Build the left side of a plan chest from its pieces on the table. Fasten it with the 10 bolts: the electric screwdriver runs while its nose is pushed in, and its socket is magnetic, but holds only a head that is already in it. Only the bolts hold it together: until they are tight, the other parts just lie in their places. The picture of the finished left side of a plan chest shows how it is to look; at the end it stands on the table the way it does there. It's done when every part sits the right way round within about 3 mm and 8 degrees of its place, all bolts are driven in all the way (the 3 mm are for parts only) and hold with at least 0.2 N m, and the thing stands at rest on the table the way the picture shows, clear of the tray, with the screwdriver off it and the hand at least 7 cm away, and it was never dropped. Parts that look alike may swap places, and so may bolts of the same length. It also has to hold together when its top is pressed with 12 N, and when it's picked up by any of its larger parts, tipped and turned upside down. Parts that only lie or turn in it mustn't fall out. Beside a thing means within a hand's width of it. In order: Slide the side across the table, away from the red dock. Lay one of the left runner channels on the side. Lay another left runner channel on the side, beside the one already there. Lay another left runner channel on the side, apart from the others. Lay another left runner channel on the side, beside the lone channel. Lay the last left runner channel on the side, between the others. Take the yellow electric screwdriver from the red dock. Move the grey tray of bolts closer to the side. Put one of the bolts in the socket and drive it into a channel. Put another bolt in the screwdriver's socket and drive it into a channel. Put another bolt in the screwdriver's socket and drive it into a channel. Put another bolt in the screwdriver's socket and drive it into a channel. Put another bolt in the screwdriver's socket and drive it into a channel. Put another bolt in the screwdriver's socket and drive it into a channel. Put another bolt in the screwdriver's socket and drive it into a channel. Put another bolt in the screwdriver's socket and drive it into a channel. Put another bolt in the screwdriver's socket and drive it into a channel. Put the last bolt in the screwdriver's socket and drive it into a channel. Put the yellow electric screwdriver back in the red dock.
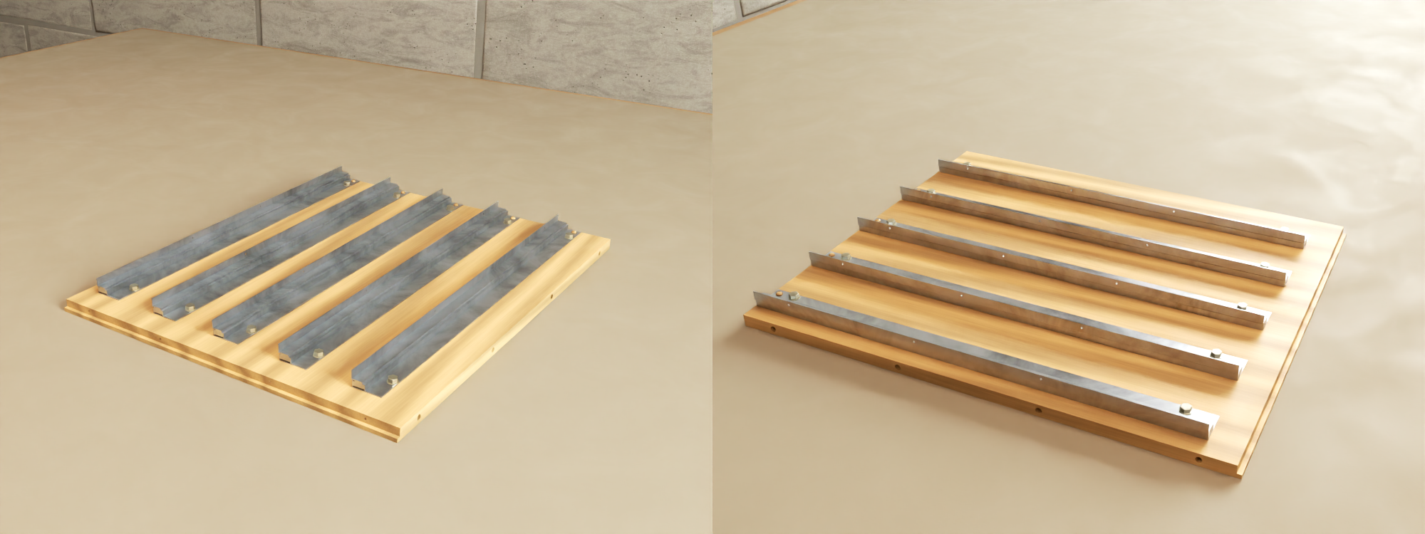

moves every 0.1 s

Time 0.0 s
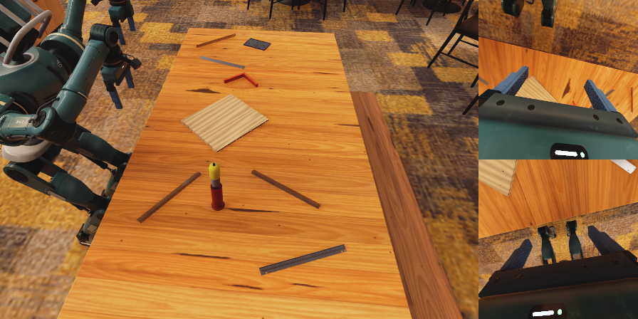C547 R398653460499600501492501400110e373631400 L383638545501600500507500600110e332602597

hold
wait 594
R502501499500501500485
R508506496500503500500e497497496
R516512492500506500500e495494493
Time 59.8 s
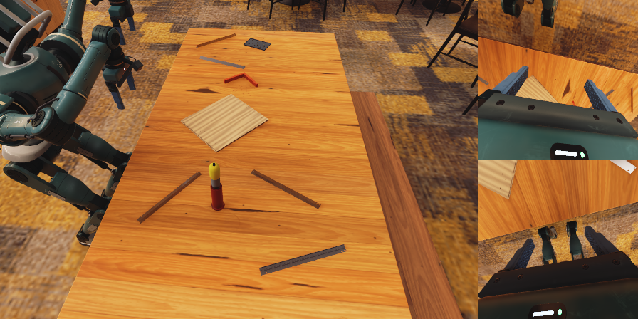C547 R400655459499600501489501401096e373631400 L383638545501600500507500600110e332602597

R524519488500510500500e492491491
R531524484500513500500e492489492
R536528482500515500500e494491495
R537529482500515499500
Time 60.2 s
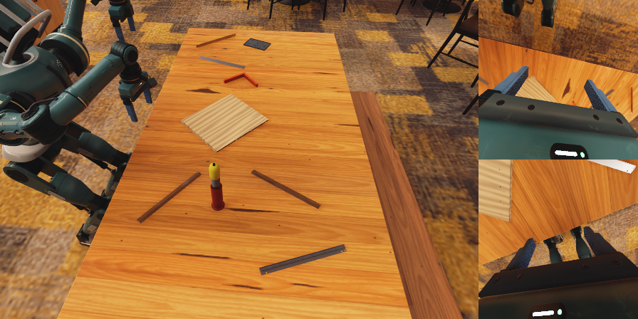C547 R413665453499600501470500404095e370627397 L383638545501600500507500600110e332602597

R538531481500515499500
R539530481500515500500
R539530482500516500500
R538531483500516499500
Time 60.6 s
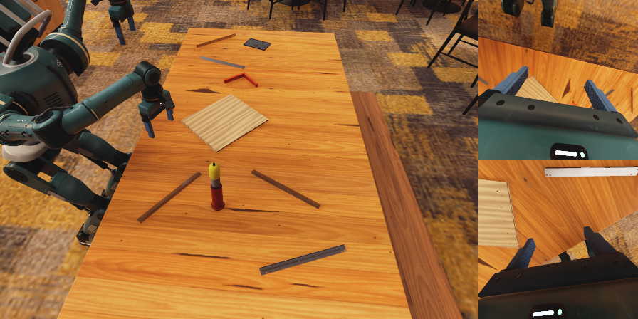C547 R428678445499600501450500414095e373633399 L383638545501600500507500600110e332602597

R537532482500516499500
R537532482500515499500
R536531483500515500500
R532528486500513500500
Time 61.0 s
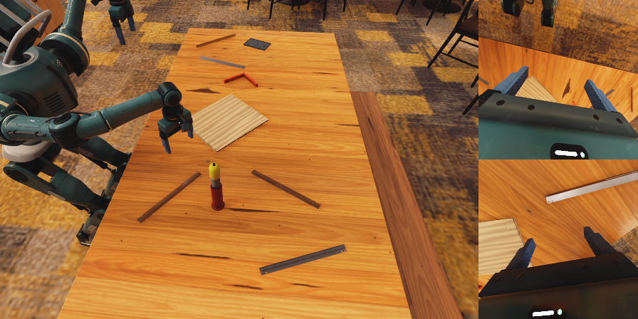C547 R443690438499600501432500427095e378641405 L383638545501600500507500600110e332602597

R525522489500510499500
R517514493500507499500
R509507496
hold
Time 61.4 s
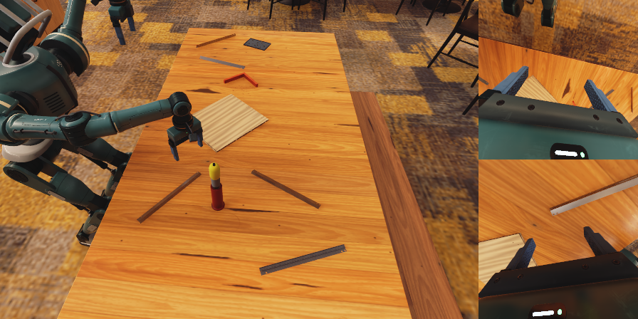C547 R449696436500600501426501433095e381645413 L383638545501600500507500600110e332602597

hold
hold
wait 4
B503503500
B508508500
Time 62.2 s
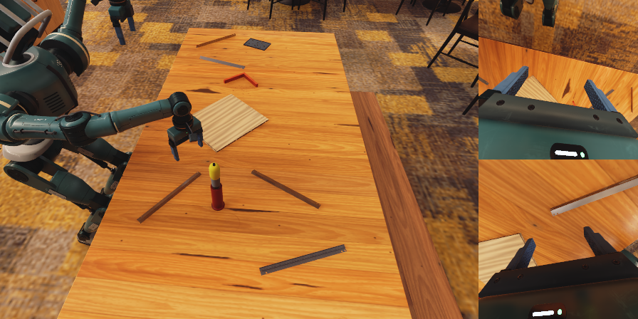C547 R449696436500600502426501432095e381645413 L383638545501600500507500600110e332602598

B514514500
B520520500
R500500501 B524525501
B528528501
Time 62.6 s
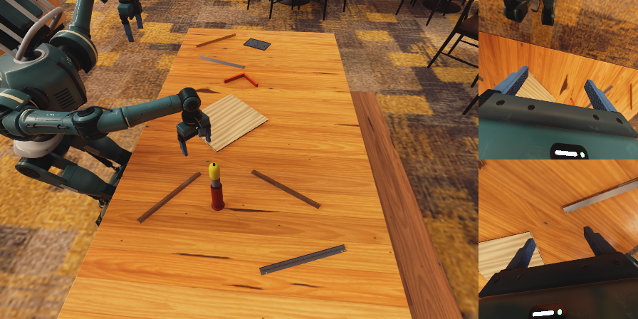C547 R457696443500600502426501432095e389645420 L392638552501600500507500600110e340602605

B532532501
B535535500
B536536500
B537537500
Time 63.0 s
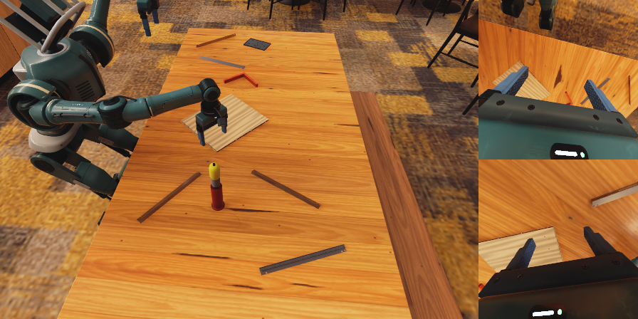C547 R471696455500600501426501432095e404645433 L405638563501600500507500600110e355602618

B537538501
B536537501
B535536501
B533533500
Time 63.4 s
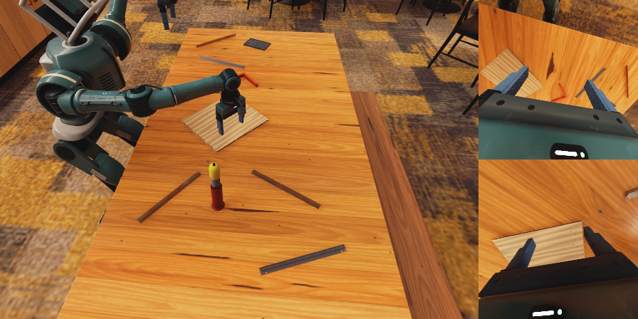C547 R489696471500600501427501432095e421645447 L423638580501600500506500600110e372602632

B529529500
B525525500
B521521501
B516516500
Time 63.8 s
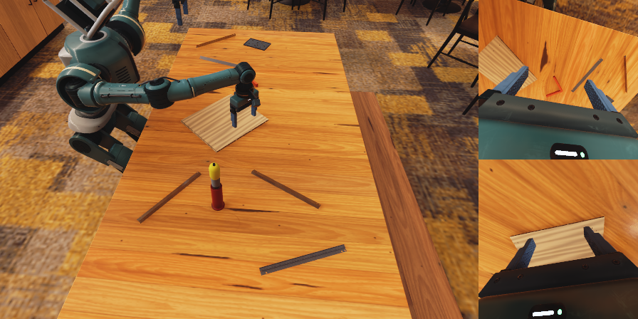C547 R500696480500600501427501432095e433645457 L434638589501600500506500600110e384602642

B510511500
B505505500
hold
hold
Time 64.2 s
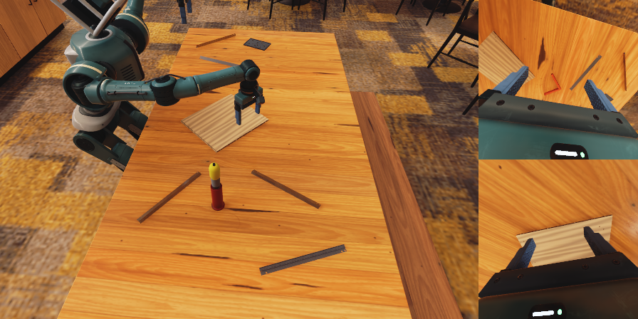C547 R504696484500600501427501432095e436645460 L438638593501600500506500600110e387602645

hold
hold
hold
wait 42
R500502500
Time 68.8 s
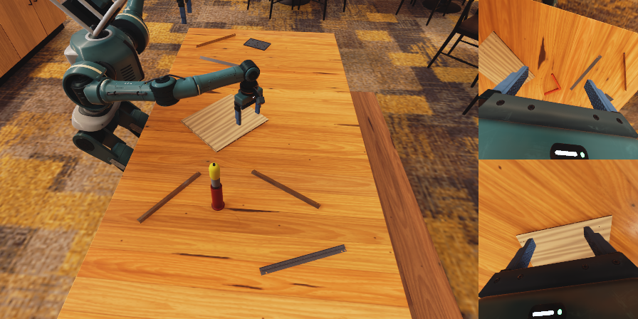C547 R504696484500600501427501432095e436645460 L438638592501600500506500600110e386602645

R500509500
R500518499
R500529499
R499536499
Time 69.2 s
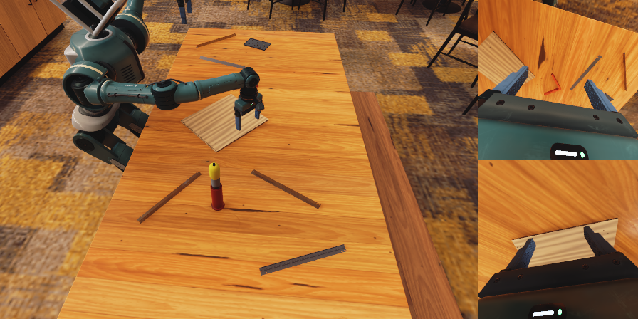C547 R504705484500600502427501432095e436648459 L438638592501600500506500600110e386602645

R500537499
R501533498
R501525500
R500518500500501500500
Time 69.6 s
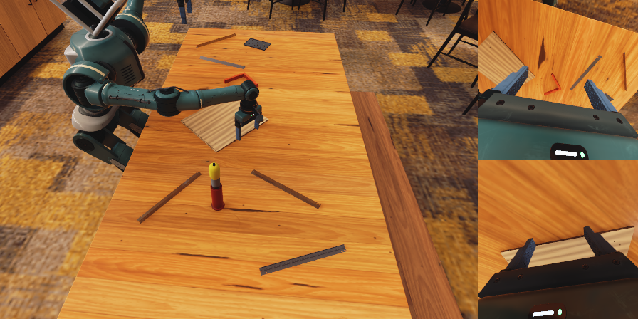C547 R504717483500600501427501432095e437655459 L438638592501600500506500600110e386602645

R500510500
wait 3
R500499500
hold
hold
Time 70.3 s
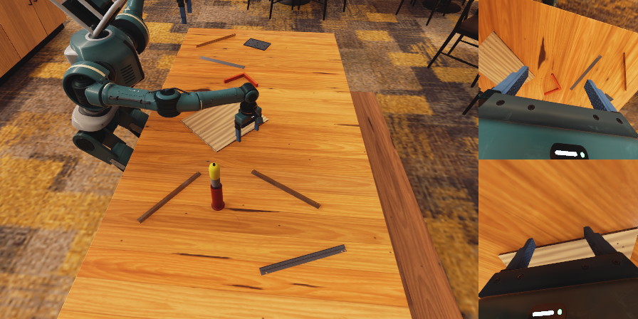C547 R504719483500600501426501433095e437657459 L438638592501600500506500600110e386602645

hold
R500502500
R500503500
R500505500
R501505500
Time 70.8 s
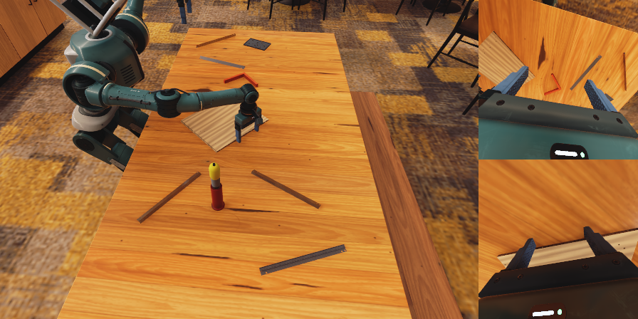C547 R504720483500600501426501433095e437657459 L438638592501600500506500600110e386602645

R501505501
R500504501
R500504500
R500505499
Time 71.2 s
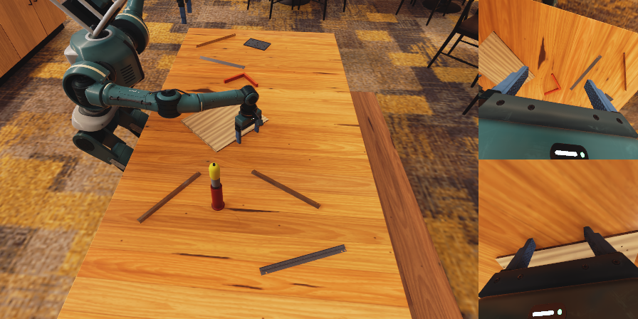C547 R505722483500600501426501433095e437658460 L438638592501600500506500600110e386602645

R500506500
R500505500
R499504500
R500500500
hold
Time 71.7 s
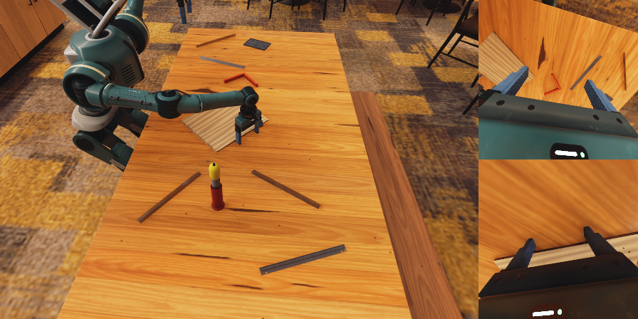C547 R505723483500600501426501433095e437659460 L438638592501600500506500600110e386602645

hold
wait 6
R498500501
R496500504
R494500507
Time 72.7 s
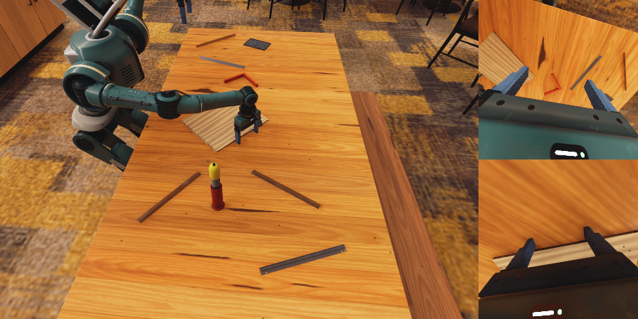C547 R503723484500600501426501433095e437659459 L438638592501600500506500600110e386602645

R493500508
R493500508
R492499508
R489500512
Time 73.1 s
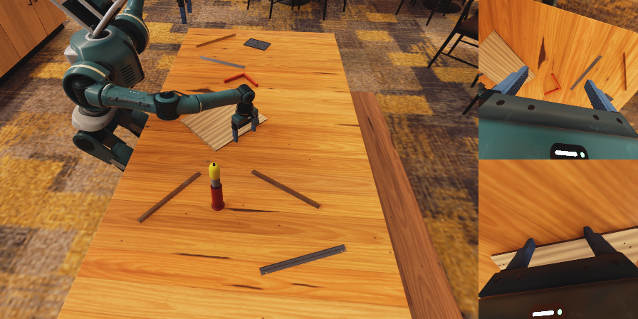C547 R501723487500600501426501433095e436658457 L438638592501600500506500600110e387602645

R486500516500499500500
R484500519
R482500520
R482500520
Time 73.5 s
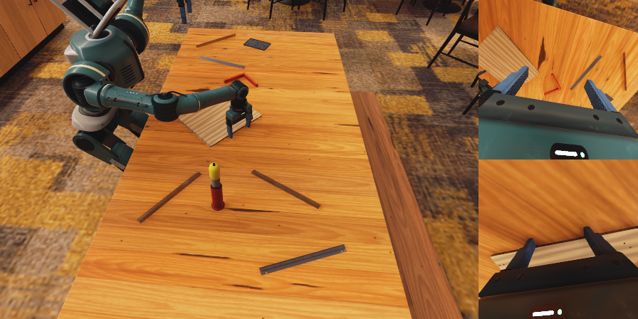C547 R494723494501600501426501432095e435657454 L438638592501600500506500600110e387602645

R482500521
R482500522
R483500521
R483500520
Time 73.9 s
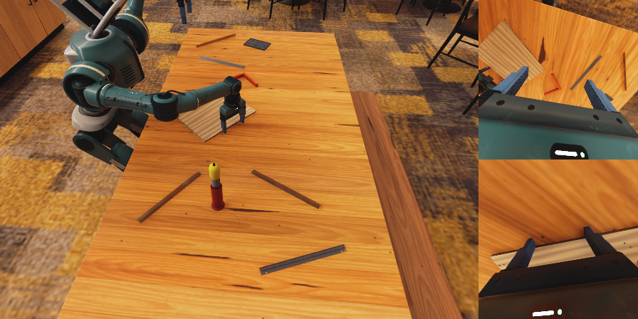C547 R488723502501600500426501432095e435656453 L438638592501600500506500600110e386602645

R482501520
R482500521
R483500521
R483500520
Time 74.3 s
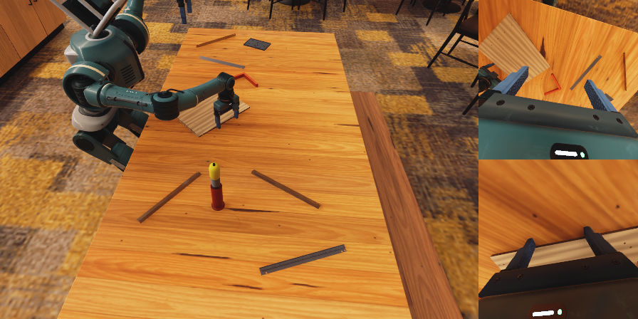C547 R481723509501600500426501432095e435656454 L438638592501600500506500600110e386602645

R483500519
R483500519
R484500518
R488500513
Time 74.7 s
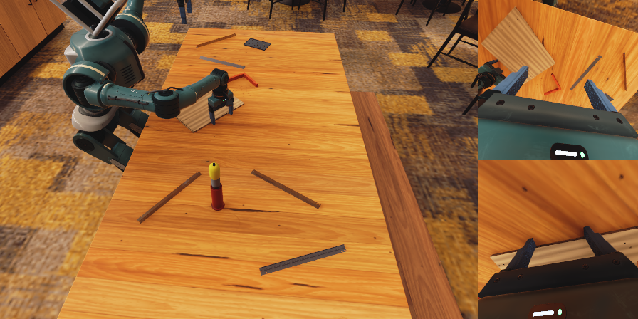C547 R474723516501600500426501432095e436655456 L438638592501600500506500600110e386602645

hold
R499498501
R502494498
R504492497
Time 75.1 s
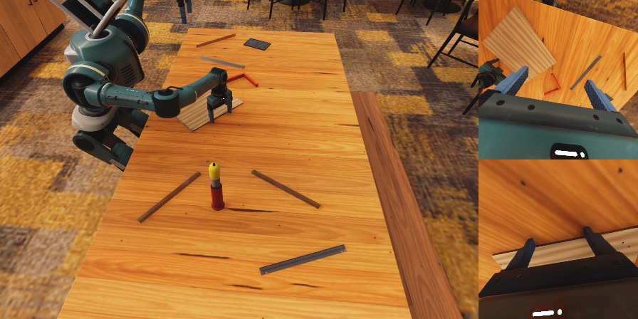C547 R474722517500600501427501432095e436655456 L438638592501600500506500600110e386602645

R503494498
R501498499
hold
hold
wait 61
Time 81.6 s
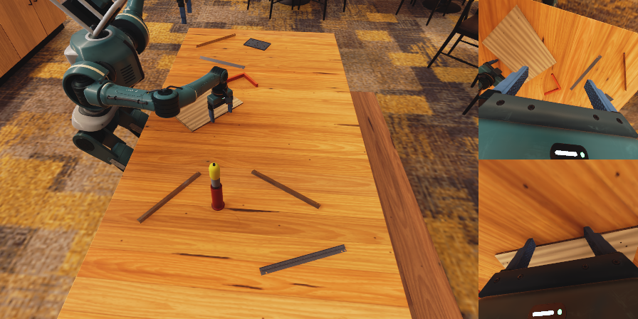C547 R474720516500600501427501432095e436654455 L438638592501600500506500600110e386602645

R500494500
R500485500
R498475498500502500500
R494469494500503500500
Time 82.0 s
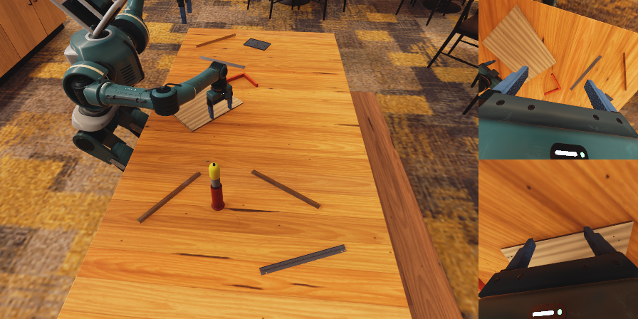C547 R474713516500600501425501433095e435651455 L438638592501600500506500600110e386602645

R486466488500507500500
R477466481500511500500
R473467478500514500500
R471467477500515501500e483479471
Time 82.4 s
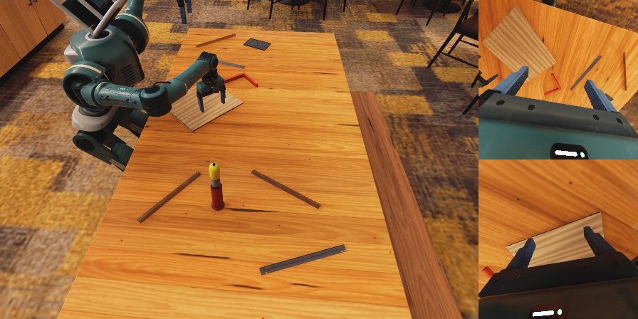C547 R466701510501600501417502444095e431644445 L438638592501600500506500600110e387602645

R471468477500515501500
R472467476500515501500
R472467475500515501500
R472467474500515501500
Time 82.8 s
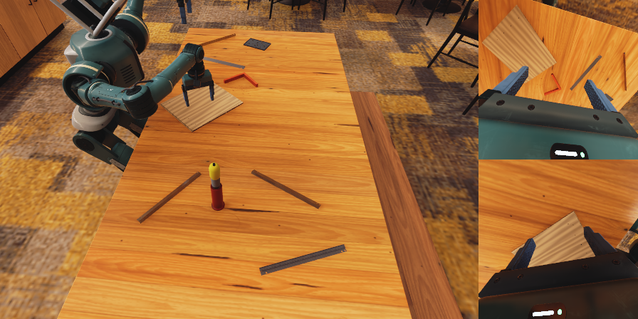C547 R452685499501600501406501466095e423636433 L438638592501600500506500600110e386602645

R470467473500515501500
R470467474500515501500
R470467475500515500500
R471467476499515500500e472486481
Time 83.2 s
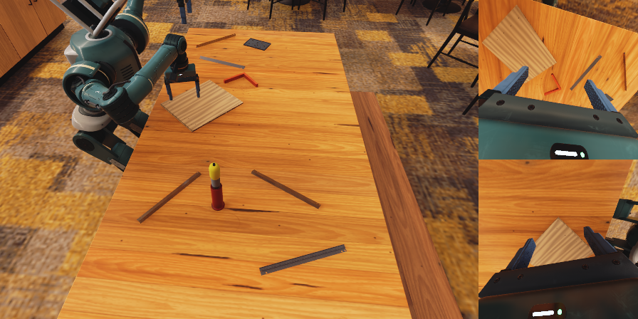C547 R440671489502600501401502487095e412631423 L438638592501600500506500600110e387602645

R472468477500514501500
R473470477500514501500
R478475480500511501500
R484481486500508501500
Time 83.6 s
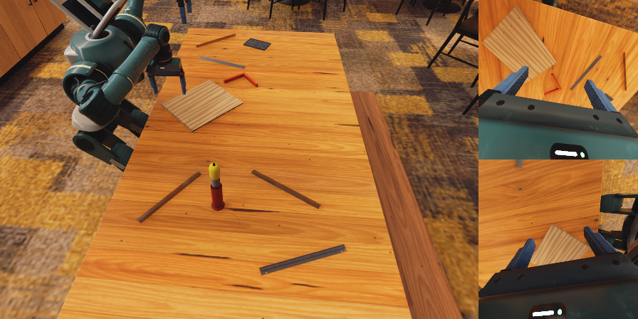C547 R430660480501600501400501504095e401628416 L438638592501600500506500600110e386602645

R491489492500505501500
R496495497
hold
R501500500
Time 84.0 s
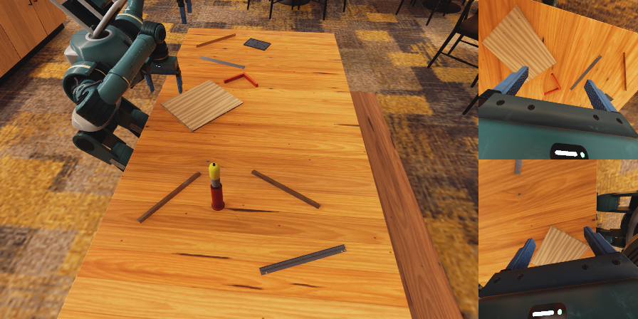C547 R429658479501600501400501507095e398627415 L438638592501600500506500600110e386602645

hold
hold
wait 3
L501500502500499500500
L502499505499498499500
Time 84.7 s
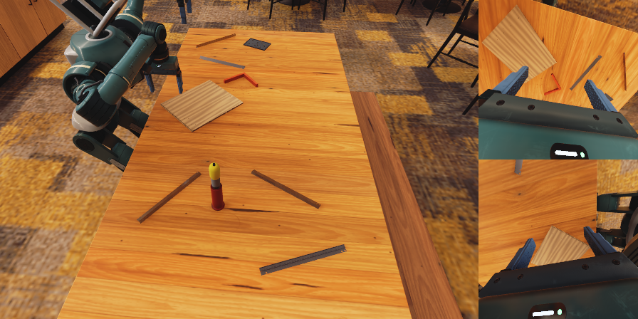C547 R429658479501600501400501507095e399627415 L438638593501600500506500600110e386602645

L503498509498497499500e494502505
L504497513497495498500
L506496517497493497500e490505507
L507496521496492497500e488506508
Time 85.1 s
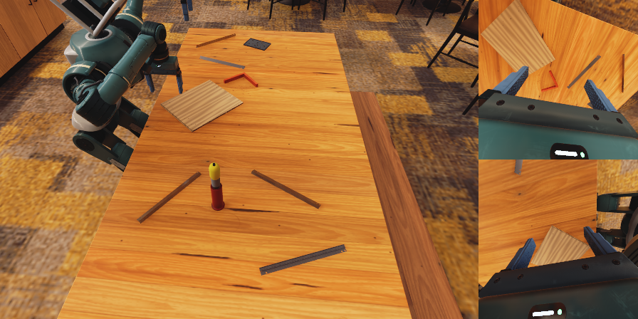C547 R429658479501600501400501507095e399627415 L440637598504600496499504600110e384604647

L507496526495491497500
L507497530495490497500e486511512
L507499533494489497500e484512511
L507500536493488496500e482514513
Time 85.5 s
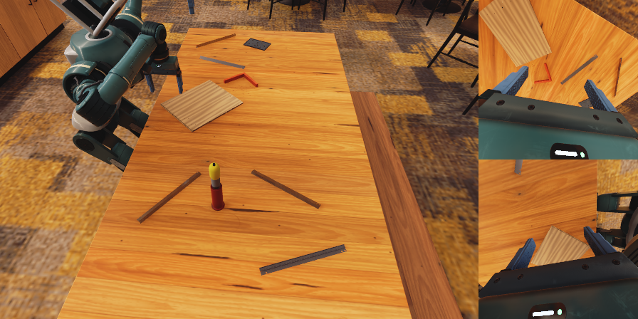C547 R429658479501600501400501507095e399627415 L443635608508599490487511599110e378608652

L507502539492487496500e484518514
L506506542492487497500e485521515
L506510544491487497500e486524515
L505514544491487498500e487525514
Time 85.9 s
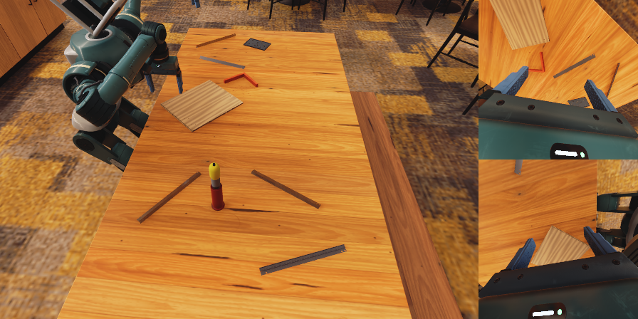C547 R429658479501600501400501507095e398627415 L445637625516597480470524592110e371617658

L505519543490487499500e490528514
L506524541490488499500e493530513
L507529539490489500500
L508534535490490501500
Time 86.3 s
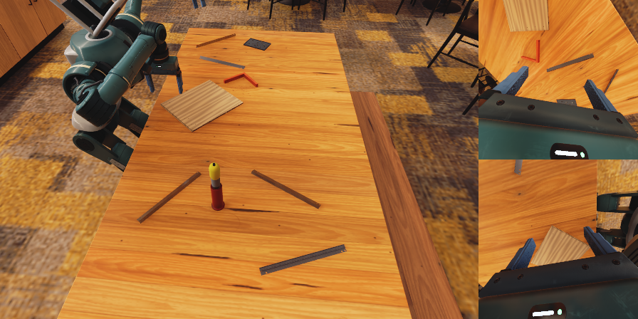C547 R429658479501600501400501507095e398627415 L448647645523592468454539579110e368630664

L510538530491491502500e504531509
L512541524492493503500e508531507
L513544518492494504500e512531506
L516544512493496505500e516529504
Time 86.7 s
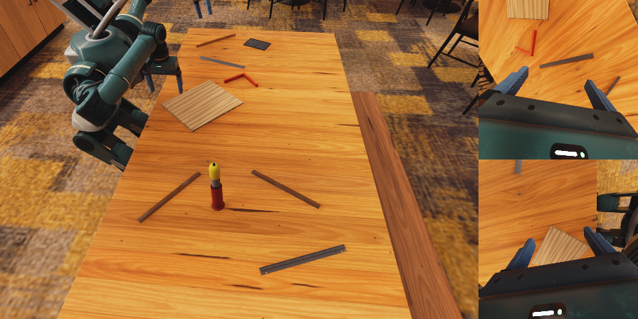C547 R429658479501600501400501507095e398627415 L453664656524588458444547568110e371644667

L518544506495497505500e520526502
Re499497500 L520543501497499505500
L521541497498500505500
L522536494500501505500e527518497
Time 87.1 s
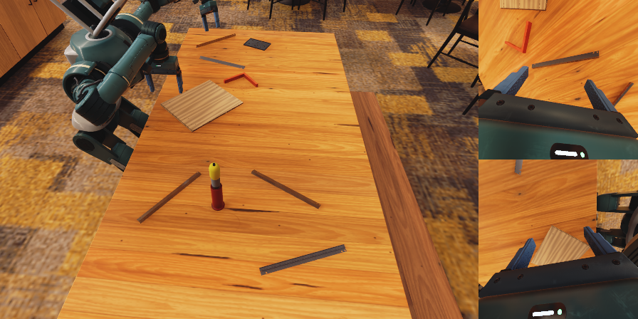C547 R429658479501600501400501507095e398626415 L460679657519586454439548564110e380653668

L522534492502502506500e529515495
Re500501501 L522529491503503505500e529507493
L522524491505503504500
L523519492508504504500e530499491
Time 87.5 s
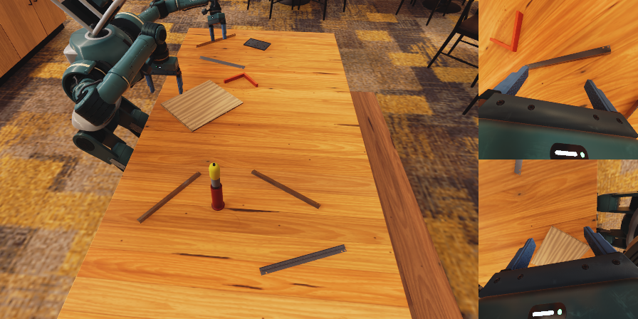C547 R429658479501600501400501507095e398627414 L470694654511589456438541567110e392658665

Re500499501 L523513493509504504500e530491490
L519511496509503504500e525490491
L519505499510503503500
L517500501511503502500e521487490
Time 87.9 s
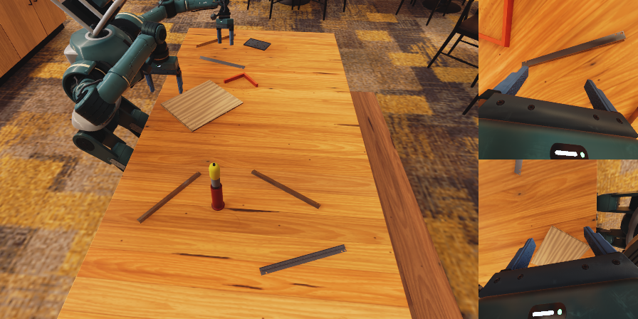C547 R429658479501600501400501507095e398626414 L479698651503594467440528575110e404655661

Re501502501 L514500504511502501500e517486491
L514496505511502500500
L512494507511502501500e514488491
L511491508510501501500
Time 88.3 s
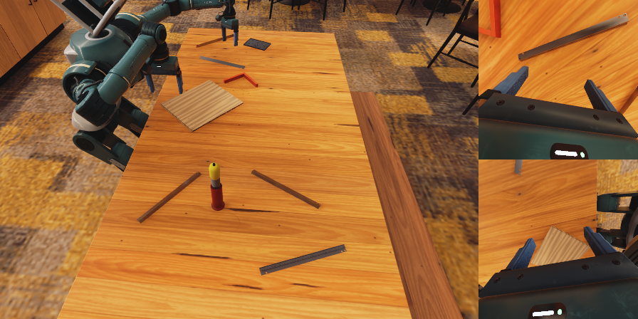C547 R429658479501600501400501507095e398626414 L485698652501598481442517580110e410650657

L509490509510500500500e509485492
L508491508509500500500
L507490507507500499500e506488494
L505492506506500500500
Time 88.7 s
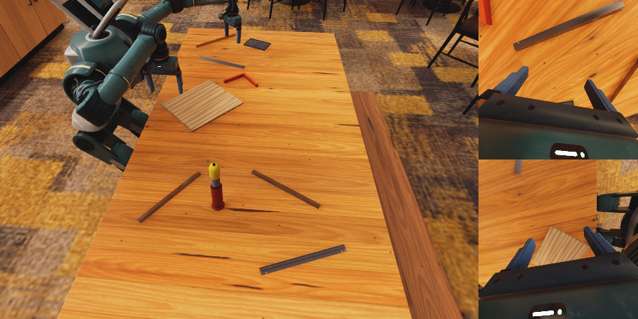C547 R429658479501600501400501507095e398627415 L489693656501600495442505582110e414644654

L503493505505501500500
L502495504503501500500
hold
L501499501
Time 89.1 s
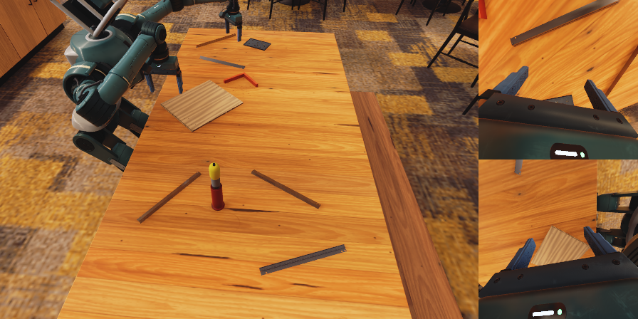C547 R429658479501600501400501507095e398627415 L489691657501600499443501582110e415643653

hold
hold
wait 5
B497504500
B493509500
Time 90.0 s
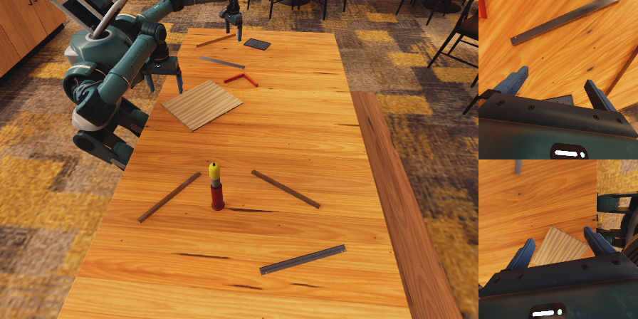C547 R429658479501600501400501507095e398627415 L489691658501600500443501582110e415643653

B489516500
B485521500
B481526500
B477531499
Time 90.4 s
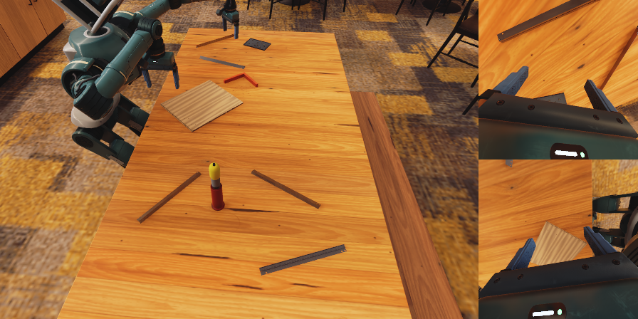C547 R424658488501600501400501507095e393627424 L484691666501600500443501582110e409643662

B475534499
B473536500
B473537500
B473537500
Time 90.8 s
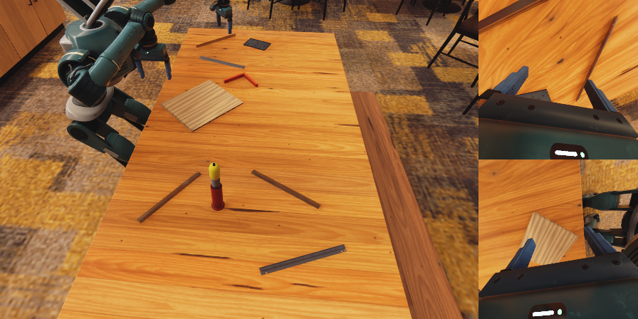C547 R414658504501600501400501507095e383627439 L475691682501600499443501582110e400643677

B474535499
R500500500 B476532500
L500500499501500500500 B478529500
B482525500
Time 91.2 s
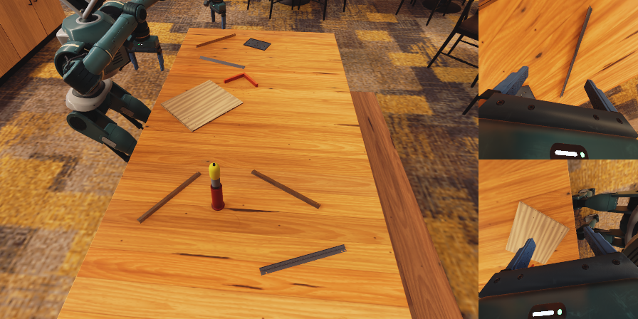C547 R404658518501600501400501507095e374627454 L466691697501600500443501582110e391643692

B485521499
B490515500
B494508500
hold
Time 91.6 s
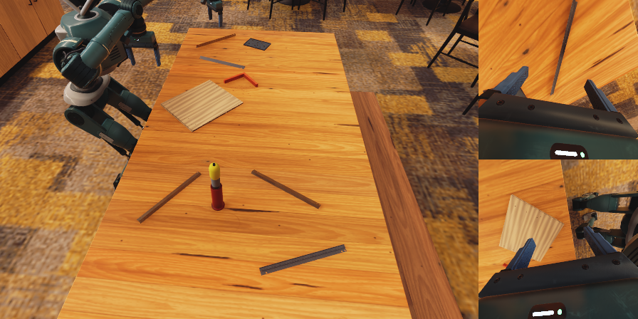C547 R400658526501600501400501508095e370627461 L461691704501600500443500582110e387643699

hold
hold
hold
hold
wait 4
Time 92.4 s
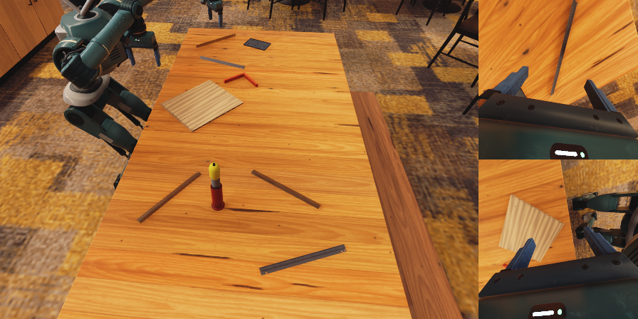C547 R400658525501600501400501508095e370627461 L461691703501600500443500582110e387643699

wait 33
L500503500500500500460
L499510500500500500460
L499520501500500500460
L499531502500500500460
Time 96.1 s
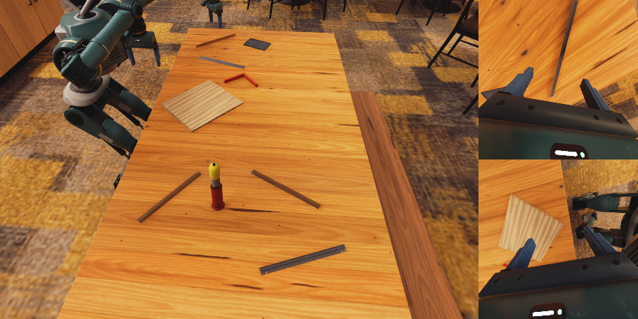C547 R400658525501600501400501508095e370627461 L461695703501600500443500582088e386644699

L499537501500499500460
L498538501500499500461
L498533500
L498524500
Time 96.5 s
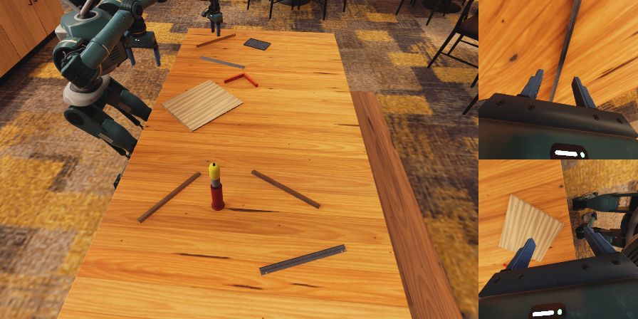C547 R400658525501600501400501508095e370627461 L461710704501600500442500582052e386649700

L499515499
L500507500
L500502500
L500500500
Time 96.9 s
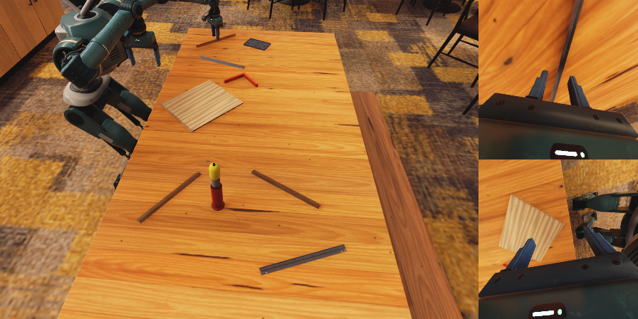C547 R400658525501600501400501508095e370627461 L460714704501600500443500582040e386651700

hold
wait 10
L501503500
L502509500
L503511497
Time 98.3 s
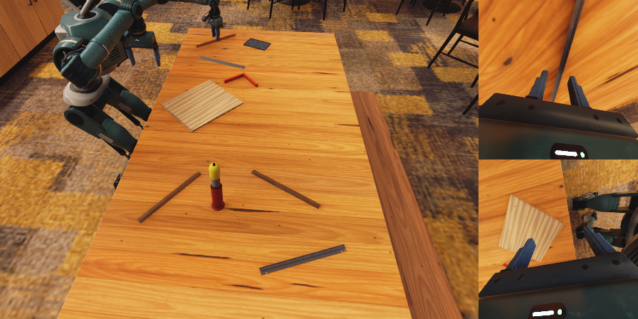C547 R400658525501600501400501508095e370627461 L461716704501600500443500582040e387651700

L505507492
L508502489
L508500488
L508500487
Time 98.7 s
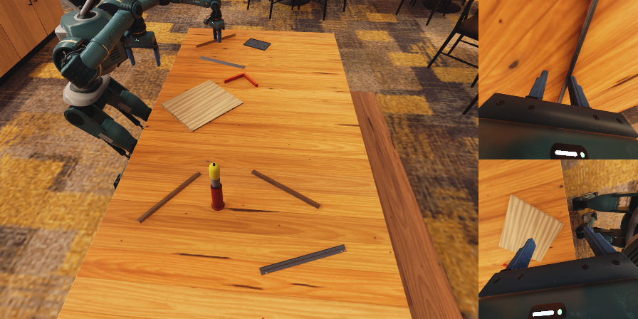C547 R400658525501600501400501508095e370627461 L463718700501600500443500582040e389652698

L507499488
L503499494
L496498506
L491497514
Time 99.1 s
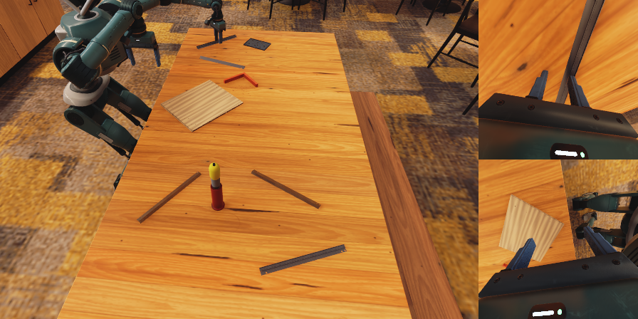C547 R400658525501600501400501508095e370627461 L465717698501600500443500582040e390652697

L490497517
L492498512
L496499506
hold
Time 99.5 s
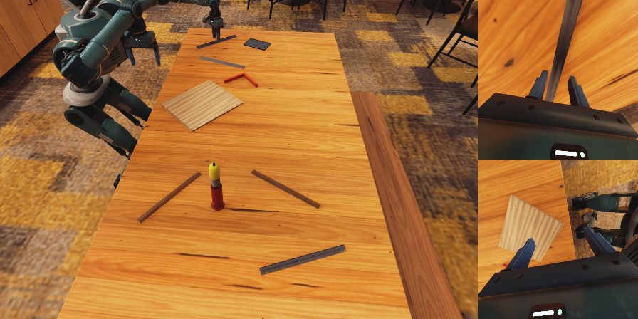C547 R400658525501600501400501508095e370627461 L461716703501600500443500582040e387652700

hold
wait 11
L500500500499500500480
L500501500
L499503500
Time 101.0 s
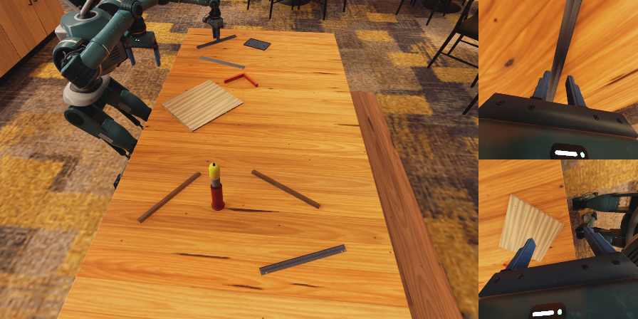C547 R400658525501600501400501508095e370627461 L461716703501600499443501582027e387652700

L499505500
L500506500
L500506500
L500506500
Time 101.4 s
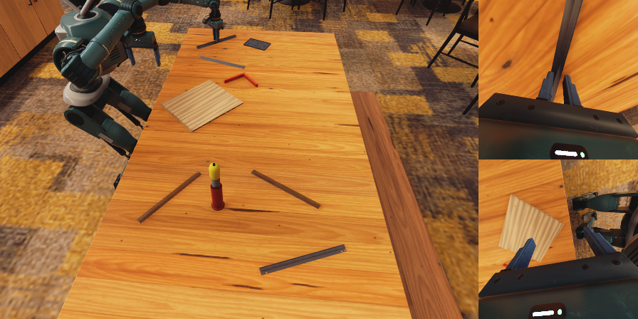C547 R400658525501600501400501508095e370627461 L461719703501600499443501582020e387653700

L500506501
L500506500
L500506500
L500506500e500498500
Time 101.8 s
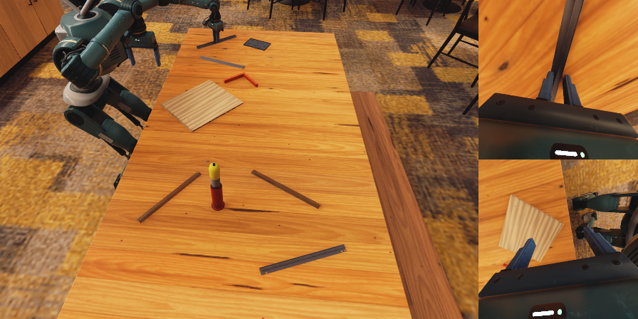C547 R400658525501600501400501508095e370627461 L461721703501600499443501582020e388654700

Re500500500 L500500500
hold
hold
hold
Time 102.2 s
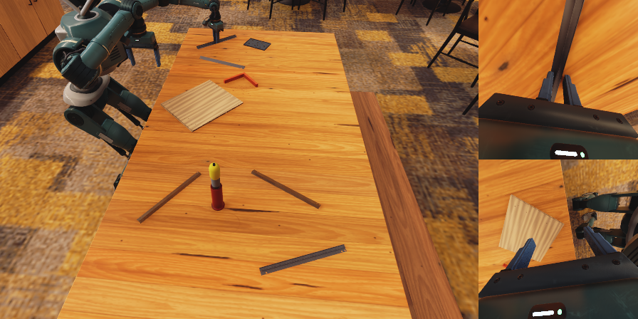C547 R400658525501600501400501508095e370627461 L461721703501600499443501582020e387654700

hold
hold
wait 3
L500500500500500500480
hold
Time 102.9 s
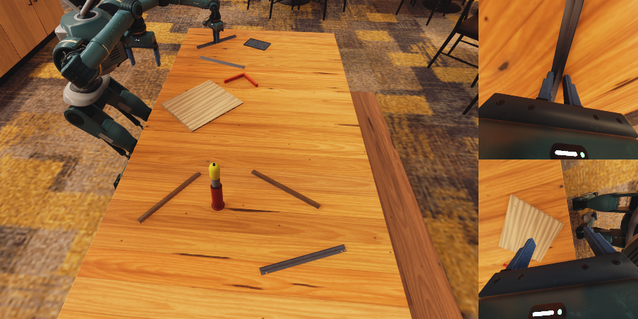C547 R400658525501600501400501508095e370627461 L461721703501600499443501582016e387654700

hold
hold
hold
hold
hold
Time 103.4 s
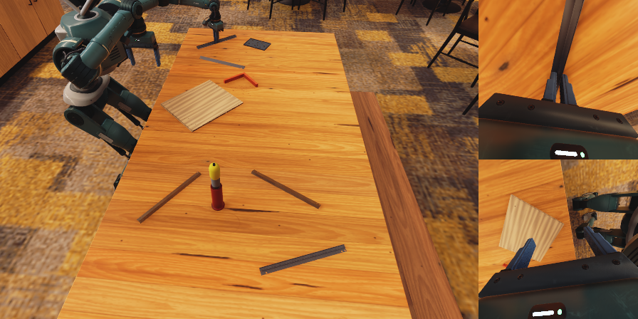C547 R400658525501600501400501508095e370627461 L461721703501600499443501582009e387654700

hold
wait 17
L500496501
L500486501
L499476496
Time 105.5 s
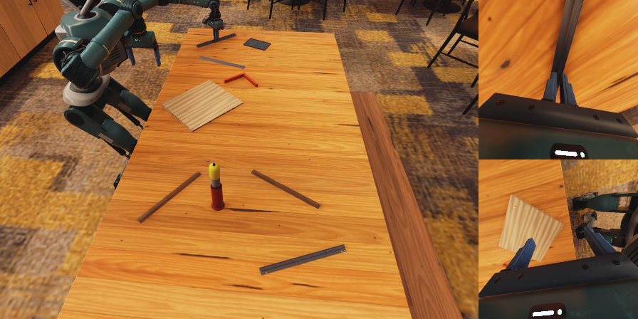C547 R400658525501600501400501508095e370627461 L461717703501600499442501582009e387653700

L498469486
L496472473
L493482460500499500500e493489504
Re500500500 L489491452
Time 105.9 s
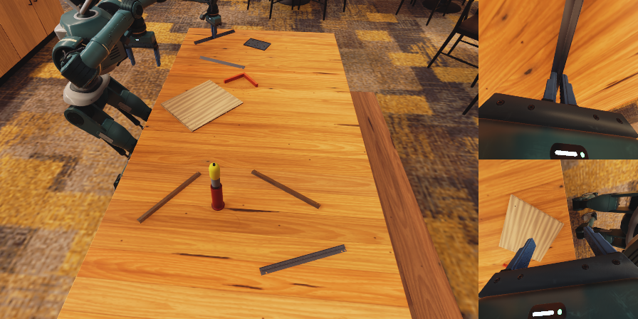C547 R400658525501600501400501508095e370627461 L459708690501600500442501581009e385649701

L488493449499498499500e496494501
L488494449
L490490448499498499500
L489491447
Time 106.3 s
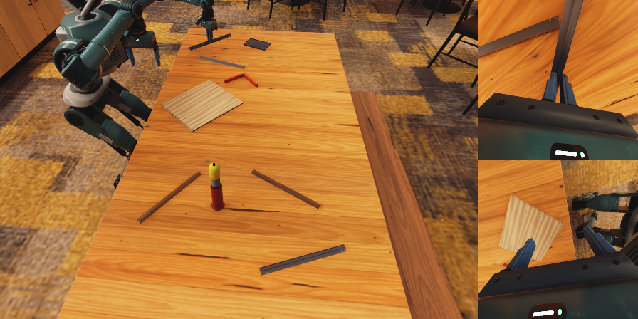C547 R400658525501600501400501508095e370628461 L454705669502600500440502580009e384648701

L489491447499498500500
L489491447
L490492447499499500500
L490492448499499500500e517490485
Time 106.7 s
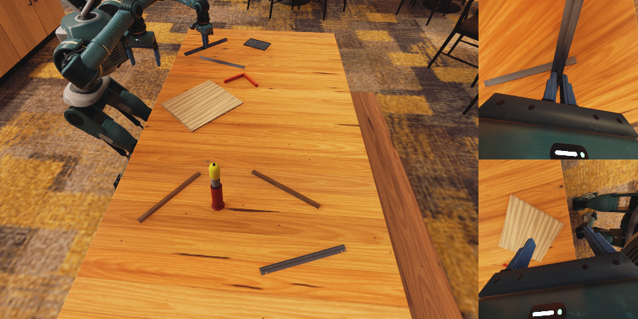C547 R400658525501600501400501508095e370628461 L450702647502600499438502578009e390645697

L489492447499498500500
L488490447499498499500
L488492447
L489491449499499500500e519489476
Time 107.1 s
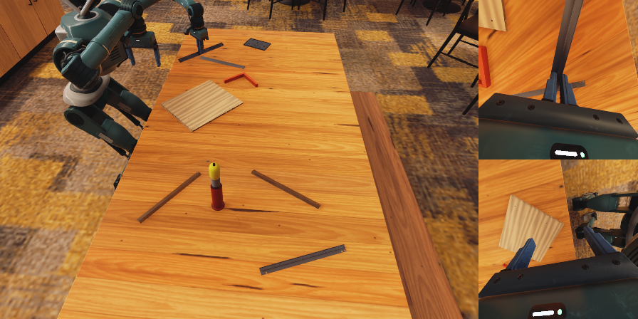C547 R400658525501600501400501508095e370627461 L445698625503600499436503577009e398641689

L490491450499498500500
L490491450499498499500
L490491448
L490491447499499500500
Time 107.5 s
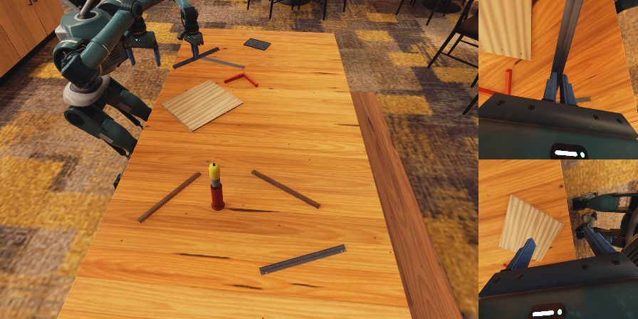C547 R400658525501600501400501508095e370627461 L441694604504600498434504575009e406637676

L490491447499498500500e517489461
L489493448499498500500
L489493449499498499500
L489497449
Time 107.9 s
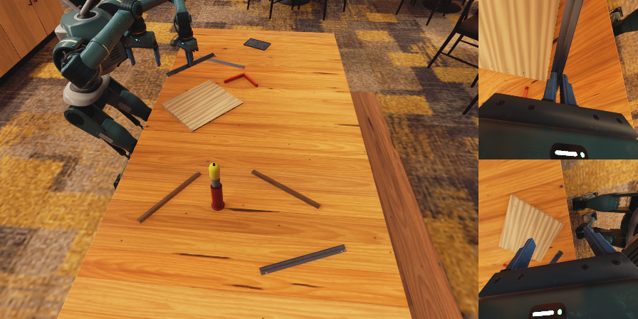C547 R400658525501600501400501508095e370627461 L437692584504600498432504573009e413633659

L489502449499499499500
L491515457499499500500e507503462
L495532473499499500500
L498544488
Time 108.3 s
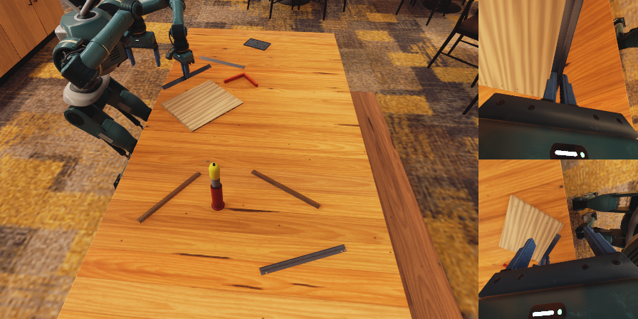C547 R400658525501600501400501508095e370627461 L434701567504600497431505572009e416635643

L499547498
L499540501
L500529501
L500518501
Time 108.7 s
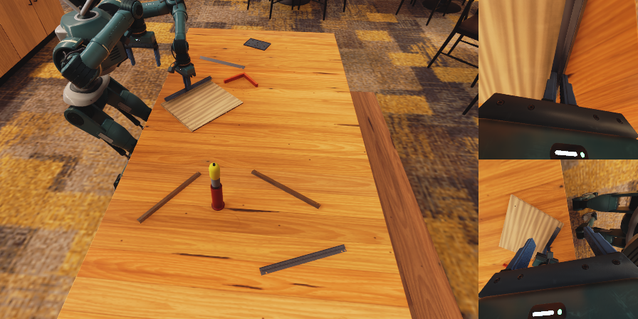C547 R400658525501600501400501508095e370627461 L433716566505600497431505572009e418644641

L500509501
hold
hold
L500499500
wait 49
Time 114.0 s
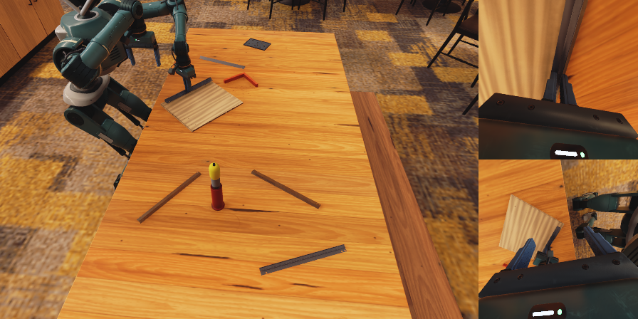C547 R400658525501600501400501508095e370627461 L433717567505600497431506572009e419645641

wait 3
L500500498
L500500496499500500500
hold
L500501499
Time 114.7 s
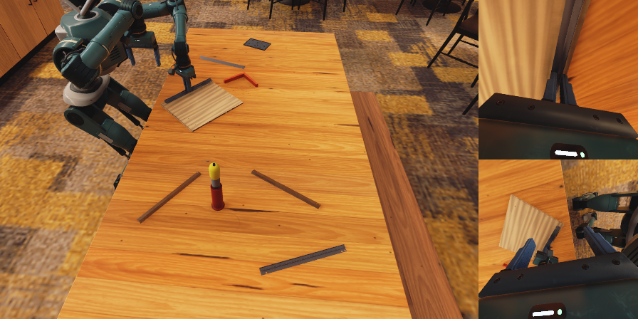C547 R400658525501600501400501508095e370627461 L433717566505600496431506572009e419645641

L500502500
L500503500
L500503500
L500504500
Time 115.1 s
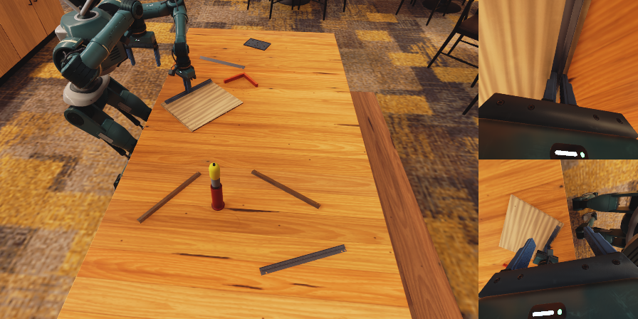C547 R400658525501600501400501508095e370627461 L433718566505600496431506572009e419646641

L500504500
L500505500
L500499500
hold
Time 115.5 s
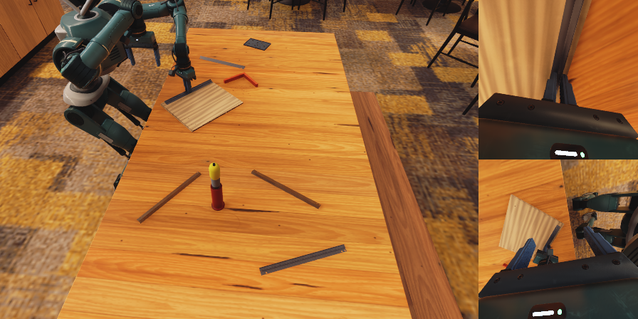C547 R400658525501600501400501508095e370627461 L433719566505600496431506572008e419646641

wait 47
L500500501
hold
hold
L500500501500501500500
L500501501
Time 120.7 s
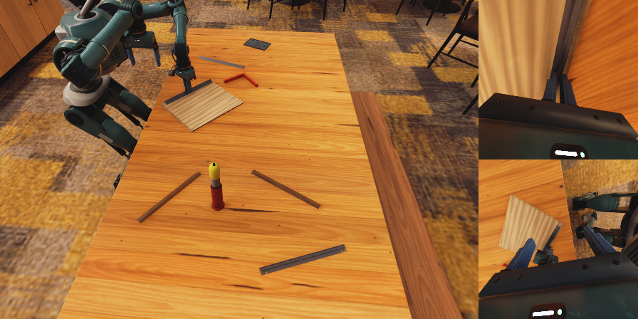C547 R400658525501600501400501508095e370627461 L433719566505600496431506573008e419646641

hold
L500502500501500500500
L500501500
L499500500
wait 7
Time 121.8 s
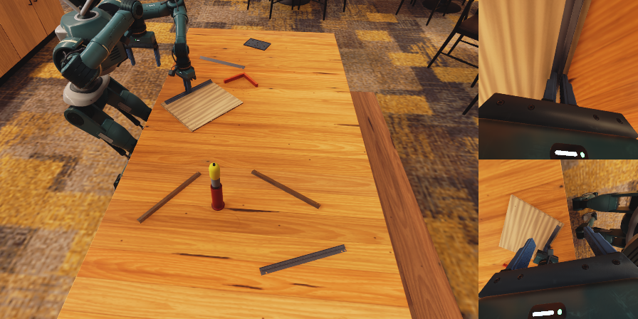C547 R400658525501600501400501508095e370627461 L433719566505600496432506573008e419646641

L500500500500500500514
L500500500500500500511
L500499500
hold
hold
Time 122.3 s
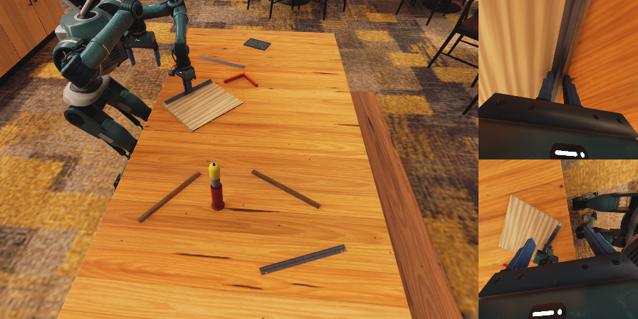C547 R400658525501600501400501508095e370627461 L433719566505600496432506573019e419646641

hold
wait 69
L500496500
L501487500
L502478503501500500540
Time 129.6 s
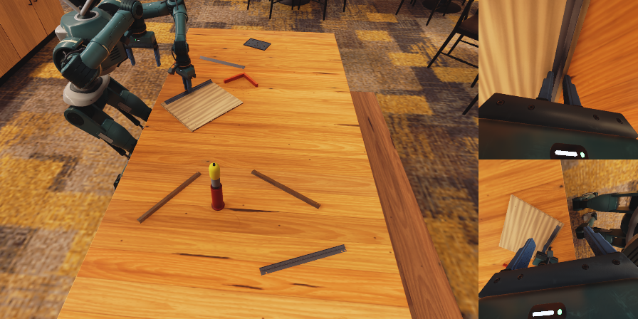C547 R400658525501600501400501508095e370627461 L433716566505600496432506573019e419645641

L504473511502499499540
L508473522502498498540
L514480536503497497537
L519487546505496497500
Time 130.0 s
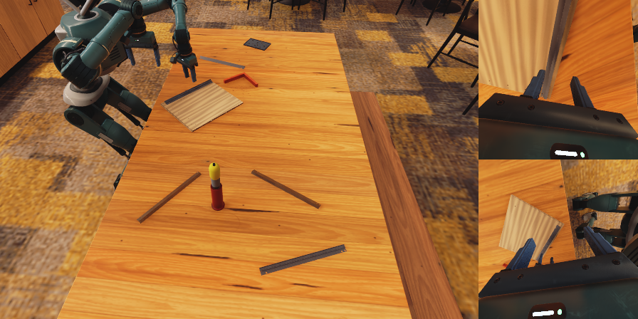C547 R400658525501600501400501508095e370627461 L438706577508600500429506571055e417639648

L522489550505496497500
L522489550505496496500
L520490550505495496500e488490531
L519490551505495496500
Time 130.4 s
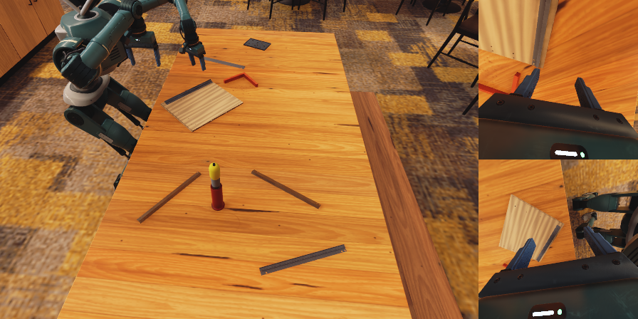C547 R400658525501600501400501508095e370627461 L446701598513599507425505566070e412636662

L520490552505495496500
L519491551505496496500
L519490551505496495500
L519490549505495495500
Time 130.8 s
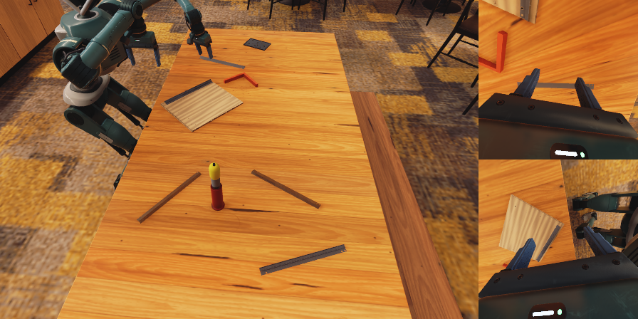C547 R400658525501600501400501508095e370627461 L454697619519597515422506562070e406634675

L519491550505495495500
L520493551505495495500e485498520
L521497551505496495500
L520506546504496496500
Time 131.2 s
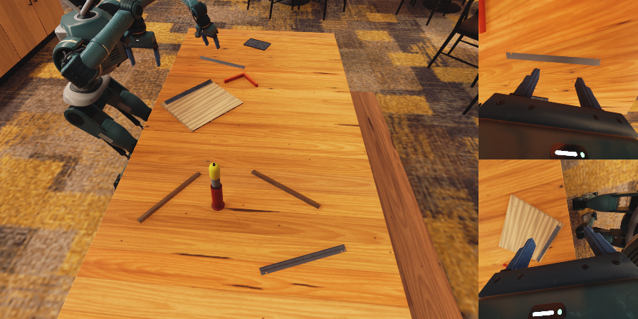C547 R400658525501600501400501508095e370627461 L461695637524595521419507558070e400634684

L514524534503497497500
L508539519502498498500
L503545507
L501540501
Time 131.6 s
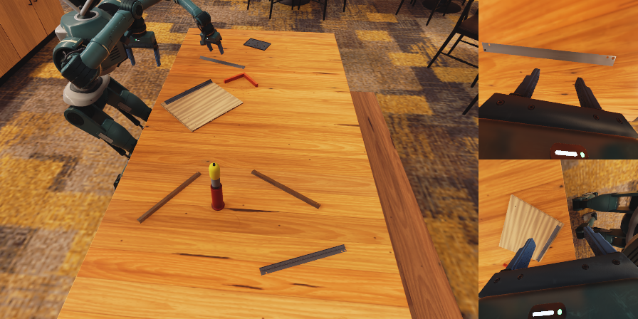C547 R400658525501600501400501508095e370627461 L466711647525593525417508555070e400641686

L500530499
L499519499e503504497
L499508499
hold
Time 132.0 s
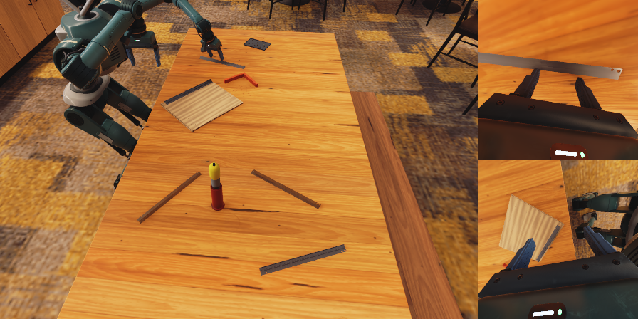C547 R400658525501600501400501508095e370627461 L465718647526593525417508555070e401644685

hold
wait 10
L501501500
L503502500
L503503500
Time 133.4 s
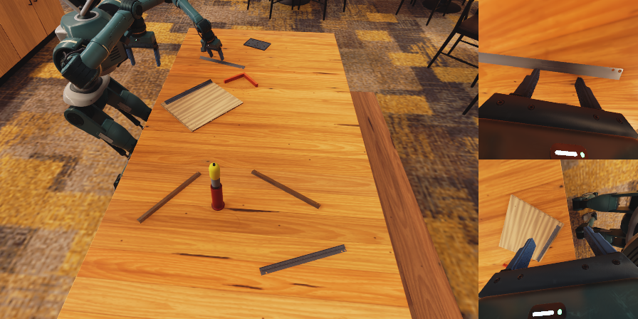C547 R400658525501600501400501508095e370627461 L466718647526593525417508555070e401644685

L502503500
L501502500
L501502500
L500502500
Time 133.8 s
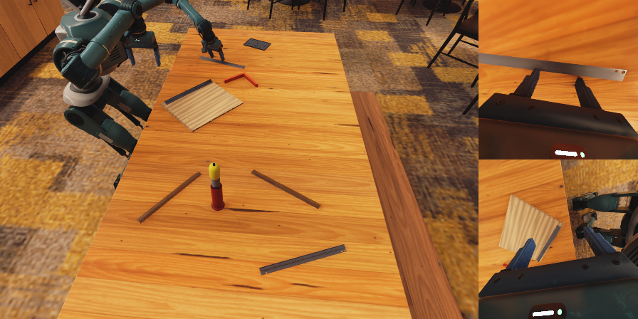C547 R400658525501600501400501508095e370627461 L467719647526593525417508555070e402644685

L500503500
L500505500
L500500500
hold
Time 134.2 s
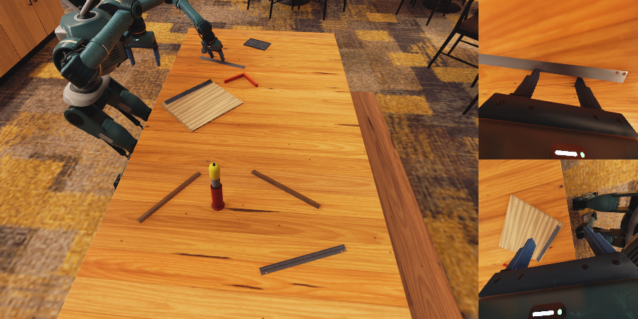C547 R400658525501600501400501508095e370627461 L466719647526593525417508555070e402645685

hold
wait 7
L500502500
L500503501500499500500
L500504502496497502500
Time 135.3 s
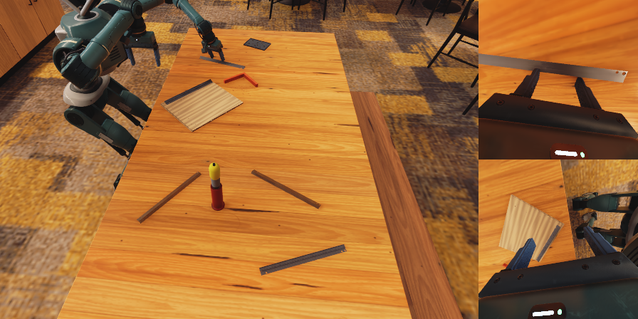C547 R400658525501600501400501508095e370627461 L467719647526593525417508555070e402645685

L501505503490495505500
L501505504486495508500
L501505505485497509500
L501505505485498509500
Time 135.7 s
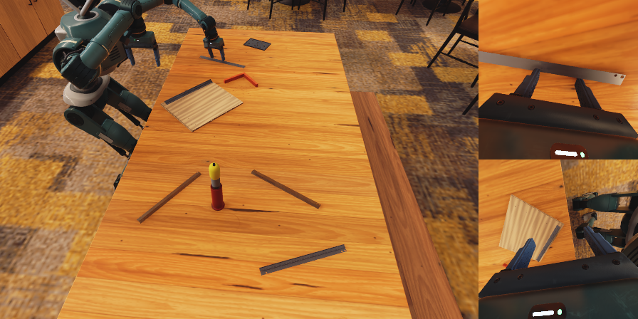C547 R400658525501600501400501508095e370627461 L467719648517598509413510549070e400647688

L502505506488499509500
L504504510495499510500
L505503512502500510500
L504501512
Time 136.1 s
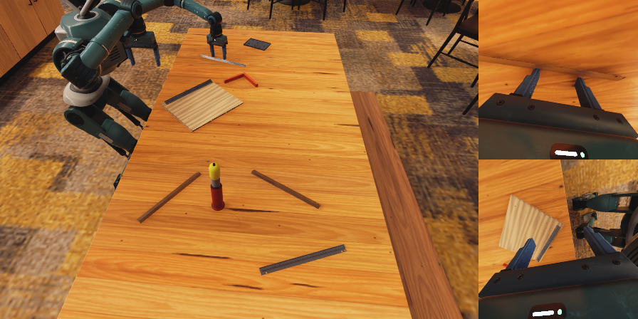C547 R400658525501600501400501508095e370627461 L469719651504600498412504547070e401649687

L503496509
L503488507
L502484503
L500489501
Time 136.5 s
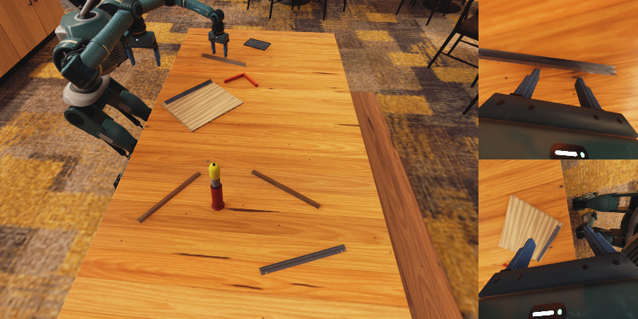C547 R400658525501600501400501508095e370627461 L470716654502600500412502548070e401648686

hold
L500500500
hold
L500500500
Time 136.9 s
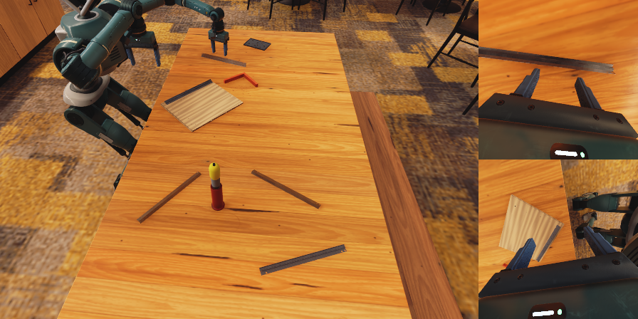C547 R400658525501600501400501508095e370627461 L470714654502600500412502548070e401648686

hold
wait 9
L500500500500500501470
L501500499500493501500
L502500497500483500500
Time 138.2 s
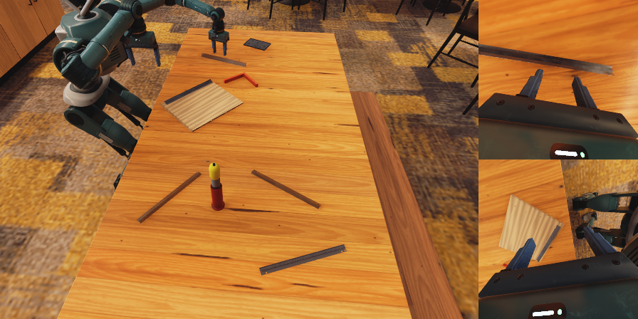C547 R400658525501600501400501508095e370627461 L470714653501600500409501542054e401648686

L503500495500473500500
L504499494500467500500e505496493
L505499493500464501500
L505499493500463500500
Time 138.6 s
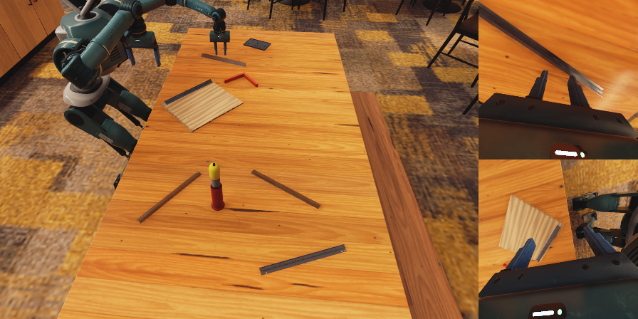C547 R400658525501600501400501508095e370628461 L472714651500600501400500495040e403647683

L504501493499462500500
L504501494499462500500
L504500494500463501500
L504500494500463501500e505495491
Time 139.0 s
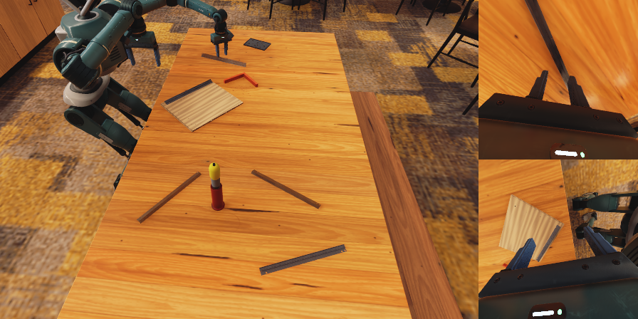C547 R400658525501600501400501508095e370628461 L474714649499600501417500444040e405647680

L504500494500463500500
L505500494500463500500
L505503495500468500500
L504508496500474500500
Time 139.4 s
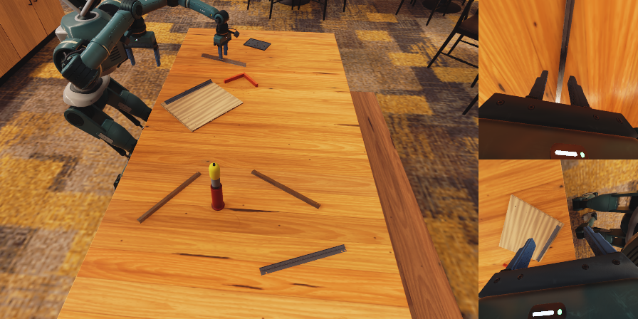C547 R400658525501600501400501508095e370628461 L475715648498600501453500412040e407645677

L504509500500484500500
L504507507
L505505512
L506502515
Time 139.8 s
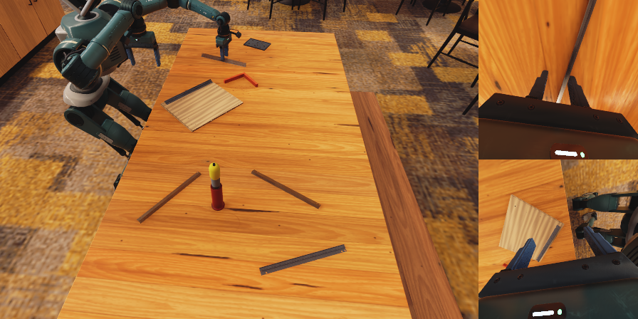C547 R400658525501600501400501508095e370628461 L477718651498600500462500407040e408647676

L507500515
L506499514
L502499504
L496498492
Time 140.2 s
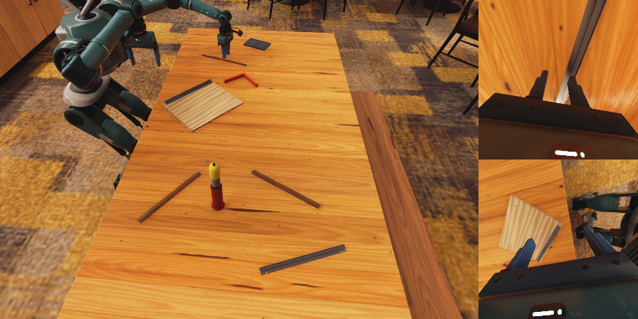C547 R400658525501600501400501508095e370628461 L478718654498600500462499408040e408648676

L493496484
L492496482
L495497487
L498499494
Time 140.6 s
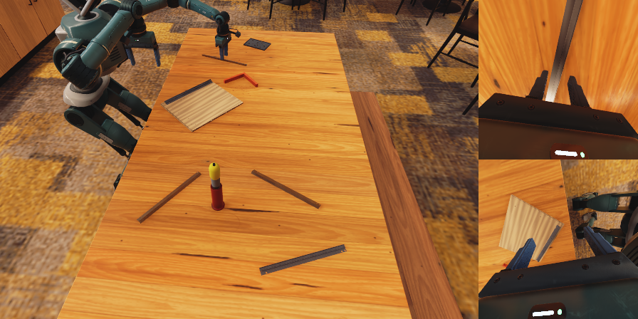C547 R400658525501600501400501508095e370628461 L476716649498600501462500408040e408647676

hold
hold
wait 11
L500500500500500500480
L500503500
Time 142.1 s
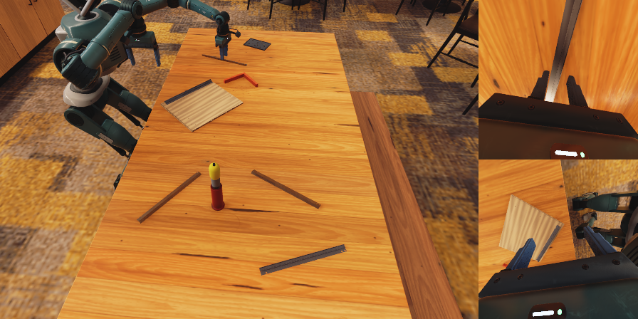C547 R400658525501600501400501508095e370628461 L476716648498600500462500408035e408647676

L500505499
L500506499
L500506500
L500506500
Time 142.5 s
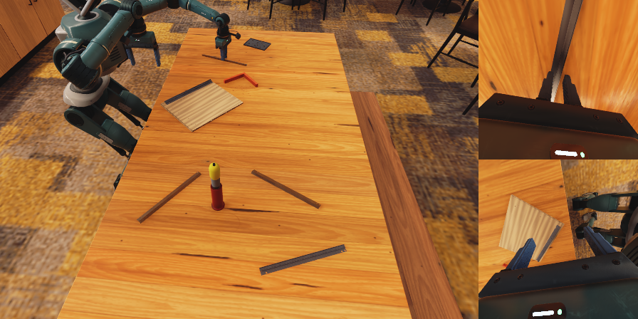C547 R400658525501600501400501508095e370628461 L476719648498600500462500408020e408648676

L500505500
L500505500
L500506501
L500507501
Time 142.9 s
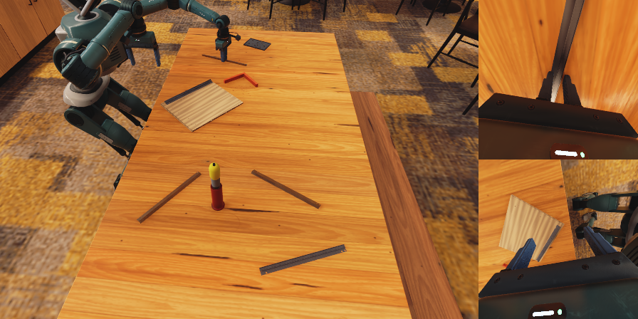C547 R400658525501600501400501508095e370628461 L476721648498600500462500408020e408649676

L500506500
L500500500
hold
hold
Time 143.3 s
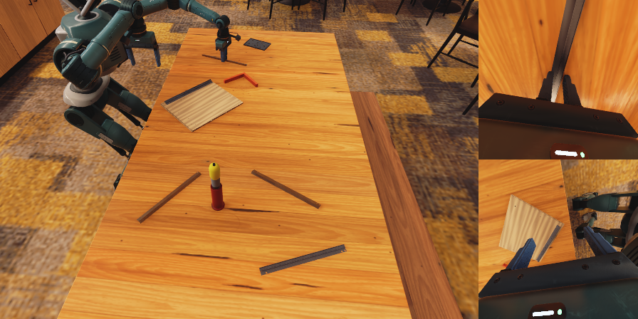C547 R400658525501600501400501508095e370628461 L476721648498600501462500408020e409649676

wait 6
L500500500500500500480
hold
hold
hold
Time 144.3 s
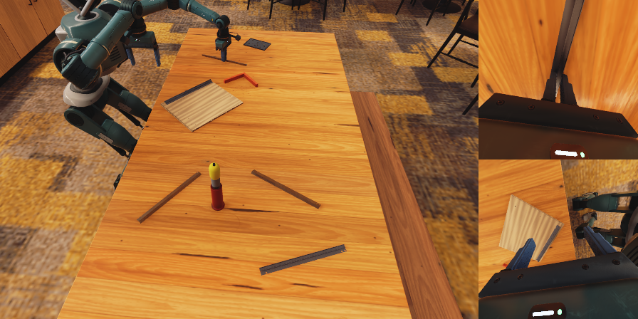C547 R400658525501600501400501508095e370628461 L476721648498600500462500408009e408649676

hold
hold
hold
hold
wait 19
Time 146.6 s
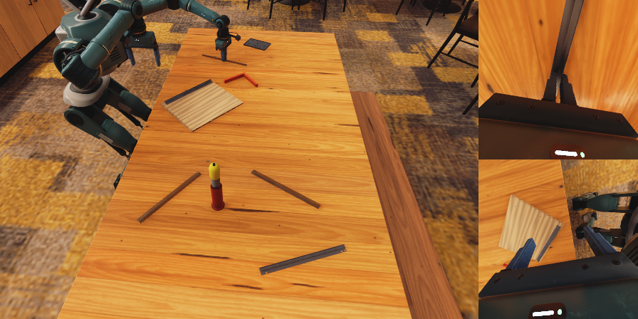C547 R400658525501600501400501508095e370628461 L476721648498600501462500408009e408649676

L500493500
L500483500
L498473493500504500500
L495469485500509500500
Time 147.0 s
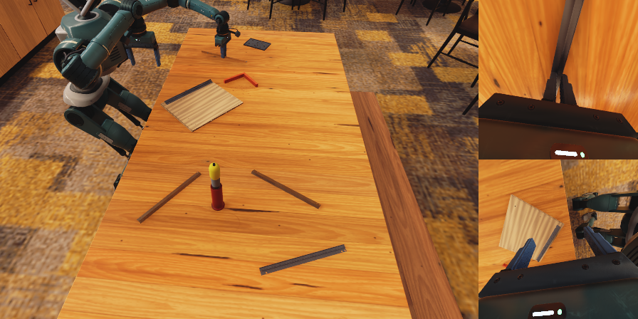C547 R400658525501600501400501508095e370628461 L475713647498600501458500409009e408646676

L490473471500517500500
L485481459500525500500
L481486452500530499500
L479487451499532499500
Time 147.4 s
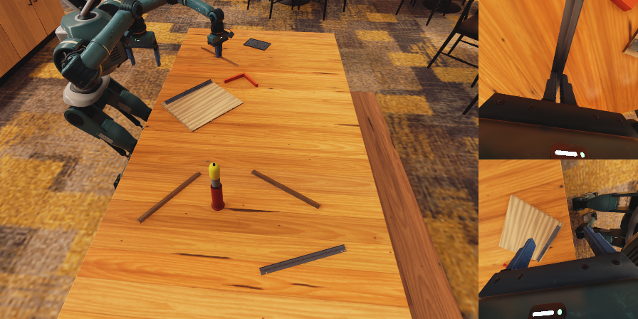C547 R400658525501600501400501508095e370628461 L469705629500600501428501430009e408641674

L479487452499532499500
L481487452499532499500e506490482
L482488452500531499500
L482488451500531499500
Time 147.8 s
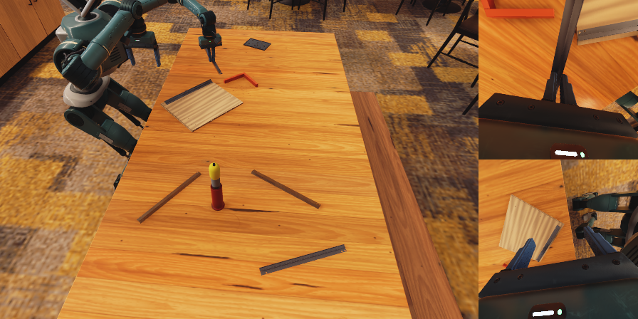C547 R400658525501600501400501508095e370628461 L461700609501600500405501469009e411638667

L482489451499531499500
L482490450499532499500
L482491451500531499500
L482489451500531499500
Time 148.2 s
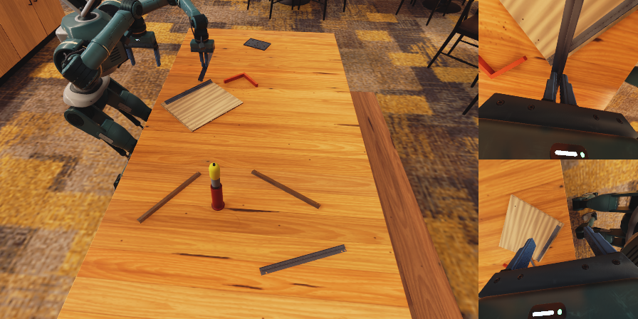C547 R400658525501600501400501508095e370628461 L454696587503600499401503515009e414636656

L482489450500531499500
L482489450500531498500e504494463
L481494450500531498500
L480499450500531498500
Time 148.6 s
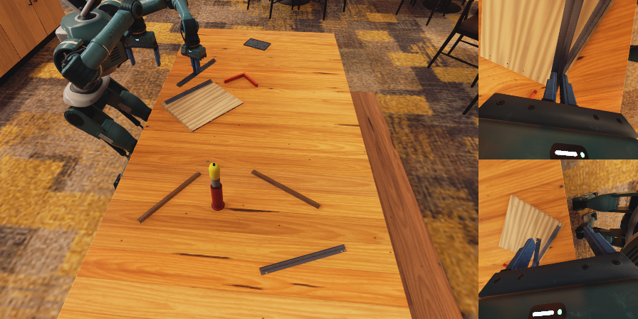C547 R400658525501600501400501508095e370628461 L446693566504600497418505558009e416635641

L485517461500524498500
L492537476500515499500
L497548489500507500500
L499546497
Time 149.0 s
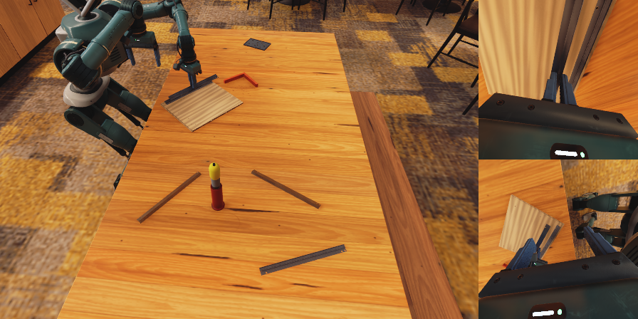C547 R400658525501600501400501508095e370628461 L442708556504600497431505573009e418642631

L500536500
L500526501
L500514501
L500505501
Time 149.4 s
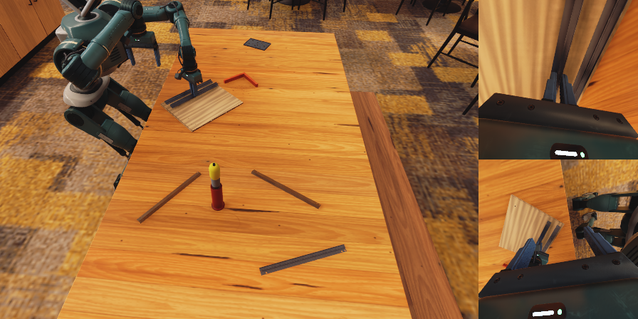C547 R400658525501600501400501508095e370628461 L442717557505600497431505572009e419648630

hold
hold
hold
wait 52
L501500498
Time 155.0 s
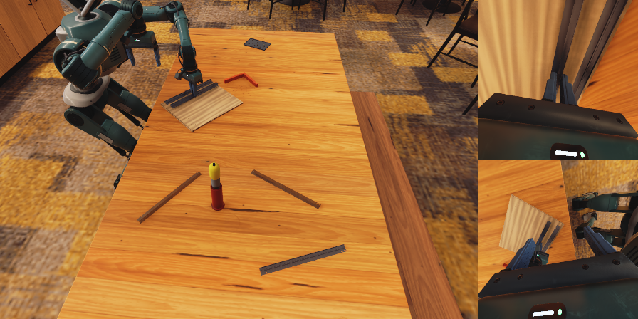C547 R400658525501600501400501508095e370628461 L442717557505600497431505572009e419648630

hold
hold
L500501500500500499500
L500502500
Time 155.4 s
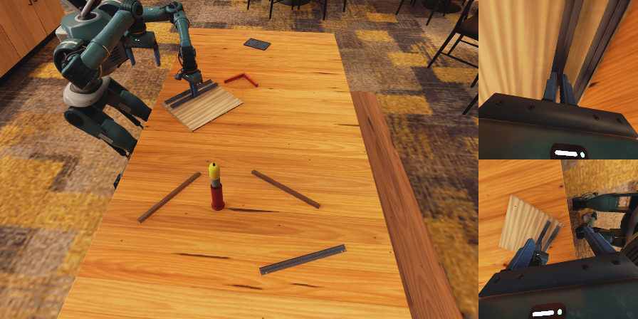C547 R400658525501600501400501508095e370628461 L442717556505600497431506572009e419649630

L500503500
L500503500
L500504500
L500504500
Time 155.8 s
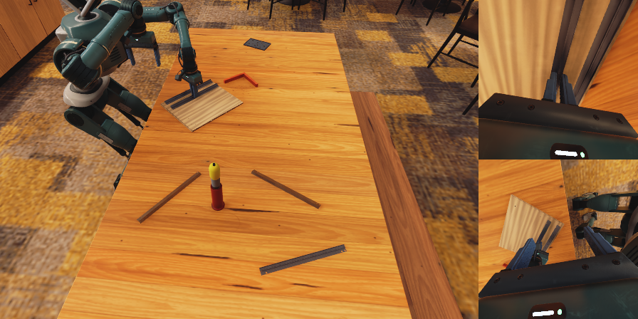C547 R400658525501600501400501508095e370628461 L443719556505600497431506573009e419649629

L499505500
L499506500
L500500500
hold
hold
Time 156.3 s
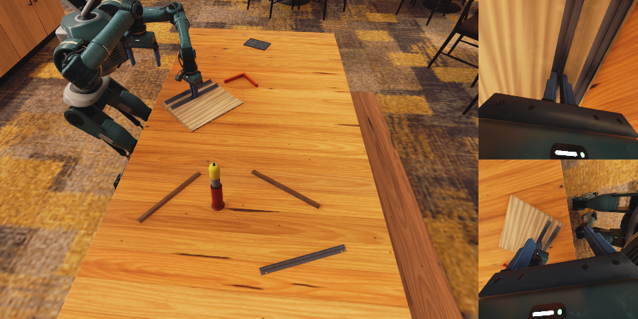C547 R400658525501600501400501508095e370628461 L443719556505600497431506572008e419649629

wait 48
L499500500
L499500501500501500500
hold
hold
L499501501
L499502500
hold
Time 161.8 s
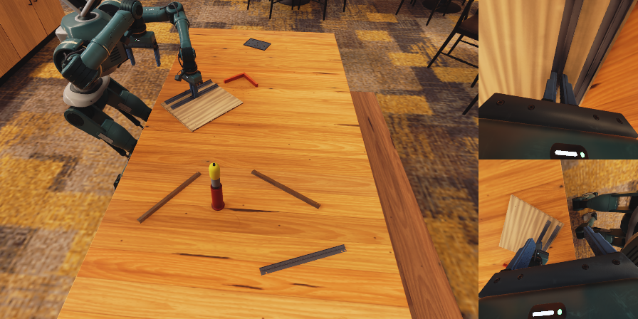C547 R400658525501600501400501508095e370628461 L443719556506600497432506573008e419649630

L499501501
L499500501
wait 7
L499500500500500501514
L499499500500500501511
hold
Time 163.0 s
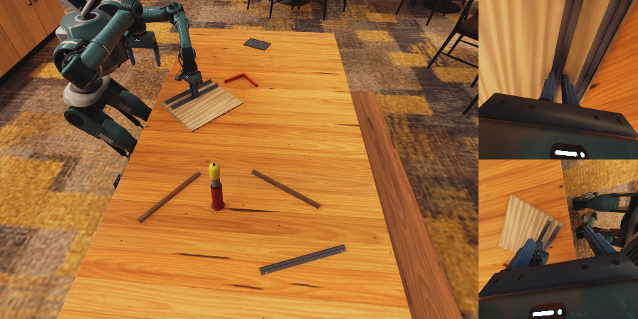C547 R400658525501600501400501508095e370628461 L442719556505600496431506573019e419649630

hold
hold
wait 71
R499500495 L500495500
R499500487 L500485500
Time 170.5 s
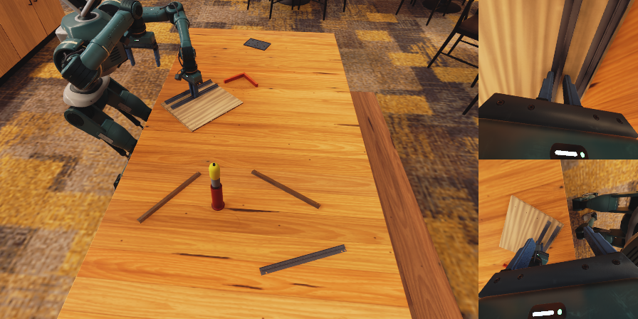C547 R400658524501600501400501507095e369628461 L442717556505600497432506573019e419649630

R497500476 L498475499500504499540
R496499466 L496468498500510497540
R496500464 L493469496501519494540
R497500472 L489476493501528492540
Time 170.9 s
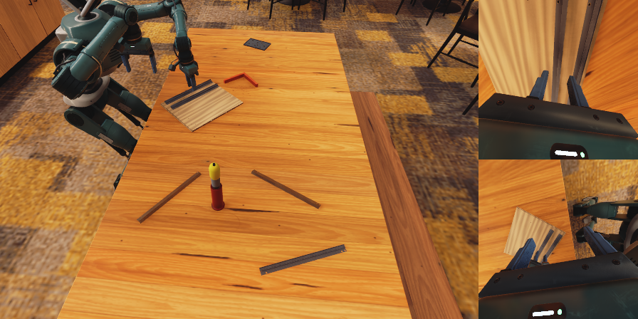C547 R399658511501600502400501508095e362634455 L440705555510599496447509585043e418643631

R499500483 L487482491502534490532
R500500493 L487483491503536489500
L487484491505536489500
L487484491506536489500
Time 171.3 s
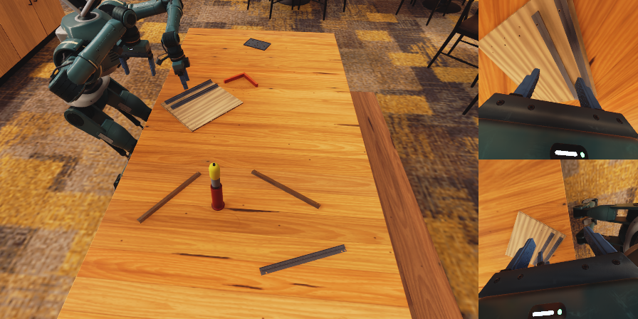C547 R399658508501600501400501508095e359635453 L434698551522597492498508600070e417637631

R500500500 L487485492506535489500
L487485493506533489500
L489487494506527490500
L492490495506520493500e495488496
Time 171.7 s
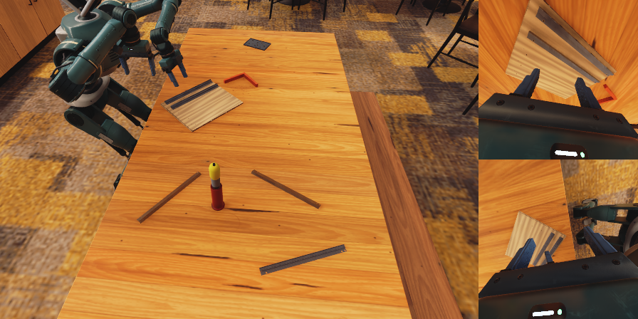C547 R398658508501600501400501508095e359635453 L428693549532594489541497591070e415632630

L495494497504513496500
hold
hold
hold
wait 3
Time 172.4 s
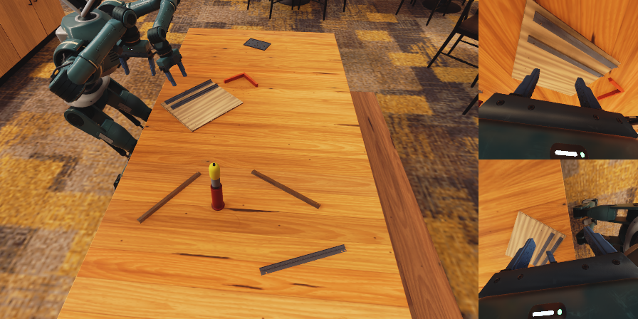C547 R399658508501600501400501508095e359636453 L427692548533594488548494587070e414630629

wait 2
B500498500
B500496500
B501493500
B501491500
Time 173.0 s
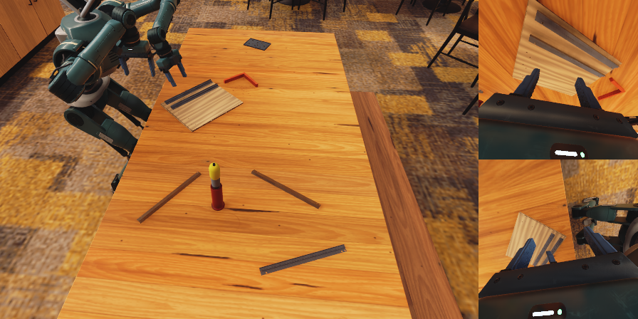C547 R398658507501600501400501508095e359636452 L427692547533593488548494587070e414630628

B502488500
L500500500 B502486500
B502484500
B501482500
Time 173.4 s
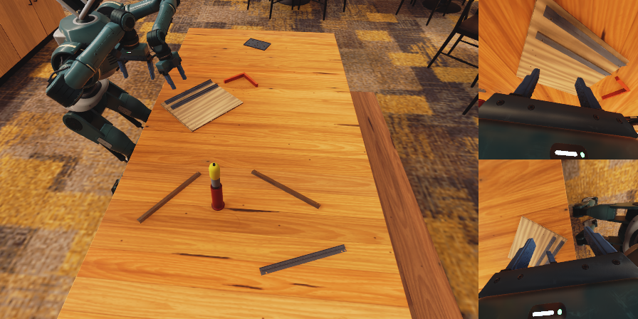C547 R399658501501600501400501508095e360636446 L427692541533594488548494587070e414630622

B502480500
B502477500
B503475500
B503473500
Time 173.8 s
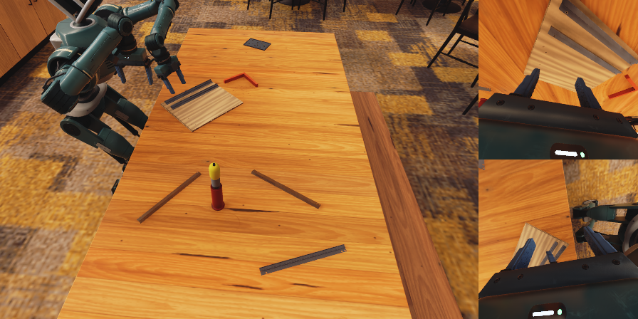C547 R399658492501600501400501508095e360636437 L427692532533594488548494587070e414630613

B503471500
B503470500
B503469499
B504466499
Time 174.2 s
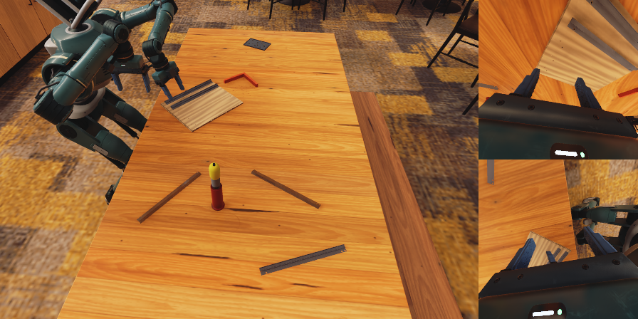C547 R399658479501600501400501508095e360636424 L428692520533594488548494587070e415630600

B504465500
B504464500
B504463500
B504462500
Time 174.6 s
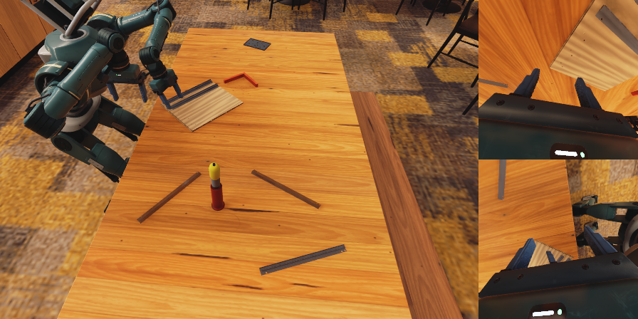C547 R399658464501600501400501508095e360636409 L428692504533593488548494587070e415630585

B504461500
B504460500
B505459500
B505459500
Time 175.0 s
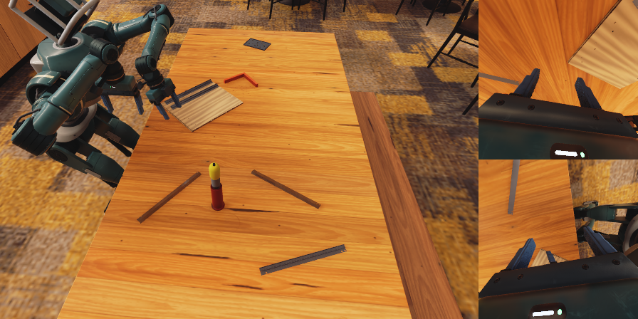C547 R400658447501600501400501508095e360636392 L428692487533594488548494587070e416630568

B504458500
B504457500
B504458499
B505459499
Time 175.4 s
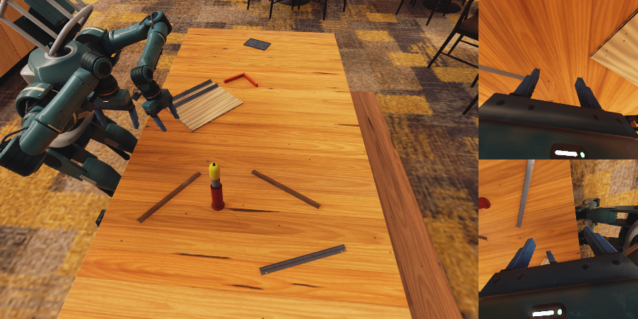C547 R400658429501600501400501508095e361636374 L429692469533594488548494587070e416630550

B505458500
B505458500
B504459500
B504460500
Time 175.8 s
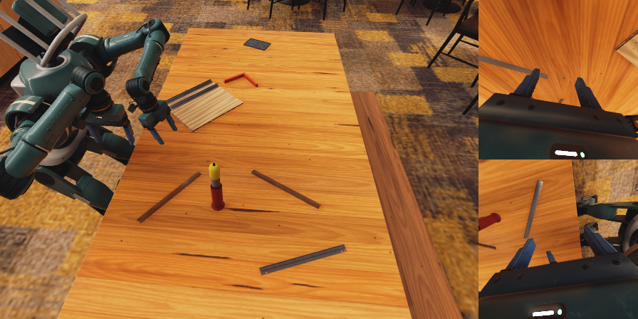C547 R400658414501600501400501508095e361636357 L429692454533594488548494587070e416630533

B504460500
B504461500
B504462500
B504464500
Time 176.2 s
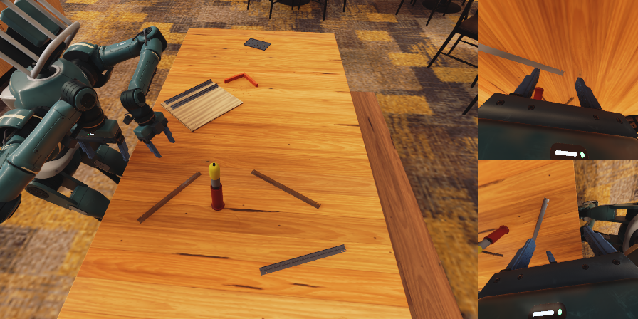C547 R401658395501600501400501508095e361636340 L429692435533594488548494587070e417630516

B504465499
B504466499
B504467500
B503468500
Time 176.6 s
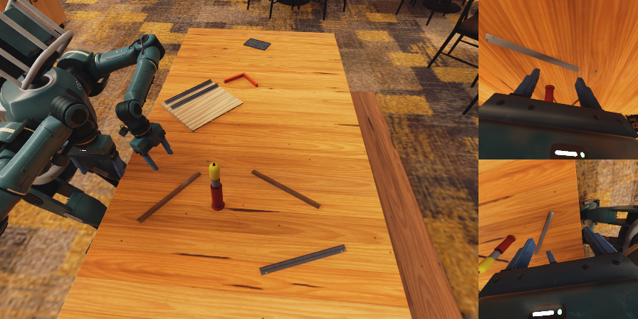C547 R401658381501600501400501508095e361636326 L430692421533594488548494587070e417630502

B503470500
B503472500
B503475500
B502477500
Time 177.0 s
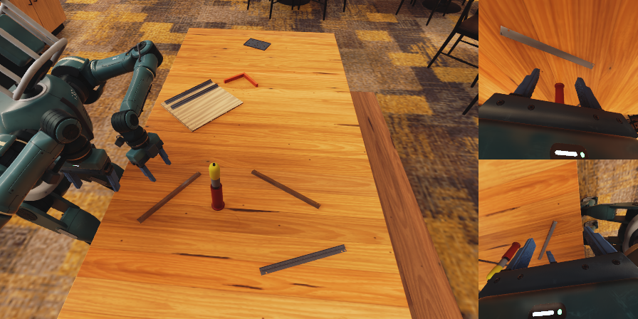C547 R401658369501600501400501508095e362636314 L430692409533594488548494587070e417630490

B502479500
B502480500
B502483500
B502485500
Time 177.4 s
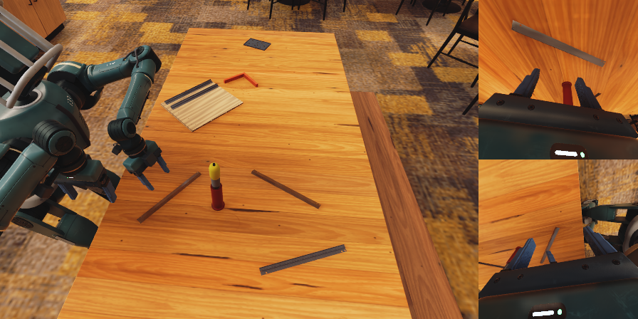C547 R401658360501600501400501508095e362636306 L430692401533594488549494587070e417630481

B501487500
B501490500
B501492500
B501495500
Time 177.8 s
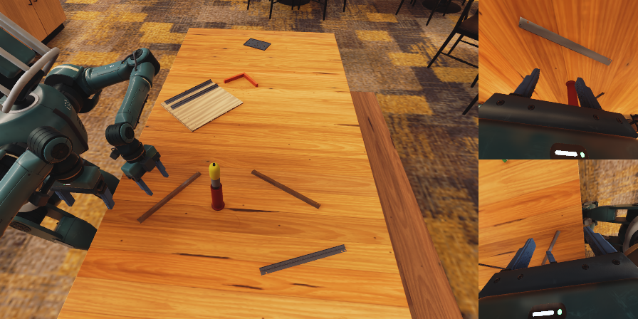C547 R401658356501600501400501508095e362636301 L430692396533594488548494587070e418630477

B500497500
hold
hold
hold
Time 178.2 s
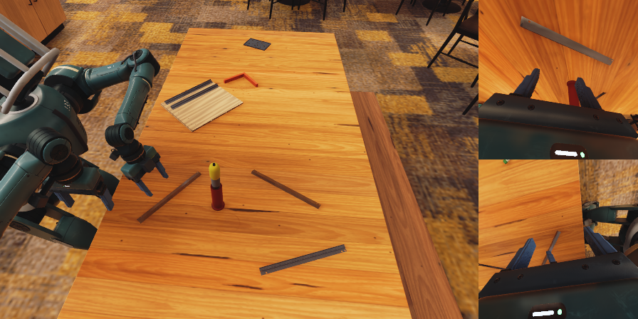C547 R401658355501600501400501508095e362636300 L430692395533594488549494587070e417630476

hold
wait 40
L500505500
L500514501
L501526503
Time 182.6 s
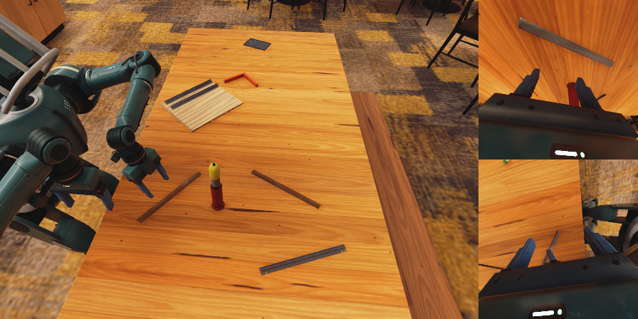C547 R401658355501600501400501508095e362636300 L430695396533593488548494587070e418631476

L501537505
L502542505
L501541503500500499500
L500534502
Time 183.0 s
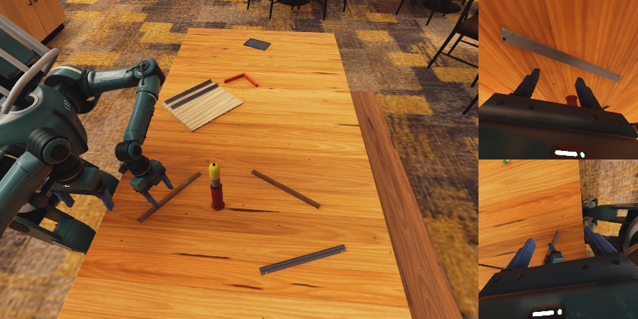C547 R401658355501600501400501508095e362636300 L431712397534593488548493587070e420639475

L500526500
L501514500
L501506500
hold
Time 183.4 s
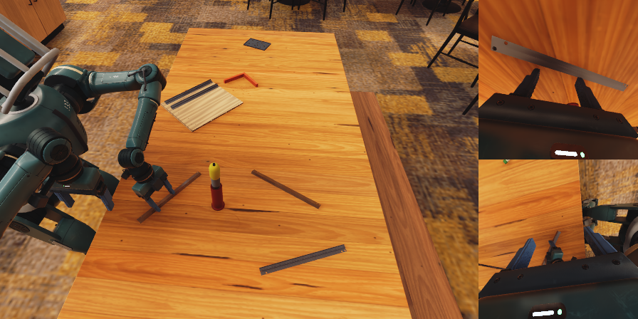C547 R401658355501600501400501508095e362636300 L431718397534593488548493587070e421643474

hold
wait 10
L500502501
L500504502
L500504502
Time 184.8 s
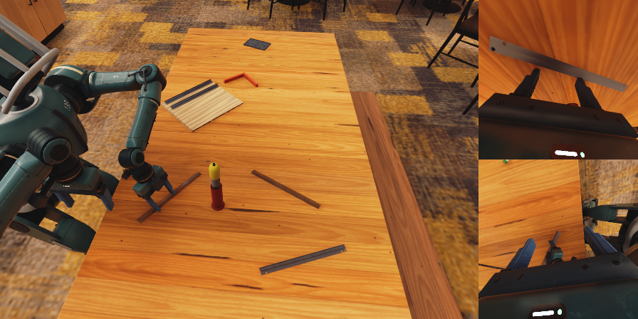C547 R401658355501600501400501508095e362636300 L431718398534593488548493587070e421643475

hold
L500503500
L499505499
L500506499
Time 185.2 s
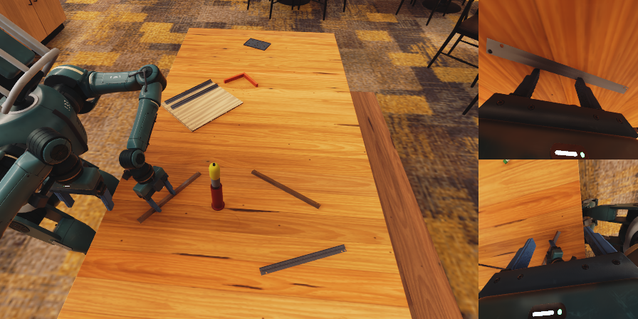C547 R401658355501600501400501508095e362636300 L431719398534593488548493587070e421644475

L500500500
hold
hold
hold
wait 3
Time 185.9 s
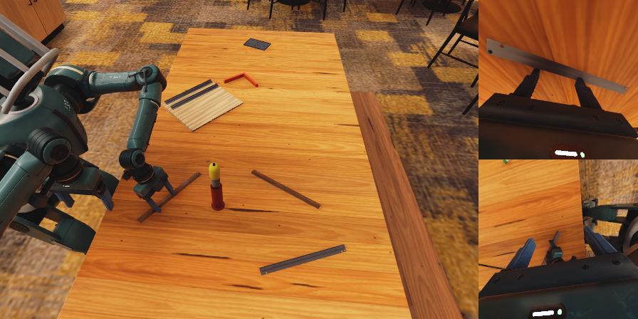C547 R401658355501600501400501508095e362636300 L431720398534593488548493587070e421644475

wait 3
L500501499
L500503499
L500504499503503504500
L501504498506505508500
L502505497509505512500
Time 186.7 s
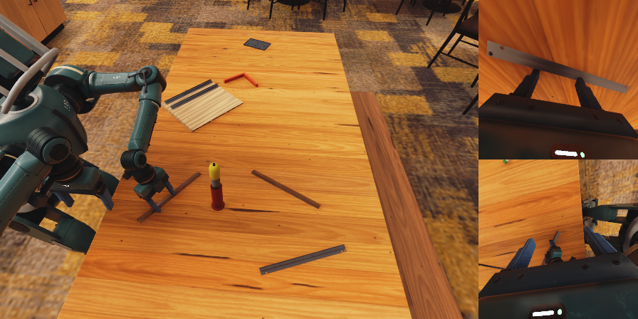C547 R401658355501600501400501508095e362635301 L431720398531595491550492586070e421645473

L503505497511503514500
L503505497510502515500
L504505496506502514500
L506504493500501512500
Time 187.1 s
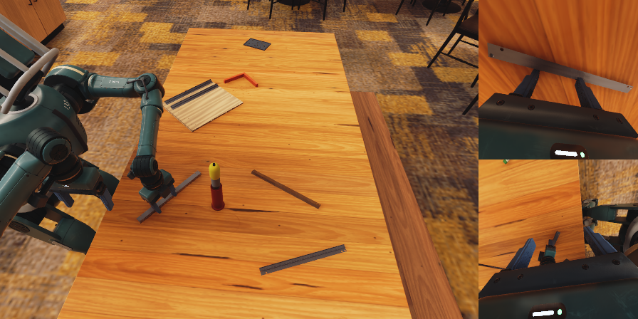C547 R401658355501600501400501508095e362636300 L432720397512599505555489583071e420648466

L508503491495500508500
L510502490494500505500
L508499492
L505491495
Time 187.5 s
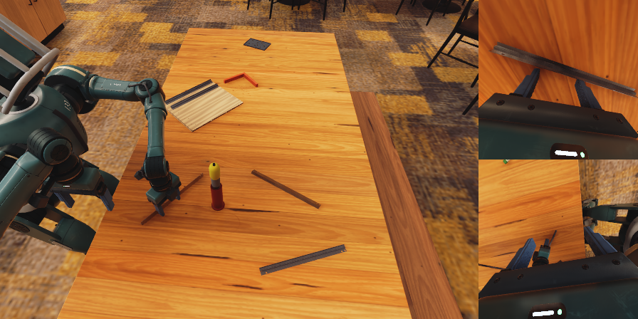C547 R401658355501600501400501508095e362636300 L436719394501600501555498583070e420651465

L502484497
L501486498
hold
L501499500
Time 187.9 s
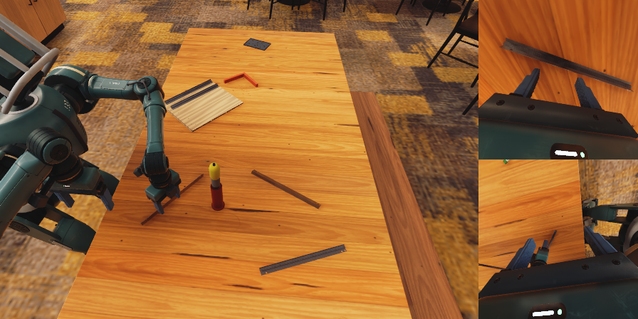C547 R401658355501600501400501508095e362636300 L436714393501600501555499583070e420649465

hold
hold
hold
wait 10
L500500502500495500470
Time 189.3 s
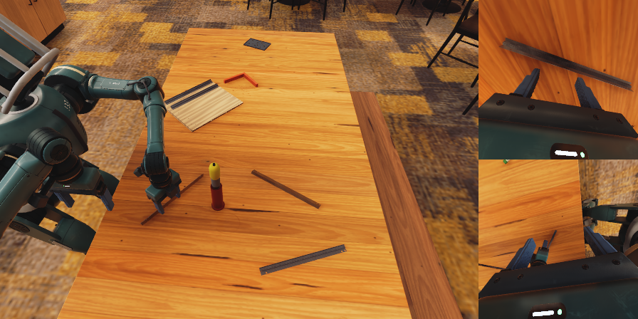C547 R401658355501600501400501508095e362636300 L436714393501600501555499584070e420649465

L501500504500485500500
L501500506499474500500
L501500508499467500500
L501500509500463500500
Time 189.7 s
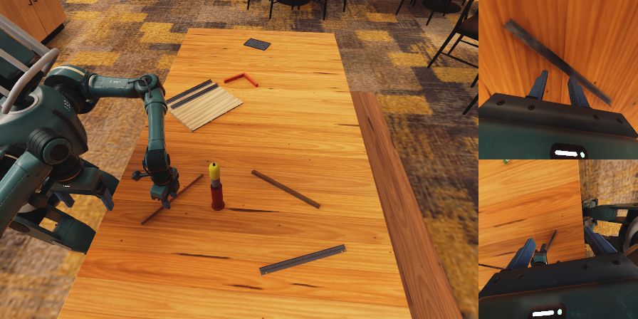C547 R401658355501600501400501508095e362636300 L437714395501600501519499598040e420648467

L502500509500462500500
L501500508499462500500
L502499509499462500500e501492508
L502499509500462500500
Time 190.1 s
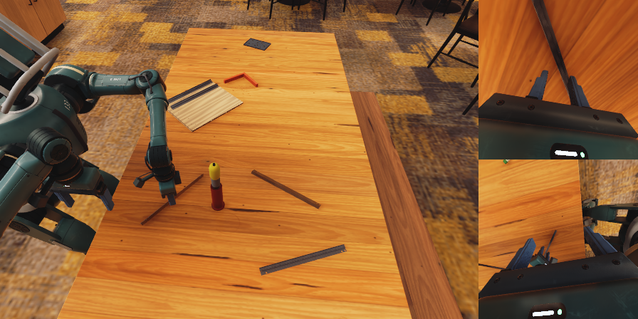C547 R401658355501600501400501508095e362635300 L439714399501600501465500594040e421646471

L502500509500462500500
L502503509500465500500
L502506508500471500500
L503508503500480500500
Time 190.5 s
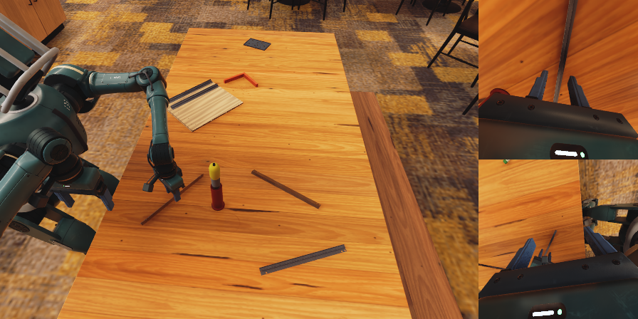C547 R401658355501600501400501508095e362635300 L440716402501600502426499568040e421645473

L506508497500490500500
L509506492
L510503489
L512501489
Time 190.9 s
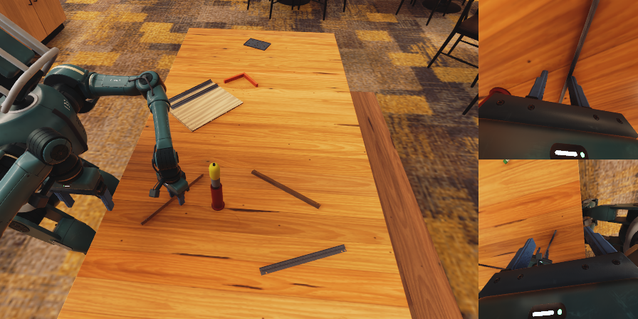C547 R401658355501600501400501508095e362635300 L444718399501600502423499564040e421647470

L512500489
L506500494
L496498504
L489497511
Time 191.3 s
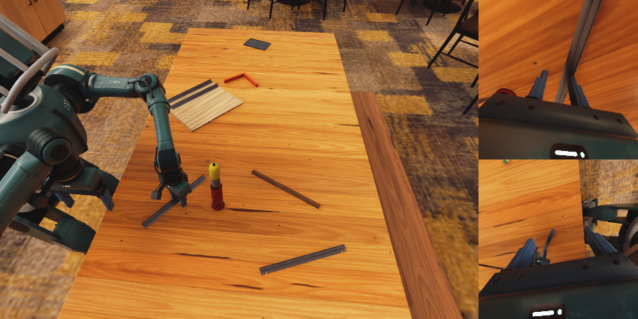C547 R401658355501600501400501508095e362635300 L445717398501600502423499564040e420648467

L486497513
L488498510
hold
hold
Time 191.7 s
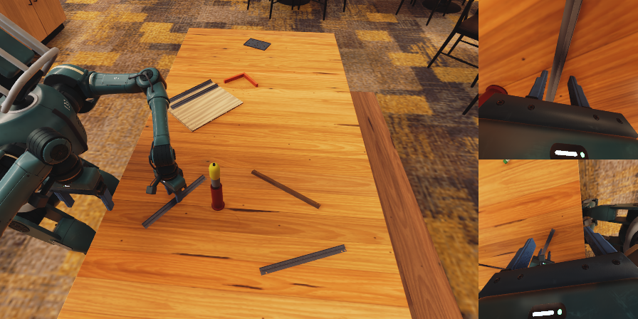C547 R401658355501600501400501508095e362635300 L441717402501600502423500564040e421646473

hold
hold
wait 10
L500500500499500500480
L500501500
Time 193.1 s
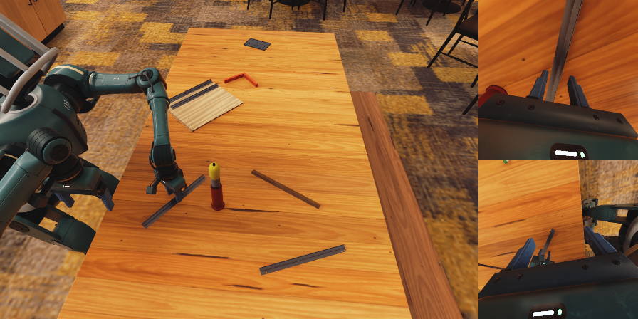C547 R401658355501600501400501508095e362635300 L441717402501600501423500564034e421646473

L500504501
L500506501
L499506501
L499505500
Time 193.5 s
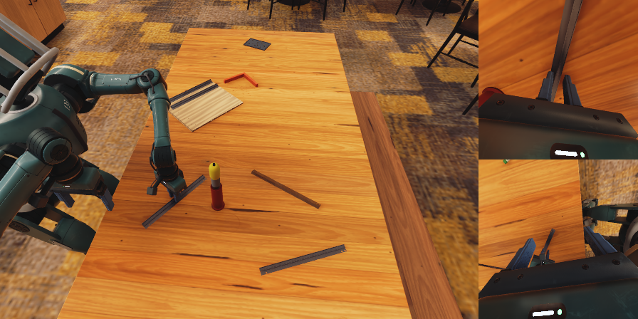C547 R401658355501600501400501508095e362635300 L441719402501600501423500564020e421647473

L500505500
L500506500
L500506500
L500505500
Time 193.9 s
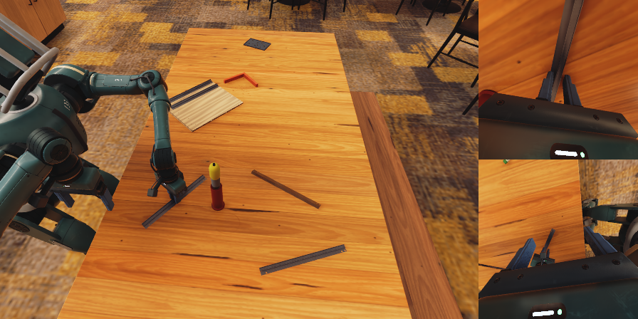C547 R401658355501600501400501508095e362635300 L441721402501600501423500564020e422648473

L500505500
L500500500
hold
hold
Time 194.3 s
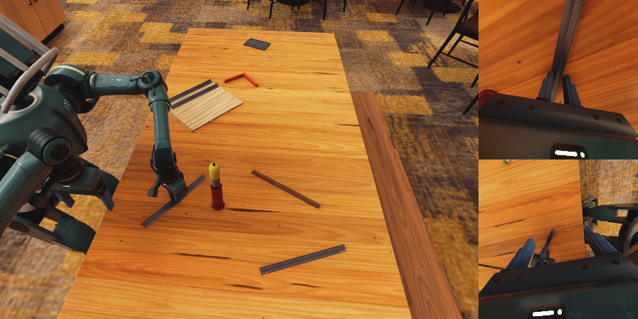C547 R401658355501600501400501508095e362635300 L441721402501600501423500564020e422648473

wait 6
L500500500500500500480
hold
hold
hold
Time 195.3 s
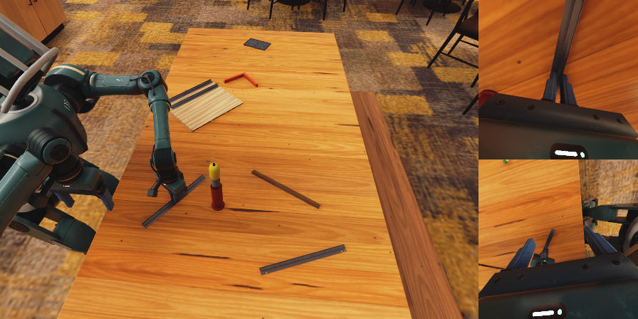C547 R401658355501600501400501508095e362635300 L441721402501600501423500564009e422648473

hold
hold
hold
hold
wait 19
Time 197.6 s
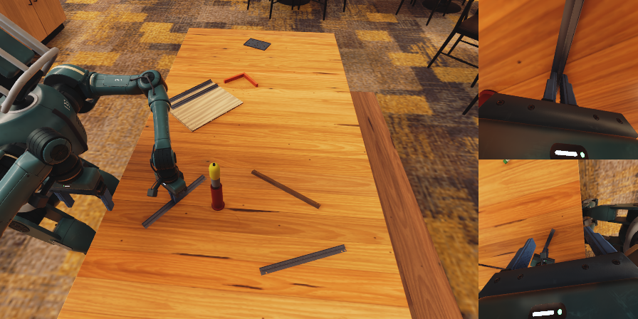C547 R401658355501600501400501508095e362635300 L441721402501600501424500564009e422648473

L500496500
L500487501
L501477504
L503470511
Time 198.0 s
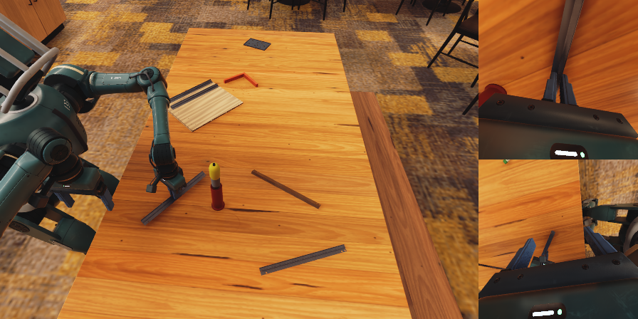C547 R401658355501600501400501508095e362635300 L441715403501600501424500564009e421646474

L505471523
L509480536500501500500
L512488546500502500500
L513493550
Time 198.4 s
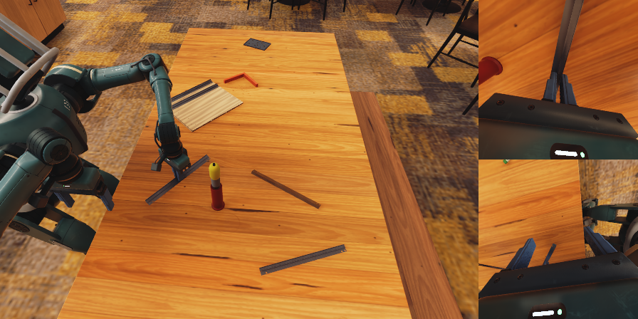C547 R401658355501600501400501508095e362635300 L445707419501600500425501566009e421641488

L513494551500501500500
L513492552500501500500e490494545
L513489553500501499500
L512489552500501499500
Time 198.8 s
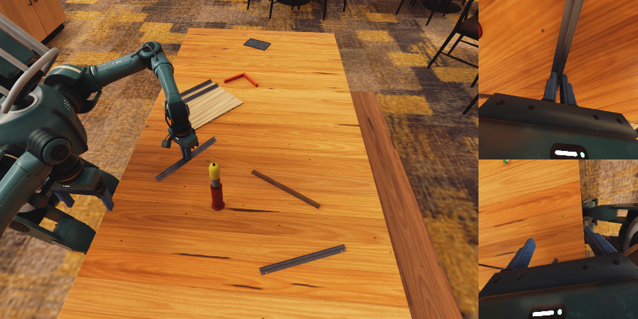C547 R401658355501600501400501508095e362635300 L450703441502600500426502567009e417639507

L513490551500502500500
L512491551500502500500
L511491551
L511489553500501499500e480499533
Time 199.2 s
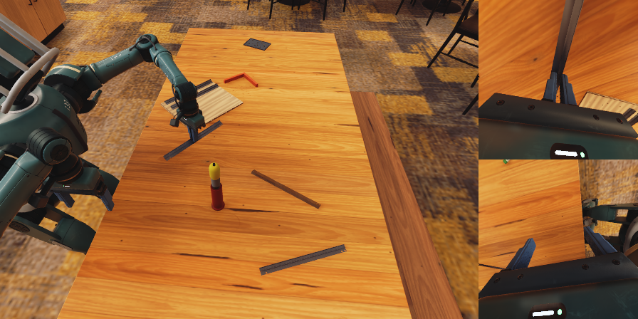C547 R401658355501600501400501508095e362635300 L455700462502600499427502568009e410639523

L512488553
L512489551499501500500
L512492551500501500500
L512493551500502499500
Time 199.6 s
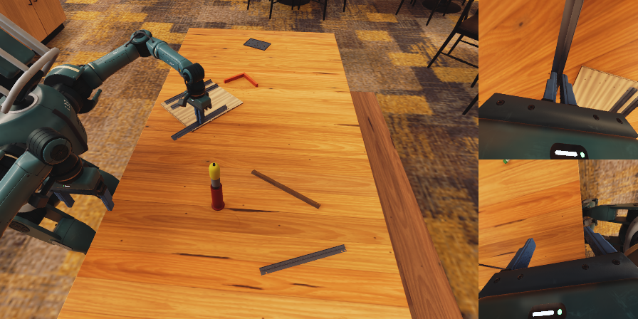C547 R401658355501600501400501508095e362635300 L459696481503600498428504570009e402640534

L512492551e483501518
L513491551500501499500
L513490550500501500500
L513491550500501500500
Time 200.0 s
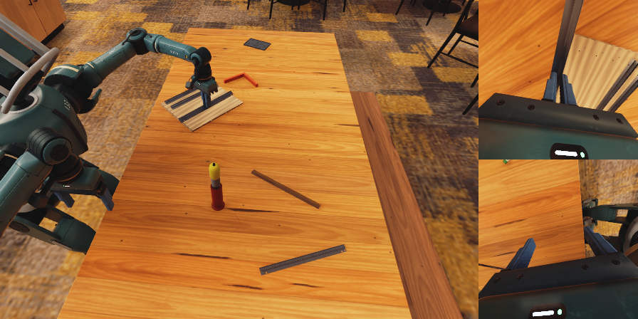C547 R401658355501600501400501508095e362635300 L465692505504600497430505571009e396641541

L512495550500501499500
L511503551500501499500
L509516545500501499500
L507533528e500510503
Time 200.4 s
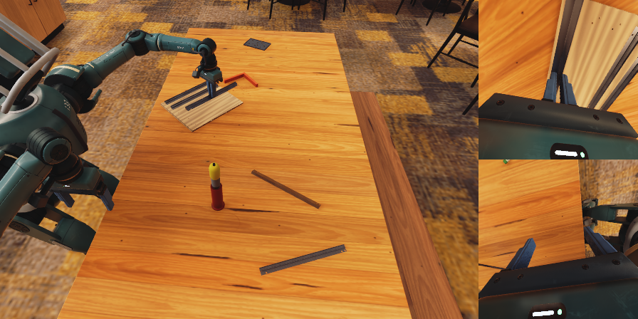C547 R401658355501600501400501508095e362635300 L469696524505600496431506572009e393644544

L505544513
L502547504500500500500
L500541501
L499529500
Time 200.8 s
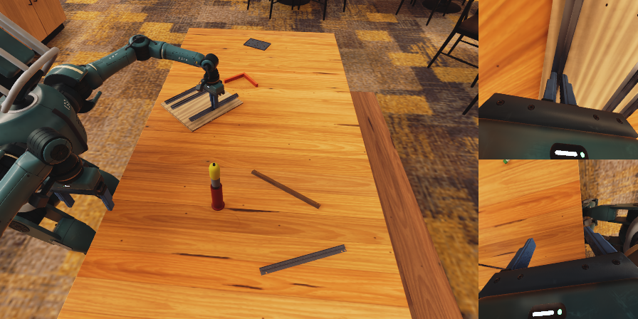C547 R401658355501600501400501508095e362635300 L470714526504600496431506572009e394650544

L500518499
hold
hold
hold
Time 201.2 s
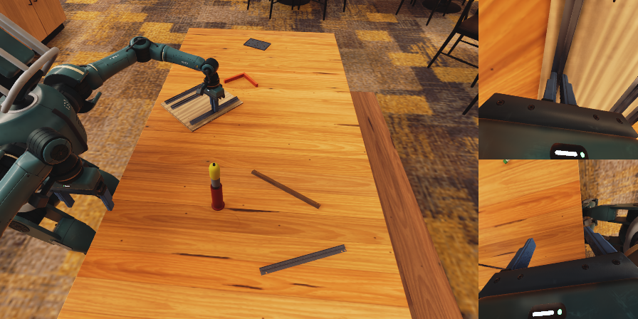C547 R401658355501600501400501508095e362635300 L470717526505600496431506572008e394652544

hold
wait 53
L500500502
L500501503
L500501503
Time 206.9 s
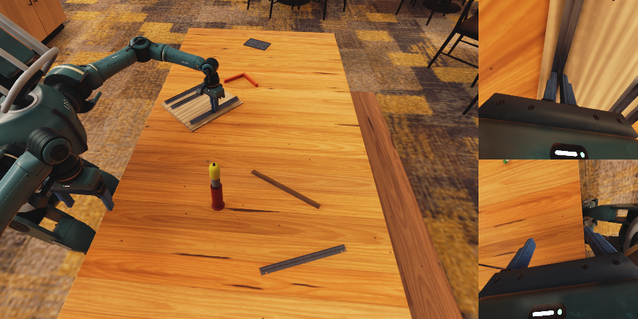C547 R401658355501600501400501508095e362635300 L470717526505600496431506572008e394652544

L500500502
L500500501
L500501501
L500502500
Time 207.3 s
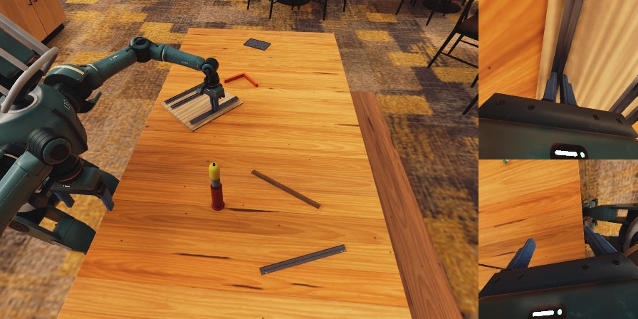C547 R401658355501600501400501508095e362635300 L470717527505600496431506572008e394652544

L500502500
L500503500
L500504500
L500504500
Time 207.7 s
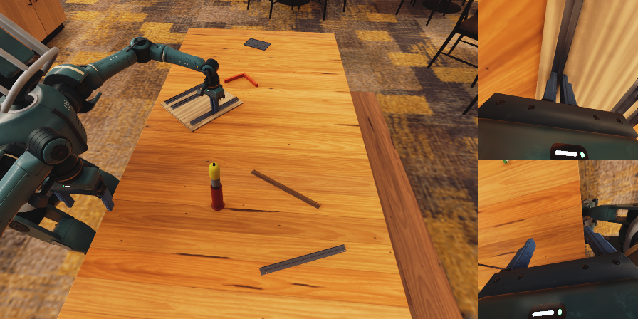C547 R401658355501600501400501508095e362635300 L470719527505600496431506572009e394652544

L499504500
L499505500
L500500500500500500500
hold
hold
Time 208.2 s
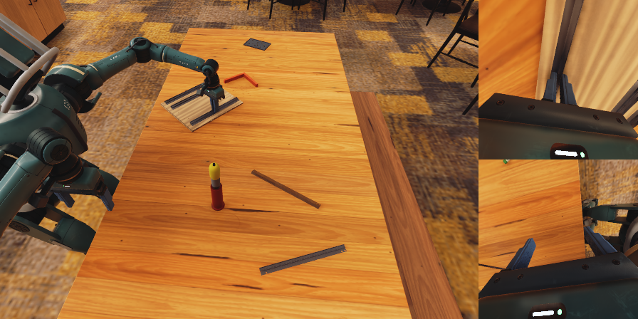C547 R401658355501600501400501508095e362635300 L470719527505600496432506573008e394652544

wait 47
L499500500
hold
L499500501
hold
L499501501
hold
hold
hold
L499500501
hold
hold
hold
hold
hold
hold
hold
L499500501501501501514
L499499501501501501511
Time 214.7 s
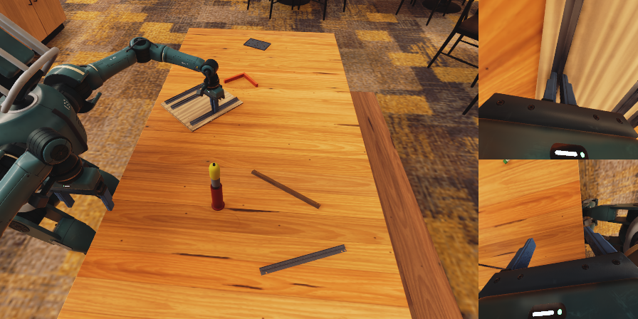C547 R401658355501600501400501508095e362635300 L470719527505600496432507573008e394653544

L499499501500500500500
L500499500
L500499500500500500500
hold
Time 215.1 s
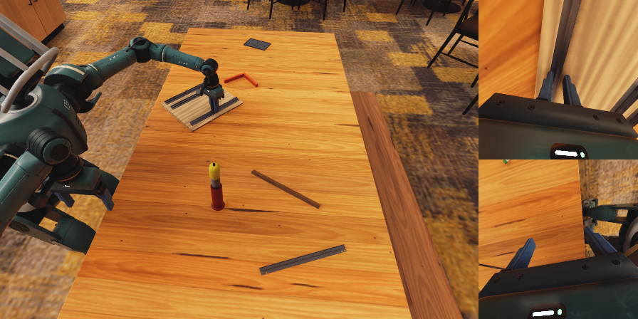C547 R401658355501600501400501508095e362635300 L469719528505600496432506573019e394652545

hold
hold
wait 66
R500500500500500500460
R504501494499504499460 L500494499
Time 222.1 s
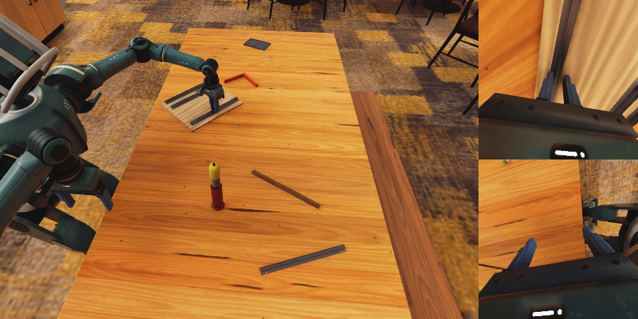C547 R401658355501600501400501508086e362635300 L469718528505600496432506573019e394652544

R509503484498509497460 L500484499
R516506471498515495462 L498473496500499500500
R522509461497520493500 L495466492500497500500
R526510454496524491500 L486466485500494501500
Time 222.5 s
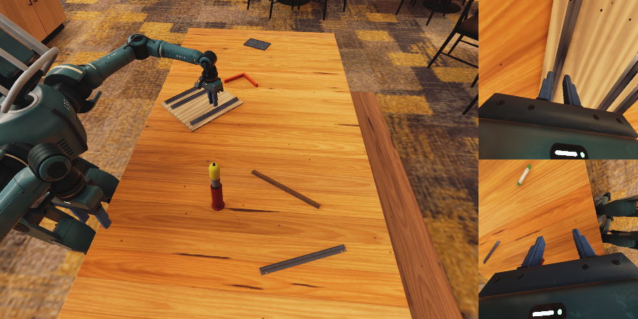C547 R409661343509600496406509532050e358638298 L468707525505600497430506571019e393649545

R527510451496526490500 L476468477500491501500
R527510452497527489500 L470470472500489501500
R529510452498527488500 L469470469500488502500
R530510452499526488500 L469472467500488502500
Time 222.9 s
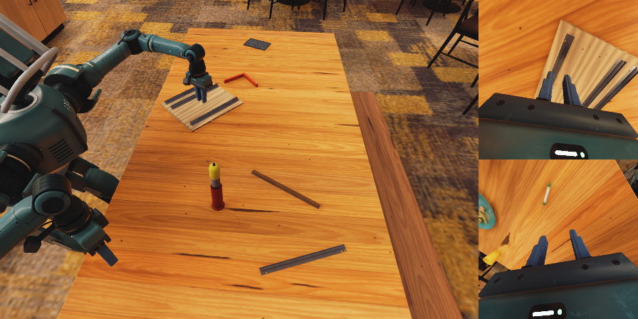C547 R422665323521597488427524564044e353643296 L456694514504600498419505559019e387646549

R529510451500526488500 L470472466500488502500e494488502
R528510451500526487500 L470472466500488502500
R528510450501526486500 L469471466500488502500
R528509450502525485500 L469472466500488502500
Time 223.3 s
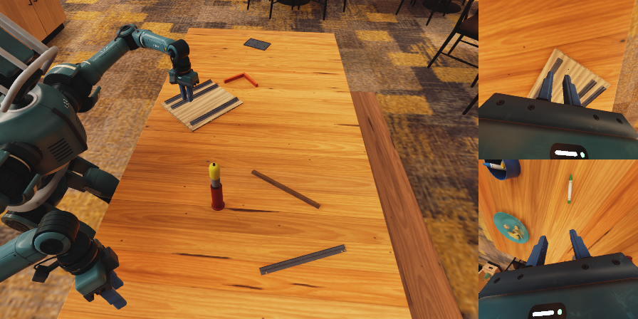C547 R435670303531593479460532586044e351646295 L444682500503600499410503544019e385641549

R529508449502524485500 L470471466500488501500
R529508450503524484500 L470472466500488501500
R529509451504524484500 L469472467500488502500e504481491
R529509452505523483500e507500502 L469473468500488502500
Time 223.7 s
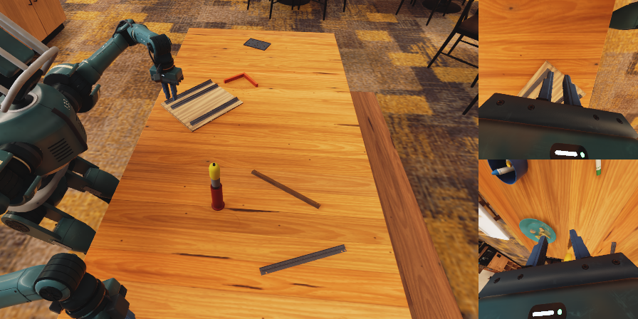C547 R448673282542586472499532595044e352648295 L431670486502600500404501528019e386635547

R530508451505523483500 L469472467500488501500
R529507452506522482500 L470473469500488501500e505477487
R530508453507522482500 L470473470500489502500
R529508454507521482500 L475478476500491502500
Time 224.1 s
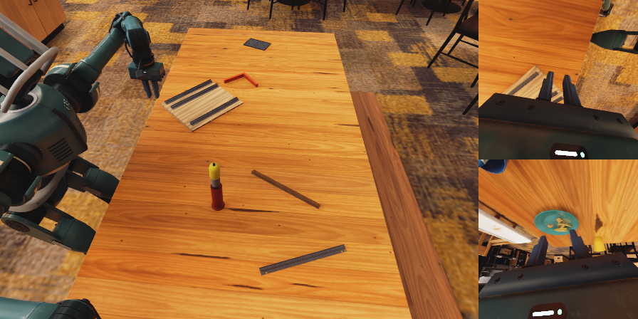C547 R460677261551578464536518592044e358648296 L418659474500600502401500512019e388626541

R527507457507519482500 L483485483500493501500
R522505465506516485500 L491491491
R516503474505512488500 L496496496
R511501486503506492500
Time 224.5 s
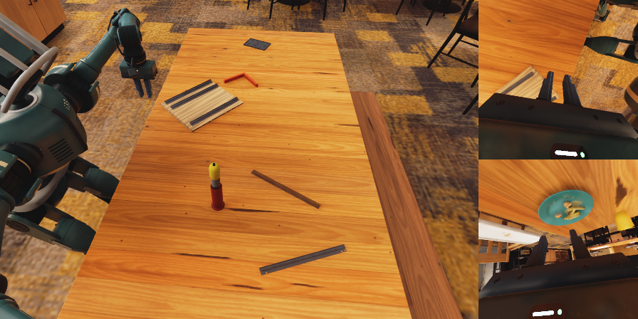C547 R468678247558571460556502583044e367649300 L415656470500600502400500507019e388622539

R505500494
hold
hold
hold
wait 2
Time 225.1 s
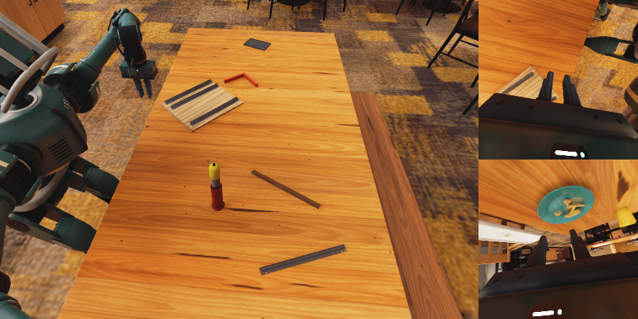C547 R469678247559570459556501583044e368650300 L415656470500600502400500507019e388622539

hold
B499499503
B498495509
B496491518
B493486527
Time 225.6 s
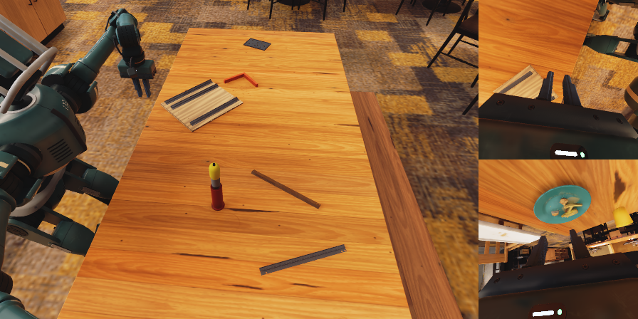C547 R473678248560570461554501584044e370650299 L413656471500600502400500505019e385622538

B491481537
R500500500 B490476545
B488472552
B487469558
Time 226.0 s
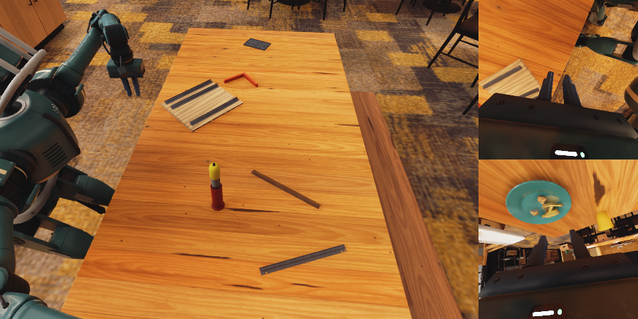C547 R489678259564570469543501590044e381650297 L403656472500600501400500492019e366622536

B486466565
B485463570
B484462572
B484461575
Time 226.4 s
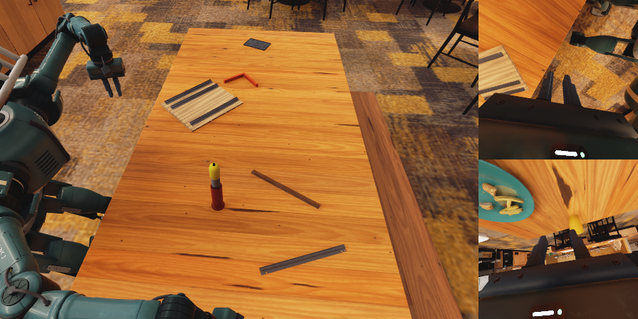C547 R512678279569570482524501597044e399650295 L385656471499600501404500473019e337622526

B484460576
B484460576
B484460575
B484462572
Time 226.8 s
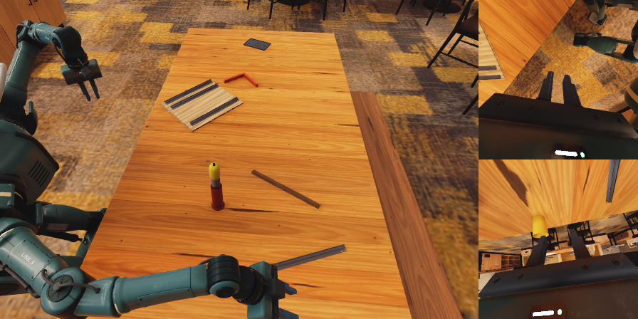C547 R531678304571570496505501600044e419650298 L369656467499600501411500455019e307622509

B485464569
B486467563
B487469559
B488473552
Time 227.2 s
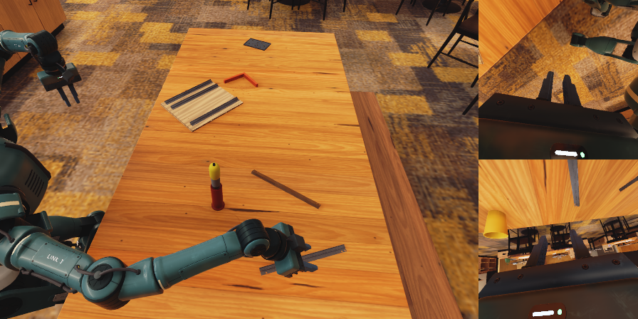C547 R544678331571570510486501599044e435650304 L354656460499600501421500438019e286622490

B490477545
B492481536
B494486527
B496490519
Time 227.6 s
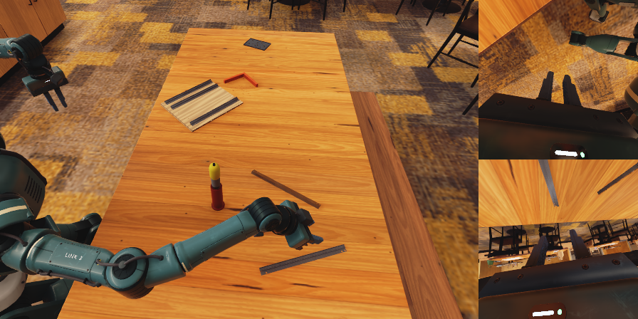C547 R550678351569570519473501596044e445650308 L344656454499600501430500428019e275622477

B498495510
hold
hold
hold
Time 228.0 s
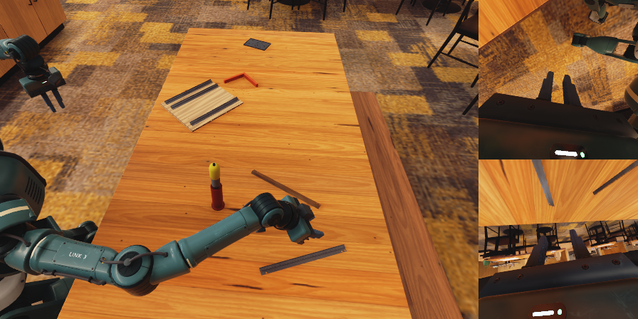C547 R551678354569570520471501596044e446650309 L343656453499600501431500427019e273622475

hold
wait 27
R500503499
R499510498
R498518496500501500500
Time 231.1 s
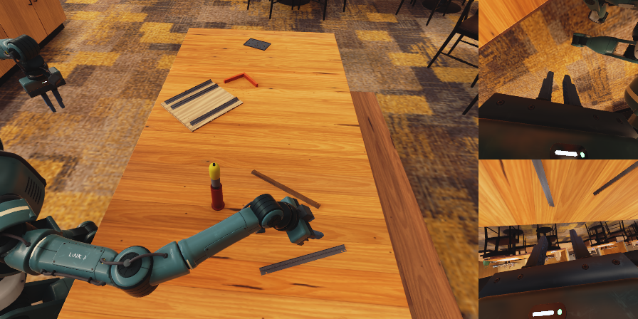C547 R551680354569570520471501596044e446650309 L343656453499600501431500427019e273622475

R498524494
R498523493500501500500
R498519495500501500500
R499512497
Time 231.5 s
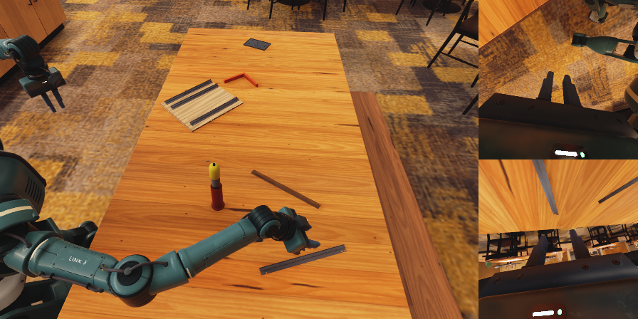C547 R550689351569570519473501596044e445653305 L343656453499600501431500427019e273622475

hold
hold
hold
hold
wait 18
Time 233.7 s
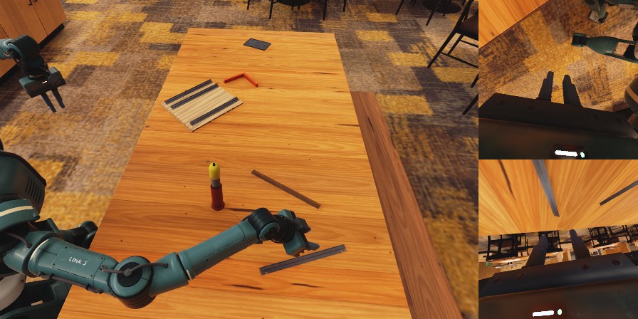C547 R550690351569570519473501596044e445654305 L343656453499600501431500427019e273622475

R500503500500500500476
R500511500
R500522500
R500534500
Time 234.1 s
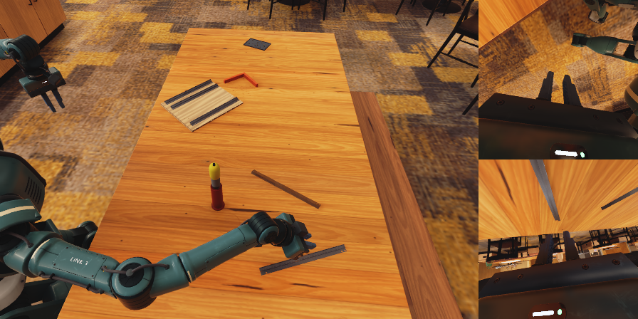C547 R550696351569570519473501596020e445655305 L343656453499600501431500427019e273622475

R500540500
R499541500
R499535500
R499527500
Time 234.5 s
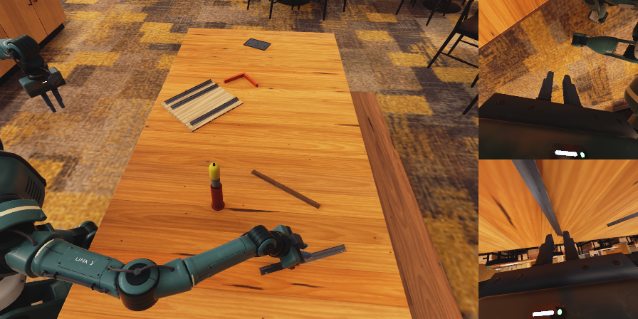C547 R550712351569570519473501596020e445661306 L343656453499600501431500427019e273622475

R500518500
hold
R500502500
hold
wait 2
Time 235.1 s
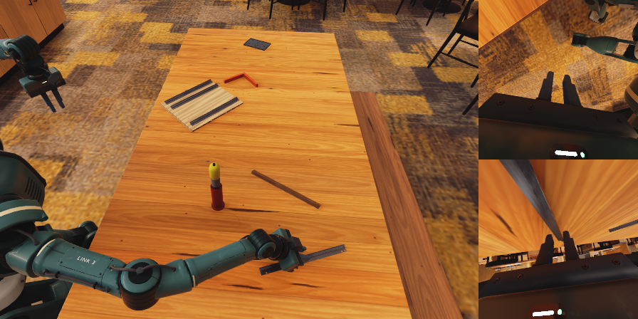C547 R550716351569570519473501596020e445663307 L343656453499600501431500427019e273622475

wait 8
R500502500
R500505499500499500500
R500506499
R500506499
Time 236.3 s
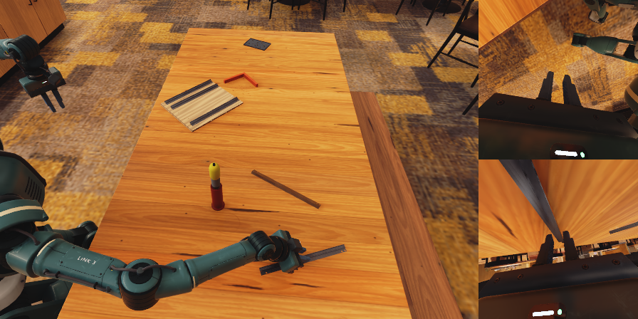C547 R550717351569570520472501596020e445663307 L343656453499600501431500427019e273622475

R500505500
R501506500
R501506500
R500506500
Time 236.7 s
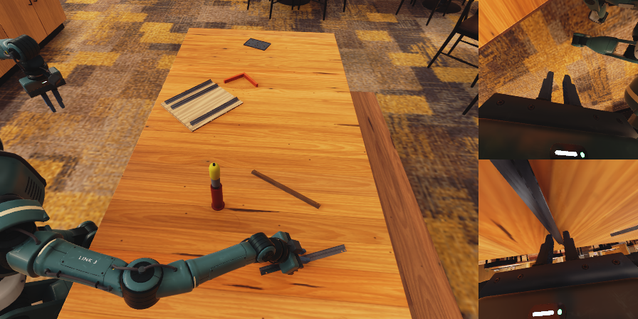C547 R550720351569570520472501596020e446664308 L343656453499600501431500427019e273622475

R500505500
R500505500
R500500500
hold
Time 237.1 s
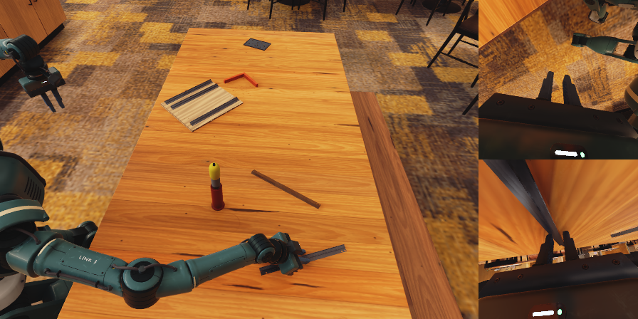C547 R550720351569570520472501596020e446665308 L343656453499600501431500427019e273622475

hold
hold
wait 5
R500500500500500500480
hold
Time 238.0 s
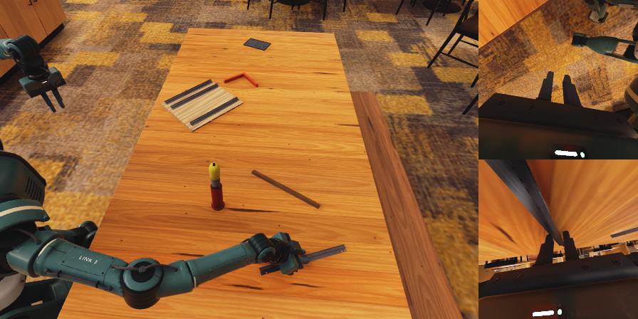C547 R550720351569570520472501596018e446665308 L343656453499600501431500427019e273622475

hold
hold
hold
hold
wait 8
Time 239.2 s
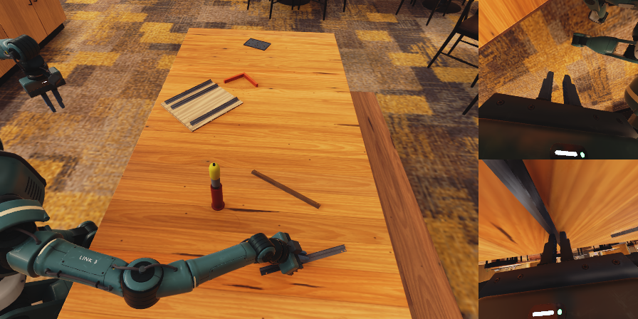C547 R550720351569570519472501596009e446665308 L343656453499600501431500427019e273622475

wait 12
R500498500 L498500502
R500489500 L493501508
R498478500 L485501515
R493467499499499502500 L477501522
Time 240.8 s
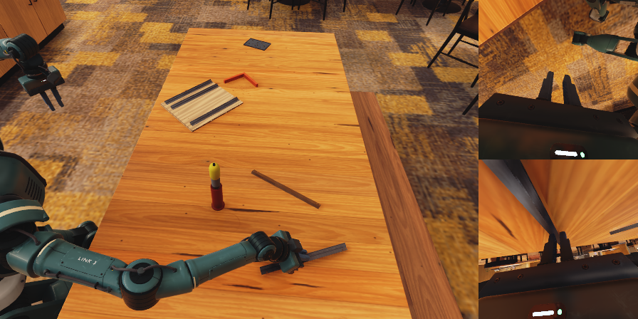C547 R550716351569570519472501596009e445663307 L340656456499600501431500427019e270624475

R484463498497498504500 L473501525
R470465497495497507500 L477501522
R459468496494496510500 L484500515
R453470495493496512500 L492500508
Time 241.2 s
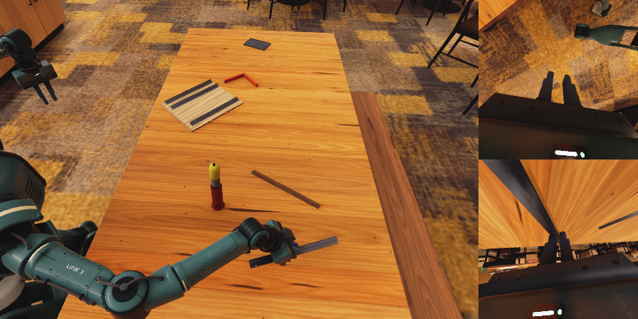C547 R539702349561577517468504595009e442657297 L331656465499600501431500427019e261631475

R452470496493495513500
R452471497493495513500 L500500500
R452471496494495513500
R452470495494495513500
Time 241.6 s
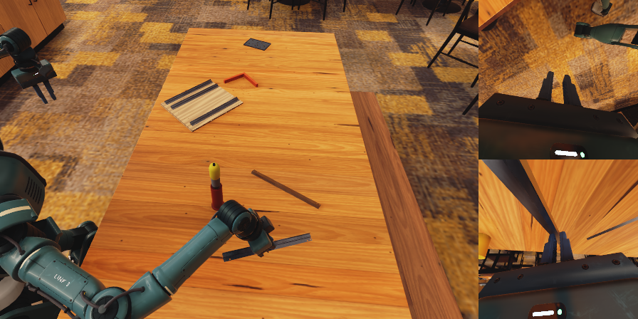C547 R519690348546588513461507592008e438653289 L330656465499600501431500427019e260631475

R453471494494494513500
R453472495494494513500
R453472496494495513500
R452471497495495513500
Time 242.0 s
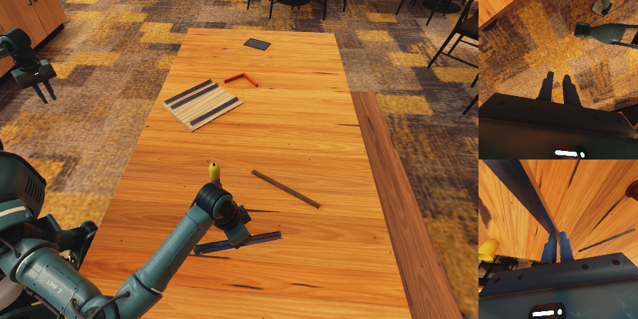C547 R499678345529596508453507588008e436652286 L330656465499600501431500427019e260631475

R452471499495494512500
R451472501496494512500
R454475505496494511500e500489503
R461481509497495508500e499484502
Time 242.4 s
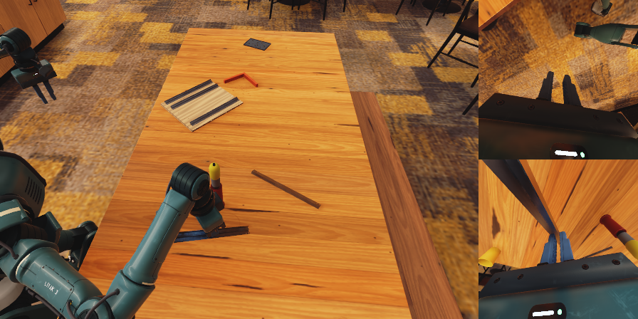C547 R479667345513599503445504583008e436649286 L330656465499600501431500427019e260631475

R467485512498496506500e498481501
R469489513498496505500e497481501
R466490517499496505500
R460489523499495505500e501483508
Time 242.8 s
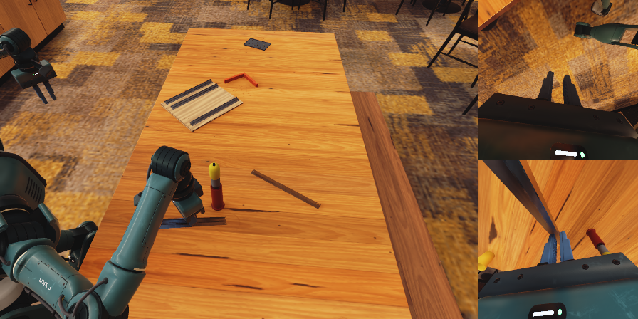C547 R465662350506600501440503580008e435642287 L330657465499600501431500427019e260631475

R457491530499495504500
R458494534499496503500
R459498537500496502500
R460499539500495501500e504479523
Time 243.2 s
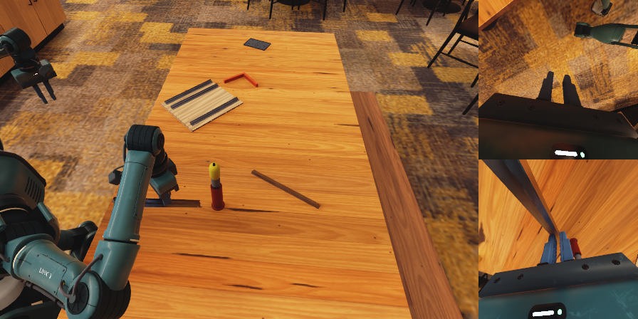C547 R449659362502600499435502576008e437635293 L330656465499600501431500427019e260631475

R459500540500495501500
R460500541501496500500
R461501540501496500500
R461501539501496501500e501476535
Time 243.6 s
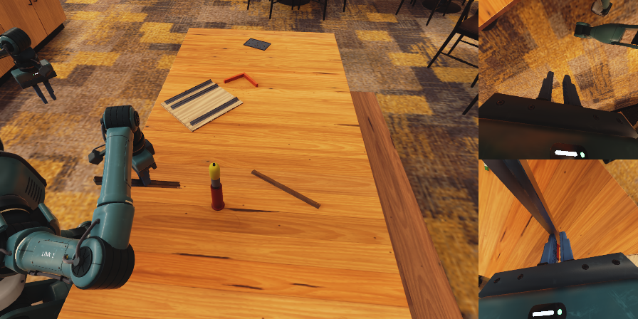C547 R431659379502600499430502571008e438625305 L330656465499600501431500427019e261631475

R460500540501496501500
R461500539501496501500
R461499539500495500500
R461498540500495501500e490480545
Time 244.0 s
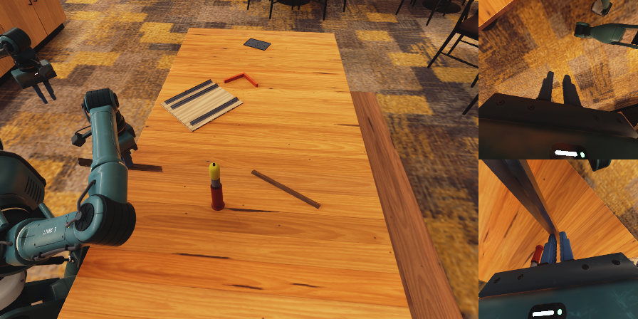C547 R417660393502600500426501568008e437616322 L330656465499600501431500427019e260631475

R461499540501496501500
R461500539501496500500
R463501539502495500500
R464502540502495500500
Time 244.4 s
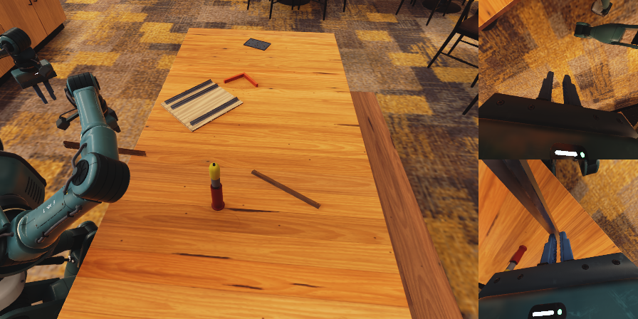C547 R398659411502600500422502562008e431609341 L330656465499600501431500427019e260631475

R467505544504495500500
R471507547506495498500e479495542
R476510549508494497500
R480512551509493496500
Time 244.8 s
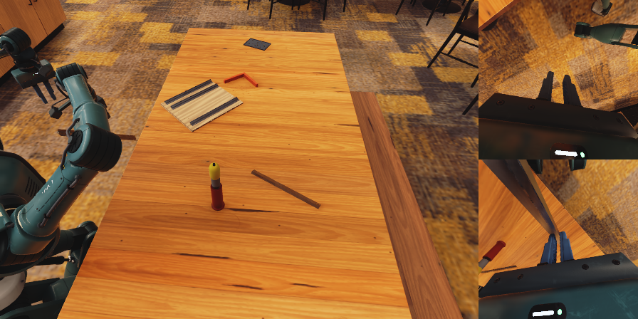C547 R386662430504600507417500556008e423608358 L330656465499600501431500427019e260631475

R485514552511493496500
R491516553513493495500
R497519553515493493500
R501522553515492492500
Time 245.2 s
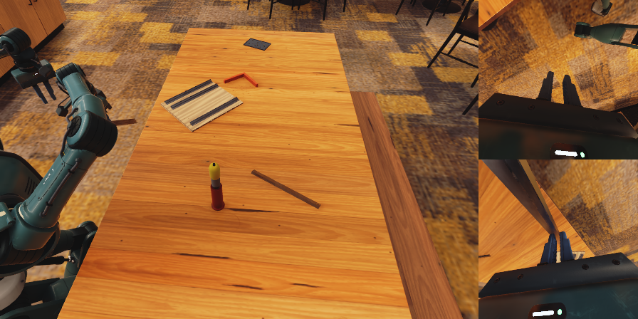C547 R381669451510597524412498547008e416611371 L330656465499600501431500427019e260631475

R503523554516492492500
R504524554516493491500e486513523
R505523553516493491500
R506523552516493490500
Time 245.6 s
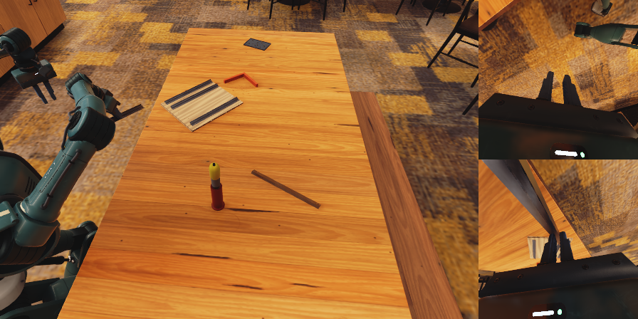C547 R382679473518587545407500537008e410617382 L330656465499600501431500427019e260631475

R507522550516493490500
R506521548515494490500
R505516539512495492500
R504511529509497494500
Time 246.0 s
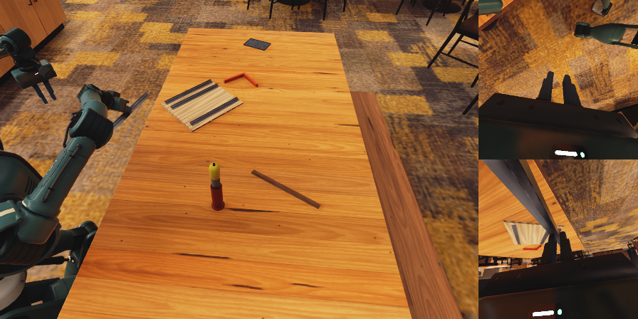C547 R383687491524574563405506530008e404625391 L330656465499600501431500427019e260631475

R503504516506498496500
R502501506
hold
R501500500
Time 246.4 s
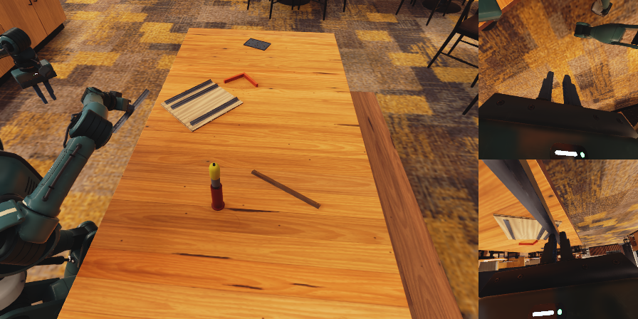C547 R384689496525570567404507528008e402628392 L330656465499600501431500427019e260631475

hold
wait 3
B501501498
B504505495
B507509491
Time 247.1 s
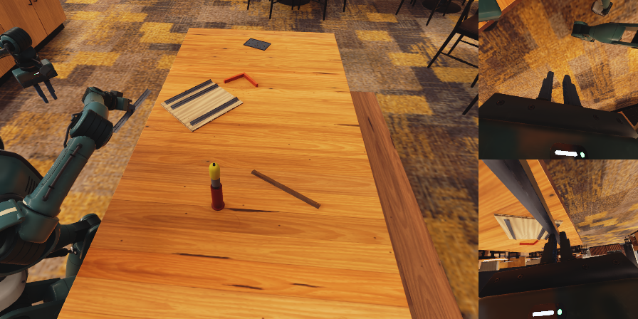C547 R385689496526570567405507529008e402628393 L331656466499600501431500428019e261631476

B511513487
B514517483
B517521480
B520524476
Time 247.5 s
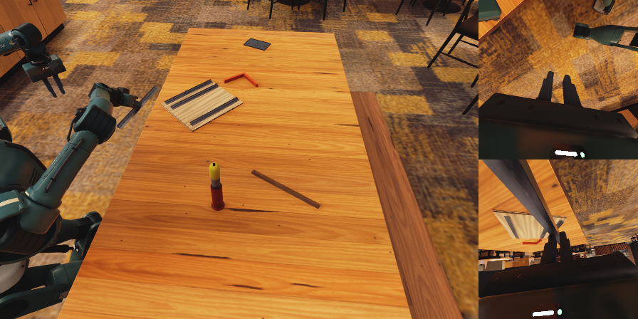C547 R391689503529570565406507534008e403628398 L336656475499600501427500431019e266631487

B523527472
B525530469
B527532468
B530535465
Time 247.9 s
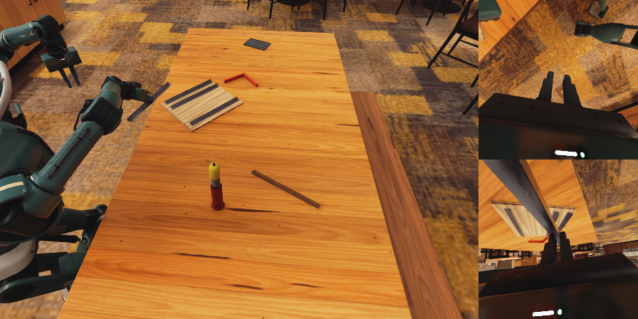C547 R402689512535570562410507542008e405628406 L345656490499600501421500438019e276631508

B531536463
B532538462
B533538461
B534539460
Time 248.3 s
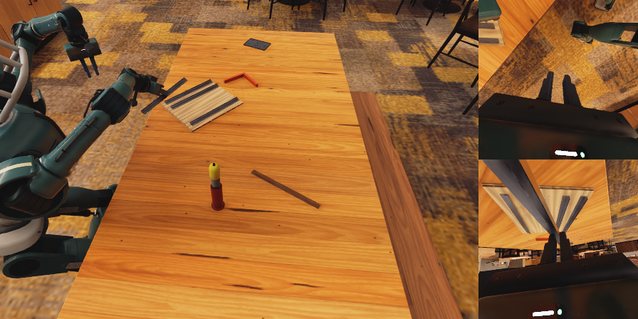C547 R415689522541570559414507551008e408628417 L356656505499600501416500446019e291631532

B534539460
B533539461
B532537462
B531536463
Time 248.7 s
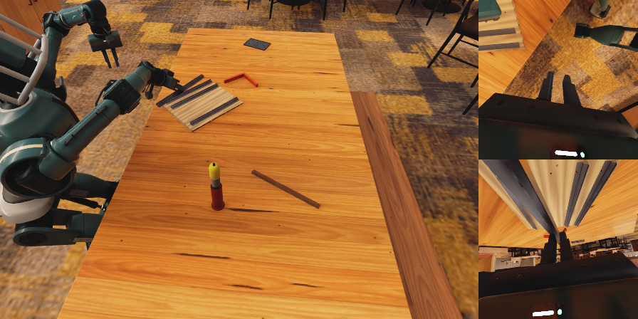C547 R434689532548570553422507562008e413628428 L373656524499600501409500458019e309631556

B530534464
B527533467
B525531469
L500500500 B523528472
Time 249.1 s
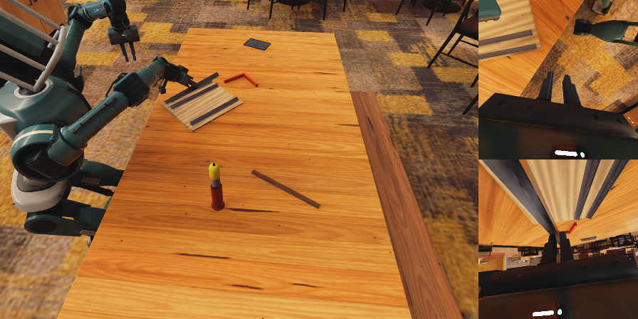C547 R449689538553570548428507569008e418628437 L387656535499600501406500466019e327631574

B521524475
B518521478
B515518482
B511514486
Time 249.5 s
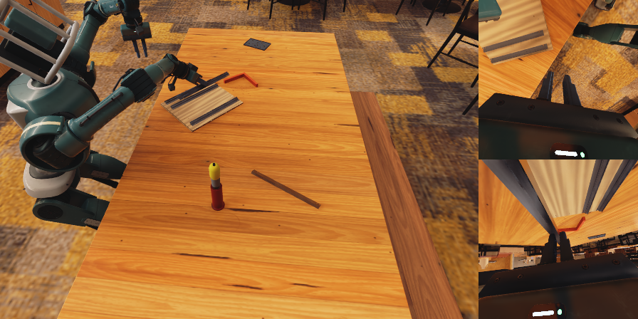C547 R459689541556570545432507573008e422628442 L397656542499600501404500472019e341631585

B508510491
B505505494
hold
hold
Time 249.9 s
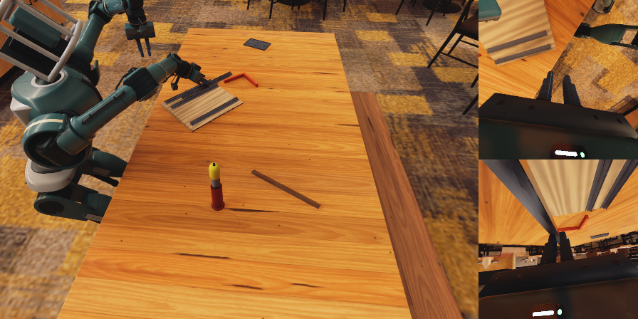C547 R461689541556570544433507574008e423628444 L400656543499600501404500474019e345631588

hold
hold
hold
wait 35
R500504500
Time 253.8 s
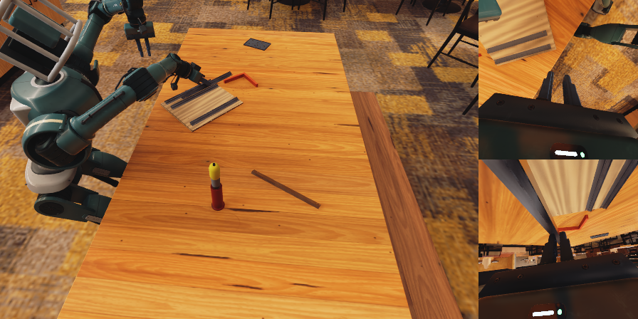C547 R461689541556570544433507574008e423628444 L399656543499600501404500474019e345631588

R499513500
R499526500e505516503
R498539501e509528503
R498545501e511538502
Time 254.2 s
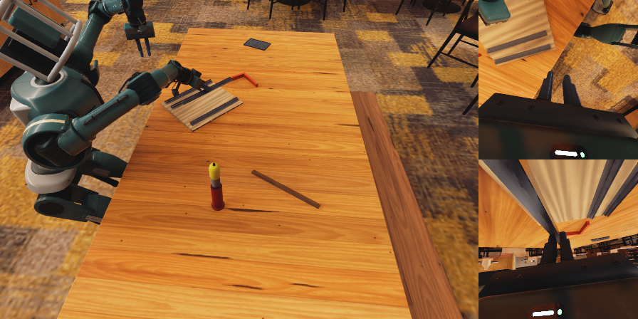C547 R461699542556570544433508574008e425634445 L399656543499600501404500474019e345631588

R498544501
R499536501500499500500e507534500
R500527500
R501518499
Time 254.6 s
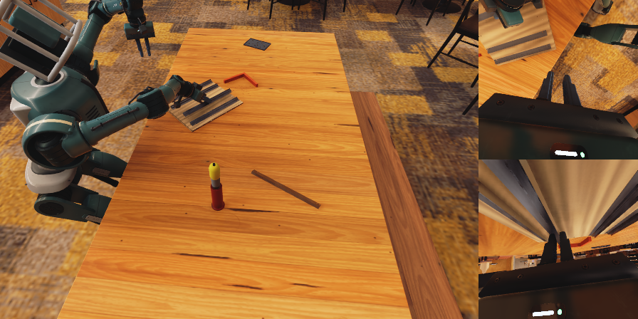C547 R460714542556570544432507573008e428648445 L399656543499600501404500474019e345631588

hold
R499502500
hold
hold
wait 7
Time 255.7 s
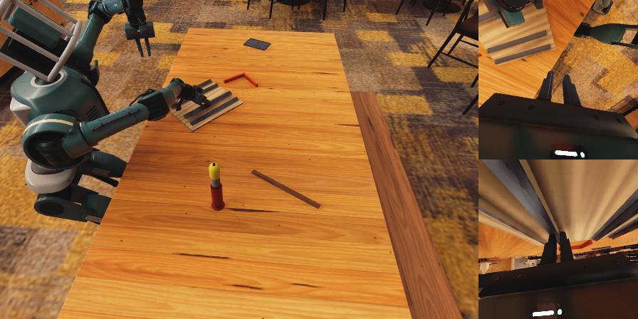C547 R460716542556570544432507573008e428649446 L399656543499600501404500474019e345631588

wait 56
R499500500500501500500
R499501500
hold
R500502499
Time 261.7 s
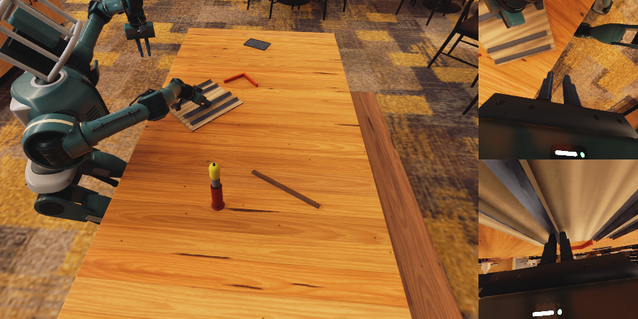C547 R460717542556570544433508574008e428650446 L399656543499600501404500474019e345631588

R500502499
R500503500
R500504500
R500505500
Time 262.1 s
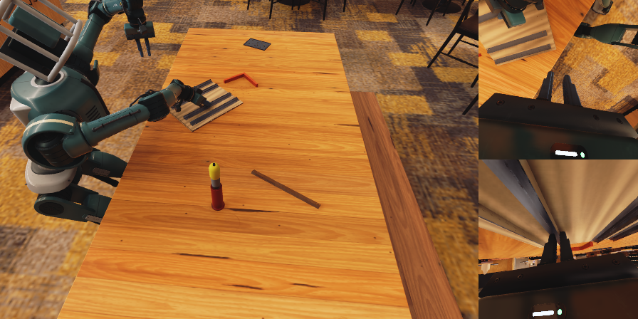C547 R460718542556570544433507574008e428650446 L399656543499600501404500474019e345631588

R500505500
R500506500
R500500500
hold
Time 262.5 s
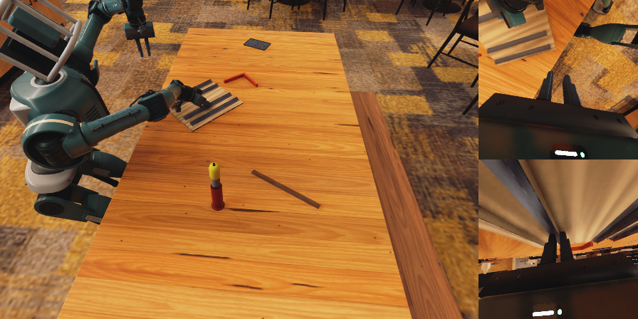C547 R460718542557570544433508574008e428651446 L399656543499600501404500474019e345631588

hold
hold
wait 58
R499500501500501500500
hold
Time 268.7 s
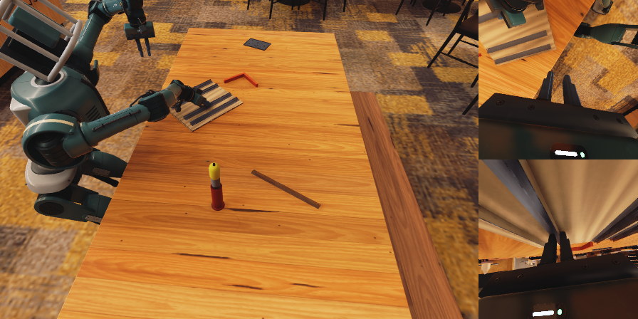C547 R460718542556570544433508574008e428651446 L399656543499600501404500474019e345631588

R499501501
R500502501
hold
R500501501
R499500501
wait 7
R499500501500500500515
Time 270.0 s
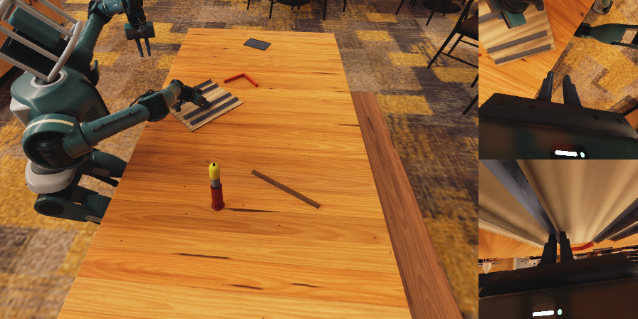C547 R460718542557570543434508574008e427651446 L399656543499600501404500474019e345631588

R499499501500500500511
hold
hold
hold
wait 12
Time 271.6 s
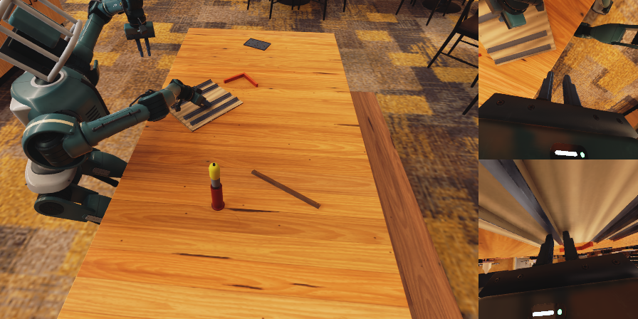C547 R460718542557570543434508574019e427651446 L399656543499600501404500474019e345631588

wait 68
R500496500
R500488500
R500478497500501501531
R499470489501502502500
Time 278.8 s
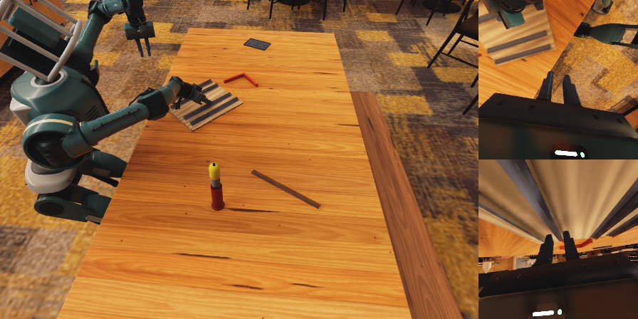C547 R460714542557570543434508575025e428648445 L399656543499600501404500474019e345631588

R498470478502505505500
R498477463504508509500
R497485453504511511500e514480457
R498486447504512512500
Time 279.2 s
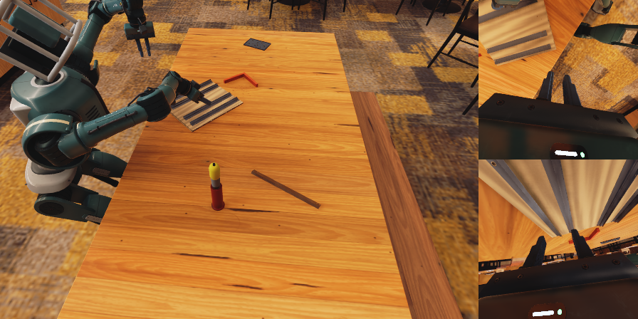C547 R459703528554574541442497581050e433639432 L399656543499600501404500474019e345631588

R498487447504513512500
R498487447504513512500e507487451
R497488447504513512500
R497488447503513511500
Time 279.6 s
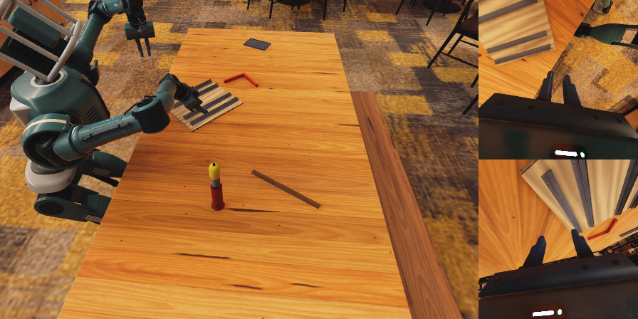C547 R459697506548580537459484590050e436633411 L399656543499600501404500474019e345631588

R497489446503514511500e497492450
R496488446503514511500
R495488446502514511500
R496487447502514511500
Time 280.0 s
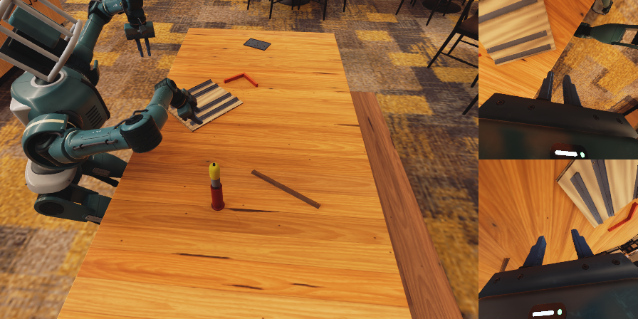C547 R458692487543584532477475594050e434631390 L399656543499600501404500474019e345631588

R497486446502515511500e484496453
R497486446501515511500
R496486446501515510500
R495487446501515510500
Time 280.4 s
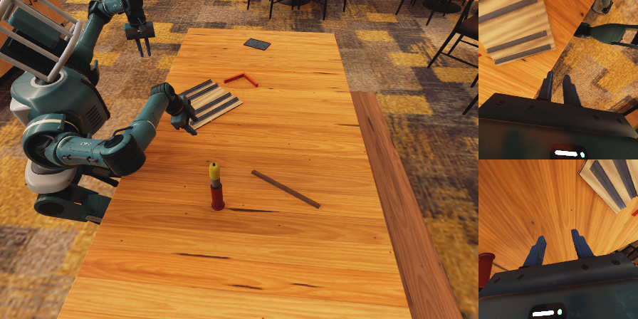C547 R457686461535590526504471596050e427630370 L399656543499600501404500474019e345631588

R494487446501515510500
R494487445500515510500e473505461
R495487446500515509500
R495487447500516509500
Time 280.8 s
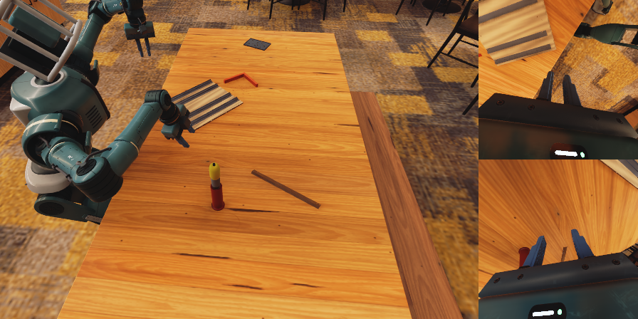C547 R455680439528594521528472592050e416633354 L399656543499600501404500474019e345631588

R496487447500516509500
R497486446499516509500
R497486445499516509500
R496486446498516508500
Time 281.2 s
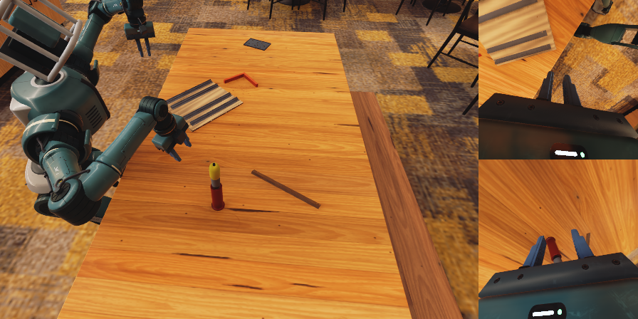C547 R454674416521597515551476583050e405639342 L399656543499600501404500474019e345631588

R496487446498517508500
R497487448498517508500
R498486446498517508500
R499486447497516507500
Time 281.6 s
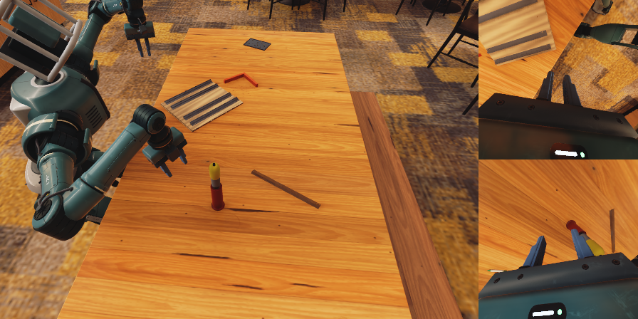C547 R453669394513599509571484569050e397644336 L399656543499600501404500474019e345631588

R500486446497517507500
R501487445496519507500e490502495
R505490445495521506500e492496497
R510495451494520505500e495489500
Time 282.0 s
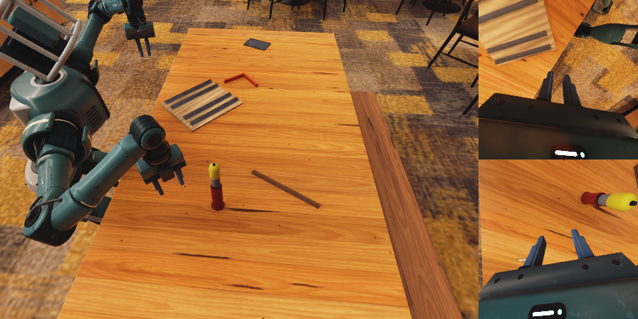C547 R454664374506600503585493552050e392645334 L399656543499600501404500474019e345630588

R514499456494520505500e498486502
R519502455492524504500
R526506454491528504500
R532513456489529503500
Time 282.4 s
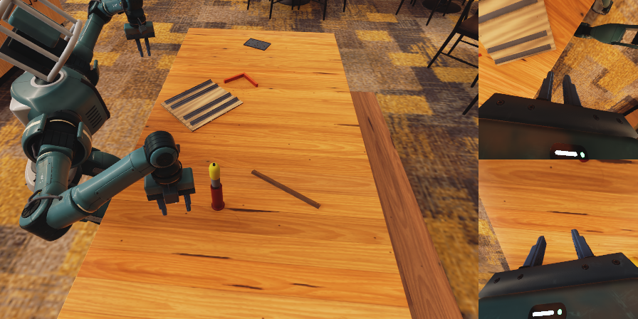C547 R460664354499600494597502522050e394640336 L399656543499600501404500474019e345631588

R536517460488530501500
R539521465487529499500
R541523469487529497500
R541524471486528496500
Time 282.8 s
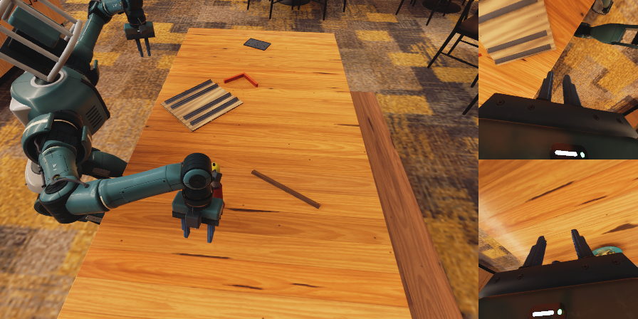C547 R477672336491597479597503475050e405634344 L399656543499600501404500474019e345631588

R540522473487527496500
R533518478489522496500
R525514485491515496500
R514508491494509497500
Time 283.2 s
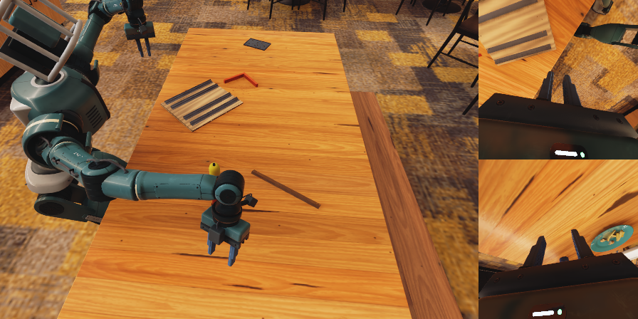C547 R489680326487594468584493446050e420635358 L399656543499600501404500474019e345631588

R506503496
hold
hold
hold
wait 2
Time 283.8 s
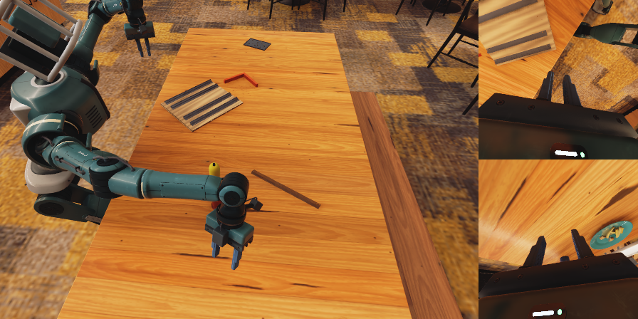C547 R491680325487593466582491444050e422636360 L399656543499600501404500474019e345631588

hold
B501502502
B503507505
B505512509
B507518513
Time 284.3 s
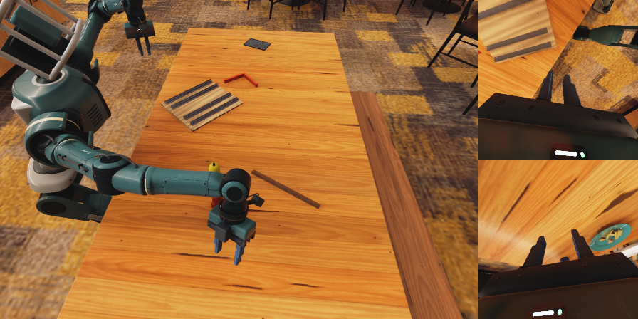C547 R492681328488593466583491444050e424636363 L399656545499600502404500473019e343631591

B508523518
B510528521
B512531524
B513534525
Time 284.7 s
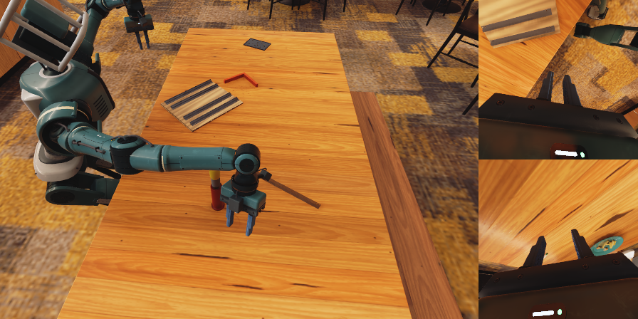C547 R501680351490593465586491450050e430636380 L394656562499600501406500467019e337631603

B513537527
B514538529
B514538529
B514537529
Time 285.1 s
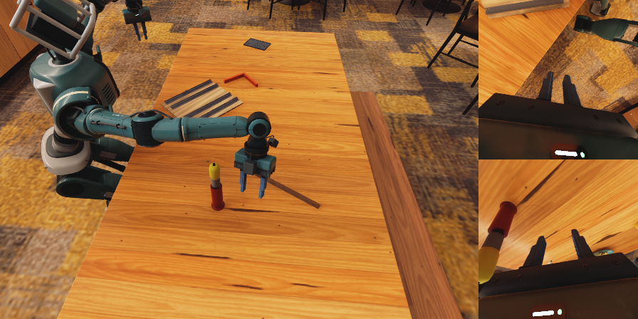C547 R511680382493593464590491457050e437636405 L387656583499600501409500459019e326631619

B513536527
B512533525
B511531523
B510526520
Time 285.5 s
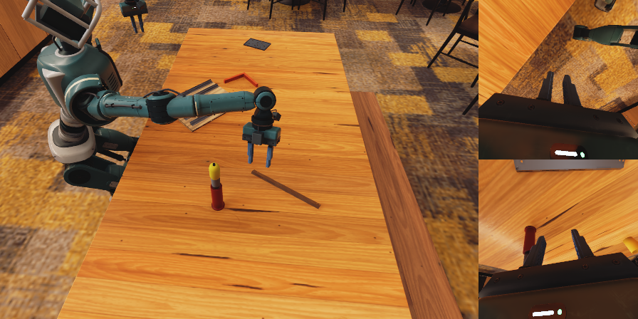C547 R517680410495593464593491464050e442636428 L379656602499600501412500452019e315631633

B508522517
B506517513
B504511509
B502505504
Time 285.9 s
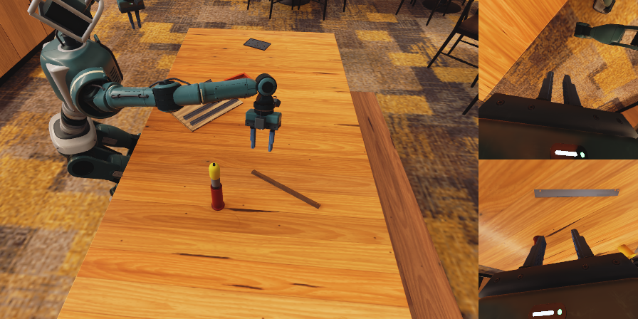C547 R519680426497593464594491468050e444636440 L373656611499600501414500449019e309631640

hold
hold
hold
hold
hold
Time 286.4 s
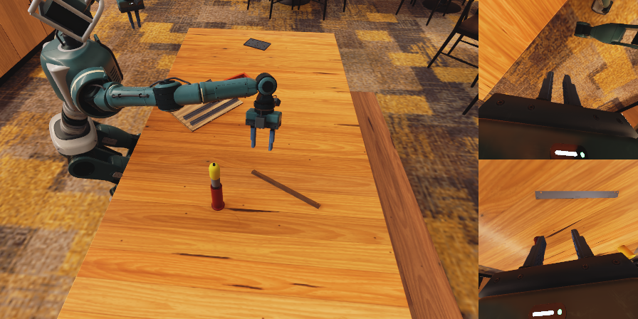C547 R520680426497593464594491468050e444636441 L373656612499600501414500449019e309631640

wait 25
R500501500
R500506500
R499513499e500508494
R499521499
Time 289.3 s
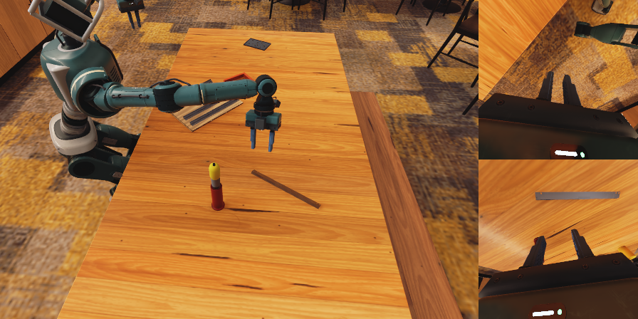C547 R520683426497593464594491468050e444637440 L373656612499600501414500449019e309631640

R499525500
R500523500
R500517500
R500509500
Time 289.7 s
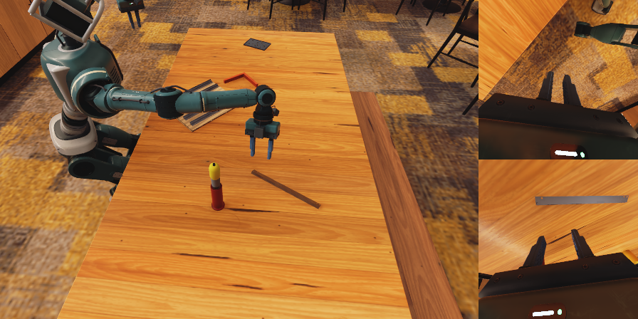C547 R519692426497593464594491468050e444641437 L373656612499600501414500449019e309631640

R500503500
hold
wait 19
R500503500
R500510500
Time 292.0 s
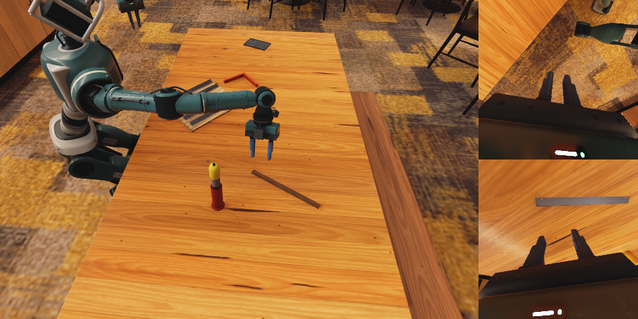C547 R519693426497593464594491468050e444642437 L373656612499600501414500449019e309631640

R500520500
R499533500
R499541500
R500543499e502521498
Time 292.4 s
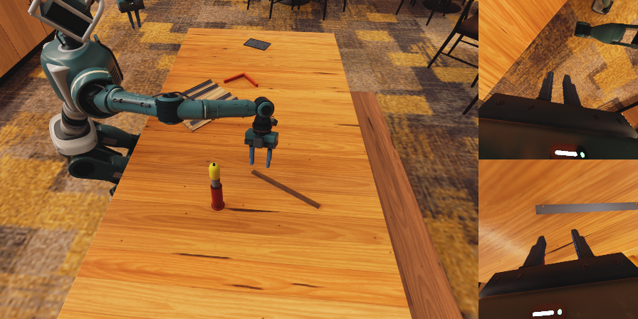C547 R519705426497593464594491468050e444646436 L373656612499600501414500449019e309631640

R501538500
R501530500
R501519501
R500508500
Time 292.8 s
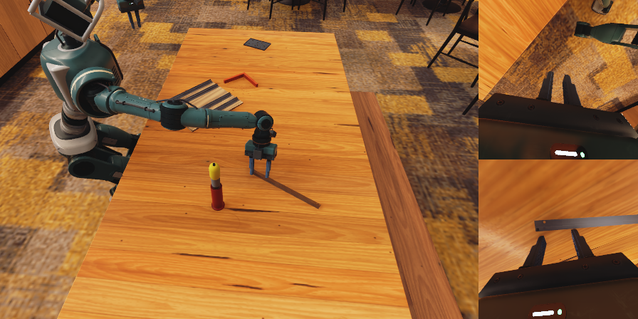C547 R519718426497593464594491468050e446653437 L373656612499600501414500449019e308631640

hold
R500500500
hold
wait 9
R500501500
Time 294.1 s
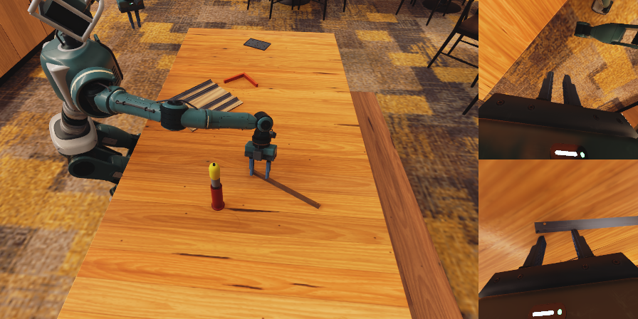C547 R519719426497593464594491468050e445653437 L373656612499600501414500449019e308631640

R499502500
R499504500
R499505500
R500506500
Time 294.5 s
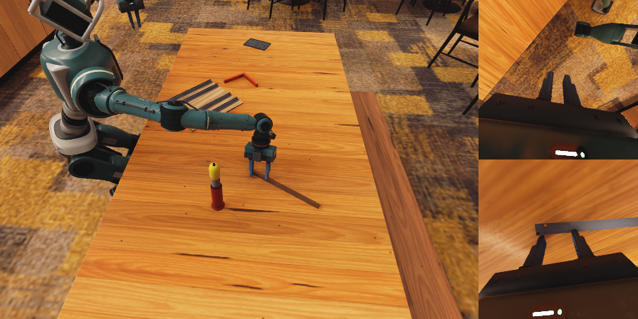C547 R519720426497593464594491468050e445653437 L373656612499600501414500449019e308631640

R500506500
R500500500
hold
hold
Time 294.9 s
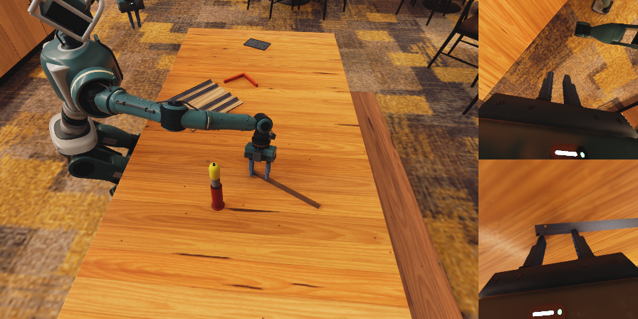C547 R519720426497593464594491468050e445654437 L373656612499600501414500449019e308631640

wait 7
R500501500
R500503500
R499503499503503498500
R498504499508507496500
R497504498512507493500
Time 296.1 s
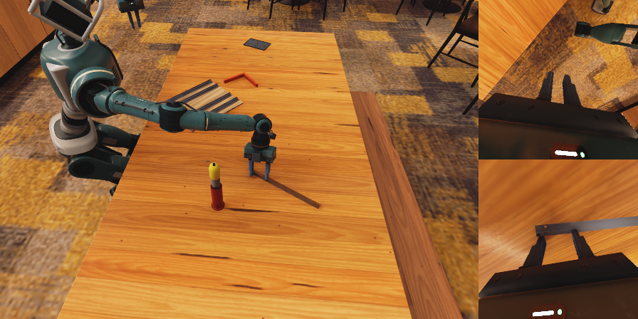C547 R519721426499595468592489463051e444653435 L373656612499600501414500449019e308631640

R497504497515505491500
R497504496516503492500
R496504495516502495500
R494504492513501502500
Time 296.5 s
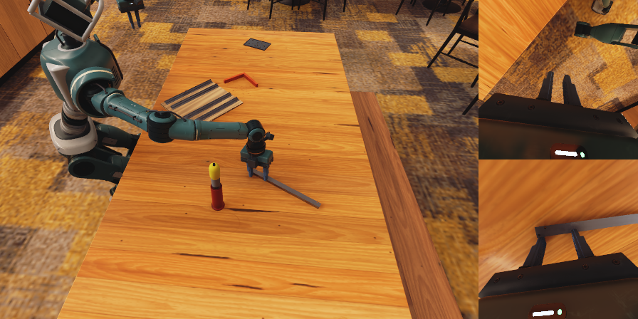C547 R518721425509599487589486457051e437653423 L373656612499600501414500449019e308631640

R492503489509499508500
R491501488505499509500
R492499489
R495490494
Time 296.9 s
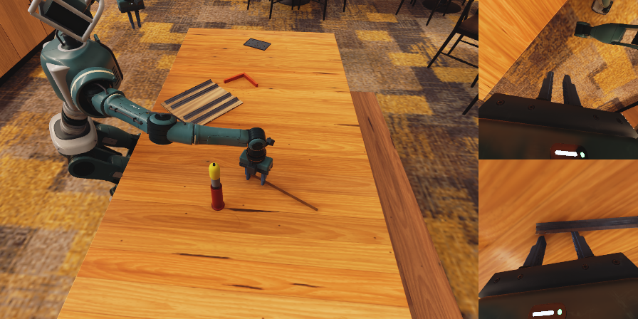C547 R515721421501600499590498457050e438654423 L373656611499600501414500449019e309631640

R497483497
R499486499
hold
hold
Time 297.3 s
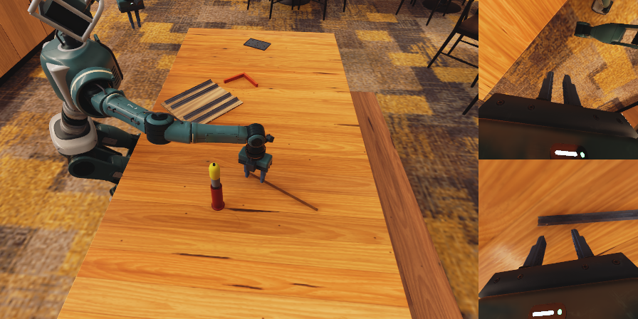C547 R514716420501600499590498457050e437653422 L373656612499600501414500449019e308631640

hold
hold
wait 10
R500500500500499500490
R500500502500491501500
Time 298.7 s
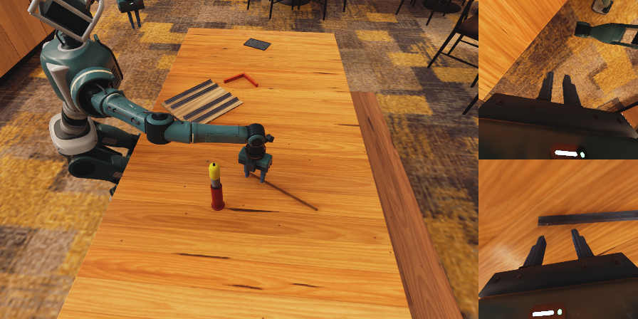C547 R514716420501600499591499458046e437653422 L373656612499600501414500449019e308631640

R500500504499481501500
R501500505499471501500
R501500505500466500500
R501500506500464500500
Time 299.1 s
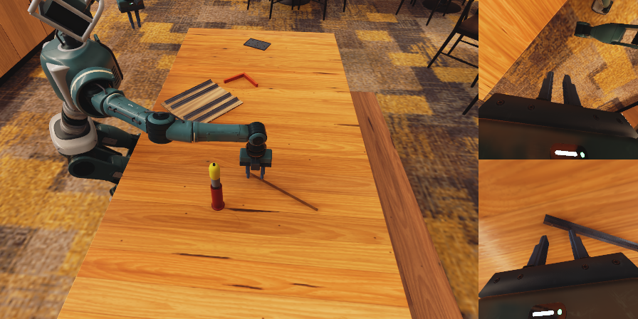C547 R516716423501600498600499499040e437653423 L373656612499600501414500449019e308631640

R501500505500463501500
R501500505500462501500
R500500505500463501500
R500500506500463500500
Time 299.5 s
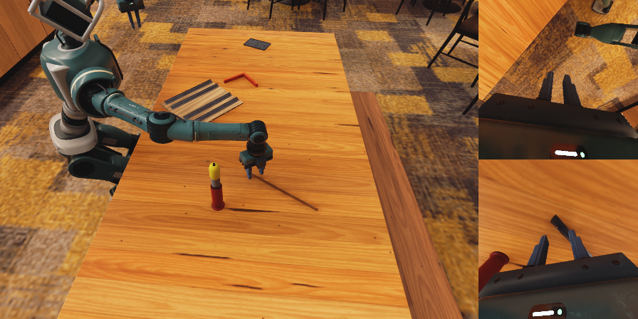C547 R516716427500600498586501551040e438653424 L373656612499600501414500449019e308631640

R501501506500464500500
R501505505500469500500e502498504
R501508503500476500500
R498508498500486500500
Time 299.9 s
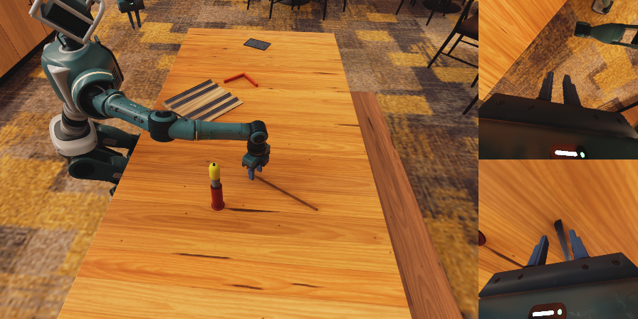C547 R516718430501600499558501581040e439653425 L373656612499600501414500449019e309632640

R494506493
R491504489
R491500488
R491500487
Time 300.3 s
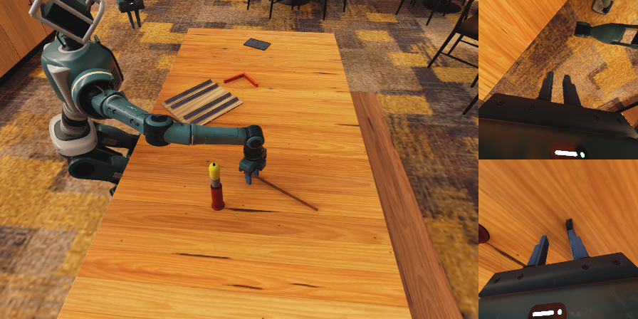C547 R512719425501600499557501582040e436654421 L373656612499600501414500449019e309632640

R493500488
R502497489497500497500
R514493491494500493500
R522492492493500490500
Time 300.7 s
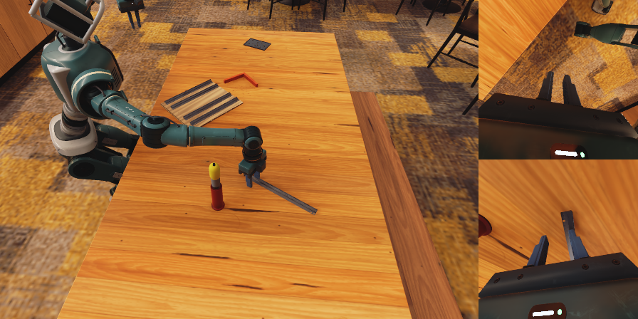C547 R515718421507600493557501582040e434654419 L373656612499600501414500449019e309632640

R525493492492500488500
R526495491491500487500
R526496490491500487500
R526498489491500487500
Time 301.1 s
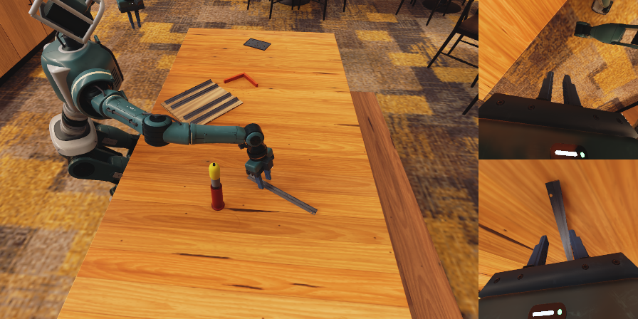C547 R526715417525595481557501582040e435653420 L373656612499600501414500449019e309632640

R526499490491500487500
R526500490491500488500
R526502490491500488500
R523503491492500489500
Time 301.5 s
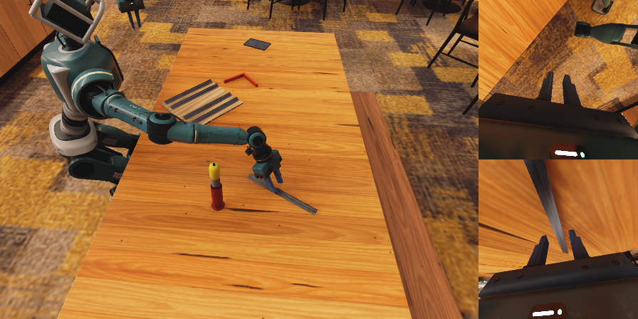C547 R536716413541586470557502582040e438654423 L373656612499600501414500449019e309632640

R519503492493500490500
R512502495496500493500
hold
hold
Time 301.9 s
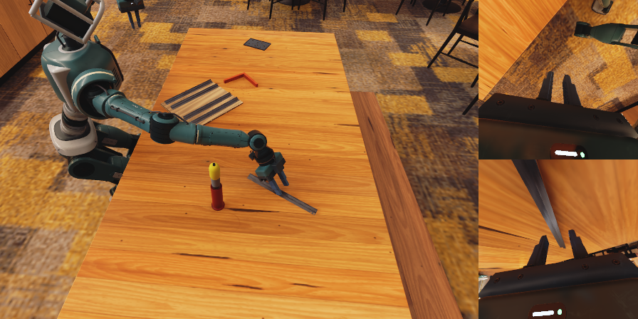C547 R540716411547581466558501582040e439656425 L373656612499600501414500449019e309632640

R500500500
hold
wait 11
R500500500500500500480
R500503500
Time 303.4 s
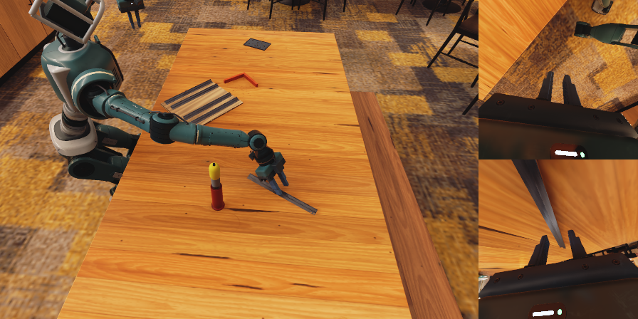C547 R540716411547581466558501582034e439656425 L373656612499600501414500449019e309632640

R501505500
R501506500
R500506500
R500506500
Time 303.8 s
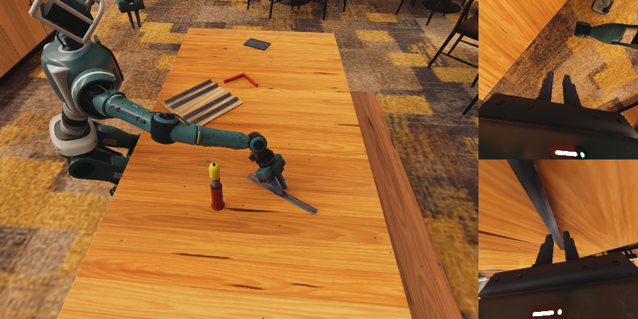C547 R540719411547581466558501582020e439657426 L373656612499600501414500449019e309632640

R500506500
R500505500
R500506500
R500506500
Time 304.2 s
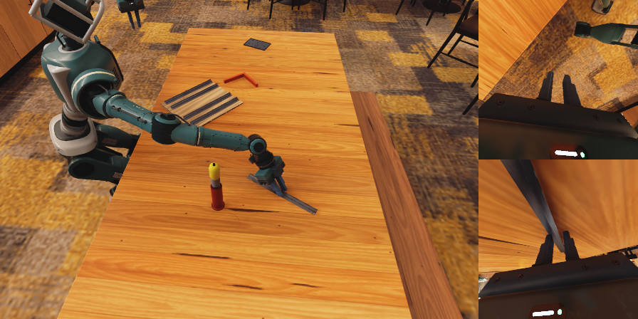C547 R541721411547581466558501582021e440658426 L373656612499600501414500449019e309632640

R500505500
R500500500
hold
hold
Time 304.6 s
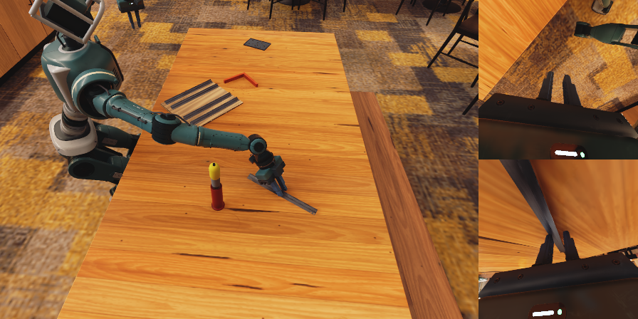C547 R541721411547581466558501582020e440658426 L373656612499600501414500449019e309632640

hold
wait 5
R500500500500500500480
hold
hold
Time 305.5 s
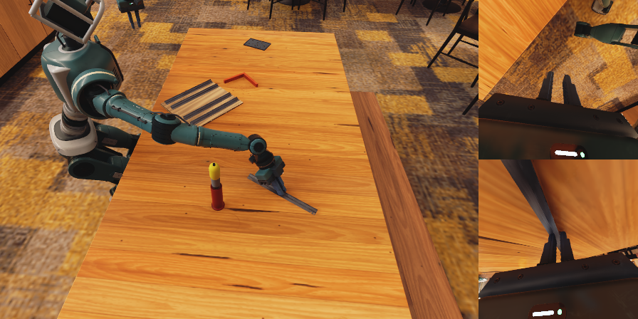C547 R541721411547581466558501582009e440658426 L373656612499600501414500449019e309632640

hold
hold
hold
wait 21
R500495500
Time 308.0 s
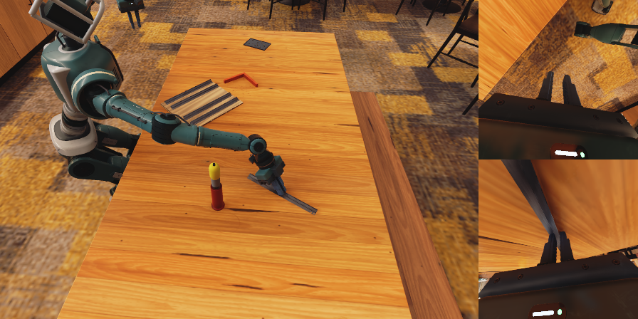C547 R541721411547581466557501582009e440658426 L373656612499600501414500449019e309632640

R500486500
R498476504500499500500
R493469512500497501500
R485473524500493502500
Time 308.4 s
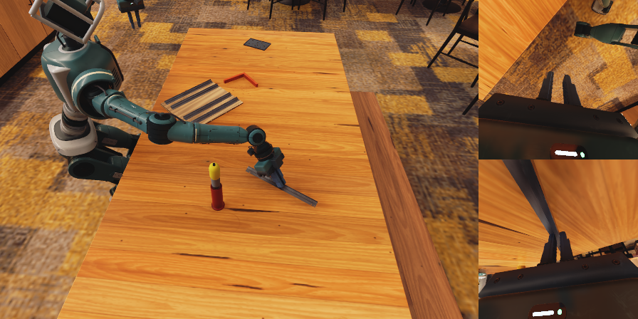C547 R539711415547582467555501584009e437654423 L373656612499600501414500449019e309632640

R477483536500490503500
R473490543500488504500
R471492546500488504500
R471493546501487504500
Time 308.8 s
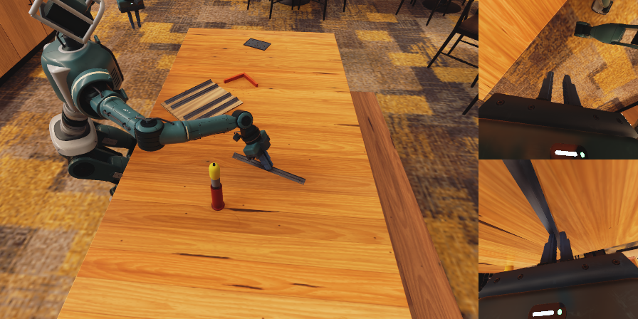C547 R527706433548584475540504592009e431653415 L373656612499600501414500449019e309632640

R472494546501487504500
R472495546501487503500
R472495547501487503500
R471494548501487503500e498496499
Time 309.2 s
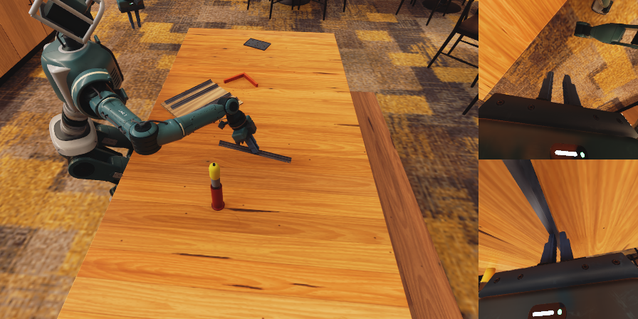C547 R516704450549586484524504597009e427653412 L373656612499600501414500449019e309632640

R472494548500487502500
R472494547500487502500
R472494546501487502500
R472493547501487501500
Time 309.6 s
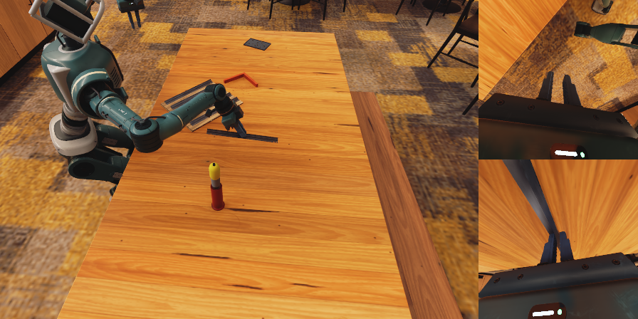C547 R503701472549587495503504600009e428652412 L373656612499600501414500449019e309631640

R473493547501487500500
R473493546501486500500e509491510
R471492546500486501500 Le500500500
R470492546500487500500e511489515
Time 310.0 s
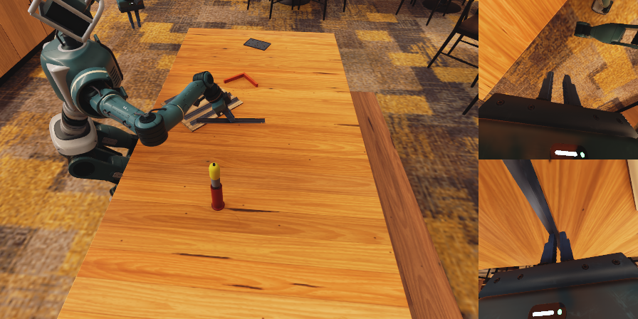C547 R490698491548587505484504599009e432649416 L373657612499600501414500449019e309631640

R472494546500487499500
R473492546501487499500
R472494546501487499500
R472493546501487498500e514487524
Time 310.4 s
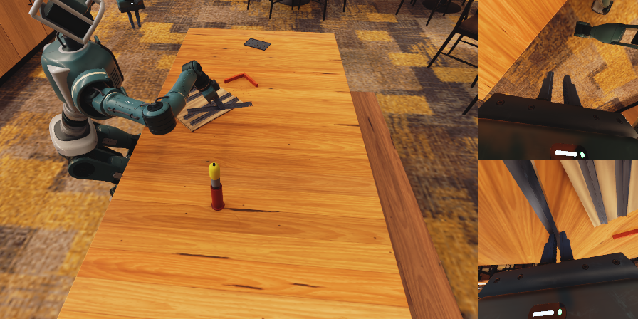C547 R478695510548586514466504594009e437645425 L373656612499600501414500449019e309632640

R472493545501487498500
R471492545501487498500
R472493546501487498500e513487532
R473493547501487497500
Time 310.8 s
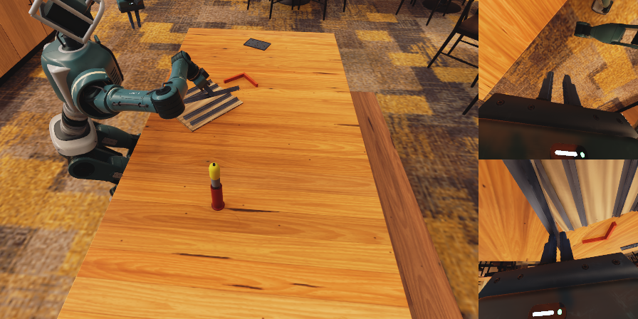C547 R466692530548584524449504586009e443639437 L373656612499600501414500449019e309631640

R473493546501487496500
R473498544501487496500
R473505544501488496500e508493541
R478520535500491497500
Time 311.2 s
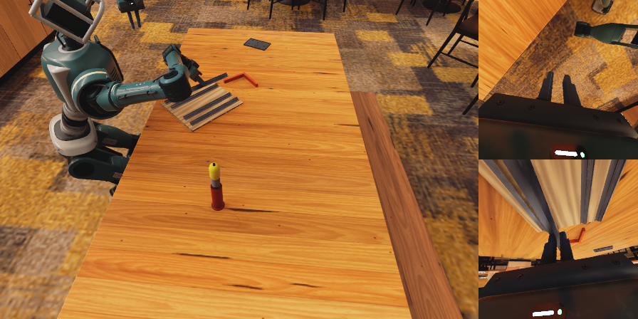C547 R454693548548581533435507576009e447636453 L373656612499600501414500449019e309632640

R487536520500494498500
R494546508
R499545503e506522510
R500537502
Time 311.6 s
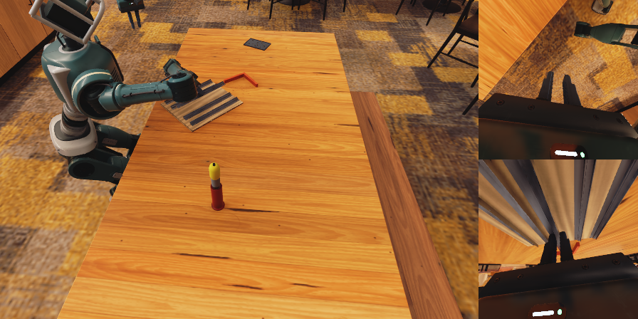C547 R452711552547581535433508574009e450643462 L373656612499600501414500449019e309632640

R500526501
R499515500
hold
hold
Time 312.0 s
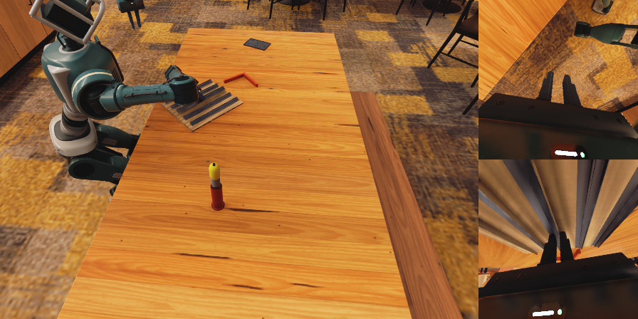C547 R451717552547581535433507574009e451647463 L373656612499600501414500449019e309632640

hold
hold
hold
hold
hold
hold
R500500500
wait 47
R500500500
R500501500
R500503499
R500504499
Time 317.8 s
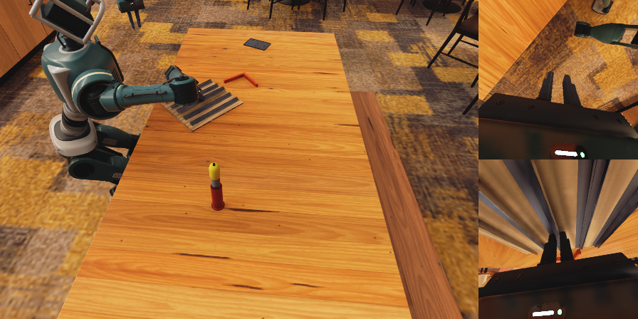C547 R451717552547581535433507574008e451648463 L373656612499600501414500449019e309632640

R500504499
R500504500
R500504500
R500503500
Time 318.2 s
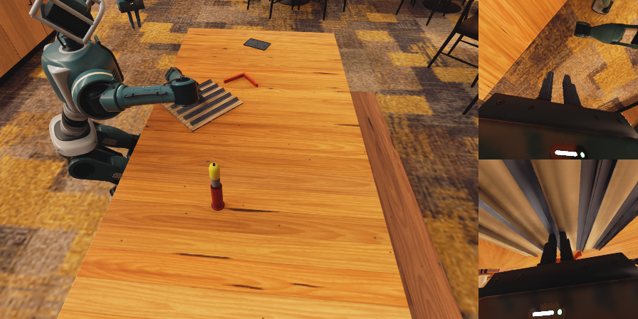C547 R451719552547581535433507574009e451649464 L373656612499600501414500449019e309632640

R500504500
R500506500
R500500500
hold
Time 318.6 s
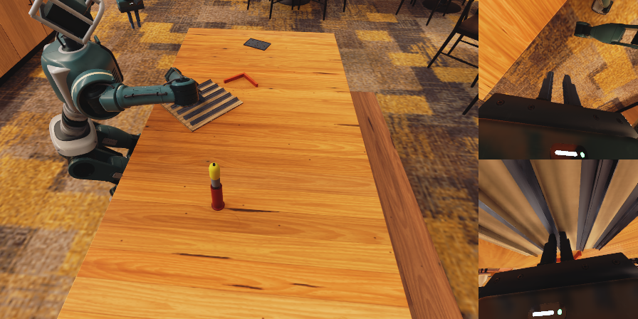C547 R451719552548581535433508574008e451649464 L373656612499600501414500449019e309632640

hold
hold
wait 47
R499500501
R499501501
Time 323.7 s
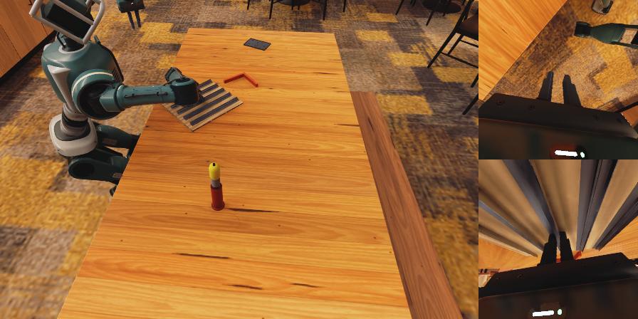C547 R451719552547581535433508574008e451649464 L373656612499600501414500449019e309632640

hold
R499502501
R500503501
R499502501
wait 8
R499502501500500501514
R499501501500500501511
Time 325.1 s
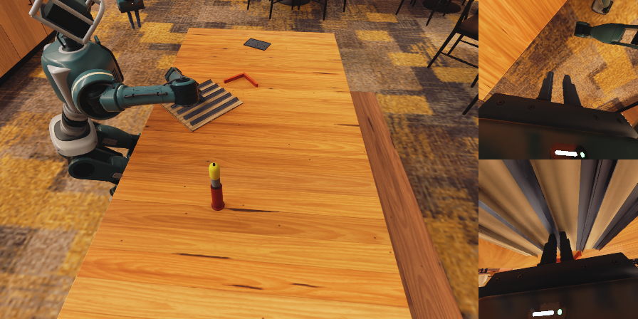C547 R451719552547581535433508574010e451649464 L373656612499600501414500449019e309632640

R500500501
hold
R500500500
hold
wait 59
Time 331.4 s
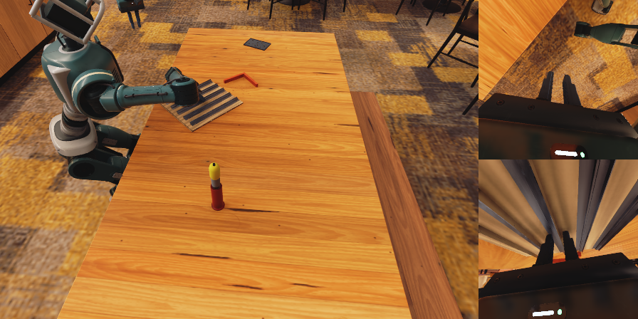C547 R451719552547581535433507574019e451649464 L373656612499600501414500449019e309632640

R500497500
R500489500
R501478499500500500540
R503469494498498500500
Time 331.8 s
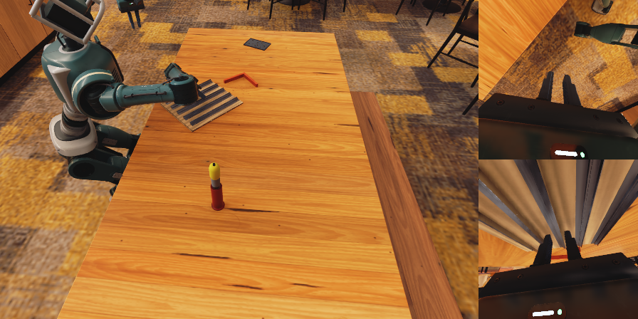C547 R451713552547581535433508573030e451647463 L373656612499600501414500449019e309632640

R507464486495494500500e493476479
R513466475491490500500
R519468466489486501500
R521471463488484502500
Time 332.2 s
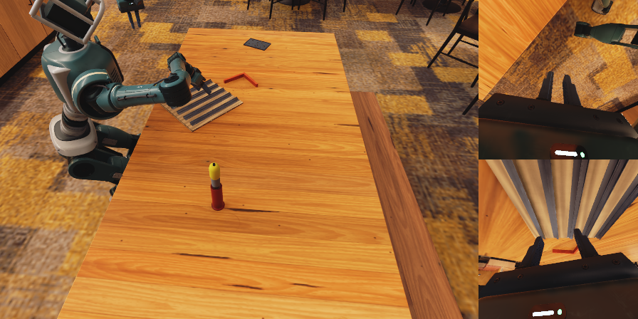C547 R457699540541586531422516560059e447638450 L373656612499600501414500449019e309632640

R521470462487483502500
R520470461487483501500
R520470461488483502500e486495471
R521470461488482502500
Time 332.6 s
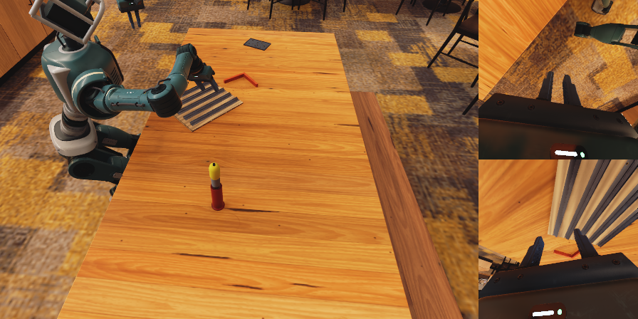C547 R465686523532592524409522536059e441636435 L373656612499600501414500449019e309632640

R520471461489481503500
R519471461489482503500
R519469461489482503500
R520468462490481503500
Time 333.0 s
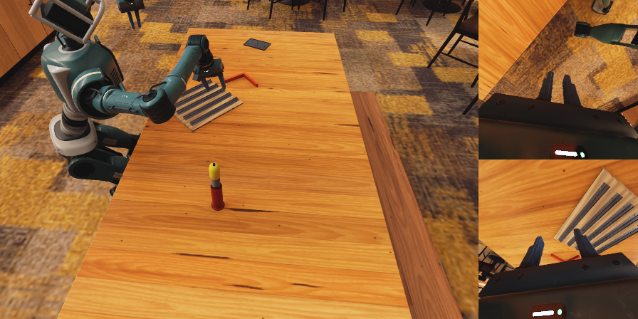C547 R473674506522596517402521507059e437636428 L373656612499600501414500449019e309632640

R520469462491481504500
R521469461491481505500e496491500
R521469461491481505500
R520469461491481505500
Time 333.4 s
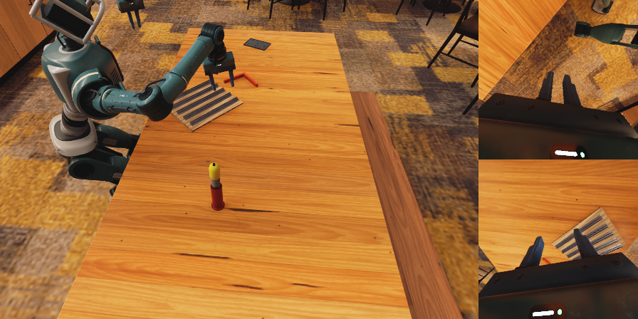C547 R481661489511599510403513478059e436633427 L373656612499600501414500449019e309632640

R520471462492481505500
R520472464493482505500e501486512
R518474467494483505500e499480514
R514480474495487504500e498480514
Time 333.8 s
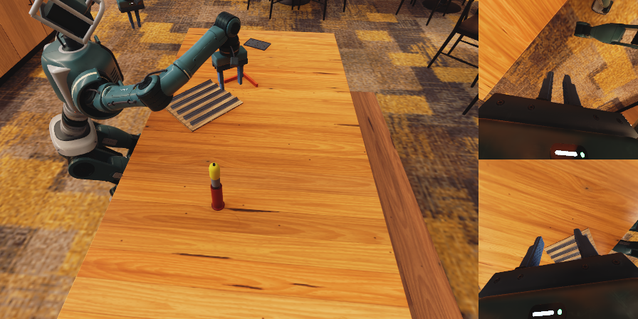C547 R489649474501600504411503454059e436627432 L373656612499600501414500449019e309632640

R510486482497491502500
R506494491
hold
hold
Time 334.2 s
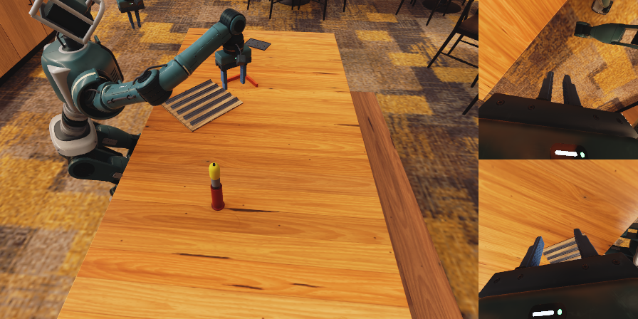C547 R491647470500600502414501449059e436624435 L373656612499600501414500449019e309632640

R500500501499500500500
R500500500
hold
hold
hold
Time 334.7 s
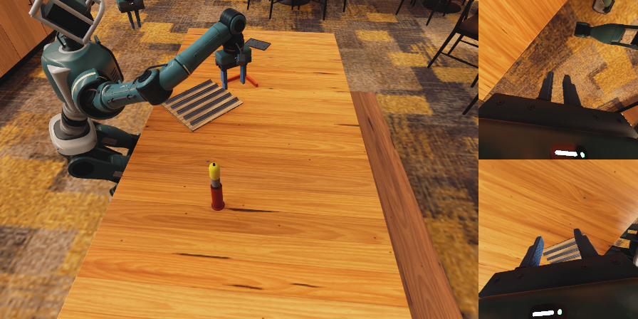C547 R491647470500600501414501449059e436624435 L373656612499600501414500449019e309632640

B500499499
B498495495
B496489487
B493482479
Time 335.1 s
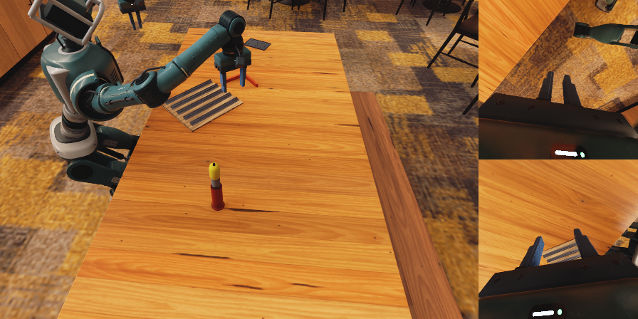C547 R490647464500600501413501451059e435624431 L376656608499600501413500451019e311632638

B491475472
B488470466
B487467462
B486466461
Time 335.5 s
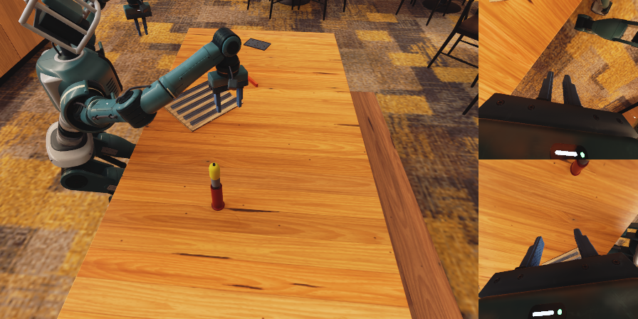C547 R486647435500600501408501460059e429624410 L387656590499600501408500460019e325632627

B486466461
R500500500 B487468462
B489471466
B491475471
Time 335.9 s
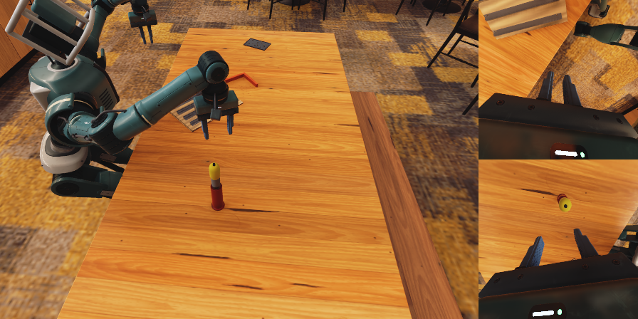C547 R479647405500600502405501470059e419624386 L397656570499600501405500470019e340632613

B493481478
B495488486
hold
hold
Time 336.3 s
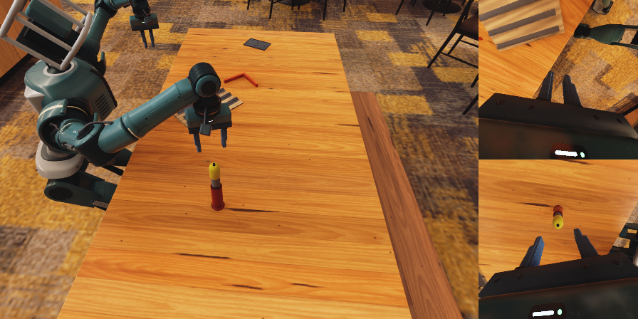C547 R476647395500600502404501474059e414624376 L400656562499600502404500473019e345632607

hold
hold
hold
hold
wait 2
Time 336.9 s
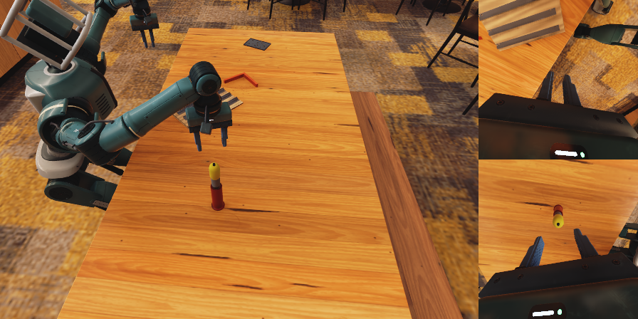C547 R476647396500600501404501473059e414624376 L400656563499600501404500473019e345632607

hold
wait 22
R500504501
R500510502
R500518502
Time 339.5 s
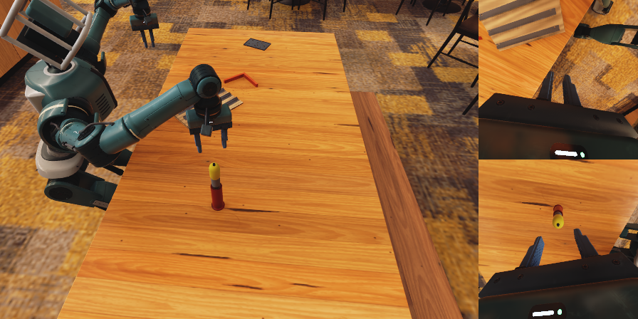C547 R476649397500600501404501473059e414625375 L400656563499600501404500473019e345632607

R501524502
R500525501
R500520501
R500512501
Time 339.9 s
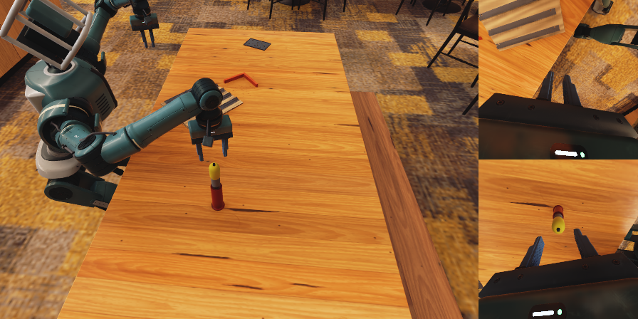C547 R476659397500600501404501473059e413629372 L400656563499600501404500473019e345632607

hold
R500501500
hold
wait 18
R500502500500500500497
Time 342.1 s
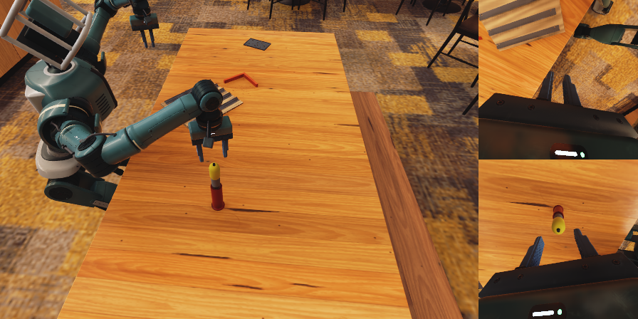C547 R476659397500600501404501473059e413630372 L400656563499600501404500473019e345632607

R500508500
R500516499
R500523499
R499527500
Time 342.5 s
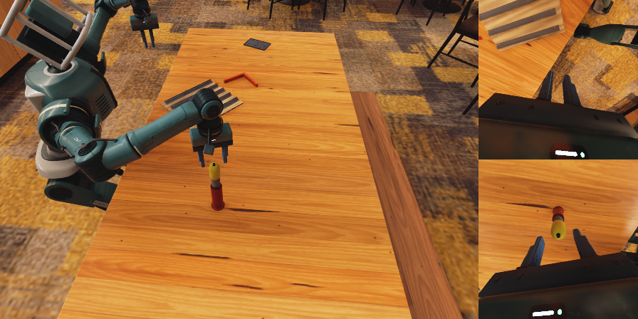C547 R476666397500600501404501473056e413633370 L400656563499600501404500473019e345632607

R499527500
R500526500
R500525500
R501524501e498505496
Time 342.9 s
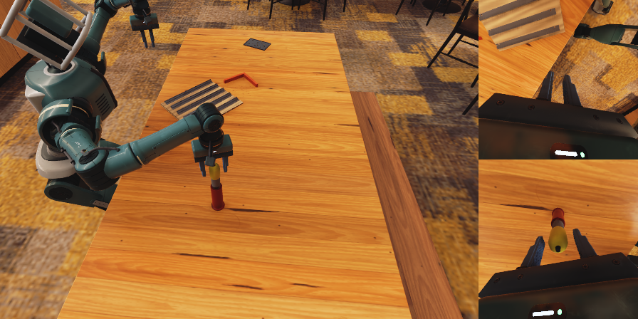C547 R476677397500600501404501473056e412637367 L400656563499600501404500473019e345632607

R501521500
R500515500
R500509500
hold
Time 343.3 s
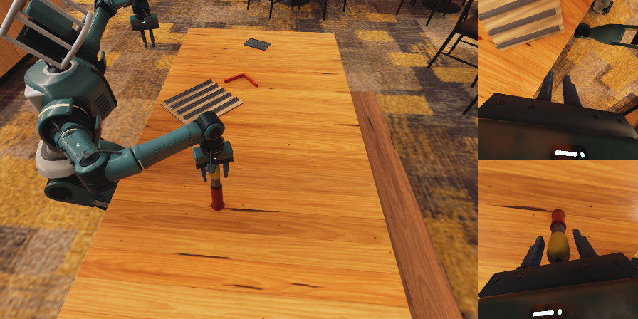C547 R476683397500600501404501473056e411639366 L400656563499600501404500473019e345632607

hold
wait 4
R500500500500500500460
R500500500500500500460
R500500500500500500460
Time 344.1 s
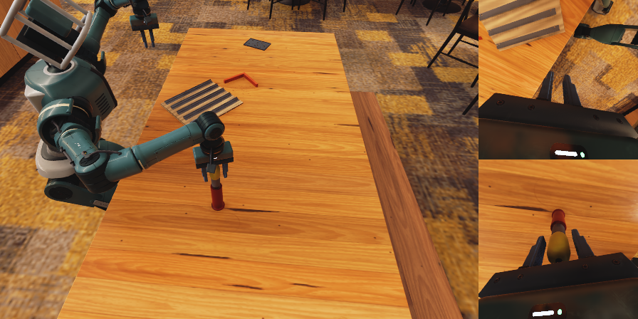C547 R476683397500600501404501473047e411639366 L400656563499600501404500473019e345632607

R500500500500500500460
R500500500500500500462
hold
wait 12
R500494500
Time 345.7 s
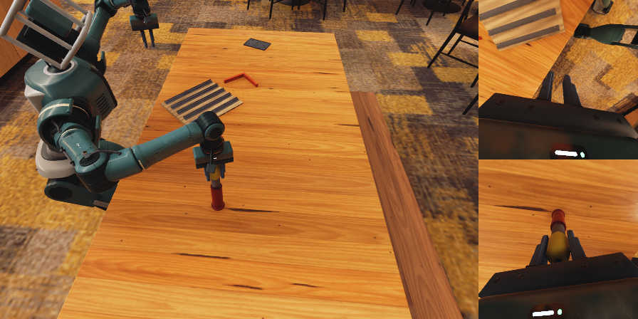C547 R476683397500600501404501473035e412639366 L400656563499600501404500473019e345632607

R500485501
R500474501
R500466501
R500462501
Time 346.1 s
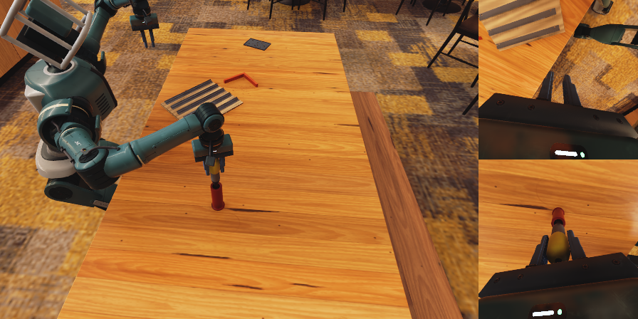C547 R476674398500600501404501473035e412636368 L400656563499600501404500473019e345632607

R501460500
R501460499
R500461500e502481512
R500466500
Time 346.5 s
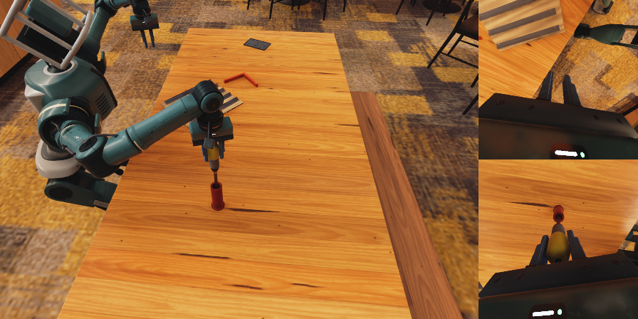C547 R477658397500600502404501473035e414629372 L400656563499600501404500473019e345632607

R500473499
R500483499
R500492500
hold
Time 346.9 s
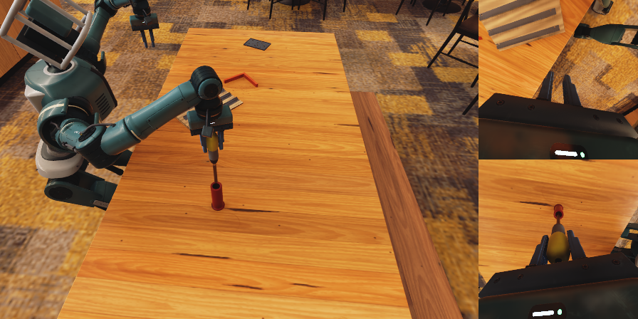C547 R477650397500600501404501473035e414625375 L400656563499600501404500473019e345632607

hold
hold
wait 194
L500500500500500500540
R495499505 L506503501500497500540
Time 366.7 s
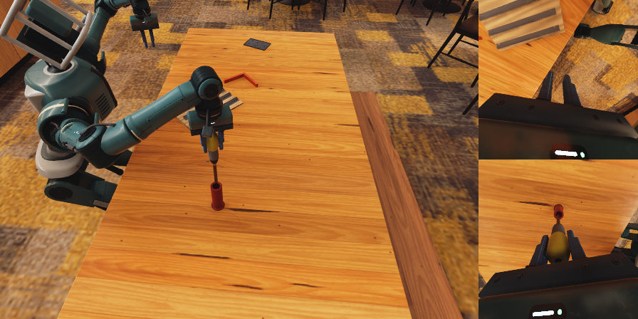C547 R477650397500600501404501473035e414626375 L400656563499600501404500473023e345632607

R489498511 L515508502500494500540
R480497520e490498493 L527513503500489500540
R472497529e487493493 L537517505500484500540
R466497535 L543520506500481500540
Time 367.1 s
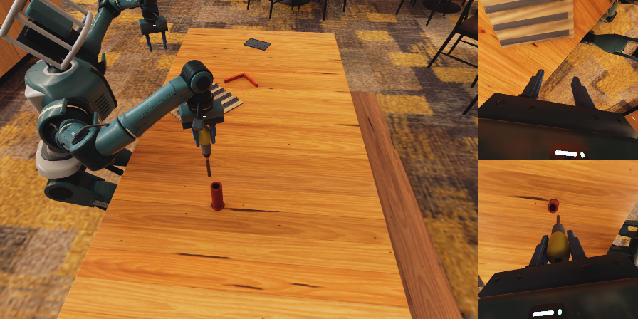C547 R469650405501600501404501473035e411625372 L410661564499600501409499459059e351631606

R464497536 L546522506500480499540
R464497536 L547524507500479499540
R464496538500500500500e494492500 L548525508500479499533e530500488
R464497538 L548525509500479499500
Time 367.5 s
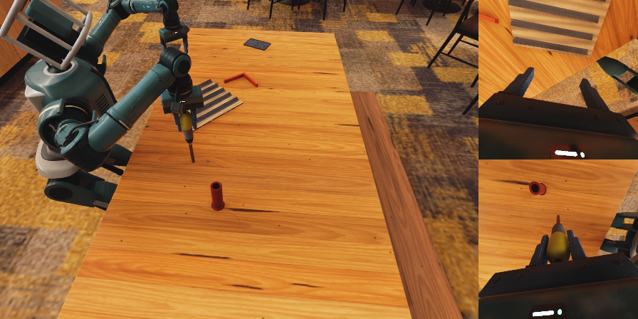C547 R456649418501600501404501473035e408623371 L427670567498600501423499437090e363631602

R463498538 L548523509501479499500
R464498538 L548522509501479500500
R464498538e499485510 L548523508500480499500
R465498537 L548524507500480499500
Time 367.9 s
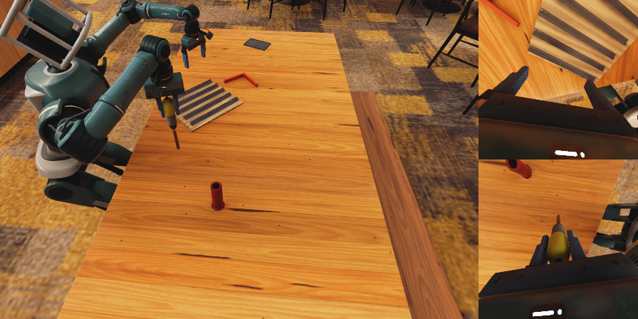C547 R441648434501600501404501473035e407618373 L447679571497600501445499416110e378634594

R466498535 L548525506500479499500
R472498529 L547524507501479499500
R480498522 L543522508501481499500
R488498514e498492507 L535517507500484499500
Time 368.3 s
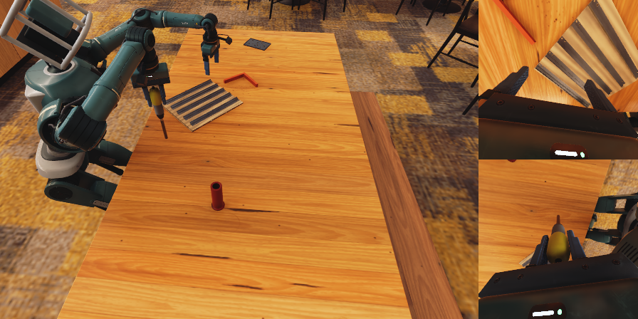C547 R427648448501600501404501473035e408613378 L468690575497600500474499403110e393640582

L526512504500488499500
L515506503501493499500
L507502501
hold
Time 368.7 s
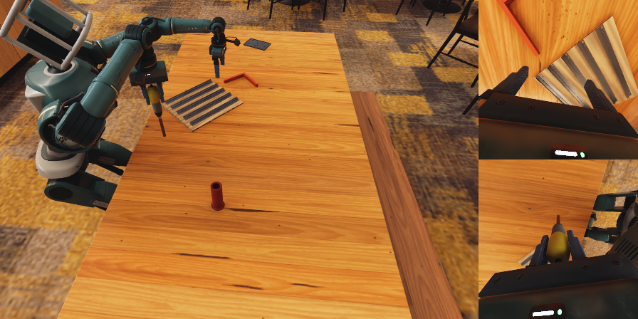C547 R426648449501600501404501473035e407612379 L475694576497600500486500401110e400644574

hold
hold
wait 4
B501502499
B501505499
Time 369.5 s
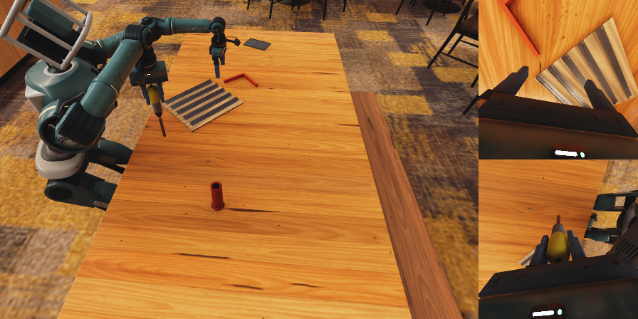C547 R426648449501600501404501473035e407612380 L475694576498600501486500401110e400644574

B501507498
B502509498
B503511497
B503513496
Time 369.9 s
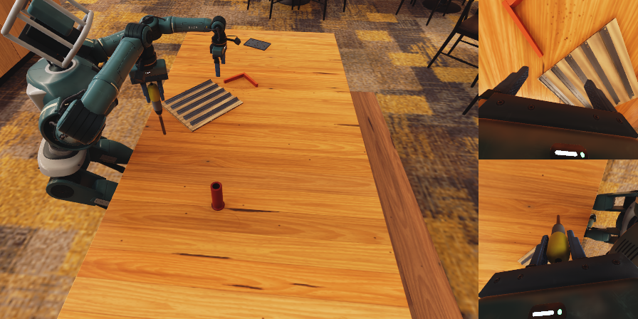C547 R426648452501600501403501474035e406612383 L475694579498600501485500401110e400644577

B503515495
R499499500 B504517495
B505518495
B505520494
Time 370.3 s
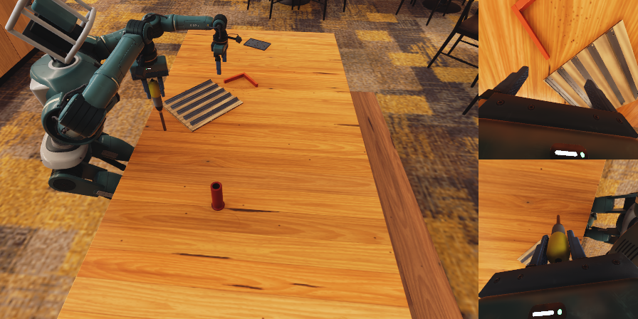C547 R425648458501600501403501475035e405612389 L477694584498600501484500401110e401644583

B505522494
B506525493
B507526493
B507528492
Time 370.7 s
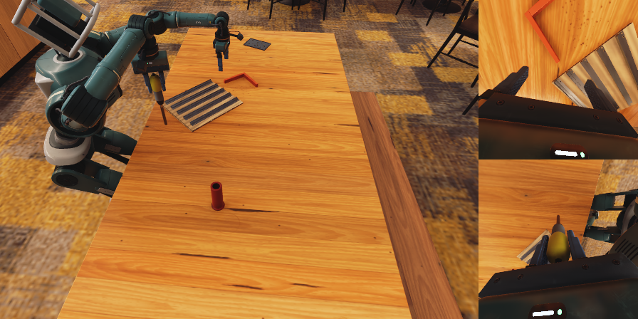C547 R425648467501600501403501477035e403612398 L479694592498600501482500402110e403644592

B507529491
B507531491
B508532491
B508534490
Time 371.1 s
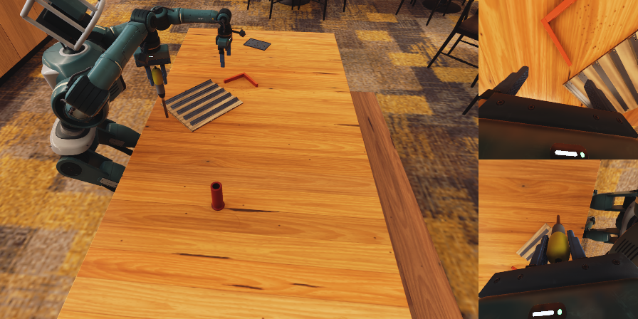C547 R424648477501600501402501480035e400612409 L481694601498600501479500402110e406644604

B509535489
B509536489
B509537490
B509538490
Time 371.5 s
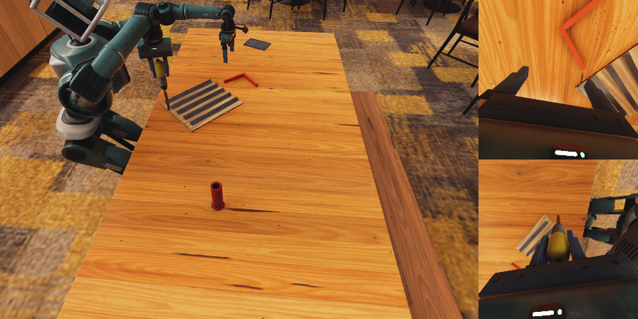C547 R424648490501600501401501483035e398612423 L485694612498600501476500403110e410644617

B510539489
B510539488
B510540488
B510541488
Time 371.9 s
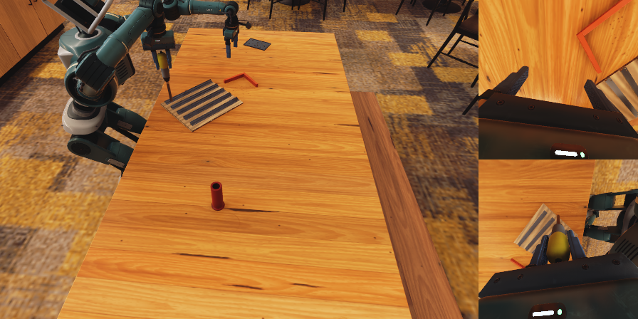C547 R424648502501600501401501486035e396612438 L489694622498600501473500404110e414644631

B510541488
B510542488
B511542488
B511542488
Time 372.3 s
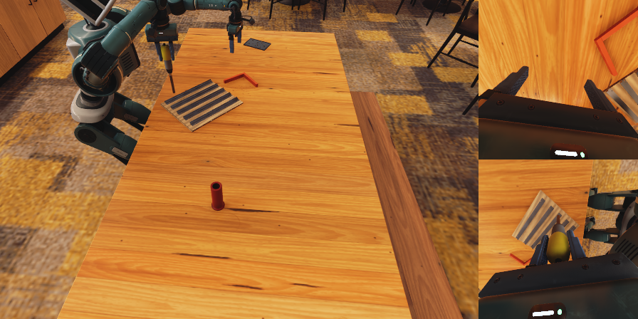C547 R425648519501600501401501490035e395612454 L494694637498600501470500405110e419644647

B511542488
B510542488
B510542488
B510542488
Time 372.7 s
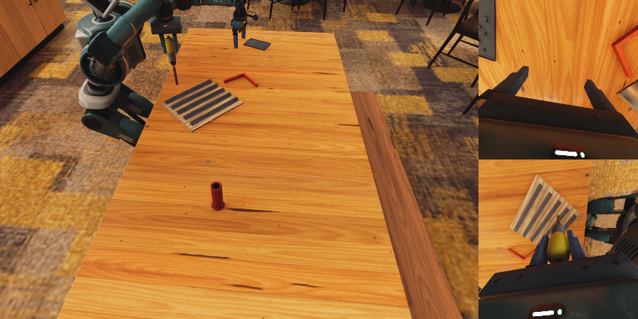C547 R426648534501600501400501493035e394612470 L499694649498600501466500406110e425644662

B510542488
B510541488
B510540488
B510539488
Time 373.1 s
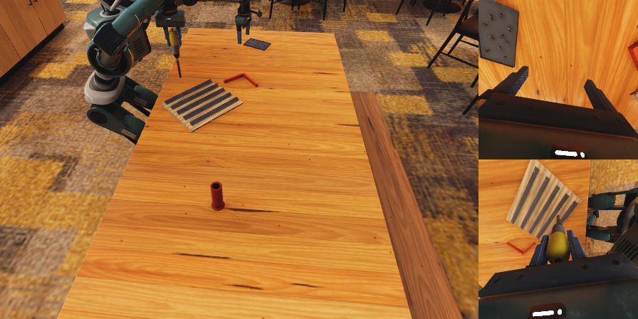C547 R428648549501600501400501497035e393612485 L505694661498600501463500407110e431644676

B510539489
B510538489
B509537489
B509536490
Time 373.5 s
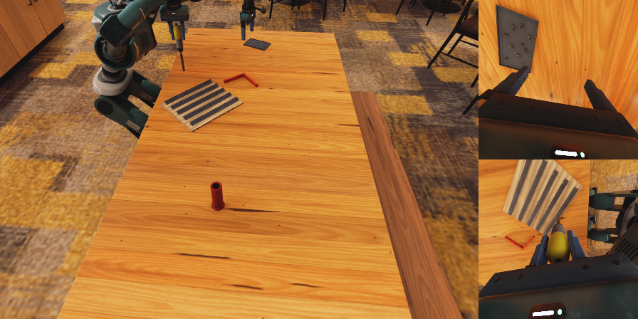C547 R430648562501600501400501500035e393612500 L511694672498600501460500408110e438644689

B508534490
B508533490
B508532491
B508531492
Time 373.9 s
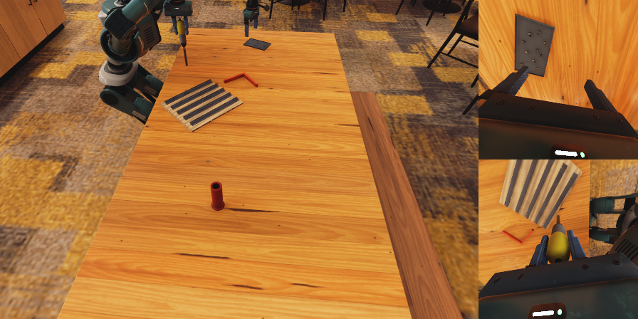C547 R432648574501600501400501503035e394612513 L516694681498600501457500410110e443644701

B507529492
B506528491
B506525492
B506524493
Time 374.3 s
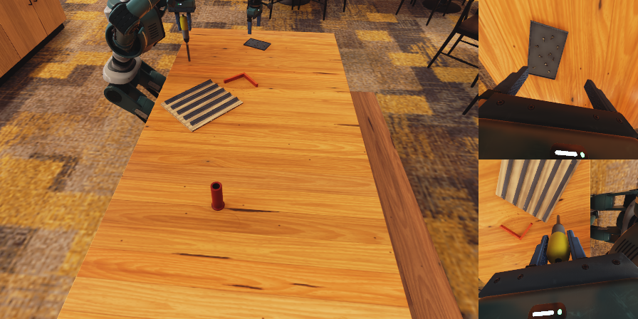C547 R434648584501600501400501505035e394612524 L521694689498600501455500411110e448644711

B506522494
B505520494
B504519495
B504517495
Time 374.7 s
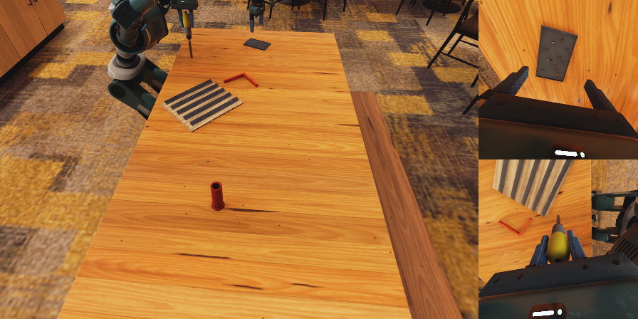C547 R436648591501600501400501507035e395612532 L524694695498600501454500411110e452644717

B504515496
B503512496
B502510497
B502508498
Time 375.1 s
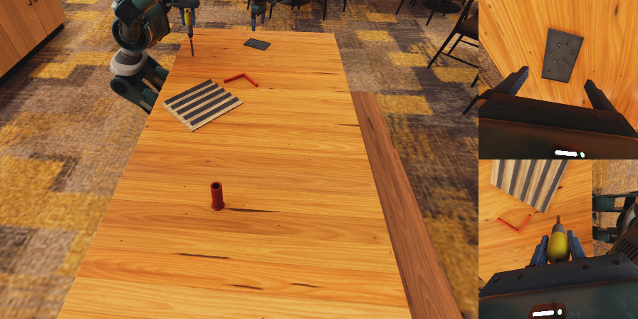C547 R437648596501600501400501508035e395612537 L527694698498600501453500412110e455644722

B502507498
B501504499
B500502499
hold
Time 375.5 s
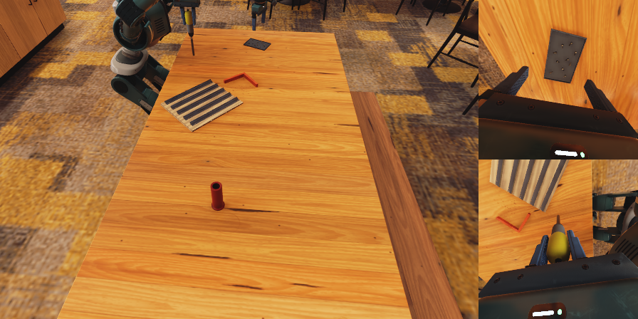C547 R438648597501600501400501508035e396612538 L527694700498600501452500412110e456644723

hold
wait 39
L500503500
L499511499
L499521497
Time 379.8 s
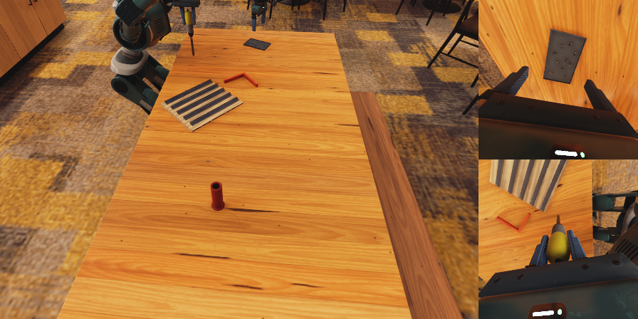C547 R437648597501600501400501508035e395612538 L527695699498600501452500412110e456644724

L500532495500499500500
L500537493
L499537494
L499532496
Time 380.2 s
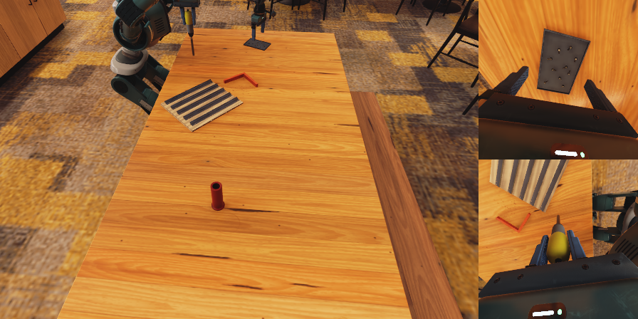C547 R438648597501600501400501508035e395612538 L527710697498600501453500412110e457651723

L499526498
L500518499
hold
L500502500
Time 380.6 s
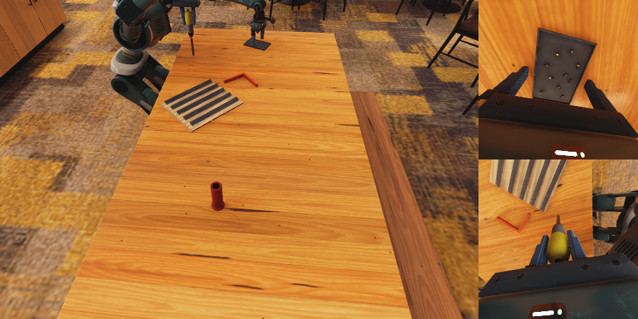C547 R437648597501600501400501508035e395612538 L527718696498600501453500412110e457655723

hold
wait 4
L500501500
L500503500
L500505500
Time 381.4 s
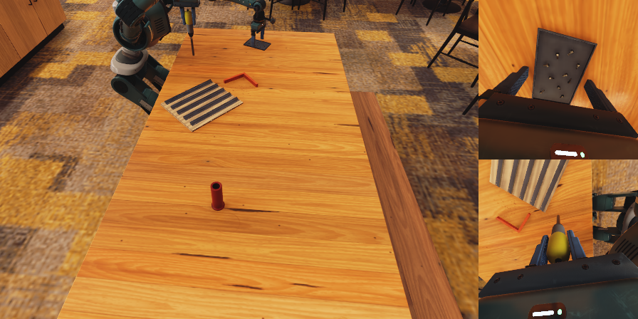C547 R437648597501600501400501508035e395612538 L527718696498600501453500412110e457655723

L500506500
L500506500
L500506500
L500506500
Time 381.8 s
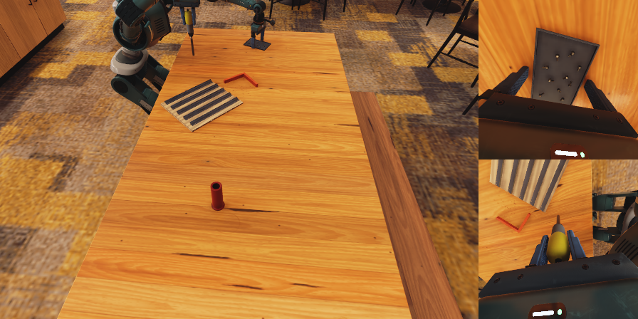C547 R437648597501600501400501508035e395612538 L527721696498600501453500412110e457656723

L500506500
L500500500
hold
hold
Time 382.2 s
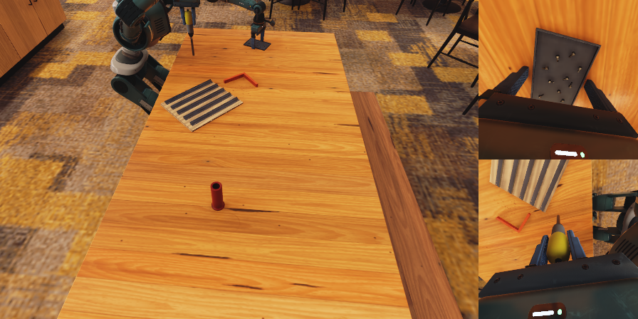C547 R438648597501600501400501508035e395612538 L527721696498600501453500412110e457657723

hold
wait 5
L500500500500500500460
L500500500499500500460
L500500500499500500460
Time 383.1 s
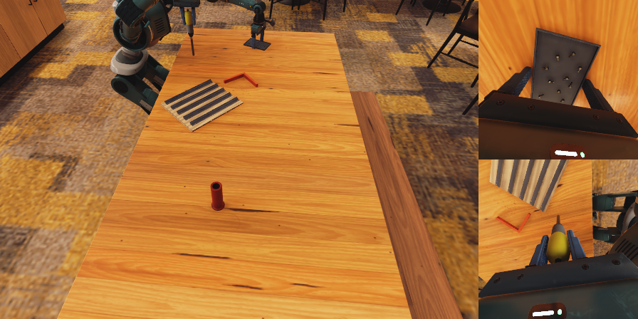C547 R437648597501600501400501508035e395612538 L527721696498600501453500412101e457657723

L499500500500500500460
L500500500500500500490
L500500500500500500490
L500500500500500500490
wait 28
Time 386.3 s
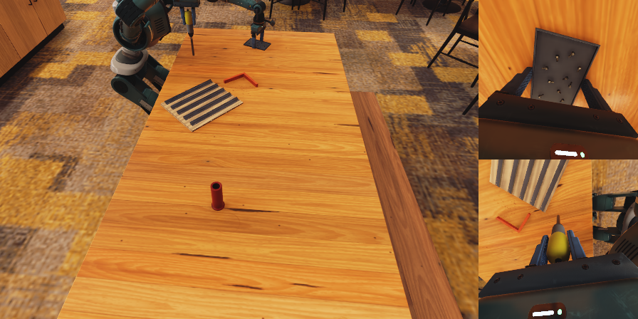C547 R437648597501600501400501508035e395612538 L527721696498600500453500412096e457657723

R504502494500497500500 L500495501
R509505487500492500500 L500488501
R514509478500488500500 L500479500
R516510473500485500500 L499470499500500500500
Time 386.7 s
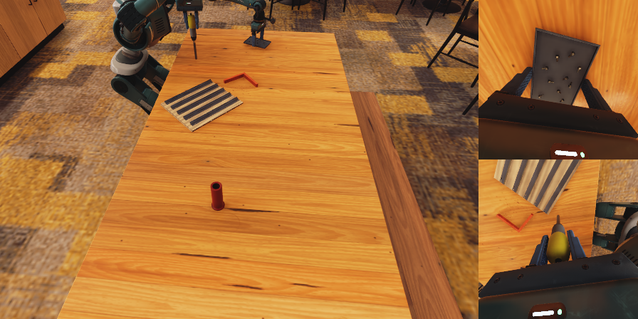C547 R442651590501600501400501496035e396615536 L527717696498600501453500412096e457655724

R518512470500484500500 L496470501500501500500
R518513471500483500500 L492472503500503500500
R519512471500483499500e499514492 L485478505500506500500
R519511470500483499500 L478483507500509500500
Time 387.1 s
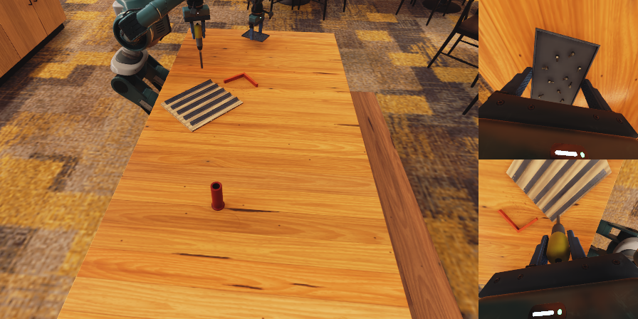C547 R449656579500600501403501475035e397622532 L524708697498600501449500414096e455649729

R517510472500485499500 L471490510500511500500
R513509479500488500500 L468495511500511500500
R507505488500493500500 L466497512500512501500
R502501495 L466497512500512501500
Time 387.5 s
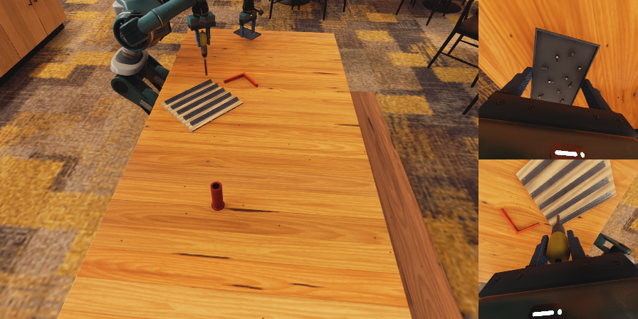C547 R455660569500600502409501458035e397627530 L511707702498600501436500423096e449646744

L466496512500512500500
L467496511500512500500
L471497510500511500500e484496523
L477497508500509501500
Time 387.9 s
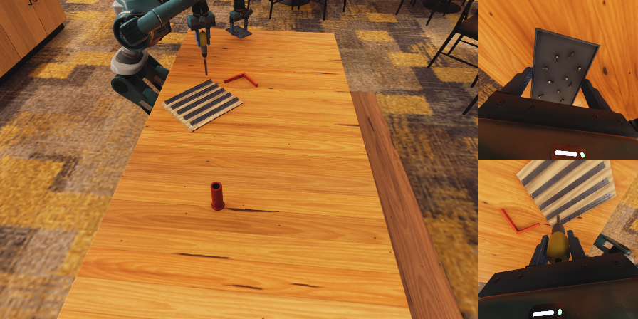C547 R455660569501600502409501458035e397626530 L497706707499600502423500437096e442645756

L486497505500506500500
hold
L499497500500500500500
hold
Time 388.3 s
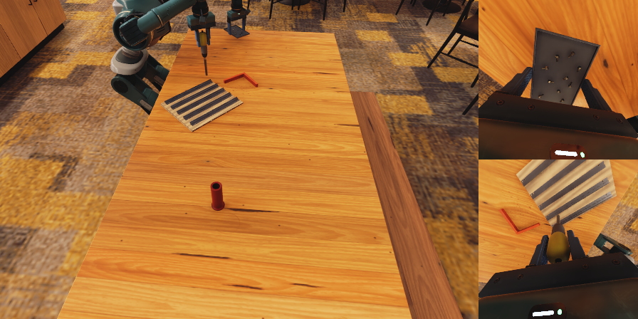C547 R455660569500600502409501458035e397626530 L494706708499600502421500439096e440645759

hold
R500499500
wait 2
B499498500
B498494500
L499496499 B496488500
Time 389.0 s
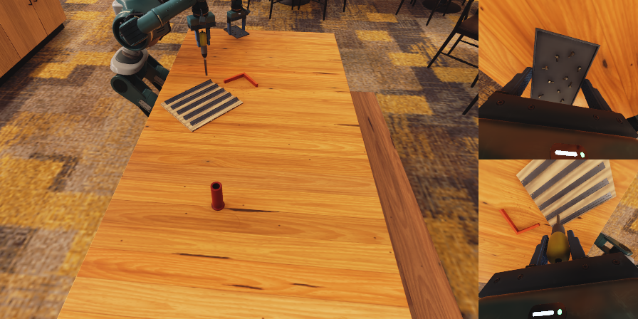C547 R454660569500600501409501458035e397626529 L494706707498600501421500439096e439645758

B493481500
B491475500
B489470500
B489467501
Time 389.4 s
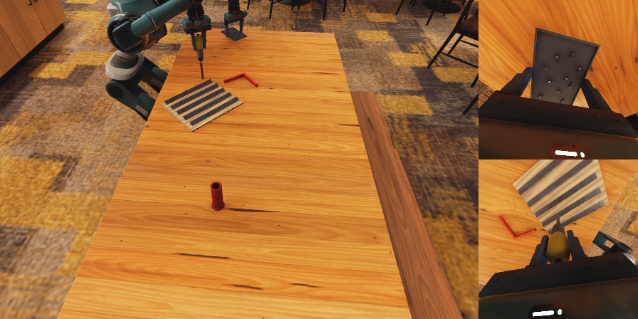C547 R450660559500600501409501458035e392626520 L490706697498600501421500439096e435645748

B488465501
B487464501
B487464500
B488465500
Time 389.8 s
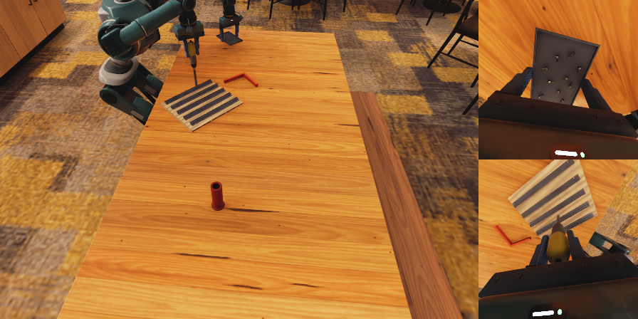C547 R444660545500600502409501458035e386626505 L483706683499600502421500439096e428645734

B489467500
B489471500
B491475500
B493481500
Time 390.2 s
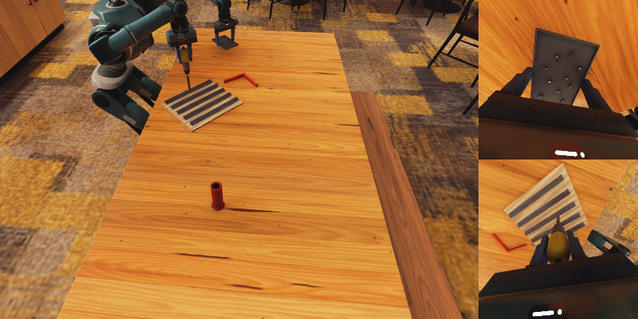C547 R438660533501600502409501458035e380626493 L477706671499600502421500439096e422645722

B496487501
B498493501
hold
hold
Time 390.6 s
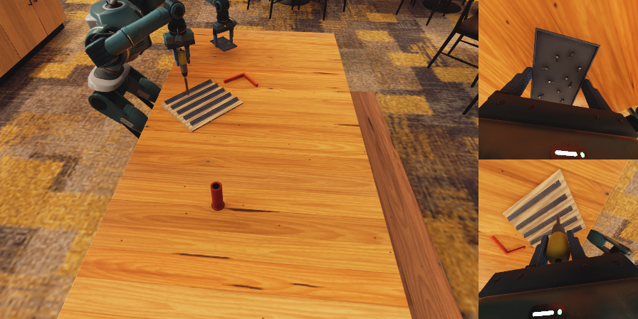C547 R437660529501600502409501458035e379626490 L476706668499600502421500439096e421645718

hold
hold
hold
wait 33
L499502500
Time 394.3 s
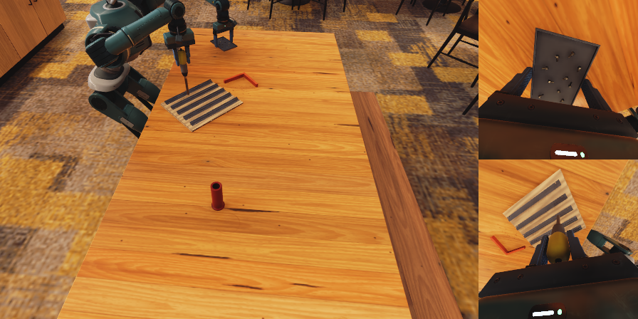C547 R437660529500600502409501458035e379626490 L476706668498600502421500439096e421645719

L499510500
L499517500
L500519499500499500500
L500517499
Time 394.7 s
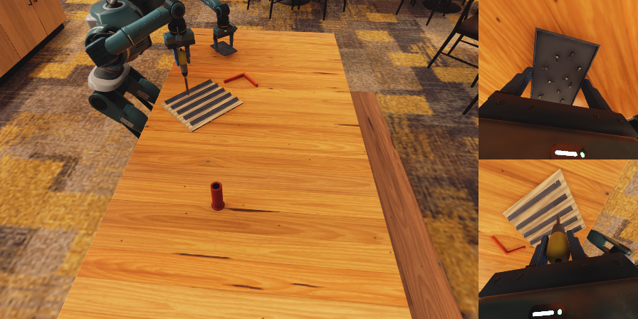C547 R437660529500600502409501458035e379626490 L476715668498600502421500438096e422648718

L500515500
L500510501
hold
hold
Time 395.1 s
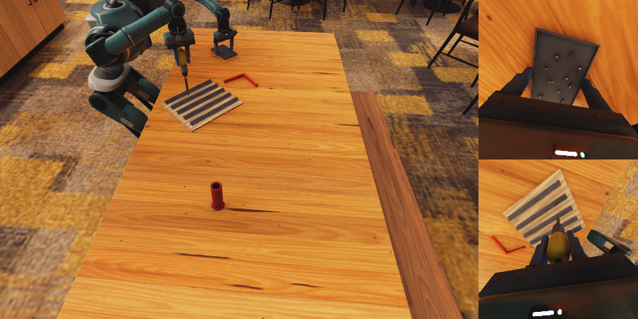C547 R437660529500600502409501458035e379626490 L476719668498600502421500438096e422650718

hold
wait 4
L500498499
L500500499
L500502499
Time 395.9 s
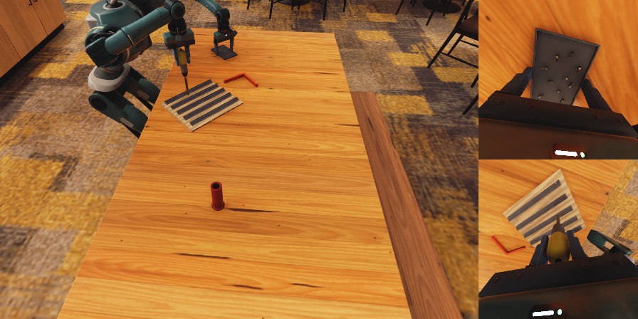C547 R437660529500600502409501458035e379626490 L476720668498600502421500438096e422650718

L499502500
L499502500
L500502500
L500502500
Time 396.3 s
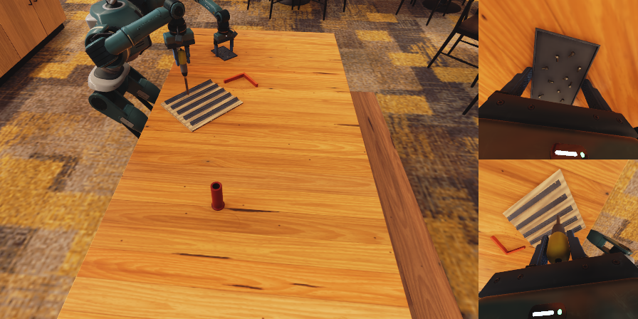C547 R437660529501600502409501458035e379626490 L476721668498600501421500438096e422651718

L500504501
L500497500
hold
hold
hold
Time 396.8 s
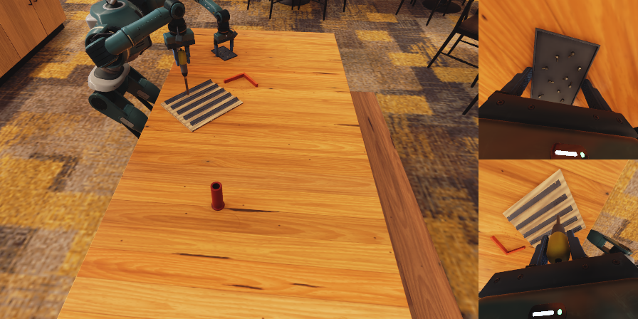C547 R437660529500600502409501458035e379626490 L476721668498600502421500438096e422651718

hold
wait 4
L500500500500500500514
hold
hold
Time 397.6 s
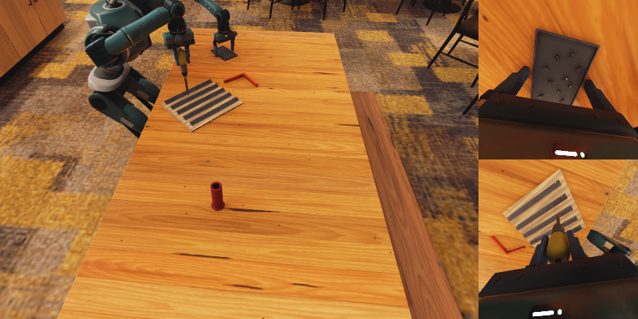C547 R437660529501600502409501458035e379626490 L476721667499600501421500438110e423651718

L499501501500500500500
hold
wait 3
L500499500
L500494500
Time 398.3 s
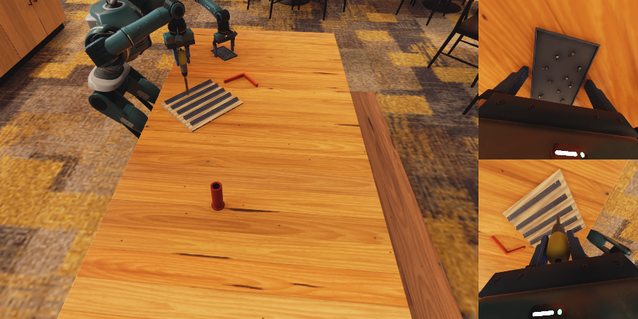C547 R437660529501600502409501458035e379626490 L476721668499600501421500438110e422651718

L501486500
L500475501
L500468501
L499465500
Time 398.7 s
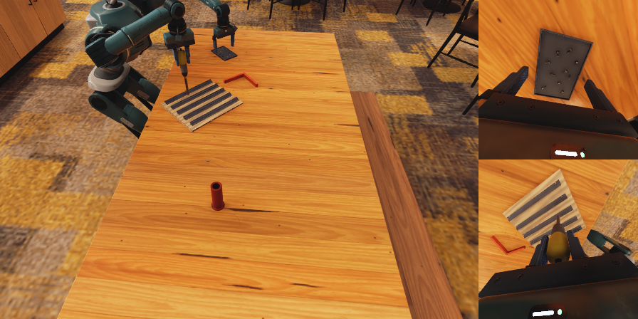C547 R437660529501600502409501458035e379626490 L476714668499600501421500438110e421648719

L499467499
L500473500
L500482500
L500491500
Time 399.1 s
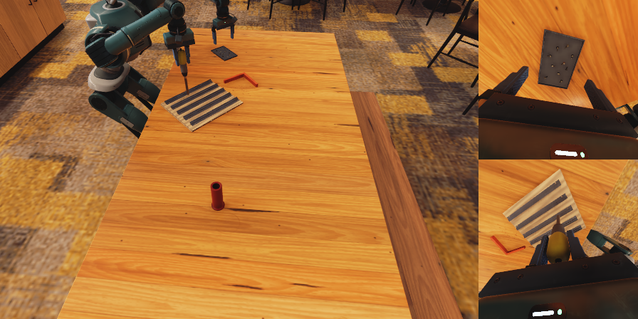C547 R437660529501600502409501458035e379626490 L476701668499600501421500438110e420644719

hold
hold
hold
L500500500
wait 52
L500500500500502500460
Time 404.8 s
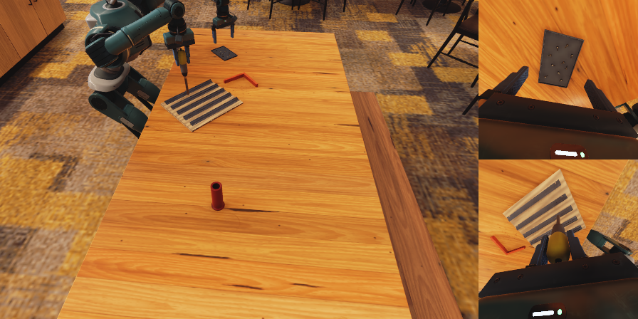C547 R437660529501600502409501458035e379626490 L476700668499600501421500438109e420644719

R497499501 L499502500502507500460
R495499502 L499504500505515500460
L498506500509524500460e506496491
R499499501500499500500 L498508500511530501460
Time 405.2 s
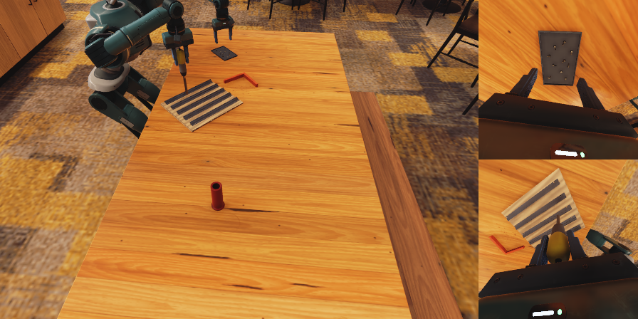C547 R435660530501600501409501458035e378626489 L475702667500599510408504461073e422643717

L497509500512533503460
L497513500512533504460
R500499500 L498521500510528504460
L498528500507520504460
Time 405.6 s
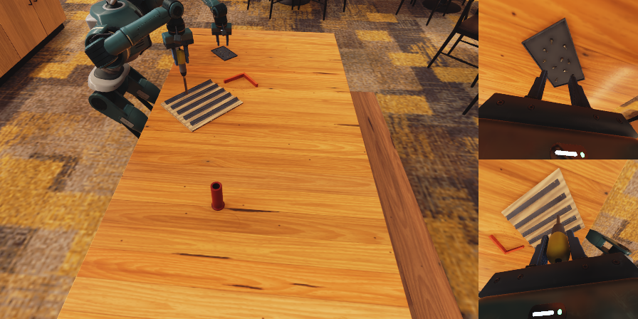C547 R435660530501600502410501457035e379627489 L474709666502597525400501504037e425644712

L499528500504510502466
L500522500
L501512500500501500500
hold
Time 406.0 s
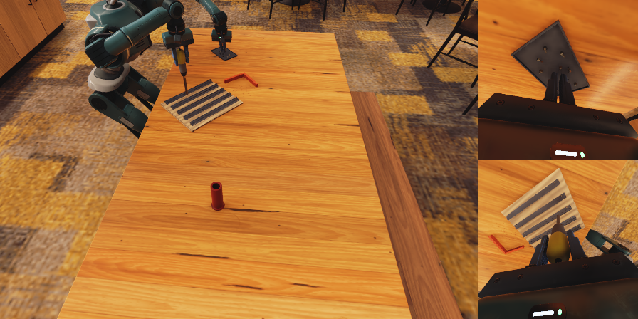C547 R435660530501600501410501457035e379627489 L474716666503596527400500510006e427647711

L500500500
hold
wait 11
L500502500
L500504500
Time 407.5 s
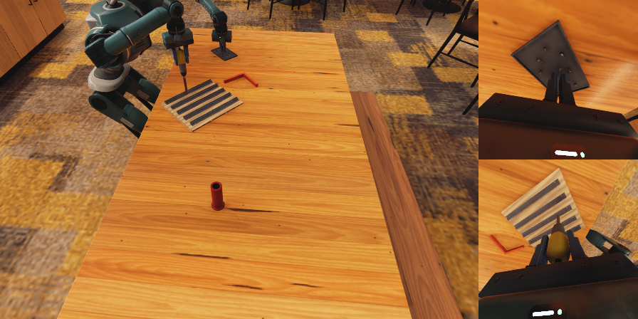C547 R435660530501600502410501457035e379627489 L474717666503596527400500510006e427648711

L499505500
L499504500
hold
L500502500
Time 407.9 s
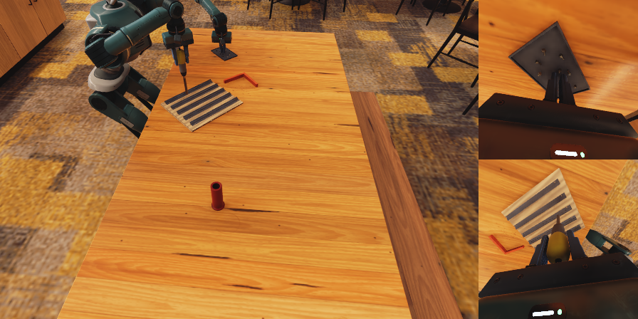C547 R435660530501600502410501457035e379627489 L474718666502596527400500510006e427648711

L500503500
L500504500e501498499
L500504501
L500505501
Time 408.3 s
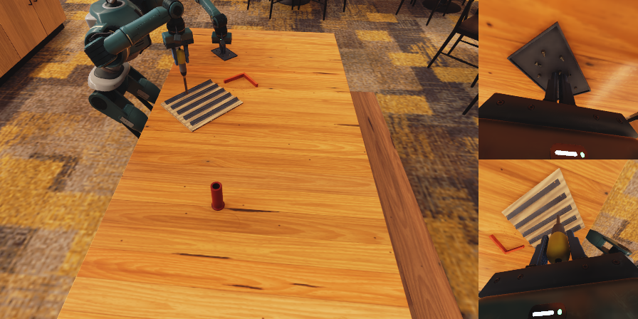C547 R435659530501600501410501457035e378626489 L474719666503596527400500510006e428648710

L499506500
L500500500
hold
hold
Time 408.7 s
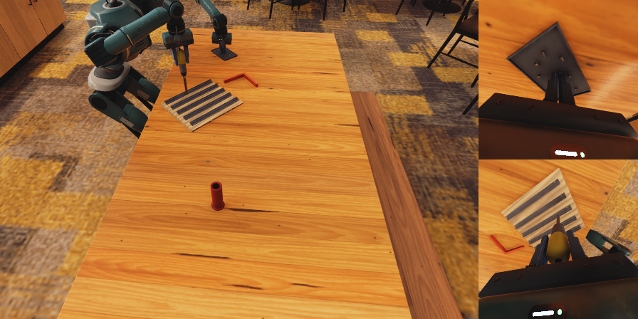C547 R435660530501600502410501457035e378626489 L474720666503596527400500510006e428648710

hold
hold
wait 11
L499500500
L499501500500500500495
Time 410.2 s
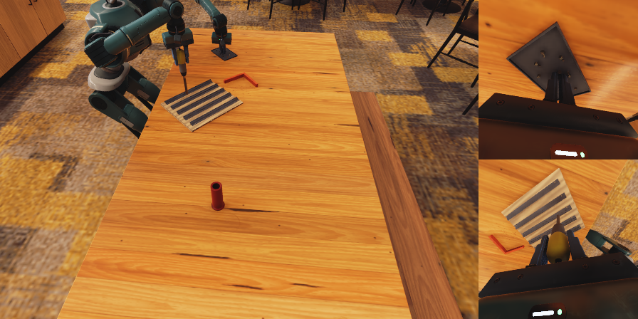C547 R435660530501600502410501457035e378626489 L474720666503596527400500510005e428648710

hold
hold
hold
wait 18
R502499506 L500495501
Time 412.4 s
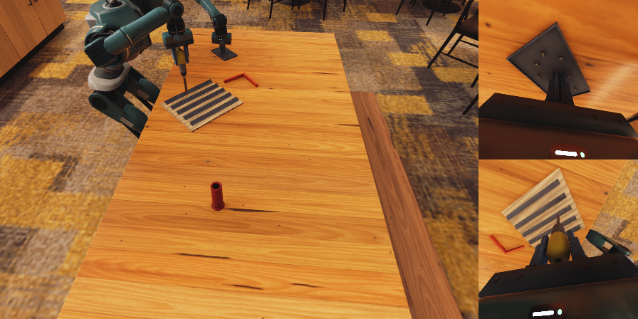C547 R435660530501600502410501457035e378626489 L474720666503596527400500510002e428648710

R505499516500501500500 L500487500
R508499529500502500500 L499481494494500500500
R511498541500503500500 L495480486484499501500
R513497550500503500500e527480526 L492485478475499503500
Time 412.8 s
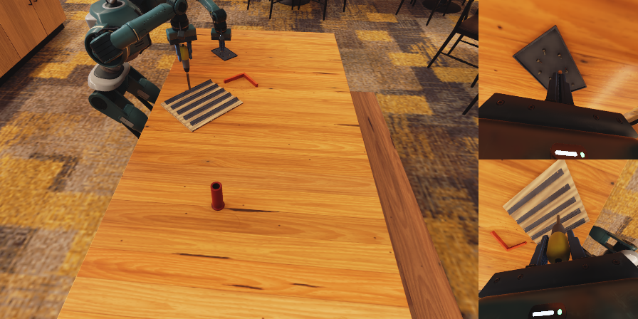C547 R438660541500600501409501459035e385622494 L473713664502598517400500509002e425646714

R513497554500503500500 L490494473469499504500
R512497553500504499500 L489500470466500504500
R513497551500504499500 L489502469465500503500
R513497551500503500500e524485537 L490500470466499503500
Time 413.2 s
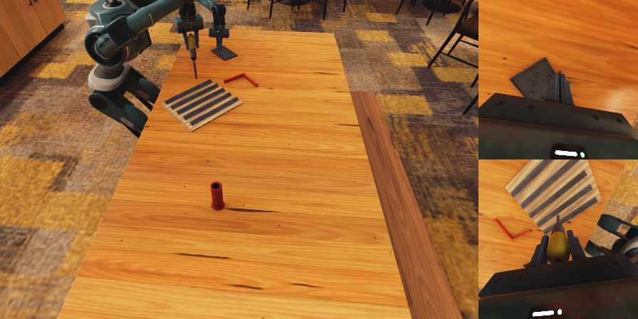C547 R444659563501600501407501464035e397615507 L469712653497596471400499509002e418653723

R514498552501503500500 L490499471466499504500
R514497552500504500500 L490497472466500504500
R513498553500504500500 L490496471465500504500
R513498554500503499500e519493546 L492496470470499503500e492523504
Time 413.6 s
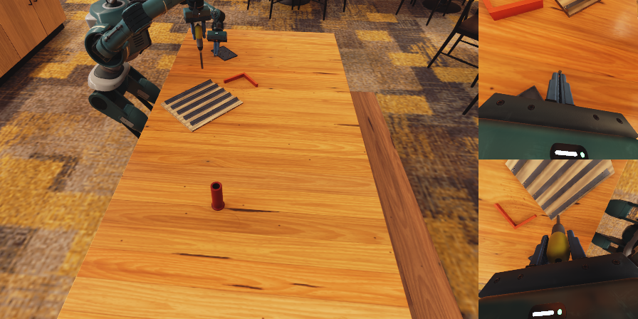C547 R449658585500600501405500469035e407611525 L465711641493571430400498509002e412664729

R514499554501503499500 L493496468476499503500
R514498553500504499500 L494495469485499501500
R514499553500504500500 L496497475493500501500
R513500552500503500500 L497498484
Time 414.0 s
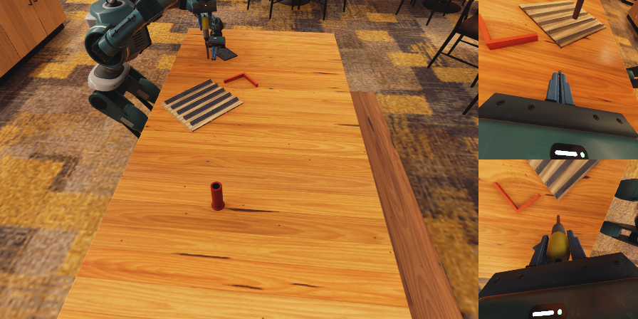C547 R455658608501600501403501474035e414610547 L463710629492552415400498508002e413670727

R512502549501503499500 L499500494
R509507540
R505512527e502507527 L500500500
R503511513500500500500
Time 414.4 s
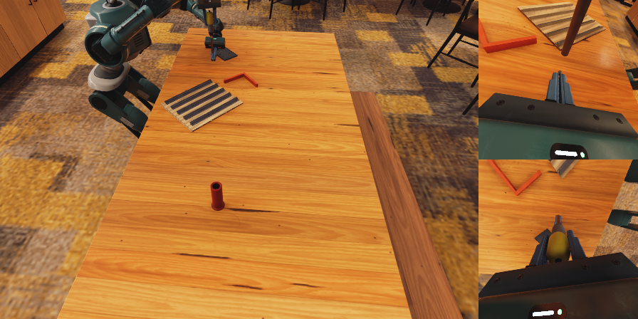C547 R459661625501600501403501477035e417614564 L462710628492552415400497508002e413670726

R501505504
hold
hold
hold
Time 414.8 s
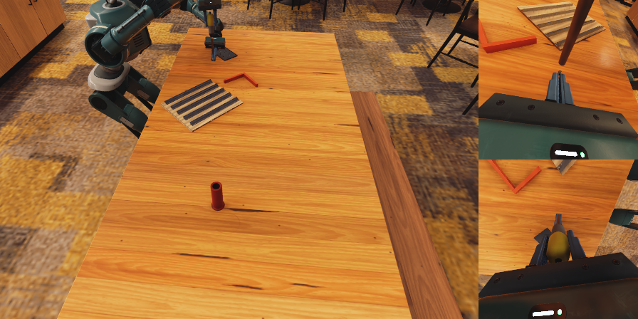C547 R459662626501600501403501477035e417615565 L462710628492552415400497508002e413670726

hold
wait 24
R500499500500499500500
R500500500500494500500
R499501499500488500500
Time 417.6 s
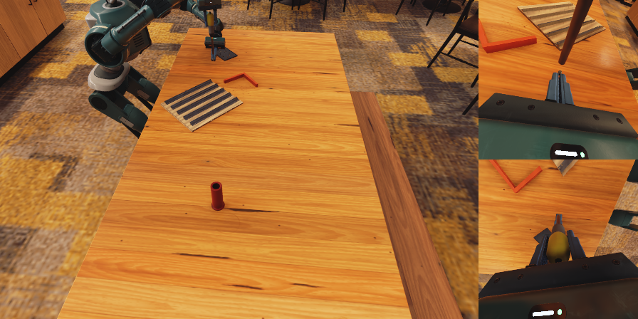C547 R459662626501600501404501473035e417615565 L462710628492552415400497508002e413670726

R499501499500485500500
R499500499500483500500
R498501500500482500500
R498501501500483500500
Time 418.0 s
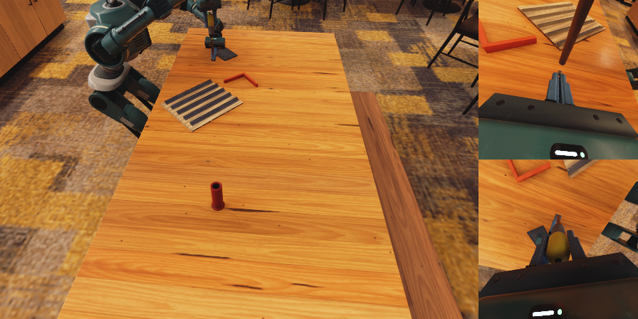C547 R458663625501600501413501451035e418616564 L462710628492552415400497508002e413670726

R499501501500483500500
R500501500500483500500
R500501500500483500500
R499501500500483500500
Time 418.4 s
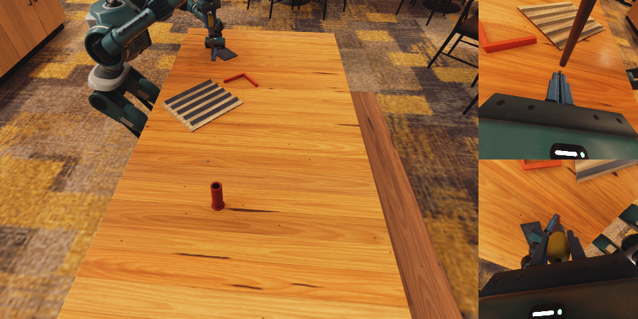C547 R458664624500600501427501432035e419618564 L462710628492552415400497508002e413670726

R499501500500482500500
R500500500500483500500
R500500500500484500500
R500500500500487500500
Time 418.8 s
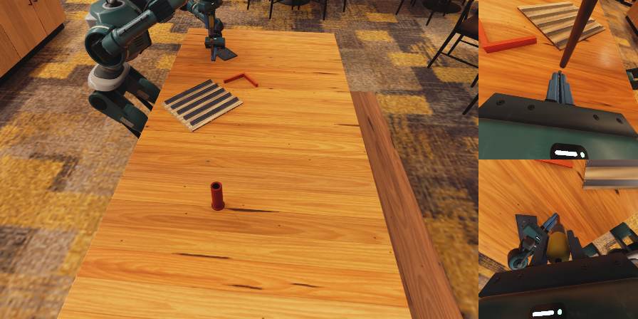C547 R459664624500600502444501417035e420619563 L462710628492552415400497508002e413670726

R499500500500493500500
hold
hold
R500499500500500500500
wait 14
R500501500
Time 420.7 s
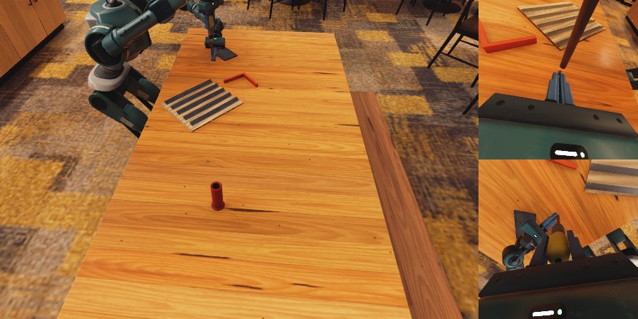C547 R459665624500600501452501412035e420619563 L462710628492552415400497508002e413670726

R501503501
R501504501
R500504501
R500503500 L500499500
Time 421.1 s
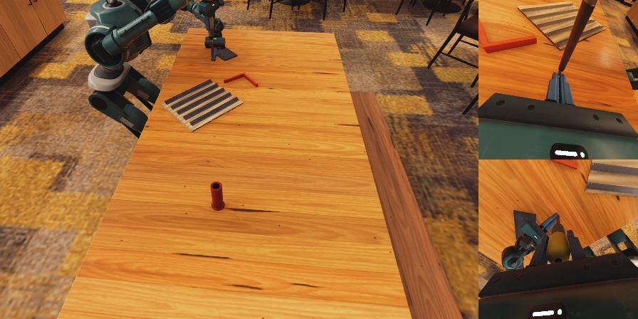C547 R459666624500600501452501412035e420620563 L462710628492552415400497508002e413670726

R500502500
R500501500
R500501500
R500502500
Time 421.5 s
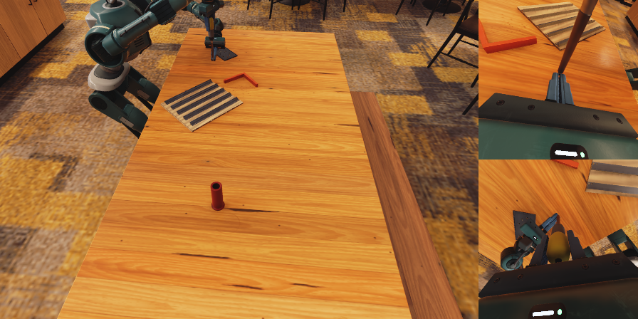C547 R459667624500600501452501412035e420621563 L462709628492552415400497508002e413670726

R500503500
R500504500e499498500
R500499500 L500499500
Re501501500
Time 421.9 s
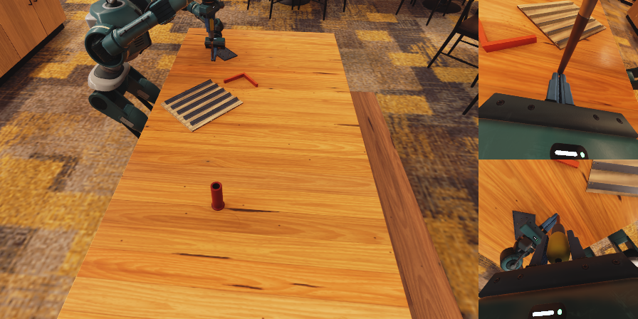C547 R459669624500600502452501412035e420620563 L462710628492552415400497508002e414670726

hold
hold
hold
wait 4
R500500500500501500500
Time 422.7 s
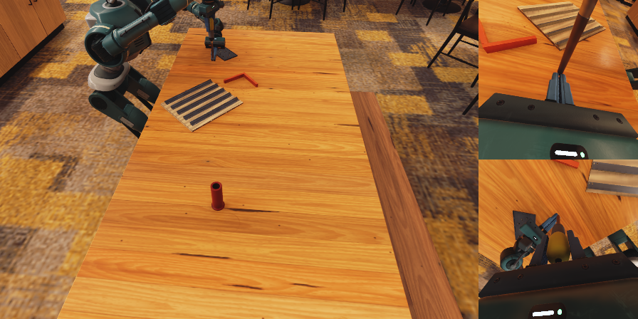C547 R459668624500600502452501412035e421621563 L462709628492552415400497508002e413670726

R500500500500507500500
R500501500500515500500
R500501500500519500500
R500501500500520500500
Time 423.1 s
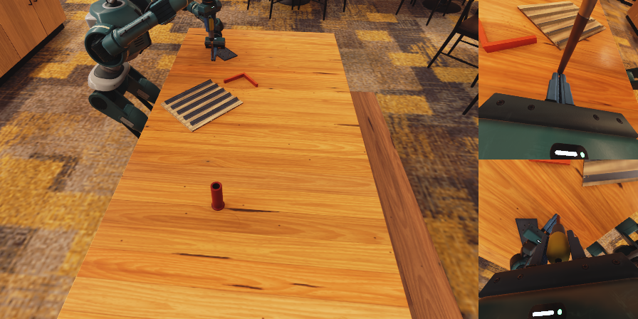C547 R459668625500600502434501425035e420620563 L462710628492552415400497508002e413670726

R500501500500520500500
R500501500500520500500
R500501500500520500500
R500500500500520500500
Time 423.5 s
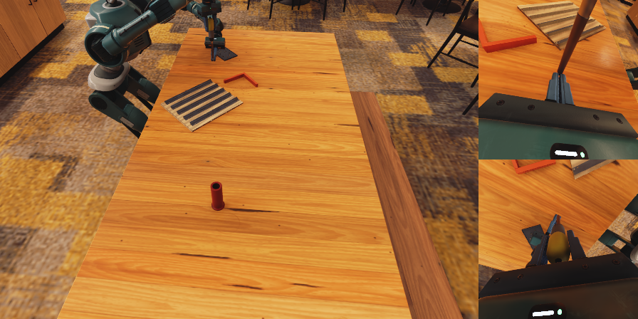C547 R458668625500600501416501447035e420620563 L462710628492552415400497508002e413670726

R500500500500521500500
R499501500500520499500
R499501500500520499500
R499501500500520500500e496495501
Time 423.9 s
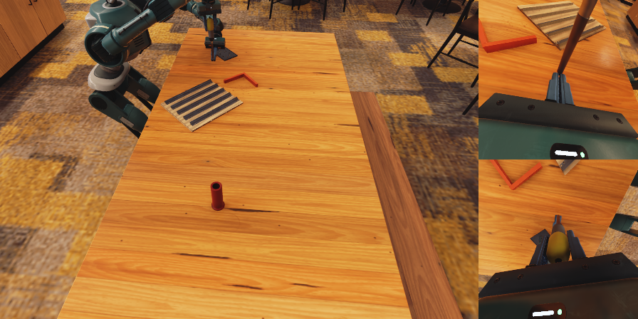C547 R458668626501600501403501474035e419618563 L462710628492552415400497508002e414670726

R500501500500520500500
R500500500500520500500
R500500500500520500500
R500499500500520500500
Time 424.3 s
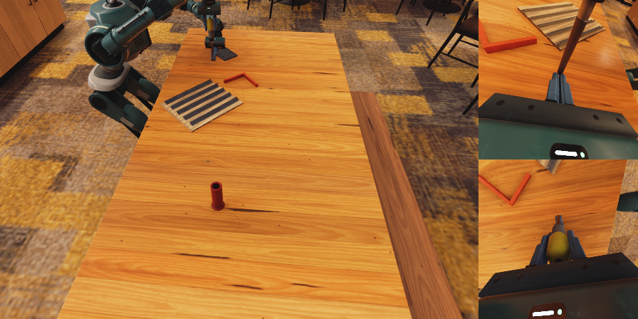C547 R458668627501600501400501503035e418617564 L463709628492552415400498508001e413670726

R500500501500520500500
R500499500500519500500
R500499500500512500500
R500498499500505499500
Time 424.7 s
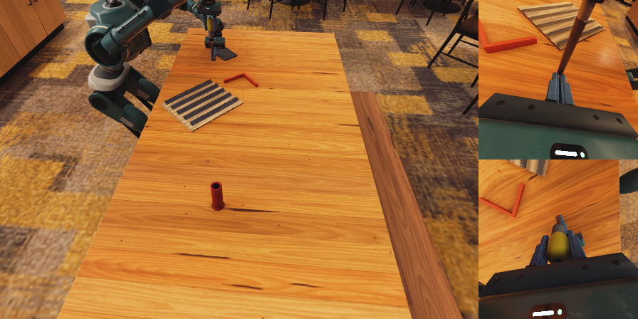C547 R459669627501600501403501525035e417616565 L463709628492552415400498508002e413670726

R500498500
hold
hold
hold
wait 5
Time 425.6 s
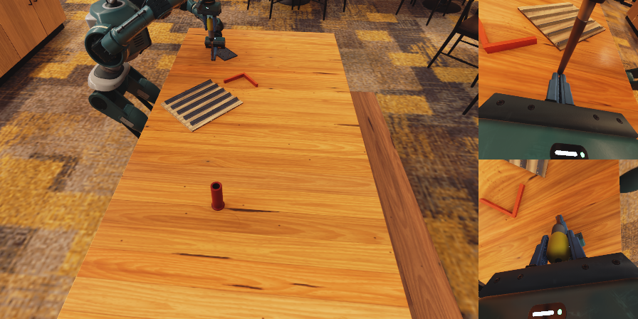C547 R459668628501600500403501525035e417616565 L463709628492551415400497508002e413670726

L500501500500500500514
L500501500500500500508
R500499500
hold
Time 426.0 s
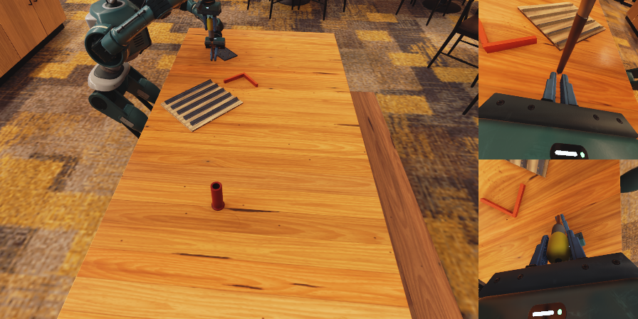C547 R459668628502600500403502525035e417616565 L463710628492551415400497508010e413670726

hold
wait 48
R500498499 L500500502
R500493496500498500500 L500501510501500500500
R499488489500494500500 L501502520503500501500
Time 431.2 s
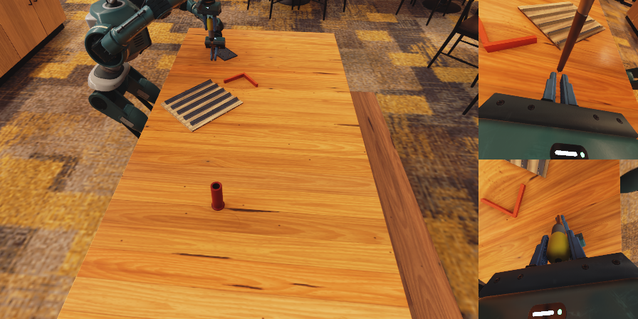C547 R459668627502600500403502524035e417615564 L463710629492552415400497508010e413670727

R499492475500487500500 L501502531513499502500
R499500460500481500500 L501501538523498504500
R498505451500477501500e497498453 L500499539532497505500
R497504450500476501500 L500500538535495505500
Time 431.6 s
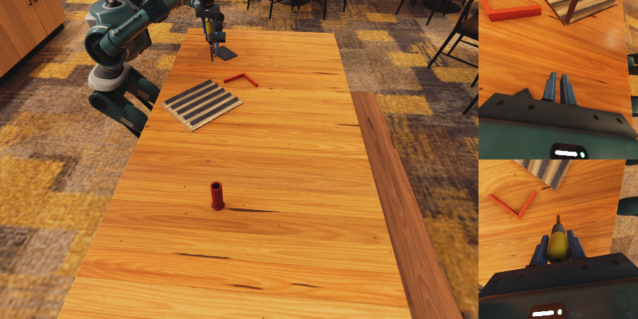C547 R458666614502600501400502504035e417614549 L463710642491569428400492505010e411662730

R497503450500476501500 L500499537537494504500
R498504449500476500500 L501498538538494504500
R499510455500478500500 L502496538539494503500e516472484
R499516465500483500500 L501495539538493501500
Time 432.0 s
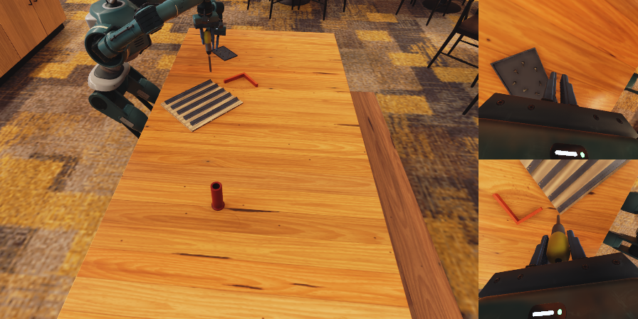C547 R457669590501600502406502466035e414616530 L463709659489597479402487489010e416651725

R499519480499490501500 L500494540538493500500
R500518492 L500496538536494500500
R500510499500499500500 L501506531530495499500
R500504500 L500518524523496499500
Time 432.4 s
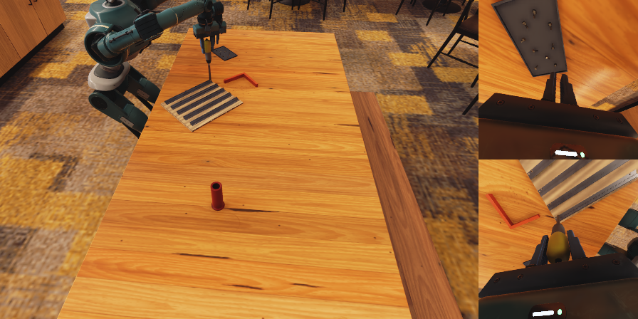C547 R457677585500600501410501457035e414620525 L463708673490596526403496475010e422645718

L500523513514498499500
L501520505
L501512501e503501496
L500504500500500500500
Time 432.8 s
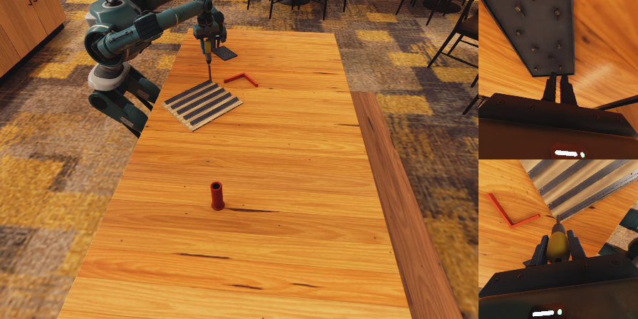C547 R457677585501600502410501457035e414620525 L463716677490592538404500473010e424647715

hold
hold
hold
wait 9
L500502500
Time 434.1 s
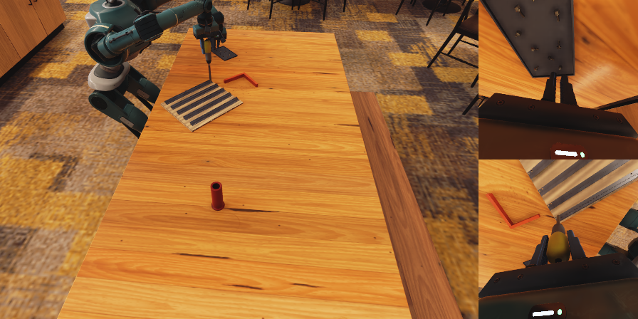C547 R457677585501600502410501457035e414620525 L463716677490592538404500473010e424646715

L500503501
L500504501
L500504500
L500504500
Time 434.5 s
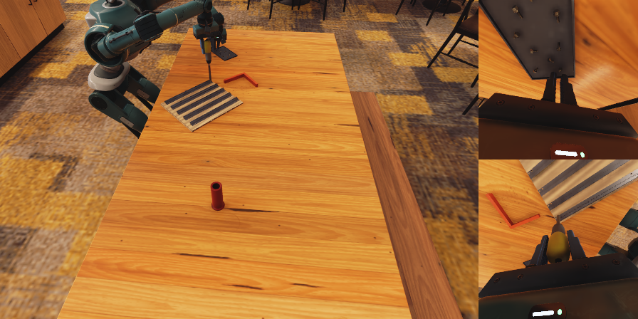C547 R457677585501600502410501457035e414620525 L463718677490592538404500473010e424647715

L500505499
L500505499
L500505499
L500504500
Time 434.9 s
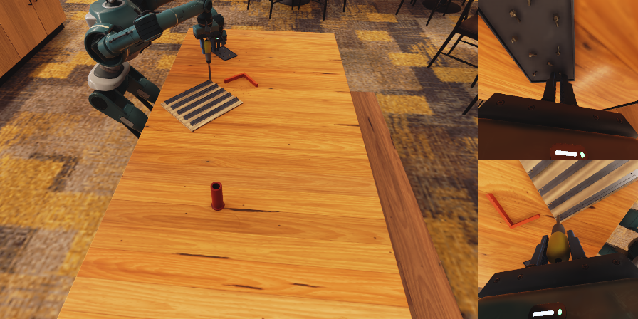C547 R457677585501600502410501457035e414620525 L464720676490592538404500473009e425648715

L500500500
hold
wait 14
L499499501
hold
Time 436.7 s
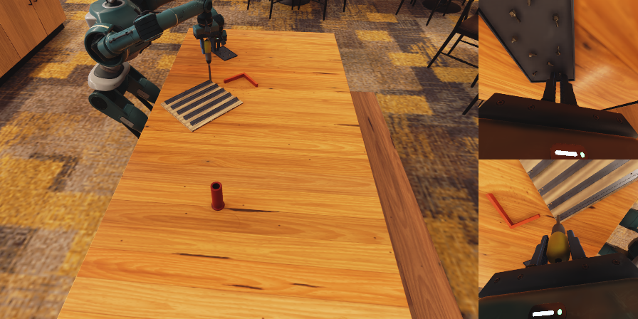C547 R457677585501600502410501457035e414620525 L463720677490592538404500473010e425648715

L500500501
L501501500500500500491
hold
hold
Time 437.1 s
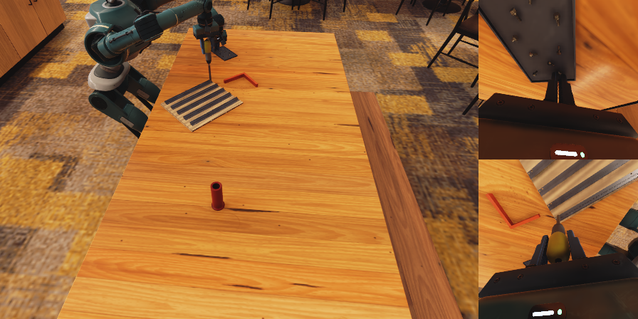C547 R457677585501600502410501457035e414620525 L464720677490592538404500473003e425648715

hold
hold
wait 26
R500500501
R499502502
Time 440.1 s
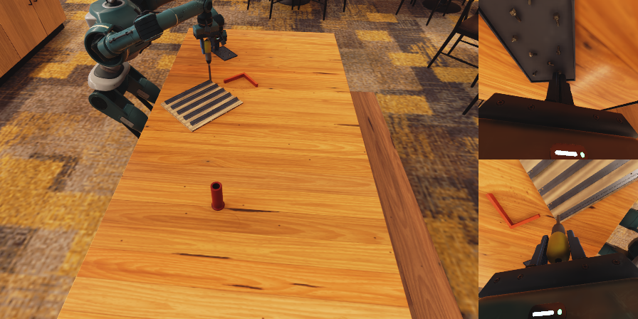C547 R457677585501600502410501457035e414620525 L464720677490592538404500473002e425648715

R499503502
R500503502
R500503503
R499504503
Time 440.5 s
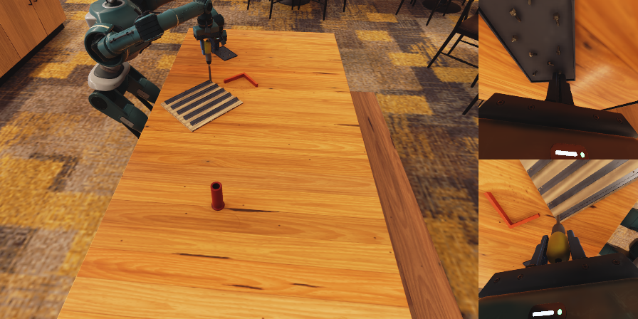C547 R457678586501600502410501457035e414621526 L464720677490592538404500473002e425648715

R498503502
R499502501
R500501501
R500502500
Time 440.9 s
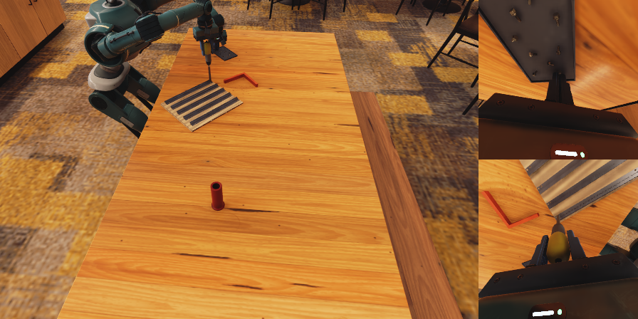C547 R456680586501600501410501457035e415621526 L464720677490592538404500473002e425648715

R500503500
R500504500
R500505500
R500505500
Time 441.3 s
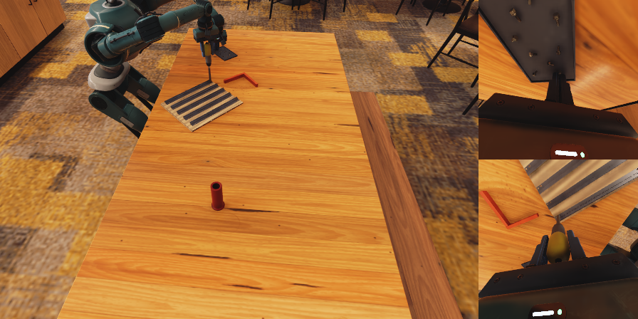C547 R456681586501600501410501457035e415622526 L464720677490592538404500473002e425648715

R500499500
hold
hold
hold
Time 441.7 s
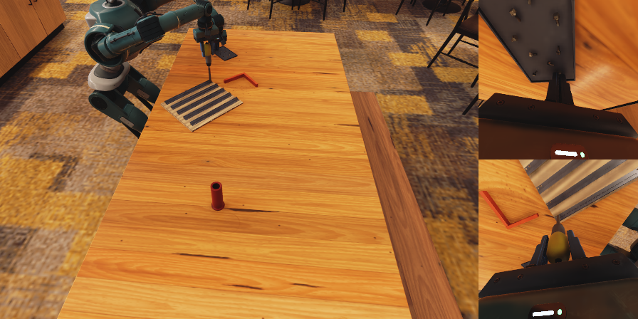C547 R456681586501600501410501457035e415622526 L464720677490592538404500473002e425648715

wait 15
R500500500
R500504500
R500509500
R500512500
R500510500
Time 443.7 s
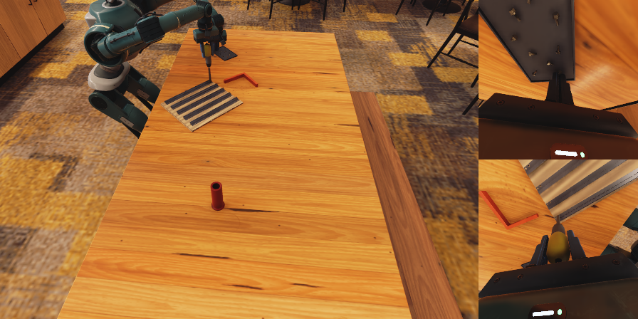C547 R456682586501600501410501457035e415622525 L463720677490592538404500473002e425648715

hold
R500508500
hold
R500507500
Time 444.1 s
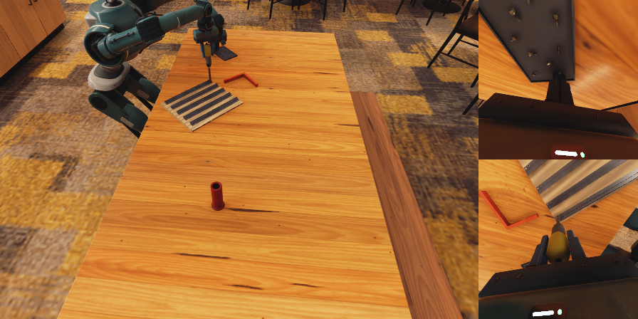C547 R456683587501600501410502457035e415622526 L463720677490592538404500473002e425648715

hold
hold
R500507500
hold
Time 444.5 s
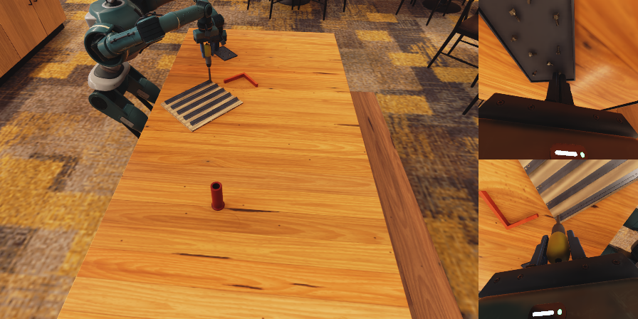C547 R456683587501600501410501457035e415623526 L463720677490592538404500473002e425648715

hold
R500507500
hold
R500508500
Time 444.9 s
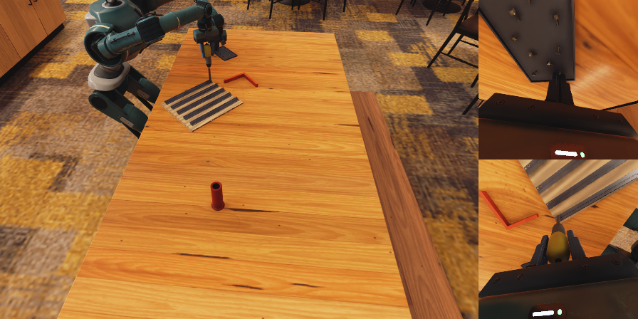C547 R456683587501600501410501457035e415623526 L463720677490592538404500473002e425648715

hold
hold
R500507500
hold
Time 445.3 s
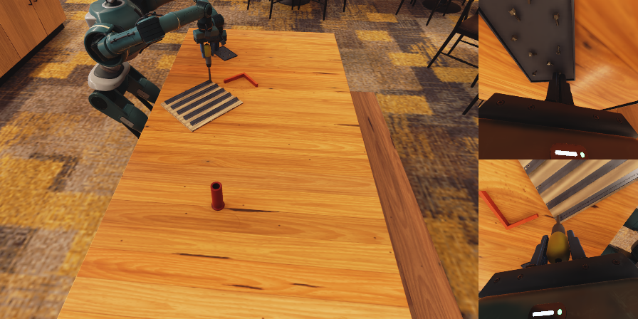C547 R456683587501600501410501457035e416623526 L463720677490592538404500473002e425648715

R500507500
hold
R500508500
hold
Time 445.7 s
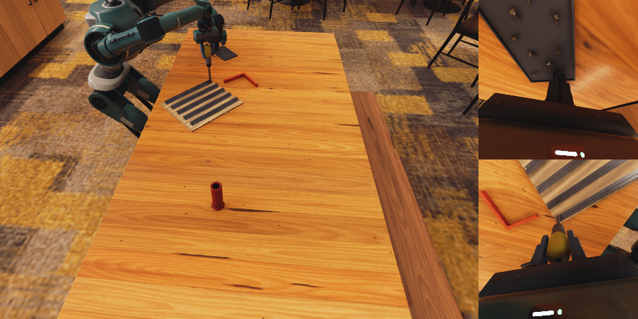C547 R456683587501600501410501457035e416623526 L463720677490592538404500473002e425648715

R500507500
hold
R500507500
hold
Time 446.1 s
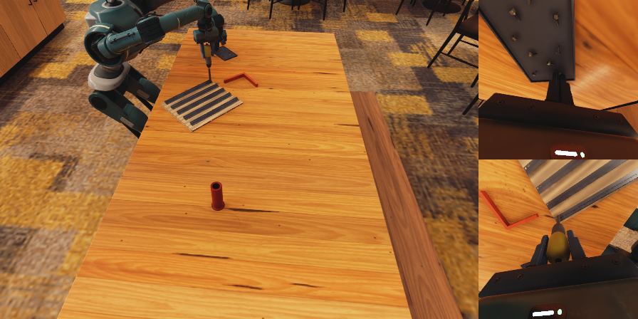C547 R456683587501600501410501457035e416623526 L463720677490592538404500473002e425648715

R500508500
hold
hold
R500507500
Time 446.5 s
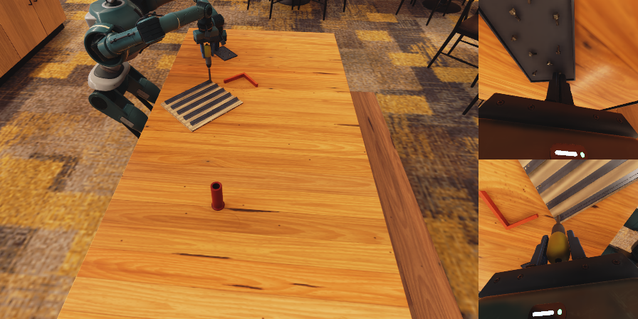C547 R456683587501600501410501457035e416623525 L463720677490592538404500473002e425648715

hold
hold
R500508500
hold
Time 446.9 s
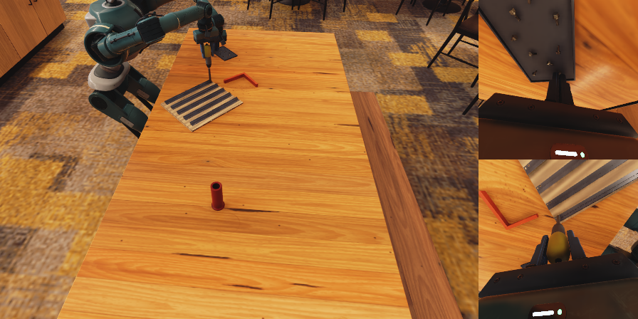C547 R456683586501600501410501457035e416623525 L463720677490592538404500473002e425648715

hold
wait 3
Re520569488
hold
hold
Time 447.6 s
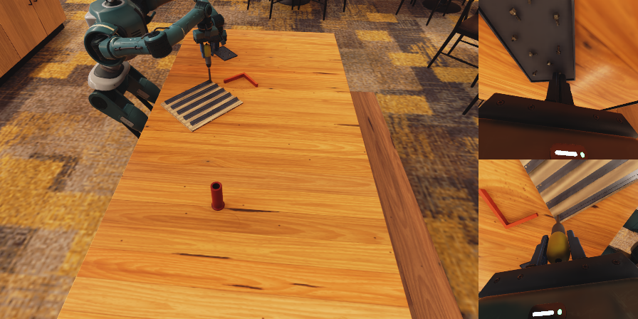C547 R456683587501600500410501456035e420636524 L463720677490592538404500473002e425648715

hold
hold
hold
hold
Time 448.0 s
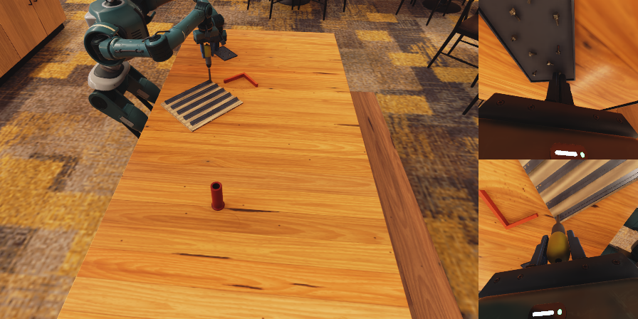C547 R456683587501600502410502457035e421639523 L463720677490592538404500473002e425648715

hold
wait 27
R501503499 L500494500
R501496499 L500486499499500500500
R501490499 L500481491492502501500
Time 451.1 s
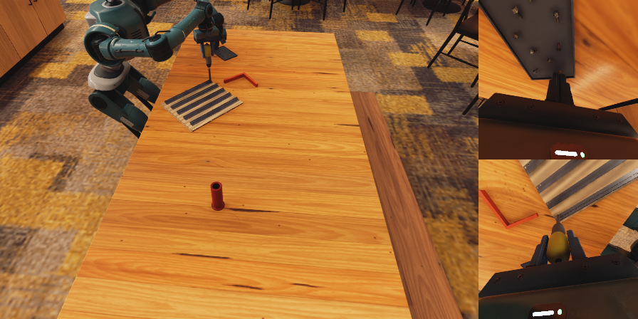C547 R456682587500600502410501457035e421639523 L463717677490592537404500473002e424647715

R500486500 L500482480483504501500
R500476505499497499500 L500488471474505501500
R500470514500492500500 L499497465468506501500
R501470528500485500500 L499502463466507500500
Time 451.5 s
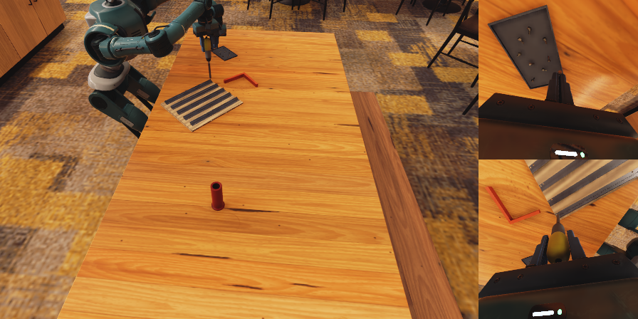C547 R457675588501600501411501454035e421635526 L463712668490599512402493480002e420648721

R500475541500479500500e508483539 L499501462465507499500
R500480549500475500500e505479546 L499499462465507498500
R502482550500474500500 L499499462465507497500
R502485548500476499500 L500498461465506496500
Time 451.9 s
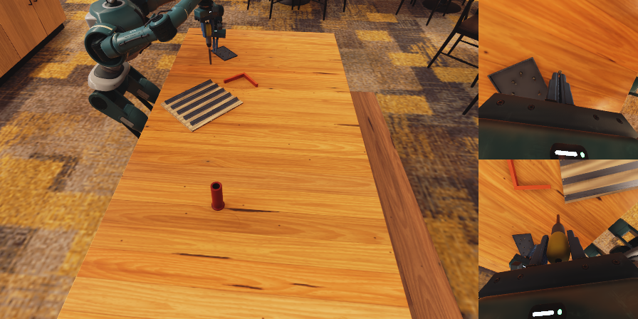C547 R457665606500600501432501426035e423628544 L463712651491591459401489497002e414656727

R501489547500478499500 L501497461465506495500e492522506
R501499537500484500500 L500496461469504495500
R501508524500492500500 L499495461477502496500
R501509511 L498496466486502498500
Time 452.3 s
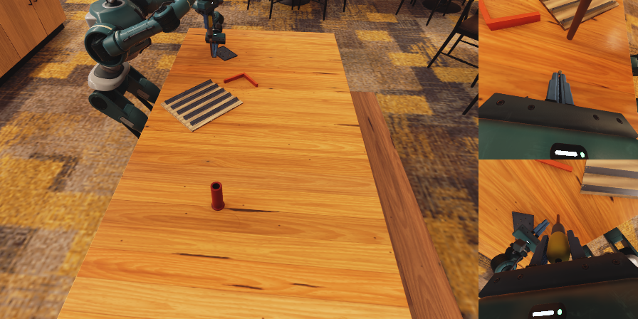C547 R458664622499600501451500413035e424627560 L463710635493566425400496507002e413665728

R501504504 L497497474494501499500
L498499485
hold
L500500499
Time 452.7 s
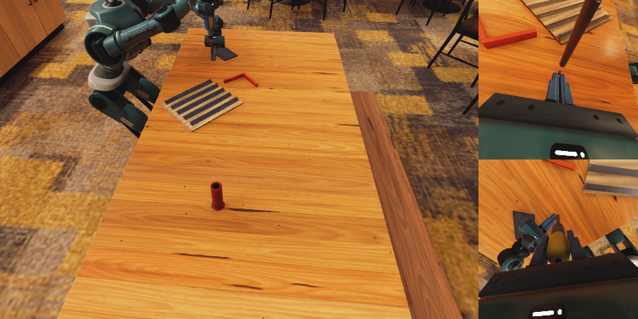C547 R458665623500600501452501413035e424628561 L462709628493562422400498508002e415667725

hold
hold
hold
hold
hold
hold
R499499500500499500500
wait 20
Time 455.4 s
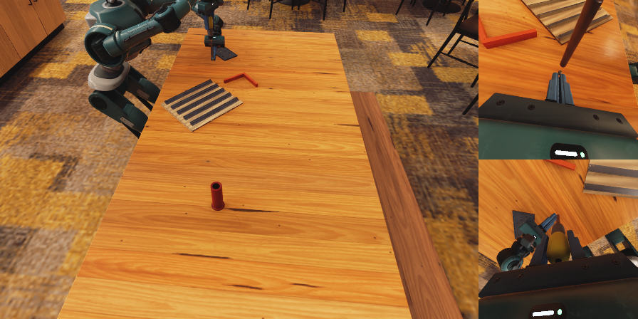C547 R458665623500600501452501412035e424628561 L462709628493562422400498508002e415667725

R501501502
R501502503
R500502503
R500502502
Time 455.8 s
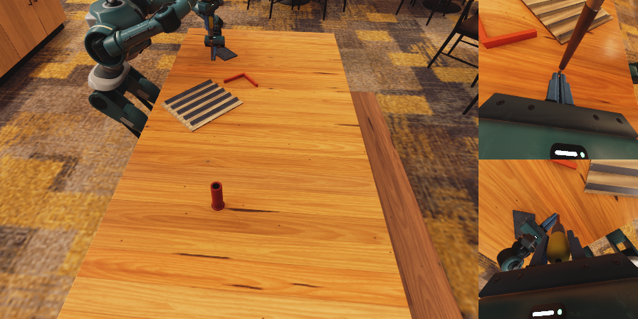C547 R458666624500600501452501412035e424628562 L462709628493562422400498508002e415667725

R500502502
R500502502
R500501502
R500501501
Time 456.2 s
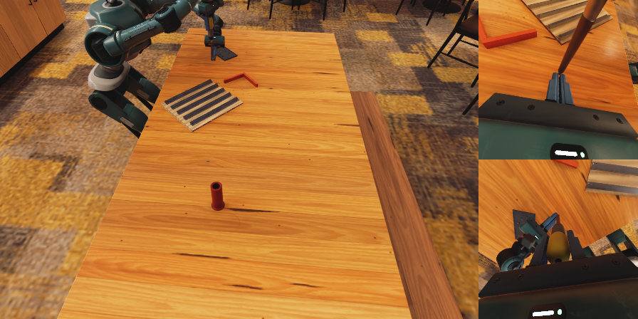C547 R458667624500600501452501412035e424629562 L462709628493562422400498508002e415667725

R500501500
R500502500
R501503500
R501504500
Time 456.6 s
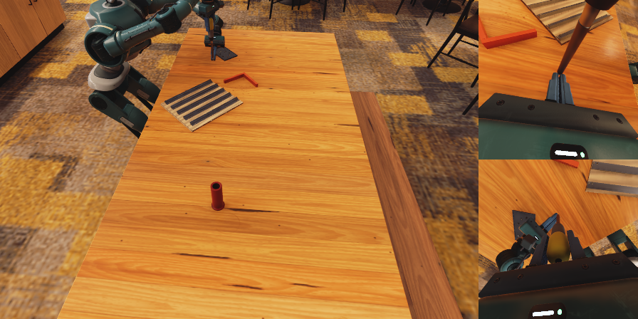C547 R459668624500600501452501412035e425629562 L462709628493562422400498508002e415667725

R500503500
R500498500
hold
hold
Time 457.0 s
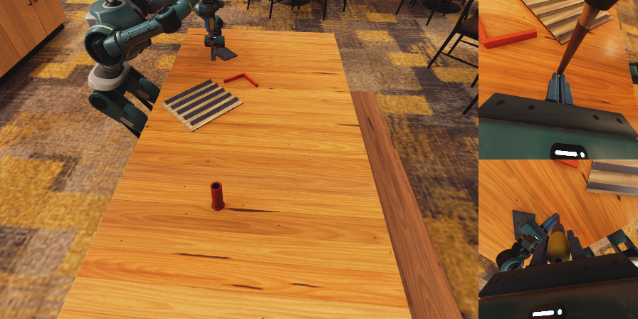C547 R459668624500600501452501412035e425629562 L462709628493562422400498508002e415667725

hold
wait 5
R499500500500503500500
R499501499500511500500
R499501499500517500500
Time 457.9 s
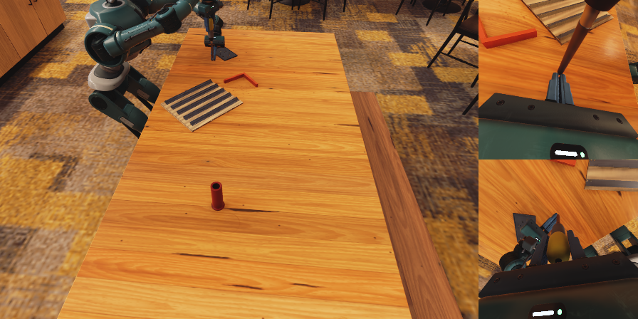C547 R458668625500600501444501417035e425629562 L462709628493562422400498507002e415667725

R499500500501520500500
R499499500500520500500
R500499501500520500500
R500499501500520500500
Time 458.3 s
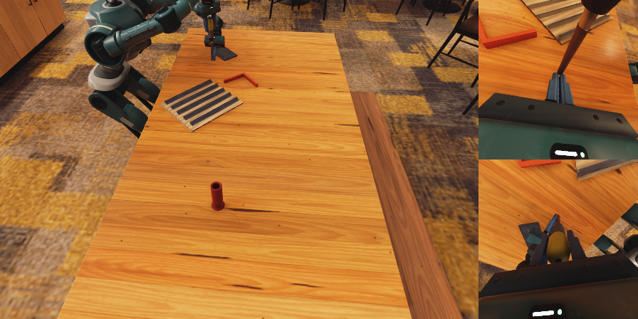C547 R458668625500600501422501437035e424629562 L462709628493562422400498508001e415667725

R500499500501520500500
R500499500501520500500
R500499500501520500500
R500499501500520500500
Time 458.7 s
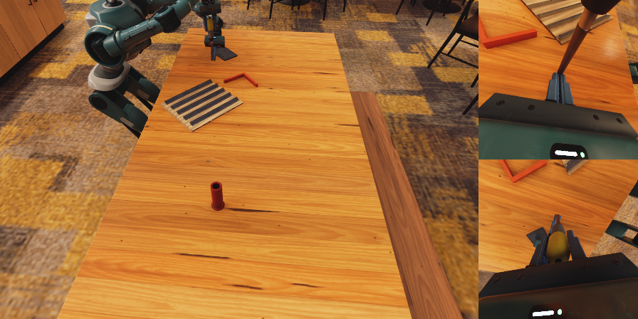C547 R458669626501600502407501462035e424628562 L462709628493562422400498508002e415667725

R500499501500520500500
R500499500501520500500
R500499500501520499500
R500499500501520499500
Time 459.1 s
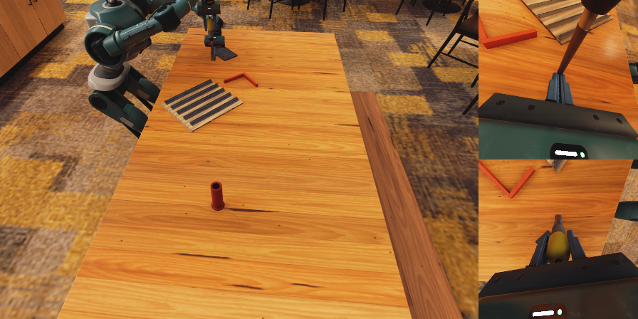C547 R458668627502600502400502491035e424627561 L462709628493562422400498508002e415667725

R500499500500520500500
R500499500500520500500
R500499500500520499500
R499499500500517499500
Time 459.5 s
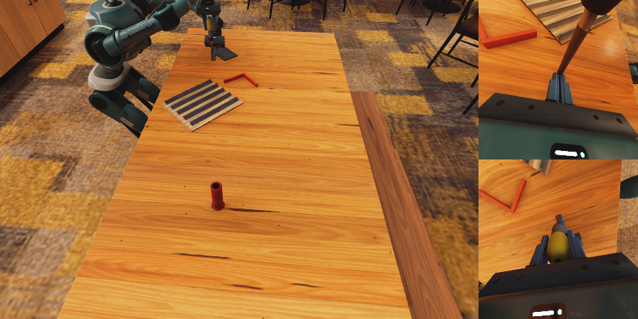C547 R458669628502600501402502519035e424627561 L462709628493562422400498508001e415667725

R500498500500510500500
hold
hold
hold
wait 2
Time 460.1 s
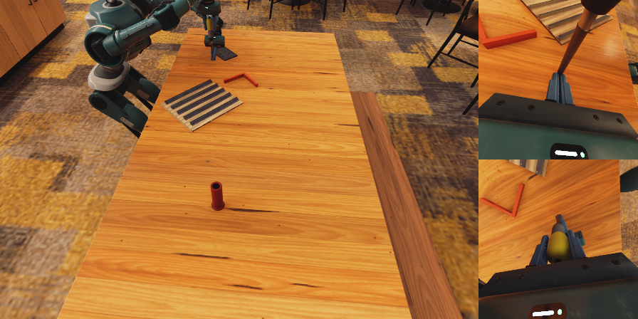C547 R458668628502600501403502525035e423626562 L462709628493562422400498508002e415667725

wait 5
L500501500500500500514
L500501500500500500508
R499499500
hold
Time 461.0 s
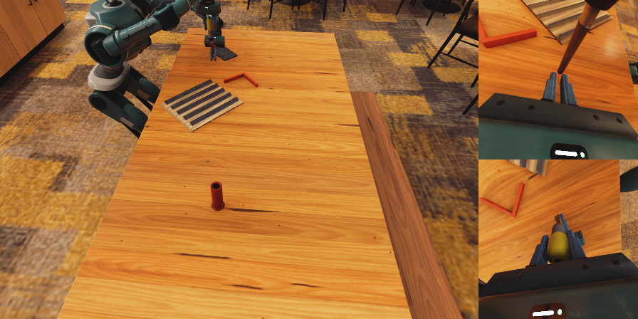C547 R458668628502600501403502525035e423626562 L462710628493562422400498508010e415667725

hold
hold
hold
hold
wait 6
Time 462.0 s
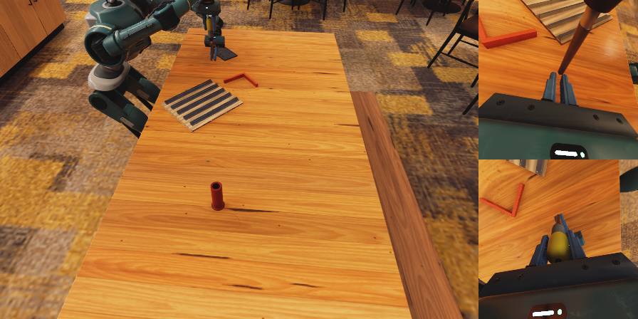C547 R458668628502600501403502525035e423626562 L462709628493562422400498508010e415667725

hold
hold
hold
hold
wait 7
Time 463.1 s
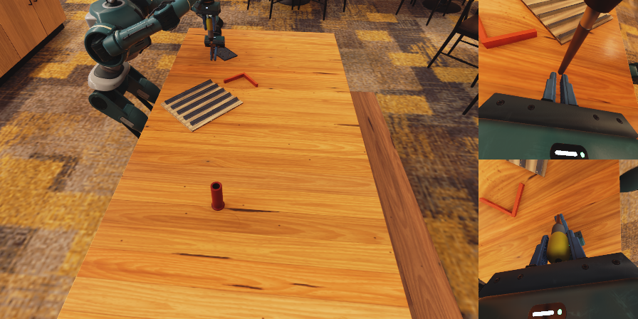C547 R458668628502600501403502525035e423626562 L462709628493562422400498508010e415667725

hold
hold
hold
hold
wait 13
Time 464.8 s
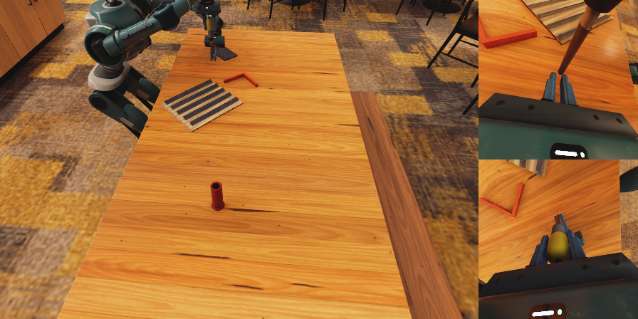C547 R458668628502600501403502525035e423626562 L462709628493562422400498508010e415667725

hold
hold
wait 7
R500498499 L500500502
R501493496500498500500 L500501510501500500500
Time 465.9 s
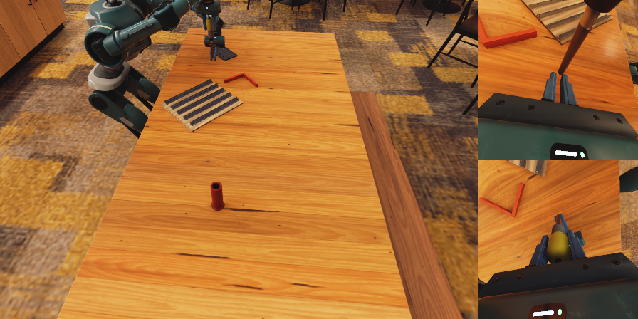C547 R458668628502600501403502525035e423626561 L462709628493562422400498508010e415667725

R501488490500496500500 L501502520502498502500
R503491476500490500500 L503502528508493510500
R505499462500485500500 L504501531515488518500
R509504451500482501500 L504499531521483522500
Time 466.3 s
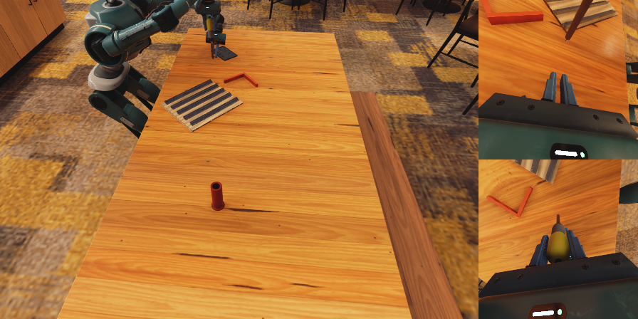C547 R459666618502600501401502512035e423626553 L464710639491569428401484497010e413663728

R510504449500481501500 L502498529523480523500
R509504450500480500500 L503497528524477522500
R508506449500480500500 L503497527525476521500
R507505450500480501500e492506463 L503496527525475519500
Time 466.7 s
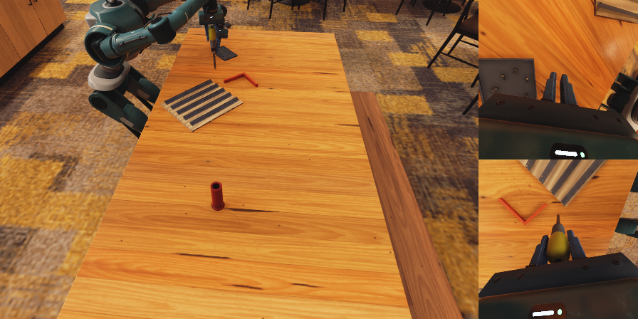C547 R463668599502600502401502487035e422629536 L465709649486584448414463464010e415655726

R507506451500481501500 L503496527526474517500
R506511458500484500500 L503496528526473514500
R505518466500487500500 L503497527527473512500e510481487
R503519480500492500500 L503497528527472510500
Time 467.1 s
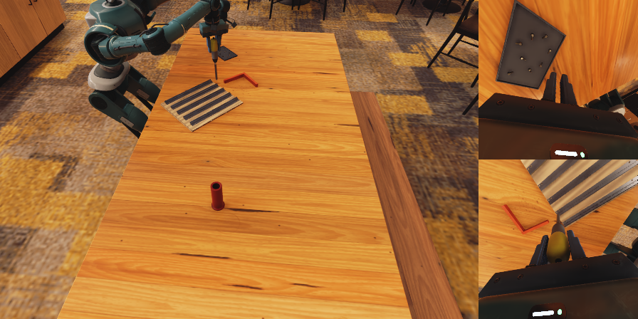C547 R466673578501600503408502460035e419633522 L466708662478595479450470419010e419647722

R502517492 L502499526526473508500
R500510500500499500500 L501509524523477505500
R500503501 L501519518518482503500
L501524510510490502500
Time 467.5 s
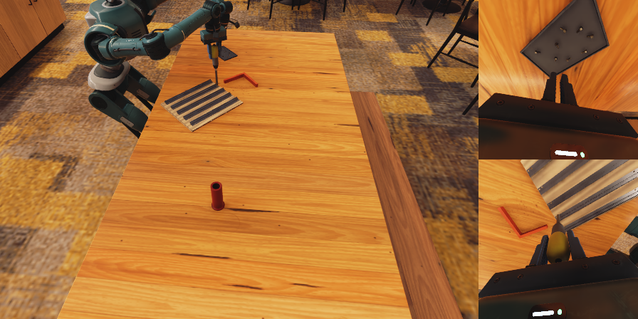C547 R466678576500600503410501457035e419636520 L466710672473596502482497402010e423644717

L501522504
L500514501
L500505500500500499500
hold
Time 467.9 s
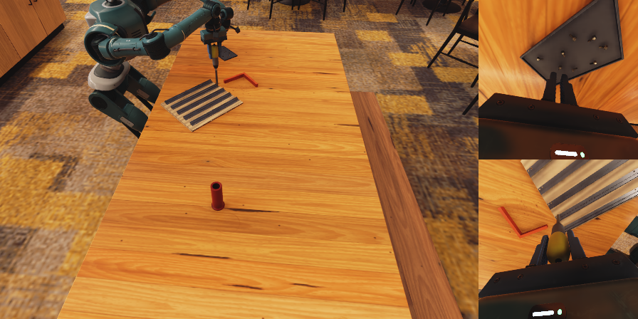C547 R466678576500600503410501457035e419636521 L466717673472596505485501401010e424647716

hold
hold
hold
hold
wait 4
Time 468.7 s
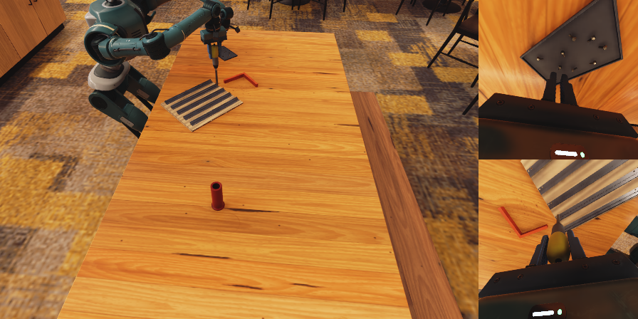C547 R466678576500600503410502457035e419636521 L466716673472596505485501401010e424647716

hold
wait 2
L500502500500501500500
L501503500500503500500
L501504501500504500500
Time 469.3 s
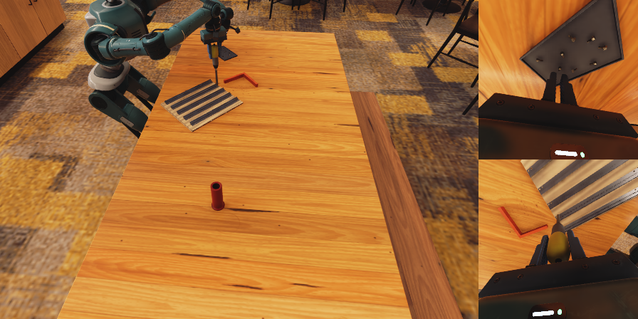C547 R466678576500600503410502457035e419636521 L467717673472596505483501401010e424647716

L501504501500503500500
L500504501500502500500
L500504500
L500505500
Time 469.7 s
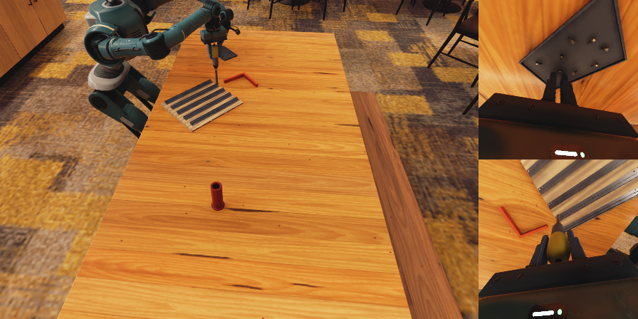C547 R466678576500600503410502457035e419636521 L467719673473596506480500402010e424648715

L500505500
L500505500
L500505500
L500500500
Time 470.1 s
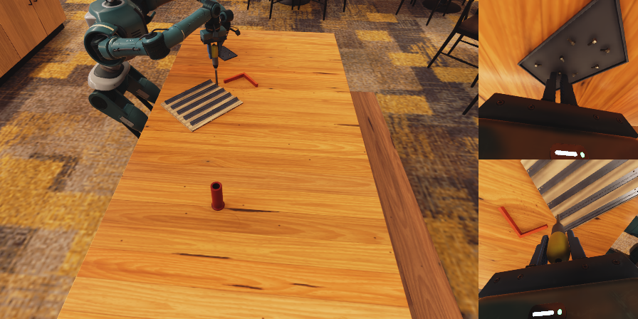C547 R466678576501600503410502457035e419636521 L467720673473596506480501402010e424648715

hold
hold
hold
hold
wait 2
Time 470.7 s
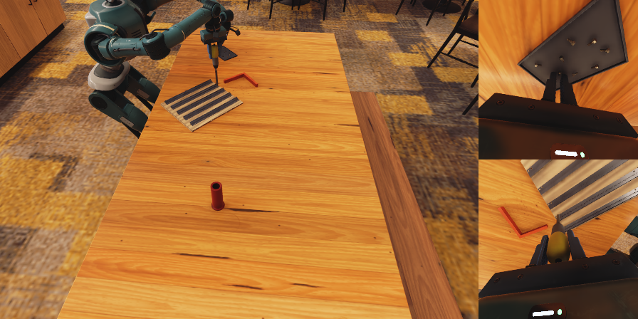C547 R466678576500600503410501457035e419636521 L467720673473596506480501402010e424648715

hold
hold
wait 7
L500500500500500500491
hold
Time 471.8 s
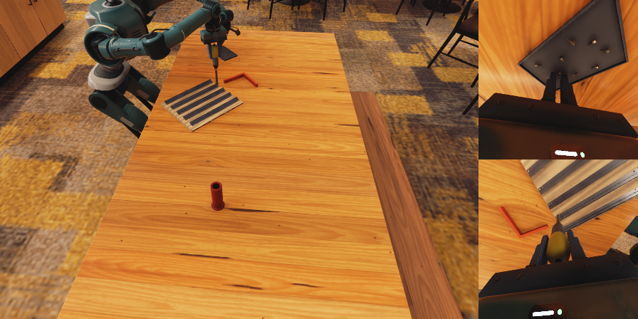C547 R466678576500600503410502457035e419636521 L467720673473596506480501402009e424648715

hold
hold
hold
hold
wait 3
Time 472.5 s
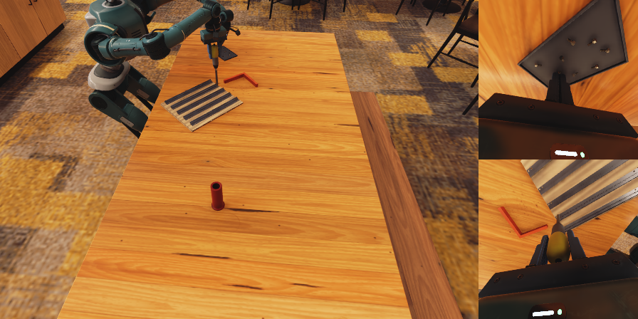C547 R466678576500600503410502457035e419636521 L467720673473596506480501402002e424648715

hold
hold
hold
hold
hold
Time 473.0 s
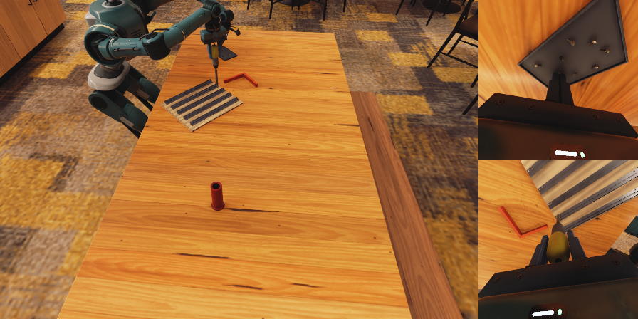C547 R466678576500600503410502457035e419636521 L467720673473596506480501402002e424648715

hold
hold
hold
hold
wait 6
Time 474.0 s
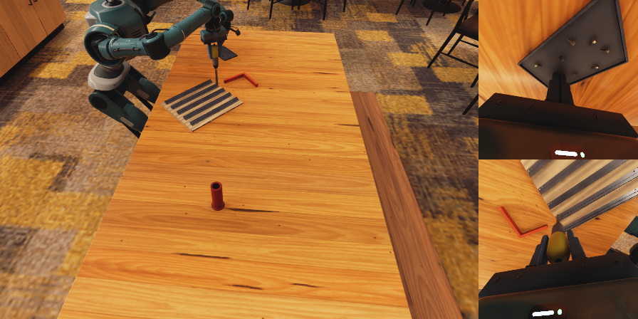C547 R466678576500600503410502457035e419636521 L467720673473596506480501402002e424648715

hold
hold
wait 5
R499500501
R499501502
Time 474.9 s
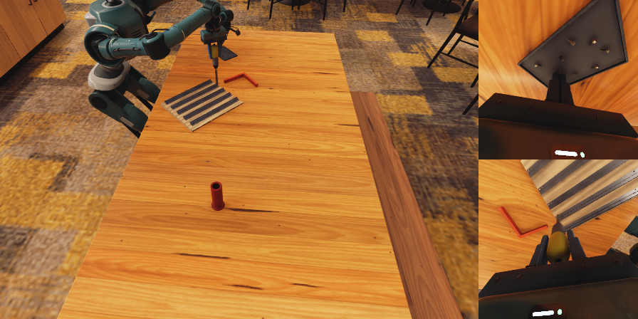C547 R466678576500600503410502457035e419636521 L467720673473596506480501402002e424648715

R498502502
R498503503
hold
R499502501
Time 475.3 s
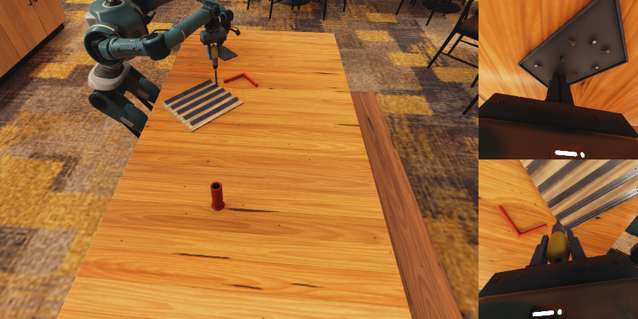C547 R465679577500600503410502457035e419636521 L467720673473596506480501402002e424648715

R499502500
R500503500
R500503500
R500504500
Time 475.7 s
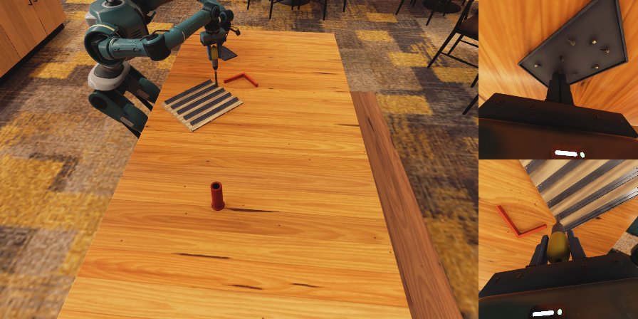C547 R465681577500600503410502457035e419637520 L467720673473596506480501402002e424648715

R500505500
R500505500
R500499500
hold
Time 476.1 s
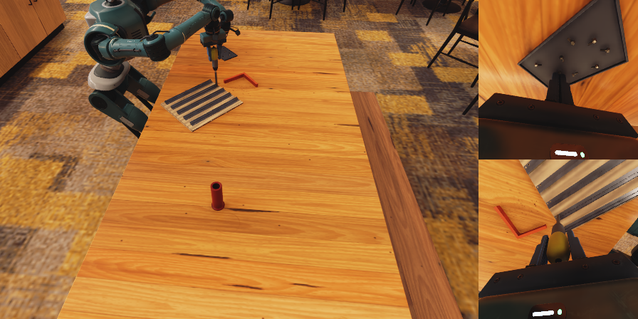C547 R465681577501600503410502457035e419637520 L467720673473596506480501402002e424648715

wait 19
R500500500
hold
hold
hold
R501499499
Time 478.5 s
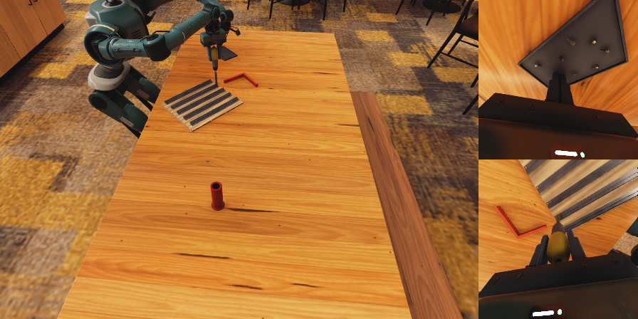C547 R465681577500600502410501457035e419638520 L467720673473596506480501402002e424648715

hold
R501499499
R500498500
hold
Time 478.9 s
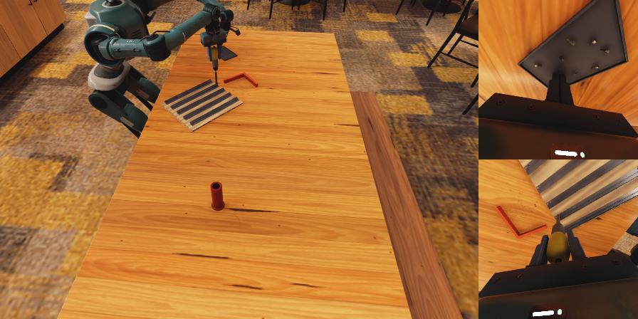C547 R465681576500600503410501457035e419638520 L467720673473596506480501402002e424648715

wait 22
R500500500
hold
R500499500
hold
hold
hold
hold
hold
hold
hold
hold
hold
hold
hold
hold
hold
hold
hold
hold
hold
hold
hold
R500500500
hold
hold
hold
R499500500
hold
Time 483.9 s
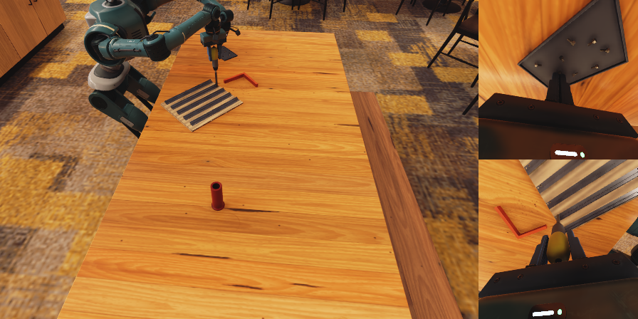C547 R465681577501600503410502457035e419638520 L467720673473596506480500402002e424648715

R500500500
hold
hold
hold
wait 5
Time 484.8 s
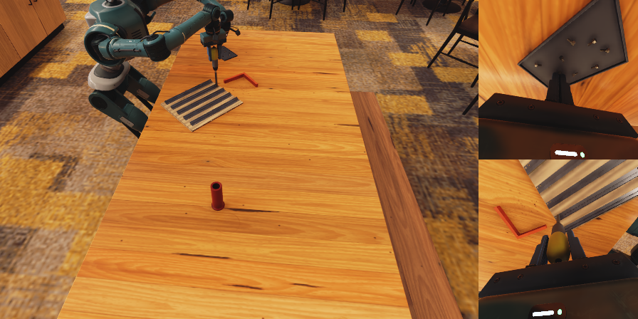C547 R465681577500600503410501457035e419638520 L467720673473596506480501402002e424648715

hold
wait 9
R500501500
R500506500
R500509500
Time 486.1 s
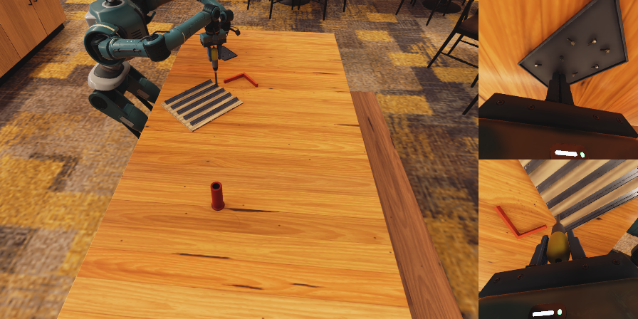C547 R465682577500600503410502457035e419638520 L467720673473596506480501402002e424648715

R501510500
hold
R501508500
hold
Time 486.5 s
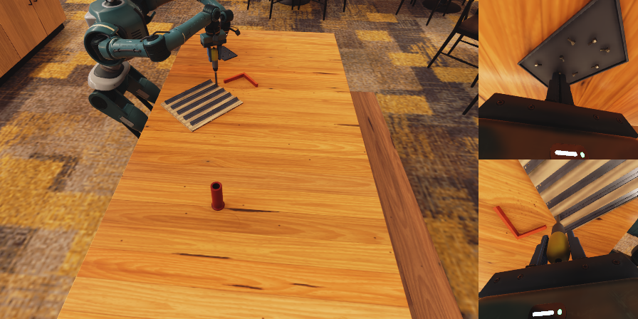C547 R465682577500600502410501457035e419638520 L467720673473596506480500402002e424648715

hold
R501507500
hold
hold
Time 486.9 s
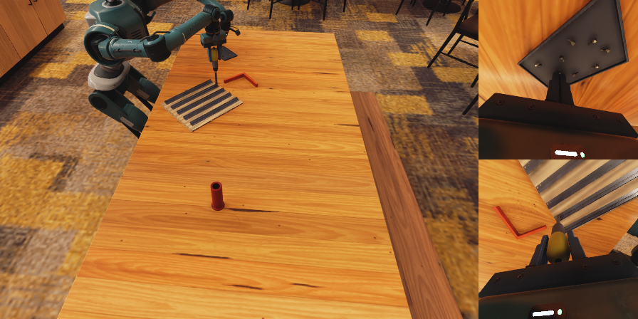C547 R465683577500600502410501457035e419638520 L467720673473596506480501402002e424648715

R500507500
hold
hold
R501507500
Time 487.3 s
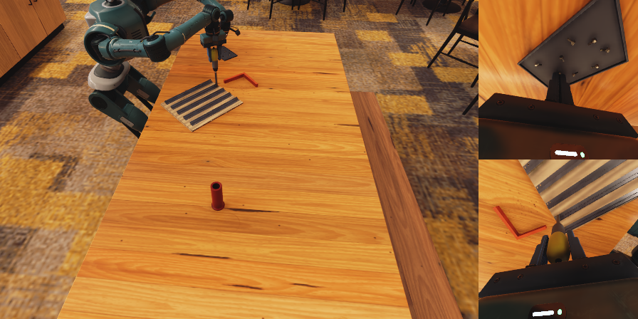C547 R465683577500600502410501457035e419638520 L467720673473596506480501402002e424648715

hold
R501508500
hold
hold
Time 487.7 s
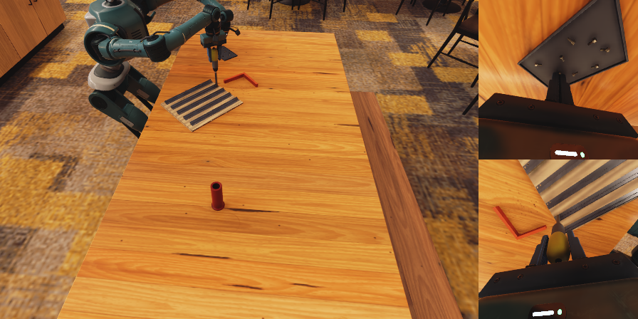C547 R465683577500600502410501457035e419638520 L467720673473596506480501402002e424648715

hold
hold
hold
hold
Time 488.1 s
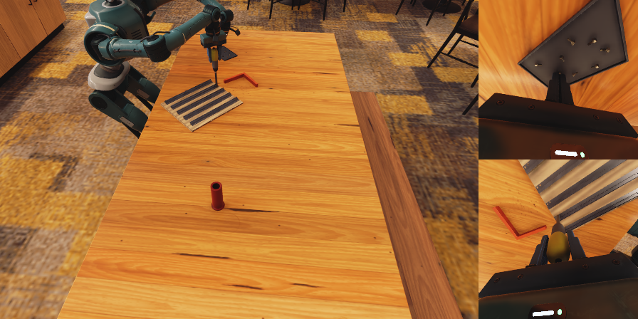C547 R465683577500600502410501457035e419638520 L467720673473596506480501402002e424648715

hold
hold
hold
R501508500
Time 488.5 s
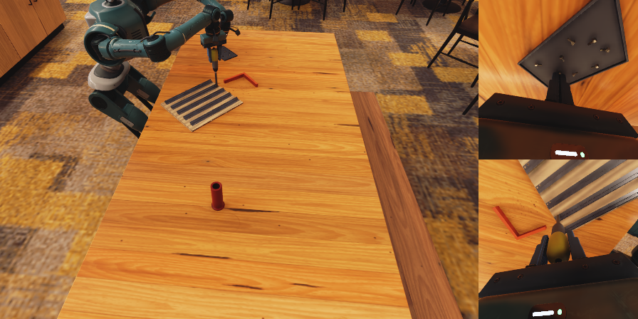C547 R465683577500600502410501457035e419638520 L467720673473596506480500402002e424648715

hold
hold
hold
hold
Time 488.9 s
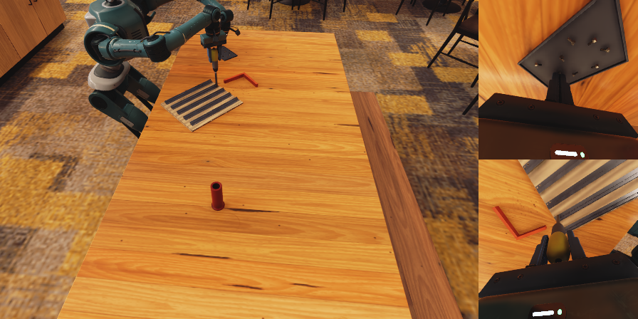C547 R465683577500600502410501457035e419639520 L467720673473596506480501402002e424648715

hold
hold
hold
hold
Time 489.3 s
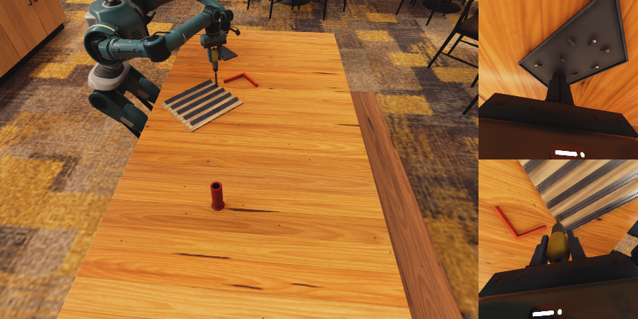C547 R465683577500600502410501457035e419639520 L467720673473596506480500402002e424648715

R500508500
hold
hold
hold
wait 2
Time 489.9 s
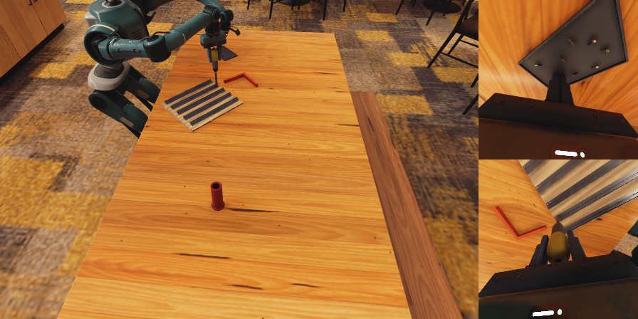C547 R465683577501600502410501457035e419639520 L467720673473596506480501402002e424648715

Re506534500
hold
hold
hold
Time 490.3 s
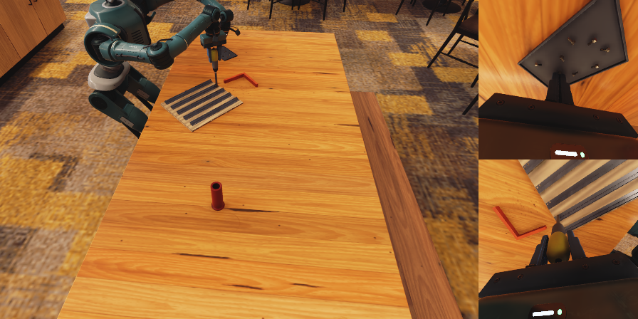C547 R465683577500600502410501457035e421646521 L467720673473596506480501402002e424648715

hold
R501508500
R501504500 L501494499
R501498500 L501485499499501500500
R501491500 L500479493493506499500
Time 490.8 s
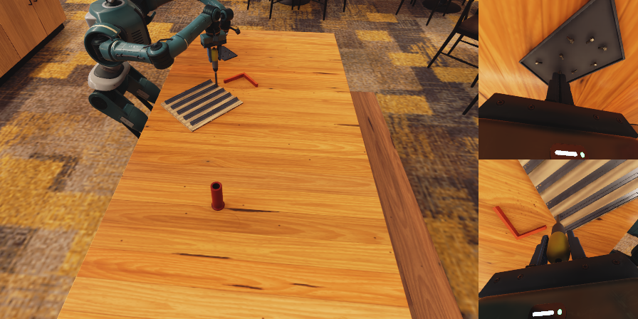C547 R465682577500600503410501457035e421646521 L467717673473596506480500402002e424647716

R500487500e498485500 L498481485484514498500
R499477505500498499500 L497487478476521496500
R498470514500495499500e499471511 L496495474472525494500
R496473528500489500500 L496501473471526491500
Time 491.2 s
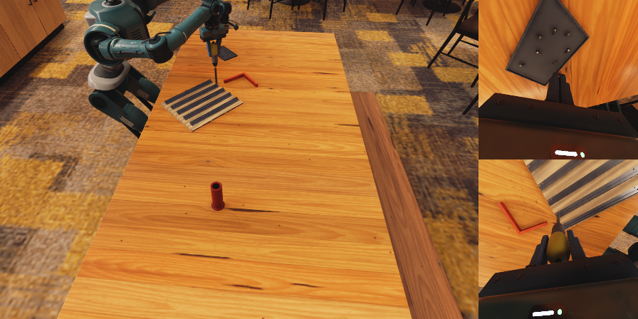C547 R465675579500600503411502454035e421638523 L466712665477596483454474415002e420649721

R494478540500484500500e507480531 L497501472471526489500
R491484548500481500500 L498500472472525486500
R491485551500480500500e506482539 L497499472472524484500
R490484552500479500500 L496499473472523482500
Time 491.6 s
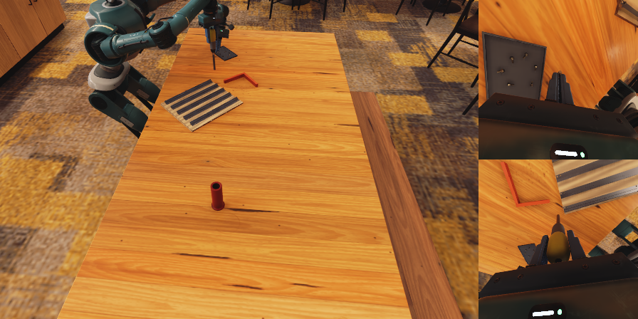C547 R462667597499600503426501433035e423631537 L465712653483586453422459453002e415656726

R490484552500480499500e502484544 L496499474472522480500
R491488551500481500500 L497500474473520478500
R494493548500483500500 L497498474474519476500
R496501539500487500500 L497497471476516477500
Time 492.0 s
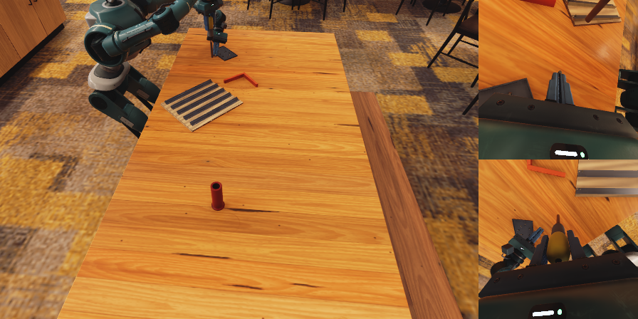C547 R459662617499600502447501415035e424626556 L464711642489567427403476493002e411665729

R499509525 L496496467479512479500
R500510512501498500500 L496496468486508485500e504512494
L497496473
L498497482498501498500
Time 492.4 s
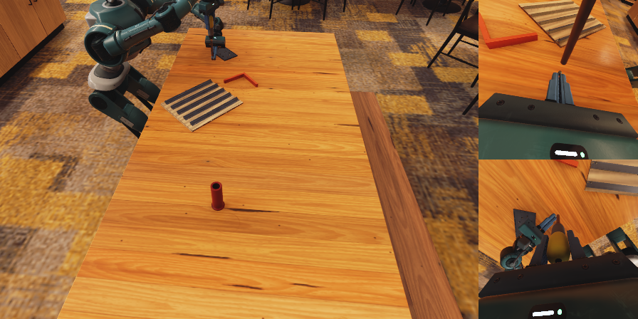C547 R459665624499600502452501412035e424628562 L463709630492552415400497508002e412670727

L499499492
hold
hold
hold
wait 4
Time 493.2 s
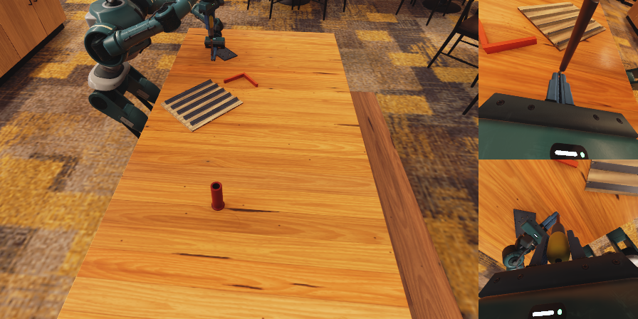C547 R459665624499600502452501412035e424628562 L462709628492552415400498508002e413671726

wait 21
R500500500
R500502500
R501503500
R501504500
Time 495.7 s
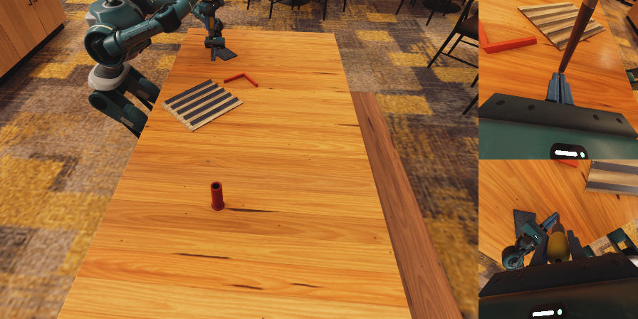C547 R459666624499600502452501412035e424629562 L462709628492552415400498508002e413671726

R501504500
R500504500
R500503500
R500503500
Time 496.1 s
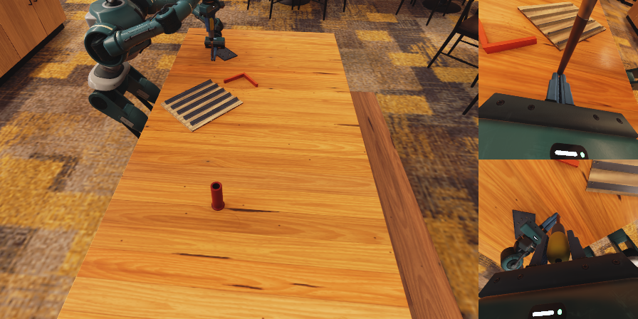C547 R459668624499600502452501412035e425629562 L462709628492552415400498508002e413671726

R500503500
R500499500
hold
hold
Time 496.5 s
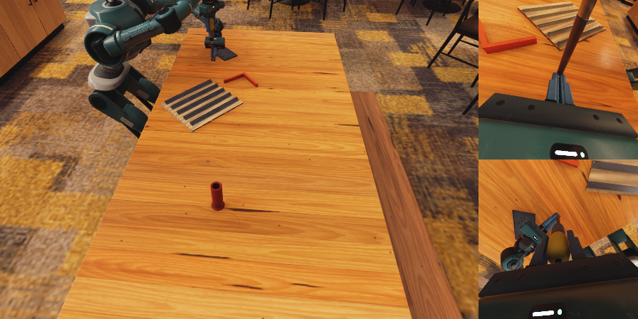C547 R459668624499600502452501412035e425630562 L462709628492552415400498508002e413671726

hold
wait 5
R500500500500504500500
R499500500500511500500
R499501499500517500500
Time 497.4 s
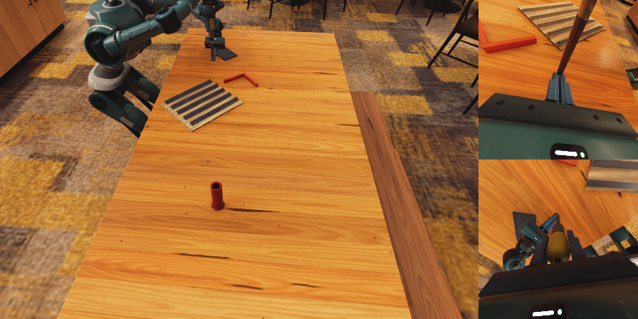C547 R459668624499600502446501416035e425629562 L462709628492552415400498508002e413671726

R499501499500520500500
R500501499500521500500
R500500500500520500500
R500500500500520500500
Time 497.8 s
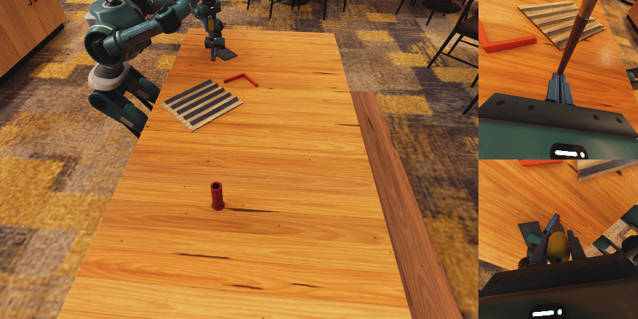C547 R458668625500600503424501435035e425629561 L462710628492552415400498508002e413671726

R499500500500520500500
R499501500500520500500
R500500500500520500500
R500500501500520500500
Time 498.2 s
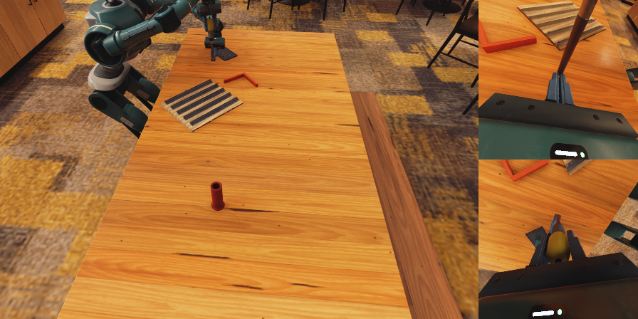C547 R458668625500600503410501457035e424628561 L462710628492552415400498508002e413671726

R500500501500520500500
R499500500500520500500
R500501500500520500500
R500501500500520500500
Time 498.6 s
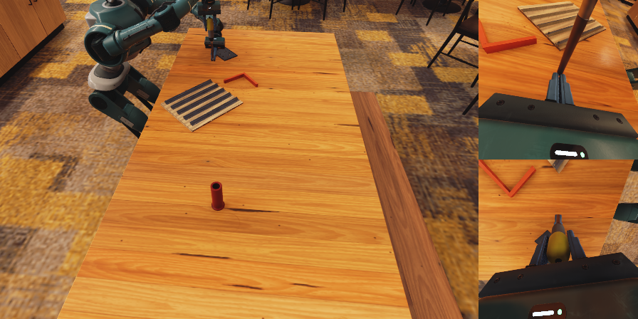C547 R458668626501600502401501488035e424627561 L462709628492552415400498508002e413671726

R500501500500520500500
R499500500500520500500
R499500500500520500500
R500500500500516500500
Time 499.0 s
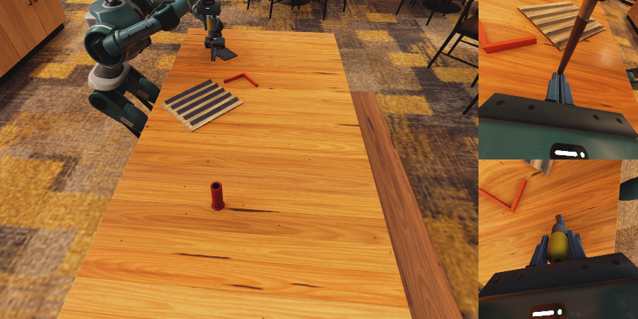C547 R458668627502600502401501514035e424626561 L462709628492552415400498508002e413671726

R500499500
R500498500
hold
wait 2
R500498500500501500500
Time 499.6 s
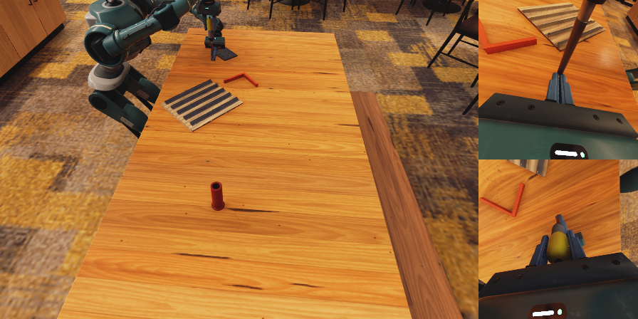C547 R458668627502600501403501524035e423626561 L462709628492552415400498508002e413671726

hold
hold
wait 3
R500499500 L500501500500500500514
L500501500501500500507
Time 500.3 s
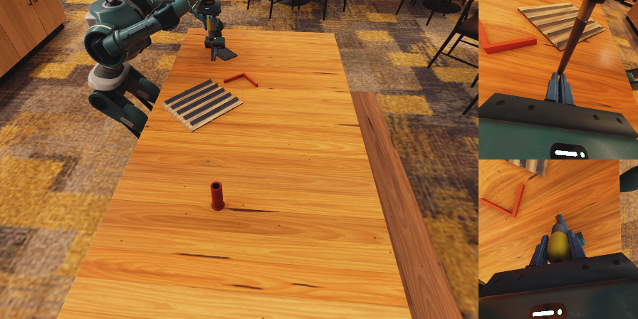C547 R459668627502600501403501525035e423626561 L462709628492552415400498508008e413671726

R500500500
L500500500500500500500
hold
L500500500
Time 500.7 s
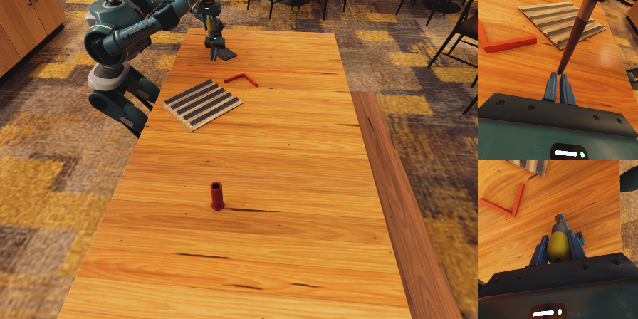C547 R459668627502600501403501525035e424626561 L462709628492552415400497508008e413671726

hold
hold
hold
hold
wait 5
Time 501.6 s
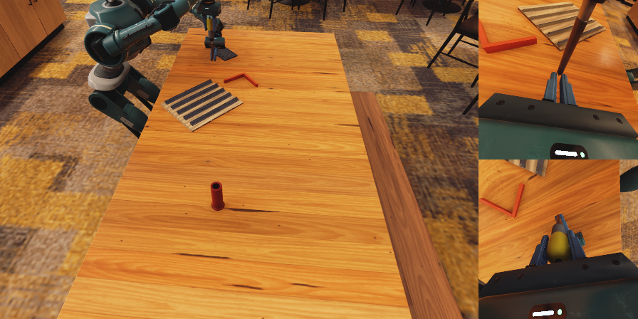C547 R459669627502600501403501525035e423626561 L462709628492552415400497508008e413671726

hold
hold
hold
hold
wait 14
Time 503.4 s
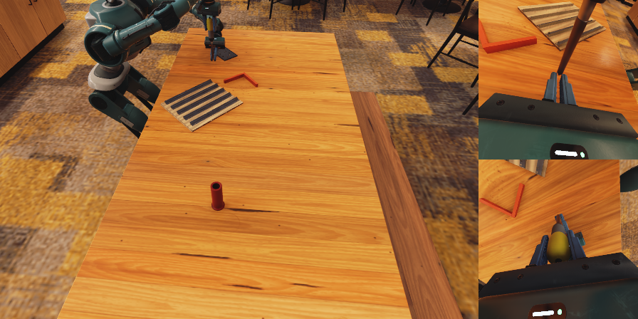C547 R459669627502600501403501525035e424626561 L462709628492552415400497508008e413671726

hold
hold
hold
hold
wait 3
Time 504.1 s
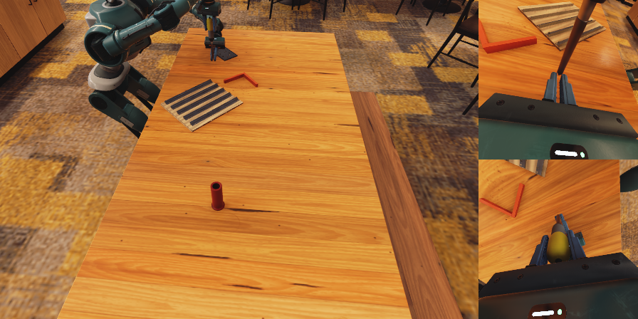C547 R459669627502600501403501525035e424626561 L462709628492552415400497508008e413671726

hold
hold
hold
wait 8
R500497499500499500500 L500500503
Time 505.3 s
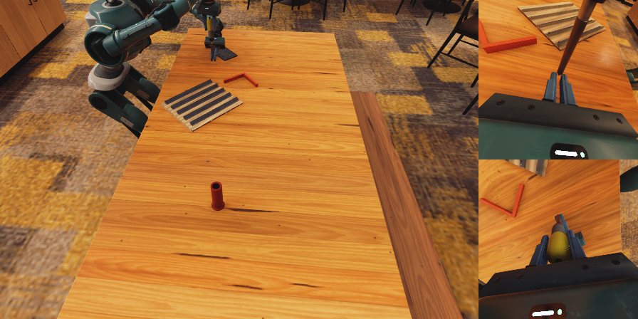C547 R459669627502600501403501525035e424626561 L462709628492552415400497508008e413671726

R502491495500498500500 L501501512
R504488487500496500500 L502502520502498504500
R507493473500491500500 L504502525508493513500
R510500460500487500500 L506501526513488521500
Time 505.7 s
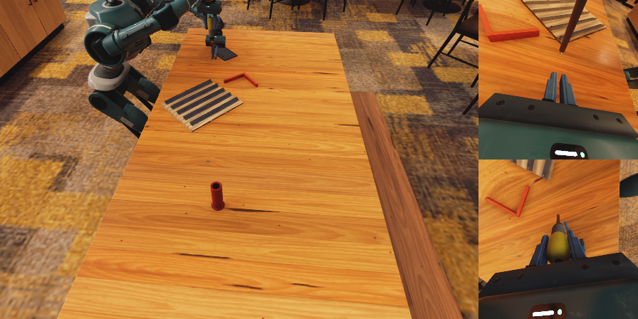C547 R460665622502600501402502518035e423625557 L463710635491555417401489503008e411669728

R513503453501485500500 L507500524517484525500
R514502452500484500500 L507499521518481527500
R514502451500483500500 L507498520519479527500
R513503452500484501500 L507498519519478526500
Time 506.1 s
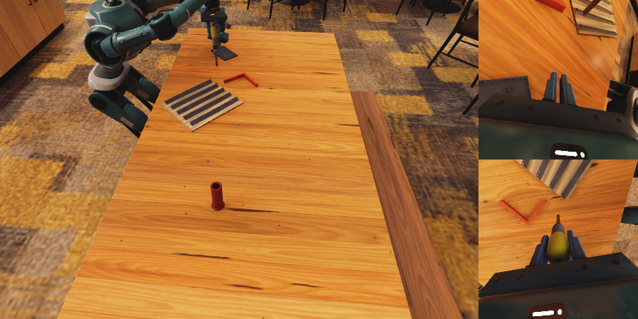C547 R466667601502600502400502495035e423628541 L466710644487570430415456471008e413662728

R512504452500484501500 L507498519520477524500
R513504452499484500500e493504471 L506497520520476523500e509479493
R513504451500483499500 L506497521520474521500
R512505454500484500500 L507497521521473519500
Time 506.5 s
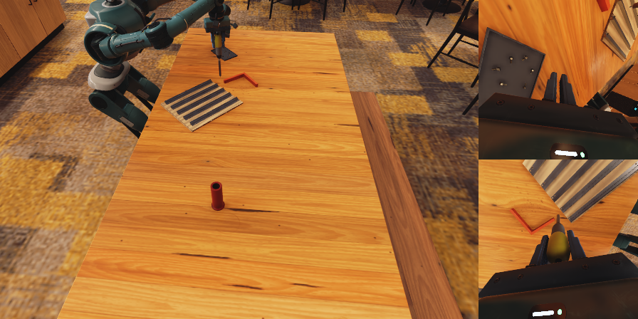C547 R471669580501600503404502472035e421630528 L469709653483583447449447433008e416654725

R510511459500487500500 L507497520521473518500
R508516469500490500500 L507496520521472517500
R504519482500494500500 L507496521522471515500
R501517494 L507496520522471513500
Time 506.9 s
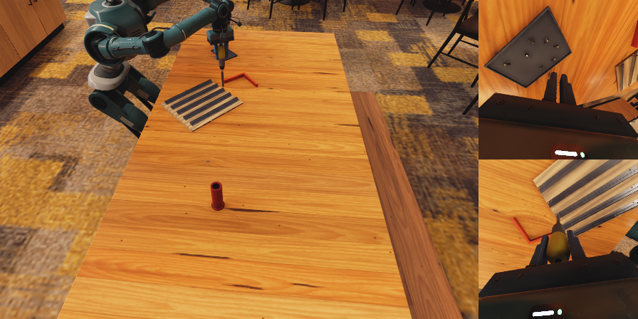C547 R474674567500600503409502458035e419635521 L471708661479591464488461409008e420648721

R500510499 L507497520522471511500
L506502520521472509500e508487487
L504513516517476506500
L503522511513483504500
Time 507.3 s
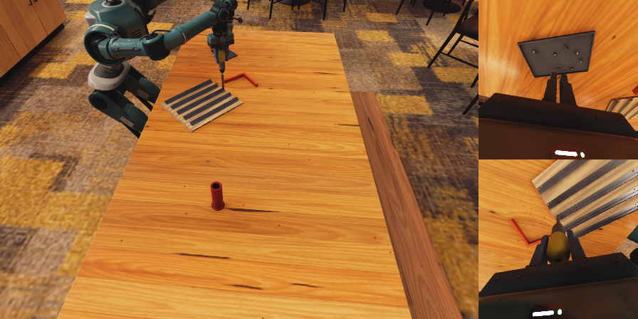C547 R474678566500600503410501457035e419636520 L473707669475596484530492405008e423643716

R500499501 L501526505507491502500
L501521501
L500511500
L500503500500500500500
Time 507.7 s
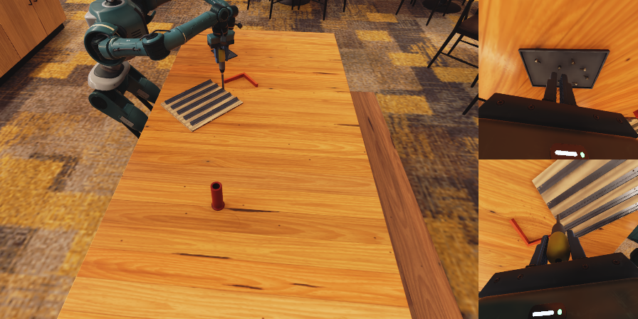C547 R474678566500600503409501458035e419636520 L473716671474596489541501409008e425646714

hold
hold
hold
hold
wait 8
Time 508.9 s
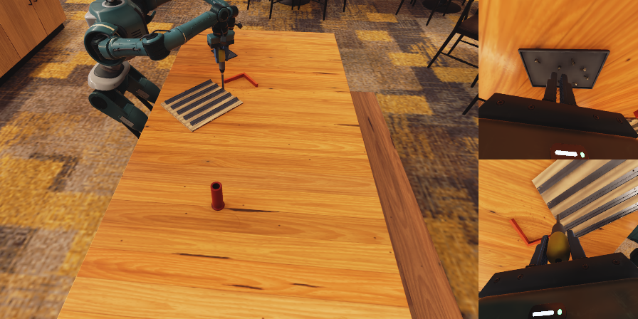C547 R474678566500600503409501458035e419636520 L473716671474596489542501409008e425646714

L500502501
L500503501
L500504501
L500504501
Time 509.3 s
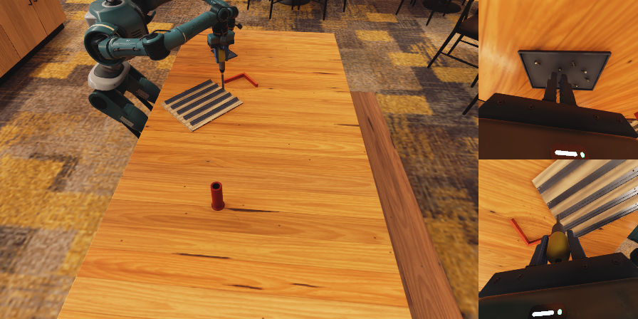C547 R474678566500600503409501458035e419636520 L474718671474596489542501409008e425646714

L500505501
L500505500
L500505500
L500505500
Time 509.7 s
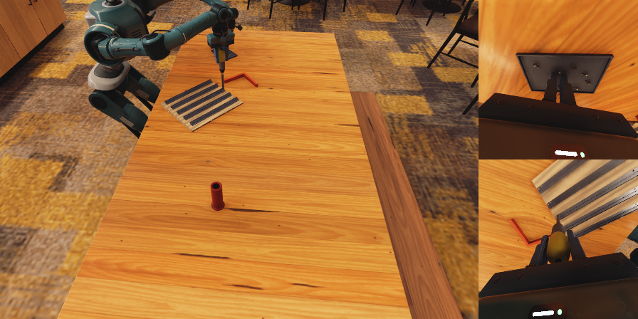C547 R474678566500600503409501458035e419636520 L474719671474596489542501409008e425647714

L500505501
L500500500
hold
hold
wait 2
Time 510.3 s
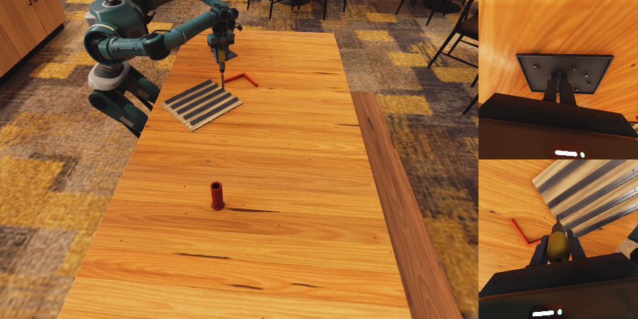C547 R474678566500600503409501458035e419636520 L474720671474596489542501409008e426648714

hold
hold
hold
hold
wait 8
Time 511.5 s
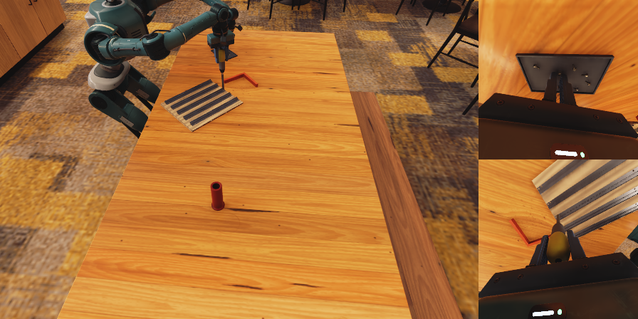C547 R474678566500600503409501458035e419636520 L474720671474596489542501409008e426648714

L499501500500500500493
hold
hold
hold
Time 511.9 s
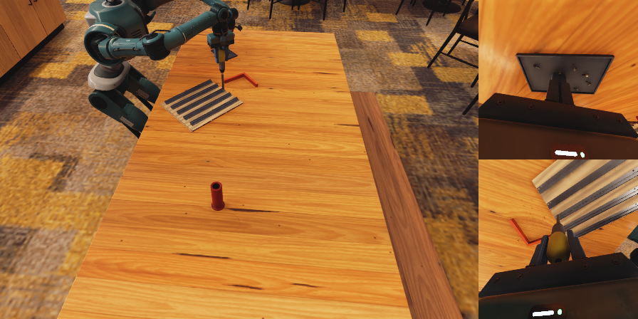C547 R474678566500600503409501458035e419636520 L473720671474596489542501409002e425648714

hold
hold
hold
hold
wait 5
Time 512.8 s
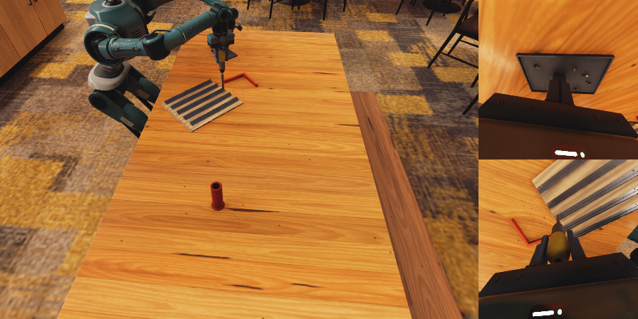C547 R474678566500600503409501458035e419636520 L473720671474596489542501409002e425647714

hold
hold
hold
hold
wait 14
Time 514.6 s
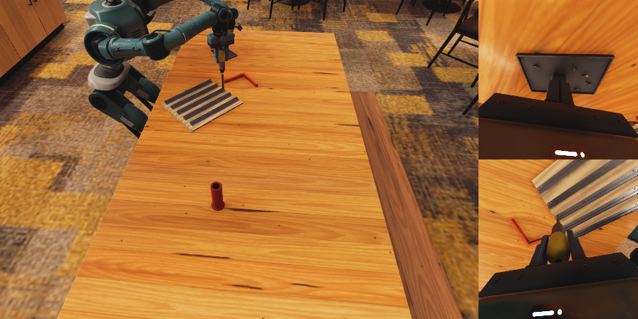C547 R474678566500600503409501458035e419636520 L473720671474596489542501409002e425647714

R500501501
R499502502
R500503502
R500503501
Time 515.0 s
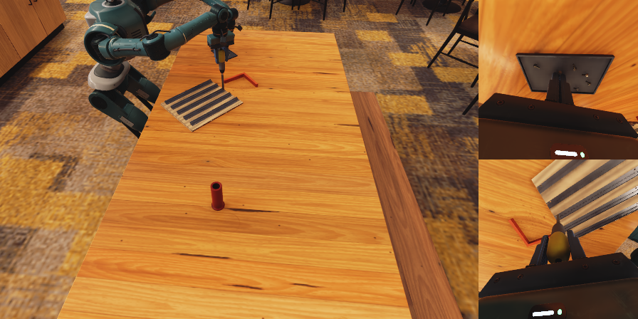C547 R474679567500600503409501458035e419637520 L473720671474596489542501409002e425647714

R500502501
hold
R500501500
R500503500
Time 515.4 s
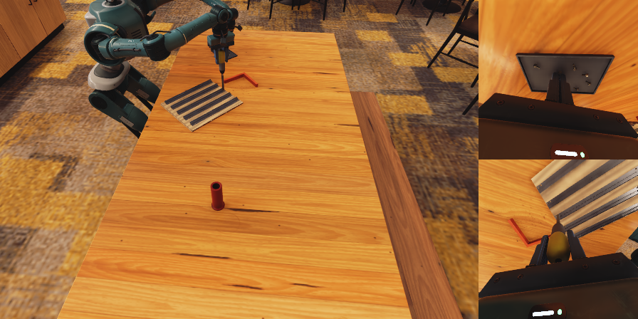C547 R474680567500600503409501458035e419637520 L473720671474596489542501409002e425647714

R500505500
R500505500
R500505500
R500499500 L500500500
hold
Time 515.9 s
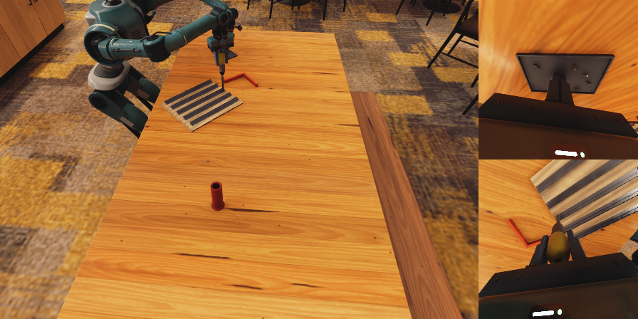C547 R474681567500600503409501458035e419638520 L473720671474596489542501409002e425648714

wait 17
R500500500
R500504500
R500509500
R500513500
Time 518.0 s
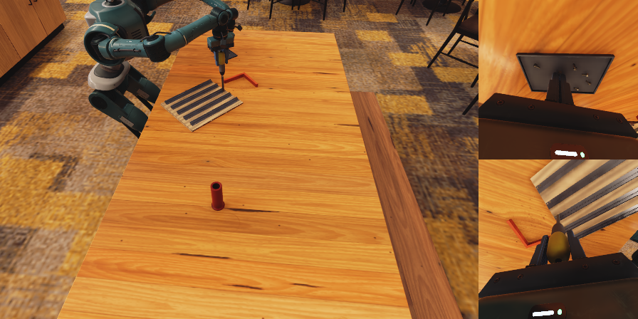C547 R474682567500600503409501458035e419638520 L473720671474596489542501409002e425647714

R500511500
hold
R501509500
hold
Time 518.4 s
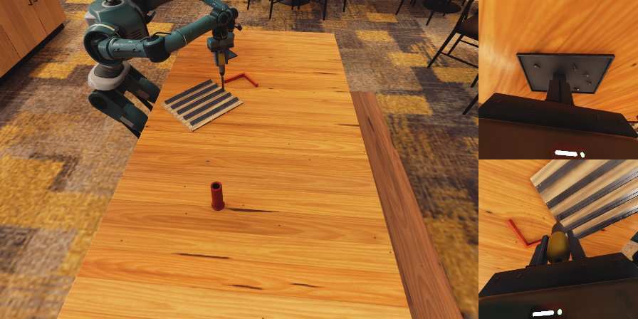C547 R474682567501600502409502458035e419639520 L473720671474596489542501409002e425648714

R501508500
hold
R500508500
hold
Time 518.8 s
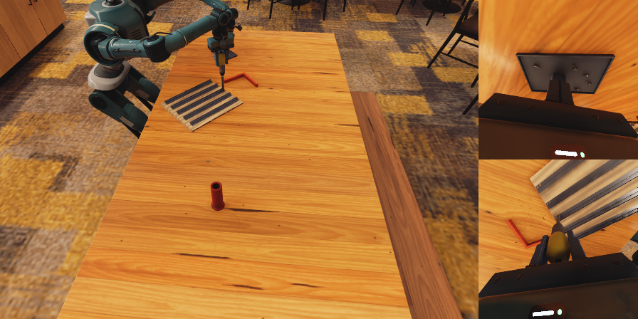C547 R474683567500600502409501458035e419639520 L473720671474596489542501409002e425648714

hold
hold
hold
R501508500
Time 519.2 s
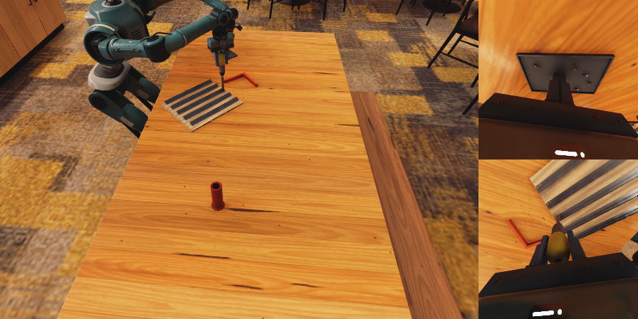C547 R474683567501600502409501458035e419639520 L473720671474596489542501409002e425648714

hold
R500508500
R500508500
hold
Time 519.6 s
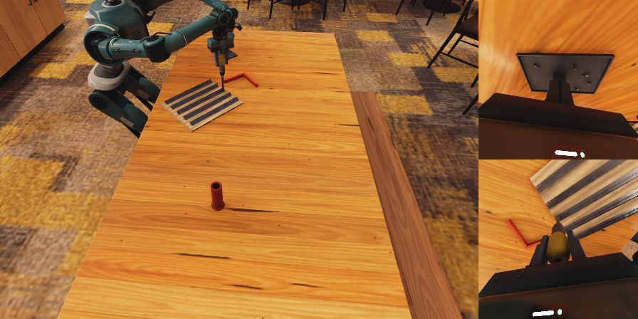C547 R474683567501600502409501458035e419639520 L473720671474596489542501409002e425648714

hold
hold
R500509500
hold
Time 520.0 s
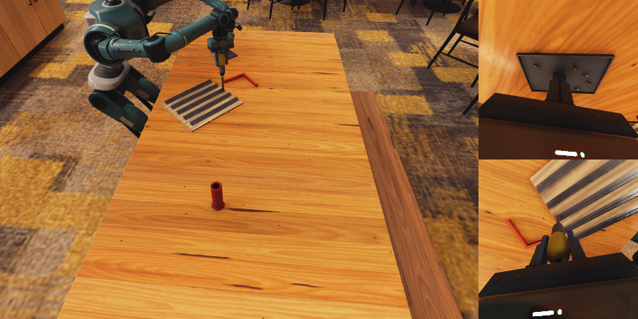C547 R474683567501600502409501458035e419639520 L473720671474596489542501409002e425648714

hold
R501508500
hold
hold
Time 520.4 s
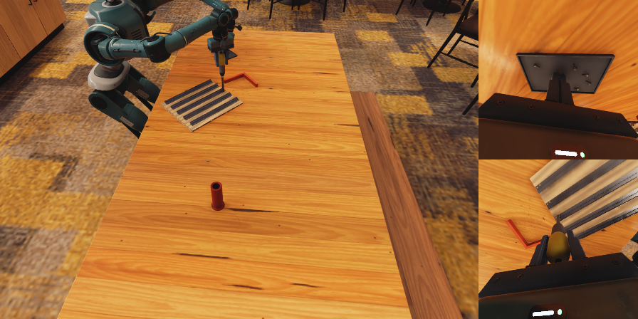C547 R474683567500600502409501458035e419639520 L473720671474596489542501409002e425648714

R500508500
hold
hold
hold
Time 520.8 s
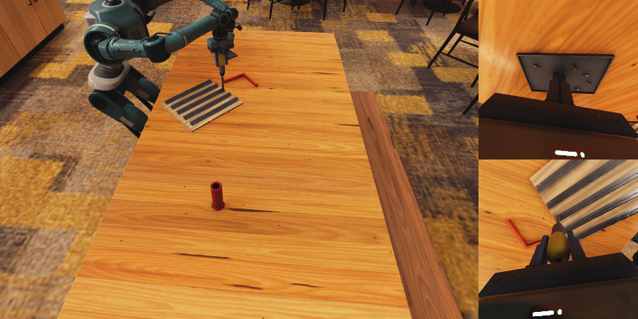C547 R474683567501600502409501458035e419639520 L473720671474596489542501409002e425648714

R501509500
hold
hold
hold
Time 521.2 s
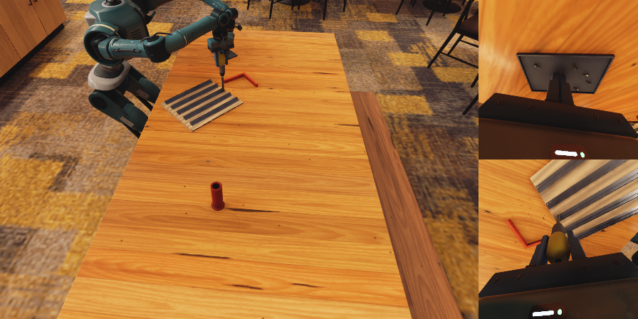C547 R474683567500600502410501457035e419639520 L473720671474596489542501409002e425647714

R500508500
hold
hold
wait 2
Re505530499
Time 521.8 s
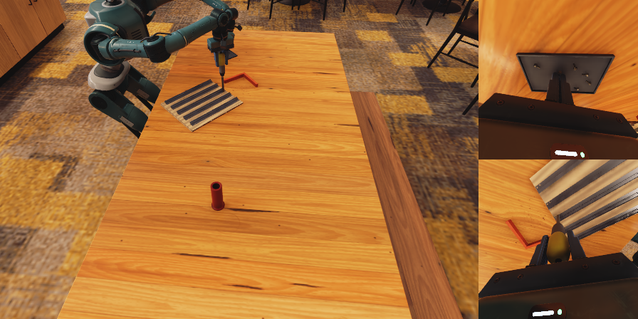C547 R474683567500600502409501458035e419639520 L473720671474596489542501409002e425648714

hold
hold
hold
hold
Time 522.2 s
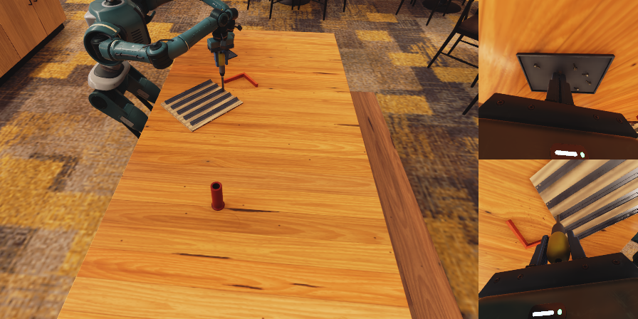C547 R474683567501600502409501458035e420645520 L473720671474596489542501409002e426647714

hold
hold
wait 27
R500506500 L500498500
R500501500 L500489500
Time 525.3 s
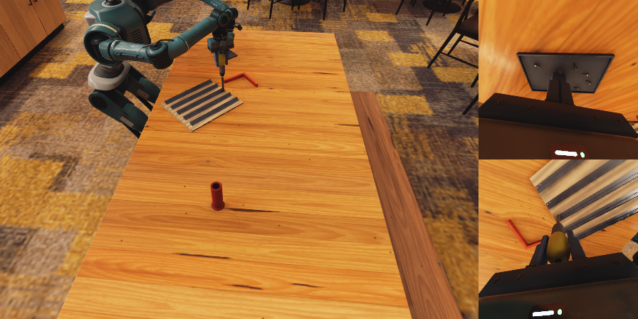C547 R474683567501600502409501458035e420645520 L473719671474596489542501409002e425647714

R500494500 L500481498497503499500
R500488500 L498480492491512497500
R499482502500499500500 L495484486485521495500
R496473510500497500500e500479508 L493491482480527492500
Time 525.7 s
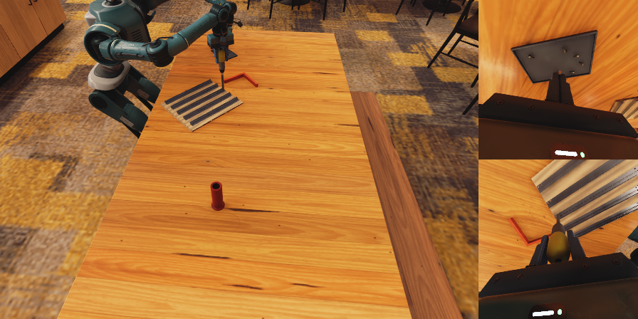C547 R474679567500600503410501457035e421643521 L473712668476595482526488404002e423646717

R494473521500493500500 L493498481478529490500
R490477535500488500500e503475520 L493501481478529488500
R487484546500485500500 L493501480479529487500
R485487550500484500500e506483529 L493500480479528485500
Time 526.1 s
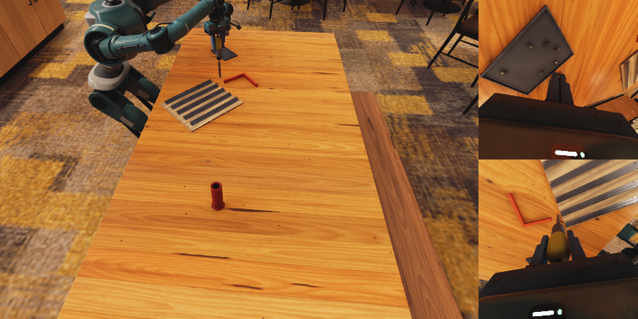C547 R469669582500600503419501442035e422634528 L470712659480589460476456414002e419651722

R485488550500484500500 L494499480479528483500
R485487549500484500500 L494499481479527481500
R485487551500483500500 L493499481479526480500
R486489550500483500500e501484537 L493499481480525479500
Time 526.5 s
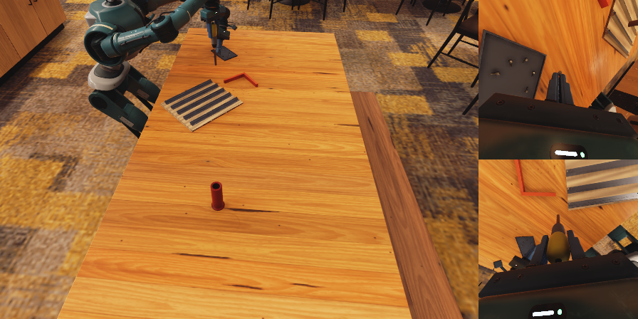C547 R463664603499600502435501424035e424630542 L468712651485579441435447446002e415658726

R486491549500484499500 L494499481481524477500
R487493546500486499500 L494499480481522476500
R489499542500488500500 L493499480481521475500
R495506530500493500500 L494498481481520473500
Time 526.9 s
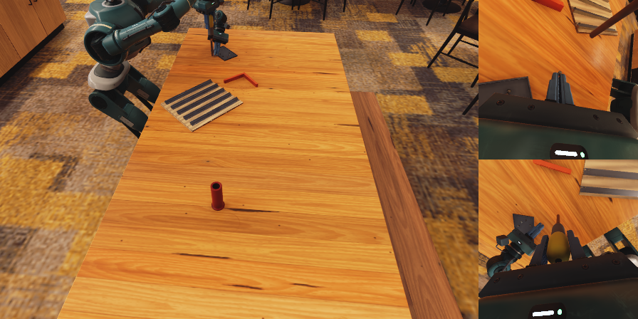C547 R459662619499600501450501414035e424626558 L466711643488567427410462480002e412664728

R499511518501497500500 L494498480482519473500
R501508507 L494497475485515476500e499513498
R500502502 L494497471488511481500
L495497472493506489500
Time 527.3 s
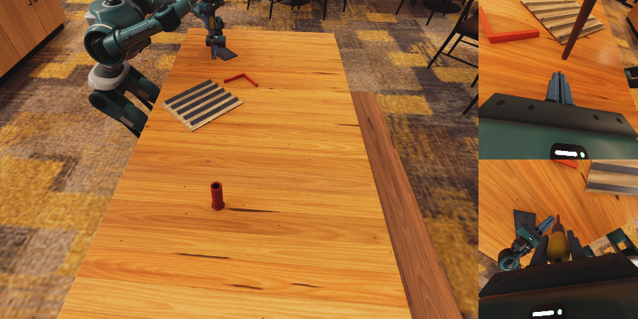C547 R459665624499600502452501412035e424627562 L463710632492552415400496507002e411670728

L497498480498502496500
L499499490
hold
L500500500500500500500
hold
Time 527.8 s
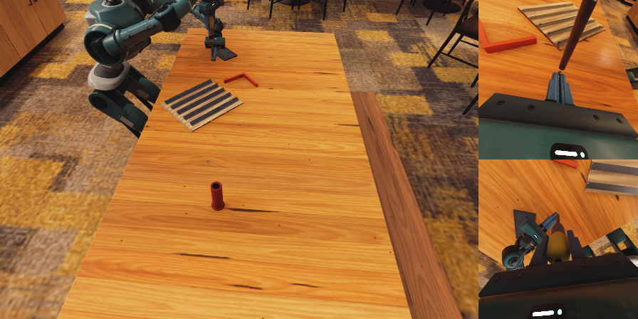C547 R459665624499600502452501412035e424627562 L462709628492552415400498508002e413671726

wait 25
R500500500
R500502501
R500503501
R500503501
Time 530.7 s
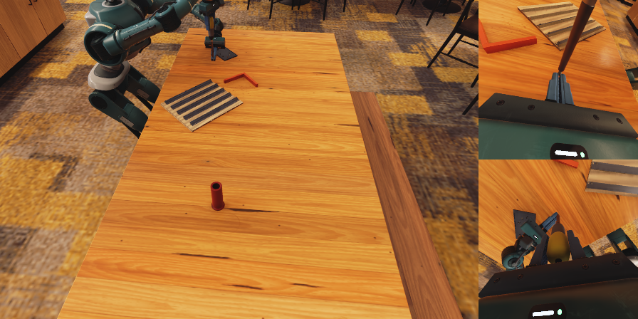C547 R459666624499600502452501412035e424628562 L462709628492552415400498508002e413671726

R500503501
R500502500
R500501500
R500501499
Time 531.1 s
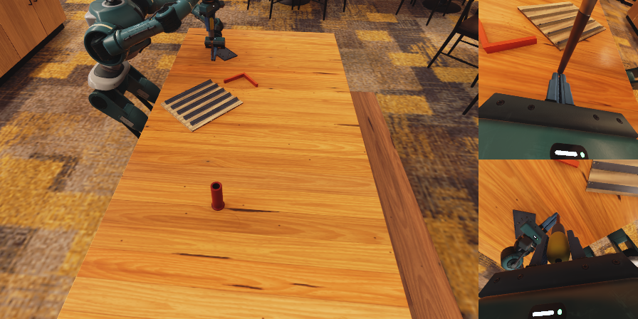C547 R459667624499600502452501412035e425628562 L462709628492552415400498508002e413671726

R500503500
R500503500
R499503500
R500499500 L500499500
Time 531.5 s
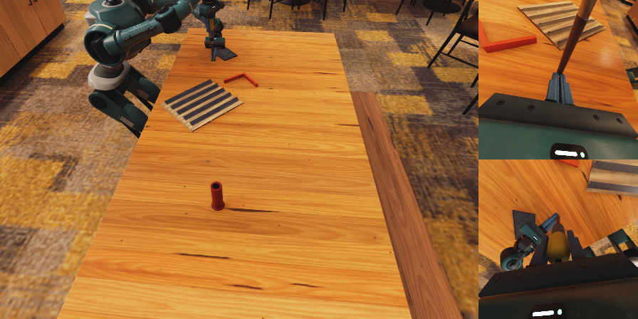C547 R459668624499600502452501412035e425629561 L462710628492552415400498508002e413671726

hold
hold
hold
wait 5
R499500500500501500500
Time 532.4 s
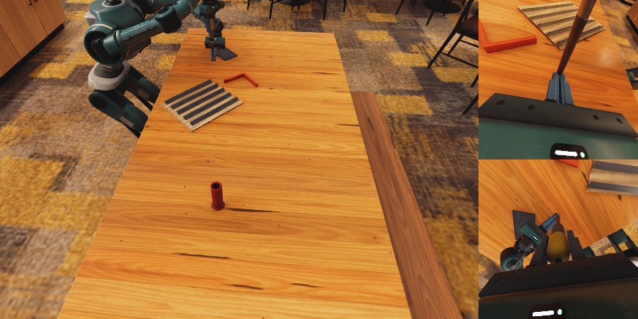C547 R459668624499600502452501412035e425629561 L462709628492552415400498508002e413671726

R499500500500507500500
R499501500500515500500
R500501500500519500500
R500501500500520500500
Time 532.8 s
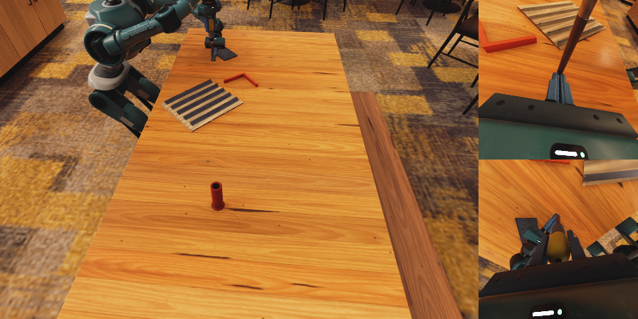C547 R458668625499600502435501424035e425628561 L462710628492552415400498508002e413671726

R500500500500520500500
R500499500500520500500
R499499500500520500500
R499499501500520500500
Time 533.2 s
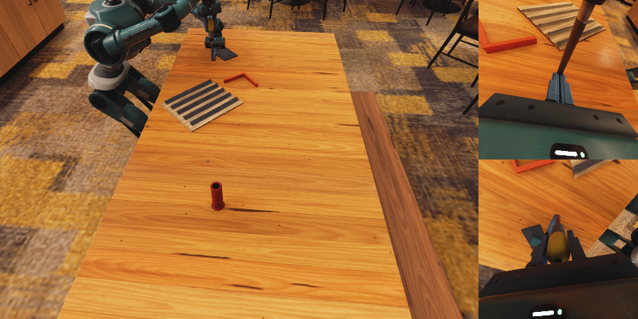C547 R458669625500600502417501444035e425628561 L462709628492552415400498508001e413671726

R499499501500520500500
R500499501500520500500
R500499500501520500500
R500499500501520500500
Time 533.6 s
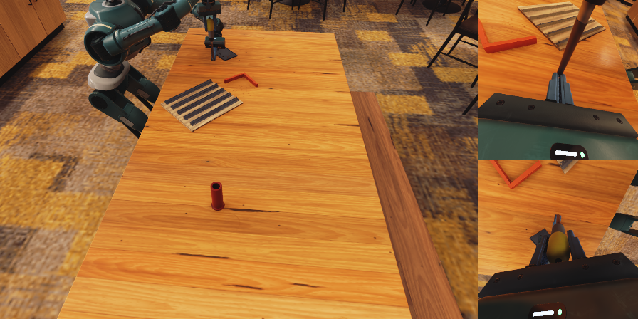C547 R458669626501600502405501470035e424627561 L462709628492552415400498508002e413671726

R500499500501520500500
R500499500500520500500
R500499500500520500500
R500499500500520500500
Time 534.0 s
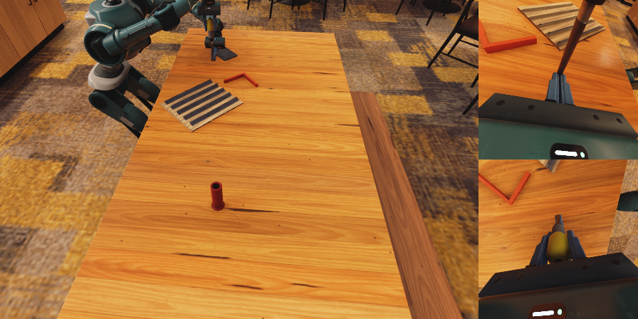C547 R458669627501600502400501499035e424626561 L462709628492552415400498508002e413671726

R500499500500520500500
R500499501500519500500
R500499501500513500500
hold
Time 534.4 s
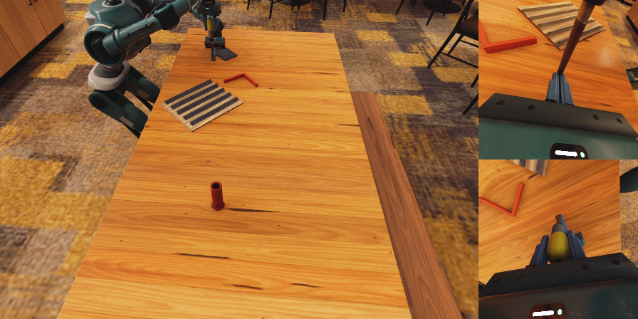C547 R459669628501600501403501525035e424625561 L462709628492552415400498508001e413671726

hold
hold
hold
hold
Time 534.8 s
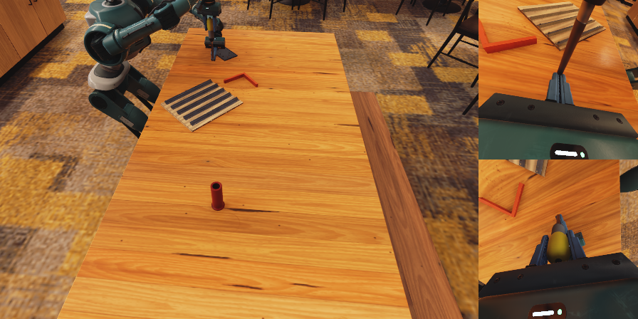C547 R459669628501600501403501525035e424625562 L462709628492552415400498508001e413671726

hold
hold
hold
hold
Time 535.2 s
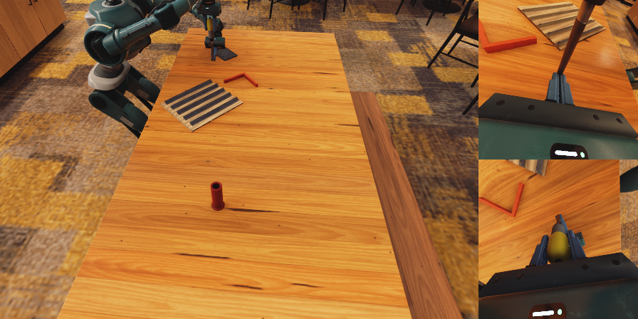C547 R459669628501600501403501525035e424625561 L462709628492552415400498508002e413671726

hold
L500501500500500500515
L500501500500500500508
hold
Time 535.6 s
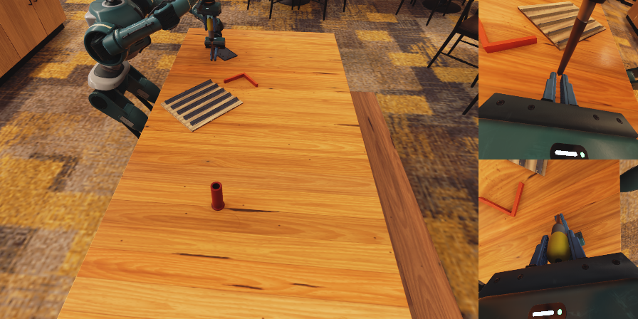C547 R459669628501600502403501525035e424625561 L462710628492552415400498508009e413671726

hold
hold
hold
hold
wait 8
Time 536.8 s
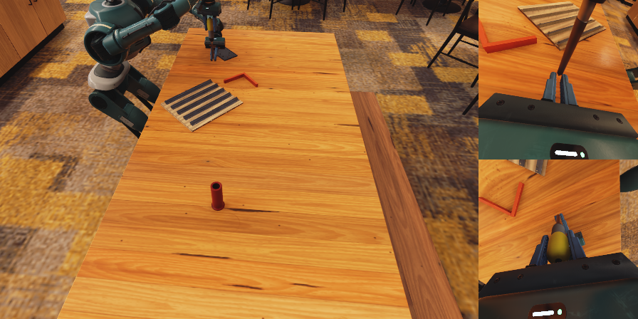C547 R459669628501600502403501525035e424625561 L462710628492552415400498508009e413671726

hold
hold
hold
hold
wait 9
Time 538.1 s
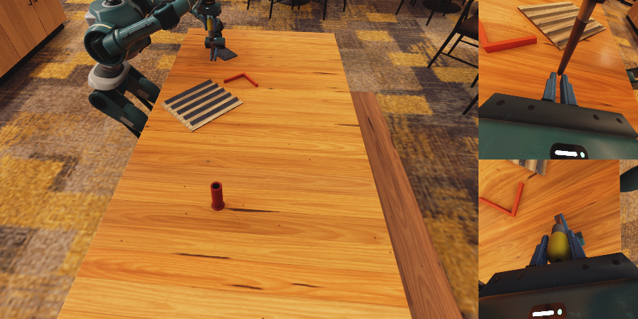C547 R459669628501600502403501525035e424625561 L462710628492552415400498508009e413671726

hold
hold
hold
hold
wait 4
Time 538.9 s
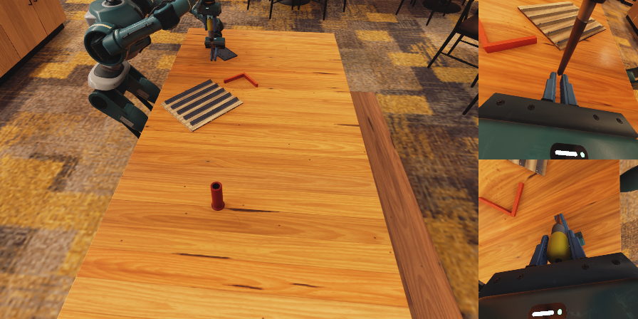C547 R459669628501600502403501525035e424625561 L462710628492552415400498508009e413671726

hold
hold
hold
hold
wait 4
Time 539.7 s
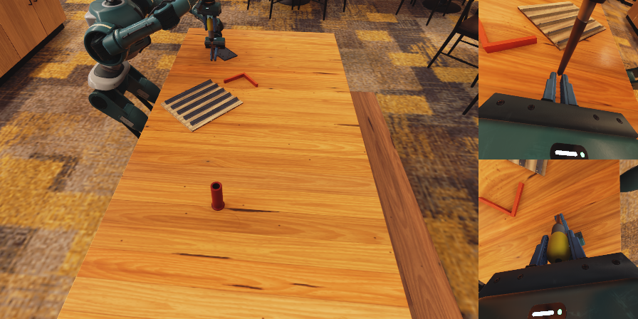C547 R459669628501600502403501525035e424625561 L462710628492552415400498508009e413671726

hold
hold
hold
hold
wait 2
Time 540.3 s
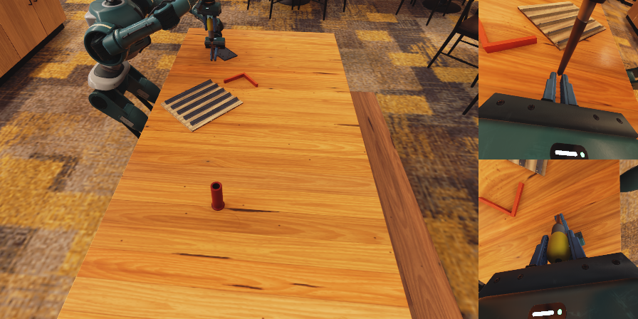C547 R459669628501600502403501525035e424625561 L462710628492552415400498508009e413671726

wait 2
R500498499 L500500501
R501493496500499500500 L501501508
R503488490500497500500 L502503518501499502500
R508490477500494500500 L503502524504494510500
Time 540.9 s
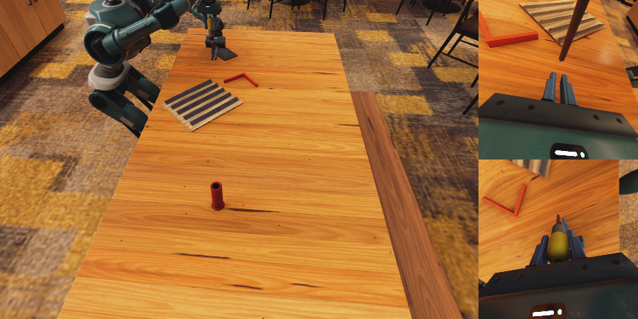C547 R460666625501600502402501522035e423624560 L463710633492552415400495507009e411671727

R513497463500490500500 L503500525508487519500
R516502453500487500500 L505499523511482526500
R517503451500486500500 L505499520512480528500
R518502451500487500500 L504499519512479528500
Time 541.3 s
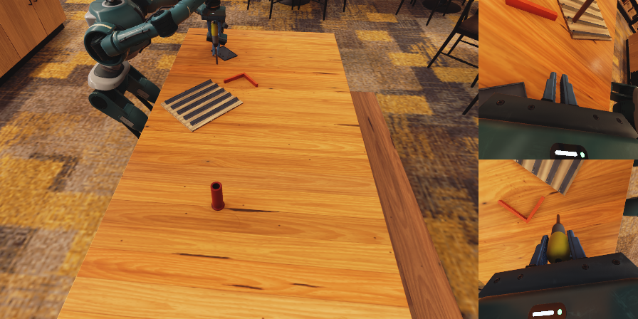C547 R465666608501600502400501506035e424626547 L465710641492561421408465482009e410666730

R518502451500487500500 L504498518512478527500
R518502451500486500500 L504498518512476527500
R518503450500486500500e495504474 L505497518513475526500
R518503449500486500500 L504498518513474525500
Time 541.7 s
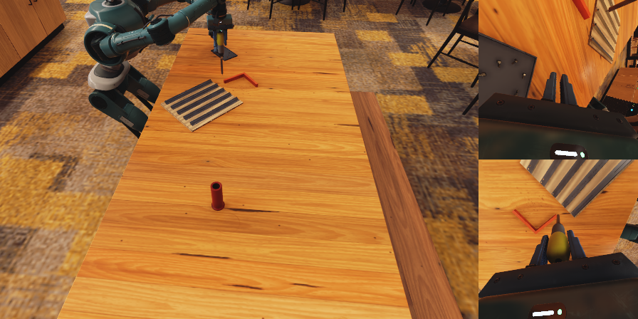C547 R474668584501600503401501484035e422629535 L466710650491572431444439443009e410660731

R516503451500486500500 L504498517512474524500e502484500
R517504451499486500500 L505498518512473524500
R519504452499486500500 L505497518512472523500
R517508459500488500500 L505498518512471521500
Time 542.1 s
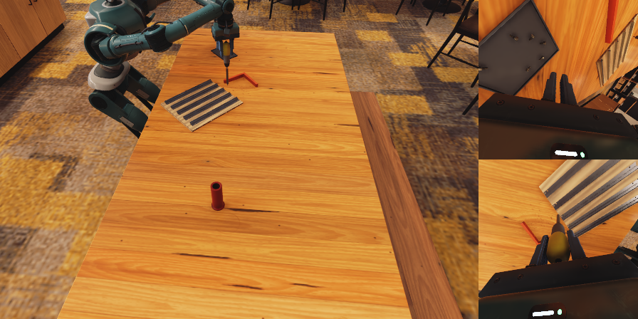C547 R481670563500600502407501464035e420632527 L468709658491580441493440420009e410654730

R513515466500490500500 L504498519512471520500
R508519478500494500500 L504498519512470519500
R503518491 L504499519512469518500
R500511499 L504499519512468517500
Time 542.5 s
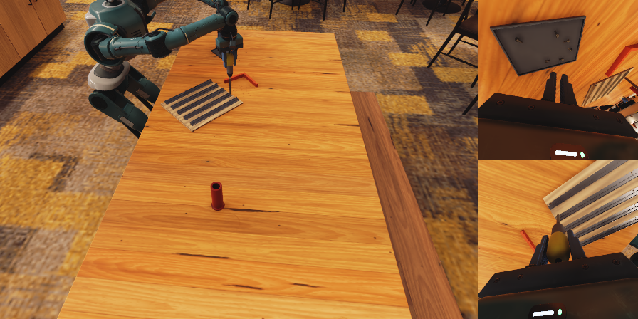C547 R484678555500600502409501458035e420636524 L469708666492587452543460419009e410650730

L505498519511468516500
R500500501 L505497519511468515500e502488497
L505497519512467514500
L505498518512467513500
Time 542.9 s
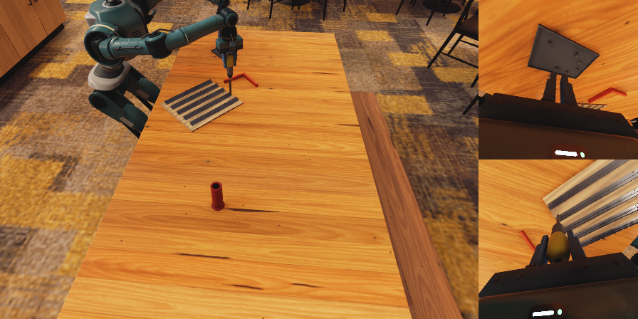C547 R484678556500600502409501458035e420637523 L470707673492592462578482441009e410646729

L504501518511467512500
L503510515509472509500
L502521511508478506500
L501525506505487503500
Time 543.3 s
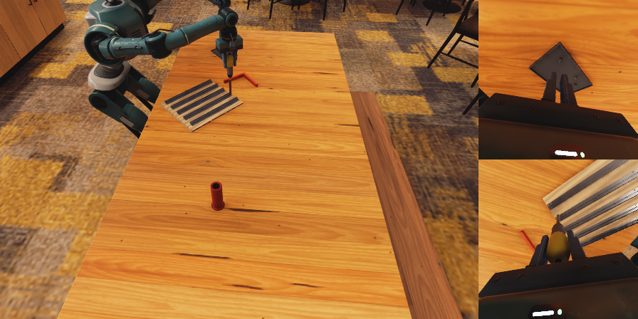C547 R484678556500600502409501458035e420637523 L471712679493596473598501478009e412645728

L501523503502495501500
R499498500500499499500 L500513501
L500506500
R500499500500500500500
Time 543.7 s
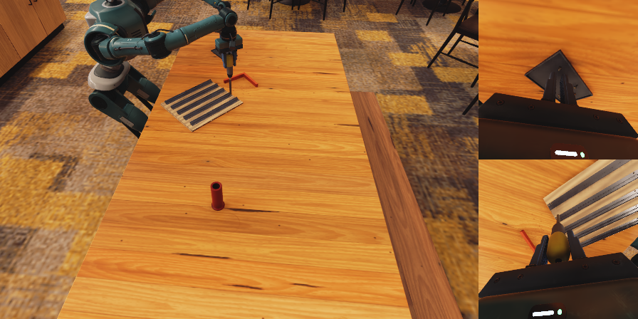C547 R484678556501600502410502457035e420636523 L471717679493596473598502480009e413647728

hold
hold
hold
hold
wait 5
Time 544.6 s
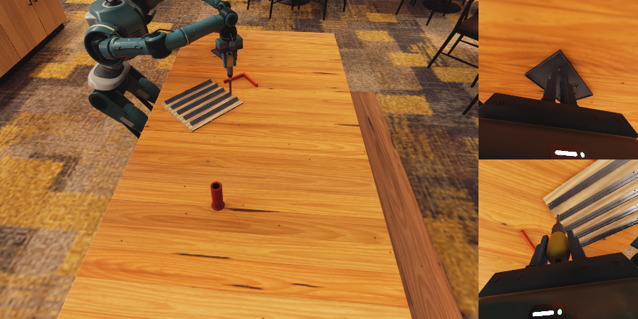C547 R484678556500600502410501457035e420637523 L471717679493596473598501480009e413647728

hold
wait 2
L500501500500501500500
L500502500500502500500
L499503500500503500500
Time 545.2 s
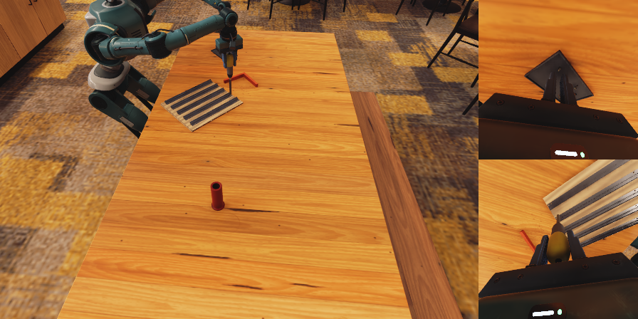C547 R484678556500600502410501457035e420637523 L471717679493596473598501478009e413647728

L499504501500504500500
L499504501
L500504500
L500505500
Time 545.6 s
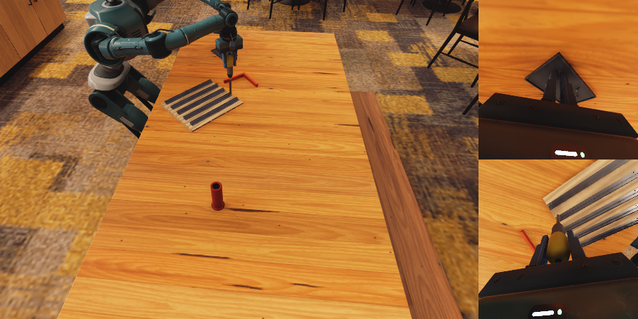C547 R484678556500600502410501457035e420637523 L471719679492596474597502475009e413647727

L500505500
L500505500
L500505500
L500500500
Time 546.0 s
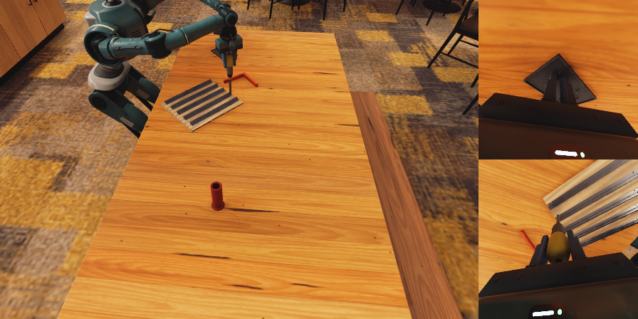C547 R484678556500600502410501457035e420637523 L471720679492596474597501475009e413648727

hold
hold
hold
hold
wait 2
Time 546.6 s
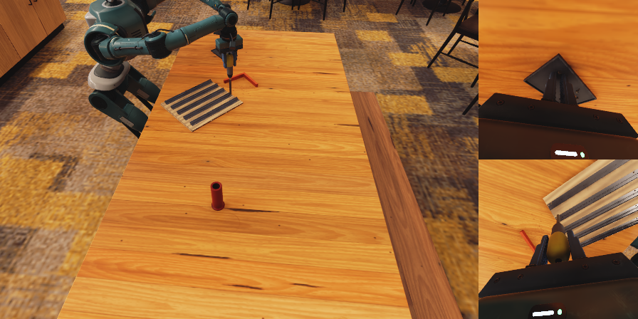C547 R484678556500600502410501457035e420637523 L471720679492596474597501475009e413648727

hold
hold
hold
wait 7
L500501500500500500491
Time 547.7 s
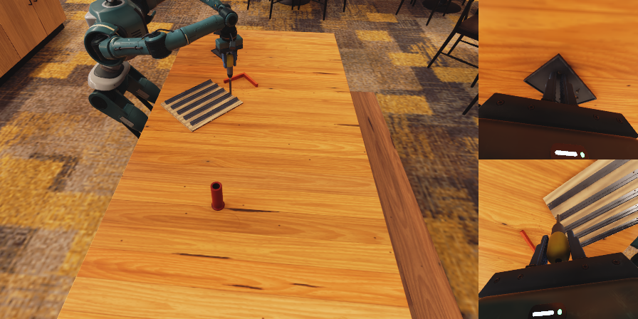C547 R484678556500600502410501457035e420637523 L471720679492596474597501475009e413648727

hold
hold
hold
hold
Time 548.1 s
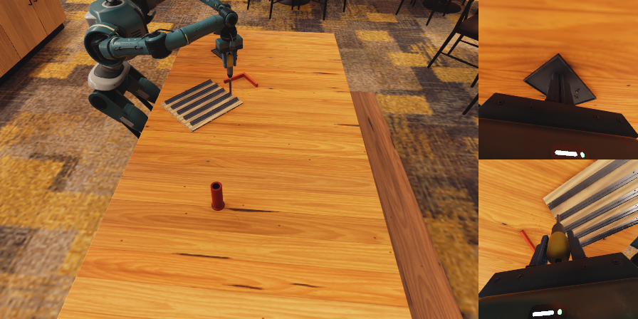C547 R484678556500600502410501457035e420637523 L471720679492596474597501475002e413648727

hold
hold
hold
hold
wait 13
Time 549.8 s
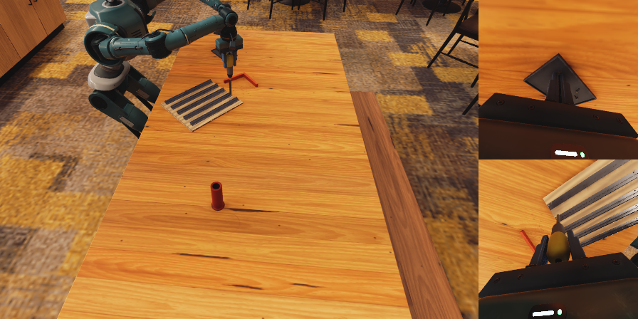C547 R484678556500600502410501457035e420637523 L471720679492596474597501475002e413648727

hold
hold
hold
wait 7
R499500501
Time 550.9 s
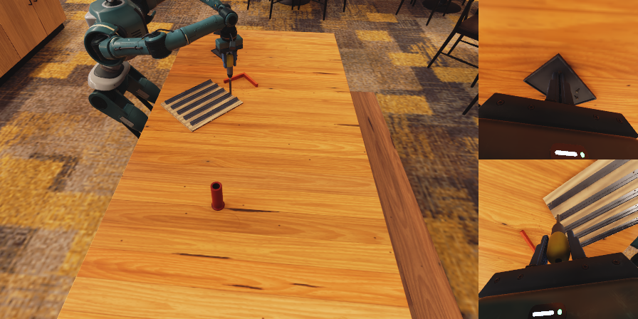C547 R484678556500600502410501457035e420637523 L471720679492596474597501475002e413648727

R498501503
R497502504
R497502504
R498502503
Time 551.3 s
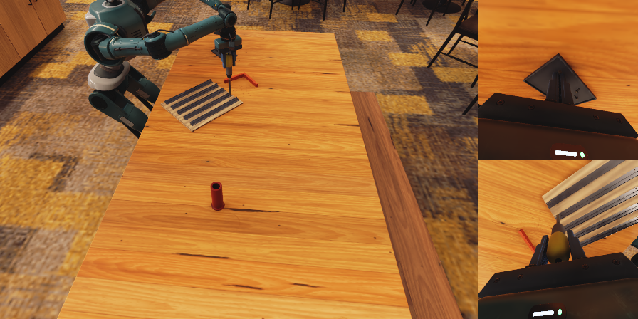C547 R483679557500600502410501457035e420637523 L471720679492596474597501475002e413648727

hold
R499501500
R499502500
R500503500
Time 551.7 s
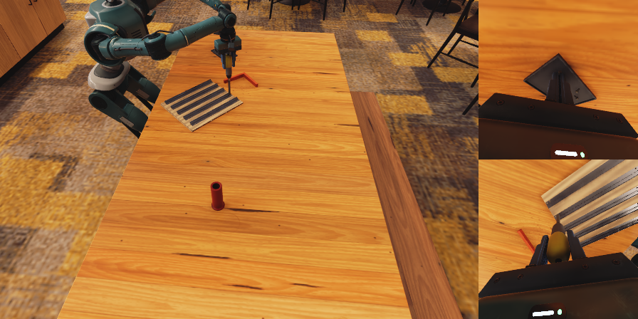C547 R483680557500600502410501457035e420637522 L471720679492596474597501475002e413648727

R500504500
R500499500 L500500500
hold
hold
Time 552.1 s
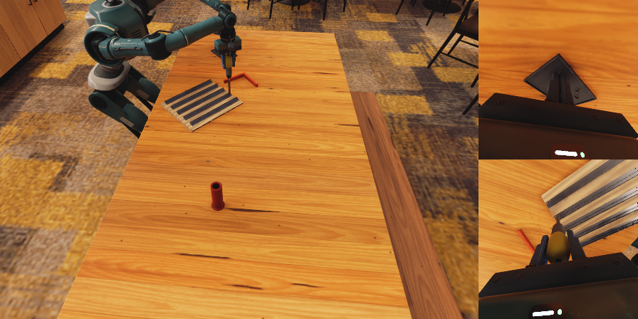C547 R483680557500600502410501457035e420637522 L471720679492596474597502475002e413648727

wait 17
R501498500
R502498500
hold
R500500500
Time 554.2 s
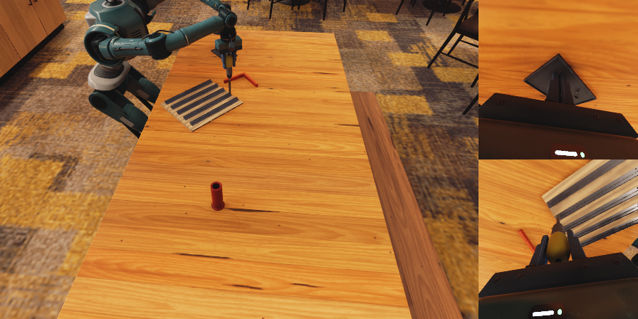C547 R483680557500600502410501457035e420637523 L471720679492596474597501475002e413648727

R500502500
R500503500
R500504500
R500504500
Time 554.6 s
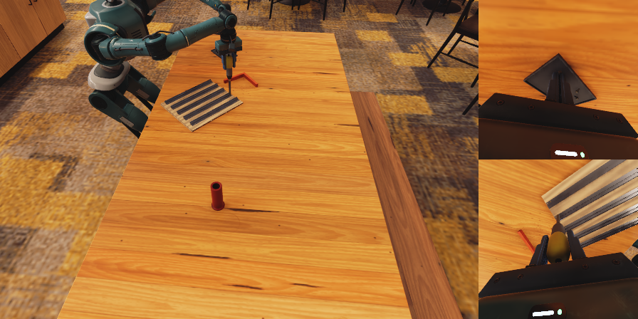C547 R483681557500600502410501457035e420638523 L471720679492596474597502475002e413648727

R499504500
R500499500
hold
hold
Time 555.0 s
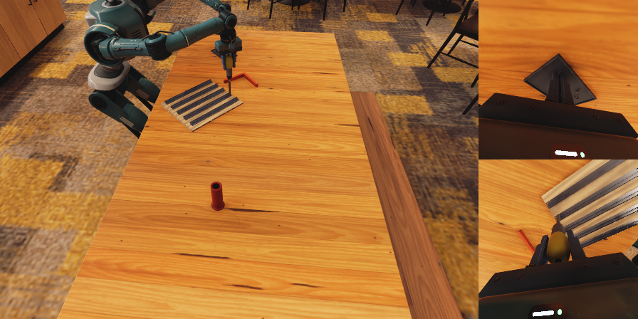C547 R483681557500600502410501457035e420638522 L471720679492596474597502475002e413648727

hold
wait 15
R500502500
R500507500
R500512500
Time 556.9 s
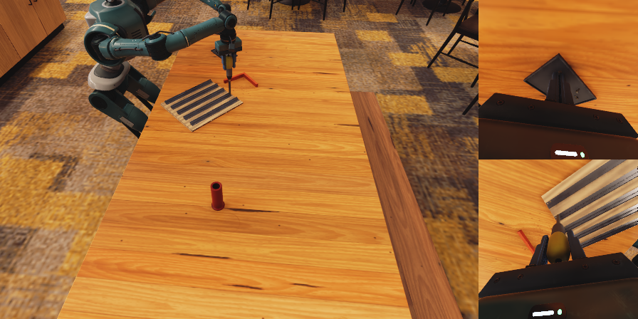C547 R483682557500600502410501457035e420638522 L471720679492596474597501475002e413648727

R500512500
hold
hold
hold
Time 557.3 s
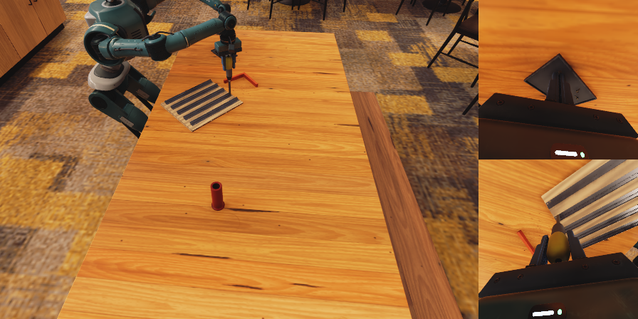C547 R483682557501600502410501457035e420639522 L471720679492596474597501475002e413648727

hold
R501508499
hold
hold
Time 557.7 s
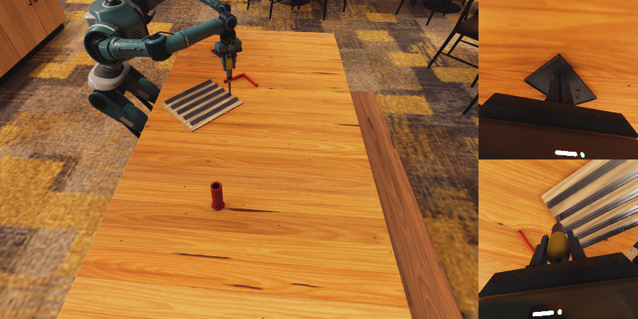C547 R483683557500600502410501457035e420639522 L471720679492596474597501475002e413648727

R500508500
hold
R500509500
hold
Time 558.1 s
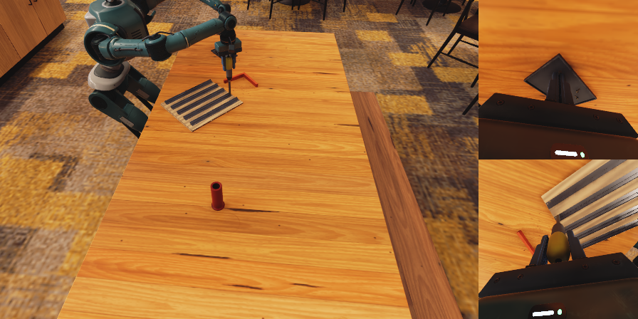C547 R483683557501600502410501457035e420639522 L471720679492596474597501475002e413648727

hold
R501508499
hold
R501509499
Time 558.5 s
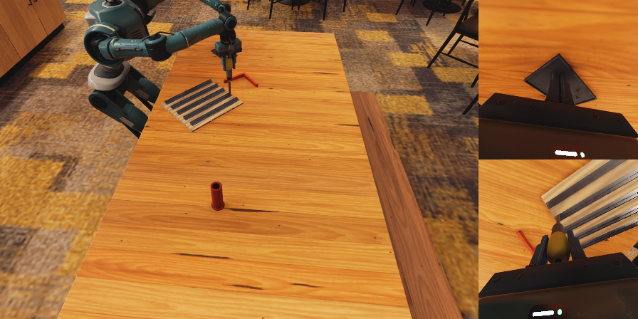C547 R483683557500600502410501457035e420639522 L471720679492596474597501475002e413648727

hold
hold
hold
hold
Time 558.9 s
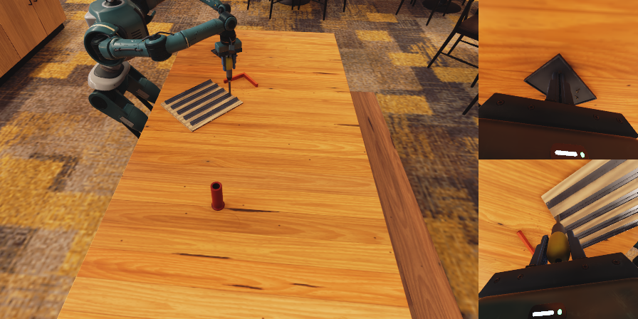C547 R483683557500600502410501457035e420639522 L471720679492596474597501475002e413648727

hold
hold
R500509500
hold
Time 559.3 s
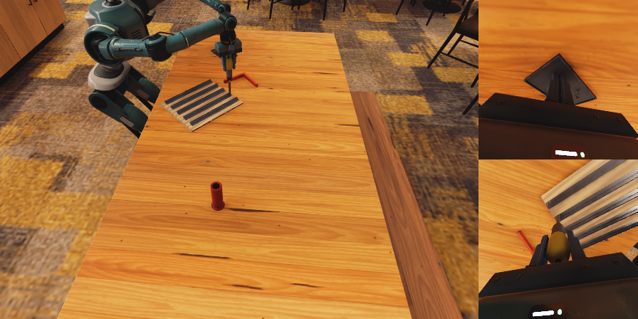C547 R483683557500600502410501457035e420639522 L471720679492596474597501475002e413648727

hold
hold
hold
hold
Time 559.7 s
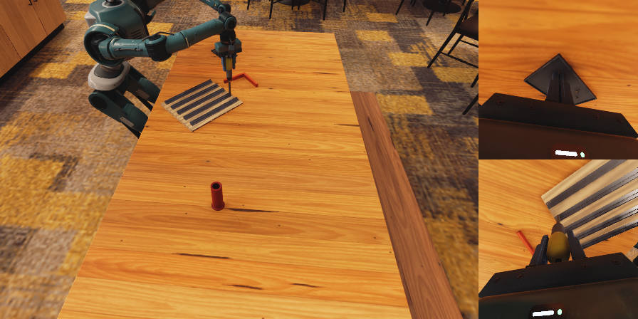C547 R483683557501600502410501457035e420639522 L471720679492596474597501475002e413648727

hold
hold
hold
R501509499
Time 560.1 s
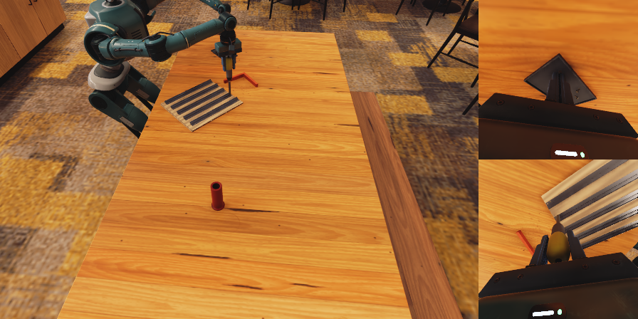C547 R483683557500600502410501457035e420639522 L471720679492596474597501475002e413648727

hold
hold
R500509500
hold
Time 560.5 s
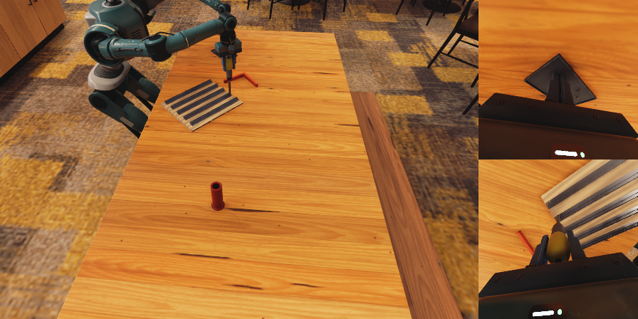C547 R483683557501600502410501457035e420639522 L471720679492596474597501475002e413648727

hold
hold
Re504524498
hold
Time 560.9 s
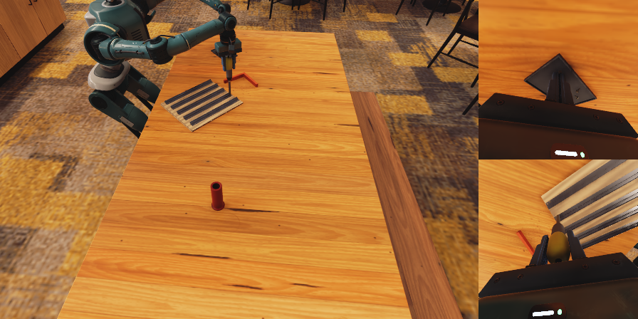C547 R483683558501600501410501457035e421642522 L471720679492596474597501475002e413648727

hold
hold
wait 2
R501505499 L500495499
R501499499 L500486499500501500500
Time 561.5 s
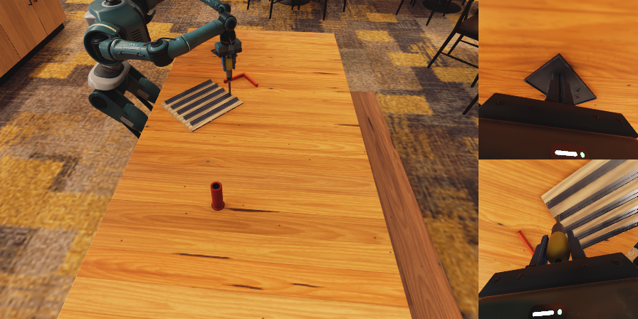C547 R483683557500600502410501457035e421644522 L471719679492596474597501475002e413647727

R500492500 L499480495497507498500
R500487501 L498480490494518495500
R498478506500498500500 L497486486491527492500
R495473514500496500500 L496494483489531490500
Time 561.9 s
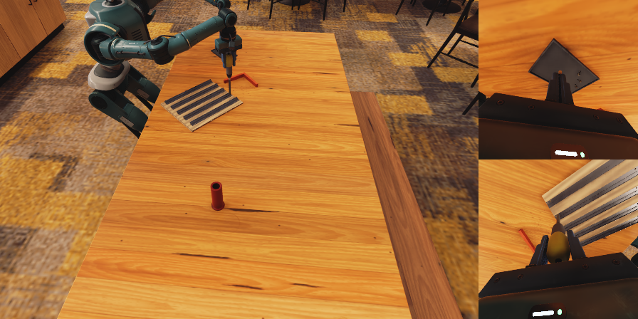C547 R483679557500600502410501457035e421641523 L471712676492595470591495459002e412647729

R490476527500493500500 L496500482488532489500
R484482540500489500500e501483513 L495501483488532488500
R481488548500487500500 L495500483488532486500
R480489549500487500500 L495500483488531485500
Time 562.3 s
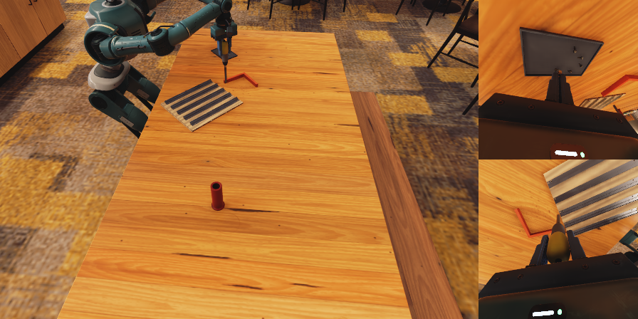C547 R477670573500600502417501444035e422635529 L469712669490589456556469423002e411651730

R481490548500486500500e504490521 L496499482488530483500
R481488548500486500500e502483524 L496499481487530482500
R481488549500486500500 L495499482487530481500
R480488549500486500500 L495500483488530481500
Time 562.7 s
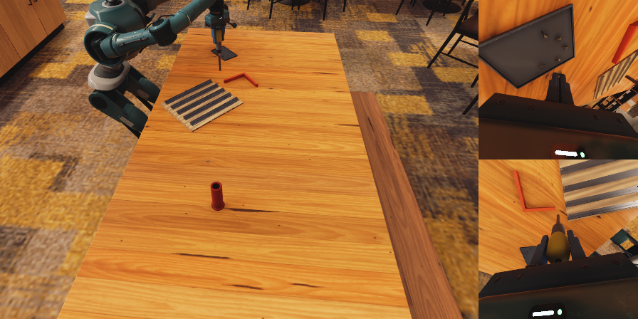C547 R469666592500600502430501429035e424630539 L468712661491583445509445417002e410655731

R481490548500486500500 L496500483488528480500
R482490549501487500500 L496500482488527479500
R483493548501488500500 L495500483488527478500
R484496546500488500500 L495500483488527477500e499508500
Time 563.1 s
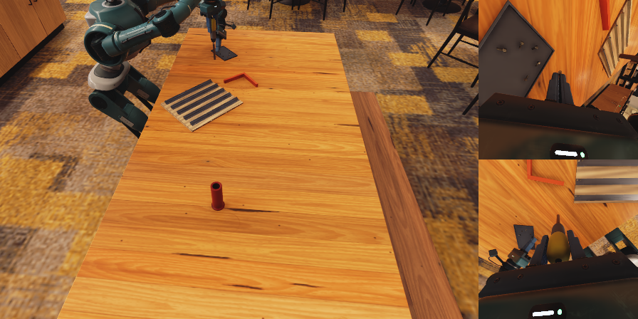C547 R462662612499600502445501417035e425628553 L467712654490575435460437433002e410659731

R488503537500491500500 L496499482487525475500
R495510525 L496499482488524475500
R499511513500499500500 L496500483488523474500
L497499483488523474500
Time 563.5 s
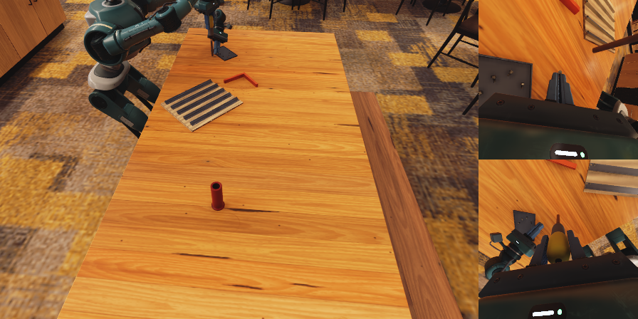C547 R459665623499600502452501412035e425628562 L466712647491567427424447461002e409664730

R500500501 L496499484487522473500
L496499484488521472500
L495499479489518473500
L495497472490515477500
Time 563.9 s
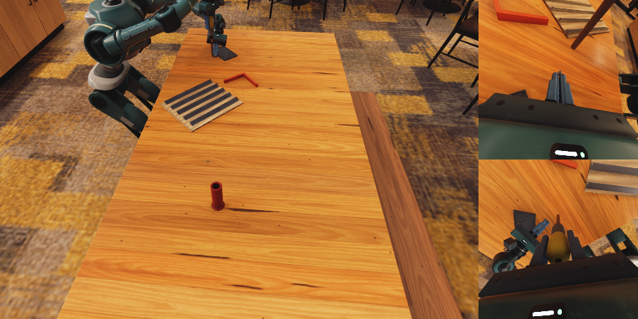C547 R459665624499600502452501412035e425628562 L464711639492556417401483498002e409670729

L496497471493510484500e509507491
L497497475497505492500
L498498484
L499498492
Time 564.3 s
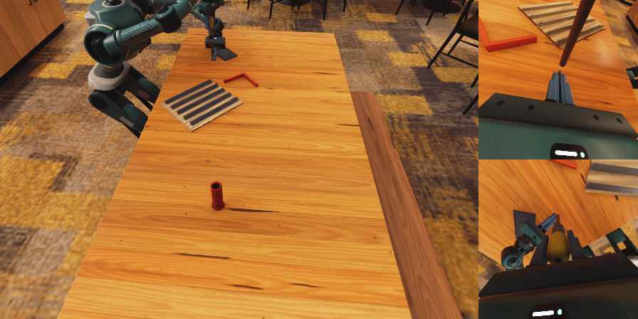C547 R459665624499600502452501412035e425629562 L463710628492552415400498508002e413672726

hold
hold
hold
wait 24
R500500500
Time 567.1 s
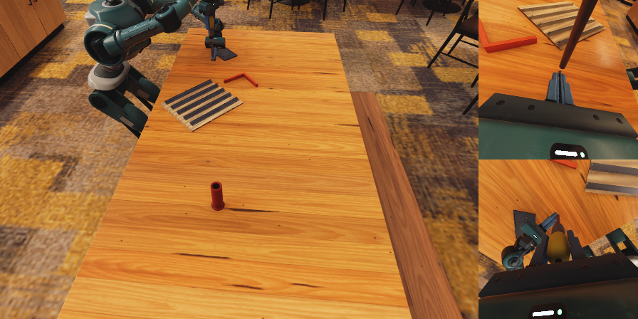C547 R459665624499600502452501412035e425629562 L463709628492552415400498508002e413672726

R500502501
R500504502
R500504502
R500503501
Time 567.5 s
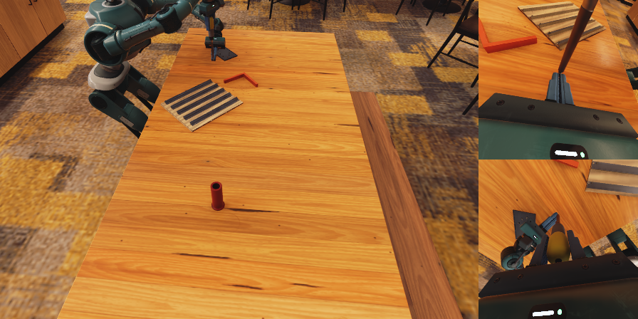C547 R459667624499600502452501412035e425629562 L463709628492552415400498508002e413672726

R500502500
hold
R501501499
R500502500
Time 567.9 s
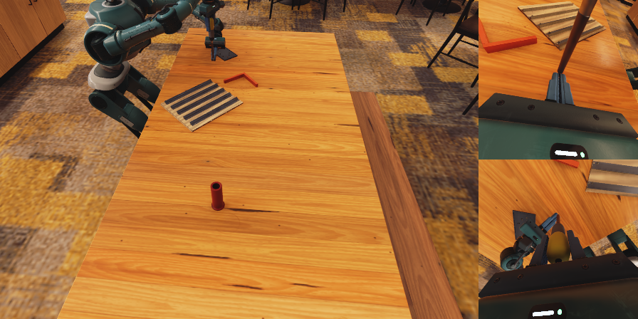C547 R459668624499600502452501412035e425630562 L463709628492552415400498508002e413672726

R500503500
R500504500
R500499500
hold
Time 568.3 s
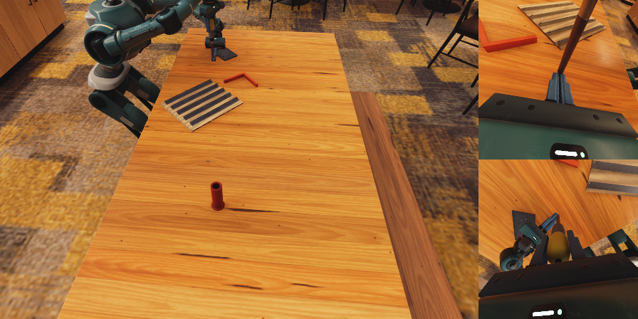C547 R459668624499600501452501412035e425630562 L463710628492552415400498508002e413672726

hold
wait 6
R500499500500501500500
R500500500501507500500
R499501500501515500500
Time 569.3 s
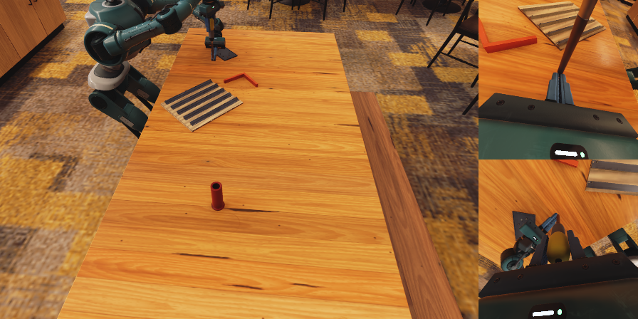C547 R459668624499600502448501414035e425630562 L463710628492552415400498508002e413672726

R499501500500519500500
R499500500500520500500
R499499500500520500500
R500499500500520500500
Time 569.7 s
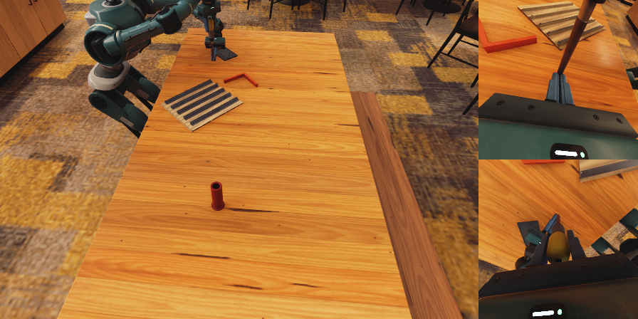C547 R458669625500600502426501432035e425630561 L463710628492552415400498508002e413672726

R500499500500520500500
R500499500500520500500
R499499500500520500500
R500499500500520500500
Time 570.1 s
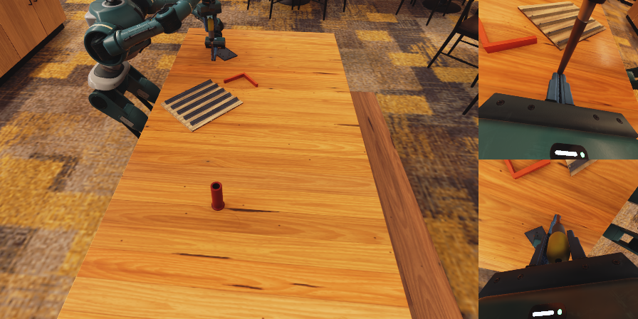C547 R458669626500600502410501456035e425629561 L463709628492552415400498508002e413672726

R500499500500520500500
R500500500500520500500
R499500500500520500500
R500500500500520500500
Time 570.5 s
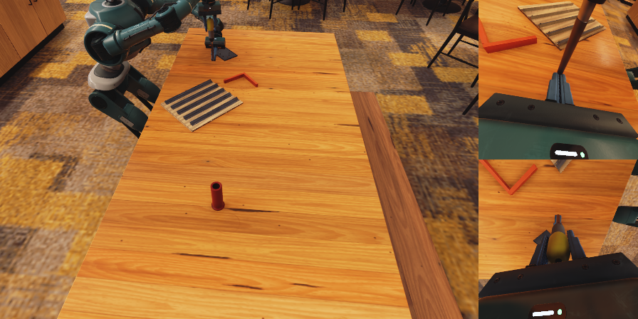C547 R458669627501600502401501484035e425628561 L463710628492552415400498508001e413672726

R500499500500520500500
R500499501500520500500
R500499501500520500500
R499499500500519500500
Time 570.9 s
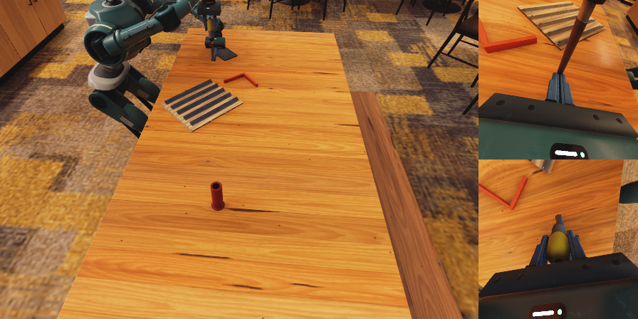C547 R459669628501600501401501513035e424627562 L463710628492552415400498508001e413672726

R499499500501513500500
hold
hold
hold
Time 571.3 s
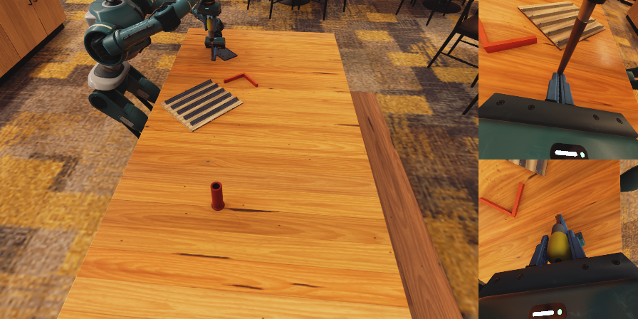C547 R459669628502600501403501525035e424627561 L463709628492552415400498508002e413672726

hold
R500498500
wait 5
L500501500500500500514
L500501500500500500508
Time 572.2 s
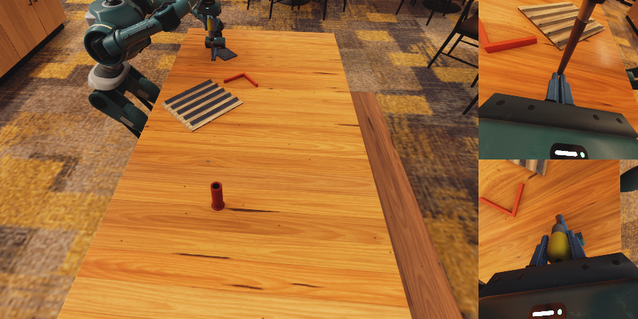C547 R459669628502600502403501525035e424627561 L463709628492552415400498508002e413672726

R500499500
hold
hold
hold
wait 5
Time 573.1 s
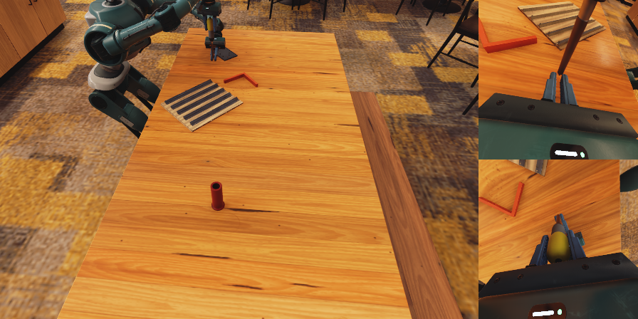C547 R459669628501600502403501525035e424627561 L463710628492552415400498508010e413672726

hold
hold
hold
hold
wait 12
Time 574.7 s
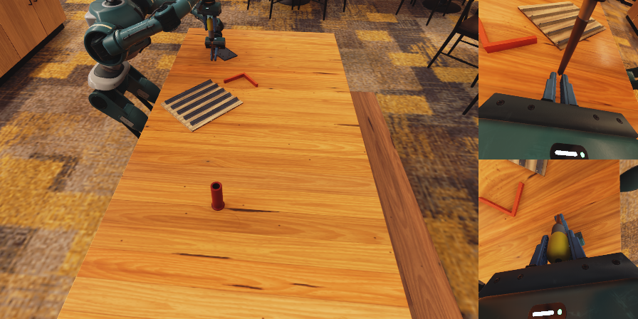C547 R459669628501600502403501525035e424627561 L463710628492552415400498508010e413672726

hold
hold
hold
hold
hold
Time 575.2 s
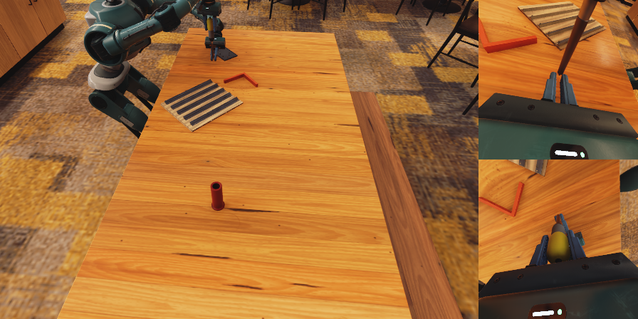C547 R459669628501600502403501525035e424627561 L463710628492552415400498508010e413672726

hold
hold
hold
hold
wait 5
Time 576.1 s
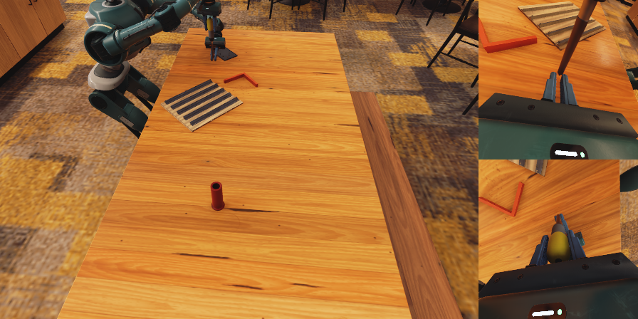C547 R459669628501600502403501525035e424627561 L463710628492552415400498508010e413672726

hold
hold
hold
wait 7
R500497498 L500500503
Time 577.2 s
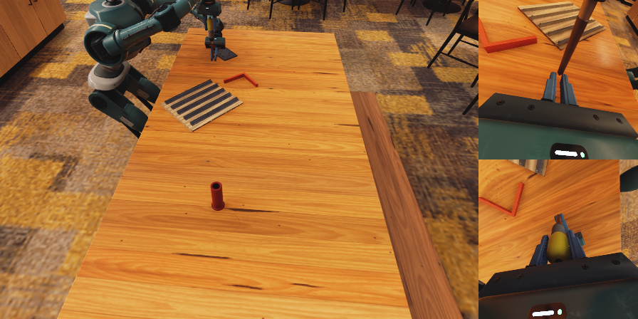C547 R459669628501600502403501525035e424627561 L463710628492552415400498508010e413672726

R502491494500499500500 L501501512501500500500
R506488485500496500500 L504502521504498503500
R512494471500493500500 L508502526512495510500
R517500459500490500500 L511501527520491516500
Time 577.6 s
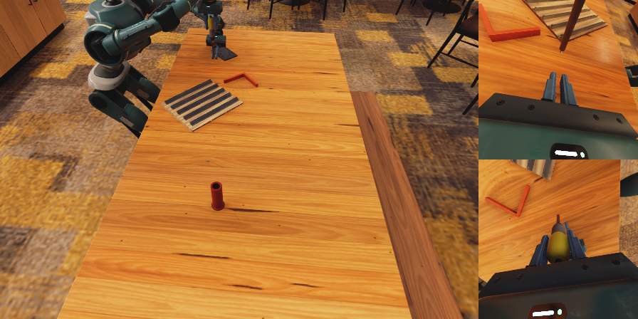C547 R461666622502600502402501519035e424626557 L464710635491557419401491504010e412669728

R521502453500489500500 L513499525525487519500
R522501453500488500500 L514498523527485520500
R521503454499488500500 L514497522528483519500
R521504453499488500500 L514497522529482517500
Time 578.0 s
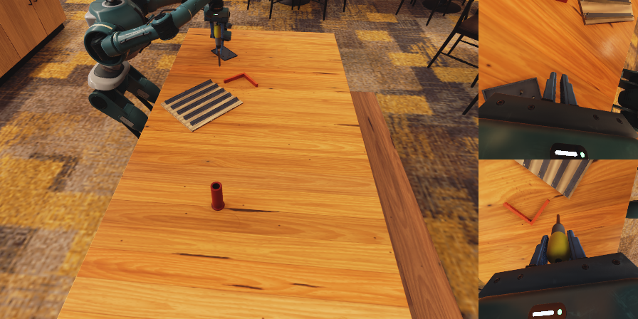C547 R469667604501600502400501505035e424629544 L469710644487578439407469481010e418659723

R521503453500488500500 L514497522530480515500
R521502452500488500500 L514497522530479513500e519475475
R520502451500488500500e496503480 L514496522530479511500
R520501451500488500500 L514495522530478509500e518479472
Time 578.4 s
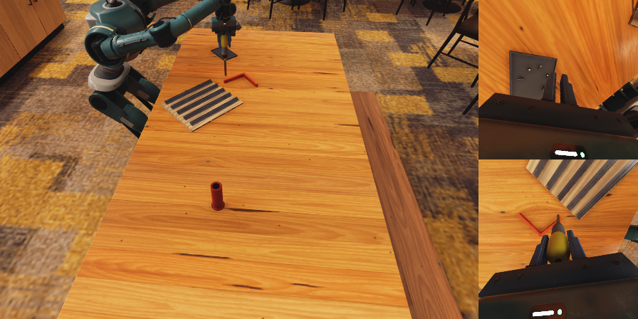C547 R479669581500600502401501485035e423632536 L476708655480595476428469438010e426649713

R520499452500488499500e497500485 L513495521529478506500
R520504451500488500500 L511505521527480504500e514493471
R521503451500488500500e499507499 L510515517523484502500
R520501453500488500500 L507520511516489501500
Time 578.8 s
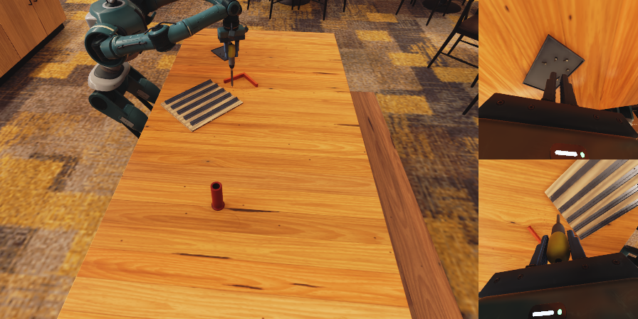C547 R487670560500600503405501468035e423634532 L481709663476597507451494413010e432645702

R517507460499490499500 L502523505508495500500
R513517470499492500500 L501520501
R508520484 L500509499
R503517495500498500500
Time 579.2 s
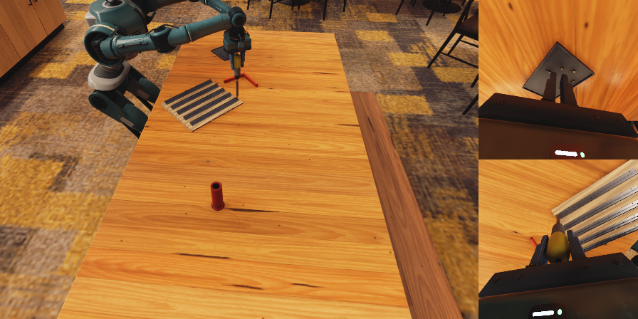C547 R493675546500600502409501458035e424636532 L481717664475596513455501410010e434648699

R500509499
L500500500
hold
R500499501
hold
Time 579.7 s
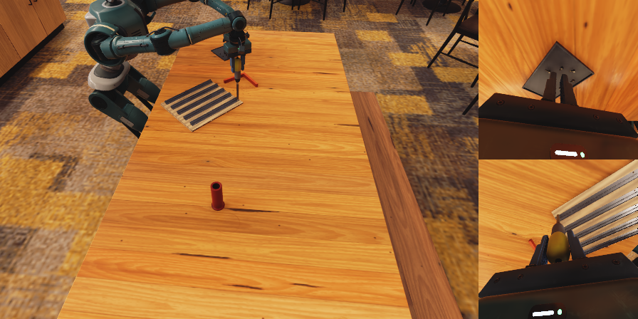C547 R493678546500600502410501457035e424638531 L481716664475596513455501411010e434648699

hold
hold
hold
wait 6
L500502499
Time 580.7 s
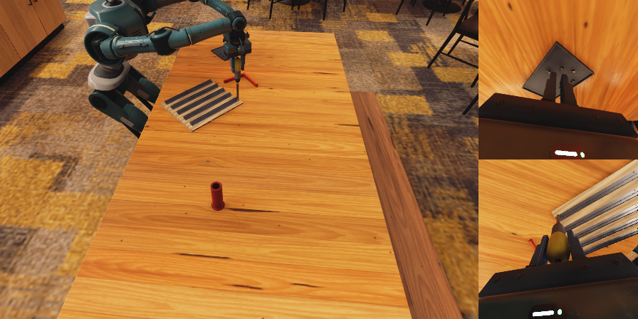C547 R493678546500600502410501457035e424638532 L481716664475596513455501411010e434648699

L499504499
L499505499
L499504499
hold
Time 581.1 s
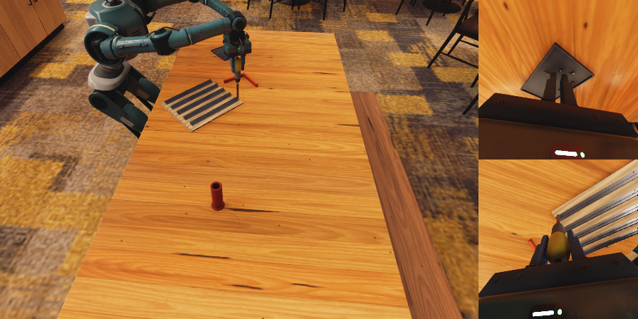C547 R493678546500600502410501457035e424638532 L481718663475596513455501411010e434648699

L500502499
L500502500
L500502501
L500503501
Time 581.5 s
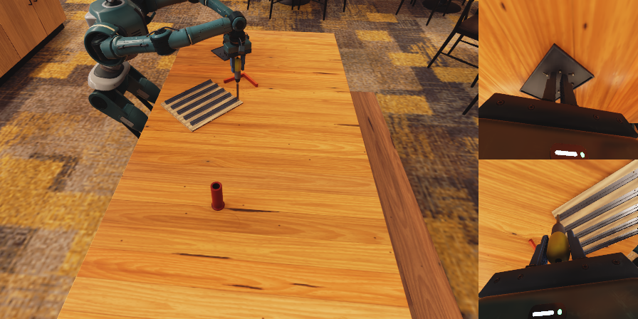C547 R493678546500600502410501457035e424638532 L481719663475596513455501411010e434649699

L500504500
L500505500
L500505500
L500500500
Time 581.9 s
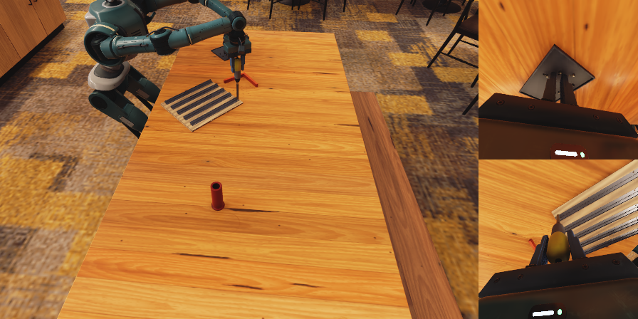C547 R493678546500600502410501457035e424638532 L481720663475596513455501411010e434649699

hold
hold
hold
hold
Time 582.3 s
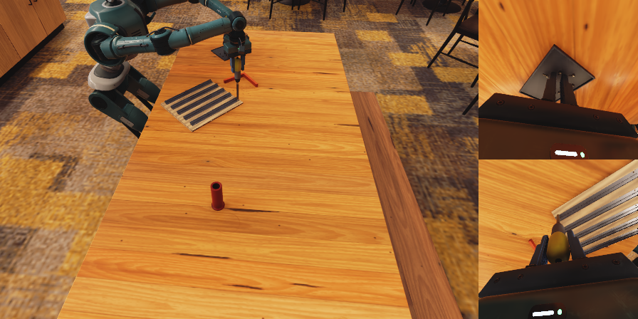C547 R493678546500600502410501457035e424638532 L481720663475596513455501411010e434649699

hold
hold
hold
hold
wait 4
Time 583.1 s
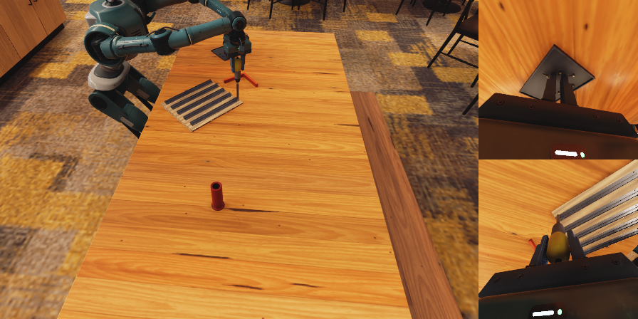C547 R493678546500600502410501457035e424638532 L481720663475596513455501411009e434649699

hold
hold
hold
L500500500500500500491
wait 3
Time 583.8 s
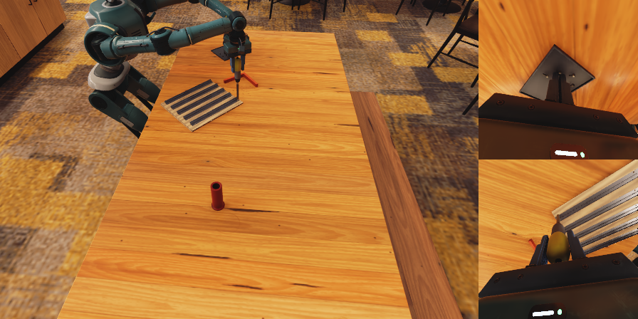C547 R493678546500600502410501457035e424638532 L481720663475596513455501411002e434649699

hold
hold
hold
hold
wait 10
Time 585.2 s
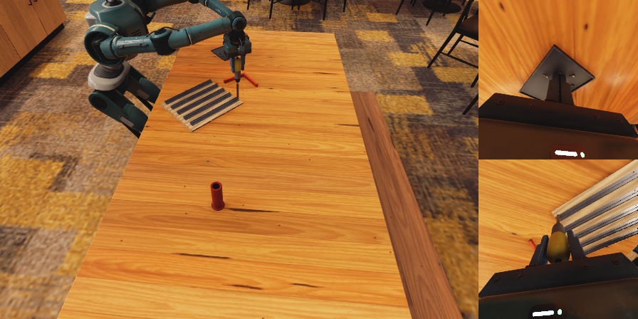C547 R493678546500600502410501457035e424638532 L481720663475596513455501411002e434649699

hold
hold
hold
hold
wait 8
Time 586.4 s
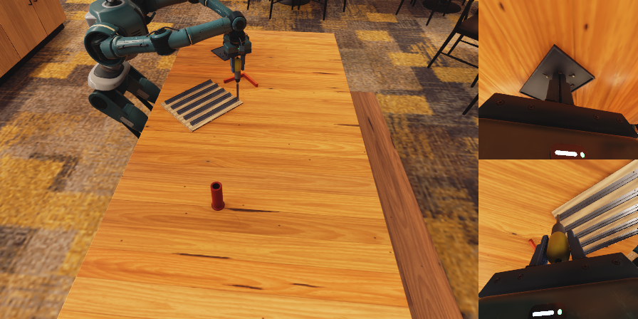C547 R493678546500600502410501457035e424638532 L481720663475596513455501411002e434649699

hold
R499500501
R497501503
R497502503
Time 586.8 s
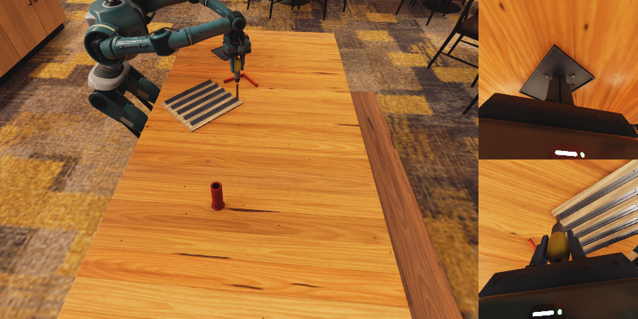C547 R493679547500600502410501457035e423638531 L481720663475596513455501411002e434649699

R497502503
hold
R499500501
R500501500
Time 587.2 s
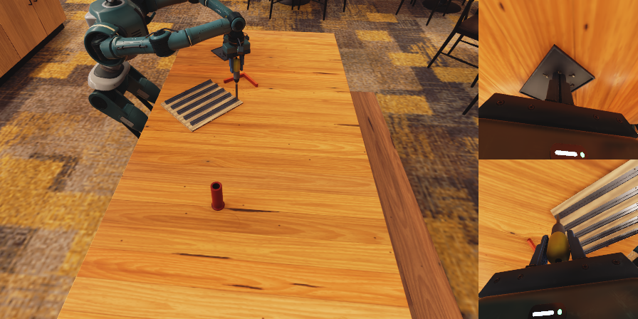C547 R492679547500600502410501457035e423638529 L481720663475596513455501411002e434649699

R501503500
R501505500
R500505500
R500505500
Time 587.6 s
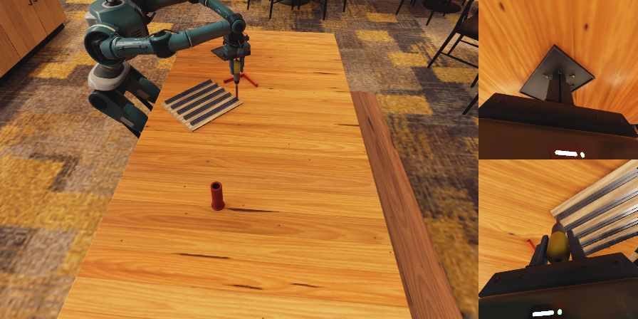C547 R492681547500600502410501457035e423639529 L481720663475596513455501411002e434649699

R500505500
R500499500
hold
hold
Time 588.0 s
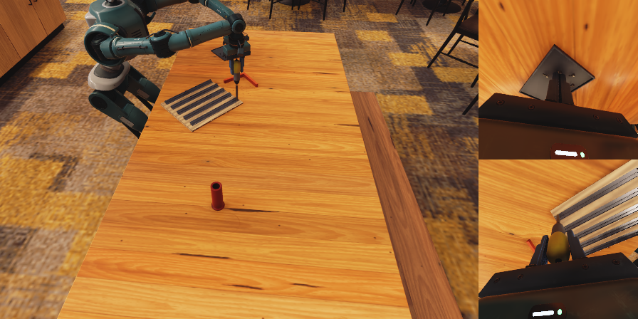C547 R492681547500600502410501457035e423639529 L481720663475596513455501411002e434649699

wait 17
R500500500
hold
hold
R501500500
hold
hold
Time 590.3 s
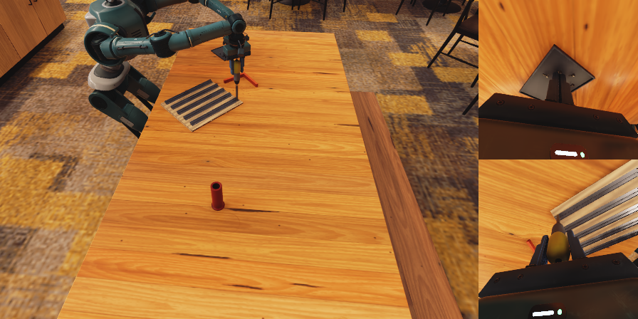C547 R492681547499600502410500457035e423639530 L481720663475596513455501411002e434649699

hold
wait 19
R500504500
R500507500
R500509500
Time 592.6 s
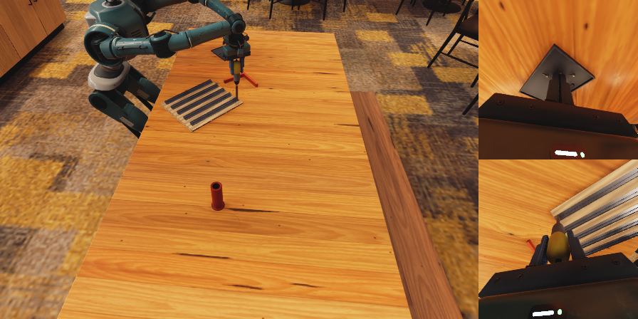C547 R492682548500600502410501457035e423639529 L481720663475596513455501411002e434649699

R501509500
hold
hold
hold
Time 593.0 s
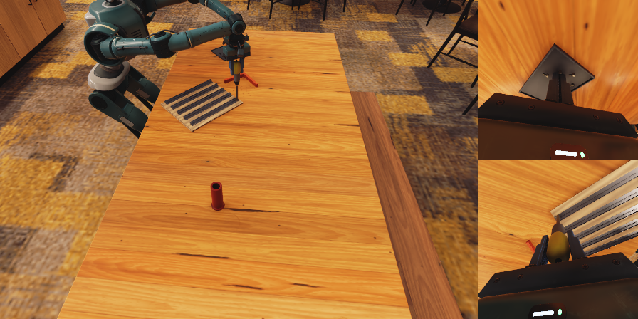C547 R492682548500600502410501457035e423640529 L481720663475596513455501411002e434649699

hold
hold
R501508500
hold
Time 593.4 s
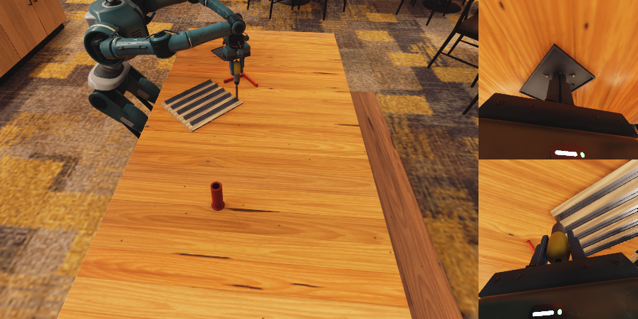C547 R492683548500600502410501457035e423640529 L481720663475596513455501411002e434649699

hold
hold
hold
hold
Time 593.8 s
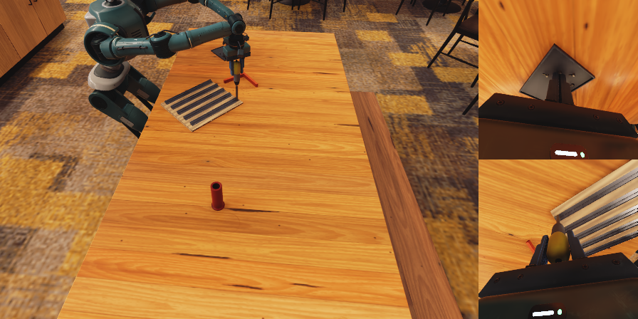C547 R492683548500600502410501457035e423640529 L481720663475596513455501411002e434649699

hold
hold
hold
R501508500
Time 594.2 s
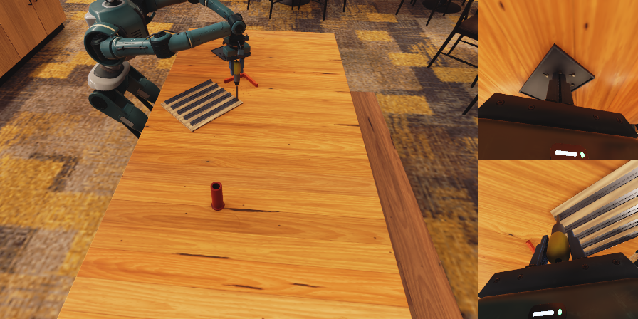C547 R492683548500600502410501457035e423640529 L481720663475596513455501411002e434649699

hold
hold
hold
hold
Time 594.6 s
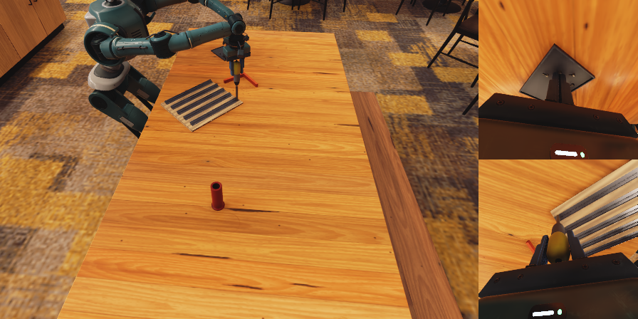C547 R492683548500600502410501457035e423640529 L481720663475596513455501411002e434649699

hold
hold
hold
hold
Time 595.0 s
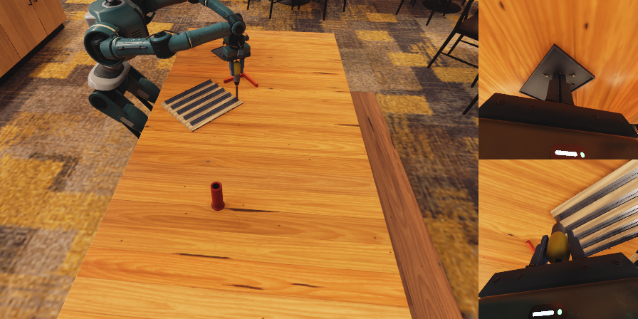C547 R492683548500600502410501457035e423640529 L481720663475596513455501411002e434649699

R501508500
hold
hold
hold
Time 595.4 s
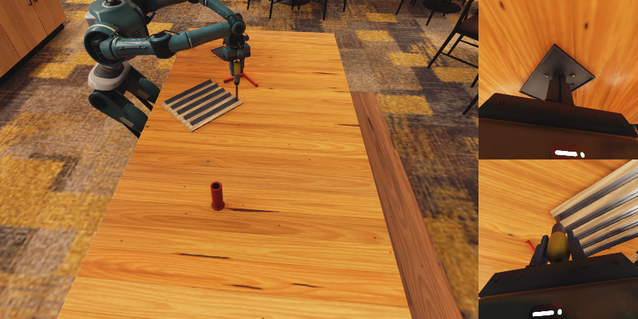C547 R492683548500600502410501457035e423640529 L481720663475596513455501411002e434649699

hold
hold
hold
hold
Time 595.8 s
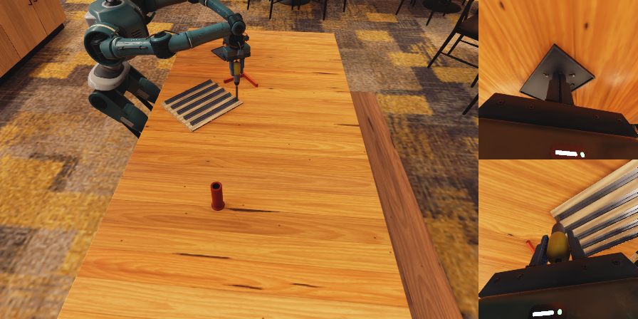C547 R492683548500600502410501457035e423640529 L481720663475596513455501411002e434649699

hold
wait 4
Re501513496
hold
hold
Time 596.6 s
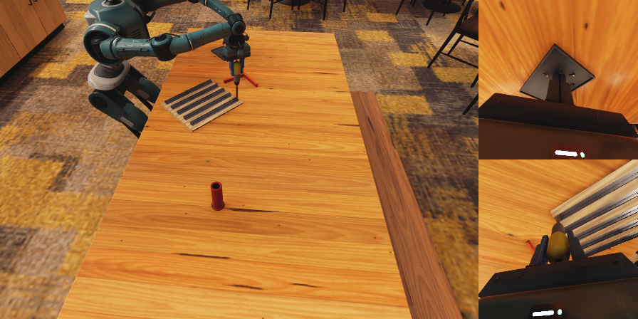C547 R492683548500600501410500457035e424642529 L481720663475596513455501411002e434649698

hold
hold
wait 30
R501503500 L500494499
R501497500 L500485498
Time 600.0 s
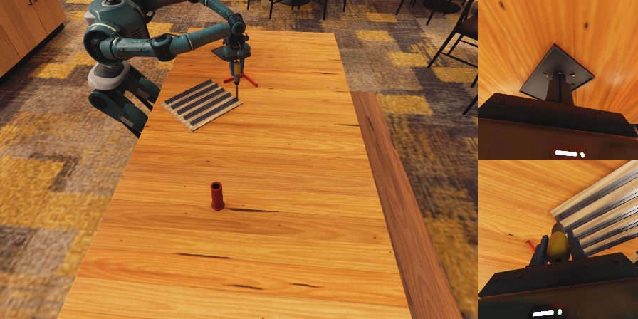C547 R492683548500600502410500457035e424642529 L481719663475596513455501411002e434648699

R501490500 L497480494493505500500
R501485501 L493480489484512499500
R498475508500498499500 L488487485476518498500
R493471517500496499500 L487495482472520496500
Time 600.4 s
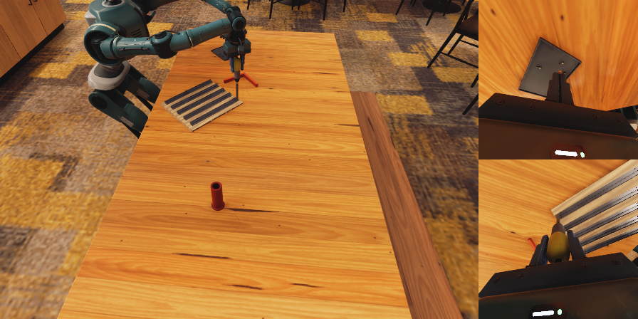C547 R492677549500600502410501456035e424639531 L478712659478597497442485420002e430647706

R487477528500493500500 L486501480471521494500
R481485539500490500500 L486501479470521492500
R478490546500489500500 L486500478470521490500
R477491549500489500500 L486500479471520488500
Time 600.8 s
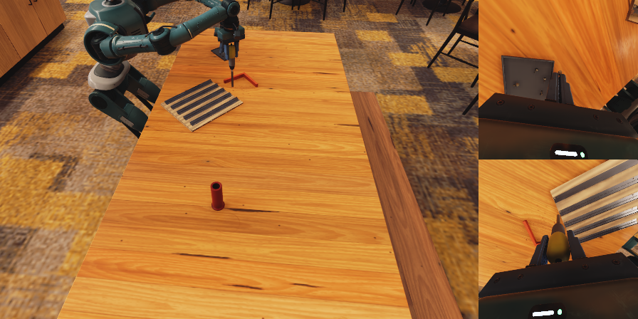C547 R485670563500600502416501445035e423636531 L473712651483591463419465452002e423654718

R477490550500488501500e501492512 L486499479471519485500
R478490547500488500500e499486515 L487498480472518484500
R478490547500488500500 L488498481472517482500e481522516
R477492548500488500500 L488498481472515480500
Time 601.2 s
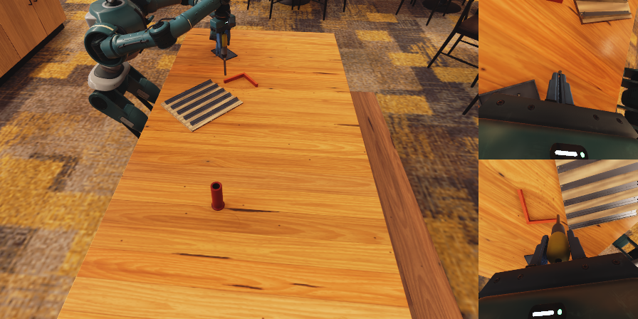C547 R476667583500600501427501432035e424632537 L467711642488573433404474489002e415663726

R477492550501489500500 L488496478475512481500
R476493550501489500500 L488497472480510484500
R477491549500488500500e499489530 L492496472488506490500
R477491549500488500500e497486533 L495497475494503495500
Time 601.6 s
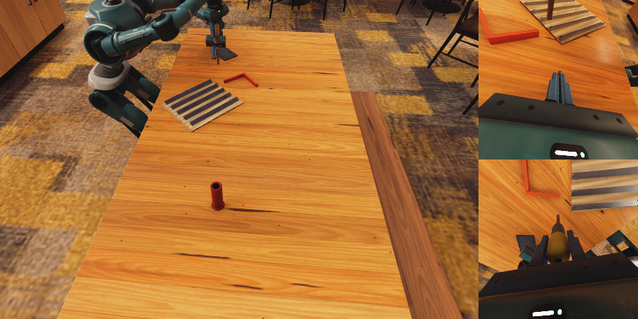C547 R466663603500600502440501420035e424628547 L463710632492553416400496508002e411671727

R479494547500489500500 L498498485
R481497546500490500500
R487504535500493500500
R494509524
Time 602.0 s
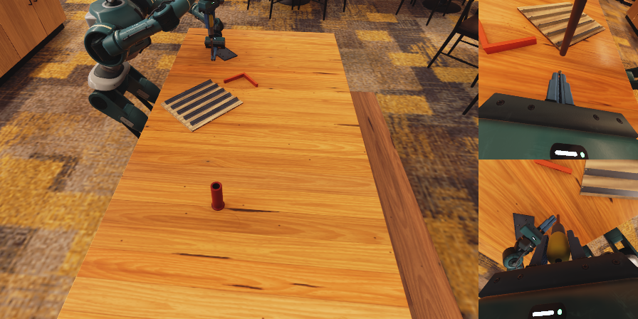C547 R459662621499600501451501413035e424626560 L462709628492551415400498508002e413672726

R499509512501499500500
hold
R500500500
hold
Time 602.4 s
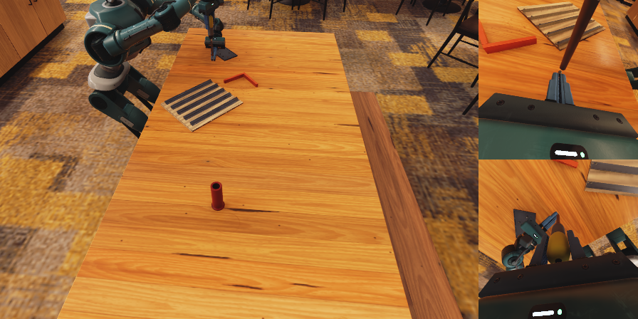C547 R458665624499600502452501412035e424627562 L462709628492552415400498508002e413672726

hold
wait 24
R500501500
R501502501
R501503501
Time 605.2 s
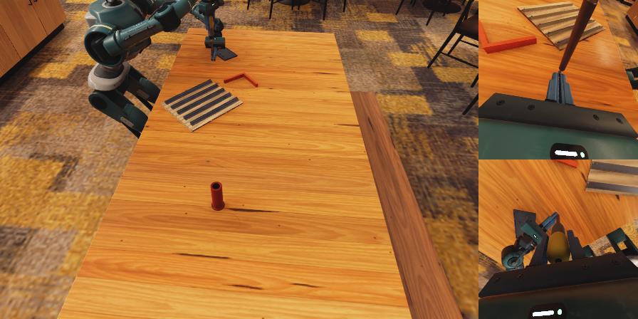C547 R459666624499600502452501412035e424628562 L462709628492552415400498508002e413672726

R501503501
R501503500
hold
R500501500
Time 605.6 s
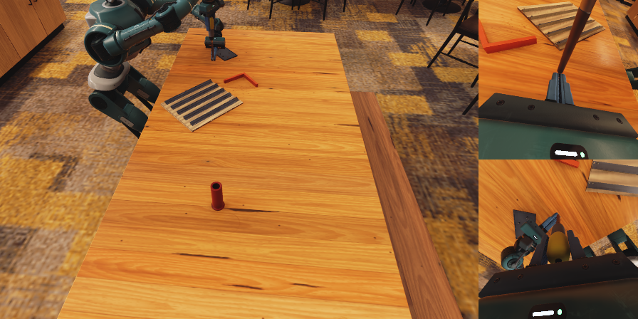C547 R459667624499600502452501412035e424628562 L462709628492552415400498508002e413672726

R499502500
R500503499
R501503499
R501504499
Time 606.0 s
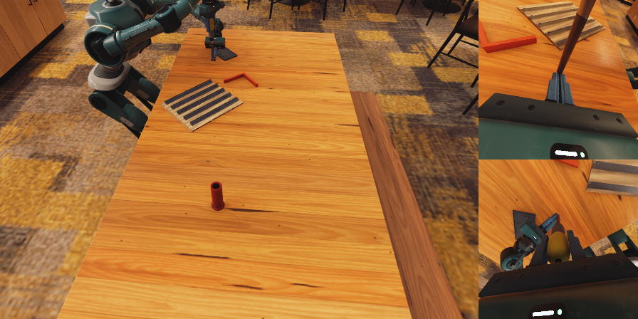C547 R459668624499600502452501412035e425629562 L462710628492552415400498508002e413672726

R500499500
L500498500
hold
hold
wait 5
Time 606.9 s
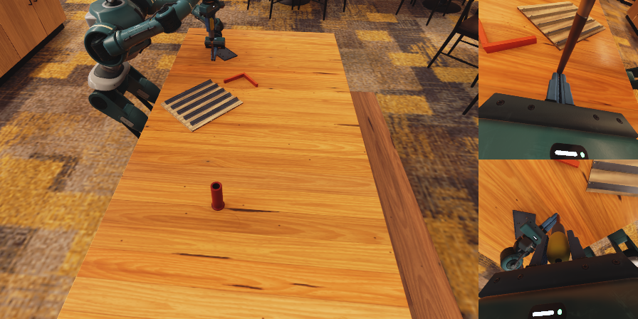C547 R459668624499600502452501412035e425629562 L462710628492552415400498508002e413672726

hold
R499500500500506500500
R499501500500514500500
R499501500500519500500
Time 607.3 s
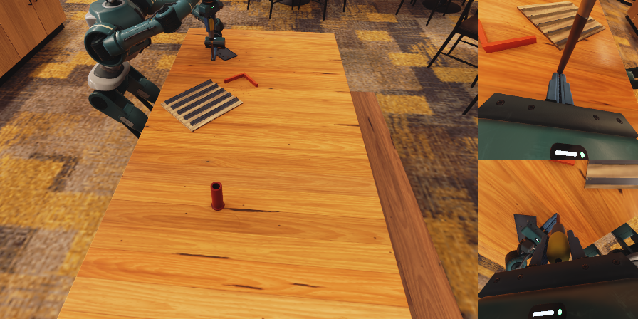C547 R459668624499600502444501417035e425629562 L462710628492552415400498508002e413672726

R499500501500520500500
R499500501500520500500
R499500501500520500500
R500500500500520500500
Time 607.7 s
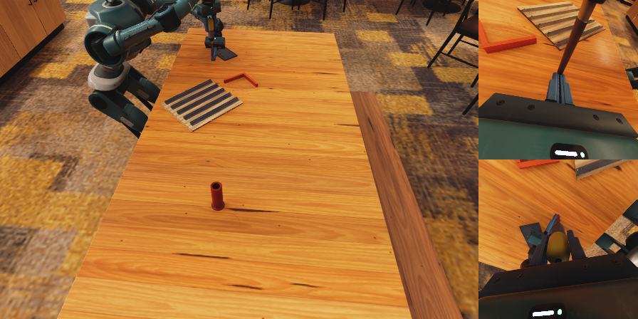C547 R458669625500600502420501440035e424628562 L462709628492552415400498508001e413672726

R500499500501520500500
R500499500501520500500
R500499500501520500500
R500499501501520500500
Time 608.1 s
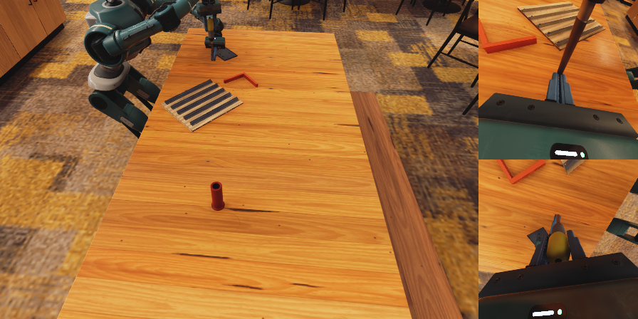C547 R458669626500600502407501462035e424627561 L462709628492552415400498508002e413672726

R500499501501520500500
R500499501500520500500
R500499501500519500500
R500499500501520500500
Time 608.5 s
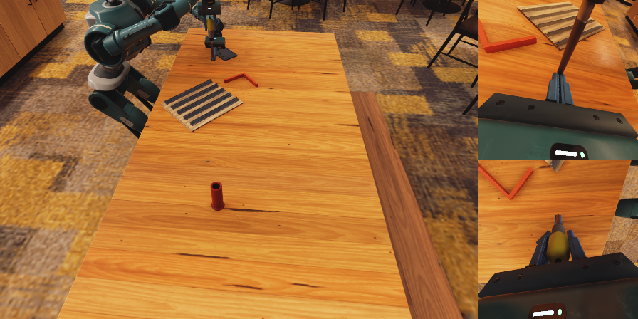C547 R458669627501600502400501493035e424626562 L462709628492552415400498508002e413672726

R500498500501520500500
R500498500501520500500
R499498501501520500500
R499498500501514500500
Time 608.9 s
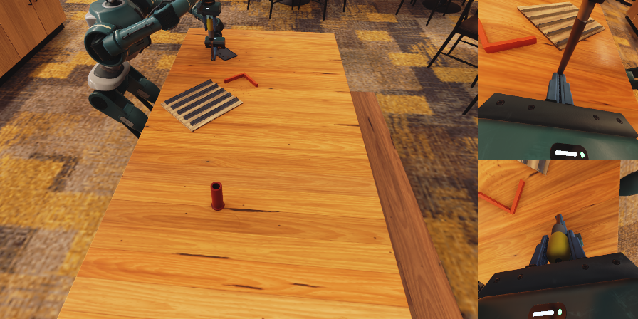C547 R459669628502600502403501522035e423625561 L462709628492552415400498508001e413672726

R500497500501506500500
hold
R500498501500500500500
hold
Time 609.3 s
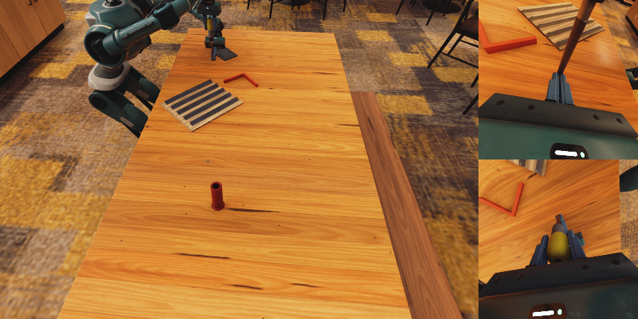C547 R459668628502600502403501525035e423625561 L462709628492551415400498508002e413672726

R500498500
hold
hold
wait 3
L500501500501500500515
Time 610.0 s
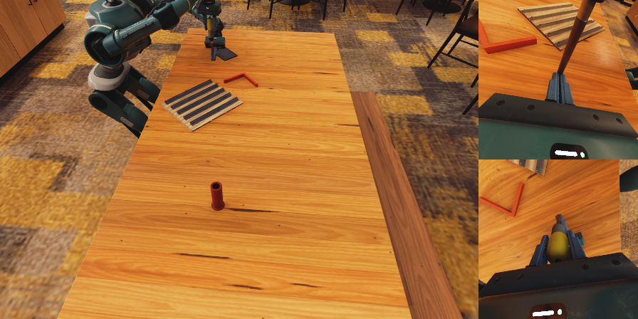C547 R459668628502600502403501525035e423625561 L462709628492551415400498508002e413672726

L500502500501500500508
R500499500
hold
hold
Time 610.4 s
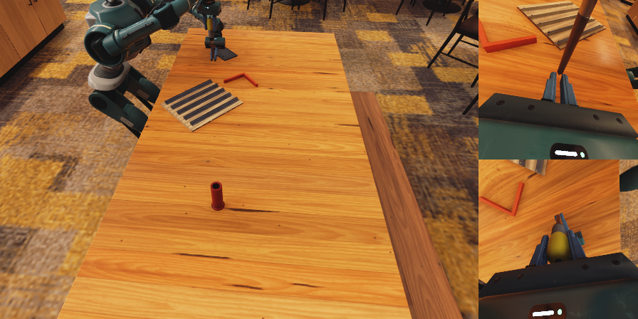C547 R459668628502600502403501525035e423625561 L462710628492552415400498508010e413672726

hold
hold
hold
hold
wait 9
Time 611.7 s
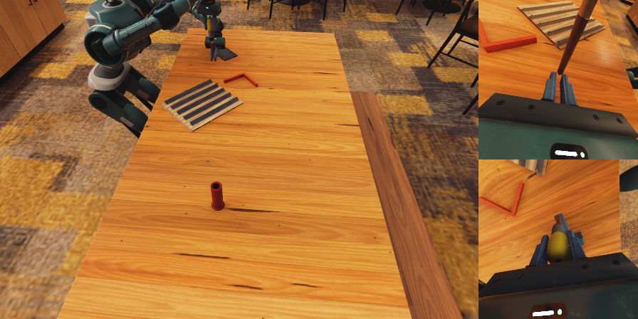C547 R459668628502600502403501525035e423625561 L463710628492552415400498508010e413672726

hold
hold
hold
hold
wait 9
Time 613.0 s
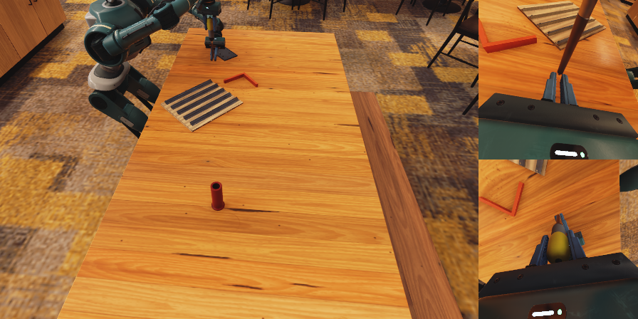C547 R459668628502600502403501525035e423625561 L463710628492552415400498508010e413672726

hold
hold
hold
hold
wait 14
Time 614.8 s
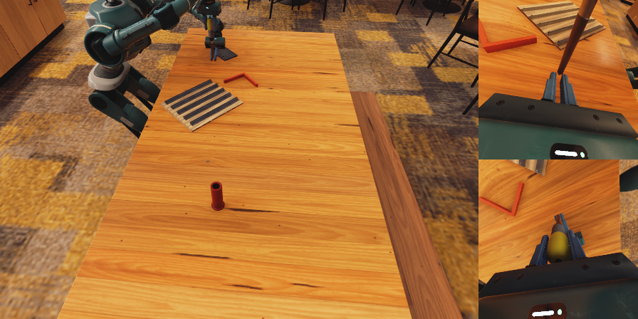C547 R459668628502600502403501525035e423625561 L463710628492552415400498508010e413672726

R499494496 L501501507
R498488491500499500500 L502502515501500500500
R497489476500496500500 L506502523509499501500
R495496461500493500500 L510501527519499502500
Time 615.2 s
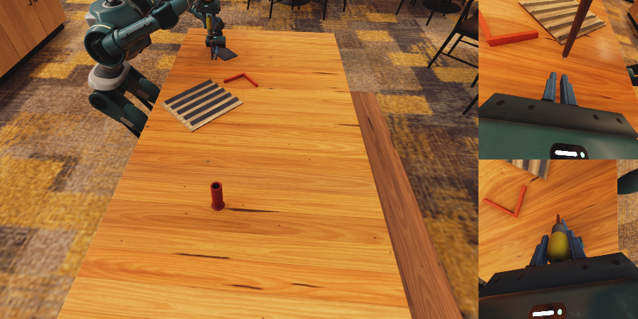C547 R458665624502600502402501522035e423624557 L464710634492556418400497508010e411671727

R495501449500492500500 L514500526528498502500
R494502446500492500500e492500448 L516499524533497502500
R494502447500492501500 L517497522534496502500
R494502447500491501500 L517496522535495501500
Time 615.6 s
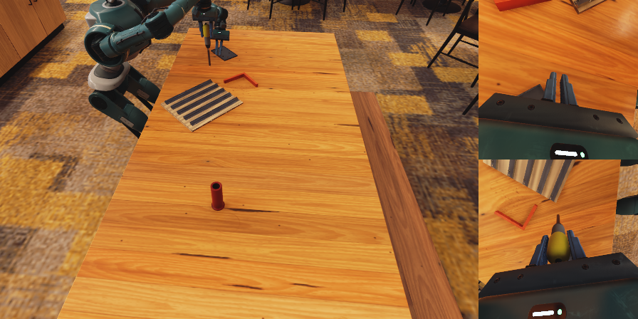C547 R455666602502600502401501511035e420624536 L470710643492585448400491501010e418660723

R495501446499491500500 L517496522536494500500e524469471
R495500447499491500500e483506457 L517495522535494500500
R494500446500491501500 L516495523534495499500e522476466
R494500446500492500500 L515497523533495499500
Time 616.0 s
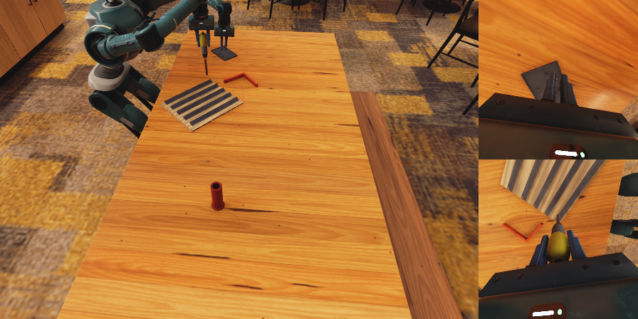C547 R454666582501600502400501499035e413627517 L476707651494599489401493490010e428648711

R494503445500492500500 L512510519528496499500
R495500447500491500500 L510519514521497498500
R495500447500491501500 L505524508513499499500
R495501447499491500500 L502521503
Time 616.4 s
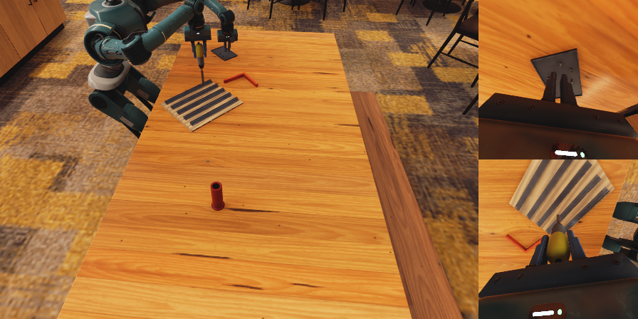C547 R451667556501600503401501485035e403632502 L481713658495596526401500483010e433648700

R494503446499492500500 L500514501501500500500
R493503446500492500500
R493503446500491500500e472509479
R494501445500491500500
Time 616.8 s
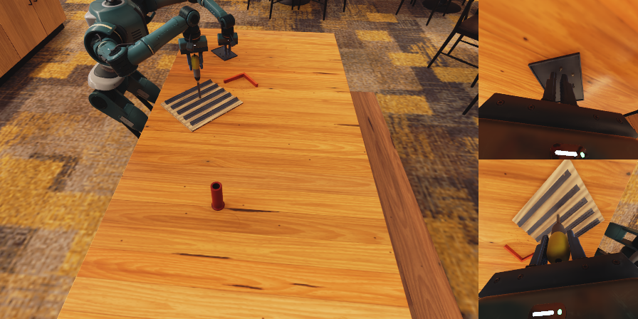C547 R448669533501600503404501472035e392637491 L481717658495596527401500483010e433649700

R494500446499491500500
R494501447500492500500
R494508452500492500500
R495514459500493500500
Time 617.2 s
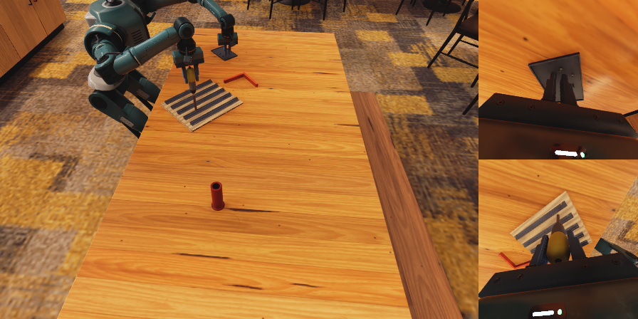C547 R446671511501600503408502461035e382641485 L481717658495596527401500483010e433650700

R498518473
R500519488499498500500
R500514498
hold
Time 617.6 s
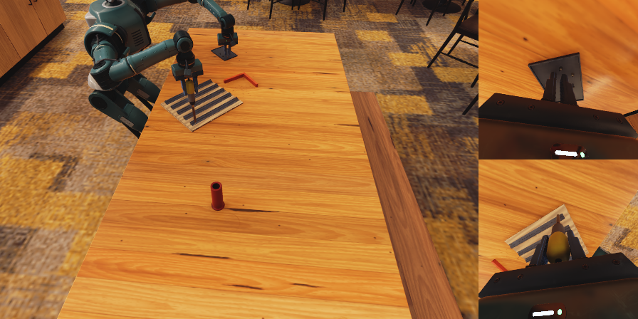C547 R445678503500600502410501457035e379645483 L481717658495596527401500483010e433650700

hold
hold
hold
hold
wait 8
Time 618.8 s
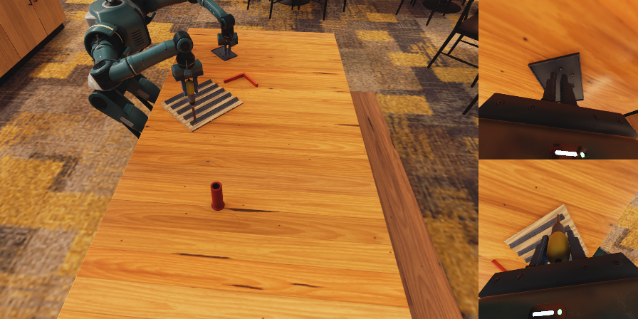C547 R445678503500600502410501457035e379645483 L481717658495596527401500483010e433650700

L500501500
L500502500500502500500
L499503500500503500500
L499504500500504500500
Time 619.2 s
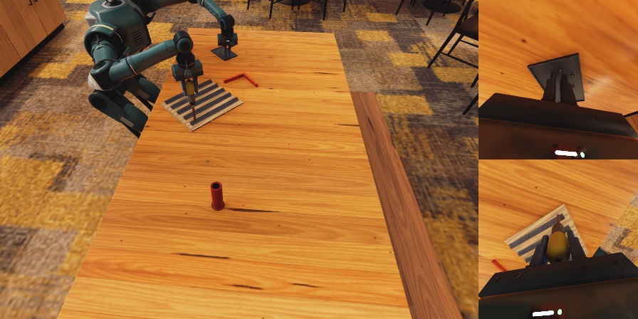C547 R445678503500600502410501457035e379645483 L481718658496596527401500486010e433650700

R500499500 L499504500500503500500
L500504500
L500504500
L500505500
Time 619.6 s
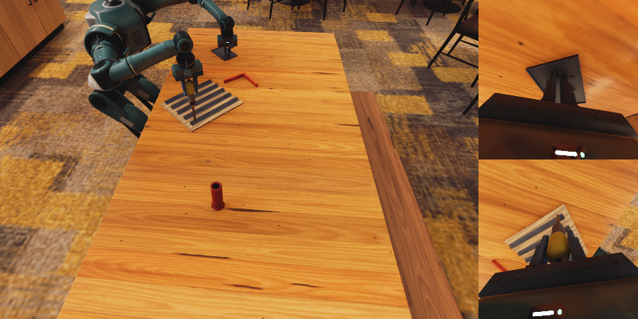C547 R445678503500600502410501457035e379645483 L481719658497596527401500488010e433651700

L500505500
L500504500
L500500500
hold
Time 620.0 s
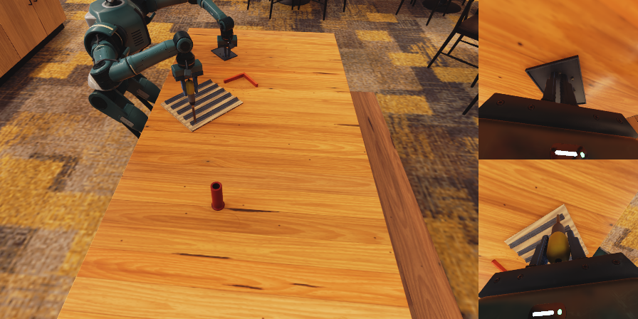C547 R445678503500600502410501457035e379645483 L481720658497596527401500488009e433651700

hold
hold
hold
hold
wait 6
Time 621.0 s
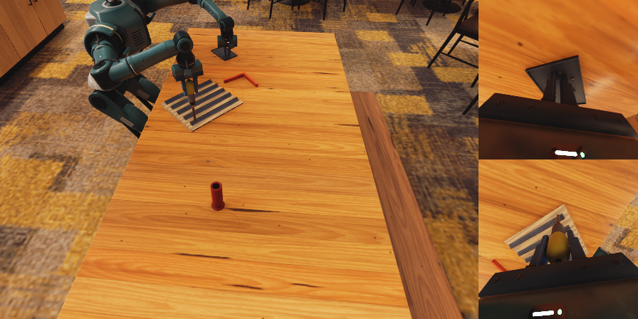C547 R445678503500600502410501457035e379645483 L481720658497596527401500488009e433651700

hold
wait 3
L500500500500500500491
hold
hold
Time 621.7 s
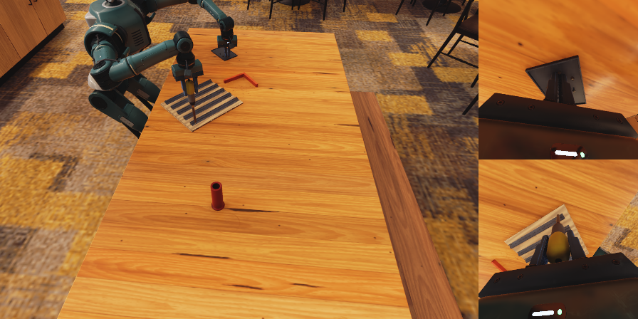C547 R445678503500600502410501457035e379645483 L481720658497596527401500488004e433651700

hold
hold
hold
hold
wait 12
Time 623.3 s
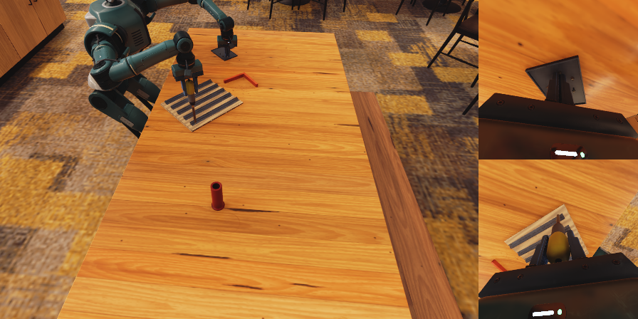C547 R445678503500600502410501457035e379645483 L481720658497596527401500488002e433651700

hold
hold
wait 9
R499500501
R499501502
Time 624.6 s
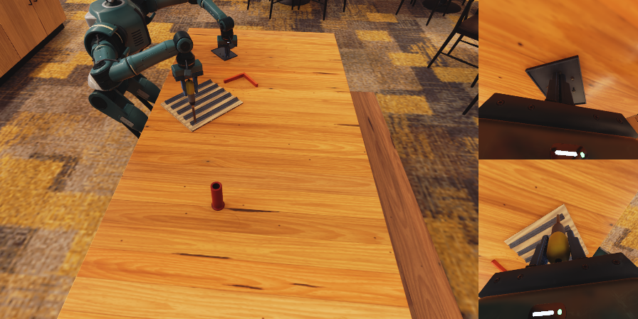C547 R445678503500600502410501457035e379645483 L481720658497596527401500488002e433651700

R498501503
R498501504
R498502504
R499502502
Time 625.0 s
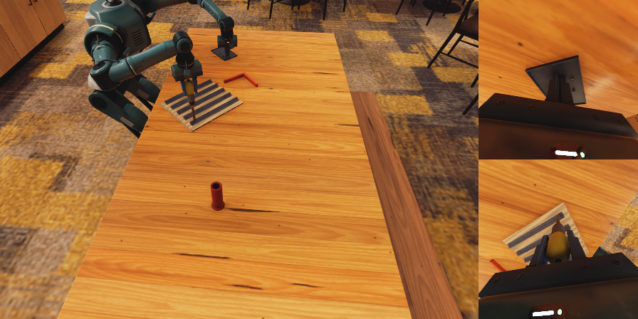C547 R444680505500600502410501457035e378645483 L481720658497596527401500488002e433651700

R500502500
R501502500
R501503500
R500503500
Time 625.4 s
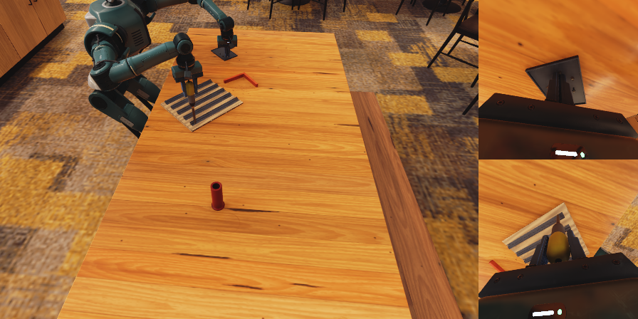C547 R445681505500600502410501457035e378645483 L481720658497596527401500488002e433651700

R499504500
R499505500
R500499500
hold
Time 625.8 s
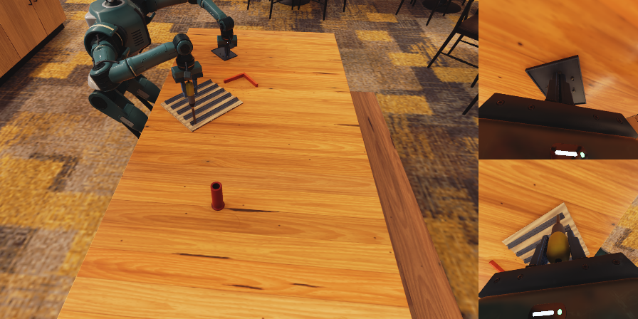C547 R445681505500600502410501457035e378646483 L481720658497596527401500488002e433651700

hold
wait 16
R500500500
R500504500
R500508500
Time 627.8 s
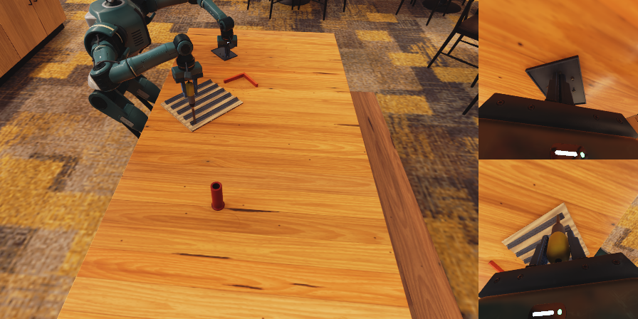C547 R445682505500600502410501457035e378646483 L481720658497596527401500488002e433651700

R500512500
R500511500
R500508500
hold
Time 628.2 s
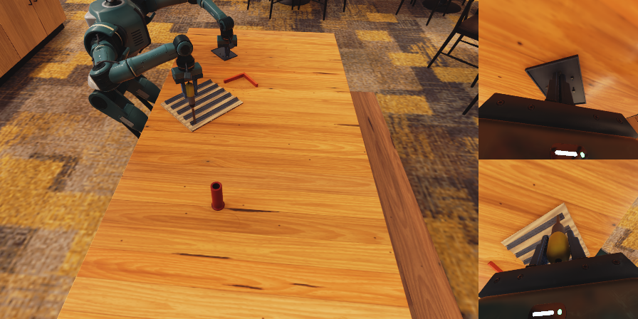C547 R444682505501600501410501457035e378646483 L481720658497596527401500488002e433651700

R500507499
hold
hold
hold
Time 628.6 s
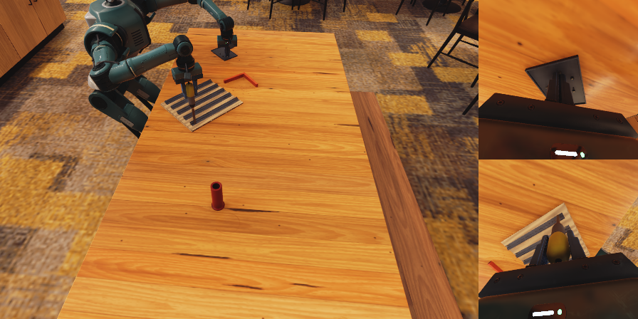C547 R444683505501600502410501457035e378646483 L481720658497596527401500488002e434651700

R501507500
hold
hold
hold
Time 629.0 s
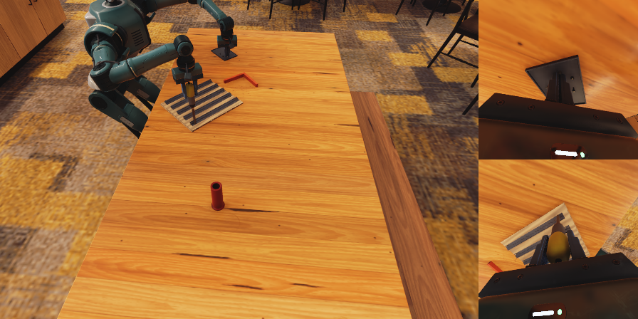C547 R445683505500600502410501457035e378646483 L481720658497596527401500488002e434651700

hold
R500507500
hold
hold
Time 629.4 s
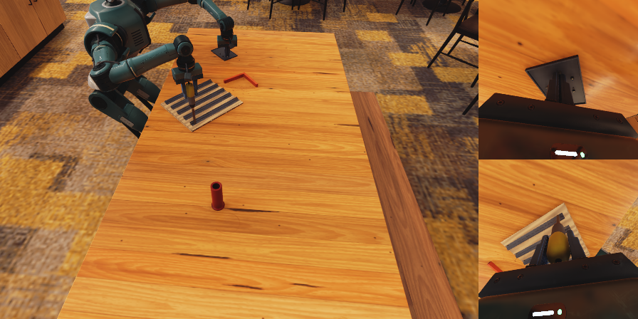C547 R445683505500600501410501457035e378646483 L481720658497596527401500488002e433651700

hold
R500507499
hold
R500508500
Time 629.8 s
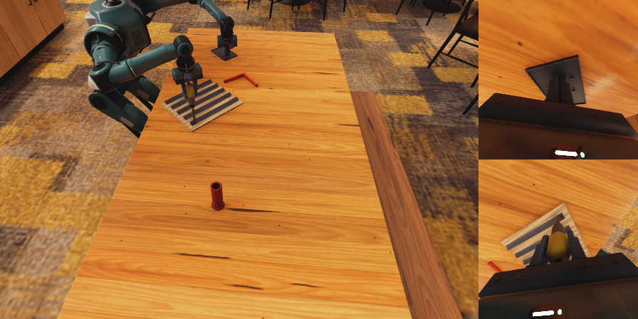C547 R444683505501600502410501457035e378646483 L481720658497596527401500488002e433651700

hold
R501507500
hold
hold
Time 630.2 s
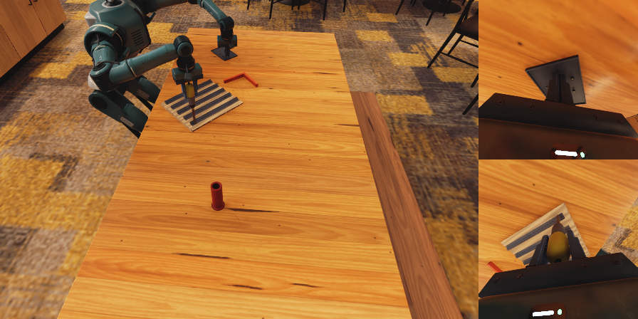C547 R445683505500600502410501457035e378646483 L481720658497596527401500488002e433651700

R500507500
hold
hold
R500508499
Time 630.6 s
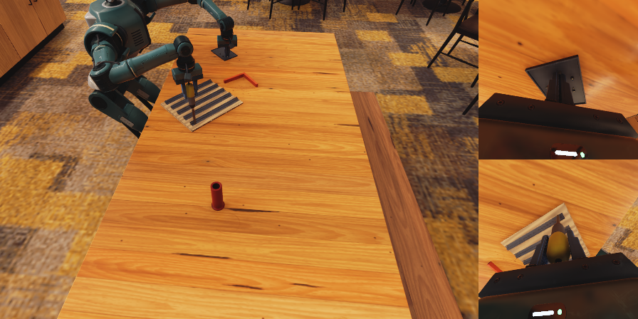C547 R445683505500600502410501457035e378646483 L481720658497596527401500488002e433651700

hold
R500507500
hold
hold
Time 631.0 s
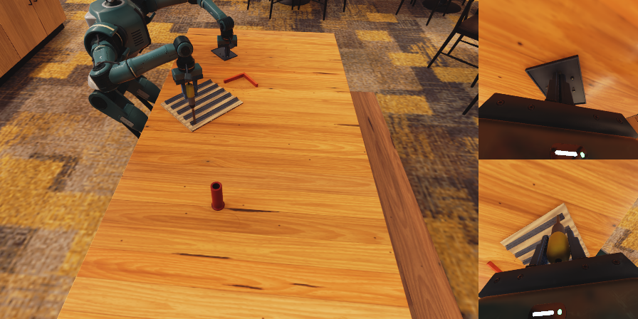C547 R444683505501600502410501457035e378646483 L481720658497596527401500488002e433651700

R500508500
hold
hold
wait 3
Re511544502
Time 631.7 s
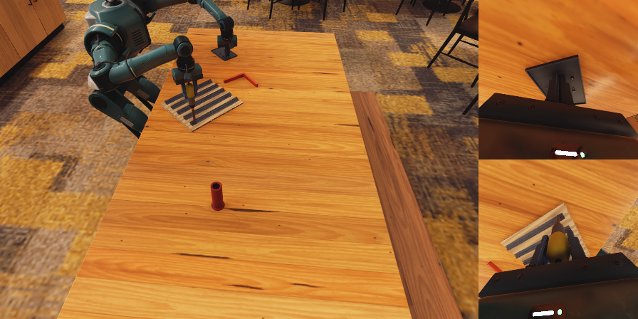C547 R444683505501600501410501457035e378646483 L481720658497596527401500488002e433651700

Le500500500
Re507532501
R500508498
hold
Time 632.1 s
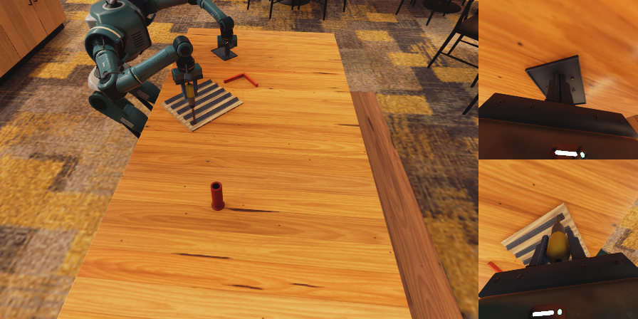C547 R444683505501600502410502457035e381657483 L481720658497596527401500488002e433652700

hold
hold
R501505500 L500497499
R501499500e499495500 L501489499
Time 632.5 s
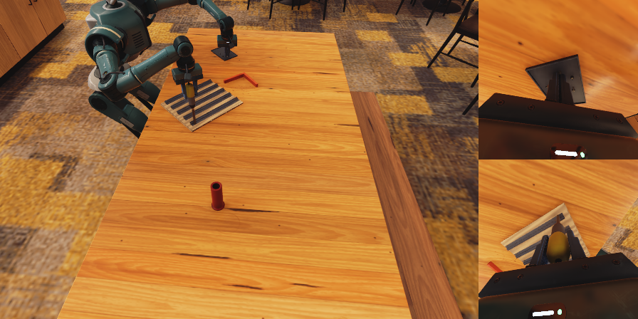C547 R445683505500600502410501457035e381657483 L481719658497596527401500488002e433652700

R500492500 L499482496495501500500
R500486500e499487500 L494480490486502501500
R500479505500499500500e502484502 L489486485477503502500e486505528
R502474516500498500500e507479505 L486493482470503502500
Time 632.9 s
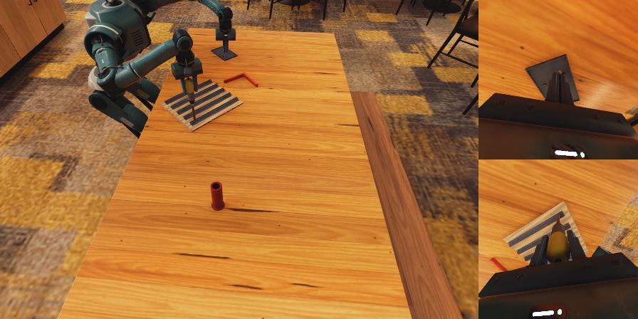C547 R445677506500600502410501456035e382652484 L478712654496600505400496492002e430649706

R504476529500496500500e511479508 L484502480467504502500
R506480542500493500500e515475511 L484500478466504502500
R506489550500492500500e517475513 L484500478466504501500
R506494553500492500500 L485498479465504500500
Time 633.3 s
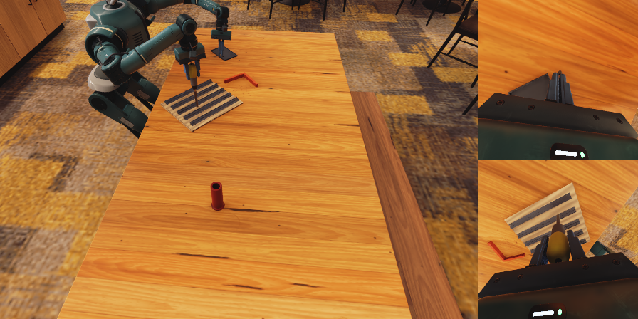C547 R447671521500600502414501449035e388643488 L472712647493593463400493499002e421659720

R506494554500492500500e522481518 L484497480465504500500
R507494553500491500500e522479521 L483497480466503499500
R508493553500492500500 L484497477469502499500
R507493555501492500500 L486495472474501499500
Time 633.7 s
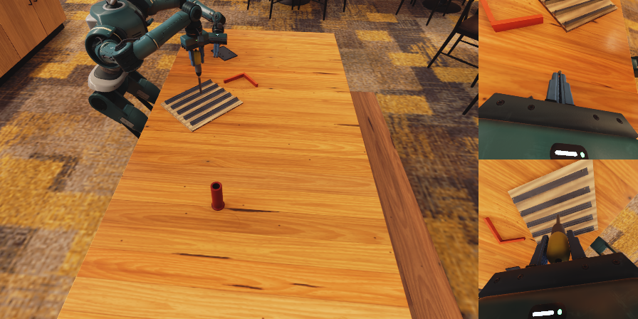C547 R450668546499600501421500438035e398635497 L465710637492562422400496507002e412669728

R506494555501492500500 L490495470482501499500
R505495554500492499500e525488531 L493496475491501499500
R505495555500491499500 L497498483
R506494554500491500500 L499500492499500500500
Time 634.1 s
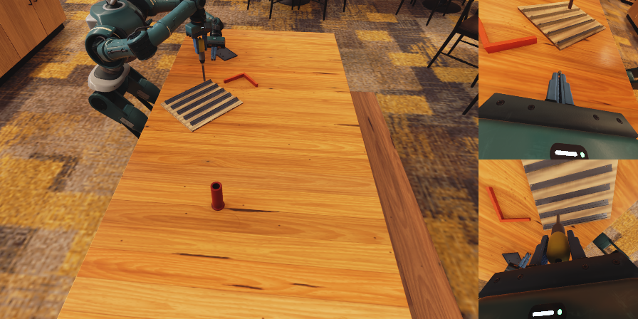C547 R452666569500600501430501429035e409630510 L462709628492552415400498508002e412674726

R506493553501492500500
R505493552501492500500
R505493552500492500500e517491543
R507494554500491500500
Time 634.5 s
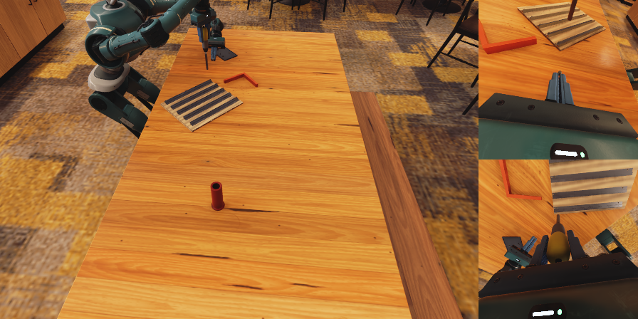C547 R455663590499600502439500421035e418627528 L462709628492552415400498508002e412675726

R507494554500492499500
R507494553501492499500
R506495552501492500500
R506499549500493500500
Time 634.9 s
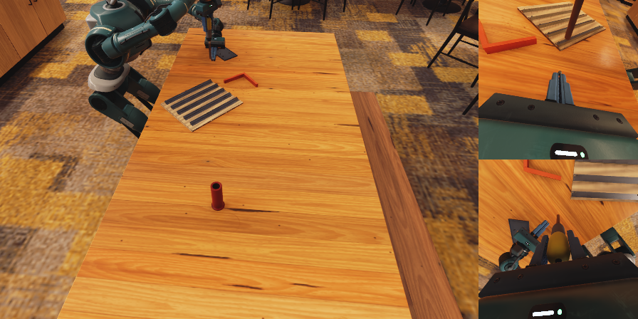C547 R457661612498600502448501414035e422625549 L462709628492552415400498508002e413675726

R504504542500494499500
R503510529
R502511516
hold
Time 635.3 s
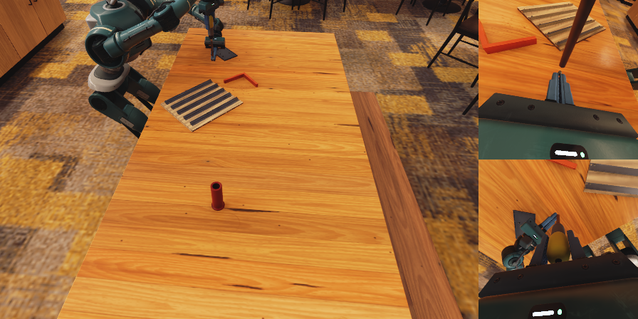C547 R459665623499600502452501412035e423627562 L462709628492552415400498508002e412675726

R500501501
hold
hold
hold
R500499500
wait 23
R500500500
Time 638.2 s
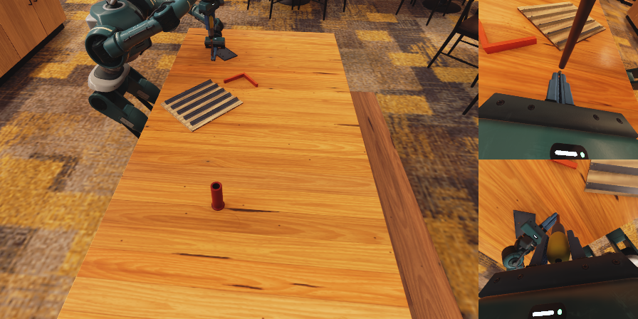C547 R459665623499600502452501412035e423628562 L462709628492552415400498508002e412675726

R500502501
R500504501
R500504502 L500499500
R500502501
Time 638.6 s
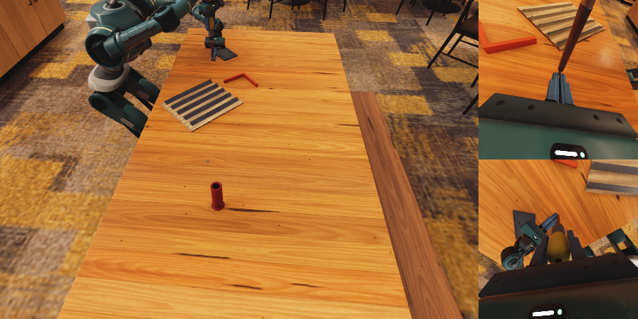C547 R459667624499600502452501412035e423628562 L462709628492552415400498508002e412675726

R500501501
R500501500
R500501500
R500502500
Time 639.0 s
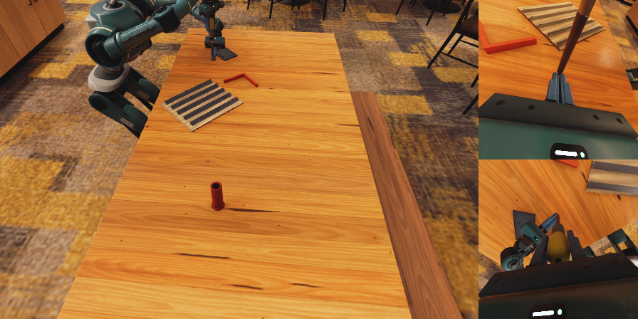C547 R459668624499600502452501412035e424629562 L462709628492552415400498508002e412674726

R499503500
R499504500
R500498500
hold
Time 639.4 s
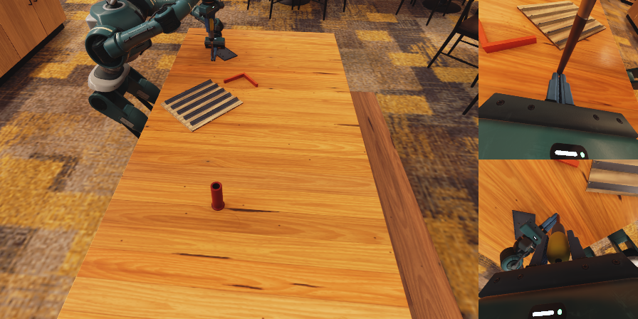C547 R459668624499600502452501412035e424629562 L462709628492552415400498508002e413674726

hold
hold
hold
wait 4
R499500499500504500500
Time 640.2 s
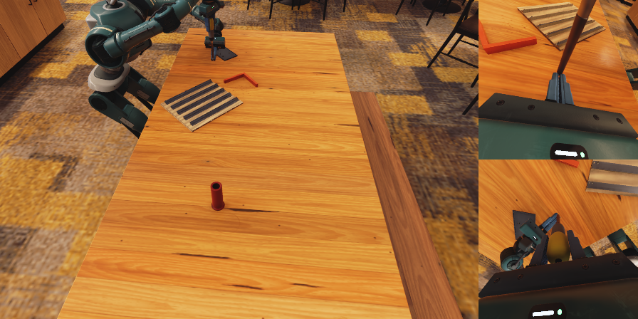C547 R459668624499600502452501412035e424629562 L462709628492552415400498508002e413674726

R499501499500512500500
R499501500500518500500
R500500500500520500500
R500499501500520500500
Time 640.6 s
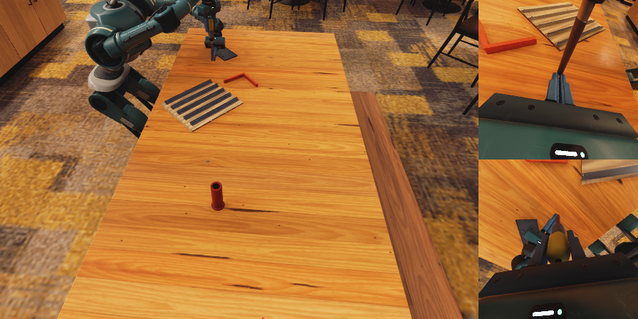C547 R458668625500600502431501427035e424628562 L462709628492552415400498508002e412674726

R500499500500520500500
R500499500500520500500
R500499500500521500500
R500499500500521500500
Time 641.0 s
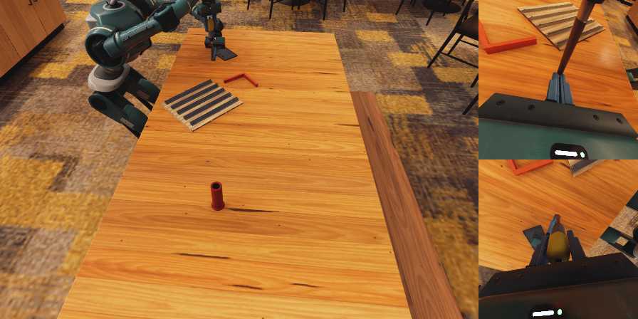C547 R458668625500600502413501451035e423628562 L462709628492552415400498508001e412674726

R500499500500520500500
R500499500500520500500
R500499500500520500500
R500499500500520500500
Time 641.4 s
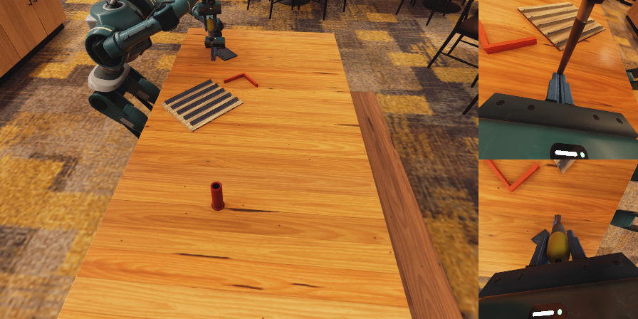C547 R458668626500600502402501478035e423627562 L462709628492552415400498508001e412674726

R500499500500520500500
R499499500500520499500
R499499500500520499500
R500498500500520500500
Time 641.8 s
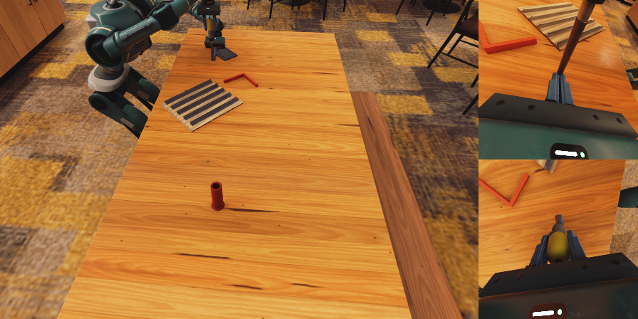C547 R458668627502600502400501507035e422626561 L462709628492552415400498508002e412674726

R500498500500520500500
R500498500500515500500
R500498500500508500500
hold
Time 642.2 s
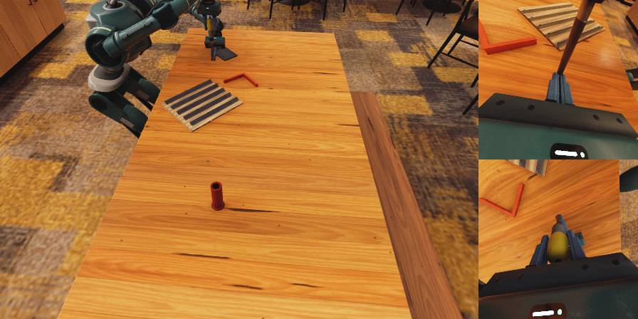C547 R459668627502600502403501525035e422625562 L462709628492551415400498508001e412674726

hold
hold
R500498500
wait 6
L500501500500500500514
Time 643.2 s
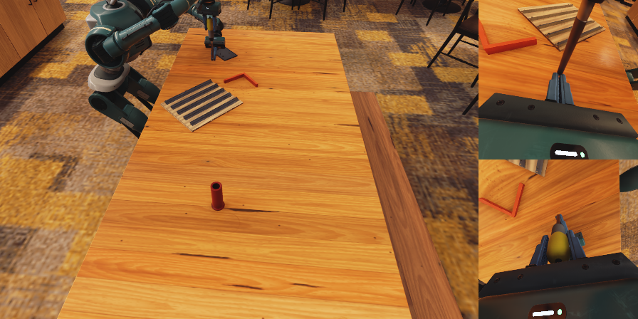C547 R459668628502600502403501525035e422625562 L462709628492551415400498508002e412674726

R500499500 L500501500500500500508
hold
hold
hold
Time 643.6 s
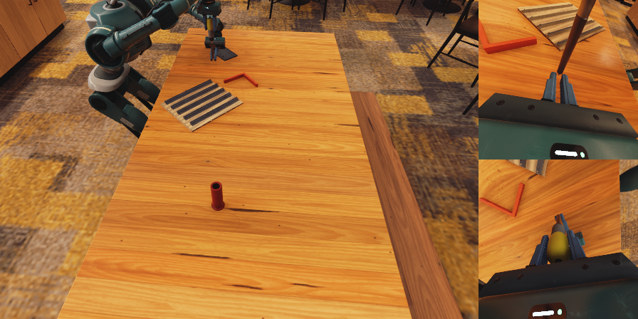C547 R459668628502600502403501525035e422625562 L462709628492551415400498508010e412675726

hold
hold
hold
hold
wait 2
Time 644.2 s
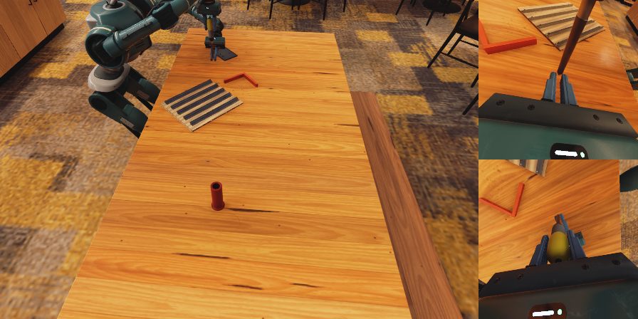C547 R459668628502600502403501525035e422625562 L462709628492551415400498508010e412675726

hold
hold
hold
hold
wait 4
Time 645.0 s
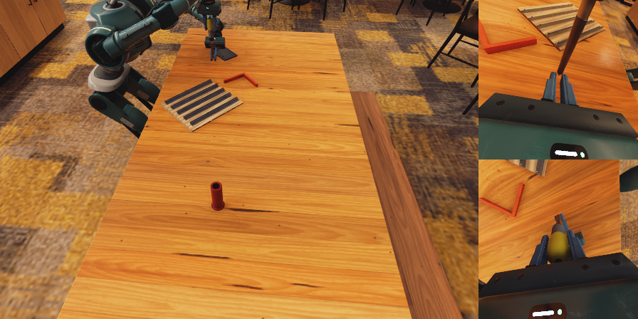C547 R459668628502600502403501525035e422625562 L462709628492551415400498508010e412675726

hold
hold
hold
hold
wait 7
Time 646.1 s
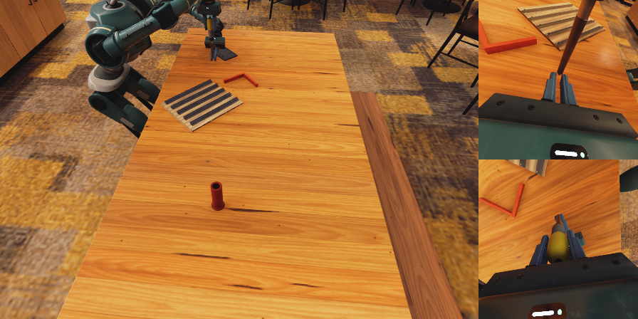C547 R459668628502600502403501525035e422625562 L462709628492551415400498508010e412675726

hold
hold
hold
hold
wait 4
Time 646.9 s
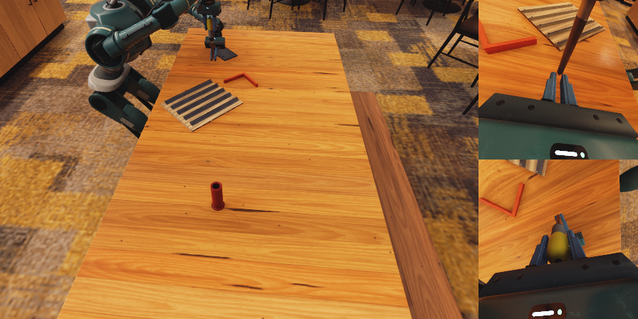C547 R459668628502600502403501525035e422625562 L462709628492551415400498508010e412675726

hold
hold
hold
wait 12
R499496498500499500500 L500500504
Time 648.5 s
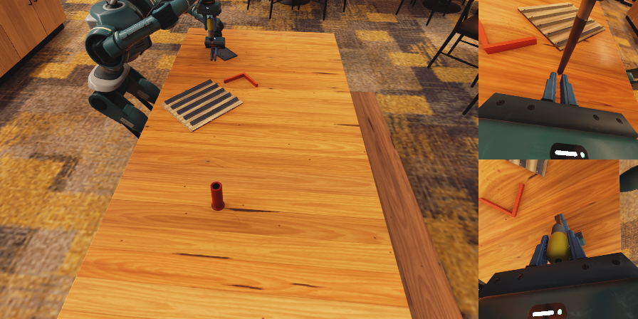C547 R459668628502600502403501525035e422625562 L462709628492551415400498508010e412675726

R498490493 L501502513501500500500
R496487482500497500500 L505503523506501497500
R492492465500494500500e496492462 L511503531516502492500
R490498451500492500500 L515501534526504488500
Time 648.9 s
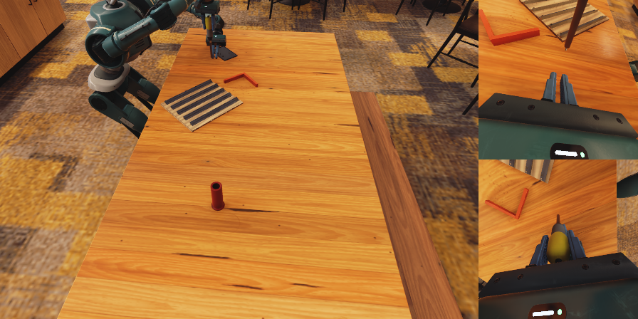C547 R457665620502600502402501520035e421623554 L464710636494560420400502510010e411672728

R490501445500491500500 L518500534532506486500
R491502446500490500500 L519499533534507487500
R490504445500490501500 L521498534536507487500
R489504445500490501500 L521496533536508488500
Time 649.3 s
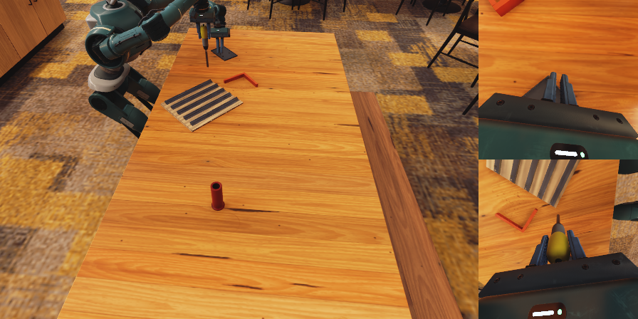C547 R453666600502600502400502508035e417624531 L471709648501587451403512521010e416661725

R489503447500490501500 L521495533537509489500e519475480
R490502448500491500500e479507457 L521494533537509490500
R491502447499491500500 L520494533536509492500
R491502445499490500500 L518500531534508493500
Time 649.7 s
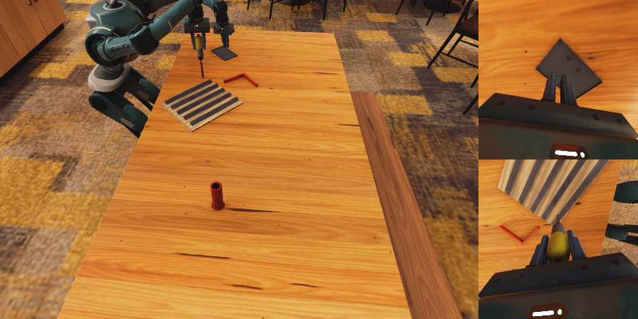C547 R448667574502600502400502493035e409628512 L480707662513599506410510541010e423652717

R490502446500490501500 L514512524528506495500
R489501446500491500500 L509520516519505497500
R489501446500491500500e468511469 L504522507510503499500
R489501445500491500500 L501518502
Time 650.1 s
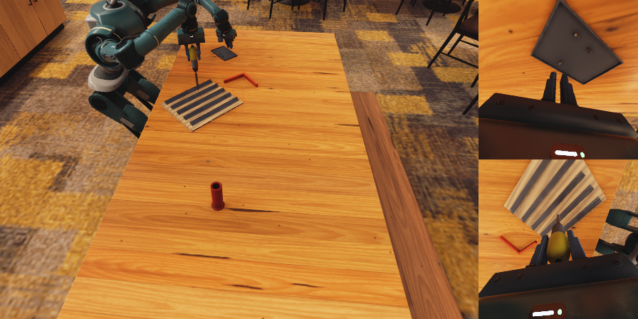C547 R444668554501600503402502481035e397634497 L484713669519593532413501549010e427653711

R490500446500491500500
R490499445499490500500 L499503500
R490501447499490501500
R490505451500491500500
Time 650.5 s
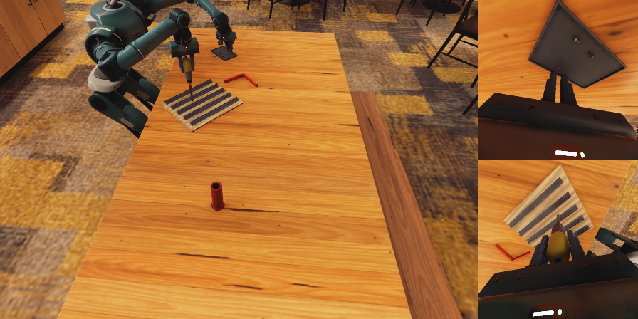C547 R440669528500600502406501465035e384640487 L484716669519592534413500549010e428654711

R491511456500492500500e473512486
R493516466500494500500
R496519482
R499517494
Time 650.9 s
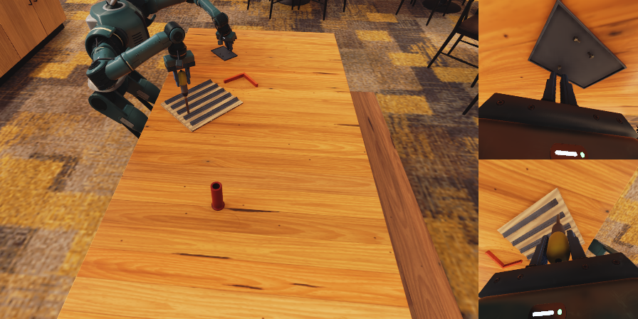C547 R437675513500600503409502458035e375645482 L484716669519592534413500549010e428654711

hold
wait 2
R500499500
hold
hold
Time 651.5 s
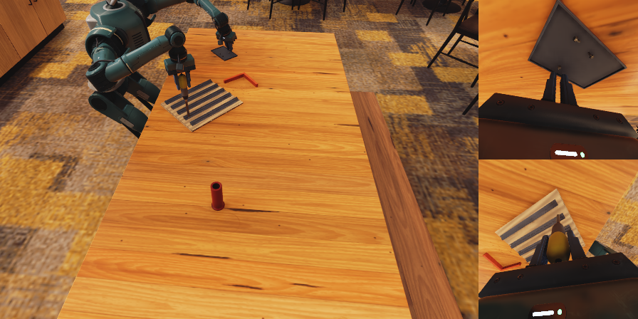C547 R437678513500600503409501458035e375646482 L484716669519592534413500549010e428654711

hold
hold
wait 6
L500502500
L500504500
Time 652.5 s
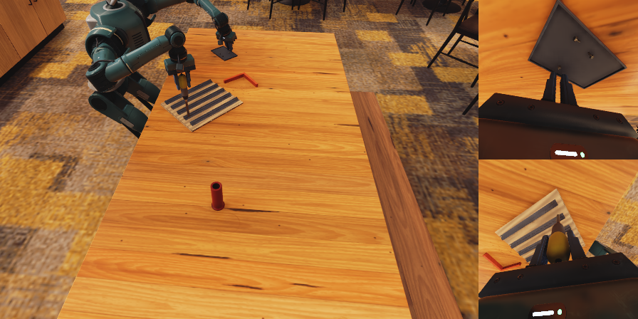C547 R437678513500600503409501458035e375646482 L484717669519592534413500549010e428654711

L500505501
L500504501
L500504500
L500505500
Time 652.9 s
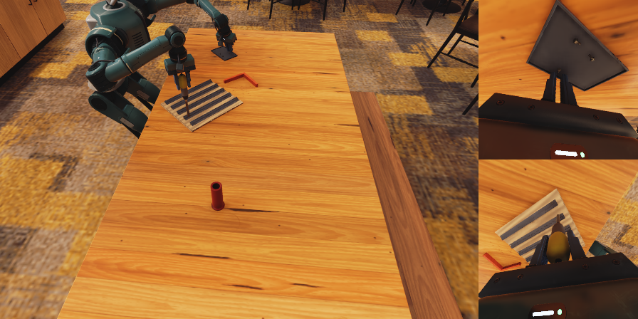C547 R437678513500600503409501458035e375646482 L484718669519592534413500549010e428655711

L501505500
L501505500
L500505500
L500500500
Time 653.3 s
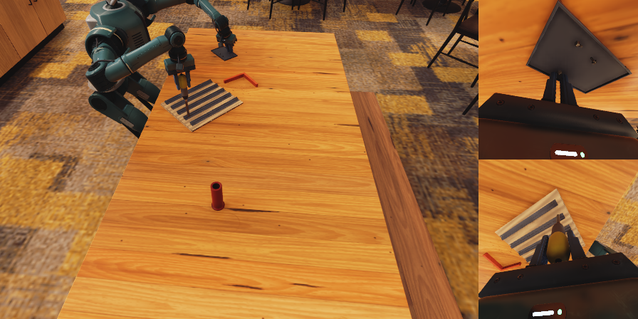C547 R437678513500600503409501458035e375646482 L484720669520592534413501549009e428655710

hold
hold
hold
hold
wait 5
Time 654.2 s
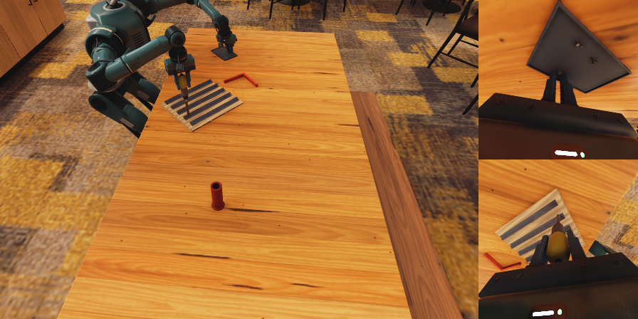C547 R437678513500600503409501458035e375646482 L485720669519592534413500549010e428655710

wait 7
L500500500500500500491
hold
hold
hold
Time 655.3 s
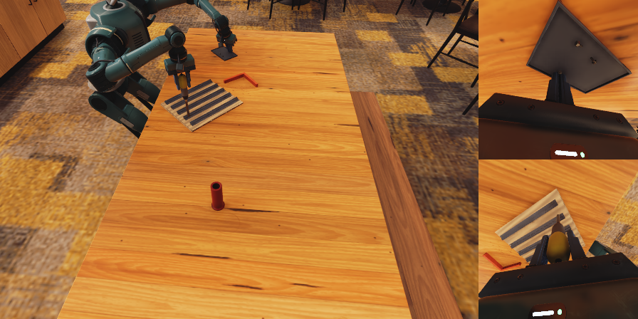C547 R437678513500600503409501458035e375646482 L485720669519592534413500549002e428655710

hold
hold
hold
hold
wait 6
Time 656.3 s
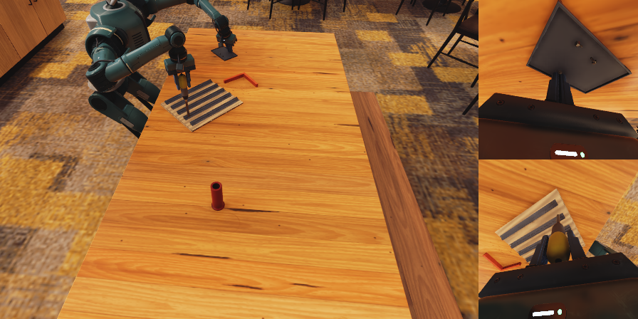C547 R437678513500600503409501458035e375646482 L485720669519592534413500549002e428655710

hold
hold
hold
hold
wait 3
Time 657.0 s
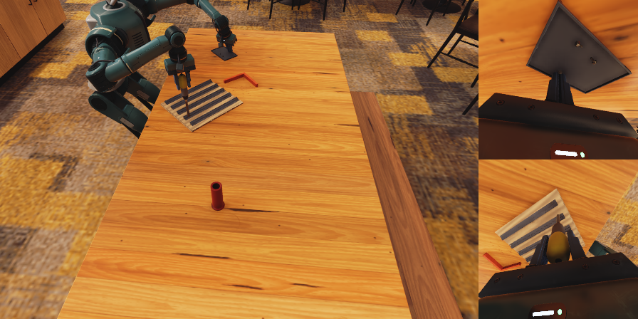C547 R437678513500600503409501458035e375646482 L485720669519592534413500549002e428655710

hold
hold
hold
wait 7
R499500501
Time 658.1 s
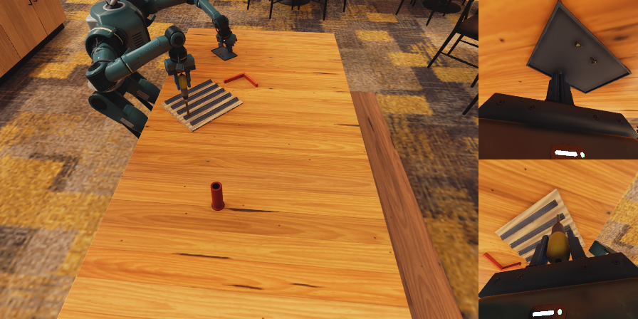C547 R437678513500600503409501458035e375646482 L485720669519592534413500549002e428655710

R498502503
R497503504
R498503503
R499502502
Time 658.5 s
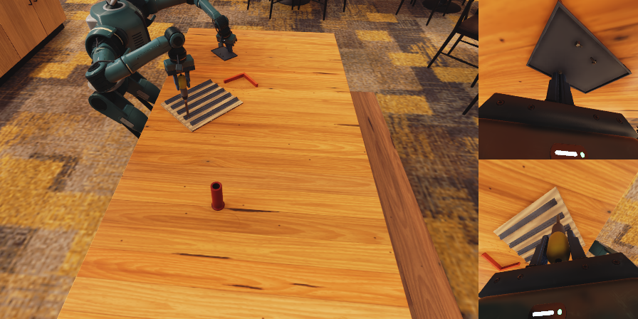C547 R436679514500600503409501458035e374646482 L485720669519592534413500549002e428655710

R499501501
R499502500
R500503500
R500504500
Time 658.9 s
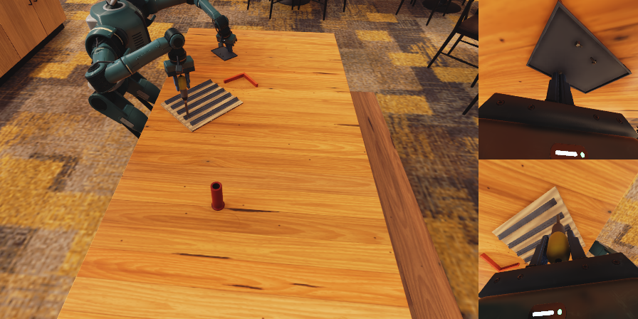C547 R436680514500600503409501458035e374647482 L485720669519592534413500549002e428655710

R500504500
R500504500
R500505500
R500499500
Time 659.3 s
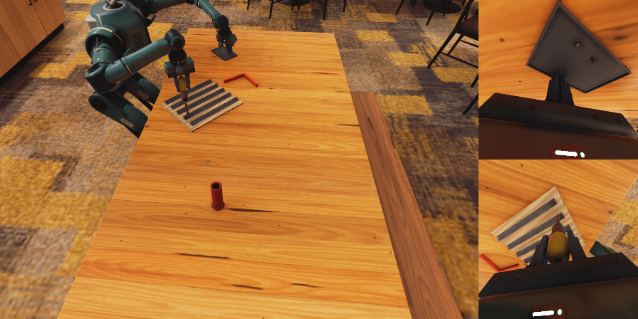C547 R436682514500600503409501458035e374647482 L484720669519592534413500549002e428655710

R500498500
hold
hold
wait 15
R500501500
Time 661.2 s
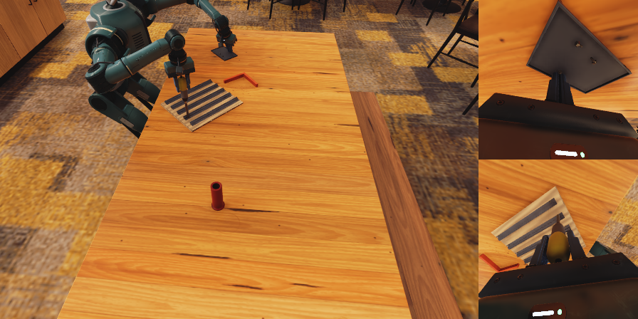C547 R436681514500600503409501458035e374647482 L485720669519592534413500549002e428655710

R500506501
R500511501
R500511500
hold
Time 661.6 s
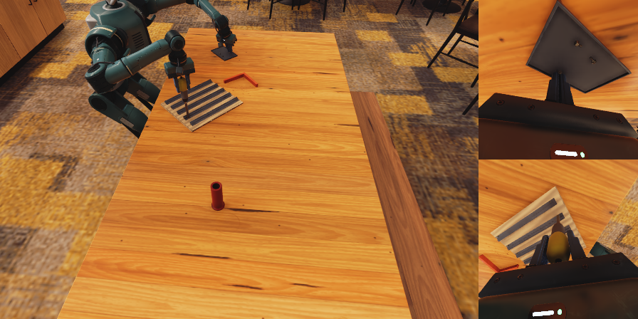C547 R436682515501600502409501458035e374647482 L484720669520592534413500549002e428655710

R500507499
hold
hold
hold
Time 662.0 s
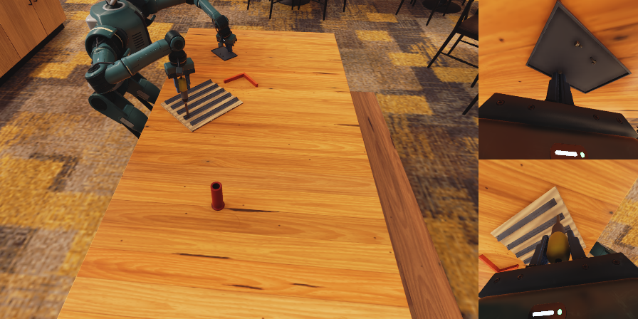C547 R436683514501600502409501458035e374648482 L484720669519592534413500549002e428655710

R500506500
hold
R500507500
hold
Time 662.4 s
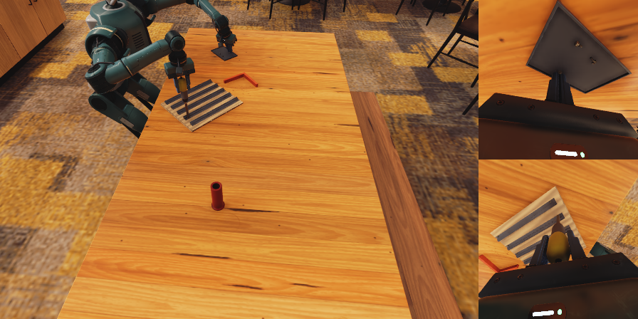C547 R436683515501600502409501458035e374648482 L484720669520592534413500549002e428655710

hold
hold
hold
hold
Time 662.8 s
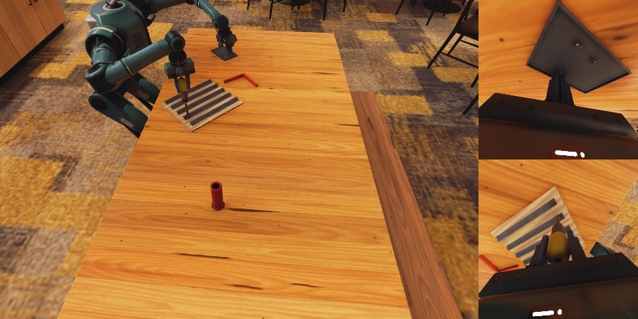C547 R436683515500600502409501458035e374648482 L484720669520592534413500549002e428655710

hold
hold
hold
R500507500
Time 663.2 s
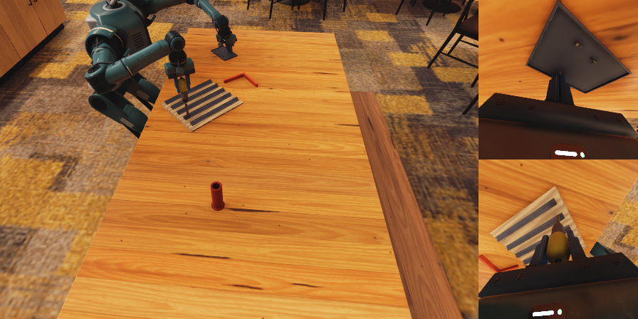C547 R436683515500600502409501458035e374648482 L484720669519592534413500549002e428655710

hold
hold
hold
hold
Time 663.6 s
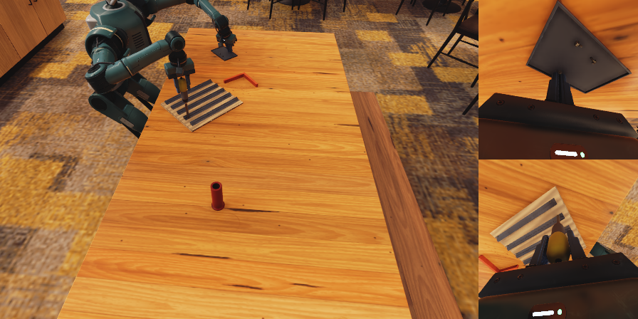C547 R436683515501600502409501458035e374648482 L484720669519592534413500549002e428655710

hold
hold
hold
R500507500
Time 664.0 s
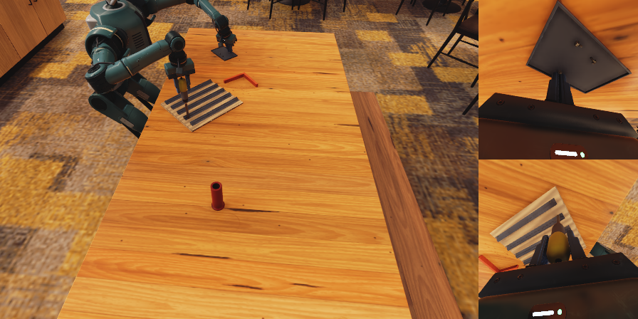C547 R436683515500600502409501458035e374648482 L484720669519592534413500549002e428655710

hold
hold
hold
hold
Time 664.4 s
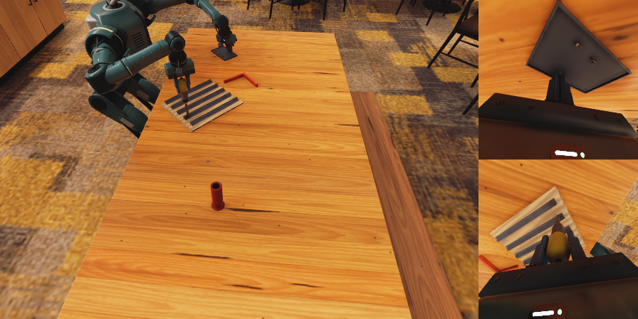C547 R436683515500600502410501457035e374648482 L484720669519592534413500549002e428655710

hold
hold
hold
hold
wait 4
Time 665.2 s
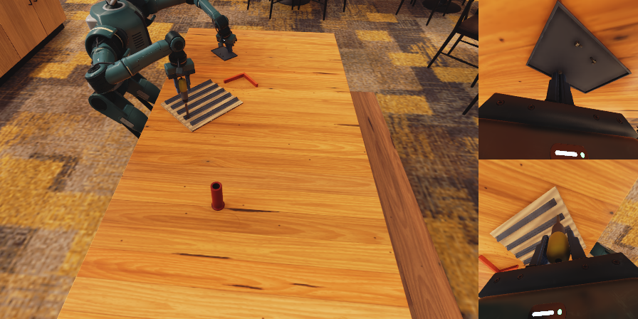C547 R436683515500600502409501458035e374648482 L484720669519592534413500549002e428655710

Re515550502
Le500500500
R500507498e509538501
hold
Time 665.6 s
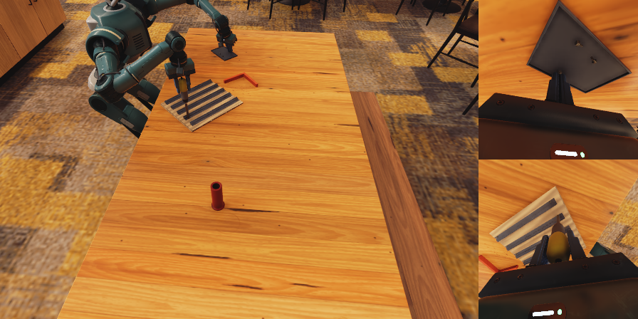C547 R436683514501600502409501458035e378658482 L484720669520592534413500549002e428656710

hold
hold
hold
hold
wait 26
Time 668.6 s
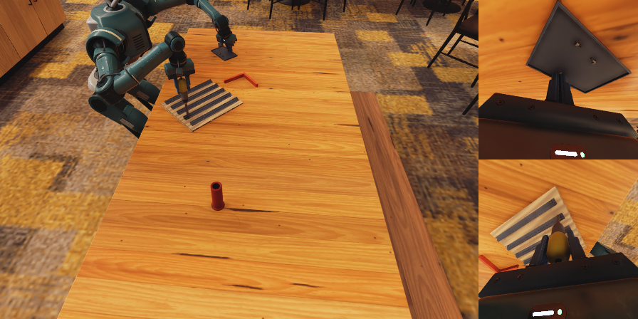C547 R436683514501600502409502458035e378660482 L484720669519592534413500549002e428656710

R500503500 L500494499
R500497501 L501485499
R500491501e501493501 L497480493493498501500
R501487501 L490481484483495503500
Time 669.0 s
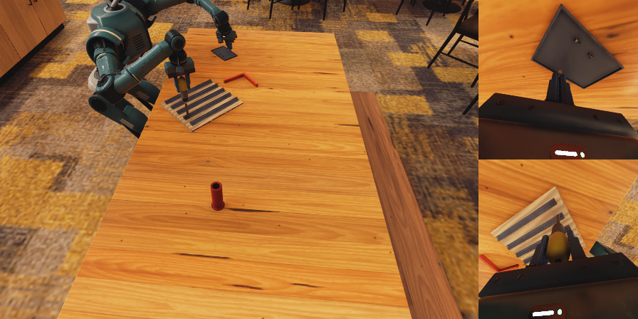C547 R436681514500600502409501458035e378659482 L484714667518594528412503548002e427654711

R501478505501499500500e505484503 L483488476475493504500
R503473512500498500500e508476505 L480497471469492506500
R506475525500496500500e512472508 L479502469466491508500
R508484539500494500500e518473512 L479502469466490509500
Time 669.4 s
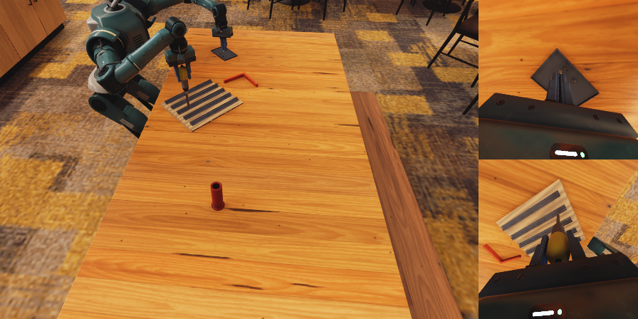C547 R437672522500600503411501454035e382650484 L476711656508599486406513533002e421658720

R509492548500492500500e521473515 L479502468467490510500
R510495550500491499500e523475518 L480500468467491511500
R511495549500491499500e524475521 L481499468467492512500
R511494549500492500500 L480498469467492514500
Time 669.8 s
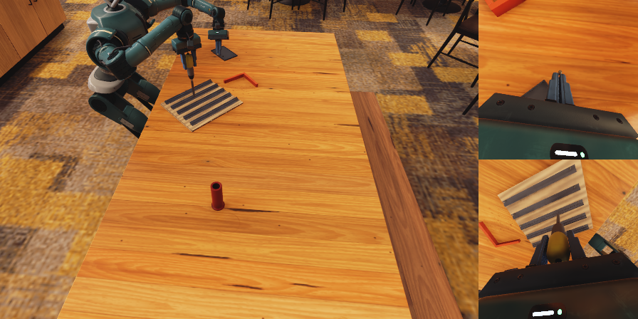C547 R442670542500600502418501443035e391640492 L468711644498583444401508515002e415666726

R511493550500492500500e528481527 L482497468471494513500
R511494551500491500500 L485497465477495510500
R510493550500491500500 L490497467485497507500
R510492550500491500500 L494497474
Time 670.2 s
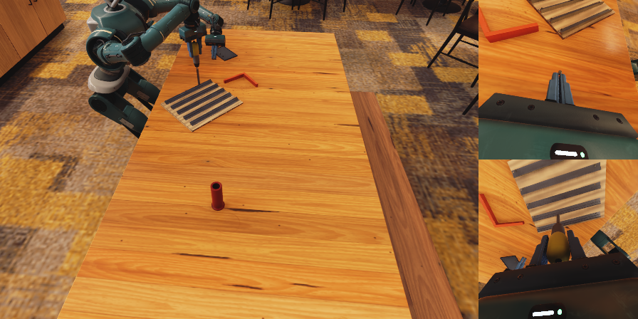C547 R446667563499600502425501433035e403633504 L463710631493563422400498508002e413673727

R510492550500492499500 L497498484498500501500
R510494550501492499500e523489538
R510495551501491500500
R511494551500491500500
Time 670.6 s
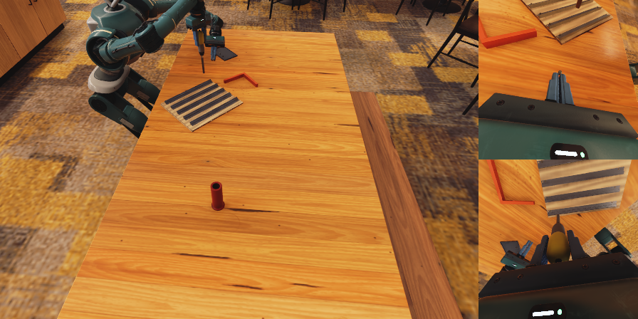C547 R451664584499600502434501425035e414629520 L462710628493562422400498508002e414674725

R510494550500491500500
R510494551500492499500 L500500500
R510493551500492499500
R511493550500491500500
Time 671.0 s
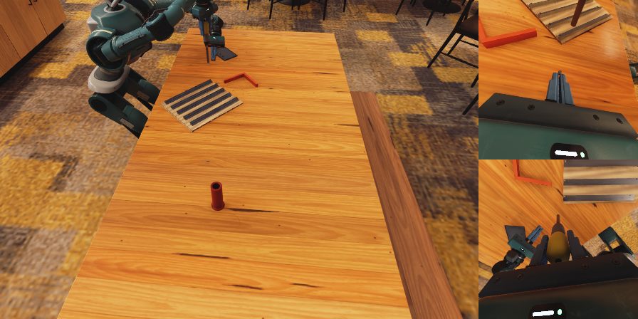C547 R455662605499600502444501417035e420627541 L462710628493562422400498508002e414674725

R511496548501492500500
R509501545501493499500
R506506536500495499500
R504510525
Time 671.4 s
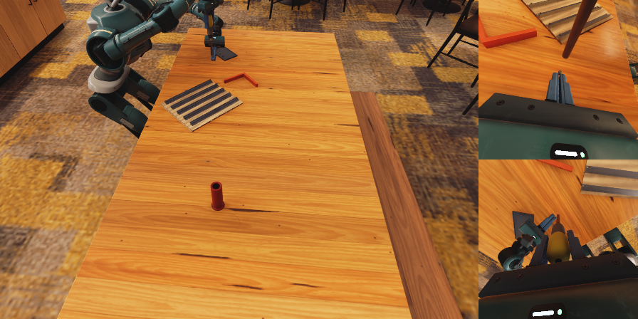C547 R458663622499600502452501412035e422628560 L462710628493562422400498508002e414674725

R502509513
R501504505
hold
hold
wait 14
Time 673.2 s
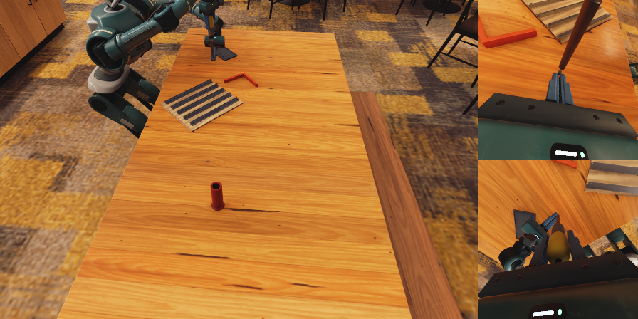C547 R459665624499600502452501412035e422629564 L462710628493562422400498508002e414674725

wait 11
R500500500
R500501500
R500502501
R500502501
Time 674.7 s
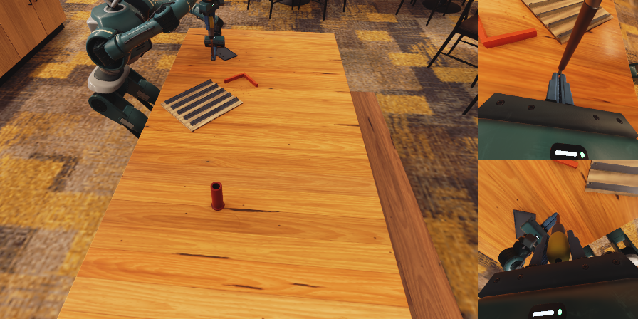C547 R459666624499600502452501412035e422629564 L462710628493562422400498508002e414674725

R499502501
R499502501e499498500
R500502501
R500501500
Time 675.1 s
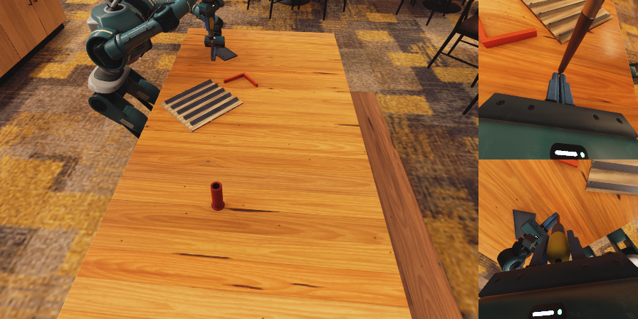C547 R459667624499600502452501412035e422629564 L462710628493562422400498508002e414674725

hold
R500501499
R500502500
R500502500
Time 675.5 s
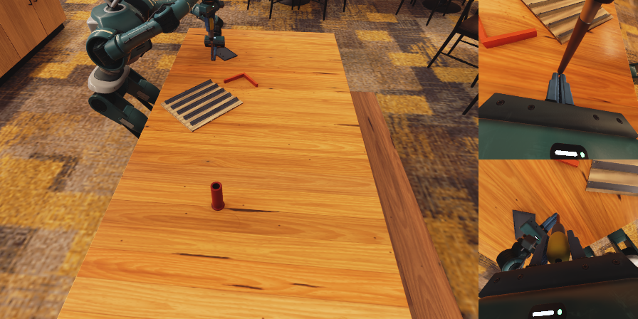C547 R459668624499600502452501412035e423629563 L462710628493562422400498508002e414674725

R500503500
R500503500
R500499500 L500499500
hold
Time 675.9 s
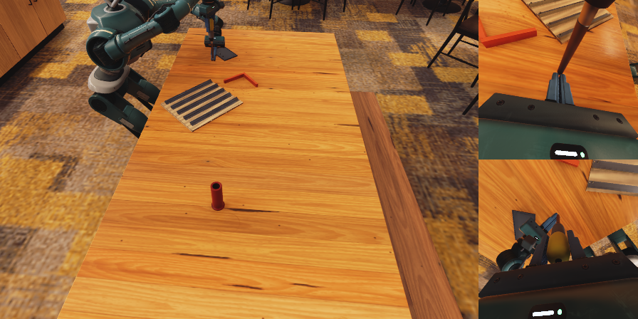C547 R459668624499600502452501413035e423630563 L462710628493562422400498508002e414674725

hold
hold
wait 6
R499500500500507500500
R499501500500515500500
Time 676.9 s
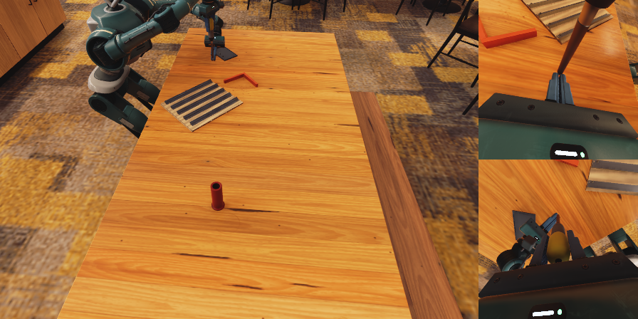C547 R459668625499600502449501414035e423629563 L462710628493562422400498508002e414674725

R500501500500519500500
R500501500501520500500
R500500500501521500500
R499499500501520500500
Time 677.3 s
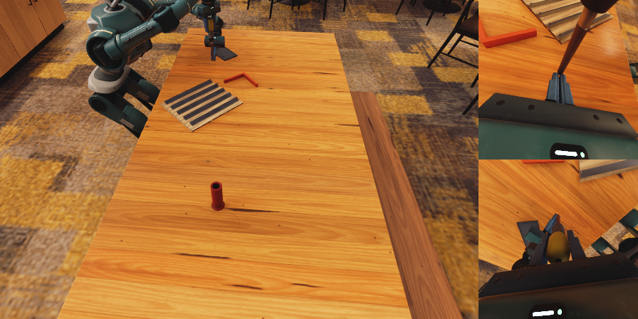C547 R458669625500600502429501429035e422629563 L462710628492562422400498508002e414674725

R500499500500520500500
R500500500500520500500
R500500500500520500500
R500499500501520500500
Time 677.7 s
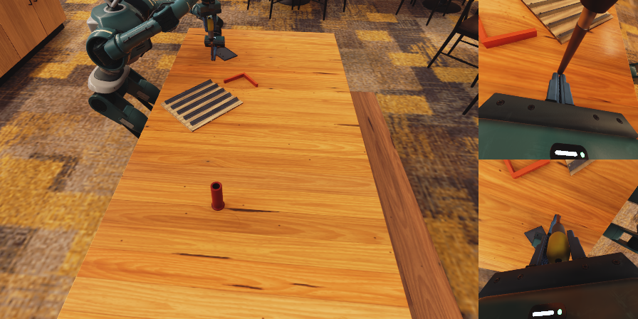C547 R458669626500600502410501456035e422628563 L462710628493562422400498508002e414674725

R500499501501520500500
R500499501500520500500
R500499501500520500500
R500499500501520500500
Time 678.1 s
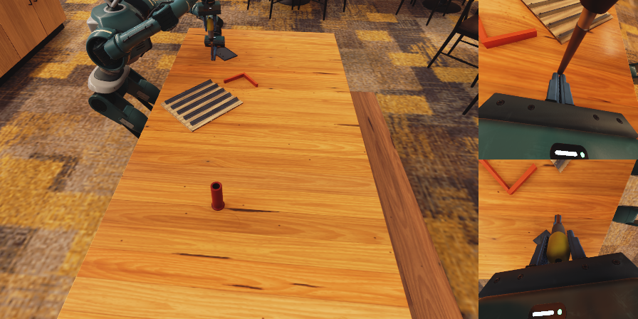C547 R458669627501600502401501484035e422627563 L462710628493562422400498508001e414674726

R499499500501520500500
R499499500501520500500
R499499501500520500500
R500499501500519500500
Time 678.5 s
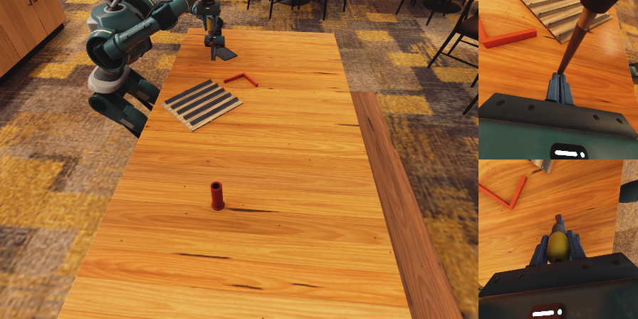C547 R458669628502600502401501514035e421626563 L462709628492562422400498508002e414674726

R500499500500513500500
R500498500
hold
hold
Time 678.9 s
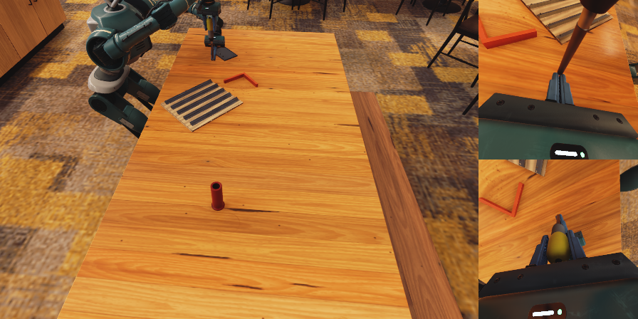C547 R458669628502600501403501525035e421626563 L462709628493562422400498508001e414674726

hold
hold
hold
hold
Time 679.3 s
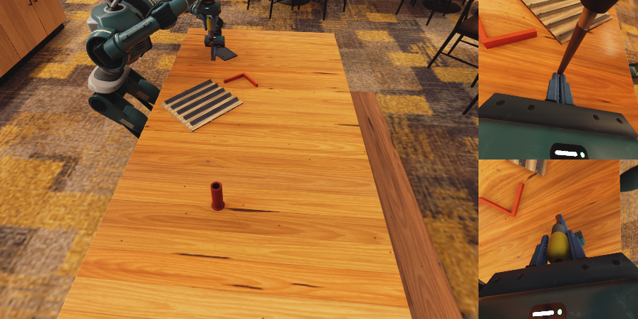C547 R458669628502600501403501525035e421626563 L462709628493562422400498508002e414674726

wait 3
L500501500500500500514
L500501500500500500508
R500499500
R500500500
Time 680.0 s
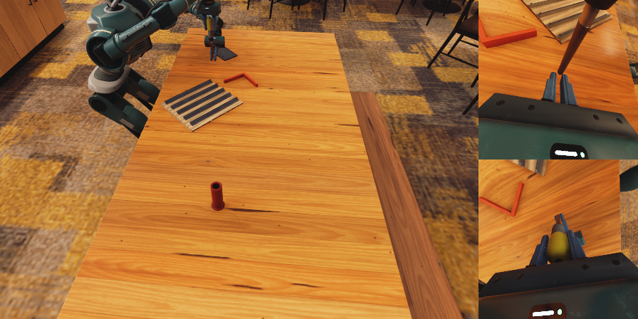C547 R458669628502600502403501525035e421626563 L462710628493562422400498508010e414674726

hold
hold
hold
hold
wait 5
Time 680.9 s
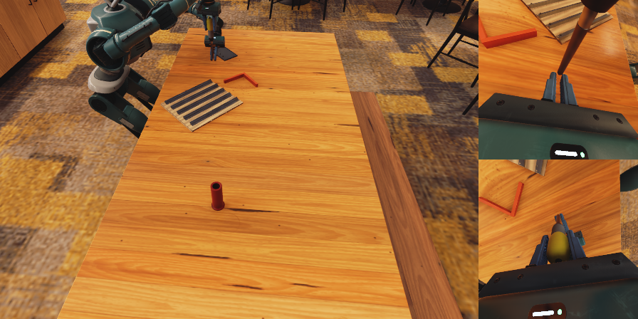C547 R458669628502600502403501525035e421626563 L462710628493562422400498508010e414674726

hold
hold
hold
hold
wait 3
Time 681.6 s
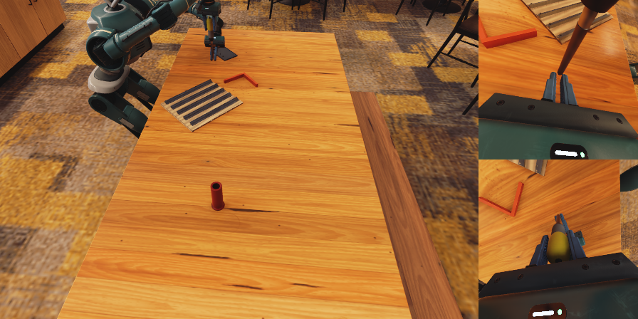C547 R458669628502600502403501525035e421626563 L462710628493562422400498508010e414674726

hold
hold
hold
hold
hold
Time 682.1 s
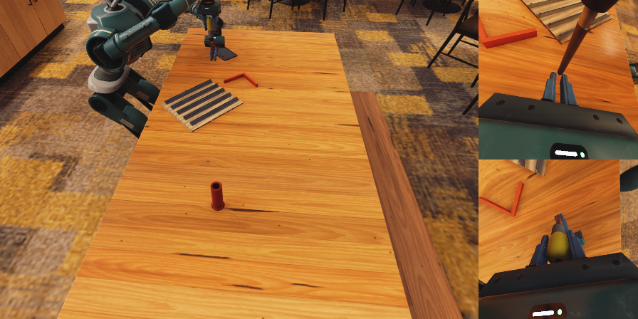C547 R458669628502600502403501525035e421626563 L462710628493562422400498508010e414674726

hold
hold
hold
hold
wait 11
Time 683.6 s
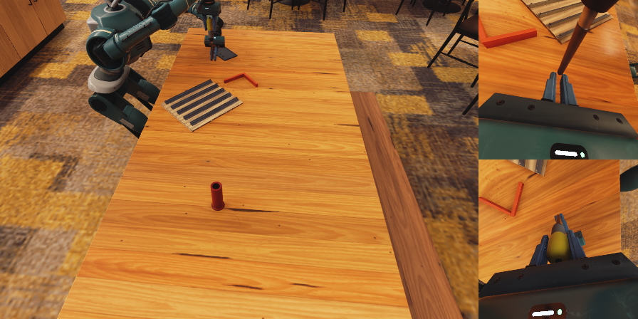C547 R458669628502600502403501525035e421626563 L462710628493562422400498508010e414674726

hold
hold
hold
hold
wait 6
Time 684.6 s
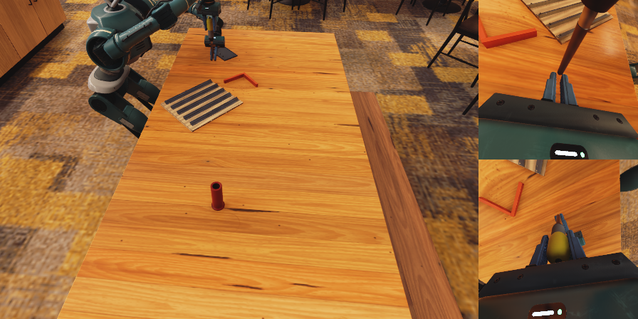C547 R458669628502600502403501525035e421626563 L462710628493562422400498508010e414674726

R499494497500499500500 L500501507
R497488492500498500500 L501502516501500501503
R494489478500496500500 L503502524509497504503
R491495463500493500500e496492459 L506501527518493509503
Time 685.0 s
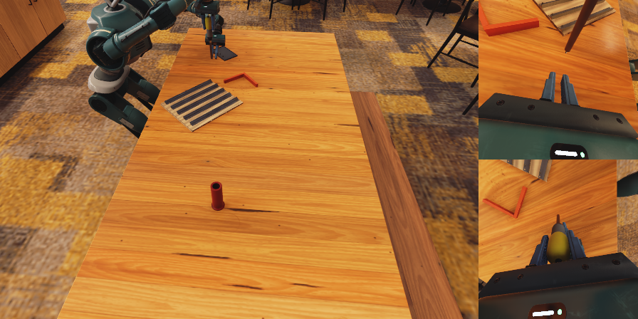C547 R457666624502600501402501522035e420624559 L463710634492565425400495506013e412672727

R488500453500492500500 L508499527525490512496
R484502452500491501500 L508498524529488513500
R483502451500490501500 L508497523531486512500
R484502449500490500500 L509496522532484511500
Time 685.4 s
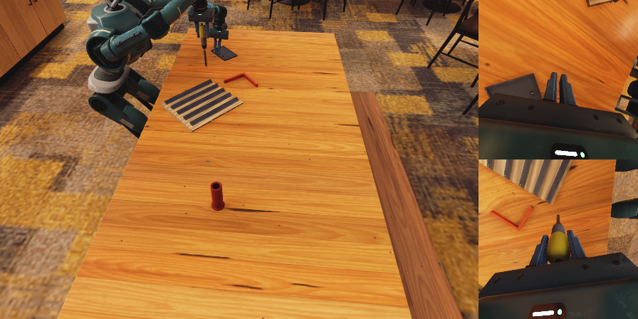C547 R450667601502600502400502507035e417623537 L467709646488590458404478480007e418663723

R485502449500491500500 L509495522532483509500
R486502451500490501500e482506455 L509495523532483507500
R486502451499490501500 L509496523532484504500
R486502450499490500500 L509497522531484503500
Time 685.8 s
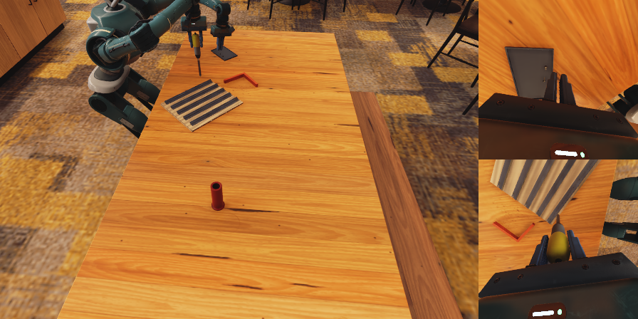C547 R444668580501600502400502493035e410626517 L470707655485599499415486449007e426654713

R486501449500491500500 L507506518526486501500
R486501449500491501500 L506517514520489500500e511496479
R486502448500490501500e469514464 L503523509513494500500
R486503448499490500500 L501521503
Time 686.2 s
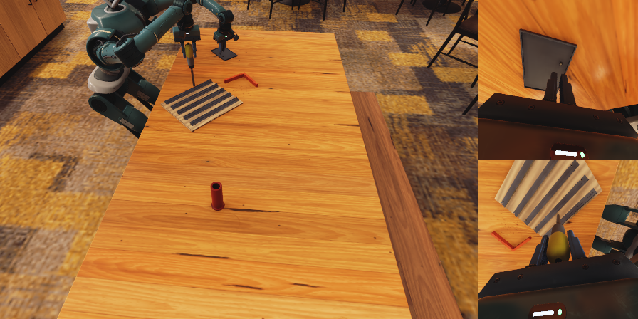C547 R438669558501600503402501479035e399632500 L473714660482596522423500436007e431652704

R485502449500491500500 L499514500
R484502450500491500500 L500507500
R485502451500490500500
R485503451499490500500e466515479 L500500500
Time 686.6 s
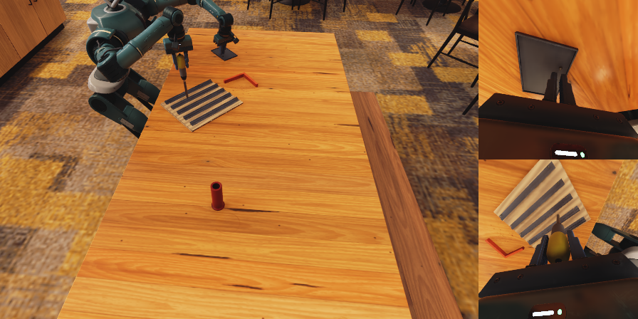C547 R432670536501600503406502465035e385640488 L473717660482596522423500437007e431653704

R486507456499492501500
R488513464500493501500
R492518477500495500500
R497519490
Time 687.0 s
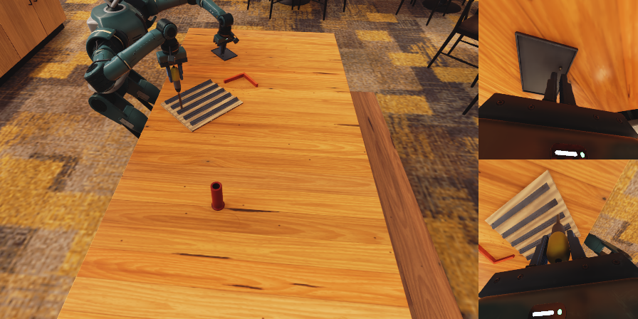C547 R428677523501600503410502457035e373646482 L473716660482596522423500437007e431653704

R499512499
hold
R500500500
hold
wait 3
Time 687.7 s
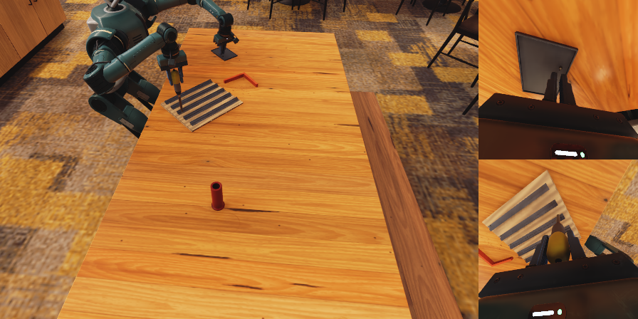C547 R428679523500600502410501457035e372648481 L472716660482596522423500437007e431653704

hold
hold
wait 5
L500501500
L500503500
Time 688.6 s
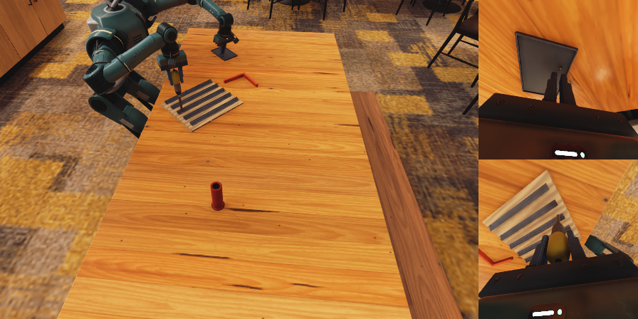C547 R428679523501600502410501457035e372648481 L473716660482596522423500437007e431653704

L500504500
L500504500
L500504500
L500504500
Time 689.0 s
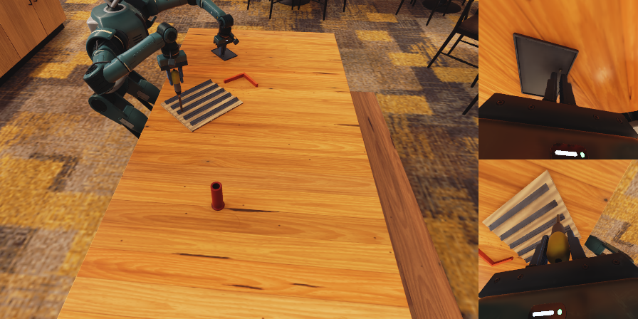C547 R428679523501600502410501457035e372648481 L473718660482596522423500437007e431654704

L500504500
L500505500
L500505500
L500505500
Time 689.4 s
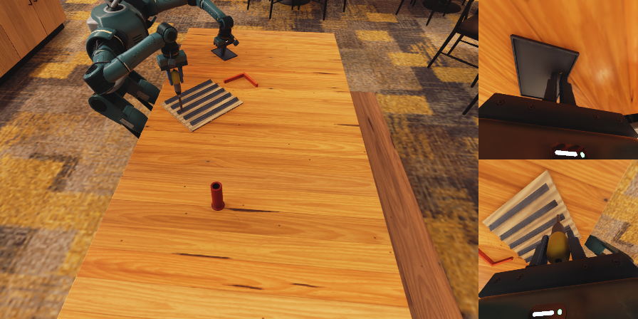C547 R428679523501600502410501457035e372648481 L472720660482596522423500437007e432655704

L500500500
hold
hold
hold
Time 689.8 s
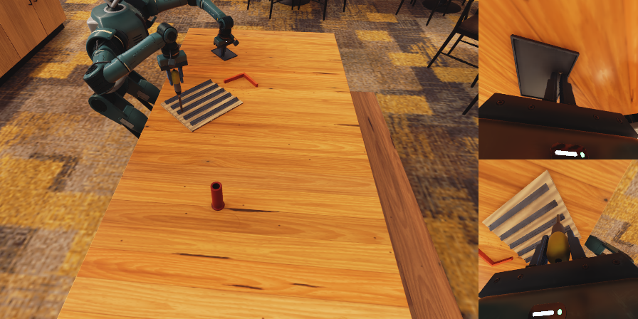C547 R428679523500600502410501457035e372648481 L473720660482596522423500437007e432655704

hold
hold
hold
hold
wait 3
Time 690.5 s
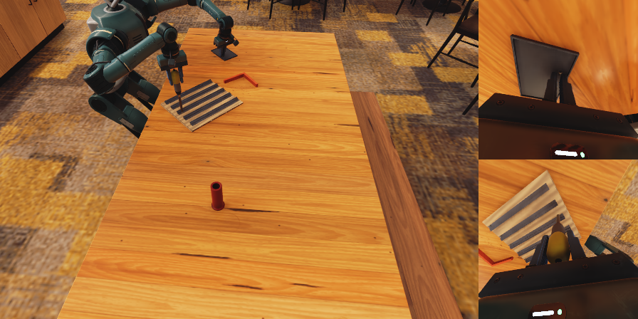C547 R428679523501600502410501457035e372648481 L473720660482596522423500437007e432655704

hold
hold
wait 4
L500500500500500500493
hold
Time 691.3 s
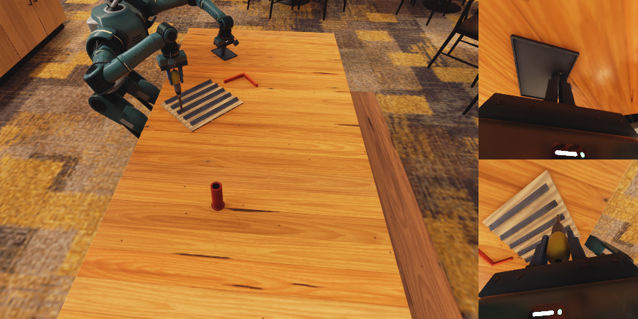C547 R428679523501600502410501457035e372648481 L473720660482596522423500437003e432655704

hold
hold
hold
hold
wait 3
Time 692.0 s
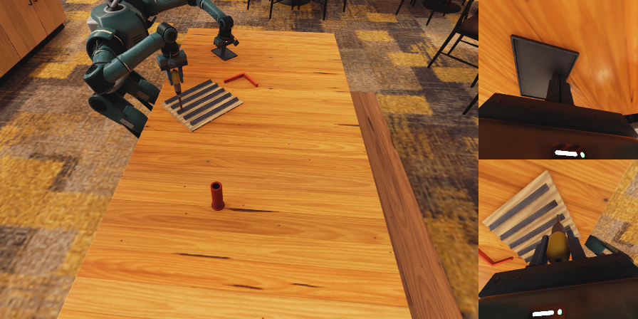C547 R428679523501600502410501457035e372648481 L473720660482596522423500437002e432655704

hold
hold
hold
hold
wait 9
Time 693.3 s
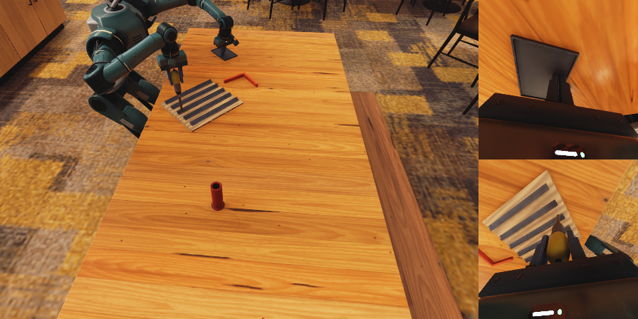C547 R428679523501600502410501457035e372648481 L473720660482596522423500437002e432655704

hold
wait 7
R499499501
R499500503
R498500504
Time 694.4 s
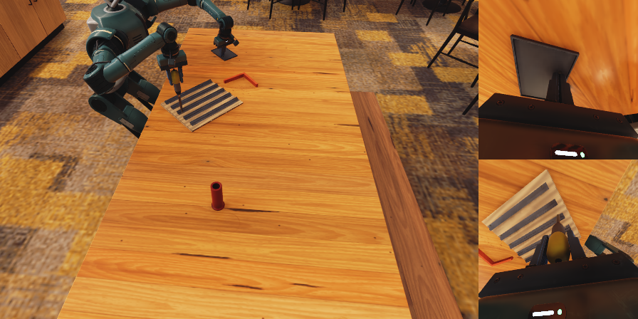C547 R427679524501600502409501457035e372648481 L473720660482596522423500437002e432655704

R498501504
hold
R499501500
R499501500
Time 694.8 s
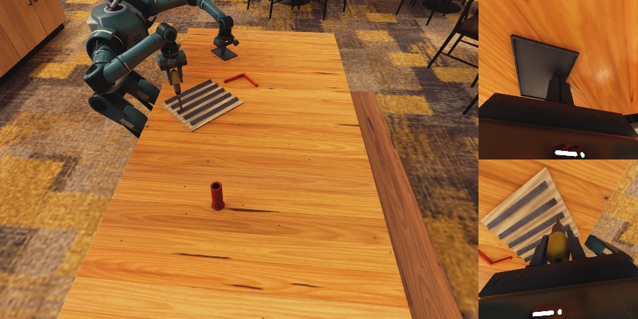C547 R427680524501600502410501457035e372648481 L473720660482596522423500437002e432655704

R499502500
R500504500
R500505500
R500505500
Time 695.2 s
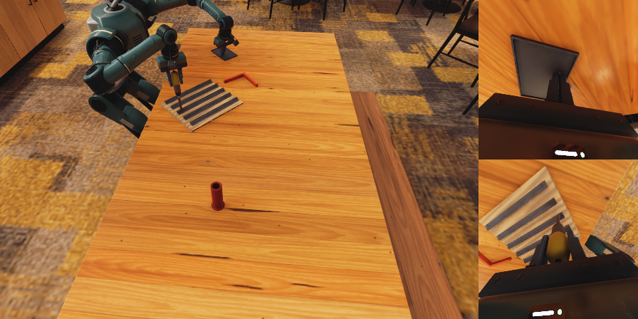C547 R427681524501600502410502457035e372649481 L473720660482596522423500437002e432655704

R500499500
hold
hold
hold
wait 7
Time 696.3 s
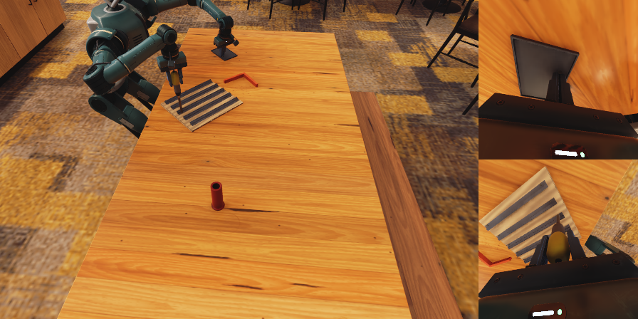C547 R427681524501600502410501457035e372649481 L473720660482596522423500437002e432655704

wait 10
R500500500
hold
R501500500
hold
R501500499
hold
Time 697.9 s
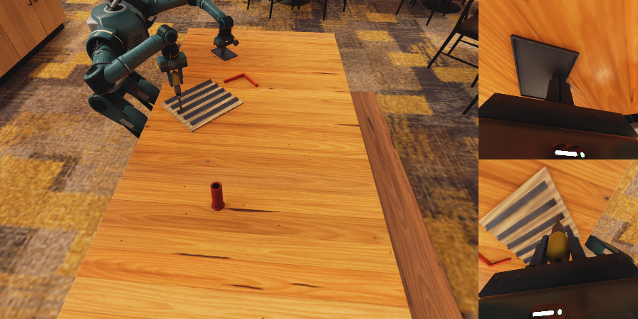C547 R427681524500600502410501457035e372649481 L473720660482596522423500437002e432655704

R500500500
hold
hold
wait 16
R500502500
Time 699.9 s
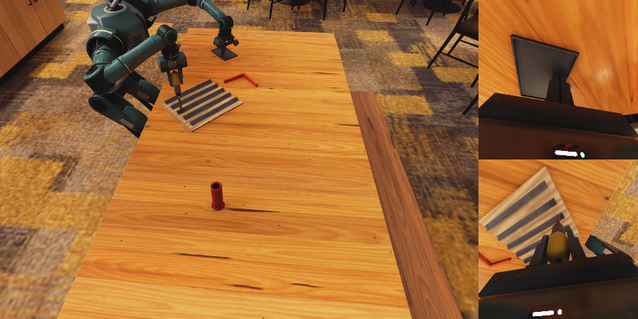C547 R427681524500600502410501457035e372649481 L473720660482596522423500437002e432655704

R500506500
R500509500
R500509500
hold
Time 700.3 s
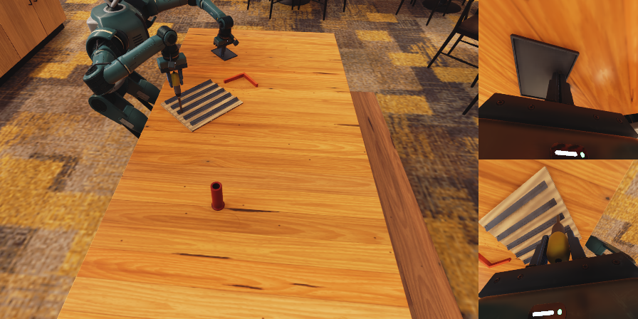C547 R427682524501600502410501457035e372649481 L472720660482596522423500437002e432655704

hold
R500506500
hold
hold
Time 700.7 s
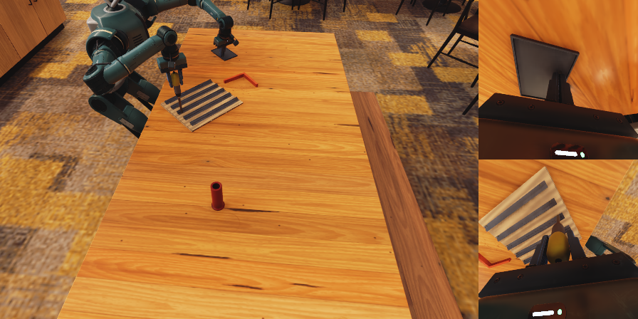C547 R427683524501600502410501457035e372649481 L472720660482596522423500437002e432655704

hold
R501506500
hold
hold
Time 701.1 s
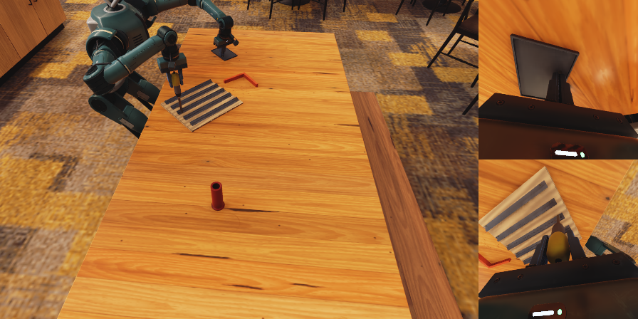C547 R427683524500600502410501457035e372649481 L472720660482596522423500437002e432655704

R500507500
hold
R500506500
hold
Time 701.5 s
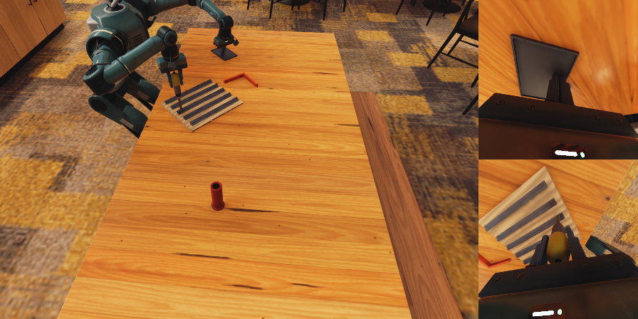C547 R427683524501600502410501457035e372649481 L472720660482596522423500437002e432655704

hold
R500506500
R500507500
hold
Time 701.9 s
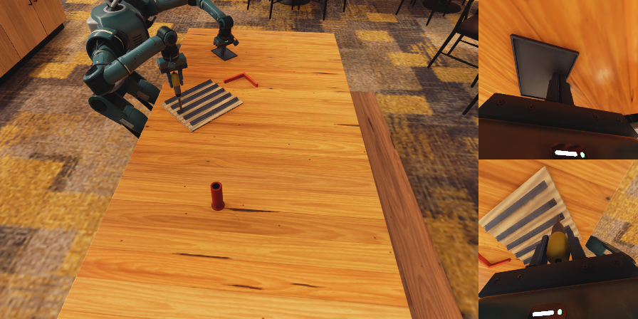C547 R427683524501600502410501457035e372649481 L472720660482596522423500437002e432655704

hold
hold
hold
hold
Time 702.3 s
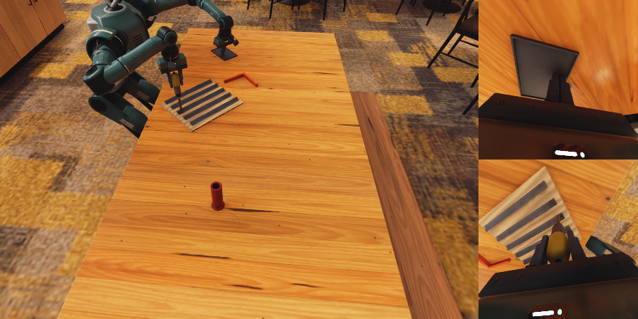C547 R427683524501600502410501457035e372649481 L472720660482596522423500437002e432655704

hold
hold
hold
hold
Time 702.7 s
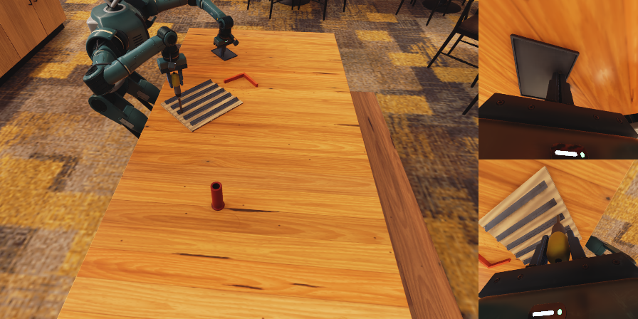C547 R427683524501600502410501457035e371649481 L472720660482596522423500437002e432655704

R500507500
hold
hold
hold
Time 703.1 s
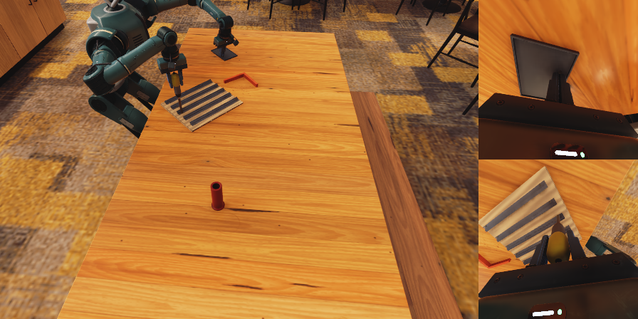C547 R427683524501600502410501457035e371649481 L472720660482596522423500437002e432655704

hold
hold
hold
hold
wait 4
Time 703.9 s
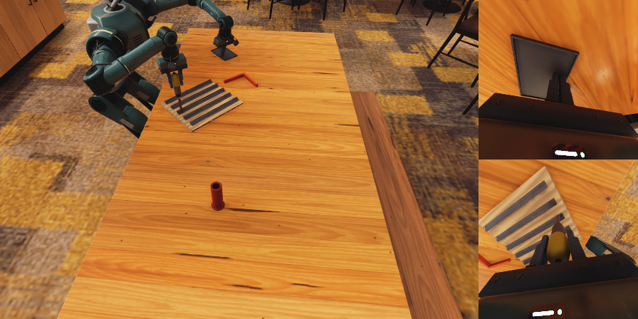C547 R427683524501600502410501457035e371649481 L472720660482596522423500437002e432655704

Re519552502
Le500500500
Re513540502
hold
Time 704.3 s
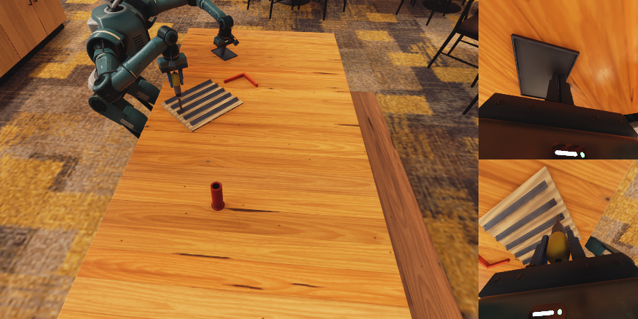C547 R427683525500600501410501457034e376660482 L473720660483596522423500437002e431655704

R500506499
hold
R500503500 L500497500
R500498500 L500489499
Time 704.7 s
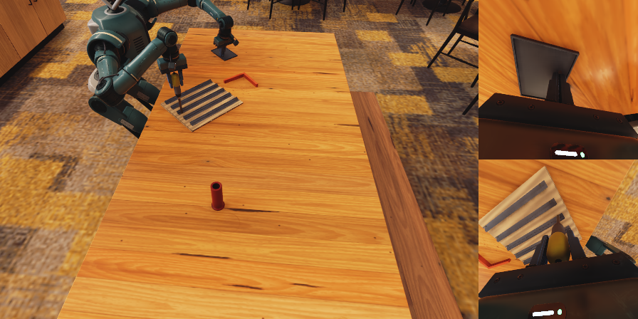C547 R427683524501600502409501458035e377662482 L472719660482596522423500437002e431656704

R500491500e500492500 L499482496495502500500
R500486500e499486500 L497481490485507500500
R501480504e502480502 L494485485476512500500e486505525
R504475512500498500500e509477506 L492494482470515499500
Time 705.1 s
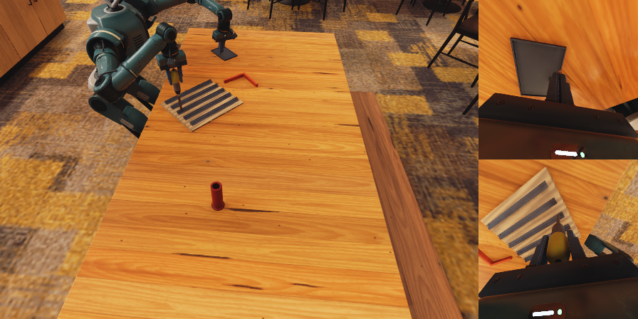C547 R427678525500600502410501457035e377657482 L471712656484599505417489445002e428654710

R508474524500495500500e517474511 L492499479467516497500
R512481537500493500500e524470515 L492500478466515495500e480519529
R515491546500491500500e527468519 L491500478466515493500
R516494550500491500500e527466523 L491499478467515491500
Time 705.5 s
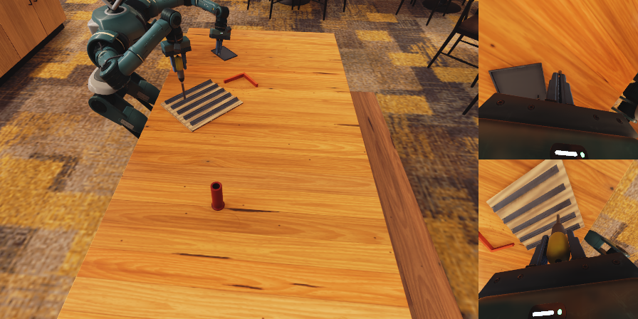C547 R432671538500600502414501449035e386645488 L468712647487591462406476474002e420663721

R516493551500491499500e528471527 L491499479467514489500
R515492551500491499500 L492498480466512487500
R515493551500490500500 L493497478468510487500
R514493550500490500500e531486534 L493497473473508488500
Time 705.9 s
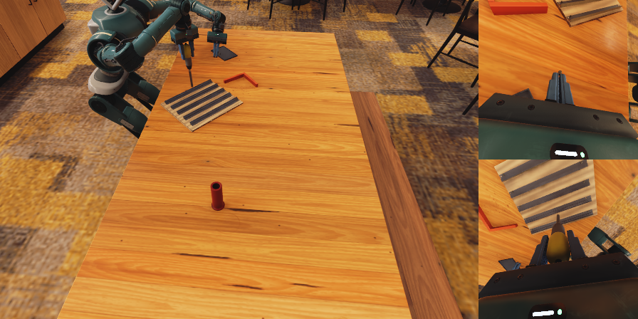C547 R438668559500600502422501438035e400635501 L464711639491566426401488501002e411673729

R515493549501491500500 L494497471480506490500
R516493550501491499500 L495497473489503494500
R517493550500491500500 L497497480496501498500
R517493550500491500500e523490546
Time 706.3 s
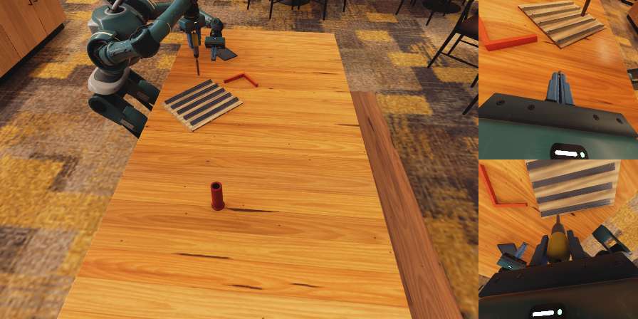C547 R445665580499600502430501428035e411630518 L462710628492552415400498508002e412679727

R517493550500490500500 L500500498
R517491551500490499500
R517490551501491499500
R517491550501491499500
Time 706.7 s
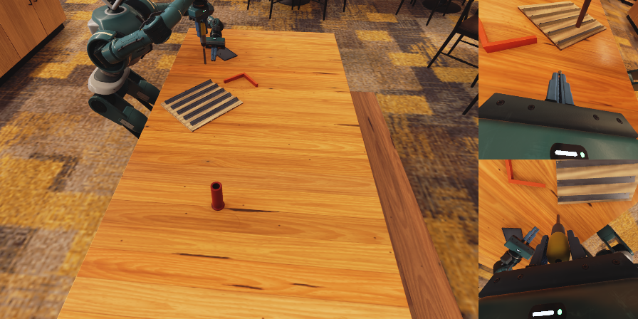C547 R452662601499600502441501419035e419627539 L462710628492552415400498508002e412679727

R516495548500491500500
R513499546500492500500
R511504540500493500500
R507509527
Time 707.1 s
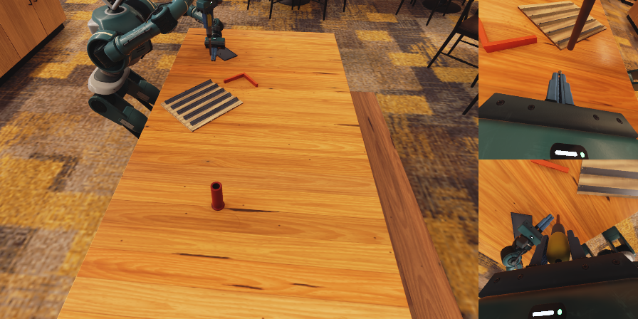C547 R457661618498600502450501413035e421628561 L462710628492552415400498508002e412679727

R505511515
R502507506501500499500
hold
hold
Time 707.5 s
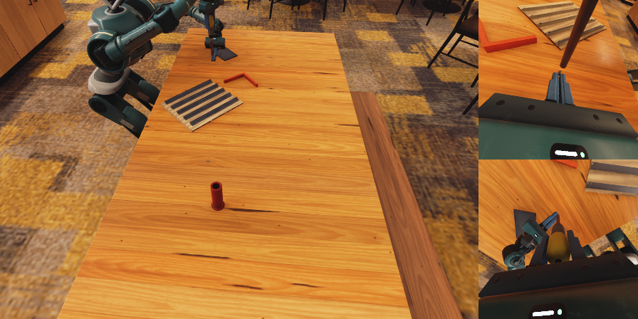C547 R459665624499600502452502412035e422630564 L462710628492552415400498508002e412679727

R500499500
hold
hold
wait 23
R500500500
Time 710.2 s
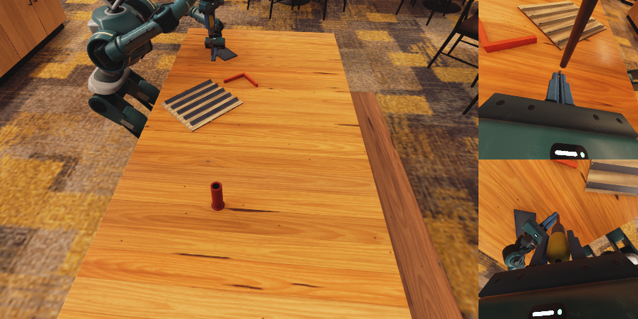C547 R459665624499600502452501412035e422630564 L462710628492552415400498508002e412679727

R500502501
R500503501
R500503501
R501503501
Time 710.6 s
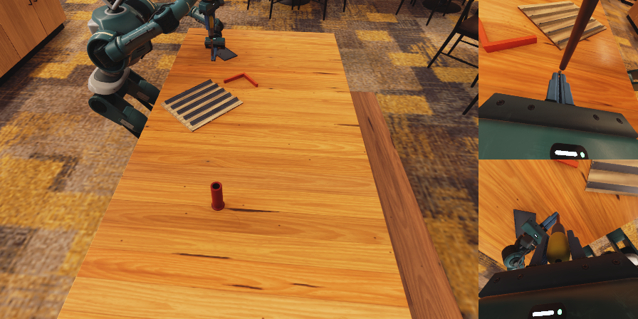C547 R459666624499600502452501412035e422631564 L462710628492552415400498508002e412679727

R501503500
R501502500
R501501500
R500501501
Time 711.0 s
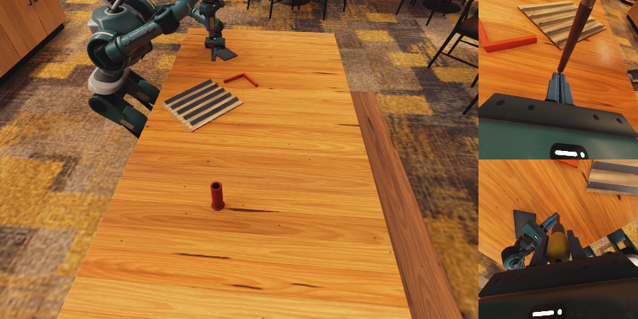C547 R459667624499600502452501412035e422631564 L462710628492552415400498508002e412679727

R500502500
R499503500
R500503499
R499503500
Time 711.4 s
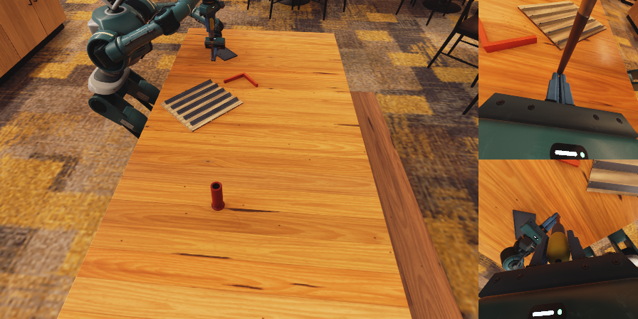C547 R459669624499600502452502412035e422632564 L462710628492552415400498508002e412679727

R499503500
R499503500
R500498500
hold
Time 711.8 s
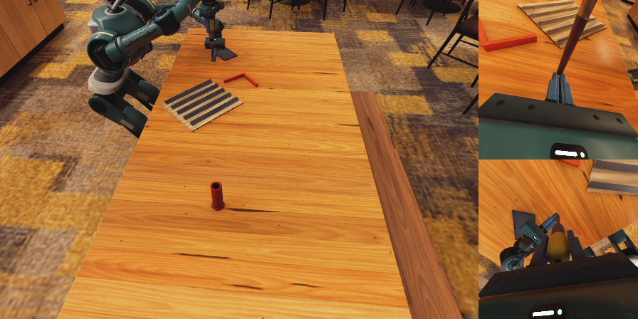C547 R459669624499600502452502412035e423632564 L462710628492552415400498508002e412679726

R500498500
hold
hold
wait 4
R499500500500504500500
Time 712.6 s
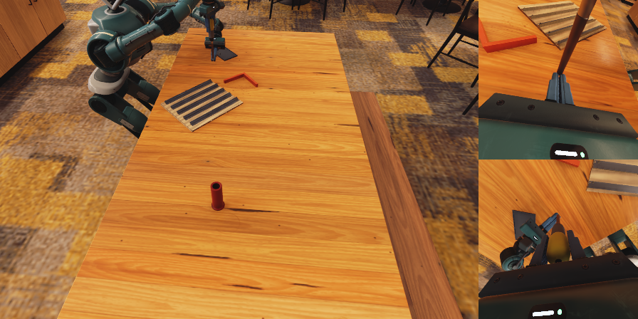C547 R459669624499600502452502412035e423632564 L462710628492552415400498508002e412679727

R499501499500512500500
R499501499500518500500
R499500500500520500500
R499500500500520500500
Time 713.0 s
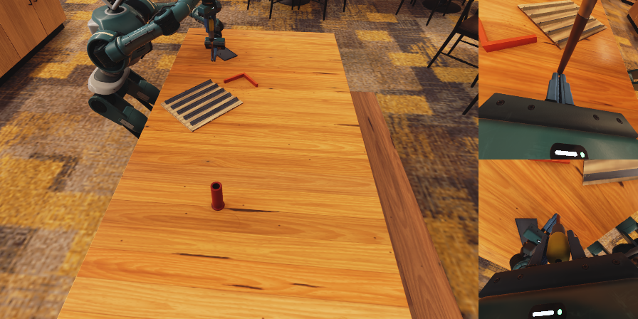C547 R458669624500600503437502423035e422631563 L462710628492552415400498508002e412679726

R500500500500520500500
R500500500500520500500
R500499501500520500500
R500499501500520500500
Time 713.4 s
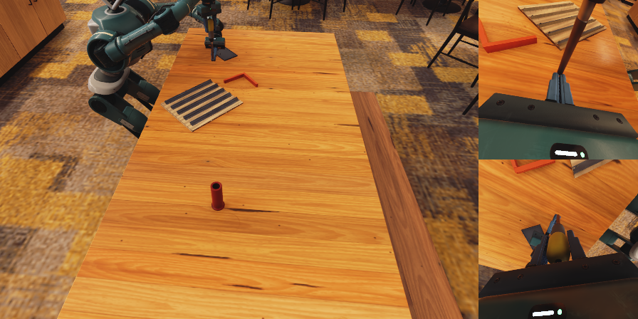C547 R458669625500600502415501447035e422631563 L463710628492552415400498508001e412679727

R500499501501521500500
R500499501501520500500
R499499501501520500500
R500499501501520500500
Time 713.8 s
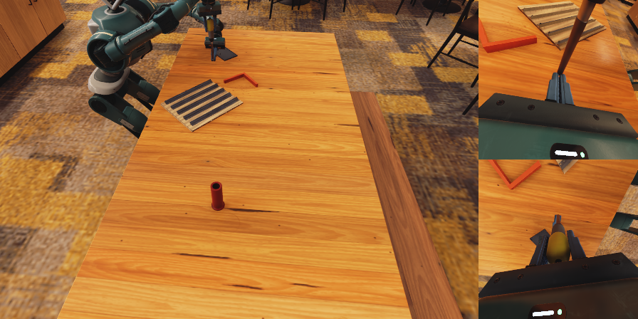C547 R458669626501600502403501475035e422630563 L462710628492552415400498508001e412679727

R500499500501520500500
R500499500501520500500
R500499501501520500500
R500499501500520500500
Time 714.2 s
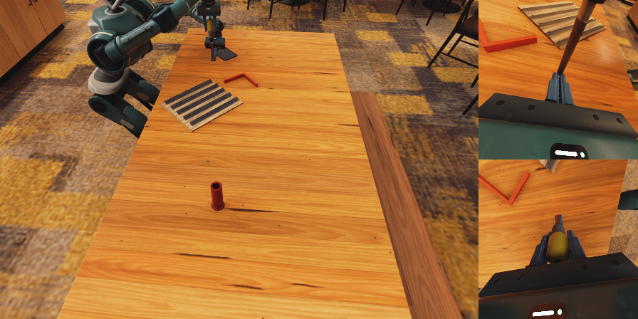C547 R458669627501600502400501500035e421629563 L462710628492552415400498508002e412679727

R500499500500520500500
R500499500501515500500
R500498499501508500500
hold
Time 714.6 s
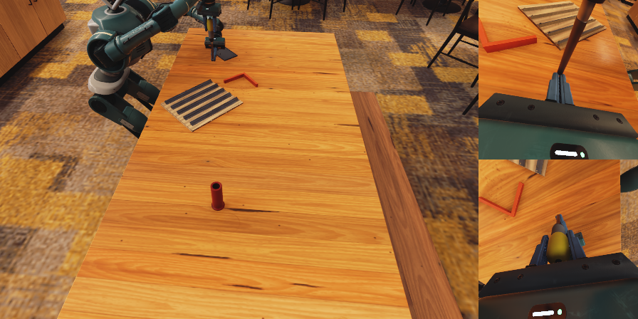C547 R459669628502600502403501525035e421628563 L463710628492552415400498508001e412679727

hold
hold
hold
hold
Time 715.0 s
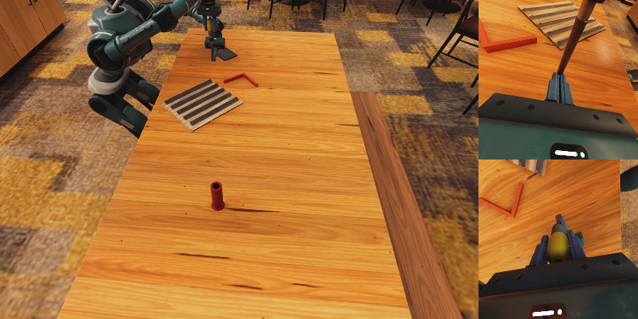C547 R459669628502600502403501525035e421628563 L462710628492552415400498508002e412679727

hold
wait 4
L500501500500500500514
L500501500500500500508
R500499501
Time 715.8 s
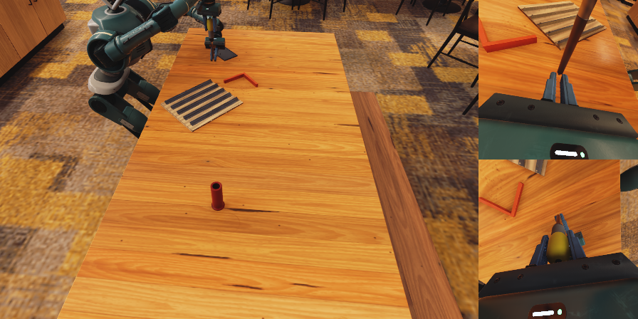C547 R459669628502600502403501525035e421628563 L462710628492552415400498508010e412679727

hold
hold
hold
hold
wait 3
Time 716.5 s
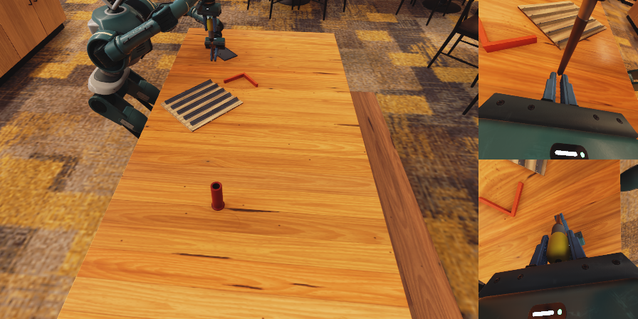C547 R459669628502600502403501525035e421628563 L463710628492552415400498508010e412679727

hold
hold
hold
hold
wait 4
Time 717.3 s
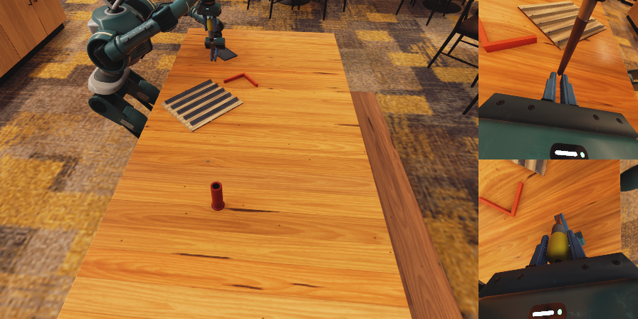C547 R459669628502600502403501525035e421628563 L463710628492552415400498508010e412679727

hold
hold
hold
hold
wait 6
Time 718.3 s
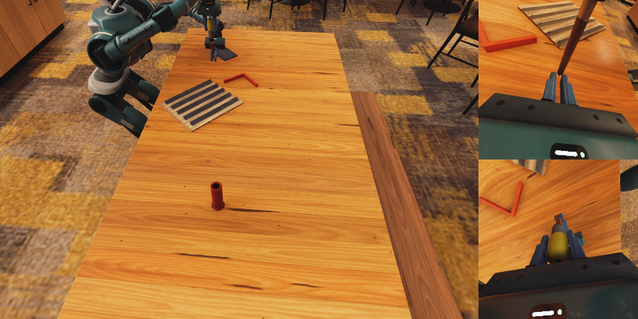C547 R459669628502600502403501525035e421628563 L463710628492552415400498508010e412679727

hold
hold
hold
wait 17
R500499499 L500500501
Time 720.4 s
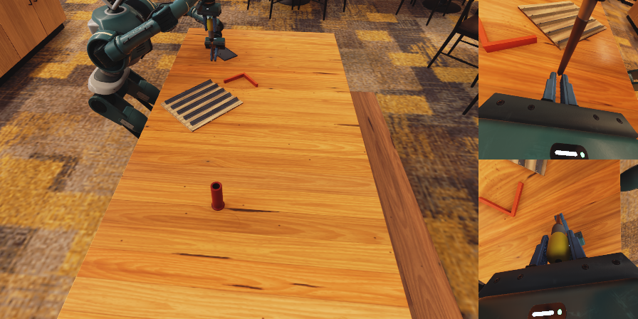C547 R459669628502600502403501525035e421628563 L463710628492552415400498508010e412679727

R498494496500499500500 L500501508
R496487491500498500500 L501502517501499502500
R490488477500495500500 L502502522504493509500
R485495463500492500500e496491456 L503501521507487519500
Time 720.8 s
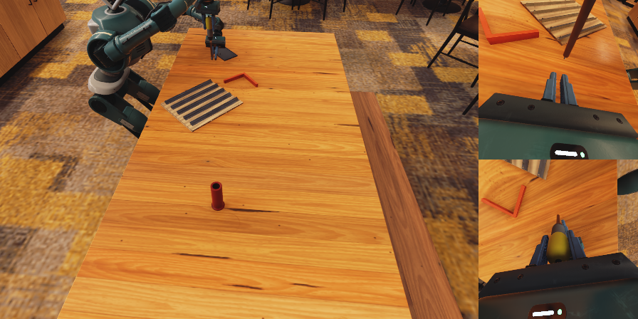C547 R458666625502600502403501523035e420626558 L463711633492553415400495506010e410678729

R480501453500491500500 L503499516509482526500
R477503450500490500500 L504498512510479528500
R477503450499489500500 L503499509511478528500
R478502449499489501500 L502499509511477527500
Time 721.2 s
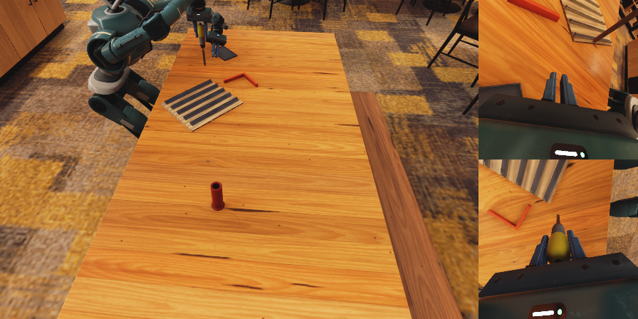C547 R449667606502600502400502509035e417626535 L464711639493561421411461478010e409672730

R478502450500489501500 L503498509510475526500
R478502449500489501500 L503498510509474526500
R478502449500490501500e475509454 L503498510509474525500
R478503449499490501500 L503499510509473525500
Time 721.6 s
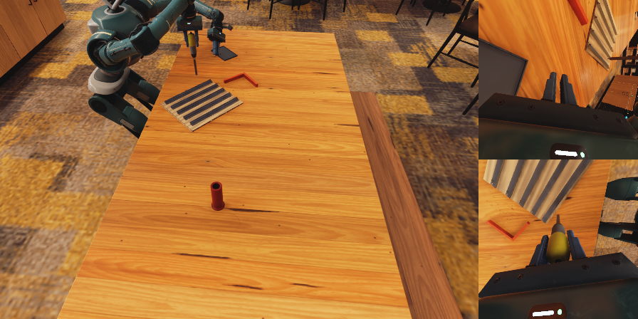C547 R439668581501600503400501492035e408629514 L465710644496571429450437440010e409668731

R479502449499489500500 L503498509509472524500e502485499
R479501449500489500500 L503498509509471523500
R479501449500489500500 L503498509509471522500
R479502449500489501500 L503499510508470522500
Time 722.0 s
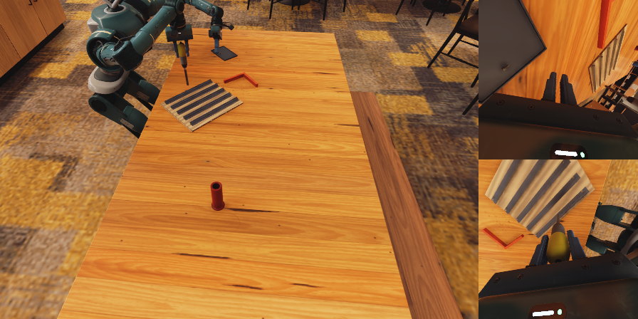C547 R430669560501600503403502476035e395635496 L466710648498578438501438422010e410662731

R480501452500489501500 L504498511508470521500
R479502453499490500500 L503498511508469519500
R481507456499491500500 L503498510507468518500
R483513461500492501500 L503498509507467518500
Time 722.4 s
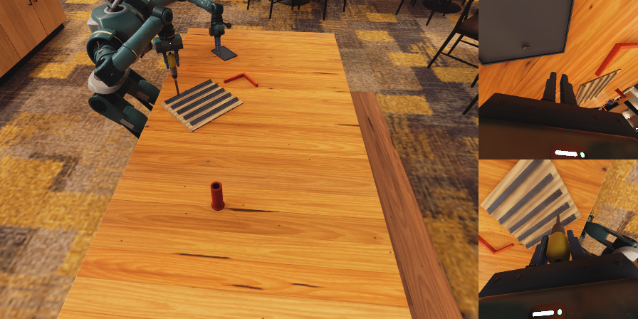C547 R421671540501600502407502462035e380644485 L466709652501584447551454428010e410658730

R490517475500494501500 L503498510507467517500e501487497
R496519488e485511494 L503498510507467516500
R500513497 L503497510506466515500
L503497510506466514500
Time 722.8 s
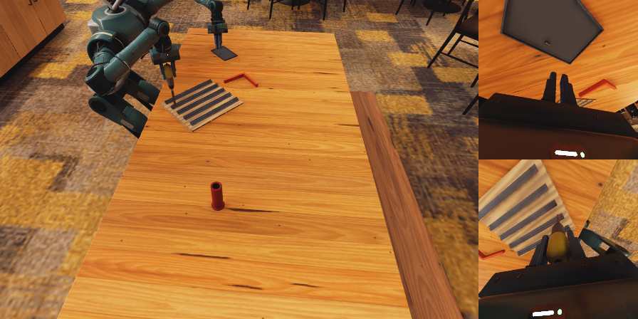C547 R419678532500600502410501457035e372649482 L467707656504590456588476459010e411653729

L502499511506466513500
R500500500 L503498510505465512500
L503499510505464511500
L503500509505465509500
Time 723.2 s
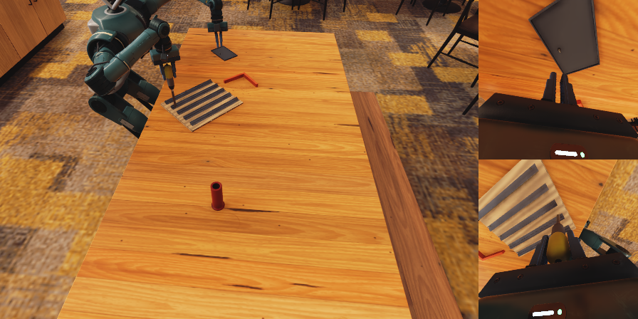C547 R419679532500600502410501457035e372649482 L468706660507594466600495506010e411650728

L503509508505469507500
L502521507503476506500
L501526505501485504500
L500524502
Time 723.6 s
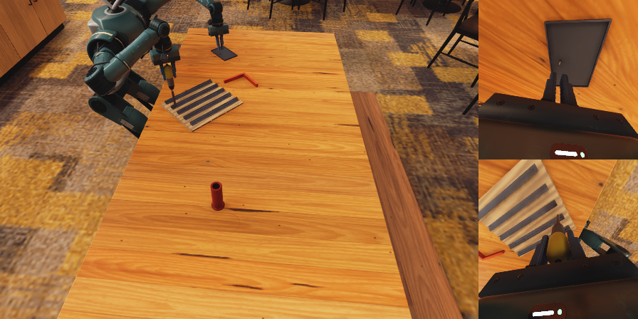C547 R419679532500600502410501457035e372649482 L469713662509596474591502540010e412650727

L499515500
L500506500
L500501501501500500500
hold
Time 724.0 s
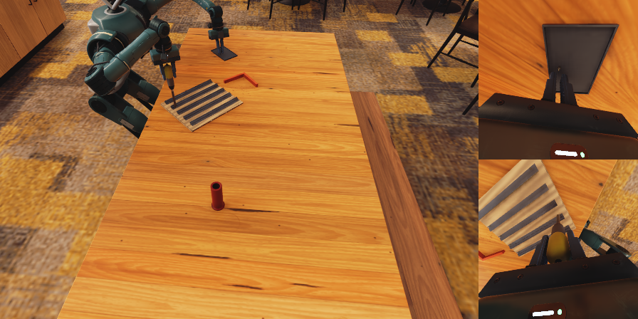C547 R419679532500600502410501457035e372649482 L469717662509596475591502541010e413652727

hold
hold
hold
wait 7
L500501500
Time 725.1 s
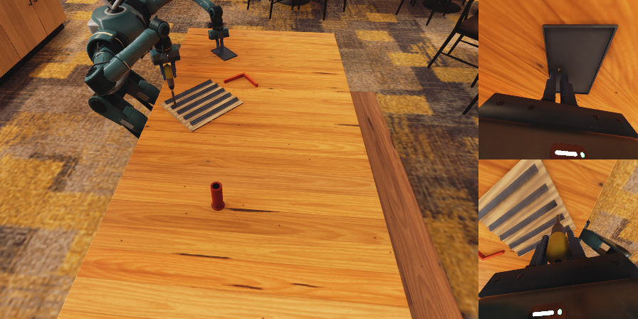C547 R419679532500600502410501457035e372649482 L469717662509596475591502541010e413651727

L499503500
L500504501
L500504501
L501503501
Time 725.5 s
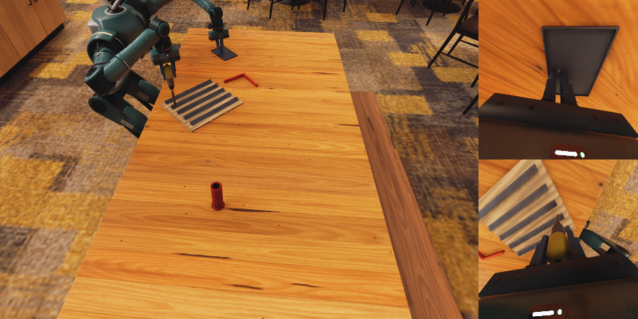C547 R419679533500600502410501457035e372649482 L468719662509596475591502541010e413652727

L500504500
L500504500
L499505499
L500505499
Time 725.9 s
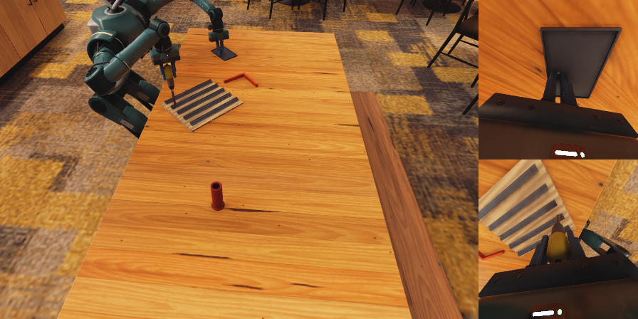C547 R419679533500600502410501457035e372649482 L468720662510596475591501541010e413653727

L500500500
hold
hold
hold
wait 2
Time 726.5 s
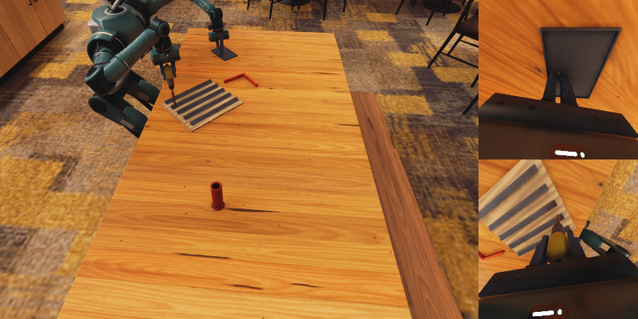C547 R419679532500600502410501457035e372649482 L469720662509596475591502541010e413653727

hold
hold
hold
hold
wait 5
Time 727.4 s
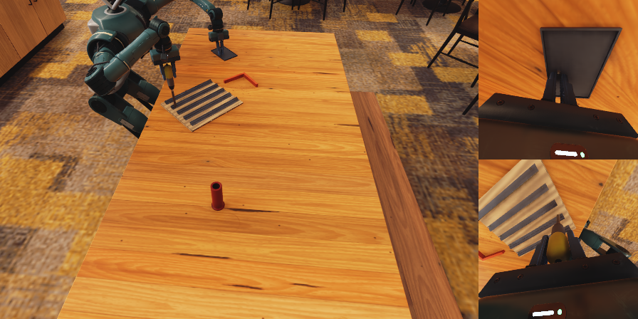C547 R419679532500600502410501457035e372649482 L469720662509596475591502541010e413653727

hold
L499500499500500500491
hold
L500500500
hold
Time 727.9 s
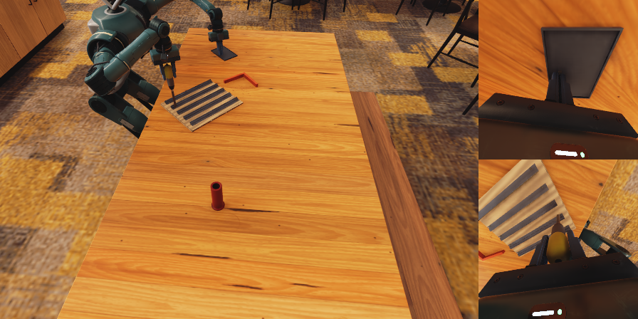C547 R419679532500600502410501457035e372649482 L468720662510596475591502541002e413653727

hold
hold
hold
hold
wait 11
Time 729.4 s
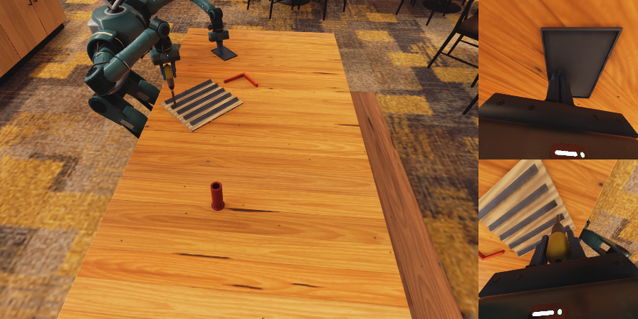C547 R419679532500600502410501457035e372649482 L468720662509596475591502541002e413653727

hold
hold
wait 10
R499500502
R499501503
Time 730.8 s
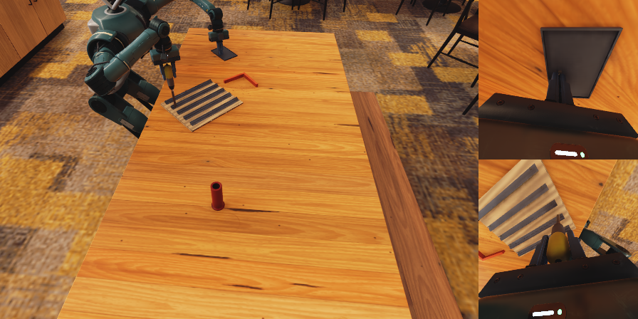C547 R419679533500600502410501457035e372649482 L468720662509596475591502541002e413653727

R499501504
R499501503
R499501502
R500501501
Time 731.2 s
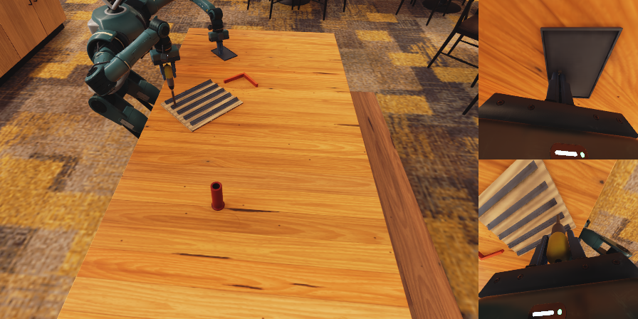C547 R418679534500600502410501457035e373649482 L468720662509596475591502541002e413653727

R500502500
R500503500
R500504500
R500505500
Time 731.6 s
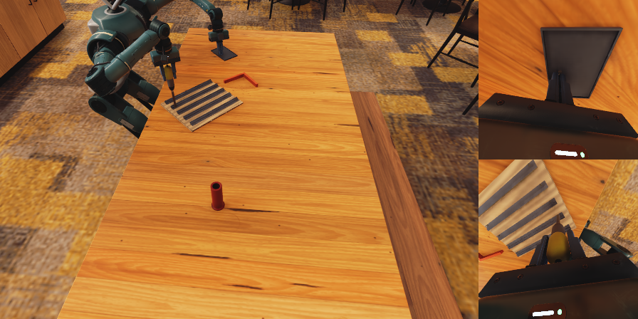C547 R418681534500600502410501457035e372650482 L468720662509596475591502541002e413653727

R500505500
R500499500
hold
hold
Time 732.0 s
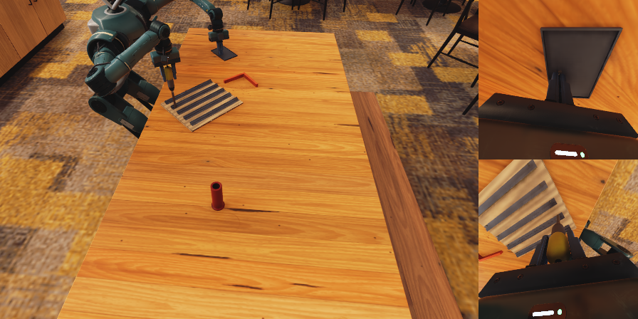C547 R418682534500600502410501457035e372650482 L468720662509596475591502541002e413653727

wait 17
R500500500
R500504500
R500509500
R501511500
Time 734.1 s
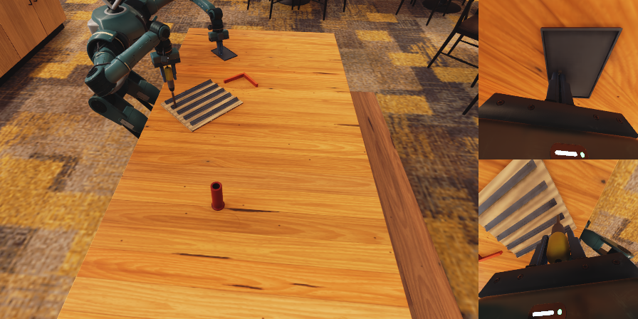C547 R418683534500600502410501457035e372651481 L468720662510596475591502541002e413653727

R501509500
R501507500
hold
R500506500
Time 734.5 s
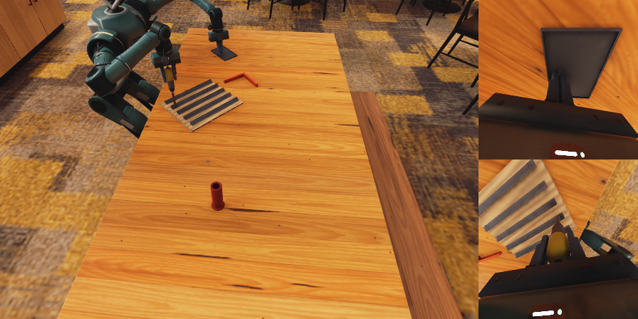C547 R418683534500600502410500457035e373651481 L468720662510596475591502541002e413653727

hold
hold
hold
hold
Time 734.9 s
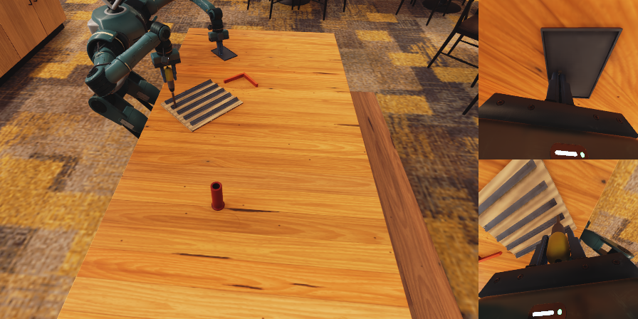C547 R418683534500600502410501457035e372651481 L468720662510596475591502541002e413653727

hold
hold
hold
R500506500
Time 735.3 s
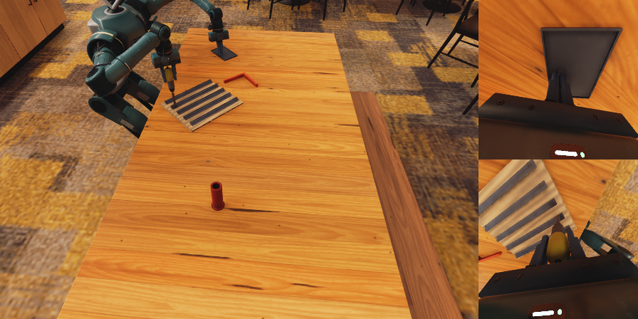C547 R418683534500600502410501457035e372651481 L468720662510596475591502541002e413653727

hold
hold
hold
hold
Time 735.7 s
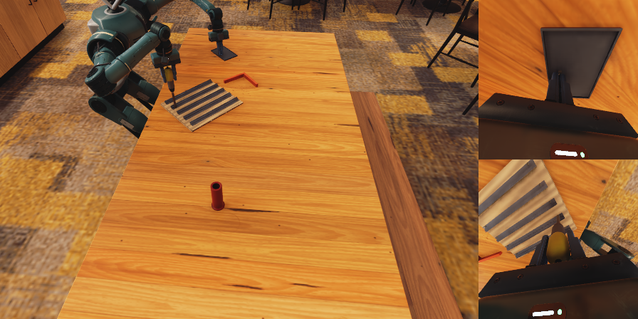C547 R418683534500600502410501457035e372651481 L468720662510596475591502541002e413653727

R500506500
hold
hold
R501506500
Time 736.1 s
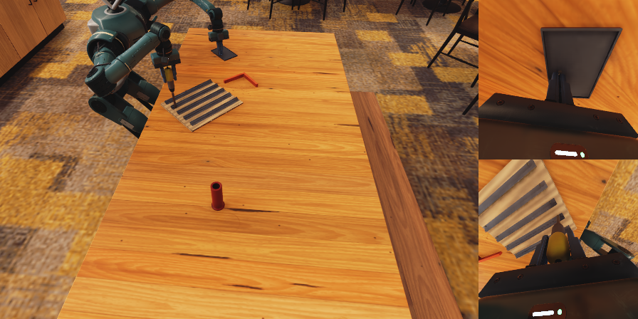C547 R418683534500600502410501457035e372651481 L468720662510596475591502541002e413653727

hold
R500506500
R500506500
hold
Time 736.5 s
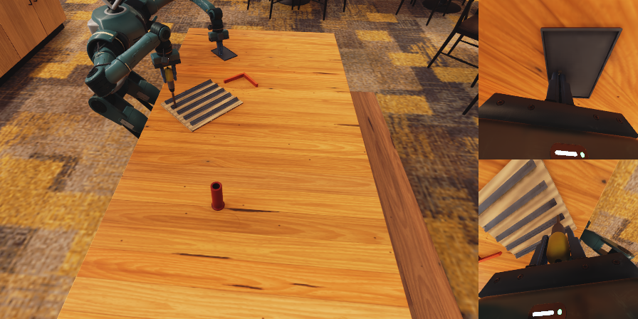C547 R418683534500600502410501457035e372651481 L468720662510596475591502541002e413653727

hold
R500506500
hold
hold
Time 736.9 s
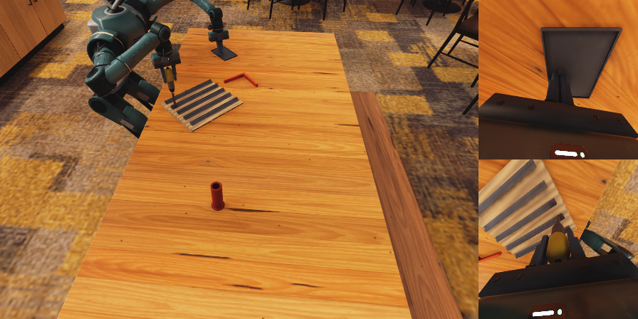C547 R418683534500600502410501457035e372651481 L468720662510596475591502541002e413653727

R501506500
hold
hold
R500507500
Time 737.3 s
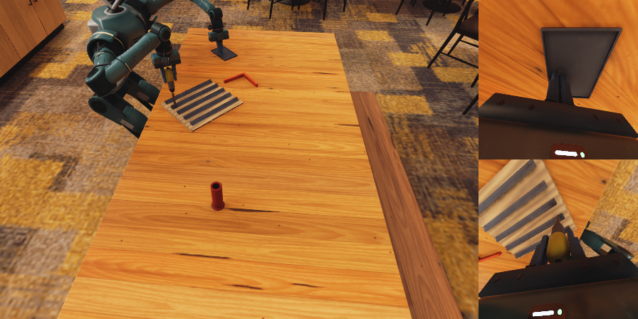C547 R418683534500600502410500457035e372651481 L468720662510596475591502541002e413653727

hold
hold
hold
hold
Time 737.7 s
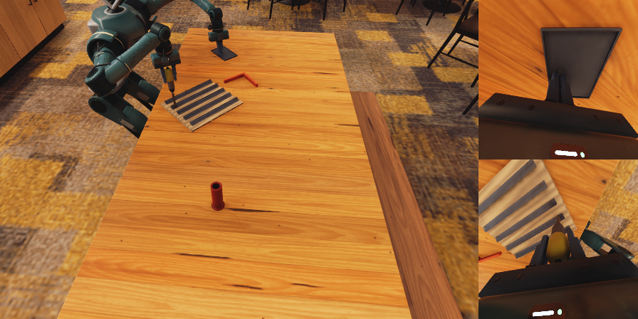C547 R418683534500600502410501457035e372651481 L468720662510596475591502541002e413653727

hold
Re523552503
Le500500500
Re515540502
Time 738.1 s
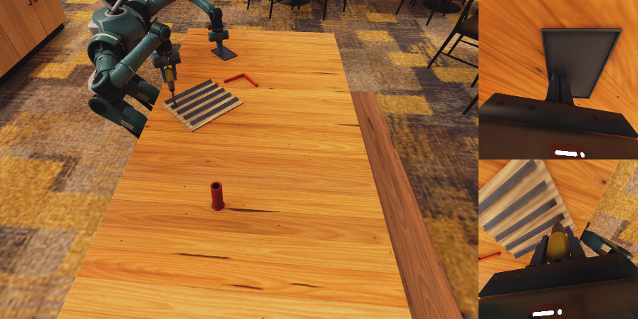C547 R418683535500600501410500456035e377658482 L468720663509596475591502541002e413654727

R500507498
hold
hold
R501504500 L500498500
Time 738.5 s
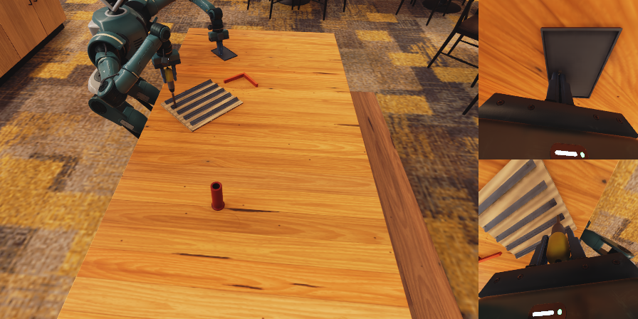C547 R418684534500600502410501457035e379664482 L468720662510596475591502541002e413654727

R501499500e498495499 L500490500
R500492501e498489500 L500481499500504499500e497495501
R500488501e497485500 L500479496498514497500
R501483502e500485501 L498484493497524495500
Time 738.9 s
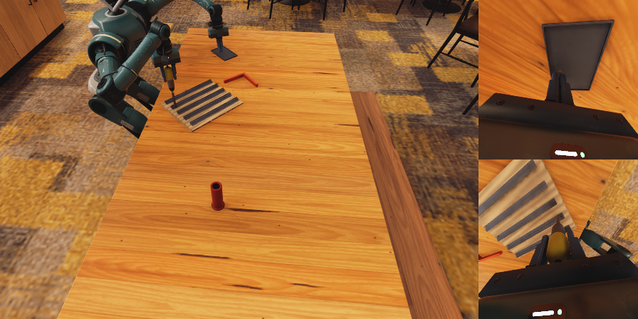C547 R418681534500600502410501457035e378660482 L468714662509596473594500533002e412653728

R503475506500499500500e506478504 L498489491496531493500
R506475514500497500500e512473508 L497498490495534491500
R512481528500494500500e520470514 L497502491494535490500
R518488540500492500500e527467520 L497501491494535488500
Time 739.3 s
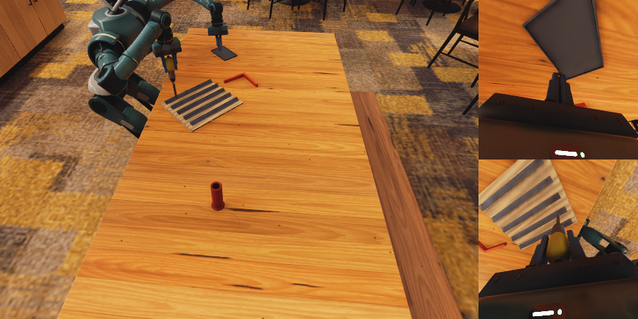C547 R421672540500600503411501454035e383649486 L467711659505593463599489487002e411654729

R521492545500491500500e529467525 L497501491494535487500
R521493545500490499500 L497500491494534487500
R521493546500490499500e534480531 L497500491493534485500
R520493546501490500500 L497500490493533485500
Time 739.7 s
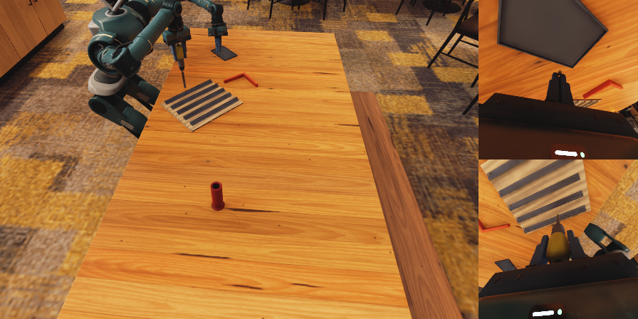C547 R430669559499600502419501442035e396638498 L467712656502588453577468444002e410658730

R521493546501491500500e528480536 L497501490493532484500
R521494545500491499500e524479538 L497501491493532483500
R521493546500491499500 L496500491492531481500
R521494546501490500500 L497499491492531480500
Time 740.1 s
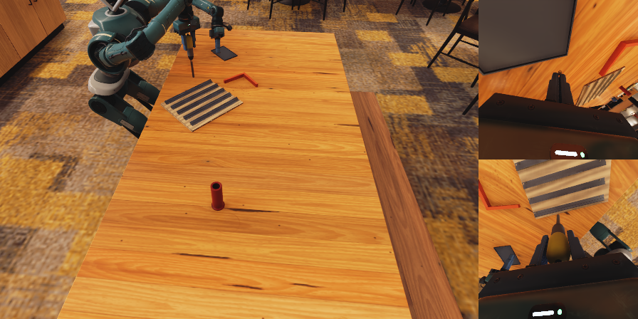C547 R438666577499600502427501432035e408631514 L466712652499582443535447423002e410662731

R521493547501490500500e522491545 L497500490492531480500
R521493546500490499500 L498500491492529479500
R521492546500490499500 L497499491492528478500
R522493547500491500500 L497499490491528477500
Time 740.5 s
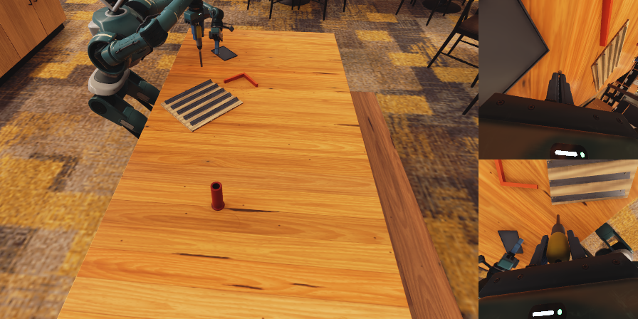C547 R447664597499600502438501421035e416628534 L466712648497576435483435426002e409666731

R522493546501491500500 L497499490491528477500
R521493546501491499500 L497499490491527476500
R518497543500491499500 L497499491491526475500
R515502538500493499500 L497499491490525475500
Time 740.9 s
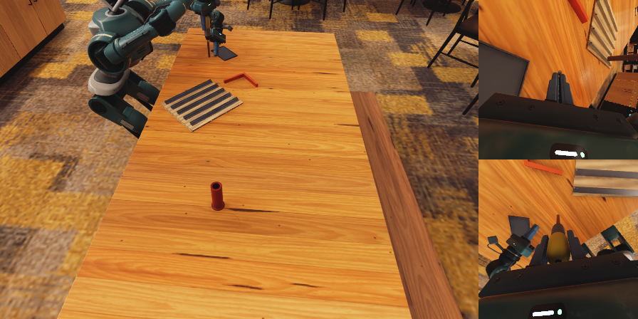C547 R456661616498600502449501414035e420628556 L465712643495568427436441450002e409671731

R510508527 L497499491490524474500e499508500
R505510516 L497500491490524473500
R502507506500499500500 L496499491490523472500
L496499489490521472500
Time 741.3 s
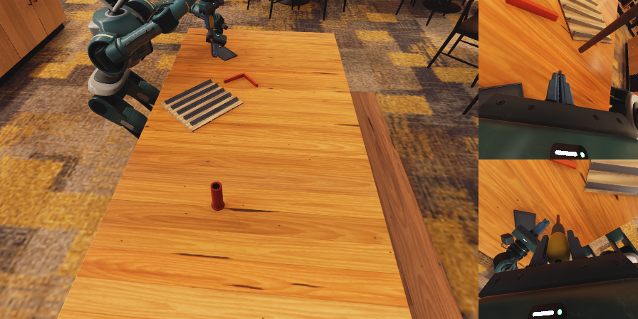C547 R459665624499600502452501412035e421631565 L464711639493559420407468485002e409675731

L496498483490518474500
L496497477492515478500
L497498476495509487500
L498498480
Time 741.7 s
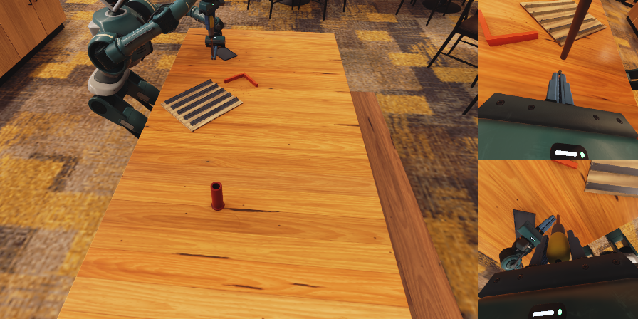C547 R459665624499600502452501412035e421631565 L463710631492552415400497507002e411680728

L499499488
hold
hold
hold
hold
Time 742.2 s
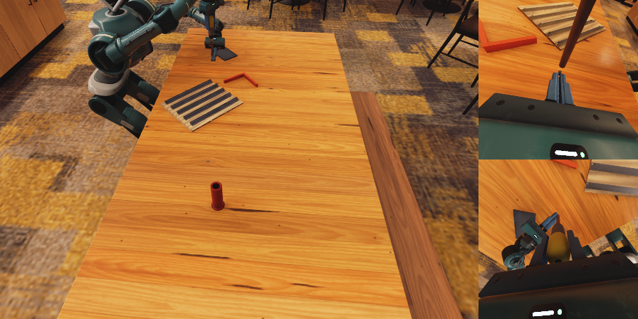C547 R459665624499600502452501412035e421631565 L462710628492552415400497507002e412680727

L499500500500501499500
hold
L500500500500500500500
hold
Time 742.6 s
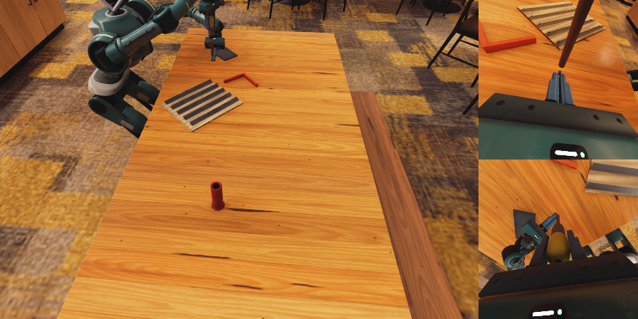C547 R459665624499600502452501412035e421631565 L462710628492552415400498508002e412681727

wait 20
R500501501
R500503502
R500504502
R500504501
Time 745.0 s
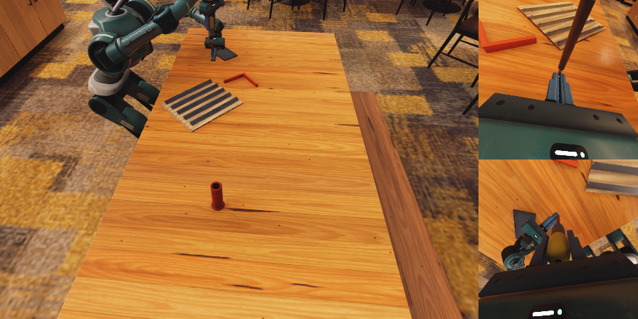C547 R459666624499600502452501412035e421631566 L462710628492552415400498508002e412681727

R500503501 L500499500
hold
R500501500
R500502500
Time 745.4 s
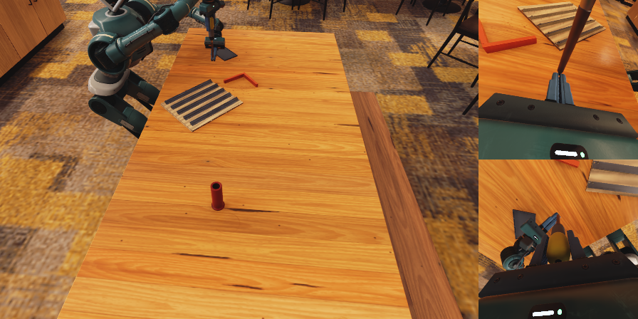C547 R459668624499600502452501412035e421632565 L462710628492552415400498508002e412680727

R500503500
R500503500
R500504500
R500504500
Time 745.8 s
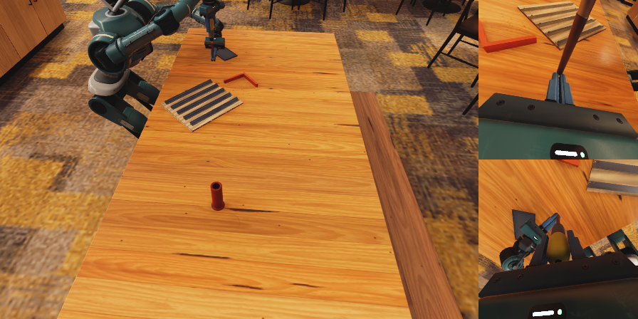C547 R459669624499600502452501412035e422633565 L462710628492552415400498508002e412680727

R500498500
hold
hold
hold
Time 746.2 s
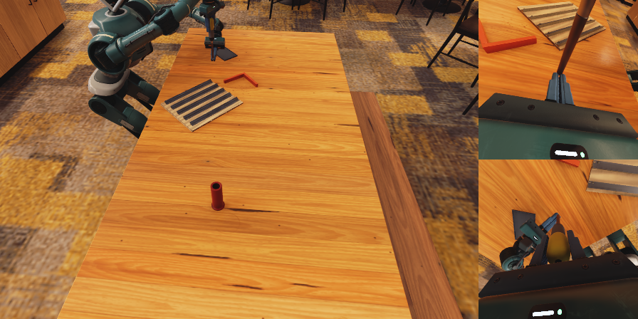C547 R459668624499600502452501412035e422632565 L462710628492552415400498508002e412680727

hold
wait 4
R500500499500505500500
R500501499500513500500
R499501499500518500500
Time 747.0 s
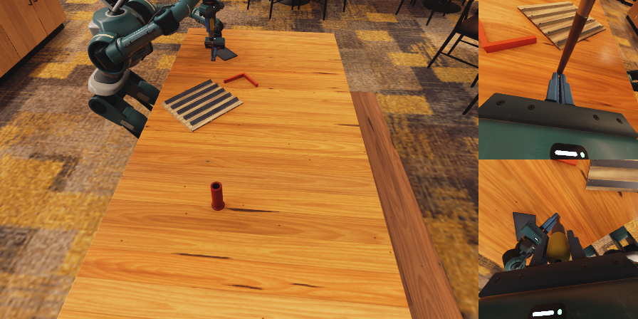C547 R459669624499600502445501416035e422632565 L462710628492552415400498508002e412680727

R499501500500520500500
R499500500500520500500
R500500501500520500500
R499500501500520500500
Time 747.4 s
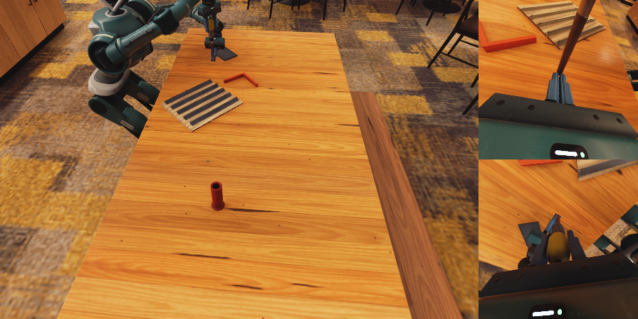C547 R458669625499600502423501436035e421632564 L462710628492552415400498508002e412680727

R499500501500520500500
R499500500500520500500
R500500500501520500500
R500500500501520500500
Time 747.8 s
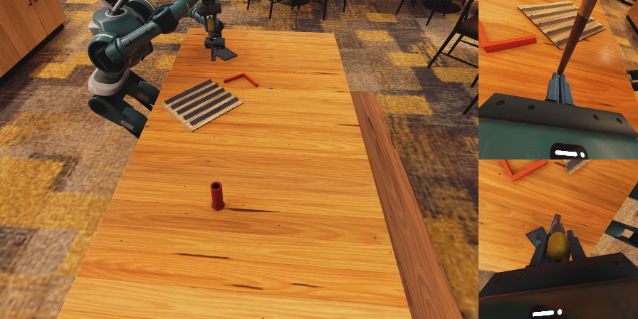C547 R458669626500600502408501461035e421631564 L462710628492552415400498508002e412680727

R500501500500520500500
R500501500500519500500
R500501500500519500500
R500500500500520500500
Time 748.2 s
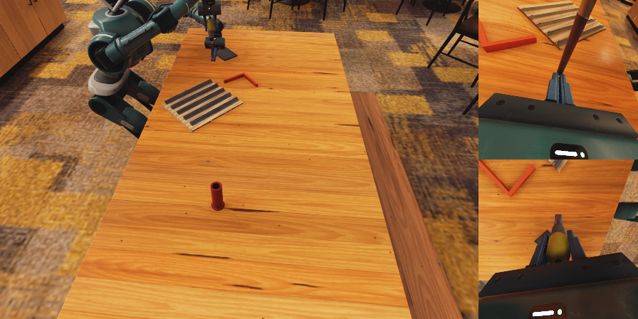C547 R458669627501600503401501485035e420630564 L462710628492552415400498508002e412680727

R499500500500521500500
R499500500500520500500
R500500500500520500500
R500500500500515500500
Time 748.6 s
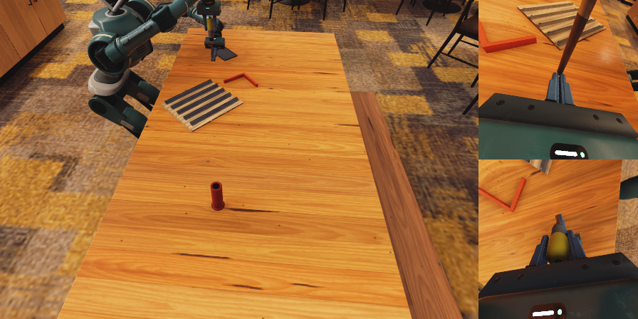C547 R459669627502600502402501518035e420629564 L462710628492552415400498508002e412680727

R500500500500508500500
hold
hold
hold
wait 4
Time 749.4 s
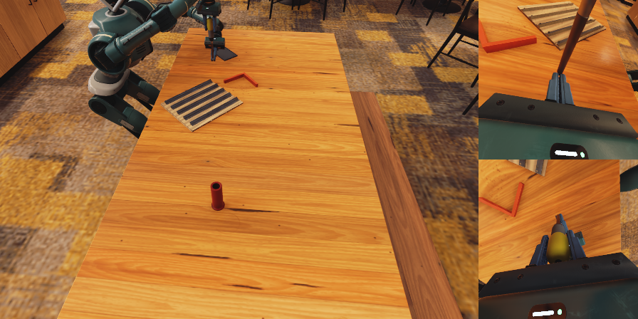C547 R459669628502600502403501525035e420629564 L462710628492552415400498508002e412680727

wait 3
R499499500
R500498500
R500497500
hold
hold
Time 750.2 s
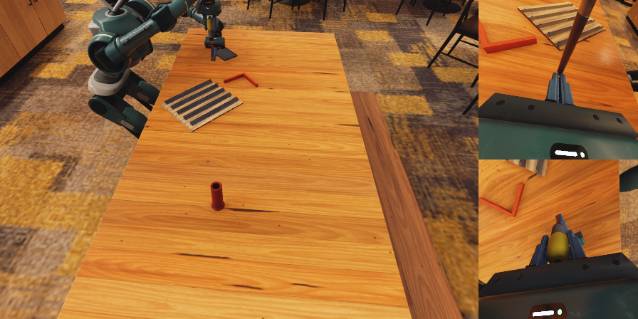C547 R459668628502600502403501525035e420628564 L462709628492552415400498508002e412680727

hold
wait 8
R500498500
hold
hold
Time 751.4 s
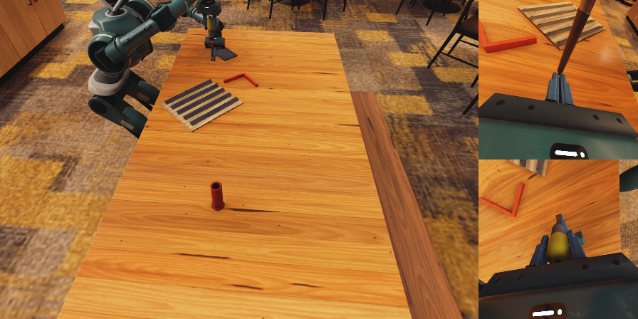C547 R459668628502600502403501525035e420628564 L462710628492552415400498508002e412680727

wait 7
R499498500
R499493499
R500490498
R500492499
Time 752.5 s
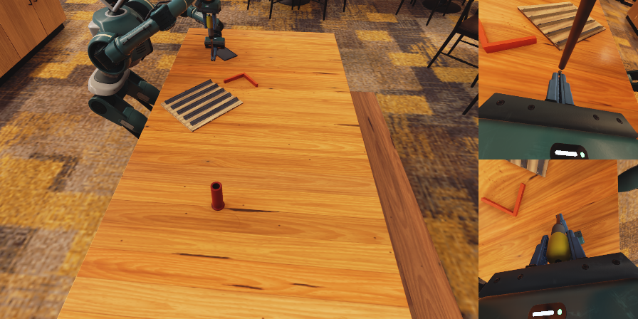C547 R459665627502600502403501525035e419628564 L462710628492552415400498508002e412680727

L500501500
hold
L500500500
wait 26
R500501500
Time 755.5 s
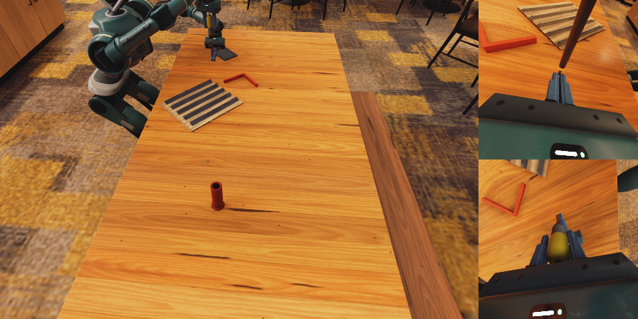C547 R459665627502600502403501525035e419627565 L462710628492552415400498508002e412680727

R500502500
R500503500
R500503500
R500503500
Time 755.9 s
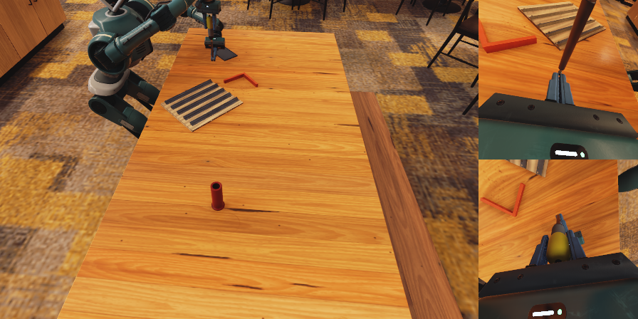C547 R459667627502600502403501525035e419628564 L462710628492552415400498508002e412680727

R500502500
R500501501
R500501501
R500502500
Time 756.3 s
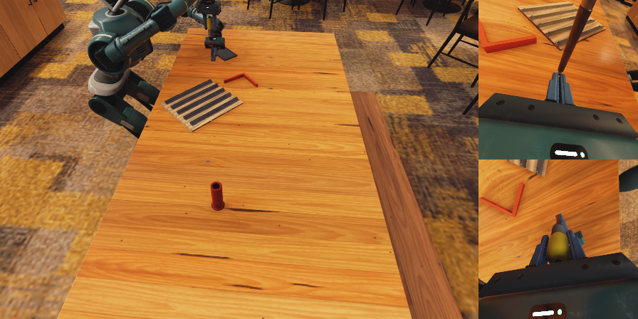C547 R459668628502600502403501525035e420628564 L462710628492552415400498508002e412680727

R500502500
R500502500
R500503501
R500503500
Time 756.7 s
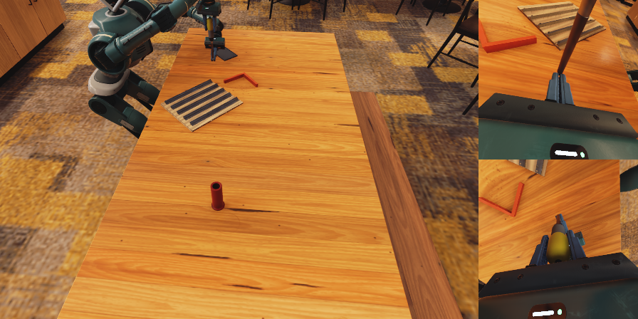C547 R459669628502600502403501525035e420629564 L462710628492552415400498508002e412680727

R500499500
hold
hold
hold
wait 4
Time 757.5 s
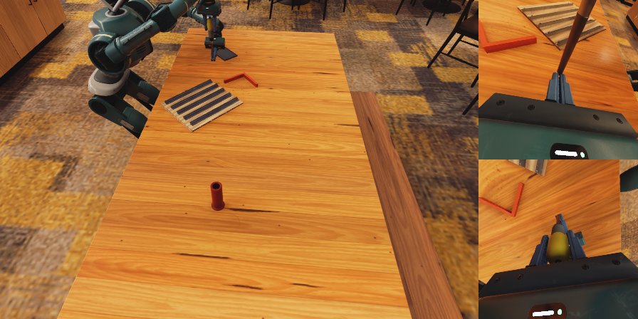C547 R459669628502600502403501525035e420629564 L462710628492552415400498508002e412680727

hold
hold
R500500500500493500500
R500501500500485500500
R500501499500481500500
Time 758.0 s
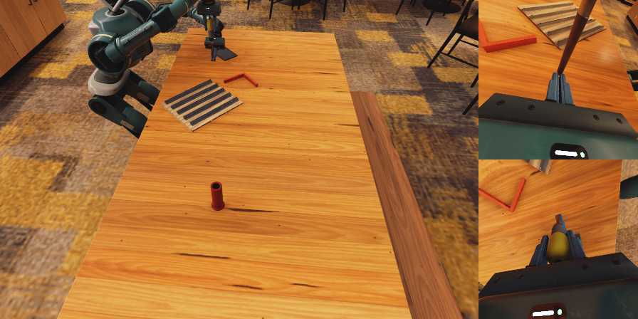C547 R458669627501600502401501511035e420629564 L462710628492552415400498508002e412680727

R500501499500480500500
R499500499500480500500
R499500500500480500500
R500500500500480500500
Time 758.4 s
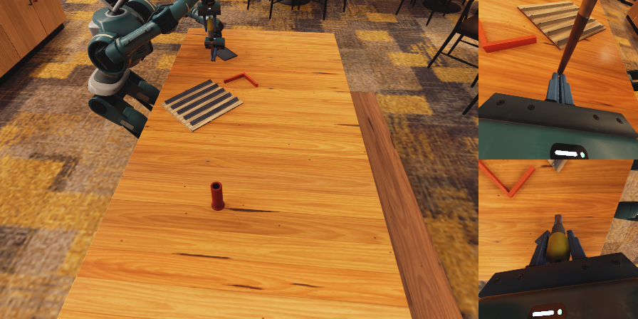C547 R458669626501600503402501482035e421630563 L462710628492552415400498508002e412680727

R500500500500480500500
R500501500500480500500
R500501500500480500500
R500501500500480500500
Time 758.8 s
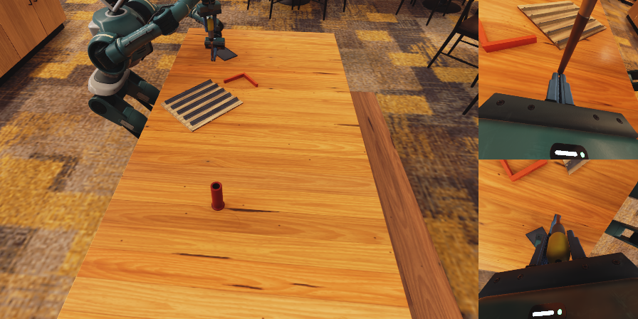C547 R458669626500600503411501455035e421632563 L462710628492552415400498508002e412680727

R500500500500480500500
R500500500500480500500
R500501500500480500500
R500501500500480500500
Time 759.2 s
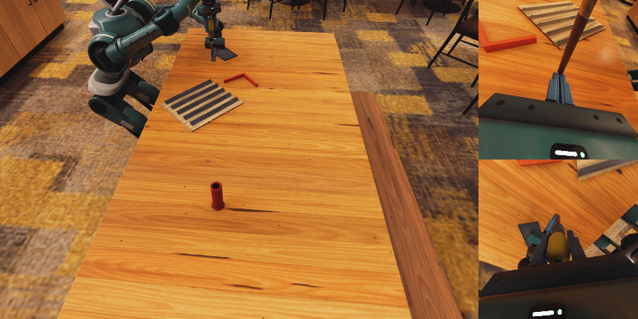C547 R458669625499600503428501431035e422633564 L462710628492552415400498508001e412680727

R500501500500480500500
R500500500500480500500
R500500500500480500500
R500499500500486500500
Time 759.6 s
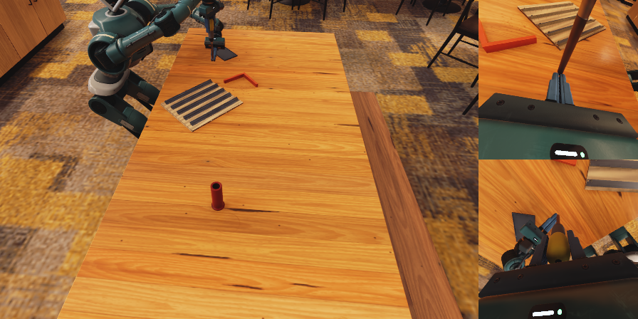C547 R459669624499600502450501413035e422634564 L462710628492552415400498508001e412680727

hold
R500498500
R500498500
hold
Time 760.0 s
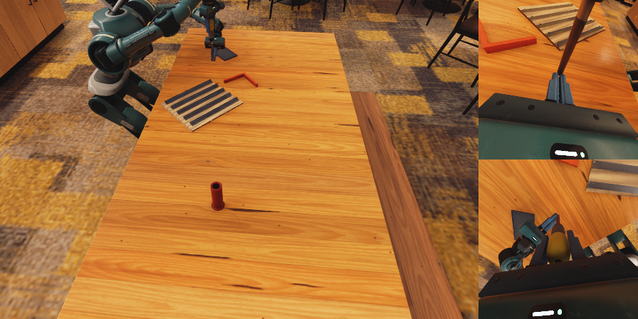C547 R459669624498600502452501412035e422634564 L462709628492551415400498508002e412680727

hold
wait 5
L500502500501500500514
L500502500501500500508
R500499500
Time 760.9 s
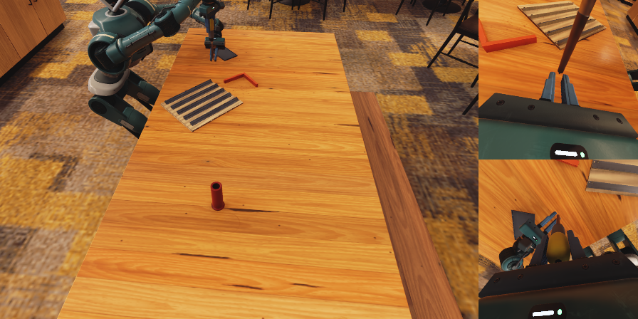C547 R459669624498600502452501412035e422634564 L462710628492552415400498508009e412681727

L500499500
hold
hold
hold
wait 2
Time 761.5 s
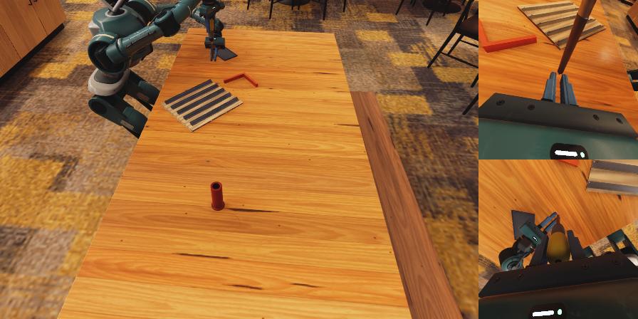C547 R459669624498600502452501412035e422634564 L462710628492552415400498508010e412680727

hold
hold
hold
hold
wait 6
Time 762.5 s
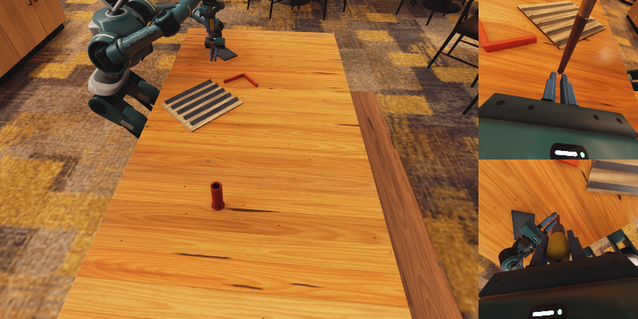C547 R459669624498600502452501412035e422634564 L462710628492552415400498508010e412680727

hold
hold
hold
hold
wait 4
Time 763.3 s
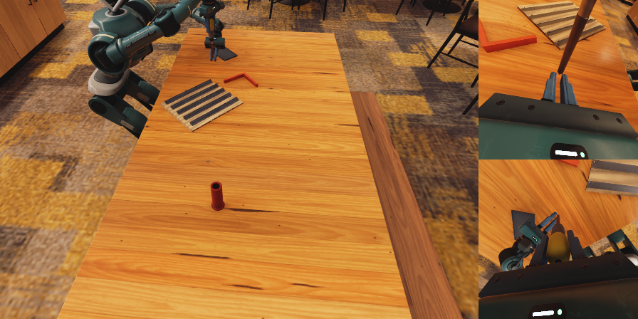C547 R459669624498600502452501412035e422634564 L462710628492552415400498508010e412680727

hold
hold
hold
hold
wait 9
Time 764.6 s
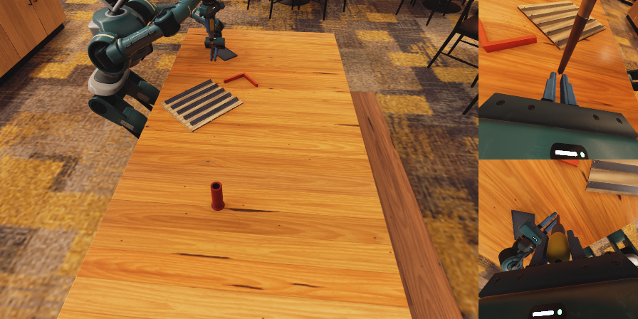C547 R459669624498600502452501412035e422634564 L462710628492552415400498508010e412680727

R498494497 L500501508
R494488493500502500500 L500500517
R487488481500505500500 L494491523506500499500
R480494468500507500500 L486478524514500499500
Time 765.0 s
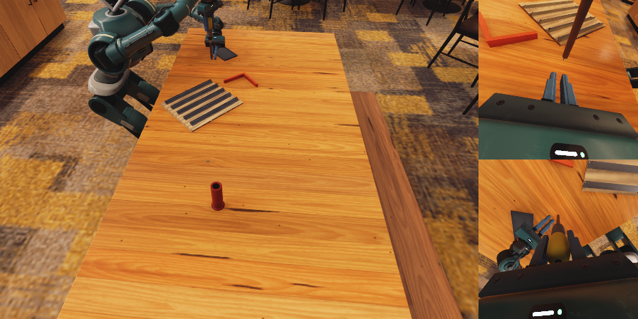C547 R457666622498600502450501413035e422632560 L462710633492552415400498508010e409679730

R476500457500509500500e495495445 L480467521520500498500
R474502456500510500500 L478462518522500498500
R473503455500510501500 L477459517523500498500
R474502454500510501500 L477458517524500498500
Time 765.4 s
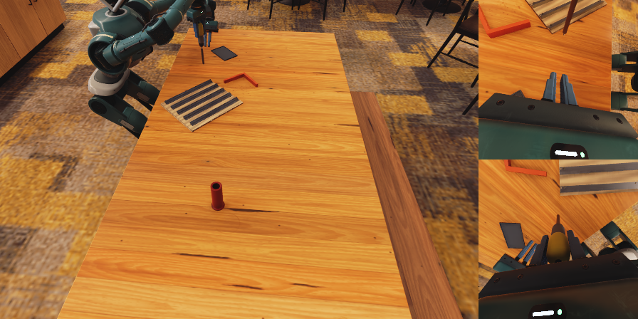C547 R446667603499600502438502421035e419631537 L453694642494577436400498507010e407667733

R474502453500510501500 L477458517524500498500
R473501454500510500500e478501452 L477457518524501498500
R472501454500509500500 L476457518524501498500
R472501454500510500500 L475456518524500498500e510462484
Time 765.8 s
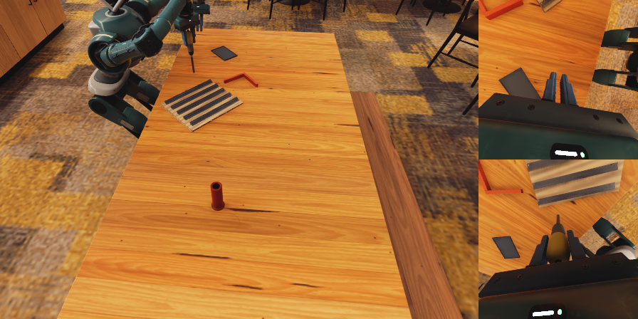C547 R435668584500600503428502431035e410632517 L443676649497594466400500507010e410654729

R474502454500510501500 L476457517523500499500
R474502455499510501500 L477459517522501499500e502458482
R474503455499510501500 L481466513518501499500e496460485
R472502456500510500500 L486475509513500499500e493467489
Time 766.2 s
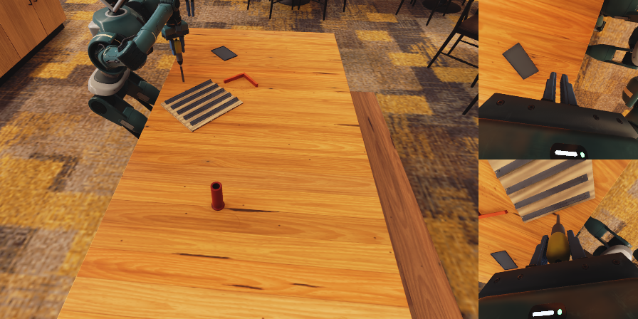C547 R424669566500600503419501442035e398636500 L434659655500600495400500507010e411638723

R474502456500510500500 L493486505508500500500
R475503455500510501500
R478508460500508501500
R482515466500507500500
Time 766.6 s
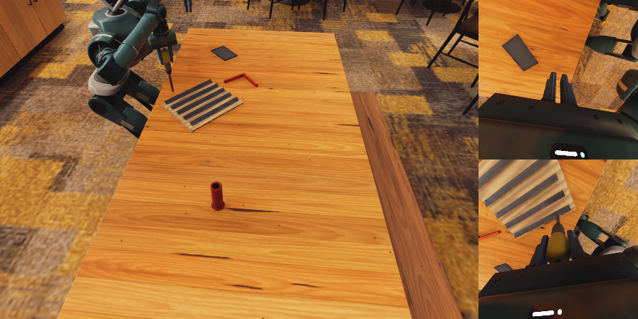C547 R413671548500600503412502453035e381644487 L432656656500600502400500507010e410633721

R488520478499505500500
R495519490
R499512498
Re496499499
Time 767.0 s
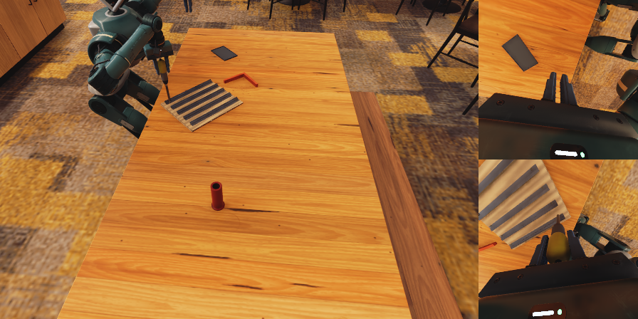C547 R410679542500600502410501457035e375650483 L432656656500600502400500507010e410633721

R500500500
R500499500
hold
hold
hold
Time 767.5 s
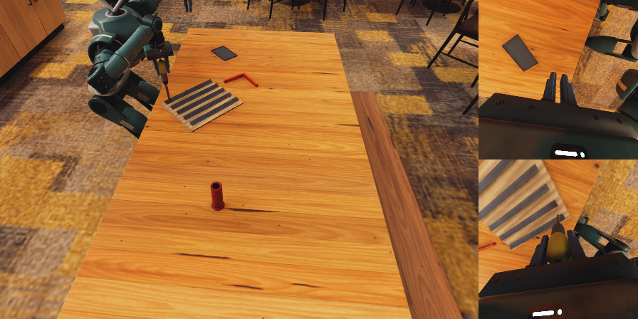C547 R410679542500600502410501457035e374649483 L432656656500600502400500507010e410633721

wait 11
R500500501
R499500502
R498501503
R498502504
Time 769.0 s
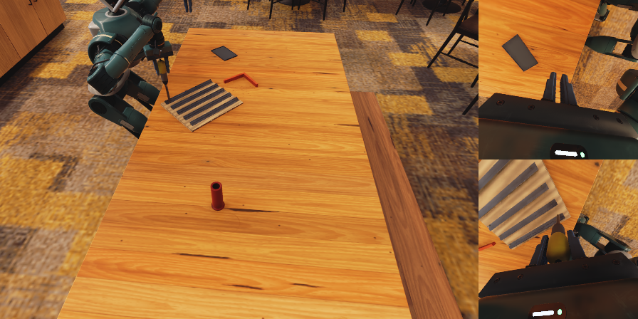C547 R410679543500600502410501457035e374649483 L432656656500600502400500507010e410633721

R498502504
R499501502
R500501500
R500502500
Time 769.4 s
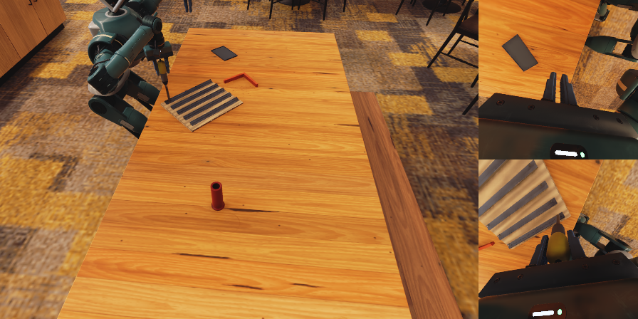C547 R409680544500600502410501457035e374649483 L432656656500600502400500507010e410633721

R500503500
R499504500
R500498500
hold
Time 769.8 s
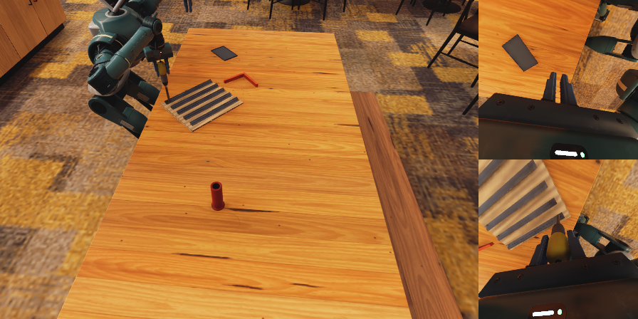C547 R409681544500600502410501457035e374650483 L432656656500600502400500507010e410633721

hold
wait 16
R499499500
R499498500
hold
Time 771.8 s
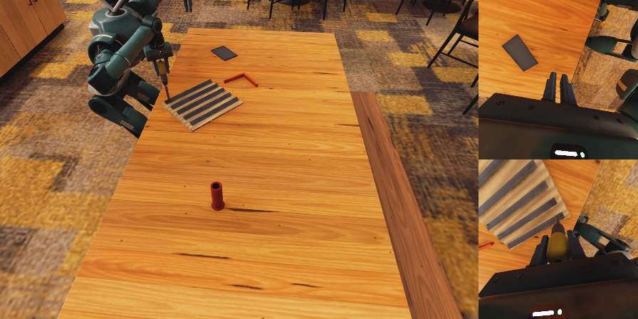C547 R409681544500600502410501457035e374649483 L432656656500600502400500507010e410633721

R500500500
R500503500
R500504500
R500504500
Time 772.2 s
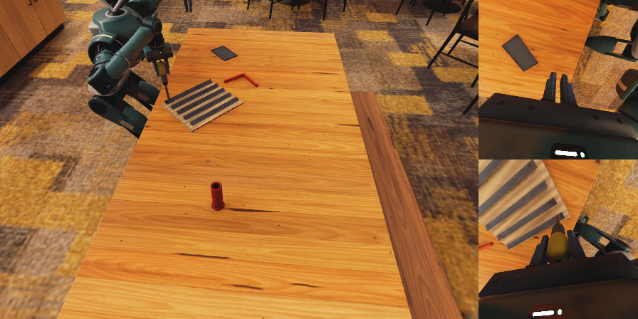C547 R409682544500600502410501457035e374650483 L432656656500600502400500507010e410633721

R500504500
R500499500
hold
hold
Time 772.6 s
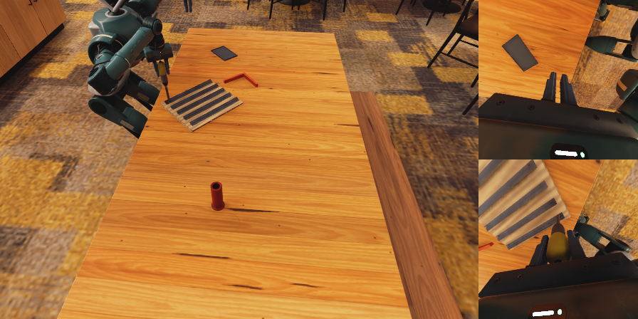C547 R409682544500600502410501457035e374650483 L432656656500600502400500507010e410633721

hold
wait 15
R500501500
R500505500
R500510500
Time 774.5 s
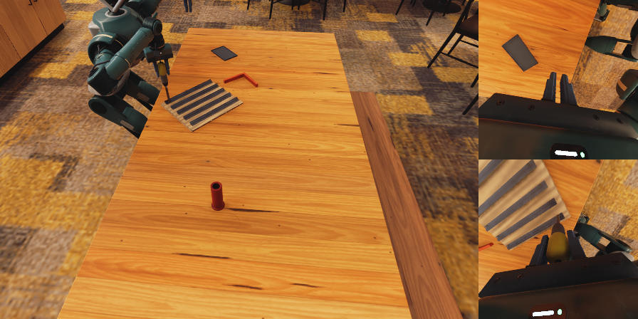C547 R409683544500600502410501457035e374650483 L432656656500600502400500507010e410633721

R500510500
hold
R500507500
R500506500
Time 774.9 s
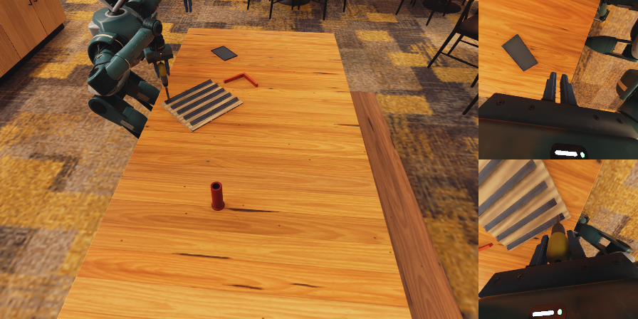C547 R409683544500600502410501457035e374650482 L432656656500600502400500507010e410633721

hold
R500505500
hold
hold
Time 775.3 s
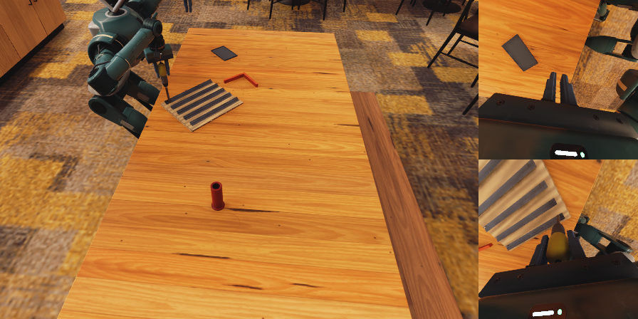C547 R409683544500600502410501457035e374650482 L432656656500600502400500507010e410634721

R500505500
R500506500
hold
hold
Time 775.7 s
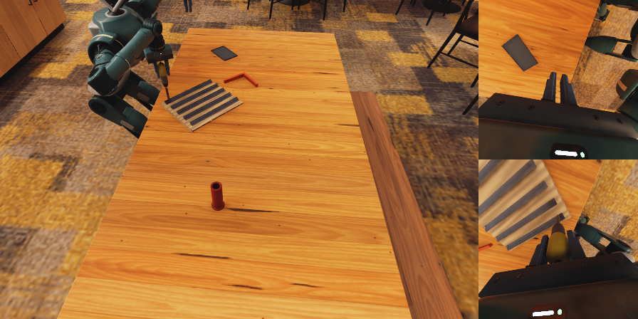C547 R409683544500600502410501457035e374651482 L432656656500600502400500507010e410633721

hold
hold
hold
hold
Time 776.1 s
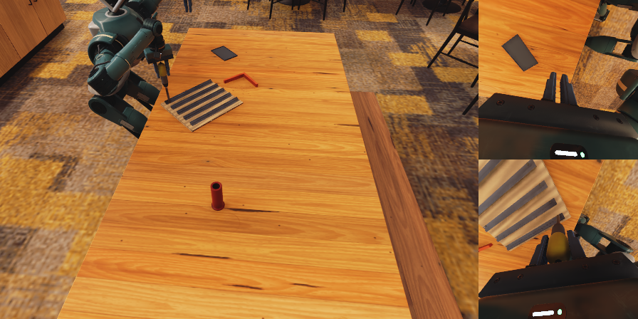C547 R409683544500600502410501457035e374651482 L432656656500600502400500507010e410633721

hold
R499506500
hold
hold
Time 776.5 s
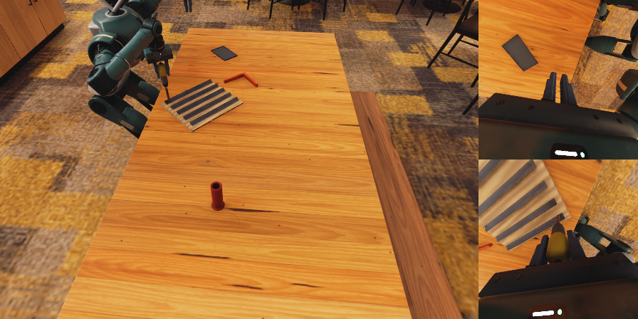C547 R409683544501600502410502457035e374651482 L432656656500600502400500507010e410633721

hold
R500506500
hold
hold
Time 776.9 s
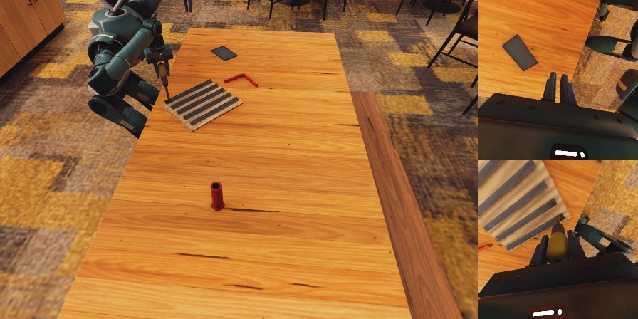C547 R409684544501600502410502457035e374651482 L432656656500600502400500507010e410633721

hold
hold
R500506500
hold
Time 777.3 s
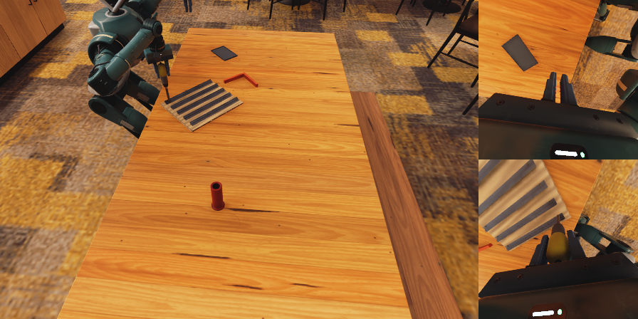C547 R409684544501600502410501457035e374651482 L432656656500600502400500507010e410633721

hold
hold
hold
hold
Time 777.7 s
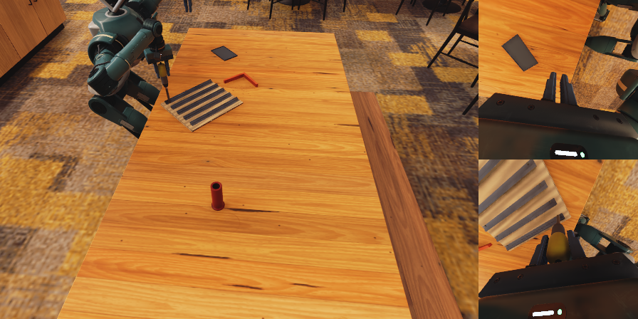C547 R409684544501600502410501457035e374651482 L432656656500600502400500507010e410633721

R500506500
hold
hold
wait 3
Re531557505
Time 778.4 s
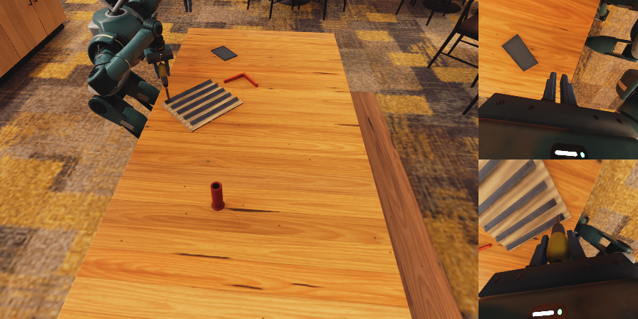C547 R409684544500600502410501457035e374651482 L432656656500600502400500507010e410633721

Le500500500
Re522545503
hold
hold
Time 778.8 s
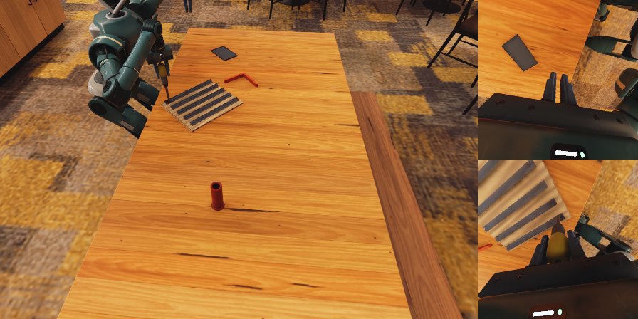C547 R409684544501600502410502457035e382664484 L432656656500600502400500507010e410635720

hold
hold
hold
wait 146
R500502500
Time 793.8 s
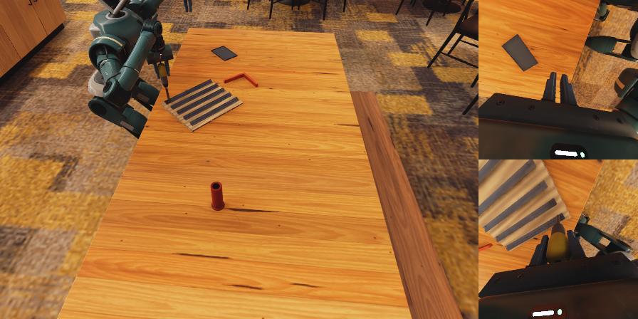C547 R409684544501600502410501457035e382664484 L432656656500600502400500507010e410635720

R499496500e497494499
R499490500e496489499
R499487500e497487500
R501479497e496481500
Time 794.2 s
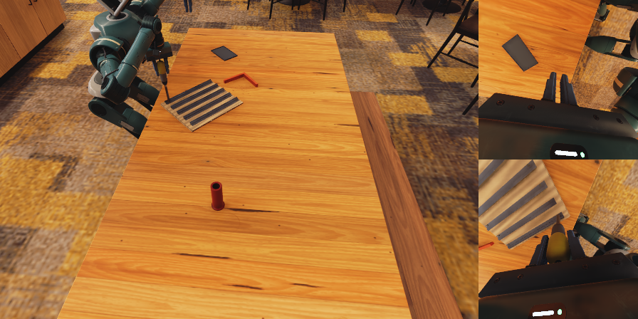C547 R409679544500600502410501457035e381661484 L432655656500600502400500507010e410636720

R505473493e491474500
R510472482e482472498
R515476468e474476496
R519480459e472480496
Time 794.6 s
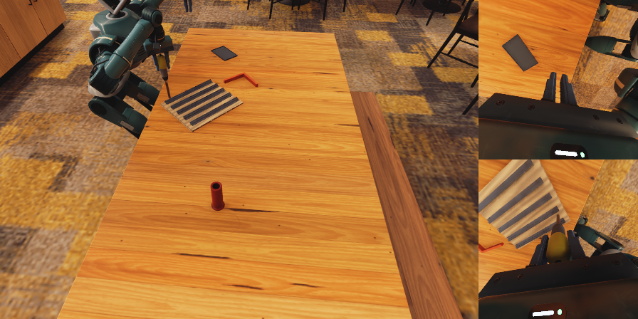C547 R414669534500600503410501457035e375650483 L432656656500600502400500507010e410635720

R521482456e476481499
R521481456e482480502
R520480457e487478504
R519480458e492478506
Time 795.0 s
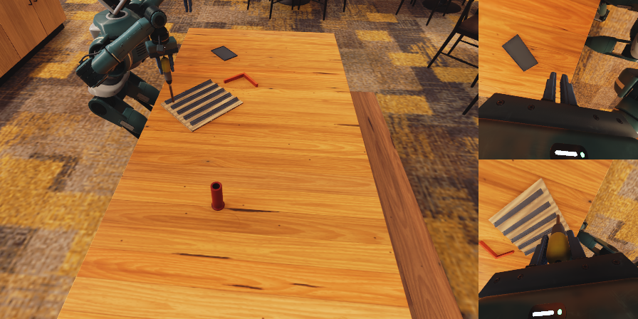C547 R422661516500600503410501457035e367642484 L432656656500600502400500507010e410635720

R520481458e497480508
R521481458e502481509
R522480457e507479511
R521480457e511478513
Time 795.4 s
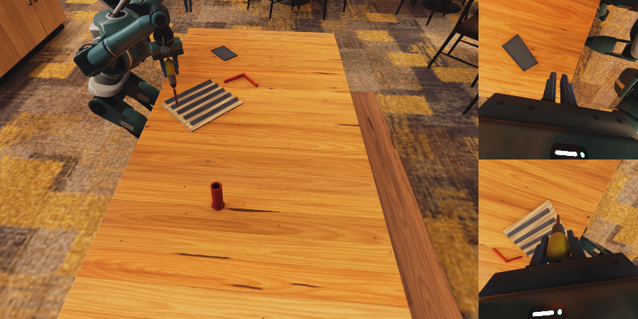C547 R431653498500600503409501457035e367634487 L432656656500600502400500507010e410635720

R520481458e514480515
R519482460e519481518
R518482461e524481521
R516484467
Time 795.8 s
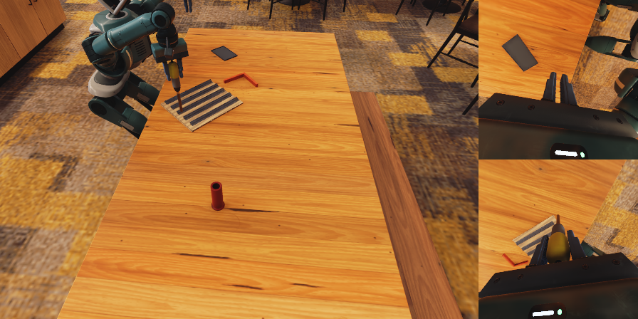C547 R438646481500600503409502458035e374626494 L432656656500600502400500507010e410635720

R513488476e525488519
R509494487
R505497495
hold
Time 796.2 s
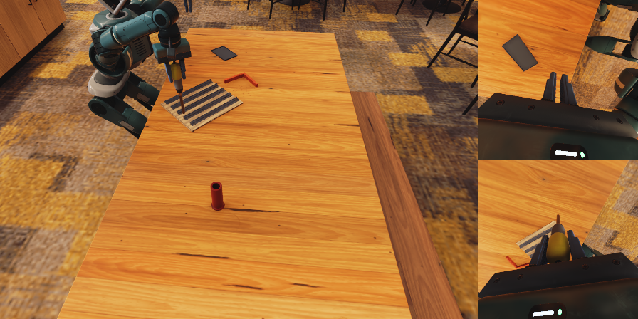C547 R441644476500600502410501457035e381623500 L432656656500600502400500507010e410635720

hold
hold
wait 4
B500498501
B499495502
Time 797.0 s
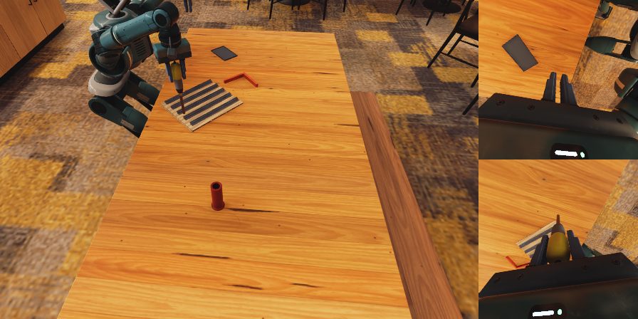C547 R441644476500600502410501457035e382623500 L432656656500600502400500507010e410635720

B499491504
B498489505
B498486506
B498483507
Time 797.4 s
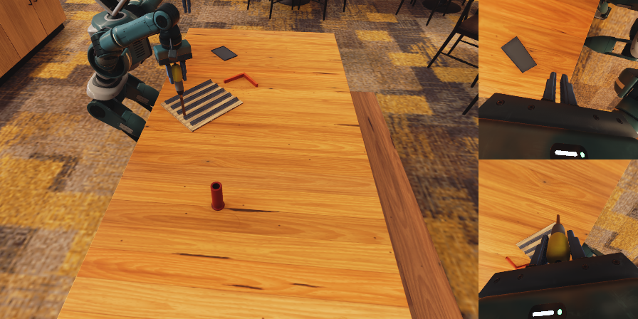C547 R442644473500600502410501456035e382623496 L430656653500600502400500506010e408635717

B497480508
B497478509
B497476510
B497473511
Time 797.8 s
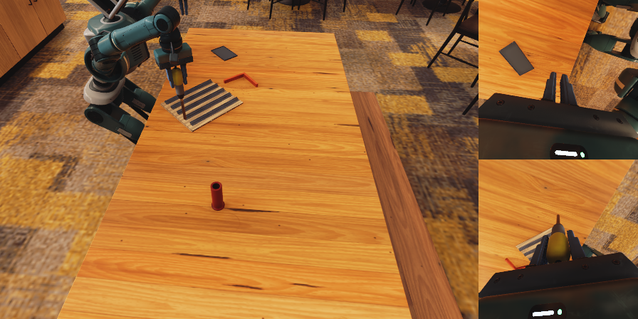C547 R444644466500600502411501454035e383623488 L427656646500600502400500503010e403635709

B496471512
B495469513
B495467514
B495466514
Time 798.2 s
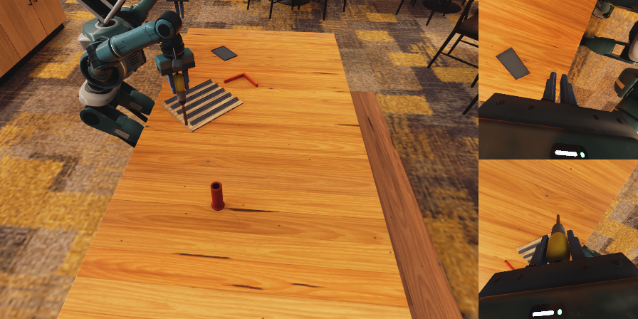C547 R446644459500600502413501451035e385623477 L424656638500600502400500500010e397635699

B496464515
B495463516
B495461517
B495461516
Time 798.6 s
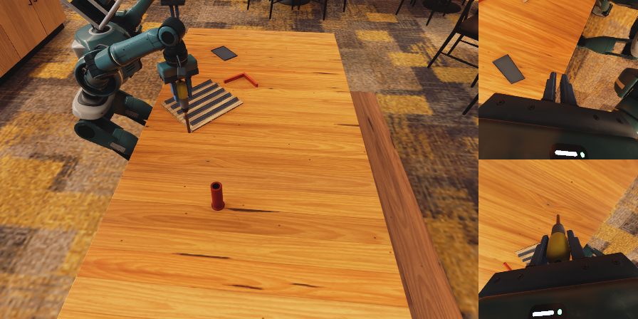C547 R450644447500600502415501447035e388623464 L419656625500600502400500495010e389635686

B495459517
B495459517
B494458518
B494459517
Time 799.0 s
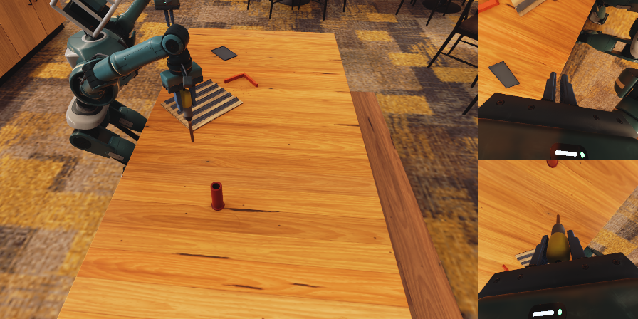C547 R455644435500600502418501442035e392623449 L415656611499600502400500490010e382635671

B494458518
B495459517
B495459517
B495460516
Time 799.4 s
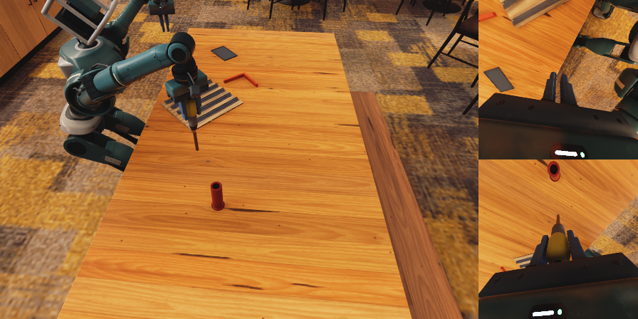C547 R460644424500600502421501438035e396623435 L411656598499600502401500485010e376635656

B495461516
B495462516
B495463516
B495465515
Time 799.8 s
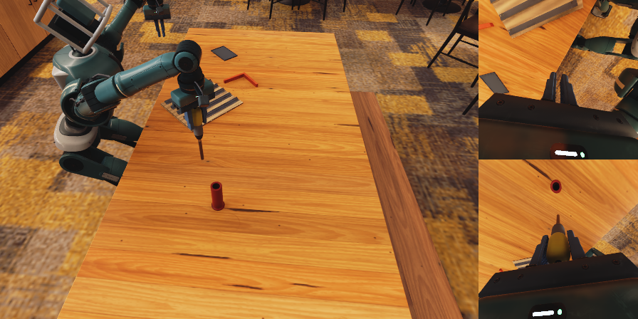C547 R465644414500600502424501435035e401623421 L408656585499600502402500480010e370635642

B496466514
B496468513
B496470513
B496473512
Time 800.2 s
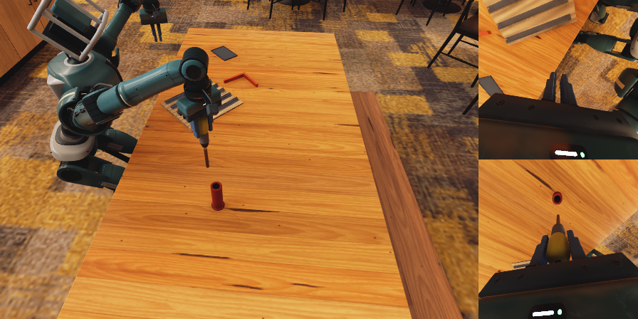C547 R470644405499600502427501432035e406623410 L407656574499600502403500477010e366635629

B496475511
B497477509
B497480508
B498483507
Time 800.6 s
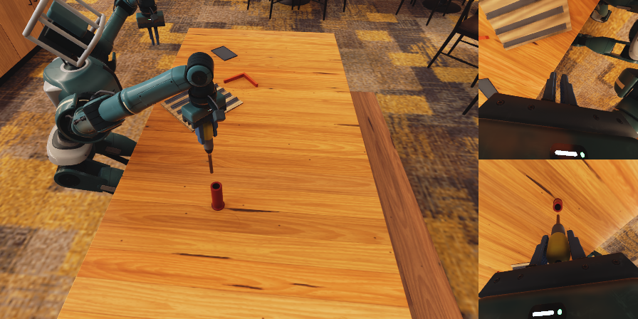C547 R474644400499600502429501430035e409623403 L406656566499600502403500474010e364635620

B498485506
B498488505
B499491504
B499494503
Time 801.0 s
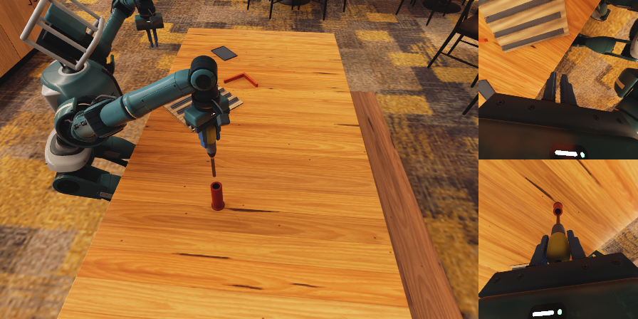C547 R476644396499600502430501429035e412623399 L405656562499600502404500472010e362635615

hold
hold
hold
hold
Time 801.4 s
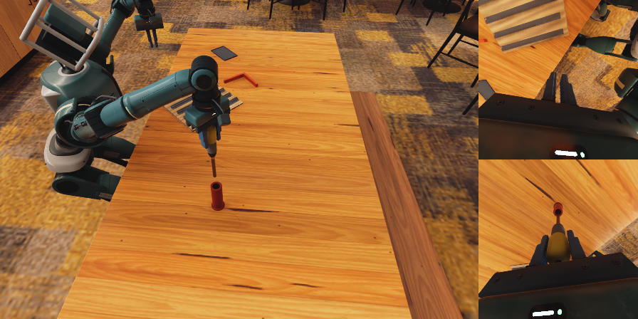C547 R476644396499600502430501429035e412623398 L405656562499600502404500472010e362635615

hold
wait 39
R500500500
R500506500
R500514499e499510489
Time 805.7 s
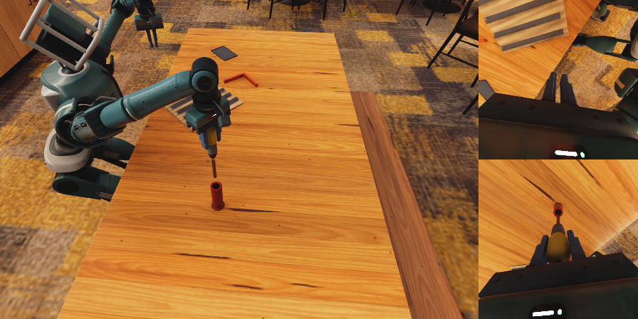C547 R476646396499600502430501429035e412623397 L405656562499600502404500472010e362635615

R500518499
R500518499
R500516500
R500515500
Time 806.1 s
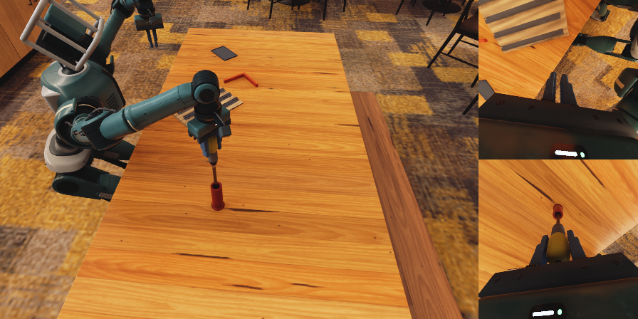C547 R476653396499600502430501429035e410628392 L405656562499600502404500472010e362635615

R500515500
R499515500
R499517501e500513489
R500519501
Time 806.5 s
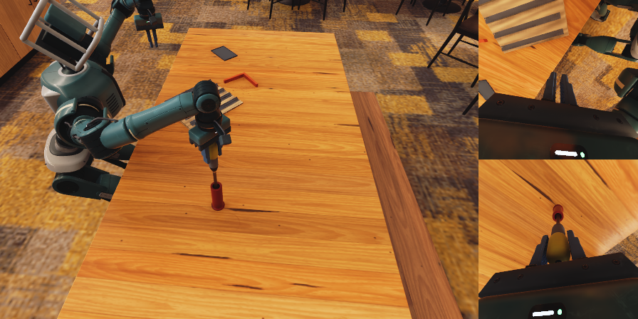C547 R476661396499600502430501429035e409632388 L405656562499600502404500472010e362635615

R500524500
R499527500
R499528500
R499527500
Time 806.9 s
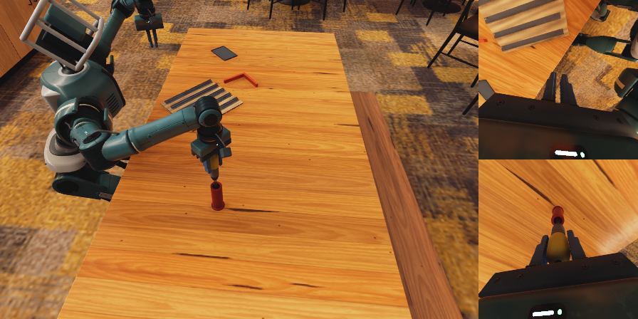C547 R476671396500600502430501429035e408638383 L405656562499600502404500472010e362635615

R500524500
R501519500e501513494
R501511500
hold
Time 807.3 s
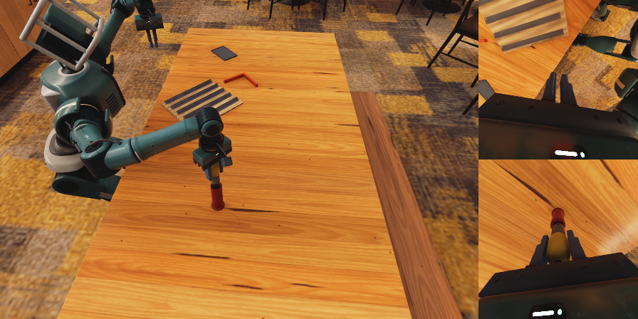C547 R476679396499600502430501429035e408643381 L405656562499600502404500472010e362635615

hold
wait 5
R500500500
R500501501
R500502500
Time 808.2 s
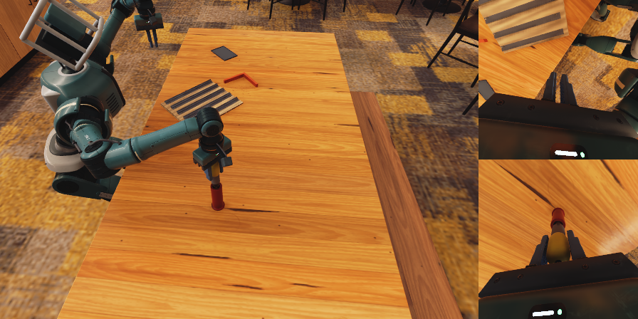C547 R476680396499600502430501429035e408643380 L405656562499600502404500472010e362635615

R500502500
R500503500
R500504500
R500505500
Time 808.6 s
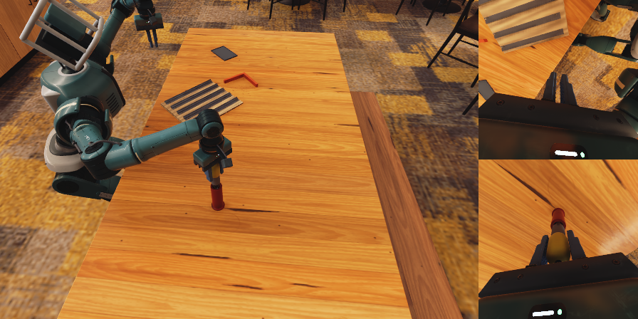C547 R476681396500600502430501429035e408644380 L405656562499600502404500472010e362635615

R500505500
R500505500
R500504500
R499504500
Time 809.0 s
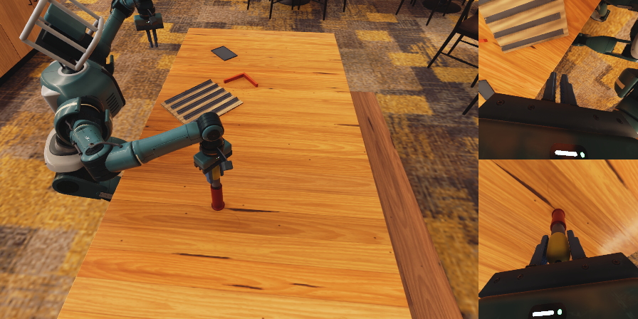C547 R476684396499600502430501429035e408645380 L405656562499600502404500472010e362635615

R499505500
R500499500
hold
hold
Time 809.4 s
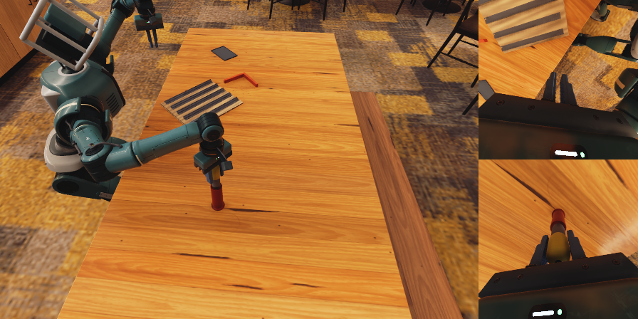C547 R476684396499600502430501429035e408645380 L405656562499600502404500472010e362635615

hold
hold
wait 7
R499500500500500500525
hold
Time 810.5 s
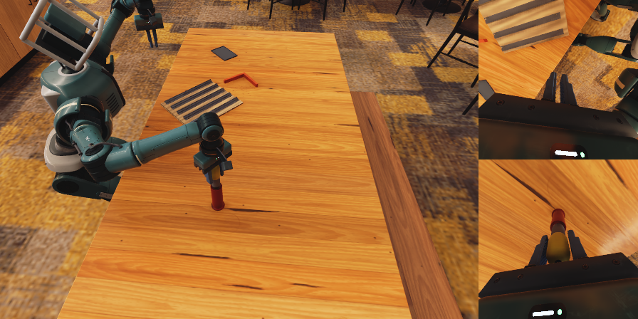C547 R476684396500600502430501428042e408645380 L405656562499600502404500472010e362635615

hold
hold
hold
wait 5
R500498500
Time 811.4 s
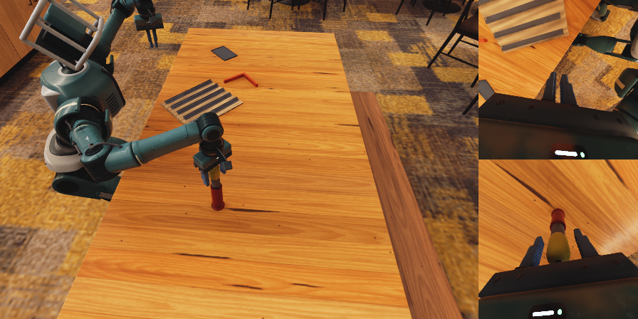C547 R476684396499600502430501429060e408645379 L405656562499600502404500472010e362635615

R500490500
R501480500
R502468500
R502459501
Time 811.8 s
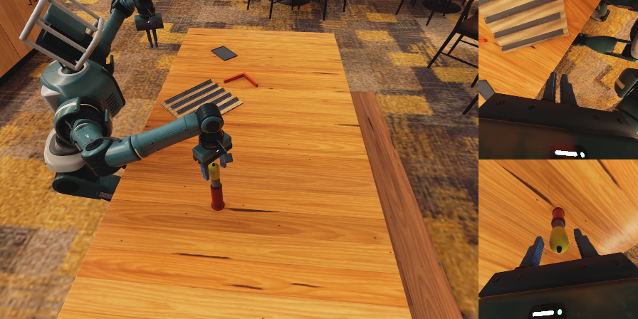C547 R477674396500600502430501429060e409642382 L405656562499600502404500472010e362635615

R501454501
R499456501
R499465500500500501500
R499477500
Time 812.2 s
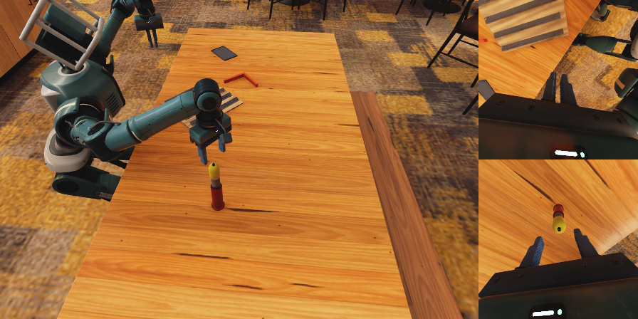C547 R477658396499600503430501429060e412634388 L405656562499600502404500472010e362635615

R500490500
R500497500
hold
hold
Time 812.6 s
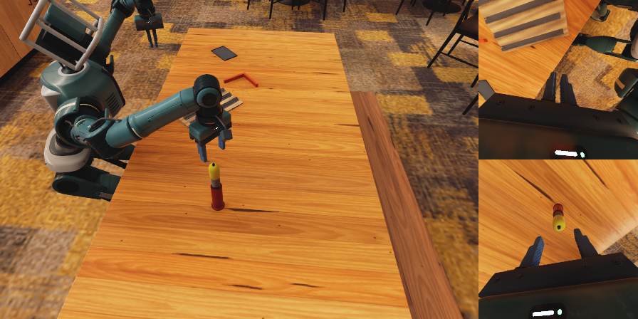C547 R476656396499600502430501428060e412633390 L405656562499600502404500472010e362635615

hold
hold
hold
hold
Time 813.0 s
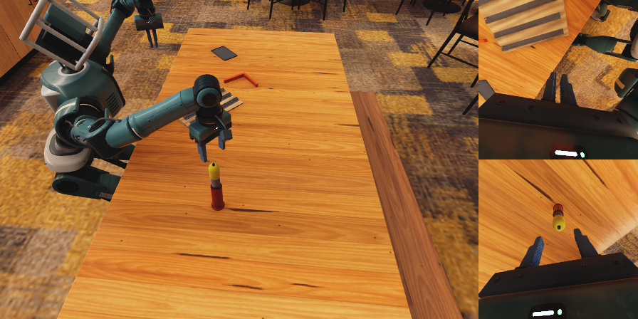C547 R476656396499600502430501429060e412633390 L405656562499600502404500472010e362635615

done
